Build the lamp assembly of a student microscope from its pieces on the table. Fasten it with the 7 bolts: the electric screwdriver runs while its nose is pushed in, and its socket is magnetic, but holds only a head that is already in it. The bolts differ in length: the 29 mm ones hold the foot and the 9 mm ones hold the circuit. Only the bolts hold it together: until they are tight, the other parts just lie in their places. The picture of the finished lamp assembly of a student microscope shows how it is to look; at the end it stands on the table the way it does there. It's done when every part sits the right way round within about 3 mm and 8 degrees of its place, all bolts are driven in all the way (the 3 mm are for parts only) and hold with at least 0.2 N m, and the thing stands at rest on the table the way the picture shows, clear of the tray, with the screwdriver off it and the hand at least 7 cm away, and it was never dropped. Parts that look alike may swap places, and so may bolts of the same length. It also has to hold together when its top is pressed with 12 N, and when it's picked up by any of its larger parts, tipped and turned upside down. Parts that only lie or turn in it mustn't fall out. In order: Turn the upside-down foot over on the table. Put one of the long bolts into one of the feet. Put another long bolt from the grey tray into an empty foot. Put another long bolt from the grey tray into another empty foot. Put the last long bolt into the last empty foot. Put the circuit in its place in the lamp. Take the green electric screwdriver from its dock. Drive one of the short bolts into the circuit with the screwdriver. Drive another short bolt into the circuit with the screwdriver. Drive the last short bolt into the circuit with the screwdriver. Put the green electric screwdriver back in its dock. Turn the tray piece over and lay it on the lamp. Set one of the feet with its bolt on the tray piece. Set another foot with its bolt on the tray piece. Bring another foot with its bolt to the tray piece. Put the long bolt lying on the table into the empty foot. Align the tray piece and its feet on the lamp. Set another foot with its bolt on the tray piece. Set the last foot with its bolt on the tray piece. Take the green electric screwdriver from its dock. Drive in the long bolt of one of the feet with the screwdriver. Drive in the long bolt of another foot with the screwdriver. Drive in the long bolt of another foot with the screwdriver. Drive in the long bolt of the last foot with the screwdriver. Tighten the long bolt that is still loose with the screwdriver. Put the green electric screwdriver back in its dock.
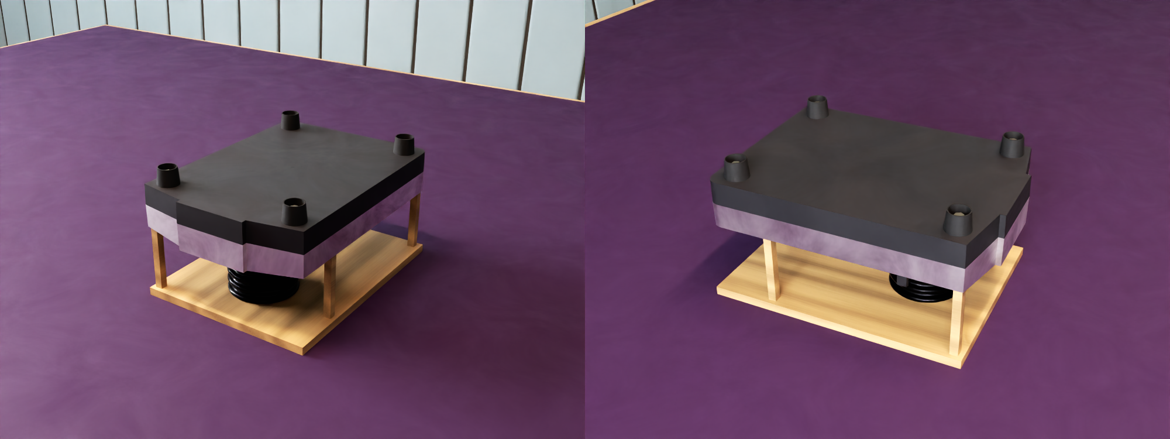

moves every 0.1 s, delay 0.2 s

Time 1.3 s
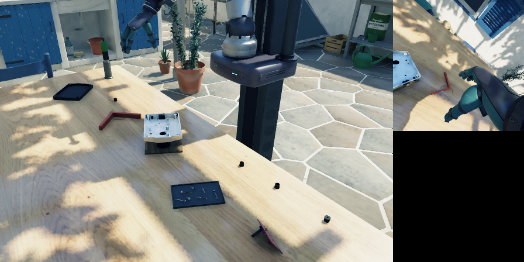C530 R442582553500600500419500441096t515488623i521606624m504606625r487607622l472604602e531489610

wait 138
Ri499500500m500496500
Ri497500500m500476497r500484501l500495502
Ri496500500m501450480r500456492l502471507
Ri495500500m502446456r502438465l506442491
Rm502467457r503453448l507442463
Rm501488474l505468455
Rr501497481l501493468
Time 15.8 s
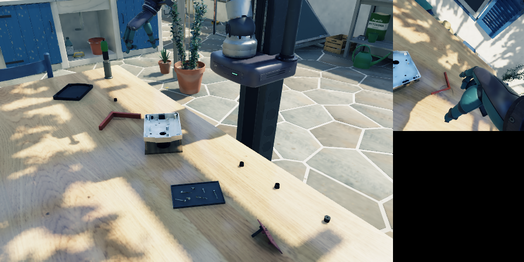C530 R442582553500600500419500441074t515488623i516605624m505549593r489549600l475556603e531489610

Rm500499495l500500490
Rr500501495l500501495
Rt500505502i500490502r500501496
Rt500512501i500483498
Ri500484497
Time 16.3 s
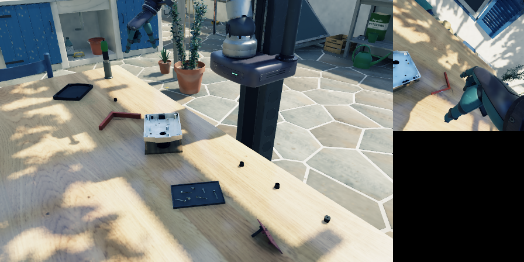C530 R442582553500600500419500441072t515488623i515605624m506544575r490540567l479539561e531489610

Rt500511499i500490493
Rt500510494i500496494
Rt500507494
Rt500504494i500500498
Rt500502498i500499500
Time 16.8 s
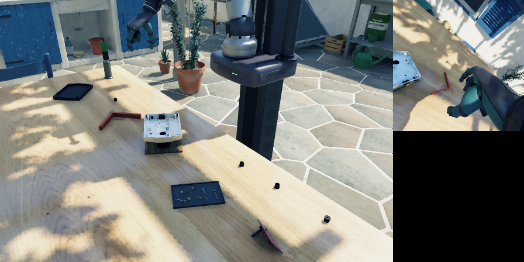C530 R442582553500600500419500441043t515506621i515584618m506544574r490540566l478539560e531489610

Rt500506499i501494498m500500499r500500499l501500499
Rt500515498i501485496m500500497r500500497l501500497
Rt502525495i503477493
Rt502525493i503479492m500500497r500500497l500500497
Rt502517493i503486492m500500497r500500497l500500498
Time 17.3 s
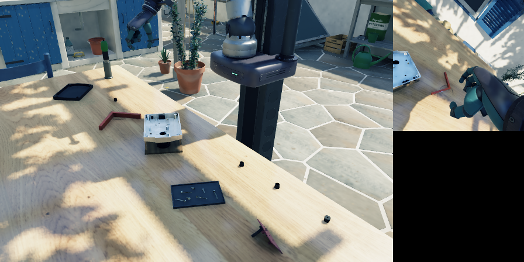C530 R442582553500600500419500441025t515518617i516573614m506544572r490540564l479539558e531489610

Rt502512483i503489488m500500497r500500497l501500498
Rt501505488i501495493m500500497r500500497l501501498
Rt499485500i498513504m500500505r500500502l500500502
Rm500500502
Rt499488504i498512505m500500502
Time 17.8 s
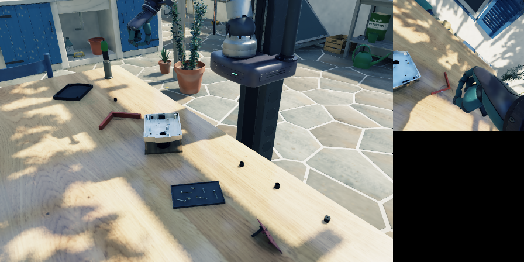C530 R442582553500600500419500441000t518540601i520554601m506544568r490540560l479540554e531489610

Rt500496501m500500503r500500502l500500502
Rr500500502
Rr500500502l500500502
Rr500500502
hold
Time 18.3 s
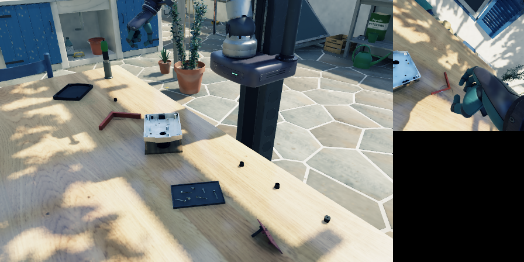C530 R442582553500600500419500441014t517527606i518568607m506544574r490540565l479539559e531489610

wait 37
R500500500500499500500
R499502497500495500500
R497505493500489500500
R495509488500482500500
R493511486500478500500
R494511486500477500500
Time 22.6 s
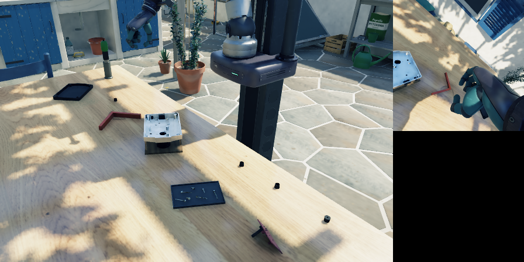C530 R442583552500600500424500435014t517527606i518568607m506544574r490540566l479539559e526492615

R495510488500480500500
R497506492500487500500
hold
hold
hold
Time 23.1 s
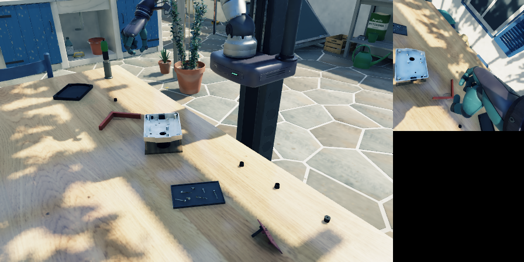C530 R440587547501600500444501417014t517527606i518568607m506544574r490540566l479539559e514501624

hold
hold
hold
hold
R501500500
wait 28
R501500500
R507502500
R516505501
R527510502
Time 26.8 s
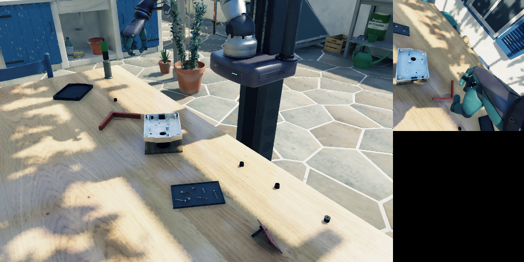C530 R440587547501600500444500417014t517527606i518568607m506544574r490540566l479539559e514501624

R535513502
R535514502
R530513501
R519509501
R510505500
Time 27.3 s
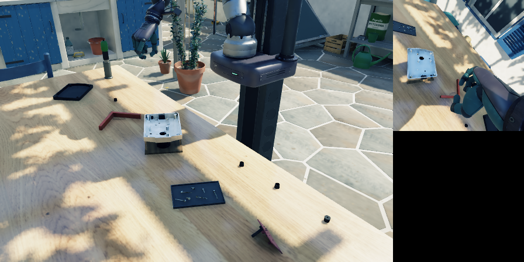C530 R452592548500600500444500417014t517527606i518568607m506544574r490540566l479539559e522499625

hold
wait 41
R501500499
R507502493500498501500
R516505485500497501500
R528510475500495502500
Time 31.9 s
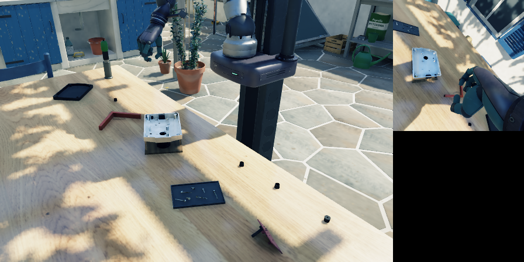C530 R455593547500600500445500417014t517527606i518568607m506544574r490540566l479539559e523498625

R537514467501493502500
R542517461501492502500
R543518458501491502500
R544517457500491501500
R544516458500491501500
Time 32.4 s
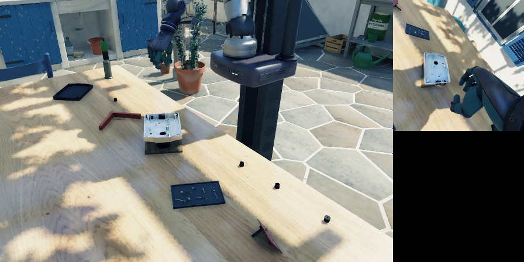C530 R469599535497600501453500412014t517527606i518568607m506544574r490540566l479539559e522493615

R545516458500491502500
R544516459500491502500
R540514462500492502500
R536512466500493501500
R532511470500494501500
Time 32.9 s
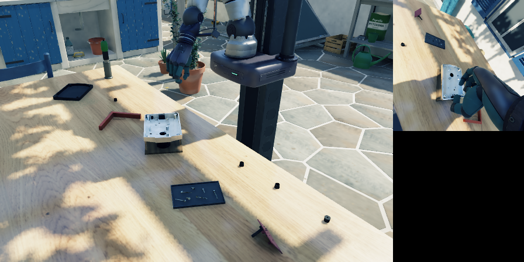C530 R487606518495600502464500407014t517527606i518568607m506544574r490540566l479539559e519485594

R531511472500494501500
R529510473500494501500e499497460
R528510474500494502500
R529511472500494502500e490502465
R531513470500493502500
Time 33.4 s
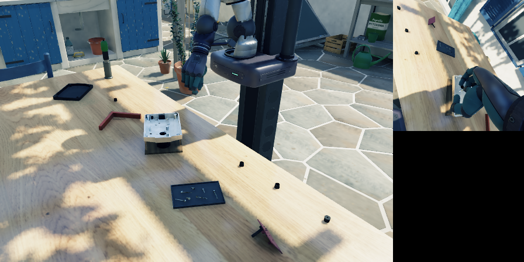C530 R500610506493600502472500404014t517527606i518568607m506544574r490540566l479539559e520482575

R535515467500492501500
R538516465500492501500
R541516462500491502500
R542515459500491502500
R543515458501491502500
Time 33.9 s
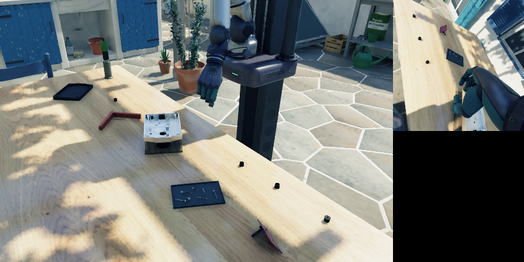C530 R514616492491600501482499402014t517527606i518568607m506544574r490540566l479539559e516485557

R543515459501491502500
R544516460500491502500
R544516461500491502500
R540515464500492502500
R534512470500493502500
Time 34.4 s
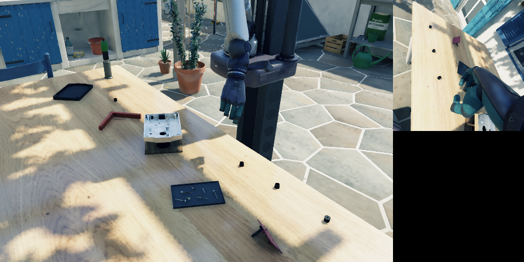C530 R532623475488599501495500400014t517527606i518568607m506544574r490540566l479539559e519491536

R524508479e507512477
R513503489
hold
hold
hold
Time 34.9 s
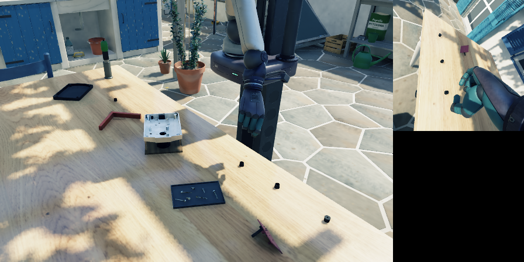C530 R541626467486599500501500400014t517527606i518568607m506544574r490540566l479539559e522496527

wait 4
B500502500
B502510500
B503523500
B505536500
B507547500
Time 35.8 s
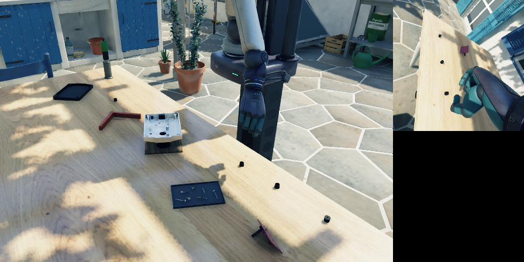C530 R542626465486599500501500400014t517527606i518568607m506544574r490540566l479539559e524496523

B509555499
B510561499
B510564499
B509564500
B509562500
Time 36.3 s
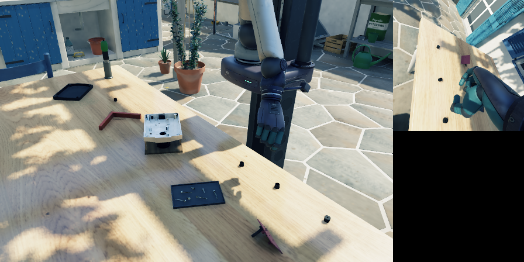C530 R554626441486599500501500400014t517527606i518568607m506544574r490540566l479539559e537496498

R500499502 B508556500
B507548500
B505538500
B504526500
B502513499
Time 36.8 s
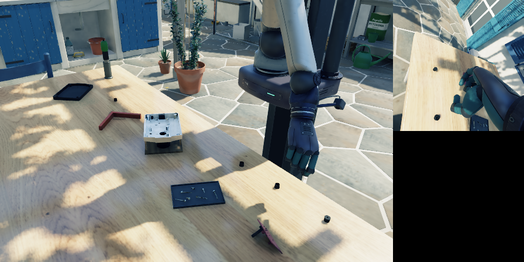C530 R568627415486599500501500400014t517527606i518568607m506544574r490540566l479539559e550496474

hold
hold
hold
hold
hold
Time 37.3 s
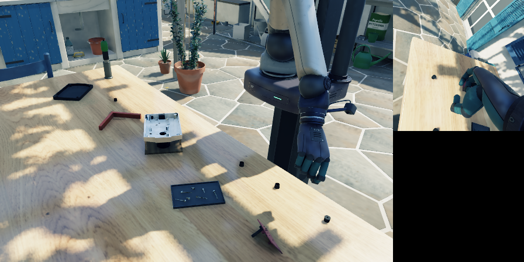C530 R570626411486599500501500400014t517527606i518568607m506544574r490540566l479539559e551496471

hold
hold
hold
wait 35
R501502500499502498500
R504506498497507494500
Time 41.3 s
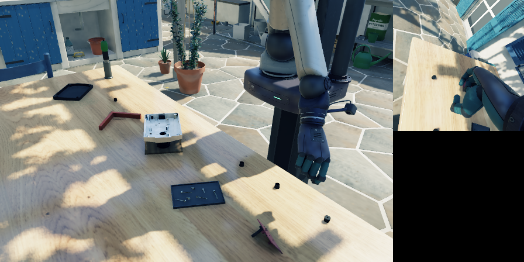C530 R570626411486599500501500400014t517527606i518568607m506544574r490540566l479539559e551496471

R507512496495512489500
R509517494494517484500
R510521493493520481500
R510523492492522479500
R511524492491522479500
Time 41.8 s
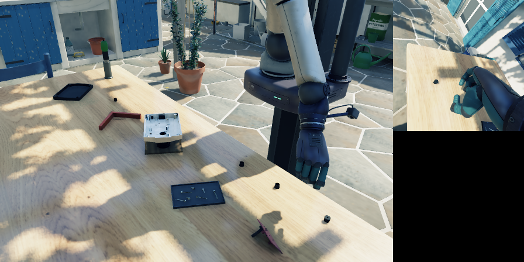C530 R573632409501600496484496401014t517527606i518568607m506544574r490540566l479539559e543503465

R511525492491522478500
R511526493491522478500
R511527493492523479500
R510527494492521480500
R510527495493518483500e475560485
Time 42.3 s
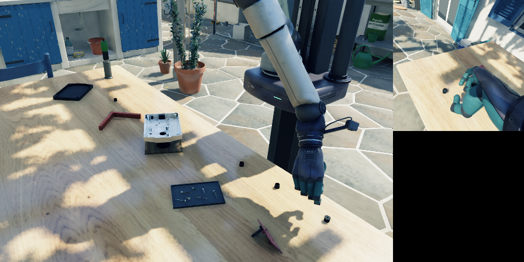C530 R579642404528594480452496412014t517527606i518568607m506544574r490540566l479539559e527524455

R507522497495513487500
R504514499497508493500
hold
hold
hold
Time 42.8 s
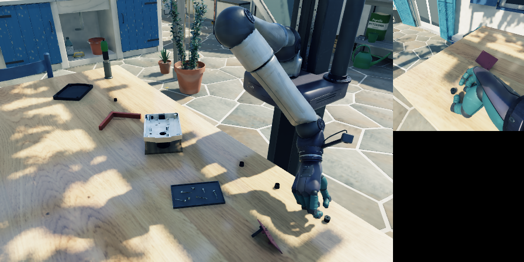C530 R582650402539587469437500423014t517527606i518568607m506544574r490540566l479539559e520541451

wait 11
R502501499
R506505495
R509510492
R508514493
R506513496
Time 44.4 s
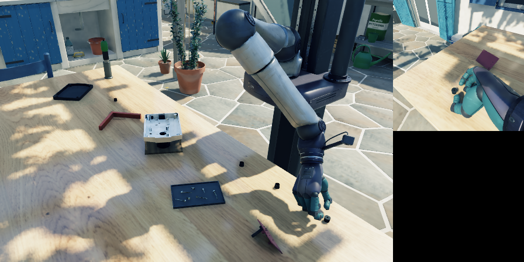C530 R583652401539587469437500423014t517527606i518568607m506544574r490540566l479539559e522543449

R503509499
Rt500505500i500495501
hold
Ri500495500
Ri501494500
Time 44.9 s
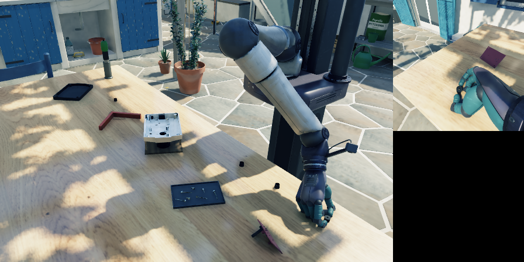C530 R585655400539587469437500423009t517530606i518565608m506544574r490540566l479539559e523547447

Rt500501500
Rt500502500i501495500
Rt500501500i500499500
R500499501t500501499i500498498m500500499r500500499
R500498500501500502500t500502498i500496497m500500497r500500497l500500497
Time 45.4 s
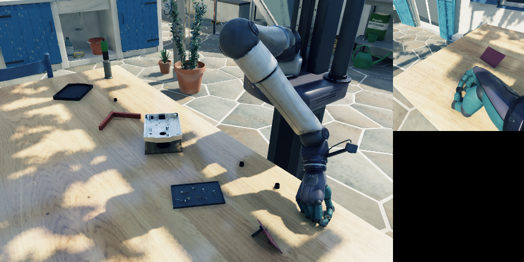C530 R585655400539587469437500423005t518532607i519559608m506544574r490540566l479539559e523547447

R500496500506500507500l501500497
R500494500511500514500t500503499i501496499m500500497r500500497
R501493500517500520500m500500497r500500497l501501498
R502494501520500524500m500500497l500500498e554466485
R502495500522500526500m500500497r500500497l500500498
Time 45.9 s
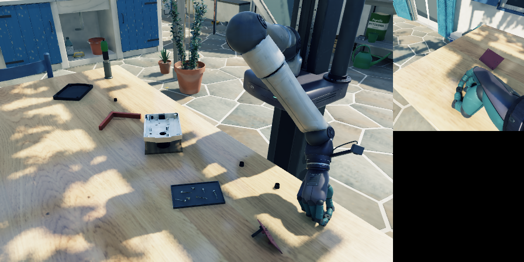C530 R584655400527594477437500423004t518533606i519559608m506544570r491540562l479540556e531539444

R501497501523500527500i500496498m500500497l500500498
R502498500523500527500m500500497r499501498
R502498501524500527500m500500497l500501499
R502498501524500527500m500501498l500501499
R502498501524500526500r500501499
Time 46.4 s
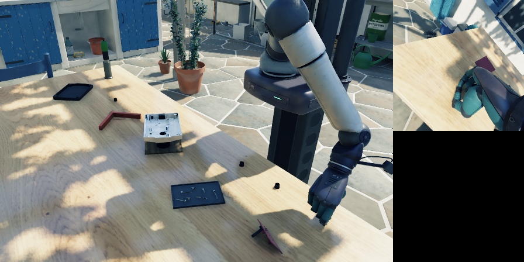C530 R583654400490599507437499423003t518533606i518559608m506544565r490540559l479540553e553533439

R502499501523500526500
R502500501523500526500r500501499
R502501501523500527500r500501499
R502502501522500526500
R501503501519500523500
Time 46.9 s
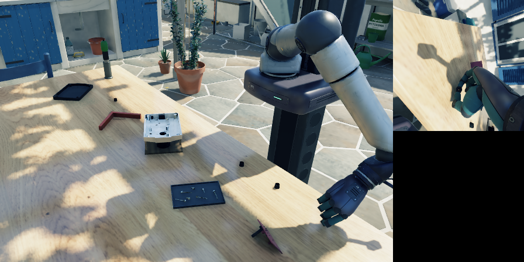C530 R582653401455581537437500423004t518533606i518559608m506545564r490542558l478541552e570543434

R501504501515500518500
R500503501509500511500
Rt500501499i500497499
R500500501501499502500t500501500i500499500
Rt500498500i500502500
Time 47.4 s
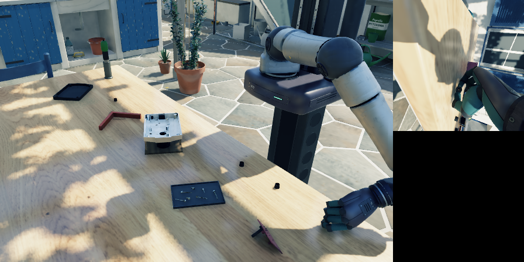C530 R582654402438559551437500423004t518533606i518559608m506545564r490542557l478541552e581555432

Rt500495501i500504499
R500499501500500500500t500496500
Rt500497500
hold
Rt500501500i499502501m500499503r500500502l500500502
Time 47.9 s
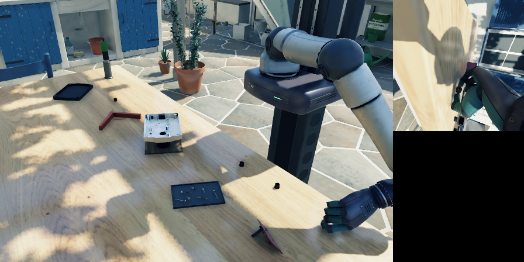C530 R582654402437559551437500422010t517529606i518563607m506545564r490542557l478541552e582555432

Rt500501500m500499505r500499504l501498503
Ri500501500m500500506l501497503
Rm500500506l501498503
Rm500500505r500500502l500500502
Rr500500502l500500502
Rr500500502
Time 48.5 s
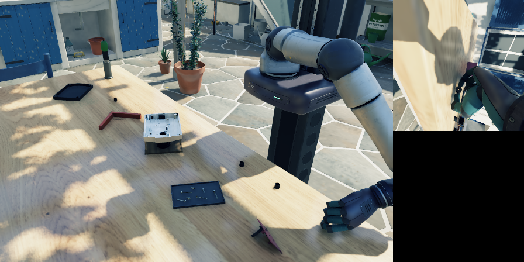C530 R582654402437559551437500422010t518529606i518564608m506544572r490541561l479538556e582555432

Rr500500502l500500502
Rr500500502
R500499501499500499500r500500502
R499499501495500494500
R499499502490500489500r500499501
R498498502484500482500
R499497502480500477500
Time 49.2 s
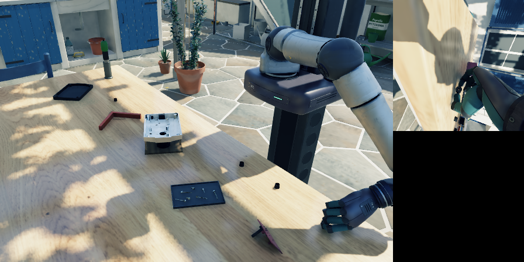C530 R582654402439562549437500422010t518529606i518564608m506544574r490541566l479539559e579552432

R499497502478500474500
R499497503478500474500
R498498503478500474500
R498499503477500473500e457476515
R498500503477500473500
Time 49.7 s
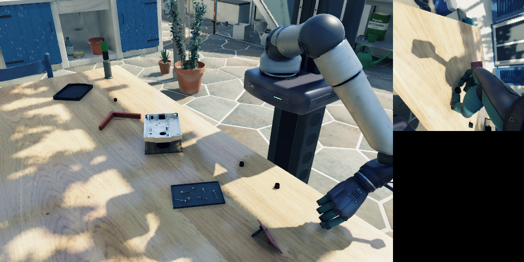C530 R582654401464589528437499422010t517529606i518564608m506544574r490540566l479539559e564538435

R499500503477500473500
R499500503478500473500
R500501503478500473500
R499502503478500473500e451513512
R500502502478500474500
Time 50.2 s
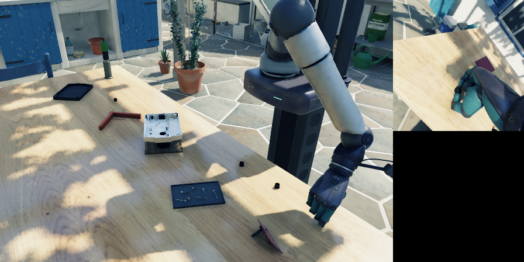C530 R583655400502600498437499422010t517529606i518564608m506544574r490540566l479539559e546532441

R500502502479500476500
R501502502482500479500
R501501502488500486500
Rt500505500i500495500
hold
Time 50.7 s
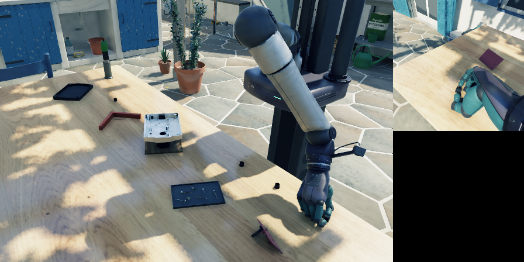C530 R584656400535589472437500422009t518530606i518564608m506544574r490540566l479539559e527542445

R500500500499501499500i500495500
Rt500501500
Rt500499499i500498499r500500499
R500499501t500501498i500497498m500500497r500500497l500501498
R500498501501500501500l501500497
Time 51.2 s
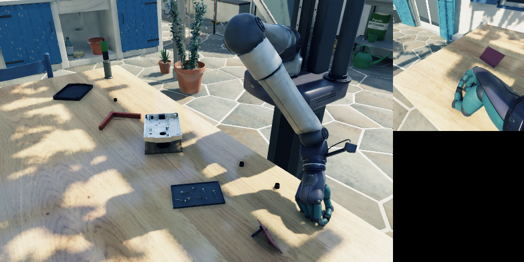C530 R584655400539587468437500423004t518533606i518560608m506544574r490540566l479539559e526544446

R500496501505500506500t500503499i500497499m500500497r500500497l501501497
R500494500510500512500m500500497r500500497l501501498
R501494500515500519500i500496499m500500497r500500497l500500498
R501494500519500523500t501503499i501496499m500500497r500500497l500500498e553466488
R502495500521499525500m500500497l500500498
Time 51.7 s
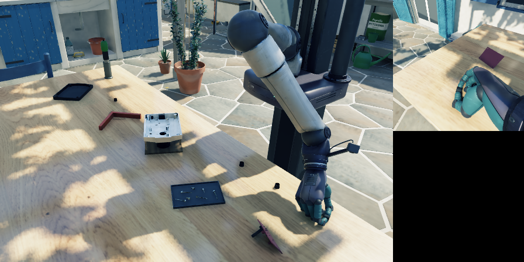C530 R584655400532591474436500423003t518534606i518559607m506544569r490540562l479540556e533537444

R502496499523500526500m500500497r500501498l500501498
R502497500523500527500t500503499
R503498500523500527500m500501498l500501499
R502498501523500527500r499501499
R502499501524500527500
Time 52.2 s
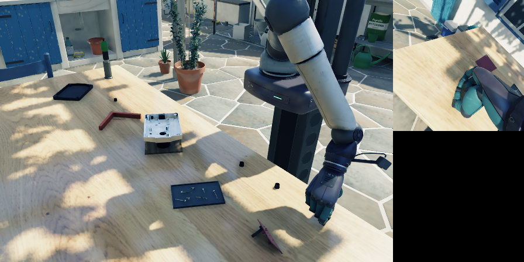C530 R583654400496600502437499423003t518534606i519559608m506544565r490541558l479540553e555530440

R502499501524500527500r500501499
R503499501523500526500r500501499
R503499501523500526500
R502500501523500526500
R502503501521500524500
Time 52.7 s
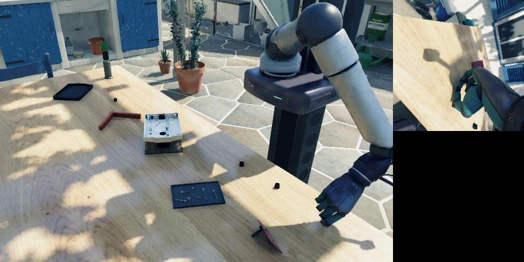C530 R582653401460586533437500422003t518534606i519559608m506545564r490542557l479541552e572540434

R501505501517500521500
R501504501511500514500
R500502501i500497499
Rt500501500i500499500
Rt500499500i500501500
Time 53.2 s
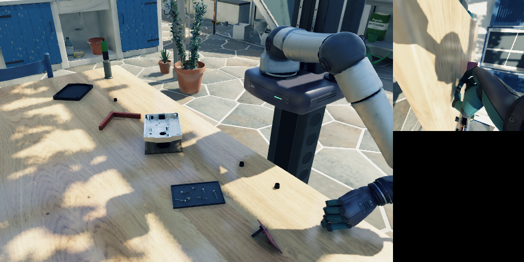C530 R582654402438560551437500423003t518534606i519559608m506545564r490542557l479541552e584553432

Rt500496500i500503499
Rt500495500i500504500
Ri500503500
Rt500499500i500503500m500499504r500499502l500499502
Ri499502500m500499507r500499504l500499504
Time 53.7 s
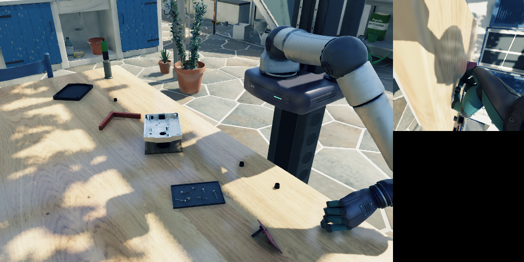C530 R582654402437559551437500423010t518529606i518562608m506545564r490542557l479541552e584553432

Rm500499507l500499503
Rm500500505
Rm500500503r500500502l500500502
hold
Rm500500502r500500502
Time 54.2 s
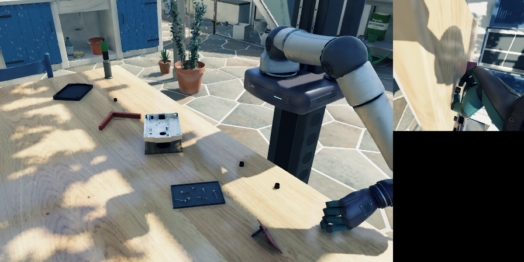C530 R582654402437559551437500423010t518529606i517565608m506544573r490541562l478540557e584553432

Rr500500502l500500502
Rr500500502
Rt500498500i500502500r500500502
R500493502i500503500r500499502l501499501
R500485502
R500478501t499499500
R500474500
R500479500
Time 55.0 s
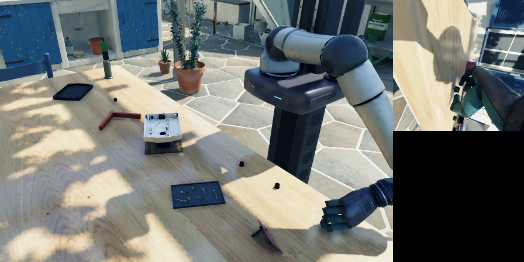C530 R582651402437559551437500423014t518527606i517568608m506544575r490540566l479539560e583551433

R500487500
hold
R500498501
hold
hold
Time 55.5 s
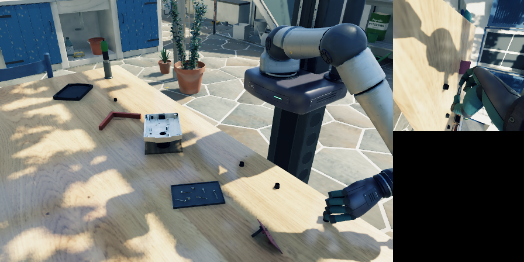C530 R582645402437559551437500423014t517527606i517568608m506544575r490540566l479539560e582547433

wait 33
R496498503499500499500t500501500i500498499
R487493507498500497500t500504499i500496498m500500497r500500498l500501498
R474489512496500495500t501506498i501494497r500500497l501500497
R460488518493500492500t501508497i501493497m500500497r500500497l501500497
R449489524491500490500t501506498m500500497r500500497l501500497
R442490527490500489500t501505499i501495499m500500497r500500497
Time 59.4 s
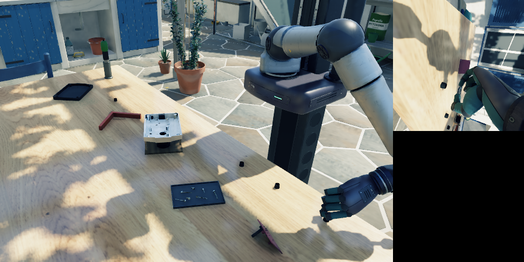C530 R577643404439562550437500422007t517531605i518563605m507544572r490540564l479539557e575540435

R440489529490500489500i500498501m500500497r500500497l500500498
R439489530490501488500t499495503i499504504m500500503r500500502l500500501
R439489530490501488500t499495503i499504503m500500506r500501504l499501504
R439489530490501488500
R440489530490500489500t500501500i500499500r500500503l500500503
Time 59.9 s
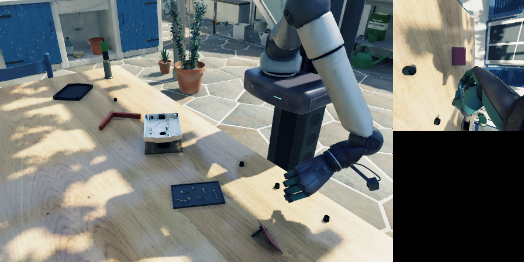C530 R553640413451577540437500423003t518534605i518560607m507543570r490540562l479539555e553522445

R440488530490500489500t500504499i500496499m500500499r499500500l501499500
R440488530490500488500t500506497i501494497m500500497r500500497l500500498
R439488530490501488500t501508496i502492496m500500497r500500497l501500497
R439489531490501488500t501506498i501495498m500500497r500500497
R439489530489500488500t500496503i499504503m500500502r500500502l500499502e468479559
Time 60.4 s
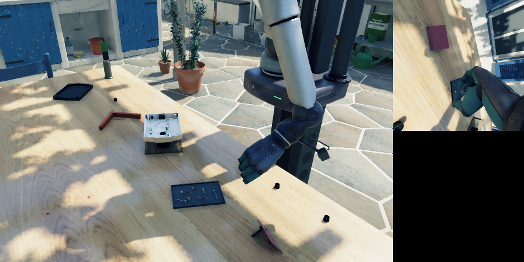C530 R528636424465589529436500423000t518537604i519557606m507543572r490540563l479540557e536507464

R439490531489500488500r500500502
R440490531489500489500
R443491530491500489500m499500502r500500502l500500502
R451492526492500491500
R462493521494500493500
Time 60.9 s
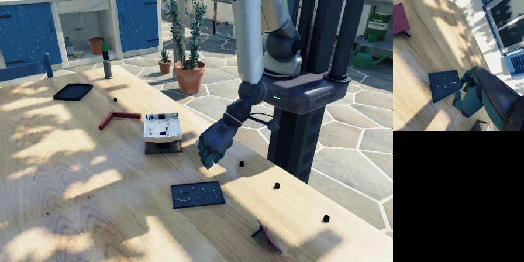C530 R503632435481597515436500423002t518535606i518560608m507543573r490540564l478539559e523500487

R478495513
hold
hold
hold
hold
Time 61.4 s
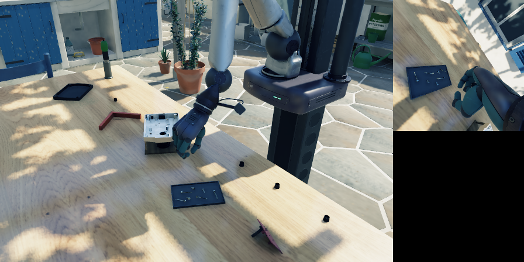C530 R492630440489599509436500423002t518534607i518560608m506543575r490540566l478539560e520499497

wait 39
R500500501
R498505497498497498500
R495511493496491495500
R491520487493484491500
R487526483490478489500
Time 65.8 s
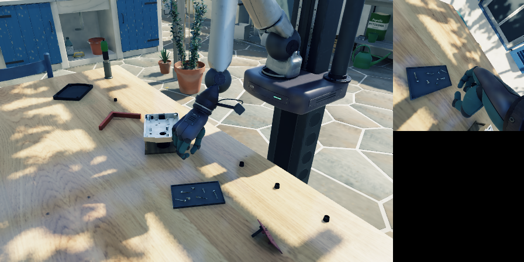C530 R491632439491599507439500421002t518534607i518560608m506543575r490540566l478539560e517501498

R485530479488475487500
R484532478487474486500
R485532480489476488500
R488530484491480490500
R493522489493487494500
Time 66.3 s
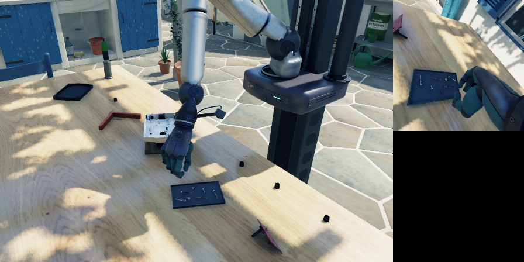C530 R487644430509599494468497405002t518534607i518560608m506543575r490540566l478539560e494525515

R497513494
hold
hold
R501499500500500500500
hold
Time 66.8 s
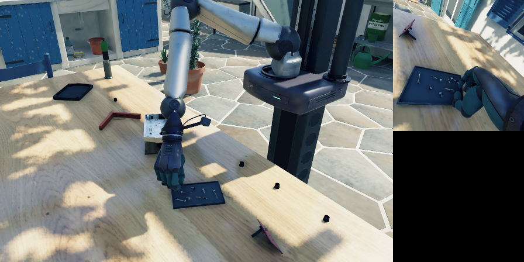C530 R485650427516598489478493403002t518534607i518560608m506543575r490540566l478539560e488538521

hold
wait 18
R502501500
R507504498500499500500
R511508495
R512510495
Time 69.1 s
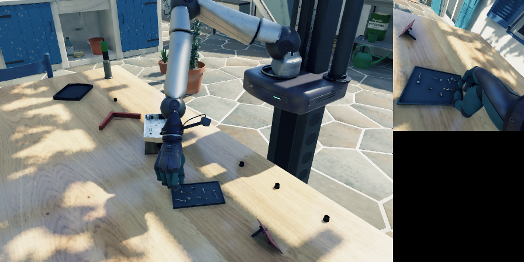C530 R485650427516598490478493403002t518534607i518560608m506543575r490540566l478539560e488538520

R509511496500499500500
R506511498
R503509500
hold
R501502501
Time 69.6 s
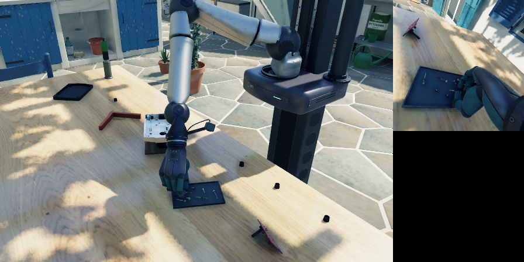C530 R489654425516598490480493402002t518534607i518560608m506543575r490540566l478539560e486542518

hold
hold
Rt499499500
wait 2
R500500501
R500499501
Rt500499501
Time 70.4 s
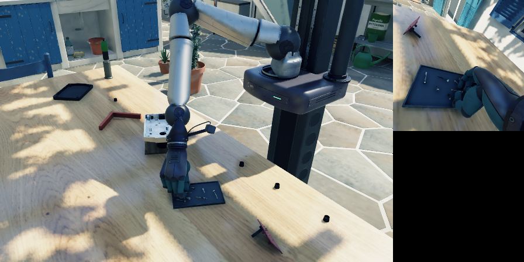C530 R489655425516598490480494402002t518534606i518560608m506543575r490540566l478539560e486542518

hold
hold
Rt499499501
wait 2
Rt500504500i501495500
hold
Ri500495500
Rt500502500i500495500
hold
Rt500503500
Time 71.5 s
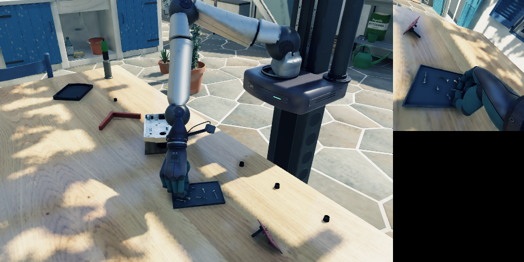C530 R489655425516598490480493402000t518538607i519555608m506543574r490540566l478539560e486542518

Rt500504499
Rt500500499i500498499
Rt501501498i501496498m500501498r500500498l501501498
Rm500500497r500500497l501500497
Rt500502499m500500497
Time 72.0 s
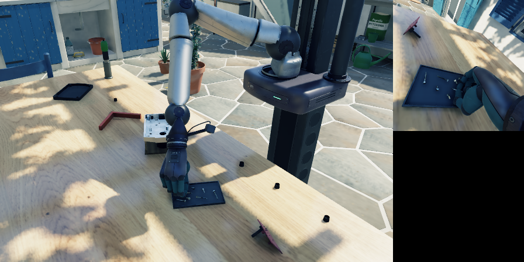C530 R489655425516598490480493402000t517539606i519552608m506543574r490540566l478539560e486542518

R501499501t500503499m500500497r500500497l500500497
Rm500500497
Rm500500497r500501498
Rl500501499
Rr500501499l500501499
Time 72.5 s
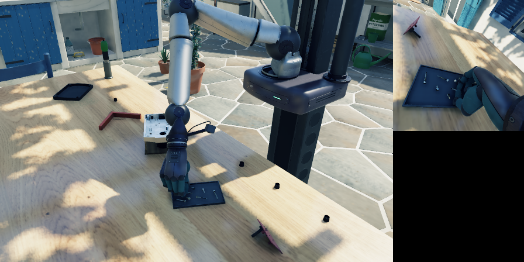C530 R489655425516598490480493402000t518539606i519552608m506543569r490540561l479539556e486542518

Rm500501499
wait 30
R500498500t500502499
R500494500i500498498m500500501
R500488500t500501500m500499502r500500501l500500501
R501481501i500498499
R497477509501501502500m500500502r500500502
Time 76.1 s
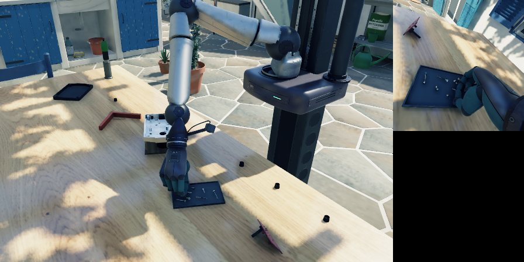C530 R489653425516598490480493402000t518539606i519552608m506544568r490541560l478540555e487541518

R492476521502502504500l501499501
R484477534504503506500i500499499m500500502l501499501
R479478544506503507500r500500501
R476478549507503509500l500500501
R474479552508504509500
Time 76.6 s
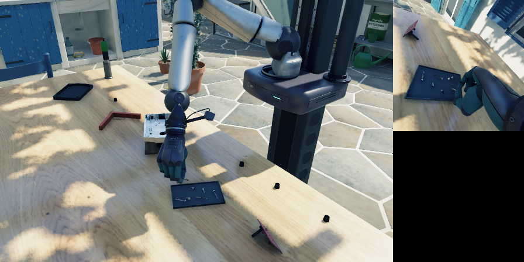C530 R484644434510599493477495403000t518539607i519552608m506543570r490541563l479539556e492529523

R474480553508504509500
R473481553508504509500
R474482552508504510500m500500501
R475482552508504510500
R476482553508504510500
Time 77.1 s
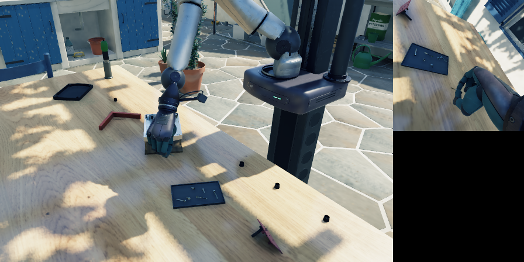C530 R472636456496600503472502404000t518539607i519552608m506543571r490541563l479540557e501515531

R475483554508504510500
R475487555508504510500r500500501
R475491554508504510500
R475495554508504510500
R474497554508504510500
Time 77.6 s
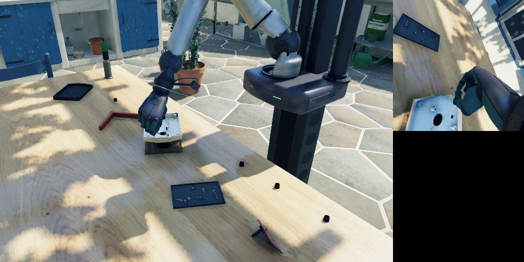C530 R460630478482597514466508406000t518539607i519552608m506543571r490541564l479540557e510507538

R473499555508505510500
R472501556508505510500
R472501556508504510500
R473501556508504510500
R472500555508504510500
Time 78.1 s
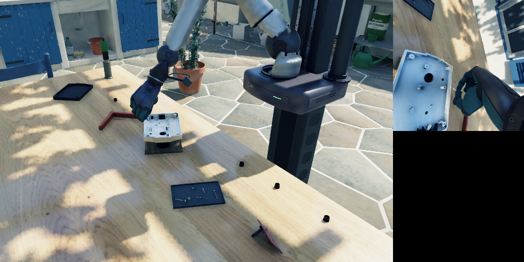C530 R448630500470592526459512410000t518539607i519552608m506543571r490541564l479540557e513506543

R472501555508505510500e500507514
R472501554508505511500
R473501555508505511500
R473500554508504511500
R473501554509504510500
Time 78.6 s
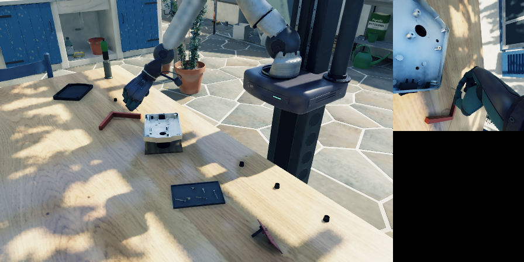C530 R434630523459583538451515414000t518539607i519552608m506543571r490541564l479540557e513509550

R473501555509504510500
R474502555508504510500
R474501556508504510500
R474502555508504510500e497521521
R473501555508504511500
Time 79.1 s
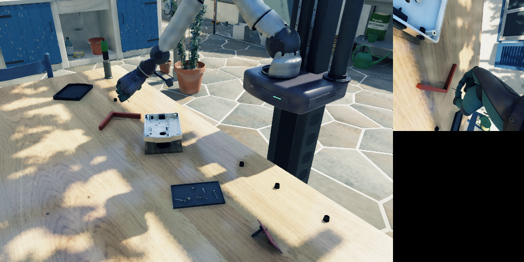C530 R422631546451572549444517419000t518539607i519552608m506543571r490541564l479540557e512515556

R473502555508505511500
R473501555508505511500
R474501554508504510500
R474500555508504510500
R474500555508504510500
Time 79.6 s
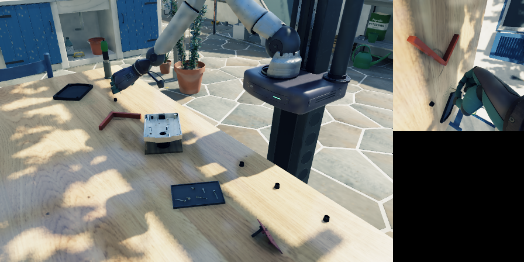C530 R409631569445558560436517425000t518539607i519552608m506543571r490541564l479540557e509525564

R475500550507504510500e496530517
R479500542506503508500
R486499529505502506500
R493499515
hold
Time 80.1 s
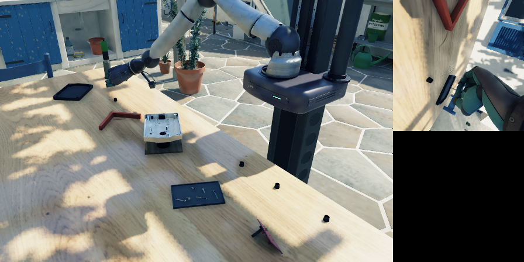C530 R399631589441545567431515429000t518539607i519552608m506543571r490541564l479540557e508536570

hold
R501499500
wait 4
Rt500501499i501498499
Rt500502499i501497498m500501499r500500499
Rr500500498l500500499
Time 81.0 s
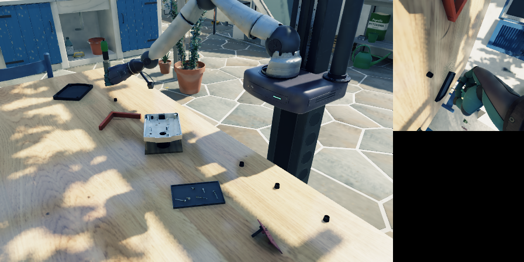C530 R398631590441544568430515430000t518539607i519552608m506543571r490541564l479540557e507537570

Rm500501498l500500498
Rr499500498
hold
Rm500500499
hold
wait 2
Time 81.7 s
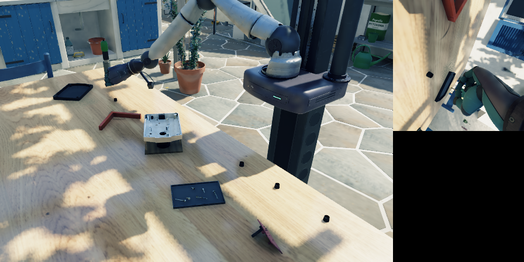C530 R398631590441544568430515430000t518539606i520552608m506544568r490541561l478540555e507537570

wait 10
R501503499
R499512499
R497523500
R495531500e492530504
R495534501499501501500
R496531501
R498526501
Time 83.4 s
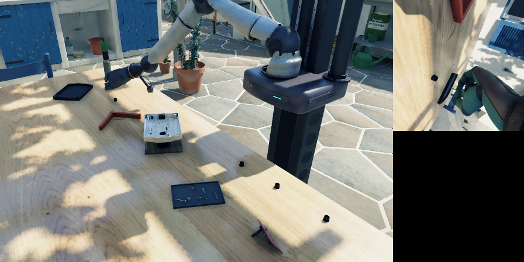C530 R397639590441544568430515430000t518539606i520552608m506544568r490541561l478540555e505545571

R502519499500500500500
R505512498
R507505498
R507501498
hold
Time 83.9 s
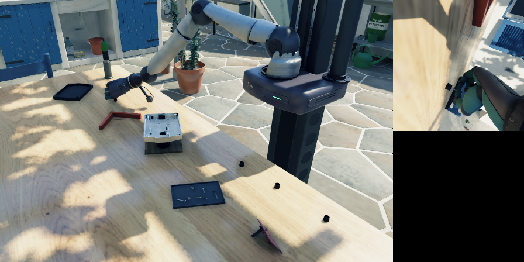C530 R396648590441544568430514430000t518539606i520552608m506544568r490541561l478540555e503552571

hold
hold
hold
hold
hold
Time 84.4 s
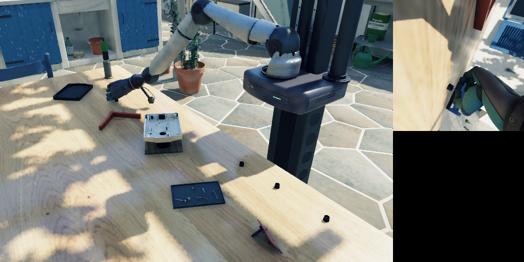C530 R397648590441544568430514430000t518539606i520552608m506544568r490541561l478540555e503551572

hold
R501495500
R500491500
R503488499
R507490497
R509493496
R507496498
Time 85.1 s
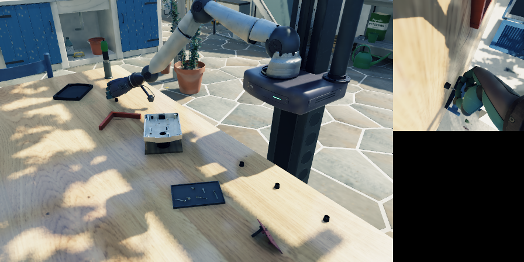C530 R398646590441544568430514430000t518539606i520552608m506544568r490541561l478540555e504549571

Rt501502499
R502499500
hold
hold
Ri500498499
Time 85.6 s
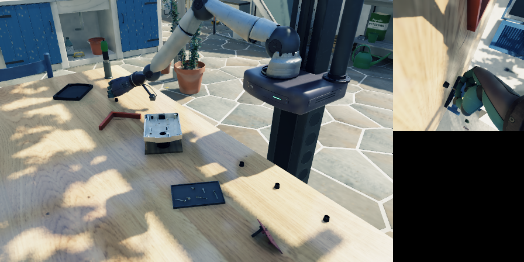C530 R399645589441544568430514430000t518539606i520552608m506544568r490541561l478540555e504547571

hold
hold
hold
hold
hold
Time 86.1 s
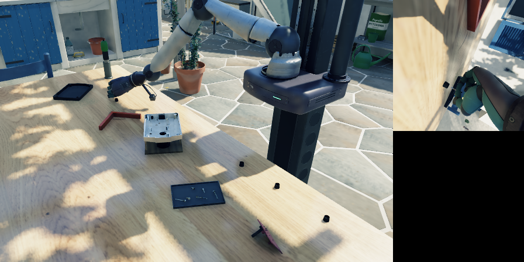C530 R399645589441544568430514430000t518539606i519552608m506544568r490541561l478540555e504547571

R501502499
R501506499
R501508499
R501508499
R501506499t500502499
R501504500
hold
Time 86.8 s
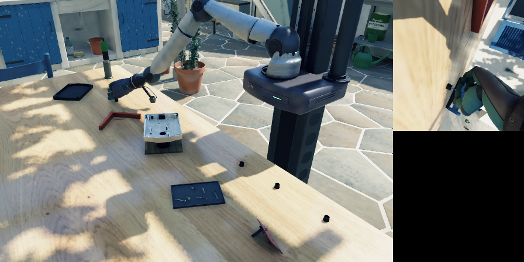C530 R399648589441544568430514430000t518539606i519552608m506544568r490541561l478540555e503549571

R502501501
R502500501
R502500502e503503505
hold
hold
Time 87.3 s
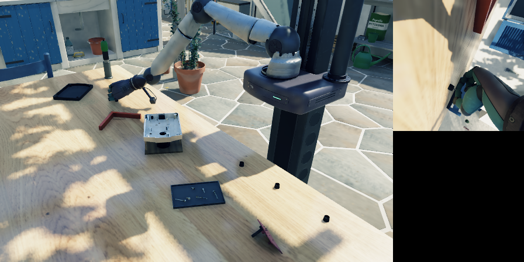C530 R400649589441544568430514430000t518539606i519552608m506544568r490541561l478540555e504550572

hold
hold
hold
hold
hold
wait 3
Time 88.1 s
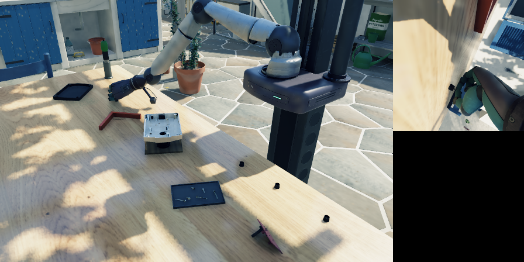C530 R400649590441544568430514430000t518539606i519552608m506544568r490541561l478540555e504551572

hold
hold
R502500500
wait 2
Rt500501500i500499500
Rt500499500i500501500
Rt500497500i500503500
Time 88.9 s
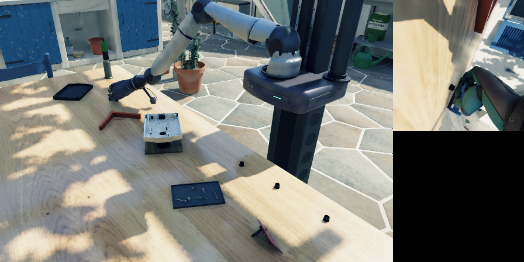C530 R400649590441544568430514430000t518539606i519552608m506544568r490541561l478540555e504551573

hold
Rt500499500i500504500m500500502r500500502l500500502
Rt500498500i499505500m500499503
Rm500500504l501499502
Ri499502500m500500504r500500502l501500502
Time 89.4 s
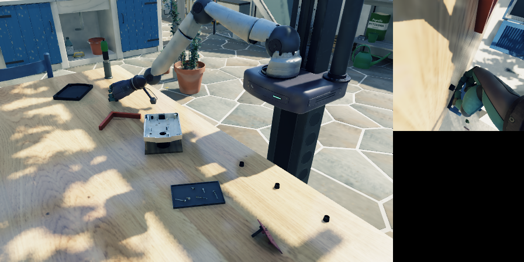C530 R400649590441544568430514430000t518537607i519556608m506544569r490541562l478540556e504551573

Rm500500502r500500502
Rt500498500i500502500m500500501r500500502l500500502
Rm500500501
hold
R503497496
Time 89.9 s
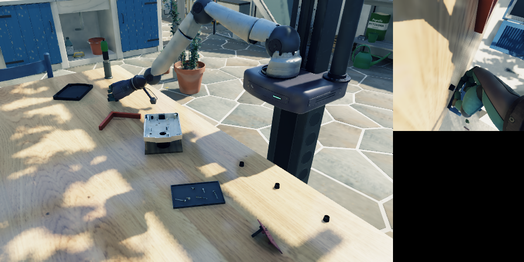C530 R400649590441544568430514430003t518534606i518560608m506544574r490541565l479539559e504551573

R506494493
R509489490
R510484489
R509480490
R507478492
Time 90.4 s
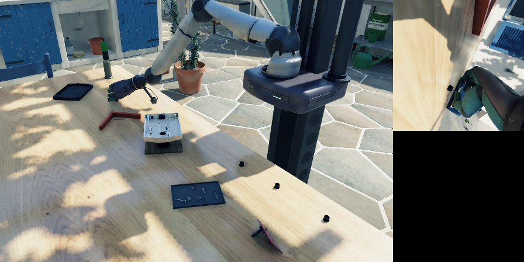C530 R402647588441544568430514430004t518534606i518561608m506544574r490541566l478539560e504547571

R505482495
hold
hold
hold
hold
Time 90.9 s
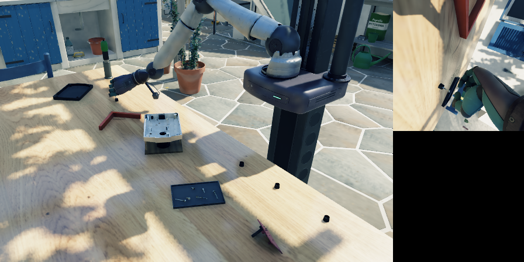C530 R404641585441544568430514430004t518534606i518561608m506544574r490541566l478539560e505540570

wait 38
R504498496
R509496487498501499500
R516493475495502498500e502481492
R524490462492503496500
R530488453490504495500
R534487448488505495500
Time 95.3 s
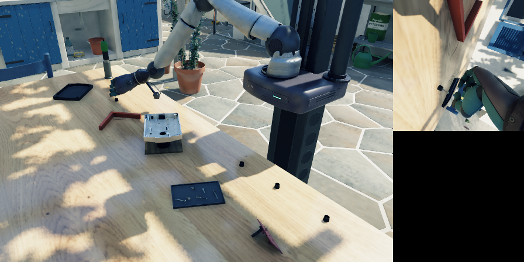C530 R407639580443547567429513431004t518534606i518561608m506544574r490541566l478539560e506535567

R535486447488506495500i500499500e506464477
R536486446488506495500
R536486446488505495500
R536487446488505495500
R536487447488505494500e508472475
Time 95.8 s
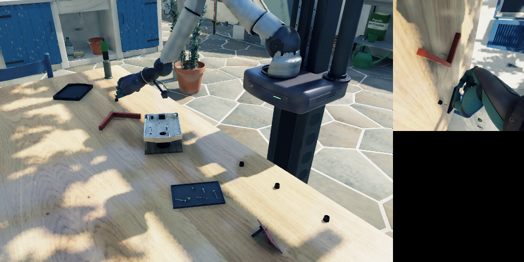C530 R421635559451561562425507434004t518533606i518560608m506544574r490541566l478539560e508521558

R536488447489505494500
R536488447489505494500t500501500e509475476
R535489446488505495500
R534490445488505495500
R533491446488506495500
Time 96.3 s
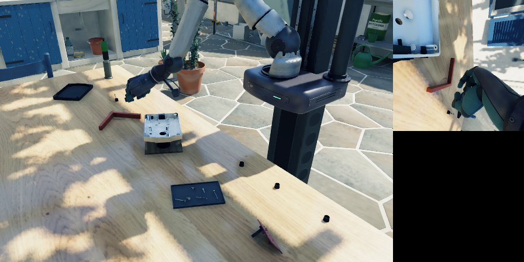C530 R437630537461574554421503439003t518534607i518560608m506544574r490541566l478539560e512509548

R533492446488505494500e507484476
R535495446488506494500
R536497445488505494500
R536498445488505495500e502492480
R536497445488505495500
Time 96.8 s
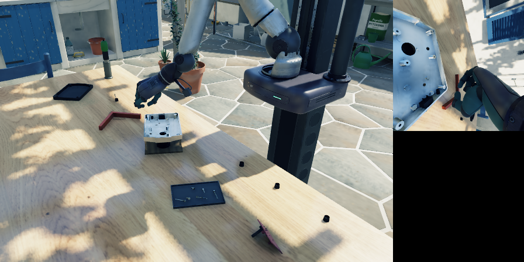C530 R451628515471586543417500445003t518534607i518560608m506544574r490541566l478539560e515503538

R536498447488505495500e500496484
R537499448488505495500
R537500448488505494500
R536501447488505494500e493502482
R535501447488505494500
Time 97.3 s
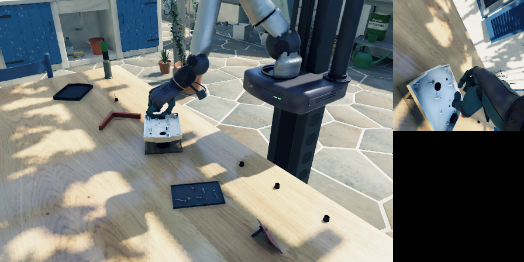C530 R467628492480594529413497451003t518534607i518560608m506544574r490541566l478539560e515501531

R534503447488505495500e486510483
R534507449488505495500
R535511450489505495500
R536515451489505495500e472527477
R535518450489505495500
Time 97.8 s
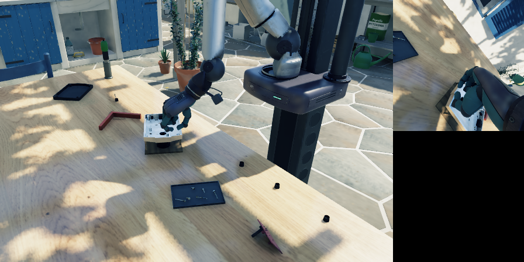C530 R482629470490598514409497458003t518534607i518560608m506544574r490541566l478539560e509505522

R534521449488505495500
R532522449488505495500e470540467
R533521449488505495500
R533520450489505495500e477542464
R534520451489505495500
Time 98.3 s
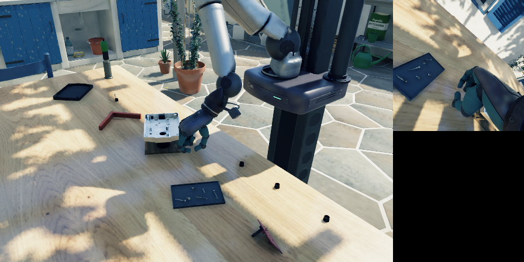C530 R497638448498600499406498465003t518534607i518560608m506544574r490541566l478539560e497520510

R531521456490504496500
R524524466491503497500
R516523478494502498500
R509516489
hold
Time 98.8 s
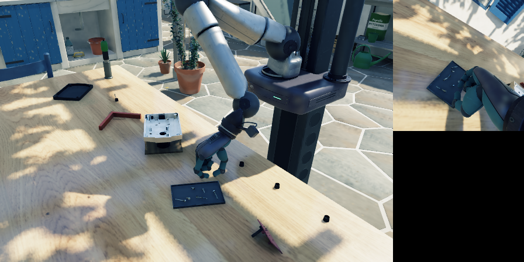C530 R509647430504599485404499471003t518534607i518560608m506544574r490541566l478539560e492536495

hold
hold
R500499501
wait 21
R500501500
R500506494500501500500
R500512490e497516491
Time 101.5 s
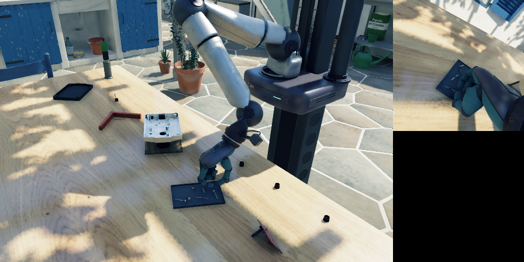C530 R511650428505599484404500472003t518534607i518560608m506544574r490541566l478539560e491538493

R501515490499501499500
R501514494
R501509498
hold
hold
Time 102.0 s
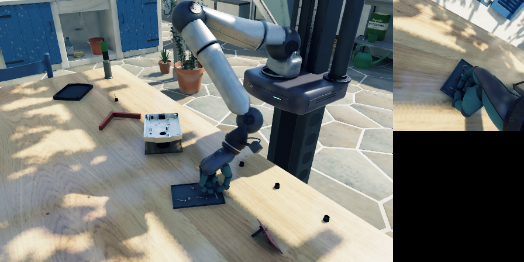C530 R511654425505598483404500473003t518534606i518560608m506544574r490541566l478539560e490544490

Rt499499501
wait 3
R500500502
R500499502
Rt499499502
hold
hold
Rt499498501
hold
hold
Rt499500501i500497500
Rt500504500i500495500
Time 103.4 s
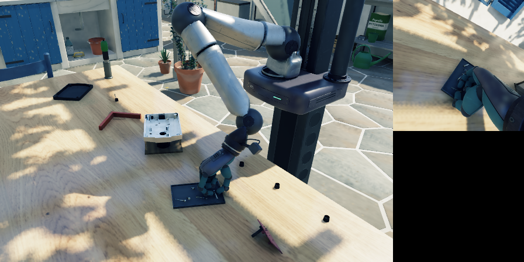C530 R511654425505598483404501473002t517535607i518560608m506544574r490541566l478539560e490544490

Ri500495500
Ri501494500
R500499500i501495499
Rt500501499
Rt500504500
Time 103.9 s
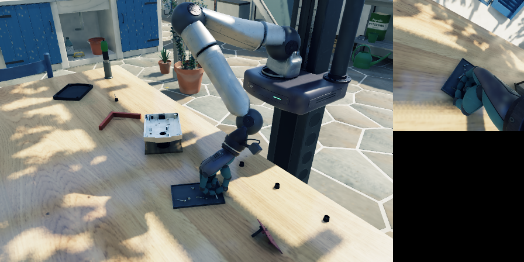C530 R511655425505598483404501473000t518539607i519553608m506543574r490541566l478539560e490544490

hold
Rt500500499i500498499
Rt500501498i500496497m500500497r500500498l501500498
Ri501496497r500500497
Rt501503499i501496498m500500497l501500497
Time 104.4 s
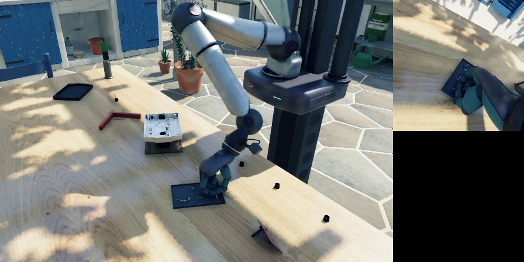C530 R511654424505598483404500473000t517539606i519552608m506544574r490541565l479539559e490544490

Rm500500497r500500497
Rm500500497r500500497l500500498
Rm500500497l500501498
Rt500503498r500501498
Rl500501499
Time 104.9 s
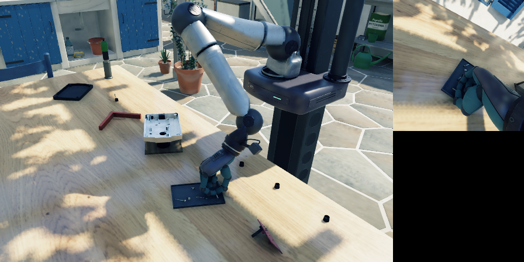C530 R511654425505598483404500473000t518539607i519552608m506544568r490541561l479539555e490544490

hold
hold
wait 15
R500497501t500502499i500497498
R500493501m500500501r500500501l501500501
R500486501
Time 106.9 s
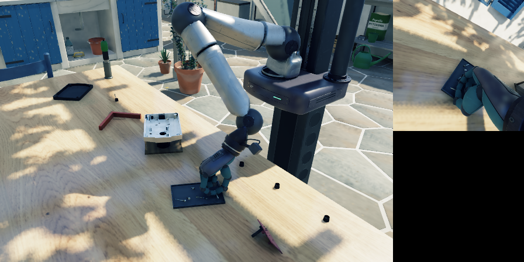C530 R511654425505598483404500473000t518539606i519551608m507544568r490541560l478540554e490544490

R500480502501500501500m500500502r500500502
R503477506505498503500i500498499l500499501
R508479511512496505500m500500502r500499502l500499501
R513483516517493507500t500501500
R516486518520492508500l500500501e518479478
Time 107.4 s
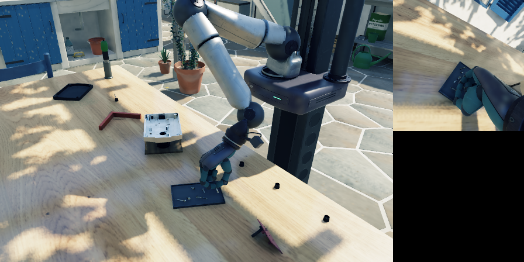C530 R511647426503599488404499471000t517539606i519552608m507543570r490541562l479540556e493536490

R516488520522491509500m500500501
R516490521522491509500t500501499
R515490522522491509500
R515491522522491508500
R515490522522491508500r500500501
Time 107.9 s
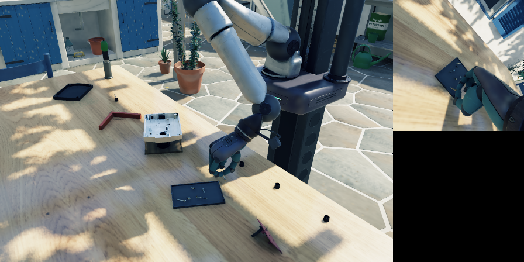C530 R517643435490598516409497459000t517539607i519551608m507543571r490540563l478540557e501528481

R515490522522491509500l501500501e516497475
R515490522522491509500
R515490522522491509500
R516491522522491509500
R516491521522491509500
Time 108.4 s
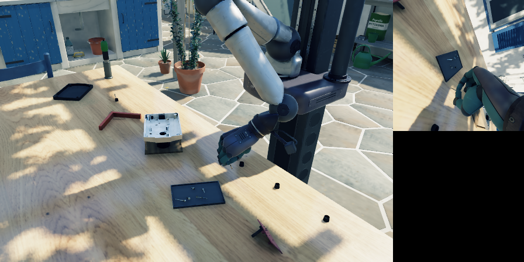C530 R522638445474586543415500447000t517539606i519551608m507543571r490540564l479539558e509526471

R516491522522491509500
R516491522522492509500
R515491523522491509500m500500501
R515491523522491509500e530503471
R514491522521491508500e533502472
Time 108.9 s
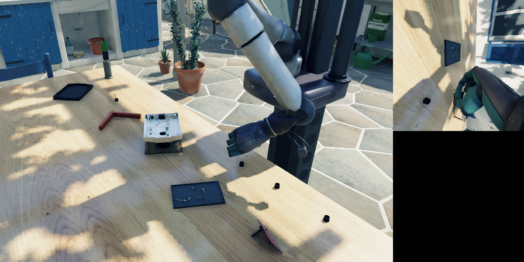C530 R528634455456565562422507438000t517539606i519551608m507543571r490540564l479539558e517528460

R514492521519492508500e535500473
R510494516514495506500
hold
hold
Rt500501500
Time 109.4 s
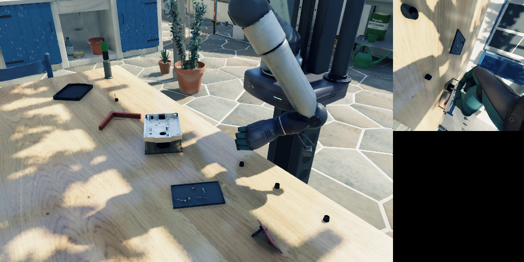C530 R532630463444544570427515433000t517539606i519551608m507543572r490540564l479539558e529529451

hold
hold
hold
Rt500502499
Ri501497498m500501499r500500499l500500499
Rm500501498r500500498l500500498
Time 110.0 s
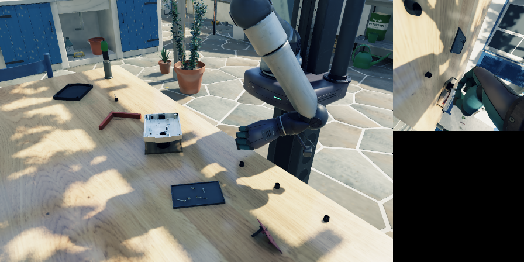C530 R532630463444543570427515433000t517539607i519551608m507543572r490540564l479539558e529529451

hold
Rt500503499m500500498r500501498
hold
Rl500501499
hold
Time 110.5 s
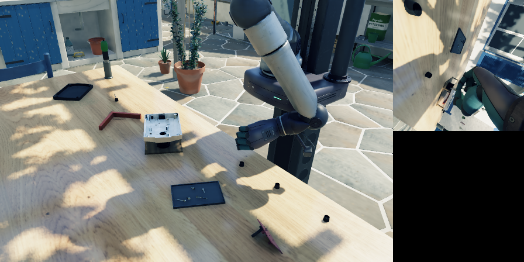C530 R532630463444543570427515433000t517539607i520551608m507544569r490541562l479540556e529529451

Rr500500499
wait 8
Rt501502499
hold
hold
R500501501
R499510502
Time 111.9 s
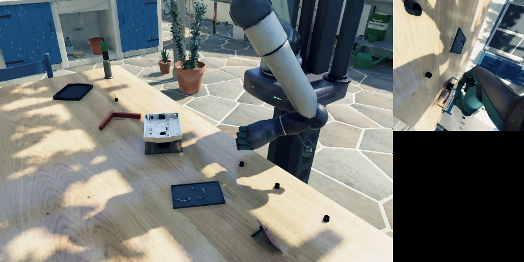C530 R532630463444543570427515433000t518539607i520551608m507544569r490541561l478540555e529529451

R497520503
R495530503
R494535502
R494534502
R496530502
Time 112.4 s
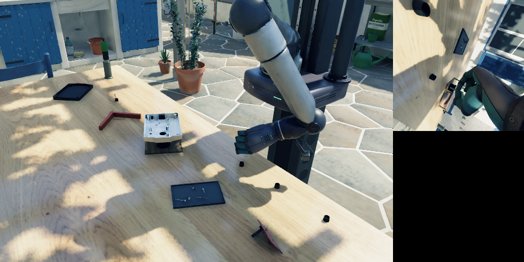C530 R531637463444543571427515433000t518539607i520551608m507544569r490541561l478540555e529536447

R499522501
R503514500
R505507499
R506503499
hold
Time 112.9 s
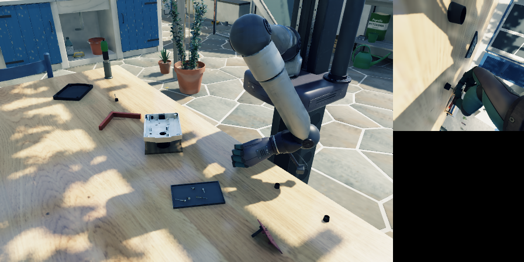C530 R530647463444543571427515433000t518539607i520551608m507544569r490541561l478540555e530545443

hold
R501499500
hold
hold
hold
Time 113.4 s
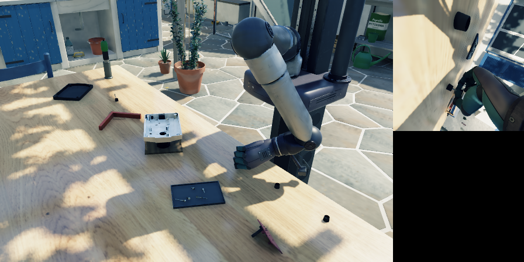C530 R531648463444543571427515433000t518539607i520551608m507544569r490541561l478540555e530545443

hold
R500497502
R499492502
R501489500
R506490498
R508493497
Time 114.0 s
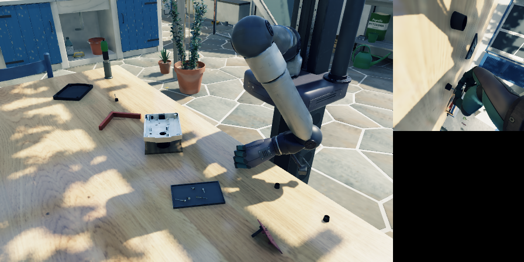C530 R531646462444544570427515433000t518539607i520551608m507544569r490541561l478540555e530543443

hold
hold
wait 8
R500500501
R500503502
R500507502
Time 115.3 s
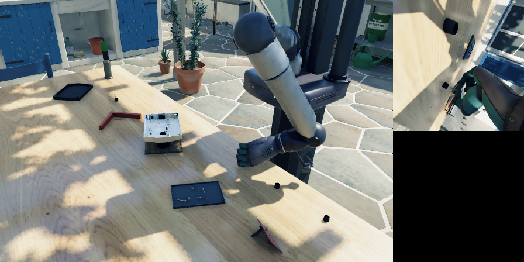C530 R533645461444543570427515433000t518539607i520551608m507544569r490541561l478540555e531542443

R501510502
R501510502
R501507502
R500505502
R500502502
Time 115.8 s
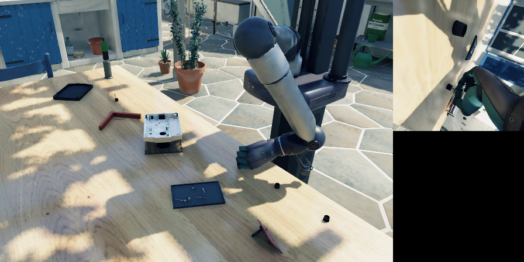C530 R533648462444543571427515433000t518539607i520551608m507544569r490541561l478540555e532546442

R500501503
hold
R501500503
hold
hold
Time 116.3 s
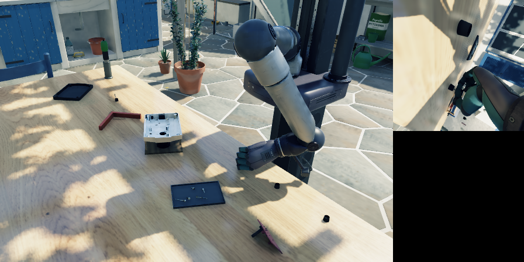C530 R533649462444543570427515433000t518539607i520551608m507544569r490541561l478540555e532546442

hold
hold
hold
hold
hold
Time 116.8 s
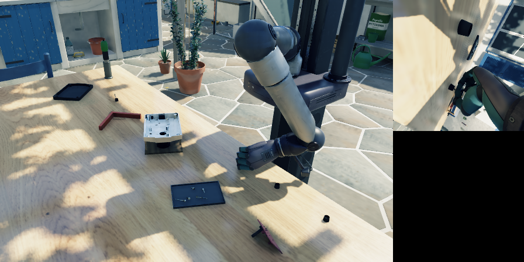C530 R533649462444543570427515433000t518539607i520551608m507544569r490541561l478540555e532546442

hold
Rt500503498
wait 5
Rt500502499i500499499
Rt500501500i500499500
Rt500498500i500502500
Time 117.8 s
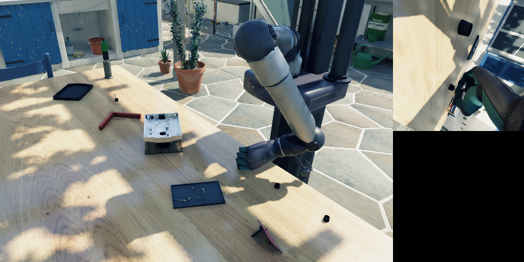C530 R533649462444543570427515433000t518539607i520551608m507544569r490541561l478540555e532546442

Rt500496500i500503500
Rt500497500
Rt500501500i499504500m500500503r500500502l500500502
Rt500499500i499505500m500500504
Rt500499500m499500504r500500503
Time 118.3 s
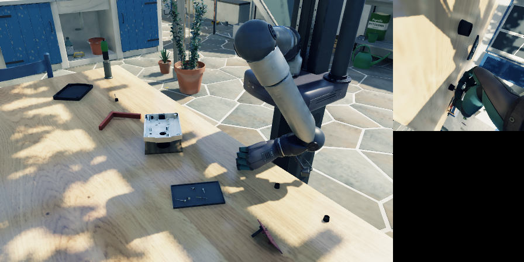C530 R533649462444543570427515433000t518536607i519555608m507544569r490541561l478540555e532546442

Rm499500503l500500502
Rr500500502
Rt500498500i500502500m500500501r500500502
Rl500499501
Rr500499501
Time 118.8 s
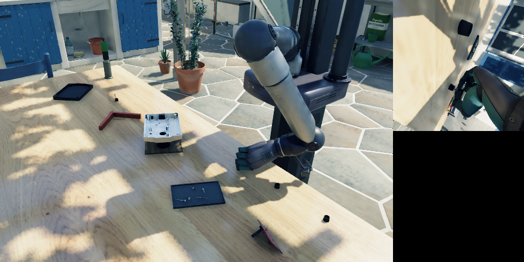C530 R533649462444543570427515433002t518535607i519559608m506544574r490541565l478540558e532546442

Ri499501500r500499501l501499501
R502498500
R504496496
R507492493
R509487491e514483498
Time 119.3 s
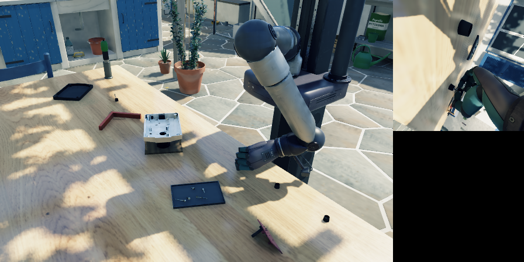C530 R534648462444543571427515433004t518533607i518561608m506544574r490540566l479539559e532546442

R509482491e518476499
R507479492
R504481495
R502487498
hold
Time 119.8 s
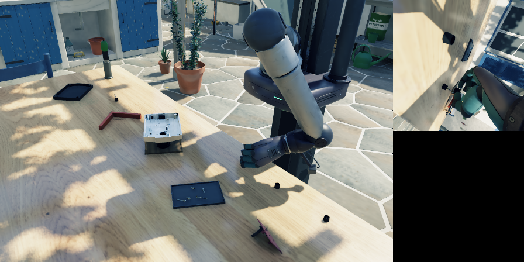C530 R537642458444544570427515433004t518533607i518561608m506544574r490540566l479539559e537538442

hold
hold
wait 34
R497496498498503501500
R492490494494508504500
R486487489490515508500
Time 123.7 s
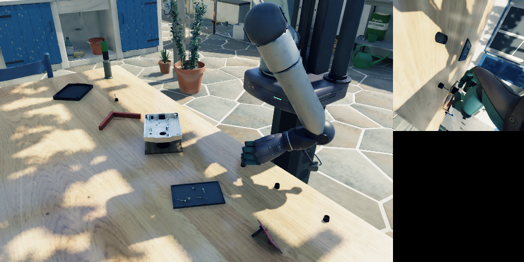C530 R537640458444543570427515433004t518533607i518561608m506544574r490540566l479539559e537537443

R481489486486522511500
R478493483484526513500e503492502
R476495482483528513500
R476495482482528514500i500499500
R476495482482528514500
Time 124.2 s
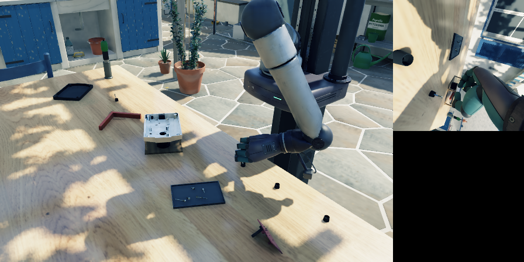C530 R531637453457550576412496453004t518533607i518561608m506544574r490540566l479539559e536533444

R476495483482528514500
R476496483483528514500
R477498484483528514500
R477500484483528514500
R477502484482528513500t500501500
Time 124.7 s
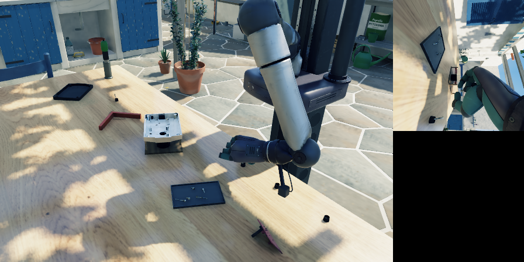C530 R522636445477563574404471496004t518533607i518560608m506544574r490540566l479539559e533534446

R477503483482528513500
R477504483482528514500
R477504484483528514500
R477504484483528514500
R478503485482528514500
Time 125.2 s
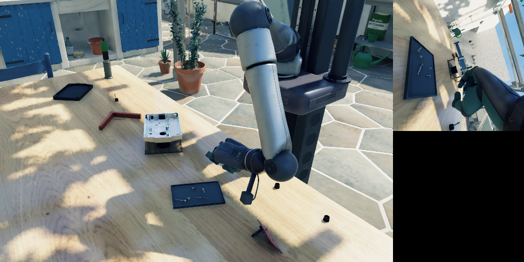C530 R513638436492578562419459542003t518534607i518560608m506544574r490540566l479539559e528538447

R478503485482528513500
R478503485482528513500
R478503484482528513500
R478504484482528514500
R479506484482528514500e491508503
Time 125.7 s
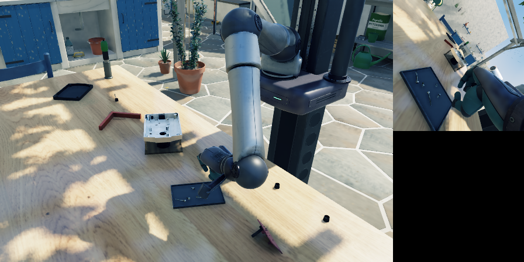C530 R504640429498591542452462579003t518534607i518560608m506544574r490540566l479539559e522542449

R479507484483528514500
R479507484482528514500
R480507484482528513500
R482511486483525512500
R486518489486521510500
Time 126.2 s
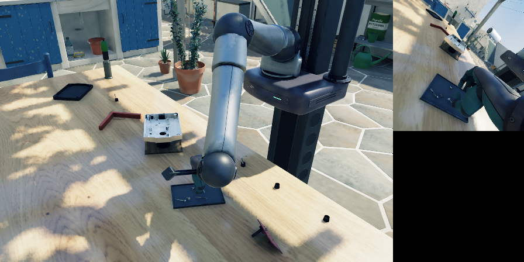C530 R496643420492598520494479598003t518534607i518560608m506544574r490540566l479539559e518545451

R490519492490515507500
R495514496
hold
R500501501
hold
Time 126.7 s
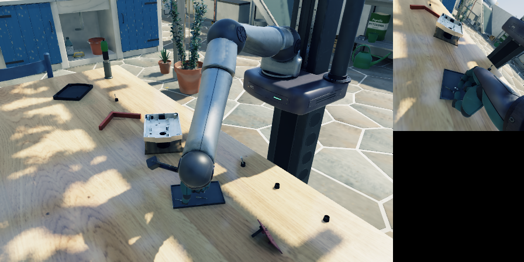C530 R490650415484598507520496598003t518534607i518560608m506544574r490540566l479539559e516549452

hold
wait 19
R498501503500500501500
R493506505500499501500
R490511507500498501500
R491514506
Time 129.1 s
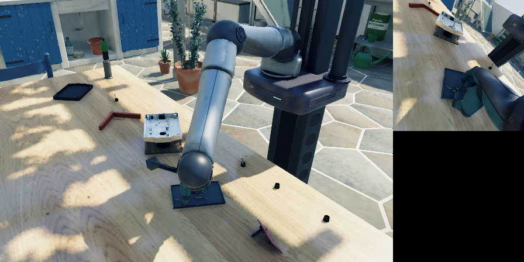C530 R490650416484598507520496598003t518534607i518560608m506544574r490540566l479539559e515549452

R495512504
R499507502
hold
hold
hold
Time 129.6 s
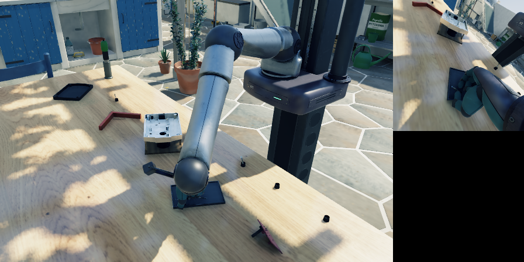C530 R487654417483598507519496598003t518534606i518560608m506544574r490540566l479539559e514552452

hold
Rt499500500
Rt500504500i501495500
R500500501
Rt500503500i501495500
Rt499502500i500495500
Ri500495500
Rt500502500
Rt500504500
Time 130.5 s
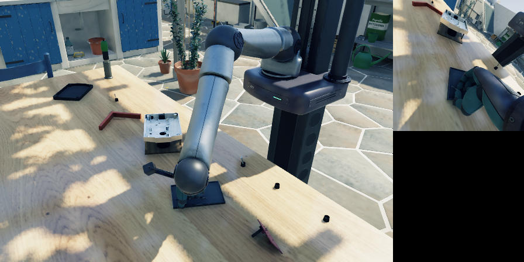C530 R487655417483598507519496598000t517539606i519553608m506544574r490540566l479539559e514552452

Rt500501499i500498498
Rt501502498i501497497m500500497r500500497l500500498
hold
Rt501503498i501496498m500500497r500500497l500500497
Rt500503499m500500497r500500497
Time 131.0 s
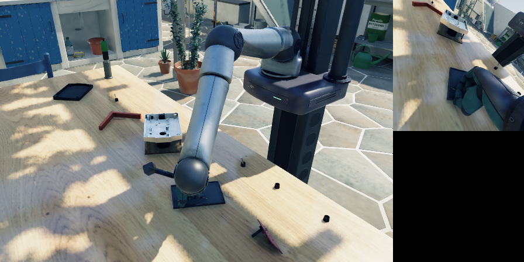C530 R487655417483598507519496598000t518539606i519552608m506544572r490540565l479539558e514552452

Rm500500497l500501498
Rm500500497r500501498l500501498
hold
Rr499501499
hold
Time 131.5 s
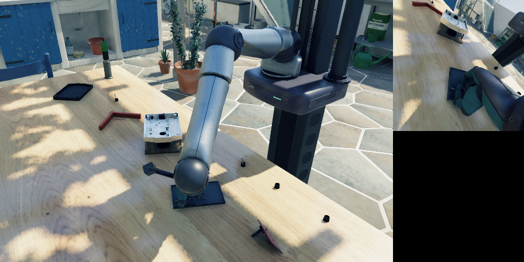C530 R487655417483598507519496598000t518539607i520551608m506544567r490541560l478540554e514552452

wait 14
Rt500504498
hold
hold
hold
hold
hold
Ri500497499
hold
hold
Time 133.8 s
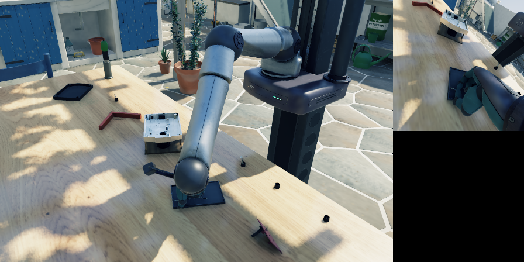C530 R487655417483598507519496598000t518539607i519551608m506544567r490541560l478540554e514552452

hold
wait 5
R500498501t501503498
R500495502m500500501
R500489502i500498499r500500501l500500501
R500482502t500502499m500500502
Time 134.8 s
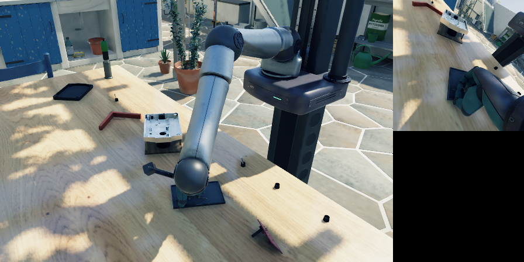C530 R487654417483598507519496598000t517539607i519551609m506544567r490541560l478540554e514552452

R501476499497500503500m500500502r500500502l501500502
R503475495493499507500m500500502
R505478490489499512500m500500502
R506485487486499516500l500499501e514466502
R507490484484499517500i500499499r500499501
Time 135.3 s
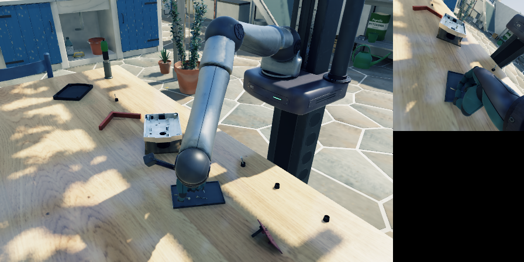C530 R487647416479598502518501598000t518539607i519551609m506543570r490541562l479540556e515542454

R508493483482499517500
R509492482481499515500m500500501
R510492482480499514500
R512491481479498512500
R514491480478498511500
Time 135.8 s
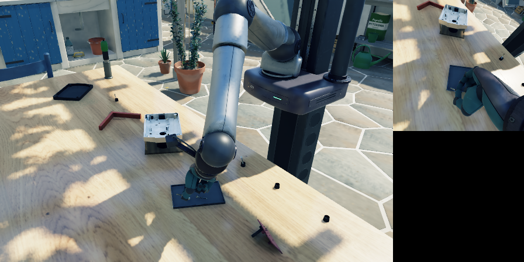C530 R490643408458588479513529595000t517539607i519552608m506543571r490540563l479539557e522530455

R516490479477497508500
R519489478477497506500
R522489478477496504500e519477503
R524489479476496502500
R526488480476496499500
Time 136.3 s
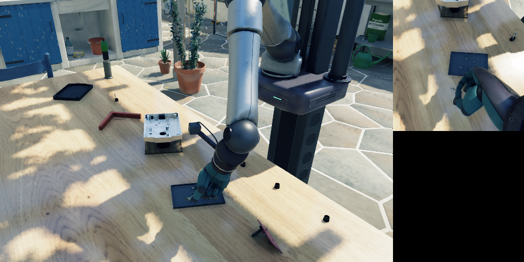C530 R496638398448571452505558581000t517539607i519552608m507543571r490540563l479539557e529520457

R529488481476496497500
R532486481477495494500
R535485482478495492500t500501499
R538484483479494489500
R539484486481494487500
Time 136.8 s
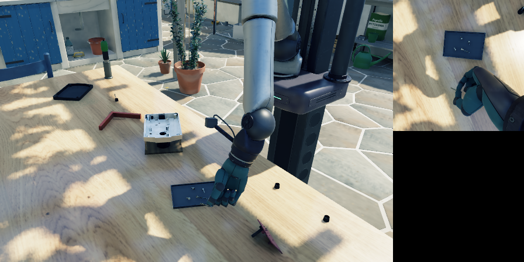C530 R508633388454552428504582557000t517539606i519552608m507543571r490540563l479539557e537511459

R540485487482494485500
R540489489483494483500
R542492492485493482500
R544494495488493480500
R544494498490493479500e506496503
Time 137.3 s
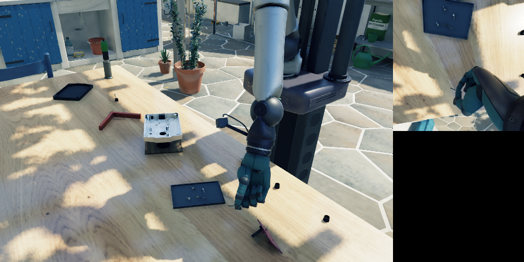C530 R524627382469539413518592535000t517539606i519552608m507543571r490540563l479539557e548505460

R542495500492494478500
R542499503494493477500
R543502504495493477500
R543506507497493477500
R542508510499493477500
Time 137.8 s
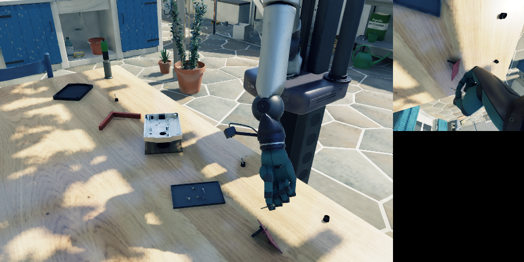C530 R543625381489535407543586527000t517539606i519552608m507543571r490540563l479539557e547504461

R540507512501493477500
R540506513503493476500e488512493
R539505513504493476500
R538504514506493477500
R536503516507493478500
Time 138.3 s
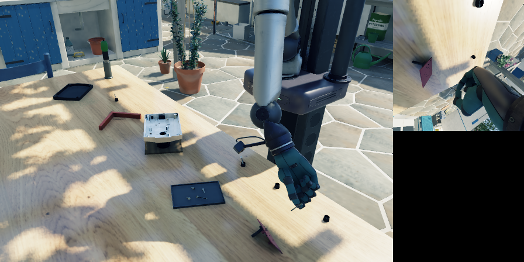C530 R561628385510536407566567533000t517539606i519552608m507543571r490540563l479539557e541509459

R535503517508493478500
R534502518509493479500
R533501519510493479500
R530500520511493480500
R528499519511493481500
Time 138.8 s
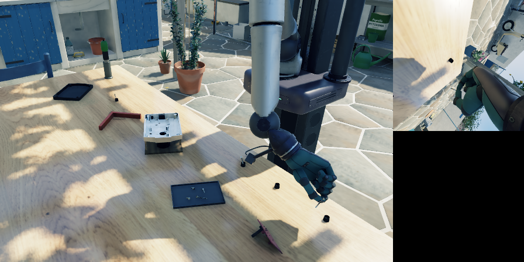C530 R576630392530541414579539546000t517539606i519552608m507543571r490540563l479539557e538514456

R522499516509494485500
hold
R506499506
hold
hold
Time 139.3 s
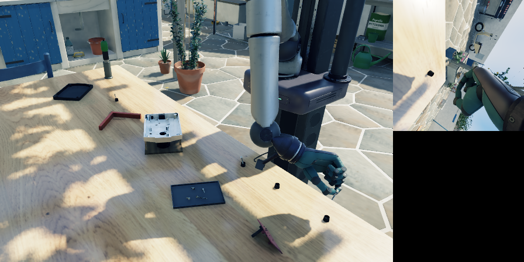C530 R586630399546543422581515556000t517539606i519552608m507543571r490540563l479539557e536518453

R500499501500500500500
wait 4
Rt500502499i500498499
Rt500503499i500497499m500501499
Rr500501499l500501499
Ri501497498m500501498r500501498l500501498
hold
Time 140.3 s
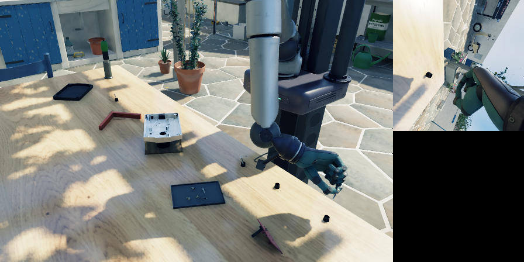C530 R586630399546544423581515557000t517539606i519552608m507544571r490540563l479539557e536518453

hold
Rm500500499r500500499
hold
hold
hold
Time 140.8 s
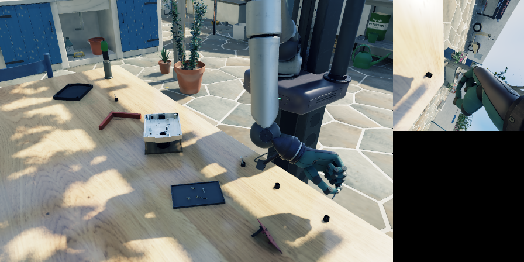C530 R586630399546544423581515557000t517539607i520551608m507544568r490541561l478540555e536518453

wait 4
Rt501503498
R502504501
R503514500e501513491
R505525499
R507534498
R508536498i500498499
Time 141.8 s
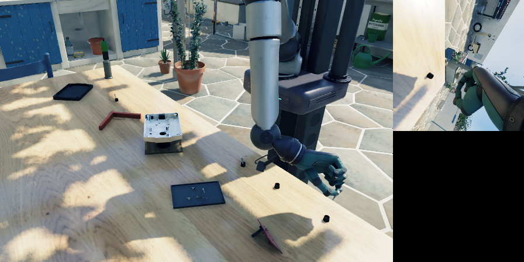C530 R587634399546544423581515557000t518539606i520551608m507544568r490541561l478540555e536522451

R507535499500501500500
R504529500
R500521502
R497512503
R495506504
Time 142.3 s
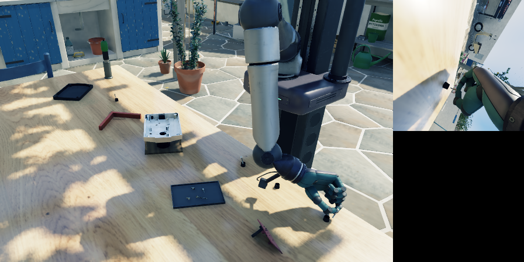C530 R589647398546544422581515556000t518539606i519551608m507544568r490541561l478540555e534534445

R495502504
hold
hold
hold
hold
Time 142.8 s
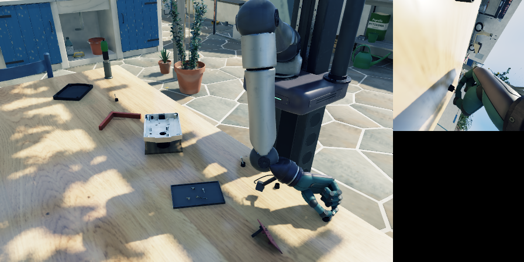C530 R587649398546544422582515556000t518539606i519551608m507544568r490541561l478540555e533535445

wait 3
R501495501
R501490501
R498489503
R494491506
R493495507
hold
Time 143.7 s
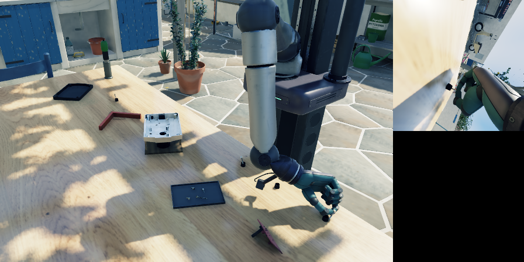C530 R587647399546544422582515556000t518539606i519551608m507544568r490541561l478540555e533532447

hold
R500499501
hold
hold
hold
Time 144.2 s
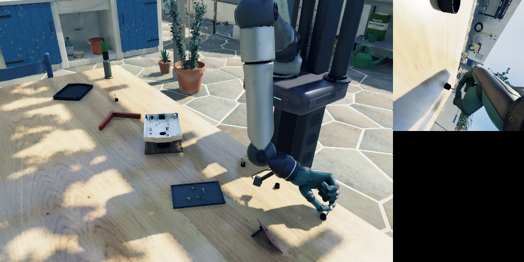C530 R586646400546544422581515556000t518539606i519551608m507544568r490541561l478540555e532532447

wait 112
R502500500
R506501497
R508504495
R505506497
R500506500e502506495
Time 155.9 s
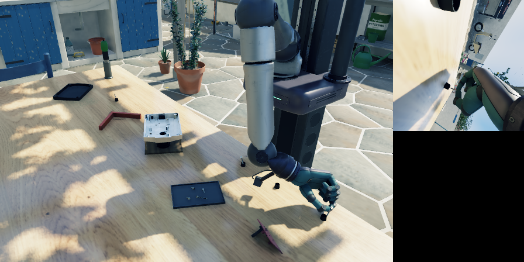C530 R587646399546544422582515556000t518539606i519551608m507544568r490541561l478540555e533532447

R496503503
R496501504
hold
hold
hold
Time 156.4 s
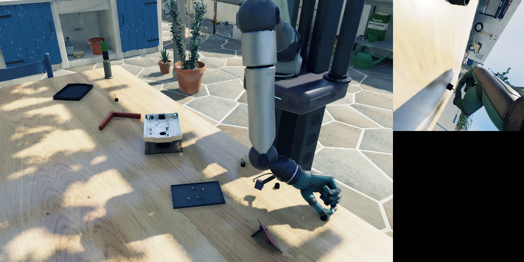C530 R586648399546544422581515556000t518539606i519551608m507544568r490541561l478540555e533534446

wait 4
R501496501
R501492501
R499489502
R495489505
R493492506
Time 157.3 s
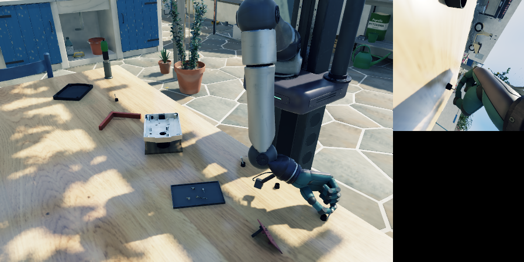C530 R586646399546544422582515556000t518539606i519551608m507544568r490541561l478540555e533532446

hold
hold
hold
R500499501
hold
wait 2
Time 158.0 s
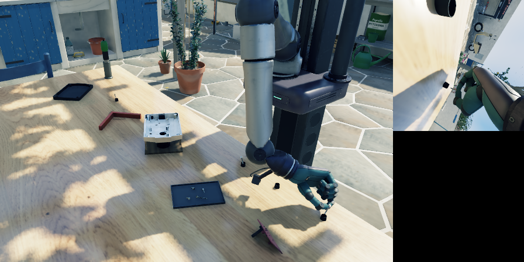C530 R585645400546544422581515556000t518539606i519551608m507544568r490541561l478540555e533530448

R500499501
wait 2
R500500501
R500503501
R501506501
R501508501
R500508501
R500506501
hold
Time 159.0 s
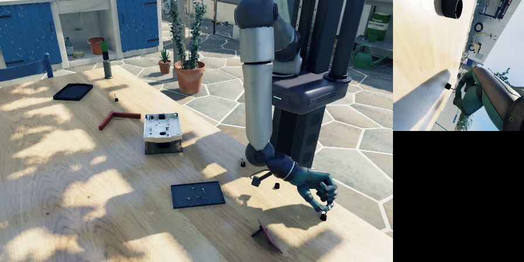C530 R585647400546544422581515556000t518539606i519551608m507544568r490541561l478540555e532533447

R500501502
R501500502
R501500503
hold
hold
hold
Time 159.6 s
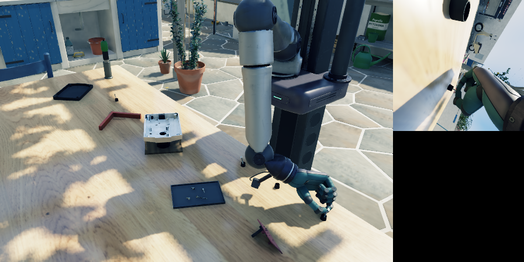C530 R585648401546544422581515556000t518539606i519551608m507544568r490541561l478540555e532534446

hold
hold
hold
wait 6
R500496501
R500491499
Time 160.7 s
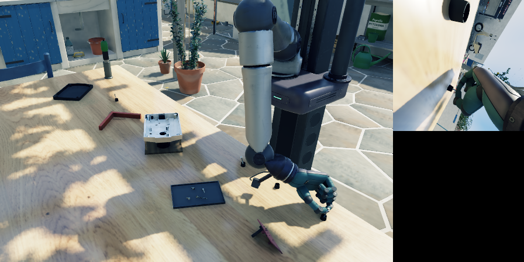C530 R585648401546544422581515556000t518539606i519551608m507544568r490541561l478540555e532534446

R503489497
R508491495
R509498495
R506506498
R501508501
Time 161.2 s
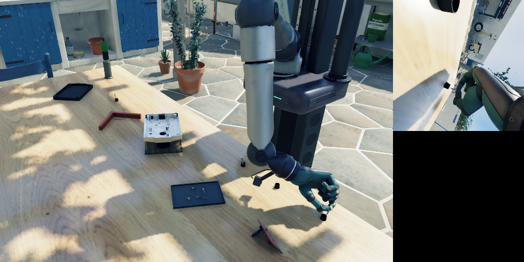C530 R587645399546544422582515556000t518539606i519551608m507544568r490541561l478540555e533531447

R497506504
R496502504
hold
hold
hold
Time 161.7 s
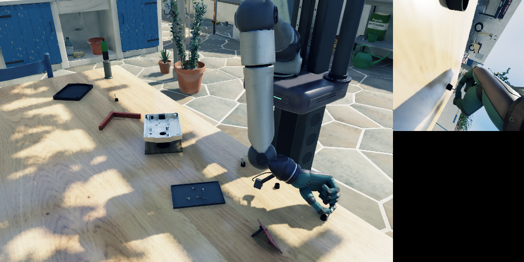C530 R586648400546544422581515556000t518539606i519551608m507544568r490541561l478540555e532534446

hold
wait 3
R501495500
R501491500
R498489503
R494491506
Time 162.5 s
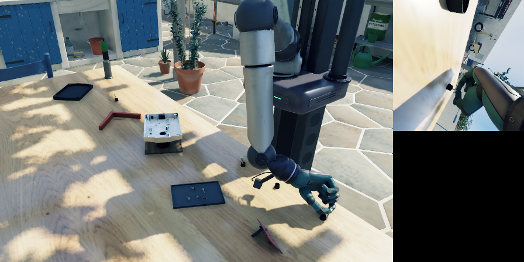C530 R586647399546544422582515556000t518539606i519551608m507544568r490541561l478540555e533533446

hold
R496497504
hold
hold
hold
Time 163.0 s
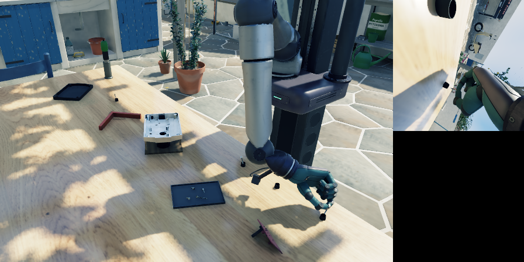C530 R584645401546544422582515556000t518539606i519551608m507544568r490541561l478540555e532530448

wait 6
R500501501
R500504501
R500506502e502507496
R500508502
R500507502
R500505501
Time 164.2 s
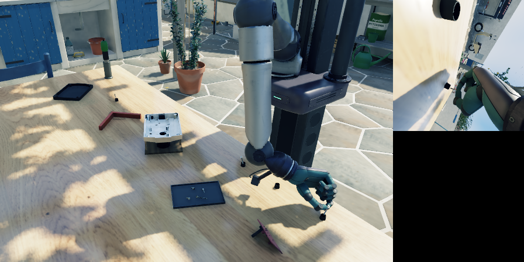C530 R584647401546544422581515556000t518539606i519551608m507544568r490541561l478540555e532532447

R500503501
hold
R501500502
hold
hold
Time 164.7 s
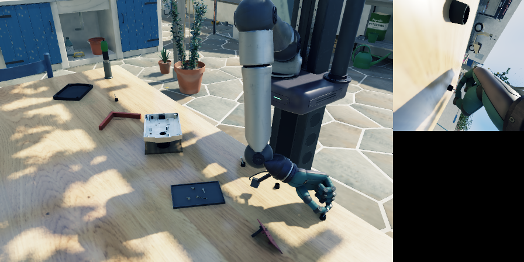C530 R584648401546544422581515556000t518539606i519551608m507544568r490541561l478540555e532534446

hold
hold
hold
hold
hold
hold
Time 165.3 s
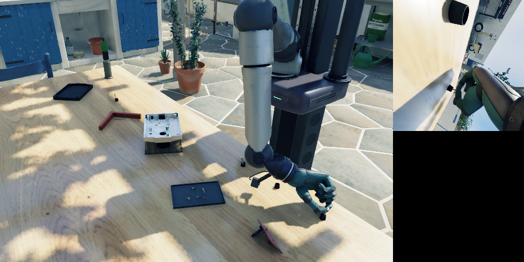C530 R584648401546544422581515556000t518539606i519551608m507544568r490541561l478540555e532533446

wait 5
R501494500
R501489499
R505489497
R508494496
R508502497
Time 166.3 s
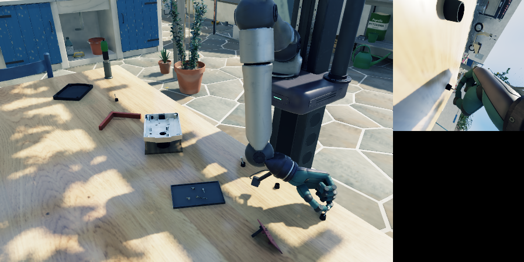C530 R585646400546544422581515556000t518539606i519551608m507544568r490541561l478540555e533531447

R505508499
R500509501
R497505503499499500500
R496502503
hold
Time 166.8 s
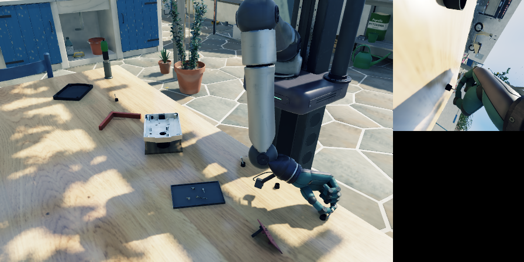C530 R586648400546543422581515556000t518539606i519551608m507544568r490541561l478540555e533534446

R499500501500500500500
R500499501
hold
hold
hold
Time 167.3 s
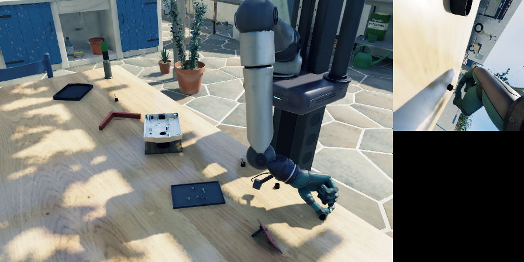C530 R586648400546543423581515557000t518539606i519551608m507544568r490541561l478540555e532534446

R500498501
R501494500
R501491501
R497490503
R493491506
R492494505
hold
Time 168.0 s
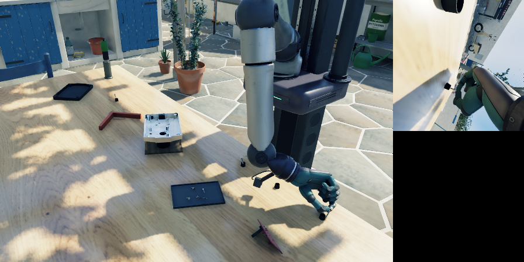C530 R586646400546543423581515557000t518539606i519551608m507544568r490541561l478540555e532531447

R499499502
hold
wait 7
R500501501
R500504501
R500507501
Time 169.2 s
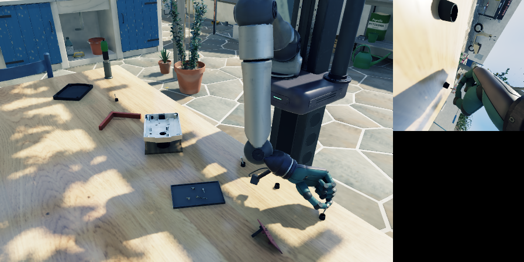C530 R584645401546543423581515557000t518539606i519551608m507544568r490541561l478540555e532531448

R501508501
R501507501
R500505501
R500502502
R501501503
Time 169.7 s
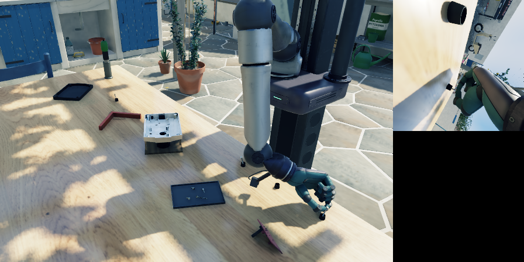C530 R584648401546543423581515557000t518539606i519551608m507544568r490541561l478540555e531534447

hold
hold
R501499502
hold
hold
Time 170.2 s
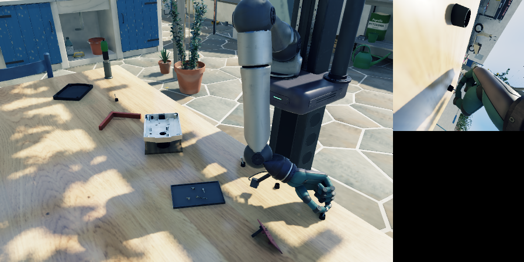C530 R584648401546543423581515557000t518539606i519551608m507544568r490541561l478540555e531534447

hold
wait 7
R500500502
R500501502
R500502502
hold
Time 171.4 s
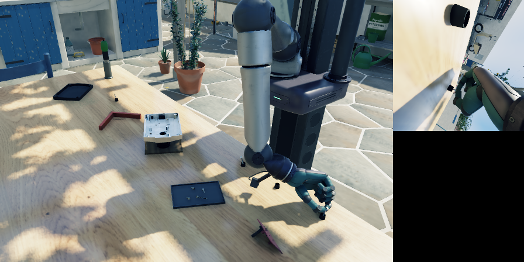C530 R584648402546543423581515557000t518539606i519551608m507544568r490541561l478540555e531534447

Rt500501499i500499499
Rt500499500i500501500
Rt500497500i500503500
Rt500497500
Rt500499500i499504500m500500502r500500502l500500502
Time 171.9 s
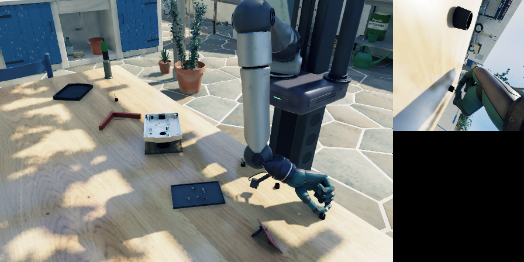C530 R584649402546543423581515557000t518539606i519552608m507544568r490541561l478540555e531534447

Rt500499500i499505500m500499504
Rt500499500m500500502r500500502
Rm500500502r500500502l500500502
Rm500500502r500500502
Rt500497500i500502499r500500502
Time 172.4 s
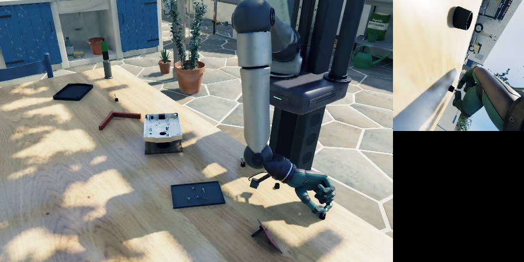C530 R584649402546543423581515557000t517536606i518559608m507544571r490541563l478540557e531534447

Rm500500502
Rt500498500r500499501l501499501
R499497505i500501500
R497495509
R495489512
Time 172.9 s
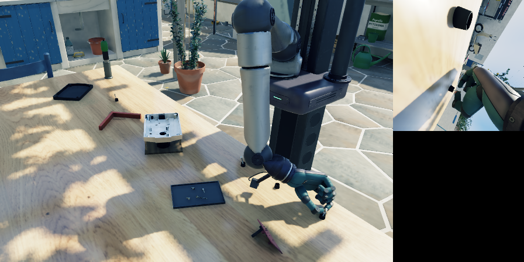C530 R584649402546543423581515557004t517533606i518561607m507544574r490540566l479539559e531534447

R494484514e501484508
R495479512
R497477509
R498481506
hold
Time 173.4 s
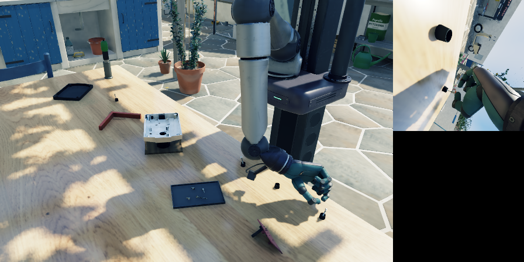C530 R582643406546543422581515556004t517533606i518561607m507544574r490540566l479539560e531528450

hold
hold
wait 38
R498497501497499501500
R492492502492496504500
R486489503485493508500
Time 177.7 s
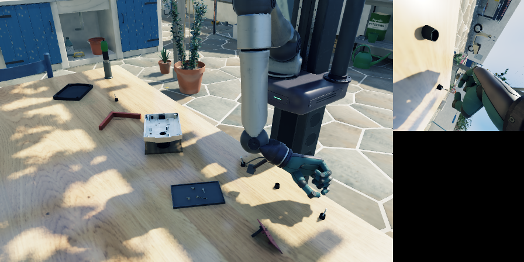C530 R582640407546543422581515557004t517533606i518561607m507544574r490540566l479539560e531525452

R479489505478490512500
R476492506474489514500
R473493506472488516500
R473494506472487516500t500501500i500499500
R473494506473486517500t500504499i500497499m500500498r500500498l500500498
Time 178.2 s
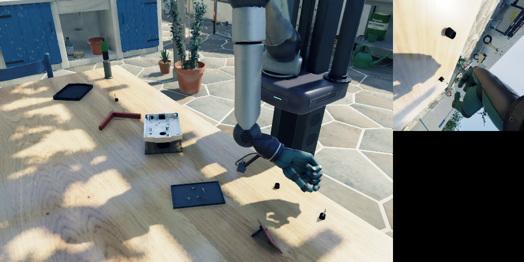C530 R574636408551526418569544558004t517533606i518561607m507544574r490540566l479539560e527522457

R474494507473486517500t501505498i501495498m500500497r500500497e490495512
R473493506473486517500t500500501i500500501m499500501r500500501l500500501
R474493505473486517500t500498501
R473493504474485517500m500500502r500500502
R473493504474485518500
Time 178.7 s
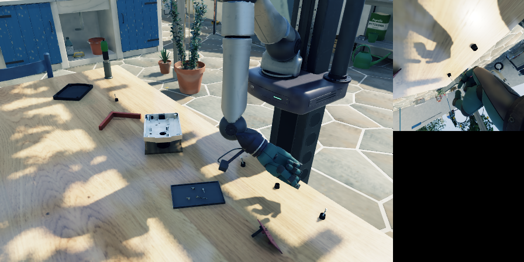C530 R563633410563508423544578545001t518535606i519559608m506543574r490540566l479539559e522520462

R473493505474485518500
R473495505475485519500
R473497504475485519500
R473500503476484520500
R473501502476484520500
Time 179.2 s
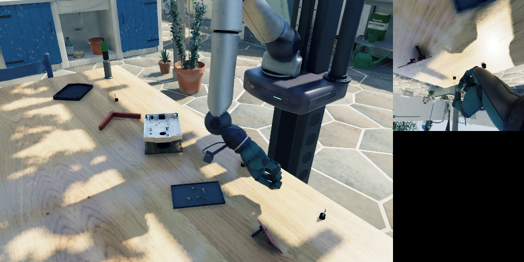C530 R552630412578500437515597518002t518534606i518560608m506544574r490540566l479539560e517519468

R474501503477484520500
R474501503477484521500e491502510
R475501504478483521500
R474502503478483522500
R474502504479483522500
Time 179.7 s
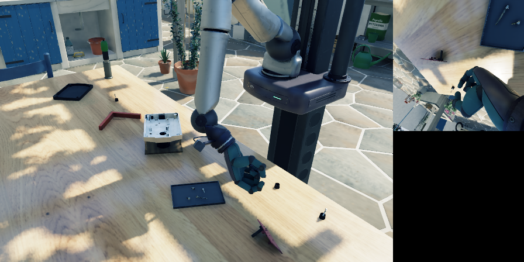C530 R542631413590505457487598484002t518534606i518560608m506544574r490540566l479539560e512520473

R474503504479483522500
R475502504480482522500
R475503504481482523500
R475502504481482523500
R475502505482482523500
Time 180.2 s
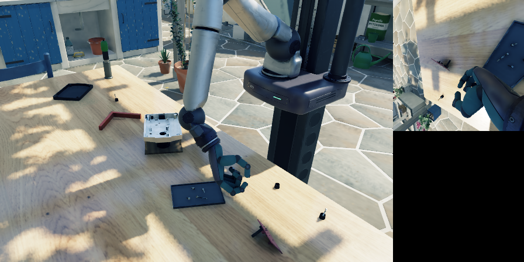C530 R531633414594524476467580450002t518534606i518560608m506544574r490540566l479539560e508521478

R475502505482482523500
R476503505483481524500
R477504505484481525500
R477506505485481525500
R477507505485481525500
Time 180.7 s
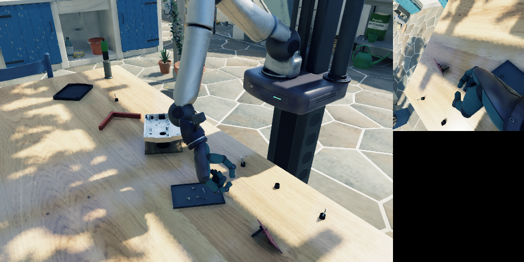C530 R521636416586550491462552423002t518534606i518560608m506544574r490540566l479539560e504521484

R478507505486481525500
R478506505486481526500e493502514
R478506505487481526500
R478507505488480527500
R478507505489480527500
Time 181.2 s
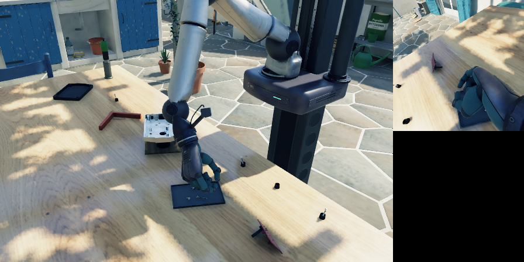C530 R510640418564577499473521406002t518534606i518560608m506544574r490540566l479539560e501522490

R478507505490480527500
R479508506491480527500
R481511506492482525500
R484516505494484522500
R488518504495489516500
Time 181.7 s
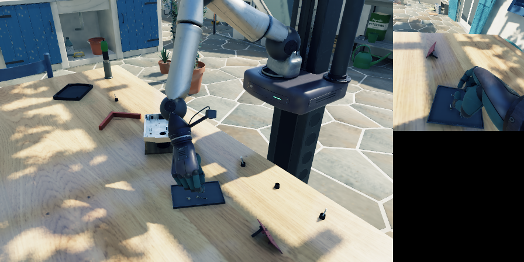C530 R500644420531595500497501400002t518534606i518560608m506544574r490540566l479539560e497524497

hold
R497506502
hold
hold
hold
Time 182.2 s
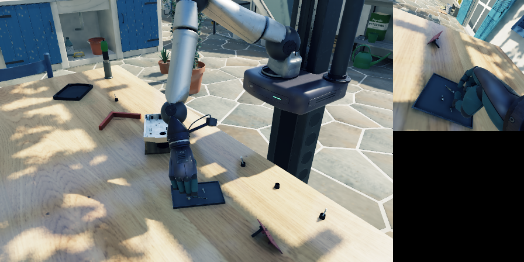C530 R496649421518598498507496400002t518534606i518560608m506544574r490540566l479539560e493529500

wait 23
R501500501500499501500
R505503500
R510508499500498501500
R512511499500497500500
R511512499
R507511500500498500500
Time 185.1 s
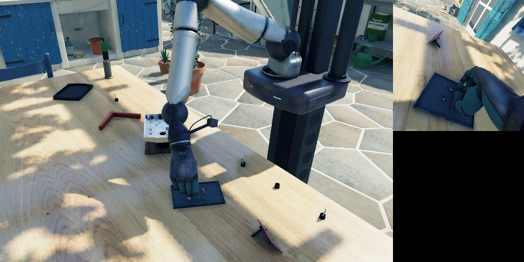C530 R498651420517598498509496400002t518534606i518560608m506544574r490540566l479539560e493531500

R504510500
hold
R501503501
hold
hold
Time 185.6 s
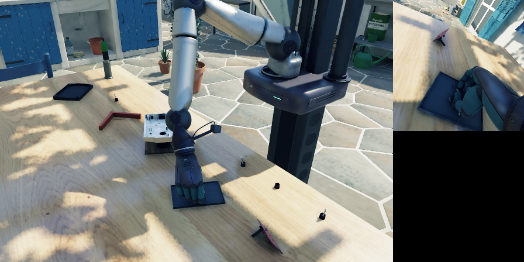C530 R500655420518598498511497401002t518534606i518560608m506544574r490540566l479539560e491534499

hold
hold
Rt500503500i500497499
Rt500505500i500495500
Ri500495500
Ri501495500
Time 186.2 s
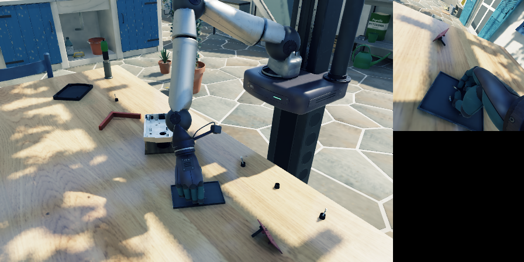C530 R500655420518598498511496401000t518537606i518558608m506543574r490540566l479539560e491534500

Ri501495500
hold
Rt500499499i500499499
Rt500501498i500499498m500500498r500500498l500500498
Rm500500497r500500497
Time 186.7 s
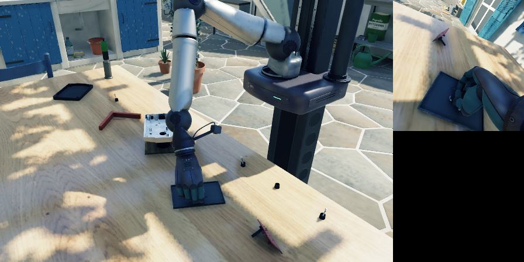C530 R500655420518598498511496401000t518539606i519552608m507543574r490540566l479539560e491534500

Rt500502499i500498499m500500497r500500497l501500497
Rt500502500m500500497r500500497
Rm500500497l501500497
Rm500500497r500501498
Rr500501498l500501498
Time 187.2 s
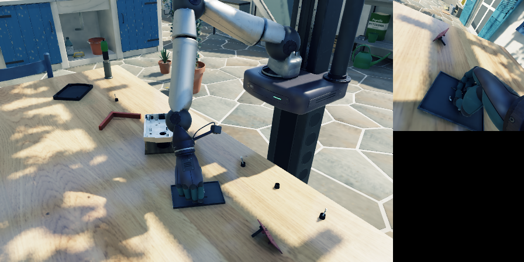C530 R500655420518598498511496401000t517539606i519552607m507544570r490540562l479539556e491534500

hold
Rr500501499
hold
Rm500500499
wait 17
R500498500
R500495500t500501500m500500501r500500501
R500490500i500499500m500500502l500500501
R501483501r500500502
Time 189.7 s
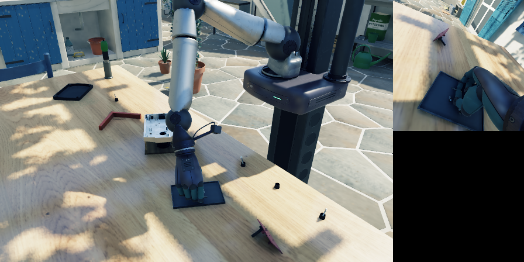C530 R500655420518598498511496401000t517539606i519552608m507544567r490541560l479540554e491534499

R506479502500501503500m500500502l500500502
R516478503501501509500
R526481505503502515500m499500502r500499501
R535485507504502519500
R538487508505503522500l500499501
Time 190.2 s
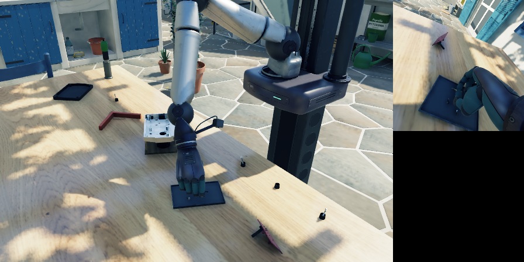C530 R502648421512599499510497401000t517539606i519552608m507543570r490541562l479540556e495526501

R539488508504503523500m500500501r500500501e508489495
R539488507504503524500e508492485
R539489507504503523500
R539489507505503523500
R538489507505503523500e521494452
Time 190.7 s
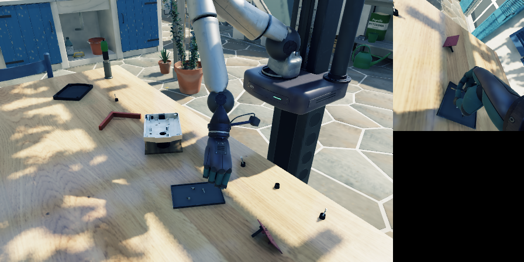C530 R516643424481598504505505400000t517539606i519552608m506543571r490540563l478539557e499521498

R538489508504503524500
R537490508504503524500
R537490508504503524500
R537490507505503524500
R537490507505503524500
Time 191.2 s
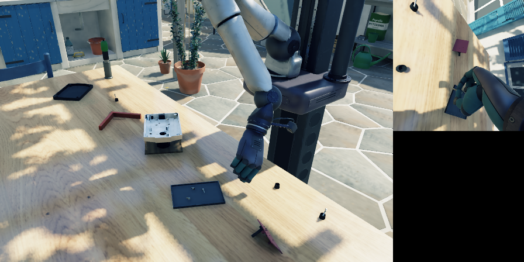C530 R530638427451586510499511401000t517539606i519552608m506543571r490541564l478539557e510520476

R537491507505503524500e549519436
R537491507504503524500
R537491507504504524500
R535491507504503523500
R533492508504503521500e565517460
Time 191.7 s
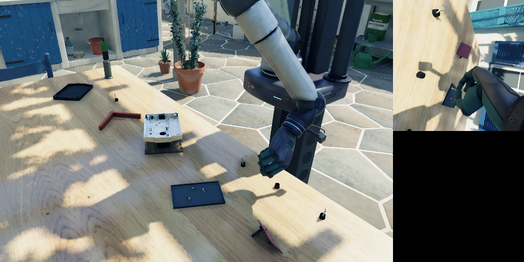C530 R544634430426565517490514402000t517540606i519552608m506543571r490541564l478539557e530527451

R526493507504502517500e557509472
hold
R507497502501501505500
hold
hold
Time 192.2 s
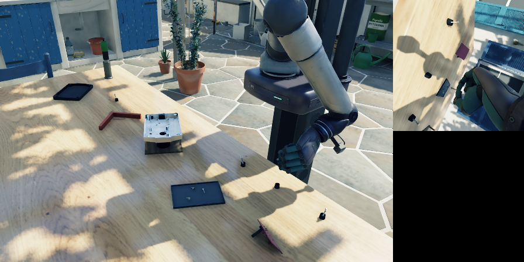C530 R555630433413544522483515403000t517540606i519552608m506543571r490541564l478539557e550531441

hold
hold
hold
Rt500501499i500498499
Rm500500499r500500499l501501499
Rt500502499m500501498r500500498
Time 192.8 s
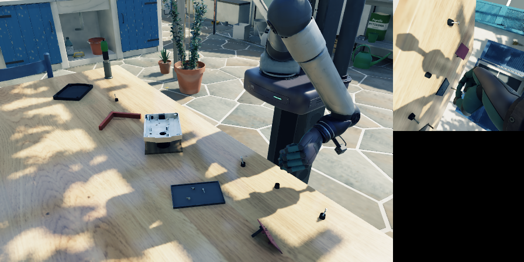C530 R555630433413543522483515403000t517540606i519552608m506543571r490541564l478539557e550531441

Rr500501498l500501498
hold
Rm500500499r500500499
hold
hold
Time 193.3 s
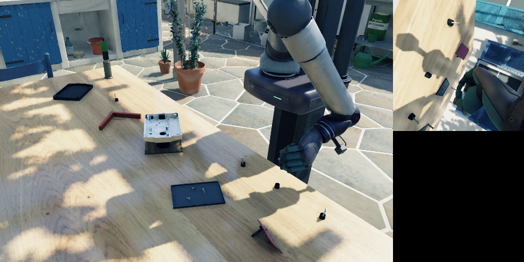C530 R555630433413544522483515403000t517540606i519552608m506544568r490541561l478540555e550531441

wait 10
Rt501502499
hold
hold
R500500501
R499508502e508503497
R498519502e516507493
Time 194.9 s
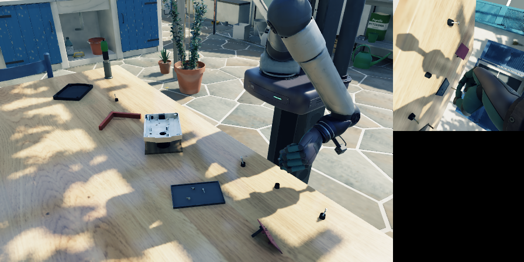C530 R555630433413544522483515403000t518540606i519552608m506544568r490541561l478540555e550531441

R496529501
R495534501
R494535501
R495533502
R498526502
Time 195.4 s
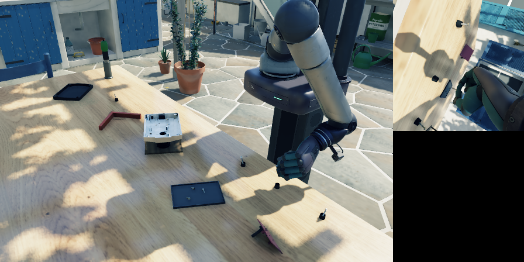C530 R554640433413543522483515403000t518540606i519552608m506544568r490541561l478540555e555538437

R502518502
R505509502t500502499
R507503502
hold
hold
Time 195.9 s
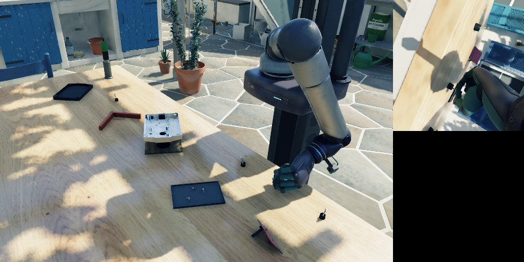C530 R553649433413543522483515403000t518540606i519552608m506544568r490541561l478540555e557545434

hold
hold
hold
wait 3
R500494501
R500490501
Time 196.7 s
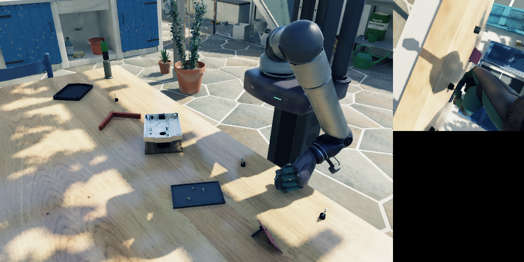C530 R554649433413544522483515403000t518540606i519552608m506544568r490541561l478540555e557545434

R504489503
R508491504
R508495504
hold
R502499501
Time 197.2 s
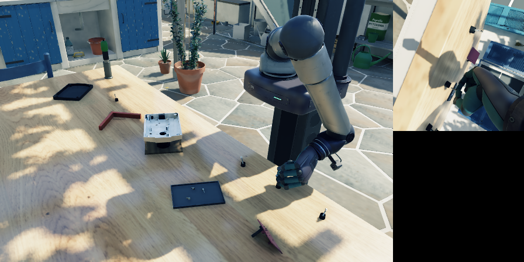C530 R556645434413544522483515403000t518540606i519552608m506544568r490541561l478540555e558543435

hold
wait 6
R500500501
R500503501
R500506500
R500507500500501500500
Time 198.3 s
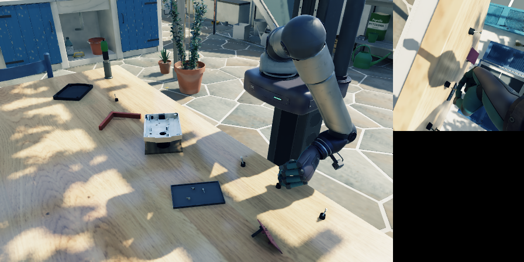C530 R557645434413544522483515403000t518540606i519552608m506544568r490541561l478540555e558543435

R500507500
R500506500
R500505500
hold
R500501499
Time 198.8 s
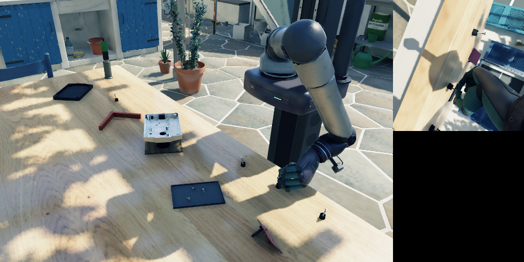C530 R557648434413543523482515403000t518540606i519552608m506544568r490541561l478540555e559545434

R500500499
R500499498
hold
hold
hold
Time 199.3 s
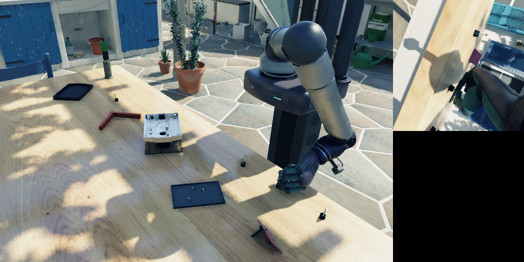C530 R557649433413543523482515403000t517540606i519552608m506544568r490541561l478540555e559545434

hold
hold
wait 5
R501500501
R501501501
hold
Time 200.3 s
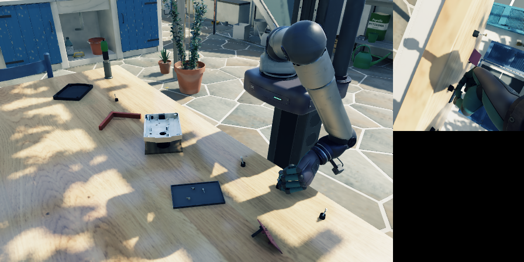C530 R557649432413543523482515403000t517540606i519552608m506544568r490541561l478540555e559545434

hold
Rt500501499
Rt500501500i500499500
Rt500499500i500501500
Rt500497500i500503500
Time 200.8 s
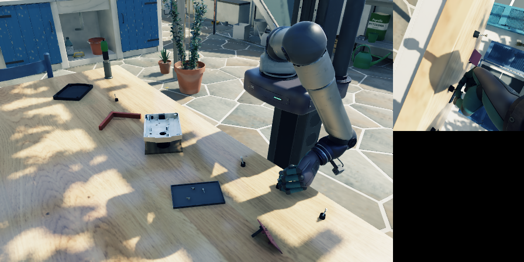C530 R557649432413543523482515403000t517539606i519552608m506544568r490541561l478540555e559546434

hold
Rt500499500i499504500m500500502r500500502l500500501
Rt500498500i499505500m500499503l500499502
Rm500499504l501499503
Ri500502500r500500502
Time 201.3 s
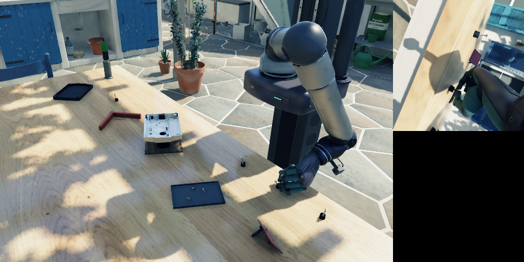C530 R557649432413543523482515403000t517537606i518557608m506544570r490541562l478540556e559546434

Rm500500502l500500502
Rt501498500i500502500m500501502r500500502
Rt500498500l500500501
R501499501r500499501
R505497500
R509494499r500500501
R512488498
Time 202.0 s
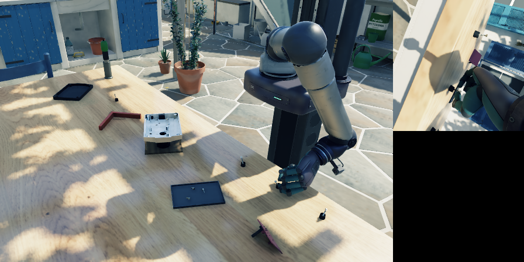C530 R557649432413543523482515403004t517533606i518561608m506544574r490540566l479539559e559546434

R513482498
R511478498
R509478499e506480505
R505484500
hold
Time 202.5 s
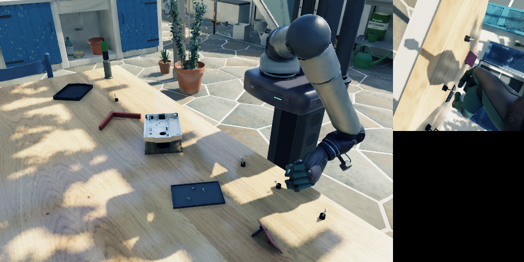C530 R562642431413544523482515403004t517533606i518561608m506544574r490540566l479539559e561540435

hold
R500499501
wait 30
Rt500498503i499502503m500500502
Rt501489512i498513513m499502515
Rt501477518i501529518m498519539
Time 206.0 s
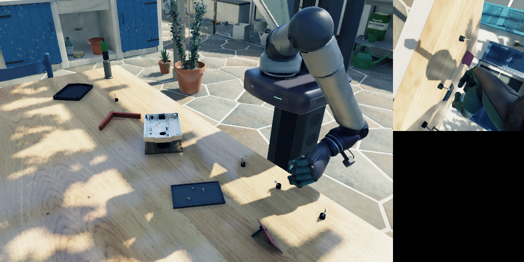C530 R562640431413543523482515403005t517533607i518561609m506544575r490540566l479539559e562538435

Rt501464514i506538511m497548546
Rt499470506i504527503m499557533
Rt497479500i505514499m502539511
Rt497490498i502505499m503520501
Ri502502499m502508499
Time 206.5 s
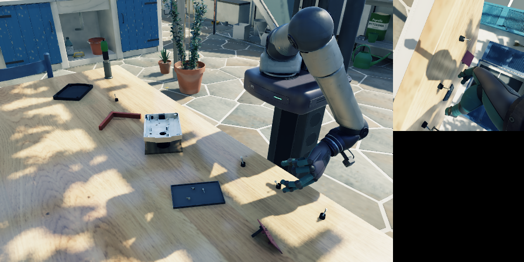C530 R562640431413543523482515403093t517493624i522604625m504598626r490540566l479539559e562538435

hold
Rt500499500
hold
hold
hold
hold
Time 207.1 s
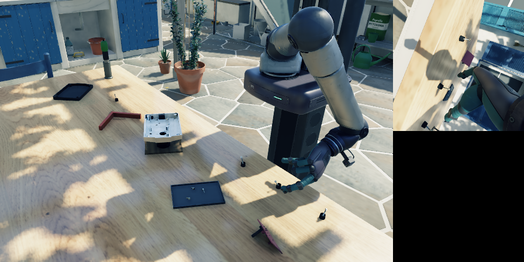C530 R562640431413543523482515403096t515488623i523601626m506606625r490540566l479539559e562538435

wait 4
Rt500502501i500501500m500497500
R498494495498501498500t500504501i500498500m500495500
R495487488496503494500m500495500
R488481474492506488500t500506501i500497500m500495500
R482478461489509483500t500507501i501500500m500498500
R478477450486511479500t500517502i500494501m500493500r500500498l500500498
R476477445485512477500t500526501i500488501m500488500r500500497
R475480443485512475500t501527500i499486501m500486500l501500497
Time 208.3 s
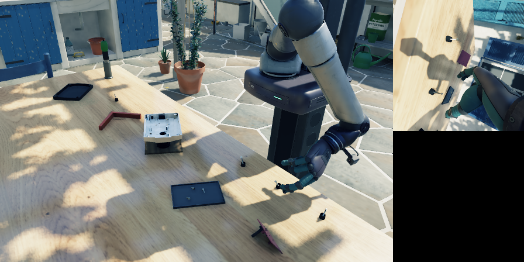C530 R559635422422557525477510403087t516497625i524599626m506600625r490540566l479539559e551528442

R474483442484512475500t501526496i499486500m500486499r500500497
R473486442484512475500t499487498i501499498m500499500r499500500l501500500
R472488443483512475500t499483499i501498498m500500501r500500502l499500503e461501522
R471491443483513475500t499477500i501509499m500508501r500500502
R470494444483513475500m500505500r500500502l500500502
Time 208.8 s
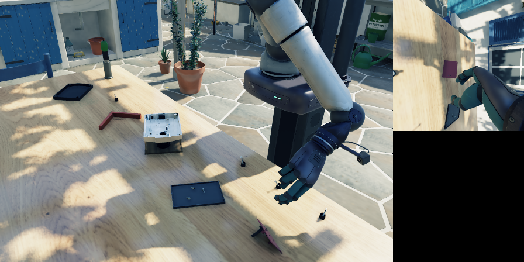C530 R551629398451584522461501408050t515519625i523583626m506584625r490540563l479539557e533521453

R470498444484513475500
R471501444484512475500r500500501
R475508453486511478500
R482515465489508483500
R490516480493505490500
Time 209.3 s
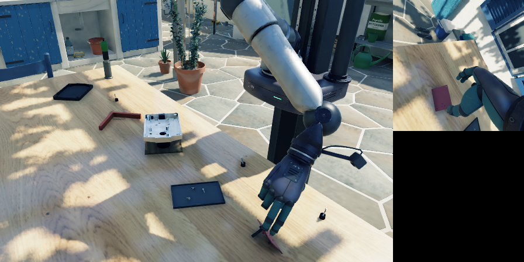C530 R540628373487599507445499416072t515503624i524590625m506590625r490540566l479539559e520529457

R497511491496502495500
hold
hold
hold
hold
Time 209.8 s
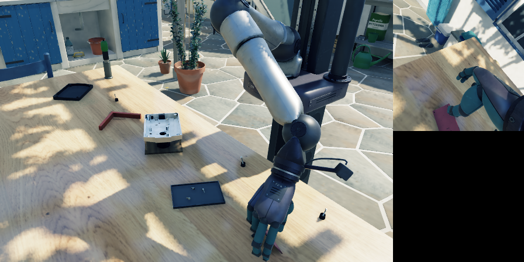C530 R538633365500600500440500420072t515503624i524590625m506590625r490540566l479539559e517534456

hold
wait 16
R500507502e498508498
R500516502500501500500
R499520502
R496518501
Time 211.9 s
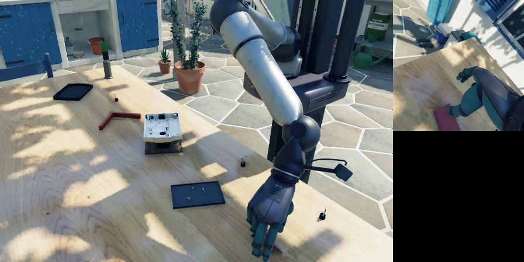C530 R538635365500600500440500420072t515503624i524590625m506590625r490540566l479539559e517536456

R495513500
R493508499
R494506498
R494505497
R495505496
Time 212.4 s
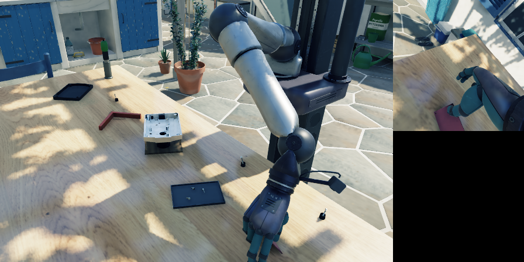C530 R535641365500600500440500420072t515503624i524590625m506590625r490540566l479539559e517539454

R495504495
R495504495
R496504495
R496505496
R497505496
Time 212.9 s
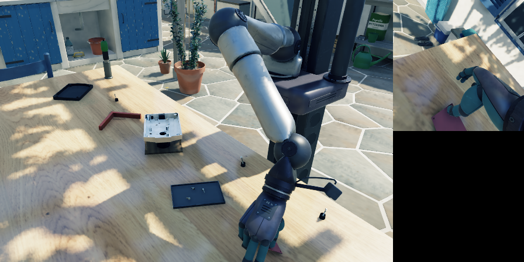C530 R533643362500600500440500420072t515503624i524590625m506590625r490540566l479539559e517542453

R497501497
R497493497
R498483498
R499475500
R500478501
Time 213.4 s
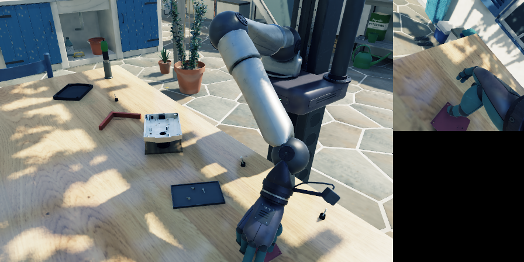C530 R532643360500600500440500420072t515503624i524590625m506590625r490540566l479539559e517543453

hold
hold
hold
hold
hold
hold
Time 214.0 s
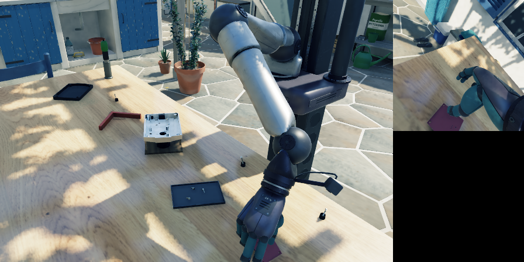C530 R532638360500600500440500420072t515503624i524590625m506590625r490540566l479539559e517539454

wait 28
R500499502
R499499503 B500502500
hold
R498499504 B500503500
R498499505 B500504500
R497498506 B500505500
R497499506 B500506500
R496499508 B500506500
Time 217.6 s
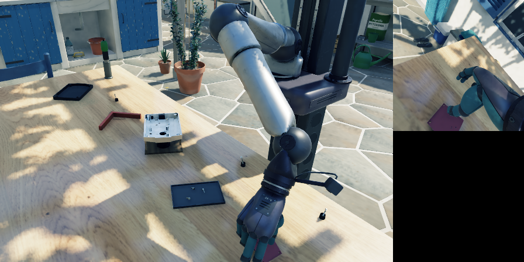C530 R532637360500600500440500420072t515503624i524590625m506590625r490540566l479539559e517539454

R495499509 B500507500
R495499509 B501507500
R495499509 B501508500
R494499510 B501509500
R494499511e492499508 B500510500
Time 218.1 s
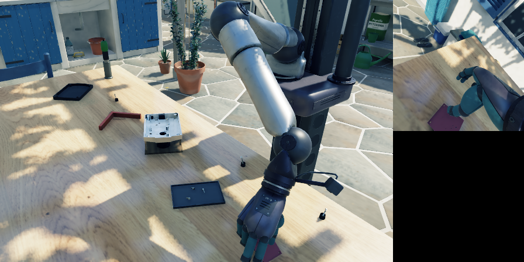C530 R532637360500600500440500420072t515503624i524590625m506590625r490540566l479539559e517537453

R494499512 B500511500
R494499513 B500511500
R493499513 B500511500
R492499514 B501512500
R492499515 B501513500
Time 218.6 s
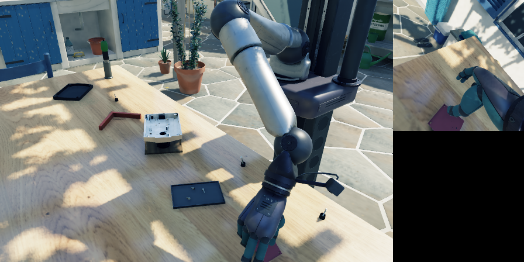C530 R532637360500600500440500420072t515503624i524590625m506590625r490540566l479539559e518536452

R491499515 B501514500
R491499515 B500514500
R491498516 B500514500
R490499517 B500514500
R490499518 B501515500
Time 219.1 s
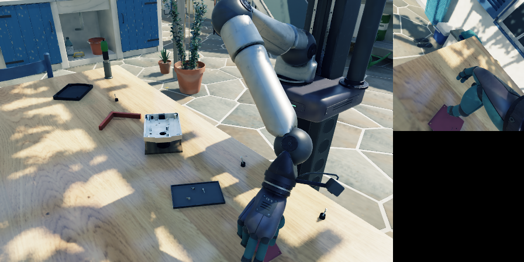C530 R532637360500600500440500420072t515503624i524590625m506590625r490540566l479539559e519534450

R489500518 B501516500
R490499518 B501517500
R490499518 B501517500
R490499519 B501517500
R489499519 B500517500
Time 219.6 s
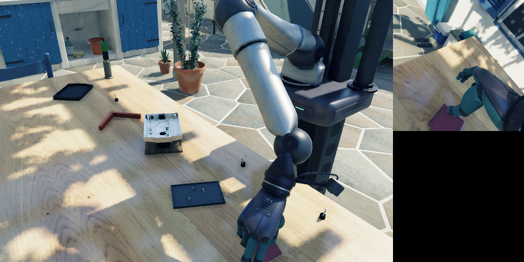C530 R532637359500600500440500420072t515503624i524590625m506590625r490540566l479539559e521531448

R488499519e492497516 B500517500
R489499519 B501517500
R488499520 B501518500
R488499520 B501518500
R489499521 B501519500
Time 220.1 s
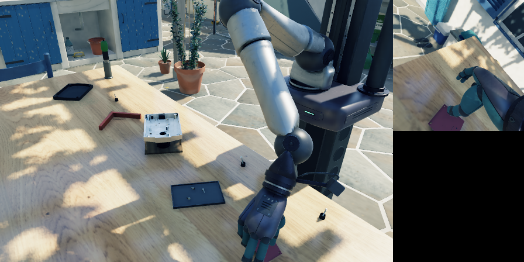C530 R532637360500600500440500420072t515503624i524590625m506590625r490540566l479539559e523529447

R488499521 B501519500
R488499520 B500519500
R488499521 B500518500
R488499521 B501518500
R488500521e493497518 B501518500
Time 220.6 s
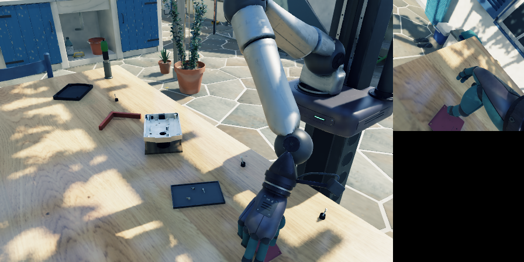C530 R533637359500600500440500420072t515503624i524590625m506590625r490540566l479539559e526526446

R487500520 B501519500
R488499521 B501519500
R488499521 B501519500
R488499520 B500518500
R488500521 B500518500
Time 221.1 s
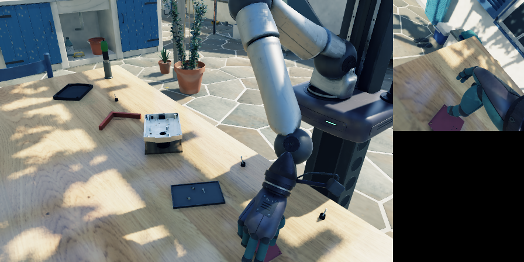C530 R532637359500600500440500420072t515503624i524590625m506590625r490540566l479539559e529524445

R488499520 B501518500
R489500520 B501518500
R489499519e496499518 B501517500
R490499519 B501517500
R489499519 B501517500
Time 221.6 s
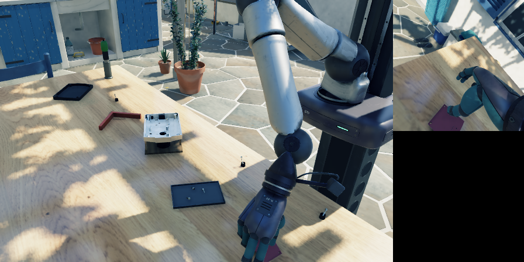C530 R532638359500600500440500420072t515503624i524590625m506590625r490540566l479539559e533523444

R490500518 B500516500
R490499518 B500516500
R490499518 B500516500
R490499517 B501515500
R491500516 B501515500
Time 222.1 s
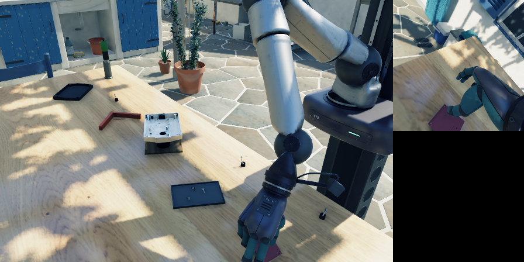C530 R532637360500600500440500420072t515503624i524590625m506590625r490540566l479539559e537521444

R491499516 B501514500
R491499516 B500514500
R491499515 B500513500
R491500515 B500513500
R492500513 B501512500
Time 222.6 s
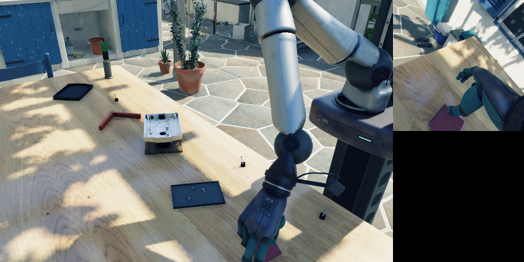C530 R532637360500600500440500420072t515503624i524590625m506590625r490540566l479539559e541520443

R493500513e498501513 B501511500
R493499512 B501511500
R494499512 B500510500
R495499511 B500510500
R495499511 B500509500
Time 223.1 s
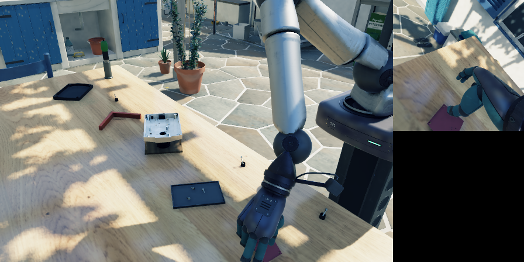C530 R532637360500600500440500420072t515503624i524590625m506590625r490540566l479539559e544520443

R495500510 B500508500
R495500509 B500507500
R496500508 B501507500
R497499507 B501506500
R497499506 B500505500
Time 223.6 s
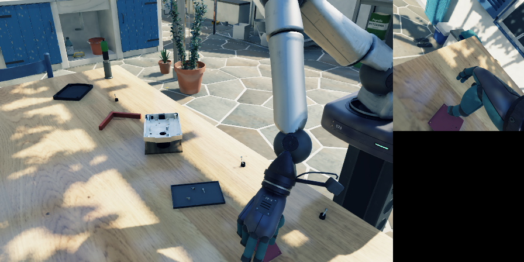C530 R532637360500600500440500420072t515503624i524590625m506590625r490540566l479539559e546519442

R497499506 B500504500
R498499505 B500504500
R498500504 B500503500
B500502500
hold
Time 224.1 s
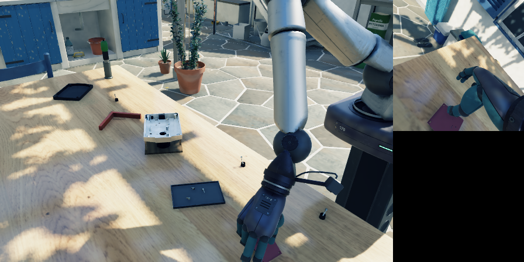C530 R532637360500600500440500420072t515503624i524590625m506590625r490540566l479539559e548519442

R500499502
hold
hold
hold
hold
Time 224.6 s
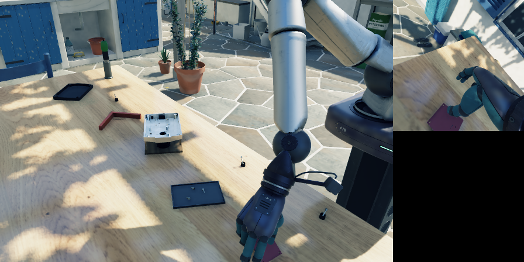C530 R532637361500600500440500420072t515503624i524590625m506590625r490540566l479539559e548519442

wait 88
Re503496494
Re509487482
Re515481472
Re518478468
Re518481468
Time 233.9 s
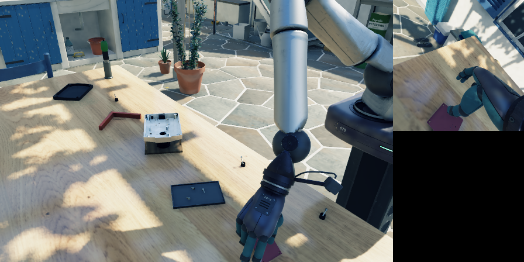C530 R532637361500600500440500420072t515503624i524590625m506590625r490540566l479539559e550516438

Re517483470
Re516486472
Re515488474
Re515490476
Re515492477
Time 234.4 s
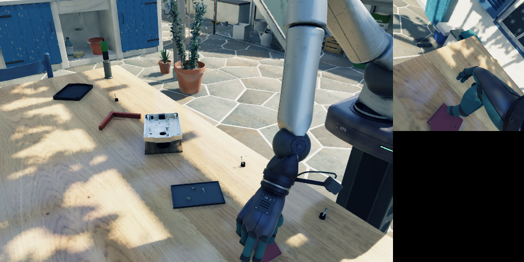C530 R532637361500600500440500420072t515503624i524590625m506590625r490540566l479539559e557509426

Re514493477
Re514493477
Re514494477
Re514496478
hold
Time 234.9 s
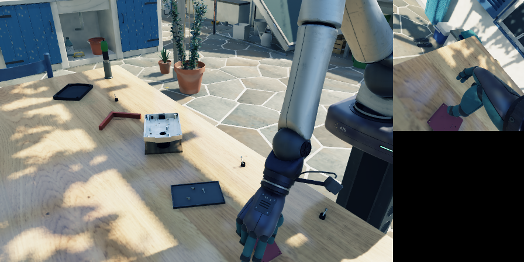C530 R532637361500600500440500420072t515503624i524590625m506590625r490540566l479539559e563506417

hold
hold
hold
hold
hold
hold
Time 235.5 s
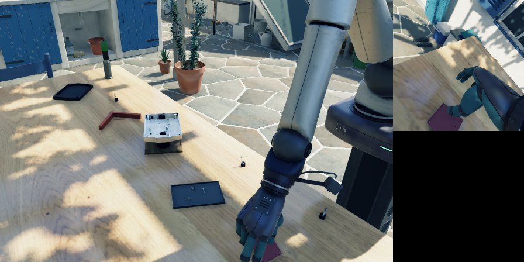C530 R532637361500600500439500420072t515503624i524590625m506590625r490540566l479539559e566505414

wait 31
R500497500499501500500
R498486498497504500500
R495477495493508499500
R490474490487516499500
R486478486482522498500
R484483484479526498500
R482486485478528498500
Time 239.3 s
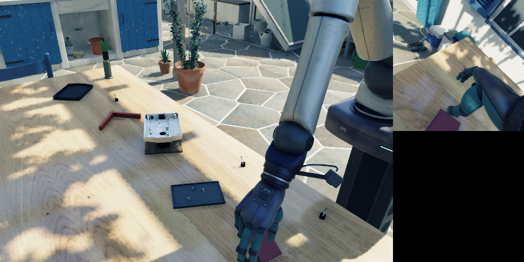C530 R529630357501599488428492431073t515503624i524590625m506590625r490540566l479539559e568502416

R482487487478529498500
R482488489479529498500e500506486
R482489492479530498500
R482489495479530499500
R482489498480530498500
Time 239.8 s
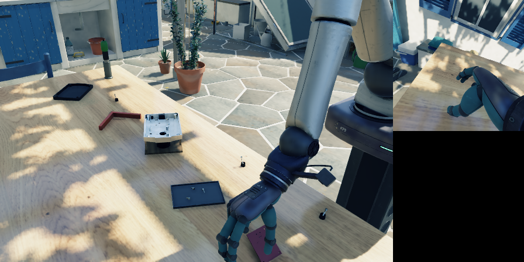C530 R521625350494591460407480470073t515503624i524590625m506590625r490540566l479539559e568504413

R482490501480530498500
R483490502481531498500
R484492504481531498500
R486493506482531498500
R489496509483532498500
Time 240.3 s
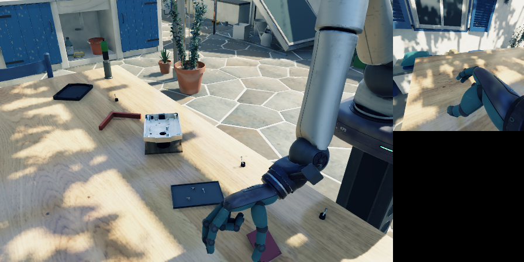C530 R513620349475577442403482518073t515503624i524590625m506590625r490540566l479539559e567507408

R490497511484532497500
R492498511484533497500
R493499512485533496500
R496501513485533496500
R499502514487533496500
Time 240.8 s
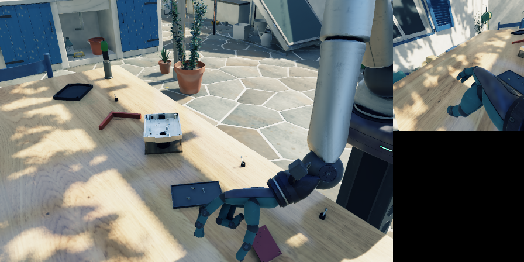C530 R508618352451565442422496562073t515503624i524590625m506590625r490540566l479539559e567510403

R502504516488534496500
R505504516489534495500
R508505517490535494500
R511507516491534493500
R513508516492535493500
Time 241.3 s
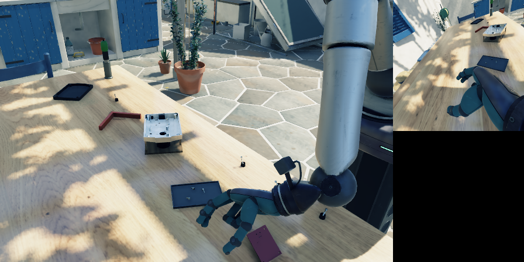C530 R507620359431561460460513591073t515503624i524590625m506590625r490540566l479539559e566513400

R517508515493535492500
R520508514494535491500
R524507512496534490500
R526506511497534489500
R529506510498534488500
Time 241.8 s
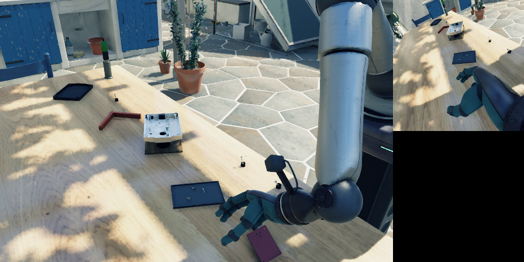C530 R514623366426567491510524597073t515503624i524590625m506590625r490540566l479539559e563518399

R530507508499534487500
R532507505500534486500
R533506501502533484500
R535504499503532482500
R534506498504529482500
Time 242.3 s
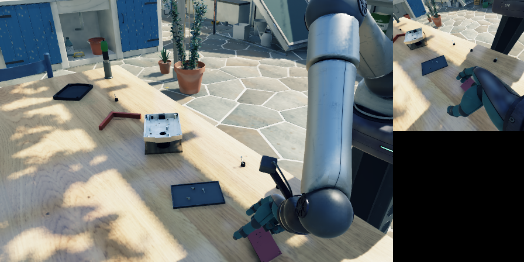C530 R527627370443579523558518580073t515503624i524590625m506590625r490540566l479539559e558525398

R530519497503525484500
R524533497503519487500
R517540498502513491500
R511537499501508494500
R506524500
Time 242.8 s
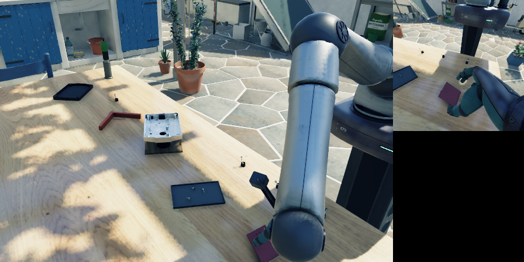C530 R540636369473586542583499556073t515503624i524590625m506590625r490540566l479539559e552539395

R502511501500502499500
R501503501
hold
hold
hold
hold
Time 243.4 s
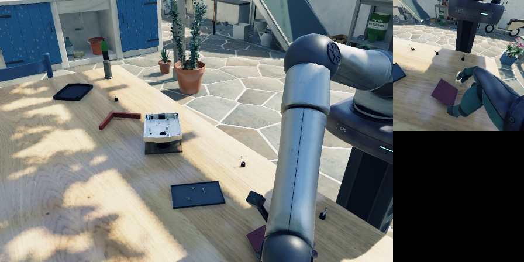C530 R542642369476587544585497552073t515503624i524590625m506590625r490540566l479539559e551544394

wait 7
R500499502
R497503507
R493507514499499500500
R491512518
R491515518498499500500
R493516514
R494516511
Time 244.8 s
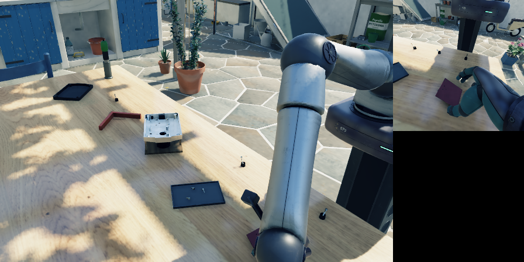C530 R539645373476587543585497553073t515503624i524590625m506590625r490540566l479539559e549544396

R497512507
hold
hold
hold
Rt500506500i500495500m500495500
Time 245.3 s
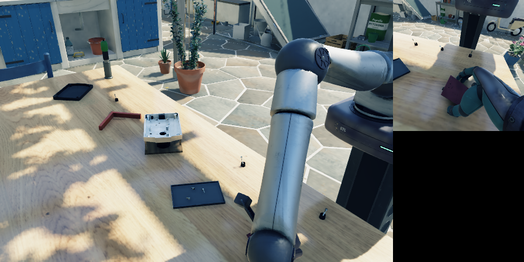C530 R538650376476587542585498553073t515503624i524590625m506590625r490540566l479539559e548547397

hold
Rt500506500i500495500m500495500
Ri500499500m500499500
Rt500506500i500498500m500497500r500500498l500500498
Ri500497500r500500497
Rt500505500m500497500l500500497
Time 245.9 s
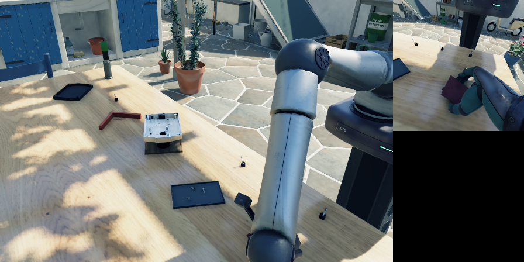C530 R538650376476587542585498553059t515511624i524585625m506585625r490540565l479539559e548547397

Rt500504500i500497500m500497500r500500497
Rt500504500i500497500m500497500l500501498
Ri500496500m500497500r500501498l500501498
Rt500504500
Rm500498500r500501499
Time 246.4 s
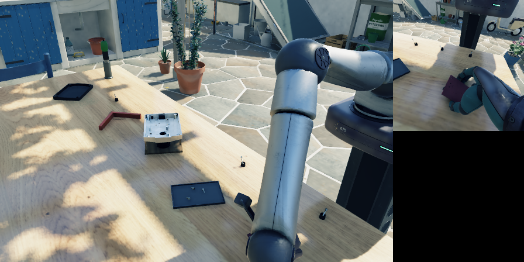C530 R538650376476587542585498553052t515515624i524582625m506581625r490540561l478540555e548547397

Rt501505500i499497500
Ri499496500m500498500
hold
hold
hold
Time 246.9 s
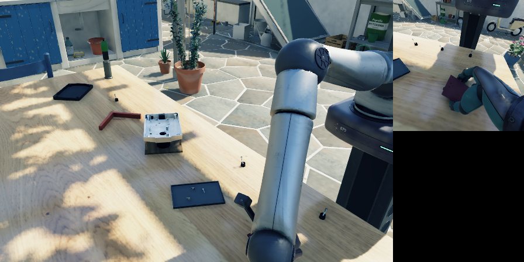C530 R538650376476587542585498553050t515515625i523581626m506579626r490541560l478540554e548547397

hold
Rt500505499
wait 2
Rt500504500
hold
R500499501t500503500i500497500
R500493502498500499500
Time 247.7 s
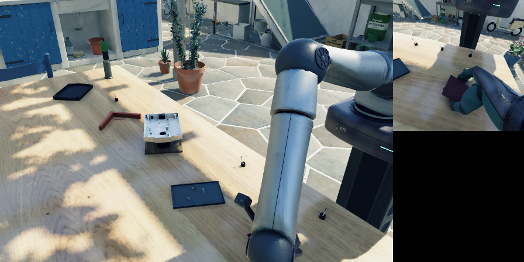C530 R538650376476587542585498553049t515516624i523581626m506579626r490541560l478540554e548547397

R500485503496500497500
R499478504491500494500
R498475505486500491500
R497474506483500489500t501503500
R498473506481500488500r500500501l501500501
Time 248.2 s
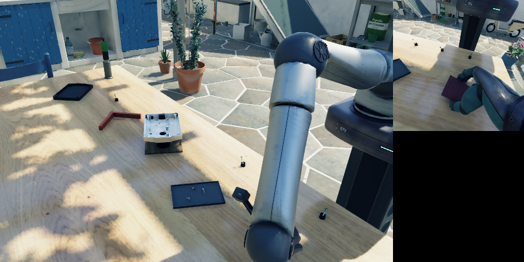C530 R538646376480591537584497554049t515516624i524581626m506579626r490541560l478540554e547541403

R498473506481500488500
R498473506481500488500e491486546
R497476506482500489500e489495548
R498478506483500489500
R498484504488500492500
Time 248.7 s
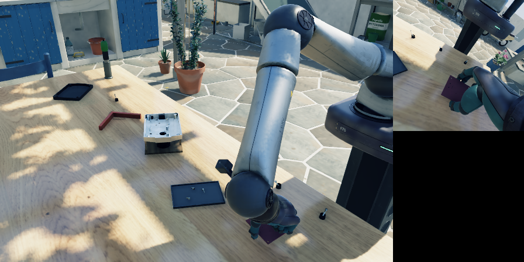C530 R537635377496599512584497555050t515515624i524581626m506579626r490541561l479540555e543533421

hold
hold
hold
hold
hold
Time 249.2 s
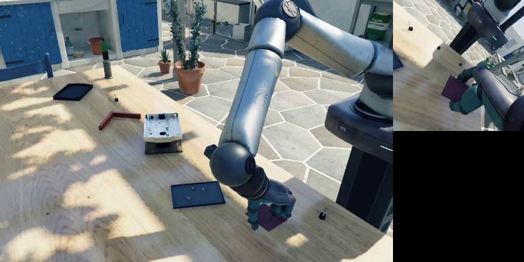C530 R537630378505600499583496555050t515515624i524581626m506579626r490541561l479540555e541533429

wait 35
R500499502
R495498510500498500500
R489497520499495499500
R481495533499491498500
R475494543499488498500
R470493550499487498500
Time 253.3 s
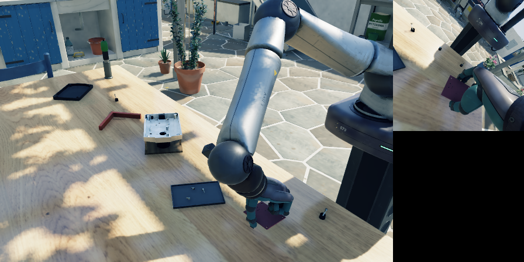C530 R534630381506600499582496558050t515515624i524581626m506579626r490541561l479540555e541532432

R468493553499486498500
R469493553499486498500
R470493552499485498500
R471493552499485498500
R471493553499485498500
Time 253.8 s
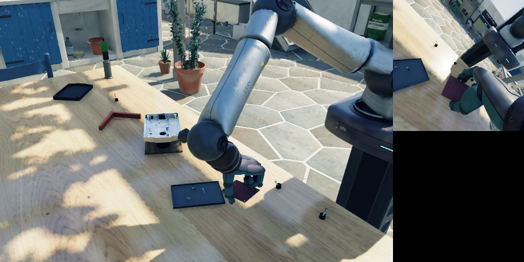C530 R522627401509600498569495572050t515515624i524581626m506579626r490541561l479540555e541530442

R470494554499485498500
R469493554500485497500
R468493554500485497500
R468493553499485498500
R469493552499485498500
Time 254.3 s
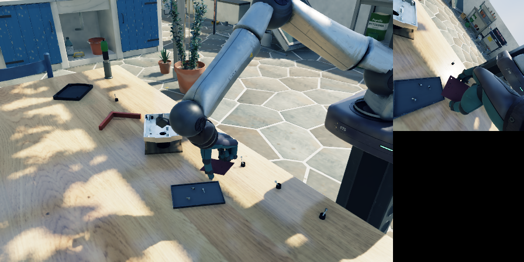C530 R508625423513599499552494585050t515515624i524581626m506579626r490541561l479540555e543529451

R469493552499485498500t500503500
R470493552499485498500
R470493553499486498500
R471492552499486498500
R470492553499486498500
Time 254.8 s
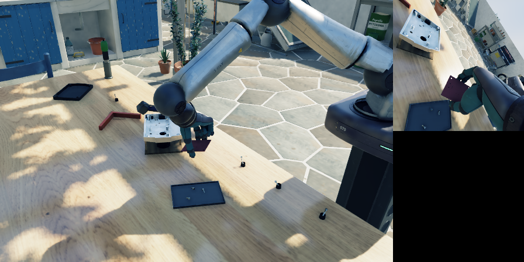C530 R495622444517599500532494595050t515515624i524581626m506579626r490541561l479540555e544529459

R470492552499485499500
R470492552499485499500
R470492553500485499500
R470493553500485498500
R471494553500485498500
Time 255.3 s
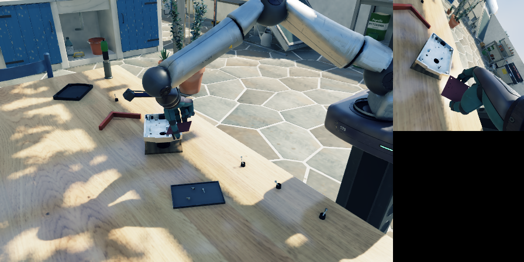C530 R481619466520598502512495599050t515515624i524581626m506578626r490541561l479540555e545531466

R472495551499486498500
R477500543499488499500
R483507533499491499500
R490508519500494500500
hold
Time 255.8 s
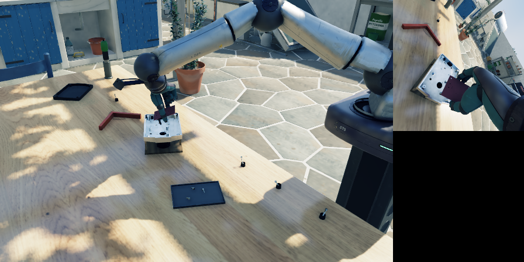C530 R469618486523597505492496600050t515515624i524581626m506578626r490541561l479540555e544536471

hold
hold
hold
hold
hold
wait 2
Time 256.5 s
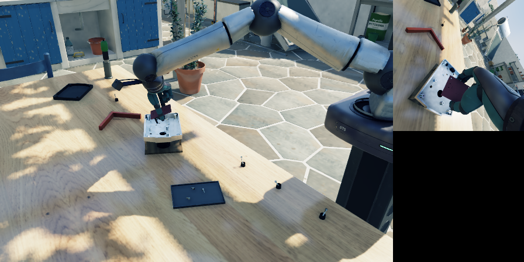C530 R467620489522597506488496599050t515515625i524581626m506578626r490541561l479540555e543538471

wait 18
Rt501503500
hold
hold
hold
hold
hold
hold
hold
R500500500
R496506500
R491512499499501501500
R488517499
R487518499
R490518499499500501500i500498500
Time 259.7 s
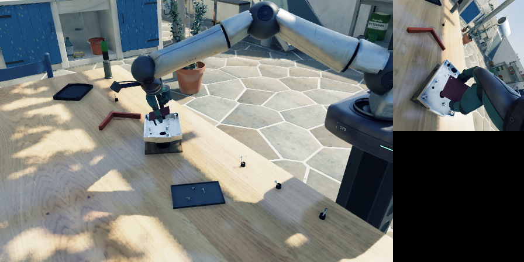C530 R464623489522597505489497599050t515515625i524581626m506578626r490541561l479540555e542542470

R494515499
R497509499
Rt500503500
hold
hold
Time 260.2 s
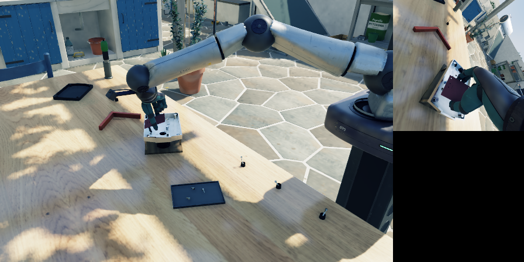C530 R461629489521598504489498599050t515515625i524581626m506578626r490541561l479540555e539548468

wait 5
Rt500502500r500500501
Rl500500501
Rt500503499
Rt500504499
Rt500505499i500497499m500499499r499500499l500500499
Rt501504500
Rt501503500i500496500
Ri500497500
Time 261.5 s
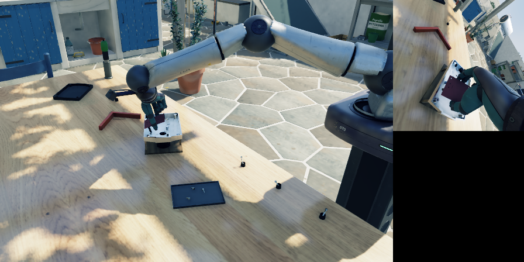C530 R461629489521598504489498599048t515516624i524581625m506578625r490541562l479540556e539548468

Rt500502500
Rr500500501l500500501
hold
Rt501502500i499498500
hold
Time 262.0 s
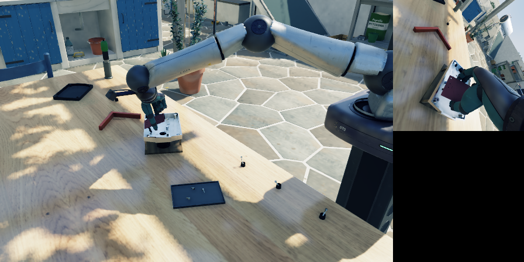C530 R461629489521598504489498599048t515516624i524580625m506577625r490541562l479540556e539548468

hold
R502500500r500500501
R502501500t500503500
R502502500
R502502500499500500500
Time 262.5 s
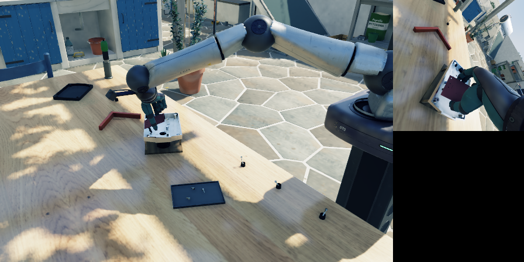C530 R461629489521598504489498599049t515515624i524581625m506577625r490541563l478540556e539548468

R502502500r500500499
R501502501
R500502500
R499501499
R498501498
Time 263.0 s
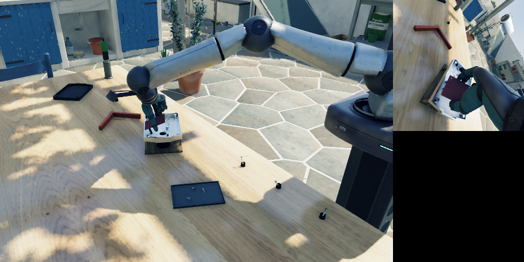C530 R461630489521598504489499599049t515516624i524581625m506577625r490541562l478540556e539549468

R498501499t500502500i500498500r500500501
Rt500501500m500501501
Rm500500501l501499501
hold
Ri500499500r500499501
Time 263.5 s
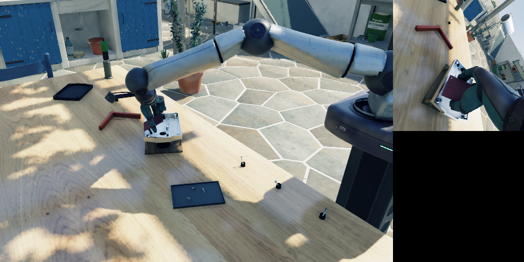C530 R460631489522598504489499599047t515517624i523579625m506578625r490541563l478540556e539551467

Rl500500501
hold
Rr500500501
hold
hold
hold
hold
hold
hold
Rl500500501
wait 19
R501499500500500501500
R501499500499501503500
R503500500497502505500
R504500500496503507500
R505501500495503508500
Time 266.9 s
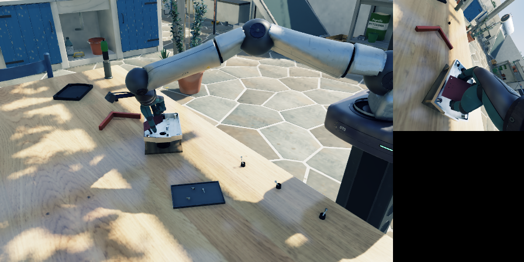C530 R460631489520598503489499599047t515517624i524579625m506578626r490540565l479539559e539550468

R505501499495503508500
R504500499495503509500i500499500
R504500499495503509500
R505500500495503508500
R505501500496503508500
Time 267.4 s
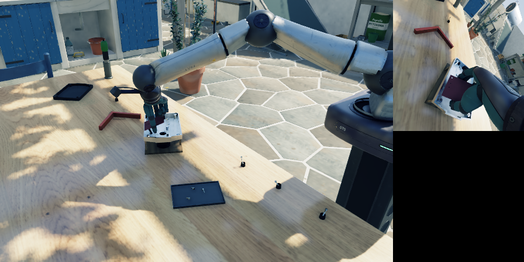C530 R461632489509599495494505600047t515517624i524579625m506578626r490540565l479539559e543544475

R505502500496502509500
R505503500498501510500
R506503500498500510500
R506504500499500509500
R506504501499500509500
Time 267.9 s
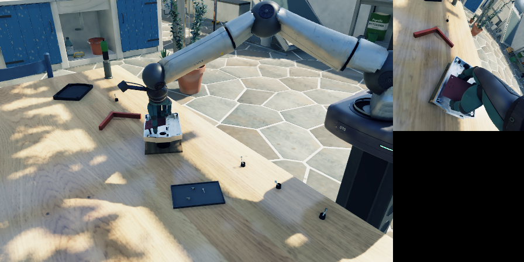C530 R462633488496599490496510599047t515517624i524579625m506578626r490540565l479539559e547539480

R506506500499500508500
R505507500499500507500
hold
R502503500
hold
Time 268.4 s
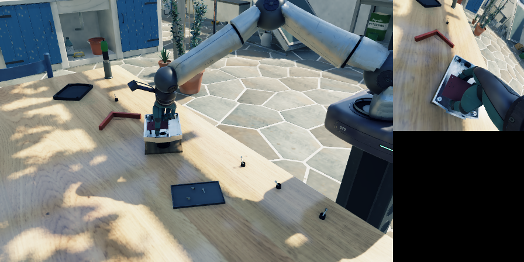C530 R463636488485598488494511599047t515517624i524579625m506578626r490540565l479539559e550536483

hold
hold
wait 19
R501499500498500500500
R501498500495499499500
R500497500493498499500
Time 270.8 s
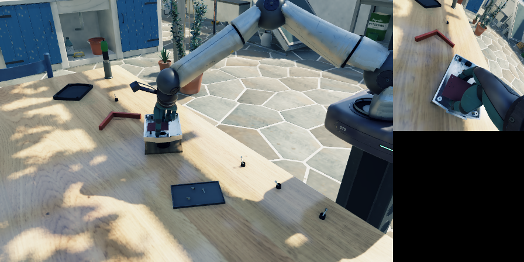C530 R463636489484598488494511599046t515517624i524579625m506577626r490540565l479539559e550536483

R500497500492498498500
hold
R501498500496499499500
hold
hold
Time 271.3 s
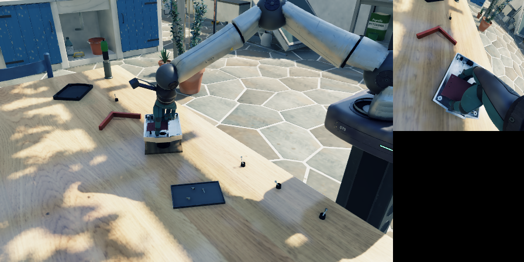C530 R463636488487597479493520598047t515517624i524579625m506578626r490540565l479539559e551538486

hold
hold
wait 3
Rt500498500i500502500m500502500
Rt500497500i500503500m500503500
hold
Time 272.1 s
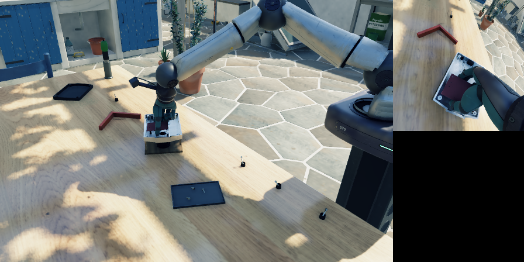C530 R463635488487597478492521597047t515516624i524579625m506578626r490540565l479539559e551538487

hold
Rt500498500i500501500m500503500
hold
Rm500503500
hold
Rt500498500i500502500m500503500
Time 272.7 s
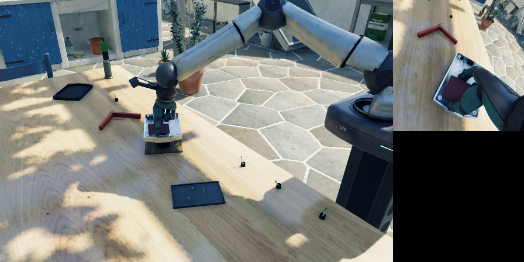C530 R463635488487597478492521597054t515513624i524582625m506582625r490540565l479539559e551538487

Rm500503500
R501498499t500496500i500503500m500506500
R501497500r500500501
R501496500t500496500i500503500m500507500
R501495500m500503500
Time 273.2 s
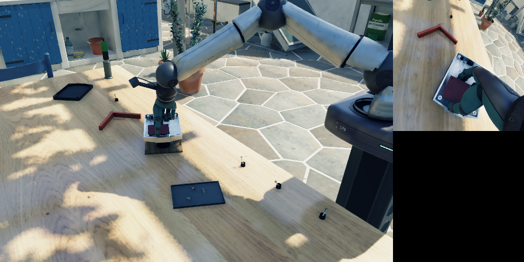C530 R463635488487597478492521597062t515509624i524585625m506587625r490540565l479539559e551538486

R501494500i500501500m500499500
R502493500m500497500
R502490500
R502485500
R506481499
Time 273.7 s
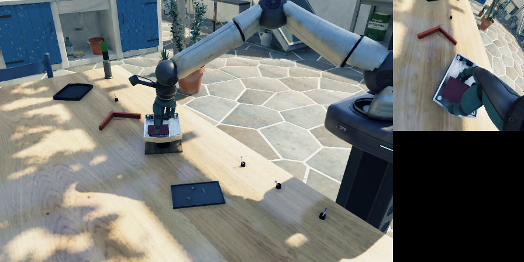C530 R463633488487597478492521597066t515507624i524587625m506587625r490540566l479539559e552536487

R511480499
R516481500
R517482501
R514486500
R509491500
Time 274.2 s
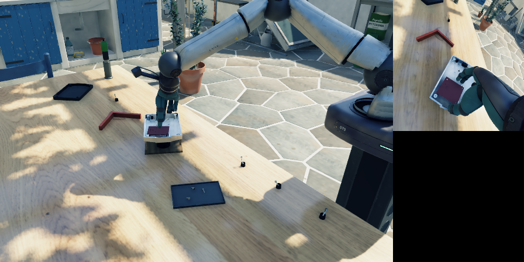C530 R467626488487597478492521597065t515507624i524587625m506587625r490540566l479539559e556530488

hold
hold
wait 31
R502497500
R502493500
R502490500
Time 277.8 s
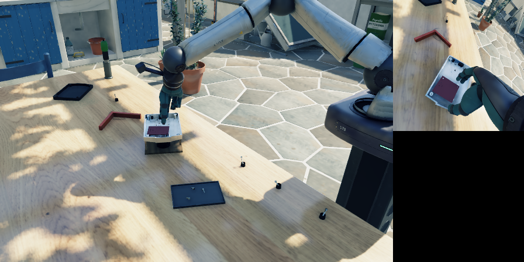C530 R469624489487597478492521597065t515507624i524587625m506587625r490540566l479539559e558528488

hold
R502495500
hold
hold
hold
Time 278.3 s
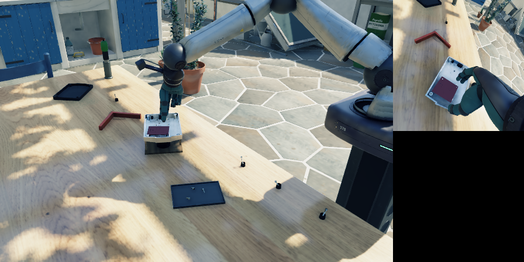C530 R469621489487597478492521597065t515507624i524587625m506587625r490540566l479539559e559526488

hold
B500499500
B500495500
B500489500
B500481500
B500474500
B500467500
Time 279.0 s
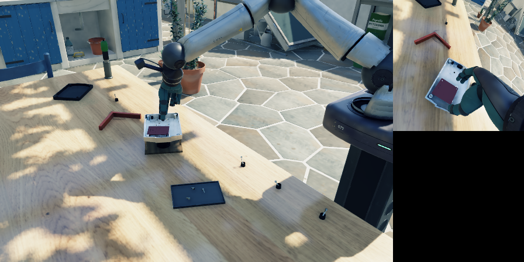C530 R467621492487597478492521597065t515507624i524587625m506587625r490540566l479539559e556526492

B499460501
B499454501
B499448501
B500443500
B500438500
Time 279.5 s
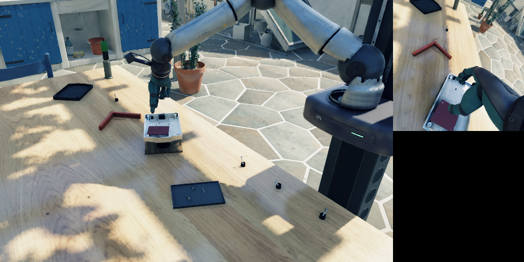C530 R455621509487597478492521597065t515507624i524587625m506587625r490540566l479539559e544526509

B499434500
B499431501
B499428501
B499426501
B499424500
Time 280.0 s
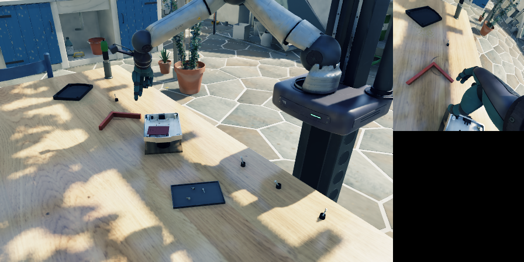C530 R435621536487597478492521597065t515507624i524587625m506587625r490540566l479539559e524526536

B500424500
B500424501
B499425501
B499426501
B499429500
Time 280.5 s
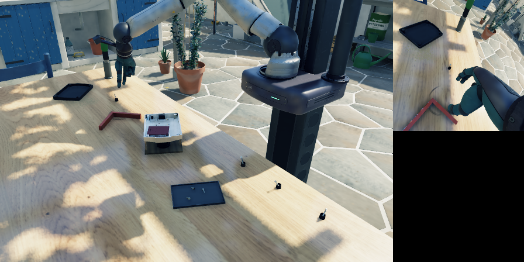C530 R412621567487597478492521597065t515507624i524587625m506587625r490540566l479539559e501526568

B500432501
B500436501
B499440501
B499445500
B499450500
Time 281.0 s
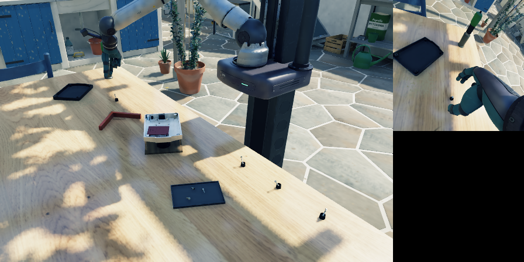C530 R392621595487597478491521597065t515507624i524587625m506587625r490540566l479539559e481526595

B500456500
B500463500
B500470500
B499477500
B499484501
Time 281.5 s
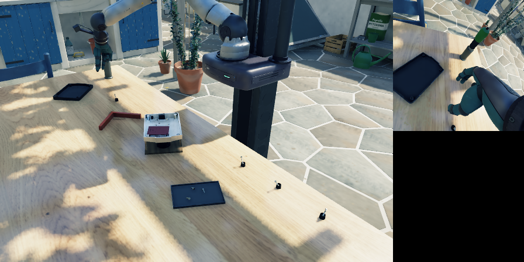C530 R379621613487597478491521597065t515507624i524587625m506587625r490540566l479539559e469526613

B500491500
hold
hold
hold
hold
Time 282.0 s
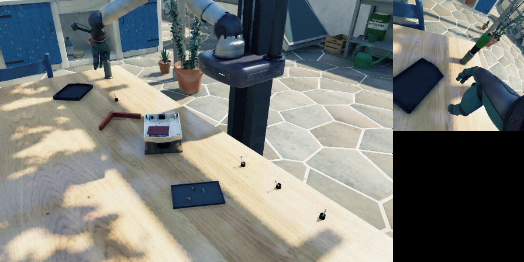C530 R377621616487597478491521597065t515507624i524587625m506587625r490540566l479539559e466526617

hold
hold
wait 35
Rt500499500i500502500r500500501
Rt500494501i499508501m499504501r500497508l500500502
Rt500487500i498513501m499511501r499505533l501498521
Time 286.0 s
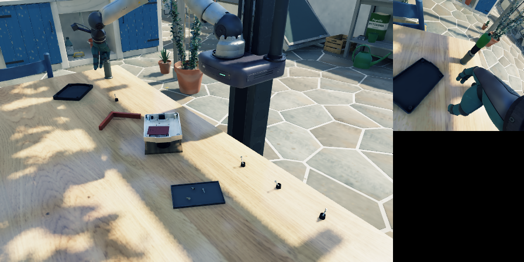C530 R377621616487597478491521597066t515507624i524587625m506587625r490540566l479539559e466526617

Rt501484498i498512499m498516500r497536553l498517544
Rt501488498i498510498m498514499r497563544l493553543
Rr497560520l491563521
Rr501529502l495542501
Rt500499500r501512498l500518493
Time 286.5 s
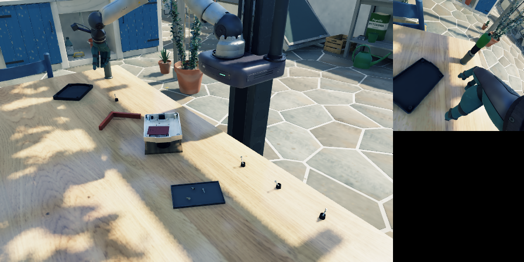C530 R377621616487597478491521597096t515488623i521603625m504605625r487594623l473585609e466526617

Rm500501500r501505499l501507496
hold
hold
Rl500501500
hold
hold
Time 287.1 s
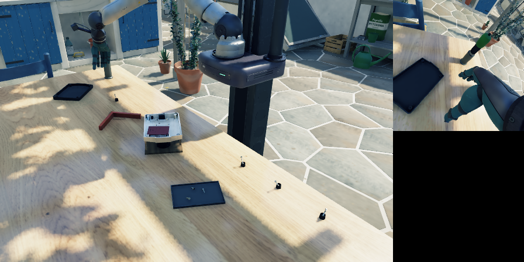C530 R377621616487597478491521597096t515488623i521604625m504606625r487607622l472605602e466526617

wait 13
R501498501501498500500t500505501i500499500r500496500l500497502
R501493505505494498500t500509503i500497501m500498500
R501488510509488495500t500514503i500495501m500497500r500496500l500497502
R500482514514481493500t500518503i500494502m500495501
R499479517516477491500t500515502i500495501m500496501r500498500l500498501
R499477519518474490500t500517501i500494501m500495501r500498500
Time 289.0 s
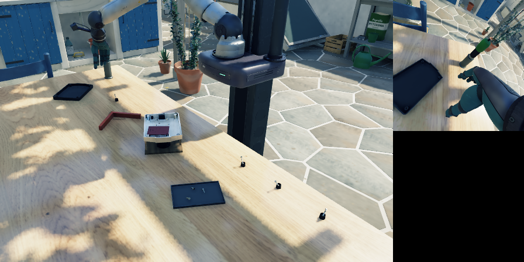C530 R377619619493599485481514597083t516502626i521596627m504603625r487602622l472601604e466525616

R500477519519474490500t500508500i500497501m500497500r500497500
R501478520519474490500t500510499i500495501m500496500l500499500
R502478519519474490500t500503499i500498500r500498500l500499501
R502478519519474490500t500509498i500495500m500496500
R502478519519474490500t500502499i500499499r500498500l500498501
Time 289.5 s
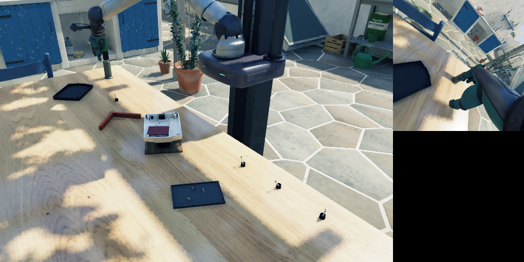C530 R376610628508599512447494585058t516520626i520588629m504597626r488599621l472598605e468520613

R502478519519474490500t499480498i501509497m500496499r500495500l501496502
R501480519518474490500t499477499m500499499r500496500l500497501
R501483519518474490500t500481499i501511497r500499500l500499500
R501486519518473491500i500504498
R503488519519473491500m500501500
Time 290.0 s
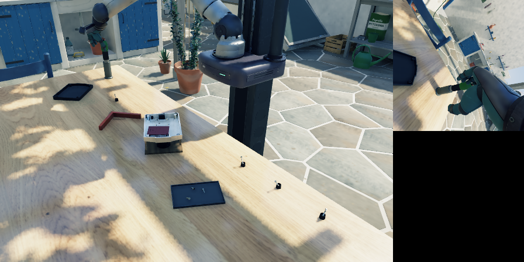C530 R376601637511590542419484556077t515502625i521594626m504594625r488594621l473593608e472514612

R503489519519474491500
R503490519519474490500e513491504
R503490519519474490500
R504490520519474490500
R505490520518474490500
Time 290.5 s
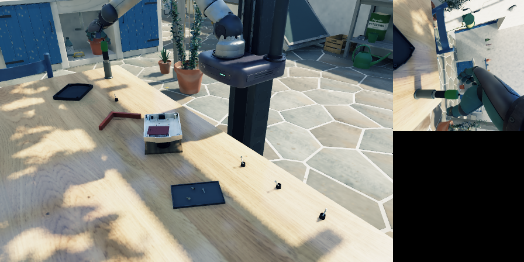C530 R376596646501574567402486517080t515499625i521594625m504594625r488595621l473592608e477510613

R506492520518474490500
R505496520518475491500e515498512
R505512518516478492500
R503526515512482493500
R502535510508487495500e500525527
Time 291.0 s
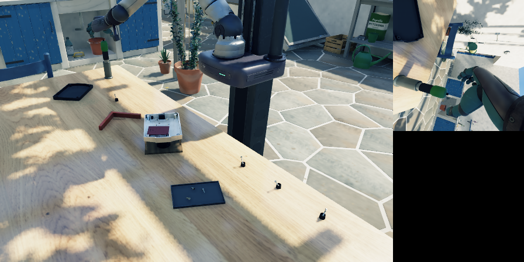C530 R377594655482555582402500479080t515499625i521594625m504594625r488595621l473592608e482508616

R502532506506491497500
R502521503
hold
hold
hold
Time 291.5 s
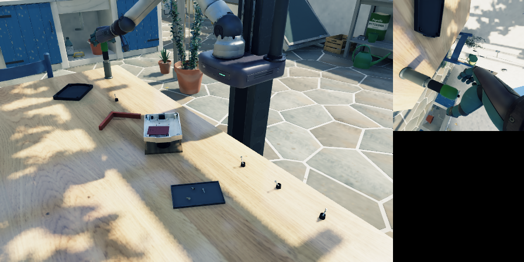C530 R377605658474549583406507467080t515499625i521594625m504594625r488595621l473592608e482516624

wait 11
R500501502
R499506509
R497512518
R494518528
R492521533
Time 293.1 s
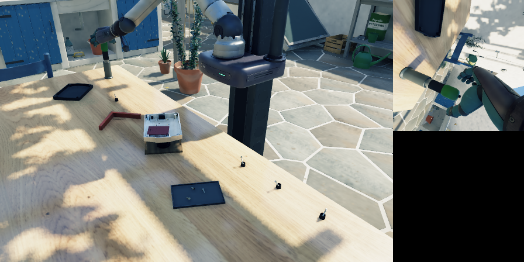C530 R376606660474549583406507467080t515499625i521594625m504594625r488595621l473592608e481518626

R492521532e495529518
R493518529
R495514524
R496511519
R498506512
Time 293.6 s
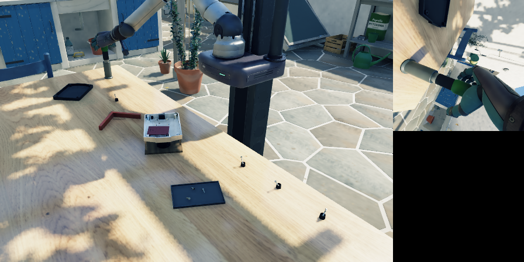C530 R373614672474549583406507467080t515499625i521594625m504594625r488595621l473592608e479529632

hold
R501500502
hold
hold
hold
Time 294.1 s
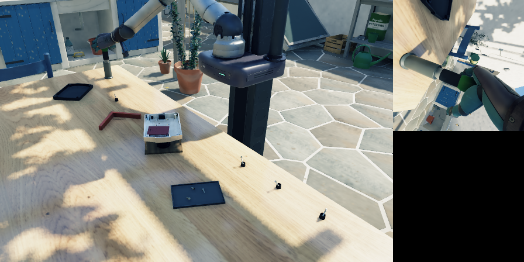C530 R372617677474549583406507467080t515499625i521594625m504594625r488595621l473592608e478531633

R501499499i500499500
Rt503508501i500482499m500493499r500498500
Rt510524500i500457484m501469490r500482497l500497501
Rt515548490i499448453m501451467r501449477l503465499
Rt515553481i500469444m501456448r502447453l506444476
Rt509536483i500493462m501478452r499467445l505454451
Rt503518488i500501478r500491465l500481451
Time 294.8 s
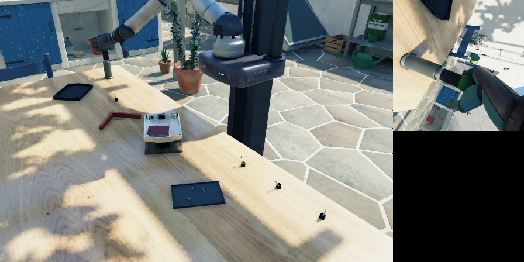C530 R372617677474549583406507467000t528535621i521542594m505551603r491557609l475568611e479531633

Rt501514489i500503476m500501483r501499486l499501472
Rt501512491i500505475m500502483l500502492
Rt498510493i500507474m500504482r501501493l500501497
R499498496t498511492i501509474m500505481r501502492
R499490497t498506496i501510474m500507483r501502491l501501498
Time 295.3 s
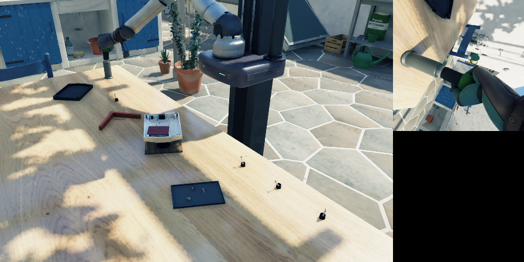C530 R372617678474548584406507467000t537557607i520537584m505537578r489535566l478536557e479532633

R499479498i501508475m500507481r501503492
R500465499t499502499m500509481r501504491e503476487
R501455499t499503499i500508475m500509480r501504490
R502450500t498504499r501505490
R501449499i500509475r501506490e503465475
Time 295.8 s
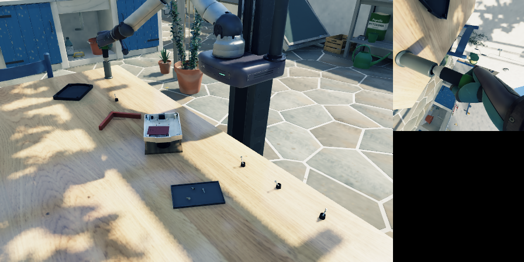C530 R371610677474548584406507467000t536561604i520535581m505535576r490534564l479537555e479525630

R501452499t498505497m500510480
R501457500t498506496r501507490
R501469499t497507496i500510475m500510480r501508490
Rt497507496m500510479
R501493499
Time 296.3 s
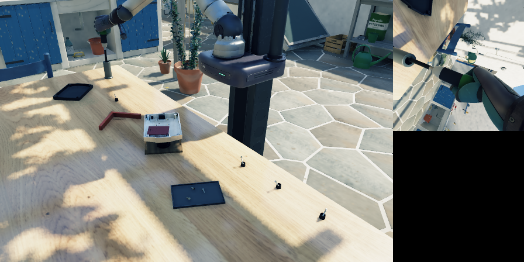C530 R371592677474549583406507467000t536561604i519534580m506534574r490533563l479537555e481513620

R501498500499501500500t497508495i501510475
Ri501510474
R501499499499500500500t497509495
Rt497509494i501510474
Rt497510494
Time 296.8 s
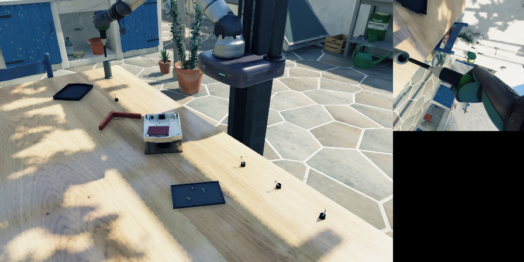C530 R371589677475549583406507467000t535561604i519533579m506533574r490533563l479537555e480512619

hold
Rt497511493
Ri501509473m499510479r502508491
Rt497512492
hold
Rt497513491
hold
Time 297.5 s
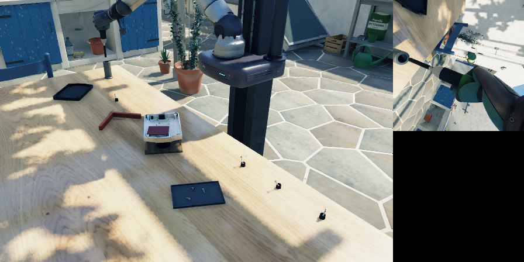C530 R371589677474549583406507467000t535562603i519533579m506533573r491533563l479537555e480512619

Rt497514491i500509473
Rt497514490
Rt497515490
Rt496515489
Rt496516488
hold
Rr501509491
Rt497517487
hold
hold
hold
hold
Rt496517487
hold
hold
Rt496517486
hold
Rt497517486r501509492
hold
hold
hold
hold
Rm499510479
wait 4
Rt497516487
hold
hold
Rr500508491
hold
hold
Rt498516488
R505499493499499500500
R509500483499496500500
R516500467500493500500
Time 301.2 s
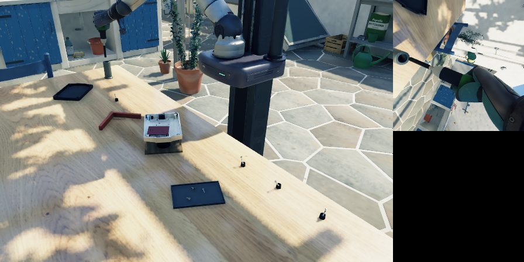C530 R371589677474549583406507467000t536563603i519533579m505533573r490533563l479537555e481512619

R523500453500490500500r501508491e534489514
R527499443500489500500
R529499439499488500500
R528498439500487500500e533487506
R528500438500487499500r501509491
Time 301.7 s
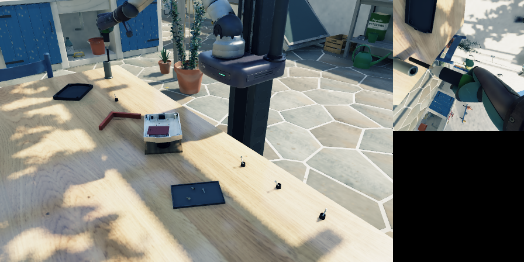C530 R380590659464549579411507455000t536563603i519533579m505533573r490533563l479537555e493507624

R527501439499487499500e526491504
R527502439499487499500
R526502440499487500500
R526503440500487500500
R526502441500488500500t497516488e510485485
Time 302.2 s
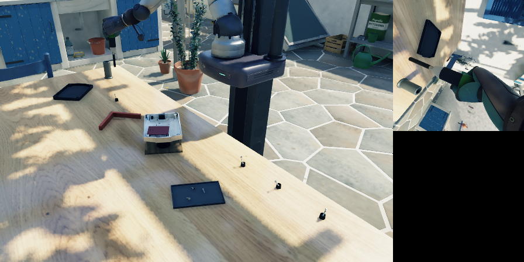C530 R391590634450549571421507439000t536563603i519533579m505533573r491533563l479537555e504503625

R526501441500488499500e506479474
R527500442499487499500r501509492e504475467
R528500442499487499500e504476465
R528500443499487499500
R527499442500487499500
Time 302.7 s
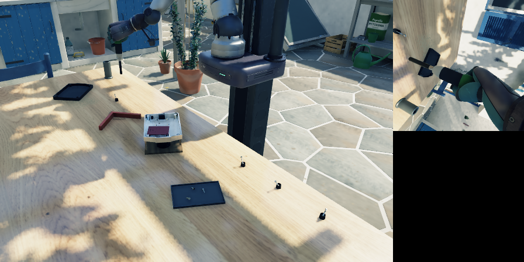C530 R401591610438549561433508426000t536563603i519533579m505533573r491533563l479537555e507495616

R526499440500487500500
R526499438500487500500
R526500438499488500500
R526501439499488499500m499511480e499492482
R526501439500487499500
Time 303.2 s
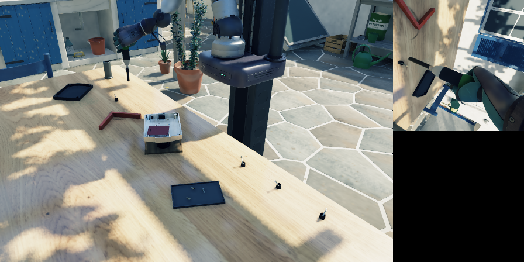C530 R412591585428549549447508415000t536563603i519533579m505533573r491533563l479537555e509490607

R526501440500487499500
R526500440500487500500t496516487e496494482
R526500440499487500500
R525500441499487499500
R525500442500487499500e491496481
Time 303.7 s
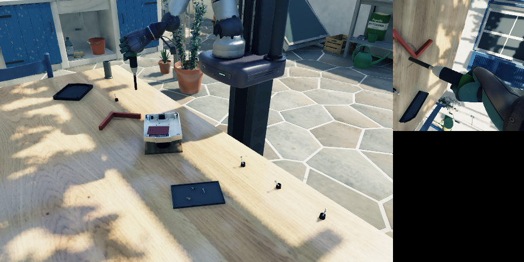C530 R423592559420549535464508407000t536564602i519533579m505533573r491533563l479537555e508487599

R525500441500487499500
R527501440500487499500
R527501440500487499500t497516488e484500480
R527500441500487500500
R528500441499487500500
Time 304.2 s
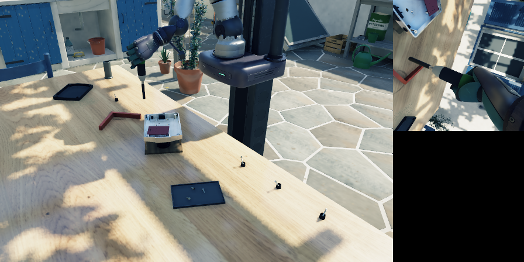C530 R434592534415549521481509402000t536564602i519533579m505533573r491533563l479537555e503485590

R528500442499487499500e479504480
R527501442500487499500r501508491
R525502443500487499500e474508479
R525502442500487499500
R525502440499487499500e469513474
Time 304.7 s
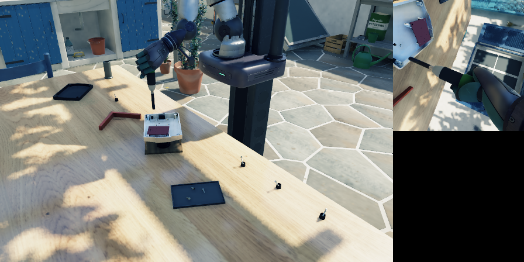C530 R445593510413549505499509400000t536564603i519533579m505533573r491533563l479537555e494487581

R525502440500487499500
R524502441500487499500e470516470
R521505449500489500500
R518510460499491499500
R512510475
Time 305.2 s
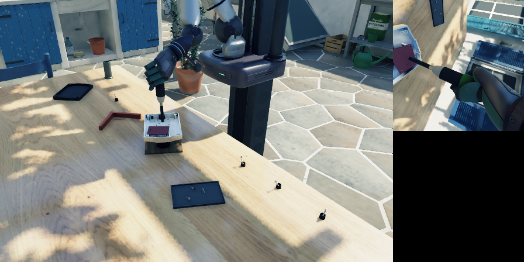C530 R456594485414549490517509402000t536564603i519533578m505533573r491533563l479537555e482492569

R507507488500497499500
hold
hold
hold
Rt497516487
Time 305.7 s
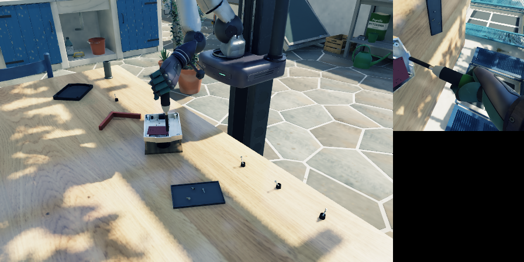C530 R459597478414550486522509403000t536564603i519533578m505533573r491533563l479537555e477496563

hold
hold
hold
hold
hold
hold
hold
Rm499511481
hold
hold
Rm500511481
hold
hold
Rr501509492
hold
hold
hold
Rm499511481
Rt497515488
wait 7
Rr501508491
hold
hold
hold
Ri500510473
hold
R500503500
R500508500t497515489
R500511500e485513496
R500511501
R500508502r500508491
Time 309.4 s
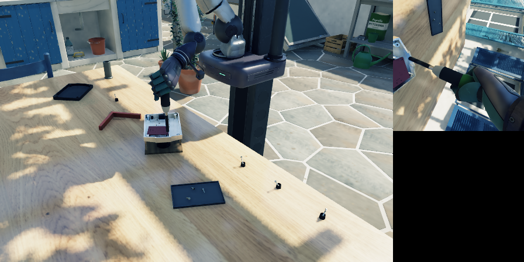C530 R459599478414550486522509403000t536564602i519533578m505533573r491533563l479537555e474498562

R501506503
R501504503
R501501504
R501500504
R502499505t496515488
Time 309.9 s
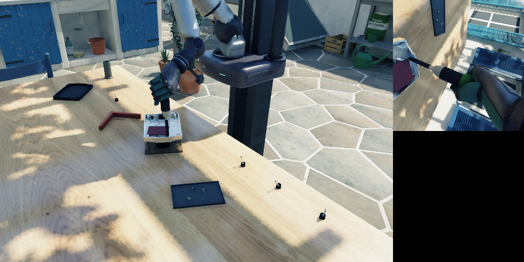C530 R458602478414550485522509403000t536564603i519533578m505533573r490533563l479537555e471501561

R502499505
Rr501509492
R500498504
R500498504
hold
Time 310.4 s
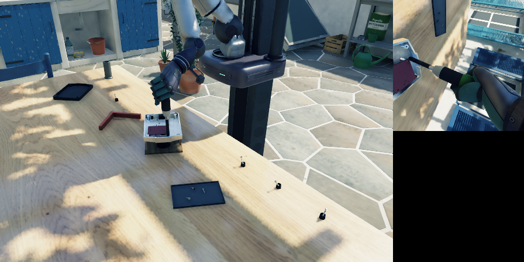C530 R459602480414550485522509403000t536564602i519533578m505533573r491533563l479537555e471501562

R501499503
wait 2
Rt497515489
Rm500512482
R501499501501499499500
hold
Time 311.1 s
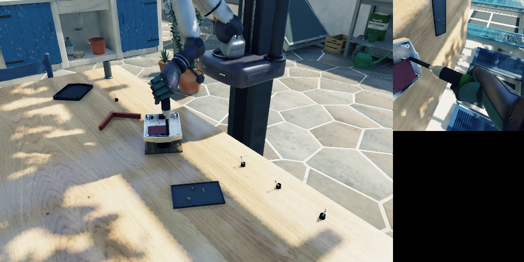C530 R459602481414550485521508403000t536564603i519533578m506533573r491533563l479537555e471501563

R501499499
R501499497
R501496497t497515488
R500491497i501509474
R500485499
R501482500
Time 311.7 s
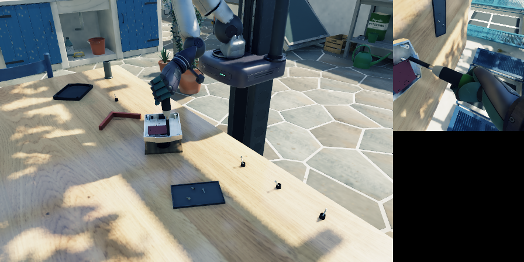C530 R459602479415550485522509403000t536564603i519533578m506533573r491533563l479537555e472500562

R501485501m499511481
hold
hold
R500498501r501508491
hold
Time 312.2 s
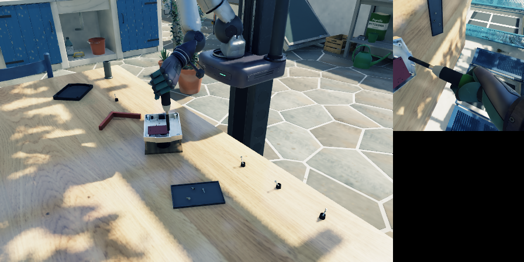C530 R459597479415550485522509403000t536564602i519533578m505533573r491533563l479537555e478496564

hold
hold
hold
Ri500510474
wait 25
Rt496515489
hold
hold
hold
R502497498
R504494491499498500500e500501499
R509493481499494500500t496515488r500509492
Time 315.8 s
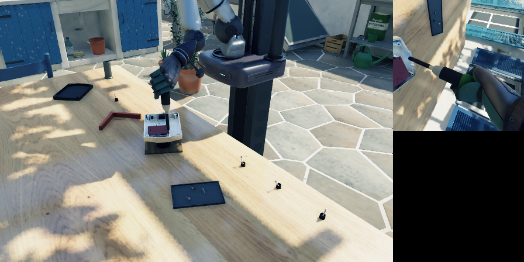C530 R459597479415550485522509403000t536564603i519533578m505533573r491533563l479537555e478495564

R514498469500490500500
R518505459500488500500e482517477
R520511454500486500500
R521514452500486500500t497515488
R522514452500485500500e478528468
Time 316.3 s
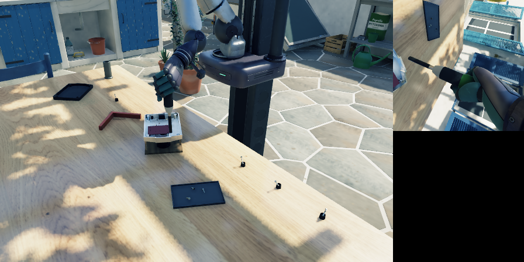C530 R463596468416549476532509406000t536564602i519533578m505533573r490533563l479537555e474500558

R523514451499485500500
R523515451499485500500
R523515450499484500500r501508491
R523515451500485500500e489529467
R523516451500485500500i501509474
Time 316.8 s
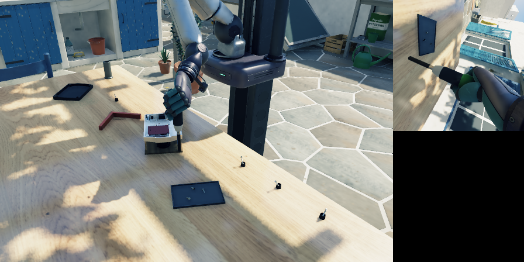C530 R473603447423549459551509414000t536564602i519533578m505533573r490533563l479537555e467511543

R522516452500485500500
R520516455500486500500
R517515464500488500500e495528476
R513512474500491500500t497515489
R507507487
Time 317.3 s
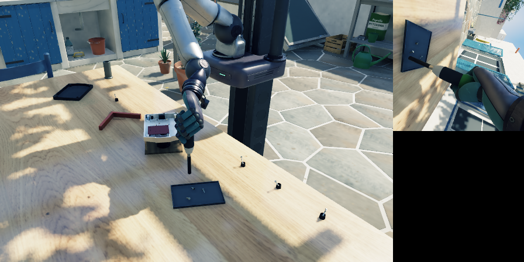C530 R483610426432548444567510427000t536564602i519533578m505533573r491533563l479537555e465522530

hold
R501499500
hold
hold
hold
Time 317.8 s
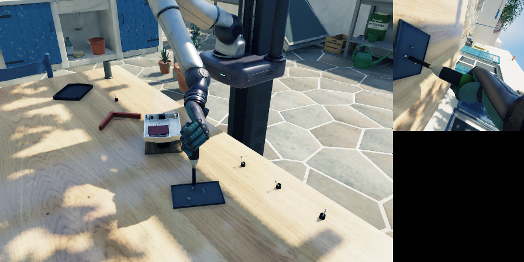C530 R486613420435548440571510431000t537564602i519533578m505533573r491533563l479537555e464526528

hold
Rr501509492
hold
Rt496515488
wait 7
Ri500510474
hold
Rr501508491
hold
hold
hold
hold
hold
Rt496515489
hold
hold
hold
hold
Rm500512482
hold
hold
hold
hold
R500499502
R500502503
R499505503
R499506503
R499505502t497515488
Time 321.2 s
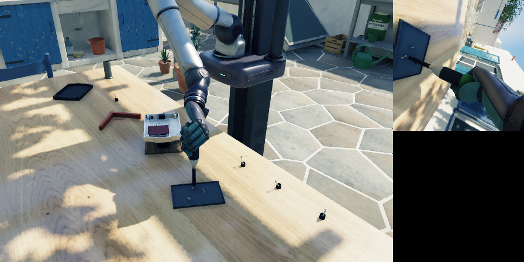C530 R485614421436548440572510431000t536564603i519533578m506533573r491533563l479537555e463527528

R500504502
R500503502
R501502502i501509474
hold
hold
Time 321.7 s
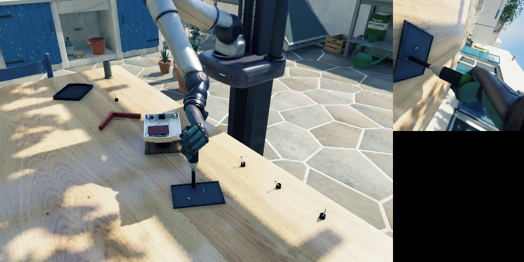C530 R485616421436548440571510431000t536564602i519533578m506533573r491533563l479537555e462529527

hold
hold
hold
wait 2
R500499501
R499500501
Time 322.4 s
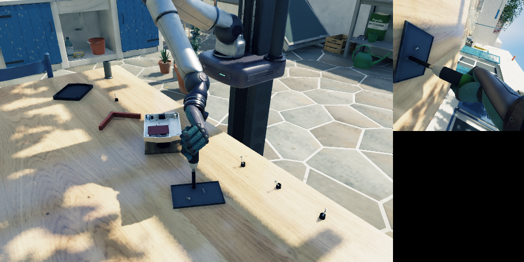C530 R485617421436548440571510431000t537564602i519533578m506533573r491533563l479537555e462529527

R495500501
R489500502
R484500502
R481500502m499511482
R480499502
R479499502r500509492
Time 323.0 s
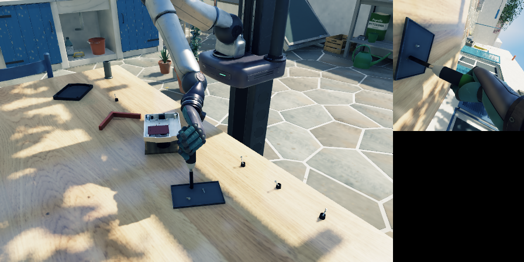C530 R482617421436548440572510431000t537564602i519533578m506533573r491533563l479537555e461529529

R483499504i500510474
R487499506t496514489
R492499506
R496498504
R499497502
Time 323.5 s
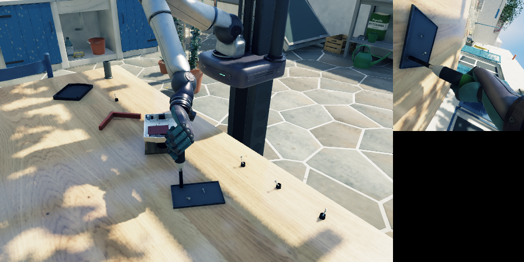C530 R475617422436548441571510431000t536564602i519533578m505533573r490533563l479537555e458530533

R500494501
R500490501e500497503
R501486501r501508491
R501488502
hold
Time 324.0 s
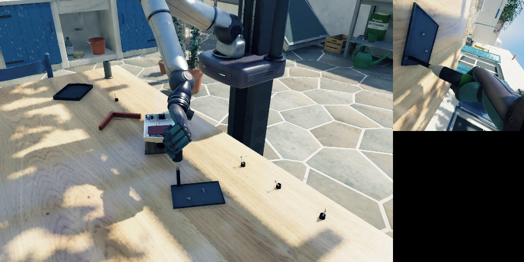C530 R474615422436548440571510431000t536564602i519533578m505533573r490533563l479537555e458529534

hold
hold
hold
hold
hold
hold
hold
Rt496514490
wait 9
Ri501509474
Rt496514489
Rm500512482
hold
hold
hold
Rt497514489
hold
R500499501
R496501499
R493505496
R492509496
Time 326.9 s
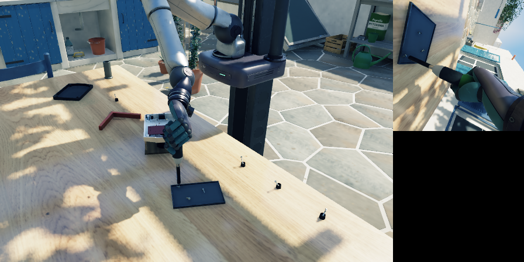C530 R474613422436548440571510431000t537564602i519533578m506533573r491533563l479537555e459528534

R495510498
R500507500
R504503502
R506500503
R506498505
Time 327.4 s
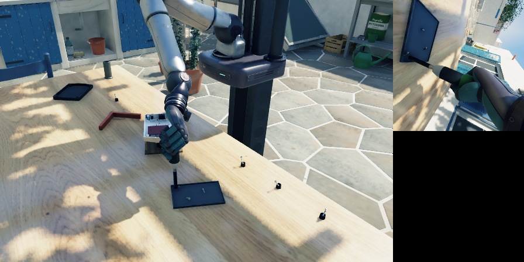C530 R472617420435548440571510431000t537564602i519533578m506533573r491533563l479537555e457532533

R505498506r501509492
R503498507
R501498507
R499497508
R500494505
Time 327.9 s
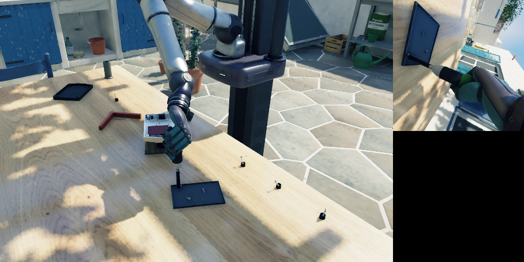C530 R474617422436548440571510431000t537564602i519533578m506533573r491533563l479537555e457531534

R501490503
R504487503i500510474
R505486505t496514490
R505489506
hold
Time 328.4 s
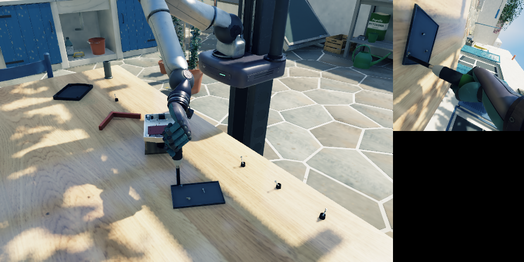C530 R474614423436548440572510431000t537564602i519533578m506533573r491533563l479537555e459528535

hold
hold
Rt496514489r501508491
hold
hold
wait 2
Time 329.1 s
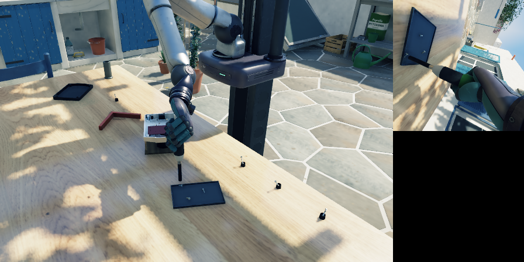C530 R475613424436548440571510431000t536564602i519533578m505533573r491533563l479537555e459526536

hold
hold
Rm499512482
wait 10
Ri501509474
hold
hold
hold
hold
hold
hold
hold
hold
hold
Rm500512482
hold
Rr500509491
hold
hold
hold
hold
hold
R502496501501499500500
R507490501504494502500
R514487500509489505500
R521493499514482509500
R527502499517478511500
R530510499519476512500
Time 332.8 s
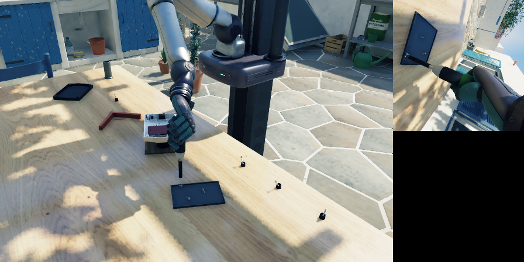C530 R478610424439549437577519439000t536564602i519533578m506533573r491533563l479537555e465519534

R531513499520475513500
R531515498520475513500
R531516497520475513500r501509492
R531517497520475512500
R531518498520475513500e549497465
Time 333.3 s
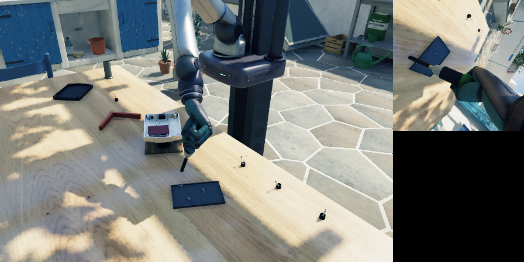C530 R492616423452556432586546478000t536564602i519533578m506533573r491533563l479537555e482510523

R531518498520475513500
R531518498520475513500
R531517498520476513500
R530518498520476513500
R530520497520475514500
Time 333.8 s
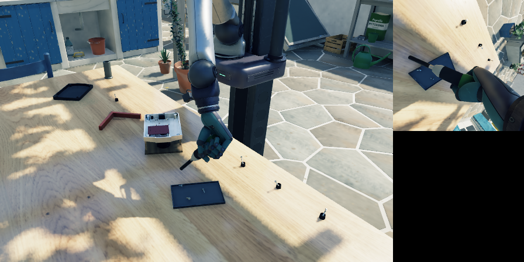C530 R505625422465566434575562523000t536564602i519533578m506533573r491533563l479537555e500510510

R530522496520475514500i500510474
R531524496520475514500
R531525497520475514500
R532526498520475513500
R530527498519477513500t497513490
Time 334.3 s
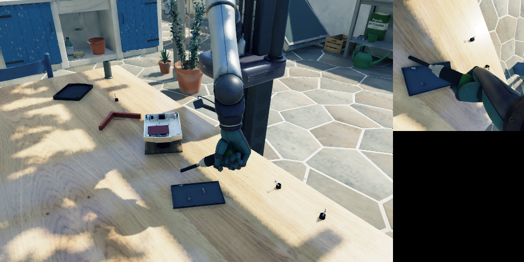C530 R518635420473577442546563563000t536564602i519533578m505533573r491533563l479537555e514521498

R524528499515482510500
R517526500511487508500
R509518501
hold
Rr501508491
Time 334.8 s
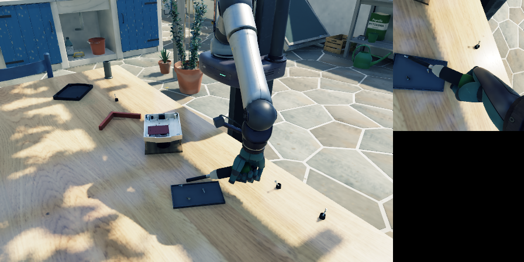C530 R527647420476584452520553583000t537564602i519533578m505533573r491533563l479537555e525535489

R500498501500500501500
hold
Ri501510474
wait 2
Rt496513490
hold
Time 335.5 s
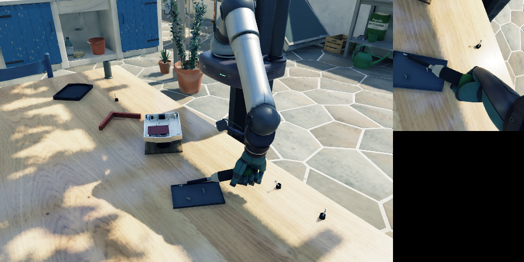C530 R527647420475584452519553583000t536564602i520533578m506533573r491533563l479537555e526536489

hold
hold
Rr500509492
hold
hold
hold
Rm500512483
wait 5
Rt496513491
hold
hold
hold
Rr501509492
hold
hold
Ri502509474
Rt496513490
hold
hold
Ri501510474
hold
hold
R500501500500501499500
R499505498500503498500
R496506499500504498500
R494505501i500510474
R492501503500502499500
R491499504t497513490
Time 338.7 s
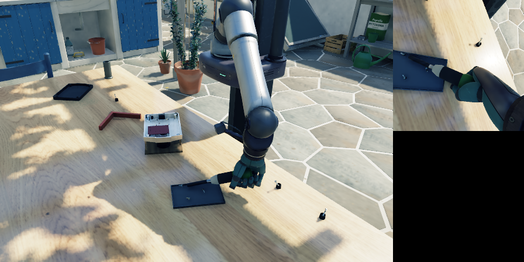C530 R526650419475585453523552582000t536564602i519533578m506533573r491533563l479537555e524538488

R491498502
R492498501
R492498501
R491498501
R491498500t496513490
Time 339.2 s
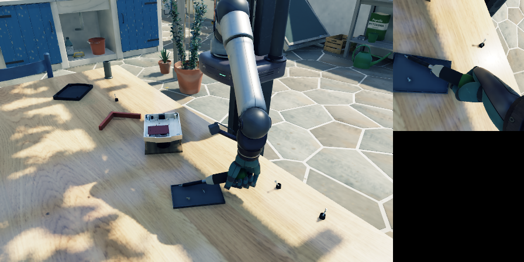C530 R523650419475585453524552582000t537564602i519533577m506533573r491533563l479537555e522538488

R491498500i501510474
R492498500
R492498500
R492499501
R493500501500499500500
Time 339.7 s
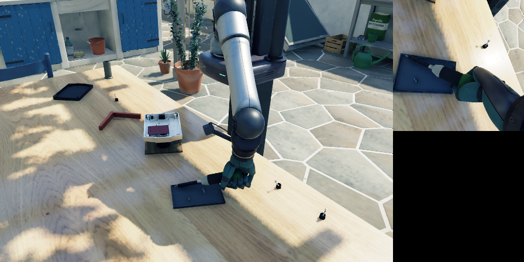C530 R519650419475585453524552582000t537564602i519532577m506533573r491533563l479537555e520538488

R494500502500499499500m499512484r501508491
R495500502
R495500502500499499500
Rt496513491
R497501505500497499500
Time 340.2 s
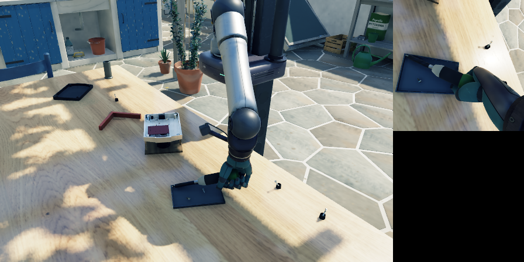C530 R517650418476585453523552582000t537564602i519532577m505533573r491533563l479537555e519538488

R498501510500494500500m500512484
R500502514500491500500
R501502516500490501500
R501503516500490501500
R502502516500490501500
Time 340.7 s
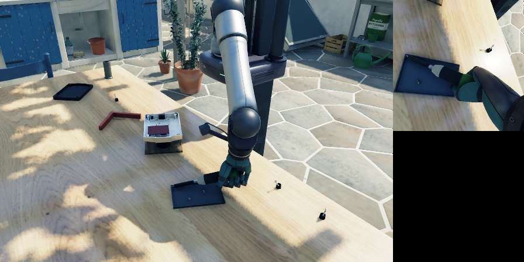C530 R518650421479585452517552584000t536564602i519532577m505533573r491533563l479537555e519536489

R502501513500492502500
R504498508500494503500
R505497504e511496500
R508495502i502510474m501512483
R510492496500502500500
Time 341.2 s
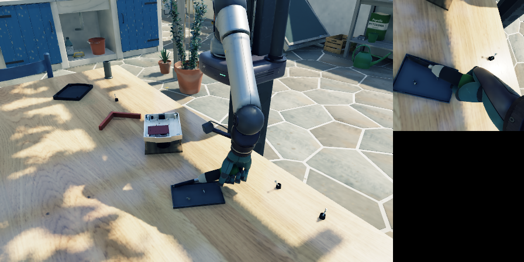C530 R519651425481584450505552585000t536564603i519532577m505533573r491533562l479537555e521533490

R510489490500505500500
R508488483500509499500t496513490
R506487480500511498500r500509492
R505487479500511498500
R504487479500511498500m500512483
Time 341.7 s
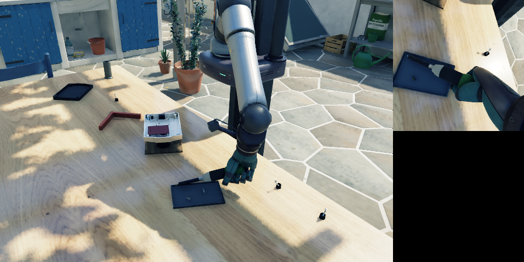C530 R523648421478584451513552584000t537564602i520532577m506533573r491533562l479537555e524535489

R503490485500508499500i501510475
R502494492
Rm499512483
hold
R500498501
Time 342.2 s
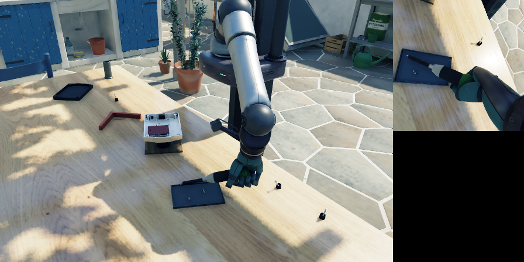C530 R524645415475585453522552582000t537564602i519532577m505533572r491533563l479537555e524539488

hold
hold
Ri500510475
hold
hold
hold
Rm500512484
hold
Ri501510475
hold
hold
Rm501512484
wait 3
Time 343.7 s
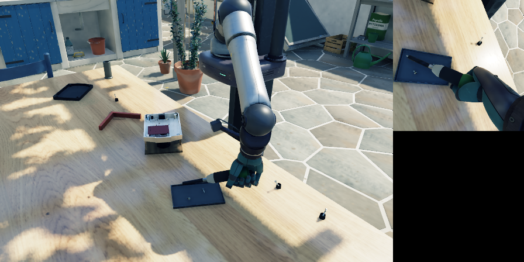C530 R524645414475585453522552582000t536564602i519532577m506533573r490533563l479537555e524539488

hold
Ri502510475r501508492
hold
Rt497512491
Rm500512484
hold
hold
Ri501510475m499512484
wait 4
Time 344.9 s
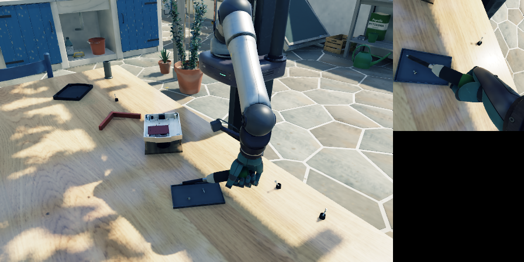C530 R524645414475585453522552582000t537564602i519532577m505533572r491533563l479537555e524539488

Ri500510475
hold
hold
Rt496512491
hold
hold
Rm500512484
Ri501510475
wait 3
R499494503499502500500
R497485506497504500500
R492474513494509499500
R484464522489515497500
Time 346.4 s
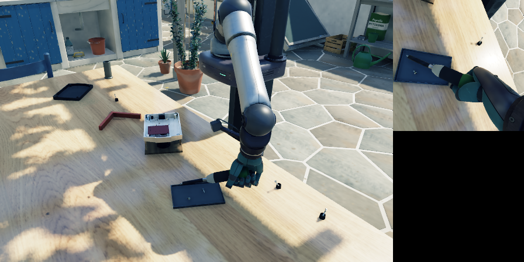C530 R524644415474585453523552582000t537564602i519532577m505533572r491533563l479537555e524537488

R477458532484522496500m501512484
R472455537480527495500
R471454539479528494500
R471455539479529494500i502510475
R470455538480528494500t496512492
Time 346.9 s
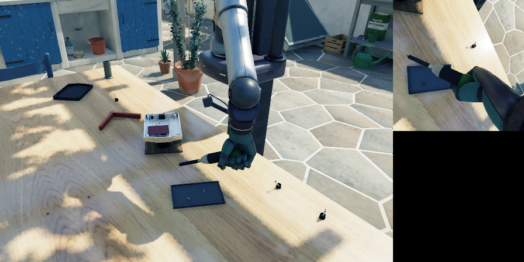C530 R515629424465576445545565561000t537564602i519532577m506533572r491533563l479537555e517512503

R469454537480529494500m500512484e499454554
R469454536480528494500
R469456536479529494500i501510475
R470461536479529494500
R469467536479529494500
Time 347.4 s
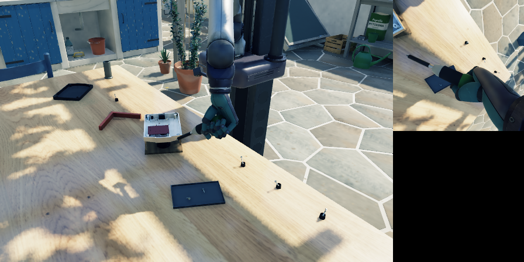C530 R502610438448563442568571516000t537564602i520532577m506533572r491533563l479537555e515493525

R469473536479528494500
R469476536479528494500
R470478536479529494500m499512484
R470479536479529495500
R470480536479529495500
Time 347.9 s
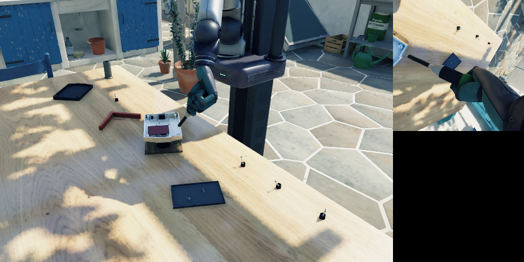C530 R488598453431552449571561466000t537564602i519532577m506533572r491533563l479537555e516485544

R469482535479529495500i501510475e502494526
R468485535479529494500
R467487535480529494500m500512484
R468489535480528494500
R469493534480528494500
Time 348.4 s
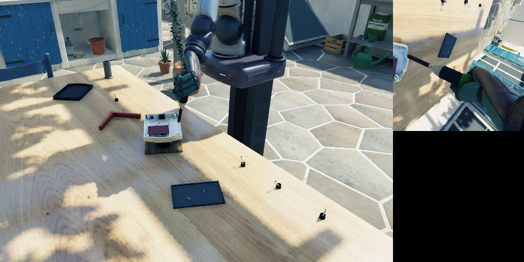C530 R474590467418546467552538424000t537564602i519532577m505533572r491533563l479537555e516482554

R472502531481525495500
R479515524486519496500
R487522516491512498500
R495517508
hold
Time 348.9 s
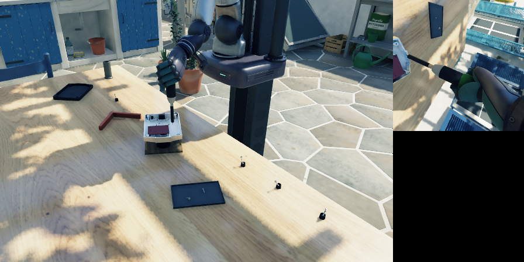C530 R462591479413547485524513404000t537564602i519532577m505533572r491533563l479537555e512483551

hold
R501499502
R500499502500500499500
Rt496512491m501512484
hold
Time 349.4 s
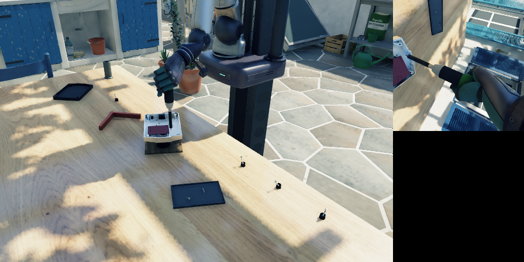C530 R461595480412546486521511403000t537564602i519532577m505533572r491533563l479537555e510484548

hold
hold
hold
hold
hold
Rm500512484
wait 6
Rr500508492
hold
hold
hold
hold
Rm499512484
hold
Rr502508493
hold
hold
Rr502508494
Rm500512484
hold
hold
hold
Rr502509494
hold
hold
R497501504
R493504507r503509494
R491507508m500512484
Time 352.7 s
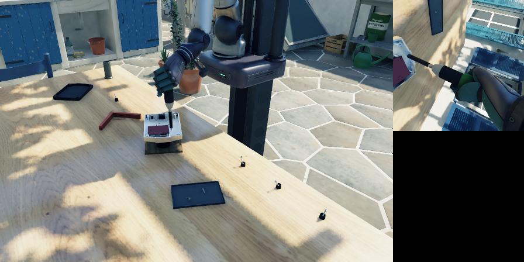C530 R461595481413547486521510403000t537564602i519532577m505533572r490534562l479537555e510484549

R492508507
R496508505499500499500
R498506503
R499503502i500510475
R500501501
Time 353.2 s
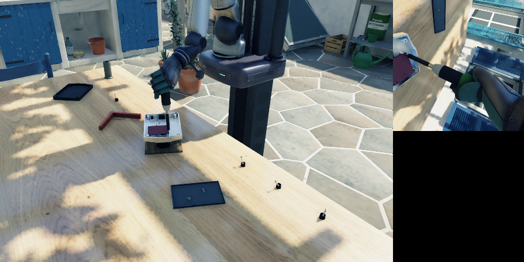C530 R458598483413547486521510403000t537564602i519532577m506533572r490534561l479537555e506486546

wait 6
Ri501510475
Rr503509495
hold
hold
hold
R501499502
R500497502
R500496502t495512492
R499496502
hold
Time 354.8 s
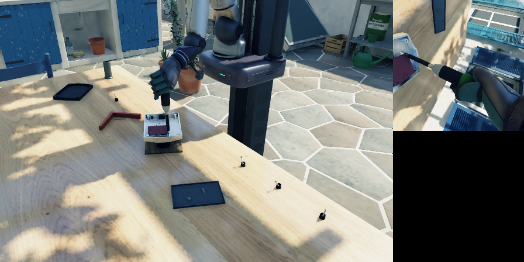C530 R458598483413547486521510403000t537564602i519533577m506533572r490534561l479537555e506486547

R499498502
hold
R500500501
R501501501
R501502501
R501502502
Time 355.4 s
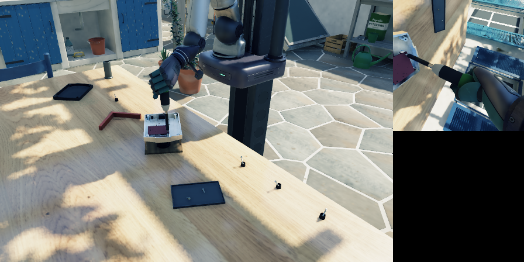C530 R457598483413547486521510403000t537564602i519533577m506533572r490534561l479537555e506486547

hold
R500500502
hold
R500499501
hold
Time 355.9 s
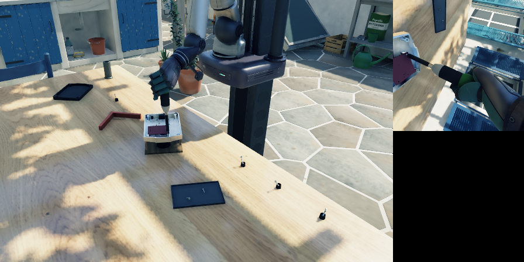C530 R457599483413547486521510403000t537564602i519533577m506533572r490534561l479537555e505486546

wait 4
Rt496512491
hold
hold
R501501501
R501503500
R501505500
R500505501
Rr503509495
R500504502
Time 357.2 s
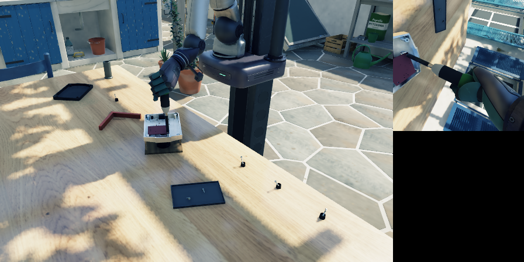C530 R457600482413547486521510403000t537564602i519532577m506533572r490534561l479537555e504487545

hold
R500502502
R500502502
R500503502t495512491
hold
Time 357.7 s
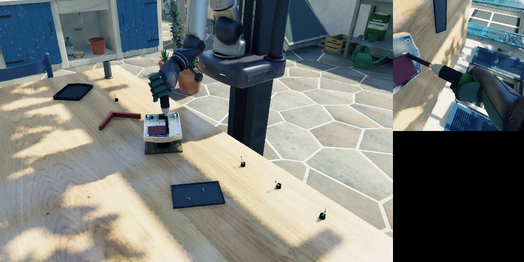C530 R457600482413547486521510403000t537564602i519532577m506533572r490534561l479537555e504487544

hold
R501503502
hold
R501503502
R501503502
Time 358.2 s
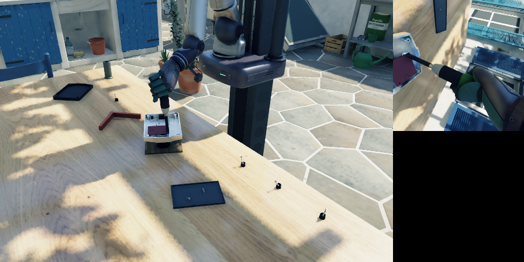C530 R457601482413548486521509403000t537564602i519532576m506533572r490534561l479537555e503487544

hold
R501503502
hold
R501504502
hold
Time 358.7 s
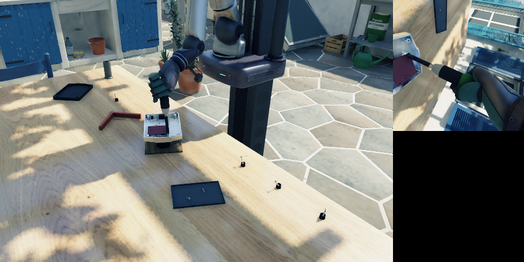C530 R457601482413548486521509403000t537564602i519532576m506533572r490534561l479537555e503487544

R501503502
hold
hold
R501503502
hold
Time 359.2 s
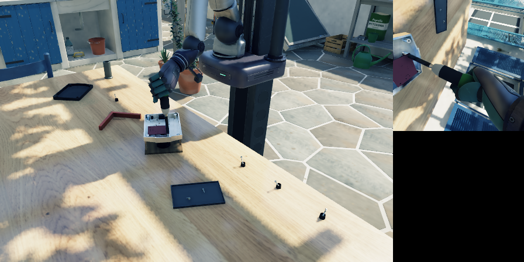C530 R457601482413548486521509403000t537564602i519532576m506533572r490534561l479537555e503488544

Rt496512492
R501503502
Rm499512485
hold
R501503502r504509495
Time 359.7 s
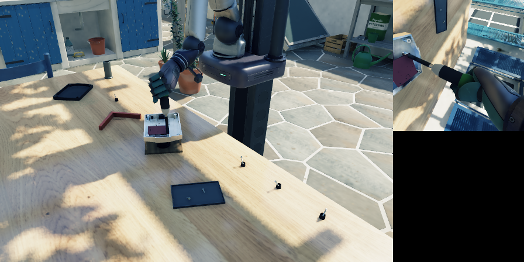C530 R457601482413547486521509403000t537564602i519532576m506533572r490534561l479537555e503488544

hold
hold
R501503502
hold
hold
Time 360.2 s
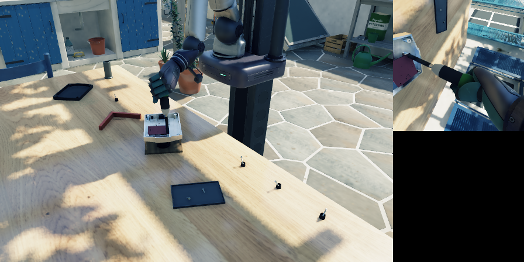C530 R457601482413547486521509403000t537564602i519532576m505533572r491534561l479537555e503488544

R501503502t495512491m500512484
hold
hold
R501503502
Rr503509495
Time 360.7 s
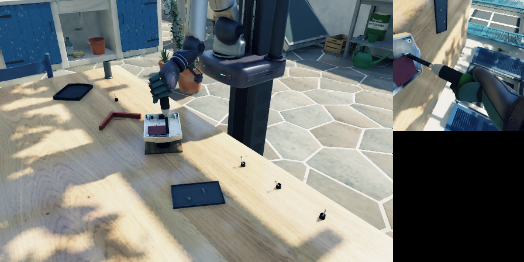C530 R457601482413547486521509403000t537564602i519533577m505533572r491534561l479537555e503488543

hold
hold
Re524501477
hold
R502500501
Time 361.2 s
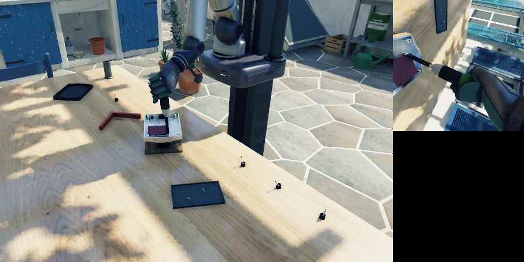C530 R457601482413547486521509403000t537564602i519533576m505533572r491534561l479537555e504488543

R502498502
R503497501500497501500t496512491
R503497500500494500500
R503497500
R502497501
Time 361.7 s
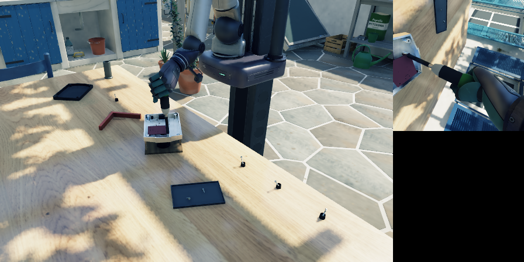C530 R457601482413547485522510403000t537564602i519533576m505533572r491534561l479537555e510487540

R502494501500499500500
R502492501
R501492501
hold
hold
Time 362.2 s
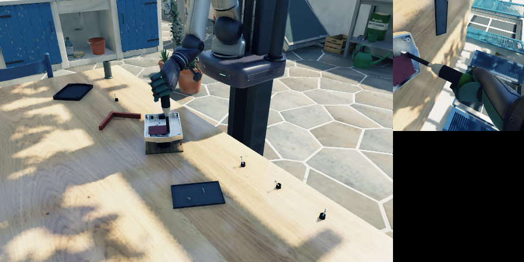C530 R458599482413546481526510404000t537564602i519533576m506533572r491534561l479537555e510486542

hold
hold
hold
Rt495512491
hold
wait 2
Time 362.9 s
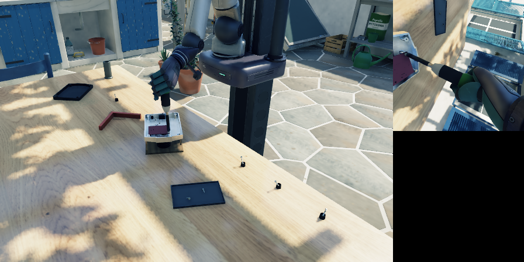C530 R458598482414547481526510404000t537564602i519533576m506533572r491534561l479537555e510486542

hold
hold
hold
hold
hold
hold
hold
Rm499512483
hold
Rt496511492r502508494
hold
hold
hold
Rt497511493
hold
hold
hold
Rr502509495
hold
hold
hold
Rt496511491m499512484
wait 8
R501493500500499499500t497510493m500512484
R501484498500498499500
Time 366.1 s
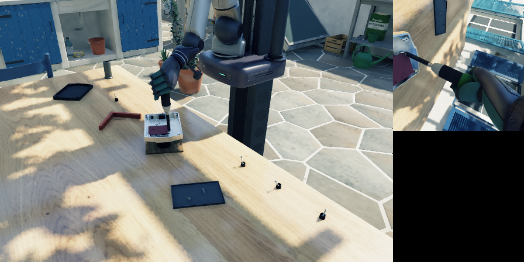C530 R458599482414547481526510404000t537565601i519533576m505533572r491535561l479537555e510486542

R505479489500494500500
R510483477499487500500
R517493464499480500500m499512484
R521502455499475499500r501508495
R523508451500473499500t496510493
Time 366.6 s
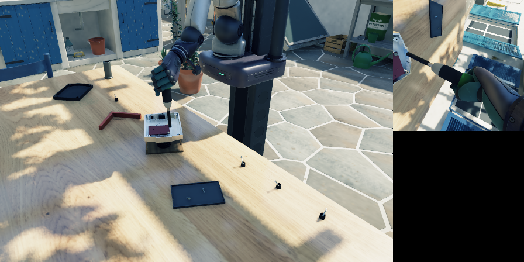C530 R461593475416546471537510408000t537565601i519533576m506533572r491535561l479537555e512484547

R523511449500472500500
R522513448499472500500
R522513447499472500500
R522513448499472499500
R522513449499472499500i502510476
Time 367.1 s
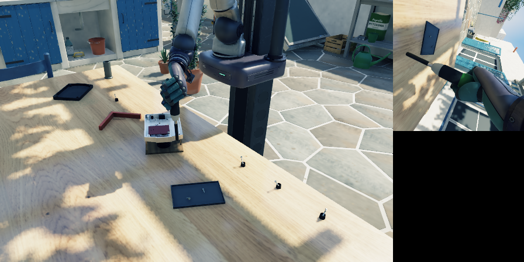C530 R471598452433546441569510429000t537565601i519533576m505533572r490535561l479537555e502490538

R522513450499472499500
R521513450499472500500
R521513449499472500500
R520512448500472500500
R521512446500472500500r502508495
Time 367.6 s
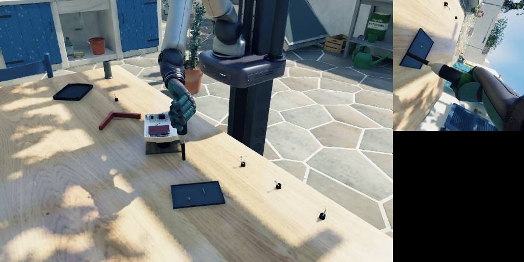C530 R481603430461544420591509460000t537565601i519533576m505533572r490535561l479537555e490501527

R521511446500472500500
R519513453500475500500
R515516465500480500500
R510515479500487500500
Rr502508494
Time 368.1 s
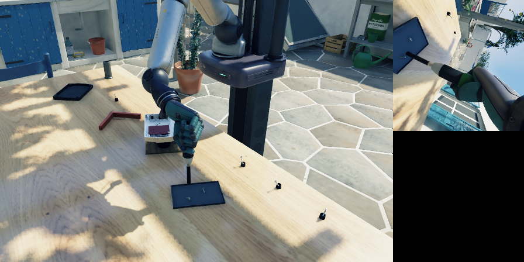C530 R491609408492544410599509496000t537565601i519533576m505533572r490535561l479537555e486517512

Ri501510476
hold
Rt497510494
R500499501501500500500m500512485
hold
hold
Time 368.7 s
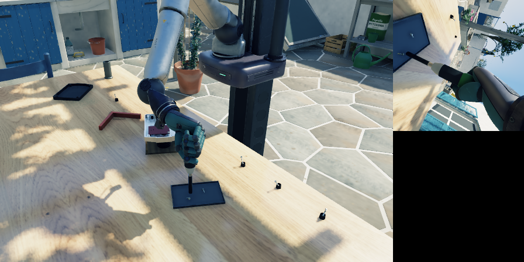C530 R492612405498544410600509502000t537565602i519533576m505533572r490535560l479537555e485521509

R501498502
Rr502509495
hold
Rt496510492
hold
hold
hold
hold
hold
hold
Rr501508495
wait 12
Rt497509494i501510477
R499501501499500501500
R497504501497501501500
R497507501497501501500
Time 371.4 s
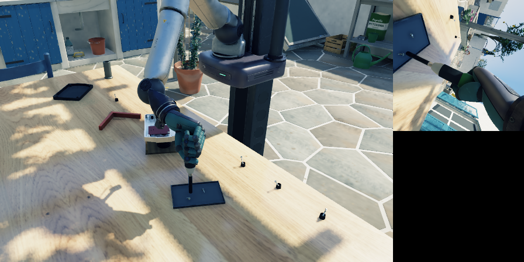C530 R492612405498544410600510502000t537565602i519533576m505533572r490535561l479537555e486521509

R497507501
R499505501499500500500
R500504501
hold
R500501502
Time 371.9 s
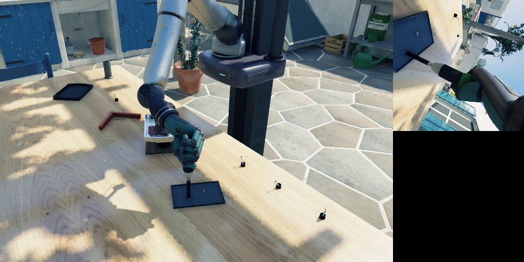C530 R491615405497541409599510501000t537565602i519533576m505533572r490535561l479537555e484524509

hold
hold
hold
hold
hold
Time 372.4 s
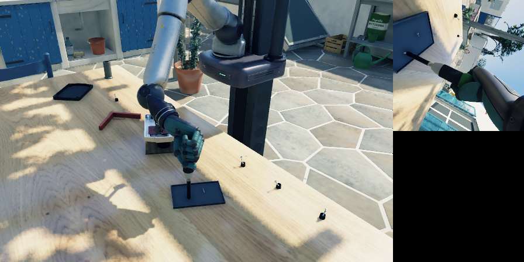C530 R491615405497541409599510501000t537565602i519533576m505533572r490535560l479537555e484524509

hold
R498501505
R495500509
R491500513i502510477
R488501515r502509495
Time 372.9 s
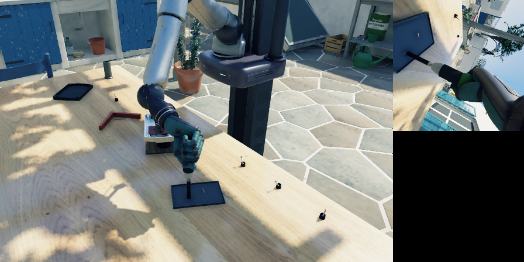C530 R491615406497541409599510501000t537565602i519533576m505533572r490535560l479537555e483524509

R487501517
R487501518m500513485
R488501518
R489501518
R490501517
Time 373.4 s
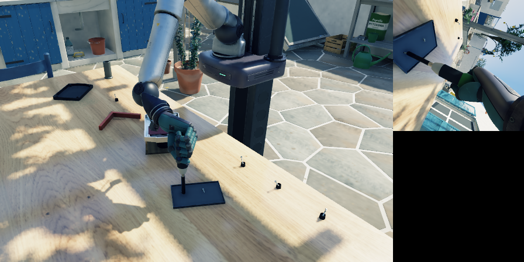C530 R486615412497541409600510501000t537565602i519533576m506533572r490536560l479537555e481522512

R492500517
R495500514
R497500509
R499499505
R499497502
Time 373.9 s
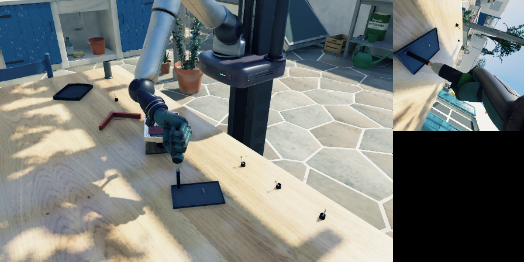C530 R483615417497541409600510501000t537565602i519533576m506533572r490536560l479537555e479521514

R500492502i501510477
R500488502
R500486501
hold
R500495501
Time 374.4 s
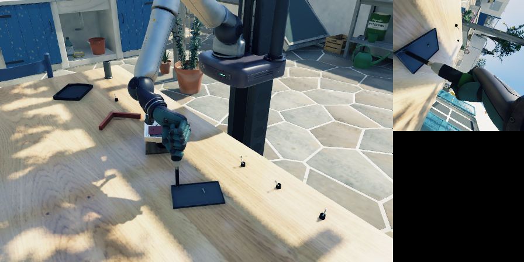C530 R482613417497541409599510501000t537565602i519533576m506533572r491536560l479537555e480519515

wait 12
Rt496509494
Rr501508494
hold
hold
hold
hold
Rm499512485
hold
hold
hold
Rm500512485
hold
hold
Rr501508495
R499500500
R497503497
R495507494
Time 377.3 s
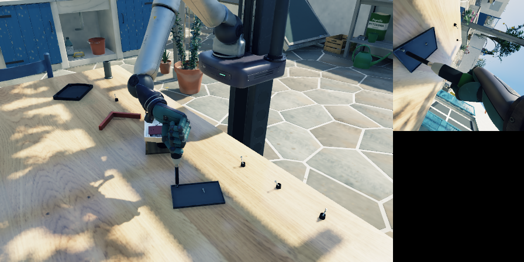C530 R482612417497541409599510501000t537565602i519533576m505533572r490536560l479537555e480519516

R495510495
R498509498
R502506502
R504501504
R504499506
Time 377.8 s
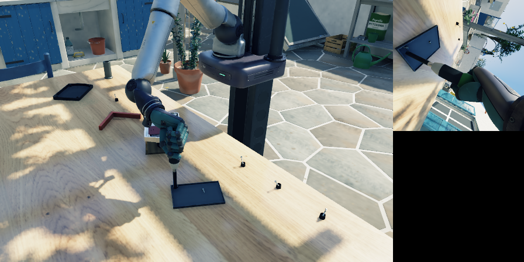C530 R481616415497541409599510501000t537565602i519533576m505533572r490536560l479537555e479522513

R503498508
R501499509
R500497508
R500493504t497509493
R502489502
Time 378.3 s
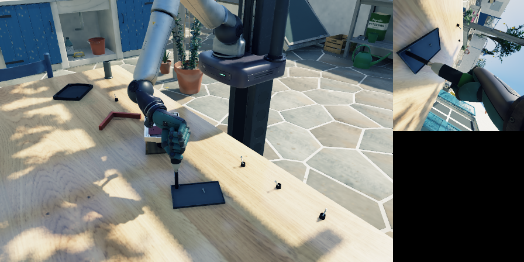C530 R482616417497541409599510501000t537565602i519533576m505533572r490536560l479537555e479521515

R504486504
R506487506
hold
R502495504
hold
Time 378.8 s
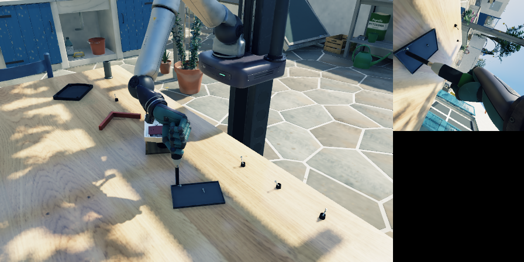C530 R483612418497541409599510501000t537566601i519533576m505533572r490536560l479537555e481518516

Rm500512484
hold
hold
Rt496509494
Rr502509495
hold
hold
hold
hold
Rt497508495
hold
hold
hold
hold
hold
hold
hold
hold
hold
Rr501508495
Rm500512485
Rt497509494
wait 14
R502496501501499501500
R507487501502498505500
R514481501505496510500
R526487500508493518500r502508494
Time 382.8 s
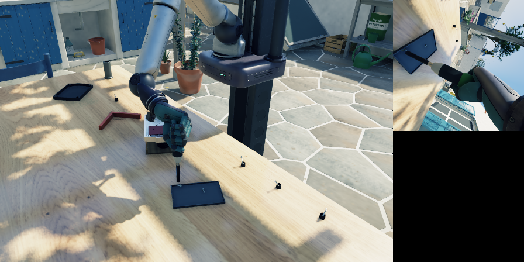C530 R483611419497541409599511501000t537565602i519533576m506533572r490536560l479537555e481516516

R534499498511490524500
R539512497513488528500
R538519496514487530500t496509493
R539524497514487531500
R540526497514488531500
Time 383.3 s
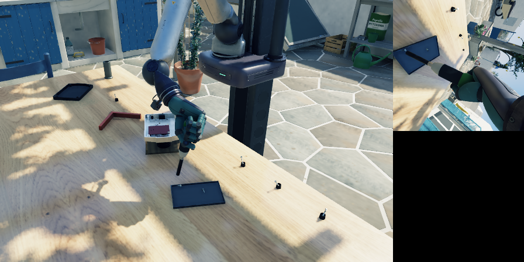C530 R495611418495550414591538516000t537565602i519533576m506533572r490536560l479537555e498508513

R541528497514488531500
R541529497514488531500i502509477
R542531496514487532500r501509495
R542535496513488531500t497508494
R540541496512488529500e593543478
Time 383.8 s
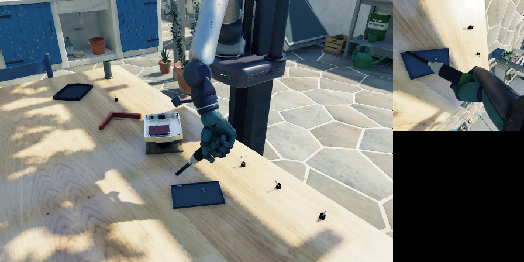C530 R511623417485561422562567540000t537566601i519533576m506533572r490536560l479537555e525510504

R535544497511490526500e590553482
R526542499508493519500t497508495
R517535500505496512500
R507522502
hold
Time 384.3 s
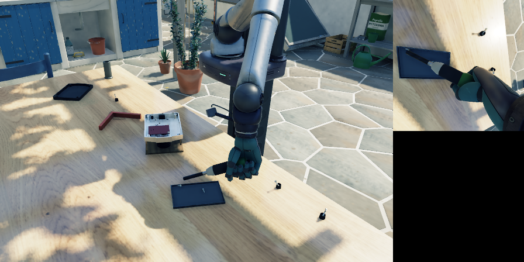C530 R525640415474564427528577557000t537566601i519533576m506533572r490536560l479537555e556528497

R500502502501500501500
hold
Rr501509496
hold
hold
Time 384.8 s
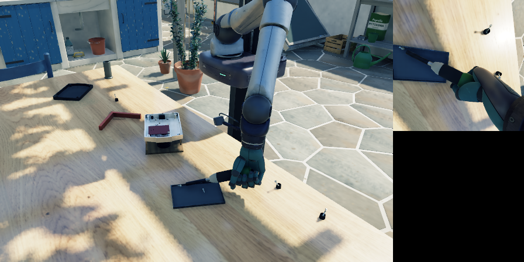C530 R526645415472564428525577558000t537565601i519533575m506533572r490536560l479537555e558530497

hold
R501498501500500501500
Ri501510477
hold
R500499502
Rr501508495
hold
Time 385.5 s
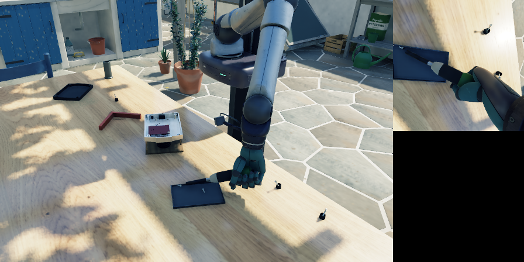C530 R526645415472563428525577558000t537565601i519533575m506533572r490537560l479537555e558531497

Rt496508495
Rm499512485
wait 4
Rm500512485
hold
hold
Ri502509478
hold
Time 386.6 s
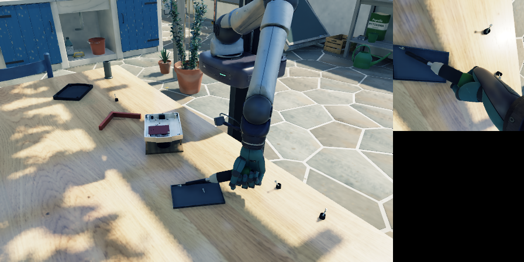C530 R526645415472563428525577558000t536565602i519533575m505533572r490537560l479537555e558531497

hold
hold
hold
Rt497508494i503509478
hold
Rm500512485
hold
Rt497507495
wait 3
R499500500500501500500
R497503499500504499500
R495504499
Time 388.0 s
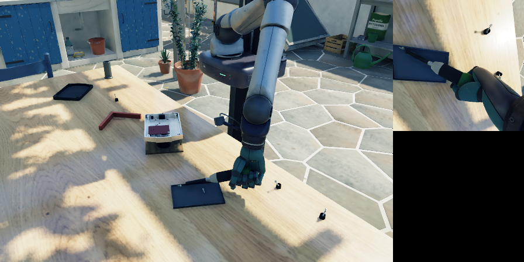C530 R526645415472563428525577558000t537566601i519533575m506533572r490537560l479537555e558531497

R493503501500504499500
R492500503500502500500
R491499503i502509478
R491498502t497507496
R490498501
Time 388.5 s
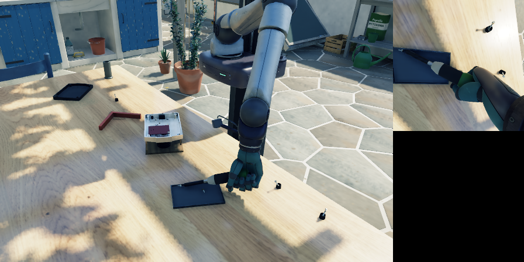C530 R523646415470563429528577557000t537566601i519533575m506533572r490537560l479537555e557532495

R490498501
R490498501
R491498501
R491498501
R492499502
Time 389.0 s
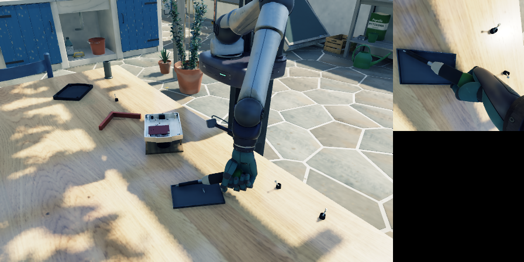C530 R519646415470563429528577557000t537565602i519533575m505533572r490537559l479537555e554532495

R493499502500499500500
R494500502
R494500502500499499500
R493500502
R494500503
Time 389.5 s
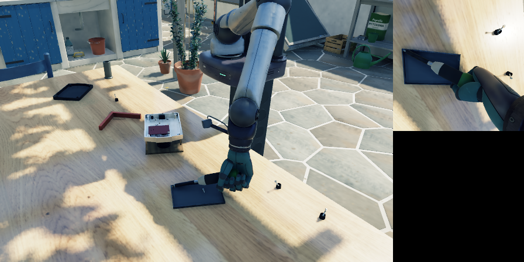C530 R517646415470563428528578557000t537565602i519533575m505533572r490537559l479537555e552532494

R498500506501497500500
R500501510501494501500
R502502514500492501500
R502502516500491501500
R502502517500490501500
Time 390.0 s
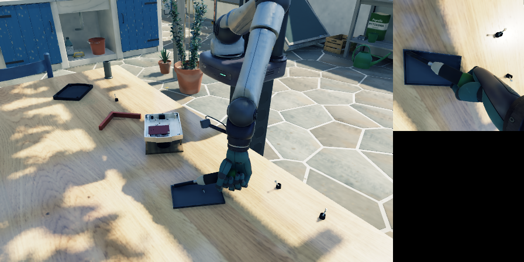C530 R517647416474563427525577558000t537565602i519533575m505533572r490537559l479537555e551530494

R502502517501490502500
R503501514501492502500
R504499510500494503500r501508496
R506497505
R508496502t497508494
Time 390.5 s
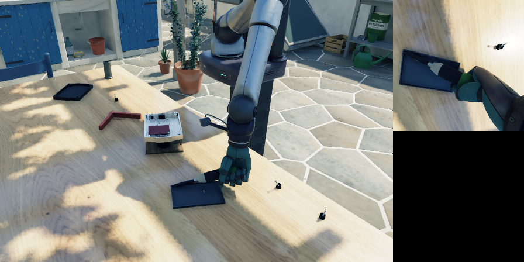C530 R519648421481563425515578561000t537565602i519533575m505533572r490537559l479537555e550527496

R509493496500502500500
R508491489500505500500
R506488483500508499500
R504487480500511499500r501508495
R504487479500512499500
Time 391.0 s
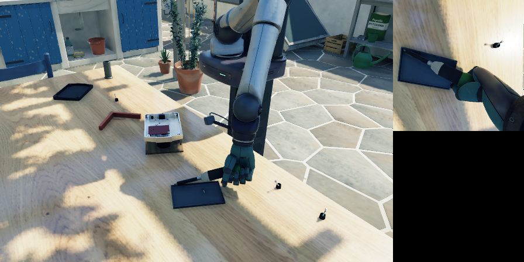C530 R522646419478562425517578560000t537566601i519533575m505533572r490537559l479537555e554528497

R504488479500511499500
R504490484500508499500
hold
hold
Rt497507496
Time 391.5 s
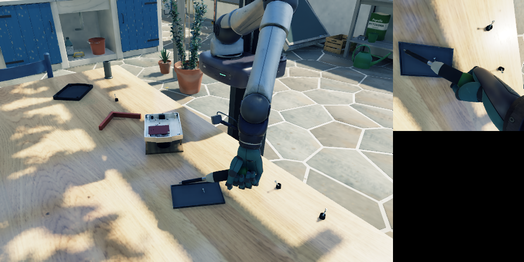C530 R523642411470563429527578557000t537566601i519533575m505533572r490537559l479537555e558532496

hold
hold
Ri502510479
hold
hold
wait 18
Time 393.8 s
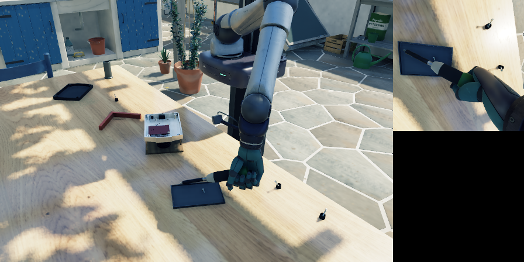C530 R523642411470563428527578557000t537565602i519533575m505533572r490537559l479537555e558532496

hold
hold
hold
hold
hold
hold
Ri503510479
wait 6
Rt496507495
hold
R498493503500501500500
R496484505499502498500
R489474512497504496500
R480467522494507492500
R472464532492510489500t497506496
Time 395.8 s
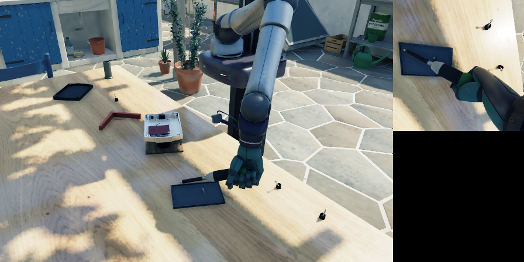C530 R523639412469563428529578556000t537566601i519533575m505533572r490537559l479537555e557529497

R467463536490511487500e454446525
R466463537490512487500i502510479
R466462537489512487500
R466461537490512486500
R467461537489512486500
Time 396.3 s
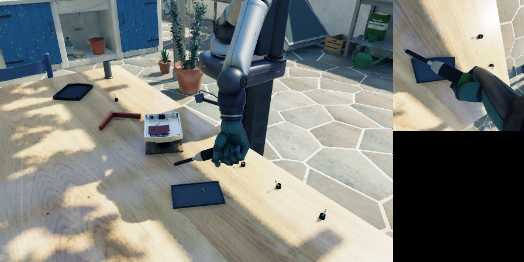C530 R510625423469558425548578541000t537566601i519533575m505533572r490537559l479537555e539507507

R467461537489511486500
R467462538489511487500
R466463539490511487500
R466463539490512486500
R465464539489512486500
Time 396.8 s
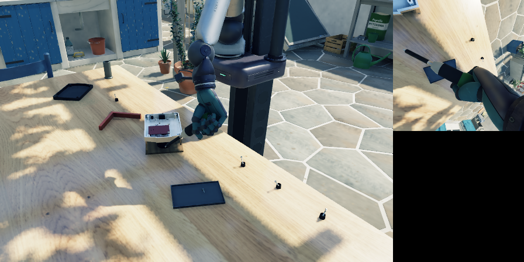C530 R496609438467553422568570519000t537566601i519533575m505533572r490537559l479537555e521493525

R464467538488513485500
R462471539488513485500
R460475540488514484500
R460479542487514484500r500508496
R460483543487514484500
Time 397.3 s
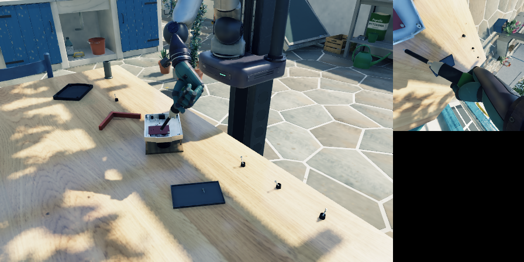C530 R481595453464547420583555495000t537566601i519533575m505533572r490537559l479537555e514486539

R460486544487514484500
R459487545487514484500
R458490546487514483500
R458494546487514484500t497505497
R465504539489512486500
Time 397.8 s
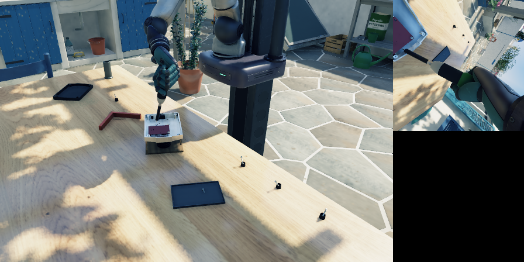C530 R463589470458542420590531469000t537566601i519533575m505533572r490538559l478537555e506486545

R475514529492509490500
R486518517495506494500r501507495
R494513508
hold
R501501502
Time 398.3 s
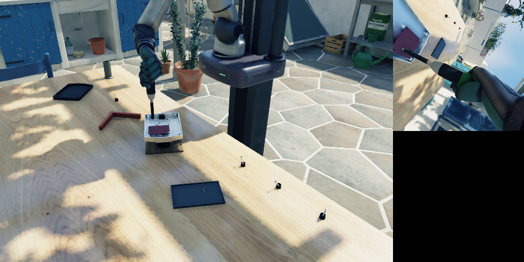C530 R450592483453539421588511454000t537565601i519533575m505533572r490538559l479537555e494491543

hold
hold
hold
hold
hold
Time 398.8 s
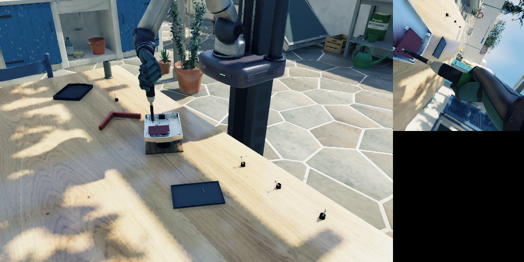C530 R450593483453539421588510453000t537565601i519533575m505533572r490538559l479537555e494491543

R501499501500500499500
hold
hold
hold
hold
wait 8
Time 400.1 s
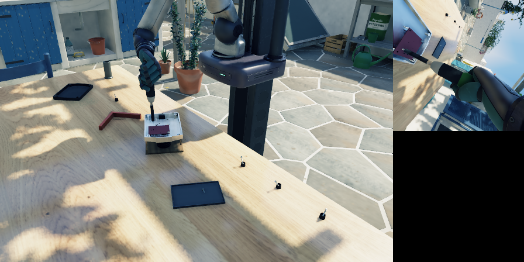C530 R450593483453539421588510453000t537565601i519533575m505533572r490538559l479537555e494492543

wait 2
R500499501
R496501498t498505497
R492505496
R492507496
R494508498
R498506500
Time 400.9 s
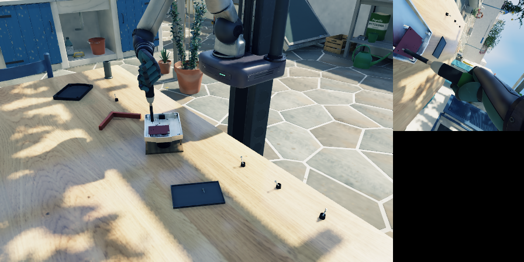C530 R449594482453539421588510453000t537565601i519533575m505533572r490538559l479537555e492493541

R500505501m501512485
R501503501i502510480
hold
Rm500512485
Rt497506497
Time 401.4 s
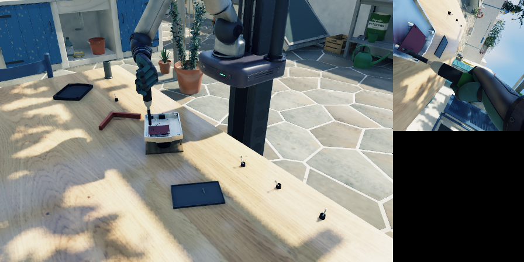C530 R448597481453539421588510453000t537565601i519533575m506533572r490538559l479537555e490494540

Rr500506495
hold
hold
Ri503510480
hold
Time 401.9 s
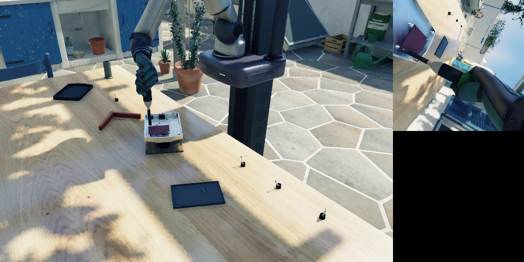C530 R448597481453540421588510453000t537565602i519533575m506533572r490538559l478537555e490494540

hold
hold
Rm500512485r501507496
hold
hold
R501499501
R500497501
R500495501
R500495502i502510480
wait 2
R500500502
R500501502t496507496r500506496
R500502502
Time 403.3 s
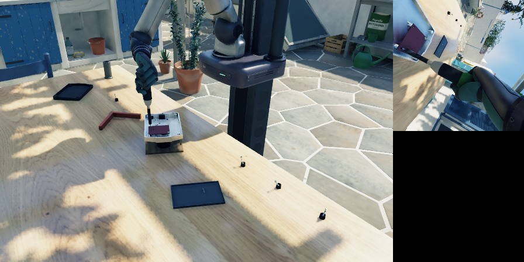C530 R448596481453539421588510453000t537565602i519533575m506533572r490538559l478537555e491494541

R501502501m499512485
hold
R501501501
R501500501
Rm500512485
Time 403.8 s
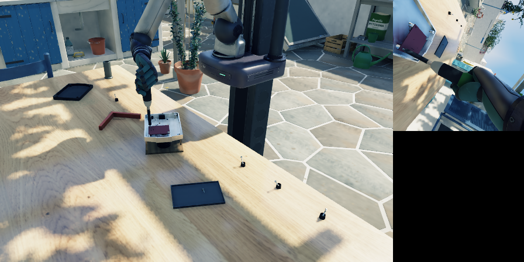C530 R448597481453539421588510453000t537565602i519533575m505533572r490538559l478537555e490494540

Rr501506497
hold
hold
Rt497506496
hold
hold
Rr501505496
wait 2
R501501501t497506496
R501503501
R500505501
R500505501
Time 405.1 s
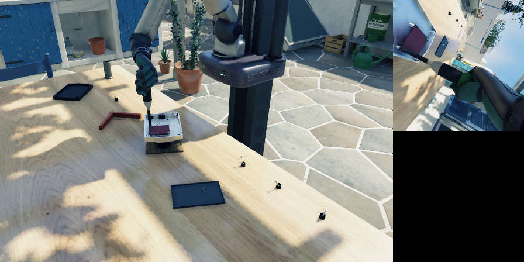C530 R448597481453539421588510453000t537565602i519533575m505533572r490538559l478537555e489495540

R500505501m501512485
R500505500
hold
R500502500
R500502501m500512485
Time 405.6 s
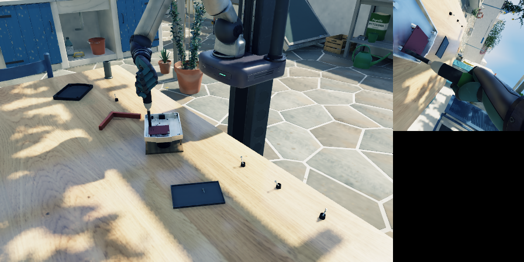C530 R447599481453540421588510453000t537565601i519533575m506533572r490538559l478537555e488496539

hold
hold
R501503501
hold
Rr502505497
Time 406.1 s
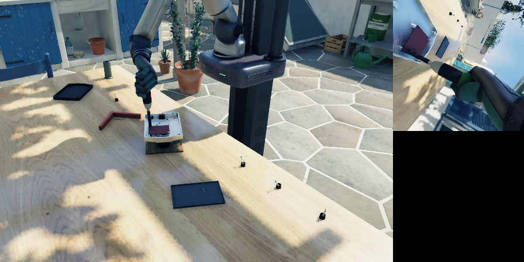C530 R447599481454540421588509453000t537565601i519533575m506533572r490538559l478537555e488496539

hold
hold
hold
R501503502
Rr501505497
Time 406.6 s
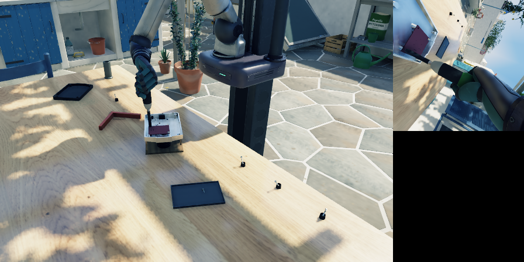C530 R447599481454540421588510453000t537565601i519533575m506533572r490538559l478537555e488496539

hold
Rt497505497
hold
Rm499512485
R500503501
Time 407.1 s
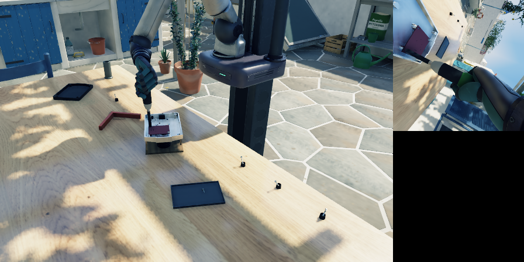C530 R447599481454540421588510453000t537565601i519533575m506533572r490538559l478537555e488496539

hold
Rm500512485
hold
R501503502
hold
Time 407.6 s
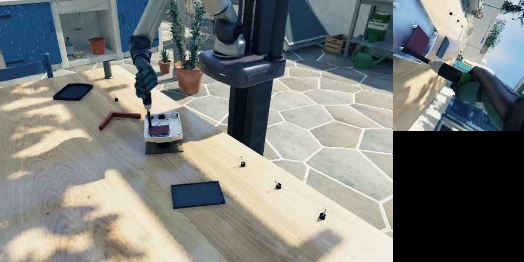C530 R447600481454540421588509453000t537565602i519533575m505533572r490538559l478537555e488496539

hold
hold
Ri503510481
hold
hold
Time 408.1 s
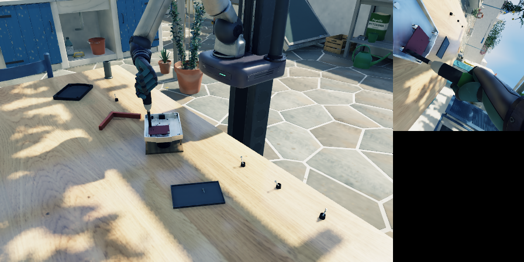C530 R447600481454540421588509453000t537565602i519533575m505533572r490538559l478537555e488496539

R501503502
hold
Rr501504497
hold
hold
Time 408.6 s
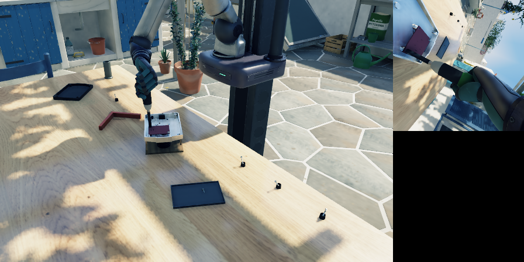C530 R447600481454540421588509453000t537565602i519533575m505533572r490538559l478537555e488496539

hold
R500503501
Rm501512485
hold
Re489500517
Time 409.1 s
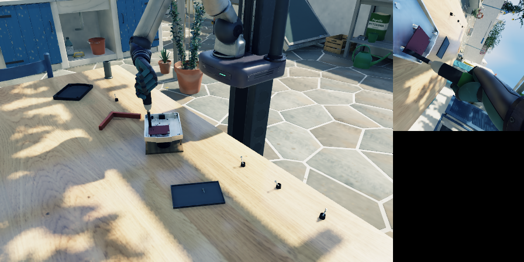C530 R447600481454540421588510453000t537565602i519533575m506533572r490538559l478537555e488496538

R501502502m500512485
R502500503i502510480
R503498503499499501500
R504497502499496501500
R505497501499494500500
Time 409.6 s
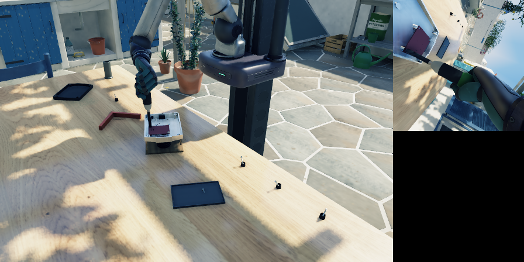C530 R447600481454540421588510453000t537565602i519533575m506533572r490538559l478537555e486495543

R504497501499494500500
R503497501
R502495502
R502493502
R501493502
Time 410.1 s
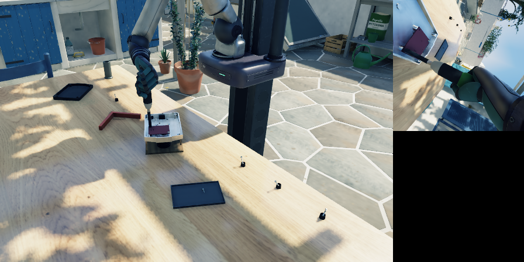C530 R448599481458539418591510459000t537565602i519533575m506533572r490538559l478537555e486496543

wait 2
Rm499512485
hold
R501498501
hold
R501499501
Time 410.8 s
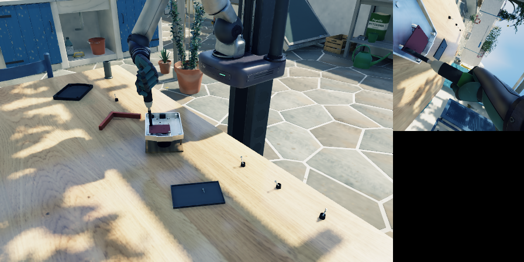C530 R449597481458538417591509459000t537565601i519533575m505533572r490538559l478537555e486495544

R501500501
R501501501
R500502501
R500503501
R500503501
hold
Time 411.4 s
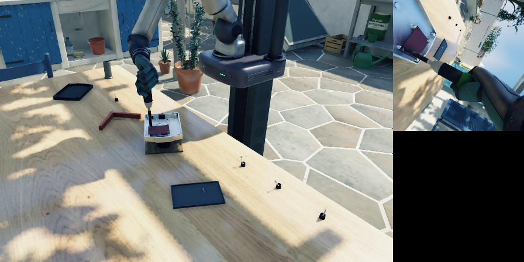C530 R449598481458538418591510459000t537565601i519533575m505533572r490538559l478537555e486495544

R501502502501500500500
Rm500512485
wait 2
Rt498505497
hold
R500501501500502500500
R499501502500503500500
R500500502500504500500
R500499502
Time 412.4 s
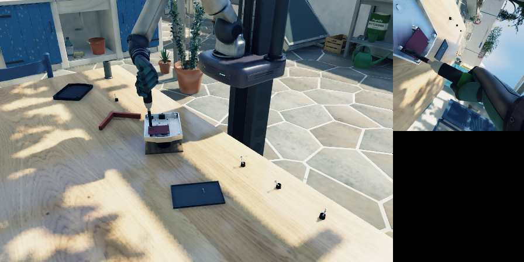C530 R448598481458539418590510458000t537565601i519533575m505533572r490538559l478537555e486495543

R501497502t497505497
R501495502
R501494502
hold
hold
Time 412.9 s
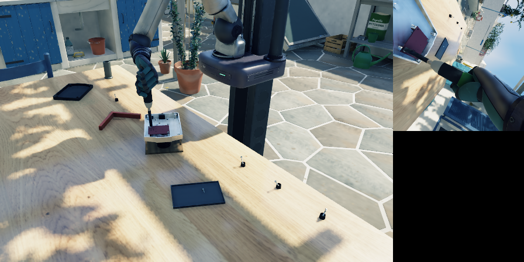C530 R448598481455539420589510455000t537565601i519533575m505533572r490538559l478537555e487494544

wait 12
Rt496504498r500504497
Rm500512484
hold
hold
Rr501504497
hold
hold
hold
hold
hold
hold
hold
Rt497505497
hold
hold
hold
Rm500512485
hold
hold
Rr501504498
hold
hold
hold
R502493499r501503497
R504483496500502500500t498505498
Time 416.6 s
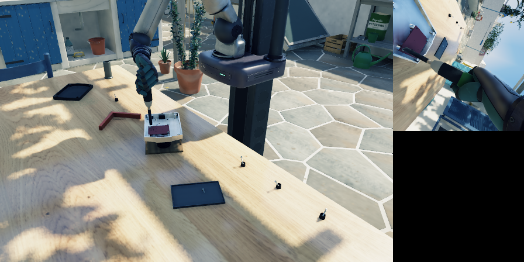C530 R448597481455539419589510455000t537565601i519533575m506533572r490538559l478537555e487494544

R512477486500507500500
R522477472500515500500
R531486460500522500500t497505497
R536498453500525500500
R537508453500526500500
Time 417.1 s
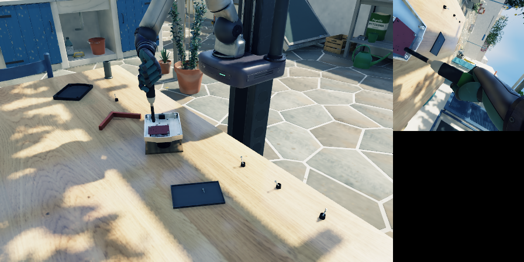C530 R453590474445538426582510444000t537565602i519533575m506533572r490538559l478537555e498489546

R536514454500526500500
R535517456501525500500t497505497
R536519457501525500500
R536521458501524500500
R537522456500525500500i502509480
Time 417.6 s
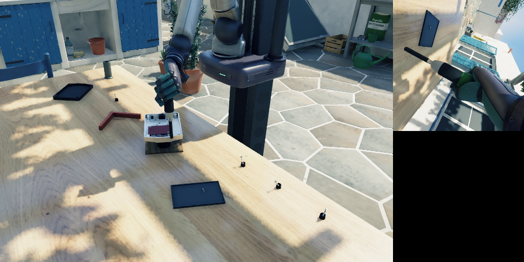C530 R467595455422538450557510419000t537565602i519533574m506533572r490538559l478537555e508490535

R537523453500526500500r501503498
R537524451500527501500
R537524450500527501500
R534523456500524500500
R528520464500520500500
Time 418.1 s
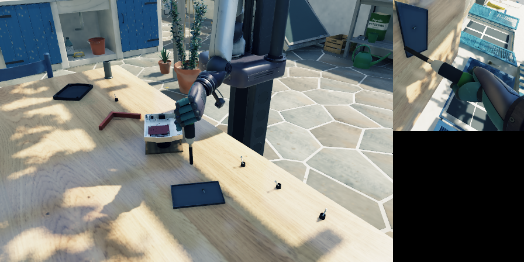C530 R481605436409537481524510404000t537565602i519533574m505533572r490538559l478537555e527501513

R519514477501513500500
R510507488501507500500
hold
R501499500499501499500
hold
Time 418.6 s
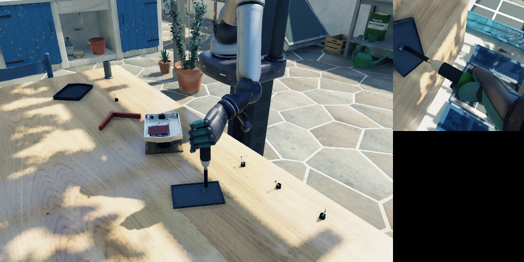C530 R489610427407536499506511401000t537565602i519533574m505533572r490538559l478537555e535511503

R500499501
Rt496504497
hold
hold
hold
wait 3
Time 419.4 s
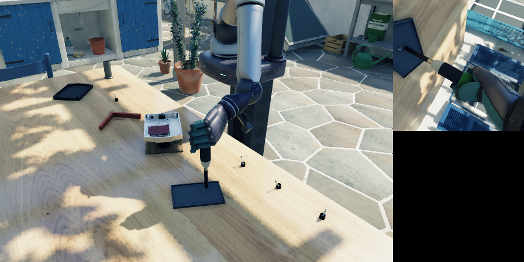C530 R489611427407537498506510401000t537565601i519533574m505533572r490538559l478537555e535511503

hold
Rt497503499r501502498
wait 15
R498501503
R495504505
R494506507
R494507506r500503498
R496507504
R498506502
R500504502
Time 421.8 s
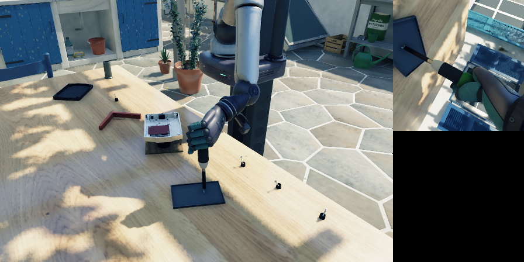C530 R487613428407537498506510401000t537565601i519533574m505533572r490538559l478537555e534513502

hold
R501501502t498503499i502510480
hold
hold
Rr501502498
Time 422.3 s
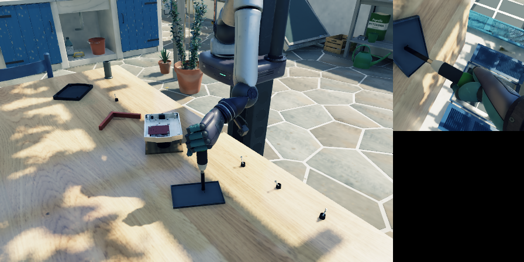C530 R486614429407537498506510401000t537565602i519533574m505533572r490538559l478537555e534513502

hold
R502500500
R506500496
R511500491
R515500488t497504498
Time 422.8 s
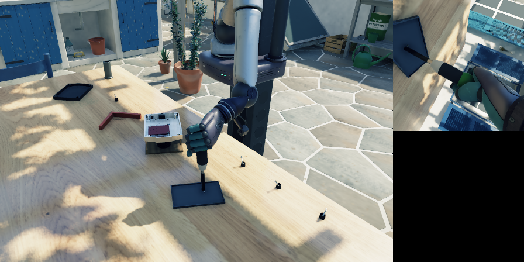C530 R487614428407537498506510401000t537565602i519533574m505533572r490538559l478537555e534513502

R516500486
R517500486
R517500486
R514500486
R511500487
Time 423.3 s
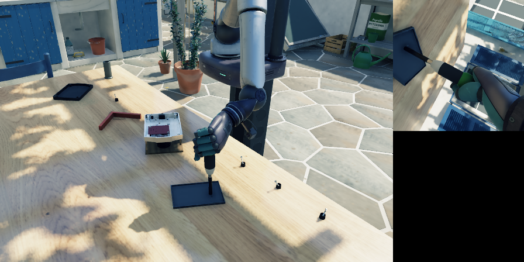C530 R493614422407537499506510401000t537565602i519533574m505533572r490538559l478537555e537516500

hold
R503499497
R501496500
R501493501
R500489501
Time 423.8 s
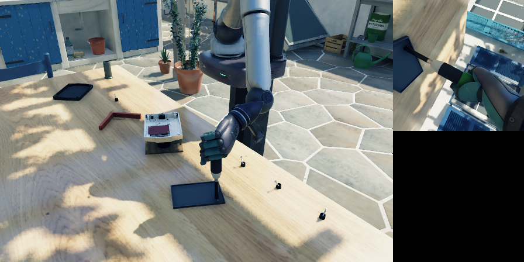C530 R496614419407537499506510401000t537565602i519533574m505533572r490538559l478537555e537517499

R500487501t496504497
R500489502
Ri502510481
hold
hold
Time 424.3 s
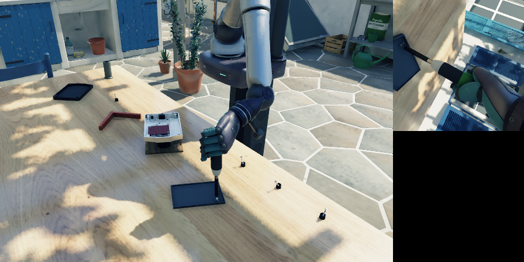C530 R496611419407537498506510401000t537566601i519533574m505533572r490538559l478537555e537515500

hold
Rt497503499
Rm501513486
hold
hold
hold
Rr501501498
Rm500512485
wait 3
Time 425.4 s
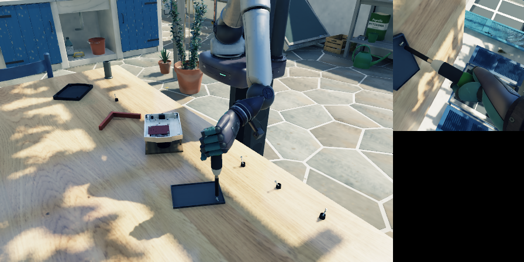C530 R496611419407537498506510401000t537565601i519533574m506533572r490537559l478537555e537515500

hold
Ri503510481
Rr501502498
hold
Rt498501500m500512485
Rt498500500i502510481
Rt498500500r501502499
hold
Rt498501500
Rm499513486
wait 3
R501499501r500503498
R504500501500500500500
R509502502500500501500t497502499
R512504502500500502500
R512506502500500503500t496503499m500512485
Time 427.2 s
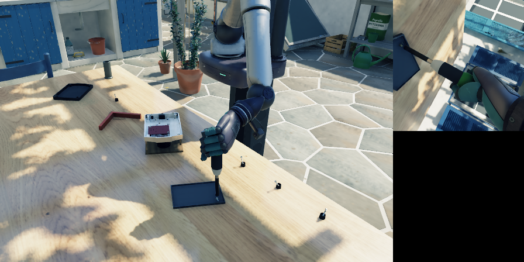C530 R496611419407536499505510401000t538564602i519533574m505533572r490538559l478537555e538516500

R509507502t498501500
R505508502
R501506503r501502498
R497504503
R494501503
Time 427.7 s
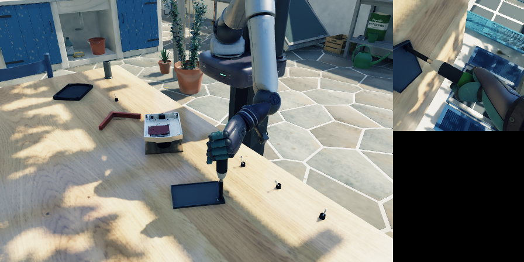C530 R500614419406533499505510401000t537564602i519533574m505533572r490538559l478537555e540519498

R492499503m501512486
R492499501t497502499
R493499499i502510482
R495499496t496503499
R496498494
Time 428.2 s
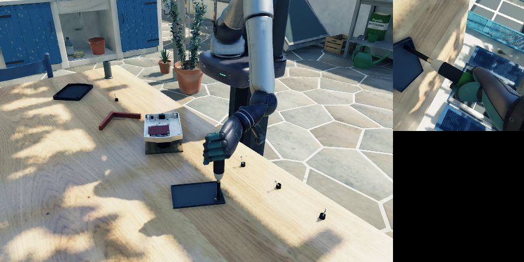C530 R497615419406533499505510401000t537564602i519533574m506533572r490538559l478537555e539519498

R498498494
R500498494t498501500
R501495497500499500500
R500491500m500512485
R498486500
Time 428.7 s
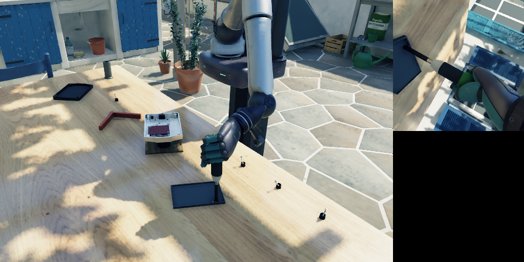C530 R496615417406533499505511401000t537564602i519533574m506533572r490538559l478537555e539520497

R495485498
R495488497t497502499
hold
hold
Rt498501500
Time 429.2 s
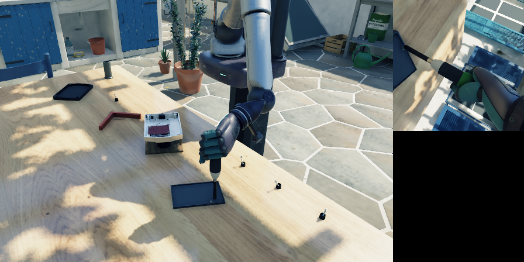C530 R495611416406533498506511401000t537564602i519533574m506533572r490538559l478537555e537518499

Rm499512486
hold
hold
Rt497502499
hold
hold
Rt496503499
hold
Rt497502499m500512486r500501499
Rt498501500
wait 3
Rm501512486
Rr501502499
Ri502511483
hold
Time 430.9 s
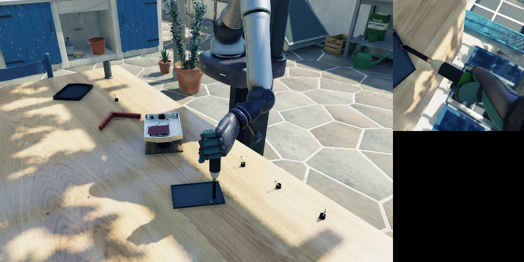C530 R495610415406533498506511401000t537564602i519533574m506533572r490538559l478537555e537517499

Rt498501499
hold
Rm500512485
Rr501502498
hold
Rt498501500
hold
hold
Rm499512485
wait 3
Rt497502500
hold
R499500501
R495502502t496503499m500512485
R492505502i502510482
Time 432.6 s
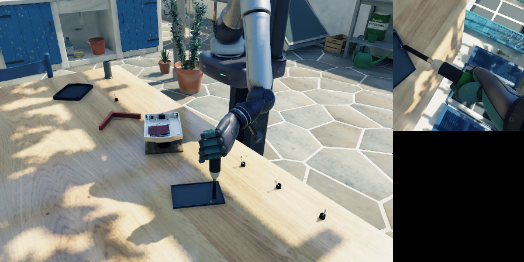C530 R495610415406533498506511401000t537564602i519533574m505533572r490538559l478537555e537518499

R492507502t497502499
R494507502t498501499r500502498
R497506502
R499504502
R500502501t498501500
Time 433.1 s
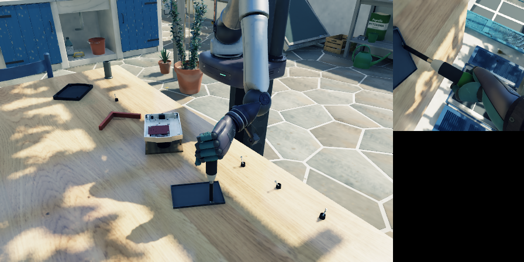C530 R492613416406533498506511401000t536564602i519533574m505533572r490538559l478537555e536519498

hold
hold
hold
Rt498502499
Rm501513486
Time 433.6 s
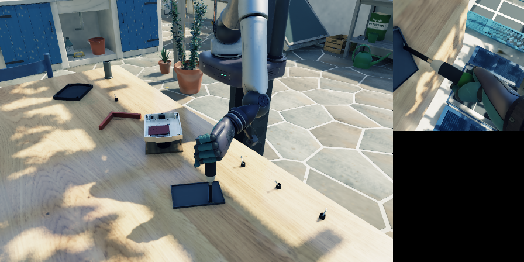C530 R492614415406534498506511401000t537564602i519533574m505533572r490538558l478537555e536520497

Rt497503499
R503500503
R506500505i503510483r501501499
R510500508
R513500509t498501499
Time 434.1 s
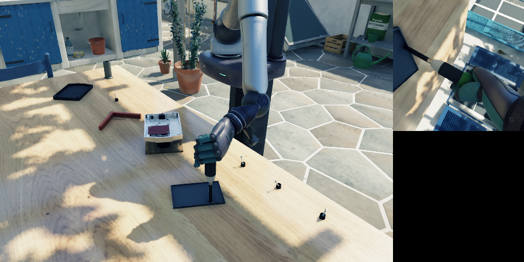C530 R492614416406534498506511401000t537564602i519533574m506533572r490538558l478537555e536519497

R513501508
R511501504
R508501501t498501500
hold
R503499501m499512485
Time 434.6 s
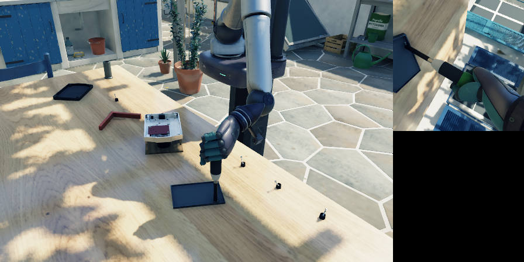C530 R496614418406534498506510401000t537564602i520533574m506533572r490537559l478537555e538519498

R502497501
R501493501
R501489501
R500487502i502510483r501502499
hold
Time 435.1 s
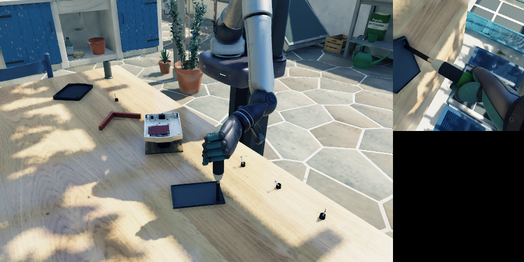C530 R497613417406533498506511401000t537564602i520533574m505533572r490537559l478537555e538518499

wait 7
Rm500513486
Ri501510483
Rr500502498
hold
hold
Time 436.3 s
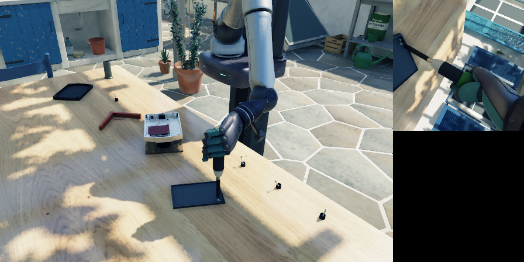C530 R497611418406533498506511401000t537564602i519533574m506533572r490538559l478537555e538517499

Rt497502499
hold
Rt497503499
Rt496503499
hold
Rt496503499i502510483m500512485
Rr501501499
Rt496504499
Rt497502499
Rt498501499i503510483
Rt499501499
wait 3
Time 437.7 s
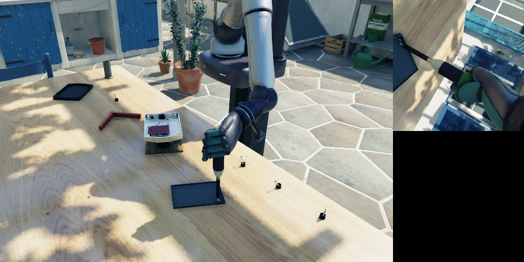C530 R497611418406533498506511401000t537564602i519533574m506533572r490538559l478537555e538517499

Rt498502500
hold
R501500503
R503503507
R505506511
R504509510
R502510506
R499507501i502510483
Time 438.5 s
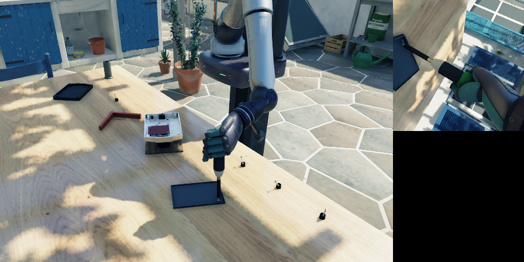C530 R498612419406533498506511401000t537564603i520533574m506533572r490538559l478537555e539517499

R498503497
R498499495
R499499494
R500498494
R501497495
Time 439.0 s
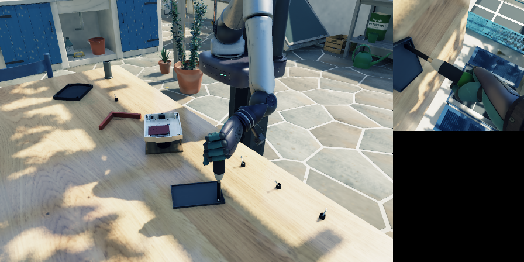C530 R497615419406533498506511401000t537564603i520533574m506533572r490538559l478537555e539519498

R501492498
R500488500
R497485499
R495487498
R496491497i501510483
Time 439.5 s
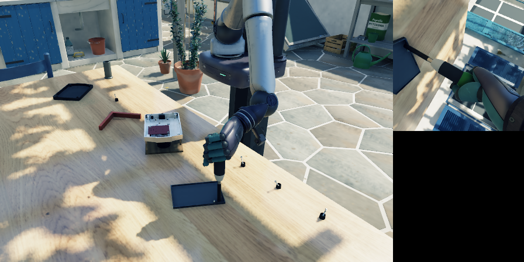C530 R497613417406533498506511401000t537564603i520533574m506533572r490538559l478537555e538518499

hold
hold
Rt498502499
Rt497502498
Rt497503498
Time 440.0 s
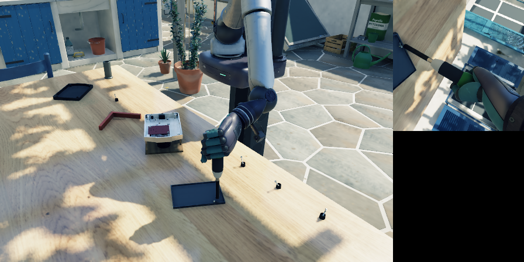C530 R496610416406533498506511401000t536564602i519533574m506533572r490538559l478537555e538517499

hold
Rt496503499i502510483
hold
Rr501502498
Rt498502499
Rt498501500
Rt499501500
Rm499512485r501502499
hold
hold
hold
hold
Rm500512485
hold
Rr501501499
hold
Ri503510483
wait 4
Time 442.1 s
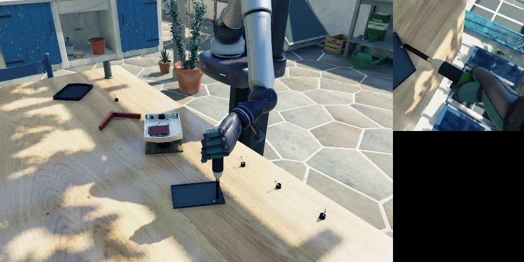C530 R496610416406533498506511401000t537564602i520533574m505533572r490538559l478537555e538517499

Ri502510483
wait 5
R500500504
R499502508
R498505512r500502498
R498507513i501510483
R498508510
R499509507
R499507502t498502499
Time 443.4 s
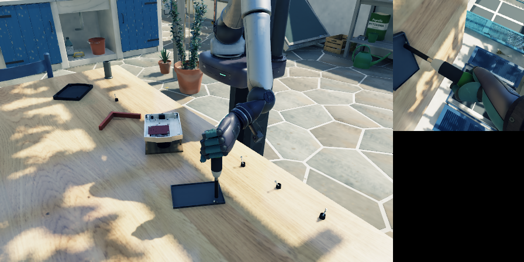C530 R495613419406533498506511401000t537564603i519533574m505533572r490538558l478537555e538517499

R499504499t497502499r501501499
R499500496
R499499495t497503498
R500499495t496503498
R500498495i502510483
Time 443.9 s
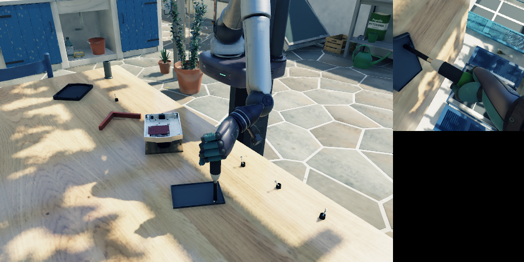C530 R495615418406533498506511401000t537564602i519533574m505533572r490538558l478537555e538519498

R500495496t496503499
R500491499
R498487500t498502500
R496485500t499501500m501512485
R495488498i503510483
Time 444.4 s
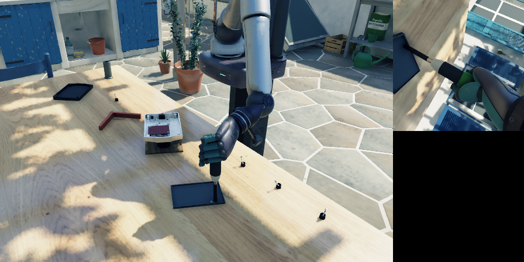C530 R495613416406533498506511401000t536564602i519533574m505533572r490538558l478537555e537519498

hold
hold
Rt498502499r501501500
hold
Rm499512485
hold
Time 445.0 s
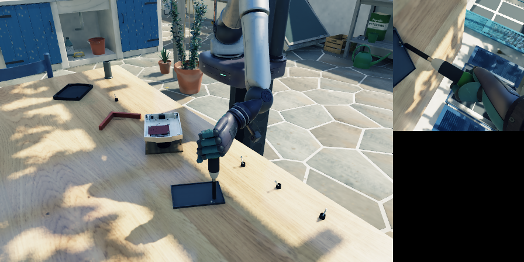C530 R493610416406533498506511401000t538564602i520533574m506533572r490538559l478537555e536517499

hold
hold
Ri501510483
hold
hold
Rr500502499
hold
Rt497502499
Rt497503499
Rt496503499
Rr501501499
Rt496503498
Rt498502499i502510483
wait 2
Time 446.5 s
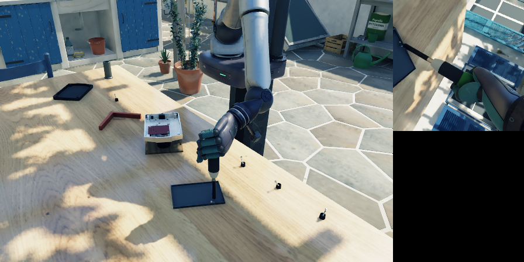C530 R494610416406533498506511401000t537564602i519533574m505533572r490538559l478537555e536517499

Rt498501500
hold
hold
hold
Rt498502499
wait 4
Ri503510483
R499501501500500501500m500513486
R497505501501500503500
R497507501t498502499
R498506501501500502500i502510483
R500504501
R501503501
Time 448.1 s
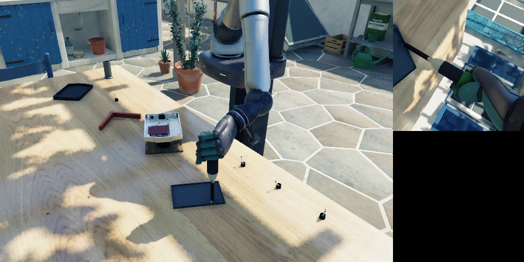C530 R493612415405530498506512401000t537564602i520533574m506533572r490538559l478537555e537520497

R501502501m499512485r501500499
hold
hold
R500501502
hold
Rr500501499
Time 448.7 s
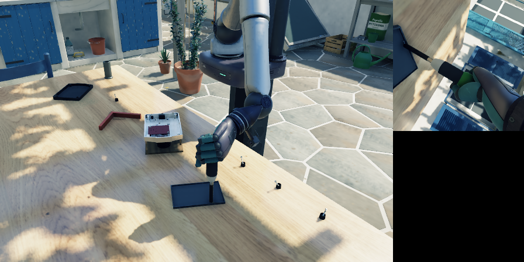C530 R493613415405530498506512401000t537564602i520533574m505533572r490537559l478537555e537520497

hold
R501501503
R505501505i501510483r501502499
R510500508
R513500507
R512500504
R509501502
R505500501t497502499
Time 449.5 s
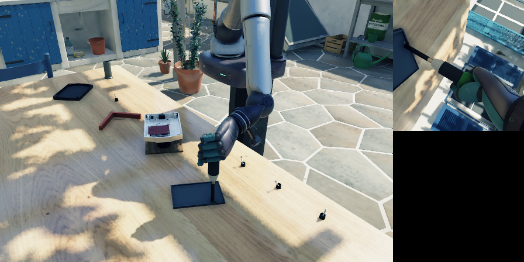C530 R495613417405530498506512401000t537564602i519533574m505533572r490538558l478537555e538520497

R502498502t497503499
R501495501t496503499i502510483
R501490501m500513486
R502487500
R502488500
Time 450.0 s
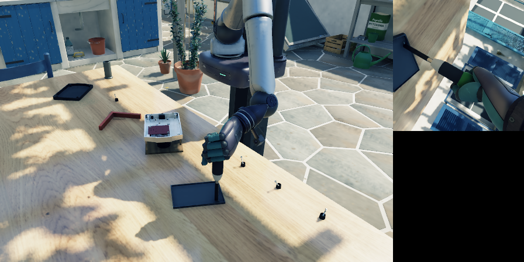C530 R497613417405530498506512401000t536564602i519533574m505533572r490538559l478537555e539519498

Rt498502499m500512485
hold
hold
Rt498502499
Ri503510483
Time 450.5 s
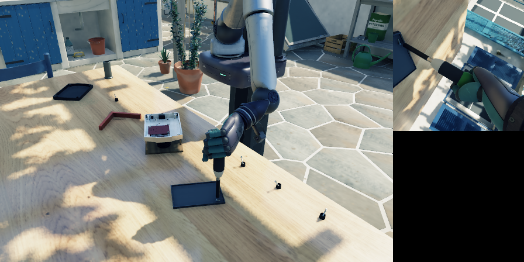C530 R497610416404530498506512401000t536564602i519533574m505533572r490538559l478537555e539518499

hold
hold
Rt498502499
hold
Ri502510483
Rr501501500
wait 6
Rr500501499
hold
Ri501510483
hold
hold
Rr501501499
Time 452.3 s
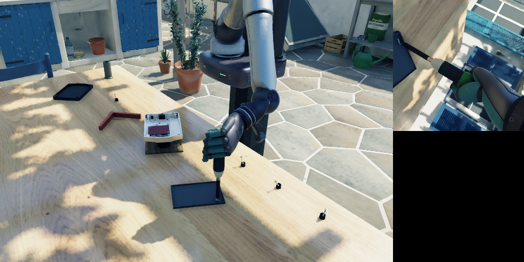C530 R497610416404530498506512401000t537564602i519533574m506533572r490538559l478537555e539518499

hold
Rt497502499
Rt497503499
R501499503t496503499
R502501507i502510483
R503503511
R503505512
R503506510t498502499
R502507507
R501507503
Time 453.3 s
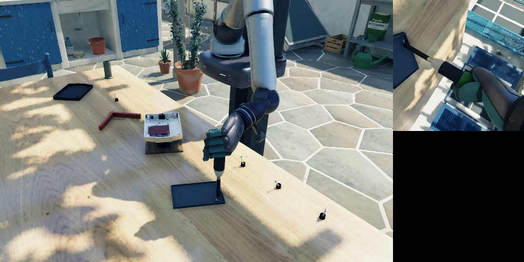C530 R498611419404530498506512401000t536564602i519533574m506533572r490538559l478537555e539518499

R500504500t498502499
R499501497
R499499496
R499499496
R500499496
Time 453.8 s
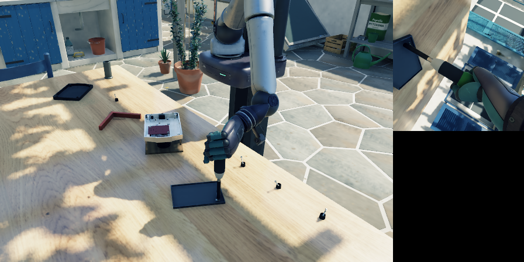C530 R498614419404529498506512401000t537564602i519533574m506533572r490538559l478537555e539519498

R501499495
R501499495
R501497496
R500492500
R499488501
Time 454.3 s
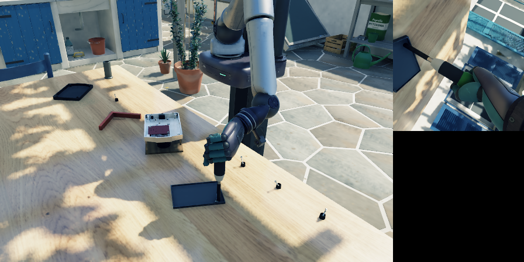C530 R498614417404530498505512401000t537564602i519533574m506533572r490538559l478537555e539521497

R497485499
R496487496
R497491496i503510483
hold
Rt498502499
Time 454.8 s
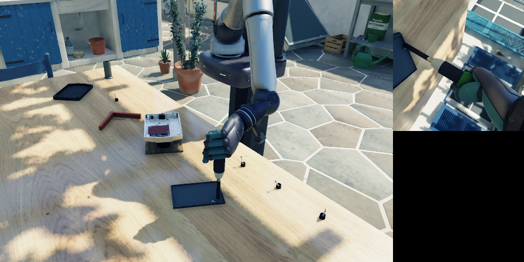C530 R497610416404530498506512401000t537564602i519533574m506533572r490538559l478537555e538518498

hold
Rt498502499i502510483
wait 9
Ri501510483
hold
hold
hold
Rt497502499m499512484
hold
Rt497503499
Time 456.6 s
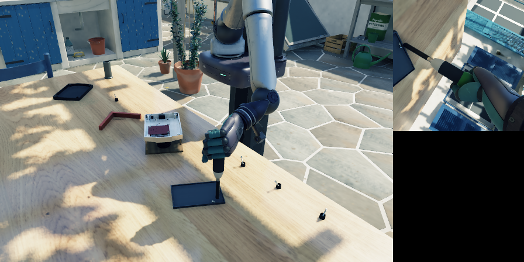C530 R497609415404530498506512401000t537564602i519533574m505533572r490538559l478537555e538518498

Rt496503499r501501500
hold
hold
Rt496504498i502510483m500512485
hold
hold
Rt498502499
Rt499501499
Ri503510483r500501499
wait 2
Rt498502500
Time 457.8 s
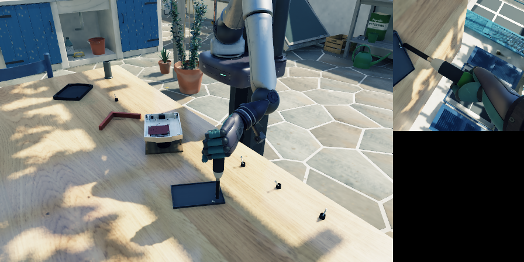C530 R497609415404530498506512401000t537564602i520533574m505533572r490538559l478537555e538518498

hold
hold
Rt498502499
hold
hold
Ri502510483r501501499
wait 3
Rm499513486
Rr501501500
hold
Ri501510483
hold
Rm500512485
hold
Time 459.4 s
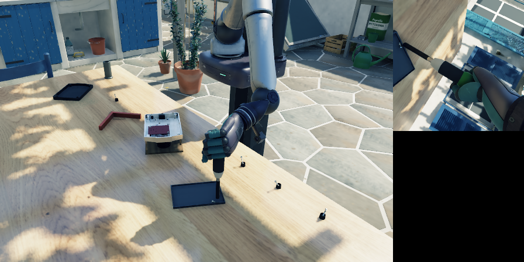C530 R497609415404530498506512401000t537564603i519534574m505533572r490538559l478537555e538518498

Rt497503499
hold
hold
Rt496503498
Rt496504498
Ri502510483
Rt498502499
Rr500501499
hold
Rt498502499
Rr501501499
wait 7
Ri503510483
hold
Rt498502499
hold
Rt498502499
R498493502500501498500i502510483
R495484502499501494500
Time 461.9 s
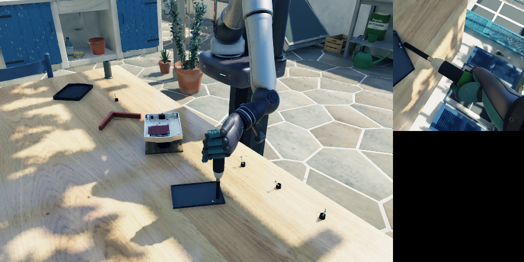C530 R497609415404530498506512401000t537564602i520533574m506533572r490538559l478537555e538518498

R487484504498501486500
R477495506497500477500
R468511509496501470500
R463522509496501467500e459488512
R464527508495501465500
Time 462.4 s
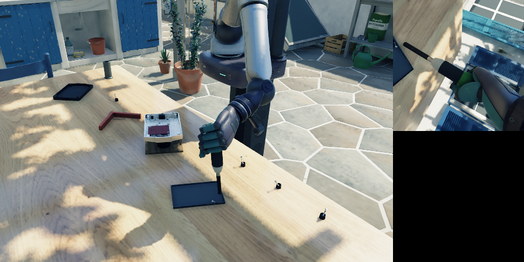C530 R492607416410544499506510401000t537564602i520533574m506533572r490538558l478537555e530511503

R464529508495501465500
R464532509495501464500
R462534509496501464500i501510483
R462536509496501464500
R460538509495501465500r501501500
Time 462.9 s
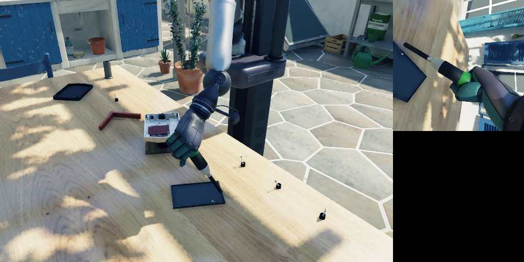C530 R478621418441581497507501400000t537564602i520533574m506533572r490538558l478537555e510511506

R462541508495501467500
R465546508495501471500
R474546505496500477500t497503499
R483543503497500484500
R490531501498500491500t496503499r500501500
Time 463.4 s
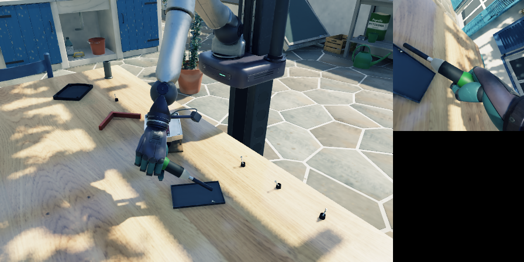C530 R464639421483598494505494400000t537564602i519533574m505533572r490538559l478537555e481526509

R495518501
Rt496504499i502510483
R500500502t498502499
hold
hold
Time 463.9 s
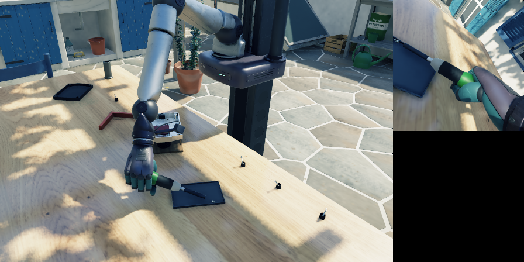C530 R461650420493599492504492400000t536564603i519534574m505533572r490538559l478537555e475535510

Ri503510483
Rt498502499
hold
Rt498502499
hold
Rt498502499r501501499
hold
hold
hold
hold
hold
hold
Rr501501500
hold
Ri502510483
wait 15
Rm501512485
R501500503500501500500r500501500
R503503506500504500500
R506505507500505501500i501510483
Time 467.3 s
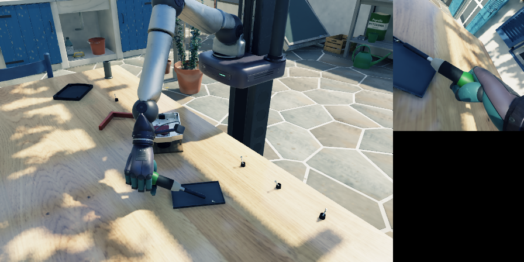C530 R461650421493599492504492400000t537563602i520533574m506533572r490538559l478537555e474535510

R508504504500505501500m500512485
R510502501
R511500500
R511499501m500512485
R510498502t497503499
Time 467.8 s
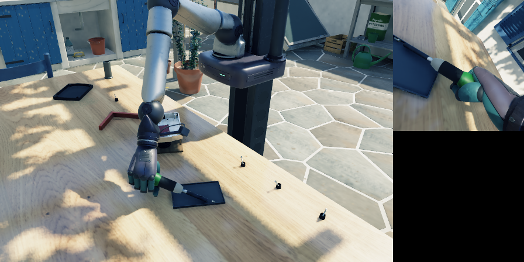C530 R464652422491599493499493400000t537564602i519534574m506533572r490538559l478537555e470537513

R510498503
R510498503i502510483
R510498503t496504498
R510498503
R510498503t498502499e496503503
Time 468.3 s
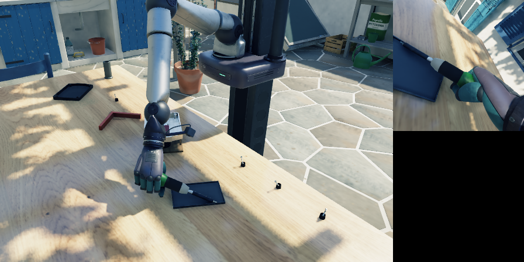C530 R468652422491599493498493400000t536564603i519534574m506533572r490538559l478537555e468538514

R510498503r501500499
R509499503500500500500
R509499502m499512485
R508500501501500501500t498502499
R507500501501500502500
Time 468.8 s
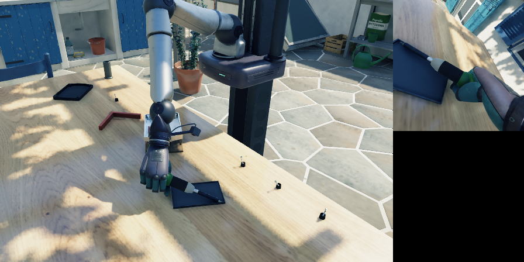C530 R471652423491599493498493400000t536564602i519534574m506533572r490537558l478537555e466539516

R507501501500499502500m500512485
R506501501500499502500i503510483r500501500
R505502499500498501500
R504502494501495500500
R504503489500492500500t498502499
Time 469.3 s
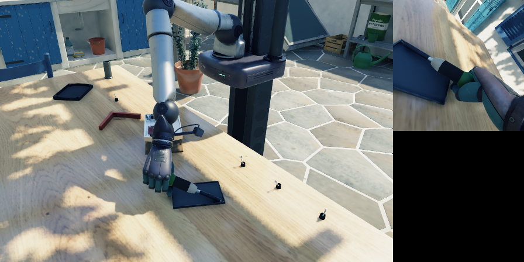C530 R472652423489599493498493400000t537564602i519534574m505533572r490537559l478537555e466539515

R501502485500491500500
R501503484500491500500
R501502484500491500500
R500500486499491499500e528502476
R497497491499493496500t497503499r501500499
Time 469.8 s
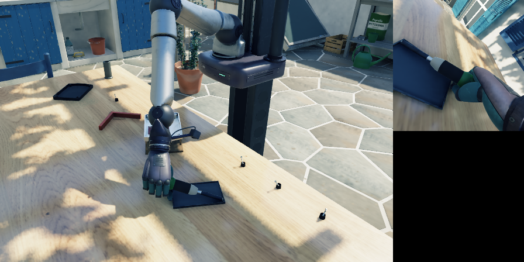C530 R472654418492599492509493401000t537563602i520533573m505533572r490538559l478537555e477537506

R494495496499495495500
R491493500
R489491506500501499500t498502499i502511484
R490489513500506501500m501512485
R491488520500509501500
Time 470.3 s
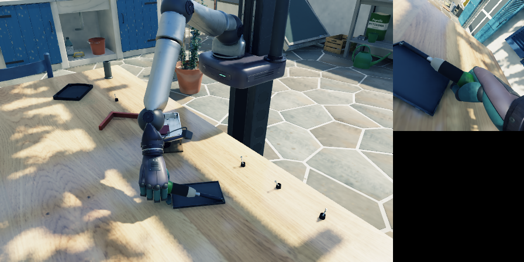C530 R471653415498600491518492402000t537563603i520533573m505533572r490537558l478537555e482538503

R493487525500511502500
R494487526500511502500m500512485r501501500
R495488525501511502500
R496489521501509501500e466502535
R498492514e477504523
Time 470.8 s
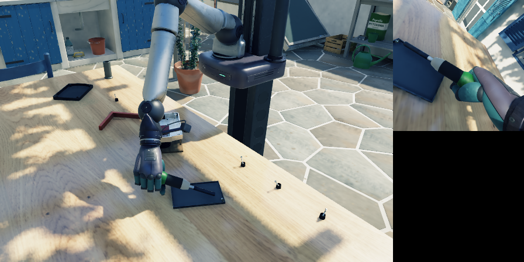C530 R467649423494599492505492400000t537563602i520534574m506533572r490538558l478537555e472533514

Re488503512
Re499500501
Rm499512485r500501500e502499498
Re502499498
Re502499498
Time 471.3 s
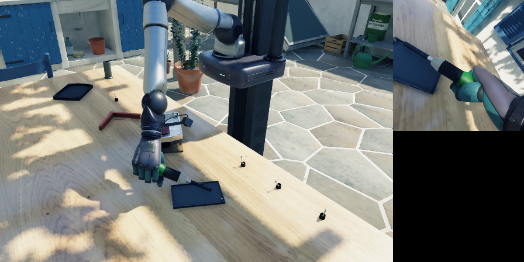C530 R466647426492599493499493400000t537563602i520534574m506533572r490538559l478537555e465534520

R501499502499500499500e502499498
hold
hold
hold
Ri502510483
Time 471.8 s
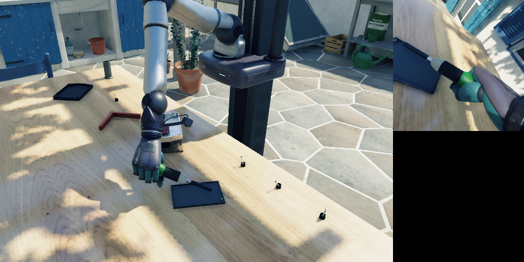C530 R466647427493599493499493400000t537563602i519534574m505533572r490538559l478537555e465534520

hold
hold
hold
hold
hold
hold
Rm500512486
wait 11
Ri501510483
hold
Rr501500500
Ri502510483m501512486
Rt497503499
hold
hold
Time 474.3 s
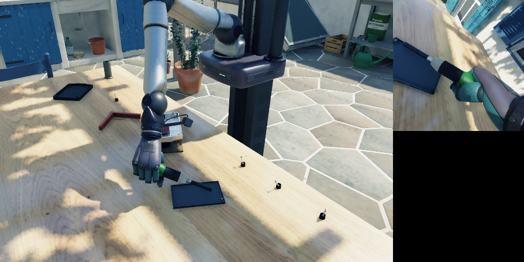C530 R466647427493599493499493400000t537563602i519534574m506533572r490537559l478537555e465534520

Rt498502499
hold
Rm499512485
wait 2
Rr500501500
R502497503500501499500
R505493506502504498500
R510489511504509496500
R519489518508517494500
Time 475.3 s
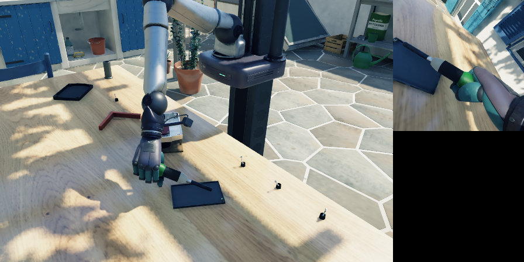C530 R466647427493600493497493400000t537564603i519534574m505533572r490538559l478537555e466533520

R526492524510524491500e522475493
R531496530513528489500
R532498533514529489500
R532498534514529489500
R532499534514529489500
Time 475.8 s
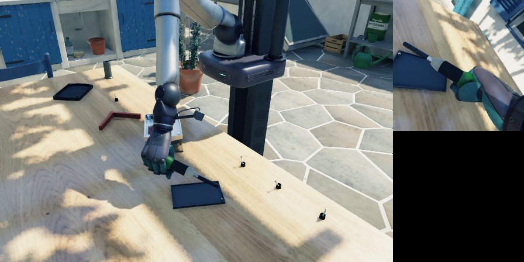C530 R475644437505600508467509406000t537564603i519534574m505533572r490538559l478537555e475522517

R532499533514530488500r501501499
R532499533514530488500
R532498532514530488500m501512486
R533499533514530489500
R533500533514530489500
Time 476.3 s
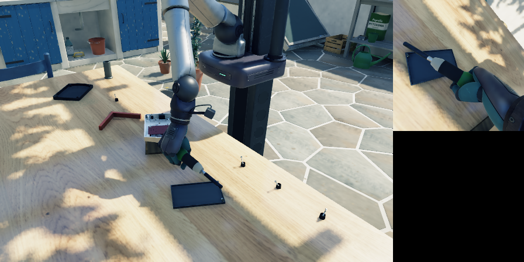C530 R489644451526594521435534432000t537564602i519534574m505533572r490538558l478537555e478519517

R533503532513528489500r500501500
R528507527511524490500
R522511521508519492500
R512510513505512495500m499512486
hold
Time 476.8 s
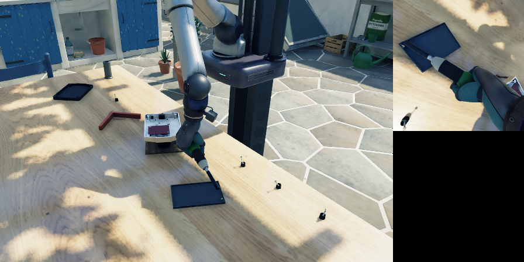C530 R502646463548585523421553468000t537564602i519534573m506533572r490538559l478537555e478519517

hold
hold
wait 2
R500498501499500501500i503510483
hold
hold
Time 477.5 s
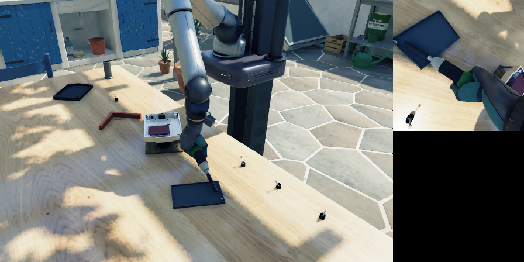C530 R503647464551583523421555473000t537564602i519534573m505533572r490538559l478537555e478521516

Rt498502499
hold
hold
hold
Ri502510482
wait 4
Rm500512485
Rr501500500
hold
hold
Ri501510483
hold
hold
hold
Rr500501499
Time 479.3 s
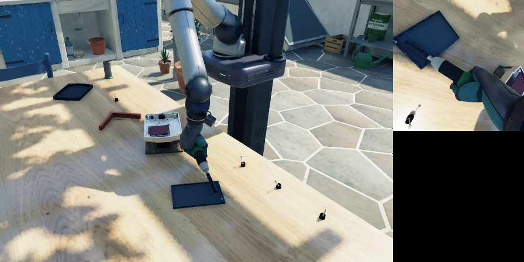C530 R503647464550584522421555473000t537564602i519534573m505533572r490538558l478537555e478520516

Rt497503499
hold
Rt496503499i502510483m500513486
hold
Rt496504498
Rt498502499
Rr501501500
hold
R500501501501497501500
R499503500503493502500t498502499
R500504498503492502500
R502504496502493501500
R504502495
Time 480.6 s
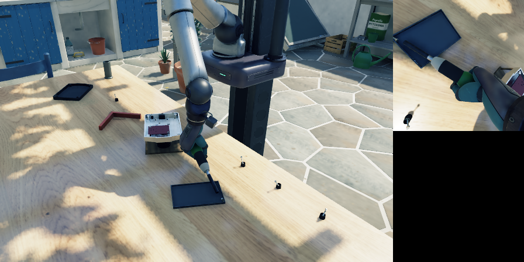C530 R503648464548584528422554470000t536564603i519534573m506533572r490538559l478537555e478522514

R504500494i503510483
R504499493t498502499
R503499492e505504493
R503500493500498501500t498502499r500501500
R502501494
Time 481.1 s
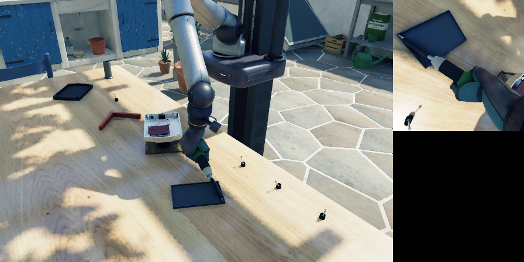C530 R504649461547583530422555469000t537564602i520534573m506533572r490538559l478537555e479524512

R502501495501497501500
R502501496501497501500t498502499i502509483
R503501496
hold
R506500499500500500500i501509483r500501499
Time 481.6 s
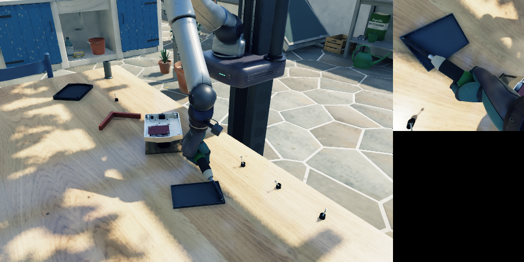C530 R504650459545584531422554468000t538564602i520534573m506533572r490538559l478537555e480526510

R510501501500503500500
R514501502500505500500m499512485
R517503502500507500500
R518503502500507499500
R518503502499507499500
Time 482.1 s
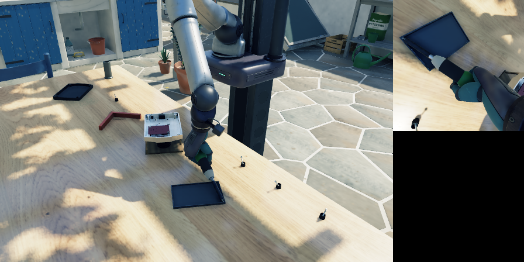C530 R507651460547584527420554472000t537564602i520534573m505533572r490538559l478537555e482525510

R515500504498508499500
R509498506497508499500r501500499
R503495508497507499500
R499494510498504499500m501512486
R492491511499499500500
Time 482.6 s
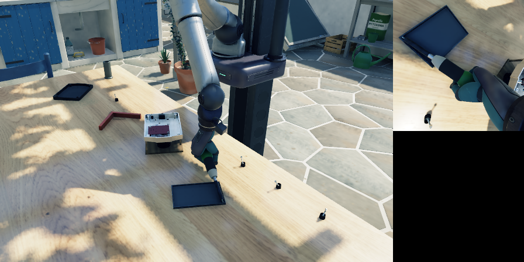C530 R513651461552584518418554481000t537564602i520534573m505533571r490538558l478537555e484523509

R485488509500494500500
R479487506501491501500
R476486504502489501500t497502499
R475487503502489501500e490497513
R475487503501489501500r500501500
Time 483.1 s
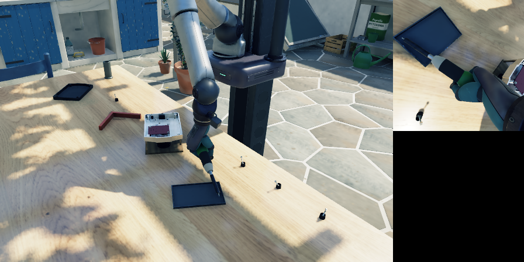C530 R507647464550584522420555476000t537564602i520534573m506533571r490537558l478537555e480520514

R480490503501492500500t498502500
R489493502500495500500
hold
R499498501t498502499
hold
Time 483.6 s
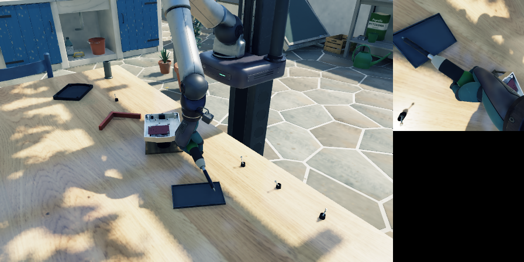C530 R499644465547583529422555469000t537564603i520534573m506533571r490538559l478537555e477520518

hold
Rm500513486
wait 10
Ri501510483
hold
hold
Rt497502499
hold
Rt497503499
Rt496503499
Rt496503498
Rt496504498
Rt496504498
Rm501513486
Rt496504498
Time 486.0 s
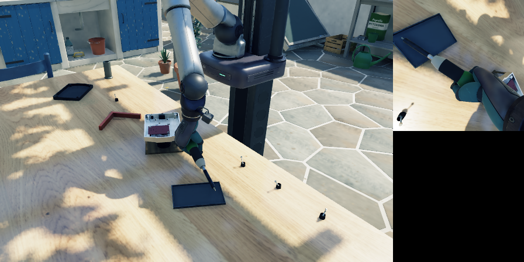C530 R499644465547583529422555469000t535564602i519534573m506533572r490538559l478537555e477520518

hold
Ri502509483
Rt498502499
Rt499501499
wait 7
Rm499512486
R500494502499499501500
R498485503500497503500
R495477505501493507500r500500499
R490471508504489511500
R487470511505485514500m501512486
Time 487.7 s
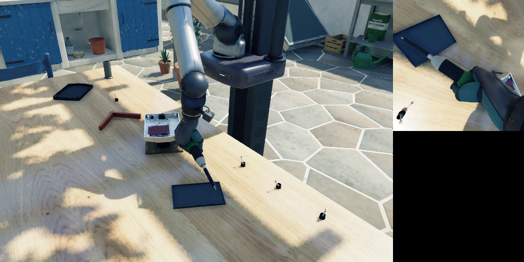C530 R498641465544584531422553467000t536564602i519534573m505533572r490538559l478537555e478517519

R484469513506483516500
R484470515506482517500
R485470515506482517500
R486470515506482517500t498502500
R486470514506482517500
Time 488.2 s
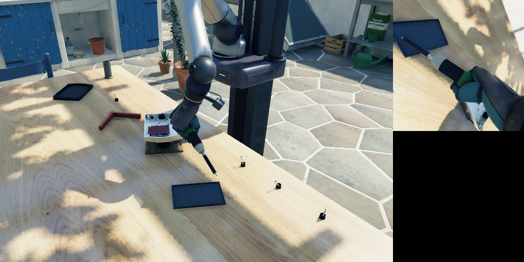C530 R490628471513588546421537451000t536564602i519534573m505533572r490538558l478537555e486508522

R486470514506482517500r500500501e524480507
R485471514507482517500
R484470514507482517500t498502499
R485470513506482517500
R485470514506482517500r500500499
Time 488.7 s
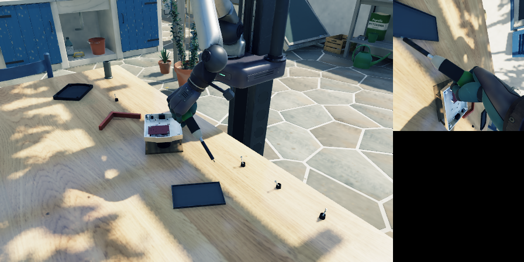C530 R483617476482583552428525435000t536563603i519534573m505533572r490537559l478537555e495499526

R486470515506482517500
R485471516506482517500m501512486
R485471517506482516500
R484471517506482516500
R484471517507482516500r501501500
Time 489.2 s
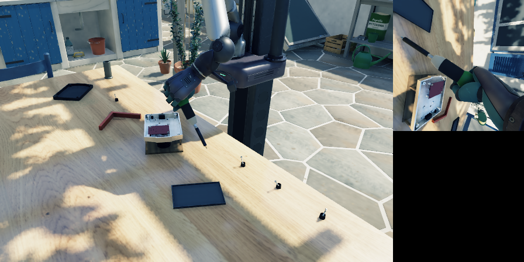C530 R476605482449570550442515420000t537563603i519534573m505533572r490537559l478537555e502493533

R484472516507482517500
R485472517507482517500
R485474518506482517500
R485476519506482516500
R484480518506482516500
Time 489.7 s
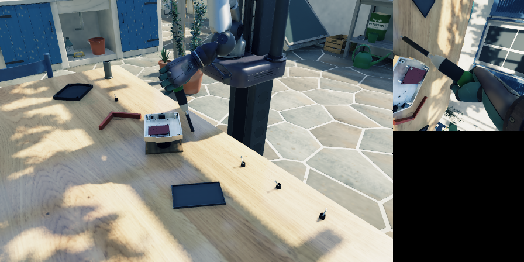C530 R468593488423550539461512409000t537563603i519534573m505533572r490538559l478537555e508487541

R483483517506482516500r500500499
R484494516506484515500
R487508514505486513500
R491516511503490509500
R496513506502494505500
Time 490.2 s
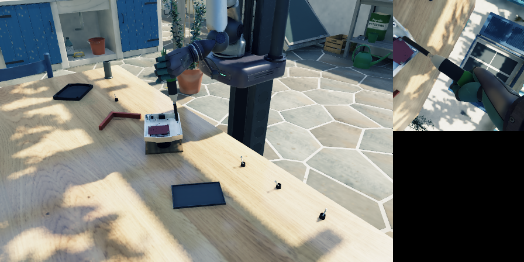C530 R460587493406528521482513403000t537563603i519534573m505533572r490538559l478537555e509486545

hold
hold
R501499502
hold
Rt498503499
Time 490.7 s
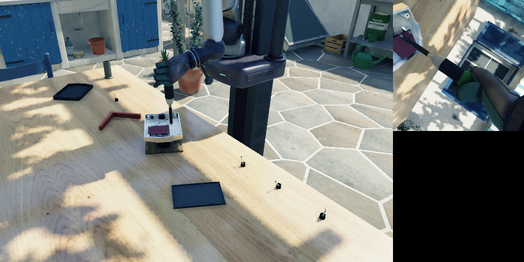C530 R459591494404523517486514402000t537563603i519534573m505533572r490538559l478537555e505488540

R500499502500500499500
Rt497504498
hold
Rt496504498r499501500
Rt496504498
hold
hold
Rt496505497
Ri502509483
Rr501500499
Rt497503498
Rt498502499
Rt499501500
hold
hold
hold
Rt498502499
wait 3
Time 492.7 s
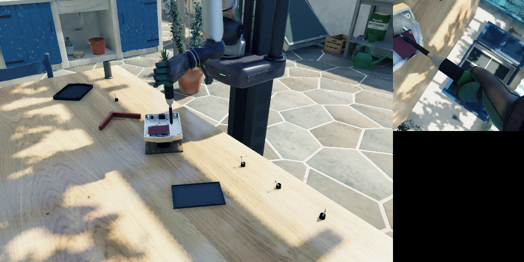C530 R459591494404523517486514402000t537564602i520534573m506533571r490538558l478537555e505488541

Rm501512485
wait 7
Rm500512486
hold
R500499502
R497500506
R494502511r499500500
R492503515
R491503516
R493504514i501509483
R496505509r501500500
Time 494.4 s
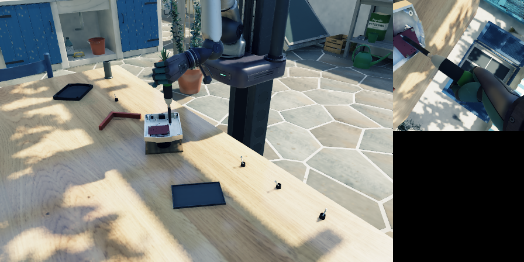C530 R457592497404523517486514402000t537564602i520534573m505533571r489538559l478537555e504488541

R498506505
R499505503
R500503502t497503499
hold
hold
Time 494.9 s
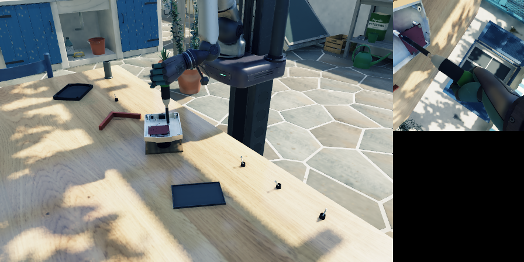C530 R455594500404523517486514402000t537564602i519534573m505533571r490537559l478537555e502489540

Rt496504498
Rm501513486
hold
Rt496504498
Rt496505498
Rr500501500
Rt496505497
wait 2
R500499502t496505497
R500497502
R500496502t496506497i502509484
R500496501r500500499
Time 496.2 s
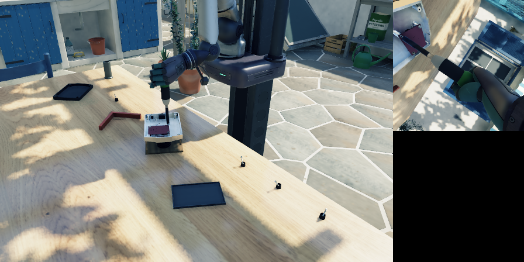C530 R455594500404524517486514402000t535565602i519534573m505533571r490538559l478537555e502489540

R500497500m501513486
hold
hold
R500501501i503509483
R500502501t496506496
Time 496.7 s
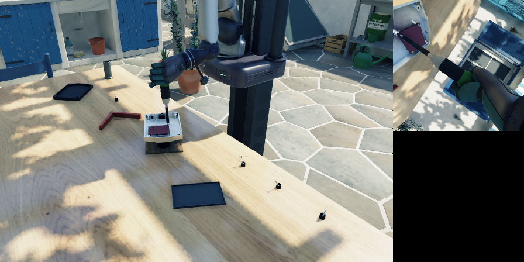C530 R455593500404523517486514402000t535565602i519534573m506533572r490538559l478537555e503489541

R500503501t498503498
Rt499501499
R501501502t499501500
R501501502
Rt498502499
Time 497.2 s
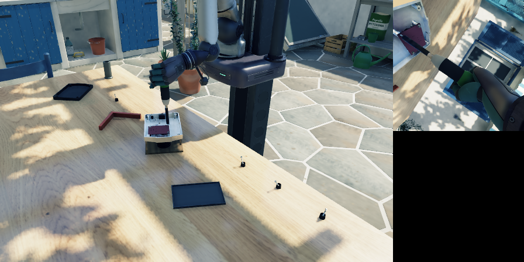C530 R455594500404524517486514402000t537563602i520534573m506533572r490538558l478537555e502489540

Rt498502499
hold
Ri502509483
Rt498502499
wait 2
Ri501509483
hold
R500500501
R500497501
R500495502
Rt497503499r500500501
hold
Rt496504499
Rm500512486
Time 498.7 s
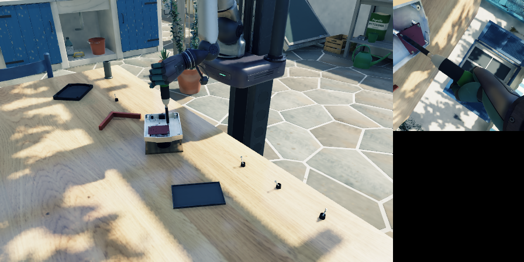C530 R455593500404523517486514402000t537564602i520534573m506533572r490538559l478537555e503489541

R500501502t496504498r500501499
R500502502
R500503501t496505497
R500502501
Rt496505497
Rt496505497
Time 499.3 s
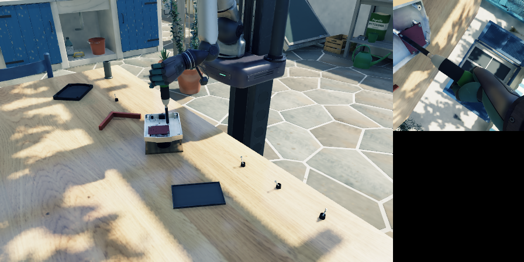C530 R455594500404523517486514402000t535564602i519534573m505533571r490538559l478537555e502489540

Rr501500500
Rt496505497
Rm501512486
Rt497504498
Rt499502500
Rt499501500
Rr500500499
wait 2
Ri502509484
R501499501t498502499
R501497501
R501496501
Rt498502499
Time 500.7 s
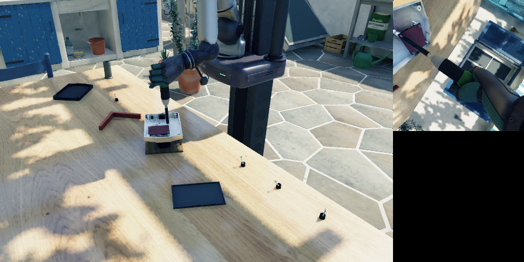C530 R455594500404524517486514402000t536563603i519534573m505533571r490538558l478537555e502489540

R500497501
R500498501
R500499501t498502499
R500500501
R501502501
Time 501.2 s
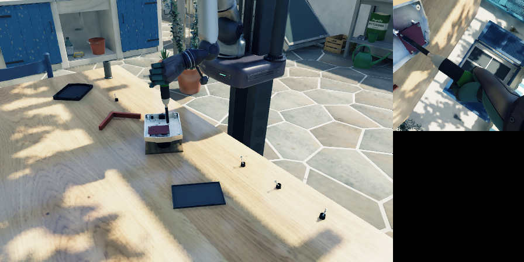C530 R455593500404523517486514402000t537563603i520534573m506533571r490538558l478537555e503489541

R501503501
hold
Rr499500500
hold
hold
hold
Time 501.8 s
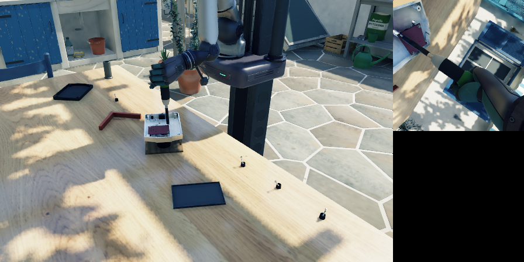C530 R455594499404524517486514402000t537563603i520534573m505533571r489537559l478537555e502489540

Rr501500500
hold
hold
hold
Rm501512486
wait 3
R500499501r500501500
R500497502
R500496502
R499496502
hold
R500498502
R500499502
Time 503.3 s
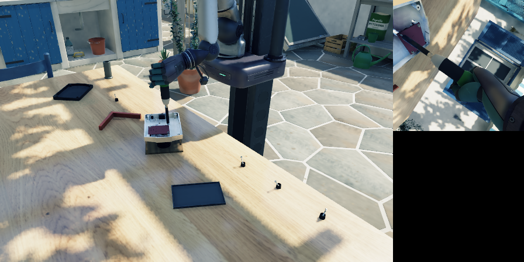C530 R455593500404523517486514402000t537563603i520534573m506533572r490538559l478537555e503489541

R500500502r500500499
R500502501
R500503501
hold
R501501501
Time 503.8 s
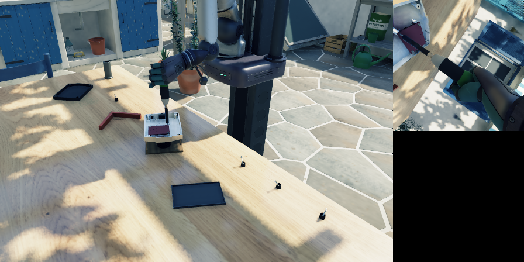C530 R454594500404523517486514402000t537563603i520534573m506533572r490538559l478537555e502489540

Ri501509484
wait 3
Rt498503499
Rt497503499
Rt497504498
hold
Rt496504498
Rt496504498m500512485
R500500502
R501502502t496505498
R500504502r500501500
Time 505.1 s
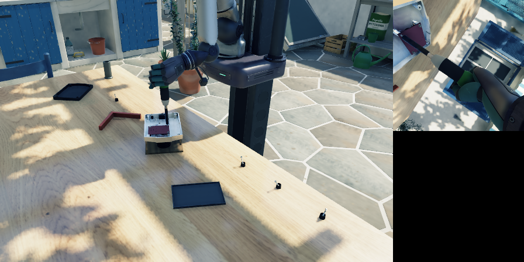C530 R454594499404523517486514402000t536564602i519534573m505533571r490538558l478537555e502490539

R500504501t496505497
R500504501
R500505502500500499500m501512486
R500504502t496505497
R499502502
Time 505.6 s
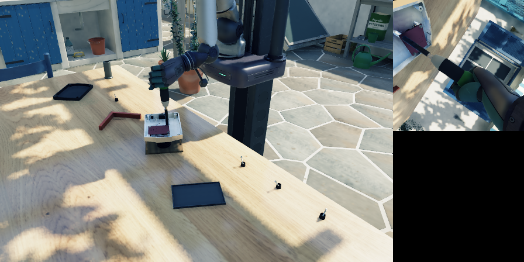C530 R454596500404524517486514402000t535564602i519534573m505533571r490538559l478537555e500491538

Rt496506497
R500502502
Ri502509483
hold
hold
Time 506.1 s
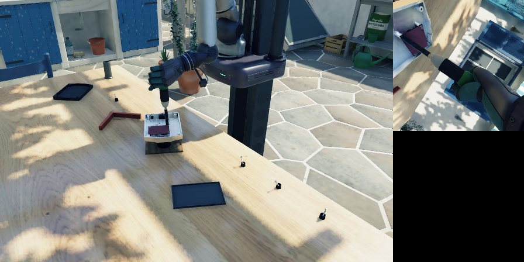C530 R454596500405524517486514402000t535565602i519534573m505533571r490538559l478537555e500491538

Rt496506496
R501502501i503509483
R501503501r500500499
Rt498504498
Rt499501499
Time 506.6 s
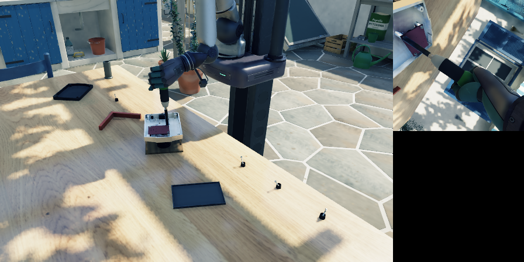C530 R454596500405524517486514402000t535565602i519534573m505533571r490538559l478537555e500491538

Rt499501500
hold
Rt499502499
Rr500500501
R501503501
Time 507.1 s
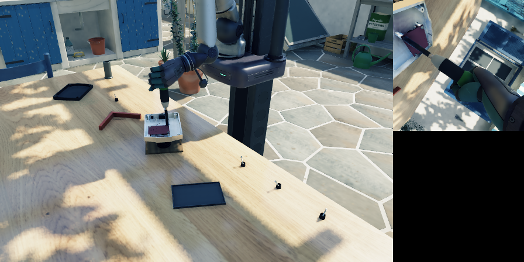C530 R454596500405524517486514402000t536563603i520534573m505533571r490538558l478537555e500491538

hold
hold
hold
hold
Rr500500499
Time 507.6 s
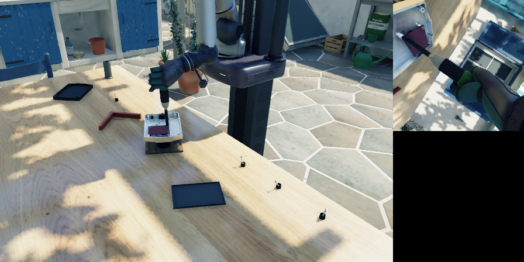C530 R454597500405524517486514402000t537563602i520534573m505533571r490538559l478537555e500491537

hold
R500503501
Ri501509484
hold
Rr501501500
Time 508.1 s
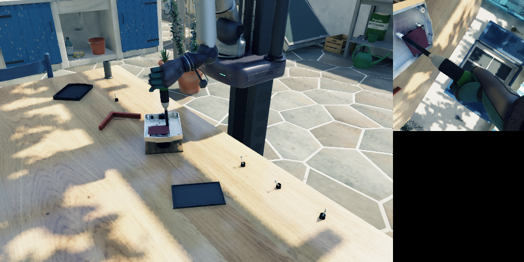C530 R454597500405524517486514402000t537563602i520534573m505533571r490537558l478537555e499491537

hold
Rt497503499
Rm501513487
R501502502
R501503502t497504498
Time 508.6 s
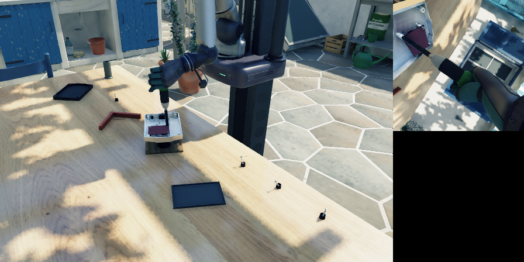C530 R454597500405525517486514402000t536563602i519534573m505533571r490538559l478537555e499491537

R501503502t496504498i502509483
hold
Rt496505498
Rt497504498m502512486
Rt498502499r500500499
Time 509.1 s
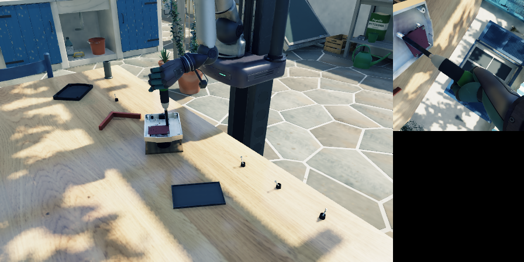C530 R454597500405525517486514402000t535564603i519534573m505534572r490538559l478537555e499492537

Rt499502499
Re539500474
R501501501m501512485
R502498500
R502496499500498501500t497503498
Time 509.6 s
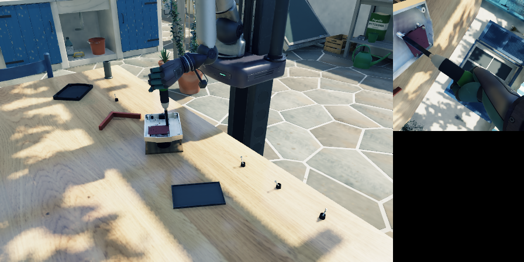C530 R454597500405525517487514402000t536563603i520534573m506533572r490538558l478537555e506490534

R501496498500495501500t497504498r499500500
R501497498500494501500
R501497499t497504498
R502495500
R501493501t496505498r501500500
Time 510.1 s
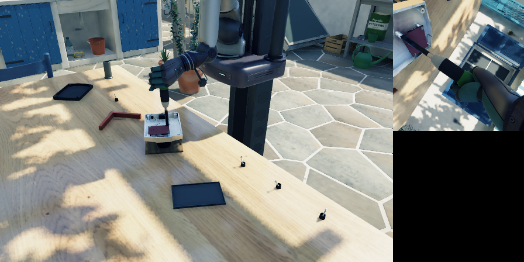C530 R454596499404524512491515401000t536564602i520534573m506533571r489537559l478537555e510490534

R501492501
hold
Rt496505497m500512486
hold
Rt496506497
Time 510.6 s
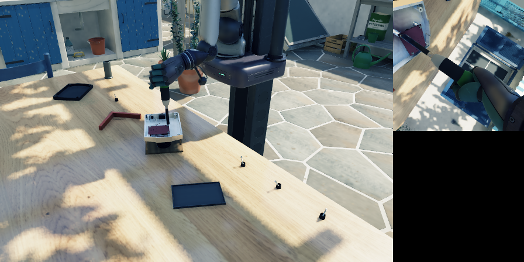C530 R454594499403523511492514401000t535564602i520534573m506533571r490537559l478537555e511488536

hold
Rt496506497i502509483
hold
Rt495506496
Rr499501500
Rt496506496
Rt499502499
Rt499501500
Rt499501500
Rr501500500
hold
Rt498502499
hold
hold
hold
Rr500500499
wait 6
Ri501509482
hold
Rr499500500
Rt498503499
hold
Rt497504498
Rr501500500
hold
Rt496505497
hold
Rt496505497
Rt496505497i502509483
hold
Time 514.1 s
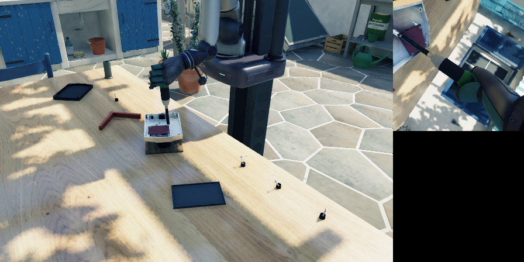C530 R454594498403523511492514401000t535564602i519534572m505533571r490538559l478537555e511488536

Rt496506497r500501500
Rt498503499
R500496502t499502500
R498486505t499501499
R494477512t498502499
R487476527t498503498r500500499
R479483542t498503499
R473491553500501499500t498502499m501512485
R470495558
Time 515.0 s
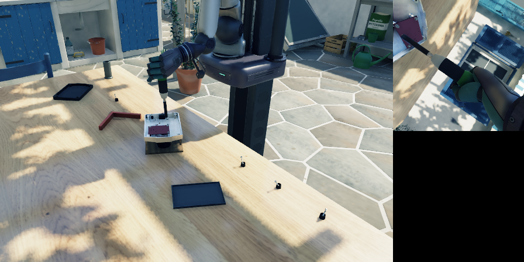C530 R451587505403523511492514401000t536563603i520534572m505533571r490538559l478537555e514484547

R469496559500501500500
R470497560500502500500
R470498559
R471499559m501512486
R471500559500501500500
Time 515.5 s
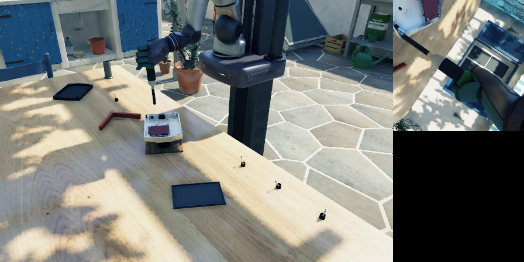C530 R437586528404523513490514402000t536563602i520534572m506533571r490538559l478537555e511482556

R472501560
R473501560500501500500
R472500560
R472499559500502499500
R470498559
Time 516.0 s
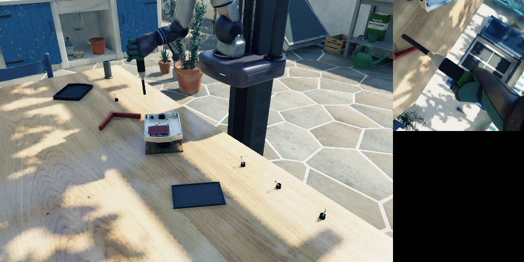C530 R425586552404522514489514402000t536563602i520534572m506533571r490538559l478537555e502484560

R470497558
R470497559500501500500r499501500
R469498559
R469499559500502500500
R469500559
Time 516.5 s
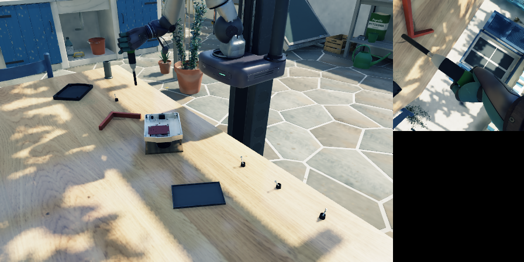C530 R411586576404522516487514402000t536563602i520534572m506533571r490538559l478537555e490488566

R469499559r501500500
R469499558500501500500i501509484
R469499558
R469500557500501500500
R470499557500502500500m500512486
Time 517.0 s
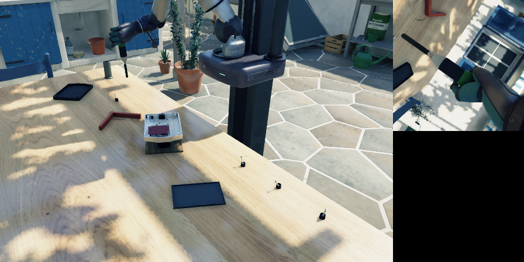C530 R397586600404522517486514402000t536563602i519534572m506533571r490538559l478537555e477496573

R471499557
R472498558r500500499
R473497558500501500500
R473497559
R473497558500502500500
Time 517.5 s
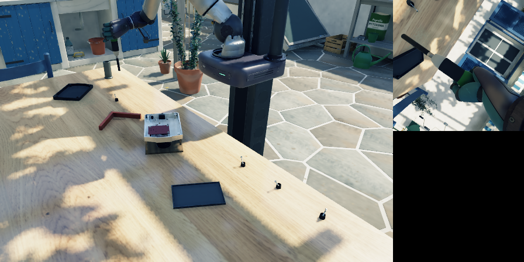C530 R384586624404522519484514402000t536563602i519534572m505533571r490537559l478537555e466507585

R472497558
R472497557500502500500
R472497555
R476497547
R482498536500501501500
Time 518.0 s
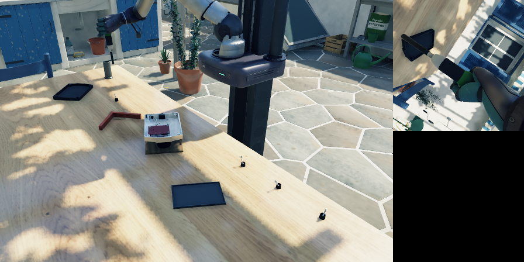C530 R371585648405522520482514403000t536563602i519534572m505533571r490537559l478537555e460520599

R490498520m501512487r499501500
hold
hold
hold
R501498500
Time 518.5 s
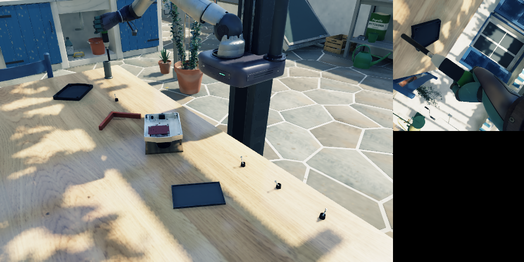C530 R365585657404521521482514403000t536563602i519534572m505533571r489538559l478537555e458527605

Rr501500500
hold
hold
hold
Rr500500499
Ri502509484
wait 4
R502498499499500499500
hold
hold
Rr499500499
hold
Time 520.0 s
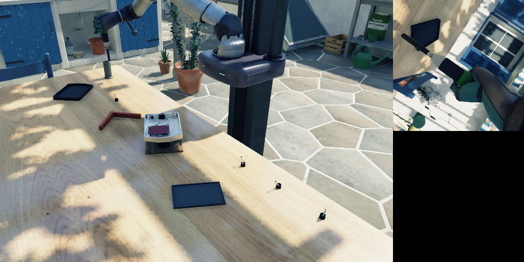C530 R365585657405521521481513403000t536563602i520534572m505533571r490537559l478537555e459527605

hold
hold
Rm501512486
Rr501500500
hold
hold
hold
hold
Rr500501500
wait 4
Rr499501499
hold
hold
hold
R499499505
R495499514500500500500i501510484
R491500524500500501500
R488502531500500502500r500500499
R488506530
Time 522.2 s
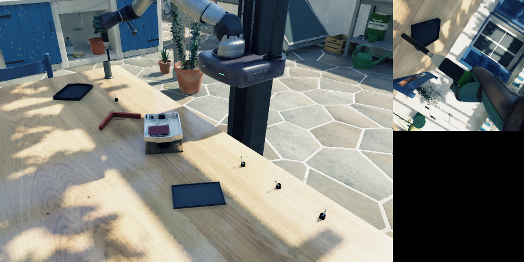C530 R364585659405521521481513403000t536563602i519534572m506533571r490538559l478537555e458530608

R490512523499500502500m500512486r501500500
R494521514
R498529507
R501535503500501500500
R502539500
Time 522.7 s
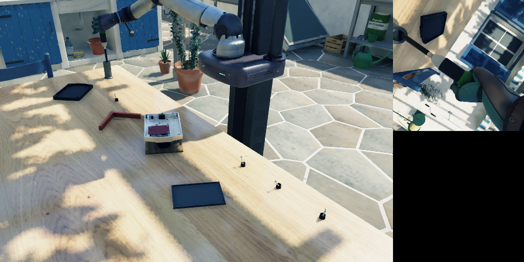C530 R359590669404519521481512402000t536563602i519534572m505533571r490538559l478537555e458543617

R501538499
R501536499m501512486
R501530500
R502522500
R502513500i502510485
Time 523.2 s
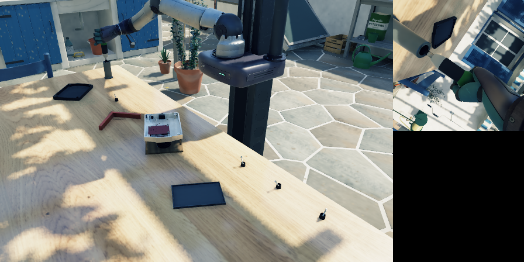C530 R359606670404518521481512403000t536563602i519534572m505533571r490538559l478537555e457553620

R502506499
hold
Rr499501499
hold
hold
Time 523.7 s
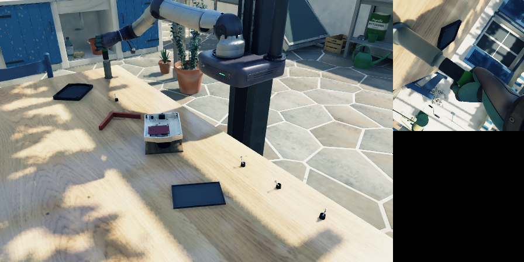C530 R359611670404518521481512403000t536563602i520535573m505534571r490538559l478537555e457555620

hold
R501498500500500500500i501505493m500503496r501500500
Rt499496505i501501503m500502500r500499501
Rt498478518i501507531m500506518r500495510l500498503
Rt490455524i502535551m499533545r499509545l501498526
Rt484442516i503563545m499563548r496547561l498521550
Rt487450504i501562519r498571547l491558546
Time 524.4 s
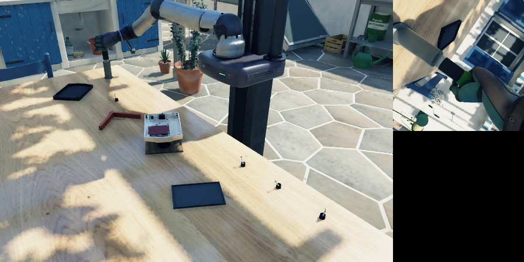C530 R359611670404518521480512403000t536550615i520536592m505536584r490534566l479536557e457556620

Rt488469496i499533500m500540507r498560517l493568519
Rt492484496i499512497m500518500l497543498
Ri499505498r500510498l500517493
Ri500504499l500506497
R504499499t500504501i500497501r500496499l501500500
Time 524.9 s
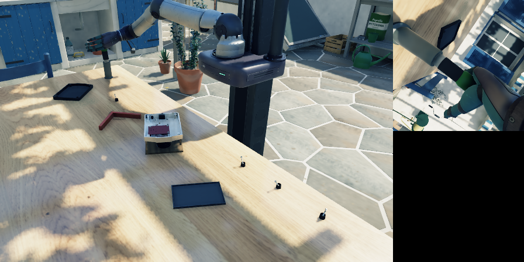C530 R359611670404518521481512403096t516490624i521603625m504604626r487605622l472600605e457556620

R513497497t500509503i500493502m500499500l500498501
R525495494t500514503i500491502m500497500
R537491490t500517503i500491502m500496500
R545488488t500515502i500493501m500496500
R548484487
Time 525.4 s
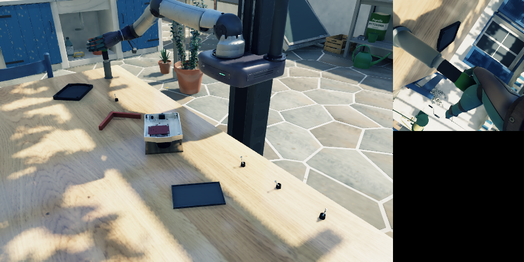C530 R364610669404518522480512403087t515499626i521597626m504604626r487601621l472601604e457549618

R547481488t500503500i500499500
R542479489t500483497i500509499l501499501
R534480490
R521486493l501500500
Rl500501500
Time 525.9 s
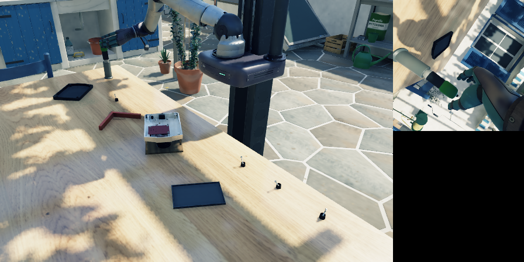C530 R382604665404518522480512403082t515502626i521598627m504601626r487601621l472601604e460534614

Ri500501499
hold
hold
hold
hold
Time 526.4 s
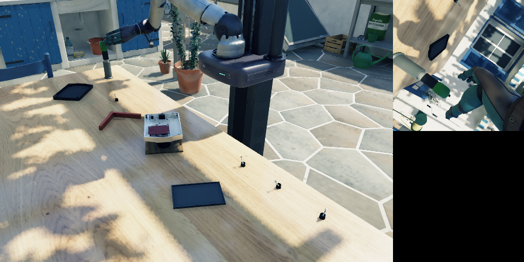C530 R385601663404519521481512403091t515493625i521597627m504601626r487601621l472601604e460532613

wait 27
Rt500498499i500508497m500501499
Rt500489497i500515494m500507497r500503499l500501500
Rt499480491i500523489m500516492r500512495l499507496
Rt501476485i500527483m500524486r500520490l499511492
Rt500481487i501522484r501521488l498518486
Rt498489491m500512492l498518484
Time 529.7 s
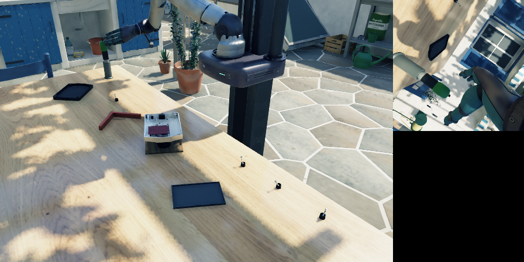C530 R385601663404519521481512403096t515475616i520618619m504617618r487613616l472607601e460532613

Rt500494494m500507495r500510493
Rm500504497r500506495
Rt501500498l499503497
hold
hold
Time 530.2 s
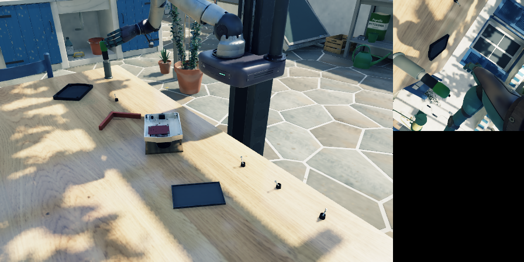C530 R385601664404519521481512403096t515464606i521630607m504630608r488631605l469625584e460532613

hold
Rl500501499
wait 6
R501498499t500502502i500498501m500498502r500498502l501499502
R498491494498502499500m500499500
R494482488495506497500t500505504i500496502m500498500
R486473476490512494500t500507505i499496503m500498501
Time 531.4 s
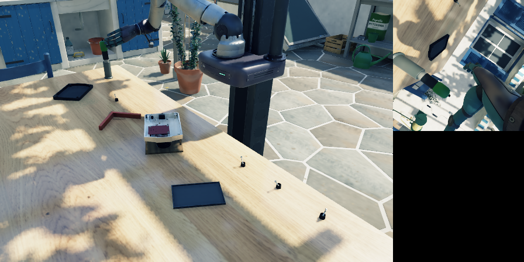C530 R385601663404519522480512403096t515465607i521628608m504629609r488629606l470624585e460531612

R479468465485518491500t500505504m500499501
R474474457481522489500t500505503i500497502m500499501
R472486454479524488500t500495497i500503498m500500501
R472501454478524487500
R472513454478524487500t500495497r500499501l500500501
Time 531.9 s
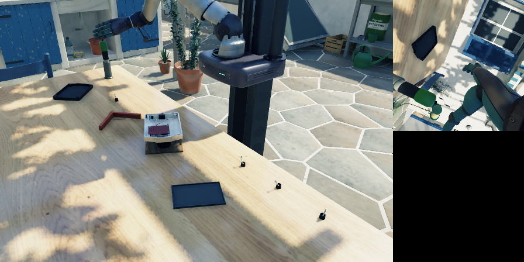C530 R377592650415536538458496409096t515471612i521624611m504628610r488629606l470624585e462516595

R473524455479524488500i500501500
R473532456479523488500
R473537458480523488500
R472538459480523488500i500499500
R472538460480523488500l500501499
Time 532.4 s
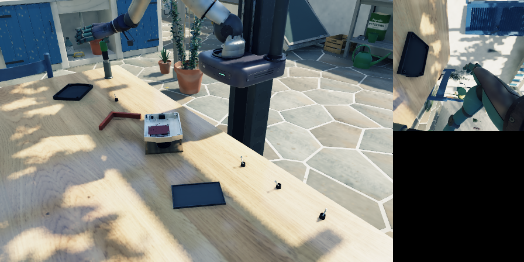C530 R367602632439564547428482432096t515466609i521628609m504628610r488628607l470622587e460513581

R472537461480523489500
R472538461480523489500
R473539460480523489500
R473539460480523488500
R474538462480523488500
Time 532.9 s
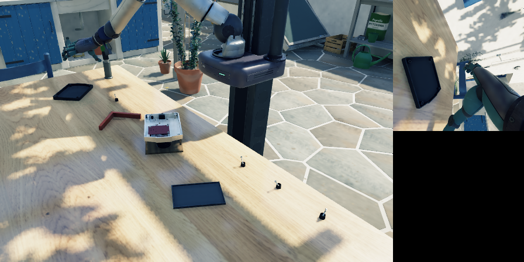C530 R356620615468585541408482465096t515466609i521627609m504628610r488628607l470623586e455519576

R473536465480523489500
R474535467481523490500
R477532469483520491500
R481527473485516492500
R488517482490510495500
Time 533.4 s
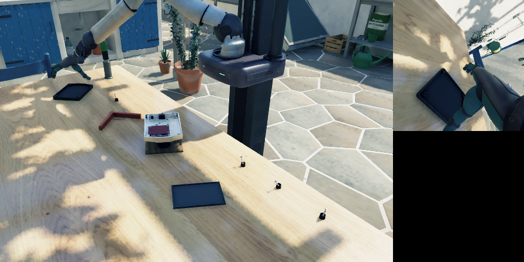C530 R346636599495597522400494500096t515466609i521627609m504628610r488628607l470623586e449536592

hold
R499502497
hold
R501499500500500500500
R501499500
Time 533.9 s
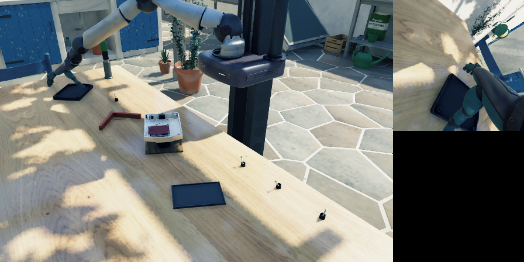C530 R343641595501599514400500510096t515466609i521627609m504628610r488628607l470623586e447544592

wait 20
R501500499
R501507498
R501516496
R501523497
R501525498
R501523500
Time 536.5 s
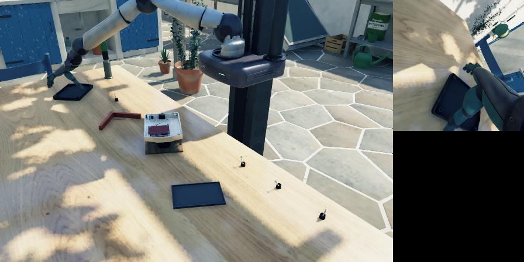C530 R343644594501599514400500510096t515466609i521627609m504628610r488628607l470623586e446546591

R501520501
R501513501
R501506501
hold
hold
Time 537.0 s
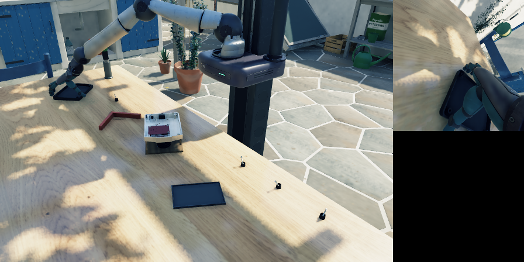C530 R343653594501599514400500510096t515466609i521627609m504628610r488628607l470623586e444552590

hold
Rt500502502i500497503m500495504r500495504l501496505
Rt500509508i500490509m500488510r500488509l502489511
Rt500512509i500489509m500488509r500488509
Ri500487509m500488509r500488508l501489509
Rt500504503i500497501m500499499r500499500l500498502
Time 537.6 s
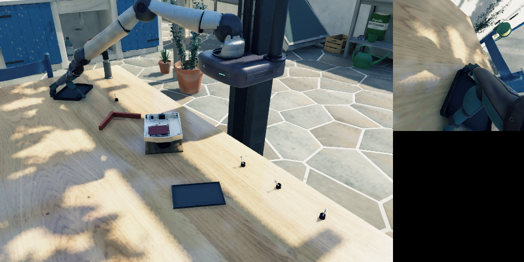C530 R343653594501599514400500510096t515471613i521622614m504621617r488621613l471616594e444552590

Rt500507502i500494501m500499498r500497501
Rt501516506i500491502m500497498r500497501
Rt501517506i500489504m500494500r500497501
Rt500516507i500484507m500489504r500495502l500498501
Rt500518506l500497502
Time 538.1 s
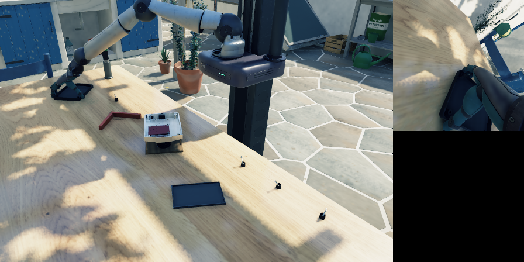C530 R343653594501599514400500509096t516476616i521619615m504619617r488619615l472611597e444552590

Rt500519507
Rm500491503r500496501
Rt499519507
hold
Rr500497501
Rt499518506
hold
Rm500490503
Rt499517506
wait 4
Rt498517506r501496502
hold
hold
Rr500495502
Rt499516505
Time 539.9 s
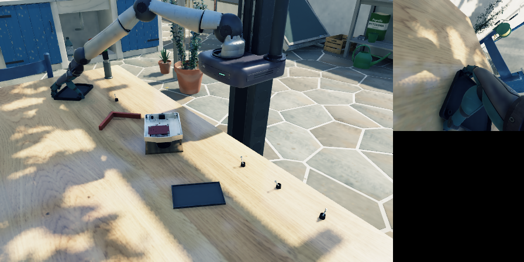C530 R343653594501599514400500510096t515476617i521619616m504618619r488618615l472608599e444552590

hold
hold
Ri500483506
hold
Rt498515505i500483507
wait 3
R501499500
R501493500t498514505r501494502
R501484499
R503473497499499499500t497514505
R509466493498498497500r500495502
R522467485494494494500r500496502
R535471477491490490500
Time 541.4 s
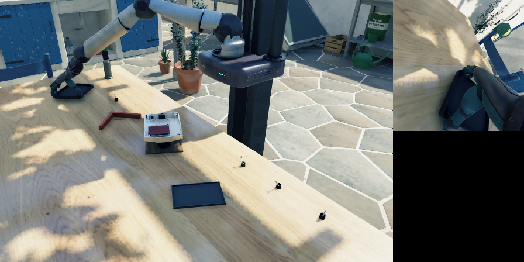C530 R343648594501599513400500509096t515476617i521619617m505618619r488617615l472608599e446547591

R544473471488488488500
R547472469487487487500r500495502
R549472468487487487500
R550472469487486487500
R551473469486486487500e523488531
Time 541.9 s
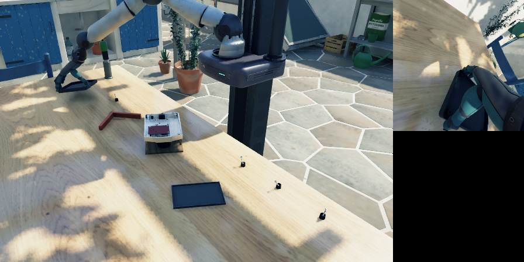C530 R359636584515599501401515494096t515476617i521619617m505618620r488617615l472608599e454534603

R550473469486486487500
R549474469486487486500t498514505
R549474469486487486500
R549474468486487486500
R549474467486486487500e513499517
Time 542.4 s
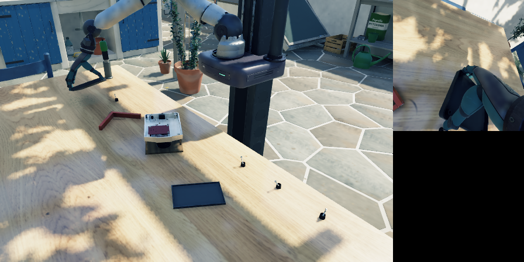C530 R380626571534593488409530472096t515476617i521619617m505618620r488617615l472608599e462529614

R550474466486486487500
R550475467487486487500t498513504
R550475467487487486500
R549475467487487486500i500483506e506504510
R549474467486487486500r500495502
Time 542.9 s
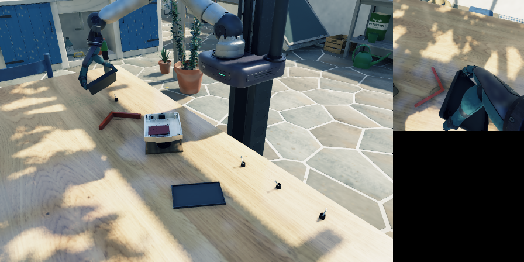C530 R401615558554582481423538449096t515476617i521619617m505618620r488617615l472608599e467528620

R549474468486487486500t497512504m500490502
R549474468486486486500i500482507
R549475468487487487500t496512504
R548475467487487487500
R549475466487487487500r501494502e496511503
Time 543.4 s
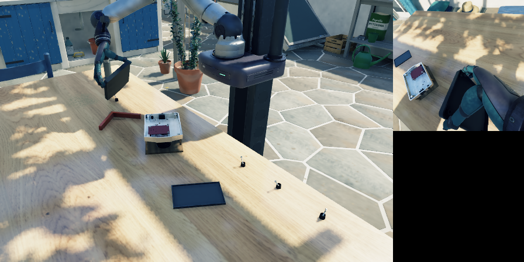C530 R422604545572566479442540429096t515476617i521619617m505618620r488617615l472608599e469530623

R548476465486486486500
R548477466486486487500
R548476466487487487500t498512504r500495502
R549477466487487487500
R550481466487487486500e486521495
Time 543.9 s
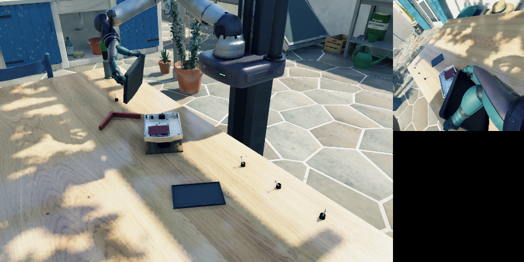C530 R442594532587547484465534413096t515476617i521619617m505618620r488617615l472608599e466535623

R551486465486486486500
R553492464486486486500
R554496463486486486500t498511504
R555499462486486486500r500494503
R553504463486486486500e473546476
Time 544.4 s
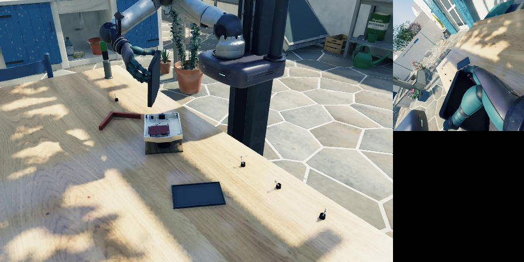C530 R463587518596527495489521403096t515476617i521619617m505618620r488617615l472608599e459545619

R548514466487488487500
R541527472489490489500r500493503
R529543481493493493500
R519552489496496496500
R511552495498498498500
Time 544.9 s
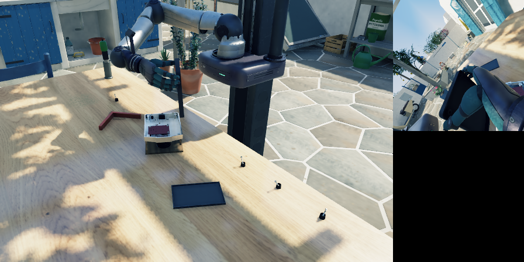C530 R483591505599508510510503401096t515476617i521618617m505617620r488617616l472608599e449564608

R507542497
R504525499
R502511499r501493503
Rm499491502
R501500500
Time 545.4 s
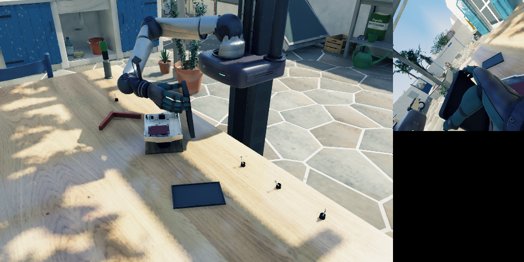C530 R487609503599505512512500401096t515476617i521618617m505617620r488617616l472608599e448575604

hold
Rm500491502
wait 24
Ri500482507
hold
hold
hold
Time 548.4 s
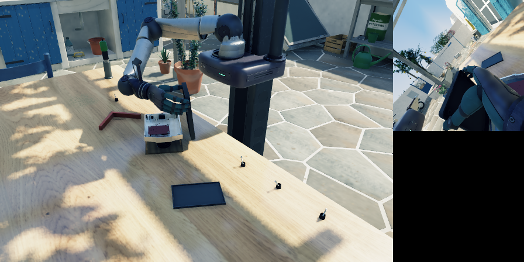C530 R487609503599506512512501401096t515476617i521618617m504617620r488617616l472608599e448575604

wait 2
R498502500
R494506499499501501500e500508499
R490509498r500492503
R488510498499502501500
R491509499499501500500
R494510500
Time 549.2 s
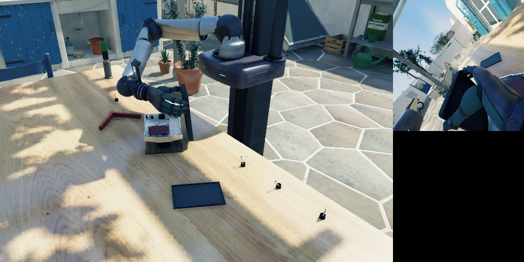C530 R485611503599506511511500401096t515476617i521618617m504617620r488617616l472608599e448577603

R498509501
R499508501r501493503
R498505500500500499500
R496503500500500497500
R495503500501500496500i499482506r500492503
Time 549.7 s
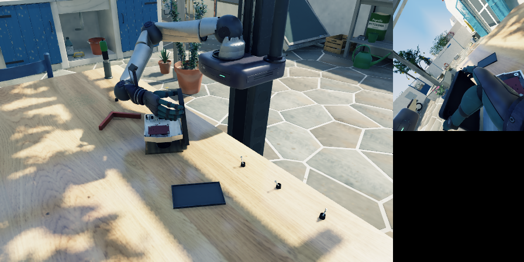C530 R483615502599506510511499401096t516476617i521618617m505617620r488617616l472608599e448579603

R494503501501500495500
R494502500501500495500t495512504
R493502501501500494500m499491502
hold
hold
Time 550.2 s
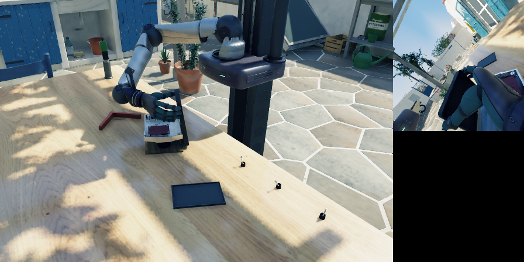C530 R480615502599500511511499401096t517475617i521618617m505617620r489616616l472608599e448582601

R499501500
hold
hold
hold
Rt495512504
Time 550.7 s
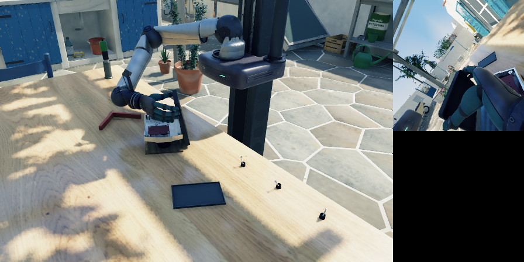C530 R479616502599497511511499401096t516476617i521618617m505617620r488616616l472608599e447583600

Rt502507503i500488504m500494501r500495502
Rt499502501i500497501m500499500r500499500
Rt500499499i500501499m500502499r500502499l500502499
Rt499497498i500503498m500504498r500504497l500504497
Rt499494496i500505496m500507495r500504497l500508493
Rt499488487i500511490m500513488r500512490l498514486
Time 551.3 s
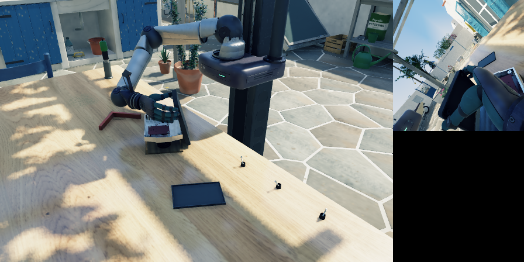C530 R479616502599497511511499401096t517474616i521620616m505619619r488618615l471610598e447583600

Rt498491490m499508491
Rt498496495i500505495m499505494
Rr499503497l499503496
Ri500499501
hold
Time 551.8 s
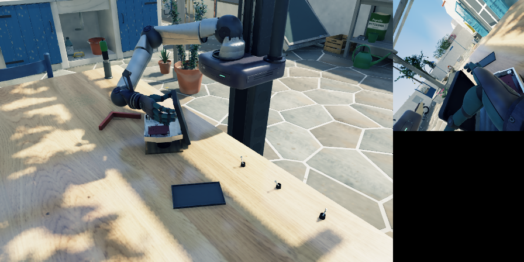C530 R479616502599497510510499401096t515463606i521630606m504630608r488630605l469624584e448583601

hold
R499499500
R492499500
R486496499
R482491498500499499500
R483484498
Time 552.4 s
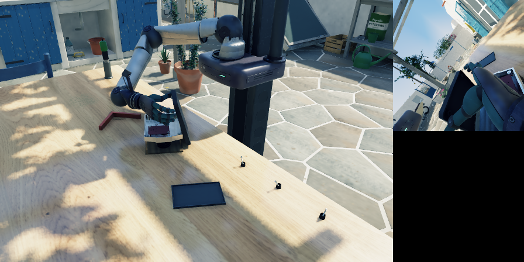C530 R477616502599497510510499401096t515463606i521630607m504631608r487631604l470624585e447583600

R486478499501499498500
R488475500501499498500
R490475500501499498500
R492479500500499498500
R496486500500499499500
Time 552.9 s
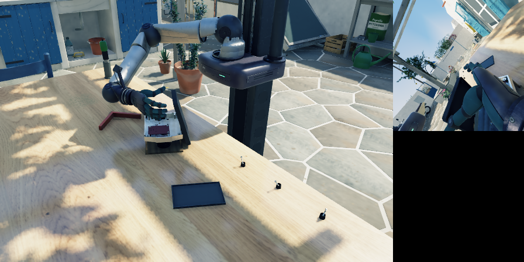C530 R471608501599495512512500401096t515463606i521630607m504631608r487631604l470624585e446578598

hold
hold
hold
hold
hold
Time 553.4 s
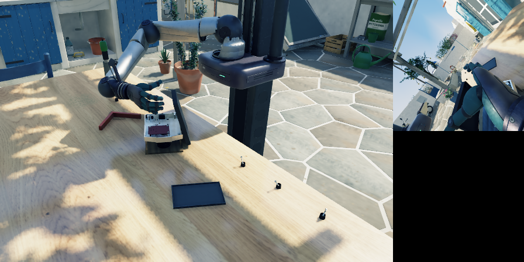C530 R469604501599494513513500401096t515463606i521630607m504631608r487631604l470624584e446577598

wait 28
Re497488494
Re494471486
Re492456477
Re492450471
Re494450465
Re497453461
Re500456458
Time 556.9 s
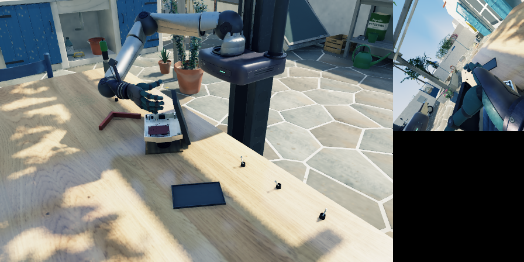C530 R469604501599494513513500401096t515463606i521630607m504631608r487631604l470624584e443561589

Re504457452
Re507454444
R500498500e512464447
Re513471448
Re514476447
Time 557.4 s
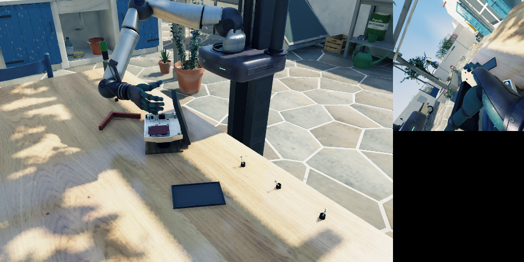C530 R469604501599494512513500401096t515463606i521630607m504631608r487631604l470624584e443544571

Re513480446
Re513486451
hold
hold
R501499501
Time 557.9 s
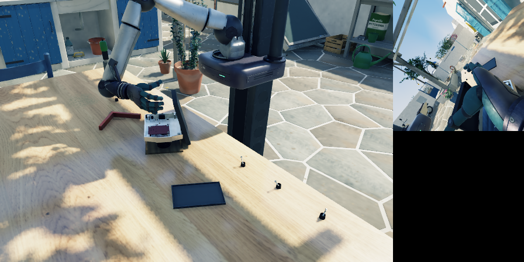C530 R469604501599494512512500401096t515463606i521630607m504631608r487631604l470624584e449535552

hold
hold
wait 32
R502490500500499500500
R503479500500497501500
R506463500501495501500e511473507
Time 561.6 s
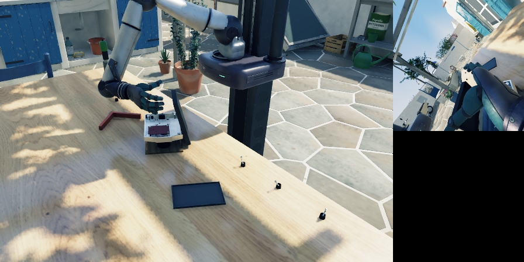C530 R469604501599494512512500401096t515463606i521630607m504631608r487631604l470624584e450535551

R510452500501492502500
R519454501502486503500
R528464501503478505500
R536478501504471507500
R538487502503467507500
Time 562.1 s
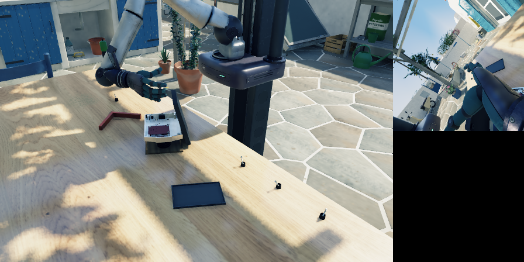C530 R473589502597496524524502403096t515463606i521630607m504631608r487631604l470624584e456522551

R537493504502466507500
R534497507501466507500
R531501510501466507500
R529503511500465506500
R526505512500465505500
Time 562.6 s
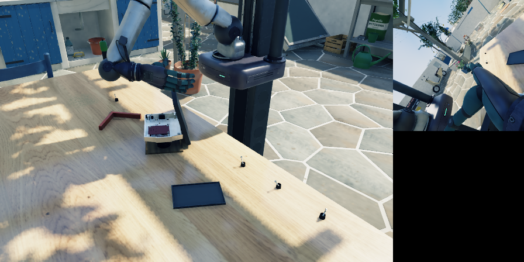C530 R487585505576504564564510424096t515463606i521630607m504631608r487631604l469624584e464518540

R524505513500465504500
R521505514499466504500
R519505515499466503500
R516505514498465503500
R514507512499465502500
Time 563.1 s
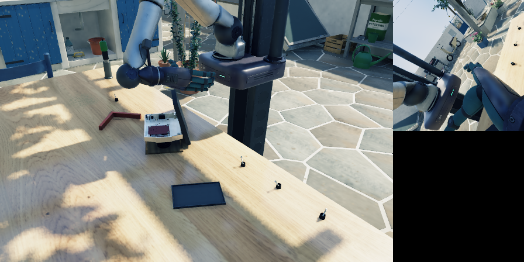C530 R495587511536508593592515463096t515463606i521630607m504631608r487631604l469624584e470518529

R511509511499465502500e537495463
R509510510499465501500e549492458
R506510509499465500500e551492461
R505511508499465499500e541497469
R503513507499465499500
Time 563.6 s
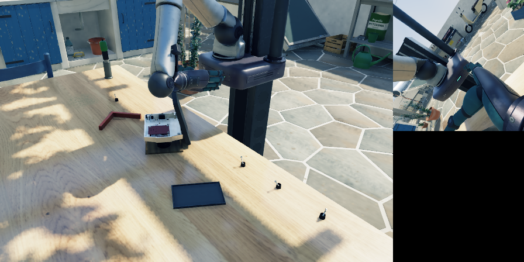C530 R498591516487509599598518512096t515463606i521630607m504631608r487631604l469624584e485516515

R502514505500465498500
R502514503500465498500
R501513500501466498500
R501513498501466497500
R501513496502466497500e530506482
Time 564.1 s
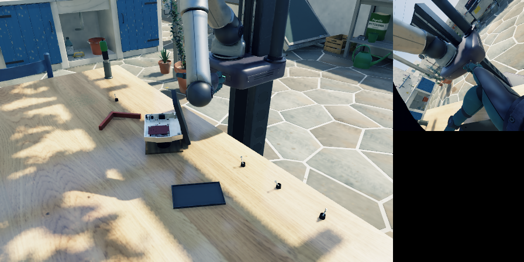C530 R497596517441510580580516557096t515463606i521630607m504631608r487631604l469624584e496518507

R502513495502465497500e541503481
R503513493503465497500e548502482
R505517491504466497500e551505482
R505524490504467497500e548512481
R506535489504469497500
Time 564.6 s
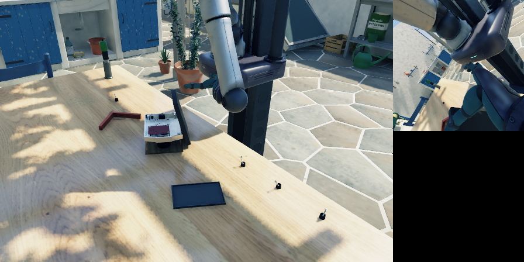C530 R497602514410510543544510589096t515463606i521630607m504631608r487631604l469624584e512520500

R507547489504471497500
R507555489505474497500
R507558490504477498500
R505552492504481498500
R504544495502485499500
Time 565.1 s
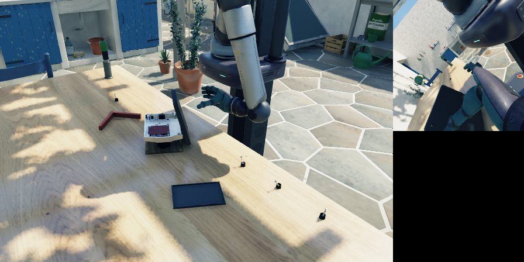C530 R499619507401512503503503600096t515463606i521630607m504631608r487631604l469624584e526535490

R502529497501491499500
R501515499
hold
hold
hold
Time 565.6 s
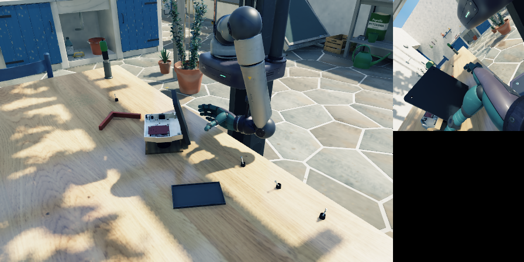C530 R500634504402513487487500599096t515463606i521630607m504631608r487631604l469624584e532546486

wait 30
R495501501500500499500
R487502501501501497500
R477502501501501496500
R471502500501502495500
R470502501501501495500
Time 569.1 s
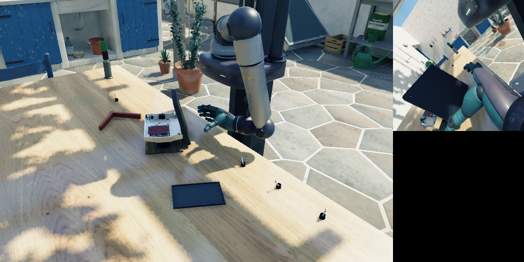C530 R498634504402515488487500599096t515463606i521630607m504631608r487631604l469624584e529545486

R472503501
R475503501500501498500
R479504500
R484503500
hold
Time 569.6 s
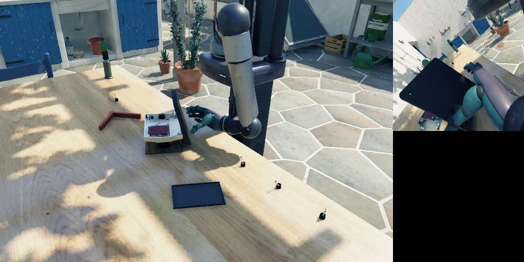C530 R486636503403520489489499599096t515463606i521630607m504631608r487631604l469624584e522544487

hold
hold
Rt500504504i500494505m500494506r500494505l502494506
Rt500512509i500488510m500488510r500488510l502489511
Rt500512509i500488510m500488510r500488510l502489511
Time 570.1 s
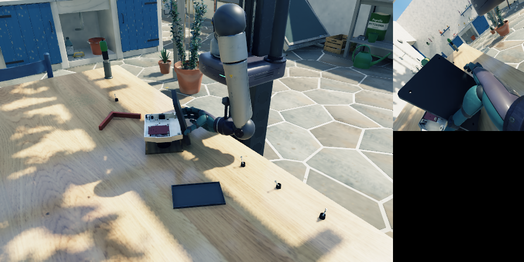C530 R483636503403520490490499599096t515464607i521629607m504631608r487631604l470624585e520544487

Rt500501502i500488509m500487509r500488509l500494505
Rt500497497i500497501m500498501r500499501l500499500
Rt500503500i500496501m500500498r500498501
Rt500508504i500498500r500499500l500501499
Rt500509506m500498500l500499501
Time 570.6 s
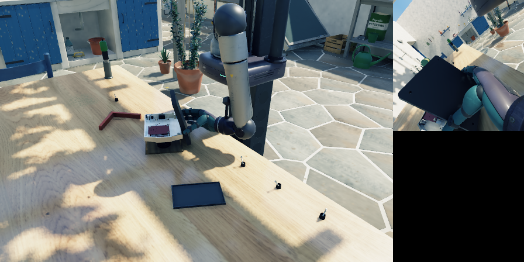C530 R483636503403520490490499599096t515467610i521619617m504618619r487619615l472611597e521544487

Rt500506504
Rt498503502i500495503m500496502r500497501l500498502
Ri500493503r501496502
Rt497503501
Ri500493503m500496502r501496502
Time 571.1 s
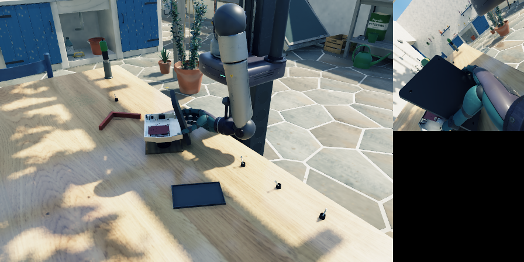C530 R483636503403520490489499599096t516473615i521620616m504619617r487619614l472610598e521544487

Rt497504502m500495502r500495502
Rt496504502i500492504r500494502
Rt496505502i500491504m500494502
Rt496506502r501494502
Ri500490504m501494502
R500497502m501493502
R503492502
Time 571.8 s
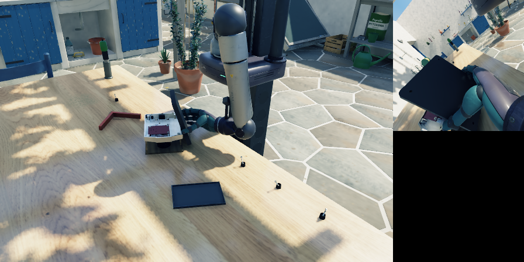C530 R483636503403520490489500599096t516475616i521619616m504619618r487619615l472609599e521544487

R507484502
R511476502r501493503
R514471502t496504501i500490505
R515470503500500500500t496503501
R512476502r501492503
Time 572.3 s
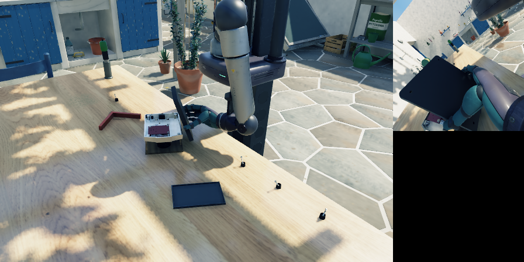C530 R486630504403521490489499599096t515476616i521620616m504619618r488619614l472609599e522538489

R507486502
hold
Rt497502500
Rt498502500r500491504
hold
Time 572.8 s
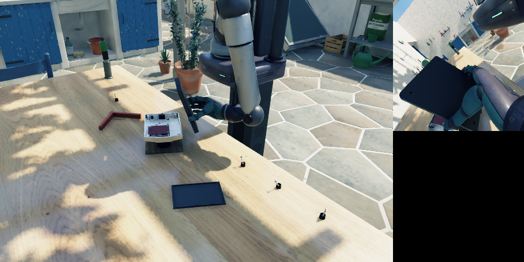C530 R489624504403521490489499599096t515476616i521619616m504619618r488619614l472609599e523532491

hold
Rr501491504
Rt496502501r501490504
hold
Rr501489504
hold
Ri500491504
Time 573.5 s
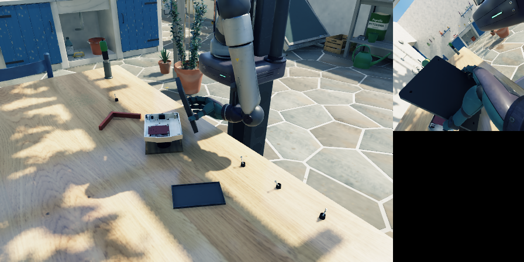C530 R489624504403521490489499599096t516475616i521619616m504618618r487618615l472609599e523533491

hold
hold
Rm501493502
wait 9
Rt497503501
Rm501492503
hold
hold
Rm501492502
hold
hold
hold
hold
hold
Rt495503500
hold
R500498501
R498492498497505496500
R495485494494510492500t496502501
R491480489489517487500
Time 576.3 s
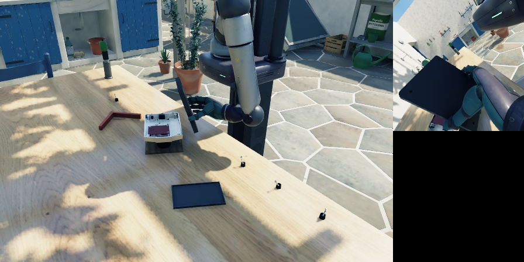C530 R489624504403521490490500600096t516475616i521619616m504618619r487618615l472609599e523532491

R488480486486521484500
R486484484485524482500r501490504
R486490484484525481500
R486495484484525480500
R486498484484525480500
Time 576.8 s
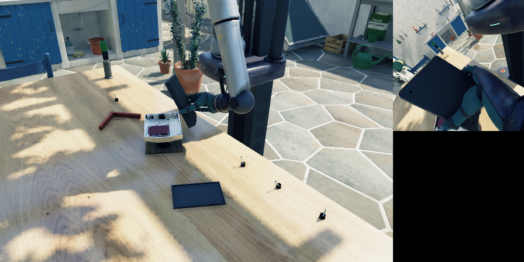C530 R485618499411543513521516596096t516475616i521619616m504618619r488618615l472609599e509517502

R486499484484525481500
R485499485484525481500
R485499486484526481500
R484500487484526480500
R484502487484525480500
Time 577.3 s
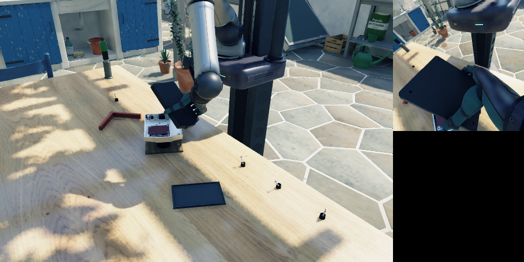C530 R480619492435570529559524577096t516475616i521619616m504618619r488618615l472609599e494513512

R484503487484525481500
R484506487484525481500
R484509488484525481500
R484511489484525481500
R484512490484525481500
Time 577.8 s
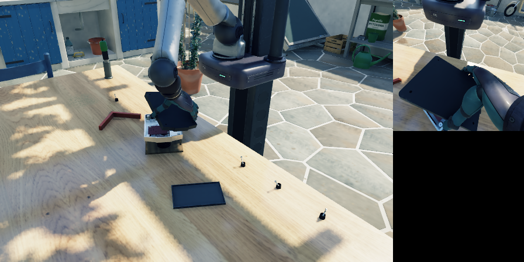C530 R475622486469591529588516545096t516475616i521619617m505618619r488618615l472609599e479515522

R486514491486523482500i501491503
R487517493487520485500
R492514496492513490500
R495508499495507495500i500492504
hold
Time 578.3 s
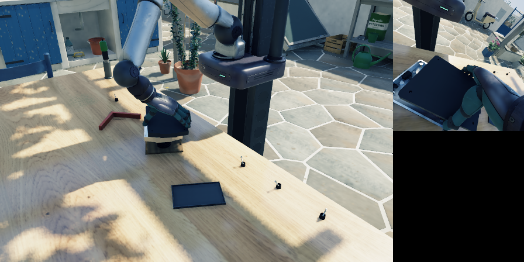C530 R471628482499599516599499514096t516475616i522618616m505618619r488618615l472609599e465523531

R500499501
hold
hold
hold
hold
Rm501492502
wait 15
Rm500491503
hold
hold
Rm501491502
R500500502
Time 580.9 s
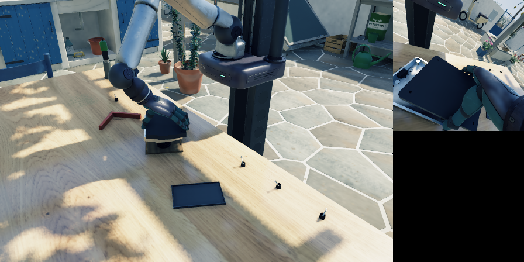C530 R470629481501599515599497512096t516475616i522619617m505618619r488618616l472609599e464523532

R500503506
R500506512499499500500
R500509516
R500509517498499500500
R499509517
R499508515498499500500
R500505511
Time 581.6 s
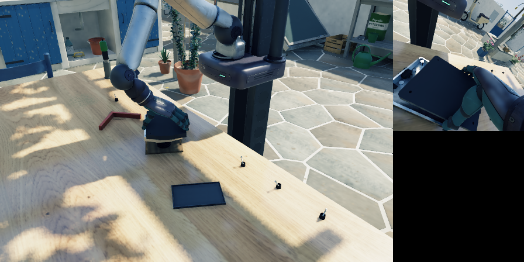C530 R470632486501599513599497513096t516475616i522619617m505618619r488618616l472609599e462523534

hold
R500500503
hold
hold
hold
hold
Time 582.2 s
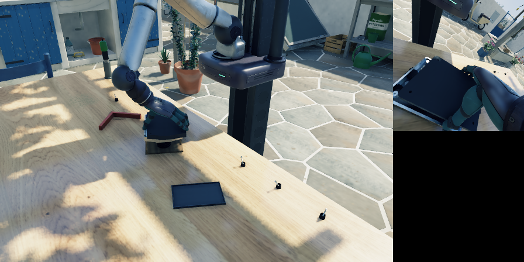C530 R470634489501599512599497514096t516475616i522619617m505618619r488618616l472609599e462523536

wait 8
R498499505
R495498510
R493498514
R492498516
R494500513
R496502510
R499503505
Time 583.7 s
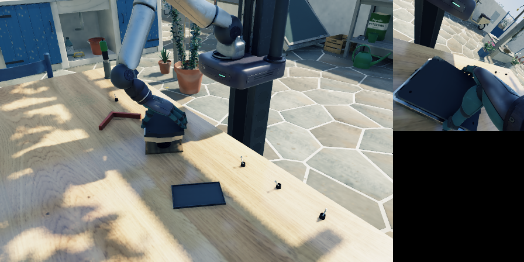C530 R467634493501599512599497514096t516475616i522619617m505618619r488618616l472609599e461522539

R499504502
R500503501
hold
hold
hold
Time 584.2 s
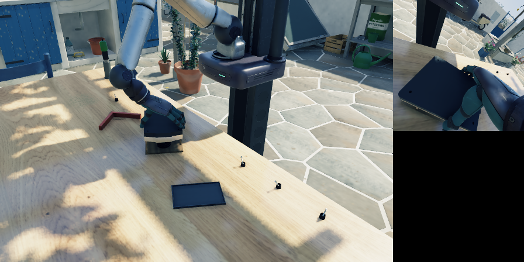C530 R467635494501599512599497514096t516475616i522619617m505618619r488618616l472609599e460523539

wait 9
Rt498503501i500494503m501493502r500492503
Rt499501500i500498501m500497501r500497501
Rt499499499i500501499m500501499r500501499l500501499
Rt499497498i500502498m500503498r500503498l500503498
Rt497495497i500504497m500504497r500504497l500505496
Rt498492493i500508493m500507493r500508493l499509492
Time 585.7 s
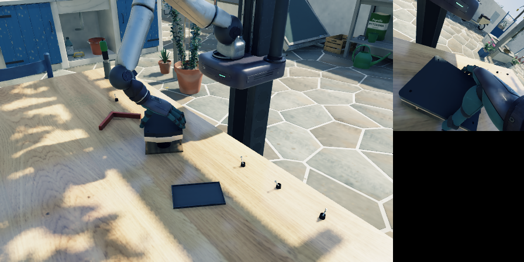C530 R467635494501599512599497514096t517473615i522621615m505620617r488620614l472611598e460523539

Rt499493492i499506494m499507493r500508493
Rt500497496i499503497m499504496r500505496
Rt500501500i499500500r500501499l499504495
Ri500499501l499504495
R500499501
R500492501
R500484501l499503496
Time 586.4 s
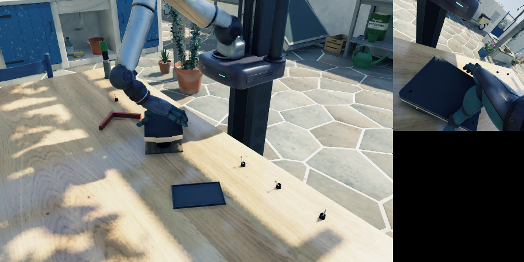C530 R467635494501599512599497514096t515466608i521627609m504628611r488628607l471619590e460523539

R500477502
R501475502
R500480502
hold
hold
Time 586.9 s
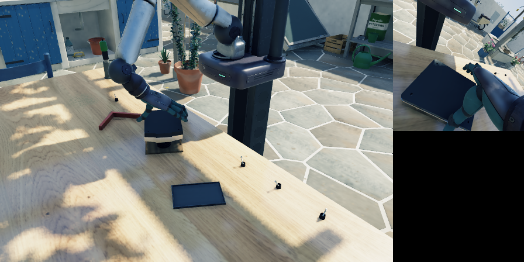C530 R466628495501599512599497514096t515467608i521627610m504628611r488628607l471620589e463518541

hold
hold
hold
hold
hold
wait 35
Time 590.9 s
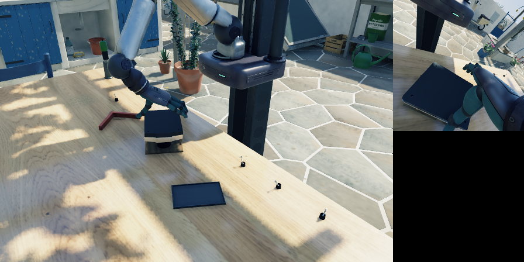C530 R466627495501599512599497514096t515467608i521627610m504628611r488628607l470622587e463518542

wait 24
Rt500502503i500497504m500498502r500497501
Rt503508508i501491508m501493506r499478507l500492507
Rt500515511i502484511m502487510r500432498l504458519
Rt500517511i502485510m502487510r501421471l507426500
Rt501513507i501489507m501486509r503443453l508430465
Ri501493504r502479462l505462456
Rt499503501l502492474
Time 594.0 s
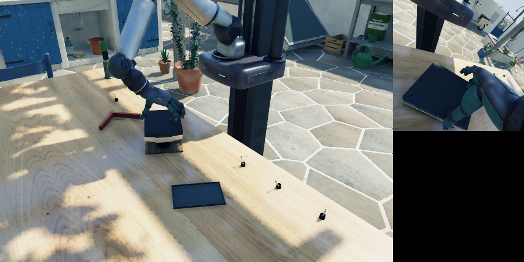C530 R466627495501599512599497514096t516483621i523612622m506614622r488550594l475559600e463518542

Ri500498501
Rl501500498
Rr500500499l500500498
Rl500500498
Rl500500498
hold
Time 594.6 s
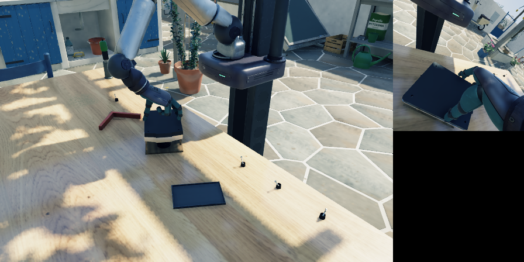C530 R466627495501599512599497514096t515488623i524606624m506607626r490541566l479538561e463518542

hold
Rl500501499
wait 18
R501497500500501500500t500505501i500495501m500494500
R505487497500503500500
R511478492499507500500t500508501i500495501m500490500
R523477482499515501500t500506500i500500499m500496500
R534483472499523502500t500506500i501496498m500490500
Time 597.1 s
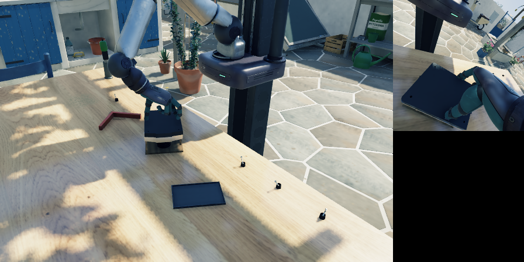C530 R468624494501599512599497511090t515494624i523597627m506600626r490541566l478539560e464516542

R544492465500529502500t500505500m500496500
R547499461500531502500t499511500i500497498m500490500
R548503459499532501500t500506500i500493499m500495500
R548505458499533501500t500511500i500489500m500489500
R549506459499533502500t500504500i500489500m500495500
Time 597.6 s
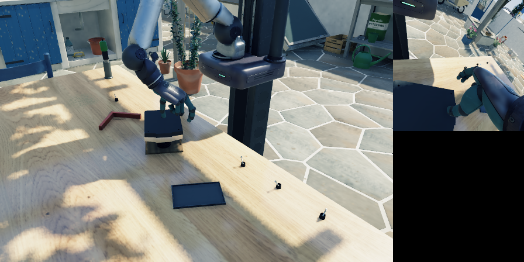C530 R484620480503599511596500474069t515506624i524590625m506588626r490541566l478539560e470510541

R550507459499533502500t500511500i500491500m500489500
R550507459499533502500t500503500i500498500m500498499e522492480
R546506462498531502500t501515498i499493499m500492498r500500498l501500498
R532504474499522501500t502528494i499486498m500486496r500500497l501500497e525492480
Rt503535489i498481496m500481495r500500497e525491484
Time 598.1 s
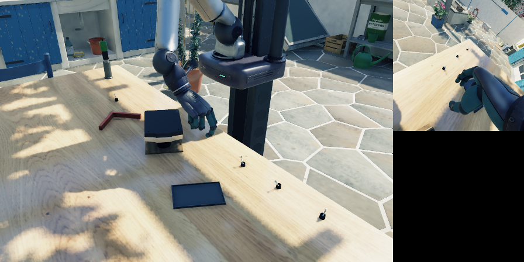C530 R505623463505599509574503433046t515517624i524578625m506578625r490541566l479539559e478506534

Rt502526491i499484496m500484496r500500497l501500497e525490486
Rt498480505i501508502m500508503r500500502l500500502e525491487
R501499500499501501500t497477509i502508504m500508505r500500504e526491487
R514502490499508501500r500500502l500500502e526494485
R530505477499519502500r500500501l500500501
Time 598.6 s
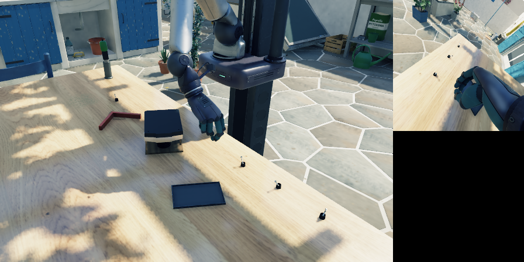C530 R509624460505600508567502426024t516530623i523569625m506569624r490540565l479539558e489503528

R543508465499527502500
R549510460499531502500r500500501
R550510459499532502500
R551510459499533502500
R552510459499533502500
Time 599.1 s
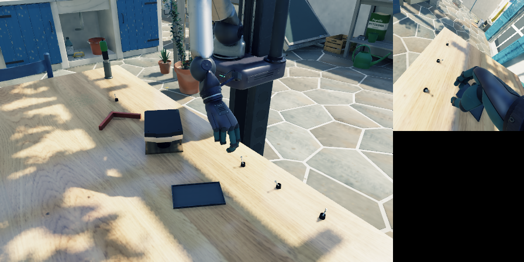C530 R525627447505600506538503408029t515525624i524568626m506569625r490540566l479539559e499504519

R552510458499533502500e570511465
R551509457499533503500e574515468
R551508457499533503500
R552506459499533503500
R552506460499533502500
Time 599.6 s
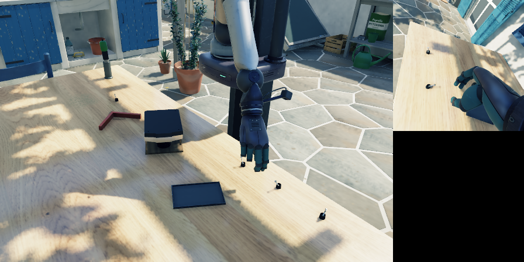C530 R546632429504600503492503400029t515525624i524568626m506569625r490540566l479539559e525509506

R553506461499533502500
R552507461499533502500
R551508460499532502500e549556473
R550510460499532502500
R542515467500527502500
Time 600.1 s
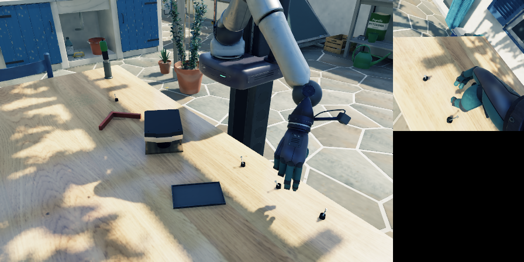C530 R567635413502600501448502415029t515525624i524568626m506569625r490540566l479539559e542526495

R531520477500520502500
R517517487500511501500
R507509495499505500500
R502502499
hold
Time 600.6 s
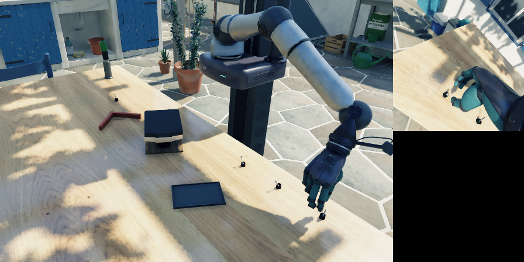C530 R580641403500600501427501432029t515525624i524568626m506569625r490540566l479539559e555547490

hold
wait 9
R502502501
R506508501
R509515501
R508518501500500501500
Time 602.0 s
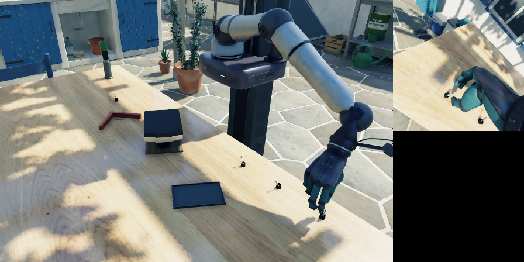C530 R580642403501600500427500432029t515525624i524568626m506569625r490540566l479539559e556548490

R504518501
R501517501
R500515502
hold
hold
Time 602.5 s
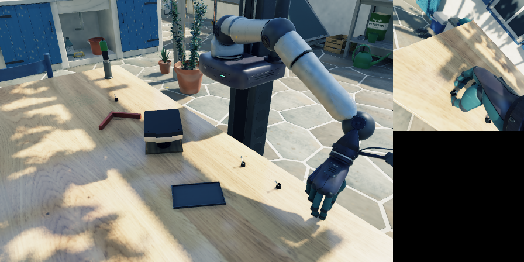C530 R582649403500600500427500432029t515525624i524568626m506569625r490540566l479539559e558555489

R500500501
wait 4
R500500501
R499500501
Rt501501500
hold
hold
Ri500501499
hold
hold
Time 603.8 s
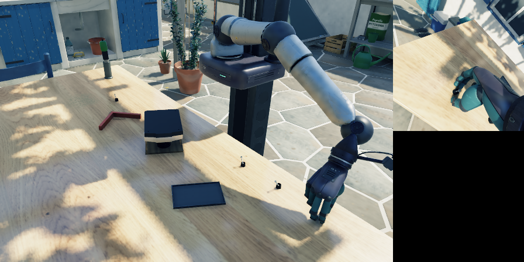C530 R582651403500600500427500432029t515525625i524568625m506569625r490540566l479539559e558556489

R500500501i500500501
hold
R500499501t500506500i500496501m500495500
Ri500494500
R500499501t500505500i500493500m500495500
Rt500505500i500492499m500495500
Rt500505500i500493500m500495500
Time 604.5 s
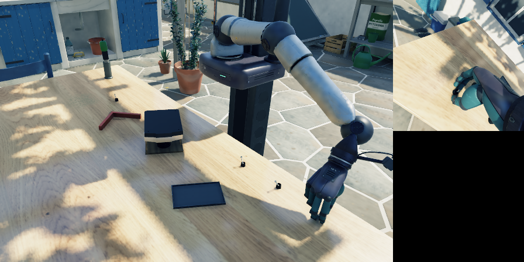C530 R582651403500600500427500432019t515530625i524564626m506564625r490540566l479539559e558556489

Rt500505500i500493500m500495500
Rt500505500i500494500m500495500
R500499501t500501500i499493500m500495500
Rt500504499i499497499m500499499
Rt501509497i499496498m500498498r500500498l500500499
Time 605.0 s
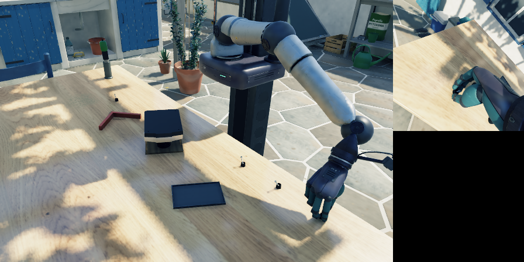C530 R582651403500600500427500432008t515534625i525555627m506557626r490540566l479539559e558556489

Rt501512496i499496497m500497497r500500497l501500497
Ri499499498m500496498
Rt501510497i499498498r500500497l501501497
Rt501508497i499496498r500500497
Rt501508498l500500498
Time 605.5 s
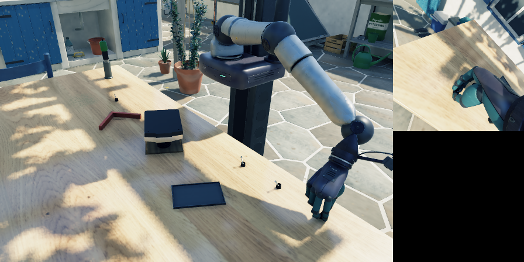C530 R582651403500600500427500432006t515536624i524555626m506558625r490540563l479540556e558556489

Rm500495498r500500497l500500498
R499498501t501507498m500496498l500500498
R499493501i499497499r500501497l500501498
R499486501t501507498m500497499
R500480501t501506498
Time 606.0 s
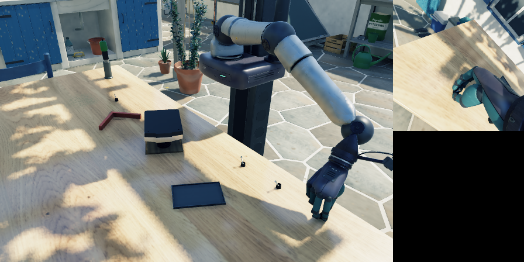C530 R582650403500600500427500432006t515536624i524555626m506558625r490540559l479540553e558556489

R500478502r499501500
R500478502i499497499m500496498
R500479502l500500501
R500484501t500504499m500497499r500500501e502491503
hold
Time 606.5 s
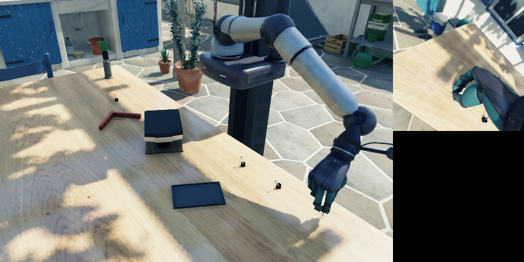C530 R582642403500600500427500432000t516540623i523552625m506556624r490542558l479541553e557550490

hold
R500499501i500499500
hold
hold
Rt500501500
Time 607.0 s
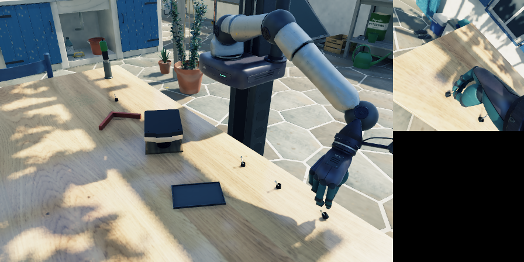C530 R582640403500600500427500432000t516541623i523552625m506555624r490542559l479541553e557548490

Rr500500501
Ri500499499
Rl500500501
hold
hold
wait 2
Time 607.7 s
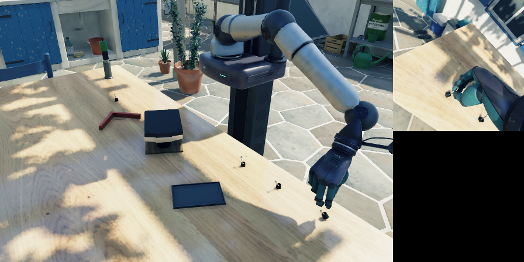C530 R582641403500600500427500432000t516541623i524552624m506555624r490542560l479541554e557548490

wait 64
R500497502498500500500
R499491503494500502500t500497501i500503501m500503501r500499502l500499502
R499486504488500503500t500491501i501509501m500507501r500499505l500499504
R498487506479499506500t499488501i500513501m500510501r500499505l500499504
R498490506471497506500i500510500m500507500r500500504l500499503
R498495507467493505500t500494500i500506500m500505500r500500502
R497496507466489503500t500497500i500503500
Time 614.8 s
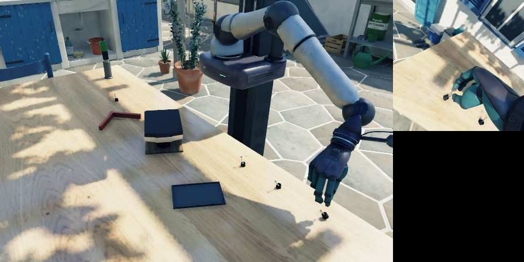C530 R582637403495598480428483433019t515530624i524564625m506564625r490540565l479539558e562540494

R495497507468485500500
R494498507471480498500t500498500m500501500
R492500506476476495500i500501500
R492502505482471493500i500501500m500501500
R492503503489468491500
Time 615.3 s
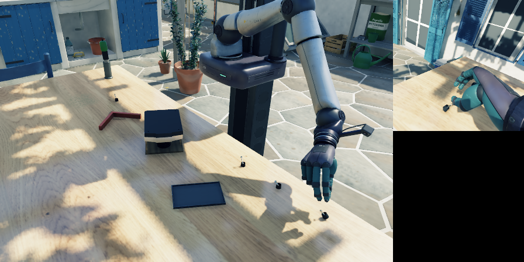C530 R580635404505580440443453433025t515527624i524567625m506567625r490540566l479539559e575536503

R492504502497466491500t500499500i500501500m500501500
R493506501505466491500m500501500
R493507501512467492500
R494509500518470494500
R494509498522474498500
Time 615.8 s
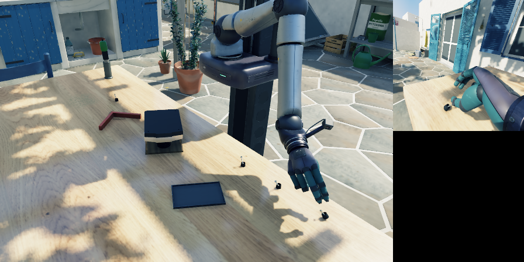C530 R578637404541575448472456415027t515526624i524568625m506568625r490540566l479539559e561535496

R494509498523479501500
R494506497520485504500
R494502497
hold
R499497499
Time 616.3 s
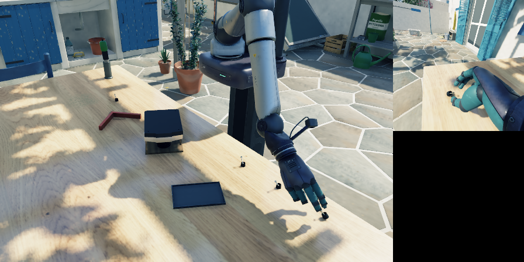C530 R577642405550585485498483401028t515526624i524568625m506568625r490540566l479539559e537533491

hold
hold
hold
hold
hold
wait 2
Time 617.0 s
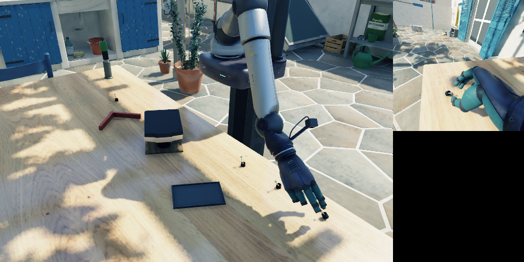C530 R576642405549586486499484401028t515526624i524568625m506568625r490540566l479539559e535533491

hold
hold
hold
R500499501
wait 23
R504503500500497498500
R508509498499494495500
R510513497499494493500
R509514497
R509512498499498497500
R508511499
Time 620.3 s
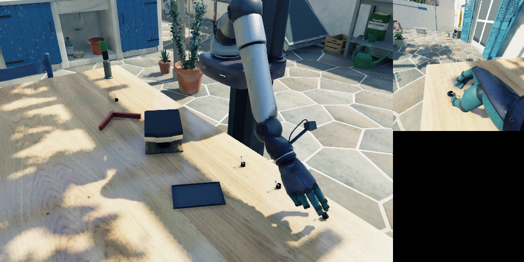C530 R579645404554583488504483401028t515526624i524568625m506568625r490540566l479539559e530539488

R509510499
R508510499
R506508500
hold
hold
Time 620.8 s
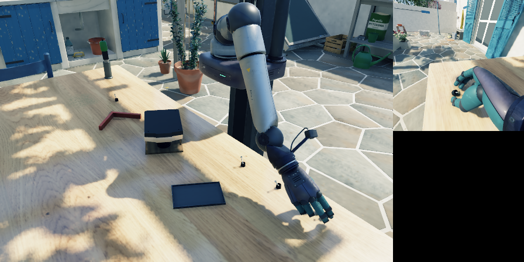C530 R582650403556582488505483402028t515526624i524568625m506568625r490540566l479539559e531544486

hold
R501501501t500499501
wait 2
Rt499505500i500495500m500495500
Rt499505500
Rt499505500i500495500m500495500
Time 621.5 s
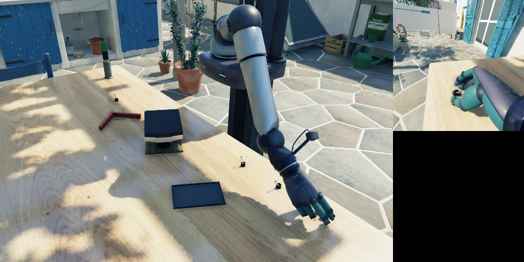C530 R582650403556582488505483402026t516527625i524567625m506567625r490540566l479539559e531544486

Rt499505500i500495500m500495500
Rt499505500i500495500m500495500
Rt499505500i500495500m500495500
Rt499505500i500494500m500495500
Rt499501500i500494500m500499500
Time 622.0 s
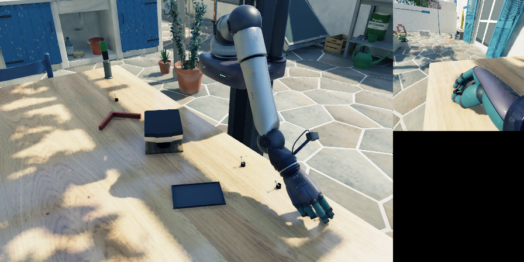C530 R583650402556582488505483402010t516534625i524559626m506560626r490540566l479539559e531545486

Rt499500499i500494499
Rt499506498i499498499m500497499
Rt500510497i499498499m500495498r500500498l500500499
Rt501513497m500494498r500500497l501500497
Rt501511497i499496499
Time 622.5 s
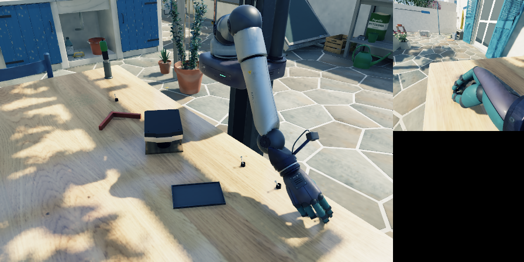C530 R583650402556582488504482402007t515535625i524555626m507559626r490540565l479539559e532545486

Ri499496498r500500497l501501497
Rt500509497i498495498r500500497l500500498
Rl500500498
Rr500501497l500500498
Rl500501498
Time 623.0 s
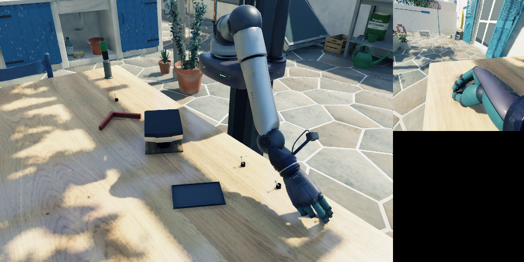C530 R582650402556582488504482402006t516536625i524555625m507559626r490540561l479539555e532545486

Rr500501497l500501498
hold
Rr500501498l500501499
Rl500501499
hold
Rr500501499l500501499
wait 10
Ri500496498
hold
hold
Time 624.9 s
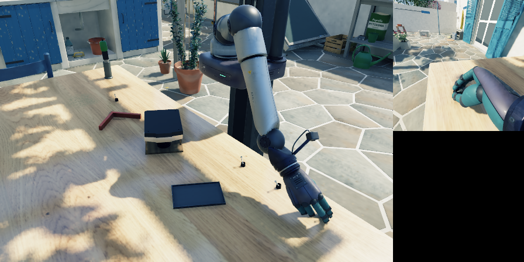C530 R583650402556582488504482402006t516536625i524555625m507559626r490543556l478542551e532545486

Ri499497499
Rm499493497
hold
hold
hold
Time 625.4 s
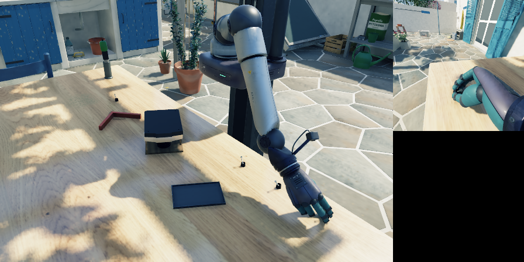C530 R583650402556582488505482402006t516536624i524555625m506559626r490543556l478542551e532545486

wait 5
R501499502501500503500t500508498m500494497
R501497502502500507500t500507498l500500501
R503496502503500511500i499497499m500494498r500500501l500499501
R503495501503500513500
R504495500503500513500l500499501
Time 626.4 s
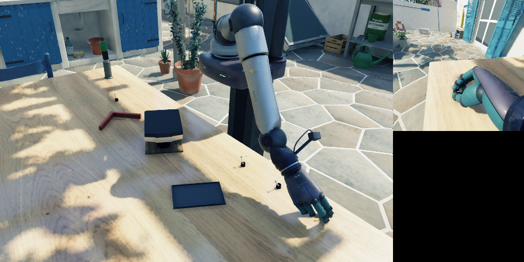C530 R583650403551585489506484401006t516536625i524555625m506559625r490543556l478542551e534543487

R504496500503500514500r500499501
R504497500503500514500t500507498i499498500
R504497500503500514500l501500501
R504497500503500514500
R504497500503500514500
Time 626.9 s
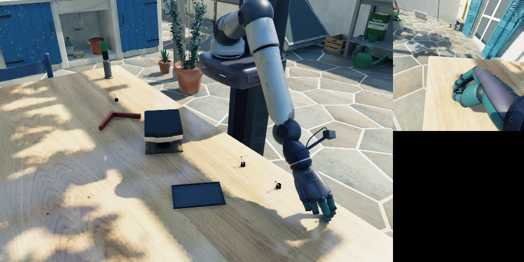C530 R584649402533594493508490401006t516536625i524555626m507559626r490542558l478541552e541539489

R504497500503500514500
R505497500503500514500i500497499
R504498500503500514500
R505497501503500514500
R504496501503500513500
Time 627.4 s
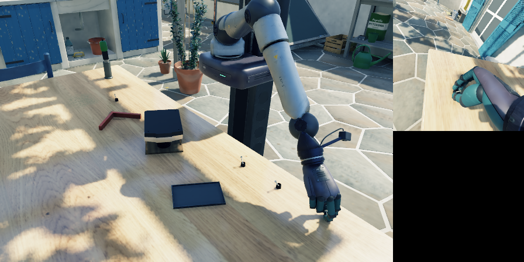C530 R584649402514599497510496401006t516536625i524555626m507559626r490542558l479541553e545538490

R504493501502500511500
R502488501
R500484502501500504500
R499480502
R500480501
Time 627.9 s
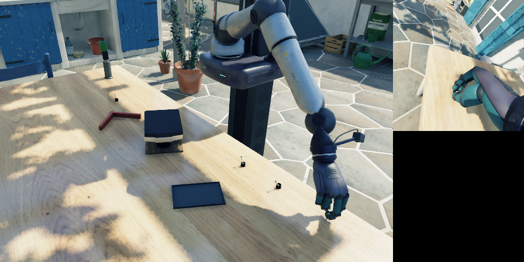C530 R585646402500600500510500400006t516536625i524555626m507559626r490542558l479541553e548538491

R500485501
hold
hold
hold
hold
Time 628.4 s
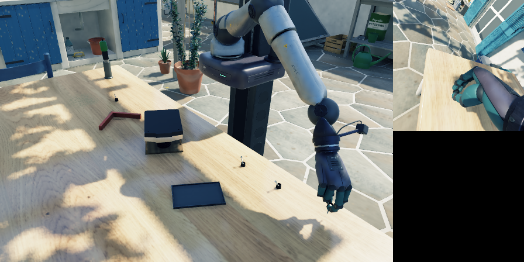C530 R585641402500600500510500401006t516536625i524555626m507559626r490542558l479541553e547535492

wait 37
R498496503
R495492505
R488488510500502500500
R481487514
R474488518500503500500
R469491521500504500500
R466492522500505500500
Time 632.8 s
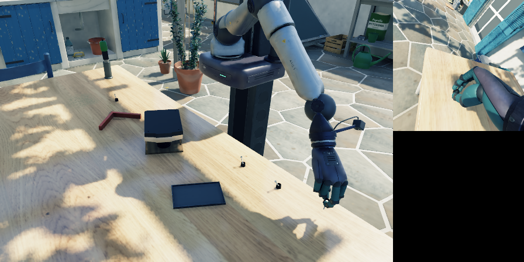C530 R581638405500600500508500400006t516536625i524555626m507559626r490542558l479541553e545528494

R465492523500505500500
R465492523500504500500
R465492524500504500500
R465492524500504500500
R465492524500504500500
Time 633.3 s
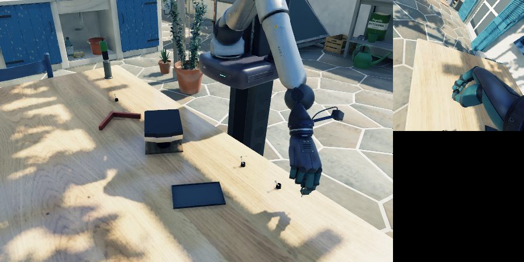C530 R567634413500600500502500400006t516536625i524555626m507559626r490542558l479541553e545518501

R464493523500504500500
R464494522500504500500
R465494522500504500500
R466494523500505500500
R466493523500505500500
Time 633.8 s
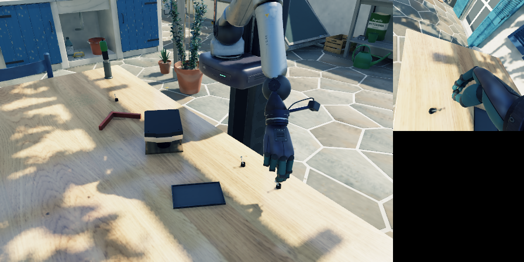C530 R552632422500600500497500400006t516536625i524555626m507559626r490542558l479541553e546511506

R465493524501505500500
R465493524501504501500
R464493524500504501500i499497498
R464493524500504500500t501507498e502492509
R465493523500504500500i499497499e499492508
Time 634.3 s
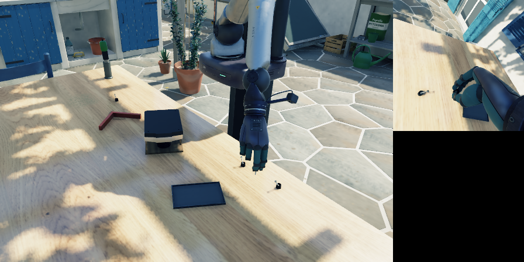C530 R537629431500600500490500401006t516536625i524555626m507559626r490542558l479541553e545506511

R465493524500504500500
R464493524500505500500t500507498
R465493524500505500500
R465492523500505500500
R466493524500504500500
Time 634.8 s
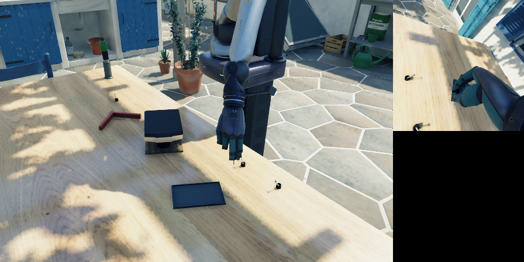C530 R522626439500600500484500401006t517535625i524555625m507558626r490542558l479541553e544503514

R466494524500504500500
R466495524500504500500t499507498
R466495524500504500500
R466494524500504500500
R465494524500504500500e486494506
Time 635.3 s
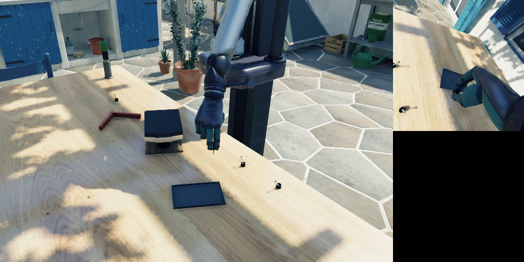C530 R508624448500600500478500402006t516535625i524555625m507558626r490542558l479541553e539499517

R465493524500504500500
R465492523500504500500i499498499
R465492523500505500500
R465492523500505500500
R465492523500505500500
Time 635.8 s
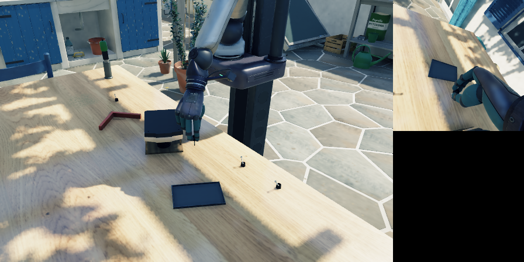C530 R493622457500600500472500404006t516535625i524555625m507558626r490542558l479541553e532497520

R465493523500504500500e485496506
R465493523500504500500
R465492523500504501500
R465492524500504501500
R465493524500504500500
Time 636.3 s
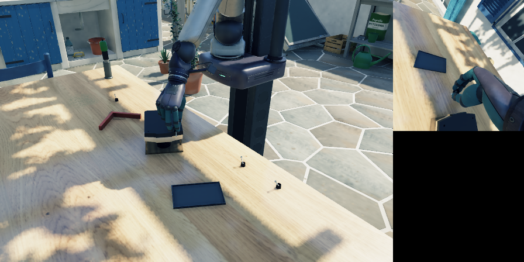C530 R478619466500600500466500406006t516535625i524555625m507558626r490542558l479541553e525495522

R465495524500504500500
R465495524500505500500
R467498523500504500500e486503498
R470502521500504500500
R475508517500503500500
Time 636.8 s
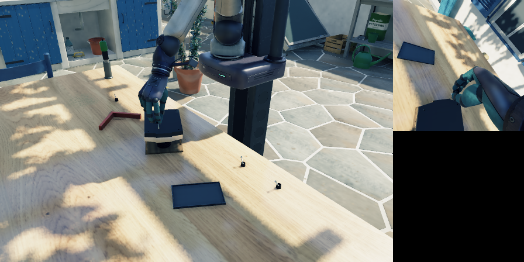C530 R463616475500600500460500408006t516535625i524555625m507558626r490542558l479541553e518494524

R481513514
R488512509500501500500
R494508506
hold
hold
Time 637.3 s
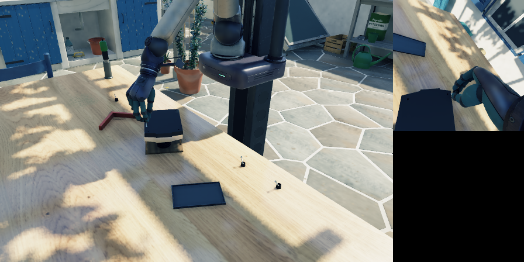C530 R454620480500600500457500410006t516535625i524555625m507558626r490542558l479541553e513498520

hold
hold
hold
hold
hold
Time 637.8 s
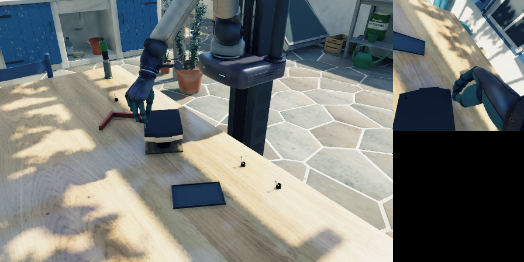C530 R454621481500600500457500410006t516535625i524555625m507558626r490542558l479541553e513498520

hold
Rt499507498
hold
hold
hold
hold
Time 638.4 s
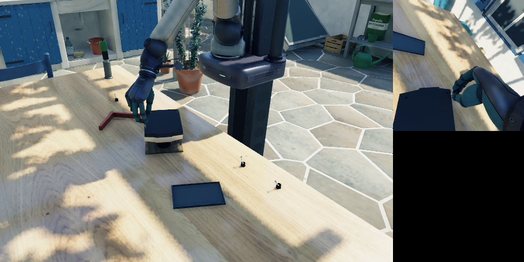C530 R454621481500600500457500410006t516535625i524555625m507558626r490542558l479541553e513498520

hold
hold
hold
hold
hold
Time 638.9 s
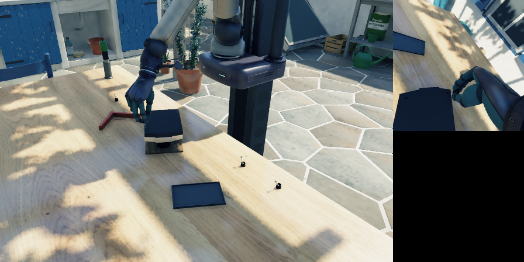C530 R454621481500600500457500410006t516535625i524555625m507558626r490542558l479541553e513498520

R503500500t500508498
R506501499
R508502498
R508503497500501500500
R506503498
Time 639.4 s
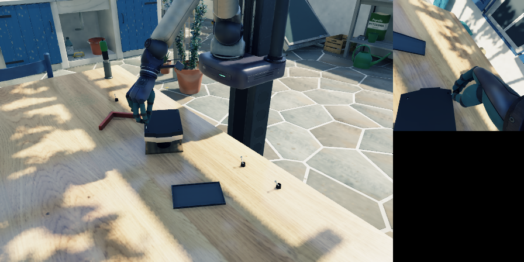C530 R455621480500600500457500410006t516535625i524555625m507558626r490542558l479541553e514498520

R503503499
R500502500
R499502501
R498501501
R499501501
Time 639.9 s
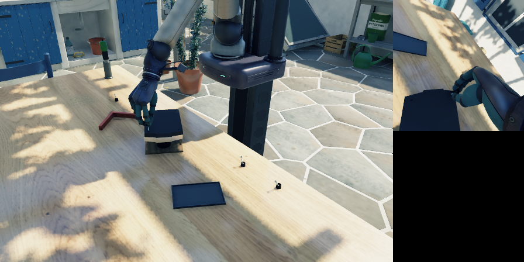C530 R457623479500600500456500410006t516535625i524555625m507558626r490542558l479541553e514499518

R499501501
R499502501
R500502501
R500503501
R501505501
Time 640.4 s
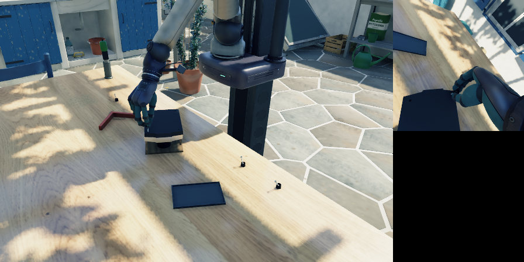C530 R456624479500600500456500410006t516535625i524555625m507558626r490542558l479541553e514500518

R501507501
R501506501
hold
hold
hold
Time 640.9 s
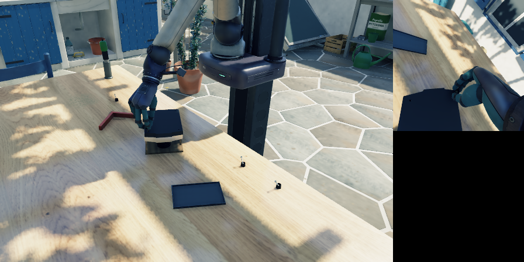C530 R456626479500600500456500410006t516535625i524555625m507558626r490542558l479541553e513501516

hold
hold
hold
hold
hold
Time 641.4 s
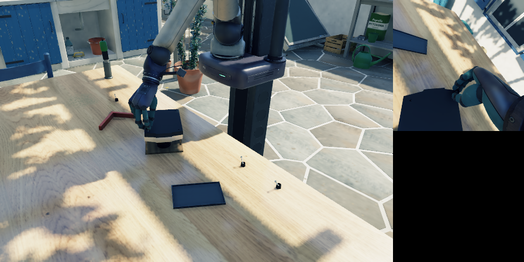C530 R456626479500600500456500410006t516535625i524555625m507558626r490542558l479541553e513501516

hold
R500501502
R500504502
R500507502
R500508502
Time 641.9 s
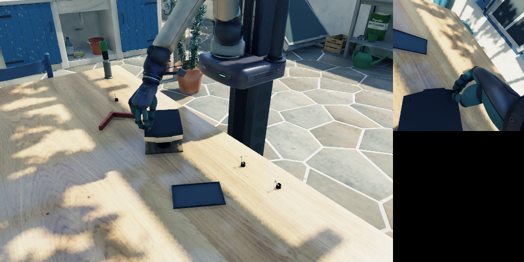C530 R456626479500600500456500410006t516535625i524555625m507558626r490542558l479541553e513502515

R500506502
R500504502499500501500
hold
hold
hold
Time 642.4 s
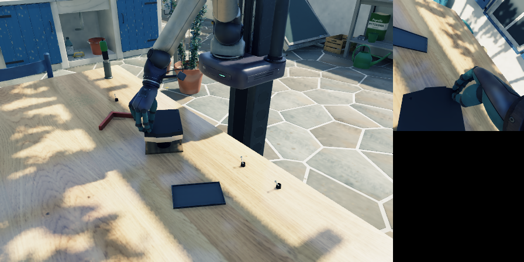C530 R456629479500600500456499410006t516535625i524555625m507558626r490542558l479541553e513504513

hold
hold
Rt500506498i500499499m500496498
Rt500502500i500499500m500499500
R501499502t500499500i500501500m500501500
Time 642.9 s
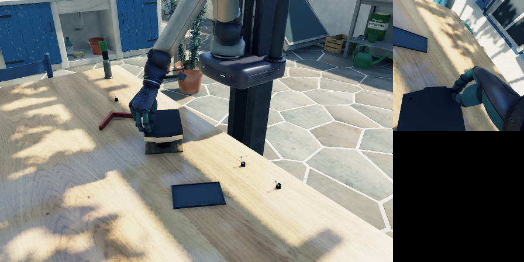C530 R456629479499600499456499410006t516535625i524555625m507558626r490542558l479541553e513504513

Rt500496500i500503500m500503500
Rt500496500i500505500m500504500
R500499501i500504500m500503500
Rt500498500m500501500
hold
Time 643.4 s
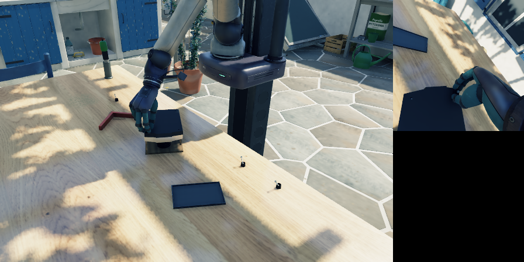C530 R456629479499600499456499410015t516531625i524559625m507563626r490542558l479541553e513504513

Rt500494499i500507500m500505499r500500502l500499502
Rl500500503
R500496501i500506500r500497504l500499503
R500487501i500503500m500502500r500498504l500500503e504492508
R500478502
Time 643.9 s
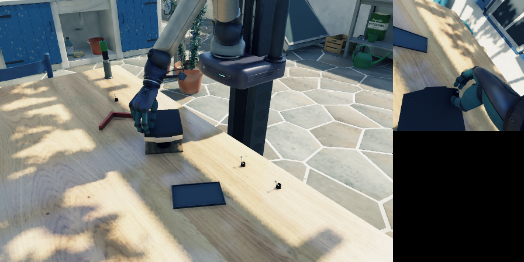C530 R456629479499600499456499410026t515526624i524566625m507567625r490541560l479540555e513504513

R498473504r500500502l500500502
R496474505r500500502
R496482504r500500502l500499502
R497490502
hold
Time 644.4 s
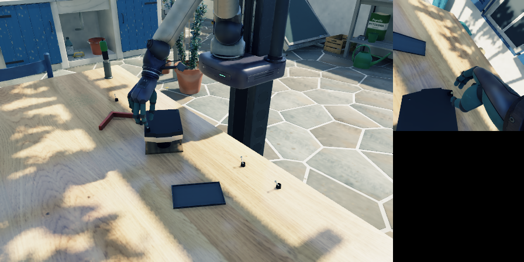C530 R455620480499600499456499410028t515525624i524568625m507568625r490540565l479540558e514497521

hold
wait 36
R502499501500499500500
R509496497500498500500
R519493492500495500500
R533495485500492500500
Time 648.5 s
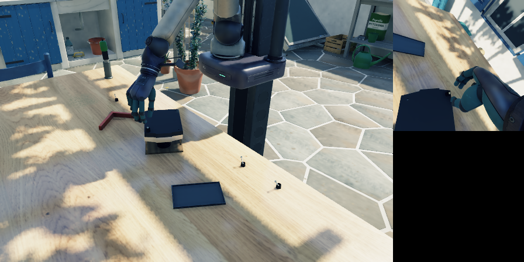C530 R456619480499600499457499410028t515525624i524568625m507568625r490540565l479539559e514497522

R546501480500490500500e519496501
R554506476500488500500
R558510474500487500500
R558510474500486500500
R558509474500486499500e522504493
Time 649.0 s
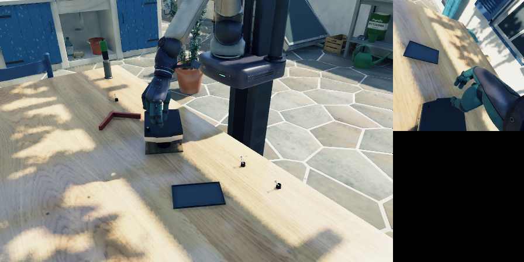C530 R473619472499600500470499405028t515525624i524568625m507568625r490540565l479539559e522495523

R557508473500486499500
R557509473500486500500
R557510472500486500500
R558510473500486500500
R558510472500486500500e522509489
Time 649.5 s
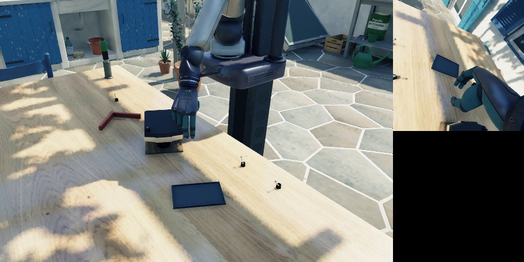C530 R497624461499600500490500401028t515525624i524568625m507568625r490540565l479539559e531497520

R559509472499487500500
R558509472499487499500
R558509472499487499500
R557510473500486500500e517513488
R558511473500486500500
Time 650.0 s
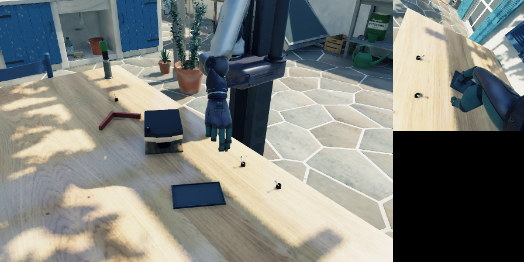C530 R522628449500600500509500400028t515525624i524568625m507568625r490540565l479539559e539501515

R558511474500486500500
R557511474500487500500
R555511474499487499500e511517484
R553514474499487500500
R543519479499490500500
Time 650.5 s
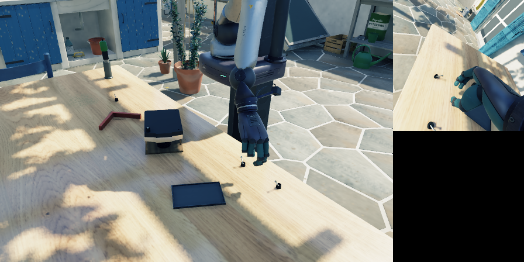C530 R545633438500600500528500404028t515525624i524568625m507568625r490540565l479539559e544507510

R530524485500493500500
R515520493
hold
hold
hold
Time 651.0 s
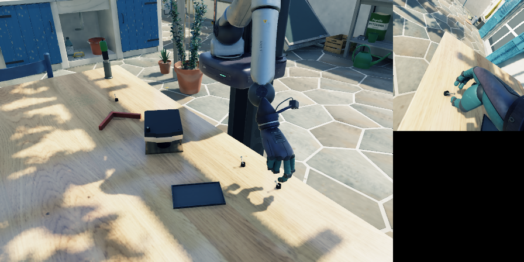C530 R558641432500600500538501407028t515525624i524568625m507568625r490540565l479539559e548514504

hold
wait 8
R501501502
R503506504
R505512507
R505515507499499500500
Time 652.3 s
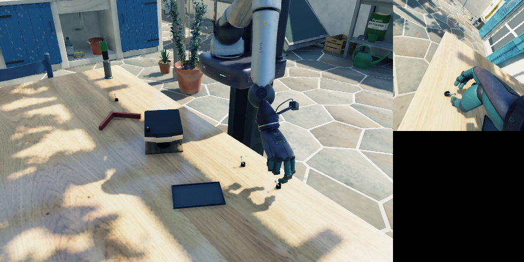C530 R558641432500600500538500407028t515525624i524568625m507568625r490540565l479539559e549515504

R504515506
R502514504
R501514502
R500513501
R500512501e508512495
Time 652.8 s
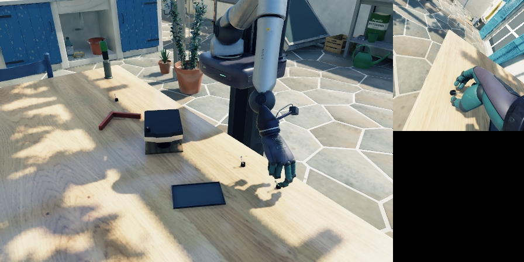C530 R559647434500600499538500408028t515525624i524568625m507568625r490540565l479539559e554520502

hold
R500503501
hold
Rt499500500
hold
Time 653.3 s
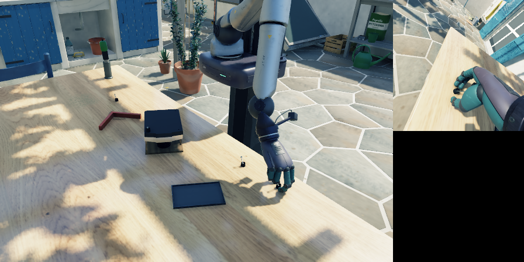C530 R559651434500600499538499408028t516525624i524568625m507568625r490540565l479539559e556523501

hold
R500500501
R500501501
hold
hold
Rt499501501
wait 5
Rt500500499
R500501500t500505499i500498500m500498500
R500500500t500507499i500496500m500495500
Rt500506500i500496500
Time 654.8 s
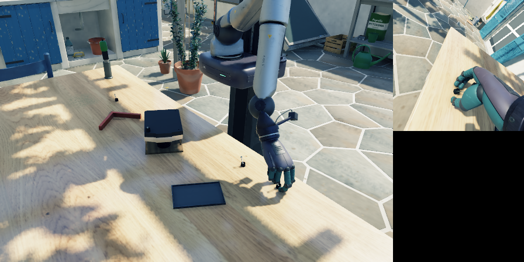C530 R560651434500600500538500408027t515525625i524568625m507568625r490540565l479539559e556523501

Rt500505500i500496500m500495500
Rt500504500i500496500m500495500
Rt500505500i500496500m500495500
Rt500506500i500495500m500495500
Rt500506499i500495500m500495500
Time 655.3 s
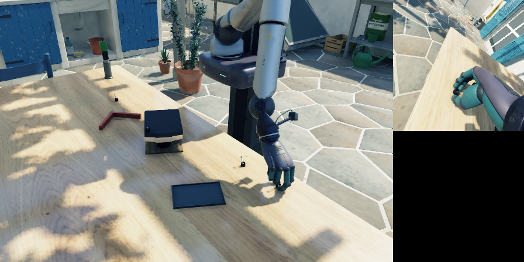C530 R560651434500600500538500408015t515531625i524561625m507560625r490540565l479539559e556522501

Rt500508499i500495500m500495500
Rt500503499i500495500m500500499
Ri500495500
Rt500504499i499499500m499497499
Rt501509498i499499499m499494499l500500499
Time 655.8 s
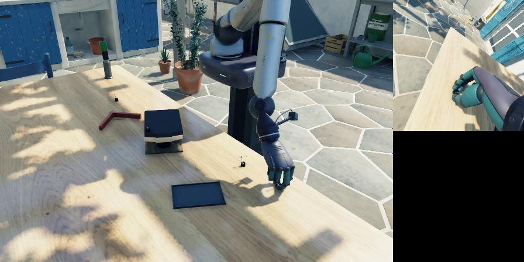C530 R560651434500600500538500408009t515533625i524555626m507558625r490540565l479539559e556522501

Rt501513496i499497498m499493498r500500497l501500497
Ri499496498
Rt501512497r500500497l501501497
Rr500500497l500500498
Rl500500498
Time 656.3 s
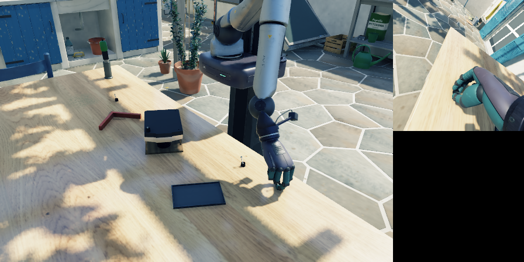C530 R560651434500600499538499408006t515535625i524555625m506556626r490540563l479539556e556523501

Rr500500497l500500498
Rt500511497r500501497l500501498
Rl500501498
Rr500501498l500501498
Rr500501498
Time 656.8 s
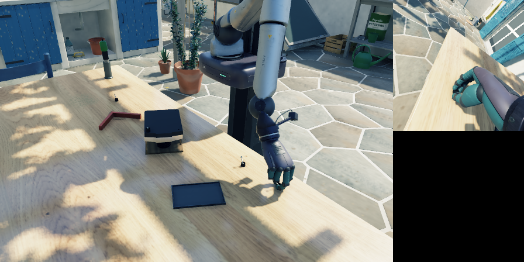C530 R560651434500600499538499408006t515535625i524555625m506556626r490541558l479541552e556523501

Rl500501499
Rt500510497r499501499l500501499
R499495501m500495498r499502499
R499488501t499509497
R499481500i499497499r500501500l500500501
R500477501m500495498r500500501
R500477501t500508498l501499501
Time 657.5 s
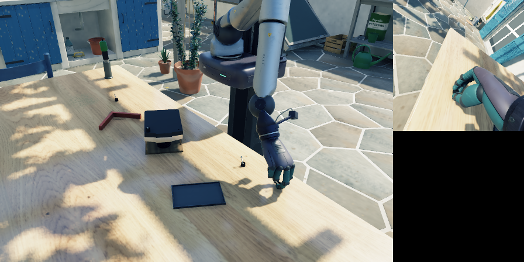C530 R559648434500600499538499408006t514535625i524555625m506557626r490543556l478542551e555520502

R501478502r500500501e489484509
R501483501m500495498
Rr500500501l500500501
R500496501
hold
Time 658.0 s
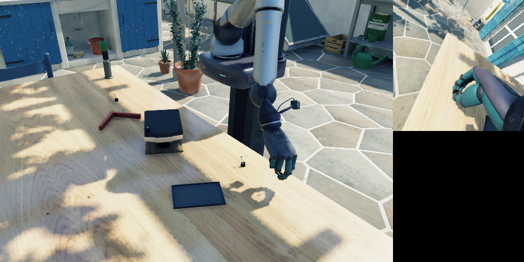C530 R560640434500600499538499408007t514534625i524555625m506557626r490542558l479541552e550514505

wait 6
R500500501
R499505501
R499512500
R499517501500500501500
R500517501500500503500
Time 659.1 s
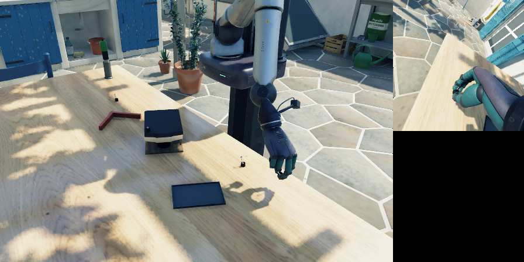C530 R559642434500600499538499408007t514534625i524555625m506557626r490542558l478541553e551515504

R501512502499500506500
R502507502498500508500
R502503502497500510500
R502501502497500511500
R503500502497500512500
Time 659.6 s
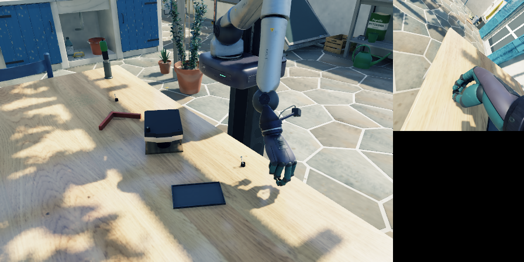C530 R559647434492600498538501408007t514534625i524555625m506557626r490542558l478541553e559519504

R503499502497500512500
R503499502497500511500m500495497
R502500502497500510500
R501500501498500505500
R499500501500500498500m500495498
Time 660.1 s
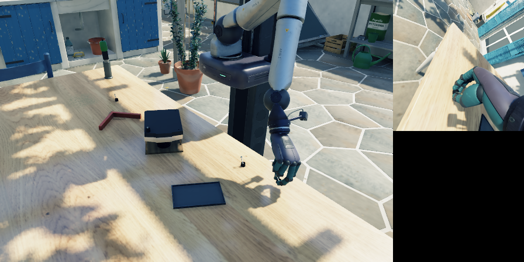C530 R560647434477597494538503408007t514534625i524555625m506557626r490542558l478541553e573523510

R497499500502500493500
R497499500503500490500
R497498499503500489500
R498498500502500488500
R497498500502500488500
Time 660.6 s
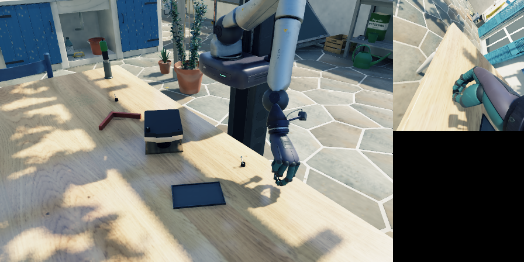C530 R560647434484599496538502408007t514534625i524555625m506557626r490542558l478541553e566521507

R498498501502500489500
R498494501502500491500
R499488501502500493500
R499483502
R499480502e484486506
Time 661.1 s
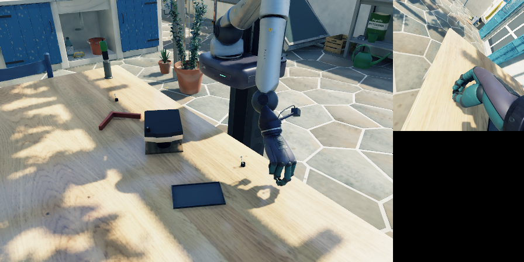C530 R560646434498600499538500408007t514534625i524555625m506557626r490542558l478541553e553518503

R500484502500500499500
hold
hold
hold
hold
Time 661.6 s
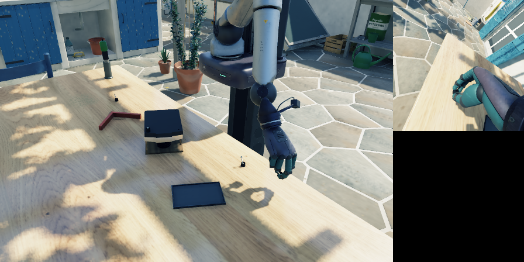C530 R559640434500600500538500408007t514534625i524555625m506557626r490542558l478541553e548513505

hold
Rt501508498
hold
hold
hold
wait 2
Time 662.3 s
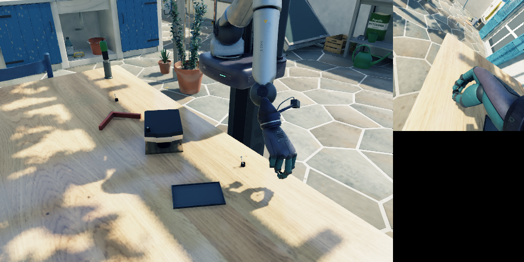C530 R559640434500600500538500408007t515534625i524555625m506557626r490542558l478541553e548513505

R500504501
R500511501
R501517501499500501500
R501517501498500502500
R502513503497500505500t500508498
R501507503495500507500
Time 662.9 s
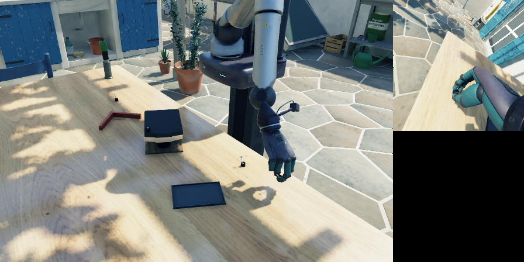C530 R560645434499600499538499408007t515534625i524555625m506557626r490542558l478541553e552517503

R502503503494500509500
R502500502493500510500
R502500503493500510500
R502500502493500510500
R502500502493500509500
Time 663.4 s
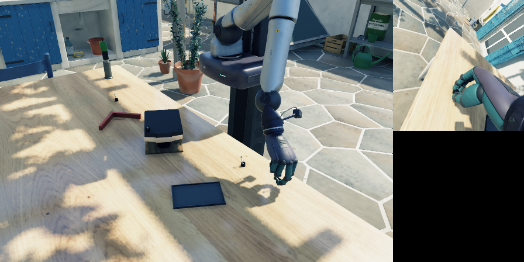C530 R560647435488599491539497408007t514534625i524555625m506557626r490542558l478541553e568522508

R502500502493500508500
R501499502493500503500
R500499502493499498500
R498499501494499493500
R497500502494499490500
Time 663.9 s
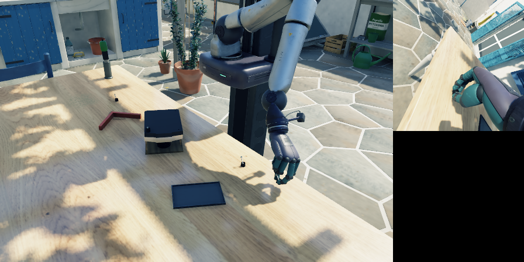C530 R560647435481596482539490408007t514534625i524555625m506557626r490542558l478541553e582528514

R496500501494499489500
R497500502495498489500
R497499502495498489500
R498499502495498489500
R497499502497499489500e488504488
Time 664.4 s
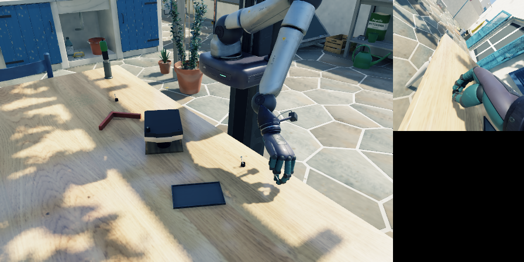C530 R560647435495596474539478411007t514534625i524555625m506557626r490542558l478541553e579530510

R497499501501499489500
R497499500504499490500
R498499499506498490500
R498498499506498490500
R498498499507498490500
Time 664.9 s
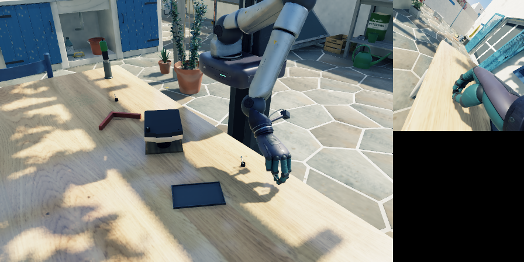C530 R559647435510596475537474411007t514534625i524555625m506557626r490542558l478541553e572530505

R498499500507498490500
R498499500507499490500
R498499499507499491500
R499499499509499494500
R500499499510498497500
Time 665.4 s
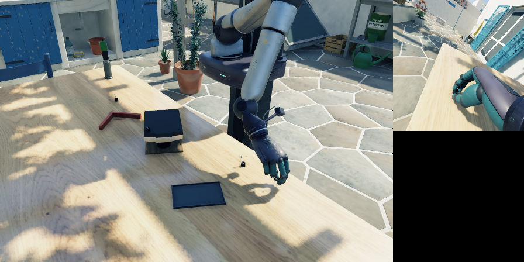C530 R559647435523596486535478409007t514534625i524555625m506557626r490542558l478541553e562528500

R500499498511498499500
R500499498512498500500e493498499
R499499498512499501500
R500499498512498501500
R500499499511499501500
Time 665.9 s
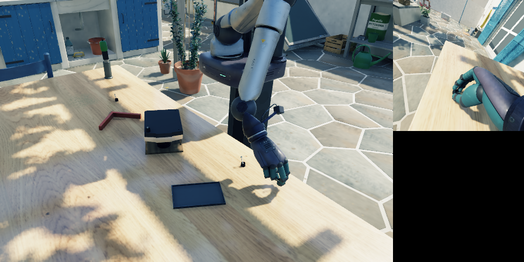C530 R559647434526597502537492408007t514534625i524555625m506557626r490542558l478541553e557527499

R501499499511498502500
R500499499510499504500
R501499499509498506500
R501499500507499508500
R502499500506499510500
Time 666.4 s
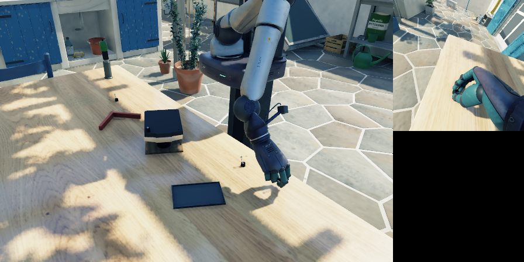C530 R559647434522596517539507408007t514534625i524555625m506557626r490542558l478541553e557527499

R502499500505499511500
R502499500505498511500
R502499500505498511500
R502499500504498511500
R503499500503498511500
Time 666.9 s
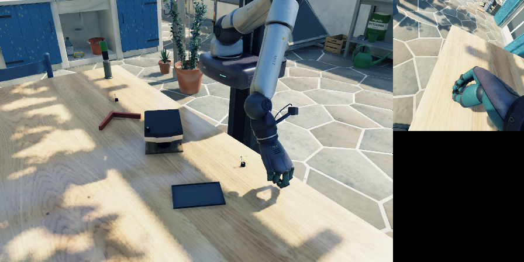C530 R559647434507597525539520410007t514534625i524555625m506557626r490542558l478541553e565528501

R502499501501499511500
R502499502498499511500
R502499502495499510500
R502499503494498510500
R501499503493498510500
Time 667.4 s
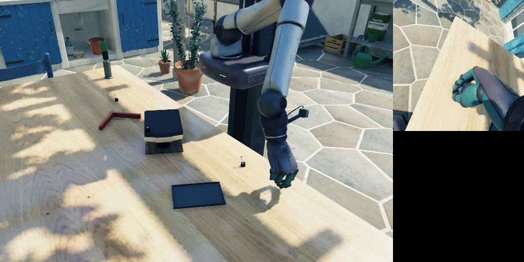C530 R560647434492596525537526411007t514534625i524555625m506557626r490542558l478541553e573530506

R501499502493498510500
R502500502493498510500
R503500502493498510500
R503500502492498507500
R502499503490499504500e491486502
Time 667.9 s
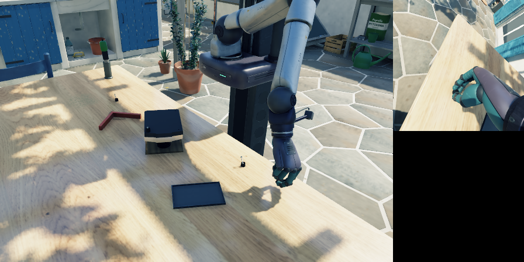C530 R560647434478596515536522409007t514534625i524555625m506557626r490542558l478541553e580530511

R501499504489499501500e487484500
R499500505489499500500e495491502
R499502506490499500500
R499501505489498500500e528517513
R499500504488498500500
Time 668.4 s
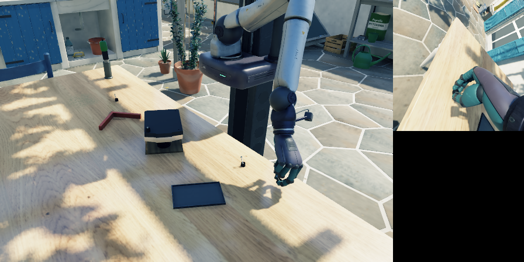C530 R560647434475597501537510408007t514534625i524555625m506557626r490542558l478541553e579526512

R499498502487498499500e537528519
R499497501489499498500e524521512
R499497500494500495500
R498498500499500493500
R497499500503500491500
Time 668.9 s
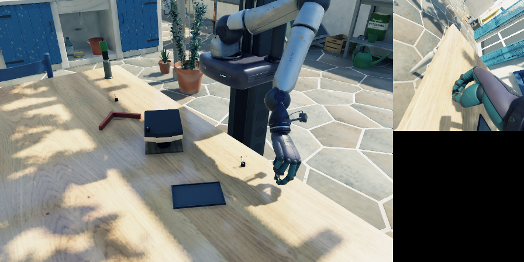C530 R560647435478596486539496408007t514534625i524555625m506557626r490542558l478541553e590534519

R497500500506500490500
R497498499506500490500
R497499499507500490500
R498498499507500490500
R498495499506500491500
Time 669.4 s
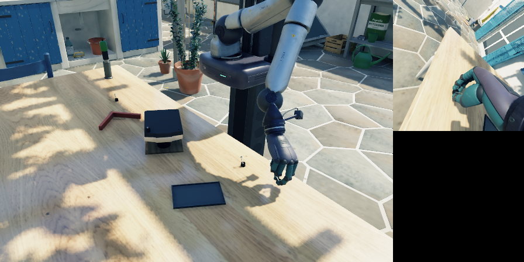C530 R560647435490599493538497408007t514534625i524555625m506557626r490542558l478541553e579528511

R498490499505500492500
R499485500
R499480500
R500483501
R499488501
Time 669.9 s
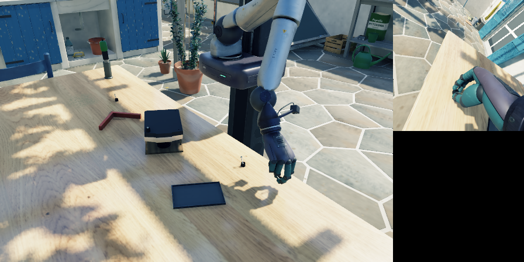C530 R560643434500600499538499408007t514534625i524555625m506557626r490542558l478541553e569522508

hold
hold
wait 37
Rm500496499
hold
hold
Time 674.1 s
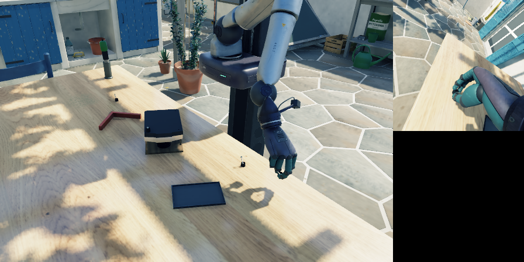C530 R559640434500600499538500408007t514534625i524555625m506557626r490542558l478541553e568520509

Rm499495498
Rt501508498
hold
hold
hold
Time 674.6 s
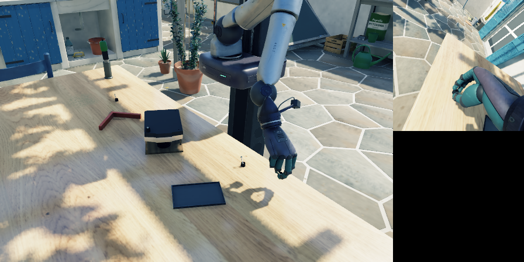C530 R559640434500600499538500408006t514535625i524555625m506557626r490542558l478541553e568520509

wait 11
Rt500508498
hold
hold
Rm500495497
hold
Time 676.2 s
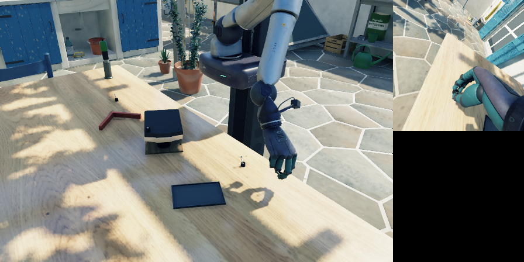C530 R559640434500600499538500408006t514535625i524555625m506557626r490542558l478541553e568520509

hold
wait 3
Rm500496498
hold
hold
Re493498497
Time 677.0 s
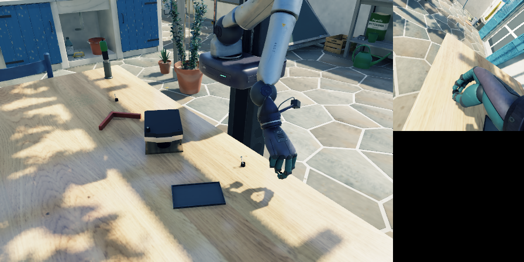C530 R559640434500600499538500408006t514535625i524555625m506557626r490542558l478541553e568520509

Re478491494
Re463486491
Re453484490
Re450487491
Re451490491
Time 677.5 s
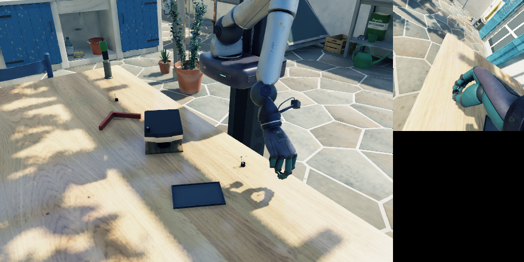C530 R559641434500600499538500408006t514535625i524555625m506557626r490542558l478541553e559516507

Re454494492
Re458496493
Re463499494
Re468500495
Re473502496
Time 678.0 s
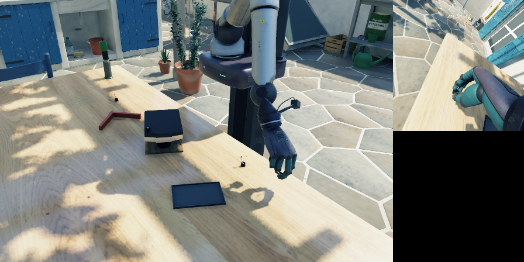C530 R559640434500600499538500408006t514535625i524555625m506557626r490542558l478541553e541513504

hold
Re481503497
R501499501500500499500
Re482503497
Re486503498
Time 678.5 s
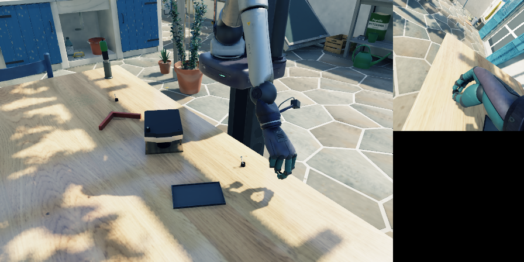C530 R560640434500600499538500408006t514535625i524555625m506557626r490542558l478541553e532513502

Re487503498
Re489503498
Re490502498
Re490503498
hold
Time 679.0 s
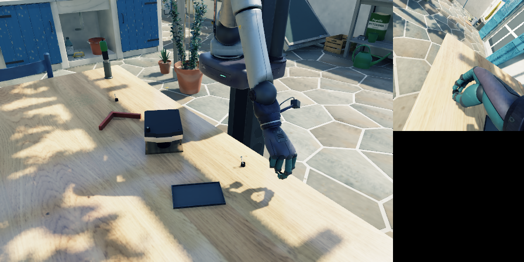C530 R560640434501600500538499408006t514535625i524555625m506557626r490542558l478541553e527514502

Rm500496499e491503499
Re491503499
Re490503499
R500500502500500501500m500495498e492503498
R501502502499500504500
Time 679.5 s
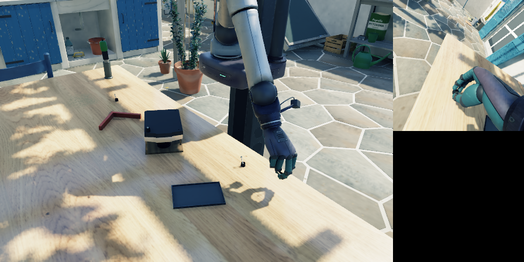C530 R560640434501600500538499408006t514535625i524555625m506557626r490542558l478541553e523515501

R501505503498500507500
R503507503498500510500
R502507502497500512500
R503506502497500512500
R502505501497500512500t501508498
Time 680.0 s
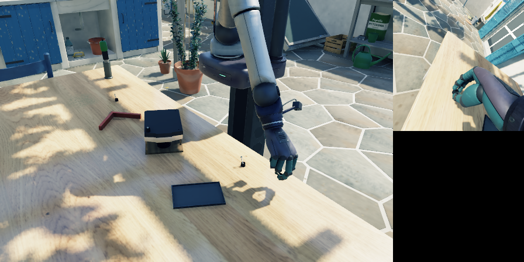C530 R560642435493600498538501408006t514535625i524555625m506557626r490542558l478541553e531515501

R502504502497500512500
R502502501497500512500
R503501502497500512500
R503499502497500512500
R503500502497500513500
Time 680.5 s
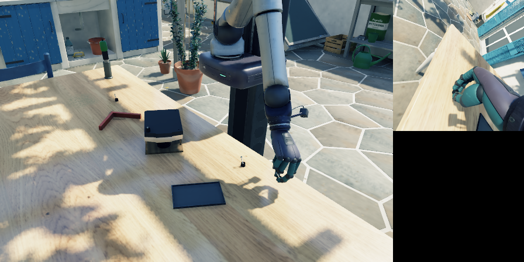C530 R560644435477597494538503407006t514535625i524555625m506557626r490542558l478541553e551515504

R502499501496500513500
R502500501496500513500
R502500501496500512500
R502501502497500512500
R502500502497500512500
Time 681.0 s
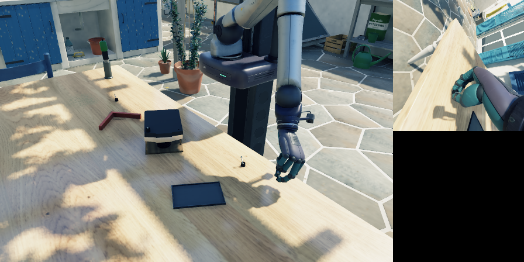C530 R560644435460591489537505407006t514535625i524555625m506557626r490542558l478541553e574520512

R502499501498500509500
R501498501498499507500
R500499500
hold
hold
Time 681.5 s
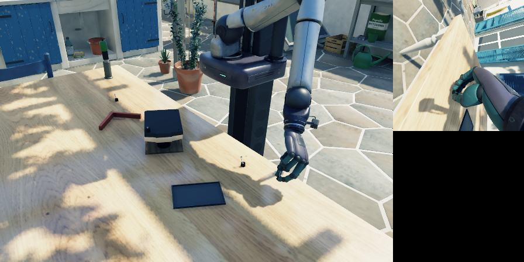C530 R561644435448584486537507407006t514535625i524555625m506557626r490542558l478541553e589529521

hold
hold
R499499501
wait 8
Rm500495497
hold
hold
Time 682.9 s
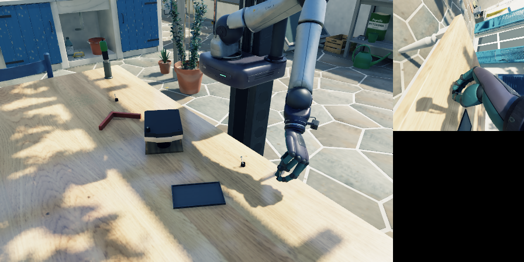C530 R561644435448584485537507407006t514535625i524555625m506557626r490542558l478541553e590529521

hold
hold
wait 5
Rm499496499
hold
Rm500495498
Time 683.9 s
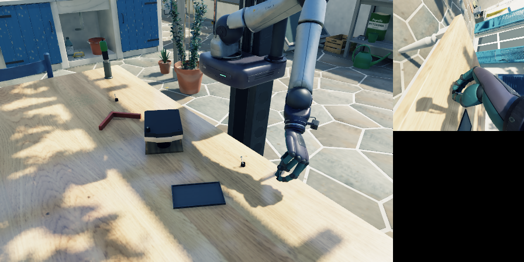C530 R561644435448584485537507407006t514535625i524555625m506557626r490542558l478541553e590529521

Rt501508498
hold
hold
hold
hold
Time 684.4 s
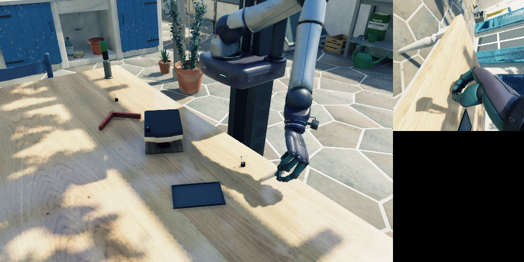C530 R561644435448584485537507407006t515534625i524555625m507556626r490542558l478541553e590529521

hold
hold
hold
hold
hold
hold
hold
hold
hold
hold
hold
hold
hold
hold
hold
Rm499496498
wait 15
Rt500508497
hold
hold
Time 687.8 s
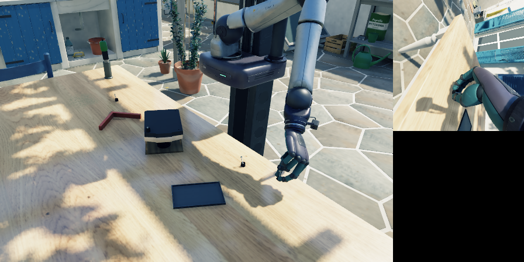C530 R561644435448584485537507407006t515535625i524555625m506556626r490542558l478541553e590529521

Rt500508498
hold
hold
hold
hold
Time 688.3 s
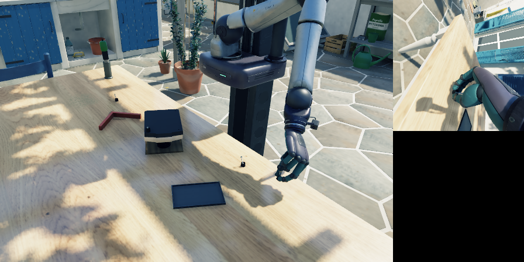C530 R561644435448584485537507407006t514535625i524555625m506557626r490542558l478541553e590529521

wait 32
R499500501500498500500
R499500502499495501500
R499500502499493502500e478487487
R500499502499493502500
R499499502499493502500
R500499502499492501500i499496499
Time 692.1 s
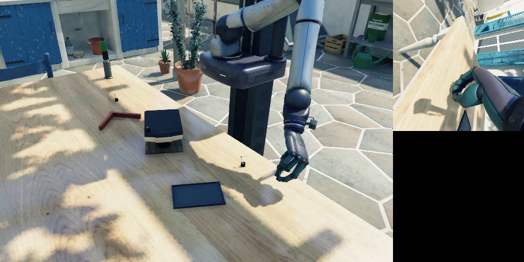C530 R561644435447583482542507409006t514535625i524555625m506557626r490542558l478541553e584526518

R499500502499492501500
R500500502500492501500
R500500502499493502500
R500500501499493503500
R500500502498494504500
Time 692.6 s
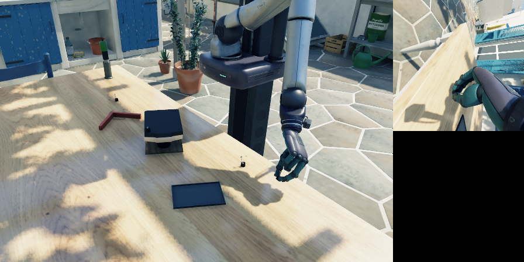C530 R561644435448582475551507414006t514535625i524555626m506557626r490542558l478541553e576522514

R500500502498494504500
R501500503497495505500
R500500502497495505500
R500500502497495505500
R500500502497495505500
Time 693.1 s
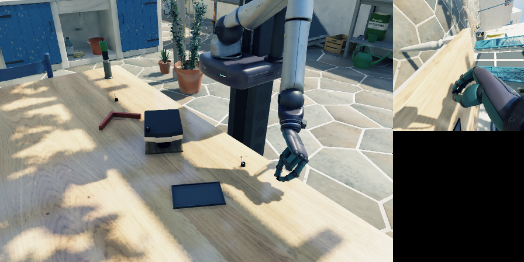C530 R561645435446578468558507419006t514535625i524555626m506557626r490542558l478541553e577522514

R500500502496496506500
R500500502496496506500
R499500502496496506500
R499500502497496505500
hold
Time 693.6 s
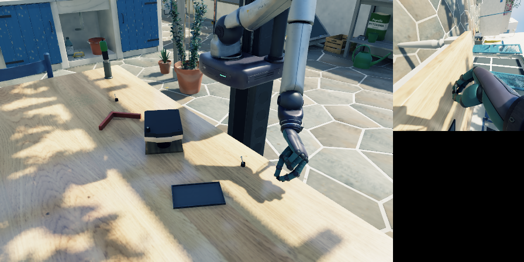C530 R561645435442572461562508422006t514535625i524555626m506557626r490542558l478541553e580524515

R500500501499498502500
Ri499496498
hold
Rm500496499
hold
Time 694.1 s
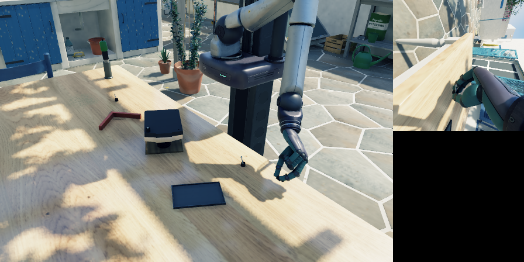C530 R561645435441568457565509424006t514535625i523555625m506557626r490542558l478541553e581525515

hold
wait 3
Rm500495498
Rt501507498
hold
hold
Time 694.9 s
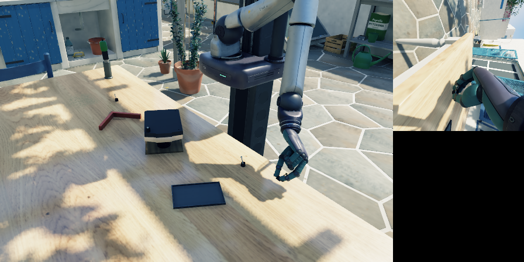C530 R561645435441568457565509424006t514535625i523555625m506557626r490542558l478541553e581525515

Rt501508498m500496498
hold
hold
hold
hold
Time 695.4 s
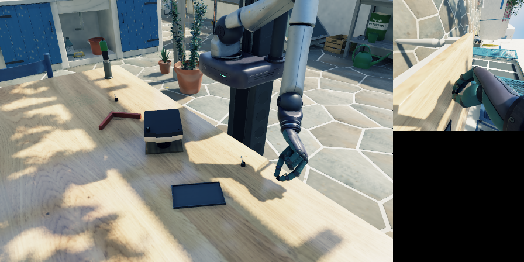C530 R561645435441568457565509424006t514534625i523554625m506556626r490542558l478541553e581525515

hold
hold
hold
Ri499497499
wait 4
Rt502508498
hold
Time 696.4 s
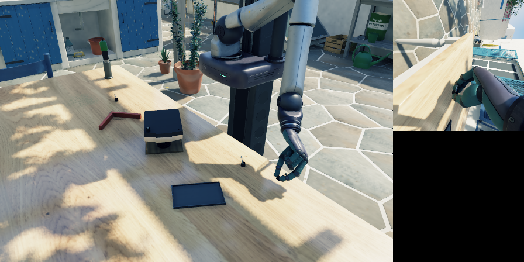C530 R561645435441568457565509424006t514534625i523555625m507556626r490542558l478541553e581525515

Rt501508498
hold
hold
hold
hold
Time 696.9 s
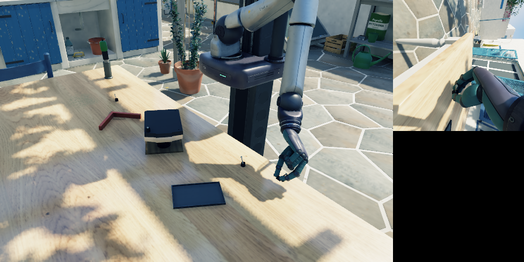C530 R561645435441568457565509424006t515534625i523555625m507556626r490542558l478541553e581525515

Ri500497499
hold
hold
hold
Rm500495498
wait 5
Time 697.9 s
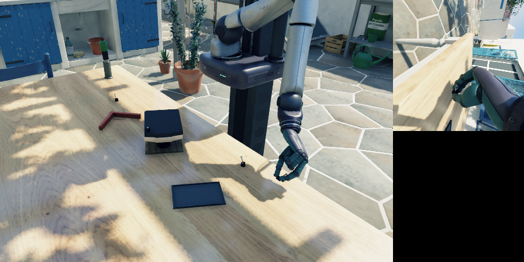C530 R561645435441568457565509424006t515534625i524555625m507556626r490542558l478541553e581525515

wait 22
Rm499495497
hold
hold
hold
hold
R499499500500503497500
R499499500500507494500
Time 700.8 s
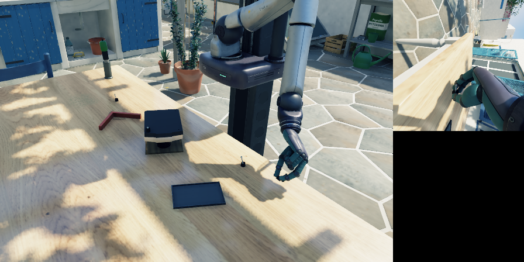C530 R561645435441568457565509424006t515534625i524555625m506556625r490542558l478541553e581525515

R499499499500511491500m500496498
R499500499501513489500
R498499499501514488500t500508498
R498499499501514488500
R498499499500514489500
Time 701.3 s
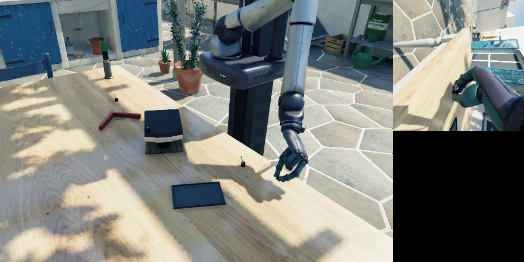C530 R561645435444576466554503416006t515534625i524555625m506556625r490542558l478541553e580525515

R498500499500514489500
R498500499500514489500
R498500499501514488500
R498499499501514488500
R498499499501513488500
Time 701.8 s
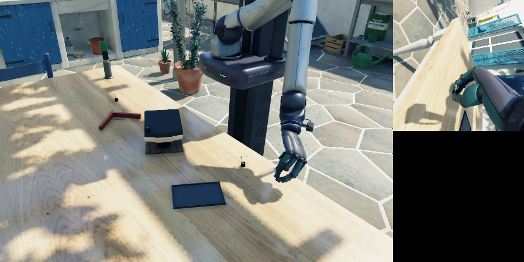C530 R560645435451584478536496407006t515534625i524555625m506556625r490542558l478541553e579524514

R498499499500513489500
R498500500500514489500
R498500500500514489500
R499500500501514488500
R498500500501514488500
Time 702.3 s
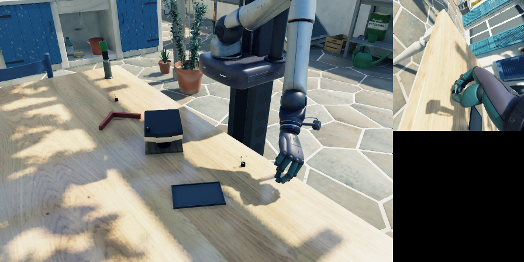C530 R560646435462592487516493402006t515534625i524555625m506556625r490542558l478541553e578524514

R498500499501514488500
R497500500500514489500e495499496
R498500500500513489500e487496492
R497500500500514489500
R497500500501514488500
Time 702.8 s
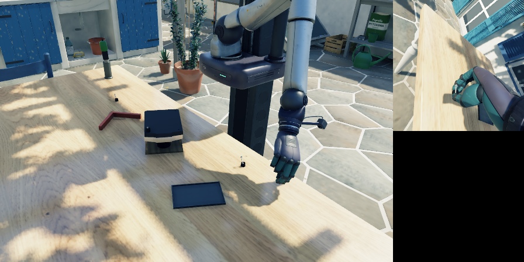C530 R560646435476597495495494400006t515535625i524555625m506556625r490542558l478541553e577523513

R497501500501514488500
R497500500501513488500
R497501500500513489500
R497500500500513489500
R498501501500510491500m500496499
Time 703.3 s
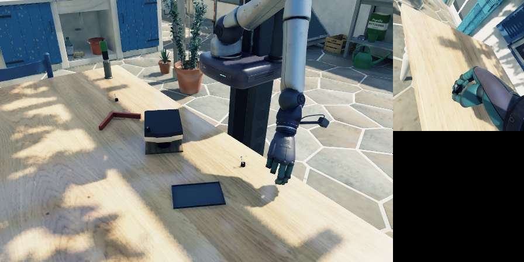C530 R560647434492600499475497403006t515535625i524555625m506556625r490542558l478541553e571521510

hold
hold
R500499502500501500500
hold
R499499501
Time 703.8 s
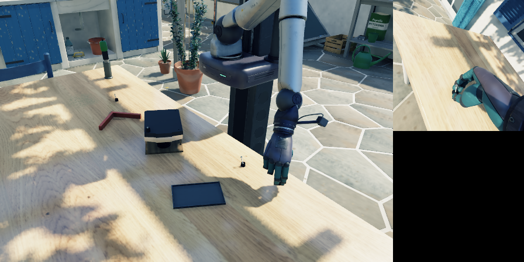C530 R560647434500600500466500406006t514535625i524555625m507557626r490542558l478541553e569521509

hold
hold
Rm499495498
hold
hold
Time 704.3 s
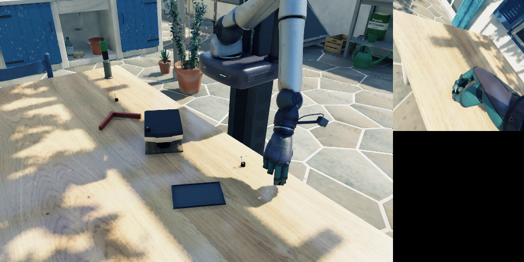C530 R560647434500600500466500406006t514535625i524555625m506557626r490542558l478541553e568521508

hold
R500502502
R500505502
R500508502
R500509501
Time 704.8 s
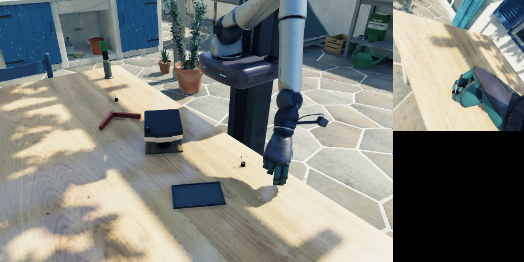C530 R560648434500600500466500406006t515535625i524555625m506556626r490542558l478541553e569521508

R500508502
hold
hold
hold
hold
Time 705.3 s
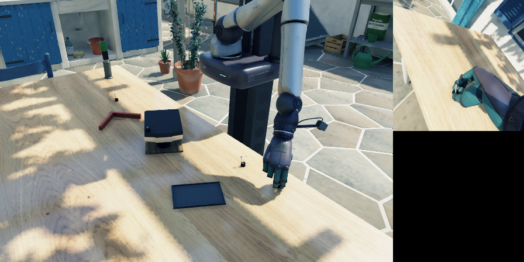C530 R560650434500600500466500406006t515535625i524555625m506556626r490542558l478541553e571524508

hold
hold
Rt500504499i499498500m500497499
R500500501t500501500i500499500m500499500
Rt500498500i500502500m500502500
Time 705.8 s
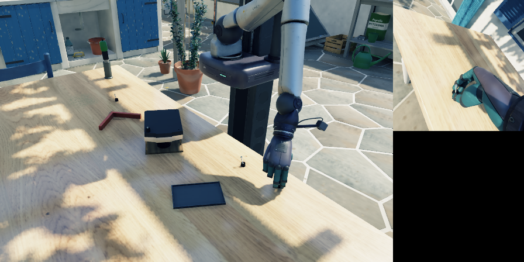C530 R560650434500600500466500406006t515535625i524555625m506556626r490542558l478541553e571524508

Rt500496500i500504500m500504500
Rt500496500i500505500m500505500
hold
Rt500500499i500502500r500499502l500499502
Ri500501500m500501499r500498503l500499504
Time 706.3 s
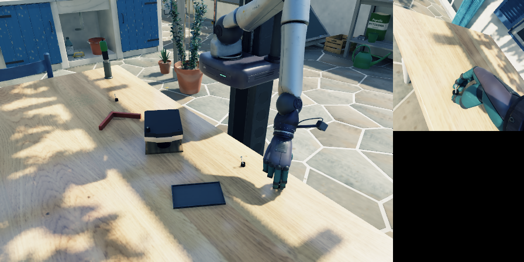C530 R560650434500600500466500406016t514530625i524560625m506561626r490542558l478541553e571524508

R499499501t501496499i500507500m500506499r500499503l500500503
R499498501l500500502
R499494501t500495500i500506500m500505500r500500502l500500502
R499486502r500500502
R499478502t500499500r500500502
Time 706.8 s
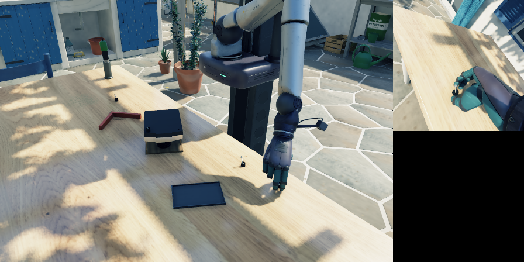C530 R560650434500600500466500406026t515526624i524567625m506567625r490541562l478540557e571523508

R496473503r500500502
R494475503r500500502
R494483503500499500500l501499501
Rr500499501
hold
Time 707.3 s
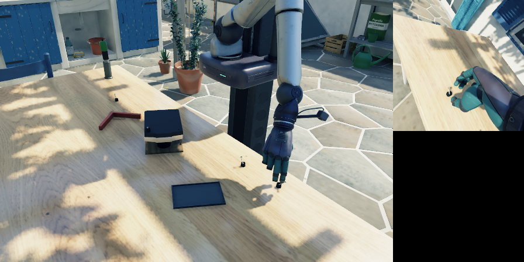C530 R559641435500600500466500406028t515526624i524568626m506568625r490541565l478540558e563515510

hold
R500499501
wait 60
R500500501500495500500e509503503
R500500501500490500500e503502501
R501500501500484500500e484497494
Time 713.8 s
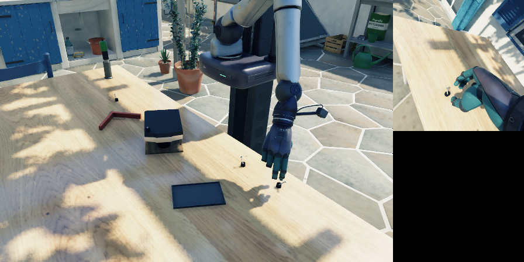C530 R558640435500600500467500405028t515526624i524568626m506568625r490540566l479539559e563515510

R501500501500479500500
R501499500500476499500
R502499499500472499500
R503498498500469499500
R504498498500466499500
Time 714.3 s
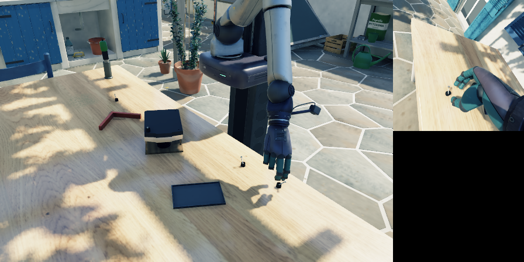C530 R559641435500600501496501400028t515526624i524568626m506568625r490540566l479539559e548512505

R504497498499464499500
R503498499499464499500
R503498499499464500500
R503498499499464500500
R504498499500463500500
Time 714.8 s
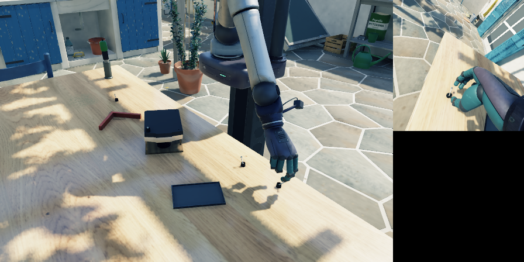C530 R560640434500600500543500410028t515526624i524568626m506568625r490540566l479539559e519516500

R503499499500466499500
R502499499500470499500
R501499499500479499500
hold
R500499501500495500500
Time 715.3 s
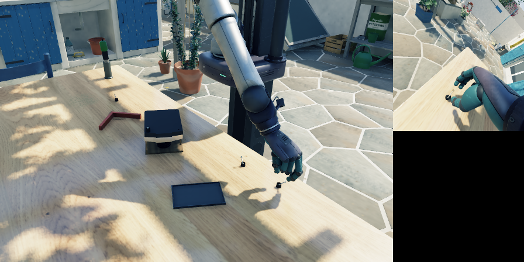C530 R562640433500600500579500438028t515526624i524568626m506568625r490540566l479539559e503525498

hold
hold
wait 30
R501502501
R501506501
R501510502
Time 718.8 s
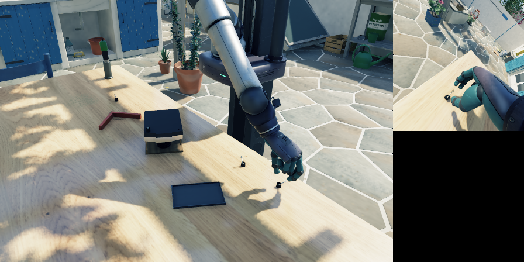C530 R562640433500600500581500442028t515526624i524568626m506568625r490540566l479539559e501526498

R500512503499500500500
R499510504
R497507505
R495504505
R495501506
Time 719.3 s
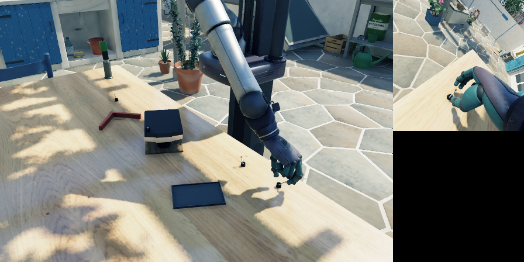C530 R562644433500600500581500442028t515526624i524568626m506568625r490540566l479539559e500530497

R495499505
R496498505
R496498504
R496498504
R496498504
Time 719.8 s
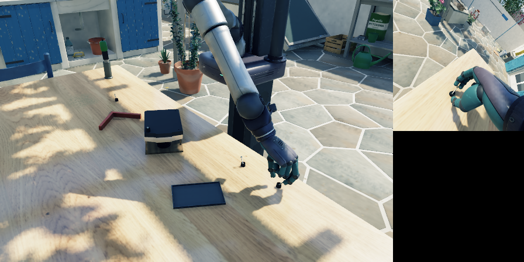C530 R560645435500600500581500442028t515526624i524568626m506568626r490540566l479539559e498529498

R497498504
R498499504
R498499504
R498499503
R497498503
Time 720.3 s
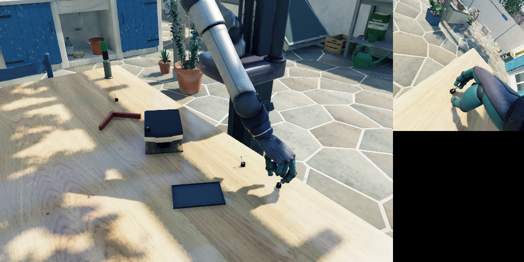C530 R558645436500600500581500442028t515526624i524568626m506568626r490540566l479539559e497529499

hold
R497499503
R498499503
R498499503
R499499503
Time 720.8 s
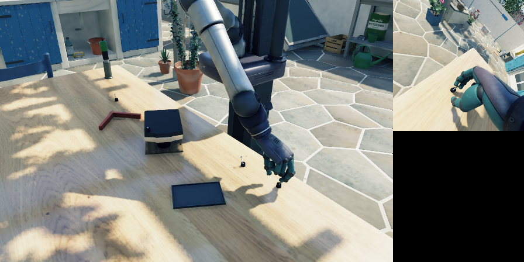C530 R557644437500600500581500442028t515526624i524568626m506568626r490540566l479539559e496529499

hold
hold
hold
hold
hold
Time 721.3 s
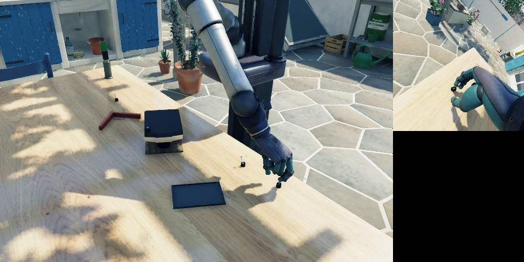C530 R556644437500600500581500442028t515526624i524568626m506568626r490540566l479539559e495529499

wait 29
R501499500
R505499497
R508500495
R509503494500499500500
R507507495
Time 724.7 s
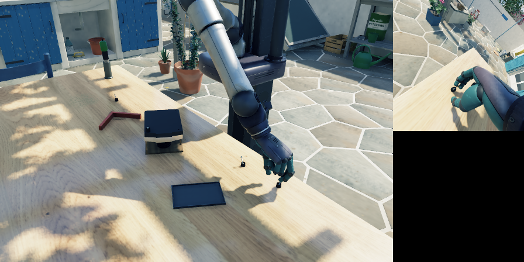C530 R558644437500600500581500442028t515526624i524568626m506568626r490540566l479539559e497529499

R505511498
R502513500
R501514501
R500513501
hold
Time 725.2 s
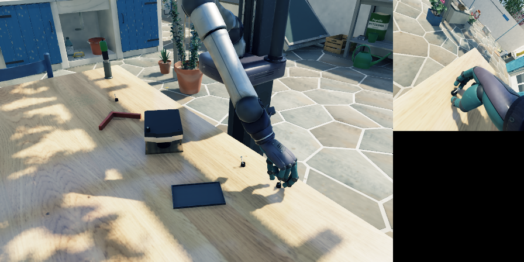C530 R560649435500600500582500443028t515526624i524568626m506568626r490540566l479539559e498533496

R500504501
hold
Rm501500500
Ri499501500
Rm501501500
hold
Rm500501500
R499500501t500504500i500496500m500495500
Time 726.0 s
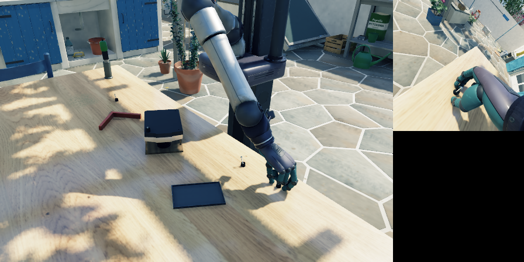C530 R560651435500600500582500443028t515526624i523568625m507568625r490540566l479539559e498535495

hold
Ri500495500
Rt500504500i500494500m500495500
Ri500494500m500495500
R500500502t500503500i500493499m499495500
Rt500503500i500493499m499495500
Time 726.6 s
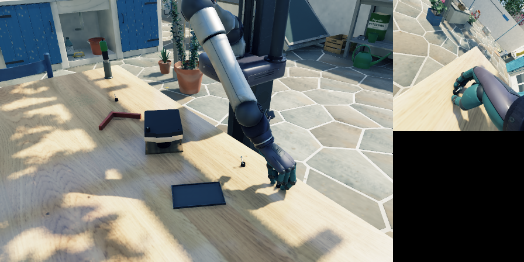C530 R560651435500600500582500443016t515531624i524563626m507561625r490540566l479539559e497535496

Rt500503500i500493499m500495500
R500499501t500504500i500495500m500495500
Rt500499500i500496500m500500499
Rt500503499i499500500m500498499
Rt501508498i499499499m500496498r500501498l500500499
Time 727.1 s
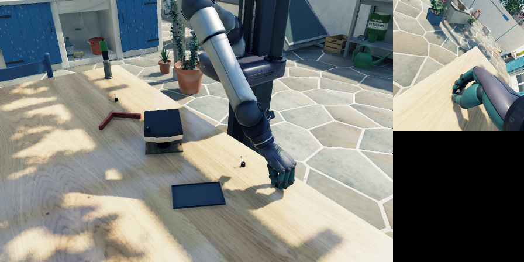C530 R560651435500600500582500443009t515532625i524555626m506556626r490540566l479539559e497535496

Rt501510497i499498498m500495498r500500497l501500497
Rr500500497
Ri499496499m499495498r500500497l501501497
Rt500508498r500500497
R500498501r500500497l500500498
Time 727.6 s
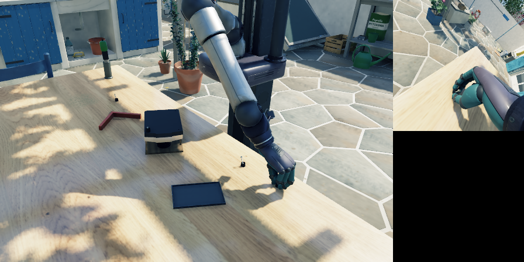C530 R559651435500600500582500443007t516534624i524556625m506556625r490540562l479540556e497535496

R500492501t500507498r500500497l500500498
R500485501l500500498e504488504
R500480501i500497499m500496499r500501498l500501498
R500478502t499506499
R500478501r500502499
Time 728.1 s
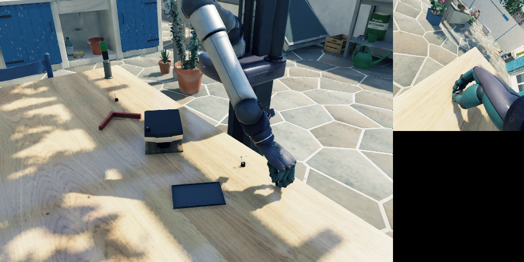C530 R559647435500600500582500443007t515534624i523555625m506556626r490540558l479540553e498532497

R500479501
R500485501l500500501
Ri499498499
Rt500506498r500500501
hold
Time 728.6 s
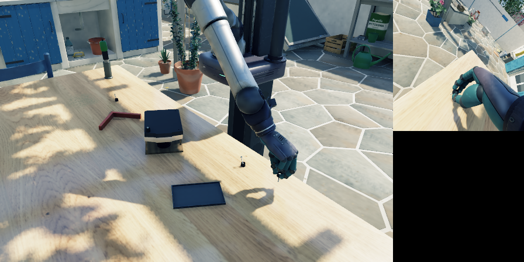C530 R559640435500600500582500443007t515533625i524555625m506556626r490542558l478541553e499526499

hold
hold
hold
hold
hold
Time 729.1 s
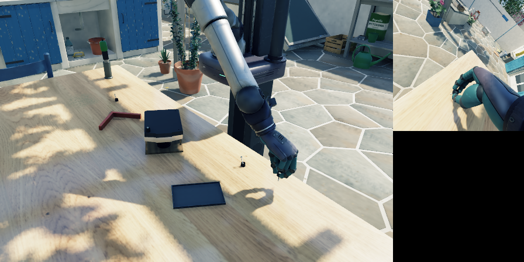C530 R559640435500600500582500443007t515533624i523555625m506556626r490542558l478541553e499526499

hold
hold
hold
hold
hold
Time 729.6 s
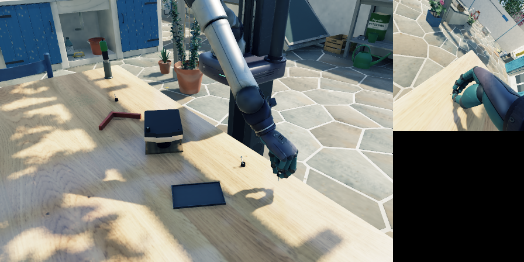C530 R559640435500600500582500443007t515533624i523555625m506556626r490542558l478541553e499526499

hold
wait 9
Rm500496497
hold
hold
hold
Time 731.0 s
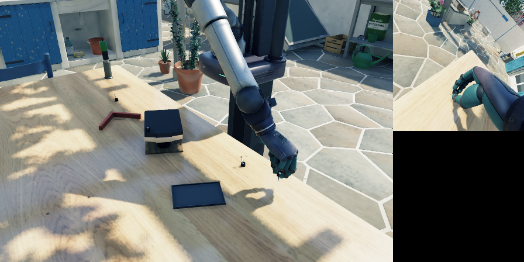C530 R559640435500600500582500443007t515533624i523555625m506556625r490542558l478541553e499526499

hold
Rm500496499
hold
hold
hold
hold
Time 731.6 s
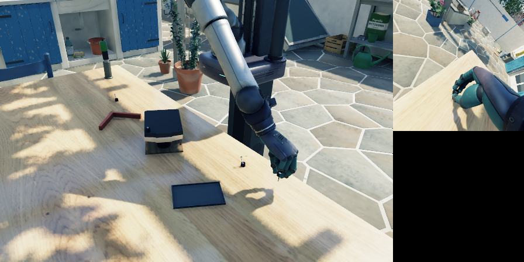C530 R559640435500600500582500443007t515533624i523555625m506556626r490542558l478541553e499526499

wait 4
R498496503500501500500
R495490505500503500500
R488486509500507500500
R481484514500511500500
R475486519500515500500
R470487521500517500500
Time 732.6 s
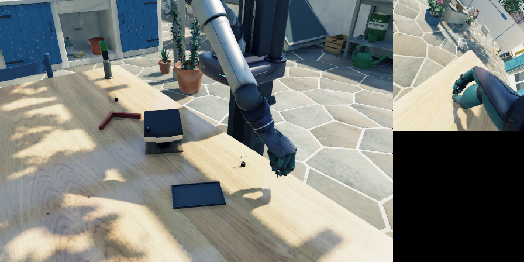C530 R557638436500600500579500439007t515533624i523555625m506556626r490542558l478541553e498522503

R468488522500518500500
R467489522500518500500
R467490522500519500500
R467490523500519500500
R467489523500519500500
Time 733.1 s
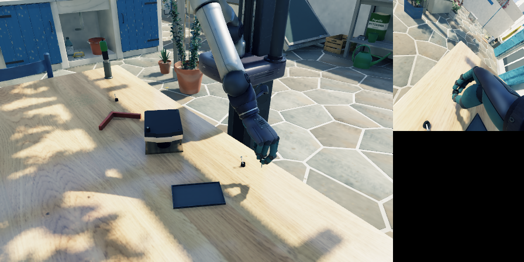C530 R544633444500600500562500422007t515533624i523555625m506556626r490542558l478541553e493512512

R466488524500518500500
R466488524500519500500
R466488525500519501500
R467488524501519501500
R466489524501518500500
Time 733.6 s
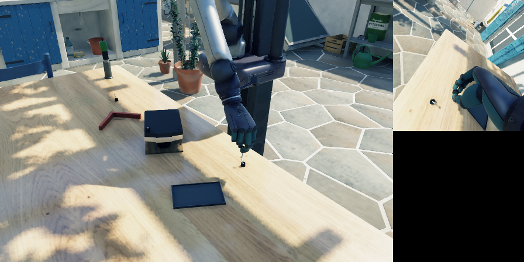C530 R530628453501600500539499408007t515533624i523555625m506556626r490542558l478541553e491504523

R465489524500518500500
R465489524500519500500
R466488523500519500500e505485526
R467488522500519500500
R467488522500519500500
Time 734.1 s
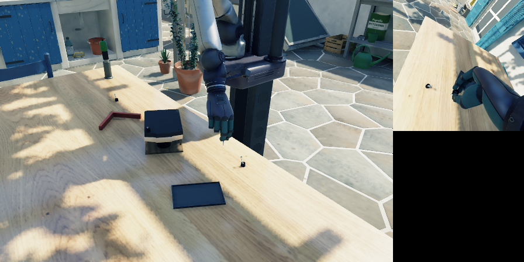C530 R516624462500600500513500401007t515533624i523555625m506556626r490542558l478541553e492497534

R467488522500519501500
R467488522501518501500
R466488523501518501500
R465488524500519500500
R465489525500519500500
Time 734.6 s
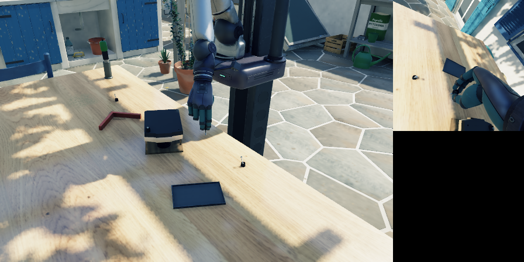C530 R502619470500600500486500401007t515533624i523555625m506556626r490542558l478541553e496491543

R466490524500519500500
R467491524500519500500
R469496521500517500500m500496498
R473505519500515500500e495501503
R480513515501511500500
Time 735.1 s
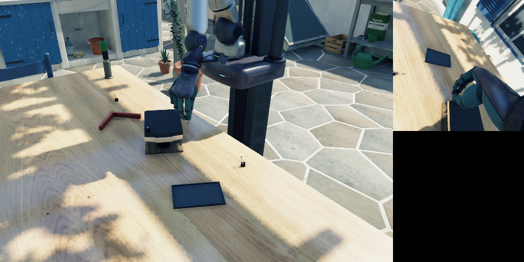C530 R487615479501600500459500409007t515533624i523555625m506556626r490542558l478541553e502487550

R487518511500508501500
R493515507
R497509504500502501500
R499503502500501500500
hold
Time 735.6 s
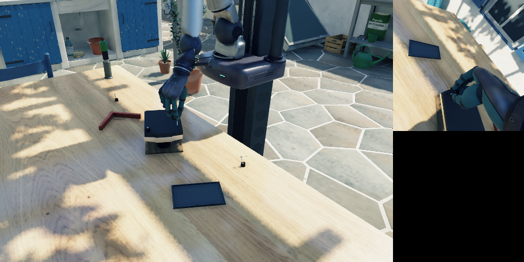C530 R480620484500600500448500415007t515533624i523555625m506556626r490542558l478541553e495490548

hold
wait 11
R503501500t500507498
R508504499
R509506499500499500500r499500499
R506506499
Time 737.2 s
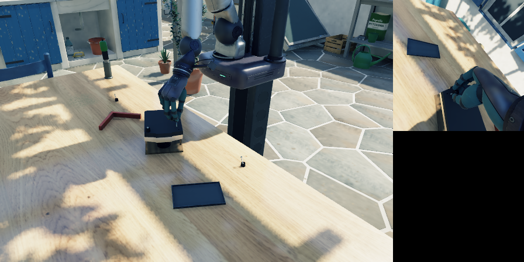C530 R480621484500600500447500415007t515534624i523555625m506556626r490542558l478541553e495490547

R502504500l500500499
R500502501
R500502501
R499502501
R499502501
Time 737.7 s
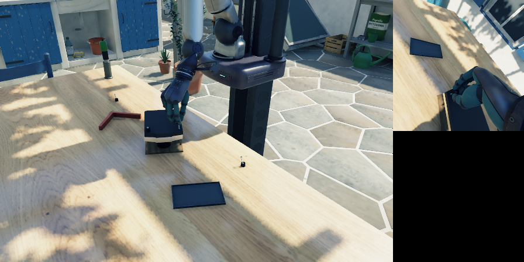C530 R482623483500600500448500415007t515534624i523556625m506556626r490542558l478541552e493492546

R498501501
R499501502
R500502502
R501504502
R502507502
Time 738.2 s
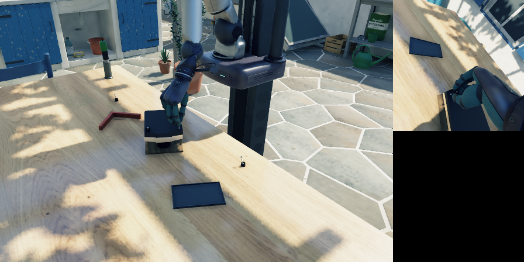C530 R481624483500600500448500415007t515534624i523556625m506556626r490542557l478541552e492493545

R502507501
hold
Rt501507498i500497499l501500500
hold
Rm500496498
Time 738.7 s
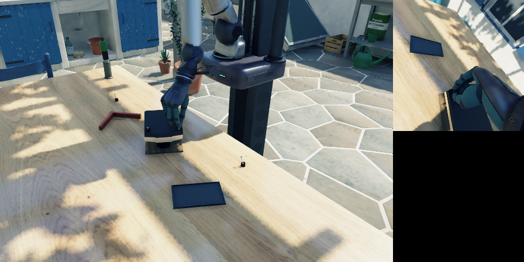C530 R482627483500600500448500415004t515536624i523555625m506555625r489542557l478541552e490494544

Ri499497499
hold
hold
hold
hold
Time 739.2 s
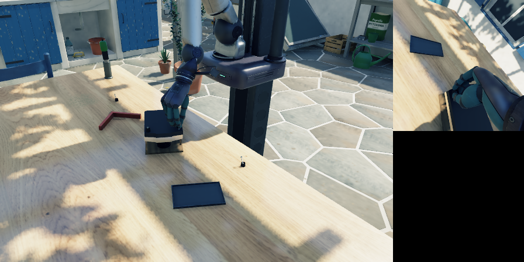C530 R482627483500600500448500415004t515536624i524555625m506555625r489542557l479541552e490494544

R500497502
R500492501
R499486501
R496483503
R494485505
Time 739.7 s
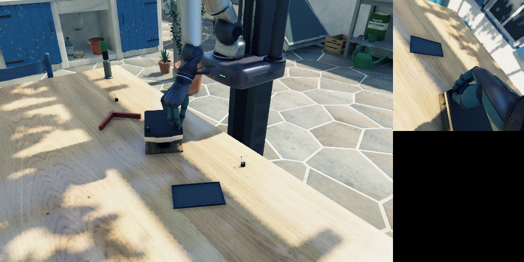C530 R482625483500600500448500415004t515536624i524555625m506555625r489542557l479541552e492493545

R495490505
Rt500504499
hold
hold
Rt500505499
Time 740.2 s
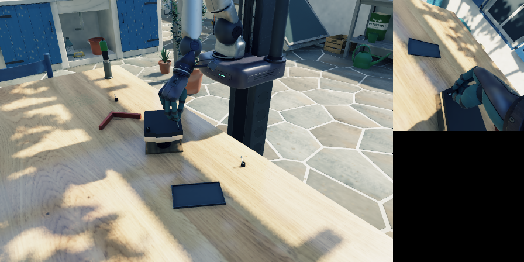C530 R480621484500600500448500415004t515536624i524555625m506555625r489542557l479541552e495490548

hold
hold
hold
hold
hold
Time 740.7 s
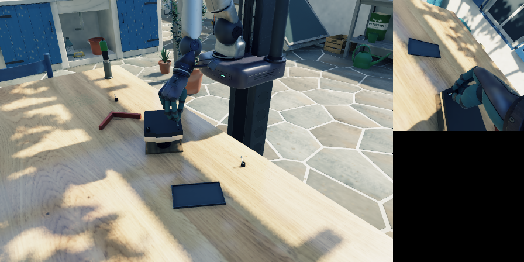C530 R480621484500600500448500415004t515535624i523554625m506555625r489542557l479541552e495490548

hold
hold
hold
hold
R500500501
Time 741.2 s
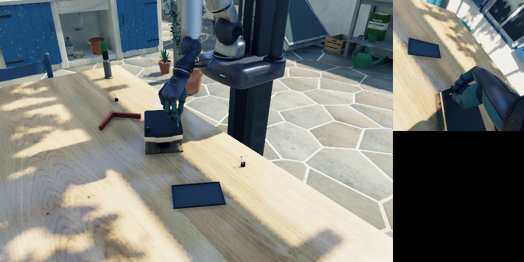C530 R480621484500600500448500415004t515535624i523554625m506555625r489542557l479541552e495490548

R502502499
R503504497
R503505497
R502504499i500498499
R500503501499501500500
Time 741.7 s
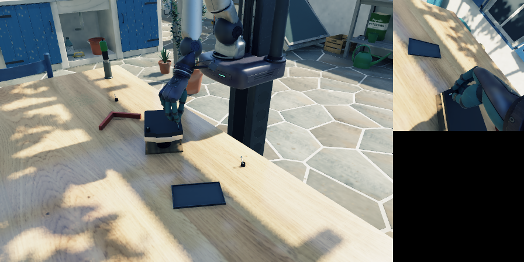C530 R481622483500600500448500415004t515535624i523554625m506555625r489542557l479541552e494491546

R499502501
hold
R499502501
R499502501
R499502501
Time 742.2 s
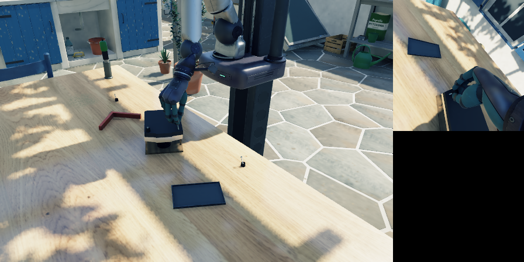C530 R480623483500600500447500415004t515535624i524554624m506555625r489542557l479541552e492492546

R500502501
R501503501
R501506501
R500507501e488507497
R500506501
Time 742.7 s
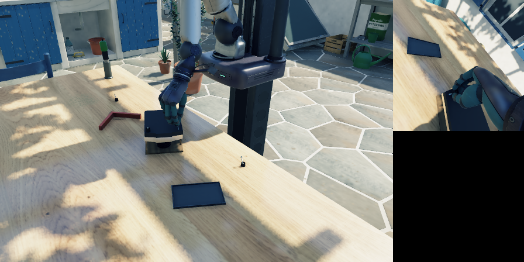C530 R480625483500600500447500415004t515535624i524554624m506555625r489542557l479541552e491493545

Rm500497499
Rt501504499i499498500
Rm500498500
hold
Rt500505499i499497499
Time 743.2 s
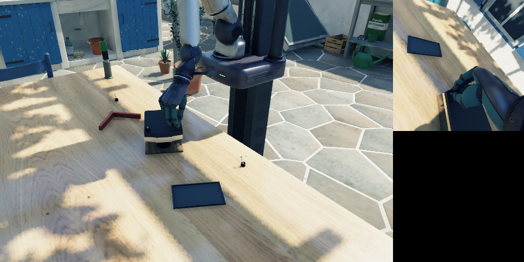C530 R480626483500600499447500415001t515537624i524554625m506552625r489542557l479541552e488495544

Rm500498499
hold
Rm500497499
R501498502
R501493501
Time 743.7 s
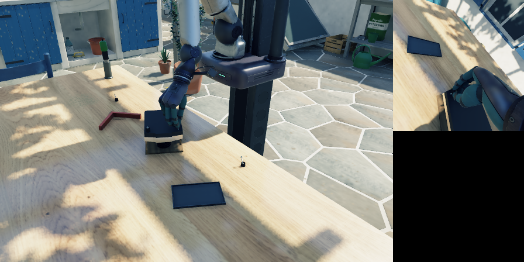C530 R480626483500600499447500415000t515537624i523554625m506552625r489542557l479541552e488495544

R501487502
R498484503i500496499
R496484506t501505499
hold
Rm500497499
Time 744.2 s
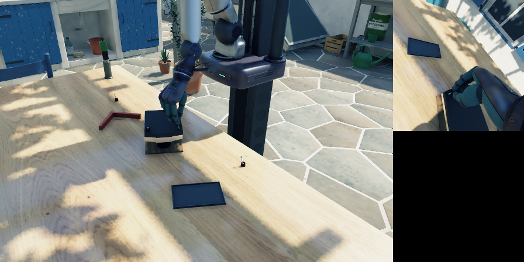C530 R480622483500600499447500415000t515539624i524553625m506551625r489542557l479541552e493491547

hold
R500499501t501505498
Ri499496499
hold
hold
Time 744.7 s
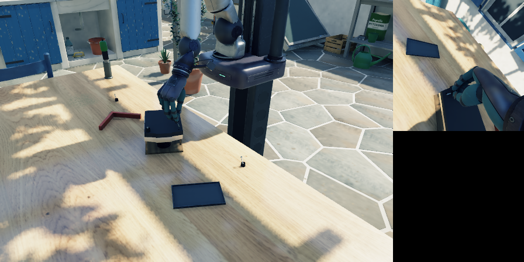C530 R479621484500600500447500415000t515540623i524553625m507550625r489542557l479541552e494491549

hold
hold
hold
hold
hold
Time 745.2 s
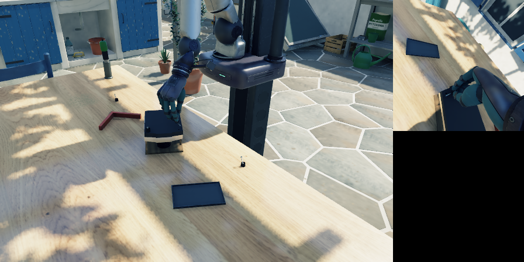C530 R479621484500600500447500415000t515540623i524553625m507550625r489542557l479541552e494491549

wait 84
R501499501500499502500
R502499501499499505500
R504499501498500508500
R505499501497500510500
R505499501497500511500
R505499501497500512500
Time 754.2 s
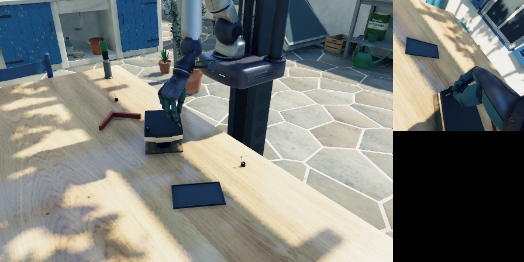C530 R479621484495600498448496415000t515540623i524553625m507550625r489542557l479541552e494491547

R505499502497500512500
R505499502497500512500
R505499502497500512500
R505499502497500511500
R505499502497500511500
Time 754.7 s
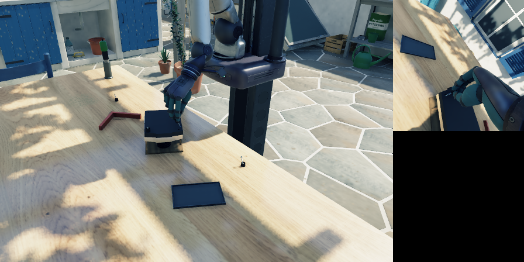C530 R481621484477597493450482415000t515540623i524553625m507550625r489542557l479541552e494493542

R505499502497500511500
R505500502497500512500
R505500501497500512500
R505500502497500511500
R505500502496500511500
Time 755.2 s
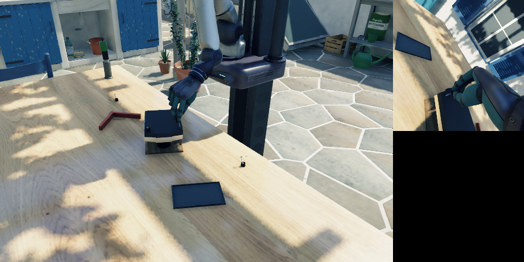C530 R482620484461592489454470416000t515540623i524553625m507550625r489542557l479541552e494497533

R504500502497500510500
hold
hold
hold
hold
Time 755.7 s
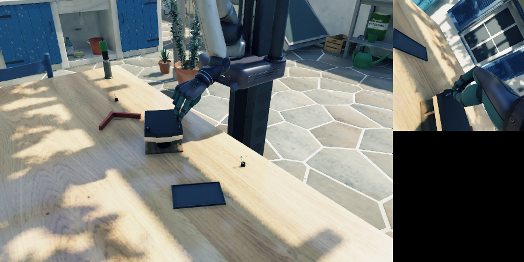C530 R483620484451586486458462418000t515540623i524553625m507550625r489542557l479541552e494501525

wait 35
R501500501
R501502501
R502503501
R502504501
R501503501
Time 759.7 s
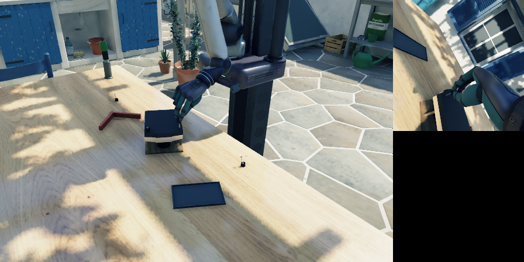C530 R483621484451586486458462418000t515540623i524553625m507550625r489542557l479541552e493502524

R500502501
R499501501
R499501501
hold
R499501501
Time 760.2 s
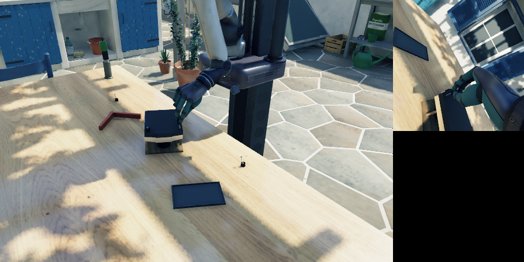C530 R483622484451586486458462418000t515540623i524553625m507550625r489542557l479541552e493503523

R499500501
R498500501
R498500501
Re495503500
R499501501
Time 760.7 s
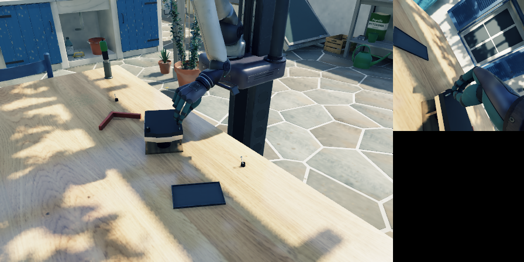C530 R483623483451586486458462418000t515540623i524553625m507550625r489542557l479541552e492504523

R499501501
hold
R500501501
hold
hold
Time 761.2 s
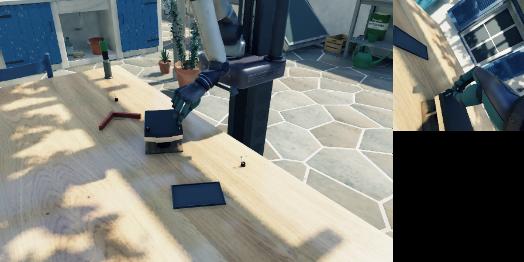C530 R482623483451586486458462418000t515540623i524553625m507550625r489542557l479541552e491505522

R501500502
hold
hold
hold
hold
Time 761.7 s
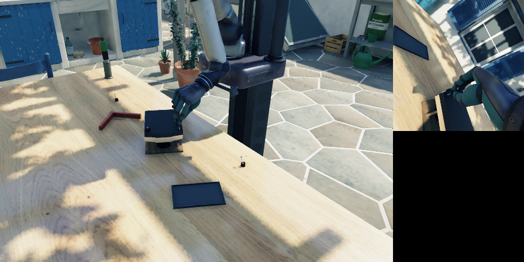C530 R482624483451586486458462418000t515540623i524553625m507550625r489542557l479541552e491505522

hold
hold
hold
hold
hold
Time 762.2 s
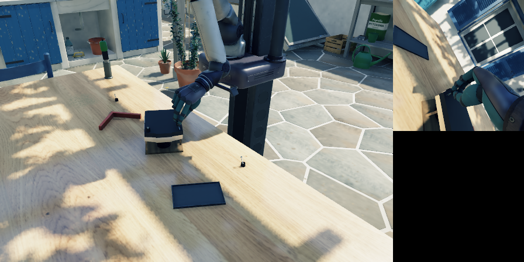C530 R482624483451586486458462418000t515540623i524553625m507550625r489542557l479541552e491505522

hold
hold
hold
hold
hold
hold
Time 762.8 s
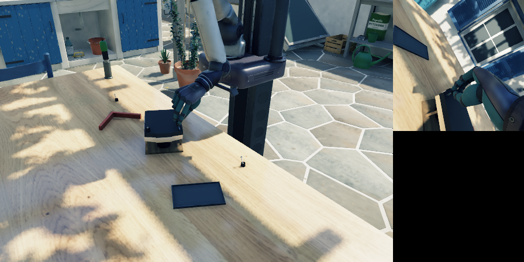C530 R482624483451586486458462418000t515540623i524553625m507550625r489542557l479541552e491505522

hold
hold
hold
hold
hold
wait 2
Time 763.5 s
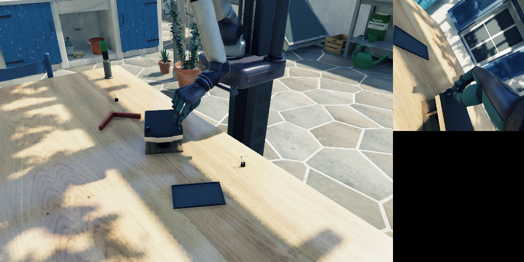C530 R482624483451586486458462418000t515540623i524553625m507550625r489542557l479541552e491505522

hold
hold
hold
hold
hold
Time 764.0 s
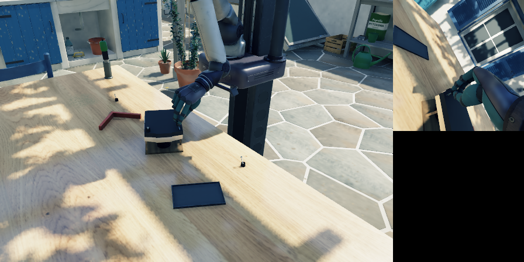C530 R482624483451586486458462418000t515540623i524553625m507550625r489542557l479541552e491505522

hold
hold
hold
hold
hold
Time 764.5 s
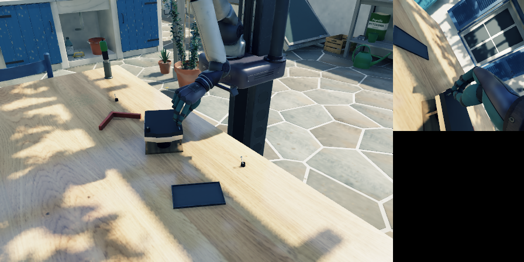C530 R482624483451586486458462418000t515540623i524553625m507550625r489542557l479541552e491505522

hold
hold
hold
hold
hold
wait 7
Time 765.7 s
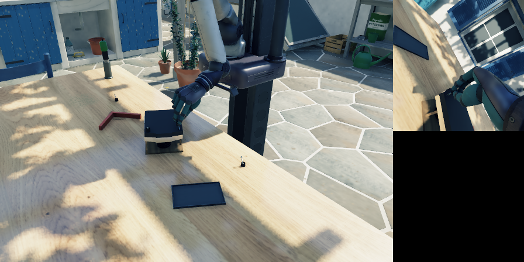C530 R482624483451586486458462418000t515540623i524553625m507550625r489542557l479541552e491505522

hold
hold
hold
hold
hold
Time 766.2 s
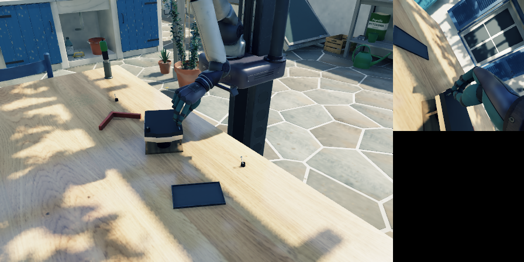C530 R482624483451586486458462418000t515540623i524553625m507550625r489542557l479541552e491505522

hold
hold
hold
hold
hold
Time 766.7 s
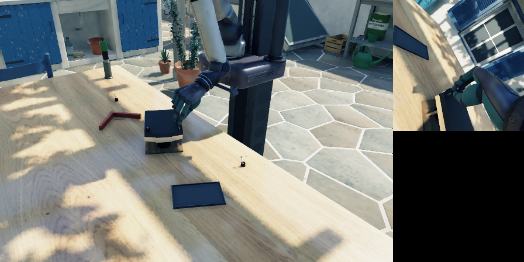C530 R482624483451586486458462418000t515540623i524553625m507550625r489542557l479541552e491505522

hold
hold
hold
hold
hold
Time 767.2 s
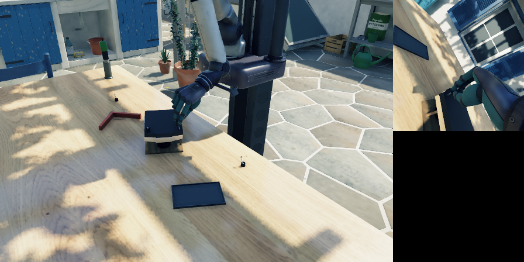C530 R482624483451586486458462418000t515541623i524552625m506550625r489542557l479541552e491505522

hold
hold
hold
Rt500502500
hold
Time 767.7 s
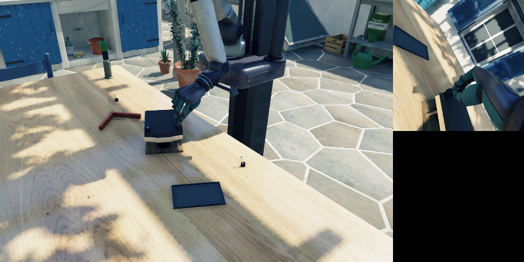C530 R482624483451586486458462418000t516542623i524550625m506549624r489542557l479541552e491505522

hold
Rm500499499
hold
hold
hold
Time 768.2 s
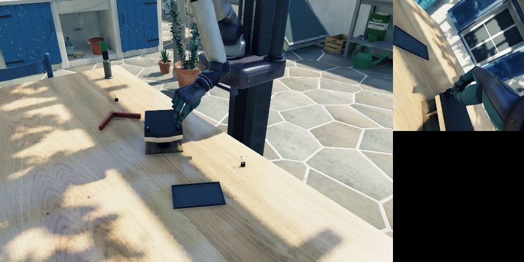C530 R482624483451586486458462418000t515543623i524550625m506548624r489542557l479541552e491505522

hold
hold
hold
hold
hold
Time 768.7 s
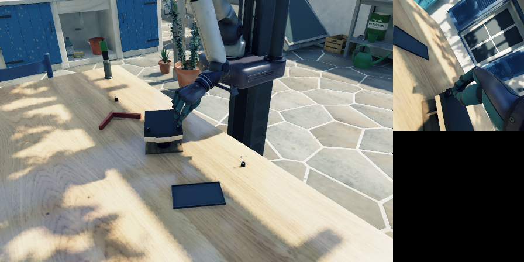C530 R482624483451586486458462418000t515543623i524550625m506548624r489542557l479541552e491505522

hold
hold
hold
hold
hold
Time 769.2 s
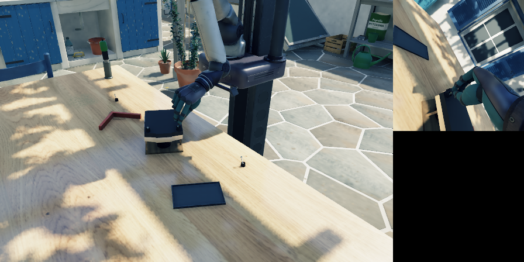C530 R482624483451586486458462418000t515543623i524550625m506548624r489542557l479541552e491505522

hold
hold
hold
R500499501
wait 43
R501494502t500501500i499499500m500501501r500500502l500500501
R501488501500500498500t500496500i500504500m500506501r501499505l500499504
R499484501502499492500t500491501i501510501m500511501r501498507l500498507
R496485500504498486500t500493501i500507500m500508500r500499506
R494487500506497480500t500491501i500509501m500509501
R494489500507497478500i500505500r500500502
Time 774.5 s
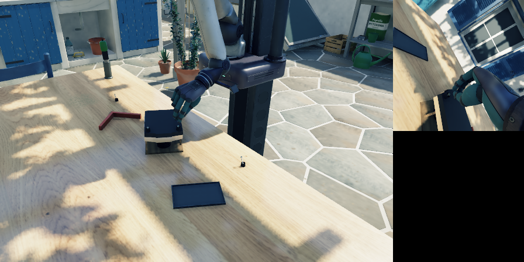C530 R482620483455588487456465417005t515537624i524557625m507556625r490540563l479539558e493498530

R494490500507496476500t500493500i500507500m500507500
R494491500507496476500t500496500i500503500m500504500
R495492500507496477500t500495500i500505500m500505500
R495493500506497480500
R497495500504498486500
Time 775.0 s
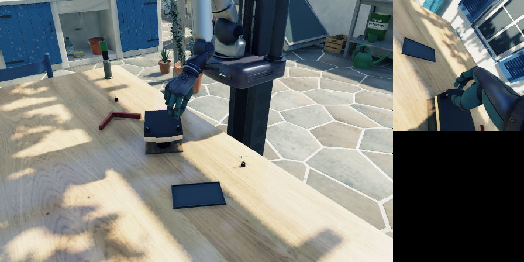C530 R481617483485599495453488412022t515528624i524565625m507566625r490540566l479539559e498488549

hold
hold
R501499501
hold
hold
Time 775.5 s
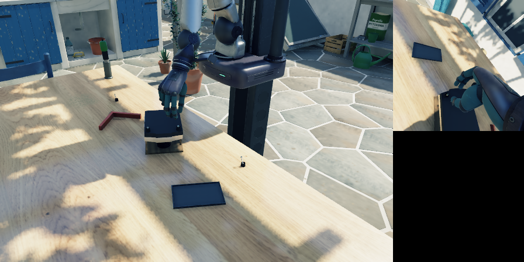C530 R481616483500600500454500411028t515525624i524568625m507568625r490540566l479539559e498487552

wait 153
R503500500500502500500
R510500497500508500500
R521503492500515500500
R532507488500523500500e530501465
R540513485500529500500
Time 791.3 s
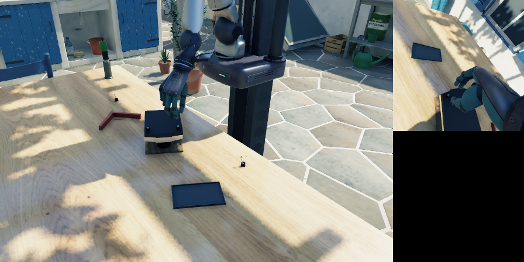C530 R483616481500600500448500415028t515525624i524568625m507568625r490540566l479539559e502487548

R545519485500532500500
R547522484500534500500
R548523484501534500500
R548523484501534500500
R547523485501533500500
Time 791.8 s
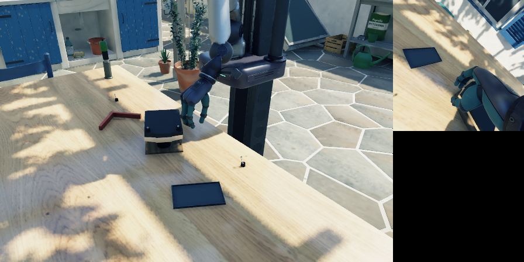C530 R501623474500600499416500445028t515525624i524568625m507568625r490540566l479539559e511492529

R547523486501533500500
R547523485500533500500
R548523483500534500500
R547522481500534500500
R544521482500532500500
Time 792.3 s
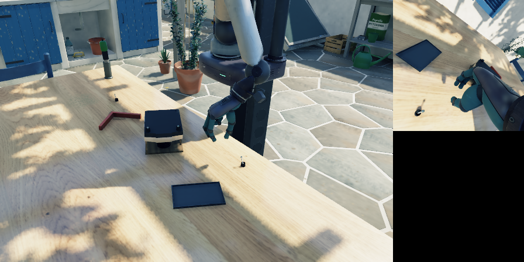C530 R520633468500600500401500490028t515525624i524568625m507568625r490540566l479539559e519506509

R538518485501528500500
R530514489500521500500
R518508494500513500500
hold
hold
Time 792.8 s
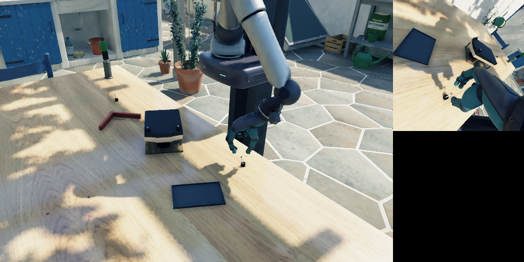C530 R535640462500600500404499527028t515525624i524568625m507568625r490540566l479539559e526519497

hold
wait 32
R500501500500501500500
R501505499500502500500
R501509498
R501511497500503500500
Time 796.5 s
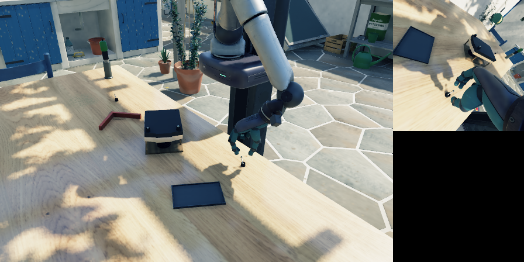C530 R536641462500600500404500529028t515525624i524568625m507568625r490540566l479539559e526521497

R502510498
R504507498
R506503498499501499500
R507501499
R506499499
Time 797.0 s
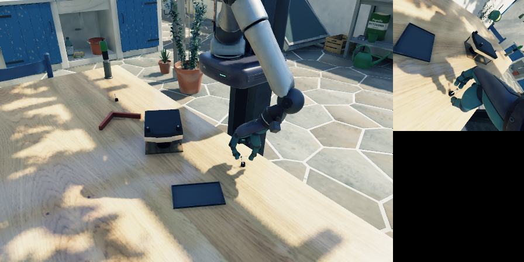C530 R537644460500600500405500532028t515525624i524568625m507568625r490540566l479539559e527524494

R504498499500500500500
R503498500
R503498500
R503498500
R503499499
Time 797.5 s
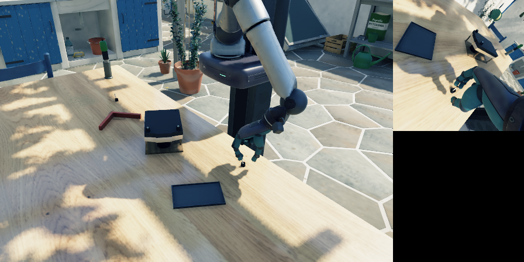C530 R539644460500600500405500532028t515525624i524568625m507568625r490540566l479539559e528525494

R503499499
R504499500
hold
R502499501
hold
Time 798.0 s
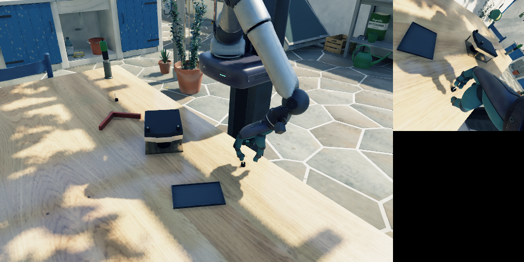C530 R540644459500600500405500532028t515525624i524568625m507568625r490540566l479539559e528525494

hold
hold
hold
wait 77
R497499502
R492499504
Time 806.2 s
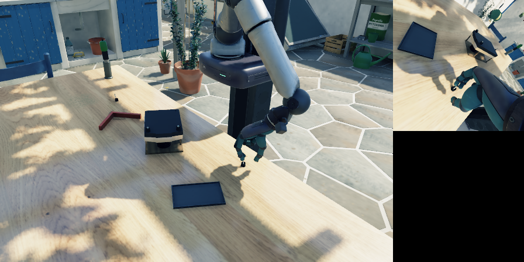C530 R540644459500600500405500532028t515525624i524568625m507568625r490540566l479539559e528525494

R489501506
R489505506
R492509504
R496513502e505508495
R499515501
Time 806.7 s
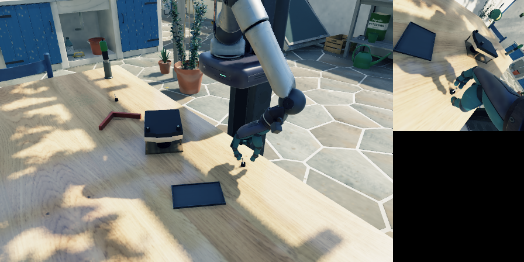C530 R537645460501600500405500532028t515525624i524568625m507568625r490540566l479539559e527525494

R501516501
R500513502
hold
hold
hold
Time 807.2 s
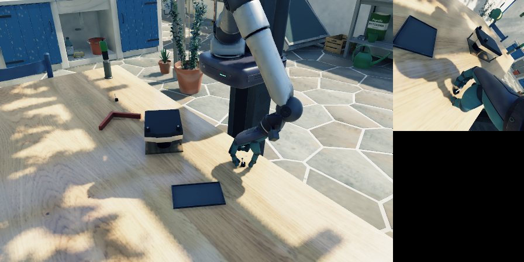C530 R536651460500600500405500532028t515525624i524568625m507568625r490540566l479539559e528528492

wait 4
R500501501
Rt500505500i500496500m500495500
hold
Rt500506500i500495500m500495500
Rt500506500i500495500m500495500
Rt501506500i500495500m500495500
R499501502500500501500t501507499i500495500m500495500
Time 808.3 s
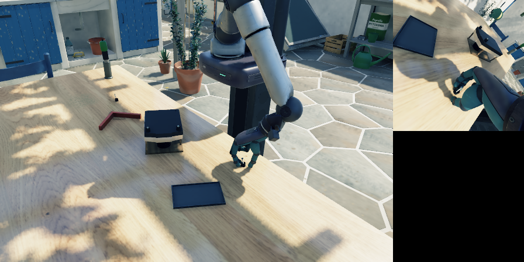C530 R537651460501600500405501532022t514527625i524564625m506563625r490540566l479539559e528528492

Rt501508499i500495500m500495500
R499501502t500509499i500495500m500495500
Ri500495500m500495500
Rt500502500i500494500m500499500
Rt500505499i500499500m500498499
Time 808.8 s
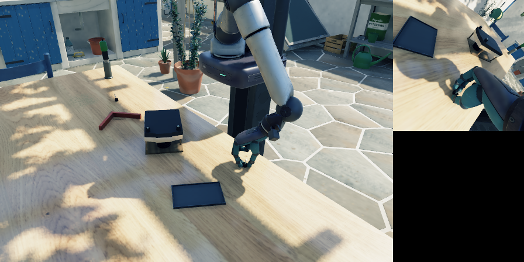C530 R537651460500600499405500532010t515531625i524556626m507556626r490540566l479539559e528528492

Rt501510497i499498499m499496498r500500498l500500499
Rt501513496i499498498m499494497r500500497l501500497
Rr500500497
Ri499496498r500500497l501500497
Rr500500497l500500498
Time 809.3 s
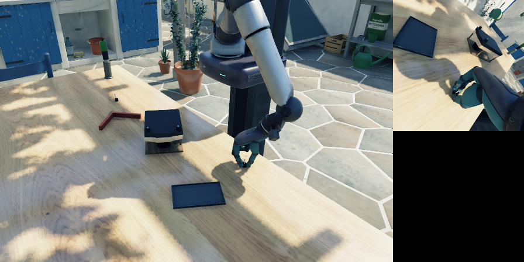C530 R536651460500600500405500532007t515533625i524554625m506555626r490540564l479539557e528528492

Rr500500497l500500498
Ri499496499r500500497l500500498
Rl500501498
R500497502r500501497l500501498
R500490502t500510498i499497499m500495498
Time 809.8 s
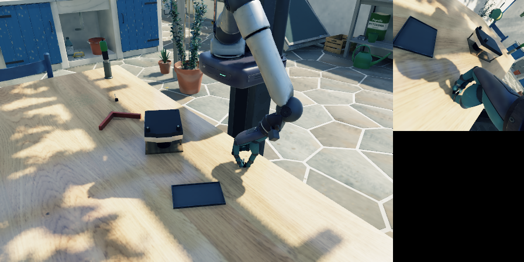C530 R536651460500600500405500532007t515533625i524554625m506555626r490540560l479539554e529528492

R499483501l500501499
R500478501t499509498r499502500
R499478501
R500478501
R500482501l500500501
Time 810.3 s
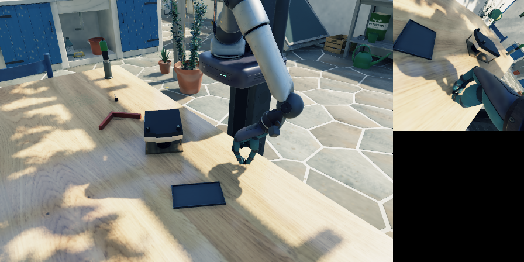C530 R536646460500600500405500532007t515533625i524554625m506556626r490542557l479541552e527524495

Rt500508498
hold
hold
R500499501
Rr500499500
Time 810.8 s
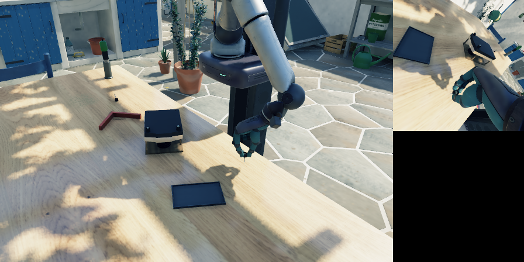C530 R536641460500600500405500532007t514533625i524554625m506556626r489543558l478541553e527521496

hold
hold
hold
hold
hold
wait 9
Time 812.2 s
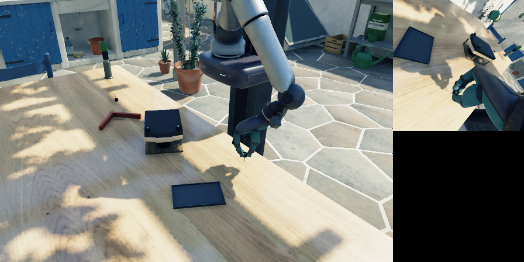C530 R536641460500600500405500532007t514533625i524554625m506556626r490542558l478541553e527521496

hold
hold
Ri500497499
hold
hold
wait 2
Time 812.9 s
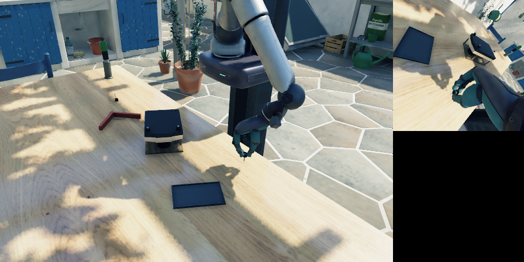C530 R536641460500600500405500532007t514533625i524554625m506556626r490542558l478541553e527521496

Rm500494497
hold
hold
hold
Rm499495498
hold
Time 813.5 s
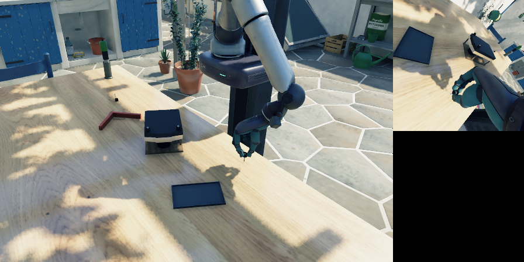C530 R536641460500600500405500532007t514533625i524554625m507555626r490542558l478541553e527521496

hold
Rm500494497
hold
hold
hold
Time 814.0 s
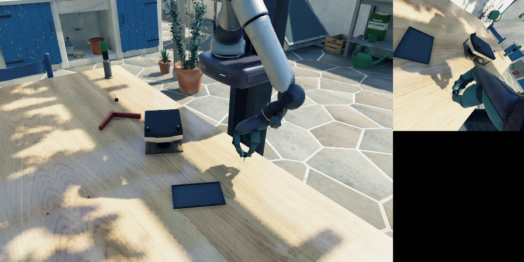C530 R536641460500600500405500532007t515533625i524554625m506555626r490542558l478541553e527521496

hold
Ri499497499
hold
R498494503500501500500
R495489506
R489485513500503500500
R484485519500504500500
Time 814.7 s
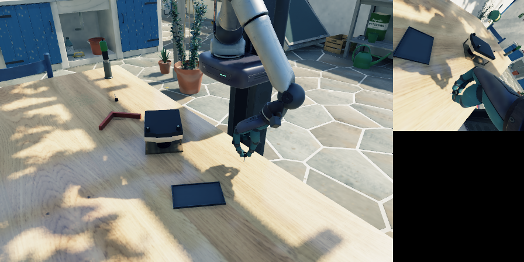C530 R536639461500600500405500533007t515533625i524554625m506555626r490542558l478541553e526520497

R479487525500505500500t501509498
R476488527500506500500
R474488529500507500500
R473489529500507500500t500509497
R473488529500507500500
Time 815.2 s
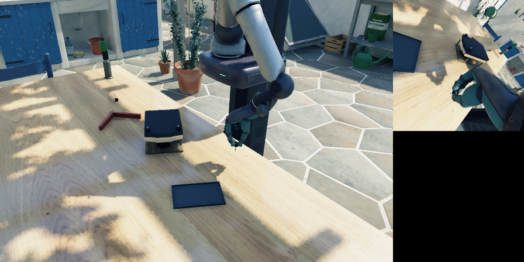C530 R527634469500600500408500539007t515533625i524554625m506555626r490542558l478541553e520512503

R474488529500506500500e490482520
R475487529500507500500
R474486530501507500500m500495498
R474486530501507500500
R474487531500506500500
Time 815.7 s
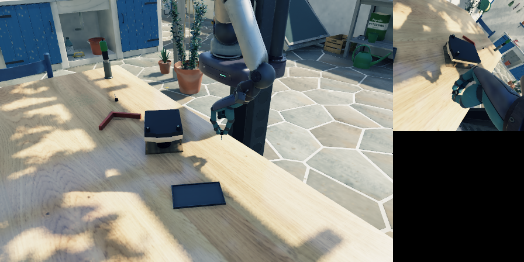C530 R516629481500600500412500548007t515533625i524554625m506555626r490542558l478541553e515505511

R474488530500506500500
R473487530500507500500t500508498
R473487529500507500500
R473487530501507501500
R473488531501507501500
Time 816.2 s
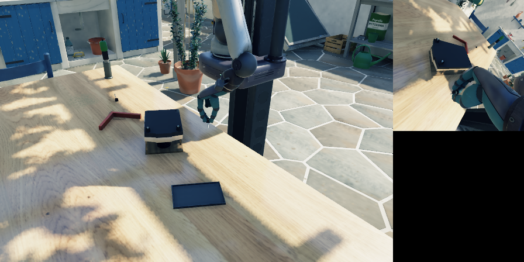C530 R505624492500600500417500556007t515533625i524554625m507556626r490542558l478541553e510497521

R473488531500507500500
R473489531500507500500
R473489531500506500500m499494497
R474489531500506500500
R474488531500506500500
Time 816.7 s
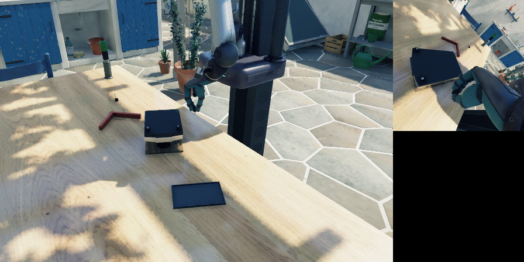C530 R493620504500600500423500564007t515533625i524554625m507555626r490542558l478541553e508492532

R474488531500507500500
R474490530500507501500
R477497526500506501500
R481506522500505501500e497500503
R487514516500503500500
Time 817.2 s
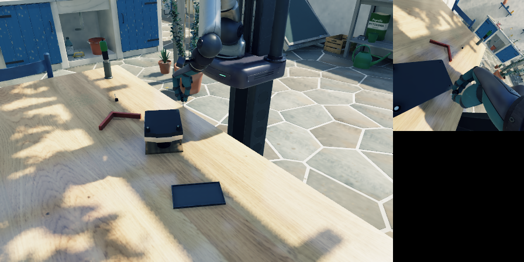C530 R482616516500600500429500571007t515533625i524554625m506555626r490542558l478541553e507488542

R491518511500503500500
R495514507
R498508504
R500502502500500500500
hold
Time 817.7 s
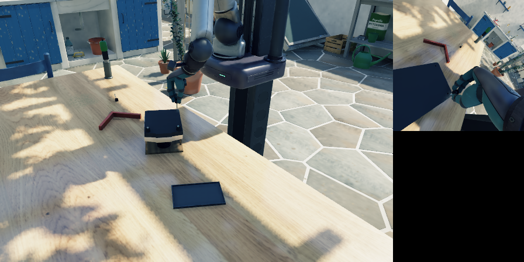C530 R478621520500600500432500573007t515533625i524554625m506555626r490542558l478541553e504490539

hold
hold
R500500501
Rt499508498
hold
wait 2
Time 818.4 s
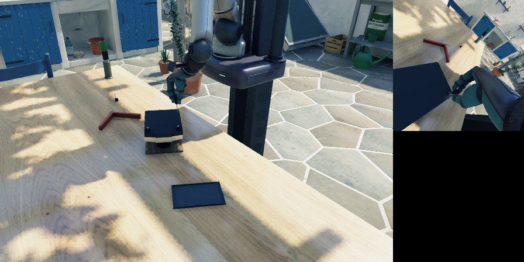C530 R478621520500600500432500573007t514533625i524554625m506555626r490542558l478541553e504490538

Rt500509498m500495498
hold
hold
hold
hold
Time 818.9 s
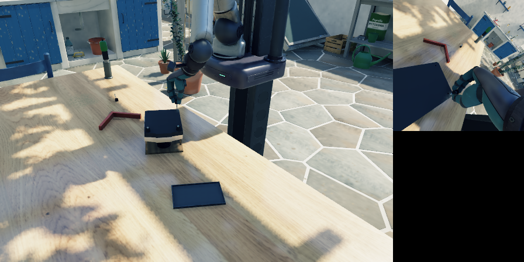C530 R478621520500600500432500573007t514533625i524554625m506555626r490542558l478541553e504490538

hold
hold
Rt501508498
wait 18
R498500499
R496502496
R495503496
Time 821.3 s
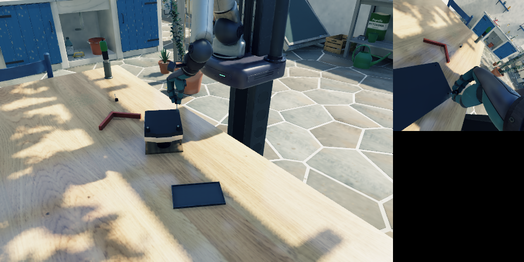C530 R478621520500600500432500573007t515533625i524554625m506555626r490542558l478541553e504490538

hold
R498502501
R500502502
R500502503
R500502503
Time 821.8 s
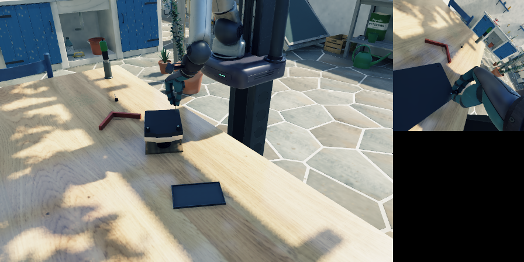C530 R476623519500600500432500573007t515533625i524554625m506555626r490542558l478541553e503491537

R500502503
hold
R501502502
R501502501
R501505501
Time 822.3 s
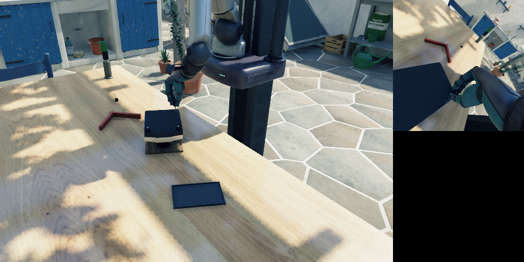C530 R476624519500600500432500573007t515533625i524554625m506555626r490542558l478541553e502492536

R500507501
R500507501
hold
hold
hold
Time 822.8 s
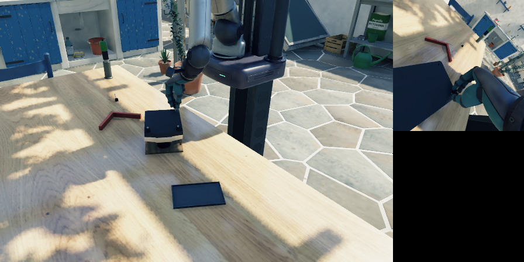C530 R476626519500600500432500573007t515533625i524554625m506555626r490542558l478541553e501493534

hold
hold
hold
hold
hold
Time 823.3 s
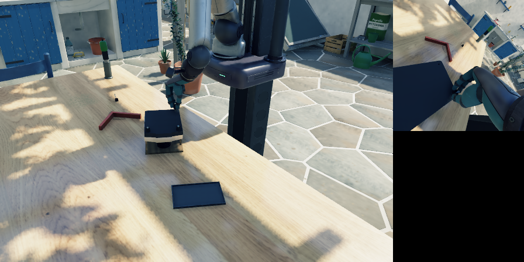C530 R477626519500600500432500573007t515533625i524554625m506555626r490542558l478541553e501493534

Rt500508498i499497499
hold
Rt500507498
Rm500495498
hold
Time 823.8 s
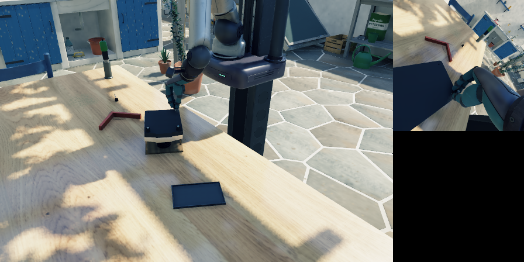C530 R477626519500600500432500573004t515536625i524553625m506555626r490542558l479541553e501493534

hold
hold
hold
hold
hold
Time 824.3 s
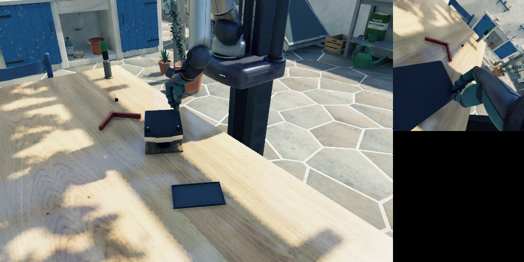C530 R477626519500600500432500573004t515535625i524553625m507555626r490542558l479541553e501493534

Rt501507498
hold
Rm499494497
hold
hold
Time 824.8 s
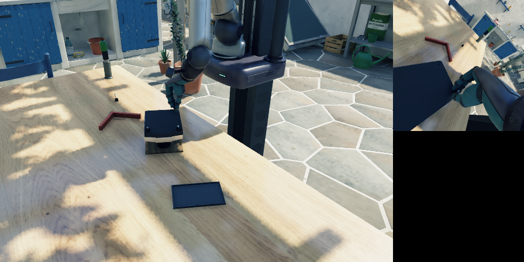C530 R477626519500600500432500573004t515536625i524553625m507555626r490542558l479541553e501493534

hold
hold
hold
Rt500506498
hold
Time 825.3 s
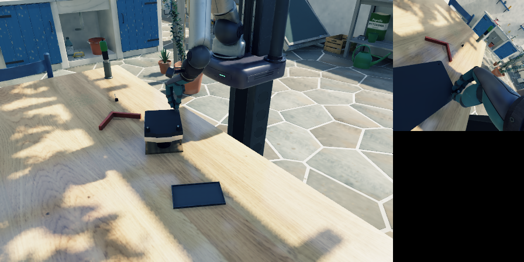C530 R477626519500600500432500573003t515536625i524554625m506554626r490542558l479541553e501493534

hold
hold
hold
hold
hold
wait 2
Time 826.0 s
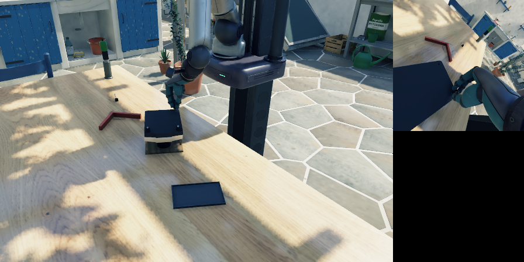C530 R477626519500600500432500573004t515535625i524553625m506554626r490542558l479541553e501493534

hold
hold
hold
hold
hold
hold
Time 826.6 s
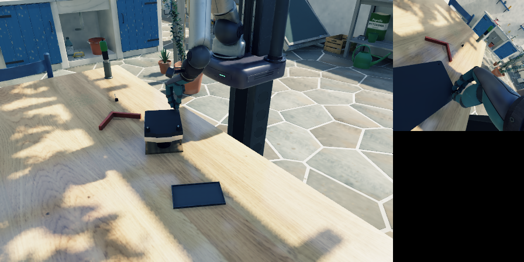C530 R477626519500600500432500573004t515535625i524553625m506554626r490542558l479541553e501493534

hold
hold
hold
hold
hold
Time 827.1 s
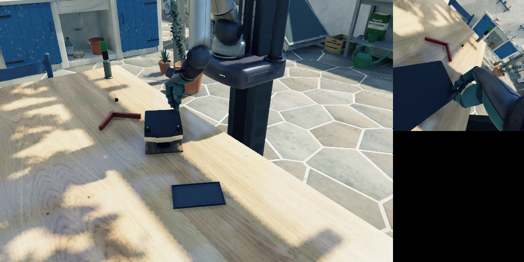C530 R477626519500600500432500573004t515535625i524553625m506554626r490542558l479541553e501493534

Rt499506498
hold
hold
hold
Rt501507498
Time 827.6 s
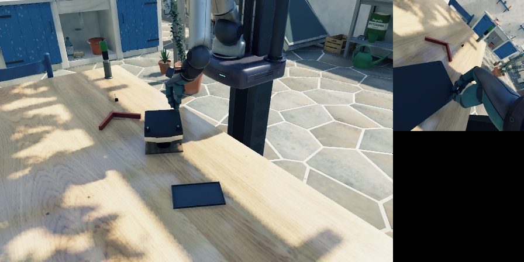C530 R477626519500600500432500573004t514535624i524553625m506554626r490542558l479541553e501493534

hold
hold
hold
hold
hold
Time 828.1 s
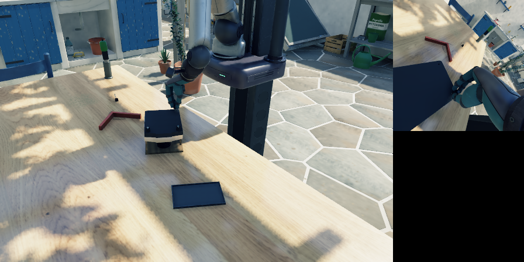C530 R477626519500600500432500573004t515535624i524553625m506554626r490542558l479541553e501493534

Rt500506499
hold
hold
hold
Rt501507498
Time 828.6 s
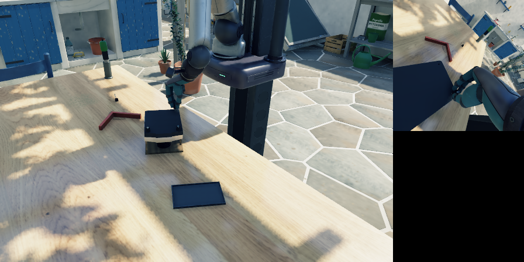C530 R477626519500600500432500573004t515535625i524553625m506554626r490542558l479541553e501493534

hold
hold
hold
hold
hold
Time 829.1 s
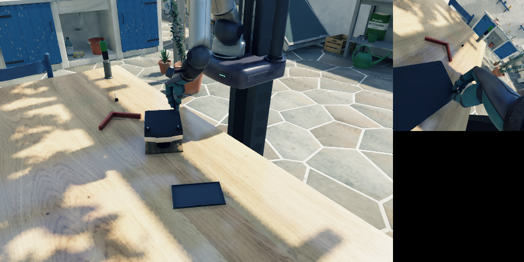C530 R477626519500600500432500573004t515535625i524553625m506554626r490542558l479541553e501493534

hold
hold
hold
hold
hold
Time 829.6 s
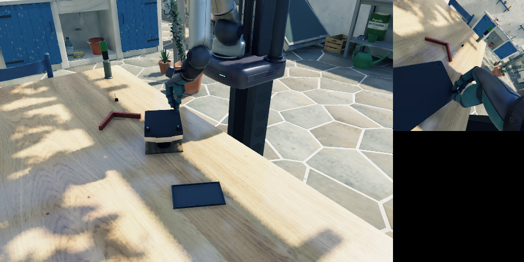C530 R477626519500600500432500573004t515535625i524553625m506554626r490542558l479541553e501493534

R501499502
hold
R502499502
hold
hold
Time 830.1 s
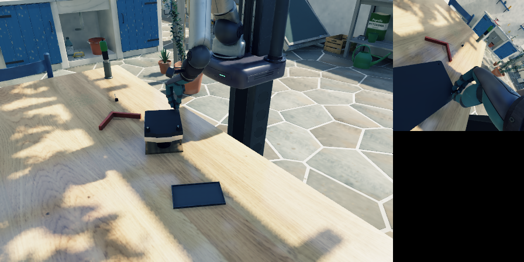C530 R477626519500600500432500573004t515535625i524553625m506554626r490542558l479541553e501493534

hold
hold
hold
hold
Rt500507498
hold
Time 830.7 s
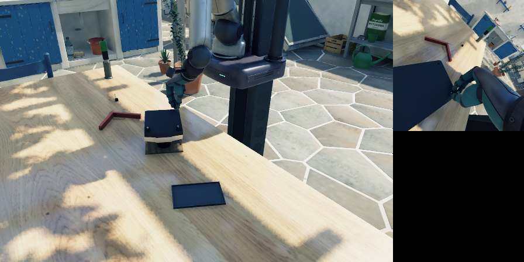C530 R477626519500600500432500573004t515535625i524553625m506554626r490542558l479541553e501493534

hold
hold
hold
hold
hold
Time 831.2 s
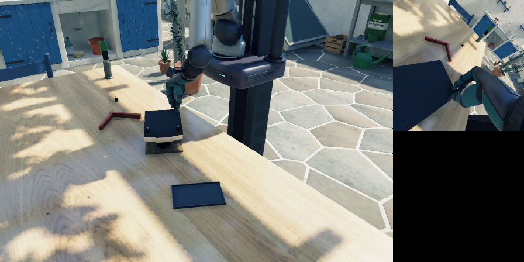C530 R477626519500600500432500573004t515535625i524553625m506554626r490542558l479541553e501493534

hold
hold
hold
hold
hold
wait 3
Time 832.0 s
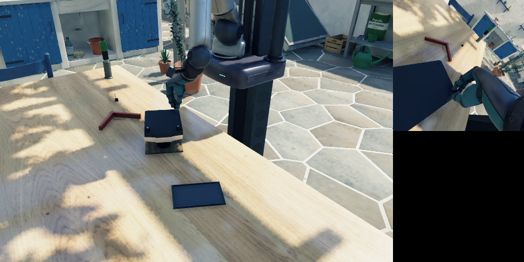C530 R477626519500600500432500573004t515535625i524553625m506554626r490542558l479541553e501493534

hold
hold
hold
hold
hold
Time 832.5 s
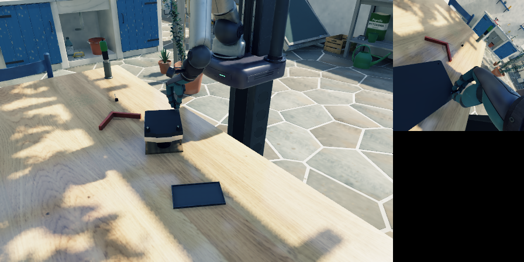C530 R477626519500600500432500573004t515535625i524553625m506554626r490542558l479541553e501493534

hold
hold
hold
hold
hold
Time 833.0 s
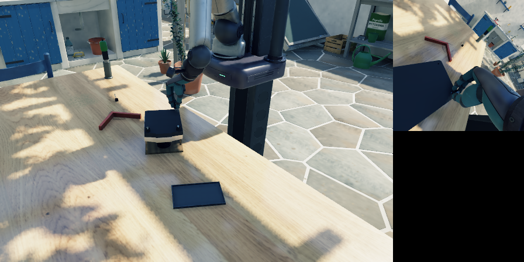C530 R477626519500600500432500573004t515535625i524553625m506554626r490542558l479541553e501493534

hold
hold
hold
hold
hold
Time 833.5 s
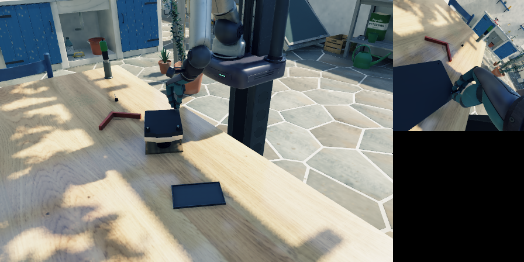C530 R477626519500600500432500573004t515535625i524553625m506554626r490542558l479541553e501493534

hold
hold
hold
hold
hold
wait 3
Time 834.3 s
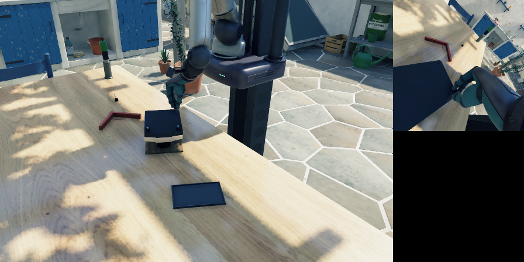C530 R477626519500600500432500573004t515535625i524553625m506554626r490542558l479541553e501493534

hold
hold
hold
hold
hold
hold
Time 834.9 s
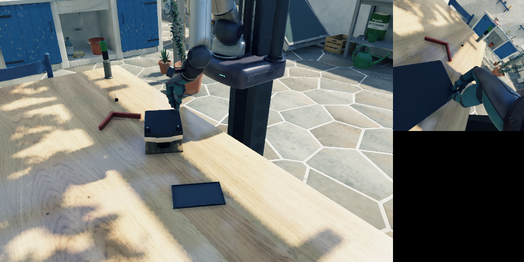C530 R477626519500600500432500573004t515535625i524553625m506554626r490542558l479541553e501493534

hold
hold
hold
hold
hold
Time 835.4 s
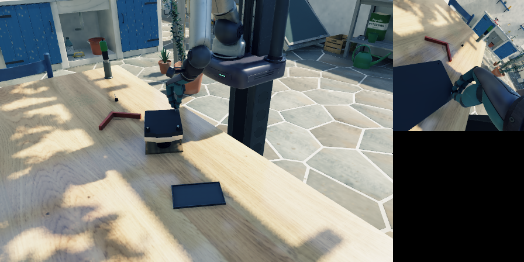C530 R477626519500600500432500573001t515537624i524553625m506552625r490542558l479541553e501493534

hold
hold
hold
hold
hold
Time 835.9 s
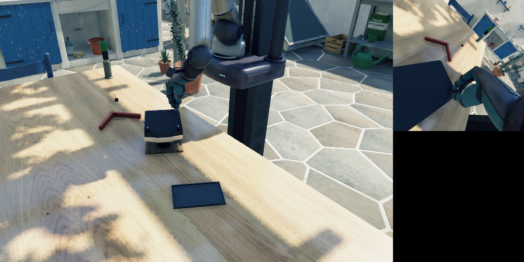C530 R477626519500600500432500573001t515537624i524553625m506552625r490542558l479541553e501493534

hold
hold
hold
hold
hold
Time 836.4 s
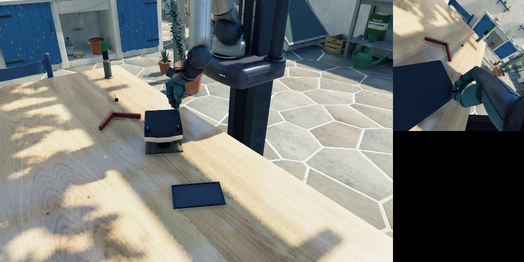C530 R477626519500600500432500573001t515537624i524553625m506552625r490542558l479541553e501493534

hold
hold
hold
Ri499497499
hold
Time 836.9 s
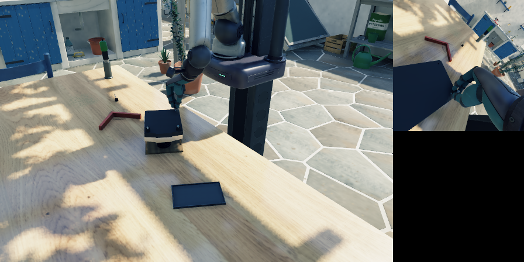C530 R477626519500600500432500573001t515537624i524553625m506552625r490542558l479541553e501493534

hold
hold
hold
hold
hold
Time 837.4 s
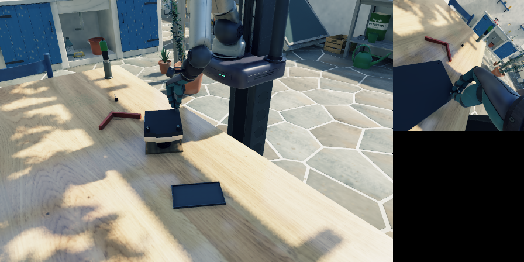C530 R477626519500600500432500573001t515537624i524552625m506552625r490542558l479541553e501493534

hold
hold
hold
hold
hold
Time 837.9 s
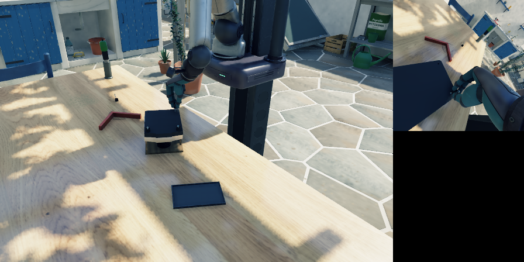C530 R477626519500600500432500573001t515537624i524552625m506552625r490542558l479541553e501493534

hold
hold
hold
hold
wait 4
R501500501
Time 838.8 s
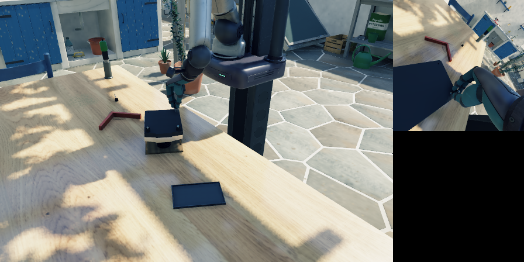C530 R477626519500600500432500573001t515537624i524552625m506552625r490542558l479541553e501493534

hold
R502500501
hold
hold
R501499501
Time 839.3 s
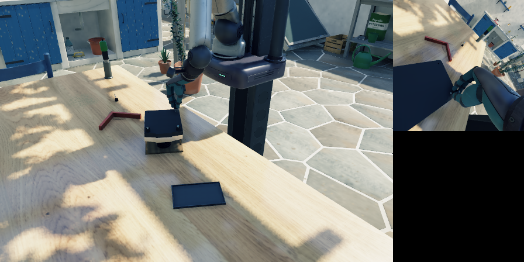C530 R477626519500600500432500573001t515537624i524552625m506552625r490542558l479541553e501493534

hold
hold
hold
hold
hold
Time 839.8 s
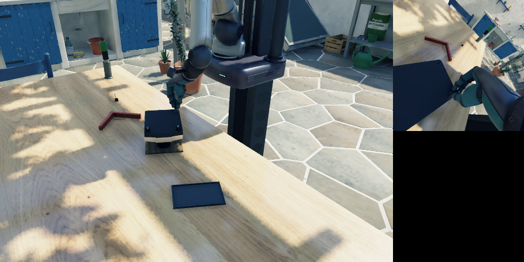C530 R478626519500600500432500573001t515537624i524552625m506552625r490542558l479541553e501493534

hold
hold
hold
hold
hold
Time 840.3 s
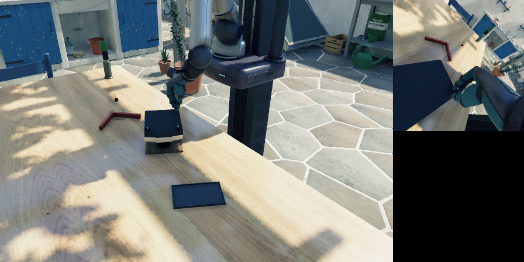C530 R478626519500600500432500573001t515537624i524552625m506552625r490542558l479541553e501493534

Rt501505498m500498499
hold
hold
Rt501504499
hold
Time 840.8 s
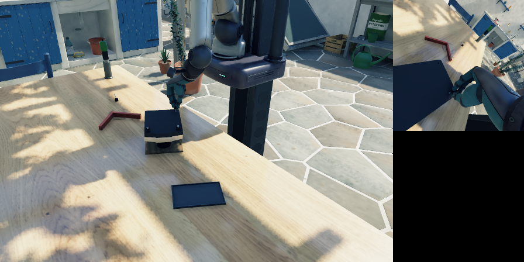C530 R478626519500600500432500573000t515539623i523552625m506552625r490542558l479541553e501493534

hold
hold
hold
hold
hold
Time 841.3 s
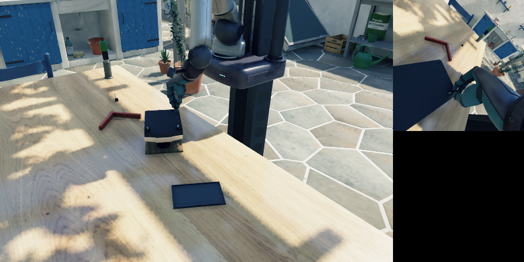C530 R478626519500600500432500573000t515539624i523552625m506552625r490542558l479541553e501493534

hold
Ri500498499
hold
hold
hold
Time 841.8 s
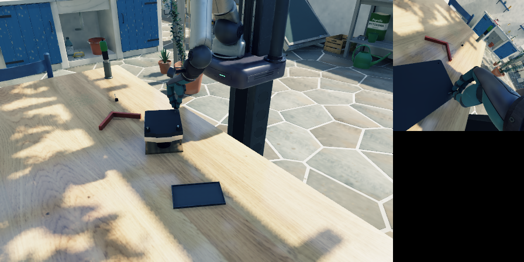C530 R478626519500600500432500573000t515539623i524552625m506552625r490542558l479541553e501493534

hold
hold
hold
hold
hold
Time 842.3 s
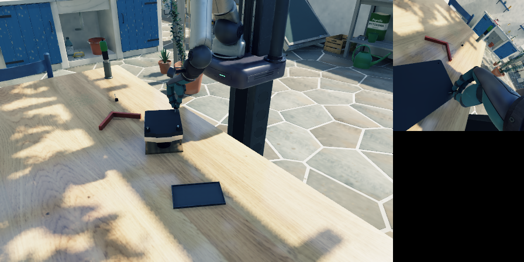C530 R478626519500600500432500573000t515539623i524552625m506552625r490542558l479541553e501493534

hold
hold
hold
hold
hold
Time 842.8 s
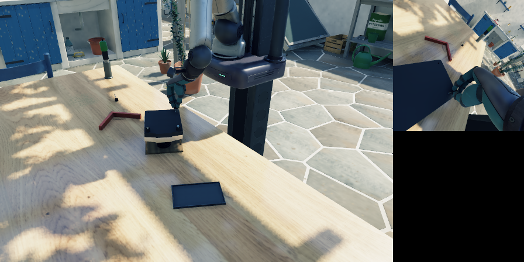C530 R478626519500600500432500573000t515539623i524553625m506552625r490542558l479541553e501493534

hold
hold
hold
R500500501
R499502500
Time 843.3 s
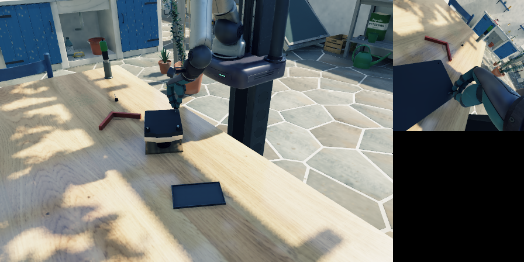C530 R478626519500600500432500573000t515539623i524553625m506552625r490542558l479541553e501493534

R499503500
R499504500
R500503500
R499503499
R499504499
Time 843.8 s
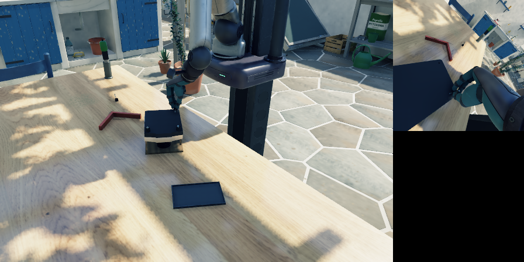C530 R477627519500600500432500573000t515539623i524553625m506552625r490542558l479541553e501494533

R499504499
hold
R499504500m500499500
R499504500m500500501
hold
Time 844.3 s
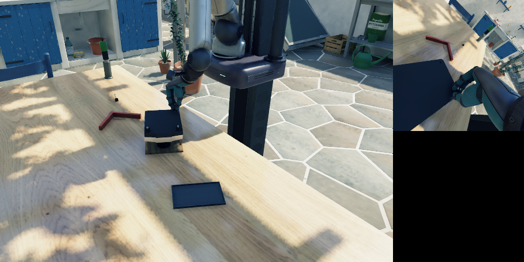C530 R477628518500600500432500573000t515538624i524552625m506551624r490542558l479541553e500495532

hold
hold
Rm500499500
hold
Rm500500501
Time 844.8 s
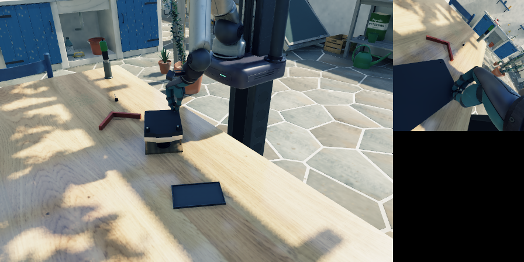C530 R477628518500600500432500573000t515538624i524552625m506549624r490542558l479541553e500495531

Rm500501501
hold
hold
hold
hold
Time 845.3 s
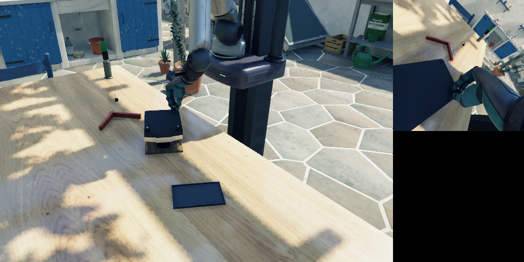C530 R477628518500600500432500573000t515538624i524552625m506549624r490542558l479541553e500495531

hold
hold
hold
hold
hold
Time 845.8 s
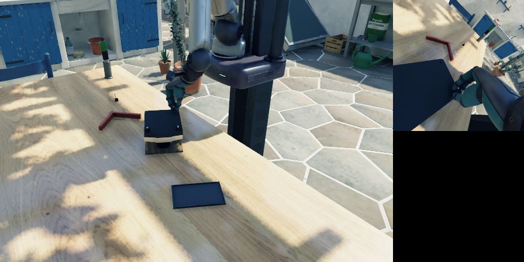C530 R477628518500600500432500573000t515538624i524553625m506549624r490542558l479541553e500495531

hold
hold
hold
hold
hold
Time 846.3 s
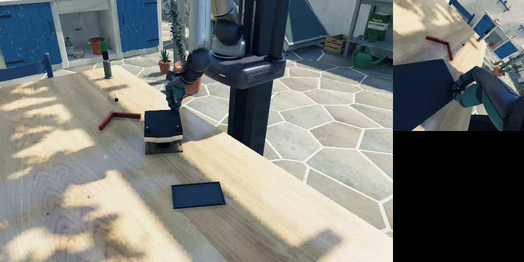C530 R477628518500600500432500573000t515538624i524553625m506549624r490542558l479541553e500495531

hold
hold
hold
hold
hold
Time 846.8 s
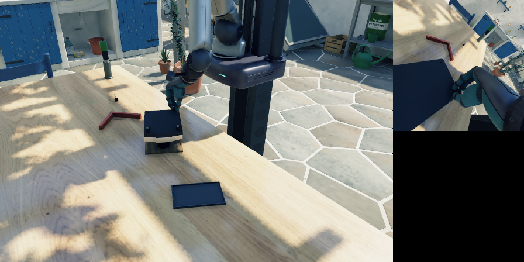C530 R477628518500600500432500573000t515538624i524553625m506549624r490542558l479541553e500495531

hold
hold
hold
hold
hold
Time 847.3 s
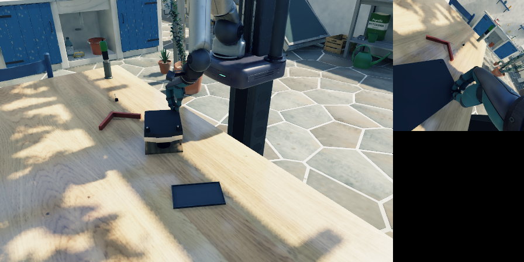C530 R477628518500600500432500573000t515538624i524553625m506549624r490542558l479541553e500495531

hold
hold
hold
hold
hold
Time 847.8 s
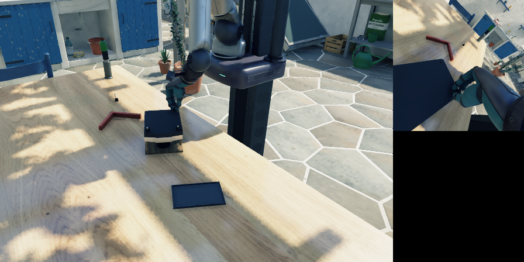C530 R477628518500600500432500573000t515538624i524553625m506549624r490542558l479541553e500495531

hold
hold
hold
hold
hold
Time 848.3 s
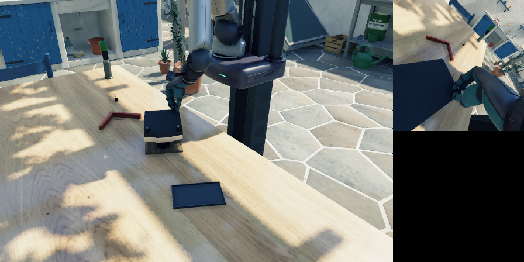C530 R477628518500600500432500573000t515538624i524553625m506549624r490542558l479541553e500495531

hold
hold
hold
hold
hold
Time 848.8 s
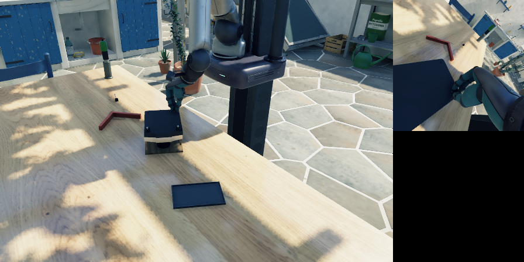C530 R477629518500600500432500573000t514538624i524553625m506549624r490542558l479541553e500495531

hold
hold
hold
hold
hold
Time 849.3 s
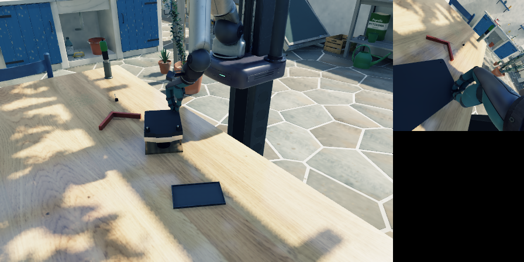C530 R477629518500600500432500573000t514538624i524553625m506549624r490542558l479541553e500495531

hold
hold
hold
hold
hold
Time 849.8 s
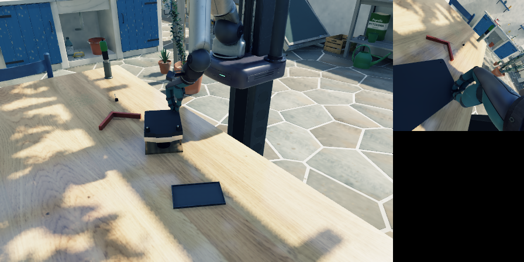C530 R477629518500600500432500573000t514538624i524553625m506549624r490542558l479541553e500495531

hold
Ri499496499
hold
hold
hold
hold
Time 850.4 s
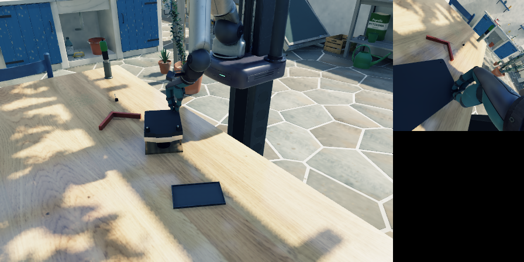C530 R477628518500600500432500573000t514538624i524553625m506549624r490542558l479541553e500495531

hold
hold
hold
hold
hold
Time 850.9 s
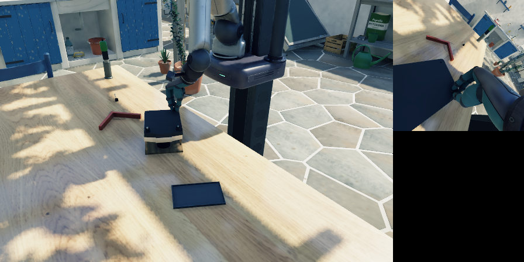C530 R477629518500600500432500573000t514538624i525553625m506549624r490542558l479541553e500495531

hold
hold
hold
Rt502505499
R500502501
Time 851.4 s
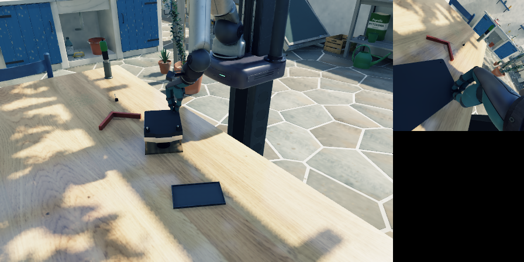C530 R477629518500600500432500573000t514538624i525553625m506549624r490542558l479541553e500495531

hold
Rt501506499i498496499m500499500
hold
hold
Ri499496499
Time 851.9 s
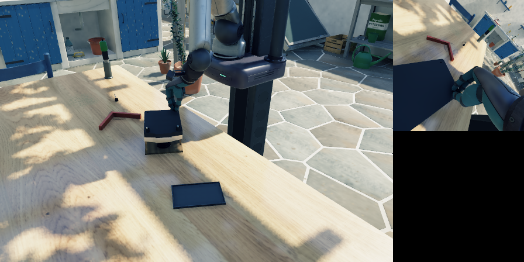C530 R477628518500600500432500573000t515539624i524553626m506550625r490541558l478541553e500495531

Rt501505499
Rm500499499
Rt500504499i499497499
Ri499497499
hold
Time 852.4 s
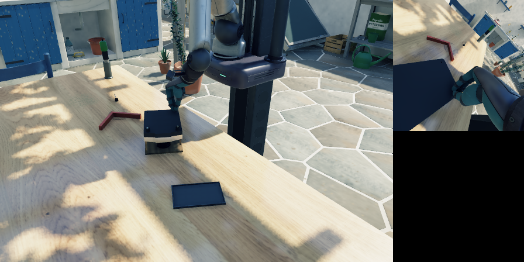C530 R477628517500600500432500573000t516541624i524551625m506549624r490541558l478541553e500495531

hold
hold
hold
hold
Ri499500500
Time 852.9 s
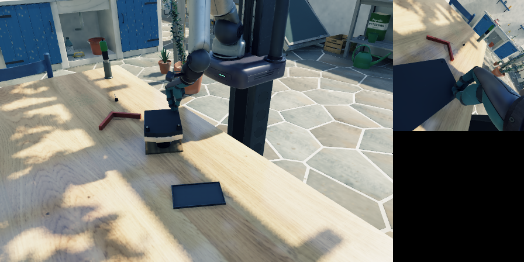C530 R476629518500600500432500573000t516543623i524549625m506548623r490542558l479541553e500495531

hold
R501500502
hold
R501500502i499497499
R500499501i500498499
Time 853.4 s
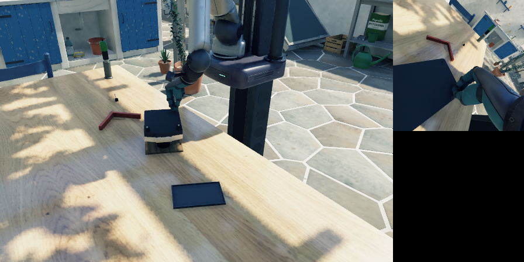C530 R477629518500600500432500573000t516543623i524552626m505548624r490541558l478541553e500495531

hold
R501498501
Rm500499500
Ri500501500
Ri500499500
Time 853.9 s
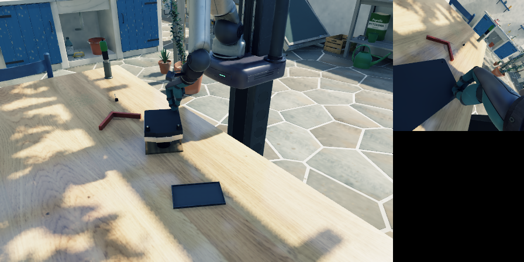C530 R477628518500600500432500573000t516544623i523549624m506549624r490542558l479541553e500495531

hold
hold
hold
hold
Rm500498499
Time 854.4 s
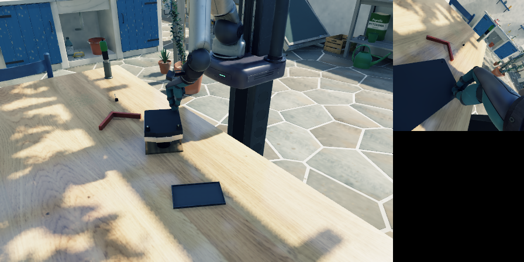C530 R477628518500600500432500573000t516544623i523548624m506549624r490542558l479541553e500495531

hold
hold
Rm500499500
hold
hold
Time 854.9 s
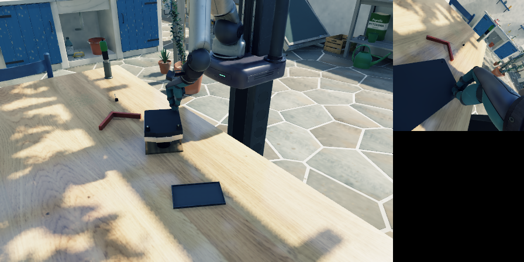C530 R477628518500600500432500573000t516544623i523548624m506549624r490542558l479541553e500495531

hold
hold
Rt500502500
hold
Rm500498499
Rt500502499i500499500
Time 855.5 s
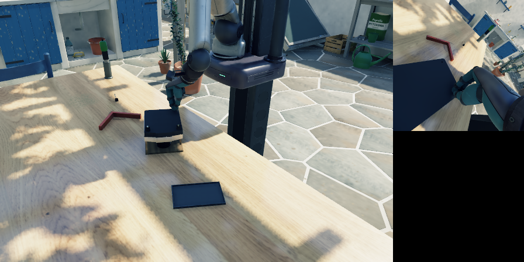C530 R477628518500600500432500573000t516544623i523548625m506549625r490542558l479541553e500495531

Rm500497499
hold
hold
hold
hold
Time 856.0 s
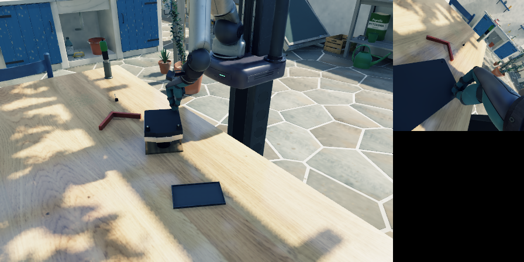C530 R477628518500600500432500573000t515543623i523548625m506549625r490542558l479541553e500495531

hold
hold
hold
hold
hold
hold
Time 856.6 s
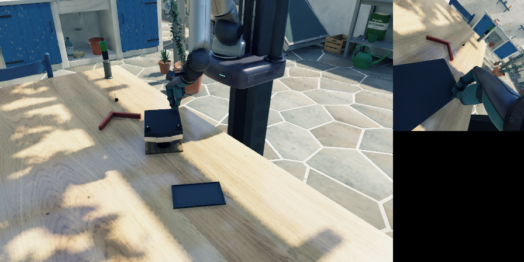C530 R477628518500600500432500573000t515543623i523548625m506549625r490542558l479541553e500495531

hold
hold
hold
hold
hold
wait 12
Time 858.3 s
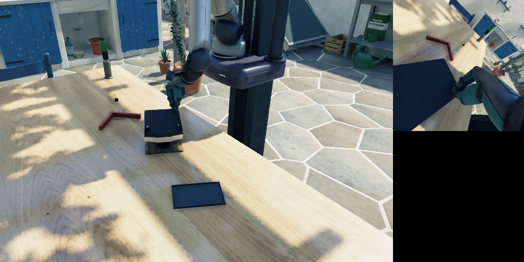C530 R477628518500600500432500573000t515543623i523548625m506549625r490542558l479541553e500495531

hold
hold
hold
hold
hold
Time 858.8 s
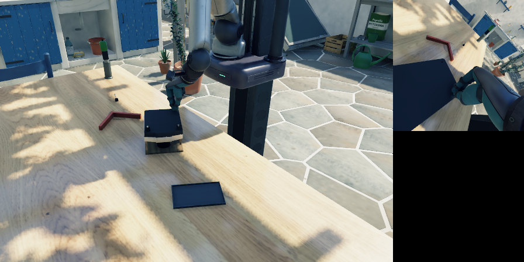C530 R477628518500600500432500573000t515544623i524548625m506548625r490541558l478541553e500495532

hold
hold
hold
Ri499498499
hold
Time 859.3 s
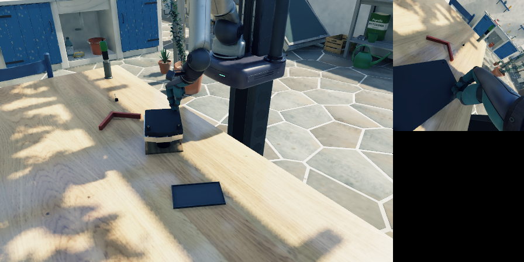C530 R477628518500600500432500573000t516544623i524549625m506547624r490542558l479541553e500495532

hold
hold
hold
hold
hold
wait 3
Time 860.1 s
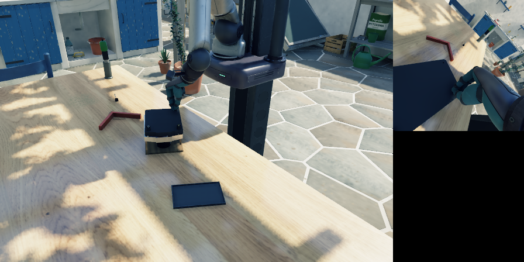C530 R477628518500600500432500573000t515544623i524549625m506547624r490542558l479541553e500495532

hold
hold
hold
hold
hold
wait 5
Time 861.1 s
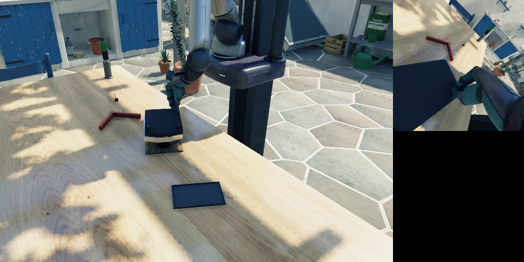C530 R477628518500600500432500573000t515544623i524549625m506547624r490542558l479541553e500495532

hold
hold
hold
hold
hold
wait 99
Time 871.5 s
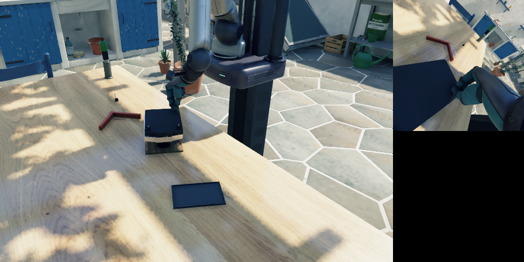C530 R477628518500600500432500573000t515544623i524549625m506546624r490542558l479541553e500495532

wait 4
R501499500
R502497500
R502495499
R502493500
R502491501
R503487502
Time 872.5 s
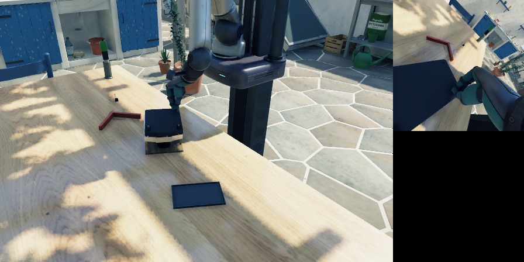C530 R477627517500600500432500573000t515544623i524549625m506547624r490542558l479541553e501494532

R505482503
R506479504
R507477505
R506480504
R504487503
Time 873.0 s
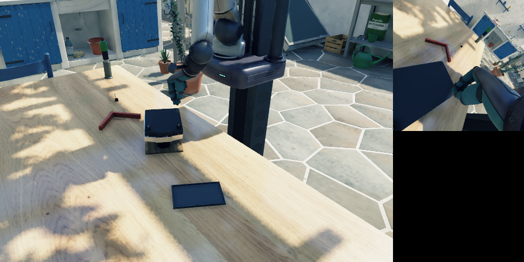C530 R479620518500600500432500573000t515544623i524549625m506547624r490542558l479541553e505490539

R502494502
hold
hold
hold
hold
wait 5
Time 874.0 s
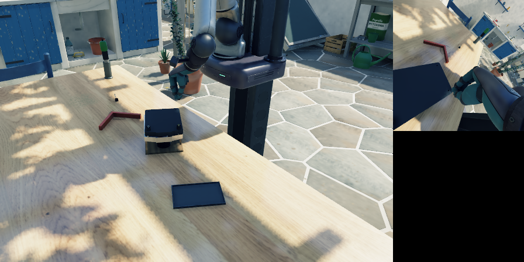C530 R480617519500600500432500573000t515544623i524549625m506547624r490542558l479541553e507488542

hold
hold
hold
hold
hold
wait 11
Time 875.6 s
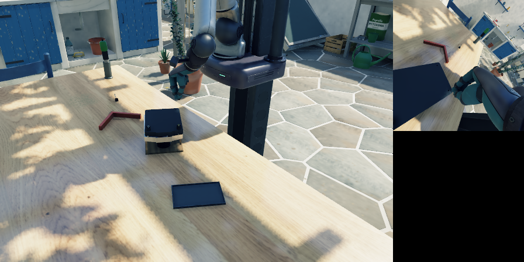C530 R480617519500600500432500573000t515544623i524549625m506547624r490542558l479541553e507488542

hold
hold
hold
hold
hold
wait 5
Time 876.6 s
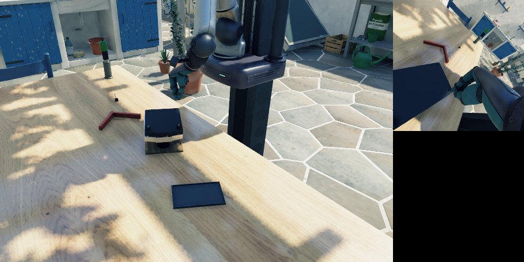C530 R480617519500600500432500573000t515544623i524549625m506547624r490542558l479541553e507488542

hold
hold
hold
hold
hold
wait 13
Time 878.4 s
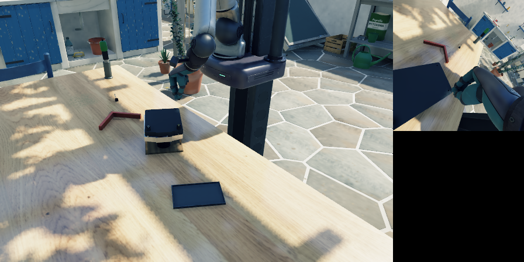C530 R480617519500600500432500573000t515544623i524549625m506547624r490542558l479541553e507488542

hold
R501499500500499500500
R505496496500497500500
R510494490500494500500
R515497483499490500500
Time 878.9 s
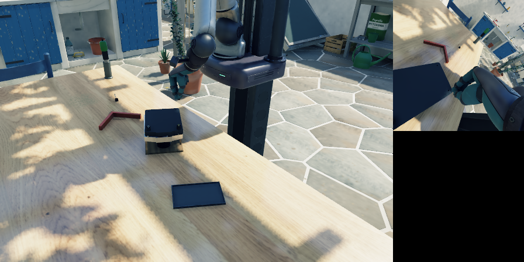C530 R480617518500600500431500572000t515544623i524549625m506547624r490542558l479541553e507488542

R519503477499487500500
R522508473500484500500
R524511470500483500500
R525512469500482500500
R525513469499482500500
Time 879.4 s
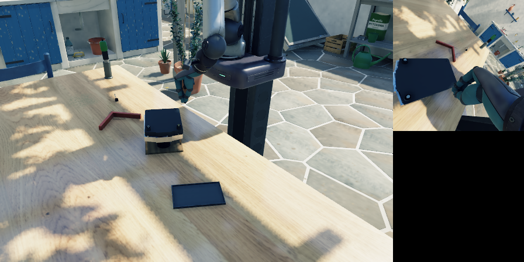C530 R488618509500600500419500559000t515544623i524549625m506547624r490542558l479541553e508489537

R525513470499482500500e506511474
R525513470499483500500
R526513470500483500500
R526513470500482500500
R525512470500482499500
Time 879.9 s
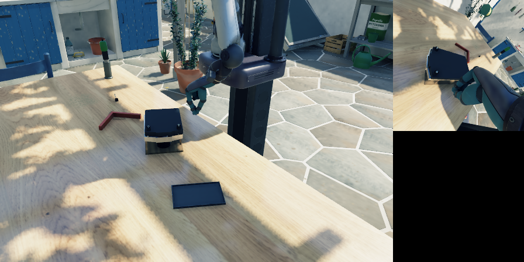C530 R499623496500600500407500537000t515544623i524549625m506547624r490542558l479541553e510494527

R525512470500482499500
R524513469499482500500
R525513469499482500500
R525512469499482500500
R525511470500483500500
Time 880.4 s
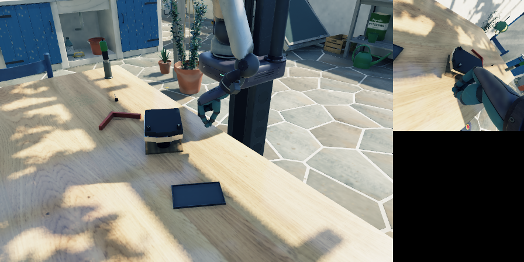C530 R509629483500600500401500512000t515544623i524549625m506547624r490542558l479541553e513500517

R525511470500483500500
R525512470500482500500
R526512470499482500500e513514482
R525513471499482500500
R524513472499483500500
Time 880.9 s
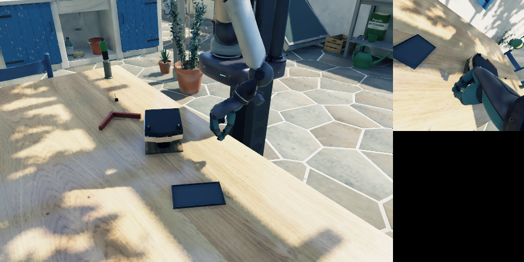C530 R520634470500600501401500486000t515544623i524549625m506547624r490542558l479541553e517506509

R521514475499485500500
R517515480500488500500
R512514486500492500500
R507510493
R503505498499498500500
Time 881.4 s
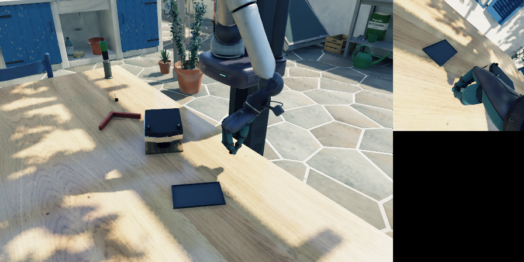C530 R529640460500600501406500467000t515544623i524549625m506547624r490542558l479541553e521513503

hold
hold
hold
hold
hold
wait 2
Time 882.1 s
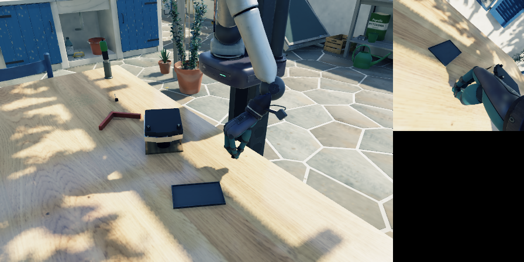C530 R529642460500600500406500465000t515544623i524549625m506547624r490542558l479541553e522514502

hold
hold
hold
hold
hold
hold
hold
hold
hold
hold
hold
hold
hold
hold
R500499501
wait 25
R500502501
R500506501
R500512501
R500515501
R500514501m500500499r500500501l500500501
Rt500498500i500502500m500504500r500500503l501499502
R501504501t500495501i501506501m500508501r500499504l500499503
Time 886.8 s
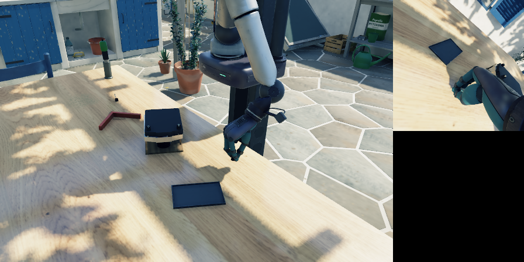C530 R529646460500600500406500465000t515544623i524549625m506547624r490542558l479541553e522517499

Rt500493501i500507500m500508501r501497504l500500504
Rt500495501i500505500m500507501r501498504l500500503
R500499501r500500504l500499503
Rt500497500i500503500m501506500l500499502
hold
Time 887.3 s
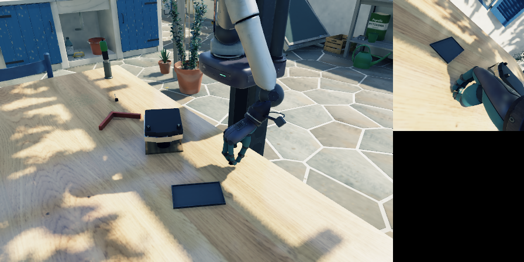C530 R529647459500600500406500465004t515538624i524556625m506557625r490539564l479540558e523518498

Rt500495500i500505500m500507500
Rm500505500
hold
hold
Rt500496500i500504500m500504500
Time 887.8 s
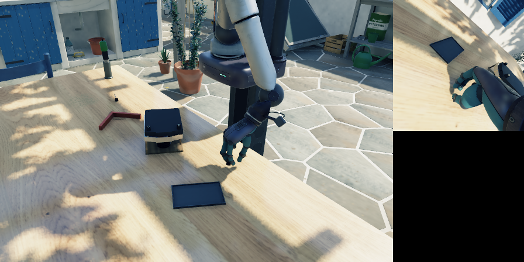C530 R529647459500600500406500465015t515533624i524561625m507565625r490540566l479539559e522518499

hold
hold
hold
Rt500496500i500503500m499502500
hold
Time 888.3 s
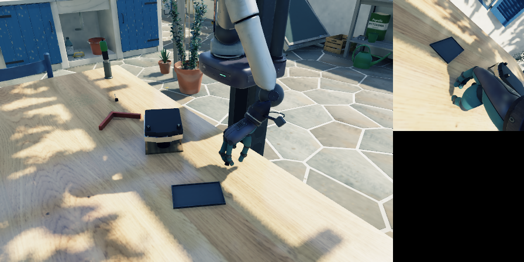C530 R529647459500600500406500465023t515529624i524565625m507569625r490540566l479539559e522518499

hold
hold
Rm500499500
hold
Rm501498500
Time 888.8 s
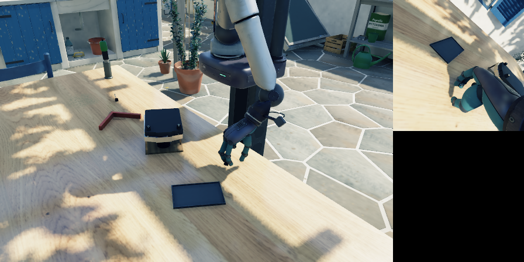C530 R529647459500600500406500465029t515525624i524568625m506571625r490540566l479539559e522518499

hold
hold
Rm500499500
hold
hold
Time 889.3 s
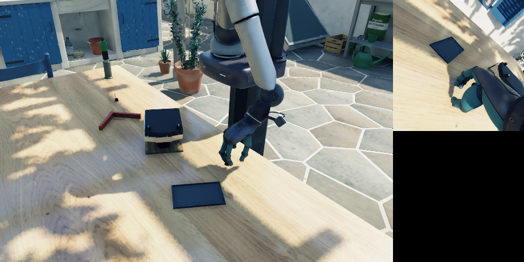C530 R529647459500600500406500465028t515525624i524568625m506568625r490540566l479539559e522518499

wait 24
Rm499500500
hold
hold
hold
hold
hold
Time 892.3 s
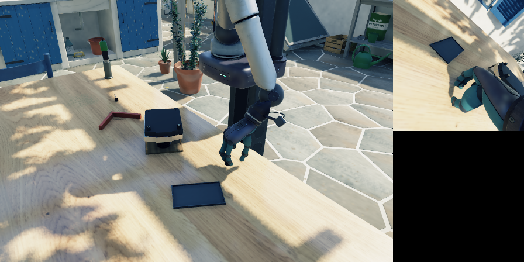C530 R529647459500600500406500465028t515525624i524568625m505568625r490540566l479539559e522518499

hold
Rm501500501
hold
hold
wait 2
Rm500500499
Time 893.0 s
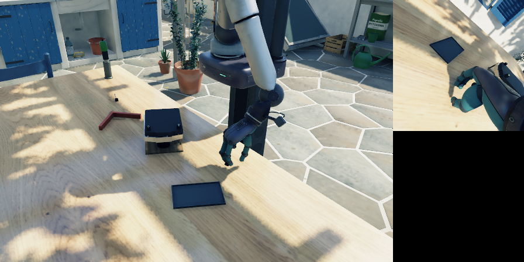C530 R529647459500600500406500465028t515525624i524568625m506568626r490540566l479539559e522518499

hold
hold
hold
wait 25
Rm499500500
hold
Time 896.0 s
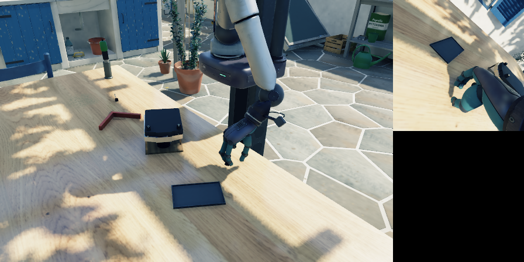C530 R529647459500600500406500465028t515525624i524568625m506568625r490540566l479539559e522518499

hold
hold
Rm501500500
hold
hold
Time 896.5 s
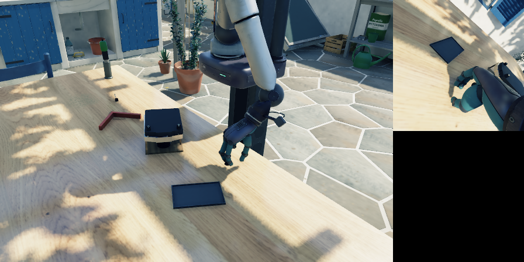C530 R529647459500600500406500465028t515525624i524568625m506568625r490540566l479539559e522518499

hold
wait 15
Rm499500500
hold
hold
hold
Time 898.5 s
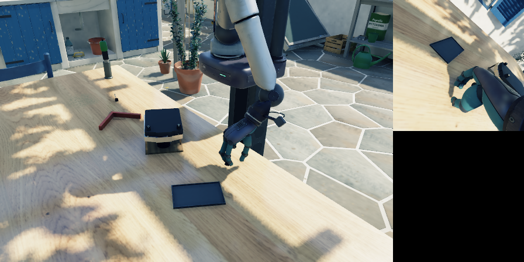C530 R529647459500600500406500465028t515525624i524568625m506568625r490540566l479539559e522518499

hold
Rm501500500
hold
hold
hold
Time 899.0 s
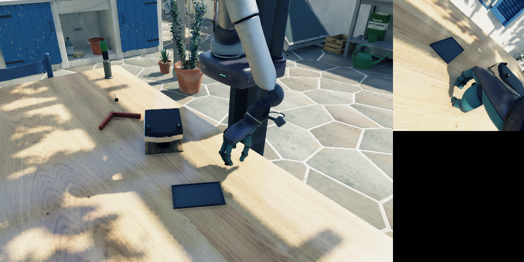C530 R529647459500600500406500465028t515525624i524568625m506568625r490540566l479539559e522518499

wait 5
R500500501
R500501501
R500502501
R501502501
R500503501
R500503501
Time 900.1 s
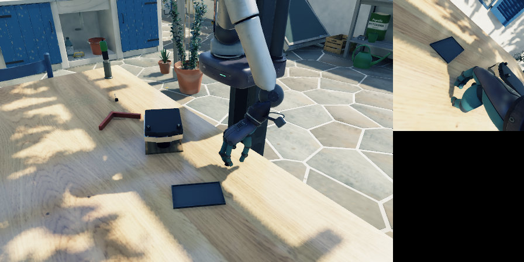C530 R529648459500600500406500465028t515525624i524568625m506568625r490540566l479539559e523519498

R500503502
R500502502
R500502502
R500502501
R500503501
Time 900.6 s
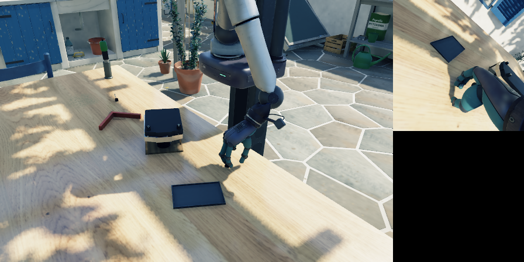C530 R529649460500600500406500465028t515525624i524568625m506568625r490540566l479539559e523520498

R500499501
hold
hold
Rm499500501
hold
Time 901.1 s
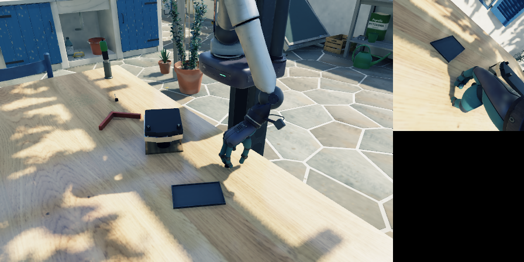C530 R529649459500600500406500465028t515525624i524568625m506568625r490540566l479539559e523520497

hold
hold
Rm500501500
hold
hold
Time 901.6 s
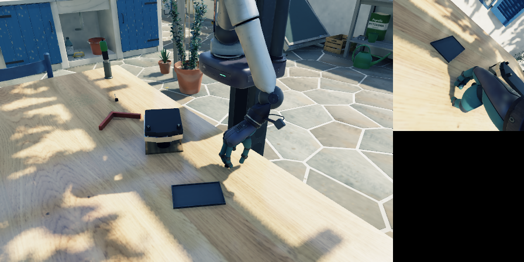C530 R529649459500600500406500465028t515525624i524568625m506568626r490540566l479539559e523520497

Rm501501500
hold
hold
hold
hold
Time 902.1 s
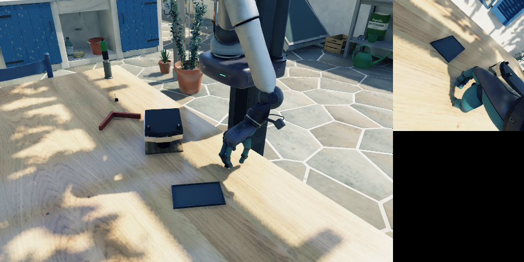C530 R529649460500600500406500465028t515525624i524568625m507568625r490540566l479539559e523520497

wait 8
Rm499501500
hold
hold
hold
hold
Rm501500500
hold
hold
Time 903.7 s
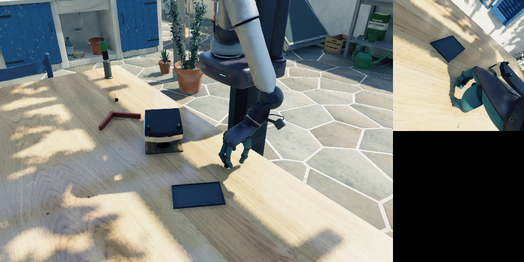C530 R529649459500600500406500465029t515525624i524568625m506569625r490540566l479539559e523520497

hold
hold
Rm500499500
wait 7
Rm499500500
hold
hold
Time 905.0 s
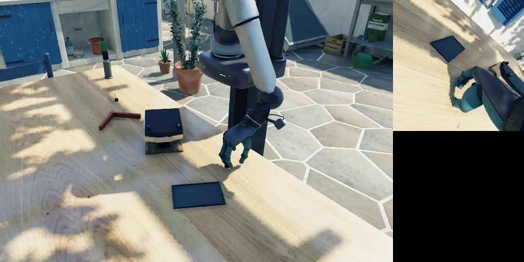C530 R529649459500600500406500465028t515525624i524568625m507568625r490540566l479539559e523520497

R500501501
hold
R501501500
R503501499m501500500
R504501498
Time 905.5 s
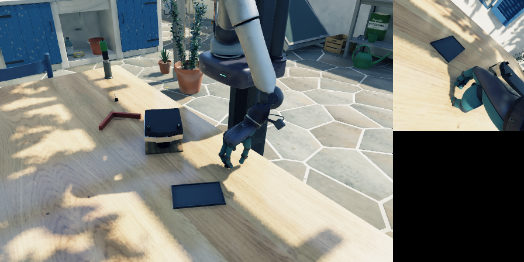C530 R529649459500600500406500465028t515525624i524568625m506568625r490540566l479539559e523520497

R505501497
R506501496m501500501
R506501496
R506501496
R505501496
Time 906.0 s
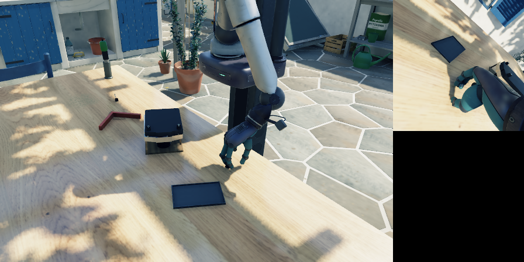C530 R530649458499600500406499466028t515525624i524568625m506568625r490540566l479539559e523521497

R506501496
R506501496
R506501496
R506501496
R506501497
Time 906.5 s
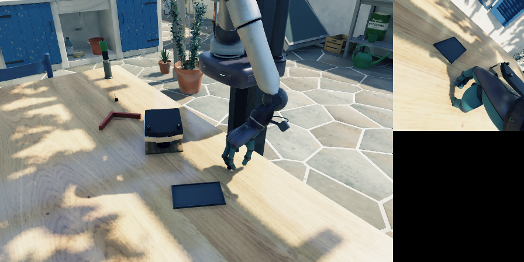C530 R532649457499600500406499466028t515525624i524568625m506569625r490540566l479539559e524521496

R505501497
hold
hold
R502501500m501499500
hold
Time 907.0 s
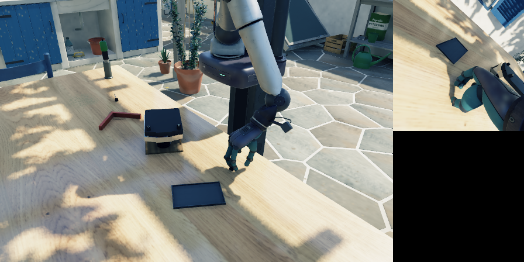C530 R533649456499600500406499465029t515525624i524568625m506569625r490540566l479539559e525522496

hold
hold
Rm500498500
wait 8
Rm500498500
hold
hold
hold
hold
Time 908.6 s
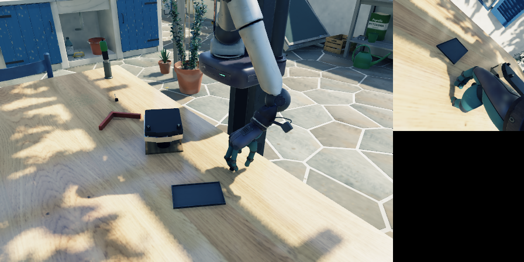C530 R533649455499600500406499465028t515525624i524568625m506569625r490540566l479539559e525522496

hold
hold
hold
hold
hold
hold
Rm500497499
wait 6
Rm501497500
hold
hold
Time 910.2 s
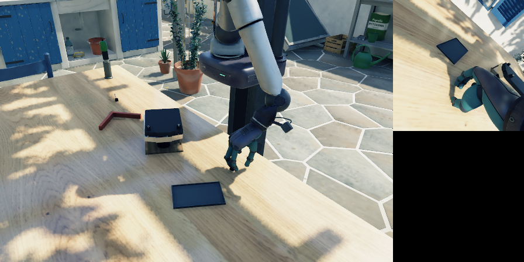C530 R533649455499600500406499465028t515525624i524568625m506568625r490540566l479539559e525522496

Rm500498500
hold
hold
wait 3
Rm500498499
hold
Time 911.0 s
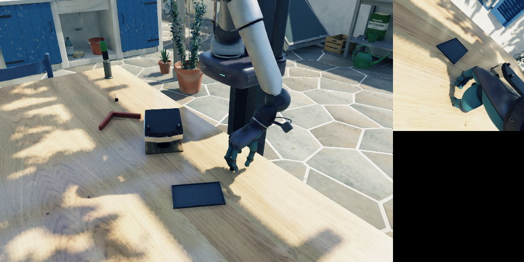C530 R533649455499600500406499465028t515525624i524568625m506568626r490540566l479539559e525522496

hold
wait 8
Rm500498500
hold
hold
hold
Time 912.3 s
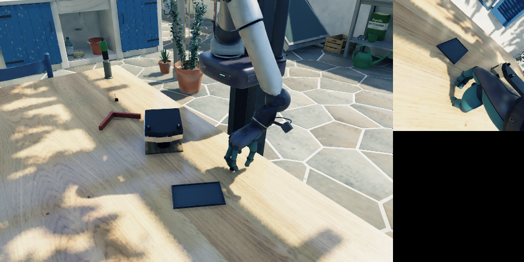C530 R533649455499600500406499465028t515525624i524568625m506568625r490540566l479539559e525522496

hold
Rm501497500
hold
hold
hold
Rm500498500
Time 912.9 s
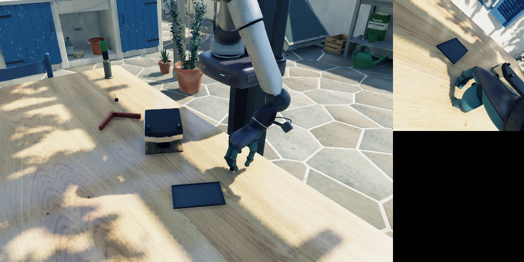C530 R533649455499600500406499465028t515525624i524568625m507568626r490540566l479539559e525522496

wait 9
Rm500499499
hold
hold
hold
Rm500498500
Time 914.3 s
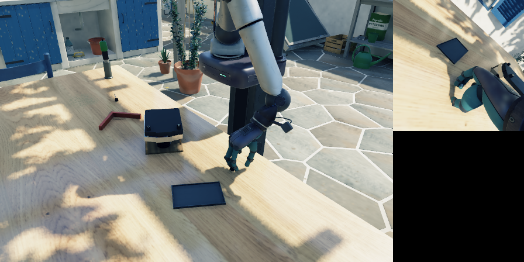C530 R533649455499600500406499465028t515525624i524568625m506569625r490540566l479539559e525522496

hold
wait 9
Rm500497500
hold
hold
Rm500498500
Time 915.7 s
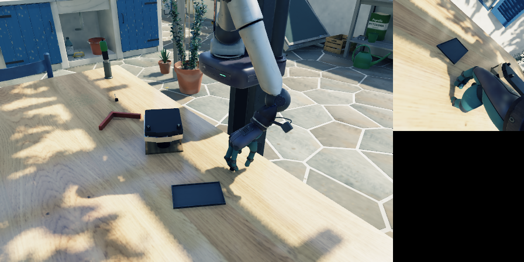C530 R533649455499600500406499465028t515525624i524568625m506568625r490540566l479539559e525522496

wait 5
R501501501
R500502501
R499502500
R498503500
R497503500
R496503500
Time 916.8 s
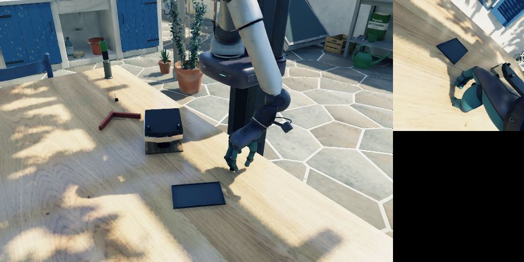C530 R533649455499600500406499465028t515525624i524568625m506567625r490540566l479539559e524522496

R496502500m500501501
R496502500m500503501
R496502500m500505502
R496502499m501506502
R495502499m501508503
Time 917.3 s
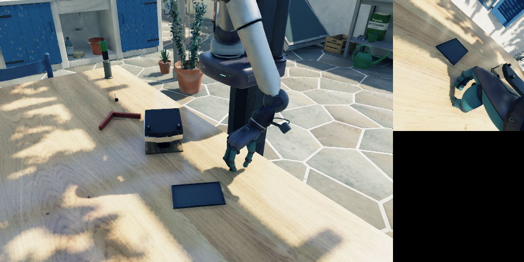C530 R532650455499600500406499465026t515525624i524568625m506563623r490540566l479539559e524522496

R495502499m501509504
R495501499m501511504
R494502499m501513505
R494502498m501515505
R494502499m500514505
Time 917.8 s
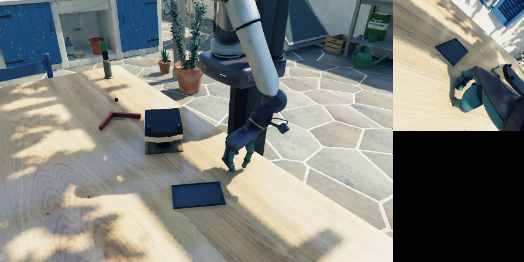C530 R531650454500600500406500465025t515525624i524568625m506563623r490540566l479539559e523522496

R493502499m500516505
R493502500m500516505
R493502500m501516505
R493503500m501516505
R494503500m501516505
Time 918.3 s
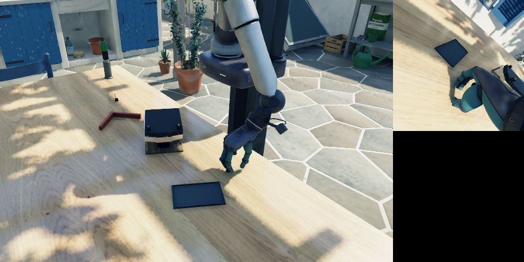C530 R529650453500600500406500465027t515525624i524568625m506565624r490540566l479539559e522522496

R493503499m501517505
Rm501518505
Rm500519505
hold
Rm501520505
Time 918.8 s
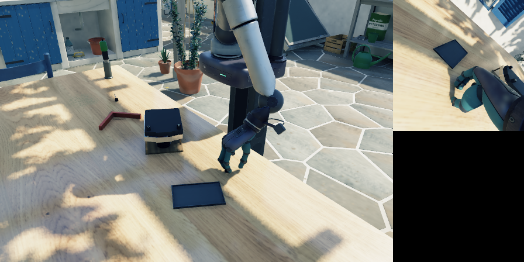C530 R528650453500600500406500465027t515525624i524568625m506565624r490540566l479539559e521522496

Rm501520505
hold
Rm501521505
hold
hold
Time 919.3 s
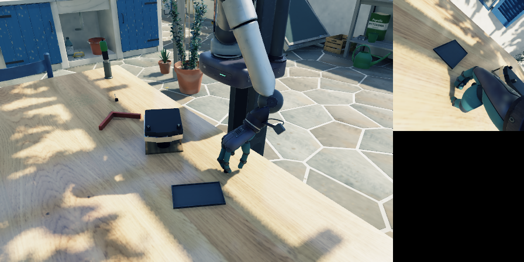C530 R528649453500600500406499465027t515525624i524568625m506567625r490540566l479539559e521522496

R496504501m501521505
Rm501522505
hold
hold
Rm501523505
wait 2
Rm500523505
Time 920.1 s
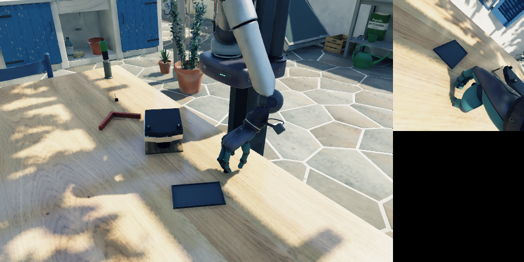C530 R528649453500600500406499465028t515525624i524568625m506567625r490540566l479539559e521522496

Rm500524505
hold
hold
Rm501523505
hold
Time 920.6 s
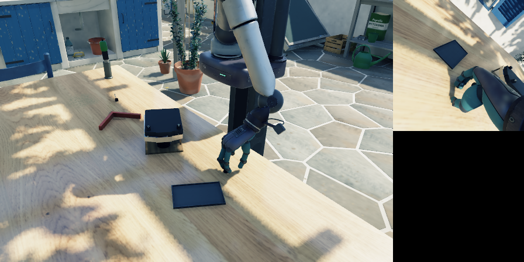C530 R528649453499600500406499465028t515525624i524568625m506568625r490540566l479539559e521522496

hold
hold
hold
hold
hold
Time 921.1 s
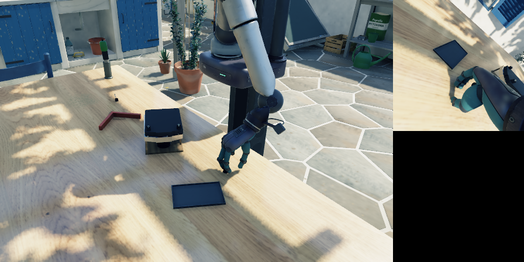C530 R527649453499600500406499465028t515525624i524568625m506569625r490540566l479539559e521522496

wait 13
Rm500522505
hold
R496504503
R495505504
R495505505m501521504
R494505506
R494505507m500520504
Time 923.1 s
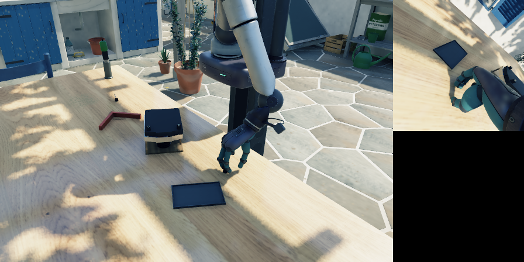C530 R527649453499600499406499465029t515525624i524568625m507570626r490540566l479539559e521521496

R494505507
R494505507m499518504
R494505508
R494505508m498516504
R494505509
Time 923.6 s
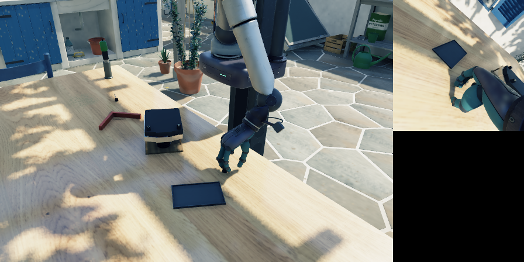C530 R527649454500600499407499464030t515525624i524568625m508572626r490540566l479539559e521521497

R494506508m497514503
R494506509m497512503
R494506509m497511503
R495506509m497509503
R495506509m497508502
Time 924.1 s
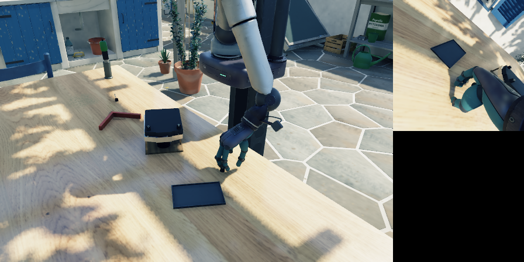C530 R526649455499600498407499464031t515525624i524568625m507574627r490540566l479539559e521520497

R496506509m497506502
R496506510m497505502
R495505511m497503502
R496505511m497502502
R496505510m497501502
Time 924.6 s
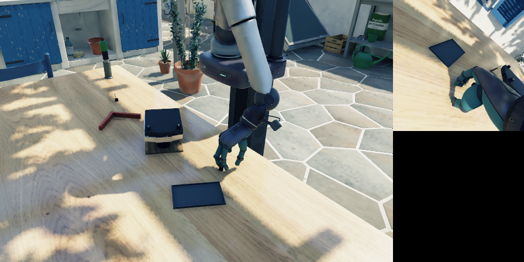C530 R525649457499600498407498464032t515525624i524568625m506575627r490540566l479539559e521520498

R497506509m498500501
R497506509m498499501
Rm498498501
Rm498498501
Rm498497501
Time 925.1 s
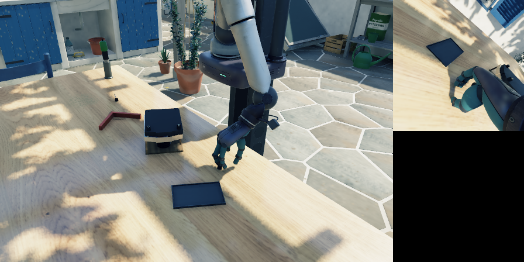C530 R524649458499600498407498464031t515525624i524568625m506573626r490540566l479539559e520519498

Rm498496500
Rm499496500
Rm499495500
hold
Rm499495500
Rm499495500
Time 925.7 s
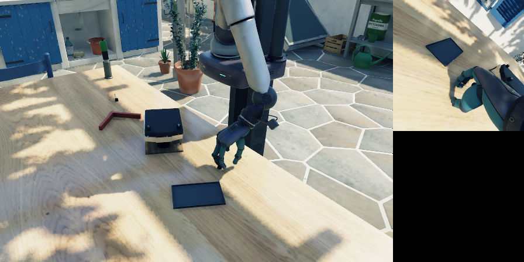C530 R524649458499600499407498465030t515525624i524568625m506571626r490540566l479539559e520519498

hold
Rm499494499
hold
Rm499494499
Rm499493499
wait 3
Rm498492498
hold
hold
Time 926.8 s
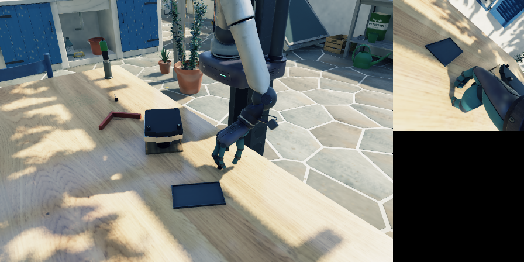C530 R523649458499600499406498465029t515525624i524568625m506569626r490540566l479539559e520519498

Rm499493499
hold
hold
Rm500494499
hold
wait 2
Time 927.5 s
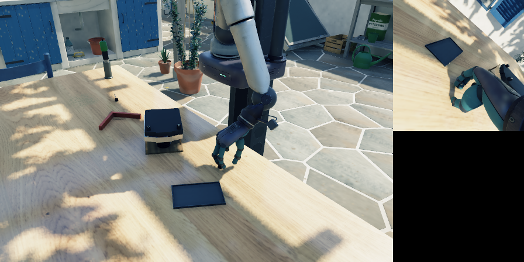C530 R523649458499600499406498465028t515525624i524568625m506568625r490540566l479539559e520519498

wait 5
Rm500495500
hold
hold
hold
hold
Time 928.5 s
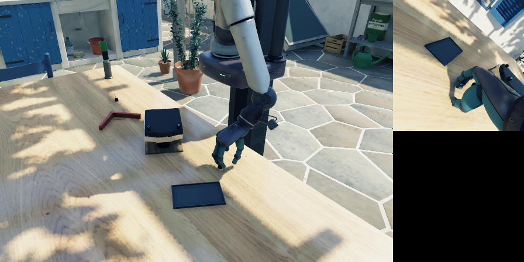C530 R523649459498600499406498465028t515525624i524568625m507568625r490540566l479539559e520519498

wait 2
R503504503m499496499
R503501502
R504497501
R503493501
R502490500m500497500
R500488500
R500487500m500501500
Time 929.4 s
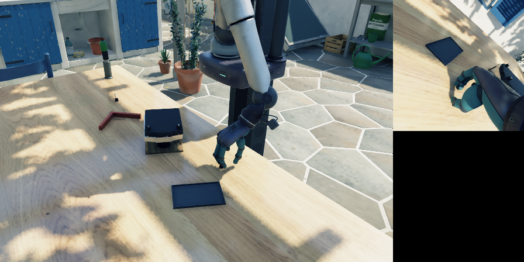C530 R524648459499600500406499465026t515525624i524568625m506564625r490540566l479539559e520518499

R500486501m500502500
R500487502m500503500
R500490502m501503501
Rm501503501
hold
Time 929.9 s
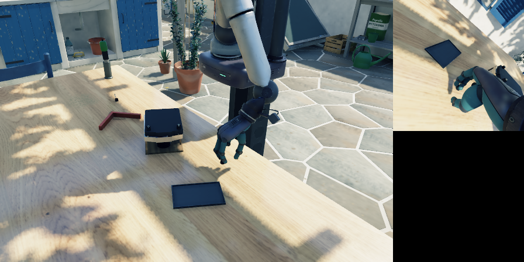C530 R524643458500600500406500465027t515525624i524568625m506566625r490540566l479539559e519514502

Rm500502500
Rm500502500
Rm500502500
hold
hold
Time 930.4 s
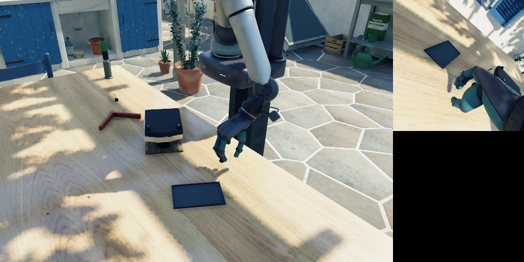C530 R524642459500600500406500465029t515525624i524569625m506568625r490540566l479539559e519514502

hold
Ri499499500
Ri499499501
hold
hold
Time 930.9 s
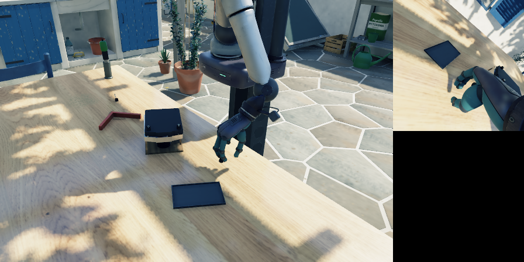C530 R524642458500600500406500465029t515525624i524569625m506569625r490540566l479539559e519514502

hold
Ri500499499
hold
Ri500499499
hold
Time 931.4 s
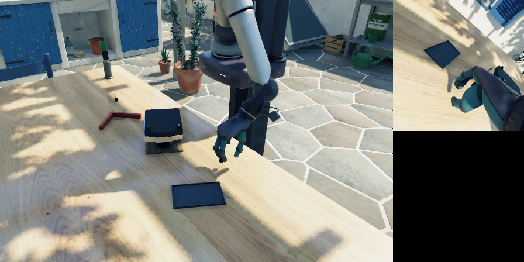C530 R524643458500600500406500465029t515525624i523568626m506569625r490540566l479539559e519514502

Rm500499500
hold
hold
hold
hold
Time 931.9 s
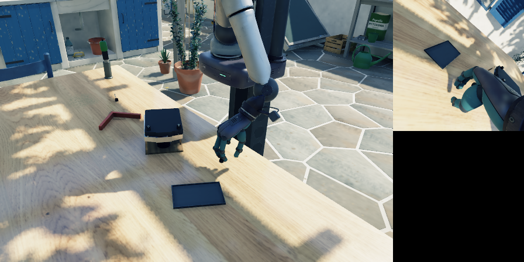C530 R524643458500600500406500465028t515525624i523568625m506568625r490540566l479539559e519514502

hold
Ri500501500
hold
Rm500501500
hold
hold
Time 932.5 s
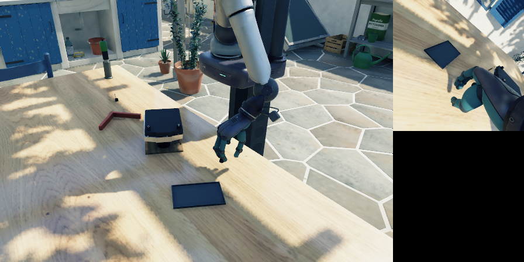C530 R524643458500600500406500465028t515525624i524568625m506568625r490540566l479539559e519514502

hold
hold
hold
Rm500499500
hold
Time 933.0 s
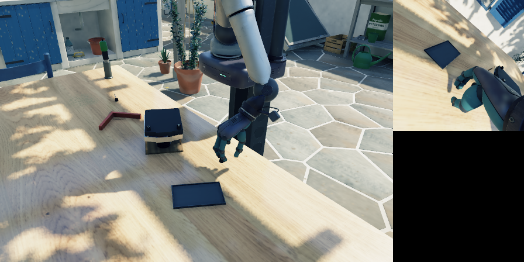C530 R524643458500600500406500465029t515525624i524569625m506569625r490540566l479539559e519514502

hold
hold
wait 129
Rt500495502i499507502m499495497
Rt500482503i497520503m499482483
Rt500472501i494529500m499476465
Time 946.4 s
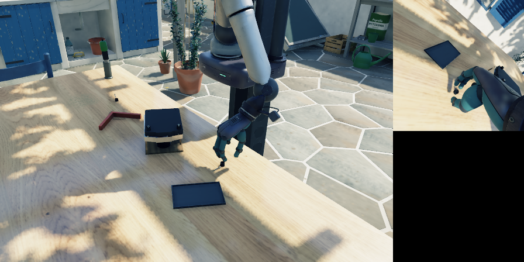C530 R524643458500600500406500465029t515525624i523569625m506568625r490540566l479539559e519514502

Rt501470497i494527496m500483457
Ri495517496m501496472
Rm501500485
Rt500496499
Rm500499497
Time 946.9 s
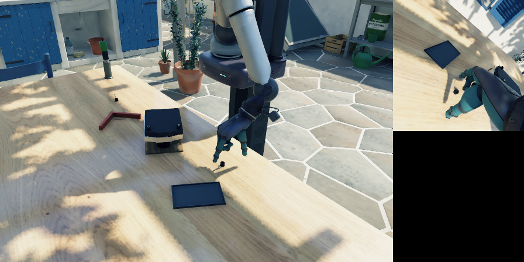C530 R524643458500600500406500465069t515490624i516605624m506544579r490540566l479539559e519514502

hold
hold
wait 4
R500500501500504500500t500511501i500489501
R499501501499511501500t500509502i500492502m500500499r500500499
R497502501497520501500t500522503i500479503m500500497r500500497l500500498
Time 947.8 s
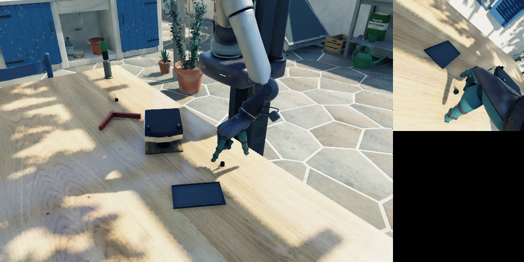C530 R524643459500600500406500466068t515490624i516602625m506543575r490540566l479539559e519514502

R496502501496527502500t501533500i501468500l501500497
R495502502496532502500t501530499i501471499m500500497r500500497
R496503502496534503500t502526495i502475495m500500497r500500497l501501497
R496504502495535503500t501512496i501490496m500500497r500500497
R495504501495535503500t501511495i501490495m500500497r500500497l500500498
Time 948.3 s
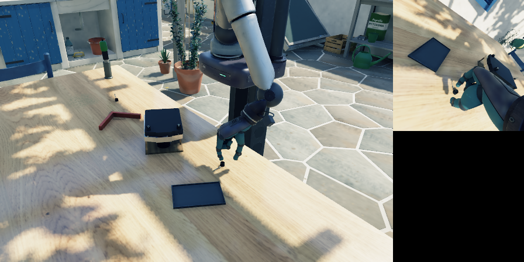C530 R522644458497600496400497502009t516529624i517564625m506544571r490540562l479540556e520519498

R494503501495536503500t500499499i500502499m500500497r500501497l500500498e502516490
R494503500496536502500t500503499i500498499m500500497l500500498
R495503500495535502500t500503499i500498499m500500497r500501497l500501498
R496505500495535502500m500500497r500501498l500501498
R496508501496533502500
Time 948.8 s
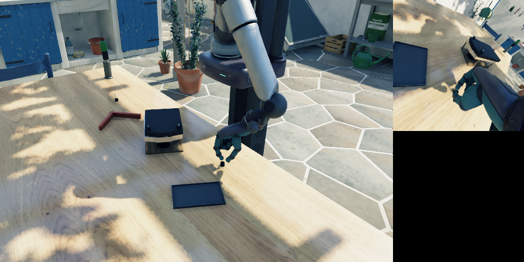C530 R520645458490599492414495551000t517538620i518556621m506544566r490541558l479540553e520526494

R496513501497528502500m500501498r500501499l500501499
R497513501498520502500r500502499
R498509501498511501500m500501499
hold
Rr499500500
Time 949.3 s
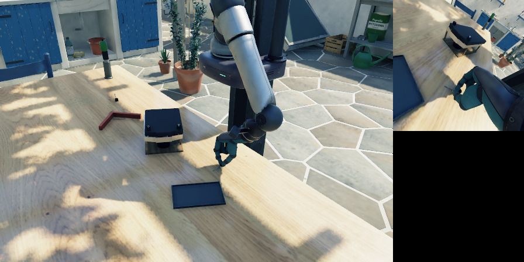C530 R518650458484598493438496579000t517541620i518555620m506545563r490543556l478542551e519533491

hold
R500500501500500500500
hold
Rt500498500i500501500
Rt499486504i499513504m500500502r500498502l501499502
Rt498471505i498529505m500499507r500498506l501498505
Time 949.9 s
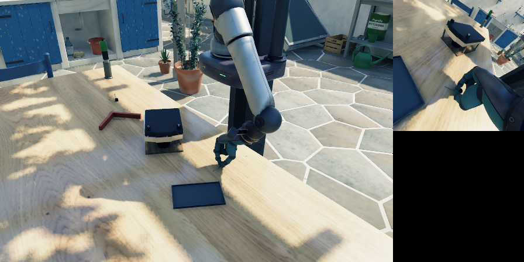C530 R518650458484598492439496579000t517540620i518555620m506545563r490543556l478542551e518533491

Rt499469504i498533504m500497509r500498509
Rt499480498i498516494m500499509r500499508l500499507
Rt501497490i500497482
Rt500506483i501491484
Rt500506486i501492490
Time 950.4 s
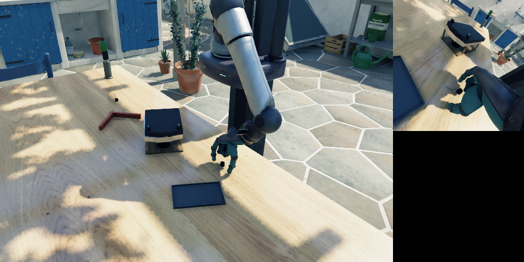C530 R518650458484598492439496579037t516510621i515581618m506543574r490540566l479539559e518533491

Rt500509491i501491497
Rt501510497i502489499
Rt501512499i501488500
Rt501509500i501490501
Ri500495500
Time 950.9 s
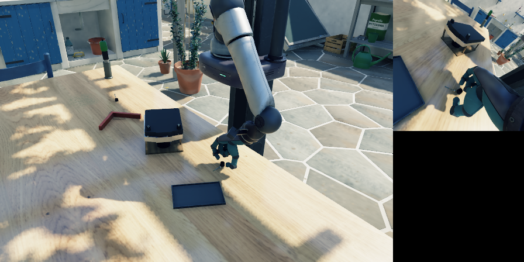C530 R518650458484598492439496579015t517525607i518566608m506543574r490540566l478539560e518533491

Rt500505500i500497500
Rt500502500i500498499
Rt500501498i501492497m500500499r500500498l500500498
Rt501508494i503487493m500500497r500500497
Rt501511494i502488493m500500497l501500497
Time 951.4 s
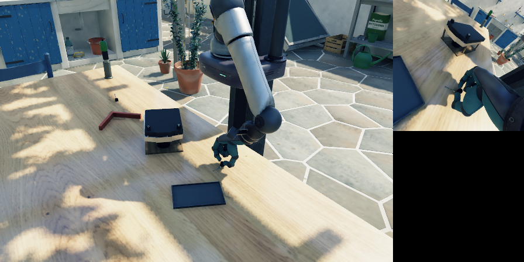C530 R518650458484598492439496579004t517532606i518558607m506543574r490540566l478539560e518533491

Rt500497502i499506503m500500502r500500501l501500501
Rt500497502i498510505m500500502
Rm500500502l500500502
Rt500500501r500500501
hold
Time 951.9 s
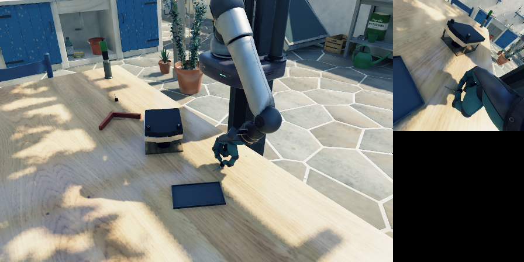C530 R518650458484598492439496579002t518534605i518559607m506543574r490540566l479539559e518533491

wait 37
R498500500
R493503498500498500500
R490507497
R490510497500497500500
R494511499
R497510500
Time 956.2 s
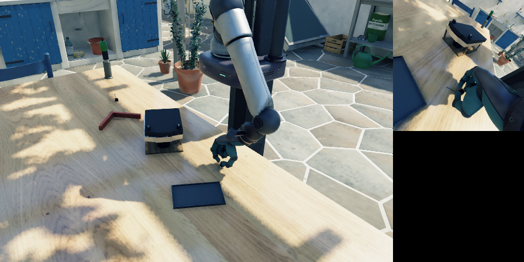C530 R516652457484598492438496578002t518534606i518560608m506543574r490540566l479539560e517535490

R499508501
R500505501
hold
hold
hold
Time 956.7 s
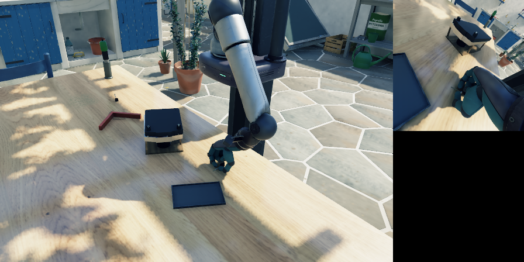C530 R515656456485598492437496577002t518534606i518560608m506543574r490540566l479539560e517538489

hold
hold
hold
R500500501
hold
hold
hold
Rt500500501
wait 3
Rt500504500i501495500
hold
Ri501495500
Rt500502500i500495500
hold
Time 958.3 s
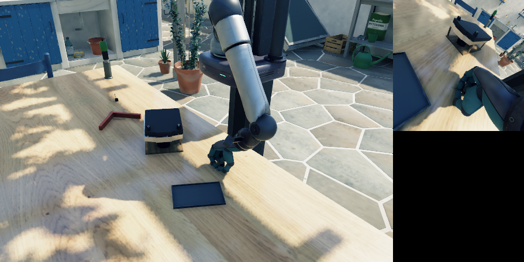C530 R515656456485598492437496577000t518538606i519555608m506543574r490540566l479539560e517538489

Rt500503500
Rt500499499i500499499
Rt500501498i501497498m500500498r500501498l500500498
Rt500501499m500500497r500500497
Rm500500497l500500497
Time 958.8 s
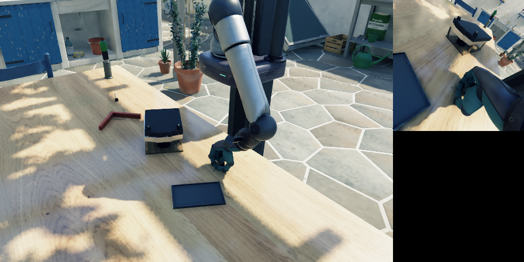C530 R515656456485598492437496577000t518538606i519552608m506543573r490540566l479539559e517538489

Rt500502500m500500497r500500497
Rm500500497l500500498
Rr500501498l500501498
Rm500501498r500501498
hold
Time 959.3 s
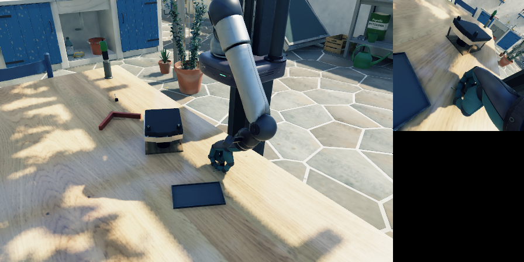C530 R515656456485598492437496577000t518539606i520552607m506544568r490541561l478540555e517538489

hold
hold
Ri500498499
hold
hold
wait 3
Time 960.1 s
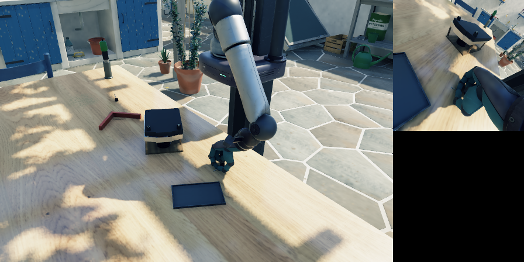C530 R515656456485598492437496577000t518539606i519552607m506544567r490541560l478540555e517538489

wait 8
R500498501
R500495501t500501500i500499500m500500501
R500488501r500500501l501500501
R500481502m500499502l501499501e503485505
R500477502502498499500r500500502
R500477502507493498500m500500502l500499501
R501481501512488497500t501500500l500500501
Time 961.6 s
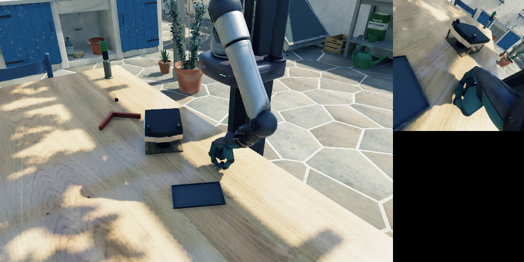C530 R515651456485599492437496577000t518539606i519552608m507543569r490541561l479540556e518534490

R500486501515485496500m500500502r500500501l500500501
R500489501516483496500
R500491501517483496500
R501492501517482496500l500500501
R501492501518482496500t499501500
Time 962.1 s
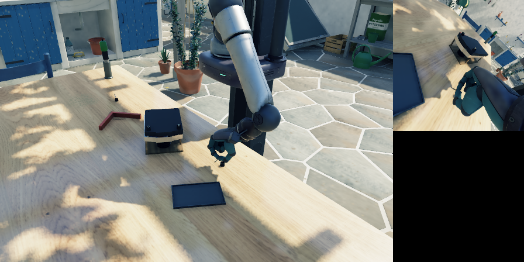C530 R515645457489599509422486561000t518539606i519552608m507543571r490541563l479540557e517533491

R501493501518482495500r500500501
R500493501518482496500
R501493502517483496500
R501493502517483496500
R502493503518483495500
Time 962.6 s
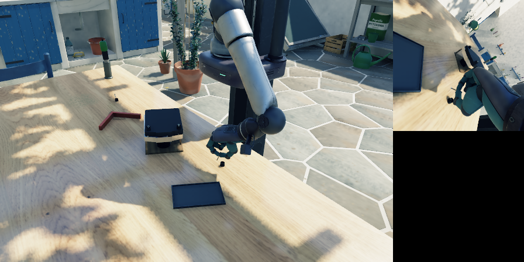C530 R515642458489594532409478534000t518539606i519552608m507543571r490541564l479540558e518536489

R501493503518482495500
R502493503517482496500
R502493503517482496500
R502493503517482496500
R501494502518482496500
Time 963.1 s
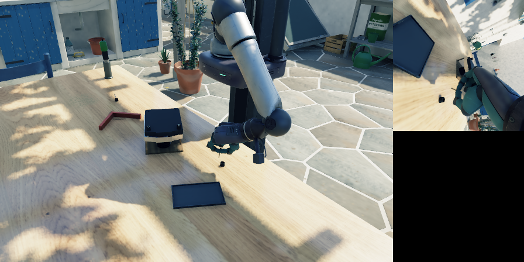C530 R516639459484584551402479504000t518539606i519552608m507543571r490541564l479540558e520537489

R501494502517482496500
R502494502517483495500
R502493503517483495500
R502493503518483496500
R502493504518482496500
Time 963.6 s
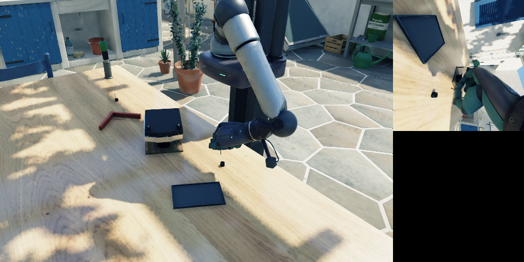C530 R516636460474571566404487475000t518539606i519552608m507543571r490541564l479540558e522538488

R503493504518482496500
R503493504517482495500
R503493504517482495500e507496501
R503493504517483496500
R502493504516484496500
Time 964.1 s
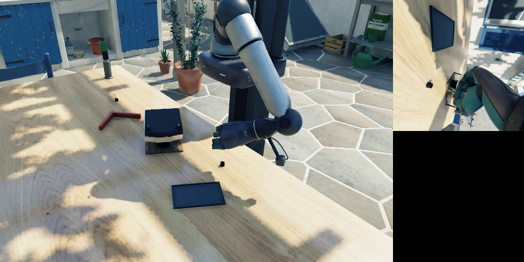C530 R516633462459554573413502450000t518539606i519552608m507543571r490541564l479540558e523537488

R502495504513487497500
hold
hold
R500499501
hold
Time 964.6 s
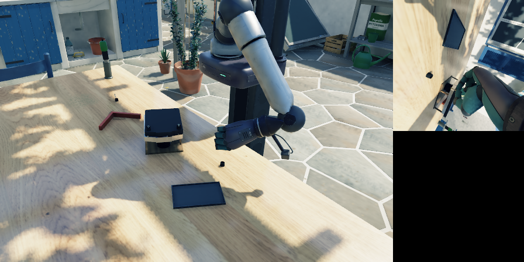C530 R516631463449544574423515438000t518539606i519552608m507543571r490541564l479540558e525536489

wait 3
Rt500502499i500498499r500500499
Rm500500499l500500499
Rt501503499m500501498r500500498l500500498
Rr500500498
hold
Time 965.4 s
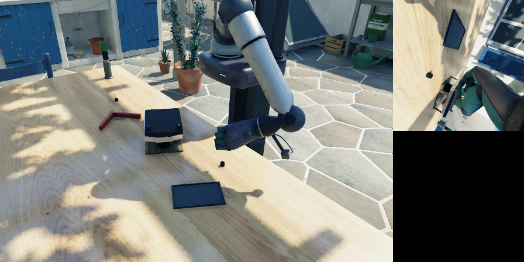C530 R516631463449544574423515438000t518539606i519552608m507543570r490541563l478540557e525536489

Rm500500499
Rr500500499l501501499
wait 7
Rt500502498
hold
hold
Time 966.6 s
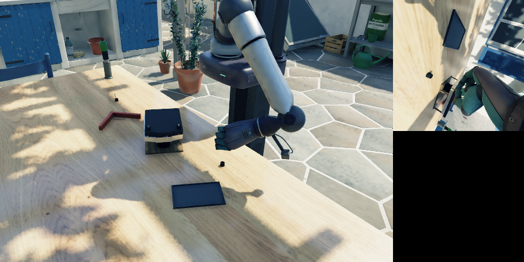C530 R516631463449544574423515438000t518539607i519552608m507544569r490541561l479540555e525536489

hold
hold
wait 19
R499503502
R498512503
R495523504
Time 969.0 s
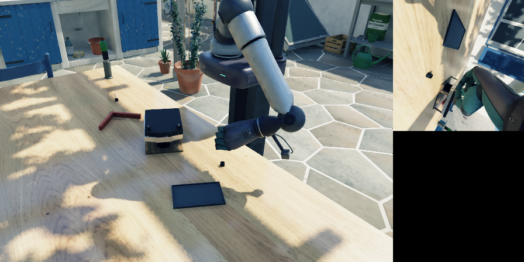C530 R516631463449544574423515438000t518539606i519552608m507544569r490541561l479540555e525536489

R493531504
R493534504
R494533504500500499500
R497528503
R500520501
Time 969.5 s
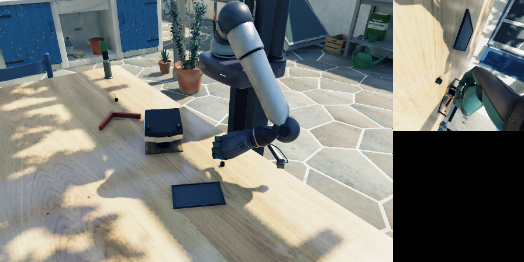C530 R514643464449543574423515438000t518539606i519552608m507544569r490541561l479540555e524544486

R503512500
R505506499
R505502499
R504500500
hold
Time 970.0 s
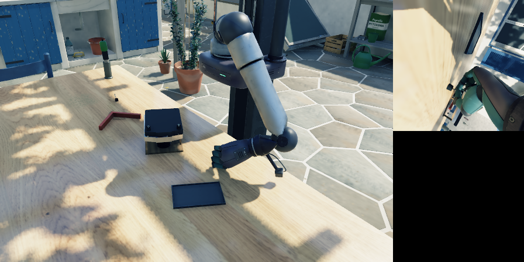C530 R515648463449544574423515438000t518539606i519552608m507544568r490541561l479540555e525549485

hold
hold
hold
hold
hold
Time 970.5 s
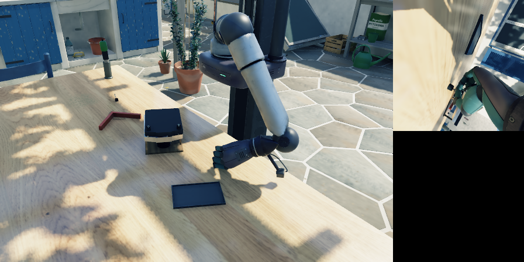C530 R515648463449544574423515438000t518539606i519552608m507544569r490541561l479540555e525549485

R500496501
R499491502
R501488501i500497498
R506488499
R508492497
Rt500502499
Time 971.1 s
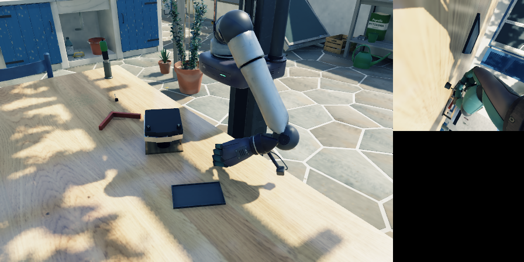C530 R515646463449544574423515438000t518539606i519551608m507544568r490541561l479540555e525547485

hold
R501499501
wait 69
R500502501
R500506501
R500508500
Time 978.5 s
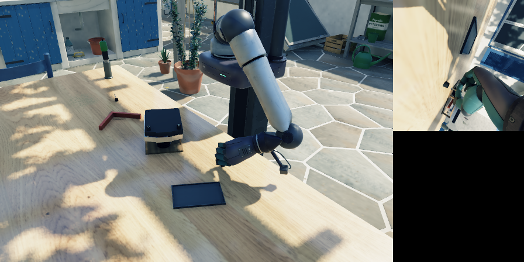C530 R517645462449544574423515438000t518539606i519551608m507544568r490541561l479540555e526547485

R500508500
R500506500
R500505501
R500503501
R499502500
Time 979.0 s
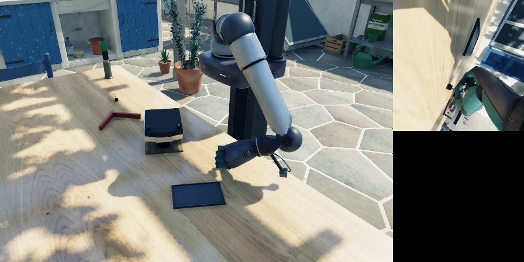C530 R517648462449544574423515438000t518539606i519551608m507544568r490541561l479540555e527550485

hold
hold
hold
hold
R500499501
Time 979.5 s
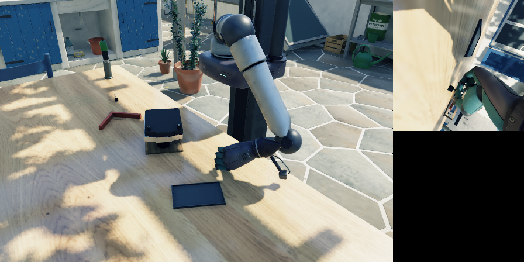C530 R517649462449544574423515438000t517539606i519551608m507544568r490541561l479540555e527551485

Rt501502499
R500499501500500501500
hold
hold
hold
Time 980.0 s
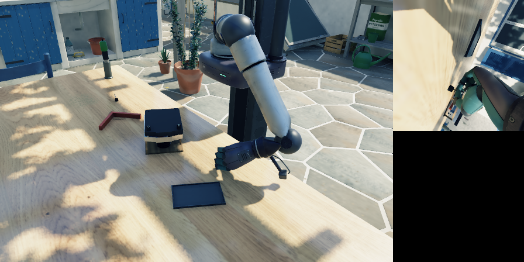C530 R517649462449543574423515438000t518538606i519551608m507544568r490541561l479540555e527551485

hold
hold
hold
hold
hold
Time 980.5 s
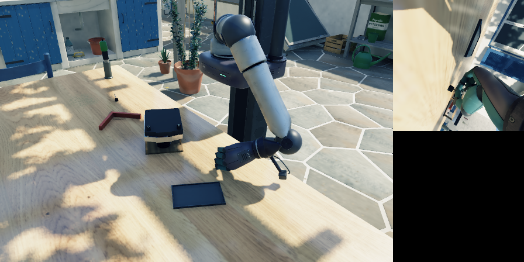C530 R517649462449543574423515438000t518538606i519551608m507544568r490541561l479540555e527551485

R500497501
R499493502
R497490504
R493492507
R492497508
R494505506
R498508503t500503499
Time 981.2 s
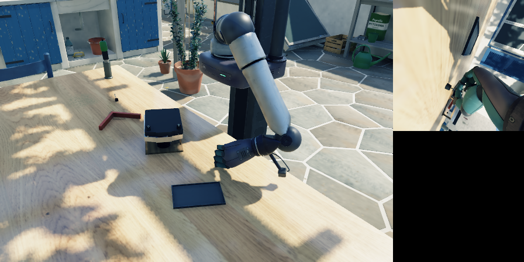C530 R515646463449543574423515438000t518538606i519551608m507544568r490541561l479540555e525548485

R502507500
R504503499
R504501499
hold
hold
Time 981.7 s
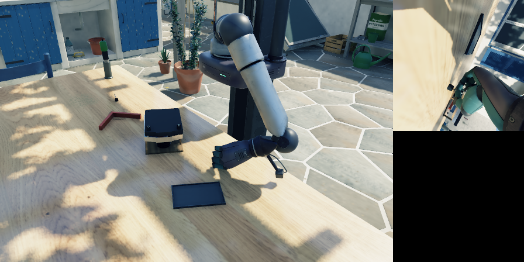C530 R515649463449543574423515438000t518539606i519551608m507544568r490541561l479540555e526550485

hold
R500499501
hold
hold
R499495502
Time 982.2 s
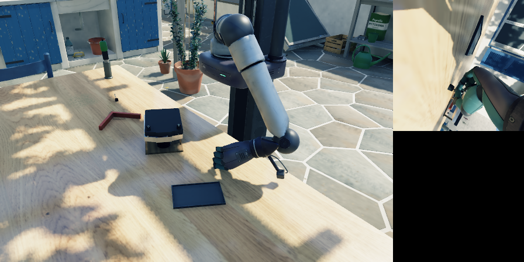C530 R515649463449543574423515438000t518539606i519551608m507544568r490541561l479540555e526550485

R499490502
R502488500
R507490498
R508494497
hold
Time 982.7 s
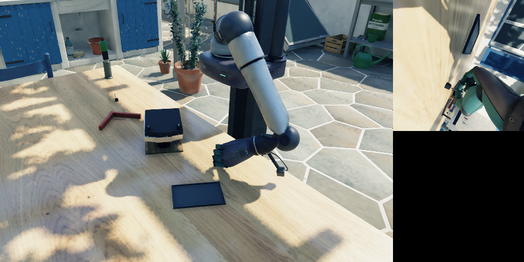C530 R516646463449543574423515438000t518539606i519551608m507544568r490541561l479540555e526548485

hold
hold
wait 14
Ri500498499
hold
hold
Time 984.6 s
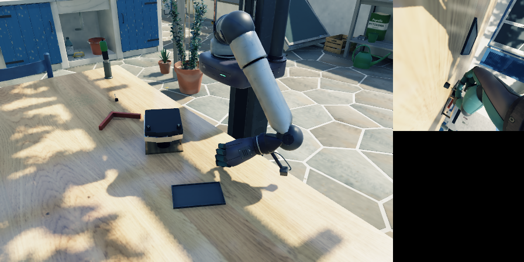C530 R517645462449543574423515438000t518539606i519551608m507544568r490541561l479540555e526548485

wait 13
R500501501
R500504501
R500506501
R500507501
R500506501
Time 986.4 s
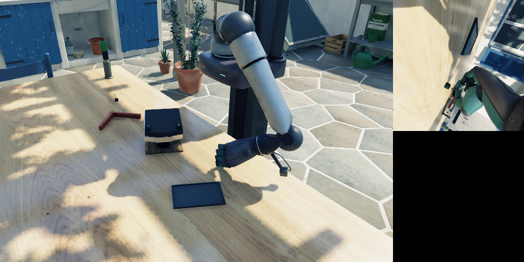C530 R517646462449543574423515438000t518539606i519551608m507544568r490541561l479540555e527549485

R500505501
R500503500499500500500
hold
R499500499
R499500499
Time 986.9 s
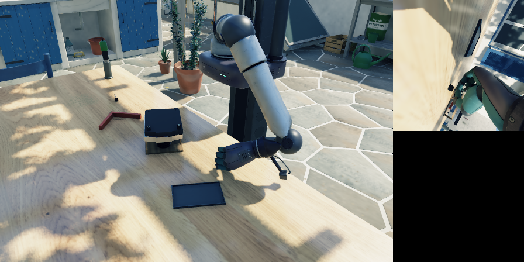C530 R517649462449544574423515438000t518539606i519551608m507544568r490541561l479540555e527551485

R499500499
hold
hold
hold
hold
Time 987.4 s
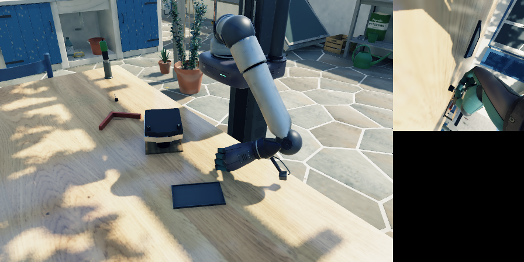C530 R517649461449544574423514438000t518539606i519551608m507544568r490541561l479540555e527551485

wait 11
Rt500501499i500499499
Rt500499500i500501500
Rt500497500i500502500
Rt500497500i500503500
Rt500499500i499505500m500500502r500500502l500500501
Rt500501500i499503500m500499503l500500502
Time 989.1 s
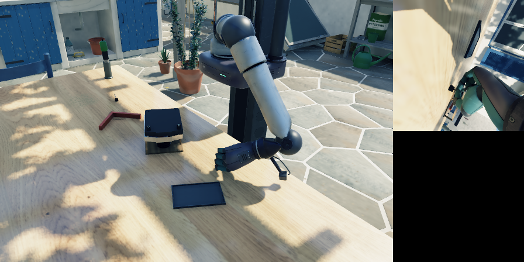C530 R517649461449544574423514438000t518536606i519553608m507544568r490541561l479540555e527551485

Rt500499500i499504500m500499504
Rm500500502r500500502l500500502
Rm499500502r500500502
Ri500501500m499500502r500500502l500500502
Rt500498500i500502500r500500502l500499501
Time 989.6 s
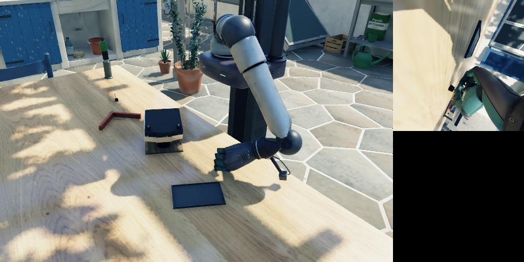C530 R517649461449544574423514438000t518536606i518559608m507543573r490541564l479540558e527551485

hold
Rr500499501l500499501
hold
R502498499
R504496496
R506491492
R507486490
R507481490
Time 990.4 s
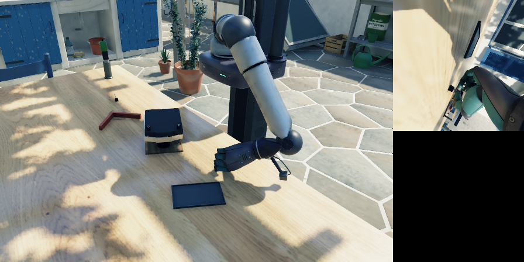C530 R517648460449544574423515438003t518534606i518560608m506543574r490540566l478539559e528552484

R507478492
R505481495
hold
R501495500
hold
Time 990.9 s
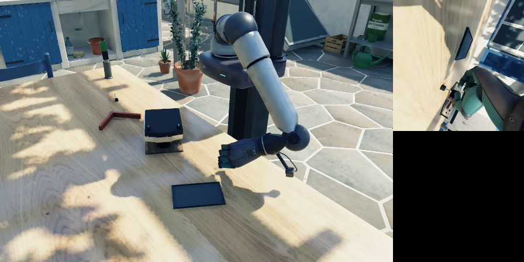C530 R520641456449544574423514438003t518534606i518560608m506543574r490540566l478539559e529548485

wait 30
Rt500499501i500501501
Rt500494507i499508509m500501508
Rt500483516i499523517m499508528
Rt498464517i501536515m499535546
Rt500466510i505532506m500557540
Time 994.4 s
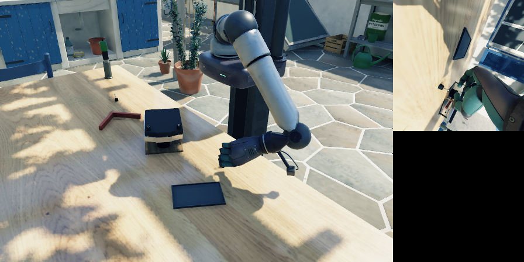C530 R520641456449544574423514438016t518527615i517571619m506544586r490540566l478539559e529548485

Rt498473500i506518499m501548520
Ri505509498m502531503
Rm501513500
hold
Rm500502500
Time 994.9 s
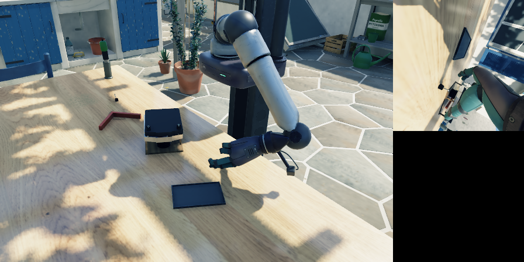C530 R520641456449544574423514438096t515489623i524606624m506605625r490540566l478539559e529548485

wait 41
R501495501t500501500i500499500m500499500
R502485499t500505502i500498501m500497501r500500499l501500499e504490502
R503473499499499499500t500507502i500495501m500494500r500500497l501500497
R500462503498497497500t500502501i500497501m500496500r500500501l500500501
R494458512495494495500r500500501l500500501
R482463528491490491500
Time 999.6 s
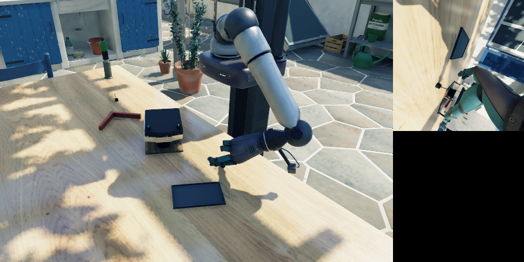C530 R521636456449544573423514438094t515493625i524602625m506602626r490540564l479539558e528542487

R473471543488486488500
R467477553486484485500
R465480558485483485500
R465480559485483484500
R465481559485483484500
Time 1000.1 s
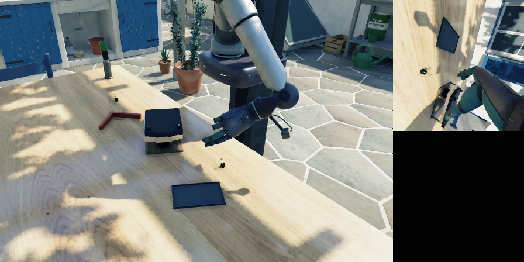C530 R511623468445562557438515423095t515492624i524602626m506601625r490540566l479539559e513513503

R465482559485483484500
R466485558486483485500
R468490555487484486500
R470494552488485487500
R473498546489487488500
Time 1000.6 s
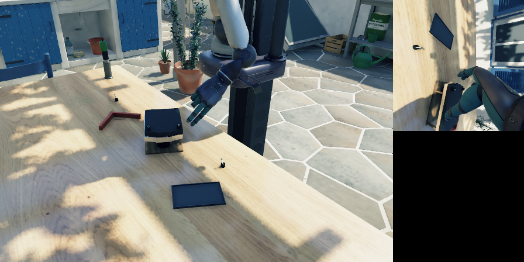C530 R496617489451583528462508408095t515492624i524602626m506601625r490540566l479539559e505490537

R477500540491489489500
R480502534492490491500
R481502531493491492500
R481503530492491492500
R481504530492491492500
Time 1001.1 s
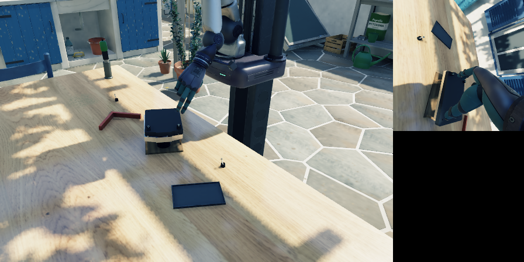C530 R485617505462592508479500402095t515492624i524602626m506601625r490540566l479539559e503484558

R482505530492491492500e473511551
R482506529492491492500e475513554
R482506529492491492500e478516556
R483506528493491493500
R484505528493491493500
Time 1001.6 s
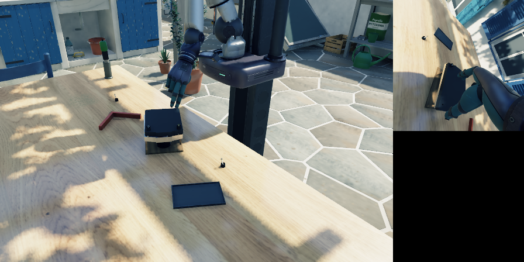C530 R478619516473596494490491401095t515492624i524602626m506601625r490540566l479539559e492488578

R483505528493492494500e488526569
R481505529493492494500e493523556
R478506531492491493500e493516529
R477508534492489491500e488510506
R477510537492488490500
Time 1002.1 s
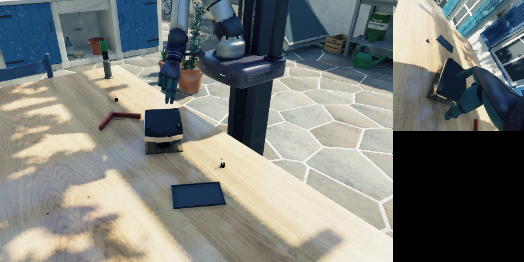C530 R470621527484597481500481402095t515492624i524602626m506601625r490540566l479539559e486497602

R478519538492488490500
R479529536492489490500
R484537527494491492500
R490538516
R497534506
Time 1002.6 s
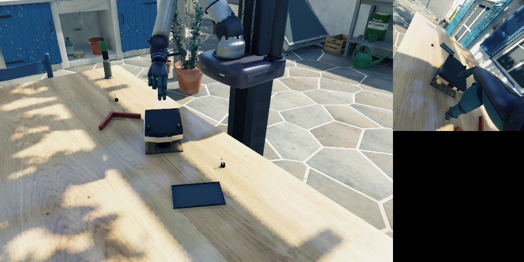C530 R461628540501595468512468406095t515492624i524602626m506601625r490540566l479539559e474508605

R500528501
R501519500500500500500
hold
hold
hold
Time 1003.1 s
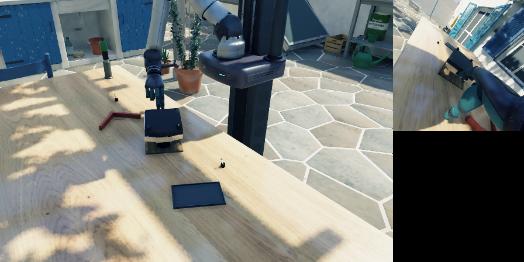C530 R459640543505594466514466407095t515492624i524602626m506601625r490540566l479539559e466518607

hold
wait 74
R502498498
R503497495
R504496493
R504496492
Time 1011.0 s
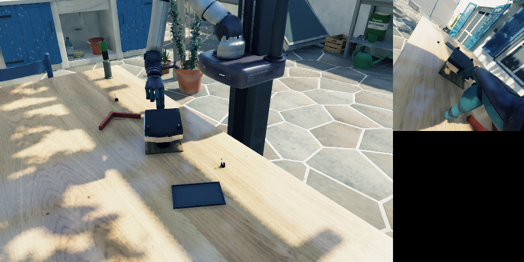C530 R459640542505594466514466407095t515492624i524602626m506601625r490540566l479539559e466518607

R504496492
R504496492
R504497493
R503497494e501501503
R502498496
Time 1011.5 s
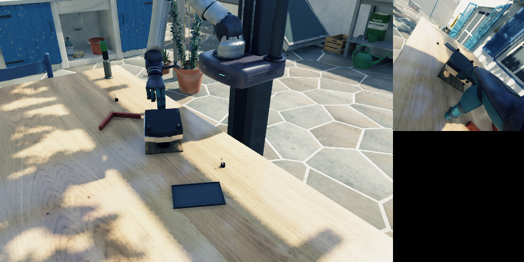C530 R461639539505594466514466407095t515492624i524602626m506601625r490540566l479539559e466517606

R501499497
R501499497
hold
R501499497
Rm500501500
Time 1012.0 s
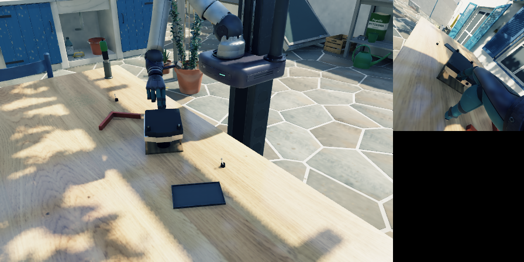C530 R461638538505594466514466407095t515492624i524601626m506601625r490540566l479539559e466517607

R500500498
hold
hold
hold
hold
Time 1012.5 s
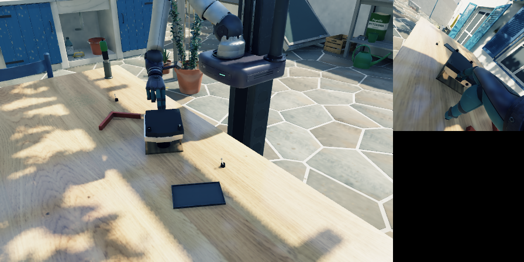C530 R461638537505594466514466407095t515492624i524601626m506602625r490540566l479539559e466517606

hold
hold
hold
hold
hold
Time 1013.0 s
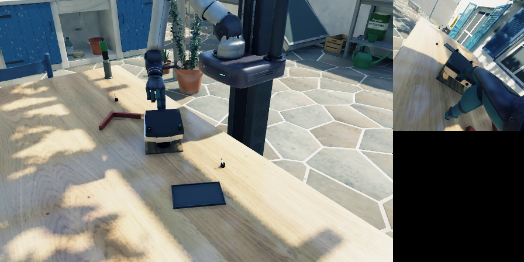C530 R461638537505594466514466407095t515492624i524601626m506602625r490540566l479539559e466517606

hold
hold
hold
hold
hold
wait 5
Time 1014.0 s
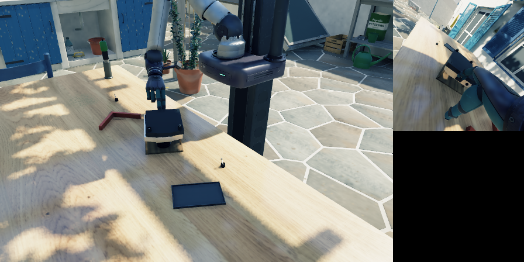C530 R461638537505594466514466407095t515492624i524601626m506602625r490540566l479539559e466517606

hold
hold
hold
hold
hold
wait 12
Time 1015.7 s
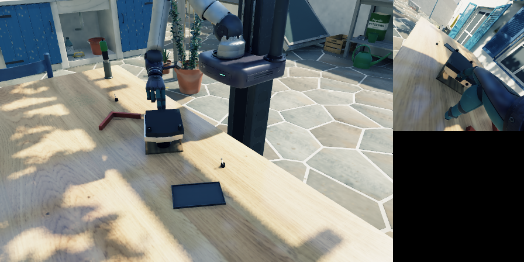C530 R461638537505594466514466407095t515492624i524601626m506602625r490540566l479539559e466517606

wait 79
R501498501
R501495504
R500487508
R499473509
R499461504500503500500t500505500i500496500m500495500
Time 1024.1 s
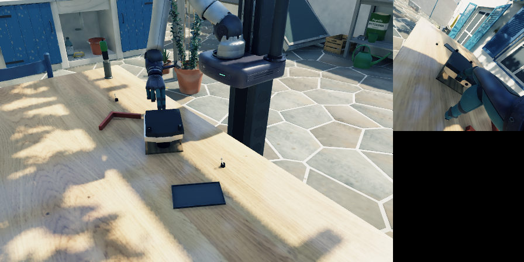C530 R461637538505594466514466407095t515492624i524602626m506602625r490540566l479539559e467516606

R499458490502511499500
R499463476503520497500t499505500i500496500m500495500
R499474465505527496500t499505500i500497500m500495500e526474489
R498483461505530495500t500505500i500490500m500495500
R499491464505529496500t500505500m500495500e510495503
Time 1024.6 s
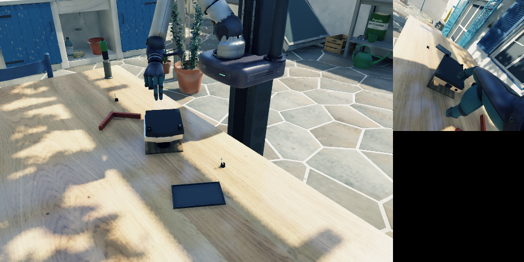C530 R460623533501595469497469405083t515498624i524596626m506596625r490540566l479539559e479501600

R500495468505526496500t500505500i500497500m500495500
R501497470505524496500t500505500i500497500m500495500e499491474
R501498470505524496500t500505500i500497500m500495500
R499498468505525496500t500507500i500495500m500493500
R498498467505527496500t500502500i500501500m500499500
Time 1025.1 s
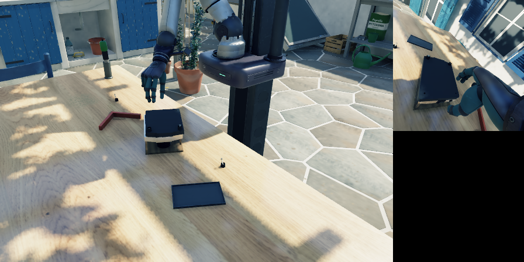C530 R460620519497597476460477411066t515506624i524587626m506588625r490540566l479539559e481497593

R496497465505528497500t501512499i499495499m500494499r500501499l500500499
R497497464505529497500t501522497i499489499m500490498r500500497l500500497
R497498464505529497500t502533493i499482498m500483496r500500497
R497498464505529496500t502528493i499483498m500483497r500500497l501500497
R497498465505528496500t502521493i499485497m499485497r500500497l501501498
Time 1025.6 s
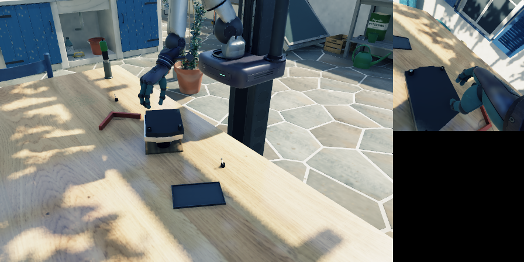C530 R459620505495599485428486432029t516530622i523574625m506574623r490540563l479539557e488490563

R497498466505527496500t501515494i499486496m499486497r500500497l501501498
R498498467505526497500t500506499i500491498m500492499r500500497l500500498
R498497467505525497500t497476509i502508504m501509505r500500503l500499502
R498497468504524497500
R498501470504523496500i501508502e505511471
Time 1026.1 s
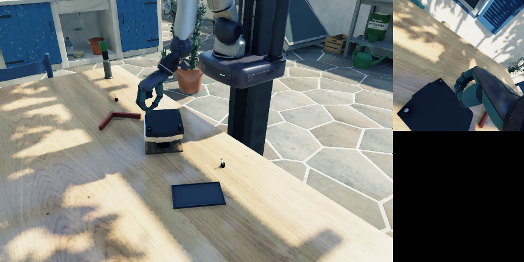C530 R458619491496600494407494463000t517546618i523560623m506559622r490540560l479539554e501490541

R499508474504522496500r500500502l500500502
R500510482503517497500r500500502
R501508491502510498500r500500502l500500502
hold
R500500501l500500501
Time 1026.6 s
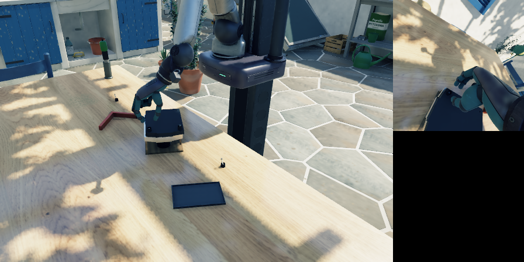C530 R457622481500600500401500489028t515526624i524568625m506568625r490540565l479539558e501494530

R500499501
hold
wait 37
R500501501
R499506500
R499512499500501500500
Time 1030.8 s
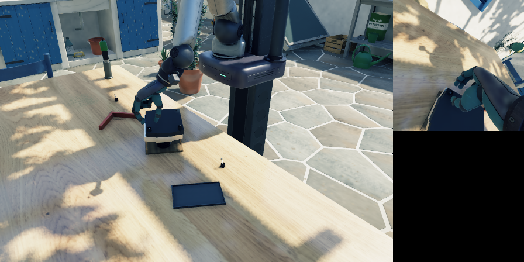C530 R457622481500600500400500490028t515525624i524568625m506568625r490540566l479539559e501495530

R499515499
R500515500
R500513501
R500512502
hold
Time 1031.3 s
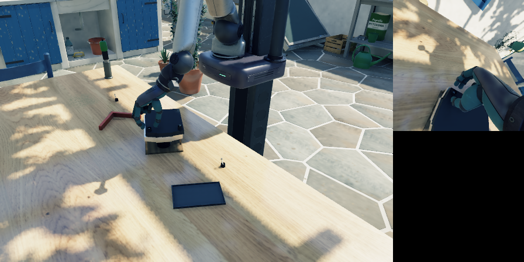C530 R457627480500600500400500491028t515525624i524568625m506568625r490540566l479539559e499498526

hold
hold
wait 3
Rt500505500i500496500m500495500
hold
Rt500505500i500496500m500495500
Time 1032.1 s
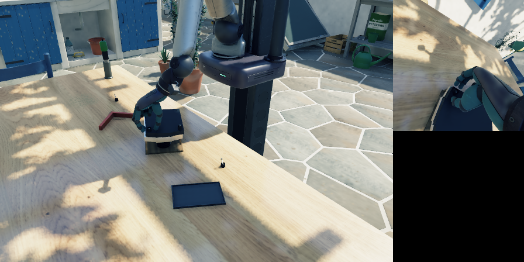C530 R457629480500600500400500491026t515526624i524567625m506567625r490540566l479539559e499499524

Rt500505500i500496500m500495500
Rt500505500i500496500m500495500
Rt500505500i500496500m500495500
Rt500505500i500496500m500495500
Rt500506500i500496500m500494500
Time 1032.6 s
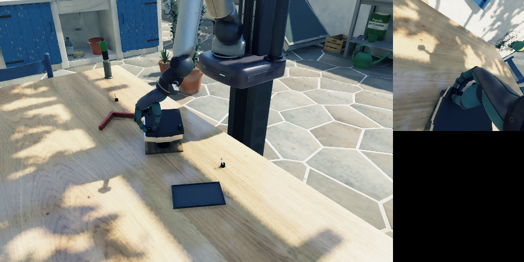C530 R457629480500600500400500491012t515533625i524560625m506559626r490540566l479539559e499499524

Rt500501499i500495500m500499499
Ri500495500
Rt500507498i499499499m500497498
Rt501511498i499499499m500495499r500500497l500500498
hold
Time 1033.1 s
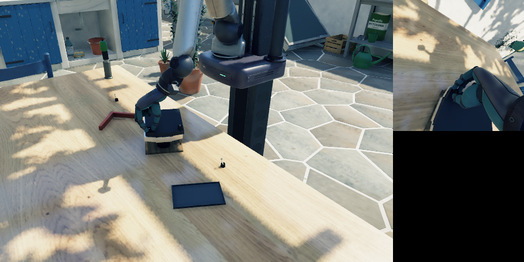C530 R457629480500600500400500491007t515534624i524556626m507556625r490540566l479539559e499499524

Rt501509498r500500497l500500497
Ri499497499m499495498r500500497
Rr500500497l500500498
Rl500501498
Rr500501498
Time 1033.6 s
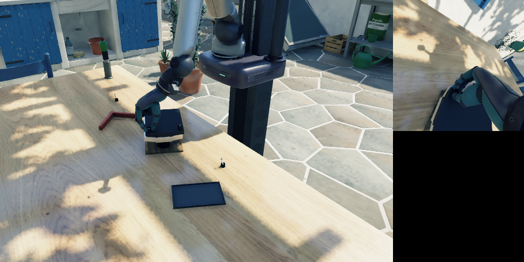C530 R457629480500600500400500491006t515536625i523558626m506556626r490540561l479539556e499499524

Rl500501498
hold
Rt501507498r499501499l500501499
R501497502
R501495502i500497499
R500493502
R500493501
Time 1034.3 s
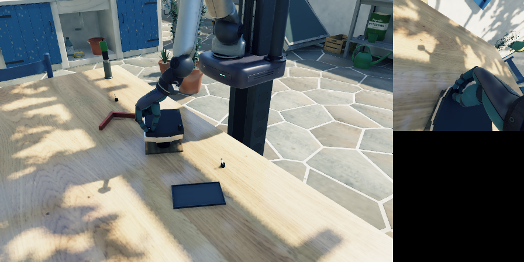C530 R457629481500600500400500491006t515536625i524558626m506555626r490542558l479541553e499499525

R498495501
R497497500l500500501
R496498500
R497499500
R498499500
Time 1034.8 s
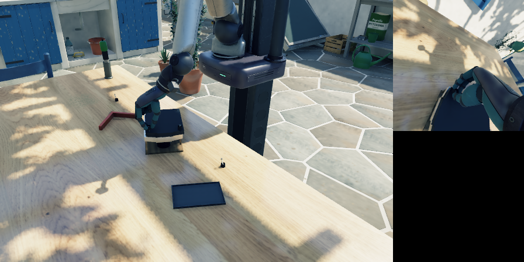C530 R457627480500600500400500491005t515536625i524558626m506555626r490542558l479541553e499498526

R498499500r500500501
hold
R499500501
hold
hold
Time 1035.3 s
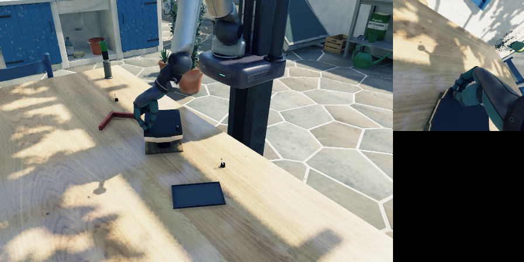C530 R456627480500600500400500491000t516542623i523555625m506551624r490542559l478541554e499498526

hold
hold
hold
hold
hold
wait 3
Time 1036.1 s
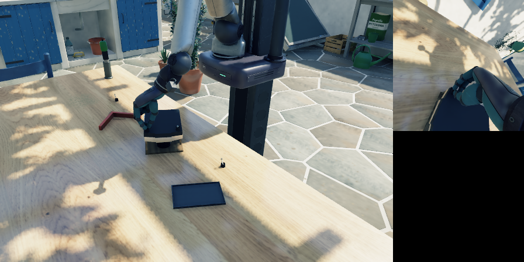C530 R456627480500600500400500491000t516542623i523555625m506551624r490542559l479541554e499498526

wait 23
Rt500499500i500501500m500503501r500499502l500499501
Rt499495501i500503501m500506502r501499505l500499504
Rt499492501i500504500m500508501r500499505l500498505
Ri500503500r500499505
Ri500502500
R501499501t500493500i500506500m500506500r500500501
R501498501
R501497501t500493500i500507500m500507500
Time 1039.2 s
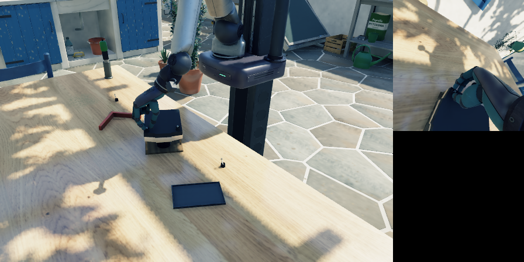C530 R456627480500600500400500491010t515535624i523559625m506560625r490540566l478539559e499498526

R500496502t500495500i500505500m500505500
R500495502
R500490502
R501485502
R500482504
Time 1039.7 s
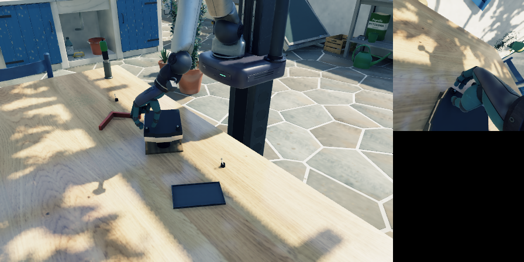C530 R456626480500600500400500491027t514526624i523568625m506568625r490540566l478539559e499497527

R500482506
R500488506
R500493504
hold
hold
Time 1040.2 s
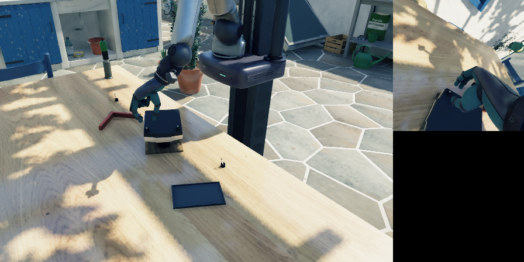C530 R456620481500600500400500491027t514526624i523568625m506568625r490540566l478539559e501494532

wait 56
R502499505500501501500t501496500i500504500m500504500
R507498513500504503500
R514498524501508507500t500493500i500507500m500506500
R522498535502512510500
R528498543502515513500t500493500i500506500m500506500
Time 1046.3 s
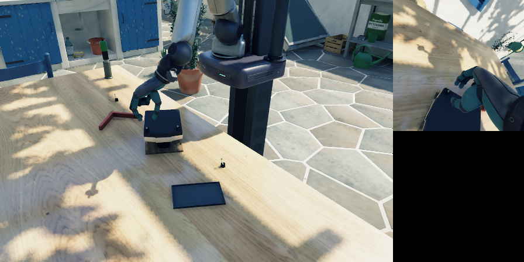C530 R457619484498600500400498493034t515523624i523571625m506572625r490540566l478539559e503493532

R531497549502517514500
R531496552503517515500t500493500i500506500m500507500
R531497553503518515500
R530500552503518515500t500493500i500507500m500507500
R529505549503517514500
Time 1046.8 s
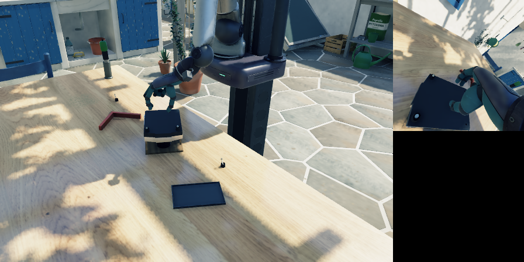C530 R467618502480598505403480515052t515513624i523580625m506580625r490540566l478539559e511492530

R525511541503514512500t500493500i500507500m500506500
R517518528502510508500
R509522515
R504523507e500523471
R502522503
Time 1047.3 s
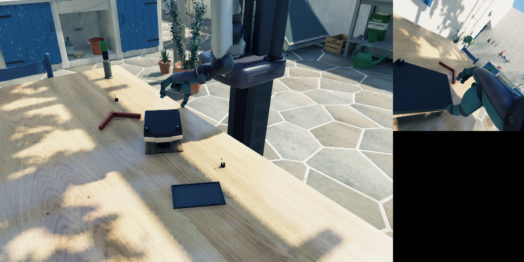C530 R476622519465593513413463533069t515505624i523589625m506588625r490540566l478539559e514499518

R501521502
R500518501
hold
R501505501
R501501501
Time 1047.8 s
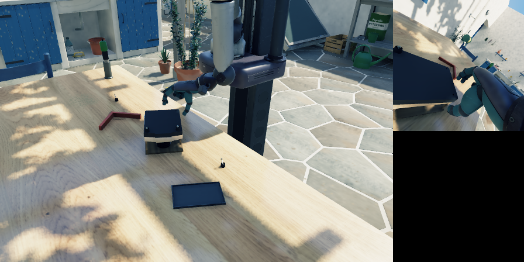C530 R476631520465593514414463534070t515504624i523589625m506589625r490540566l478539559e514506509

hold
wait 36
R499499502
R496499502
R494498502
R494499502
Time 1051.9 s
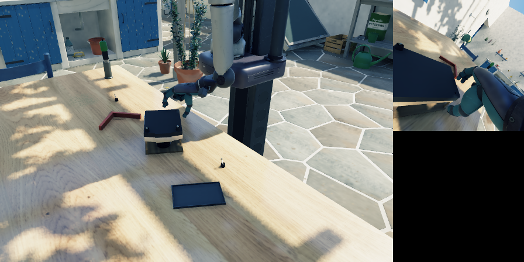C530 R476631520465593514413463534070t515504624i523589625m506589625r490540566l478539559e514507509

R495499502
R496500503
hold
R498500503
hold
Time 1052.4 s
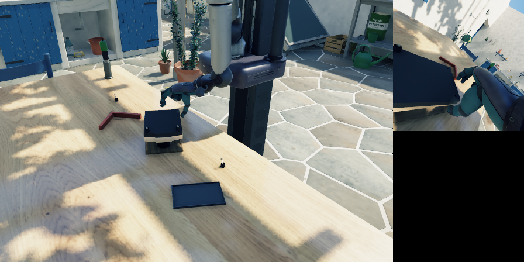C530 R474631520465593514413463534070t515504624i523589625m506589625r490540566l478539559e513506510

R498499502
R498499502
R498499502
hold
R499500503
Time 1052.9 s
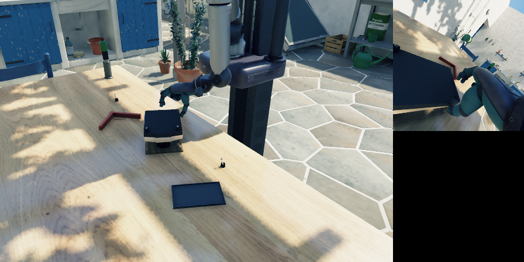C530 R473631521465593514413463534070t515504624i523589625m506589625r490540566l478539559e512506510

R499500503
R498500503
hold
hold
hold
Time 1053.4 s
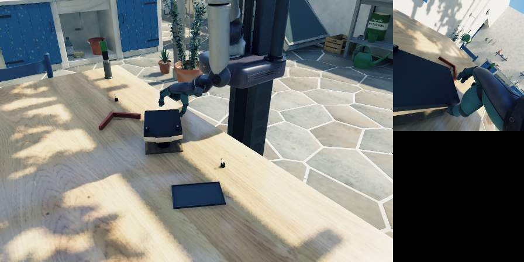C530 R473631521465593514413463534071t514504624i523589625m506589625r490540566l478539559e512506510

hold
hold
hold
hold
hold
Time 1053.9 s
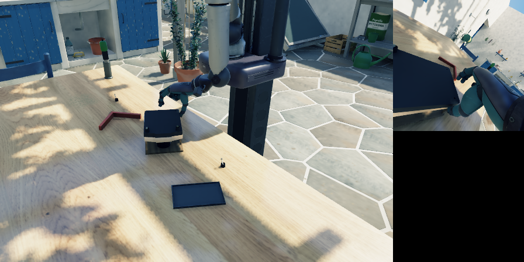C530 R473631521465593514413463534071t514503624i523589625m506589625r490540566l478539559e512506510

hold
hold
hold
hold
hold
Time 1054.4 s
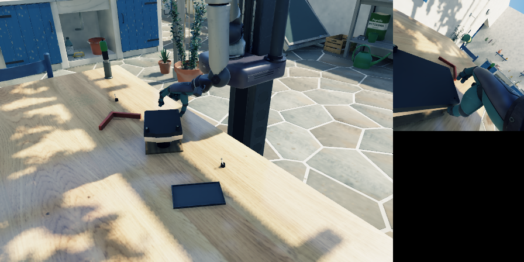C530 R473631521465593514413463534071t515504624i523589625m506589625r490540566l478539559e512506510

hold
hold
hold
hold
hold
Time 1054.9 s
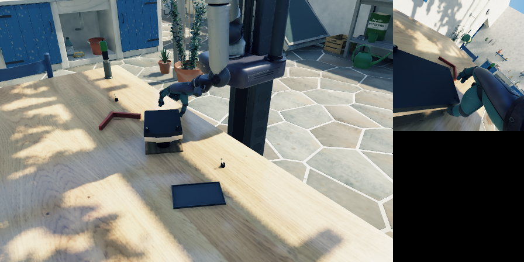C530 R473631521465593514413463534071t515504624i523589625m506589625r490540566l478539559e512506510

hold
hold
hold
hold
hold
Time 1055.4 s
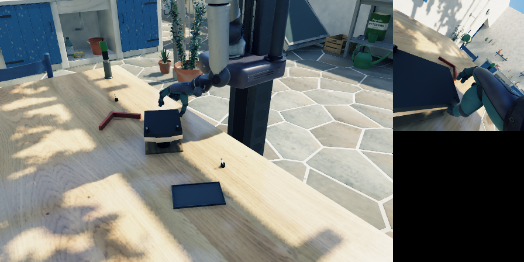C530 R473631521465593514413463534071t514504624i523589625m506589625r490540566l478539559e512506510

hold
hold
hold
hold
hold
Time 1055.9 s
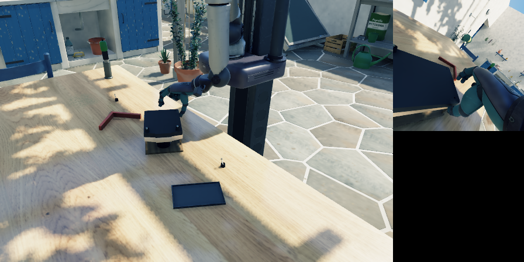C530 R473631521465593514413463534071t514504624i523589625m506589625r490540566l478539559e512506510

hold
hold
hold
hold
hold
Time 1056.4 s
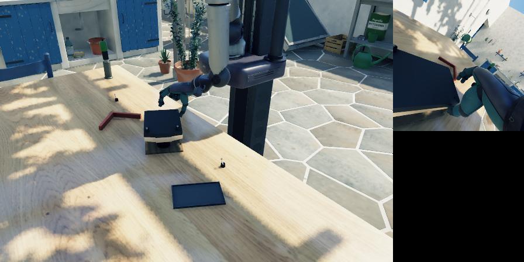C530 R473631521465593514413463534071t514504624i523589625m506589625r490540566l478539559e512506510

hold
hold
hold
hold
hold
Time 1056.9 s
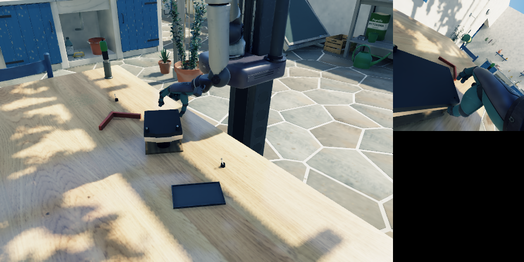C530 R473631521465593514413463534071t514504624i523589625m506589625r490540566l478539559e512506510

hold
R500499502
hold
hold
R499500502
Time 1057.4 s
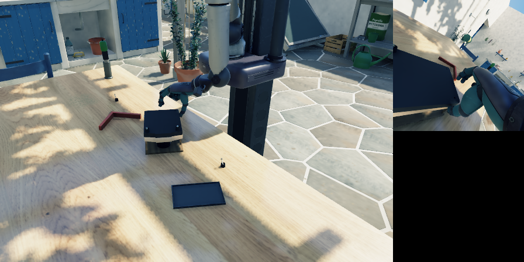C530 R473631521465593514413463534071t514504624i523589625m506589625r490540566l478539559e512506510

R499500502
R498500502
hold
R498500502
hold
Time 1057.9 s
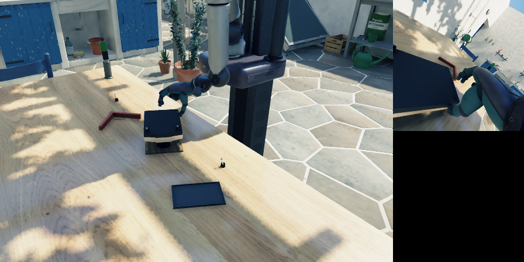C530 R472631522465593514413463534071t514503624i523589625m506589625r490540566l478539559e512506510

R499500502
hold
hold
R500499502t501501500
hold
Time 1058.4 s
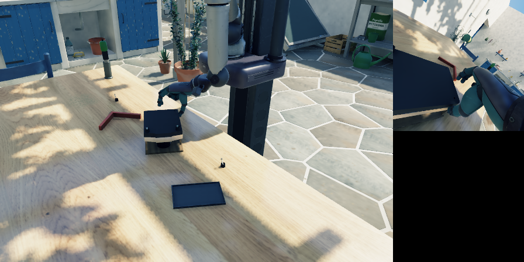C530 R472631522465593514413463534071t514503624i523589625m506589625r490540566l478539559e511506510

Rt501502501
hold
hold
R500500501
Rt501502500
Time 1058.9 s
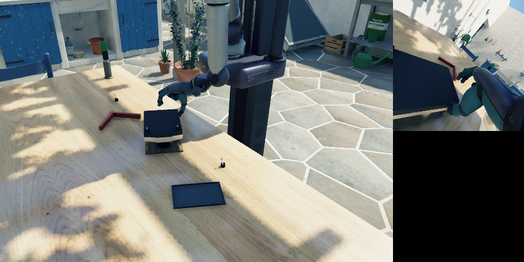C530 R472631522465593514413463534071t515503625i523589625m506589625r490540566l478539559e511506510

hold
hold
Rt501502500
hold
hold
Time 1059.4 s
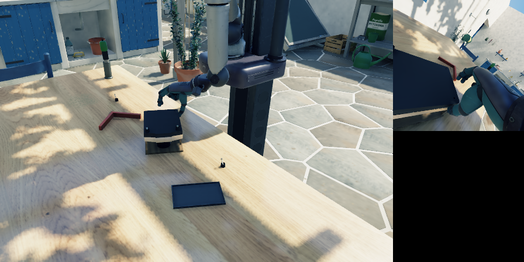C530 R472631522465593514413463534070t515504625i523589625m506589625r490540566l478539559e511506510

hold
Rt501503500
hold
hold
hold
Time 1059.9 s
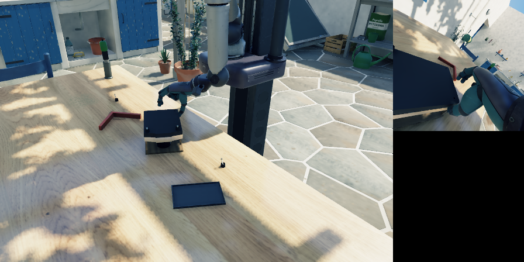C530 R472631522465593514413463533070t515504624i523589625m506589625r490540566l478539559e511506510

hold
hold
hold
hold
hold
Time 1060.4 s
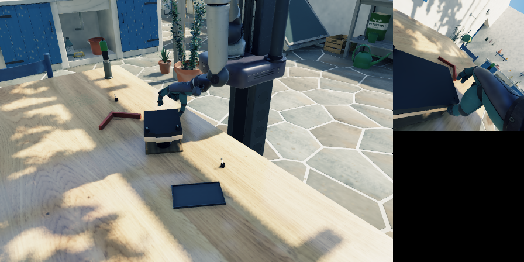C530 R472631522465593514413463533070t515504624i523589625m506589625r490540566l478539559e511506510

hold
hold
hold
hold
Rt501502500
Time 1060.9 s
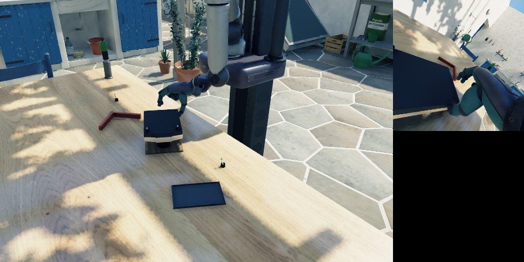C530 R472631522465593514413463533070t515504624i523589625m506589625r490540566l478539559e511506510

hold
hold
hold
hold
hold
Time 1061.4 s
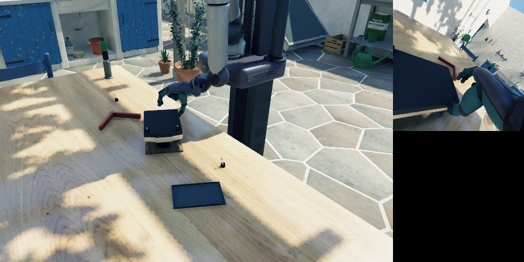C530 R472631522465593514413463533070t515504624i523589625m506589625r490540566l478539559e511506510

hold
hold
hold
hold
hold
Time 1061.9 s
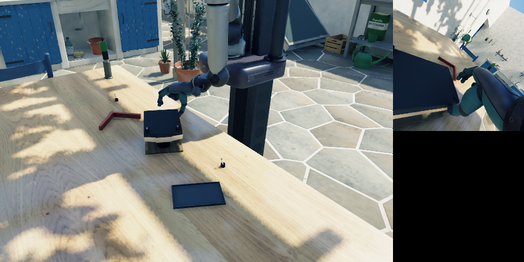C530 R472631522465593514413463533070t515504624i523589625m506589625r490540566l478539559e511506510

hold
hold
hold
hold
hold
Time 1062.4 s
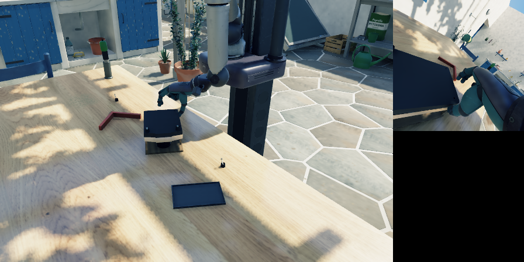C530 R472631522465593514413463533070t515504624i523589625m506589625r490540566l478539559e511506510

R503498501
R507495500
R510483499
R511467497t500504500i500497500m500498500
R515462488499500499500t500504500
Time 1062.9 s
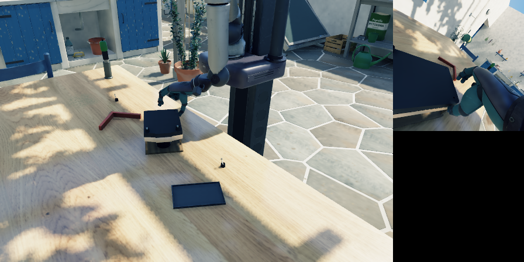C530 R473631522465593514413463534068t516506624i523589625m506589625r490540566l478539559e512505511

R523469475498500496500t500510500i500493501m500495500r500500498l501501499
R530484461498500494500t500519498i500489500m500490499r500500497l501501497
R535497452497500492500t501527496i499485499m500486498r500500497
R536504449497499491500t501525494i499484498m500485497r500500497l500500498
R535508448496499491500t499492501i501499500m500500501r500500503l500499503
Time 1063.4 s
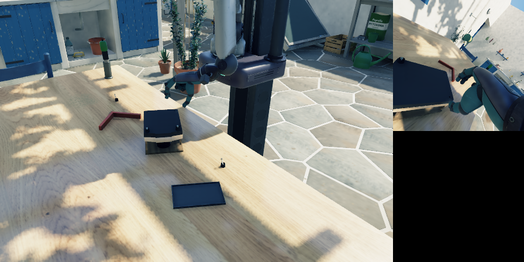C530 R482619513469594512412467534044t516521624i523579625m506580624r490540564l479540557e517495522

R535508448496499491500i501504501m500502502r500500502l500499503
R535509449496499491500t499487503i501502501m500501502r500500503
R535512449496499491500t500501500i500499500m500499500e504515481
R533516450496499491500t501511499i499495499m500496499r500500499l500501499
R532522451496499491500t501520496i499491499m500492498r500500497l500500498
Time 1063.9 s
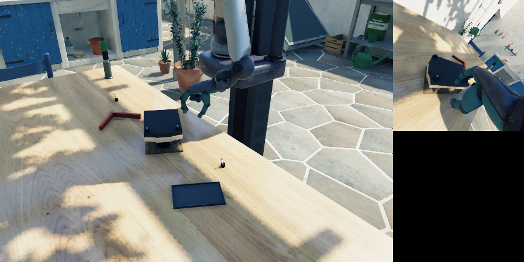C530 R497623491481598507408480534038t515521624i524573625m506574625r490540565l479539559e518500516

R531527453497499491500t503528491i499486497m500487496l500500497
R531530454497499492500t503526490i499486497m500487496r500500497l501500497
R531530456496499492500t499485505i501505502m500503503r500500499l501500500
R528526461496500493500t497476508i501509503m500507504r500500502l500500503
R523521468497500494500r500500502e506524481
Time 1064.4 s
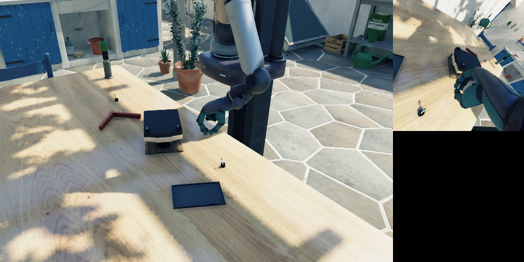C530 R511633471493600503406492534000t518550616i523559623m506560621r490540562l479539556e519511504

R516514479498500496500r500500502
R509507489r500500502l500500501
Rr500500502
R500500500
hold
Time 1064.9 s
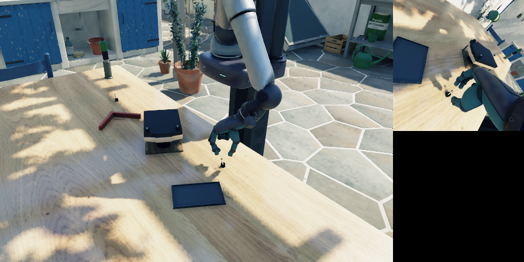C530 R520640460500600501406499534027t515526624i524568625m506568625r490540565l479539559e521518499

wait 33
R501503501500498500500
R501507501500495500500
R501512501500493500500
R501513501499493500500
R503511500499494500500
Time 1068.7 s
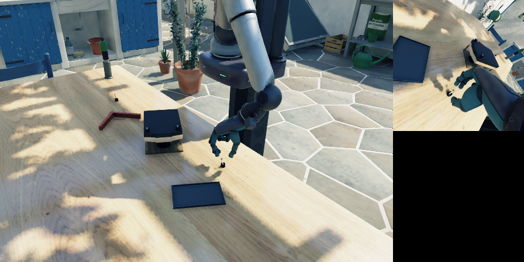C530 R520642460500600500405500531028t515525624i524568625m506568625r490540566l479539559e521519498

R506507499
R507503499
R507500499
R505499499
R504499499
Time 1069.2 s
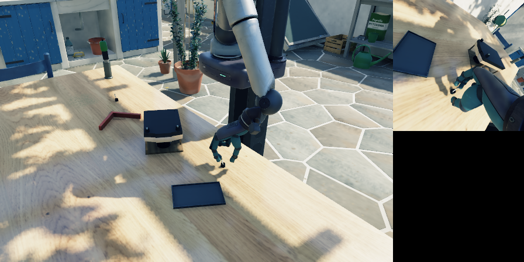C530 R521646459500600500403500525028t515525624i524568625m506568625r490540566l479539559e523521497

R504499500
hold
R500499502
R496499503
R492499503
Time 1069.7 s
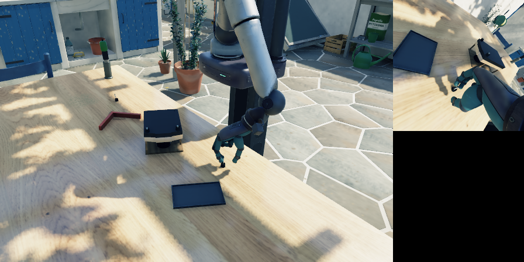C530 R523645458500600500403500525028t515525624i524568625m506568625r490540566l479539559e523521496

R490499504
R492500503
hold
hold
R500499501
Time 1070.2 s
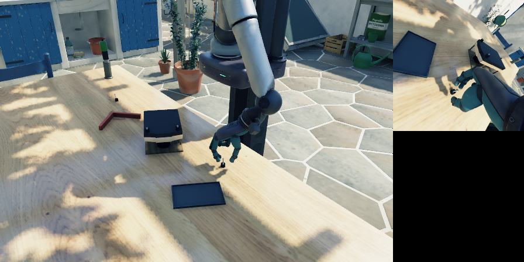C530 R520646459500600500403500525028t515525624i524568625m506568625r490540566l479539559e522521497

hold
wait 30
R500501501
R500505501
R499511502
R499515502
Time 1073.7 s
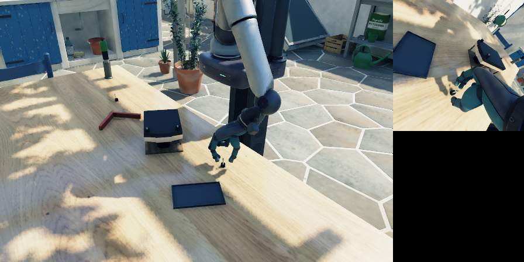C530 R520646459500600500403500525028t515525624i524568625m506568625r490540566l479539559e522521497

R500515502
R500510501
hold
hold
hold
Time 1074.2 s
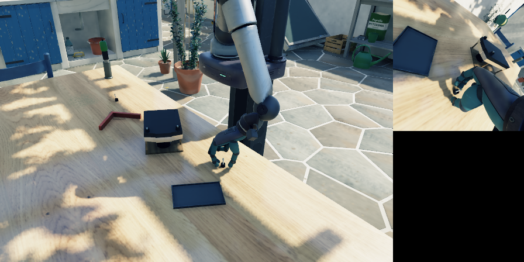C530 R520651459500600500403500525028t515525624i524568625m506568625r490540566l479539559e522525495

hold
Rt501500500
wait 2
Rt501504500i500496500m500496500
Ri500495500
Rt500505500i500495500m500495500
Rt500504500i500494500m500495500
Rt500504500i500494500m500495500
Rt500505500i500494500m500495500
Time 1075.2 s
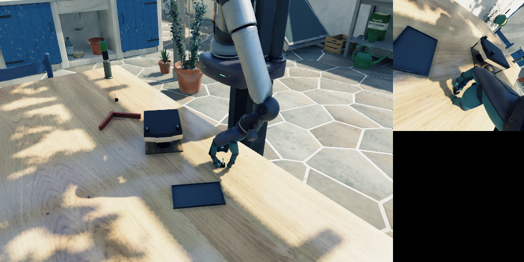C530 R520651459500600500403500525019t515529624i524564626m506562625r490540566l479539559e522525495

R501500501t500504500i500493499m500495500
Rt500504500i500492499m500495500
Rt500500499i500493499m501500500
Rt500499500i500494500
Rt500505499i499499500m500497499
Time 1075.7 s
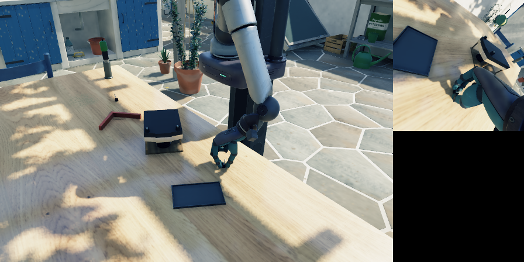C530 R520651459500600500403500525008t515533625i524555626m506558626r490540566l479539559e522525495

Rt501511498i499499499m499495498r500500497l500500498
Rt501512497i499499498m499494498
R500500502i499497498r500500497l501500497
Ri499496498m500494498r500500497
Rl501501497
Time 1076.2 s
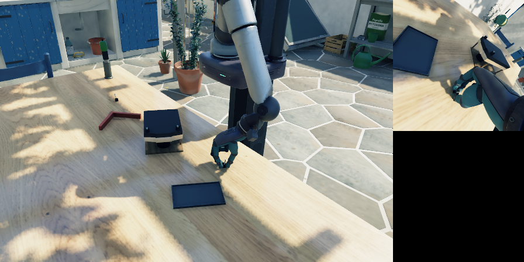C530 R520651459500600500403500525006t515535624i524555625m506557626r490540563l479539557e522525495

R500496501t500508498i499496499m500495498r500500497
R500490501i499497499r500500497l500500498
R500483501t500507498r500501498l500500498
R500478501i499498499l500501499
R500477501
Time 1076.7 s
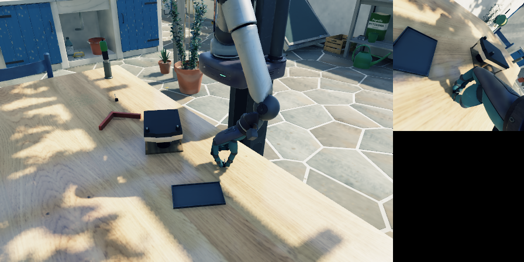C530 R520649459500600500403500525007t516534625i524554625m506557626r490540559l479540553e522523496

R501478500m500496498r500501500l500501500
R500483500e502489507
R500490501
R500495501
Rt499507498
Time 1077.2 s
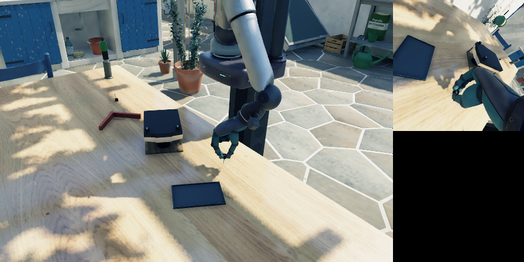C530 R519641459500600500403500525007t516534625i523555625m507557626r490542559l479541553e521517499

hold
Rl500500501
hold
Ri500498500
Rt500506498
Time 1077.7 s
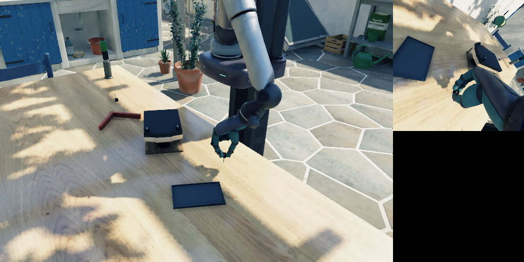C530 R520641459500600500403500525007t515534625i523555625m507558626r490542559l479541554e521517499

hold
hold
hold
hold
hold
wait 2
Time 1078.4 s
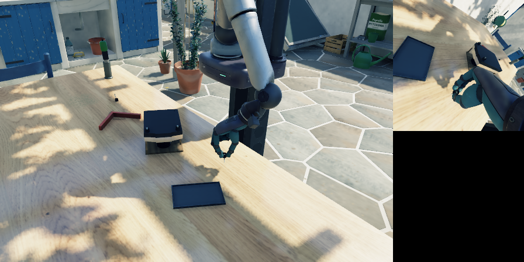C530 R520641459500600500403500525007t515534624i524555626m507558626r490542559l479541554e521517499

Rt501507498
hold
hold
hold
hold
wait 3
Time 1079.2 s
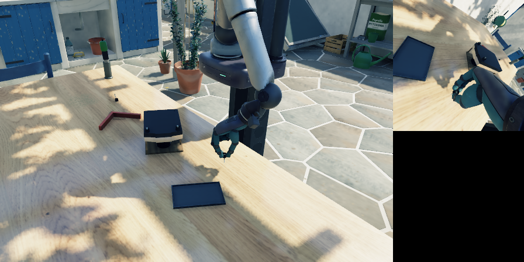C530 R520641459500600500403500525007t516534624i524555626m507558626r490542559l479541554e521517499

hold
Rt500506499
hold
Rm499495498
hold
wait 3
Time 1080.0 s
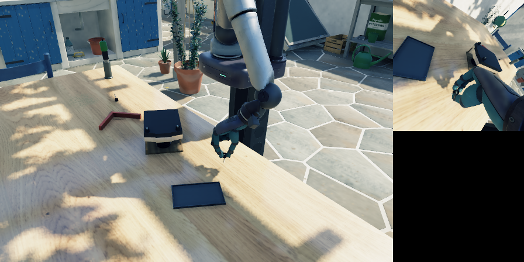C530 R520641459500600500403500525007t516534625i524555626m506557626r490542559l479541554e521517499

hold
Rt499506498
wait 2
R499498503
R497493507500501500500
R494487512500503500500m500496499
R490483520500505500500
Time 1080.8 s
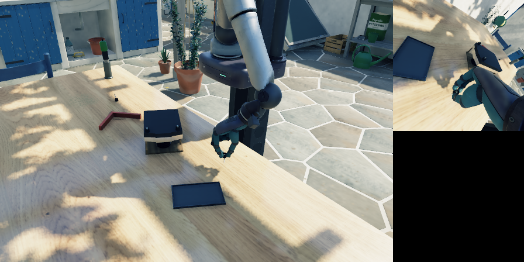C530 R519641459500600500403500525007t515534625i524555626m506557626r490542559l479541554e521517500

R485482526500506500500
R481484531500507500500m500495498
R479484533500508500500
R478484534500509500500
R478484534500509500500
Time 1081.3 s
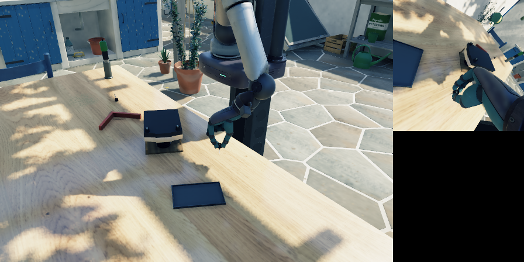C530 R514634468500600500405500532007t515534624i524555626m506557626r490542559l479541554e517509506

R479485535501509500500
R478485535501509500500
R478486535501509500500e495482522
R478486535500509500500
R479485535500510500500
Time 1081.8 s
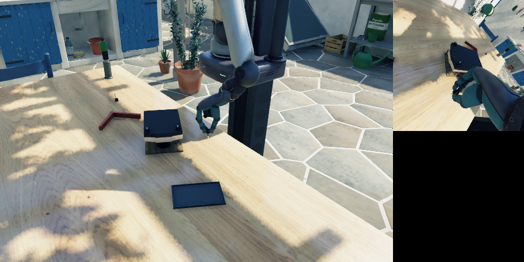C530 R505628481500600500410500544007t515534624i524555626m506557626r490542559l479541554e513501516

R479484535500509500500
R478485535500509500500
R478485535500509500500
R478486535500509500500t500506498
R479486536500509500500
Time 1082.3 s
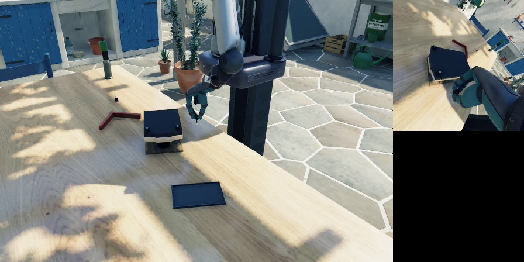C530 R495622495500600500417500555007t515534624i524555626m506557626r490542559l479541554e511494527

R478488536501509500500
R477489536501509500500
R476490535501510500500
R477492533500509501500
R480499531500508501500
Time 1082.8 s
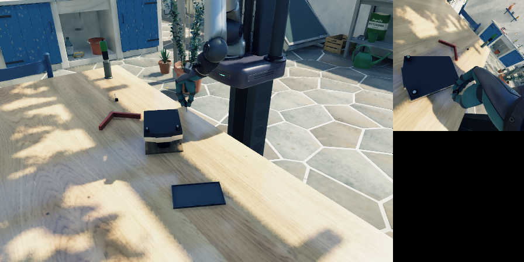C530 R485617509501600500424500566007t515534624i524555626m506557626r490542559l479541554e509489537

R484507526500507501500
R489514520500505500500
R492516513
R496511507500502500500
hold
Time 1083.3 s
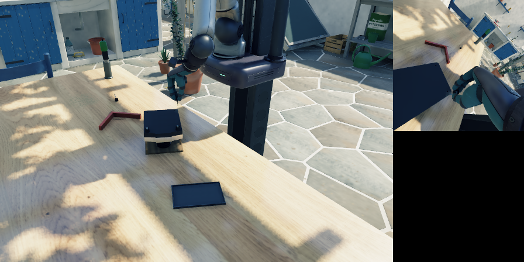C530 R478619520500600500432500573007t515534624i524555626m506557626r490542559l479541554e507489539

R500501502
Rm500495497
hold
hold
hold
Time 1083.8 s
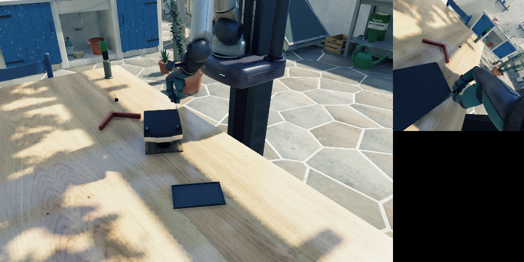C530 R477621521500600500433500574007t515534624i524555626m506557626r490542559l479541554e506490538

hold
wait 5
Rt501506499
hold
Rm500496499
hold
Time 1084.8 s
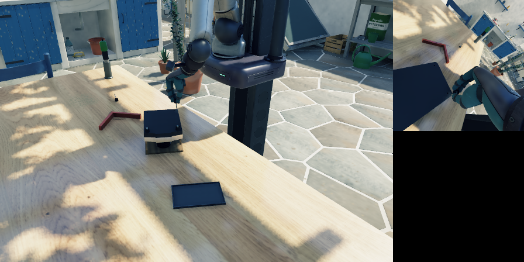C530 R477621521500600500433500574007t515534625i524555626m506557625r490542559l479541554e506490538

Rt499506498
hold
hold
hold
R499500500
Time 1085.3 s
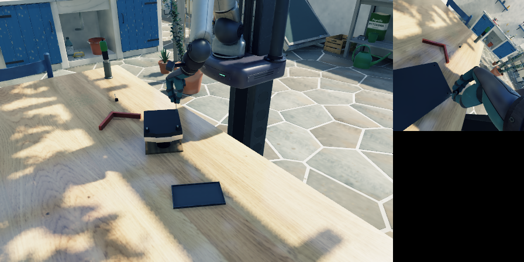C530 R477621521500600500433500574007t515534624i524555626m506557626r490542559l479541554e506490538

R498501499
R496501497
R495502496
R495502496
R497502498
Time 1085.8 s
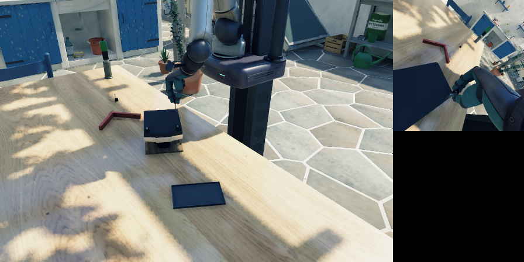C530 R476621520500600500433500574007t515534624i524555626m506557626r490542559l479541554e505490537

R499502500499500500500t500506499
R500502502
R500502503
R500502503
R500502503
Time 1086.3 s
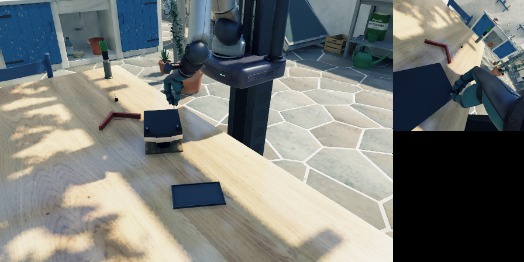C530 R475623519500600500433500574007t515534625i524555626m506557626r490542559l479541554e504491536

R501502503
R501502503
R501502502
R500502501
R500502500
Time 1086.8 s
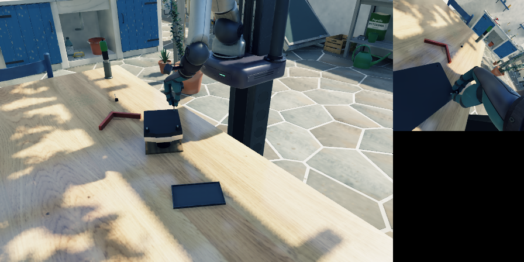C530 R475624519500600500433500574007t515534625i524555626m506557626r490542559l479541554e504491535

hold
hold
R500500501
hold
hold
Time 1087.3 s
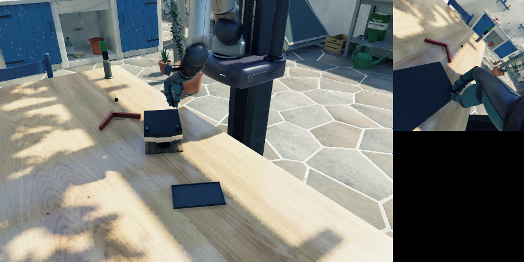C530 R475624519500600500433500574007t515534625i524555626m506557626r490542559l479541554e503492534

hold
hold
hold
hold
hold
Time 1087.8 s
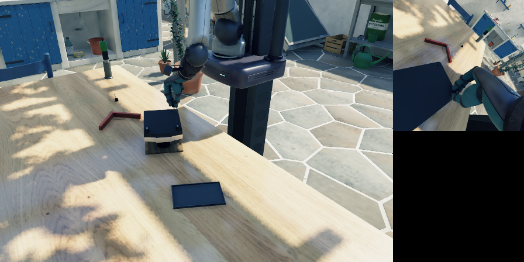C530 R475625519500600500433500574007t515534625i524555626m506557626r490542559l479541554e503492534

R501500501
R501502501
R501504502
R500506502
R500507502
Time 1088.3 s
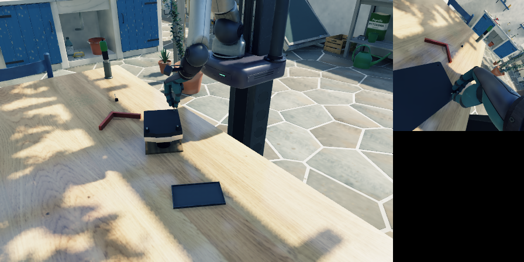C530 R475625519500600500433500574007t515534625i524555626m506557626r490542559l479541554e503492534

R501507501
R501506500t501506498
R501505500e501504492
R500505501
Rt500506498
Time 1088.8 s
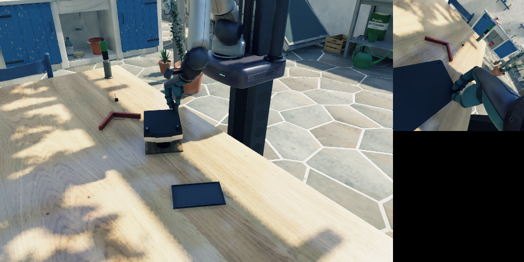C530 R476628519500600500433500574007t516534625i524555626m506557626r490542559l479541554e502494531

hold
hold
hold
Rt499506499m500495498
hold
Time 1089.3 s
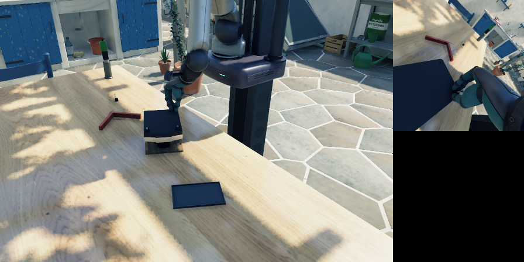C530 R475629519500600500433500574007t516534624i524555626m506557626r490542559l479541554e502494530

Rt499505499m500496498
Rt500502499i500499499m500499499
R501499501t500500499i500501500m500501500
Rt501497499i500504500m500503500
Rt500496500i500505500m500504500
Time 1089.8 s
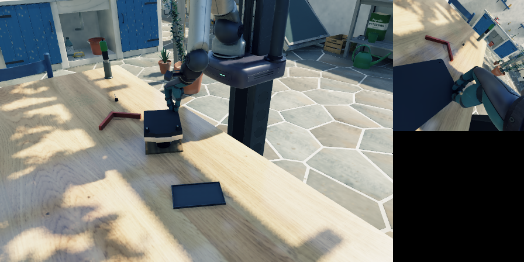C530 R475629519500600500433500574008t515533625i524555625m507557626r490542559l479541554e502494530

Rt500497500
Rt500497500i500507500m500506500r500499502l500499502
R500499502t500496500i500508500m500507500r500499505l500499504
R500497502t500498500i500506500m500504499r500499505l500499504
R500489502t500497500i500504500m500503499r500500504l500499503
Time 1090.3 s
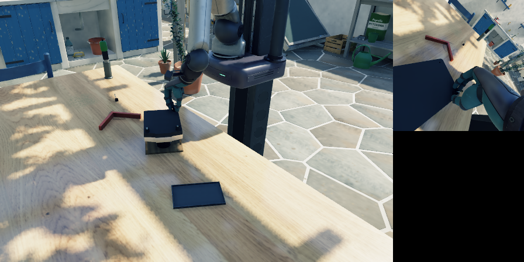C530 R476629519500600500433500574019t516529624i524562625m507564626r490541560l479540555e502494530

R500480501r500500503
R501473502
R503472504l500500501
R503480505
R503489503
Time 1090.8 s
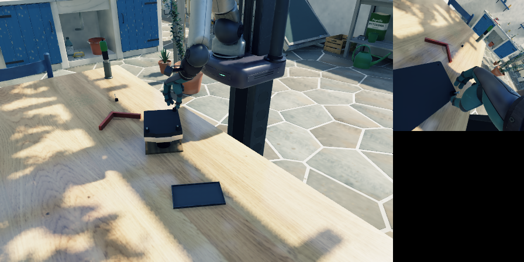C530 R476623519500600499433500574027t515526624i524568625m507568625r490541566l479539559e506490537

R501496502
hold
hold
hold
hold
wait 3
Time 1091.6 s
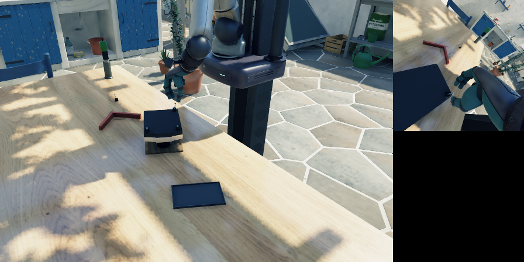C530 R476619520500600500433500574028t515526624i524568625m507568625r490541566l479539560e507488540

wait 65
R500500501501501500500
R500501501502507501500
R499503500504513502500
R498505500506518503500
R497505500507520504500
R497505500507521504500
R497506500506520504500
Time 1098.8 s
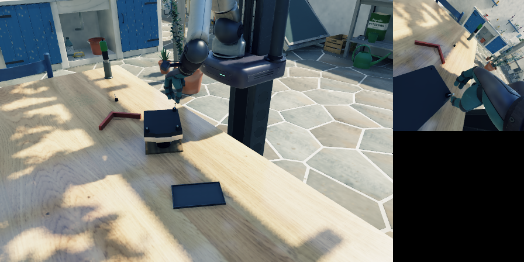C530 R476620520497600506447494584028t515526624i524568625m507568625r490541566l479539560e504492534

R498509500505515503500
R498512501503510502500
R499514501
R499514501
R500514501
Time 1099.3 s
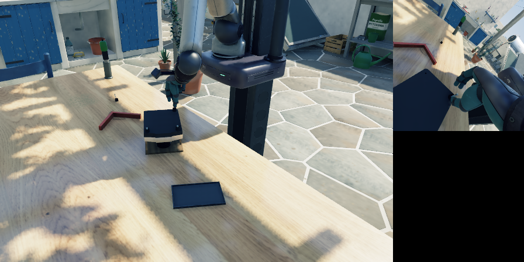C530 R475624520495599513465486593028t515526624i524568625m507568625r490541566l479539560e499498526

R501512502
R501509503
R500505504
R500502504
R500501504t499500500
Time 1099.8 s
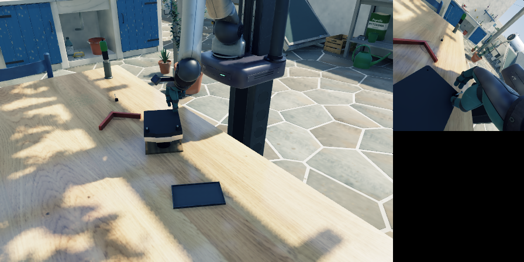C530 R475628520495599513465486593028t516525624i524568625m507568625r490541566l479539560e498501523

R500501504
hold
hold
hold
hold
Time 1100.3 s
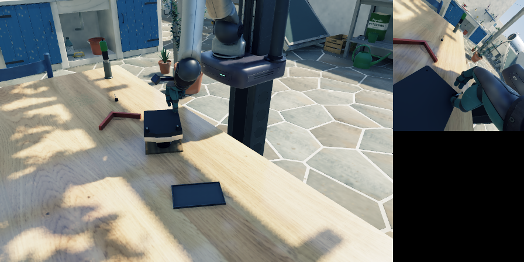C530 R474628520495599512465487593028t515525624i524568625m507568625r490541566l479539560e498500523

hold
hold
Rt499501500
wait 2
Rt499502500
hold
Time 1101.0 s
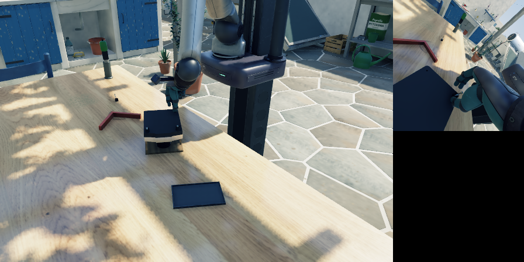C530 R474628521495599512465487593028t515525624i524568625m507568625r490541566l479539560e498500523

hold
hold
hold
hold
Rt500500501
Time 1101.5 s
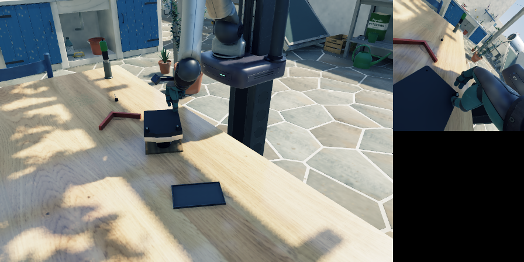C530 R474629521495599513465486593027t515526624i524568625m507568625r490541566l479539560e498501523

hold
Rt500499500
hold
hold
hold
Rt500499500
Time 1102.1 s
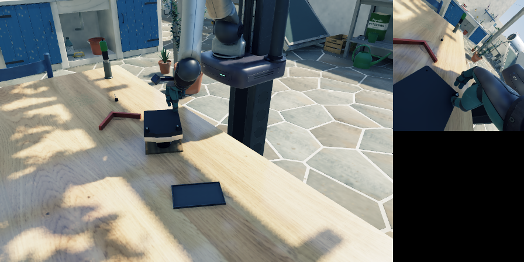C530 R475629521495599513465486593027t515526624i524568625m507568625r490541566l479539560e498501523

Rt500498500
hold
hold
hold
hold
hold
Rt501498501
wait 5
R500500501
R500499501
hold
R500498501t500497500
Rt500498500
hold
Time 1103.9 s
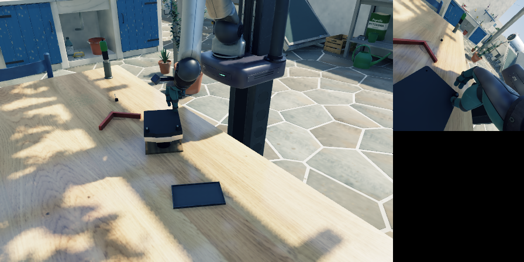C530 R474628521495599513465486593029t515525625i524568625m507568625r490541566l479539560e498500523

Rt500501500
Rt500502500
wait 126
R501495500
R501490499
R501480499
R499473501500499500500
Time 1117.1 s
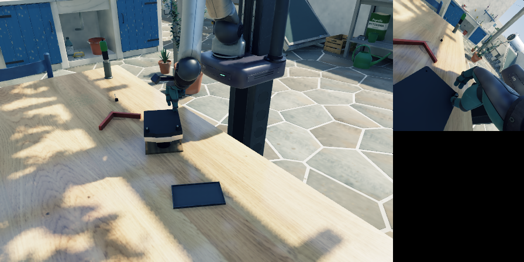C530 R475627520495599513465486593028t515525625i524568625m507568625r490541566l479539560e498500524

R490472510499496499500
R479477522499492499500e510481528
R467489534499489499500
R460502542499486499500
R457511545498485498500
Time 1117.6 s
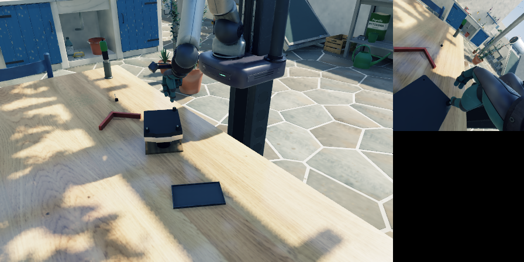C530 R469618525495599512459487590028t515525625i524568625m507568625r490541566l479539560e501493534

R457515547498484498500
R456516548498484498500
R455516548498483499500
R455516547498483499500
R456515547498483499500
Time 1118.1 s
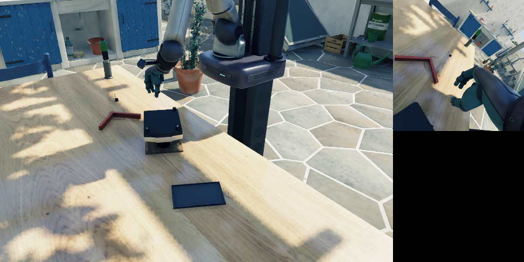C530 R450623543496600508440491579028t515525625i524568625m507568625r490541566l479539560e495492540

R457516547498484499500
R457516547498484499500
R456516546498484499500
R456516546498484499500
R456516547498484498500
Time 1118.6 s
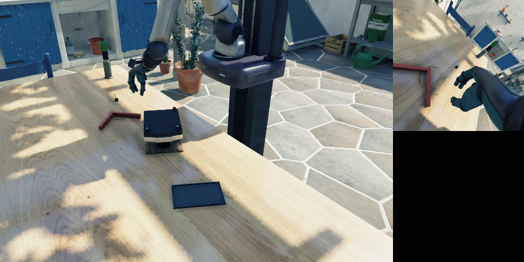C530 R431630561497600505423495563028t515525625i524568625m507568625r490541566l479539560e484497544

R456517547498484498500
R455517547498484498500
R455516546498484499500
R460514541498486500500
R467512533498488500500
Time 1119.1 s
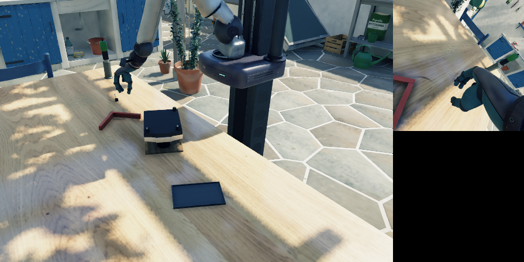C530 R413637579500600502410499544028t515525625i524568625m507568625r490541566l479539560e469503561

R478508522498492500500
hold
hold
hold
hold
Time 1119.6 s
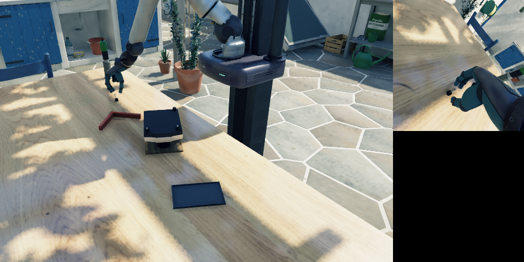C530 R403640588501600500406501534028t515525625i524568625m507568625r490541566l479539560e464508576

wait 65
R501500500
R500504500
R500508500
R499511500
R500511500500500501500
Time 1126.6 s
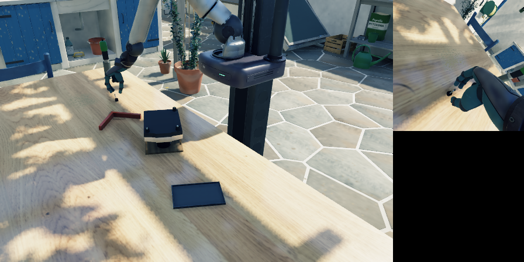C530 R403642588500600500406500534028t515525625i524568625m507568625r490541566l479539560e464509576

R502508500
R505504499
R507501498
R507499498
R506498499
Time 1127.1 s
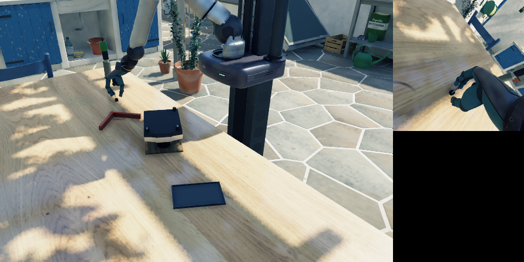C530 R404645588500600500406500534028t515525625i524568625m507568625r490541566l479539560e462511578

R504498499
R503498500
R503498499
R504499499
R504499499
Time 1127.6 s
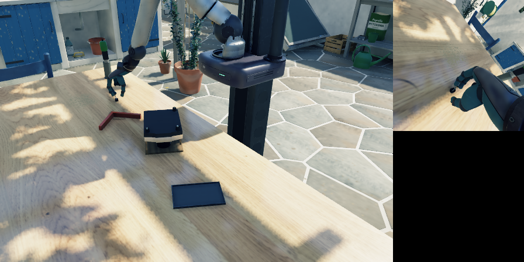C530 R405644587500600500406500534028t515525625i524568625m507568625r490541566l479539560e462510578

R504499499
R504499500
R503499500
hold
hold
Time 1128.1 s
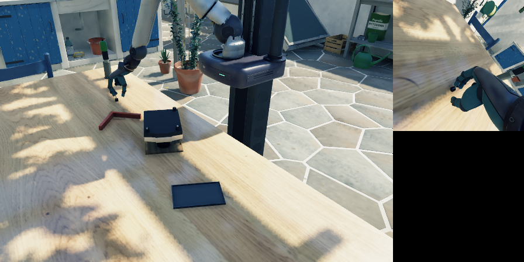C530 R406644587500600500406500534028t515525625i524568625m507568625r490541566l479539560e463510578

hold
hold
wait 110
R500499500
R495499501
R492500502
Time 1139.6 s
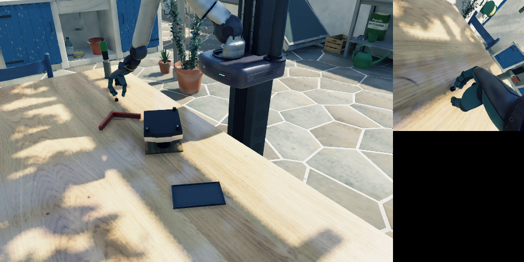C530 R406644587500600500406500534028t515525625i524568625m507568625r490541566l479539560e463510578

R491503503
R493507503
R496511502
R499514501
R500515500500500500500
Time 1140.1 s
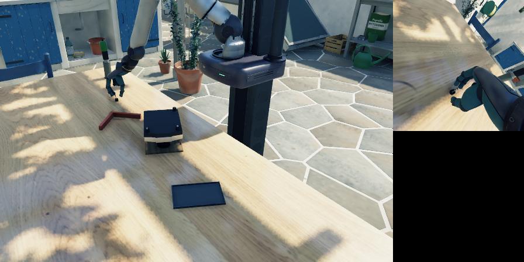C530 R403646588500600500406500534028t515525625i524568625m507568625r490541566l479539560e461512578

R501514500
hold
R502504500
hold
hold
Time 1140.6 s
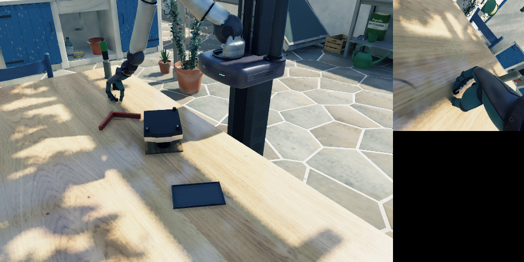C530 R403651588500600500406500534028t515525625i524568625m507568625r490541566l479539560e458516579

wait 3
R501500500
Rt500503499i500498500m500498500
Rt500505500i500495500m500496500
Rm500496500
Rt500504500i500495500m500496500
Rt500505500i500495500m500496500
Rt500505500i500495500m500496500
Rt500506500i500494500m500495501
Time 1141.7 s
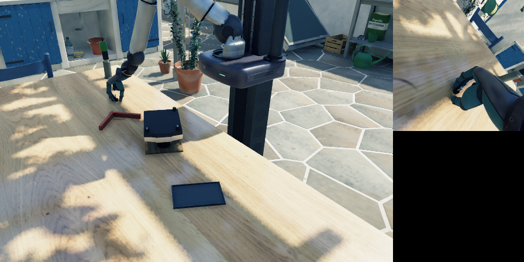C530 R403651588500600500406500534019t515529625i524562625m507563625r490541566l479539560e458516579

Rt500507499i500494500m500495500
Rt500508499i500494500m500495500
R500500501t500506499i499494499m500494499
Rt500506498i499498499m499498499
Rt501510497i499497498m499497498r500500498l500500498
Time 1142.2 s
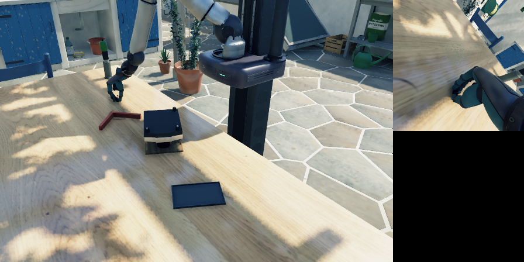C530 R403651588500600500406500534008t515532625i524554626m507557626r490541566l479539560e458516579

Rt501512496m499497498r500500497l501500497
Ri499496499m500496498
Rm500495498r500500497l501501497
Rr500500497
Ri498495498l500500498
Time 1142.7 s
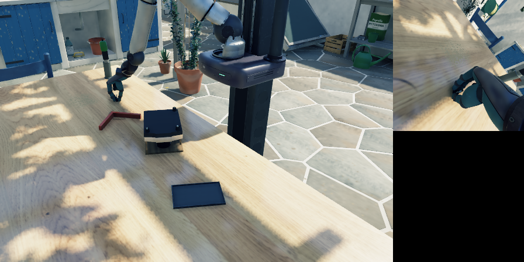C530 R403651588500600500406500534006t515535624i524554626m506557625r490540563l479539557e458516579

Rr500500497l500500498
R501497500t500508498i499496498m500496498l500500498
R501491500r500501497
R501484500t500507498l500501499
R501479500i499497499r499501499
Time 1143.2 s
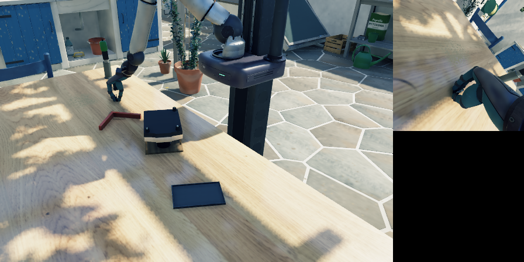C530 R403651588500600500406500534006t515534624i524554625m506557625r490540559l479540553e458515579

R501477500r499501500
R501478500
R501482500m500497499l500500501
R501489500r500500501
R501494500
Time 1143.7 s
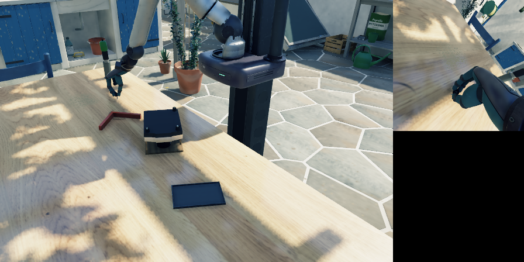C530 R403643588500600500406500534007t515534625i524554625m506557625r490542558l479541553e463509576

Rt500507498m500496498
hold
hold
hold
hold
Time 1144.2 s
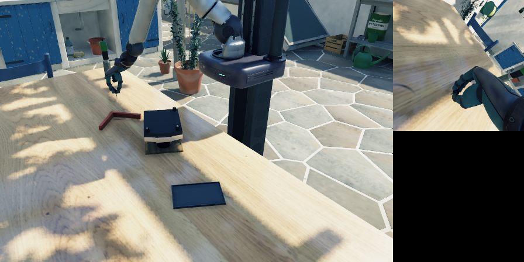C530 R403641588500600500406500534007t515534624i524554625m507557625r490542559l479541553e464508575

hold
hold
hold
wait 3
R501499500
R503494497
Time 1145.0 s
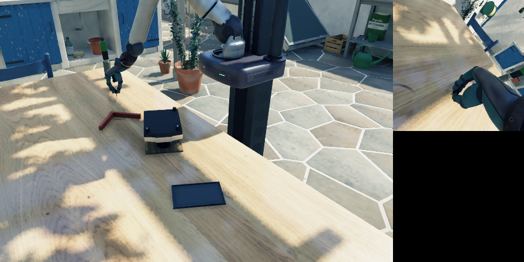C530 R403641588500600500406500534007t515534624i524554625m507557625r490542559l479541553e464508575

R506489493500499500500
R510485486500497500500
R514485479500496500500
R518486473500495500500i500497499
R520487469500494500500
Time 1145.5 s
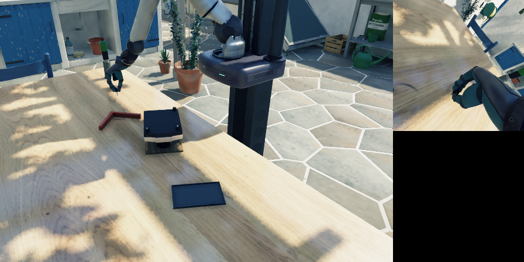C530 R406637584500600500405500531007t515534624i524554625m507557625r490542559l479541553e468504573

R522488467500494500500m499496498
R522488466500494500500e517486486
R522488466500494500500
R521488466500494500500
R521488467500494499500
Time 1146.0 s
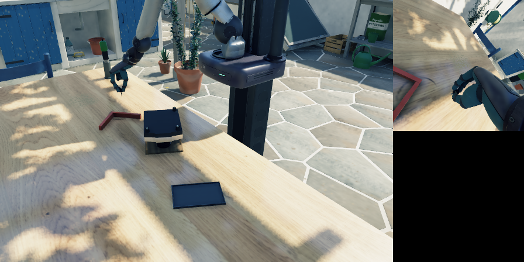C530 R414632571500600500403500523007t515534624i525554625m506557625r490542559l479541553e475498567

R521488467500494500500
R521488468500494500500
R522488468500494500500
R521487467500494500500
R522488467499494499500
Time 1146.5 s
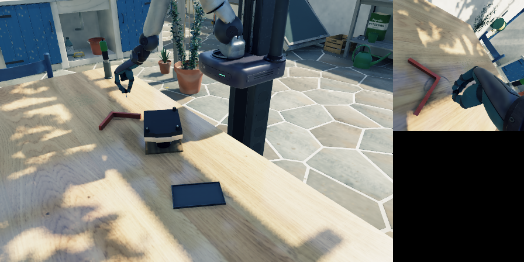C530 R423627557500600501401500515006t515534624i525554625m506557625r490542559l479541553e483494560

R522488467499494500500t500506499
R523488467499494500500
R523487467500494500500
R523487468500494500500i499497499
R522487468500495500500
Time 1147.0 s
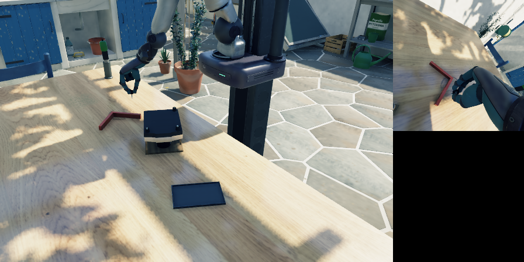C530 R432622544500600500400500506007t515534625i525554625m506557625r490542559l479541553e493489553

R522488468500495499500
R521488467500494499500t501507498
R521488466500494499500e524494493
R521489466500494500500
R521491468500494500500
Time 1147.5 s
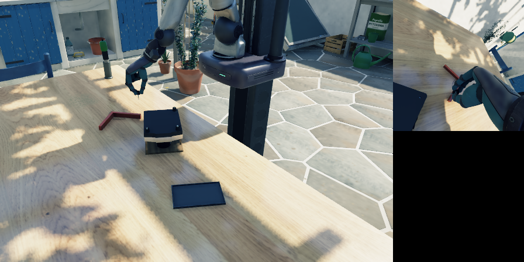C530 R441617530500600500400500498006t515534625i524554625m506557625r490542559l479541553e505486548

R520499472500494500500t500506498
R517508477
R512516484499497500500
R508518489
R504513495
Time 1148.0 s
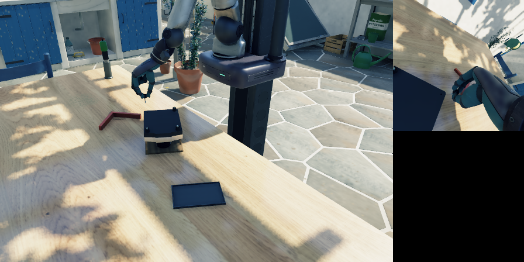C530 R449618519500600500400500492006t515534625i524554625m506557625r490542559l479541553e508486545

hold
R501502500
hold
hold
hold
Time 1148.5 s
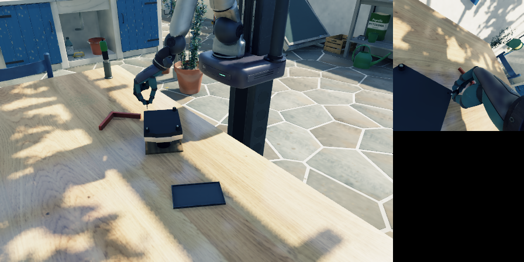C530 R450621517500600500400500491006t515534625i524554625m506557625r490542559l479541553e504488542

hold
hold
hold
hold
hold
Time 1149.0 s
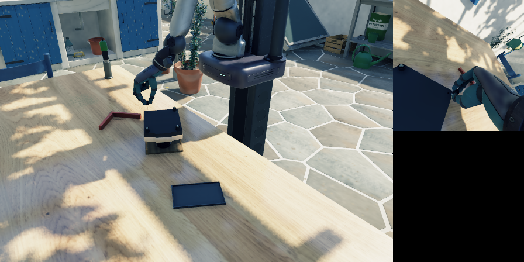C530 R450621517500600500400500491006t515534625i524554625m506557625r490542559l479541553e504488542

hold
hold
Ri498496499
Rm500497499
hold
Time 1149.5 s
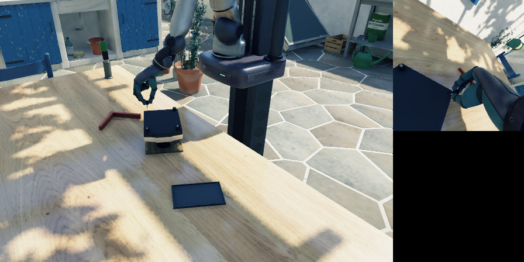C530 R450621517500600500400500491007t515534625i524554625m506557625r490542559l479541553e504488542

Ri499497499
R501500498
R502502494501500500500
R503502492
hold
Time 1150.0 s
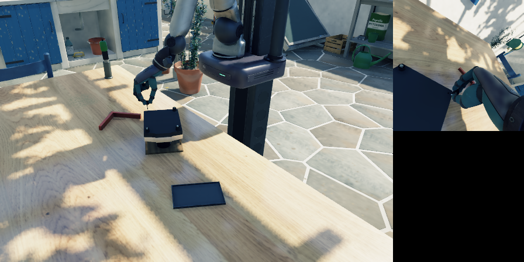C530 R450621516500600500400500491007t515534625i523554626m506557625r490542559l479541553e504488542

hold
hold
hold
hold
hold
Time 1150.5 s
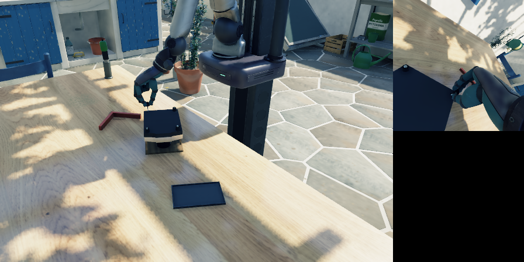C530 R451622515500600501400500491007t515534625i523554626m506557625r490542559l479541553e505489540

hold
hold
R500500501
hold
R499500500
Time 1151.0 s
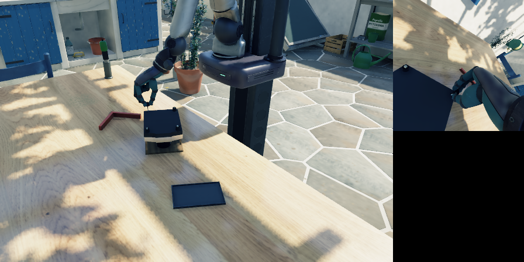C530 R451622515500600501400500491007t515534625i523554626m506557625r490542559l479541553e505489540

hold
R499500500
R499501501
R499502502
hold
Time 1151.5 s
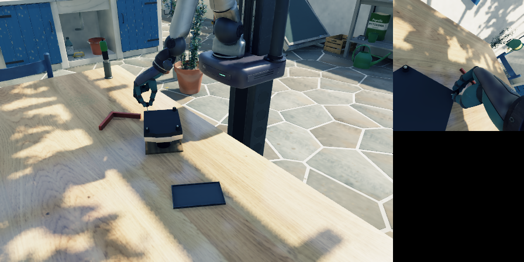C530 R450622514500600501400500491007t515534625i523554626m506557625r490542559l479541553e504489540

R499501503
R499501503t500506499
R499502503
R499503502
R500503502t500507498
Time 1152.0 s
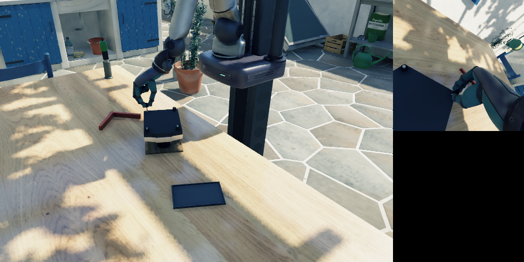C530 R450623515500600501400500491007t514533625i523554626m506557625r490542559l479541553e503489539

hold
R501502501
R501503501
Rm500496498
hold
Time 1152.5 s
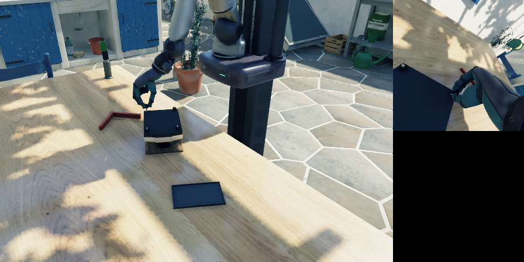C530 R450624515500600501400500491007t514534625i523554626m506557625r490542559l479541553e502490539

hold
hold
hold
hold
hold
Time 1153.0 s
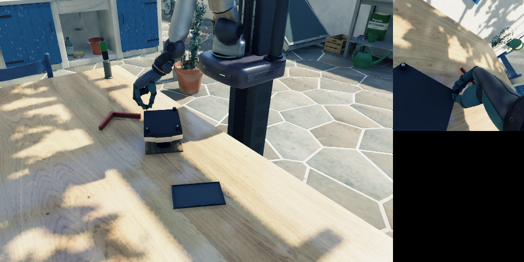C530 R450625515500600501400500491007t514534625i523554626m506557625r490542559l479541553e501490538

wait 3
R500501501
R501503501
R501504501
R501505502
R501506502
R501506502
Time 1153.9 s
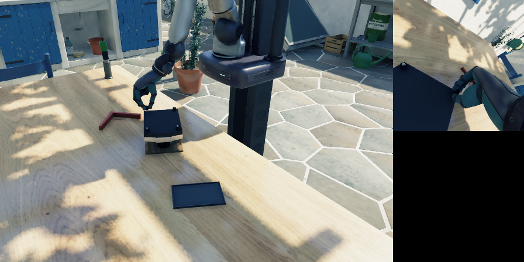C530 R450626515500600501400500491007t514534625i523554626m506557625r490542559l479541553e500491538

R501506502
R501506501
R501505501
R501503501t501506498i500498499m500497499
R500499501t501505499
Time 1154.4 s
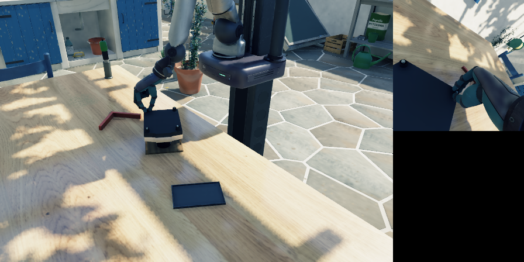C530 R450629515500600501400500491003t514536624i523552625m506556625r490542559l479541553e498493536

hold
hold
hold
hold
Rt500503499m500496498
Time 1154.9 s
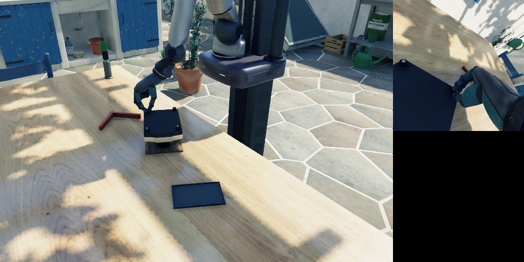C530 R450629515500600501400500491002t515537624i523552625m506556625r490542559l479541553e498493536

hold
R501499502m500497499
Rt500501500i500499500m500499500
Rt500499500i500501500m500501500
Rt500497500i500503500m500504500
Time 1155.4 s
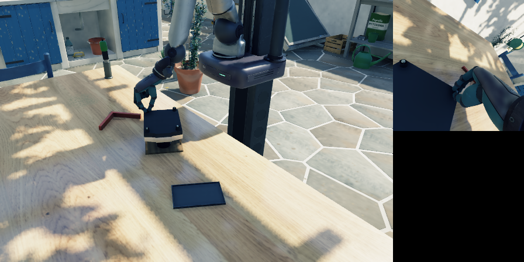C530 R450629515500600501400500491003t515537624i523552625m507557626r490542559l479541553e498493536

Rt500496500i500505500m500505500
hold
Ri500505500r500500501l500500501
Ri500504500r500500502
Rt501495500i500508500m500504499r500499505l500499504
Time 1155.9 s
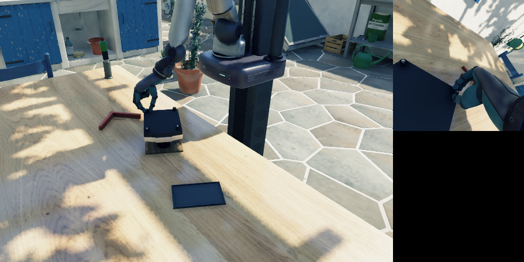C530 R450629515500600501400500491012t514533624i524558625m507562626r490542559l479541554e498493537

R500499501t501494500i500508500m500506499r500499505l500499504
R500496501m500505500r500499504l500499504
R500488501t500496500i500504500m500503500
R501480501r500500501
R501474504r500500501
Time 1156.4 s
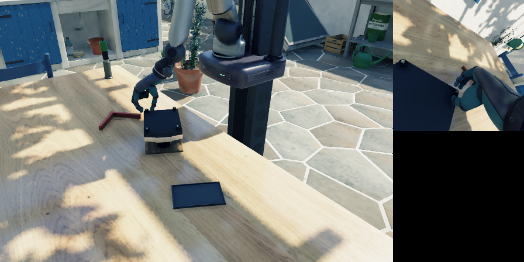C530 R450627515500600501400500491025t515527624i523567625m507567625r490540565l479540559e499492537

R501474507
R500481507
hold
hold
hold
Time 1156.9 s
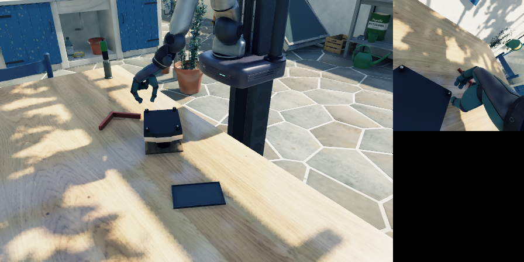C530 R450619517500600500400500491028t515526624i524568625m507568625r490540566l479539559e507487543

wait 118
Rt500499500i500501501m500501500
Rt500492502i500510503m500506502r500499504l500499501
Rt500479502i499523502m499517502r500499521l501497513
Rt500471500i498528499m498529501r498522548l499507537
Rt500471497i497524497m498525500r497558550l494539547
Rm498521498r498560531l491561530
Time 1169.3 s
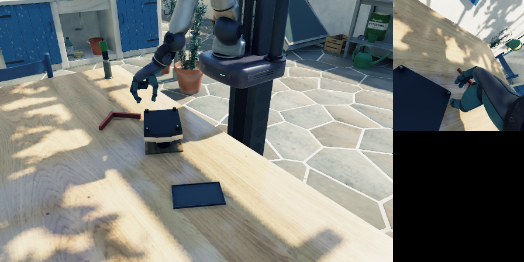C530 R450619517500600501400500491056t515512626i523585628m506580627r490538580l480536568e507487543

Ri499508498l494555505
Ri500503499r501516498l499527495
Rr500509499l501509496
Rl500504498
Rl500504498
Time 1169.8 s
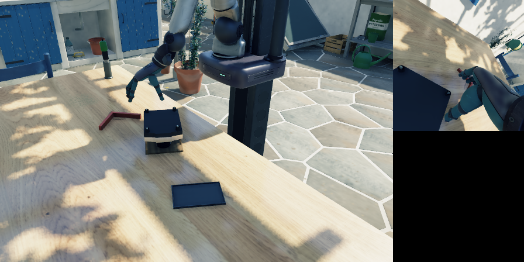C530 R450619517500600501400500491096t515488623i521606624m504606625r488602622l472601604e507487543

hold
hold
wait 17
R498498506500499501500t500503501i500496501m500499500r500498500l500498501
R494496515502497502500t500507502i500494502m500498500
R489493528505494503500t500513504i500490503m500496501r500496500l500498501
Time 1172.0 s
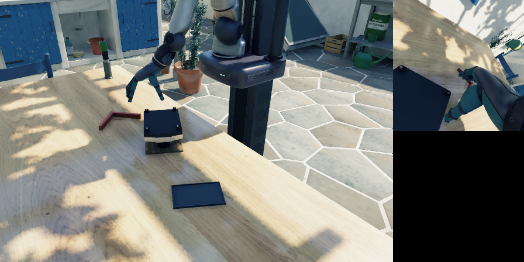C530 R450619517500600501400500491096t515488623i521606624m504606625r487607622l472604602e507487543

R483491542508492505500t500521504i500489503m500492501
R479489551510490506500t500511502i500493501m500495500r500497499l500498501
R477488556511490506500t500510501i500494500m500496500
R477487557511489506500t500508500i500494499m500498500r500498500l500498501
R477488558511489506500t500512500i500496499m500496500
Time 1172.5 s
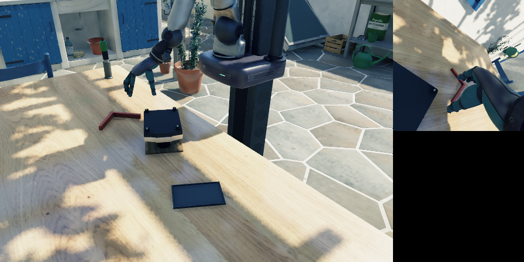C530 R443616531494599509402496481073t515507627i521591628m504599626r488601622l472601604e506485551

R478489558511489507500i500496498r500497500l500498501
R477489558511489507500t501508499m500496500r500498500
R477489557511489507500t500497499i500502499m500498500r500497500l500498501
R476489558511489506500t500478497i500513498m500502499
R477490557511489506500t500479498i500510499m500501500r500497500l500498501
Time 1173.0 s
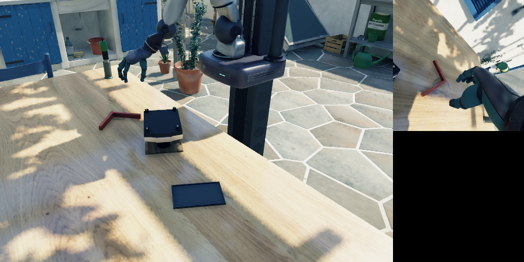C530 R432611555482596522407491465053t515521627i521583627m504594626r488598622l472599605e504484562

R477491558511489506500t500486498
R477491557511488507500m500499500l501498501
R478490559511488507500
R478489559511488507500
R478489560511489506500
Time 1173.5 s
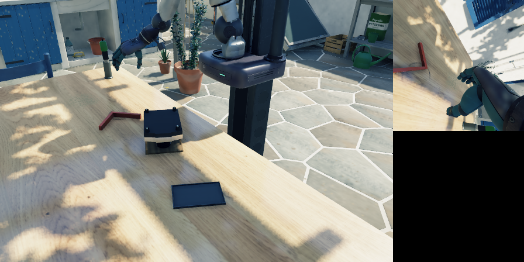C530 R421607578469589533415489449080t515500624i521594626m504594626r488595622l472596607e500485573

R477489559511489506500
R477489558511489506500
R477489558511489507500
R478490559511489507500
R478489559511489507500e486512528
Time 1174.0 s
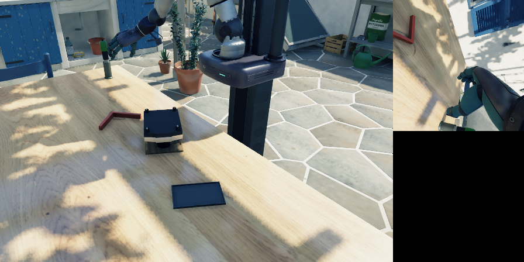C530 R410602603455580540425491434080t515499624i521594626m504594625r488595622l473595607e495488584

R478488558511489506500
R477488557511489507500
R478488557511489507500
R478489558511489507500
R477489558511489506500
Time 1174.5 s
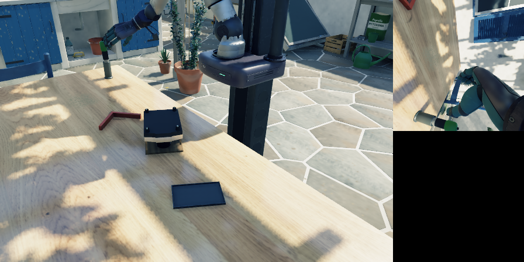C530 R399597626441568543438495422080t515499624i521594626m504594625r488595622l473595607e488493595

R477490559511489506500
R477491560512489507500
R480500555511490507500
R484517545509492506500e484535535
R489531532506494504500
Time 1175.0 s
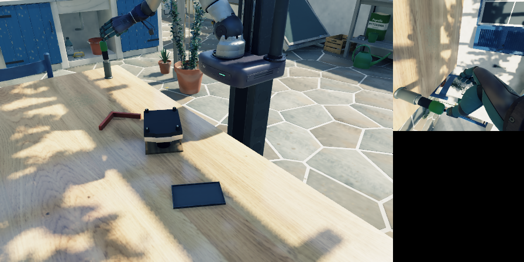C530 R387592653427554542452503412080t515499624i521594626m504594625r488595622l473595607e480503607

R493537520504496503500
R496530511
R499518504
hold
hold
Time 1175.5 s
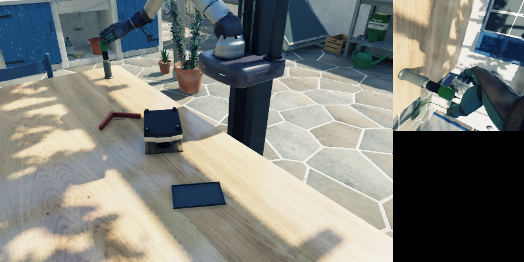C530 R383604662423549540458507410080t515499624i521594626m504594625r488595622l473595607e475515617

hold
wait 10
R496502502
R489507505
R481512510
R475517515
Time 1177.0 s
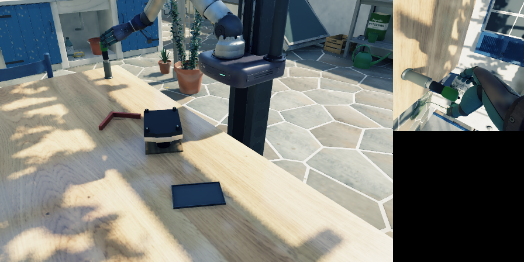C530 R383605663422549540457507410080t515499624i521594626m504594625r488595622l473595607e474517617

R472518517
R471518517
R473516515
R476515512
R480512510
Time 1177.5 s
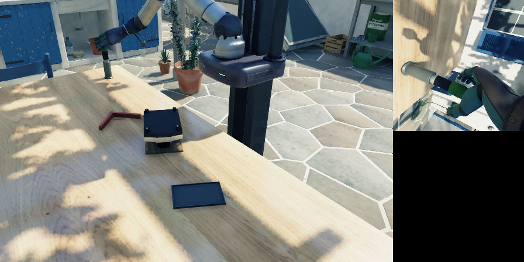C530 R372612669423549540457507410080t515499624i521594626m504594625r488595622l473595607e467530621

R484510508
R489506506
hold
hold
hold
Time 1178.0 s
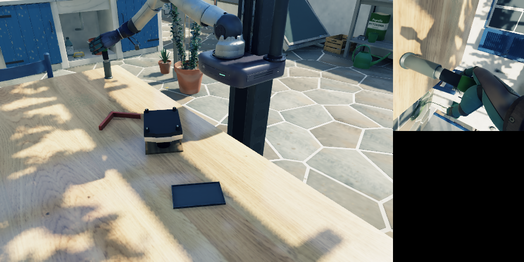C530 R364617672422549540457507410080t515499624i521594626m504594625r488595622l473595607e464539623

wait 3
Rt501503500i501492500m500499500
Rt507518500i501467491m500480495r500490500l500498501
Rt515543494i500449466m501455477r501460488l502477504
Rt515552485i499460444m501451453r502444462l505448490
Rt509545480i499483452m501470447r502458442l506444460
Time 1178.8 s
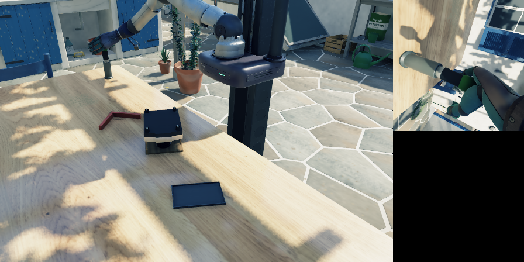C530 R364617672422549540457507410050t519510625i522570621m504581623r488588622l473594608e464540623

Rt504526483i500499472l506469448
Rt502511491i500503480m500499482l500495460
Rt501513489i500503478m500502483r500501492l499502485
Rt500509494i500505477m500503482r500502491
Rt499508496i501508474m500504481r500502490l500500498
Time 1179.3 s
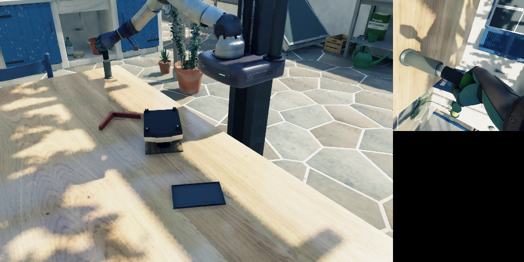C530 R363617673422548541457507410000t534554609i520539584m505538579r490535569l478536558e464540623

R503495497t500504498i501509474m500505481r501503490l500500498
R502485499t499503499i501510474m500507480r501504489l500501498
R501473499t499503498i500509477m500509481r500505489
R501459499i500509476m500510481r500506489
R501452498t499503498m500510481r500507488e506474491
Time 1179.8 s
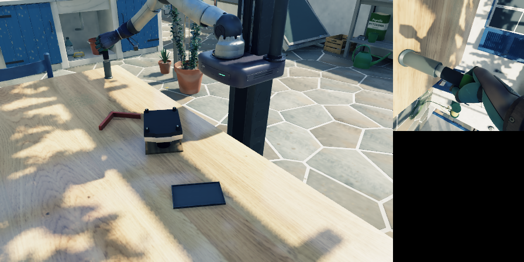C530 R363615673422547541457507410000t536559605i520535581m505535576r490533565l479537555e464538622

R502449498i500509476r500508488
R503451499499500498500t499503498m500510480
R503455500t498504498i500510476r500509488
R502464500t498505498m500511480
R502477500t498506497i500510476m500511480
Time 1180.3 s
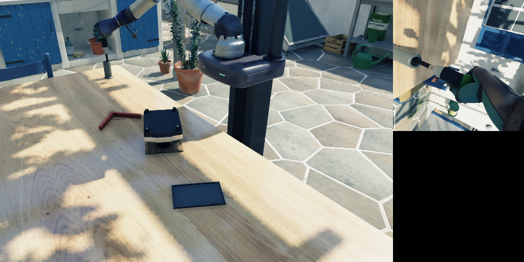C530 R363597673422548541457507410000t536560605i519533579m506534574r490532564l479537555e467528619

R501488499t498507497r501509489
Rt498507496
Rt498508496
Rt498509495
Rt498509494
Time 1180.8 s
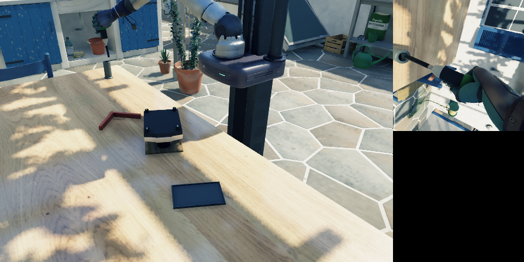C530 R363590673423549540457507410000t535561604i519533578m506533573r491532563l479537555e467525617

Rt497510493i500510476
Rt497510493r501510490
Rt497511493m499511480
hold
Rt497511492i501510475
Rt497512492
hold
Rt497512492
Rt497513491
hold
hold
Rt497514490i500510475
hold
hold
Rt497514489
Rt497515489i500510474
hold
Rt497515489
Rm499512481
Rt497516488
hold
hold
Rt497515488
Rr500510490
hold
Ri501510474
hold
hold
Rm498512481
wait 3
Rt497515489
hold
hold
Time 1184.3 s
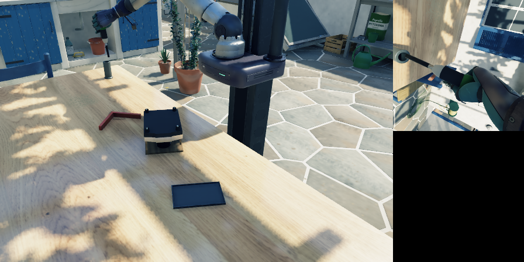C530 R363590673423549540457507410000t535564603i519533578m505533573r491532564l479537555e467525617

Rm499512481
hold
R503498496500499500500r501510490
R507498487500497500500m500512481
R513498476500494500500
R519497462500491500500i500510474
R524497453499489500500e514472488
R526497447499488500500
R527497445499487500500
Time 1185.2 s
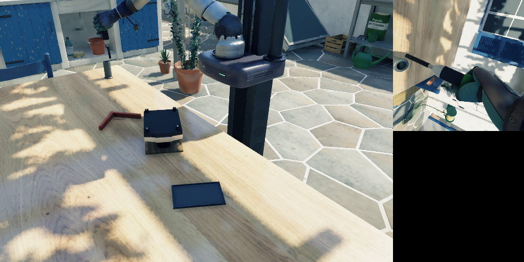C530 R368590662419548534465507407000t535564602i519533578m506533573r491532564l479537555e470518614

R528498444499487500500t498514489
R528497443499486500500
R528497444499486500500
R528497445499486500500
R528498444499486500500
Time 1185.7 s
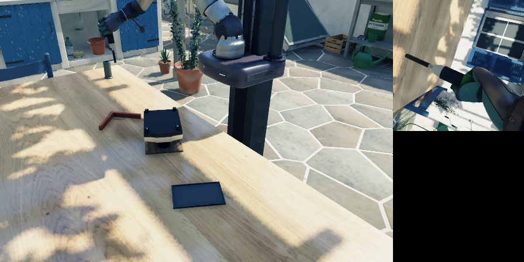C530 R379589639414547518483506402000t536564602i519533578m506533573r491532564l479537555e477507607

R527498443499486500500e514482486
R527498441499486500500
R527498442500486500500
R527497443500486500500
R527496444499486500500
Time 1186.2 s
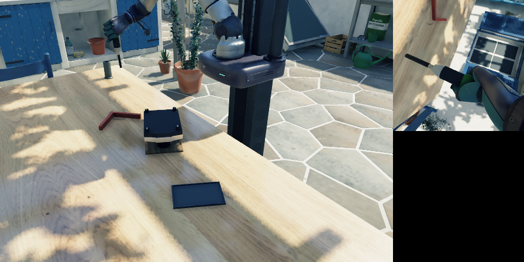C530 R391588615411546501502505400000t536564602i519533578m506533573r491532564l479537555e482499601

R528497445499487500500
R528498444499487500500
R528498444500487500500
R528498444500486500500
R528498445500486500500
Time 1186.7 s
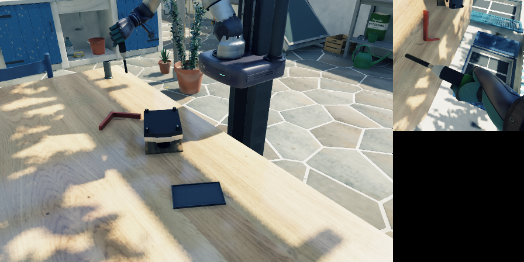C530 R402588592412545484520505402000t536564602i519533578m506533573r491532564l479537555e487494594

R528498445499486500500e512491488
R527497445499486500500
R527496444499486500500
R527495444500486500500
R527496444500487500500
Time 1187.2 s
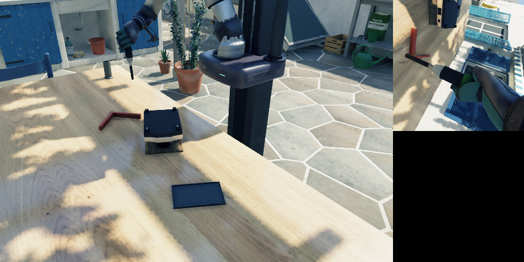C530 R414587569416544467539505408000t536564602i519533578m506533573r491532564l479537555e492490588

R527497444500487500500
R527497444500487500500r500510491
R527497444499486500500t497513490
R526496445499486500500
R526496445499486500500r500510490
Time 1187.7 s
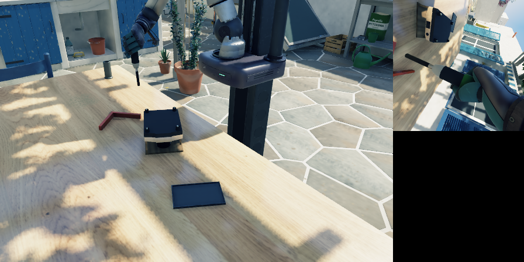C530 R425586545424543452555505417000t536564602i519533578m506533573r491532564l479537555e497487582

R526496445500487501500
R526496444500487501500
R526497445500487501500m499512482
R527499446500486500500t497513491
R525504451500487500500e493502494
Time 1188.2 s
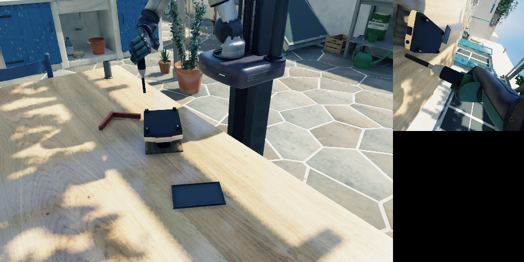C530 R436585522433542438570505428000t536564602i519533578m505533573r491532564l479537555e499485576

R520512461500490500500
R513517474500494500500
R507514487
Rt498513491
hold
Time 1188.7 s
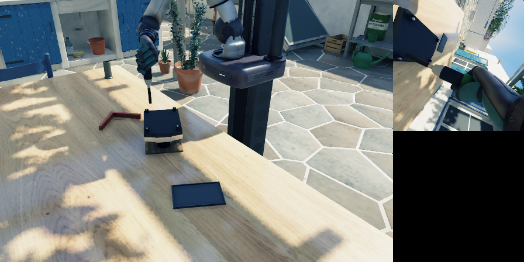C530 R445589506442542430578506438000t536564602i519533578m505533573r491532564l479537555e493487574

R502499501
hold
hold
hold
Rt497513490
Rm500512482
hold
Rr501510490
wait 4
Rr501509489
hold
Ri501510474
hold
hold
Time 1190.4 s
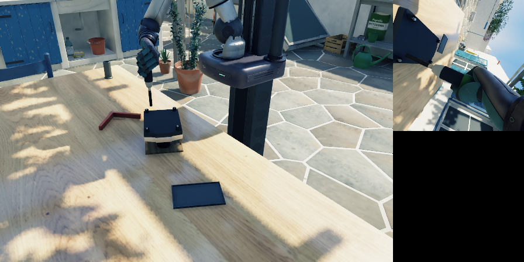C530 R445590506442541430578506438000t536564602i519533578m506532573r491532563l479537555e493488574

hold
Rt497512491
hold
Rr500510490
hold
hold
hold
hold
hold
hold
Rr501510491
hold
Rt498512492
hold
Ri500510474m499512483
hold
Rt497512492
hold
hold
hold
Rt497512491r500510490
hold
Rm500512483
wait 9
Rt497511492
hold
hold
hold
hold
hold
Rt498511493
hold
Rr501510490
hold
hold
hold
hold
hold
hold
Ri501510474
hold
hold
hold
hold
hold
Rt497511492
hold
hold
hold
Ri500510474
hold
hold
Rt497511493
hold
hold
hold
hold
hold
hold
Rr500509489
hold
hold
hold
Rm499513483
hold
hold
Rr501510490
hold
hold
hold
hold
hold
Rr500510491
Rt498511492
hold
hold
hold
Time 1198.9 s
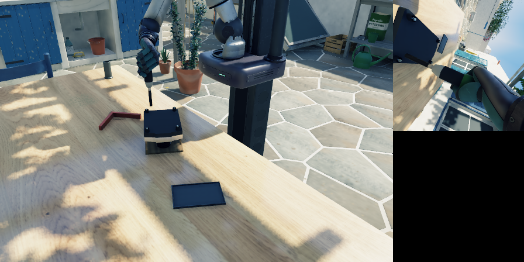C530 R445590506442541430578506438000t536564603i519533577m506533573r491532564l479537555e493488574

Ri501510474r501510490
hold
hold
Rm500512483
hold
Rt497511493
hold
hold
hold
hold
hold
hold
hold
hold
hold
hold
Ri500510474
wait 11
R496499500
R491500500
R488502499
R489505499
R493504500
hold
R500500501t497511492m500513484
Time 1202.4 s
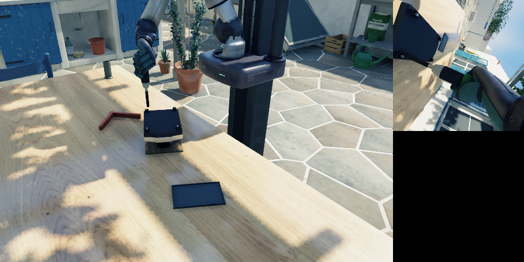C530 R441591505442542430578506438000t536564603i519533577m506533573r491532564l479537555e489489574

hold
R501499501501500500500
hold
hold
R501499500m499512483
hold
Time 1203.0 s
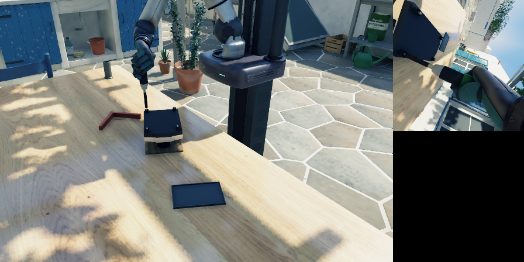C530 R440592505442542430578506438000t536564602i519533577m505533573r491532564l479537555e489489574

R501500500
hold
R501500501
R501500501
Ri501510474
R501500501
Rm500512483
R501500500
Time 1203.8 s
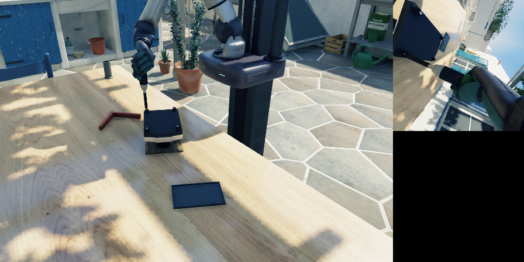C530 R440592505442542430579506438000t536564602i519532577m505533573r491532564l479537555e488490574

R501500500
hold
R501500501
R501500501
hold
R501501501t498510493
R501499501
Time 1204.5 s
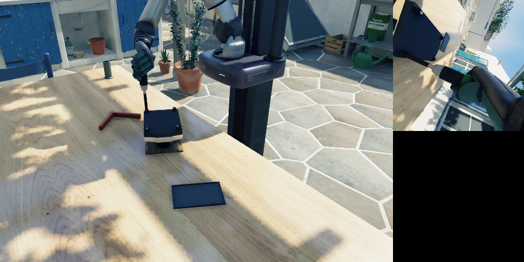C530 R440593505442542430578506438000t536564602i519532577m506533573r491532564l479537555e488490574

hold
hold
hold
Rm500512482
Rr500509489
hold
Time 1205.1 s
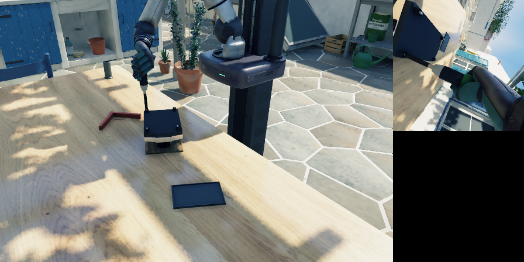C530 R440593505442542430578506438000t536564602i519532577m506533573r491532564l479537555e488490574

hold
Rr500510490
Rt497510494m499512483
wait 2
R501500501
R501502501
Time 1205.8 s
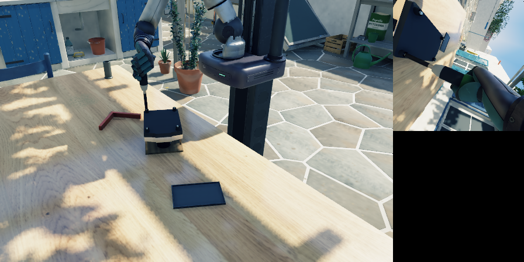C530 R440593505442542430578506438000t536564603i519532577m505532573r491532563l479537555e488490574

R500504501
R500506500r501510491
hold
R500502500i500510474
hold
R500501501
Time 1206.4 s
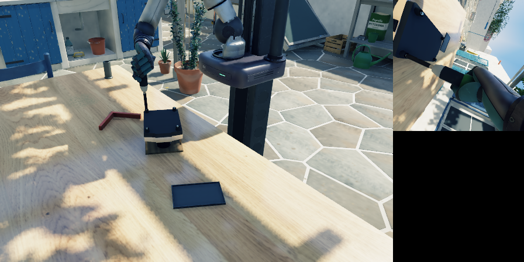C530 R440594504442543430579506438000t536564603i519532577m505533573r491532564l479537555e487491574

Rm500512483
R500502501
hold
hold
R501502501
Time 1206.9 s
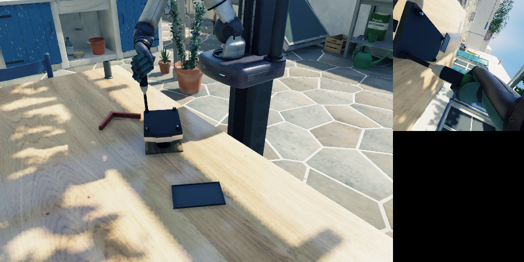C530 R440594504442543430579506438000t536564603i519532577m505532573r491532564l479537555e487491574

Rt497511493
hold
hold
R500502501
hold
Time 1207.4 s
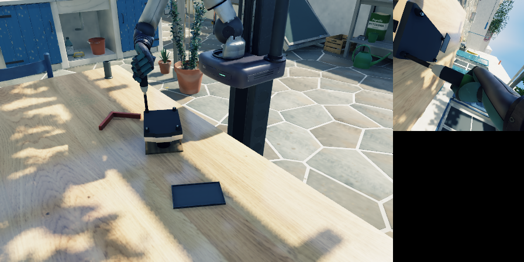C530 R440594504442543430579506438000t536564603i519532577m505532573r491532564l479537555e486491574

hold
Ri501510475
hold
hold
Re498500485
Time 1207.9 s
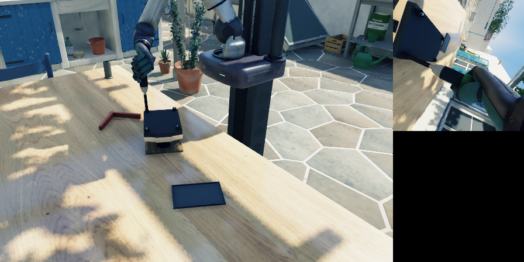C530 R440594504442543430579506438000t536564603i519532577m505532573r491532564l479537555e486491574

hold
Rt498511492
R500502501
hold
hold
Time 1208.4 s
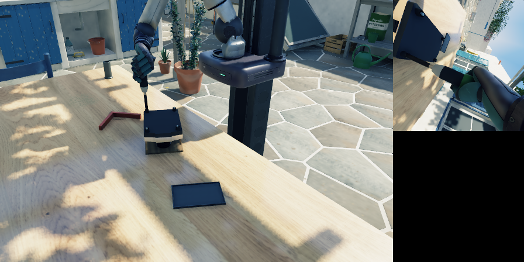C530 R440594504442543430579506438000t536564603i519532577m505532573r491532564l479537555e486490570

hold
R501502501
hold
hold
R500502501t497511493m500513484
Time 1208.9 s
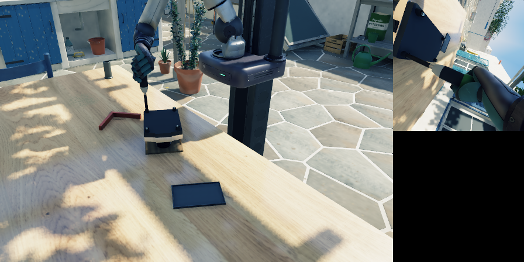C530 R440595504442543430579506438000t536564602i519532577m505532573r491532564l479537555e486490570

hold
hold
hold
hold
Re499502494
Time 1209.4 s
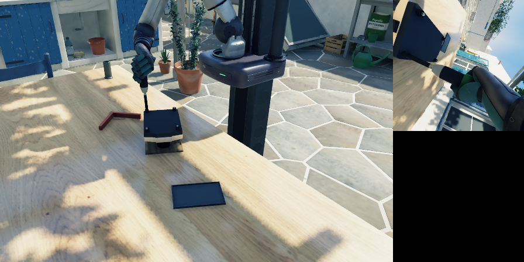C530 R440595504442543430579506438000t536564603i519532577m506533573r491532564l479537555e486490570

hold
R501499501
R502498502499499501500
R503497501499496501500m500512483
R504497501499494501500
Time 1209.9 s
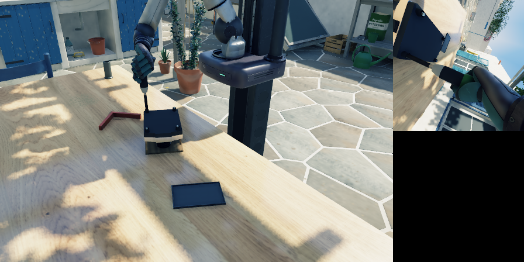C530 R440595504442543430579506438000t536564603i519532577m506533573r491532564l479537555e487490568

R503496500500494500500
R502495501
R502493501
R502492501
hold
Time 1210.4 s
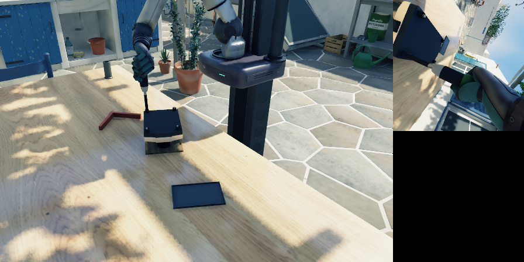C530 R441593504447542426582506443000t536564603i519532577m506533573r491532564l479537555e487490569

hold
hold
hold
Rm499512483
Rt497511492
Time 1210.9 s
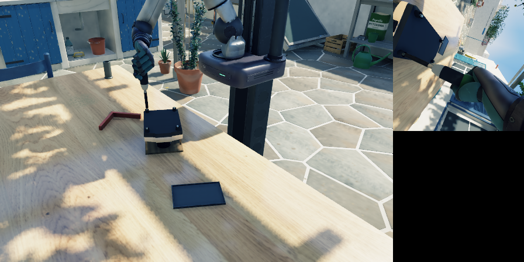C530 R441592504447542426582506444000t536564603i519532577m506533573r491532564l479537555e488490569

hold
hold
hold
hold
hold
hold
hold
hold
Rm500512483
hold
hold
Rt497510493
hold
hold
hold
hold
hold
Rt497510494
hold
hold
hold
hold
Ri501510475
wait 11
Rt498510493
R501494500
R502485499
R508479493500498500500
R519478484500495500500
R530483475500492500500
R538489468500490500500
R541494465500489501500
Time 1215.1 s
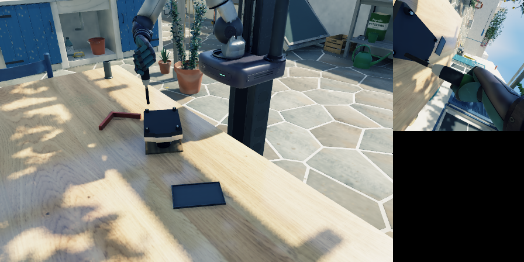C530 R446585500450542424585506447000t537564602i519532577m506533573r491532564l479537555e495487568

R544497463500489500500
R545499463500489500500
R547499462500488500500
R547499462500488500500
R546499462500488500500
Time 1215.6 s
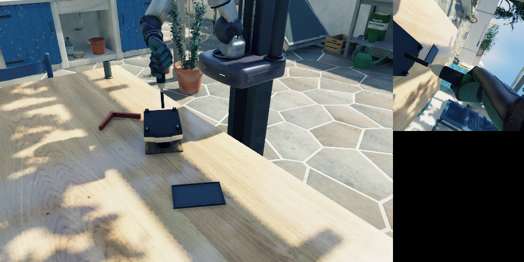C530 R464584485462541417592506461000t537564602i519532577m506533573r491532564l479537555e499485564

R540504467500490500500
R529512476500492500500m499512482
R517517486
hold
R503506499t497510494
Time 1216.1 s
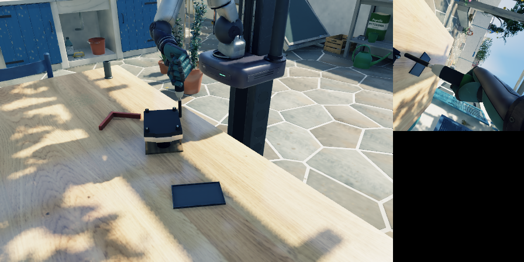C530 R480588472473540413596506473000t537564602i519532577m505532572r491532564l479537555e496487559

hold
hold
Rm500512483
hold
hold
hold
hold
Rt497511493r500510490
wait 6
Rm499513484
hold
hold
hold
hold
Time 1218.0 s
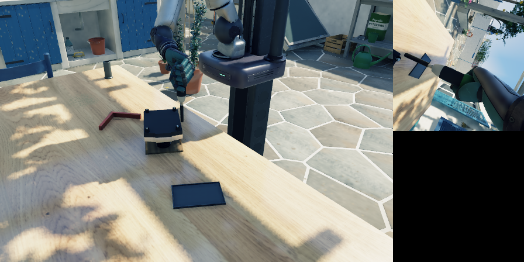C530 R481589471474540412596506474000t536564603i519532577m505533573r491532563l479537555e494488558

Rt497511492m500512484
hold
hold
hold
hold
hold
hold
hold
hold
hold
hold
hold
hold
hold
hold
Rt497510493i500510475
hold
hold
Rr501510490
Rt497510494
Ri501510475m500512484
hold
hold
hold
hold
hold
hold
hold
hold
hold
hold
hold
hold
hold
hold
hold
hold
hold
hold
hold
hold
hold
Rt497511493
hold
hold
hold
Ri502510475
hold
hold
hold
Ri501510475
hold
Rt497511492
hold
hold
hold
hold
hold
Rr500510490
Ri500510475
hold
hold
hold
Rt497510493
Ri501510475
hold
hold
hold
hold
Rt497510494
hold
hold
hold
hold
hold
hold
hold
hold
hold
hold
Rm500512483
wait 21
Rm499513484
hold
hold
hold
Rt498511493
Rr501510490
hold
R498499500
R494501498t497511492
R490503497
R489505497
R491505498m500512484
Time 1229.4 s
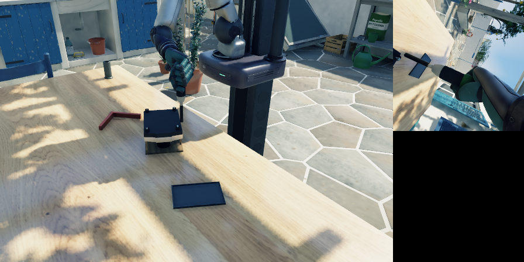C530 R479590470474540412596506474000t537564603i519532577m505533573r491532564l479537555e493488557

hold
hold
Ri502510475
hold
hold
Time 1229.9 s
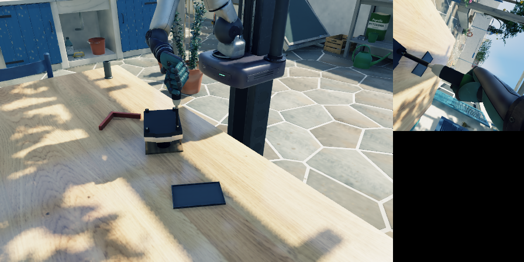C530 R477591469474540412596506474000t537564602i520532577m505533573r491532563l479537555e490490556

Ri501510475
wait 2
R500500501
Rm500512483
R500500502
R501500502
hold
R501500501
R501500501t496510493i500510475
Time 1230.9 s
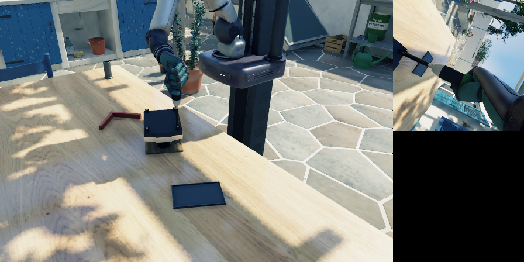C530 R476592469474540412596506474000t537564602i520532577m506533573r491532563l479537555e490490556

R501500501
R501500501
R501500502t497510494
R501500502
R501500502
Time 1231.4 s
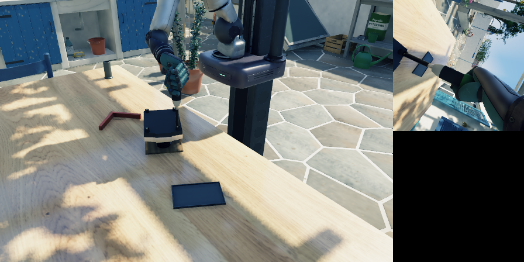C530 R477592469474540412596506474000t536564602i519532577m506533573r491532563l479537555e489490556

R501500501
Ri501510475r500509490
R500500501
R500501501
hold
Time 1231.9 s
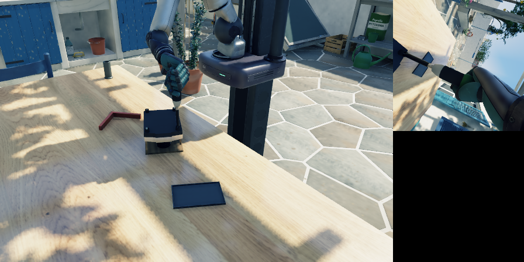C530 R477593469474541413596506474000t536564603i519532577m506533573r491532563l479537555e489490556

R501499501
Rm500513484
hold
hold
hold
hold
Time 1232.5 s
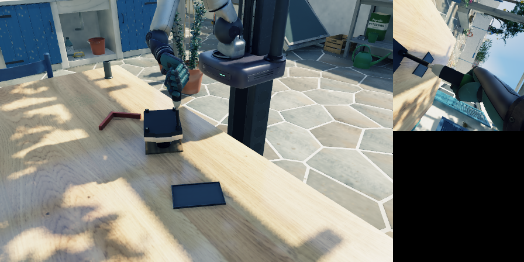C530 R477593469474541413596506474000t536564603i519532577m506533573r491532563l479537555e489490556

hold
hold
R500499501
Rr501510490
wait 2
R500500501
R500503501
R500505501
R500506500
R500504500m499513484
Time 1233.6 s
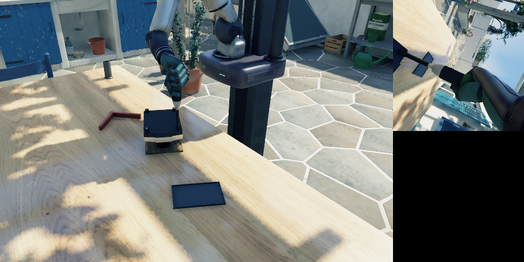C530 R477593469474541413596506474000t536564603i519532577m506533573r491532563l479537555e489491555

R500502500r500510491
hold
R500501500
hold
R501502501
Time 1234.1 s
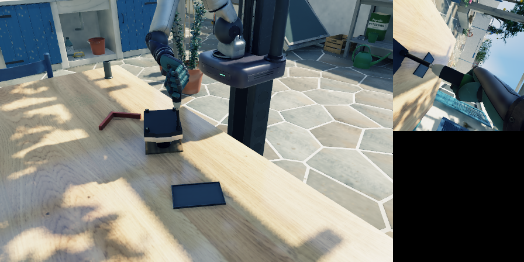C530 R477594469474542413596506474000t536564603i519532577m505533573r491532564l479537555e488491555

hold
Ri502510475
Rr501510490
R500502501t498510493m500512484
hold
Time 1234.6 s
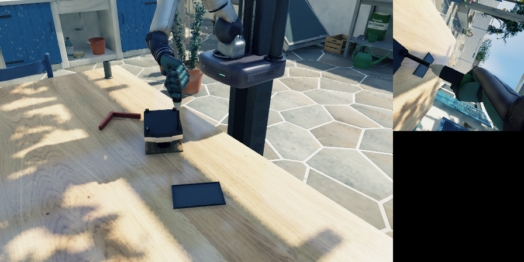C530 R477594469474542413596506474000t536564603i519532577m505533573r491532564l479537555e488491555

R500503501i501510475
hold
hold
hold
hold
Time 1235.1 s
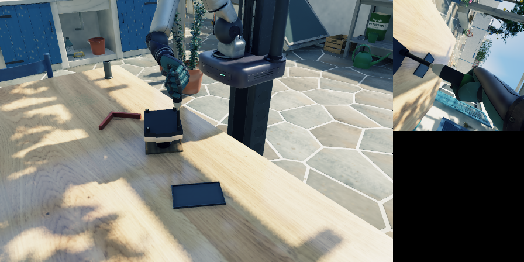C530 R477594469474542413596506474000t537564602i519532577m505533573r491532564l479537555e488491555

hold
hold
Re502501492
R500502501
hold
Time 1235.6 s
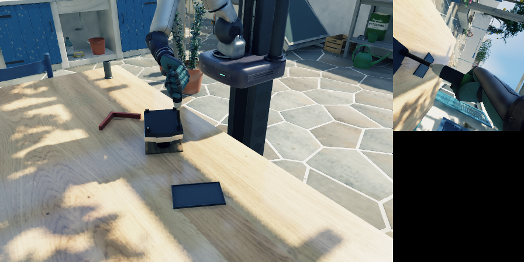C530 R477594469474542413596506474000t537564602i519532577m505533573r491532564l479537555e488491555

Rt497510494
Rm500512484
hold
hold
hold
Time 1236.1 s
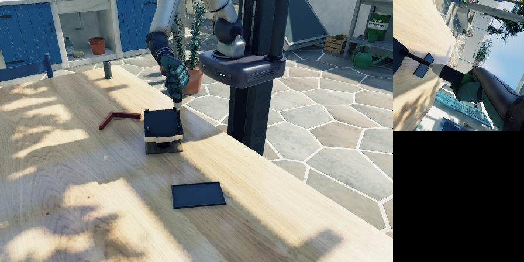C530 R477594469474542413596506474000t537564602i519532577m505533573r491532564l479537555e490491553

hold
hold
R500503501
hold
hold
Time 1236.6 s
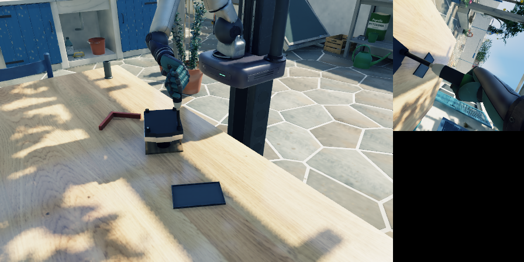C530 R477594469474542413596506474000t537564602i519532577m505533573r491532564l479537555e490491553

Ri501510475
hold
Re497502496
R500502502
R500499502
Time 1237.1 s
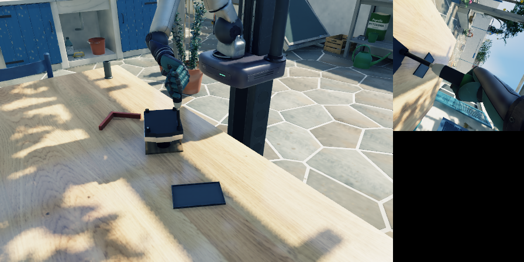C530 R477594469474542413596506474000t537564602i519532576m505533573r491532564l479537555e490491553

R501497502t496510493
R501495503
R501495503
R501496503499500501500
hold
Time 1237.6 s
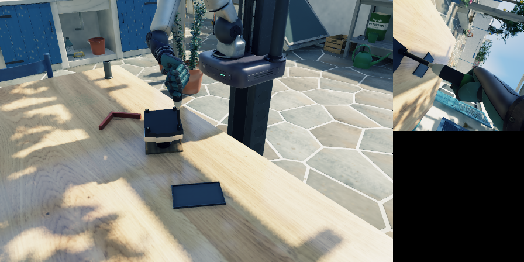C530 R477593469474542413596506474000t536565602i519532576m506533573r491532564l479537555e491490553

Rt497510494
hold
hold
hold
hold
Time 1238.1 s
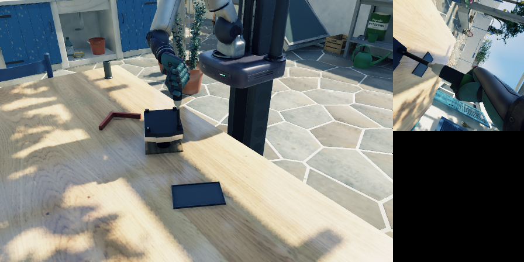C530 R477592469474540412596507474000t536564603i519532576m506533573r491532564l479537555e491490553

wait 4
R501498502500500500500
R501498503498500501500
R501497503497500501500
R501498503
Rm500512483
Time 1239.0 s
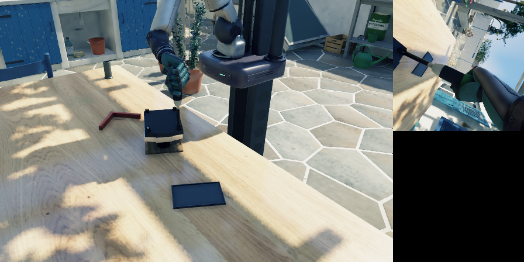C530 R477592470473539412596507474000t536564603i519532576m506533573r491532564l479537555e491490554

hold
Rr502510490
hold
hold
Rt498510493
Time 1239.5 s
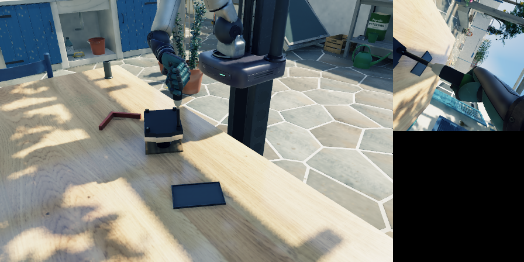C530 R477592470473538411596507474000t536564603i519532576m506533573r491532564l479537555e491490554

hold
hold
Rr501510490
R501499501500500500500
hold
R501499500m499513484
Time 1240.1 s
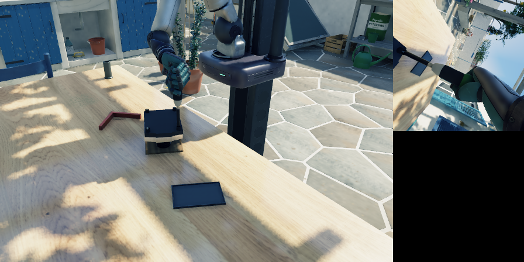C530 R477592470473538411596507474000t537565602i519532576m506532573r491532564l479537555e491490554

hold
hold
hold
R500500502t497510494
R500501502
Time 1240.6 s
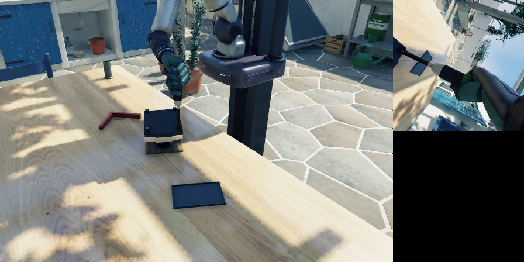C530 R478592469473537411596507474000t537565602i519532576m505533573r491532564l479537555e491490554

Rr500509489
R500501502
hold
Rt496510494
hold
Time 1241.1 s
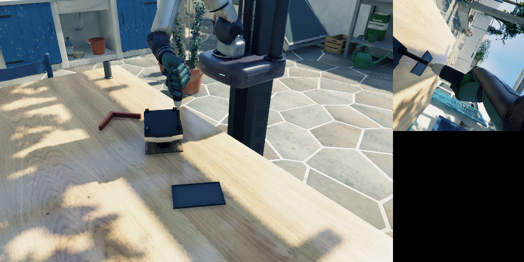C530 R477592470473537411596507474000t537564602i519532576m505533573r491532563l479537555e490490553

Ri501510476r501510490
hold
R501500501
Rm500513484
R501502501
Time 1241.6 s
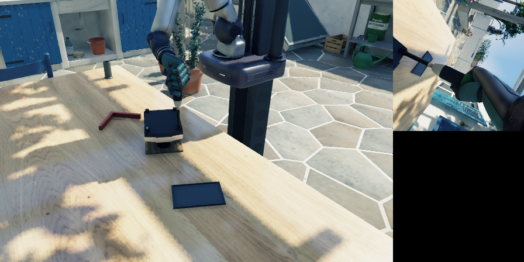C530 R477592470473538411596507474000t536564603i519532576m505533573r491532563l479537555e490490553

R500503501t497510493
hold
R500502500
R500502500
hold
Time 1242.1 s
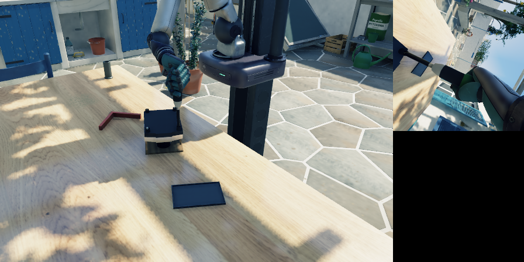C530 R477593470473538411596507474000t536565602i519532576m505532573r491532563l479537555e490490553

hold
R500502500i502510476
Rr501510491
hold
hold
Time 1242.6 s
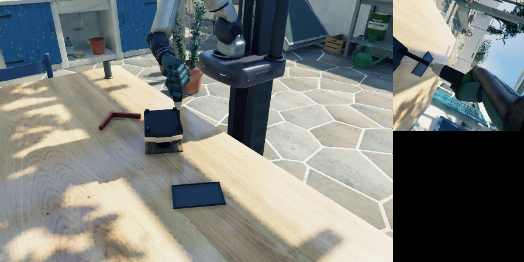C530 R477593469473539412596506474000t536565602i519532576m505533573r491532563l479537555e490491553

hold
hold
hold
Ri501510476r502510490
hold
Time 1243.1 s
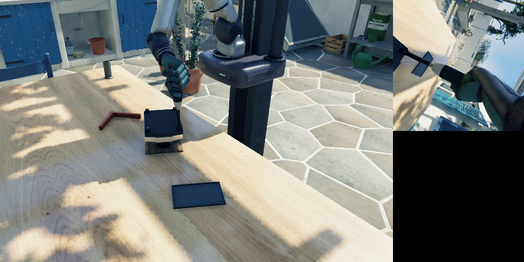C530 R477593469473539412596506474000t537565602i519532576m506533573r491532564l479537555e490491553

hold
hold
Rr501510490
hold
R500502501t497509494
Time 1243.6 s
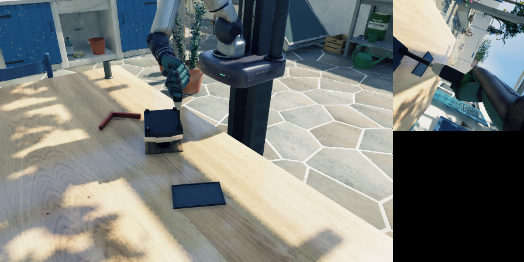C530 R477593469473539412596506474000t537565602i519532576m506533573r491532564l479537555e490491553

hold
hold
hold
hold
Rt497509495
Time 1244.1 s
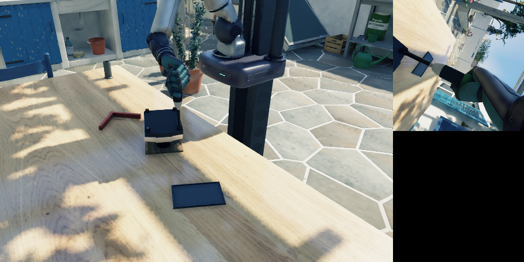C530 R477593469473539412596506474000t537565602i519532576m506533573r491532564l479537555e490491553

hold
hold
hold
hold
hold
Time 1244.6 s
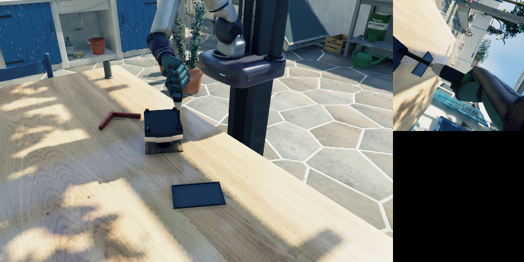C530 R477593469473539412596506474000t537564603i519532576m506533573r491532564l479537555e490491553

hold
hold
Re500502493
R500501502t497510494
R500499502
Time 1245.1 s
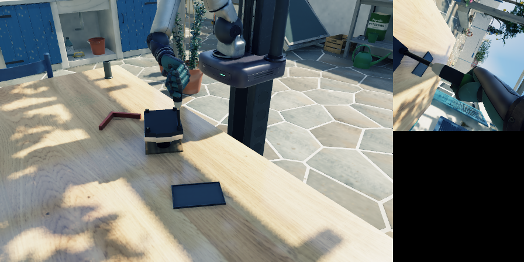C530 R477593469473539412596506474000t537564603i519532576m506533573r491532564l479537555e490491552

R501496503
R501495503
R501495503t497510493
hold
hold
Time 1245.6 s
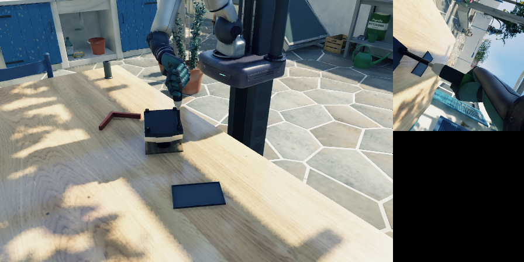C530 R477592470473538412596507474000t537564603i519532576m506533573r491532564l479537555e492490552

hold
Rr501509489
hold
Rm499513485
hold
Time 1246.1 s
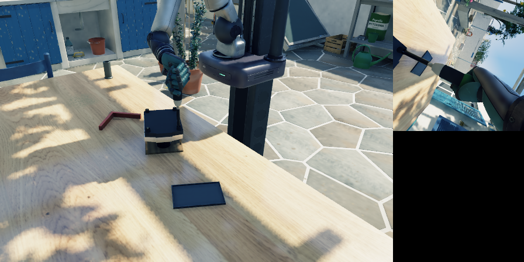C530 R477592470473537411596507474000t537565602i519532576m506533573r491532563l479537555e492490552

hold
hold
hold
Rr500510490
R500499500
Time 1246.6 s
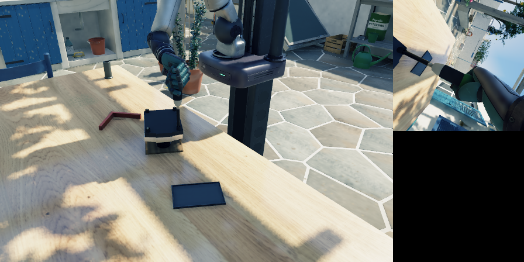C530 R477592470473537411596507474000t537565602i519532576m505533573r491532563l479537555e492490552

R500499499
R500499498
R500499498
Rm500512484
R501499501
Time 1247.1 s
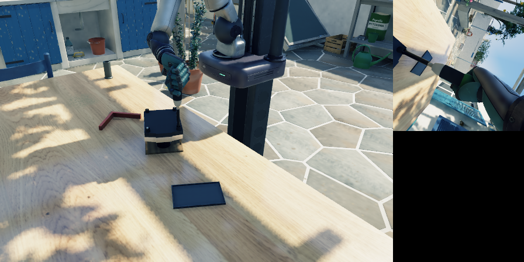C530 R477592469473537411596507474000t537565602i519532576m505533573r491532564l479537555e491490552

hold
R501500502
R501501502
Rr501510490
R500501501i502510476
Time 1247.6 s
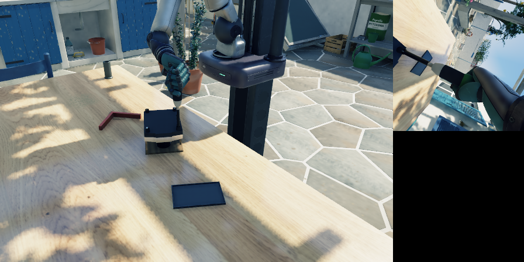C530 R477592469473537411596507474000t537565602i519532576m506533573r491532564l479537555e491490552

hold
hold
hold
hold
hold
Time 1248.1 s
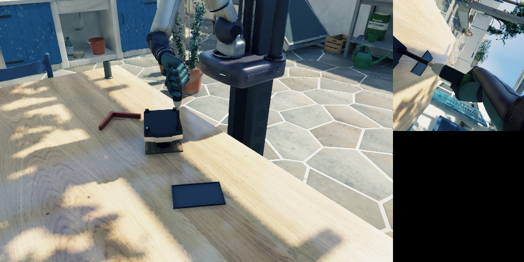C530 R477592469473538411596507474000t537565602i519532576m506533573r491532564l479537555e491490552

hold
R501501501
R501502501i501510476
R501503501
R500503501
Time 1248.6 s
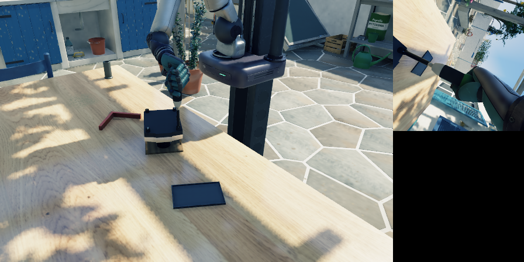C530 R477592469473538411596507474000t537565602i519532576m506533573r491532564l479537555e491490552

hold
R500502500
Rm500512483
hold
R500502500
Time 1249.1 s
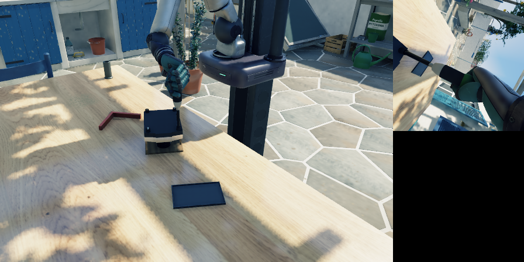C530 R477593469473538412596507474000t537565602i519532576m506533573r491532564l479537555e491490551

hold
hold
R500501501
hold
hold
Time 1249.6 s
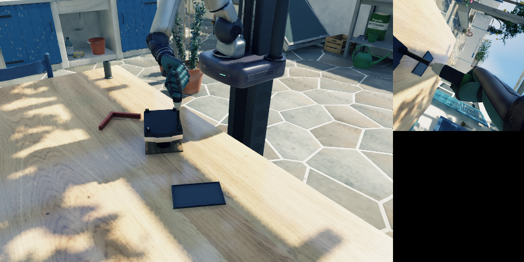C530 R477593468473539412596507474000t537565602i519532576m506533572r491532564l479537555e491490551

hold
Rr502510490
Rt497509494
hold
Rm499513484
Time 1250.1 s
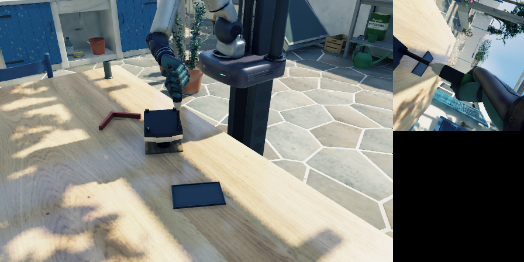C530 R477593469473539412596507474000t537565602i519532576m506533572r491532564l479537555e491490551

hold
R500502501
hold
hold
Rt497509495
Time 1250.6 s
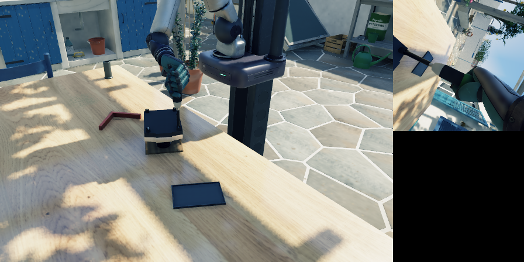C530 R477593469473539412596506474000t537565602i519532576m505533572r491532564l479537555e490491551

Rr501510490
R500502501i502510477
hold
hold
hold
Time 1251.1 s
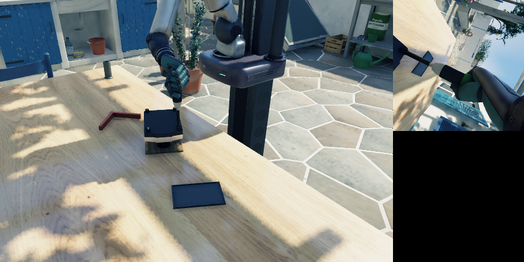C530 R477593469473539412596506474000t537564603i519532576m505533572r491532564l479537555e490491551

hold
hold
hold
Rt497510494
Re500503494
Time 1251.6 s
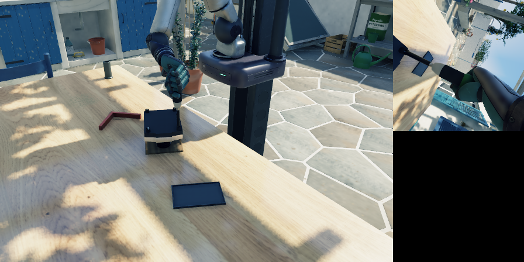C530 R477593469473539412596506474000t537564603i519532576m505533572r491532564l479537555e490491551

R501501501i501510477
R501498502
R501496502t497510493
R501494503
R501495503r500509489
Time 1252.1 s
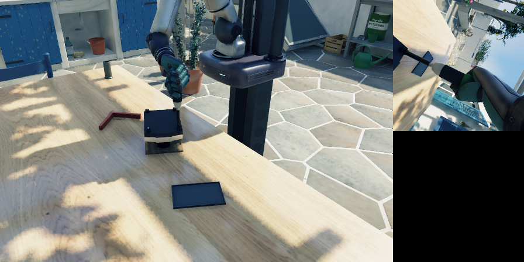C530 R477593469473539412596507474000t537564603i519533576m505533572r491532564l479537555e492490550

hold
R501497502m500513484
hold
hold
hold
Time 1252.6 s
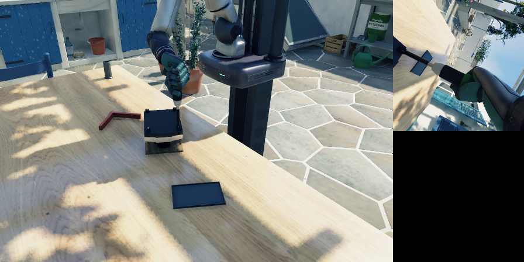C530 R477592469473537411596507474000t537565602i519533576m506533573r491532563l479537555e493490551

Rr501510490
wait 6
R501499503
hold
R501499502
hold
R501500500
R500501501
R500502501
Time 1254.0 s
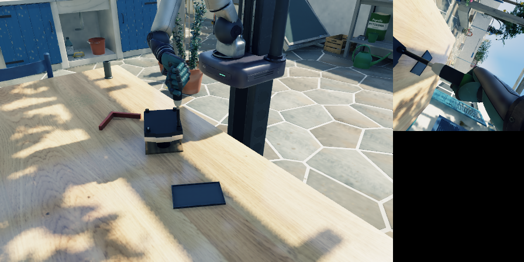C530 R477592469473537411596507474000t537565602i519533576m506533573r491532563l479537555e493490551

R500502502t496510494
hold
hold
hold
hold
hold
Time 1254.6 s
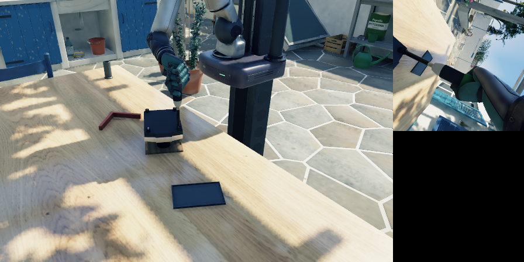C530 R477592469473538411596507474000t536565602i519533576m506533572r491532563l479537555e492490551

hold
hold
R500502501i502510477m499513485
R500503501
R500504500t497510493r501510491
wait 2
Rr501510490
R500502501
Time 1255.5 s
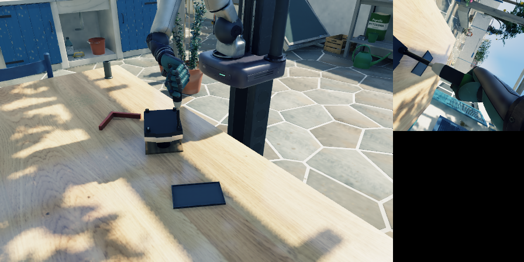C530 R477593469473538411596506474000t537565602i519533576m505533573r491532564l479537555e492490550

hold
hold
R500502501
Rm500512484
hold
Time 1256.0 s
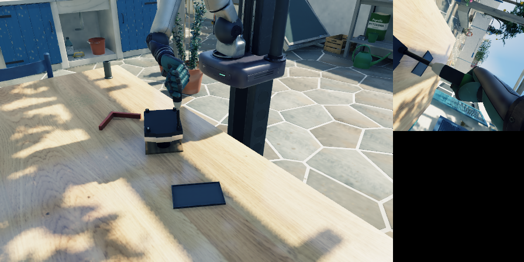C530 R477593469473538412596506474000t537565602i519533576m505533573r491533564l479537555e491490550

hold
hold
Rt497509494
hold
hold
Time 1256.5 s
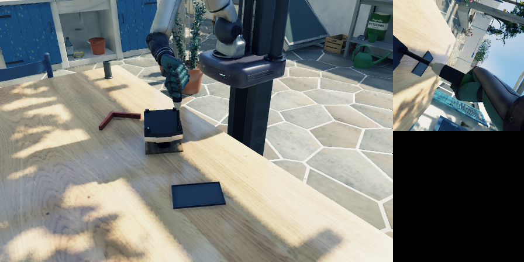C530 R477593469473538412596506474000t537565602i519533576m505533573r491533564l479537555e491490550

hold
hold
R500502501
hold
Ri501510477
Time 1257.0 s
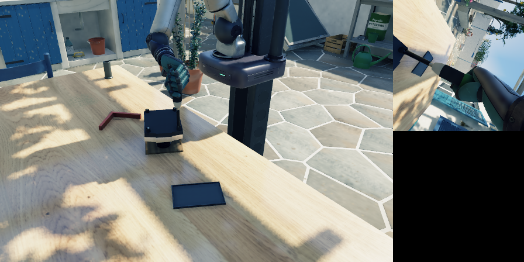C530 R477593469473538412596506474000t537565602i519533576m505533573r491532564l479537555e491490550

Rt497509495
hold
Rr501510489
R500503502
hold
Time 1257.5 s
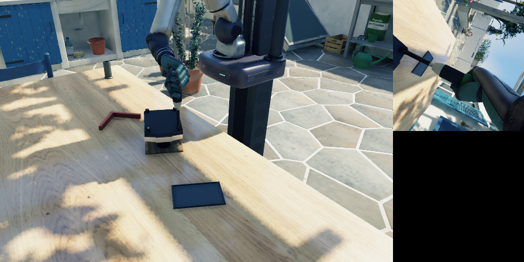C530 R477593469473539412596506474000t537565602i519533576m505533573r491533564l479537555e491491550

hold
R500502501
hold
hold
Ri502510477
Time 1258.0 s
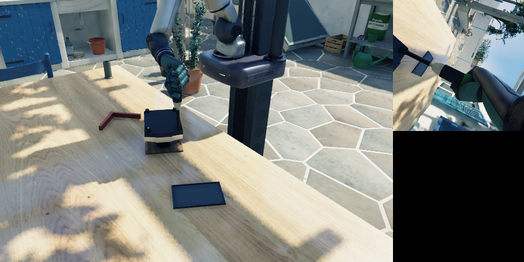C530 R477593469473539412596506474000t537565603i519533576m505533573r491532564l479537555e491491550

hold
hold
R501500502t497510494
R501497503
R502495504
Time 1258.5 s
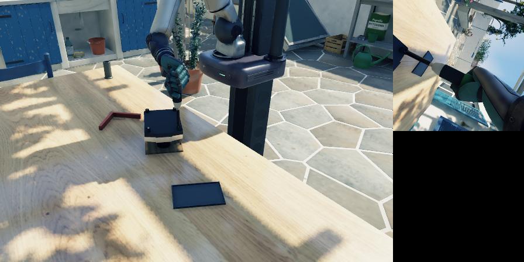C530 R477593469473539412596506474000t537565603i519533576m505533573r491532564l479537555e491491550

R502495504t497510493r502510490
R502496503
R501497502
hold
hold
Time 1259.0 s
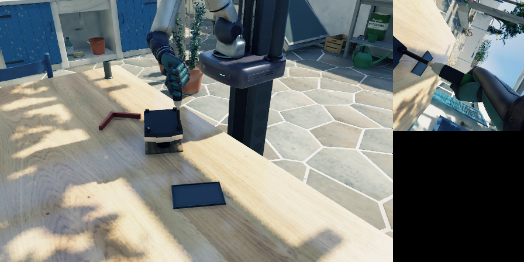C530 R477592469473538411596507474000t537565602i519533576m506533573r491532564l479537555e493490551

Rm499512483
Ri501510477
Rr501510490
hold
hold
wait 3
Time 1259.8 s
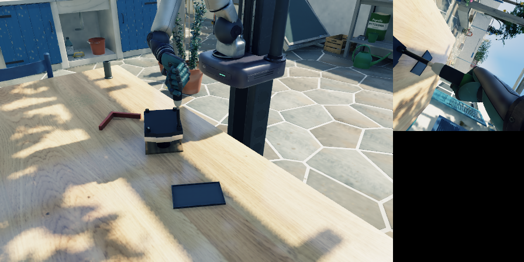C530 R477592469473537411596507474000t537565602i519533576m505533572r491532564l479537555e493490551

R500499500m500513484r500510490
R499499499
R499499498
R498499498
hold
R500499501
hold
R501500502
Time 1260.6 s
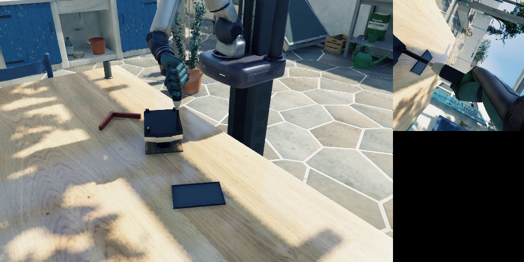C530 R476592468473537411596507474000t537565602i519533576m506533572r491532564l479537555e492490551

hold
R501501501
R501501501
hold
Rm499513484
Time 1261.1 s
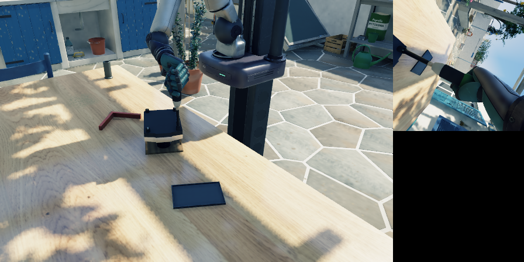C530 R477592468473537411596507474000t537565602i519533576m506533572r491532564l479537555e492490550

hold
hold
hold
hold
R500501501r501509489
R500502501
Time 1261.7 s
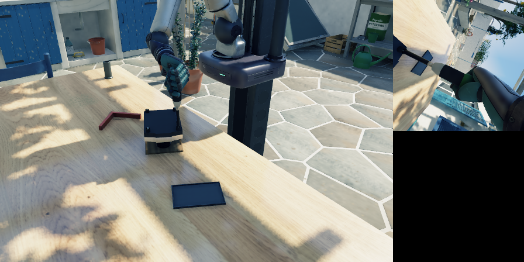C530 R477592468473538411596507474000t537565602i519533576m505533572r491532564l479537555e492490550

R500503501
R500503501
hold
R500502500
Rt496509494r501510490
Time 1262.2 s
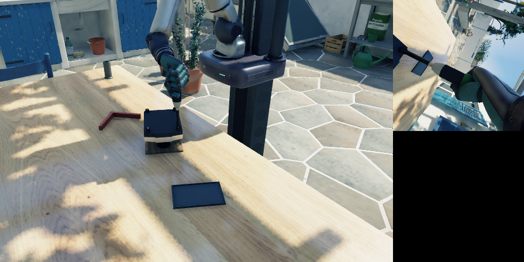C530 R477593468473538412596507474000t537565602i519533576m505533572r491532563l479537555e491490550

R499501500i502510477
R499502500
Rt497509495
hold
R500501501
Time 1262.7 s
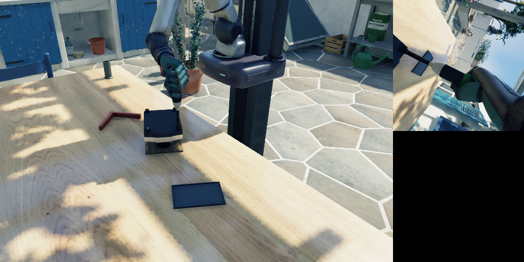C530 R476593468473539412596506474000t537565602i519533576m505533572r491532564l479537555e491491550

hold
Rm500513485
hold
hold
hold
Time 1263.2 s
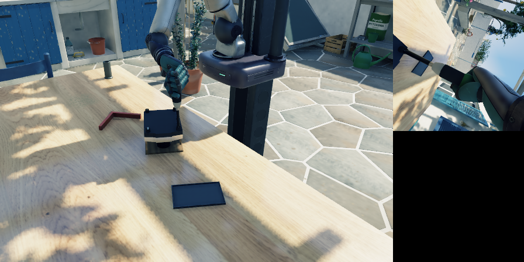C530 R476593468473539412596506474000t537565602i519533576m506533573r491532564l479537555e491491550

hold
Re499502495
hold
hold
R500502501
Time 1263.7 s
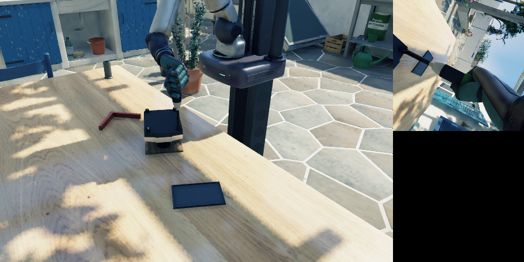C530 R477593468474539412596506474000t537565602i519533576m506533573r491532564l479537555e492491549

hold
hold
Rt497510494
hold
R500502501
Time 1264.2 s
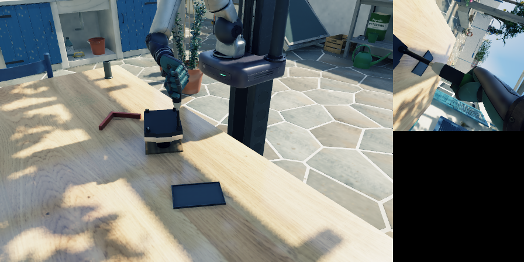C530 R477593468473539412596506474000t537565603i519533576m506533573r491532564l479537555e492491549

Rm499512484
Rt497510493
hold
hold
hold
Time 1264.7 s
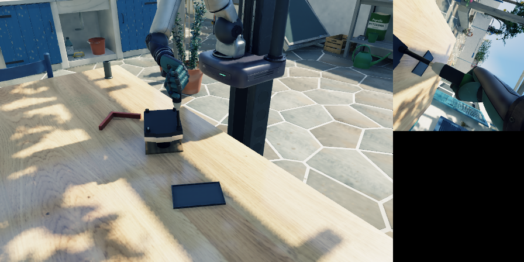C530 R477593468473539412596506474000t537565602i519533576m505533573r491532564l479537555e492491549

hold
hold
hold
R500499502
R500497503i501510477
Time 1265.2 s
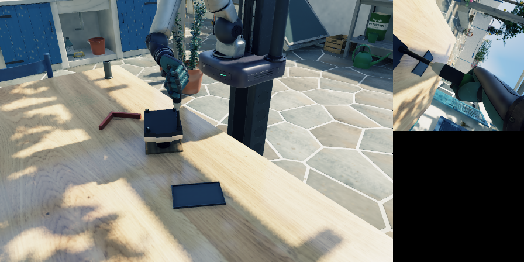C530 R477593468473539412596506474000t537565602i519533576m505533573r491532564l479537555e492491549

R500495503
R500494503
hold
hold
Rm500512484
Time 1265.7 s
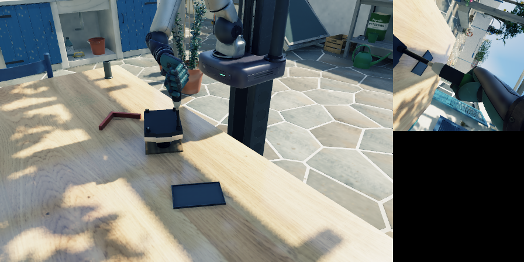C530 R476592468473538411596507474000t537565602i519533576m505533573r491532564l479537555e493490550

hold
hold
hold
hold
Rr501510490
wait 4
R501499503t496509494
R502499504499500501500
R503499505498500501500
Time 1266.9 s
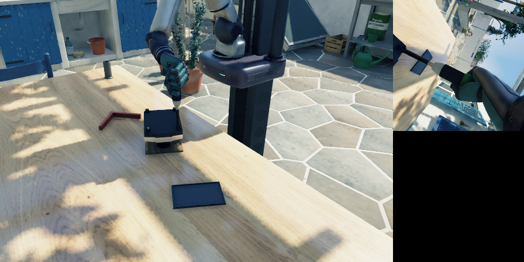C530 R476592468473537411596507474000t537565602i519533576m506533573r491532564l479537555e493490550

R503498505498500501500
R502498504499500501500i502510478
hold
R501499502
R501499502500500500500
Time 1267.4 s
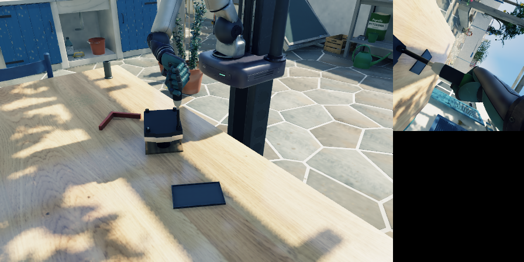C530 R477591470473535410596507474000t537565602i519533576m506533573r491532564l479537555e493490550

hold
hold
R500499501t497509495
hold
hold
Rm499512484
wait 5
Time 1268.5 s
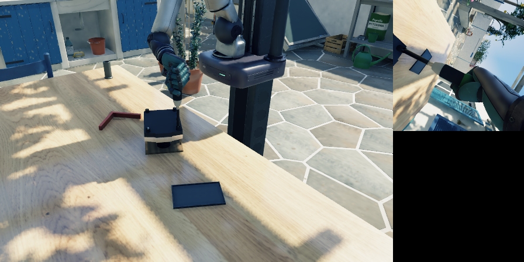C530 R477591470473534410596508474000t537565602i519533576m505533573r491532564l479537555e493490550

R501500502
R501501501t497510494
R501502501
Rt497510493
hold
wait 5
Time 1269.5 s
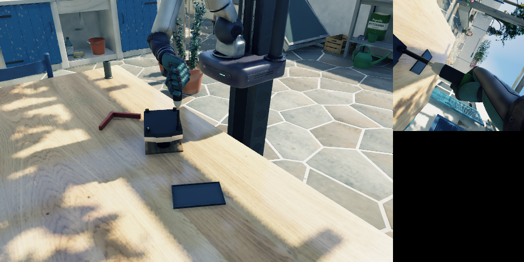C530 R477592470473535410596508474000t537565602i519533576m505533573r491532564l479537555e492490550

R501501502
R500502501
R500503501
R500504501i501510477
R500503501
R500502500
hold
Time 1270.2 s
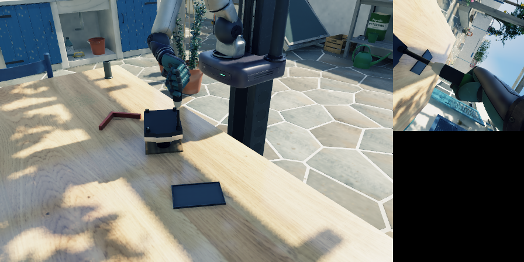C530 R477592469473535410596507474000t537565602i519533576m505533572r491532564l479537555e492490550

hold
R500502501
hold
hold
Rm500512484
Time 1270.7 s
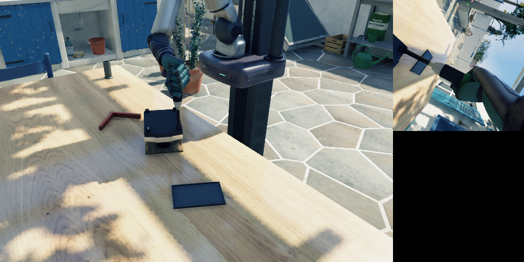C530 R477593469473535411596507474000t537565602i519533576m505533572r491532564l479537555e492490549

hold
hold
Rt496509494
hold
hold
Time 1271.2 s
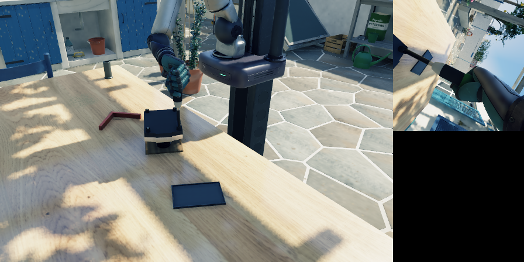C530 R477593469473536411596507474000t537565602i519533576m506533572r491532564l479537555e492490549

Rt497509495i502510478
hold
hold
R500502501
hold
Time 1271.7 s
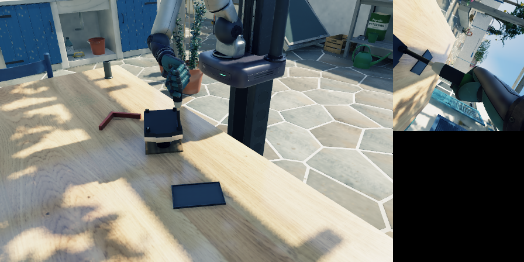C530 R477593469473535410596507474000t537565602i519533576m506533572r491532564l479537555e492491549

hold
R500502502
R500502502r501509489
hold
R501502501
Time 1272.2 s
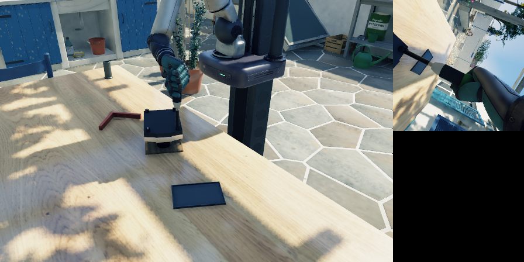C530 R477593469473535411596508474000t537565602i519533576m506533573r491532564l479537555e491491549

hold
Rt497509494
hold
hold
hold
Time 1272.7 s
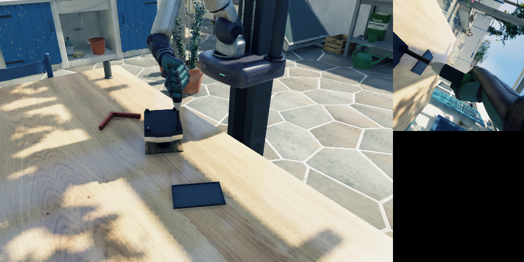C530 R477593469473535411596508474000t537565602i519533576m506533572r491532564l479537555e491491549

Rm499512484
hold
R501501502
R501499502
R502497503
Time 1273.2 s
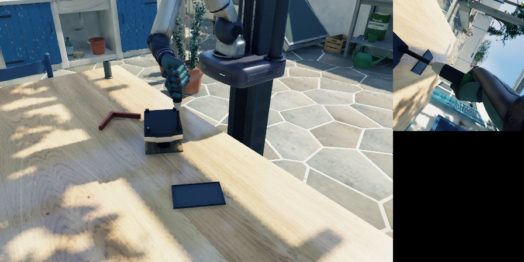C530 R477593469473535411596508474000t537565602i519533576m505533572r491532564l479537555e491491549

R502496503
R502496504r500510490
R501497503
hold
hold
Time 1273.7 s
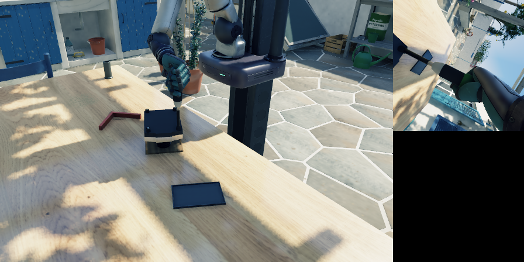C530 R477592470473535410596508474000t537565602i519533576m505533572r491532564l479537555e492490550

hold
hold
hold
hold
hold
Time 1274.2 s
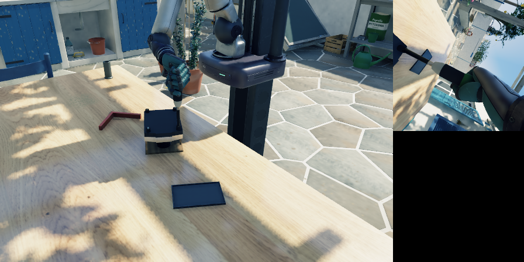C530 R477592470473534410596508474000t537565602i519533576m505533572r491532564l479537555e492490550

hold
hold
hold
R501499500
R502498499
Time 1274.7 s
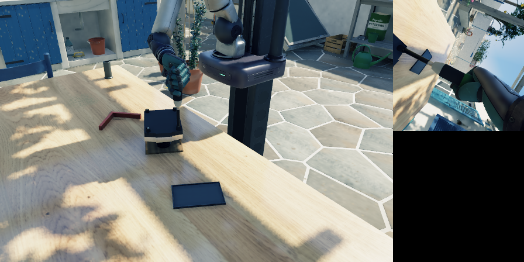C530 R477592470473534410596508474000t537565602i519533576m505533572r491532564l479537555e492490550

Rr501510490
hold
R501499502
R500500502
hold
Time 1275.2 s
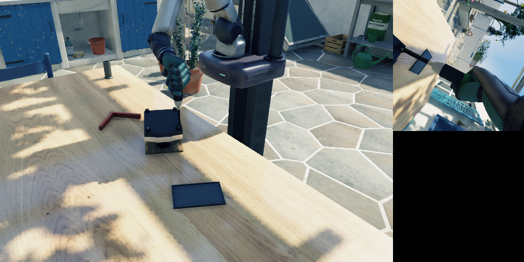C530 R478591469473534410596508474000t537565602i519533576m505533572r491532564l479537555e493490550

hold
hold
hold
hold
Rt496509494
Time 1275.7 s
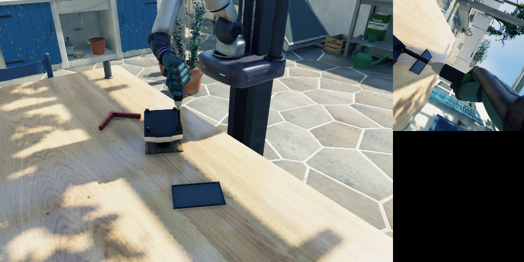C530 R478592469473535410596508474000t537565602i519533576m505533572r491532564l479537555e493490550

Ri501510477
R501501501
R501502501
R500503501
hold
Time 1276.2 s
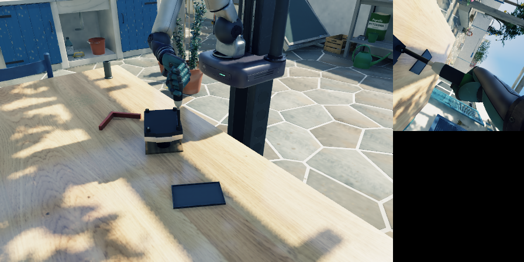C530 R478592469473535410596508474000t536565602i519533575m505533572r491532564l479537555e492490550

R500502500
hold
R500502500
hold
Rm500512484r501509489
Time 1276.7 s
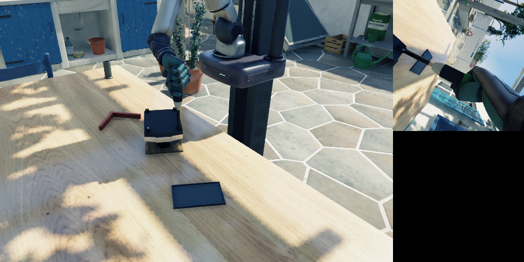C530 R477592469473535410596508474000t536565602i519533576m505533572r491532564l479537555e492490549

Ri502510478
Rt497509494
R501501501
hold
hold
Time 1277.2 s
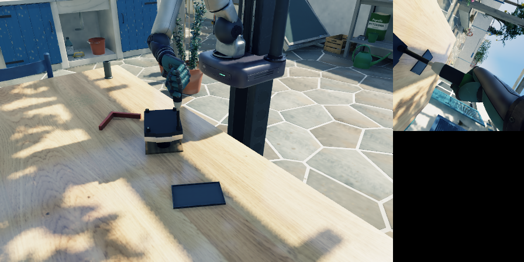C530 R477593469473535411596508474000t536565602i519533575m506533572r491532564l479537555e492490549

R501501501
hold
Ri502510478
hold
hold
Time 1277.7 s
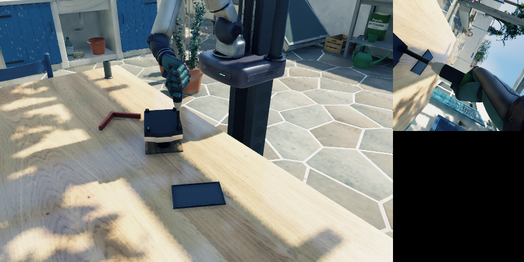C530 R477593469473535411596508474000t536565602i519533575m506533572r491532564l479537555e492490549

hold
R501501501t498509494
hold
R501502501
Rt497509495
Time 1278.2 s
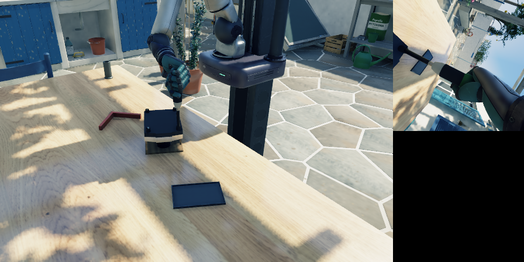C530 R477593469473535411596508474000t537565602i519533575m506533572r491532564l479537555e492491549

hold
hold
hold
R501502501r500510490
hold
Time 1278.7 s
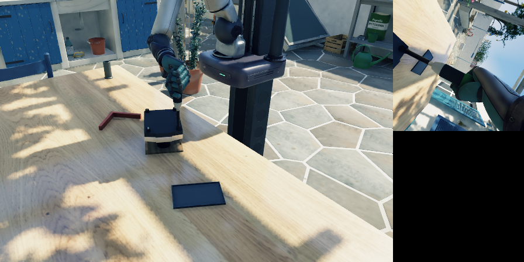C530 R477593469473535411596508474000t537565602i519533575m506533572r491532564l479537555e491491549

hold
R501501501
hold
hold
Re499502496
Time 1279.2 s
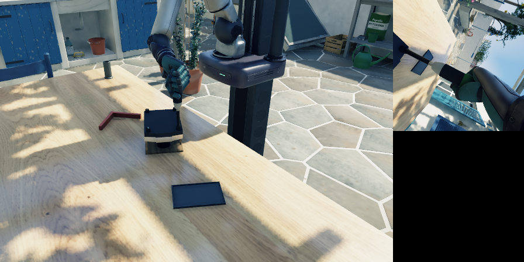C530 R477593469473535411596508474000t537565602i519533575m506533572r491532564l479537555e491491549

hold
hold
Rr501510490
R501502501
hold
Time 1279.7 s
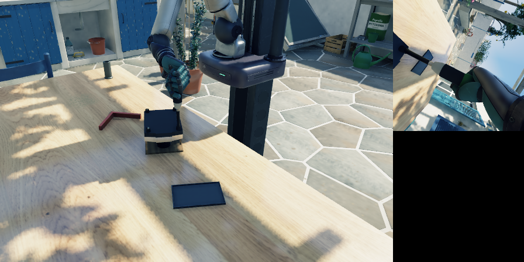C530 R477593469473535410596508474000t537565602i519533575m506533572r491532564l479537555e492491548

Rt496510494
hold
hold
hold
R500502501
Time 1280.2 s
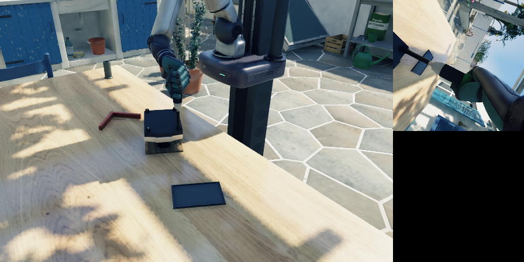C530 R477594469473535411596508474000t537565603i519533575m506533572r491533564l479537555e492491548

Rt497510493
Rr501509489
R501502502
hold
hold
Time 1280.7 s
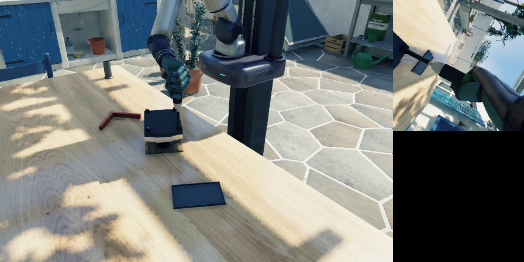C530 R477594469473535411596508474000t537565602i519533575m506533572r491532564l479537555e491491548

hold
R501502501
hold
hold
hold
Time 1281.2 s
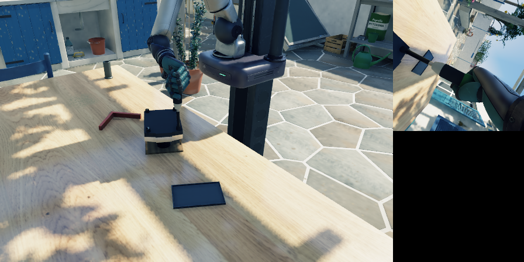C530 R477594469473535411596508474000t537565602i519533575m506533572r491532564l479537555e491491548

R501502501
hold
hold
hold
R500502501
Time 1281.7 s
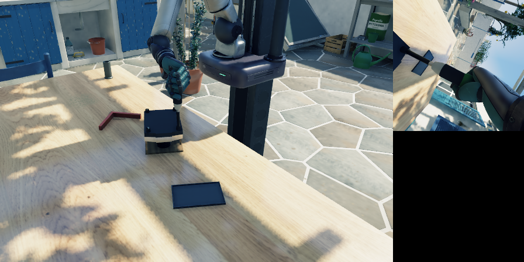C530 R477594469473535410596508474000t537565602i519533575m506533572r491532564l479537555e491491548

hold
hold
Rm499512484
Ri503510478
R501502501
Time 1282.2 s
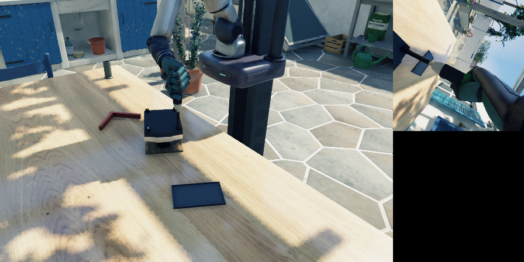C530 R477594469474535410597508475000t537565602i519533575m505533573r491532564l479537555e491492547

Rr501510490
Ri502510478
hold
hold
hold
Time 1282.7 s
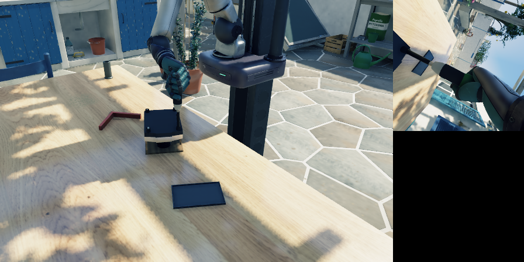C530 R477595469473536411596508474000t537565602i519533575m505533572r491532564l479537555e491491548

hold
hold
hold
hold
hold
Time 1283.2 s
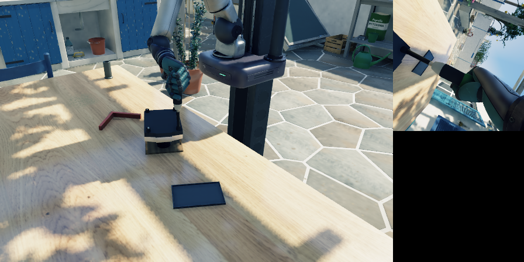C530 R477595469473536411596508474000t537565602i519533575m505533572r491532564l479537555e491491548

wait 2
R501500502
R502498503
R503497503499497499500
R504496502499494499500
R503496502
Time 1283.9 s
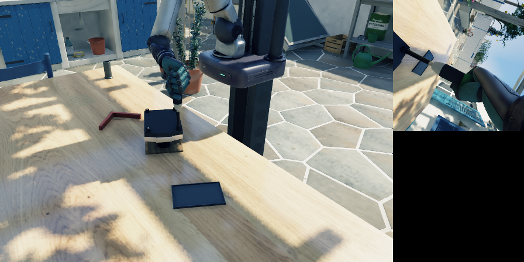C530 R478594469473535410596508475000t537565602i519533575m505533572r491532564l479537555e491491548

R503495502t496509494
R502493502
R502491502
R501493502
hold
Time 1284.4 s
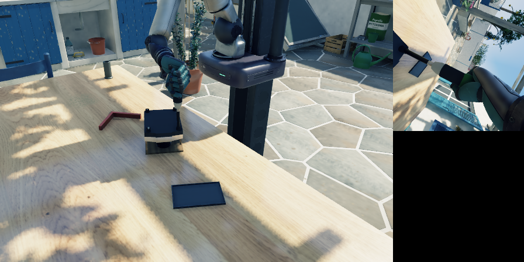C530 R478592469478534409598508479000t537565602i519533575m505533572r491532564l479537555e492491549

Rm500513484
Rr501509489
hold
Rt497509495
hold
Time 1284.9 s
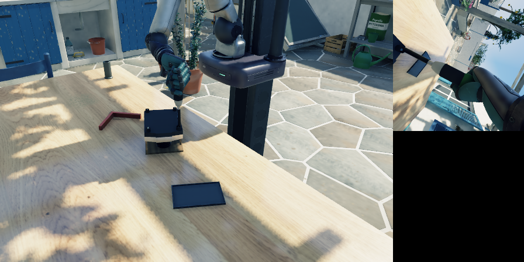C530 R478591469478535409598507479000t537565602i519533575m506533572r491532564l479537555e492490549

Ri501510478
hold
hold
hold
hold
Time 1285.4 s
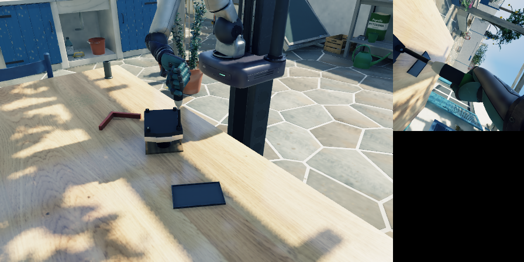C530 R478591469478535409598507479000t537565602i519533575m506533572r491532564l479537555e492490549

hold
hold
hold
Rt497509494
Rr500510490
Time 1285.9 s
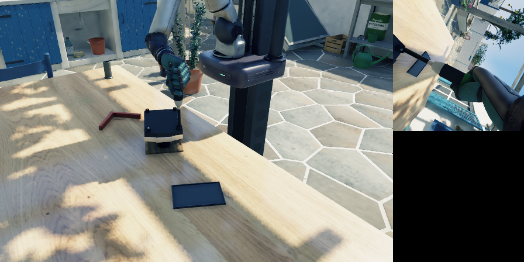C530 R478591469478535409598507479000t537565602i519533575m506533572r491532564l479537555e492490549

hold
Rm499513484
hold
hold
Ri502510479
hold
Rt496509494
hold
hold
hold
Rt497509494
hold
hold
hold
Rr501509489
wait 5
R499491501
R496481501
R483476500500503501500
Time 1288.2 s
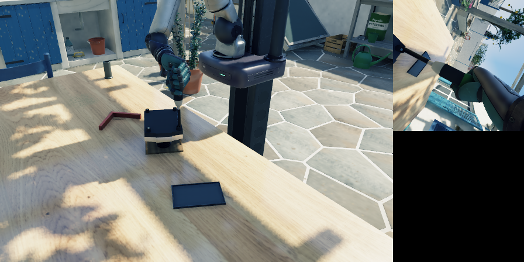C530 R478591469478535409598507479000t537565602i519533575m505533572r491532564l479537555e492490549

R468480499500507501500
R452489497500511501500
R444498497500513500500
R448506497500513500500
R459511499500510500500
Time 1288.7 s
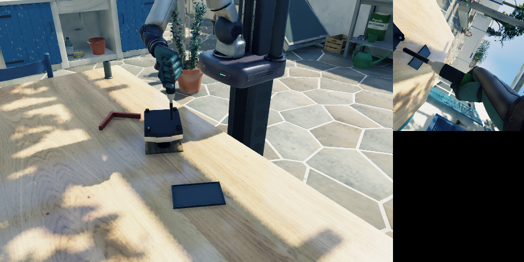C530 R467585468470534411596508471000t537565602i519533575m505533572r491532564l479537555e493489551

R475510500500507500500
R488506501t497509495
Rr501510490
hold
hold
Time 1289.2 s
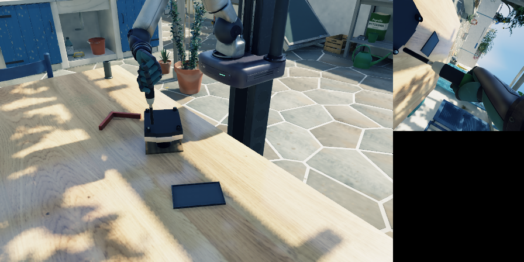C530 R453588467460534415592508461000t537565602i519533575m505533572r491532564l479537555e488492549

hold
hold
hold
hold
hold
Rt496509494
hold
hold
hold
hold
hold
hold
hold
Rt497509494
Rr500509489
hold
hold
hold
hold
hold
hold
hold
Rr501510490
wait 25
Ri501510478
hold
hold
hold
hold
Rm500513485
hold
hold
hold
Ri502510478
hold
Rt496508495
hold
hold
hold
Rm499512484
hold
hold
hold
hold
Rr500509489
Rt497508495i502510479
hold
hold
hold
hold
hold
hold
hold
hold
hold
Rr501510490
hold
hold
hold
hold
hold
hold
hold
hold
hold
hold
R500499501
R496500500
R493502500
R492505500
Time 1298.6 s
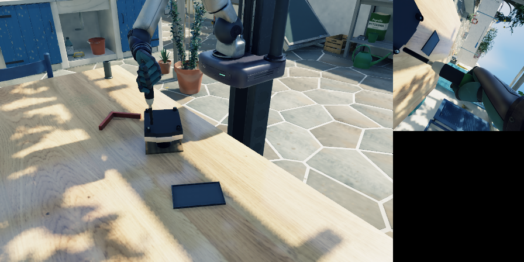C530 R453588467460534415591508460000t537565602i519533575m505533572r491532564l479537555e488493549

R494505500
R497504501
R499501501
hold
hold
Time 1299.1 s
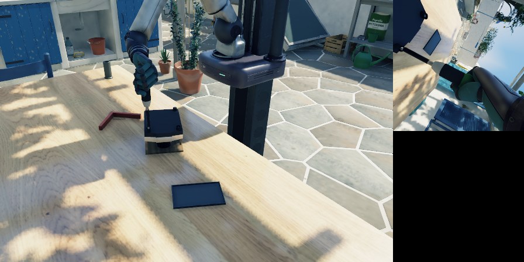C530 R450590466460534415591508460000t537565602i519533575m505533572r491532564l479537555e485494548

hold
Rm500512484
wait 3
R501500501
hold
R501501501
hold
Ri501510479
hold
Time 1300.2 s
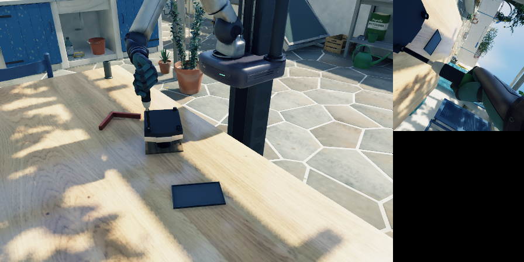C530 R450591466460534415591508460000t537565602i519533575m506533572r491532564l479537555e485495548

R501500502
hold
hold
R500499501
hold
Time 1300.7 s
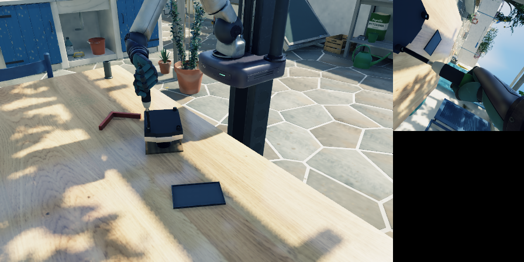C530 R450591466460534415591508460000t537565602i519533575m506533572r491532564l479537555e485495548

hold
hold
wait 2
Ri502510479m499513484
hold
hold
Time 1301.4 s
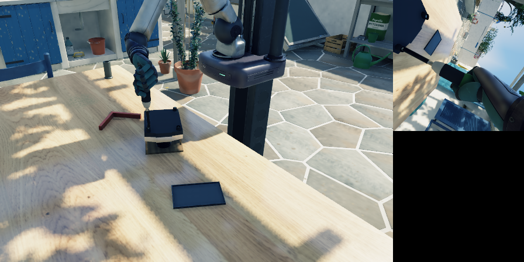C530 R450591466460534415591508460000t537565602i519533575m505533572r491532564l479537555e485495547

hold
hold
hold
R501498501
R501497501
hold
R500499502
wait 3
R500499501
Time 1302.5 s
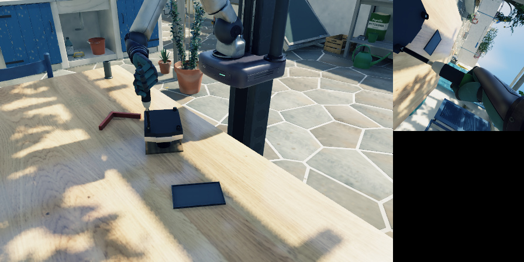C530 R450591466460534415591508460000t537565602i519533575m505533572r491532564l479537555e485495548

hold
hold
R501499501
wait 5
R500501501
R500504501
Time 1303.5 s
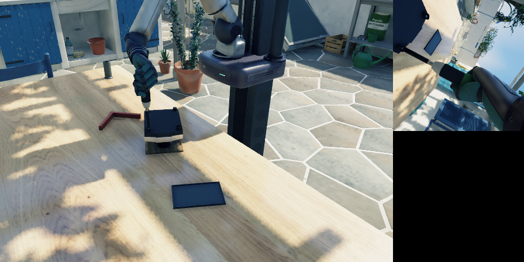C530 R450591466460534415591508460000t537565602i519533575m505533572r491532564l479537555e485495547

R500507501
R500508501
R500508501
R500505500
R500502500
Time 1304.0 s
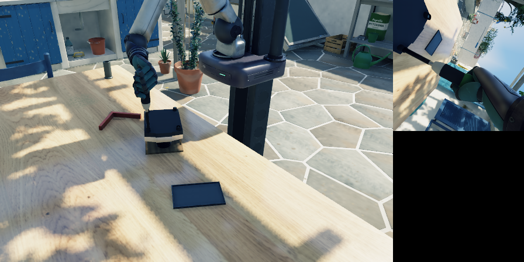C530 R450593466460534415591508460000t537565602i519533575m505533572r491532564l479537555e483496547

R500502500
hold
R499503501
hold
hold
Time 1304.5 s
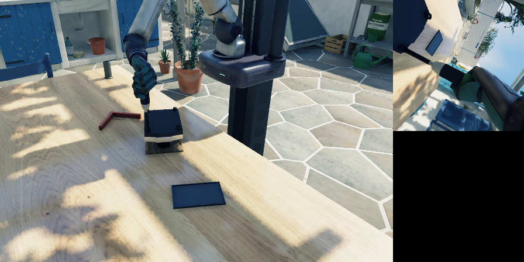C530 R449593465460535415592508461000t537565602i519533575m505533572r491532564l479537555e484496546

hold
hold
hold
hold
Rm500513484
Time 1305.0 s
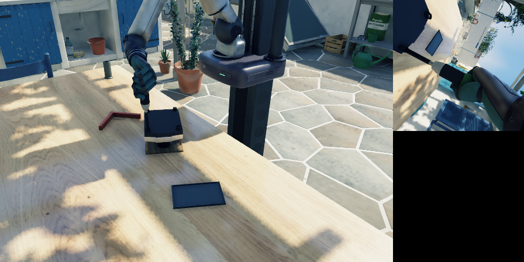C530 R449593465460535415592508461000t537565602i519533575m505533572r491532564l479537555e483496546

hold
hold
hold
Rr500509489
hold
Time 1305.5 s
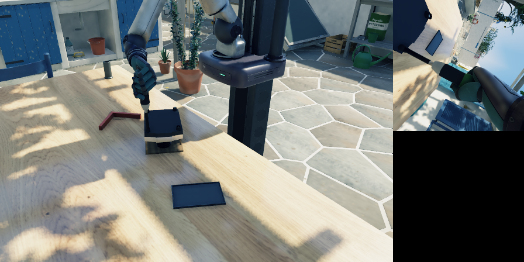C530 R449593465460535415592508461000t537565602i519533575m506533572r491532564l479537555e483496546

hold
hold
Rt498508495
R501503501r502508492
Rr502508493
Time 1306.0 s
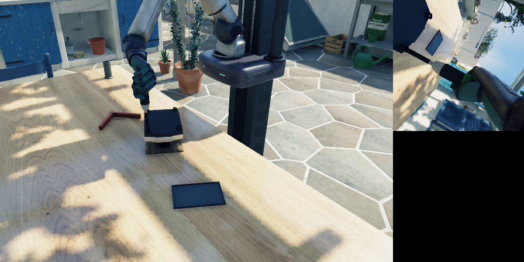C530 R449593465460534415592508461000t537565602i519533575m506533572r490534561l478537554e483496546

Ri502510479
hold
R501502502
Rr502509493
hold
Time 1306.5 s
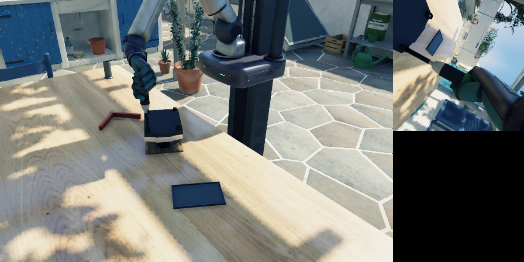C530 R449593465460534415592508461000t538565602i519533575m506533572r490534561l478537554e483496546

Rr502509494
hold
Rt496508495
hold
R501503502
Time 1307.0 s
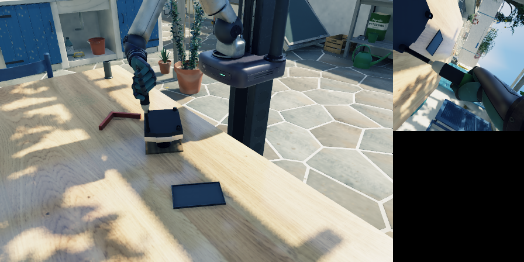C530 R449593465460534415592508461000t538565602i519533575m506533572r490534561l478537554e483496546

Re498503495
hold
hold
R501502501r503509494
hold
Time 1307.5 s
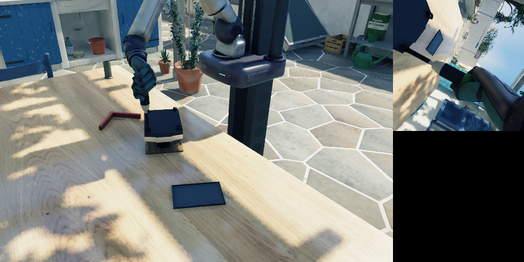C530 R449593465460534415592508461000t537565602i519533575m506533572r490534561l478537554e483496545

R501503501
hold
Rm499513484
hold
hold
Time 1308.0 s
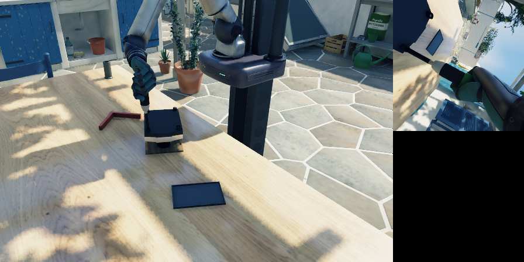C530 R449594465460534415592508460000t537565602i520533575m506533572r490534561l479537554e483496545

hold
R501503502
Rt496508496i501510479
hold
Rm498512484
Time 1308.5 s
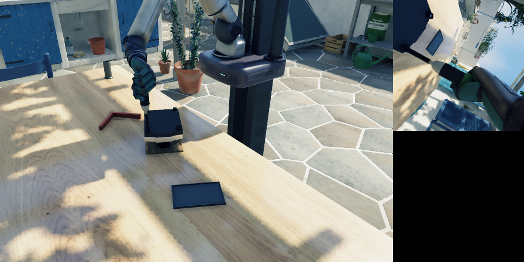C530 R449594465460534415592508461000t537565602i519533575m506533572r490534561l479537554e483496545

hold
R502503502
hold
hold
R501503501
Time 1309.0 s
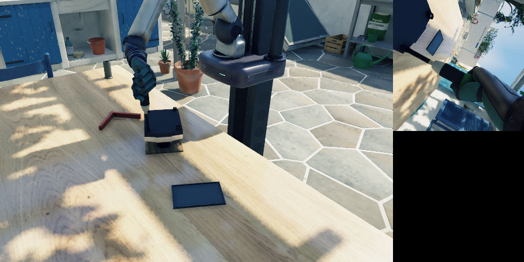C530 R449594465460534415592508460000t537565603i519533575m505533572r490534561l479537554e483497545

Rt497508494
Rm499512484r503509494
R501503502
Ri502510479
Rm500512484
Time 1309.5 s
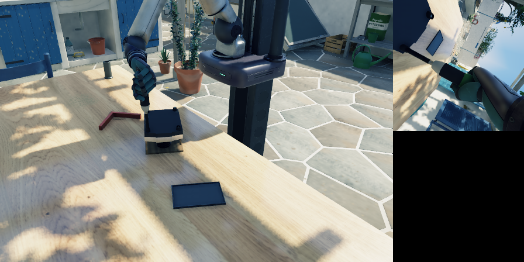C530 R449594465461534415592508461000t537565602i519533575m505533572r490534562l479537554e483497545

hold
R501504502
hold
hold
hold
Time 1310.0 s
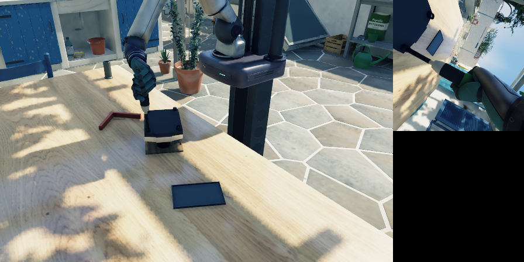C530 R449594465460534415592508461000t537566601i519533575m506533572r491534561l479537554e483497545

hold
hold
Rt497507496
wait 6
Rm499512484
hold
hold
Rt496507496
hold
hold
Re499503495
R501502502
R502500502
R503498503500499500500
R505497502499496500500
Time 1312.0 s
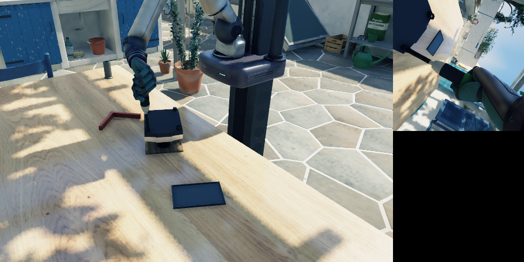C530 R449594465460534415592508461000t537565602i519533575m506533572r491534561l479537554e483497544

R505497502500494500500t497507496
R504497502
R503496502500497499500
R502494502
R501492501
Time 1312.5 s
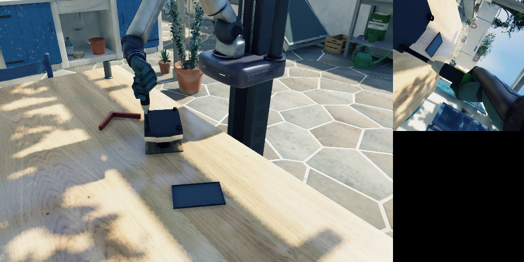C530 R450593465465533412594509466000t537565602i519533575m506533572r491534561l479537554e483497544

R501493501
Ri502510478
Rr502509494
Rm498512484
Rt497507495
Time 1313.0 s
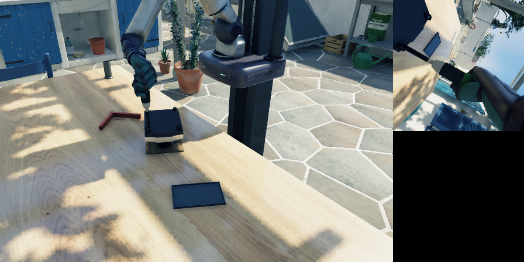C530 R451591465466533412594508466000t537565602i519533575m506533572r491534562l479537554e484496545

hold
hold
hold
hold
Rm499512484
hold
hold
Rt496506497
Ri501510478
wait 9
Rt497506497
hold
hold
hold
hold
Rm500512484r502508493
Rt497506496
hold
hold
Rm499512484
hold
hold
hold
hold
hold
hold
Rm498512484
Rr501509494
hold
hold
hold
Ri502509478
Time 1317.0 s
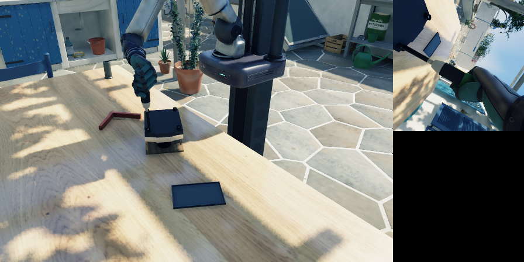C530 R450591465466533412594508466000t537565602i519533575m505533572r490535561l479537554e484496545

Rm499512484
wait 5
Rt496505497
Rr502508493
Rm500512484
Ri502510479
hold
hold
hold
hold
R501497502m499512484
R502488505t497506497
R505479510
R514478524500499500500
R524484538500498500500r502509494
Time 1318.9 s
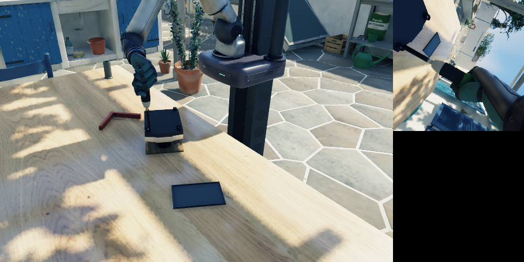C530 R451589466465533412594508466000t537565602i519533575m506533572r490534561l479537554e486494546

R531491550499497501500
R535494555499497501500
R535496557499497501500
R536496557499497500500
R535497557499496500500
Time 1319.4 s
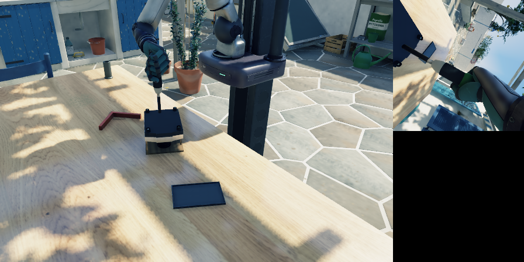C530 R462584485468531411595509469000t537565602i519533575m506533572r490535561l479537554e495487555

R534498554499496500500
R527506544m498512484
R519513531500498500500r502508494
R511513517
R505508508m499512484
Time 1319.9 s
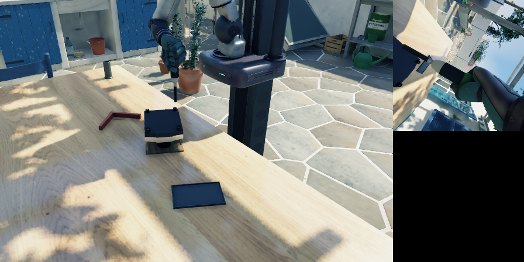C530 R474585505471530409596509472000t537565602i519533575m505533572r490535561l479537554e499485562

hold
Rt497506496
hold
hold
hold
Rm500512484
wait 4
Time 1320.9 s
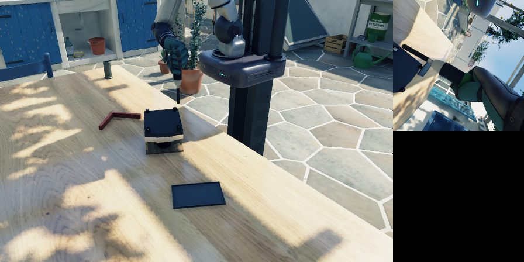C530 R475587507472530409596509473000t537565602i519533575m506533572r491535561l479537554e497486561

Rt497505497
hold
hold
hold
hold
hold
Rm499512484
Rt497505498
hold
Rr502508493
Ri501510479
hold
hold
hold
Rr502508494
hold
hold
hold
Rt496506496
Ri502510479
hold
hold
hold
hold
hold
hold
Rt497505497
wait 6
Rt497505498
hold
hold
hold
hold
R498501500
R494502498
R491504497
R491506496
R494505498
R497503499t497506496
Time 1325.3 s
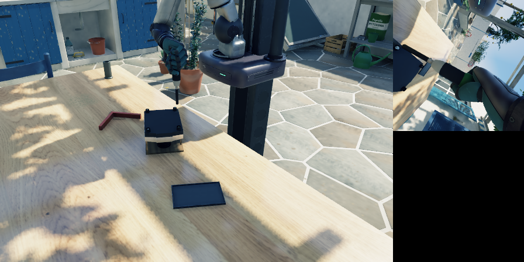C530 R473588506472530409596508473000t537565602i519533575m505533572r491535561l479537554e495487560

hold
hold
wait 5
R500500501
hold
R500501501i502510480
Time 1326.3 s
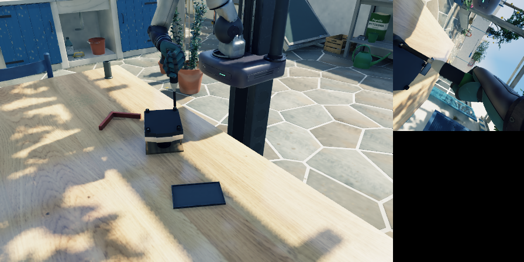C530 R472590505472530409596509473000t537565601i519533575m505533572r491535561l479537554e493488560

hold
hold
R501500501
hold
R501501501
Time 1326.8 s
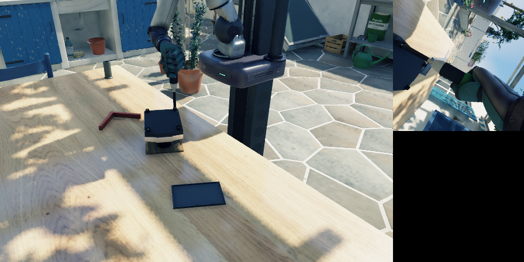C530 R472590505472530409596509473000t537565601i519533575m505533572r491535561l479537554e492488560

R501501501
R501499501
Rt496505497
hold
Rr501508495
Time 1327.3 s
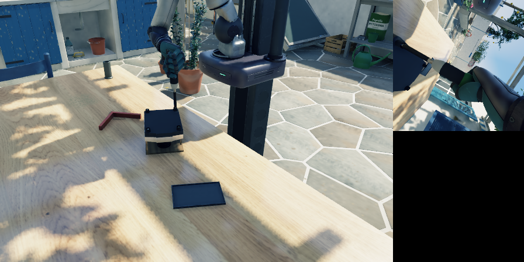C530 R472590505472530409596508473000t537565601i519533575m506533572r491535561l479537554e492488560

hold
hold
Rt497505498
hold
Rr502508494
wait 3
R501500501
R500502501
R500505500
R500506500
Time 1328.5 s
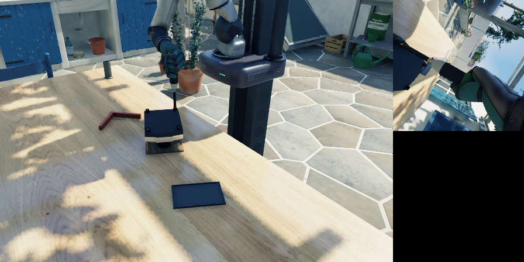C530 R472590505472530409596508473000t537565602i519533575m505533572r490535561l479537555e492488560

R500506500
R500503500
R500501500
R499500500t497505496r502508494
R500501500
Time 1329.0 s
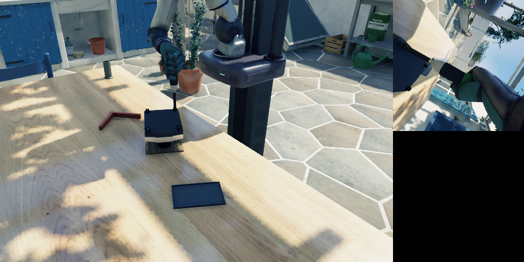C530 R471592505472530409596508473000t537565602i519533575m505533572r490535561l479537554e491488559

R500502500
R500503500
R500502500
hold
Ri501510480
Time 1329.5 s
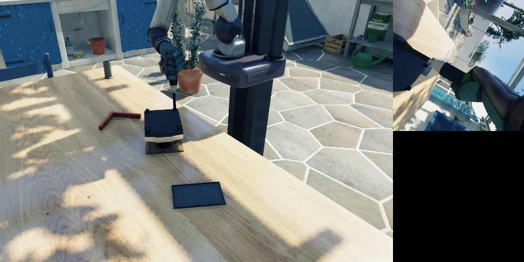C530 R471592504472531409596508473000t537566601i519533574m505533572r490535561l479537554e491489559

R500502501t497504498
hold
hold
Rt497504499
hold
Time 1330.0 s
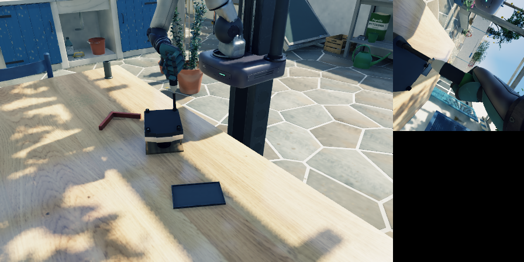C530 R471592504472531409596508473000t537566601i519533574m505533572r490535561l479537554e491489559

hold
hold
Ri502510480
hold
hold
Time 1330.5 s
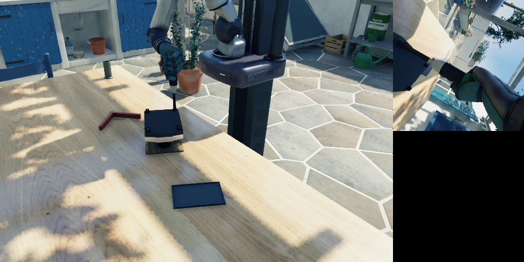C530 R471592504472531409596508473000t537565602i519533574m505533572r490535561l479537554e491489559

R501502501
Rt496505497
hold
R500502501
hold
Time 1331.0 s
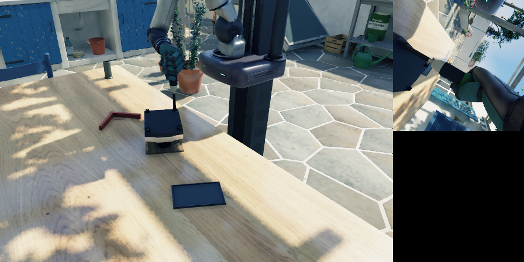C530 R471592504472531409596508473000t537565602i519533574m505533572r490535561l479537554e491489559

R500502501
hold
hold
Rt497505497
hold
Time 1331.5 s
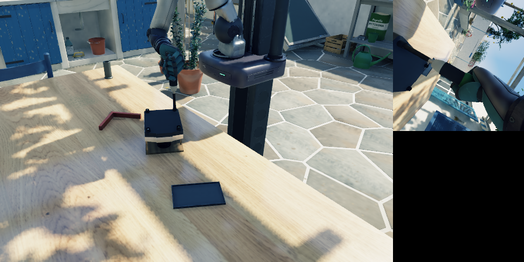C530 R471592504472531409596508473000t537565602i519533574m505533572r490535561l479537554e490489559

hold
hold
hold
hold
hold
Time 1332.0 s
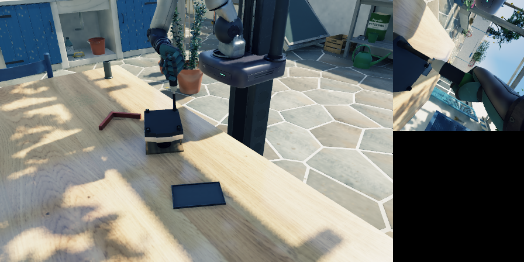C530 R471592504472531409596508473000t537565601i519533574m505533572r490535561l479537554e490489559

R501502501
hold
hold
R500502501r502508493
hold
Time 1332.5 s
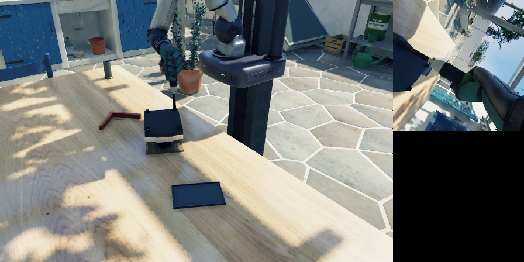C530 R471592504472531409596508473000t537565601i519533574m505533572r490535561l479537554e490489559

hold
R501502501m499513485
hold
R501502501
hold
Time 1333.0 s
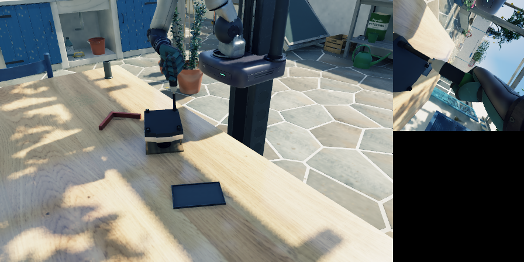C530 R471593504472531409596508473000t537565601i519533574m505533572r490535561l479537554e490489559

R500502501
Ri503510480
hold
R501502501
R501503501t497504498i502510480
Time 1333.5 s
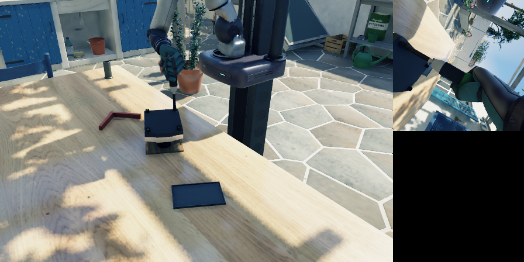C530 R471593504472531409596509473000t537565601i520533574m505533572r490535561l479537554e490489558

hold
hold
hold
Rr501508494
hold
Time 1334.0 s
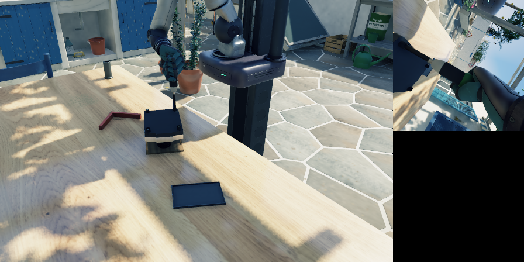C530 R471593504472531409596509473000t537565602i519533574m505533572r490535561l479537554e490489558

hold
hold
Rr502508494
R500502502
hold
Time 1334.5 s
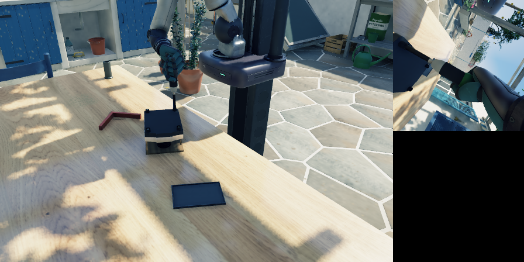C530 R471593504472531409596509473000t537565602i519533574m505533572r490535561l479537554e489489558

R500503501m499512484
hold
R501502501
hold
hold
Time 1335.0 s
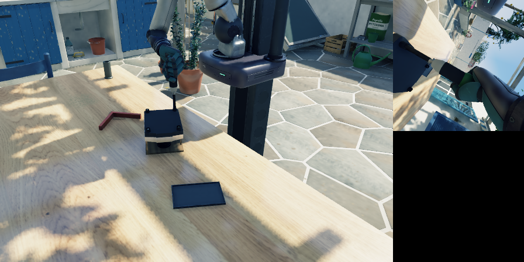C530 R471593504473531409596508474000t537565602i519533575m505533572r490535561l479537555e489490558

R500503501
hold
Rm500512484
R500502501
hold
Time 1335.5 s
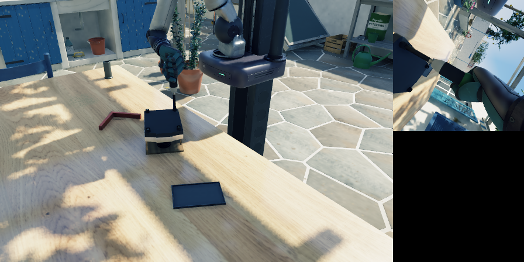C530 R471594504473531409596508474000t537565602i519533574m505533572r490535561l479537555e489490558

Rt498504498
hold
hold
hold
hold
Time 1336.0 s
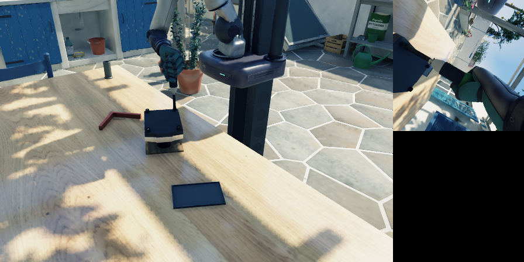C530 R471594504472531409596509473000t538565602i519533574m506533572r490535561l479537555e489490558

hold
Rt497505498
hold
Rm499512484
Re493503507
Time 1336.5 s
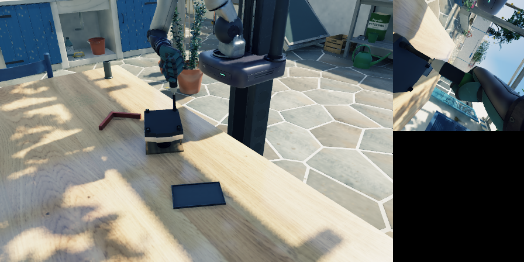C530 R471594504472531409596509473000t538565602i519533574m506533572r490535561l479537555e489490558

R501501502
R502499503
R503497502499498500500
R505497502499494500500
R504497501499494500500
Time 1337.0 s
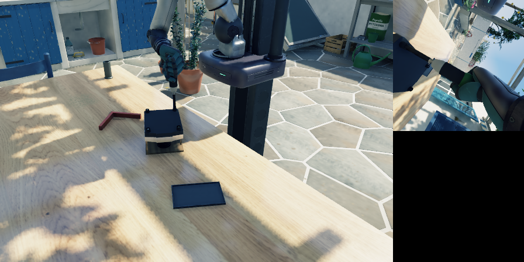C530 R471593504472531409596509474000t538565602i519533574m505533572r490535560l479537555e489489559

R503497501t496505497
R502495501
R501493501r502508494
R501492502
Rt497505497
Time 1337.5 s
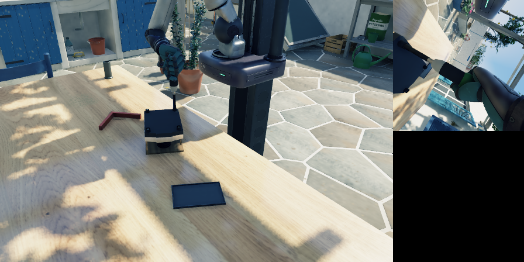C530 R472592504477529407597509479000t537565602i519533574m505533572r490535560l479537555e490489560

hold
Ri501510480
hold
hold
hold
hold
hold
hold
hold
hold
hold
Ri502510480
hold
hold
hold
hold
Rt496504498
hold
hold
Rm499513485
hold
hold
hold
hold
hold
Rt497504498
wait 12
Ri502510481
Rm500512484
R500492501
R498484501501501500500
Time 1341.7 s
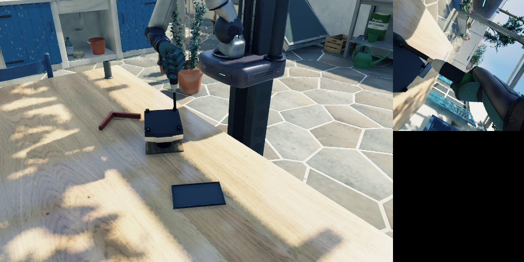C530 R472591505477529407597508478000t537565602i519533574m506533572r490535561l479537555e491489560

R489478501500505500500
R479477500500511501500t497503498
R465483500499518501500
R456490500499522501500
R452497500499524501500m499512484
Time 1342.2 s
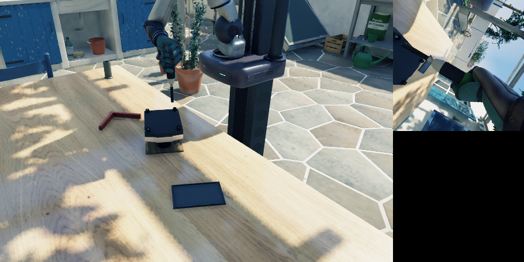C530 R466584504468529410595509469000t537565601i519533574m506533572r490535561l479537555e497485562

R453502500500524501500
R461507500500520501500
R471511500500515500500
R483510500500509500500
R492506501500505500500
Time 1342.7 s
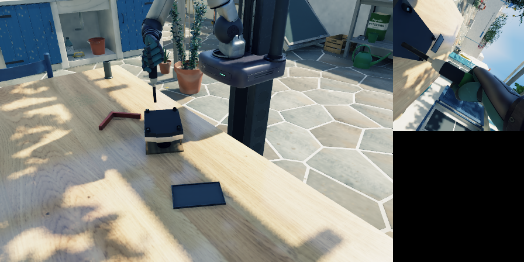C530 R447585504442527423581509442000t537565601i519533574m506533572r490536560l479537555e494487561

hold
hold
Rt497503499
hold
hold
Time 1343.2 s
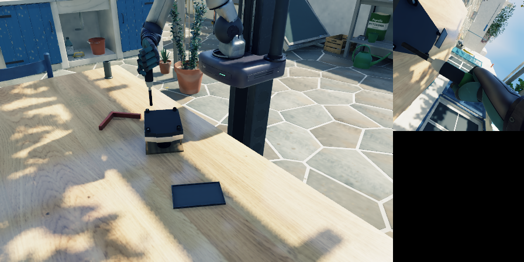C530 R445587504439527426578509439000t537565601i519533574m506533572r490536561l479537555e492488561

Rr501508495
hold
hold
Ri501510480
hold
Rr501508494
hold
Rm499512485
hold
hold
Rr502508494
hold
hold
hold
Ri502510481
hold
hold
hold
hold
Rr502508493
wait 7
Rr502508494
hold
hold
hold
hold
hold
Rt497504498m500512485
hold
hold
Ri502510480
hold
hold
hold
hold
R497502501
R493505501
R490508502
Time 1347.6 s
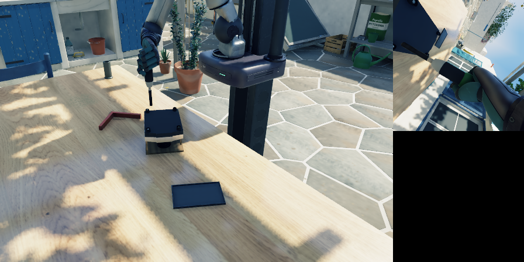C530 R445587504439527426579509439000t537565601i519533574m506533572r490536560l479537555e492488561

R491509502
R494507502
hold
hold
hold
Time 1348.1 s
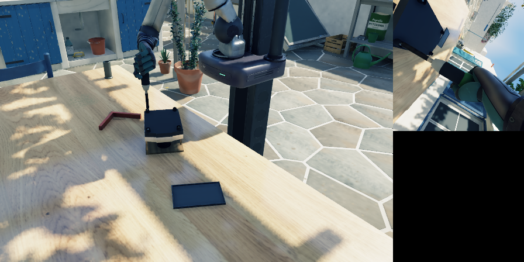C530 R441590504439527426579509439000t537565601i519533574m506533572r490536560l479537555e487490560

hold
hold
Rm499512485
hold
R501500501
hold
R501501501
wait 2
R501500501
R501501500
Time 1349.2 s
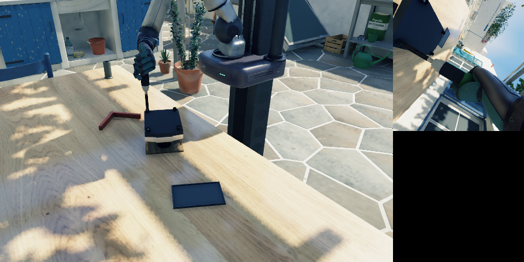C530 R441591504439527426579509439000t537565601i519533574m505533572r490536560l479537555e487491560

hold
R501499501
hold
Rr501508495
hold
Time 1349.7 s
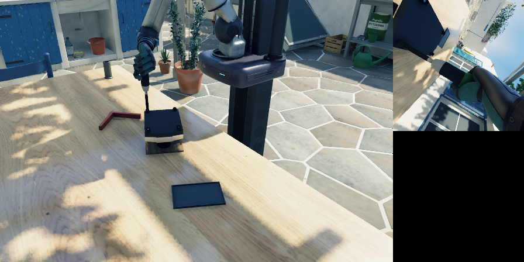C530 R441591504439527426579510439000t537565601i519533574m505533572r490536560l479537555e487491560

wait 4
Rr502508494
Rt497505498
hold
hold
R501498500
R500497500
R500496500
R500497499
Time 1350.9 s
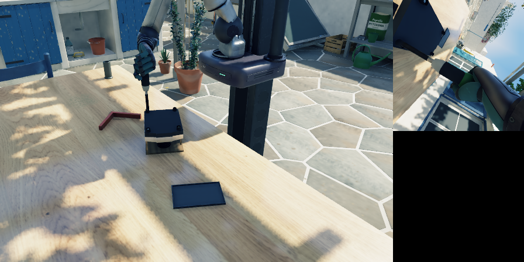C530 R441590504439527426579509439000t537565602i519533574m505533572r490536560l479537555e487491560

R500499499
hold
R501501500
hold
hold
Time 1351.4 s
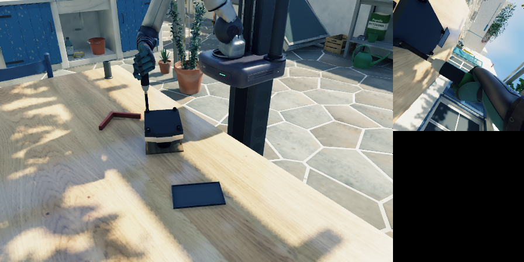C530 R441590503439527426579509439000t537565602i519533574m505533572r490536560l479537555e487491560

hold
hold
Rr502508493
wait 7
R501498501
Rt497504497r501508494
R500499501
Ri502510481
R500500501
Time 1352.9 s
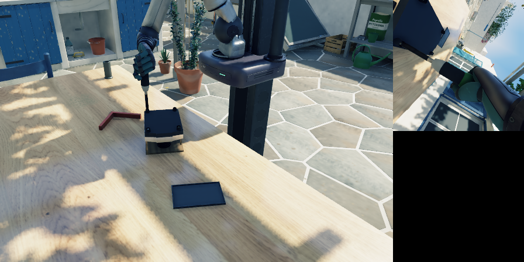C530 R441590503439527426579509439000t537565601i519533574m505533572r490536560l479537555e487490560

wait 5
Rr502508494
hold
hold
hold
hold
R500501501t497503499
R500503501
R500506501
R500507500
R500505500
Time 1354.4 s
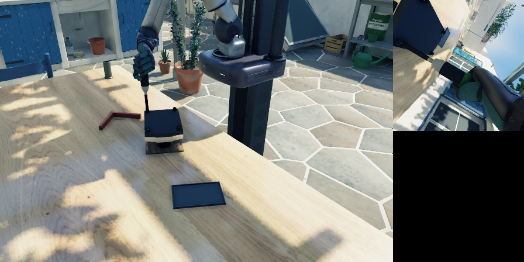C530 R441591503439527426579509439000t537565601i519533574m505533572r490536560l479537555e486491559

R500501500
hold
R500501500r502508495
hold
hold
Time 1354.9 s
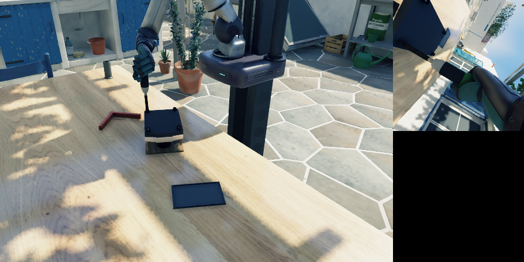C530 R441592503439528426579509439000t537565601i519533574m505533572r490536560l479537555e486491559

R500502501m500512484
hold
hold
hold
Rr502508494
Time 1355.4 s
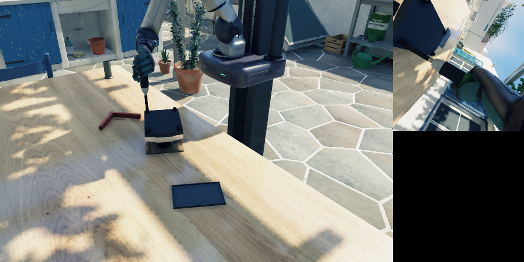C530 R440592503439528426579509439000t537565601i519533574m506533572r490536560l479537555e485492559

hold
hold
hold
hold
hold
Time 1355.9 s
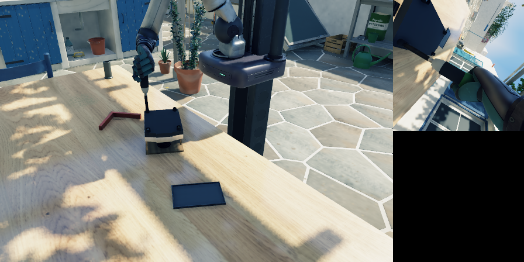C530 R440592503439528426579509439000t537565601i519533574m506533572r490536560l479537555e485492559

hold
hold
hold
R500502501
hold
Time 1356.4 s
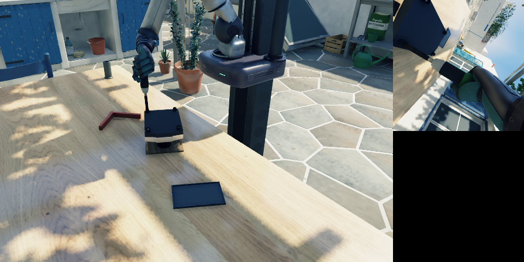C530 R440592503439528426579509439000t537565601i519533574m506533572r490536560l479537555e485492559

hold
hold
R501502501m499512485
hold
hold
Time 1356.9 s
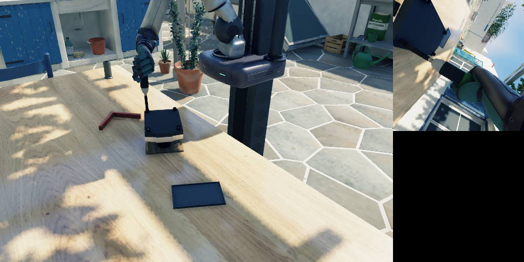C530 R440592503439528426579509439000t537565601i519533574m506533572r490536560l479537555e485492559

hold
hold
R501502501
Rt496503499
hold
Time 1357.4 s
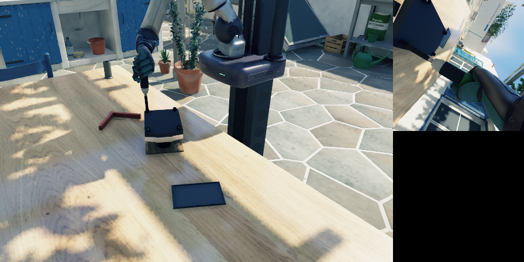C530 R440593503439528426579509439000t537565601i519533574m505533572r490536560l479537555e485492559

R500502501
hold
Ri502510480
R501502501
Rt497504498
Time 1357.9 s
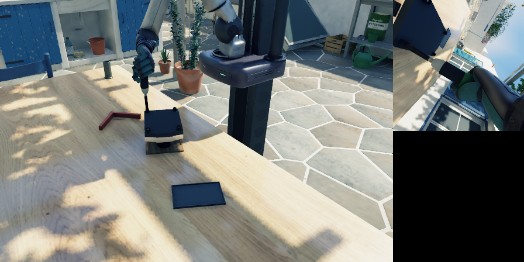C530 R440593503439528426579509439000t537565602i519533574m505533572r490536560l479537555e485492559

hold
R500503501
hold
R500502501r502508493
hold
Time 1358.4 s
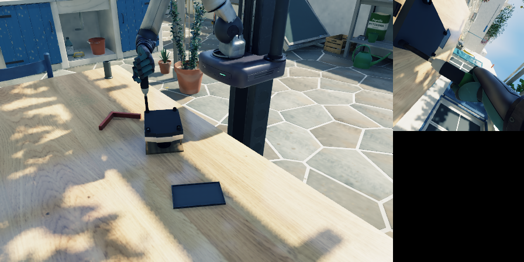C530 R440593503440528425579509440000t537565602i519533574m505533572r490536560l479537555e484492559

hold
R500502501
Rm499512484
R501503501
hold
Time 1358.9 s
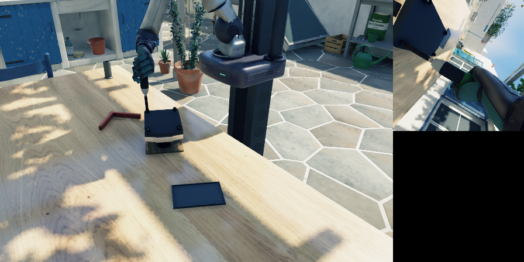C530 R440593503439528426579509439000t537565602i519533574m505533572r490536560l479537555e484492559

R501502501
hold
Rr502508494
hold
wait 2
Rt497505497m500512485
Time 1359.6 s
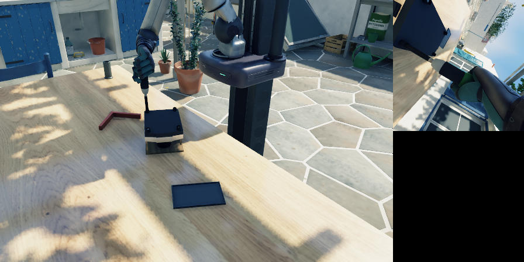C530 R440593503439528426579509439000t537565602i519533574m505533572r490536560l479537555e484492559

hold
R501501501
R501499502
R502497502499499500500
R504497501499496500500
R505496500499494500500t497504498
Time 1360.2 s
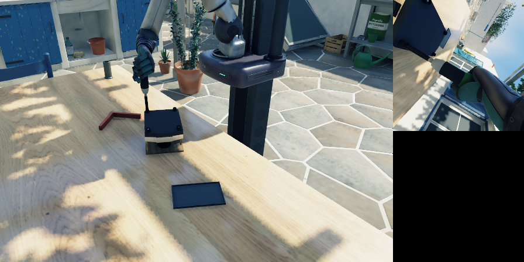C530 R440593503439528426579509439000t537565601i519533574m506533572r490536560l479537555e485492559

R504496500
R503494501
R502492501500499500500
R502493501
Ri502510481
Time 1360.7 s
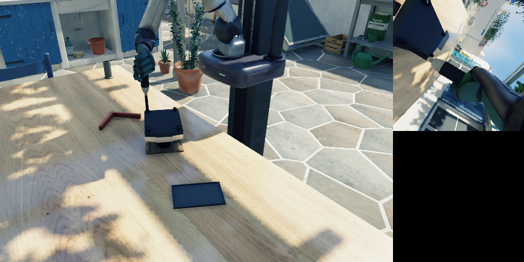C530 R442591503443527422582509443000t537565601i519533574m506533572r490536560l479537555e485492559

hold
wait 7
Rr501508495
hold
hold
hold
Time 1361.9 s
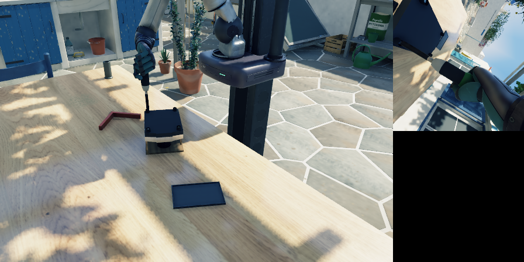C530 R442590503443527422582509444000t537565601i519533574m506533572r490536560l479537555e486491559

hold
hold
Rm499512485r502508494
Rt498503499
hold
hold
hold
hold
hold
hold
hold
Rt497504498
Rm499512484
hold
hold
hold
Rr502508493
hold
Rt496504498
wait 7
Rr501508494
hold
hold
hold
hold
Ri501510481
Rr502508494
Rm499512485
hold
hold
hold
hold
Rt497503497
hold
hold
hold
Rt497503499i502510480
Rr502508495
Rt497502500
hold
Rm500512485
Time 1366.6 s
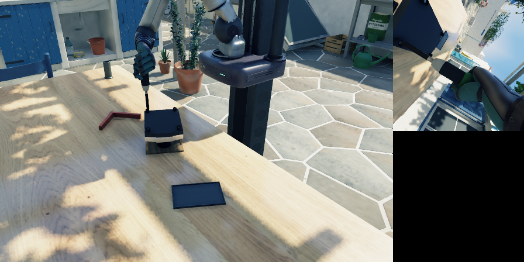C530 R442590503443527422582509444000t537565601i519533574m506533572r490536560l478537555e486491559

hold
Rr502508494
hold
hold
hold
hold
Rt498503499
Ri502510481
hold
hold
hold
hold
hold
hold
hold
hold
Rm499512485
hold
Rt497503499
hold
hold
hold
hold
hold
hold
Rr502508493
Rt496504498
hold
hold
Rr502508494
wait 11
Rt497504498
hold
hold
hold
hold
hold
hold
Rt497503498m499512485r502508495
hold
hold
hold
hold
hold
hold
R500495501
R499486503
R496477509500502500500
R490475523500505500500r502508494
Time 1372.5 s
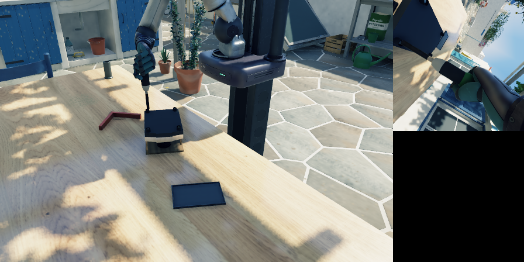C530 R442590503443527422582509444000t537566601i519533574m505533572r490536560l478537555e487491560

R484480538501508500500
R480489549501510499500
R477496555500511500500
R476499557500512500500
R475500558500513500500
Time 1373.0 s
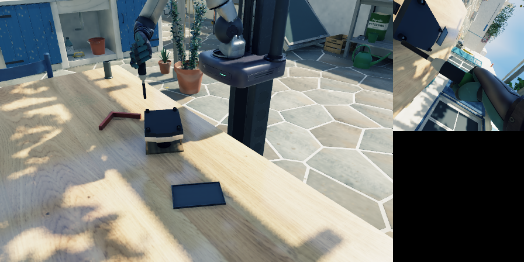C530 R435582517436527428576509435000t537566601i519533574m505533572r490536560l478537555e492488565

R474500558500513500500
R474501558500513500500
R474501558501512500500
R475501557501512500500t497502499
R476501556501512500500
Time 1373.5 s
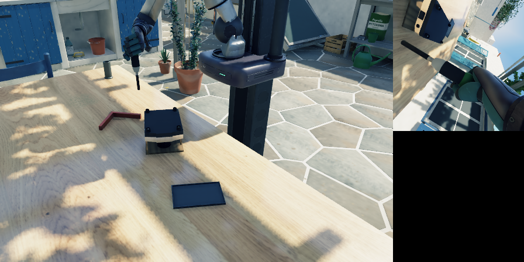C530 R424583539425526440564509424000t537566601i519533574m505533572r490536560l478537555e487490570

R477502556500513500500
R477502555500513500500
R476502556500513500500
R475501556500512500500
R474500558500512500500
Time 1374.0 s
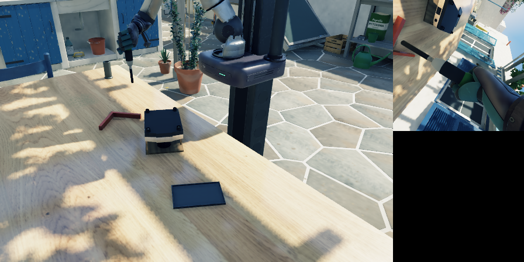C530 R412584562415526454550509414000t537565601i519533574m505533572r490536560l478537555e480494577

R473500558500513500500
R473499558500513500500t497503500
R473499558500513500500
R474499558501513500500
R476500559501513500500r501508493
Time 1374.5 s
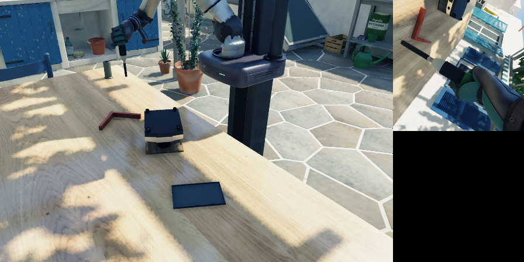C530 R400584586409526469535509407000t537565602i519533574m505533572r490536560l478537555e474500585

R477501558500513500500
R476502558500513500500t497503498
R476503557500513500500
R476503556500513500500
R476502556500513500500t497503498
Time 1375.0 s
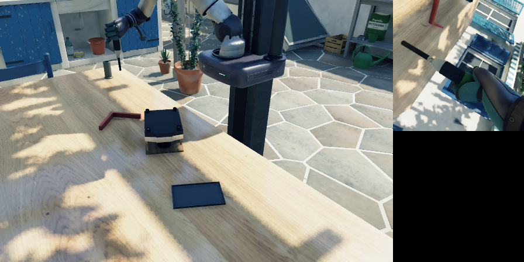C530 R388585611404526485517509402000t537565602i519533574m505533572r490536560l478537555e468507593

R476501554500512500500
R476501554501512500500
R476500554501513500500r502508494
R476500555500513500500
R475499555500513500500
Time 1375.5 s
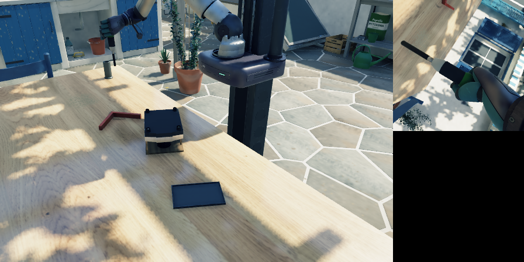C530 R377586634403526502501509400000t537565601i519533574m505533572r490536559l478537555e464516602

R475500552500512500500
R478500545500511500500
R483500535500508500500
R491499521
R496498510501503500500
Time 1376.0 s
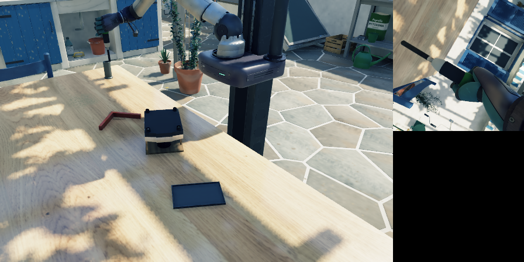C530 R366587656405526518484509402000t537565601i519533574m505533572r490536559l478537555e461527611

R500498502m500512485
R501498500500501500500t497503499r501508495
hold
hold
hold
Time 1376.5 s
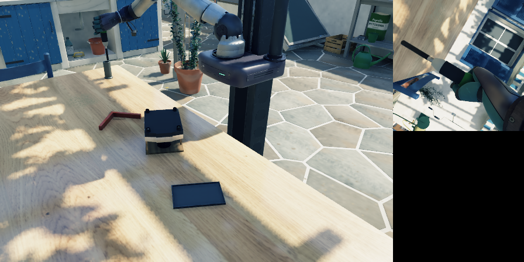C530 R364587660405525521481509402000t537565601i519533574m505533572r490537560l478537555e461529612

hold
hold
hold
hold
hold
Rr502508494
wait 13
Rt496503499i501510481
hold
hold
hold
hold
hold
hold
hold
hold
hold
Ri502509481
hold
R499499504
R495499512
R490501521
R488503526t497503498
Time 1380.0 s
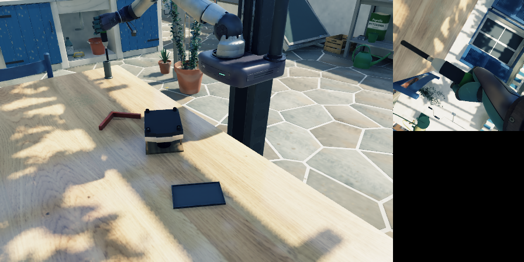C530 R363587661405525521481509402000t537565602i519533574m506533572r490537560l478537555e461530613

R490509522
R495516514
R499525506
R501532501
R501536500
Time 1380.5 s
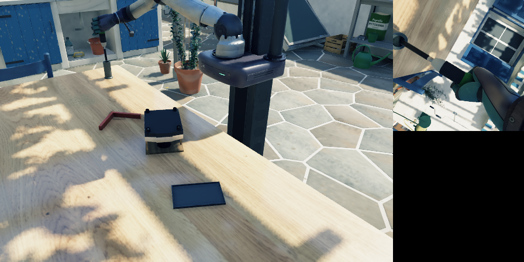C530 R359592669406525521481509402000t537565601i519533574m506533572r490537560l478537555e460541619

R501537500
R501535500
R501531500
R501525500
R502518500
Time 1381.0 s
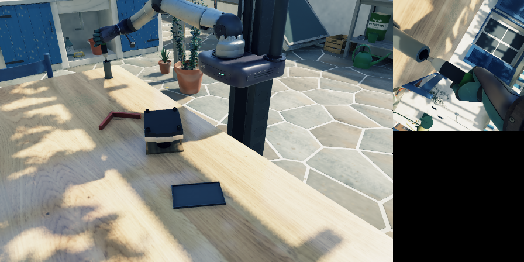C530 R358607669405525521481509402000t537565601i519533574m506533572r490537560l478537555e459551622

R502511500
Rt498502499
hold
Rr501508494
hold
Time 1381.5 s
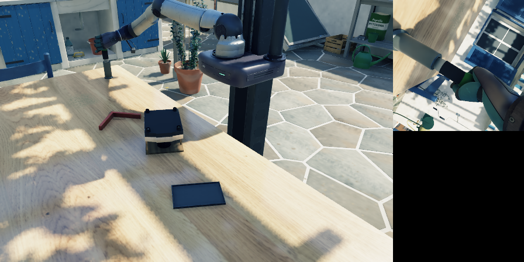C530 R359613669406525521480509402000t537565601i519533574m506533572r490537560l478537555e459555623

hold
Rt497502500
R501499499t498499501i501506493m500503496r500501499
Rt498492508i501501506m500504502r500500501
Rt493468522i501512535m500511525r500497516l501496506
Rt486447524i502542551m499533545r499517549l500500532
Rt482438513i501569540m498562545r497550558l497528552
Rt487459502r498564541l492566540
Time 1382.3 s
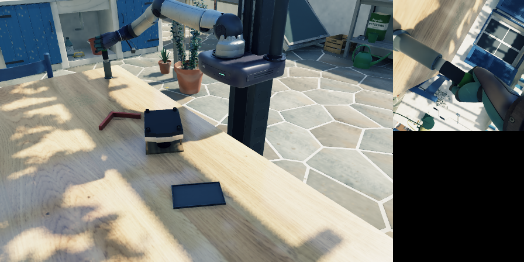C530 R359613669406525521481509402000t535546618i520537597m506538589r490533571l479534559e459555623

Rt490474496i500528498m500539506r499548513
Ri500509498m500518500r500521500l497539495
Rt497493498r500512498l500514494
Rt499497499r500509498l500507496
R504498499t500504501i500499500r500502499l500499500
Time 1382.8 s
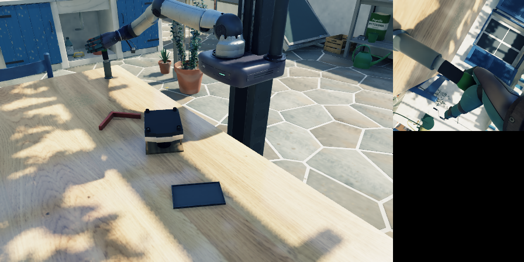C530 R359613669406525521481509402096t516490624i521604625m504605626r488599623l472600605e459555623

R513496497t500511503i500497501m500498500
R525492494t500521504i499492502m500495500r500497500
R537489491t500525503i499490502m500493501e506460494
R544485489t500518501i500493501
R546481488t500485497i501507498m500500499
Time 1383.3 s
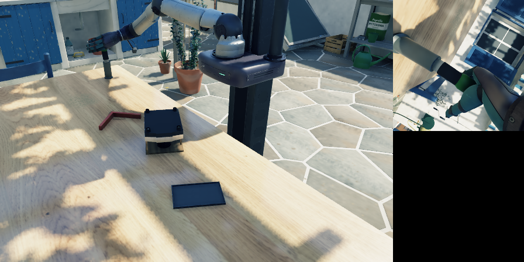C530 R363612669406525521480509402082t515503627i521597627m504603626r488602622l473598606e460547621

R545478488i501509498
R540476489
R532478490
R520485494
hold
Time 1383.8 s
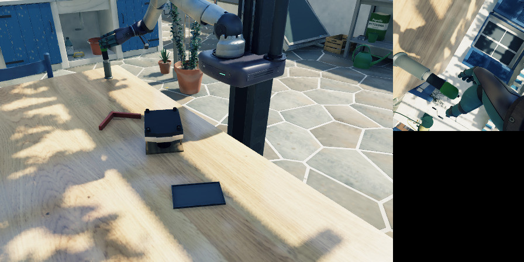C530 R381604665406525521480509402092t515494625i521601626m504601625r488602622l473598606e464530617

R503497499t500499500
hold
hold
hold
hold
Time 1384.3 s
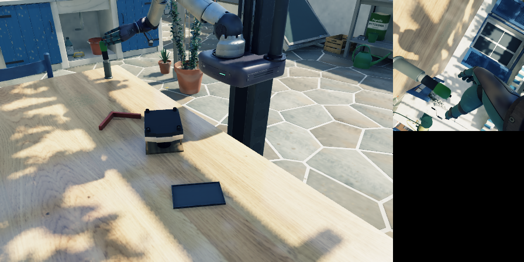C530 R384601664406525521481509402094t515492624i521601626m504601625r488602622l473598606e465528616

hold
hold
hold
hold
hold
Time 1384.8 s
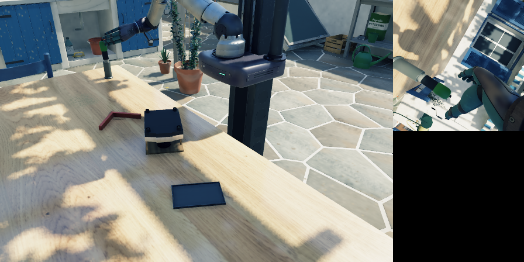C530 R384601664406526521481509402094t515492624i521601626m504601625r488602622l473598606e465528616

done
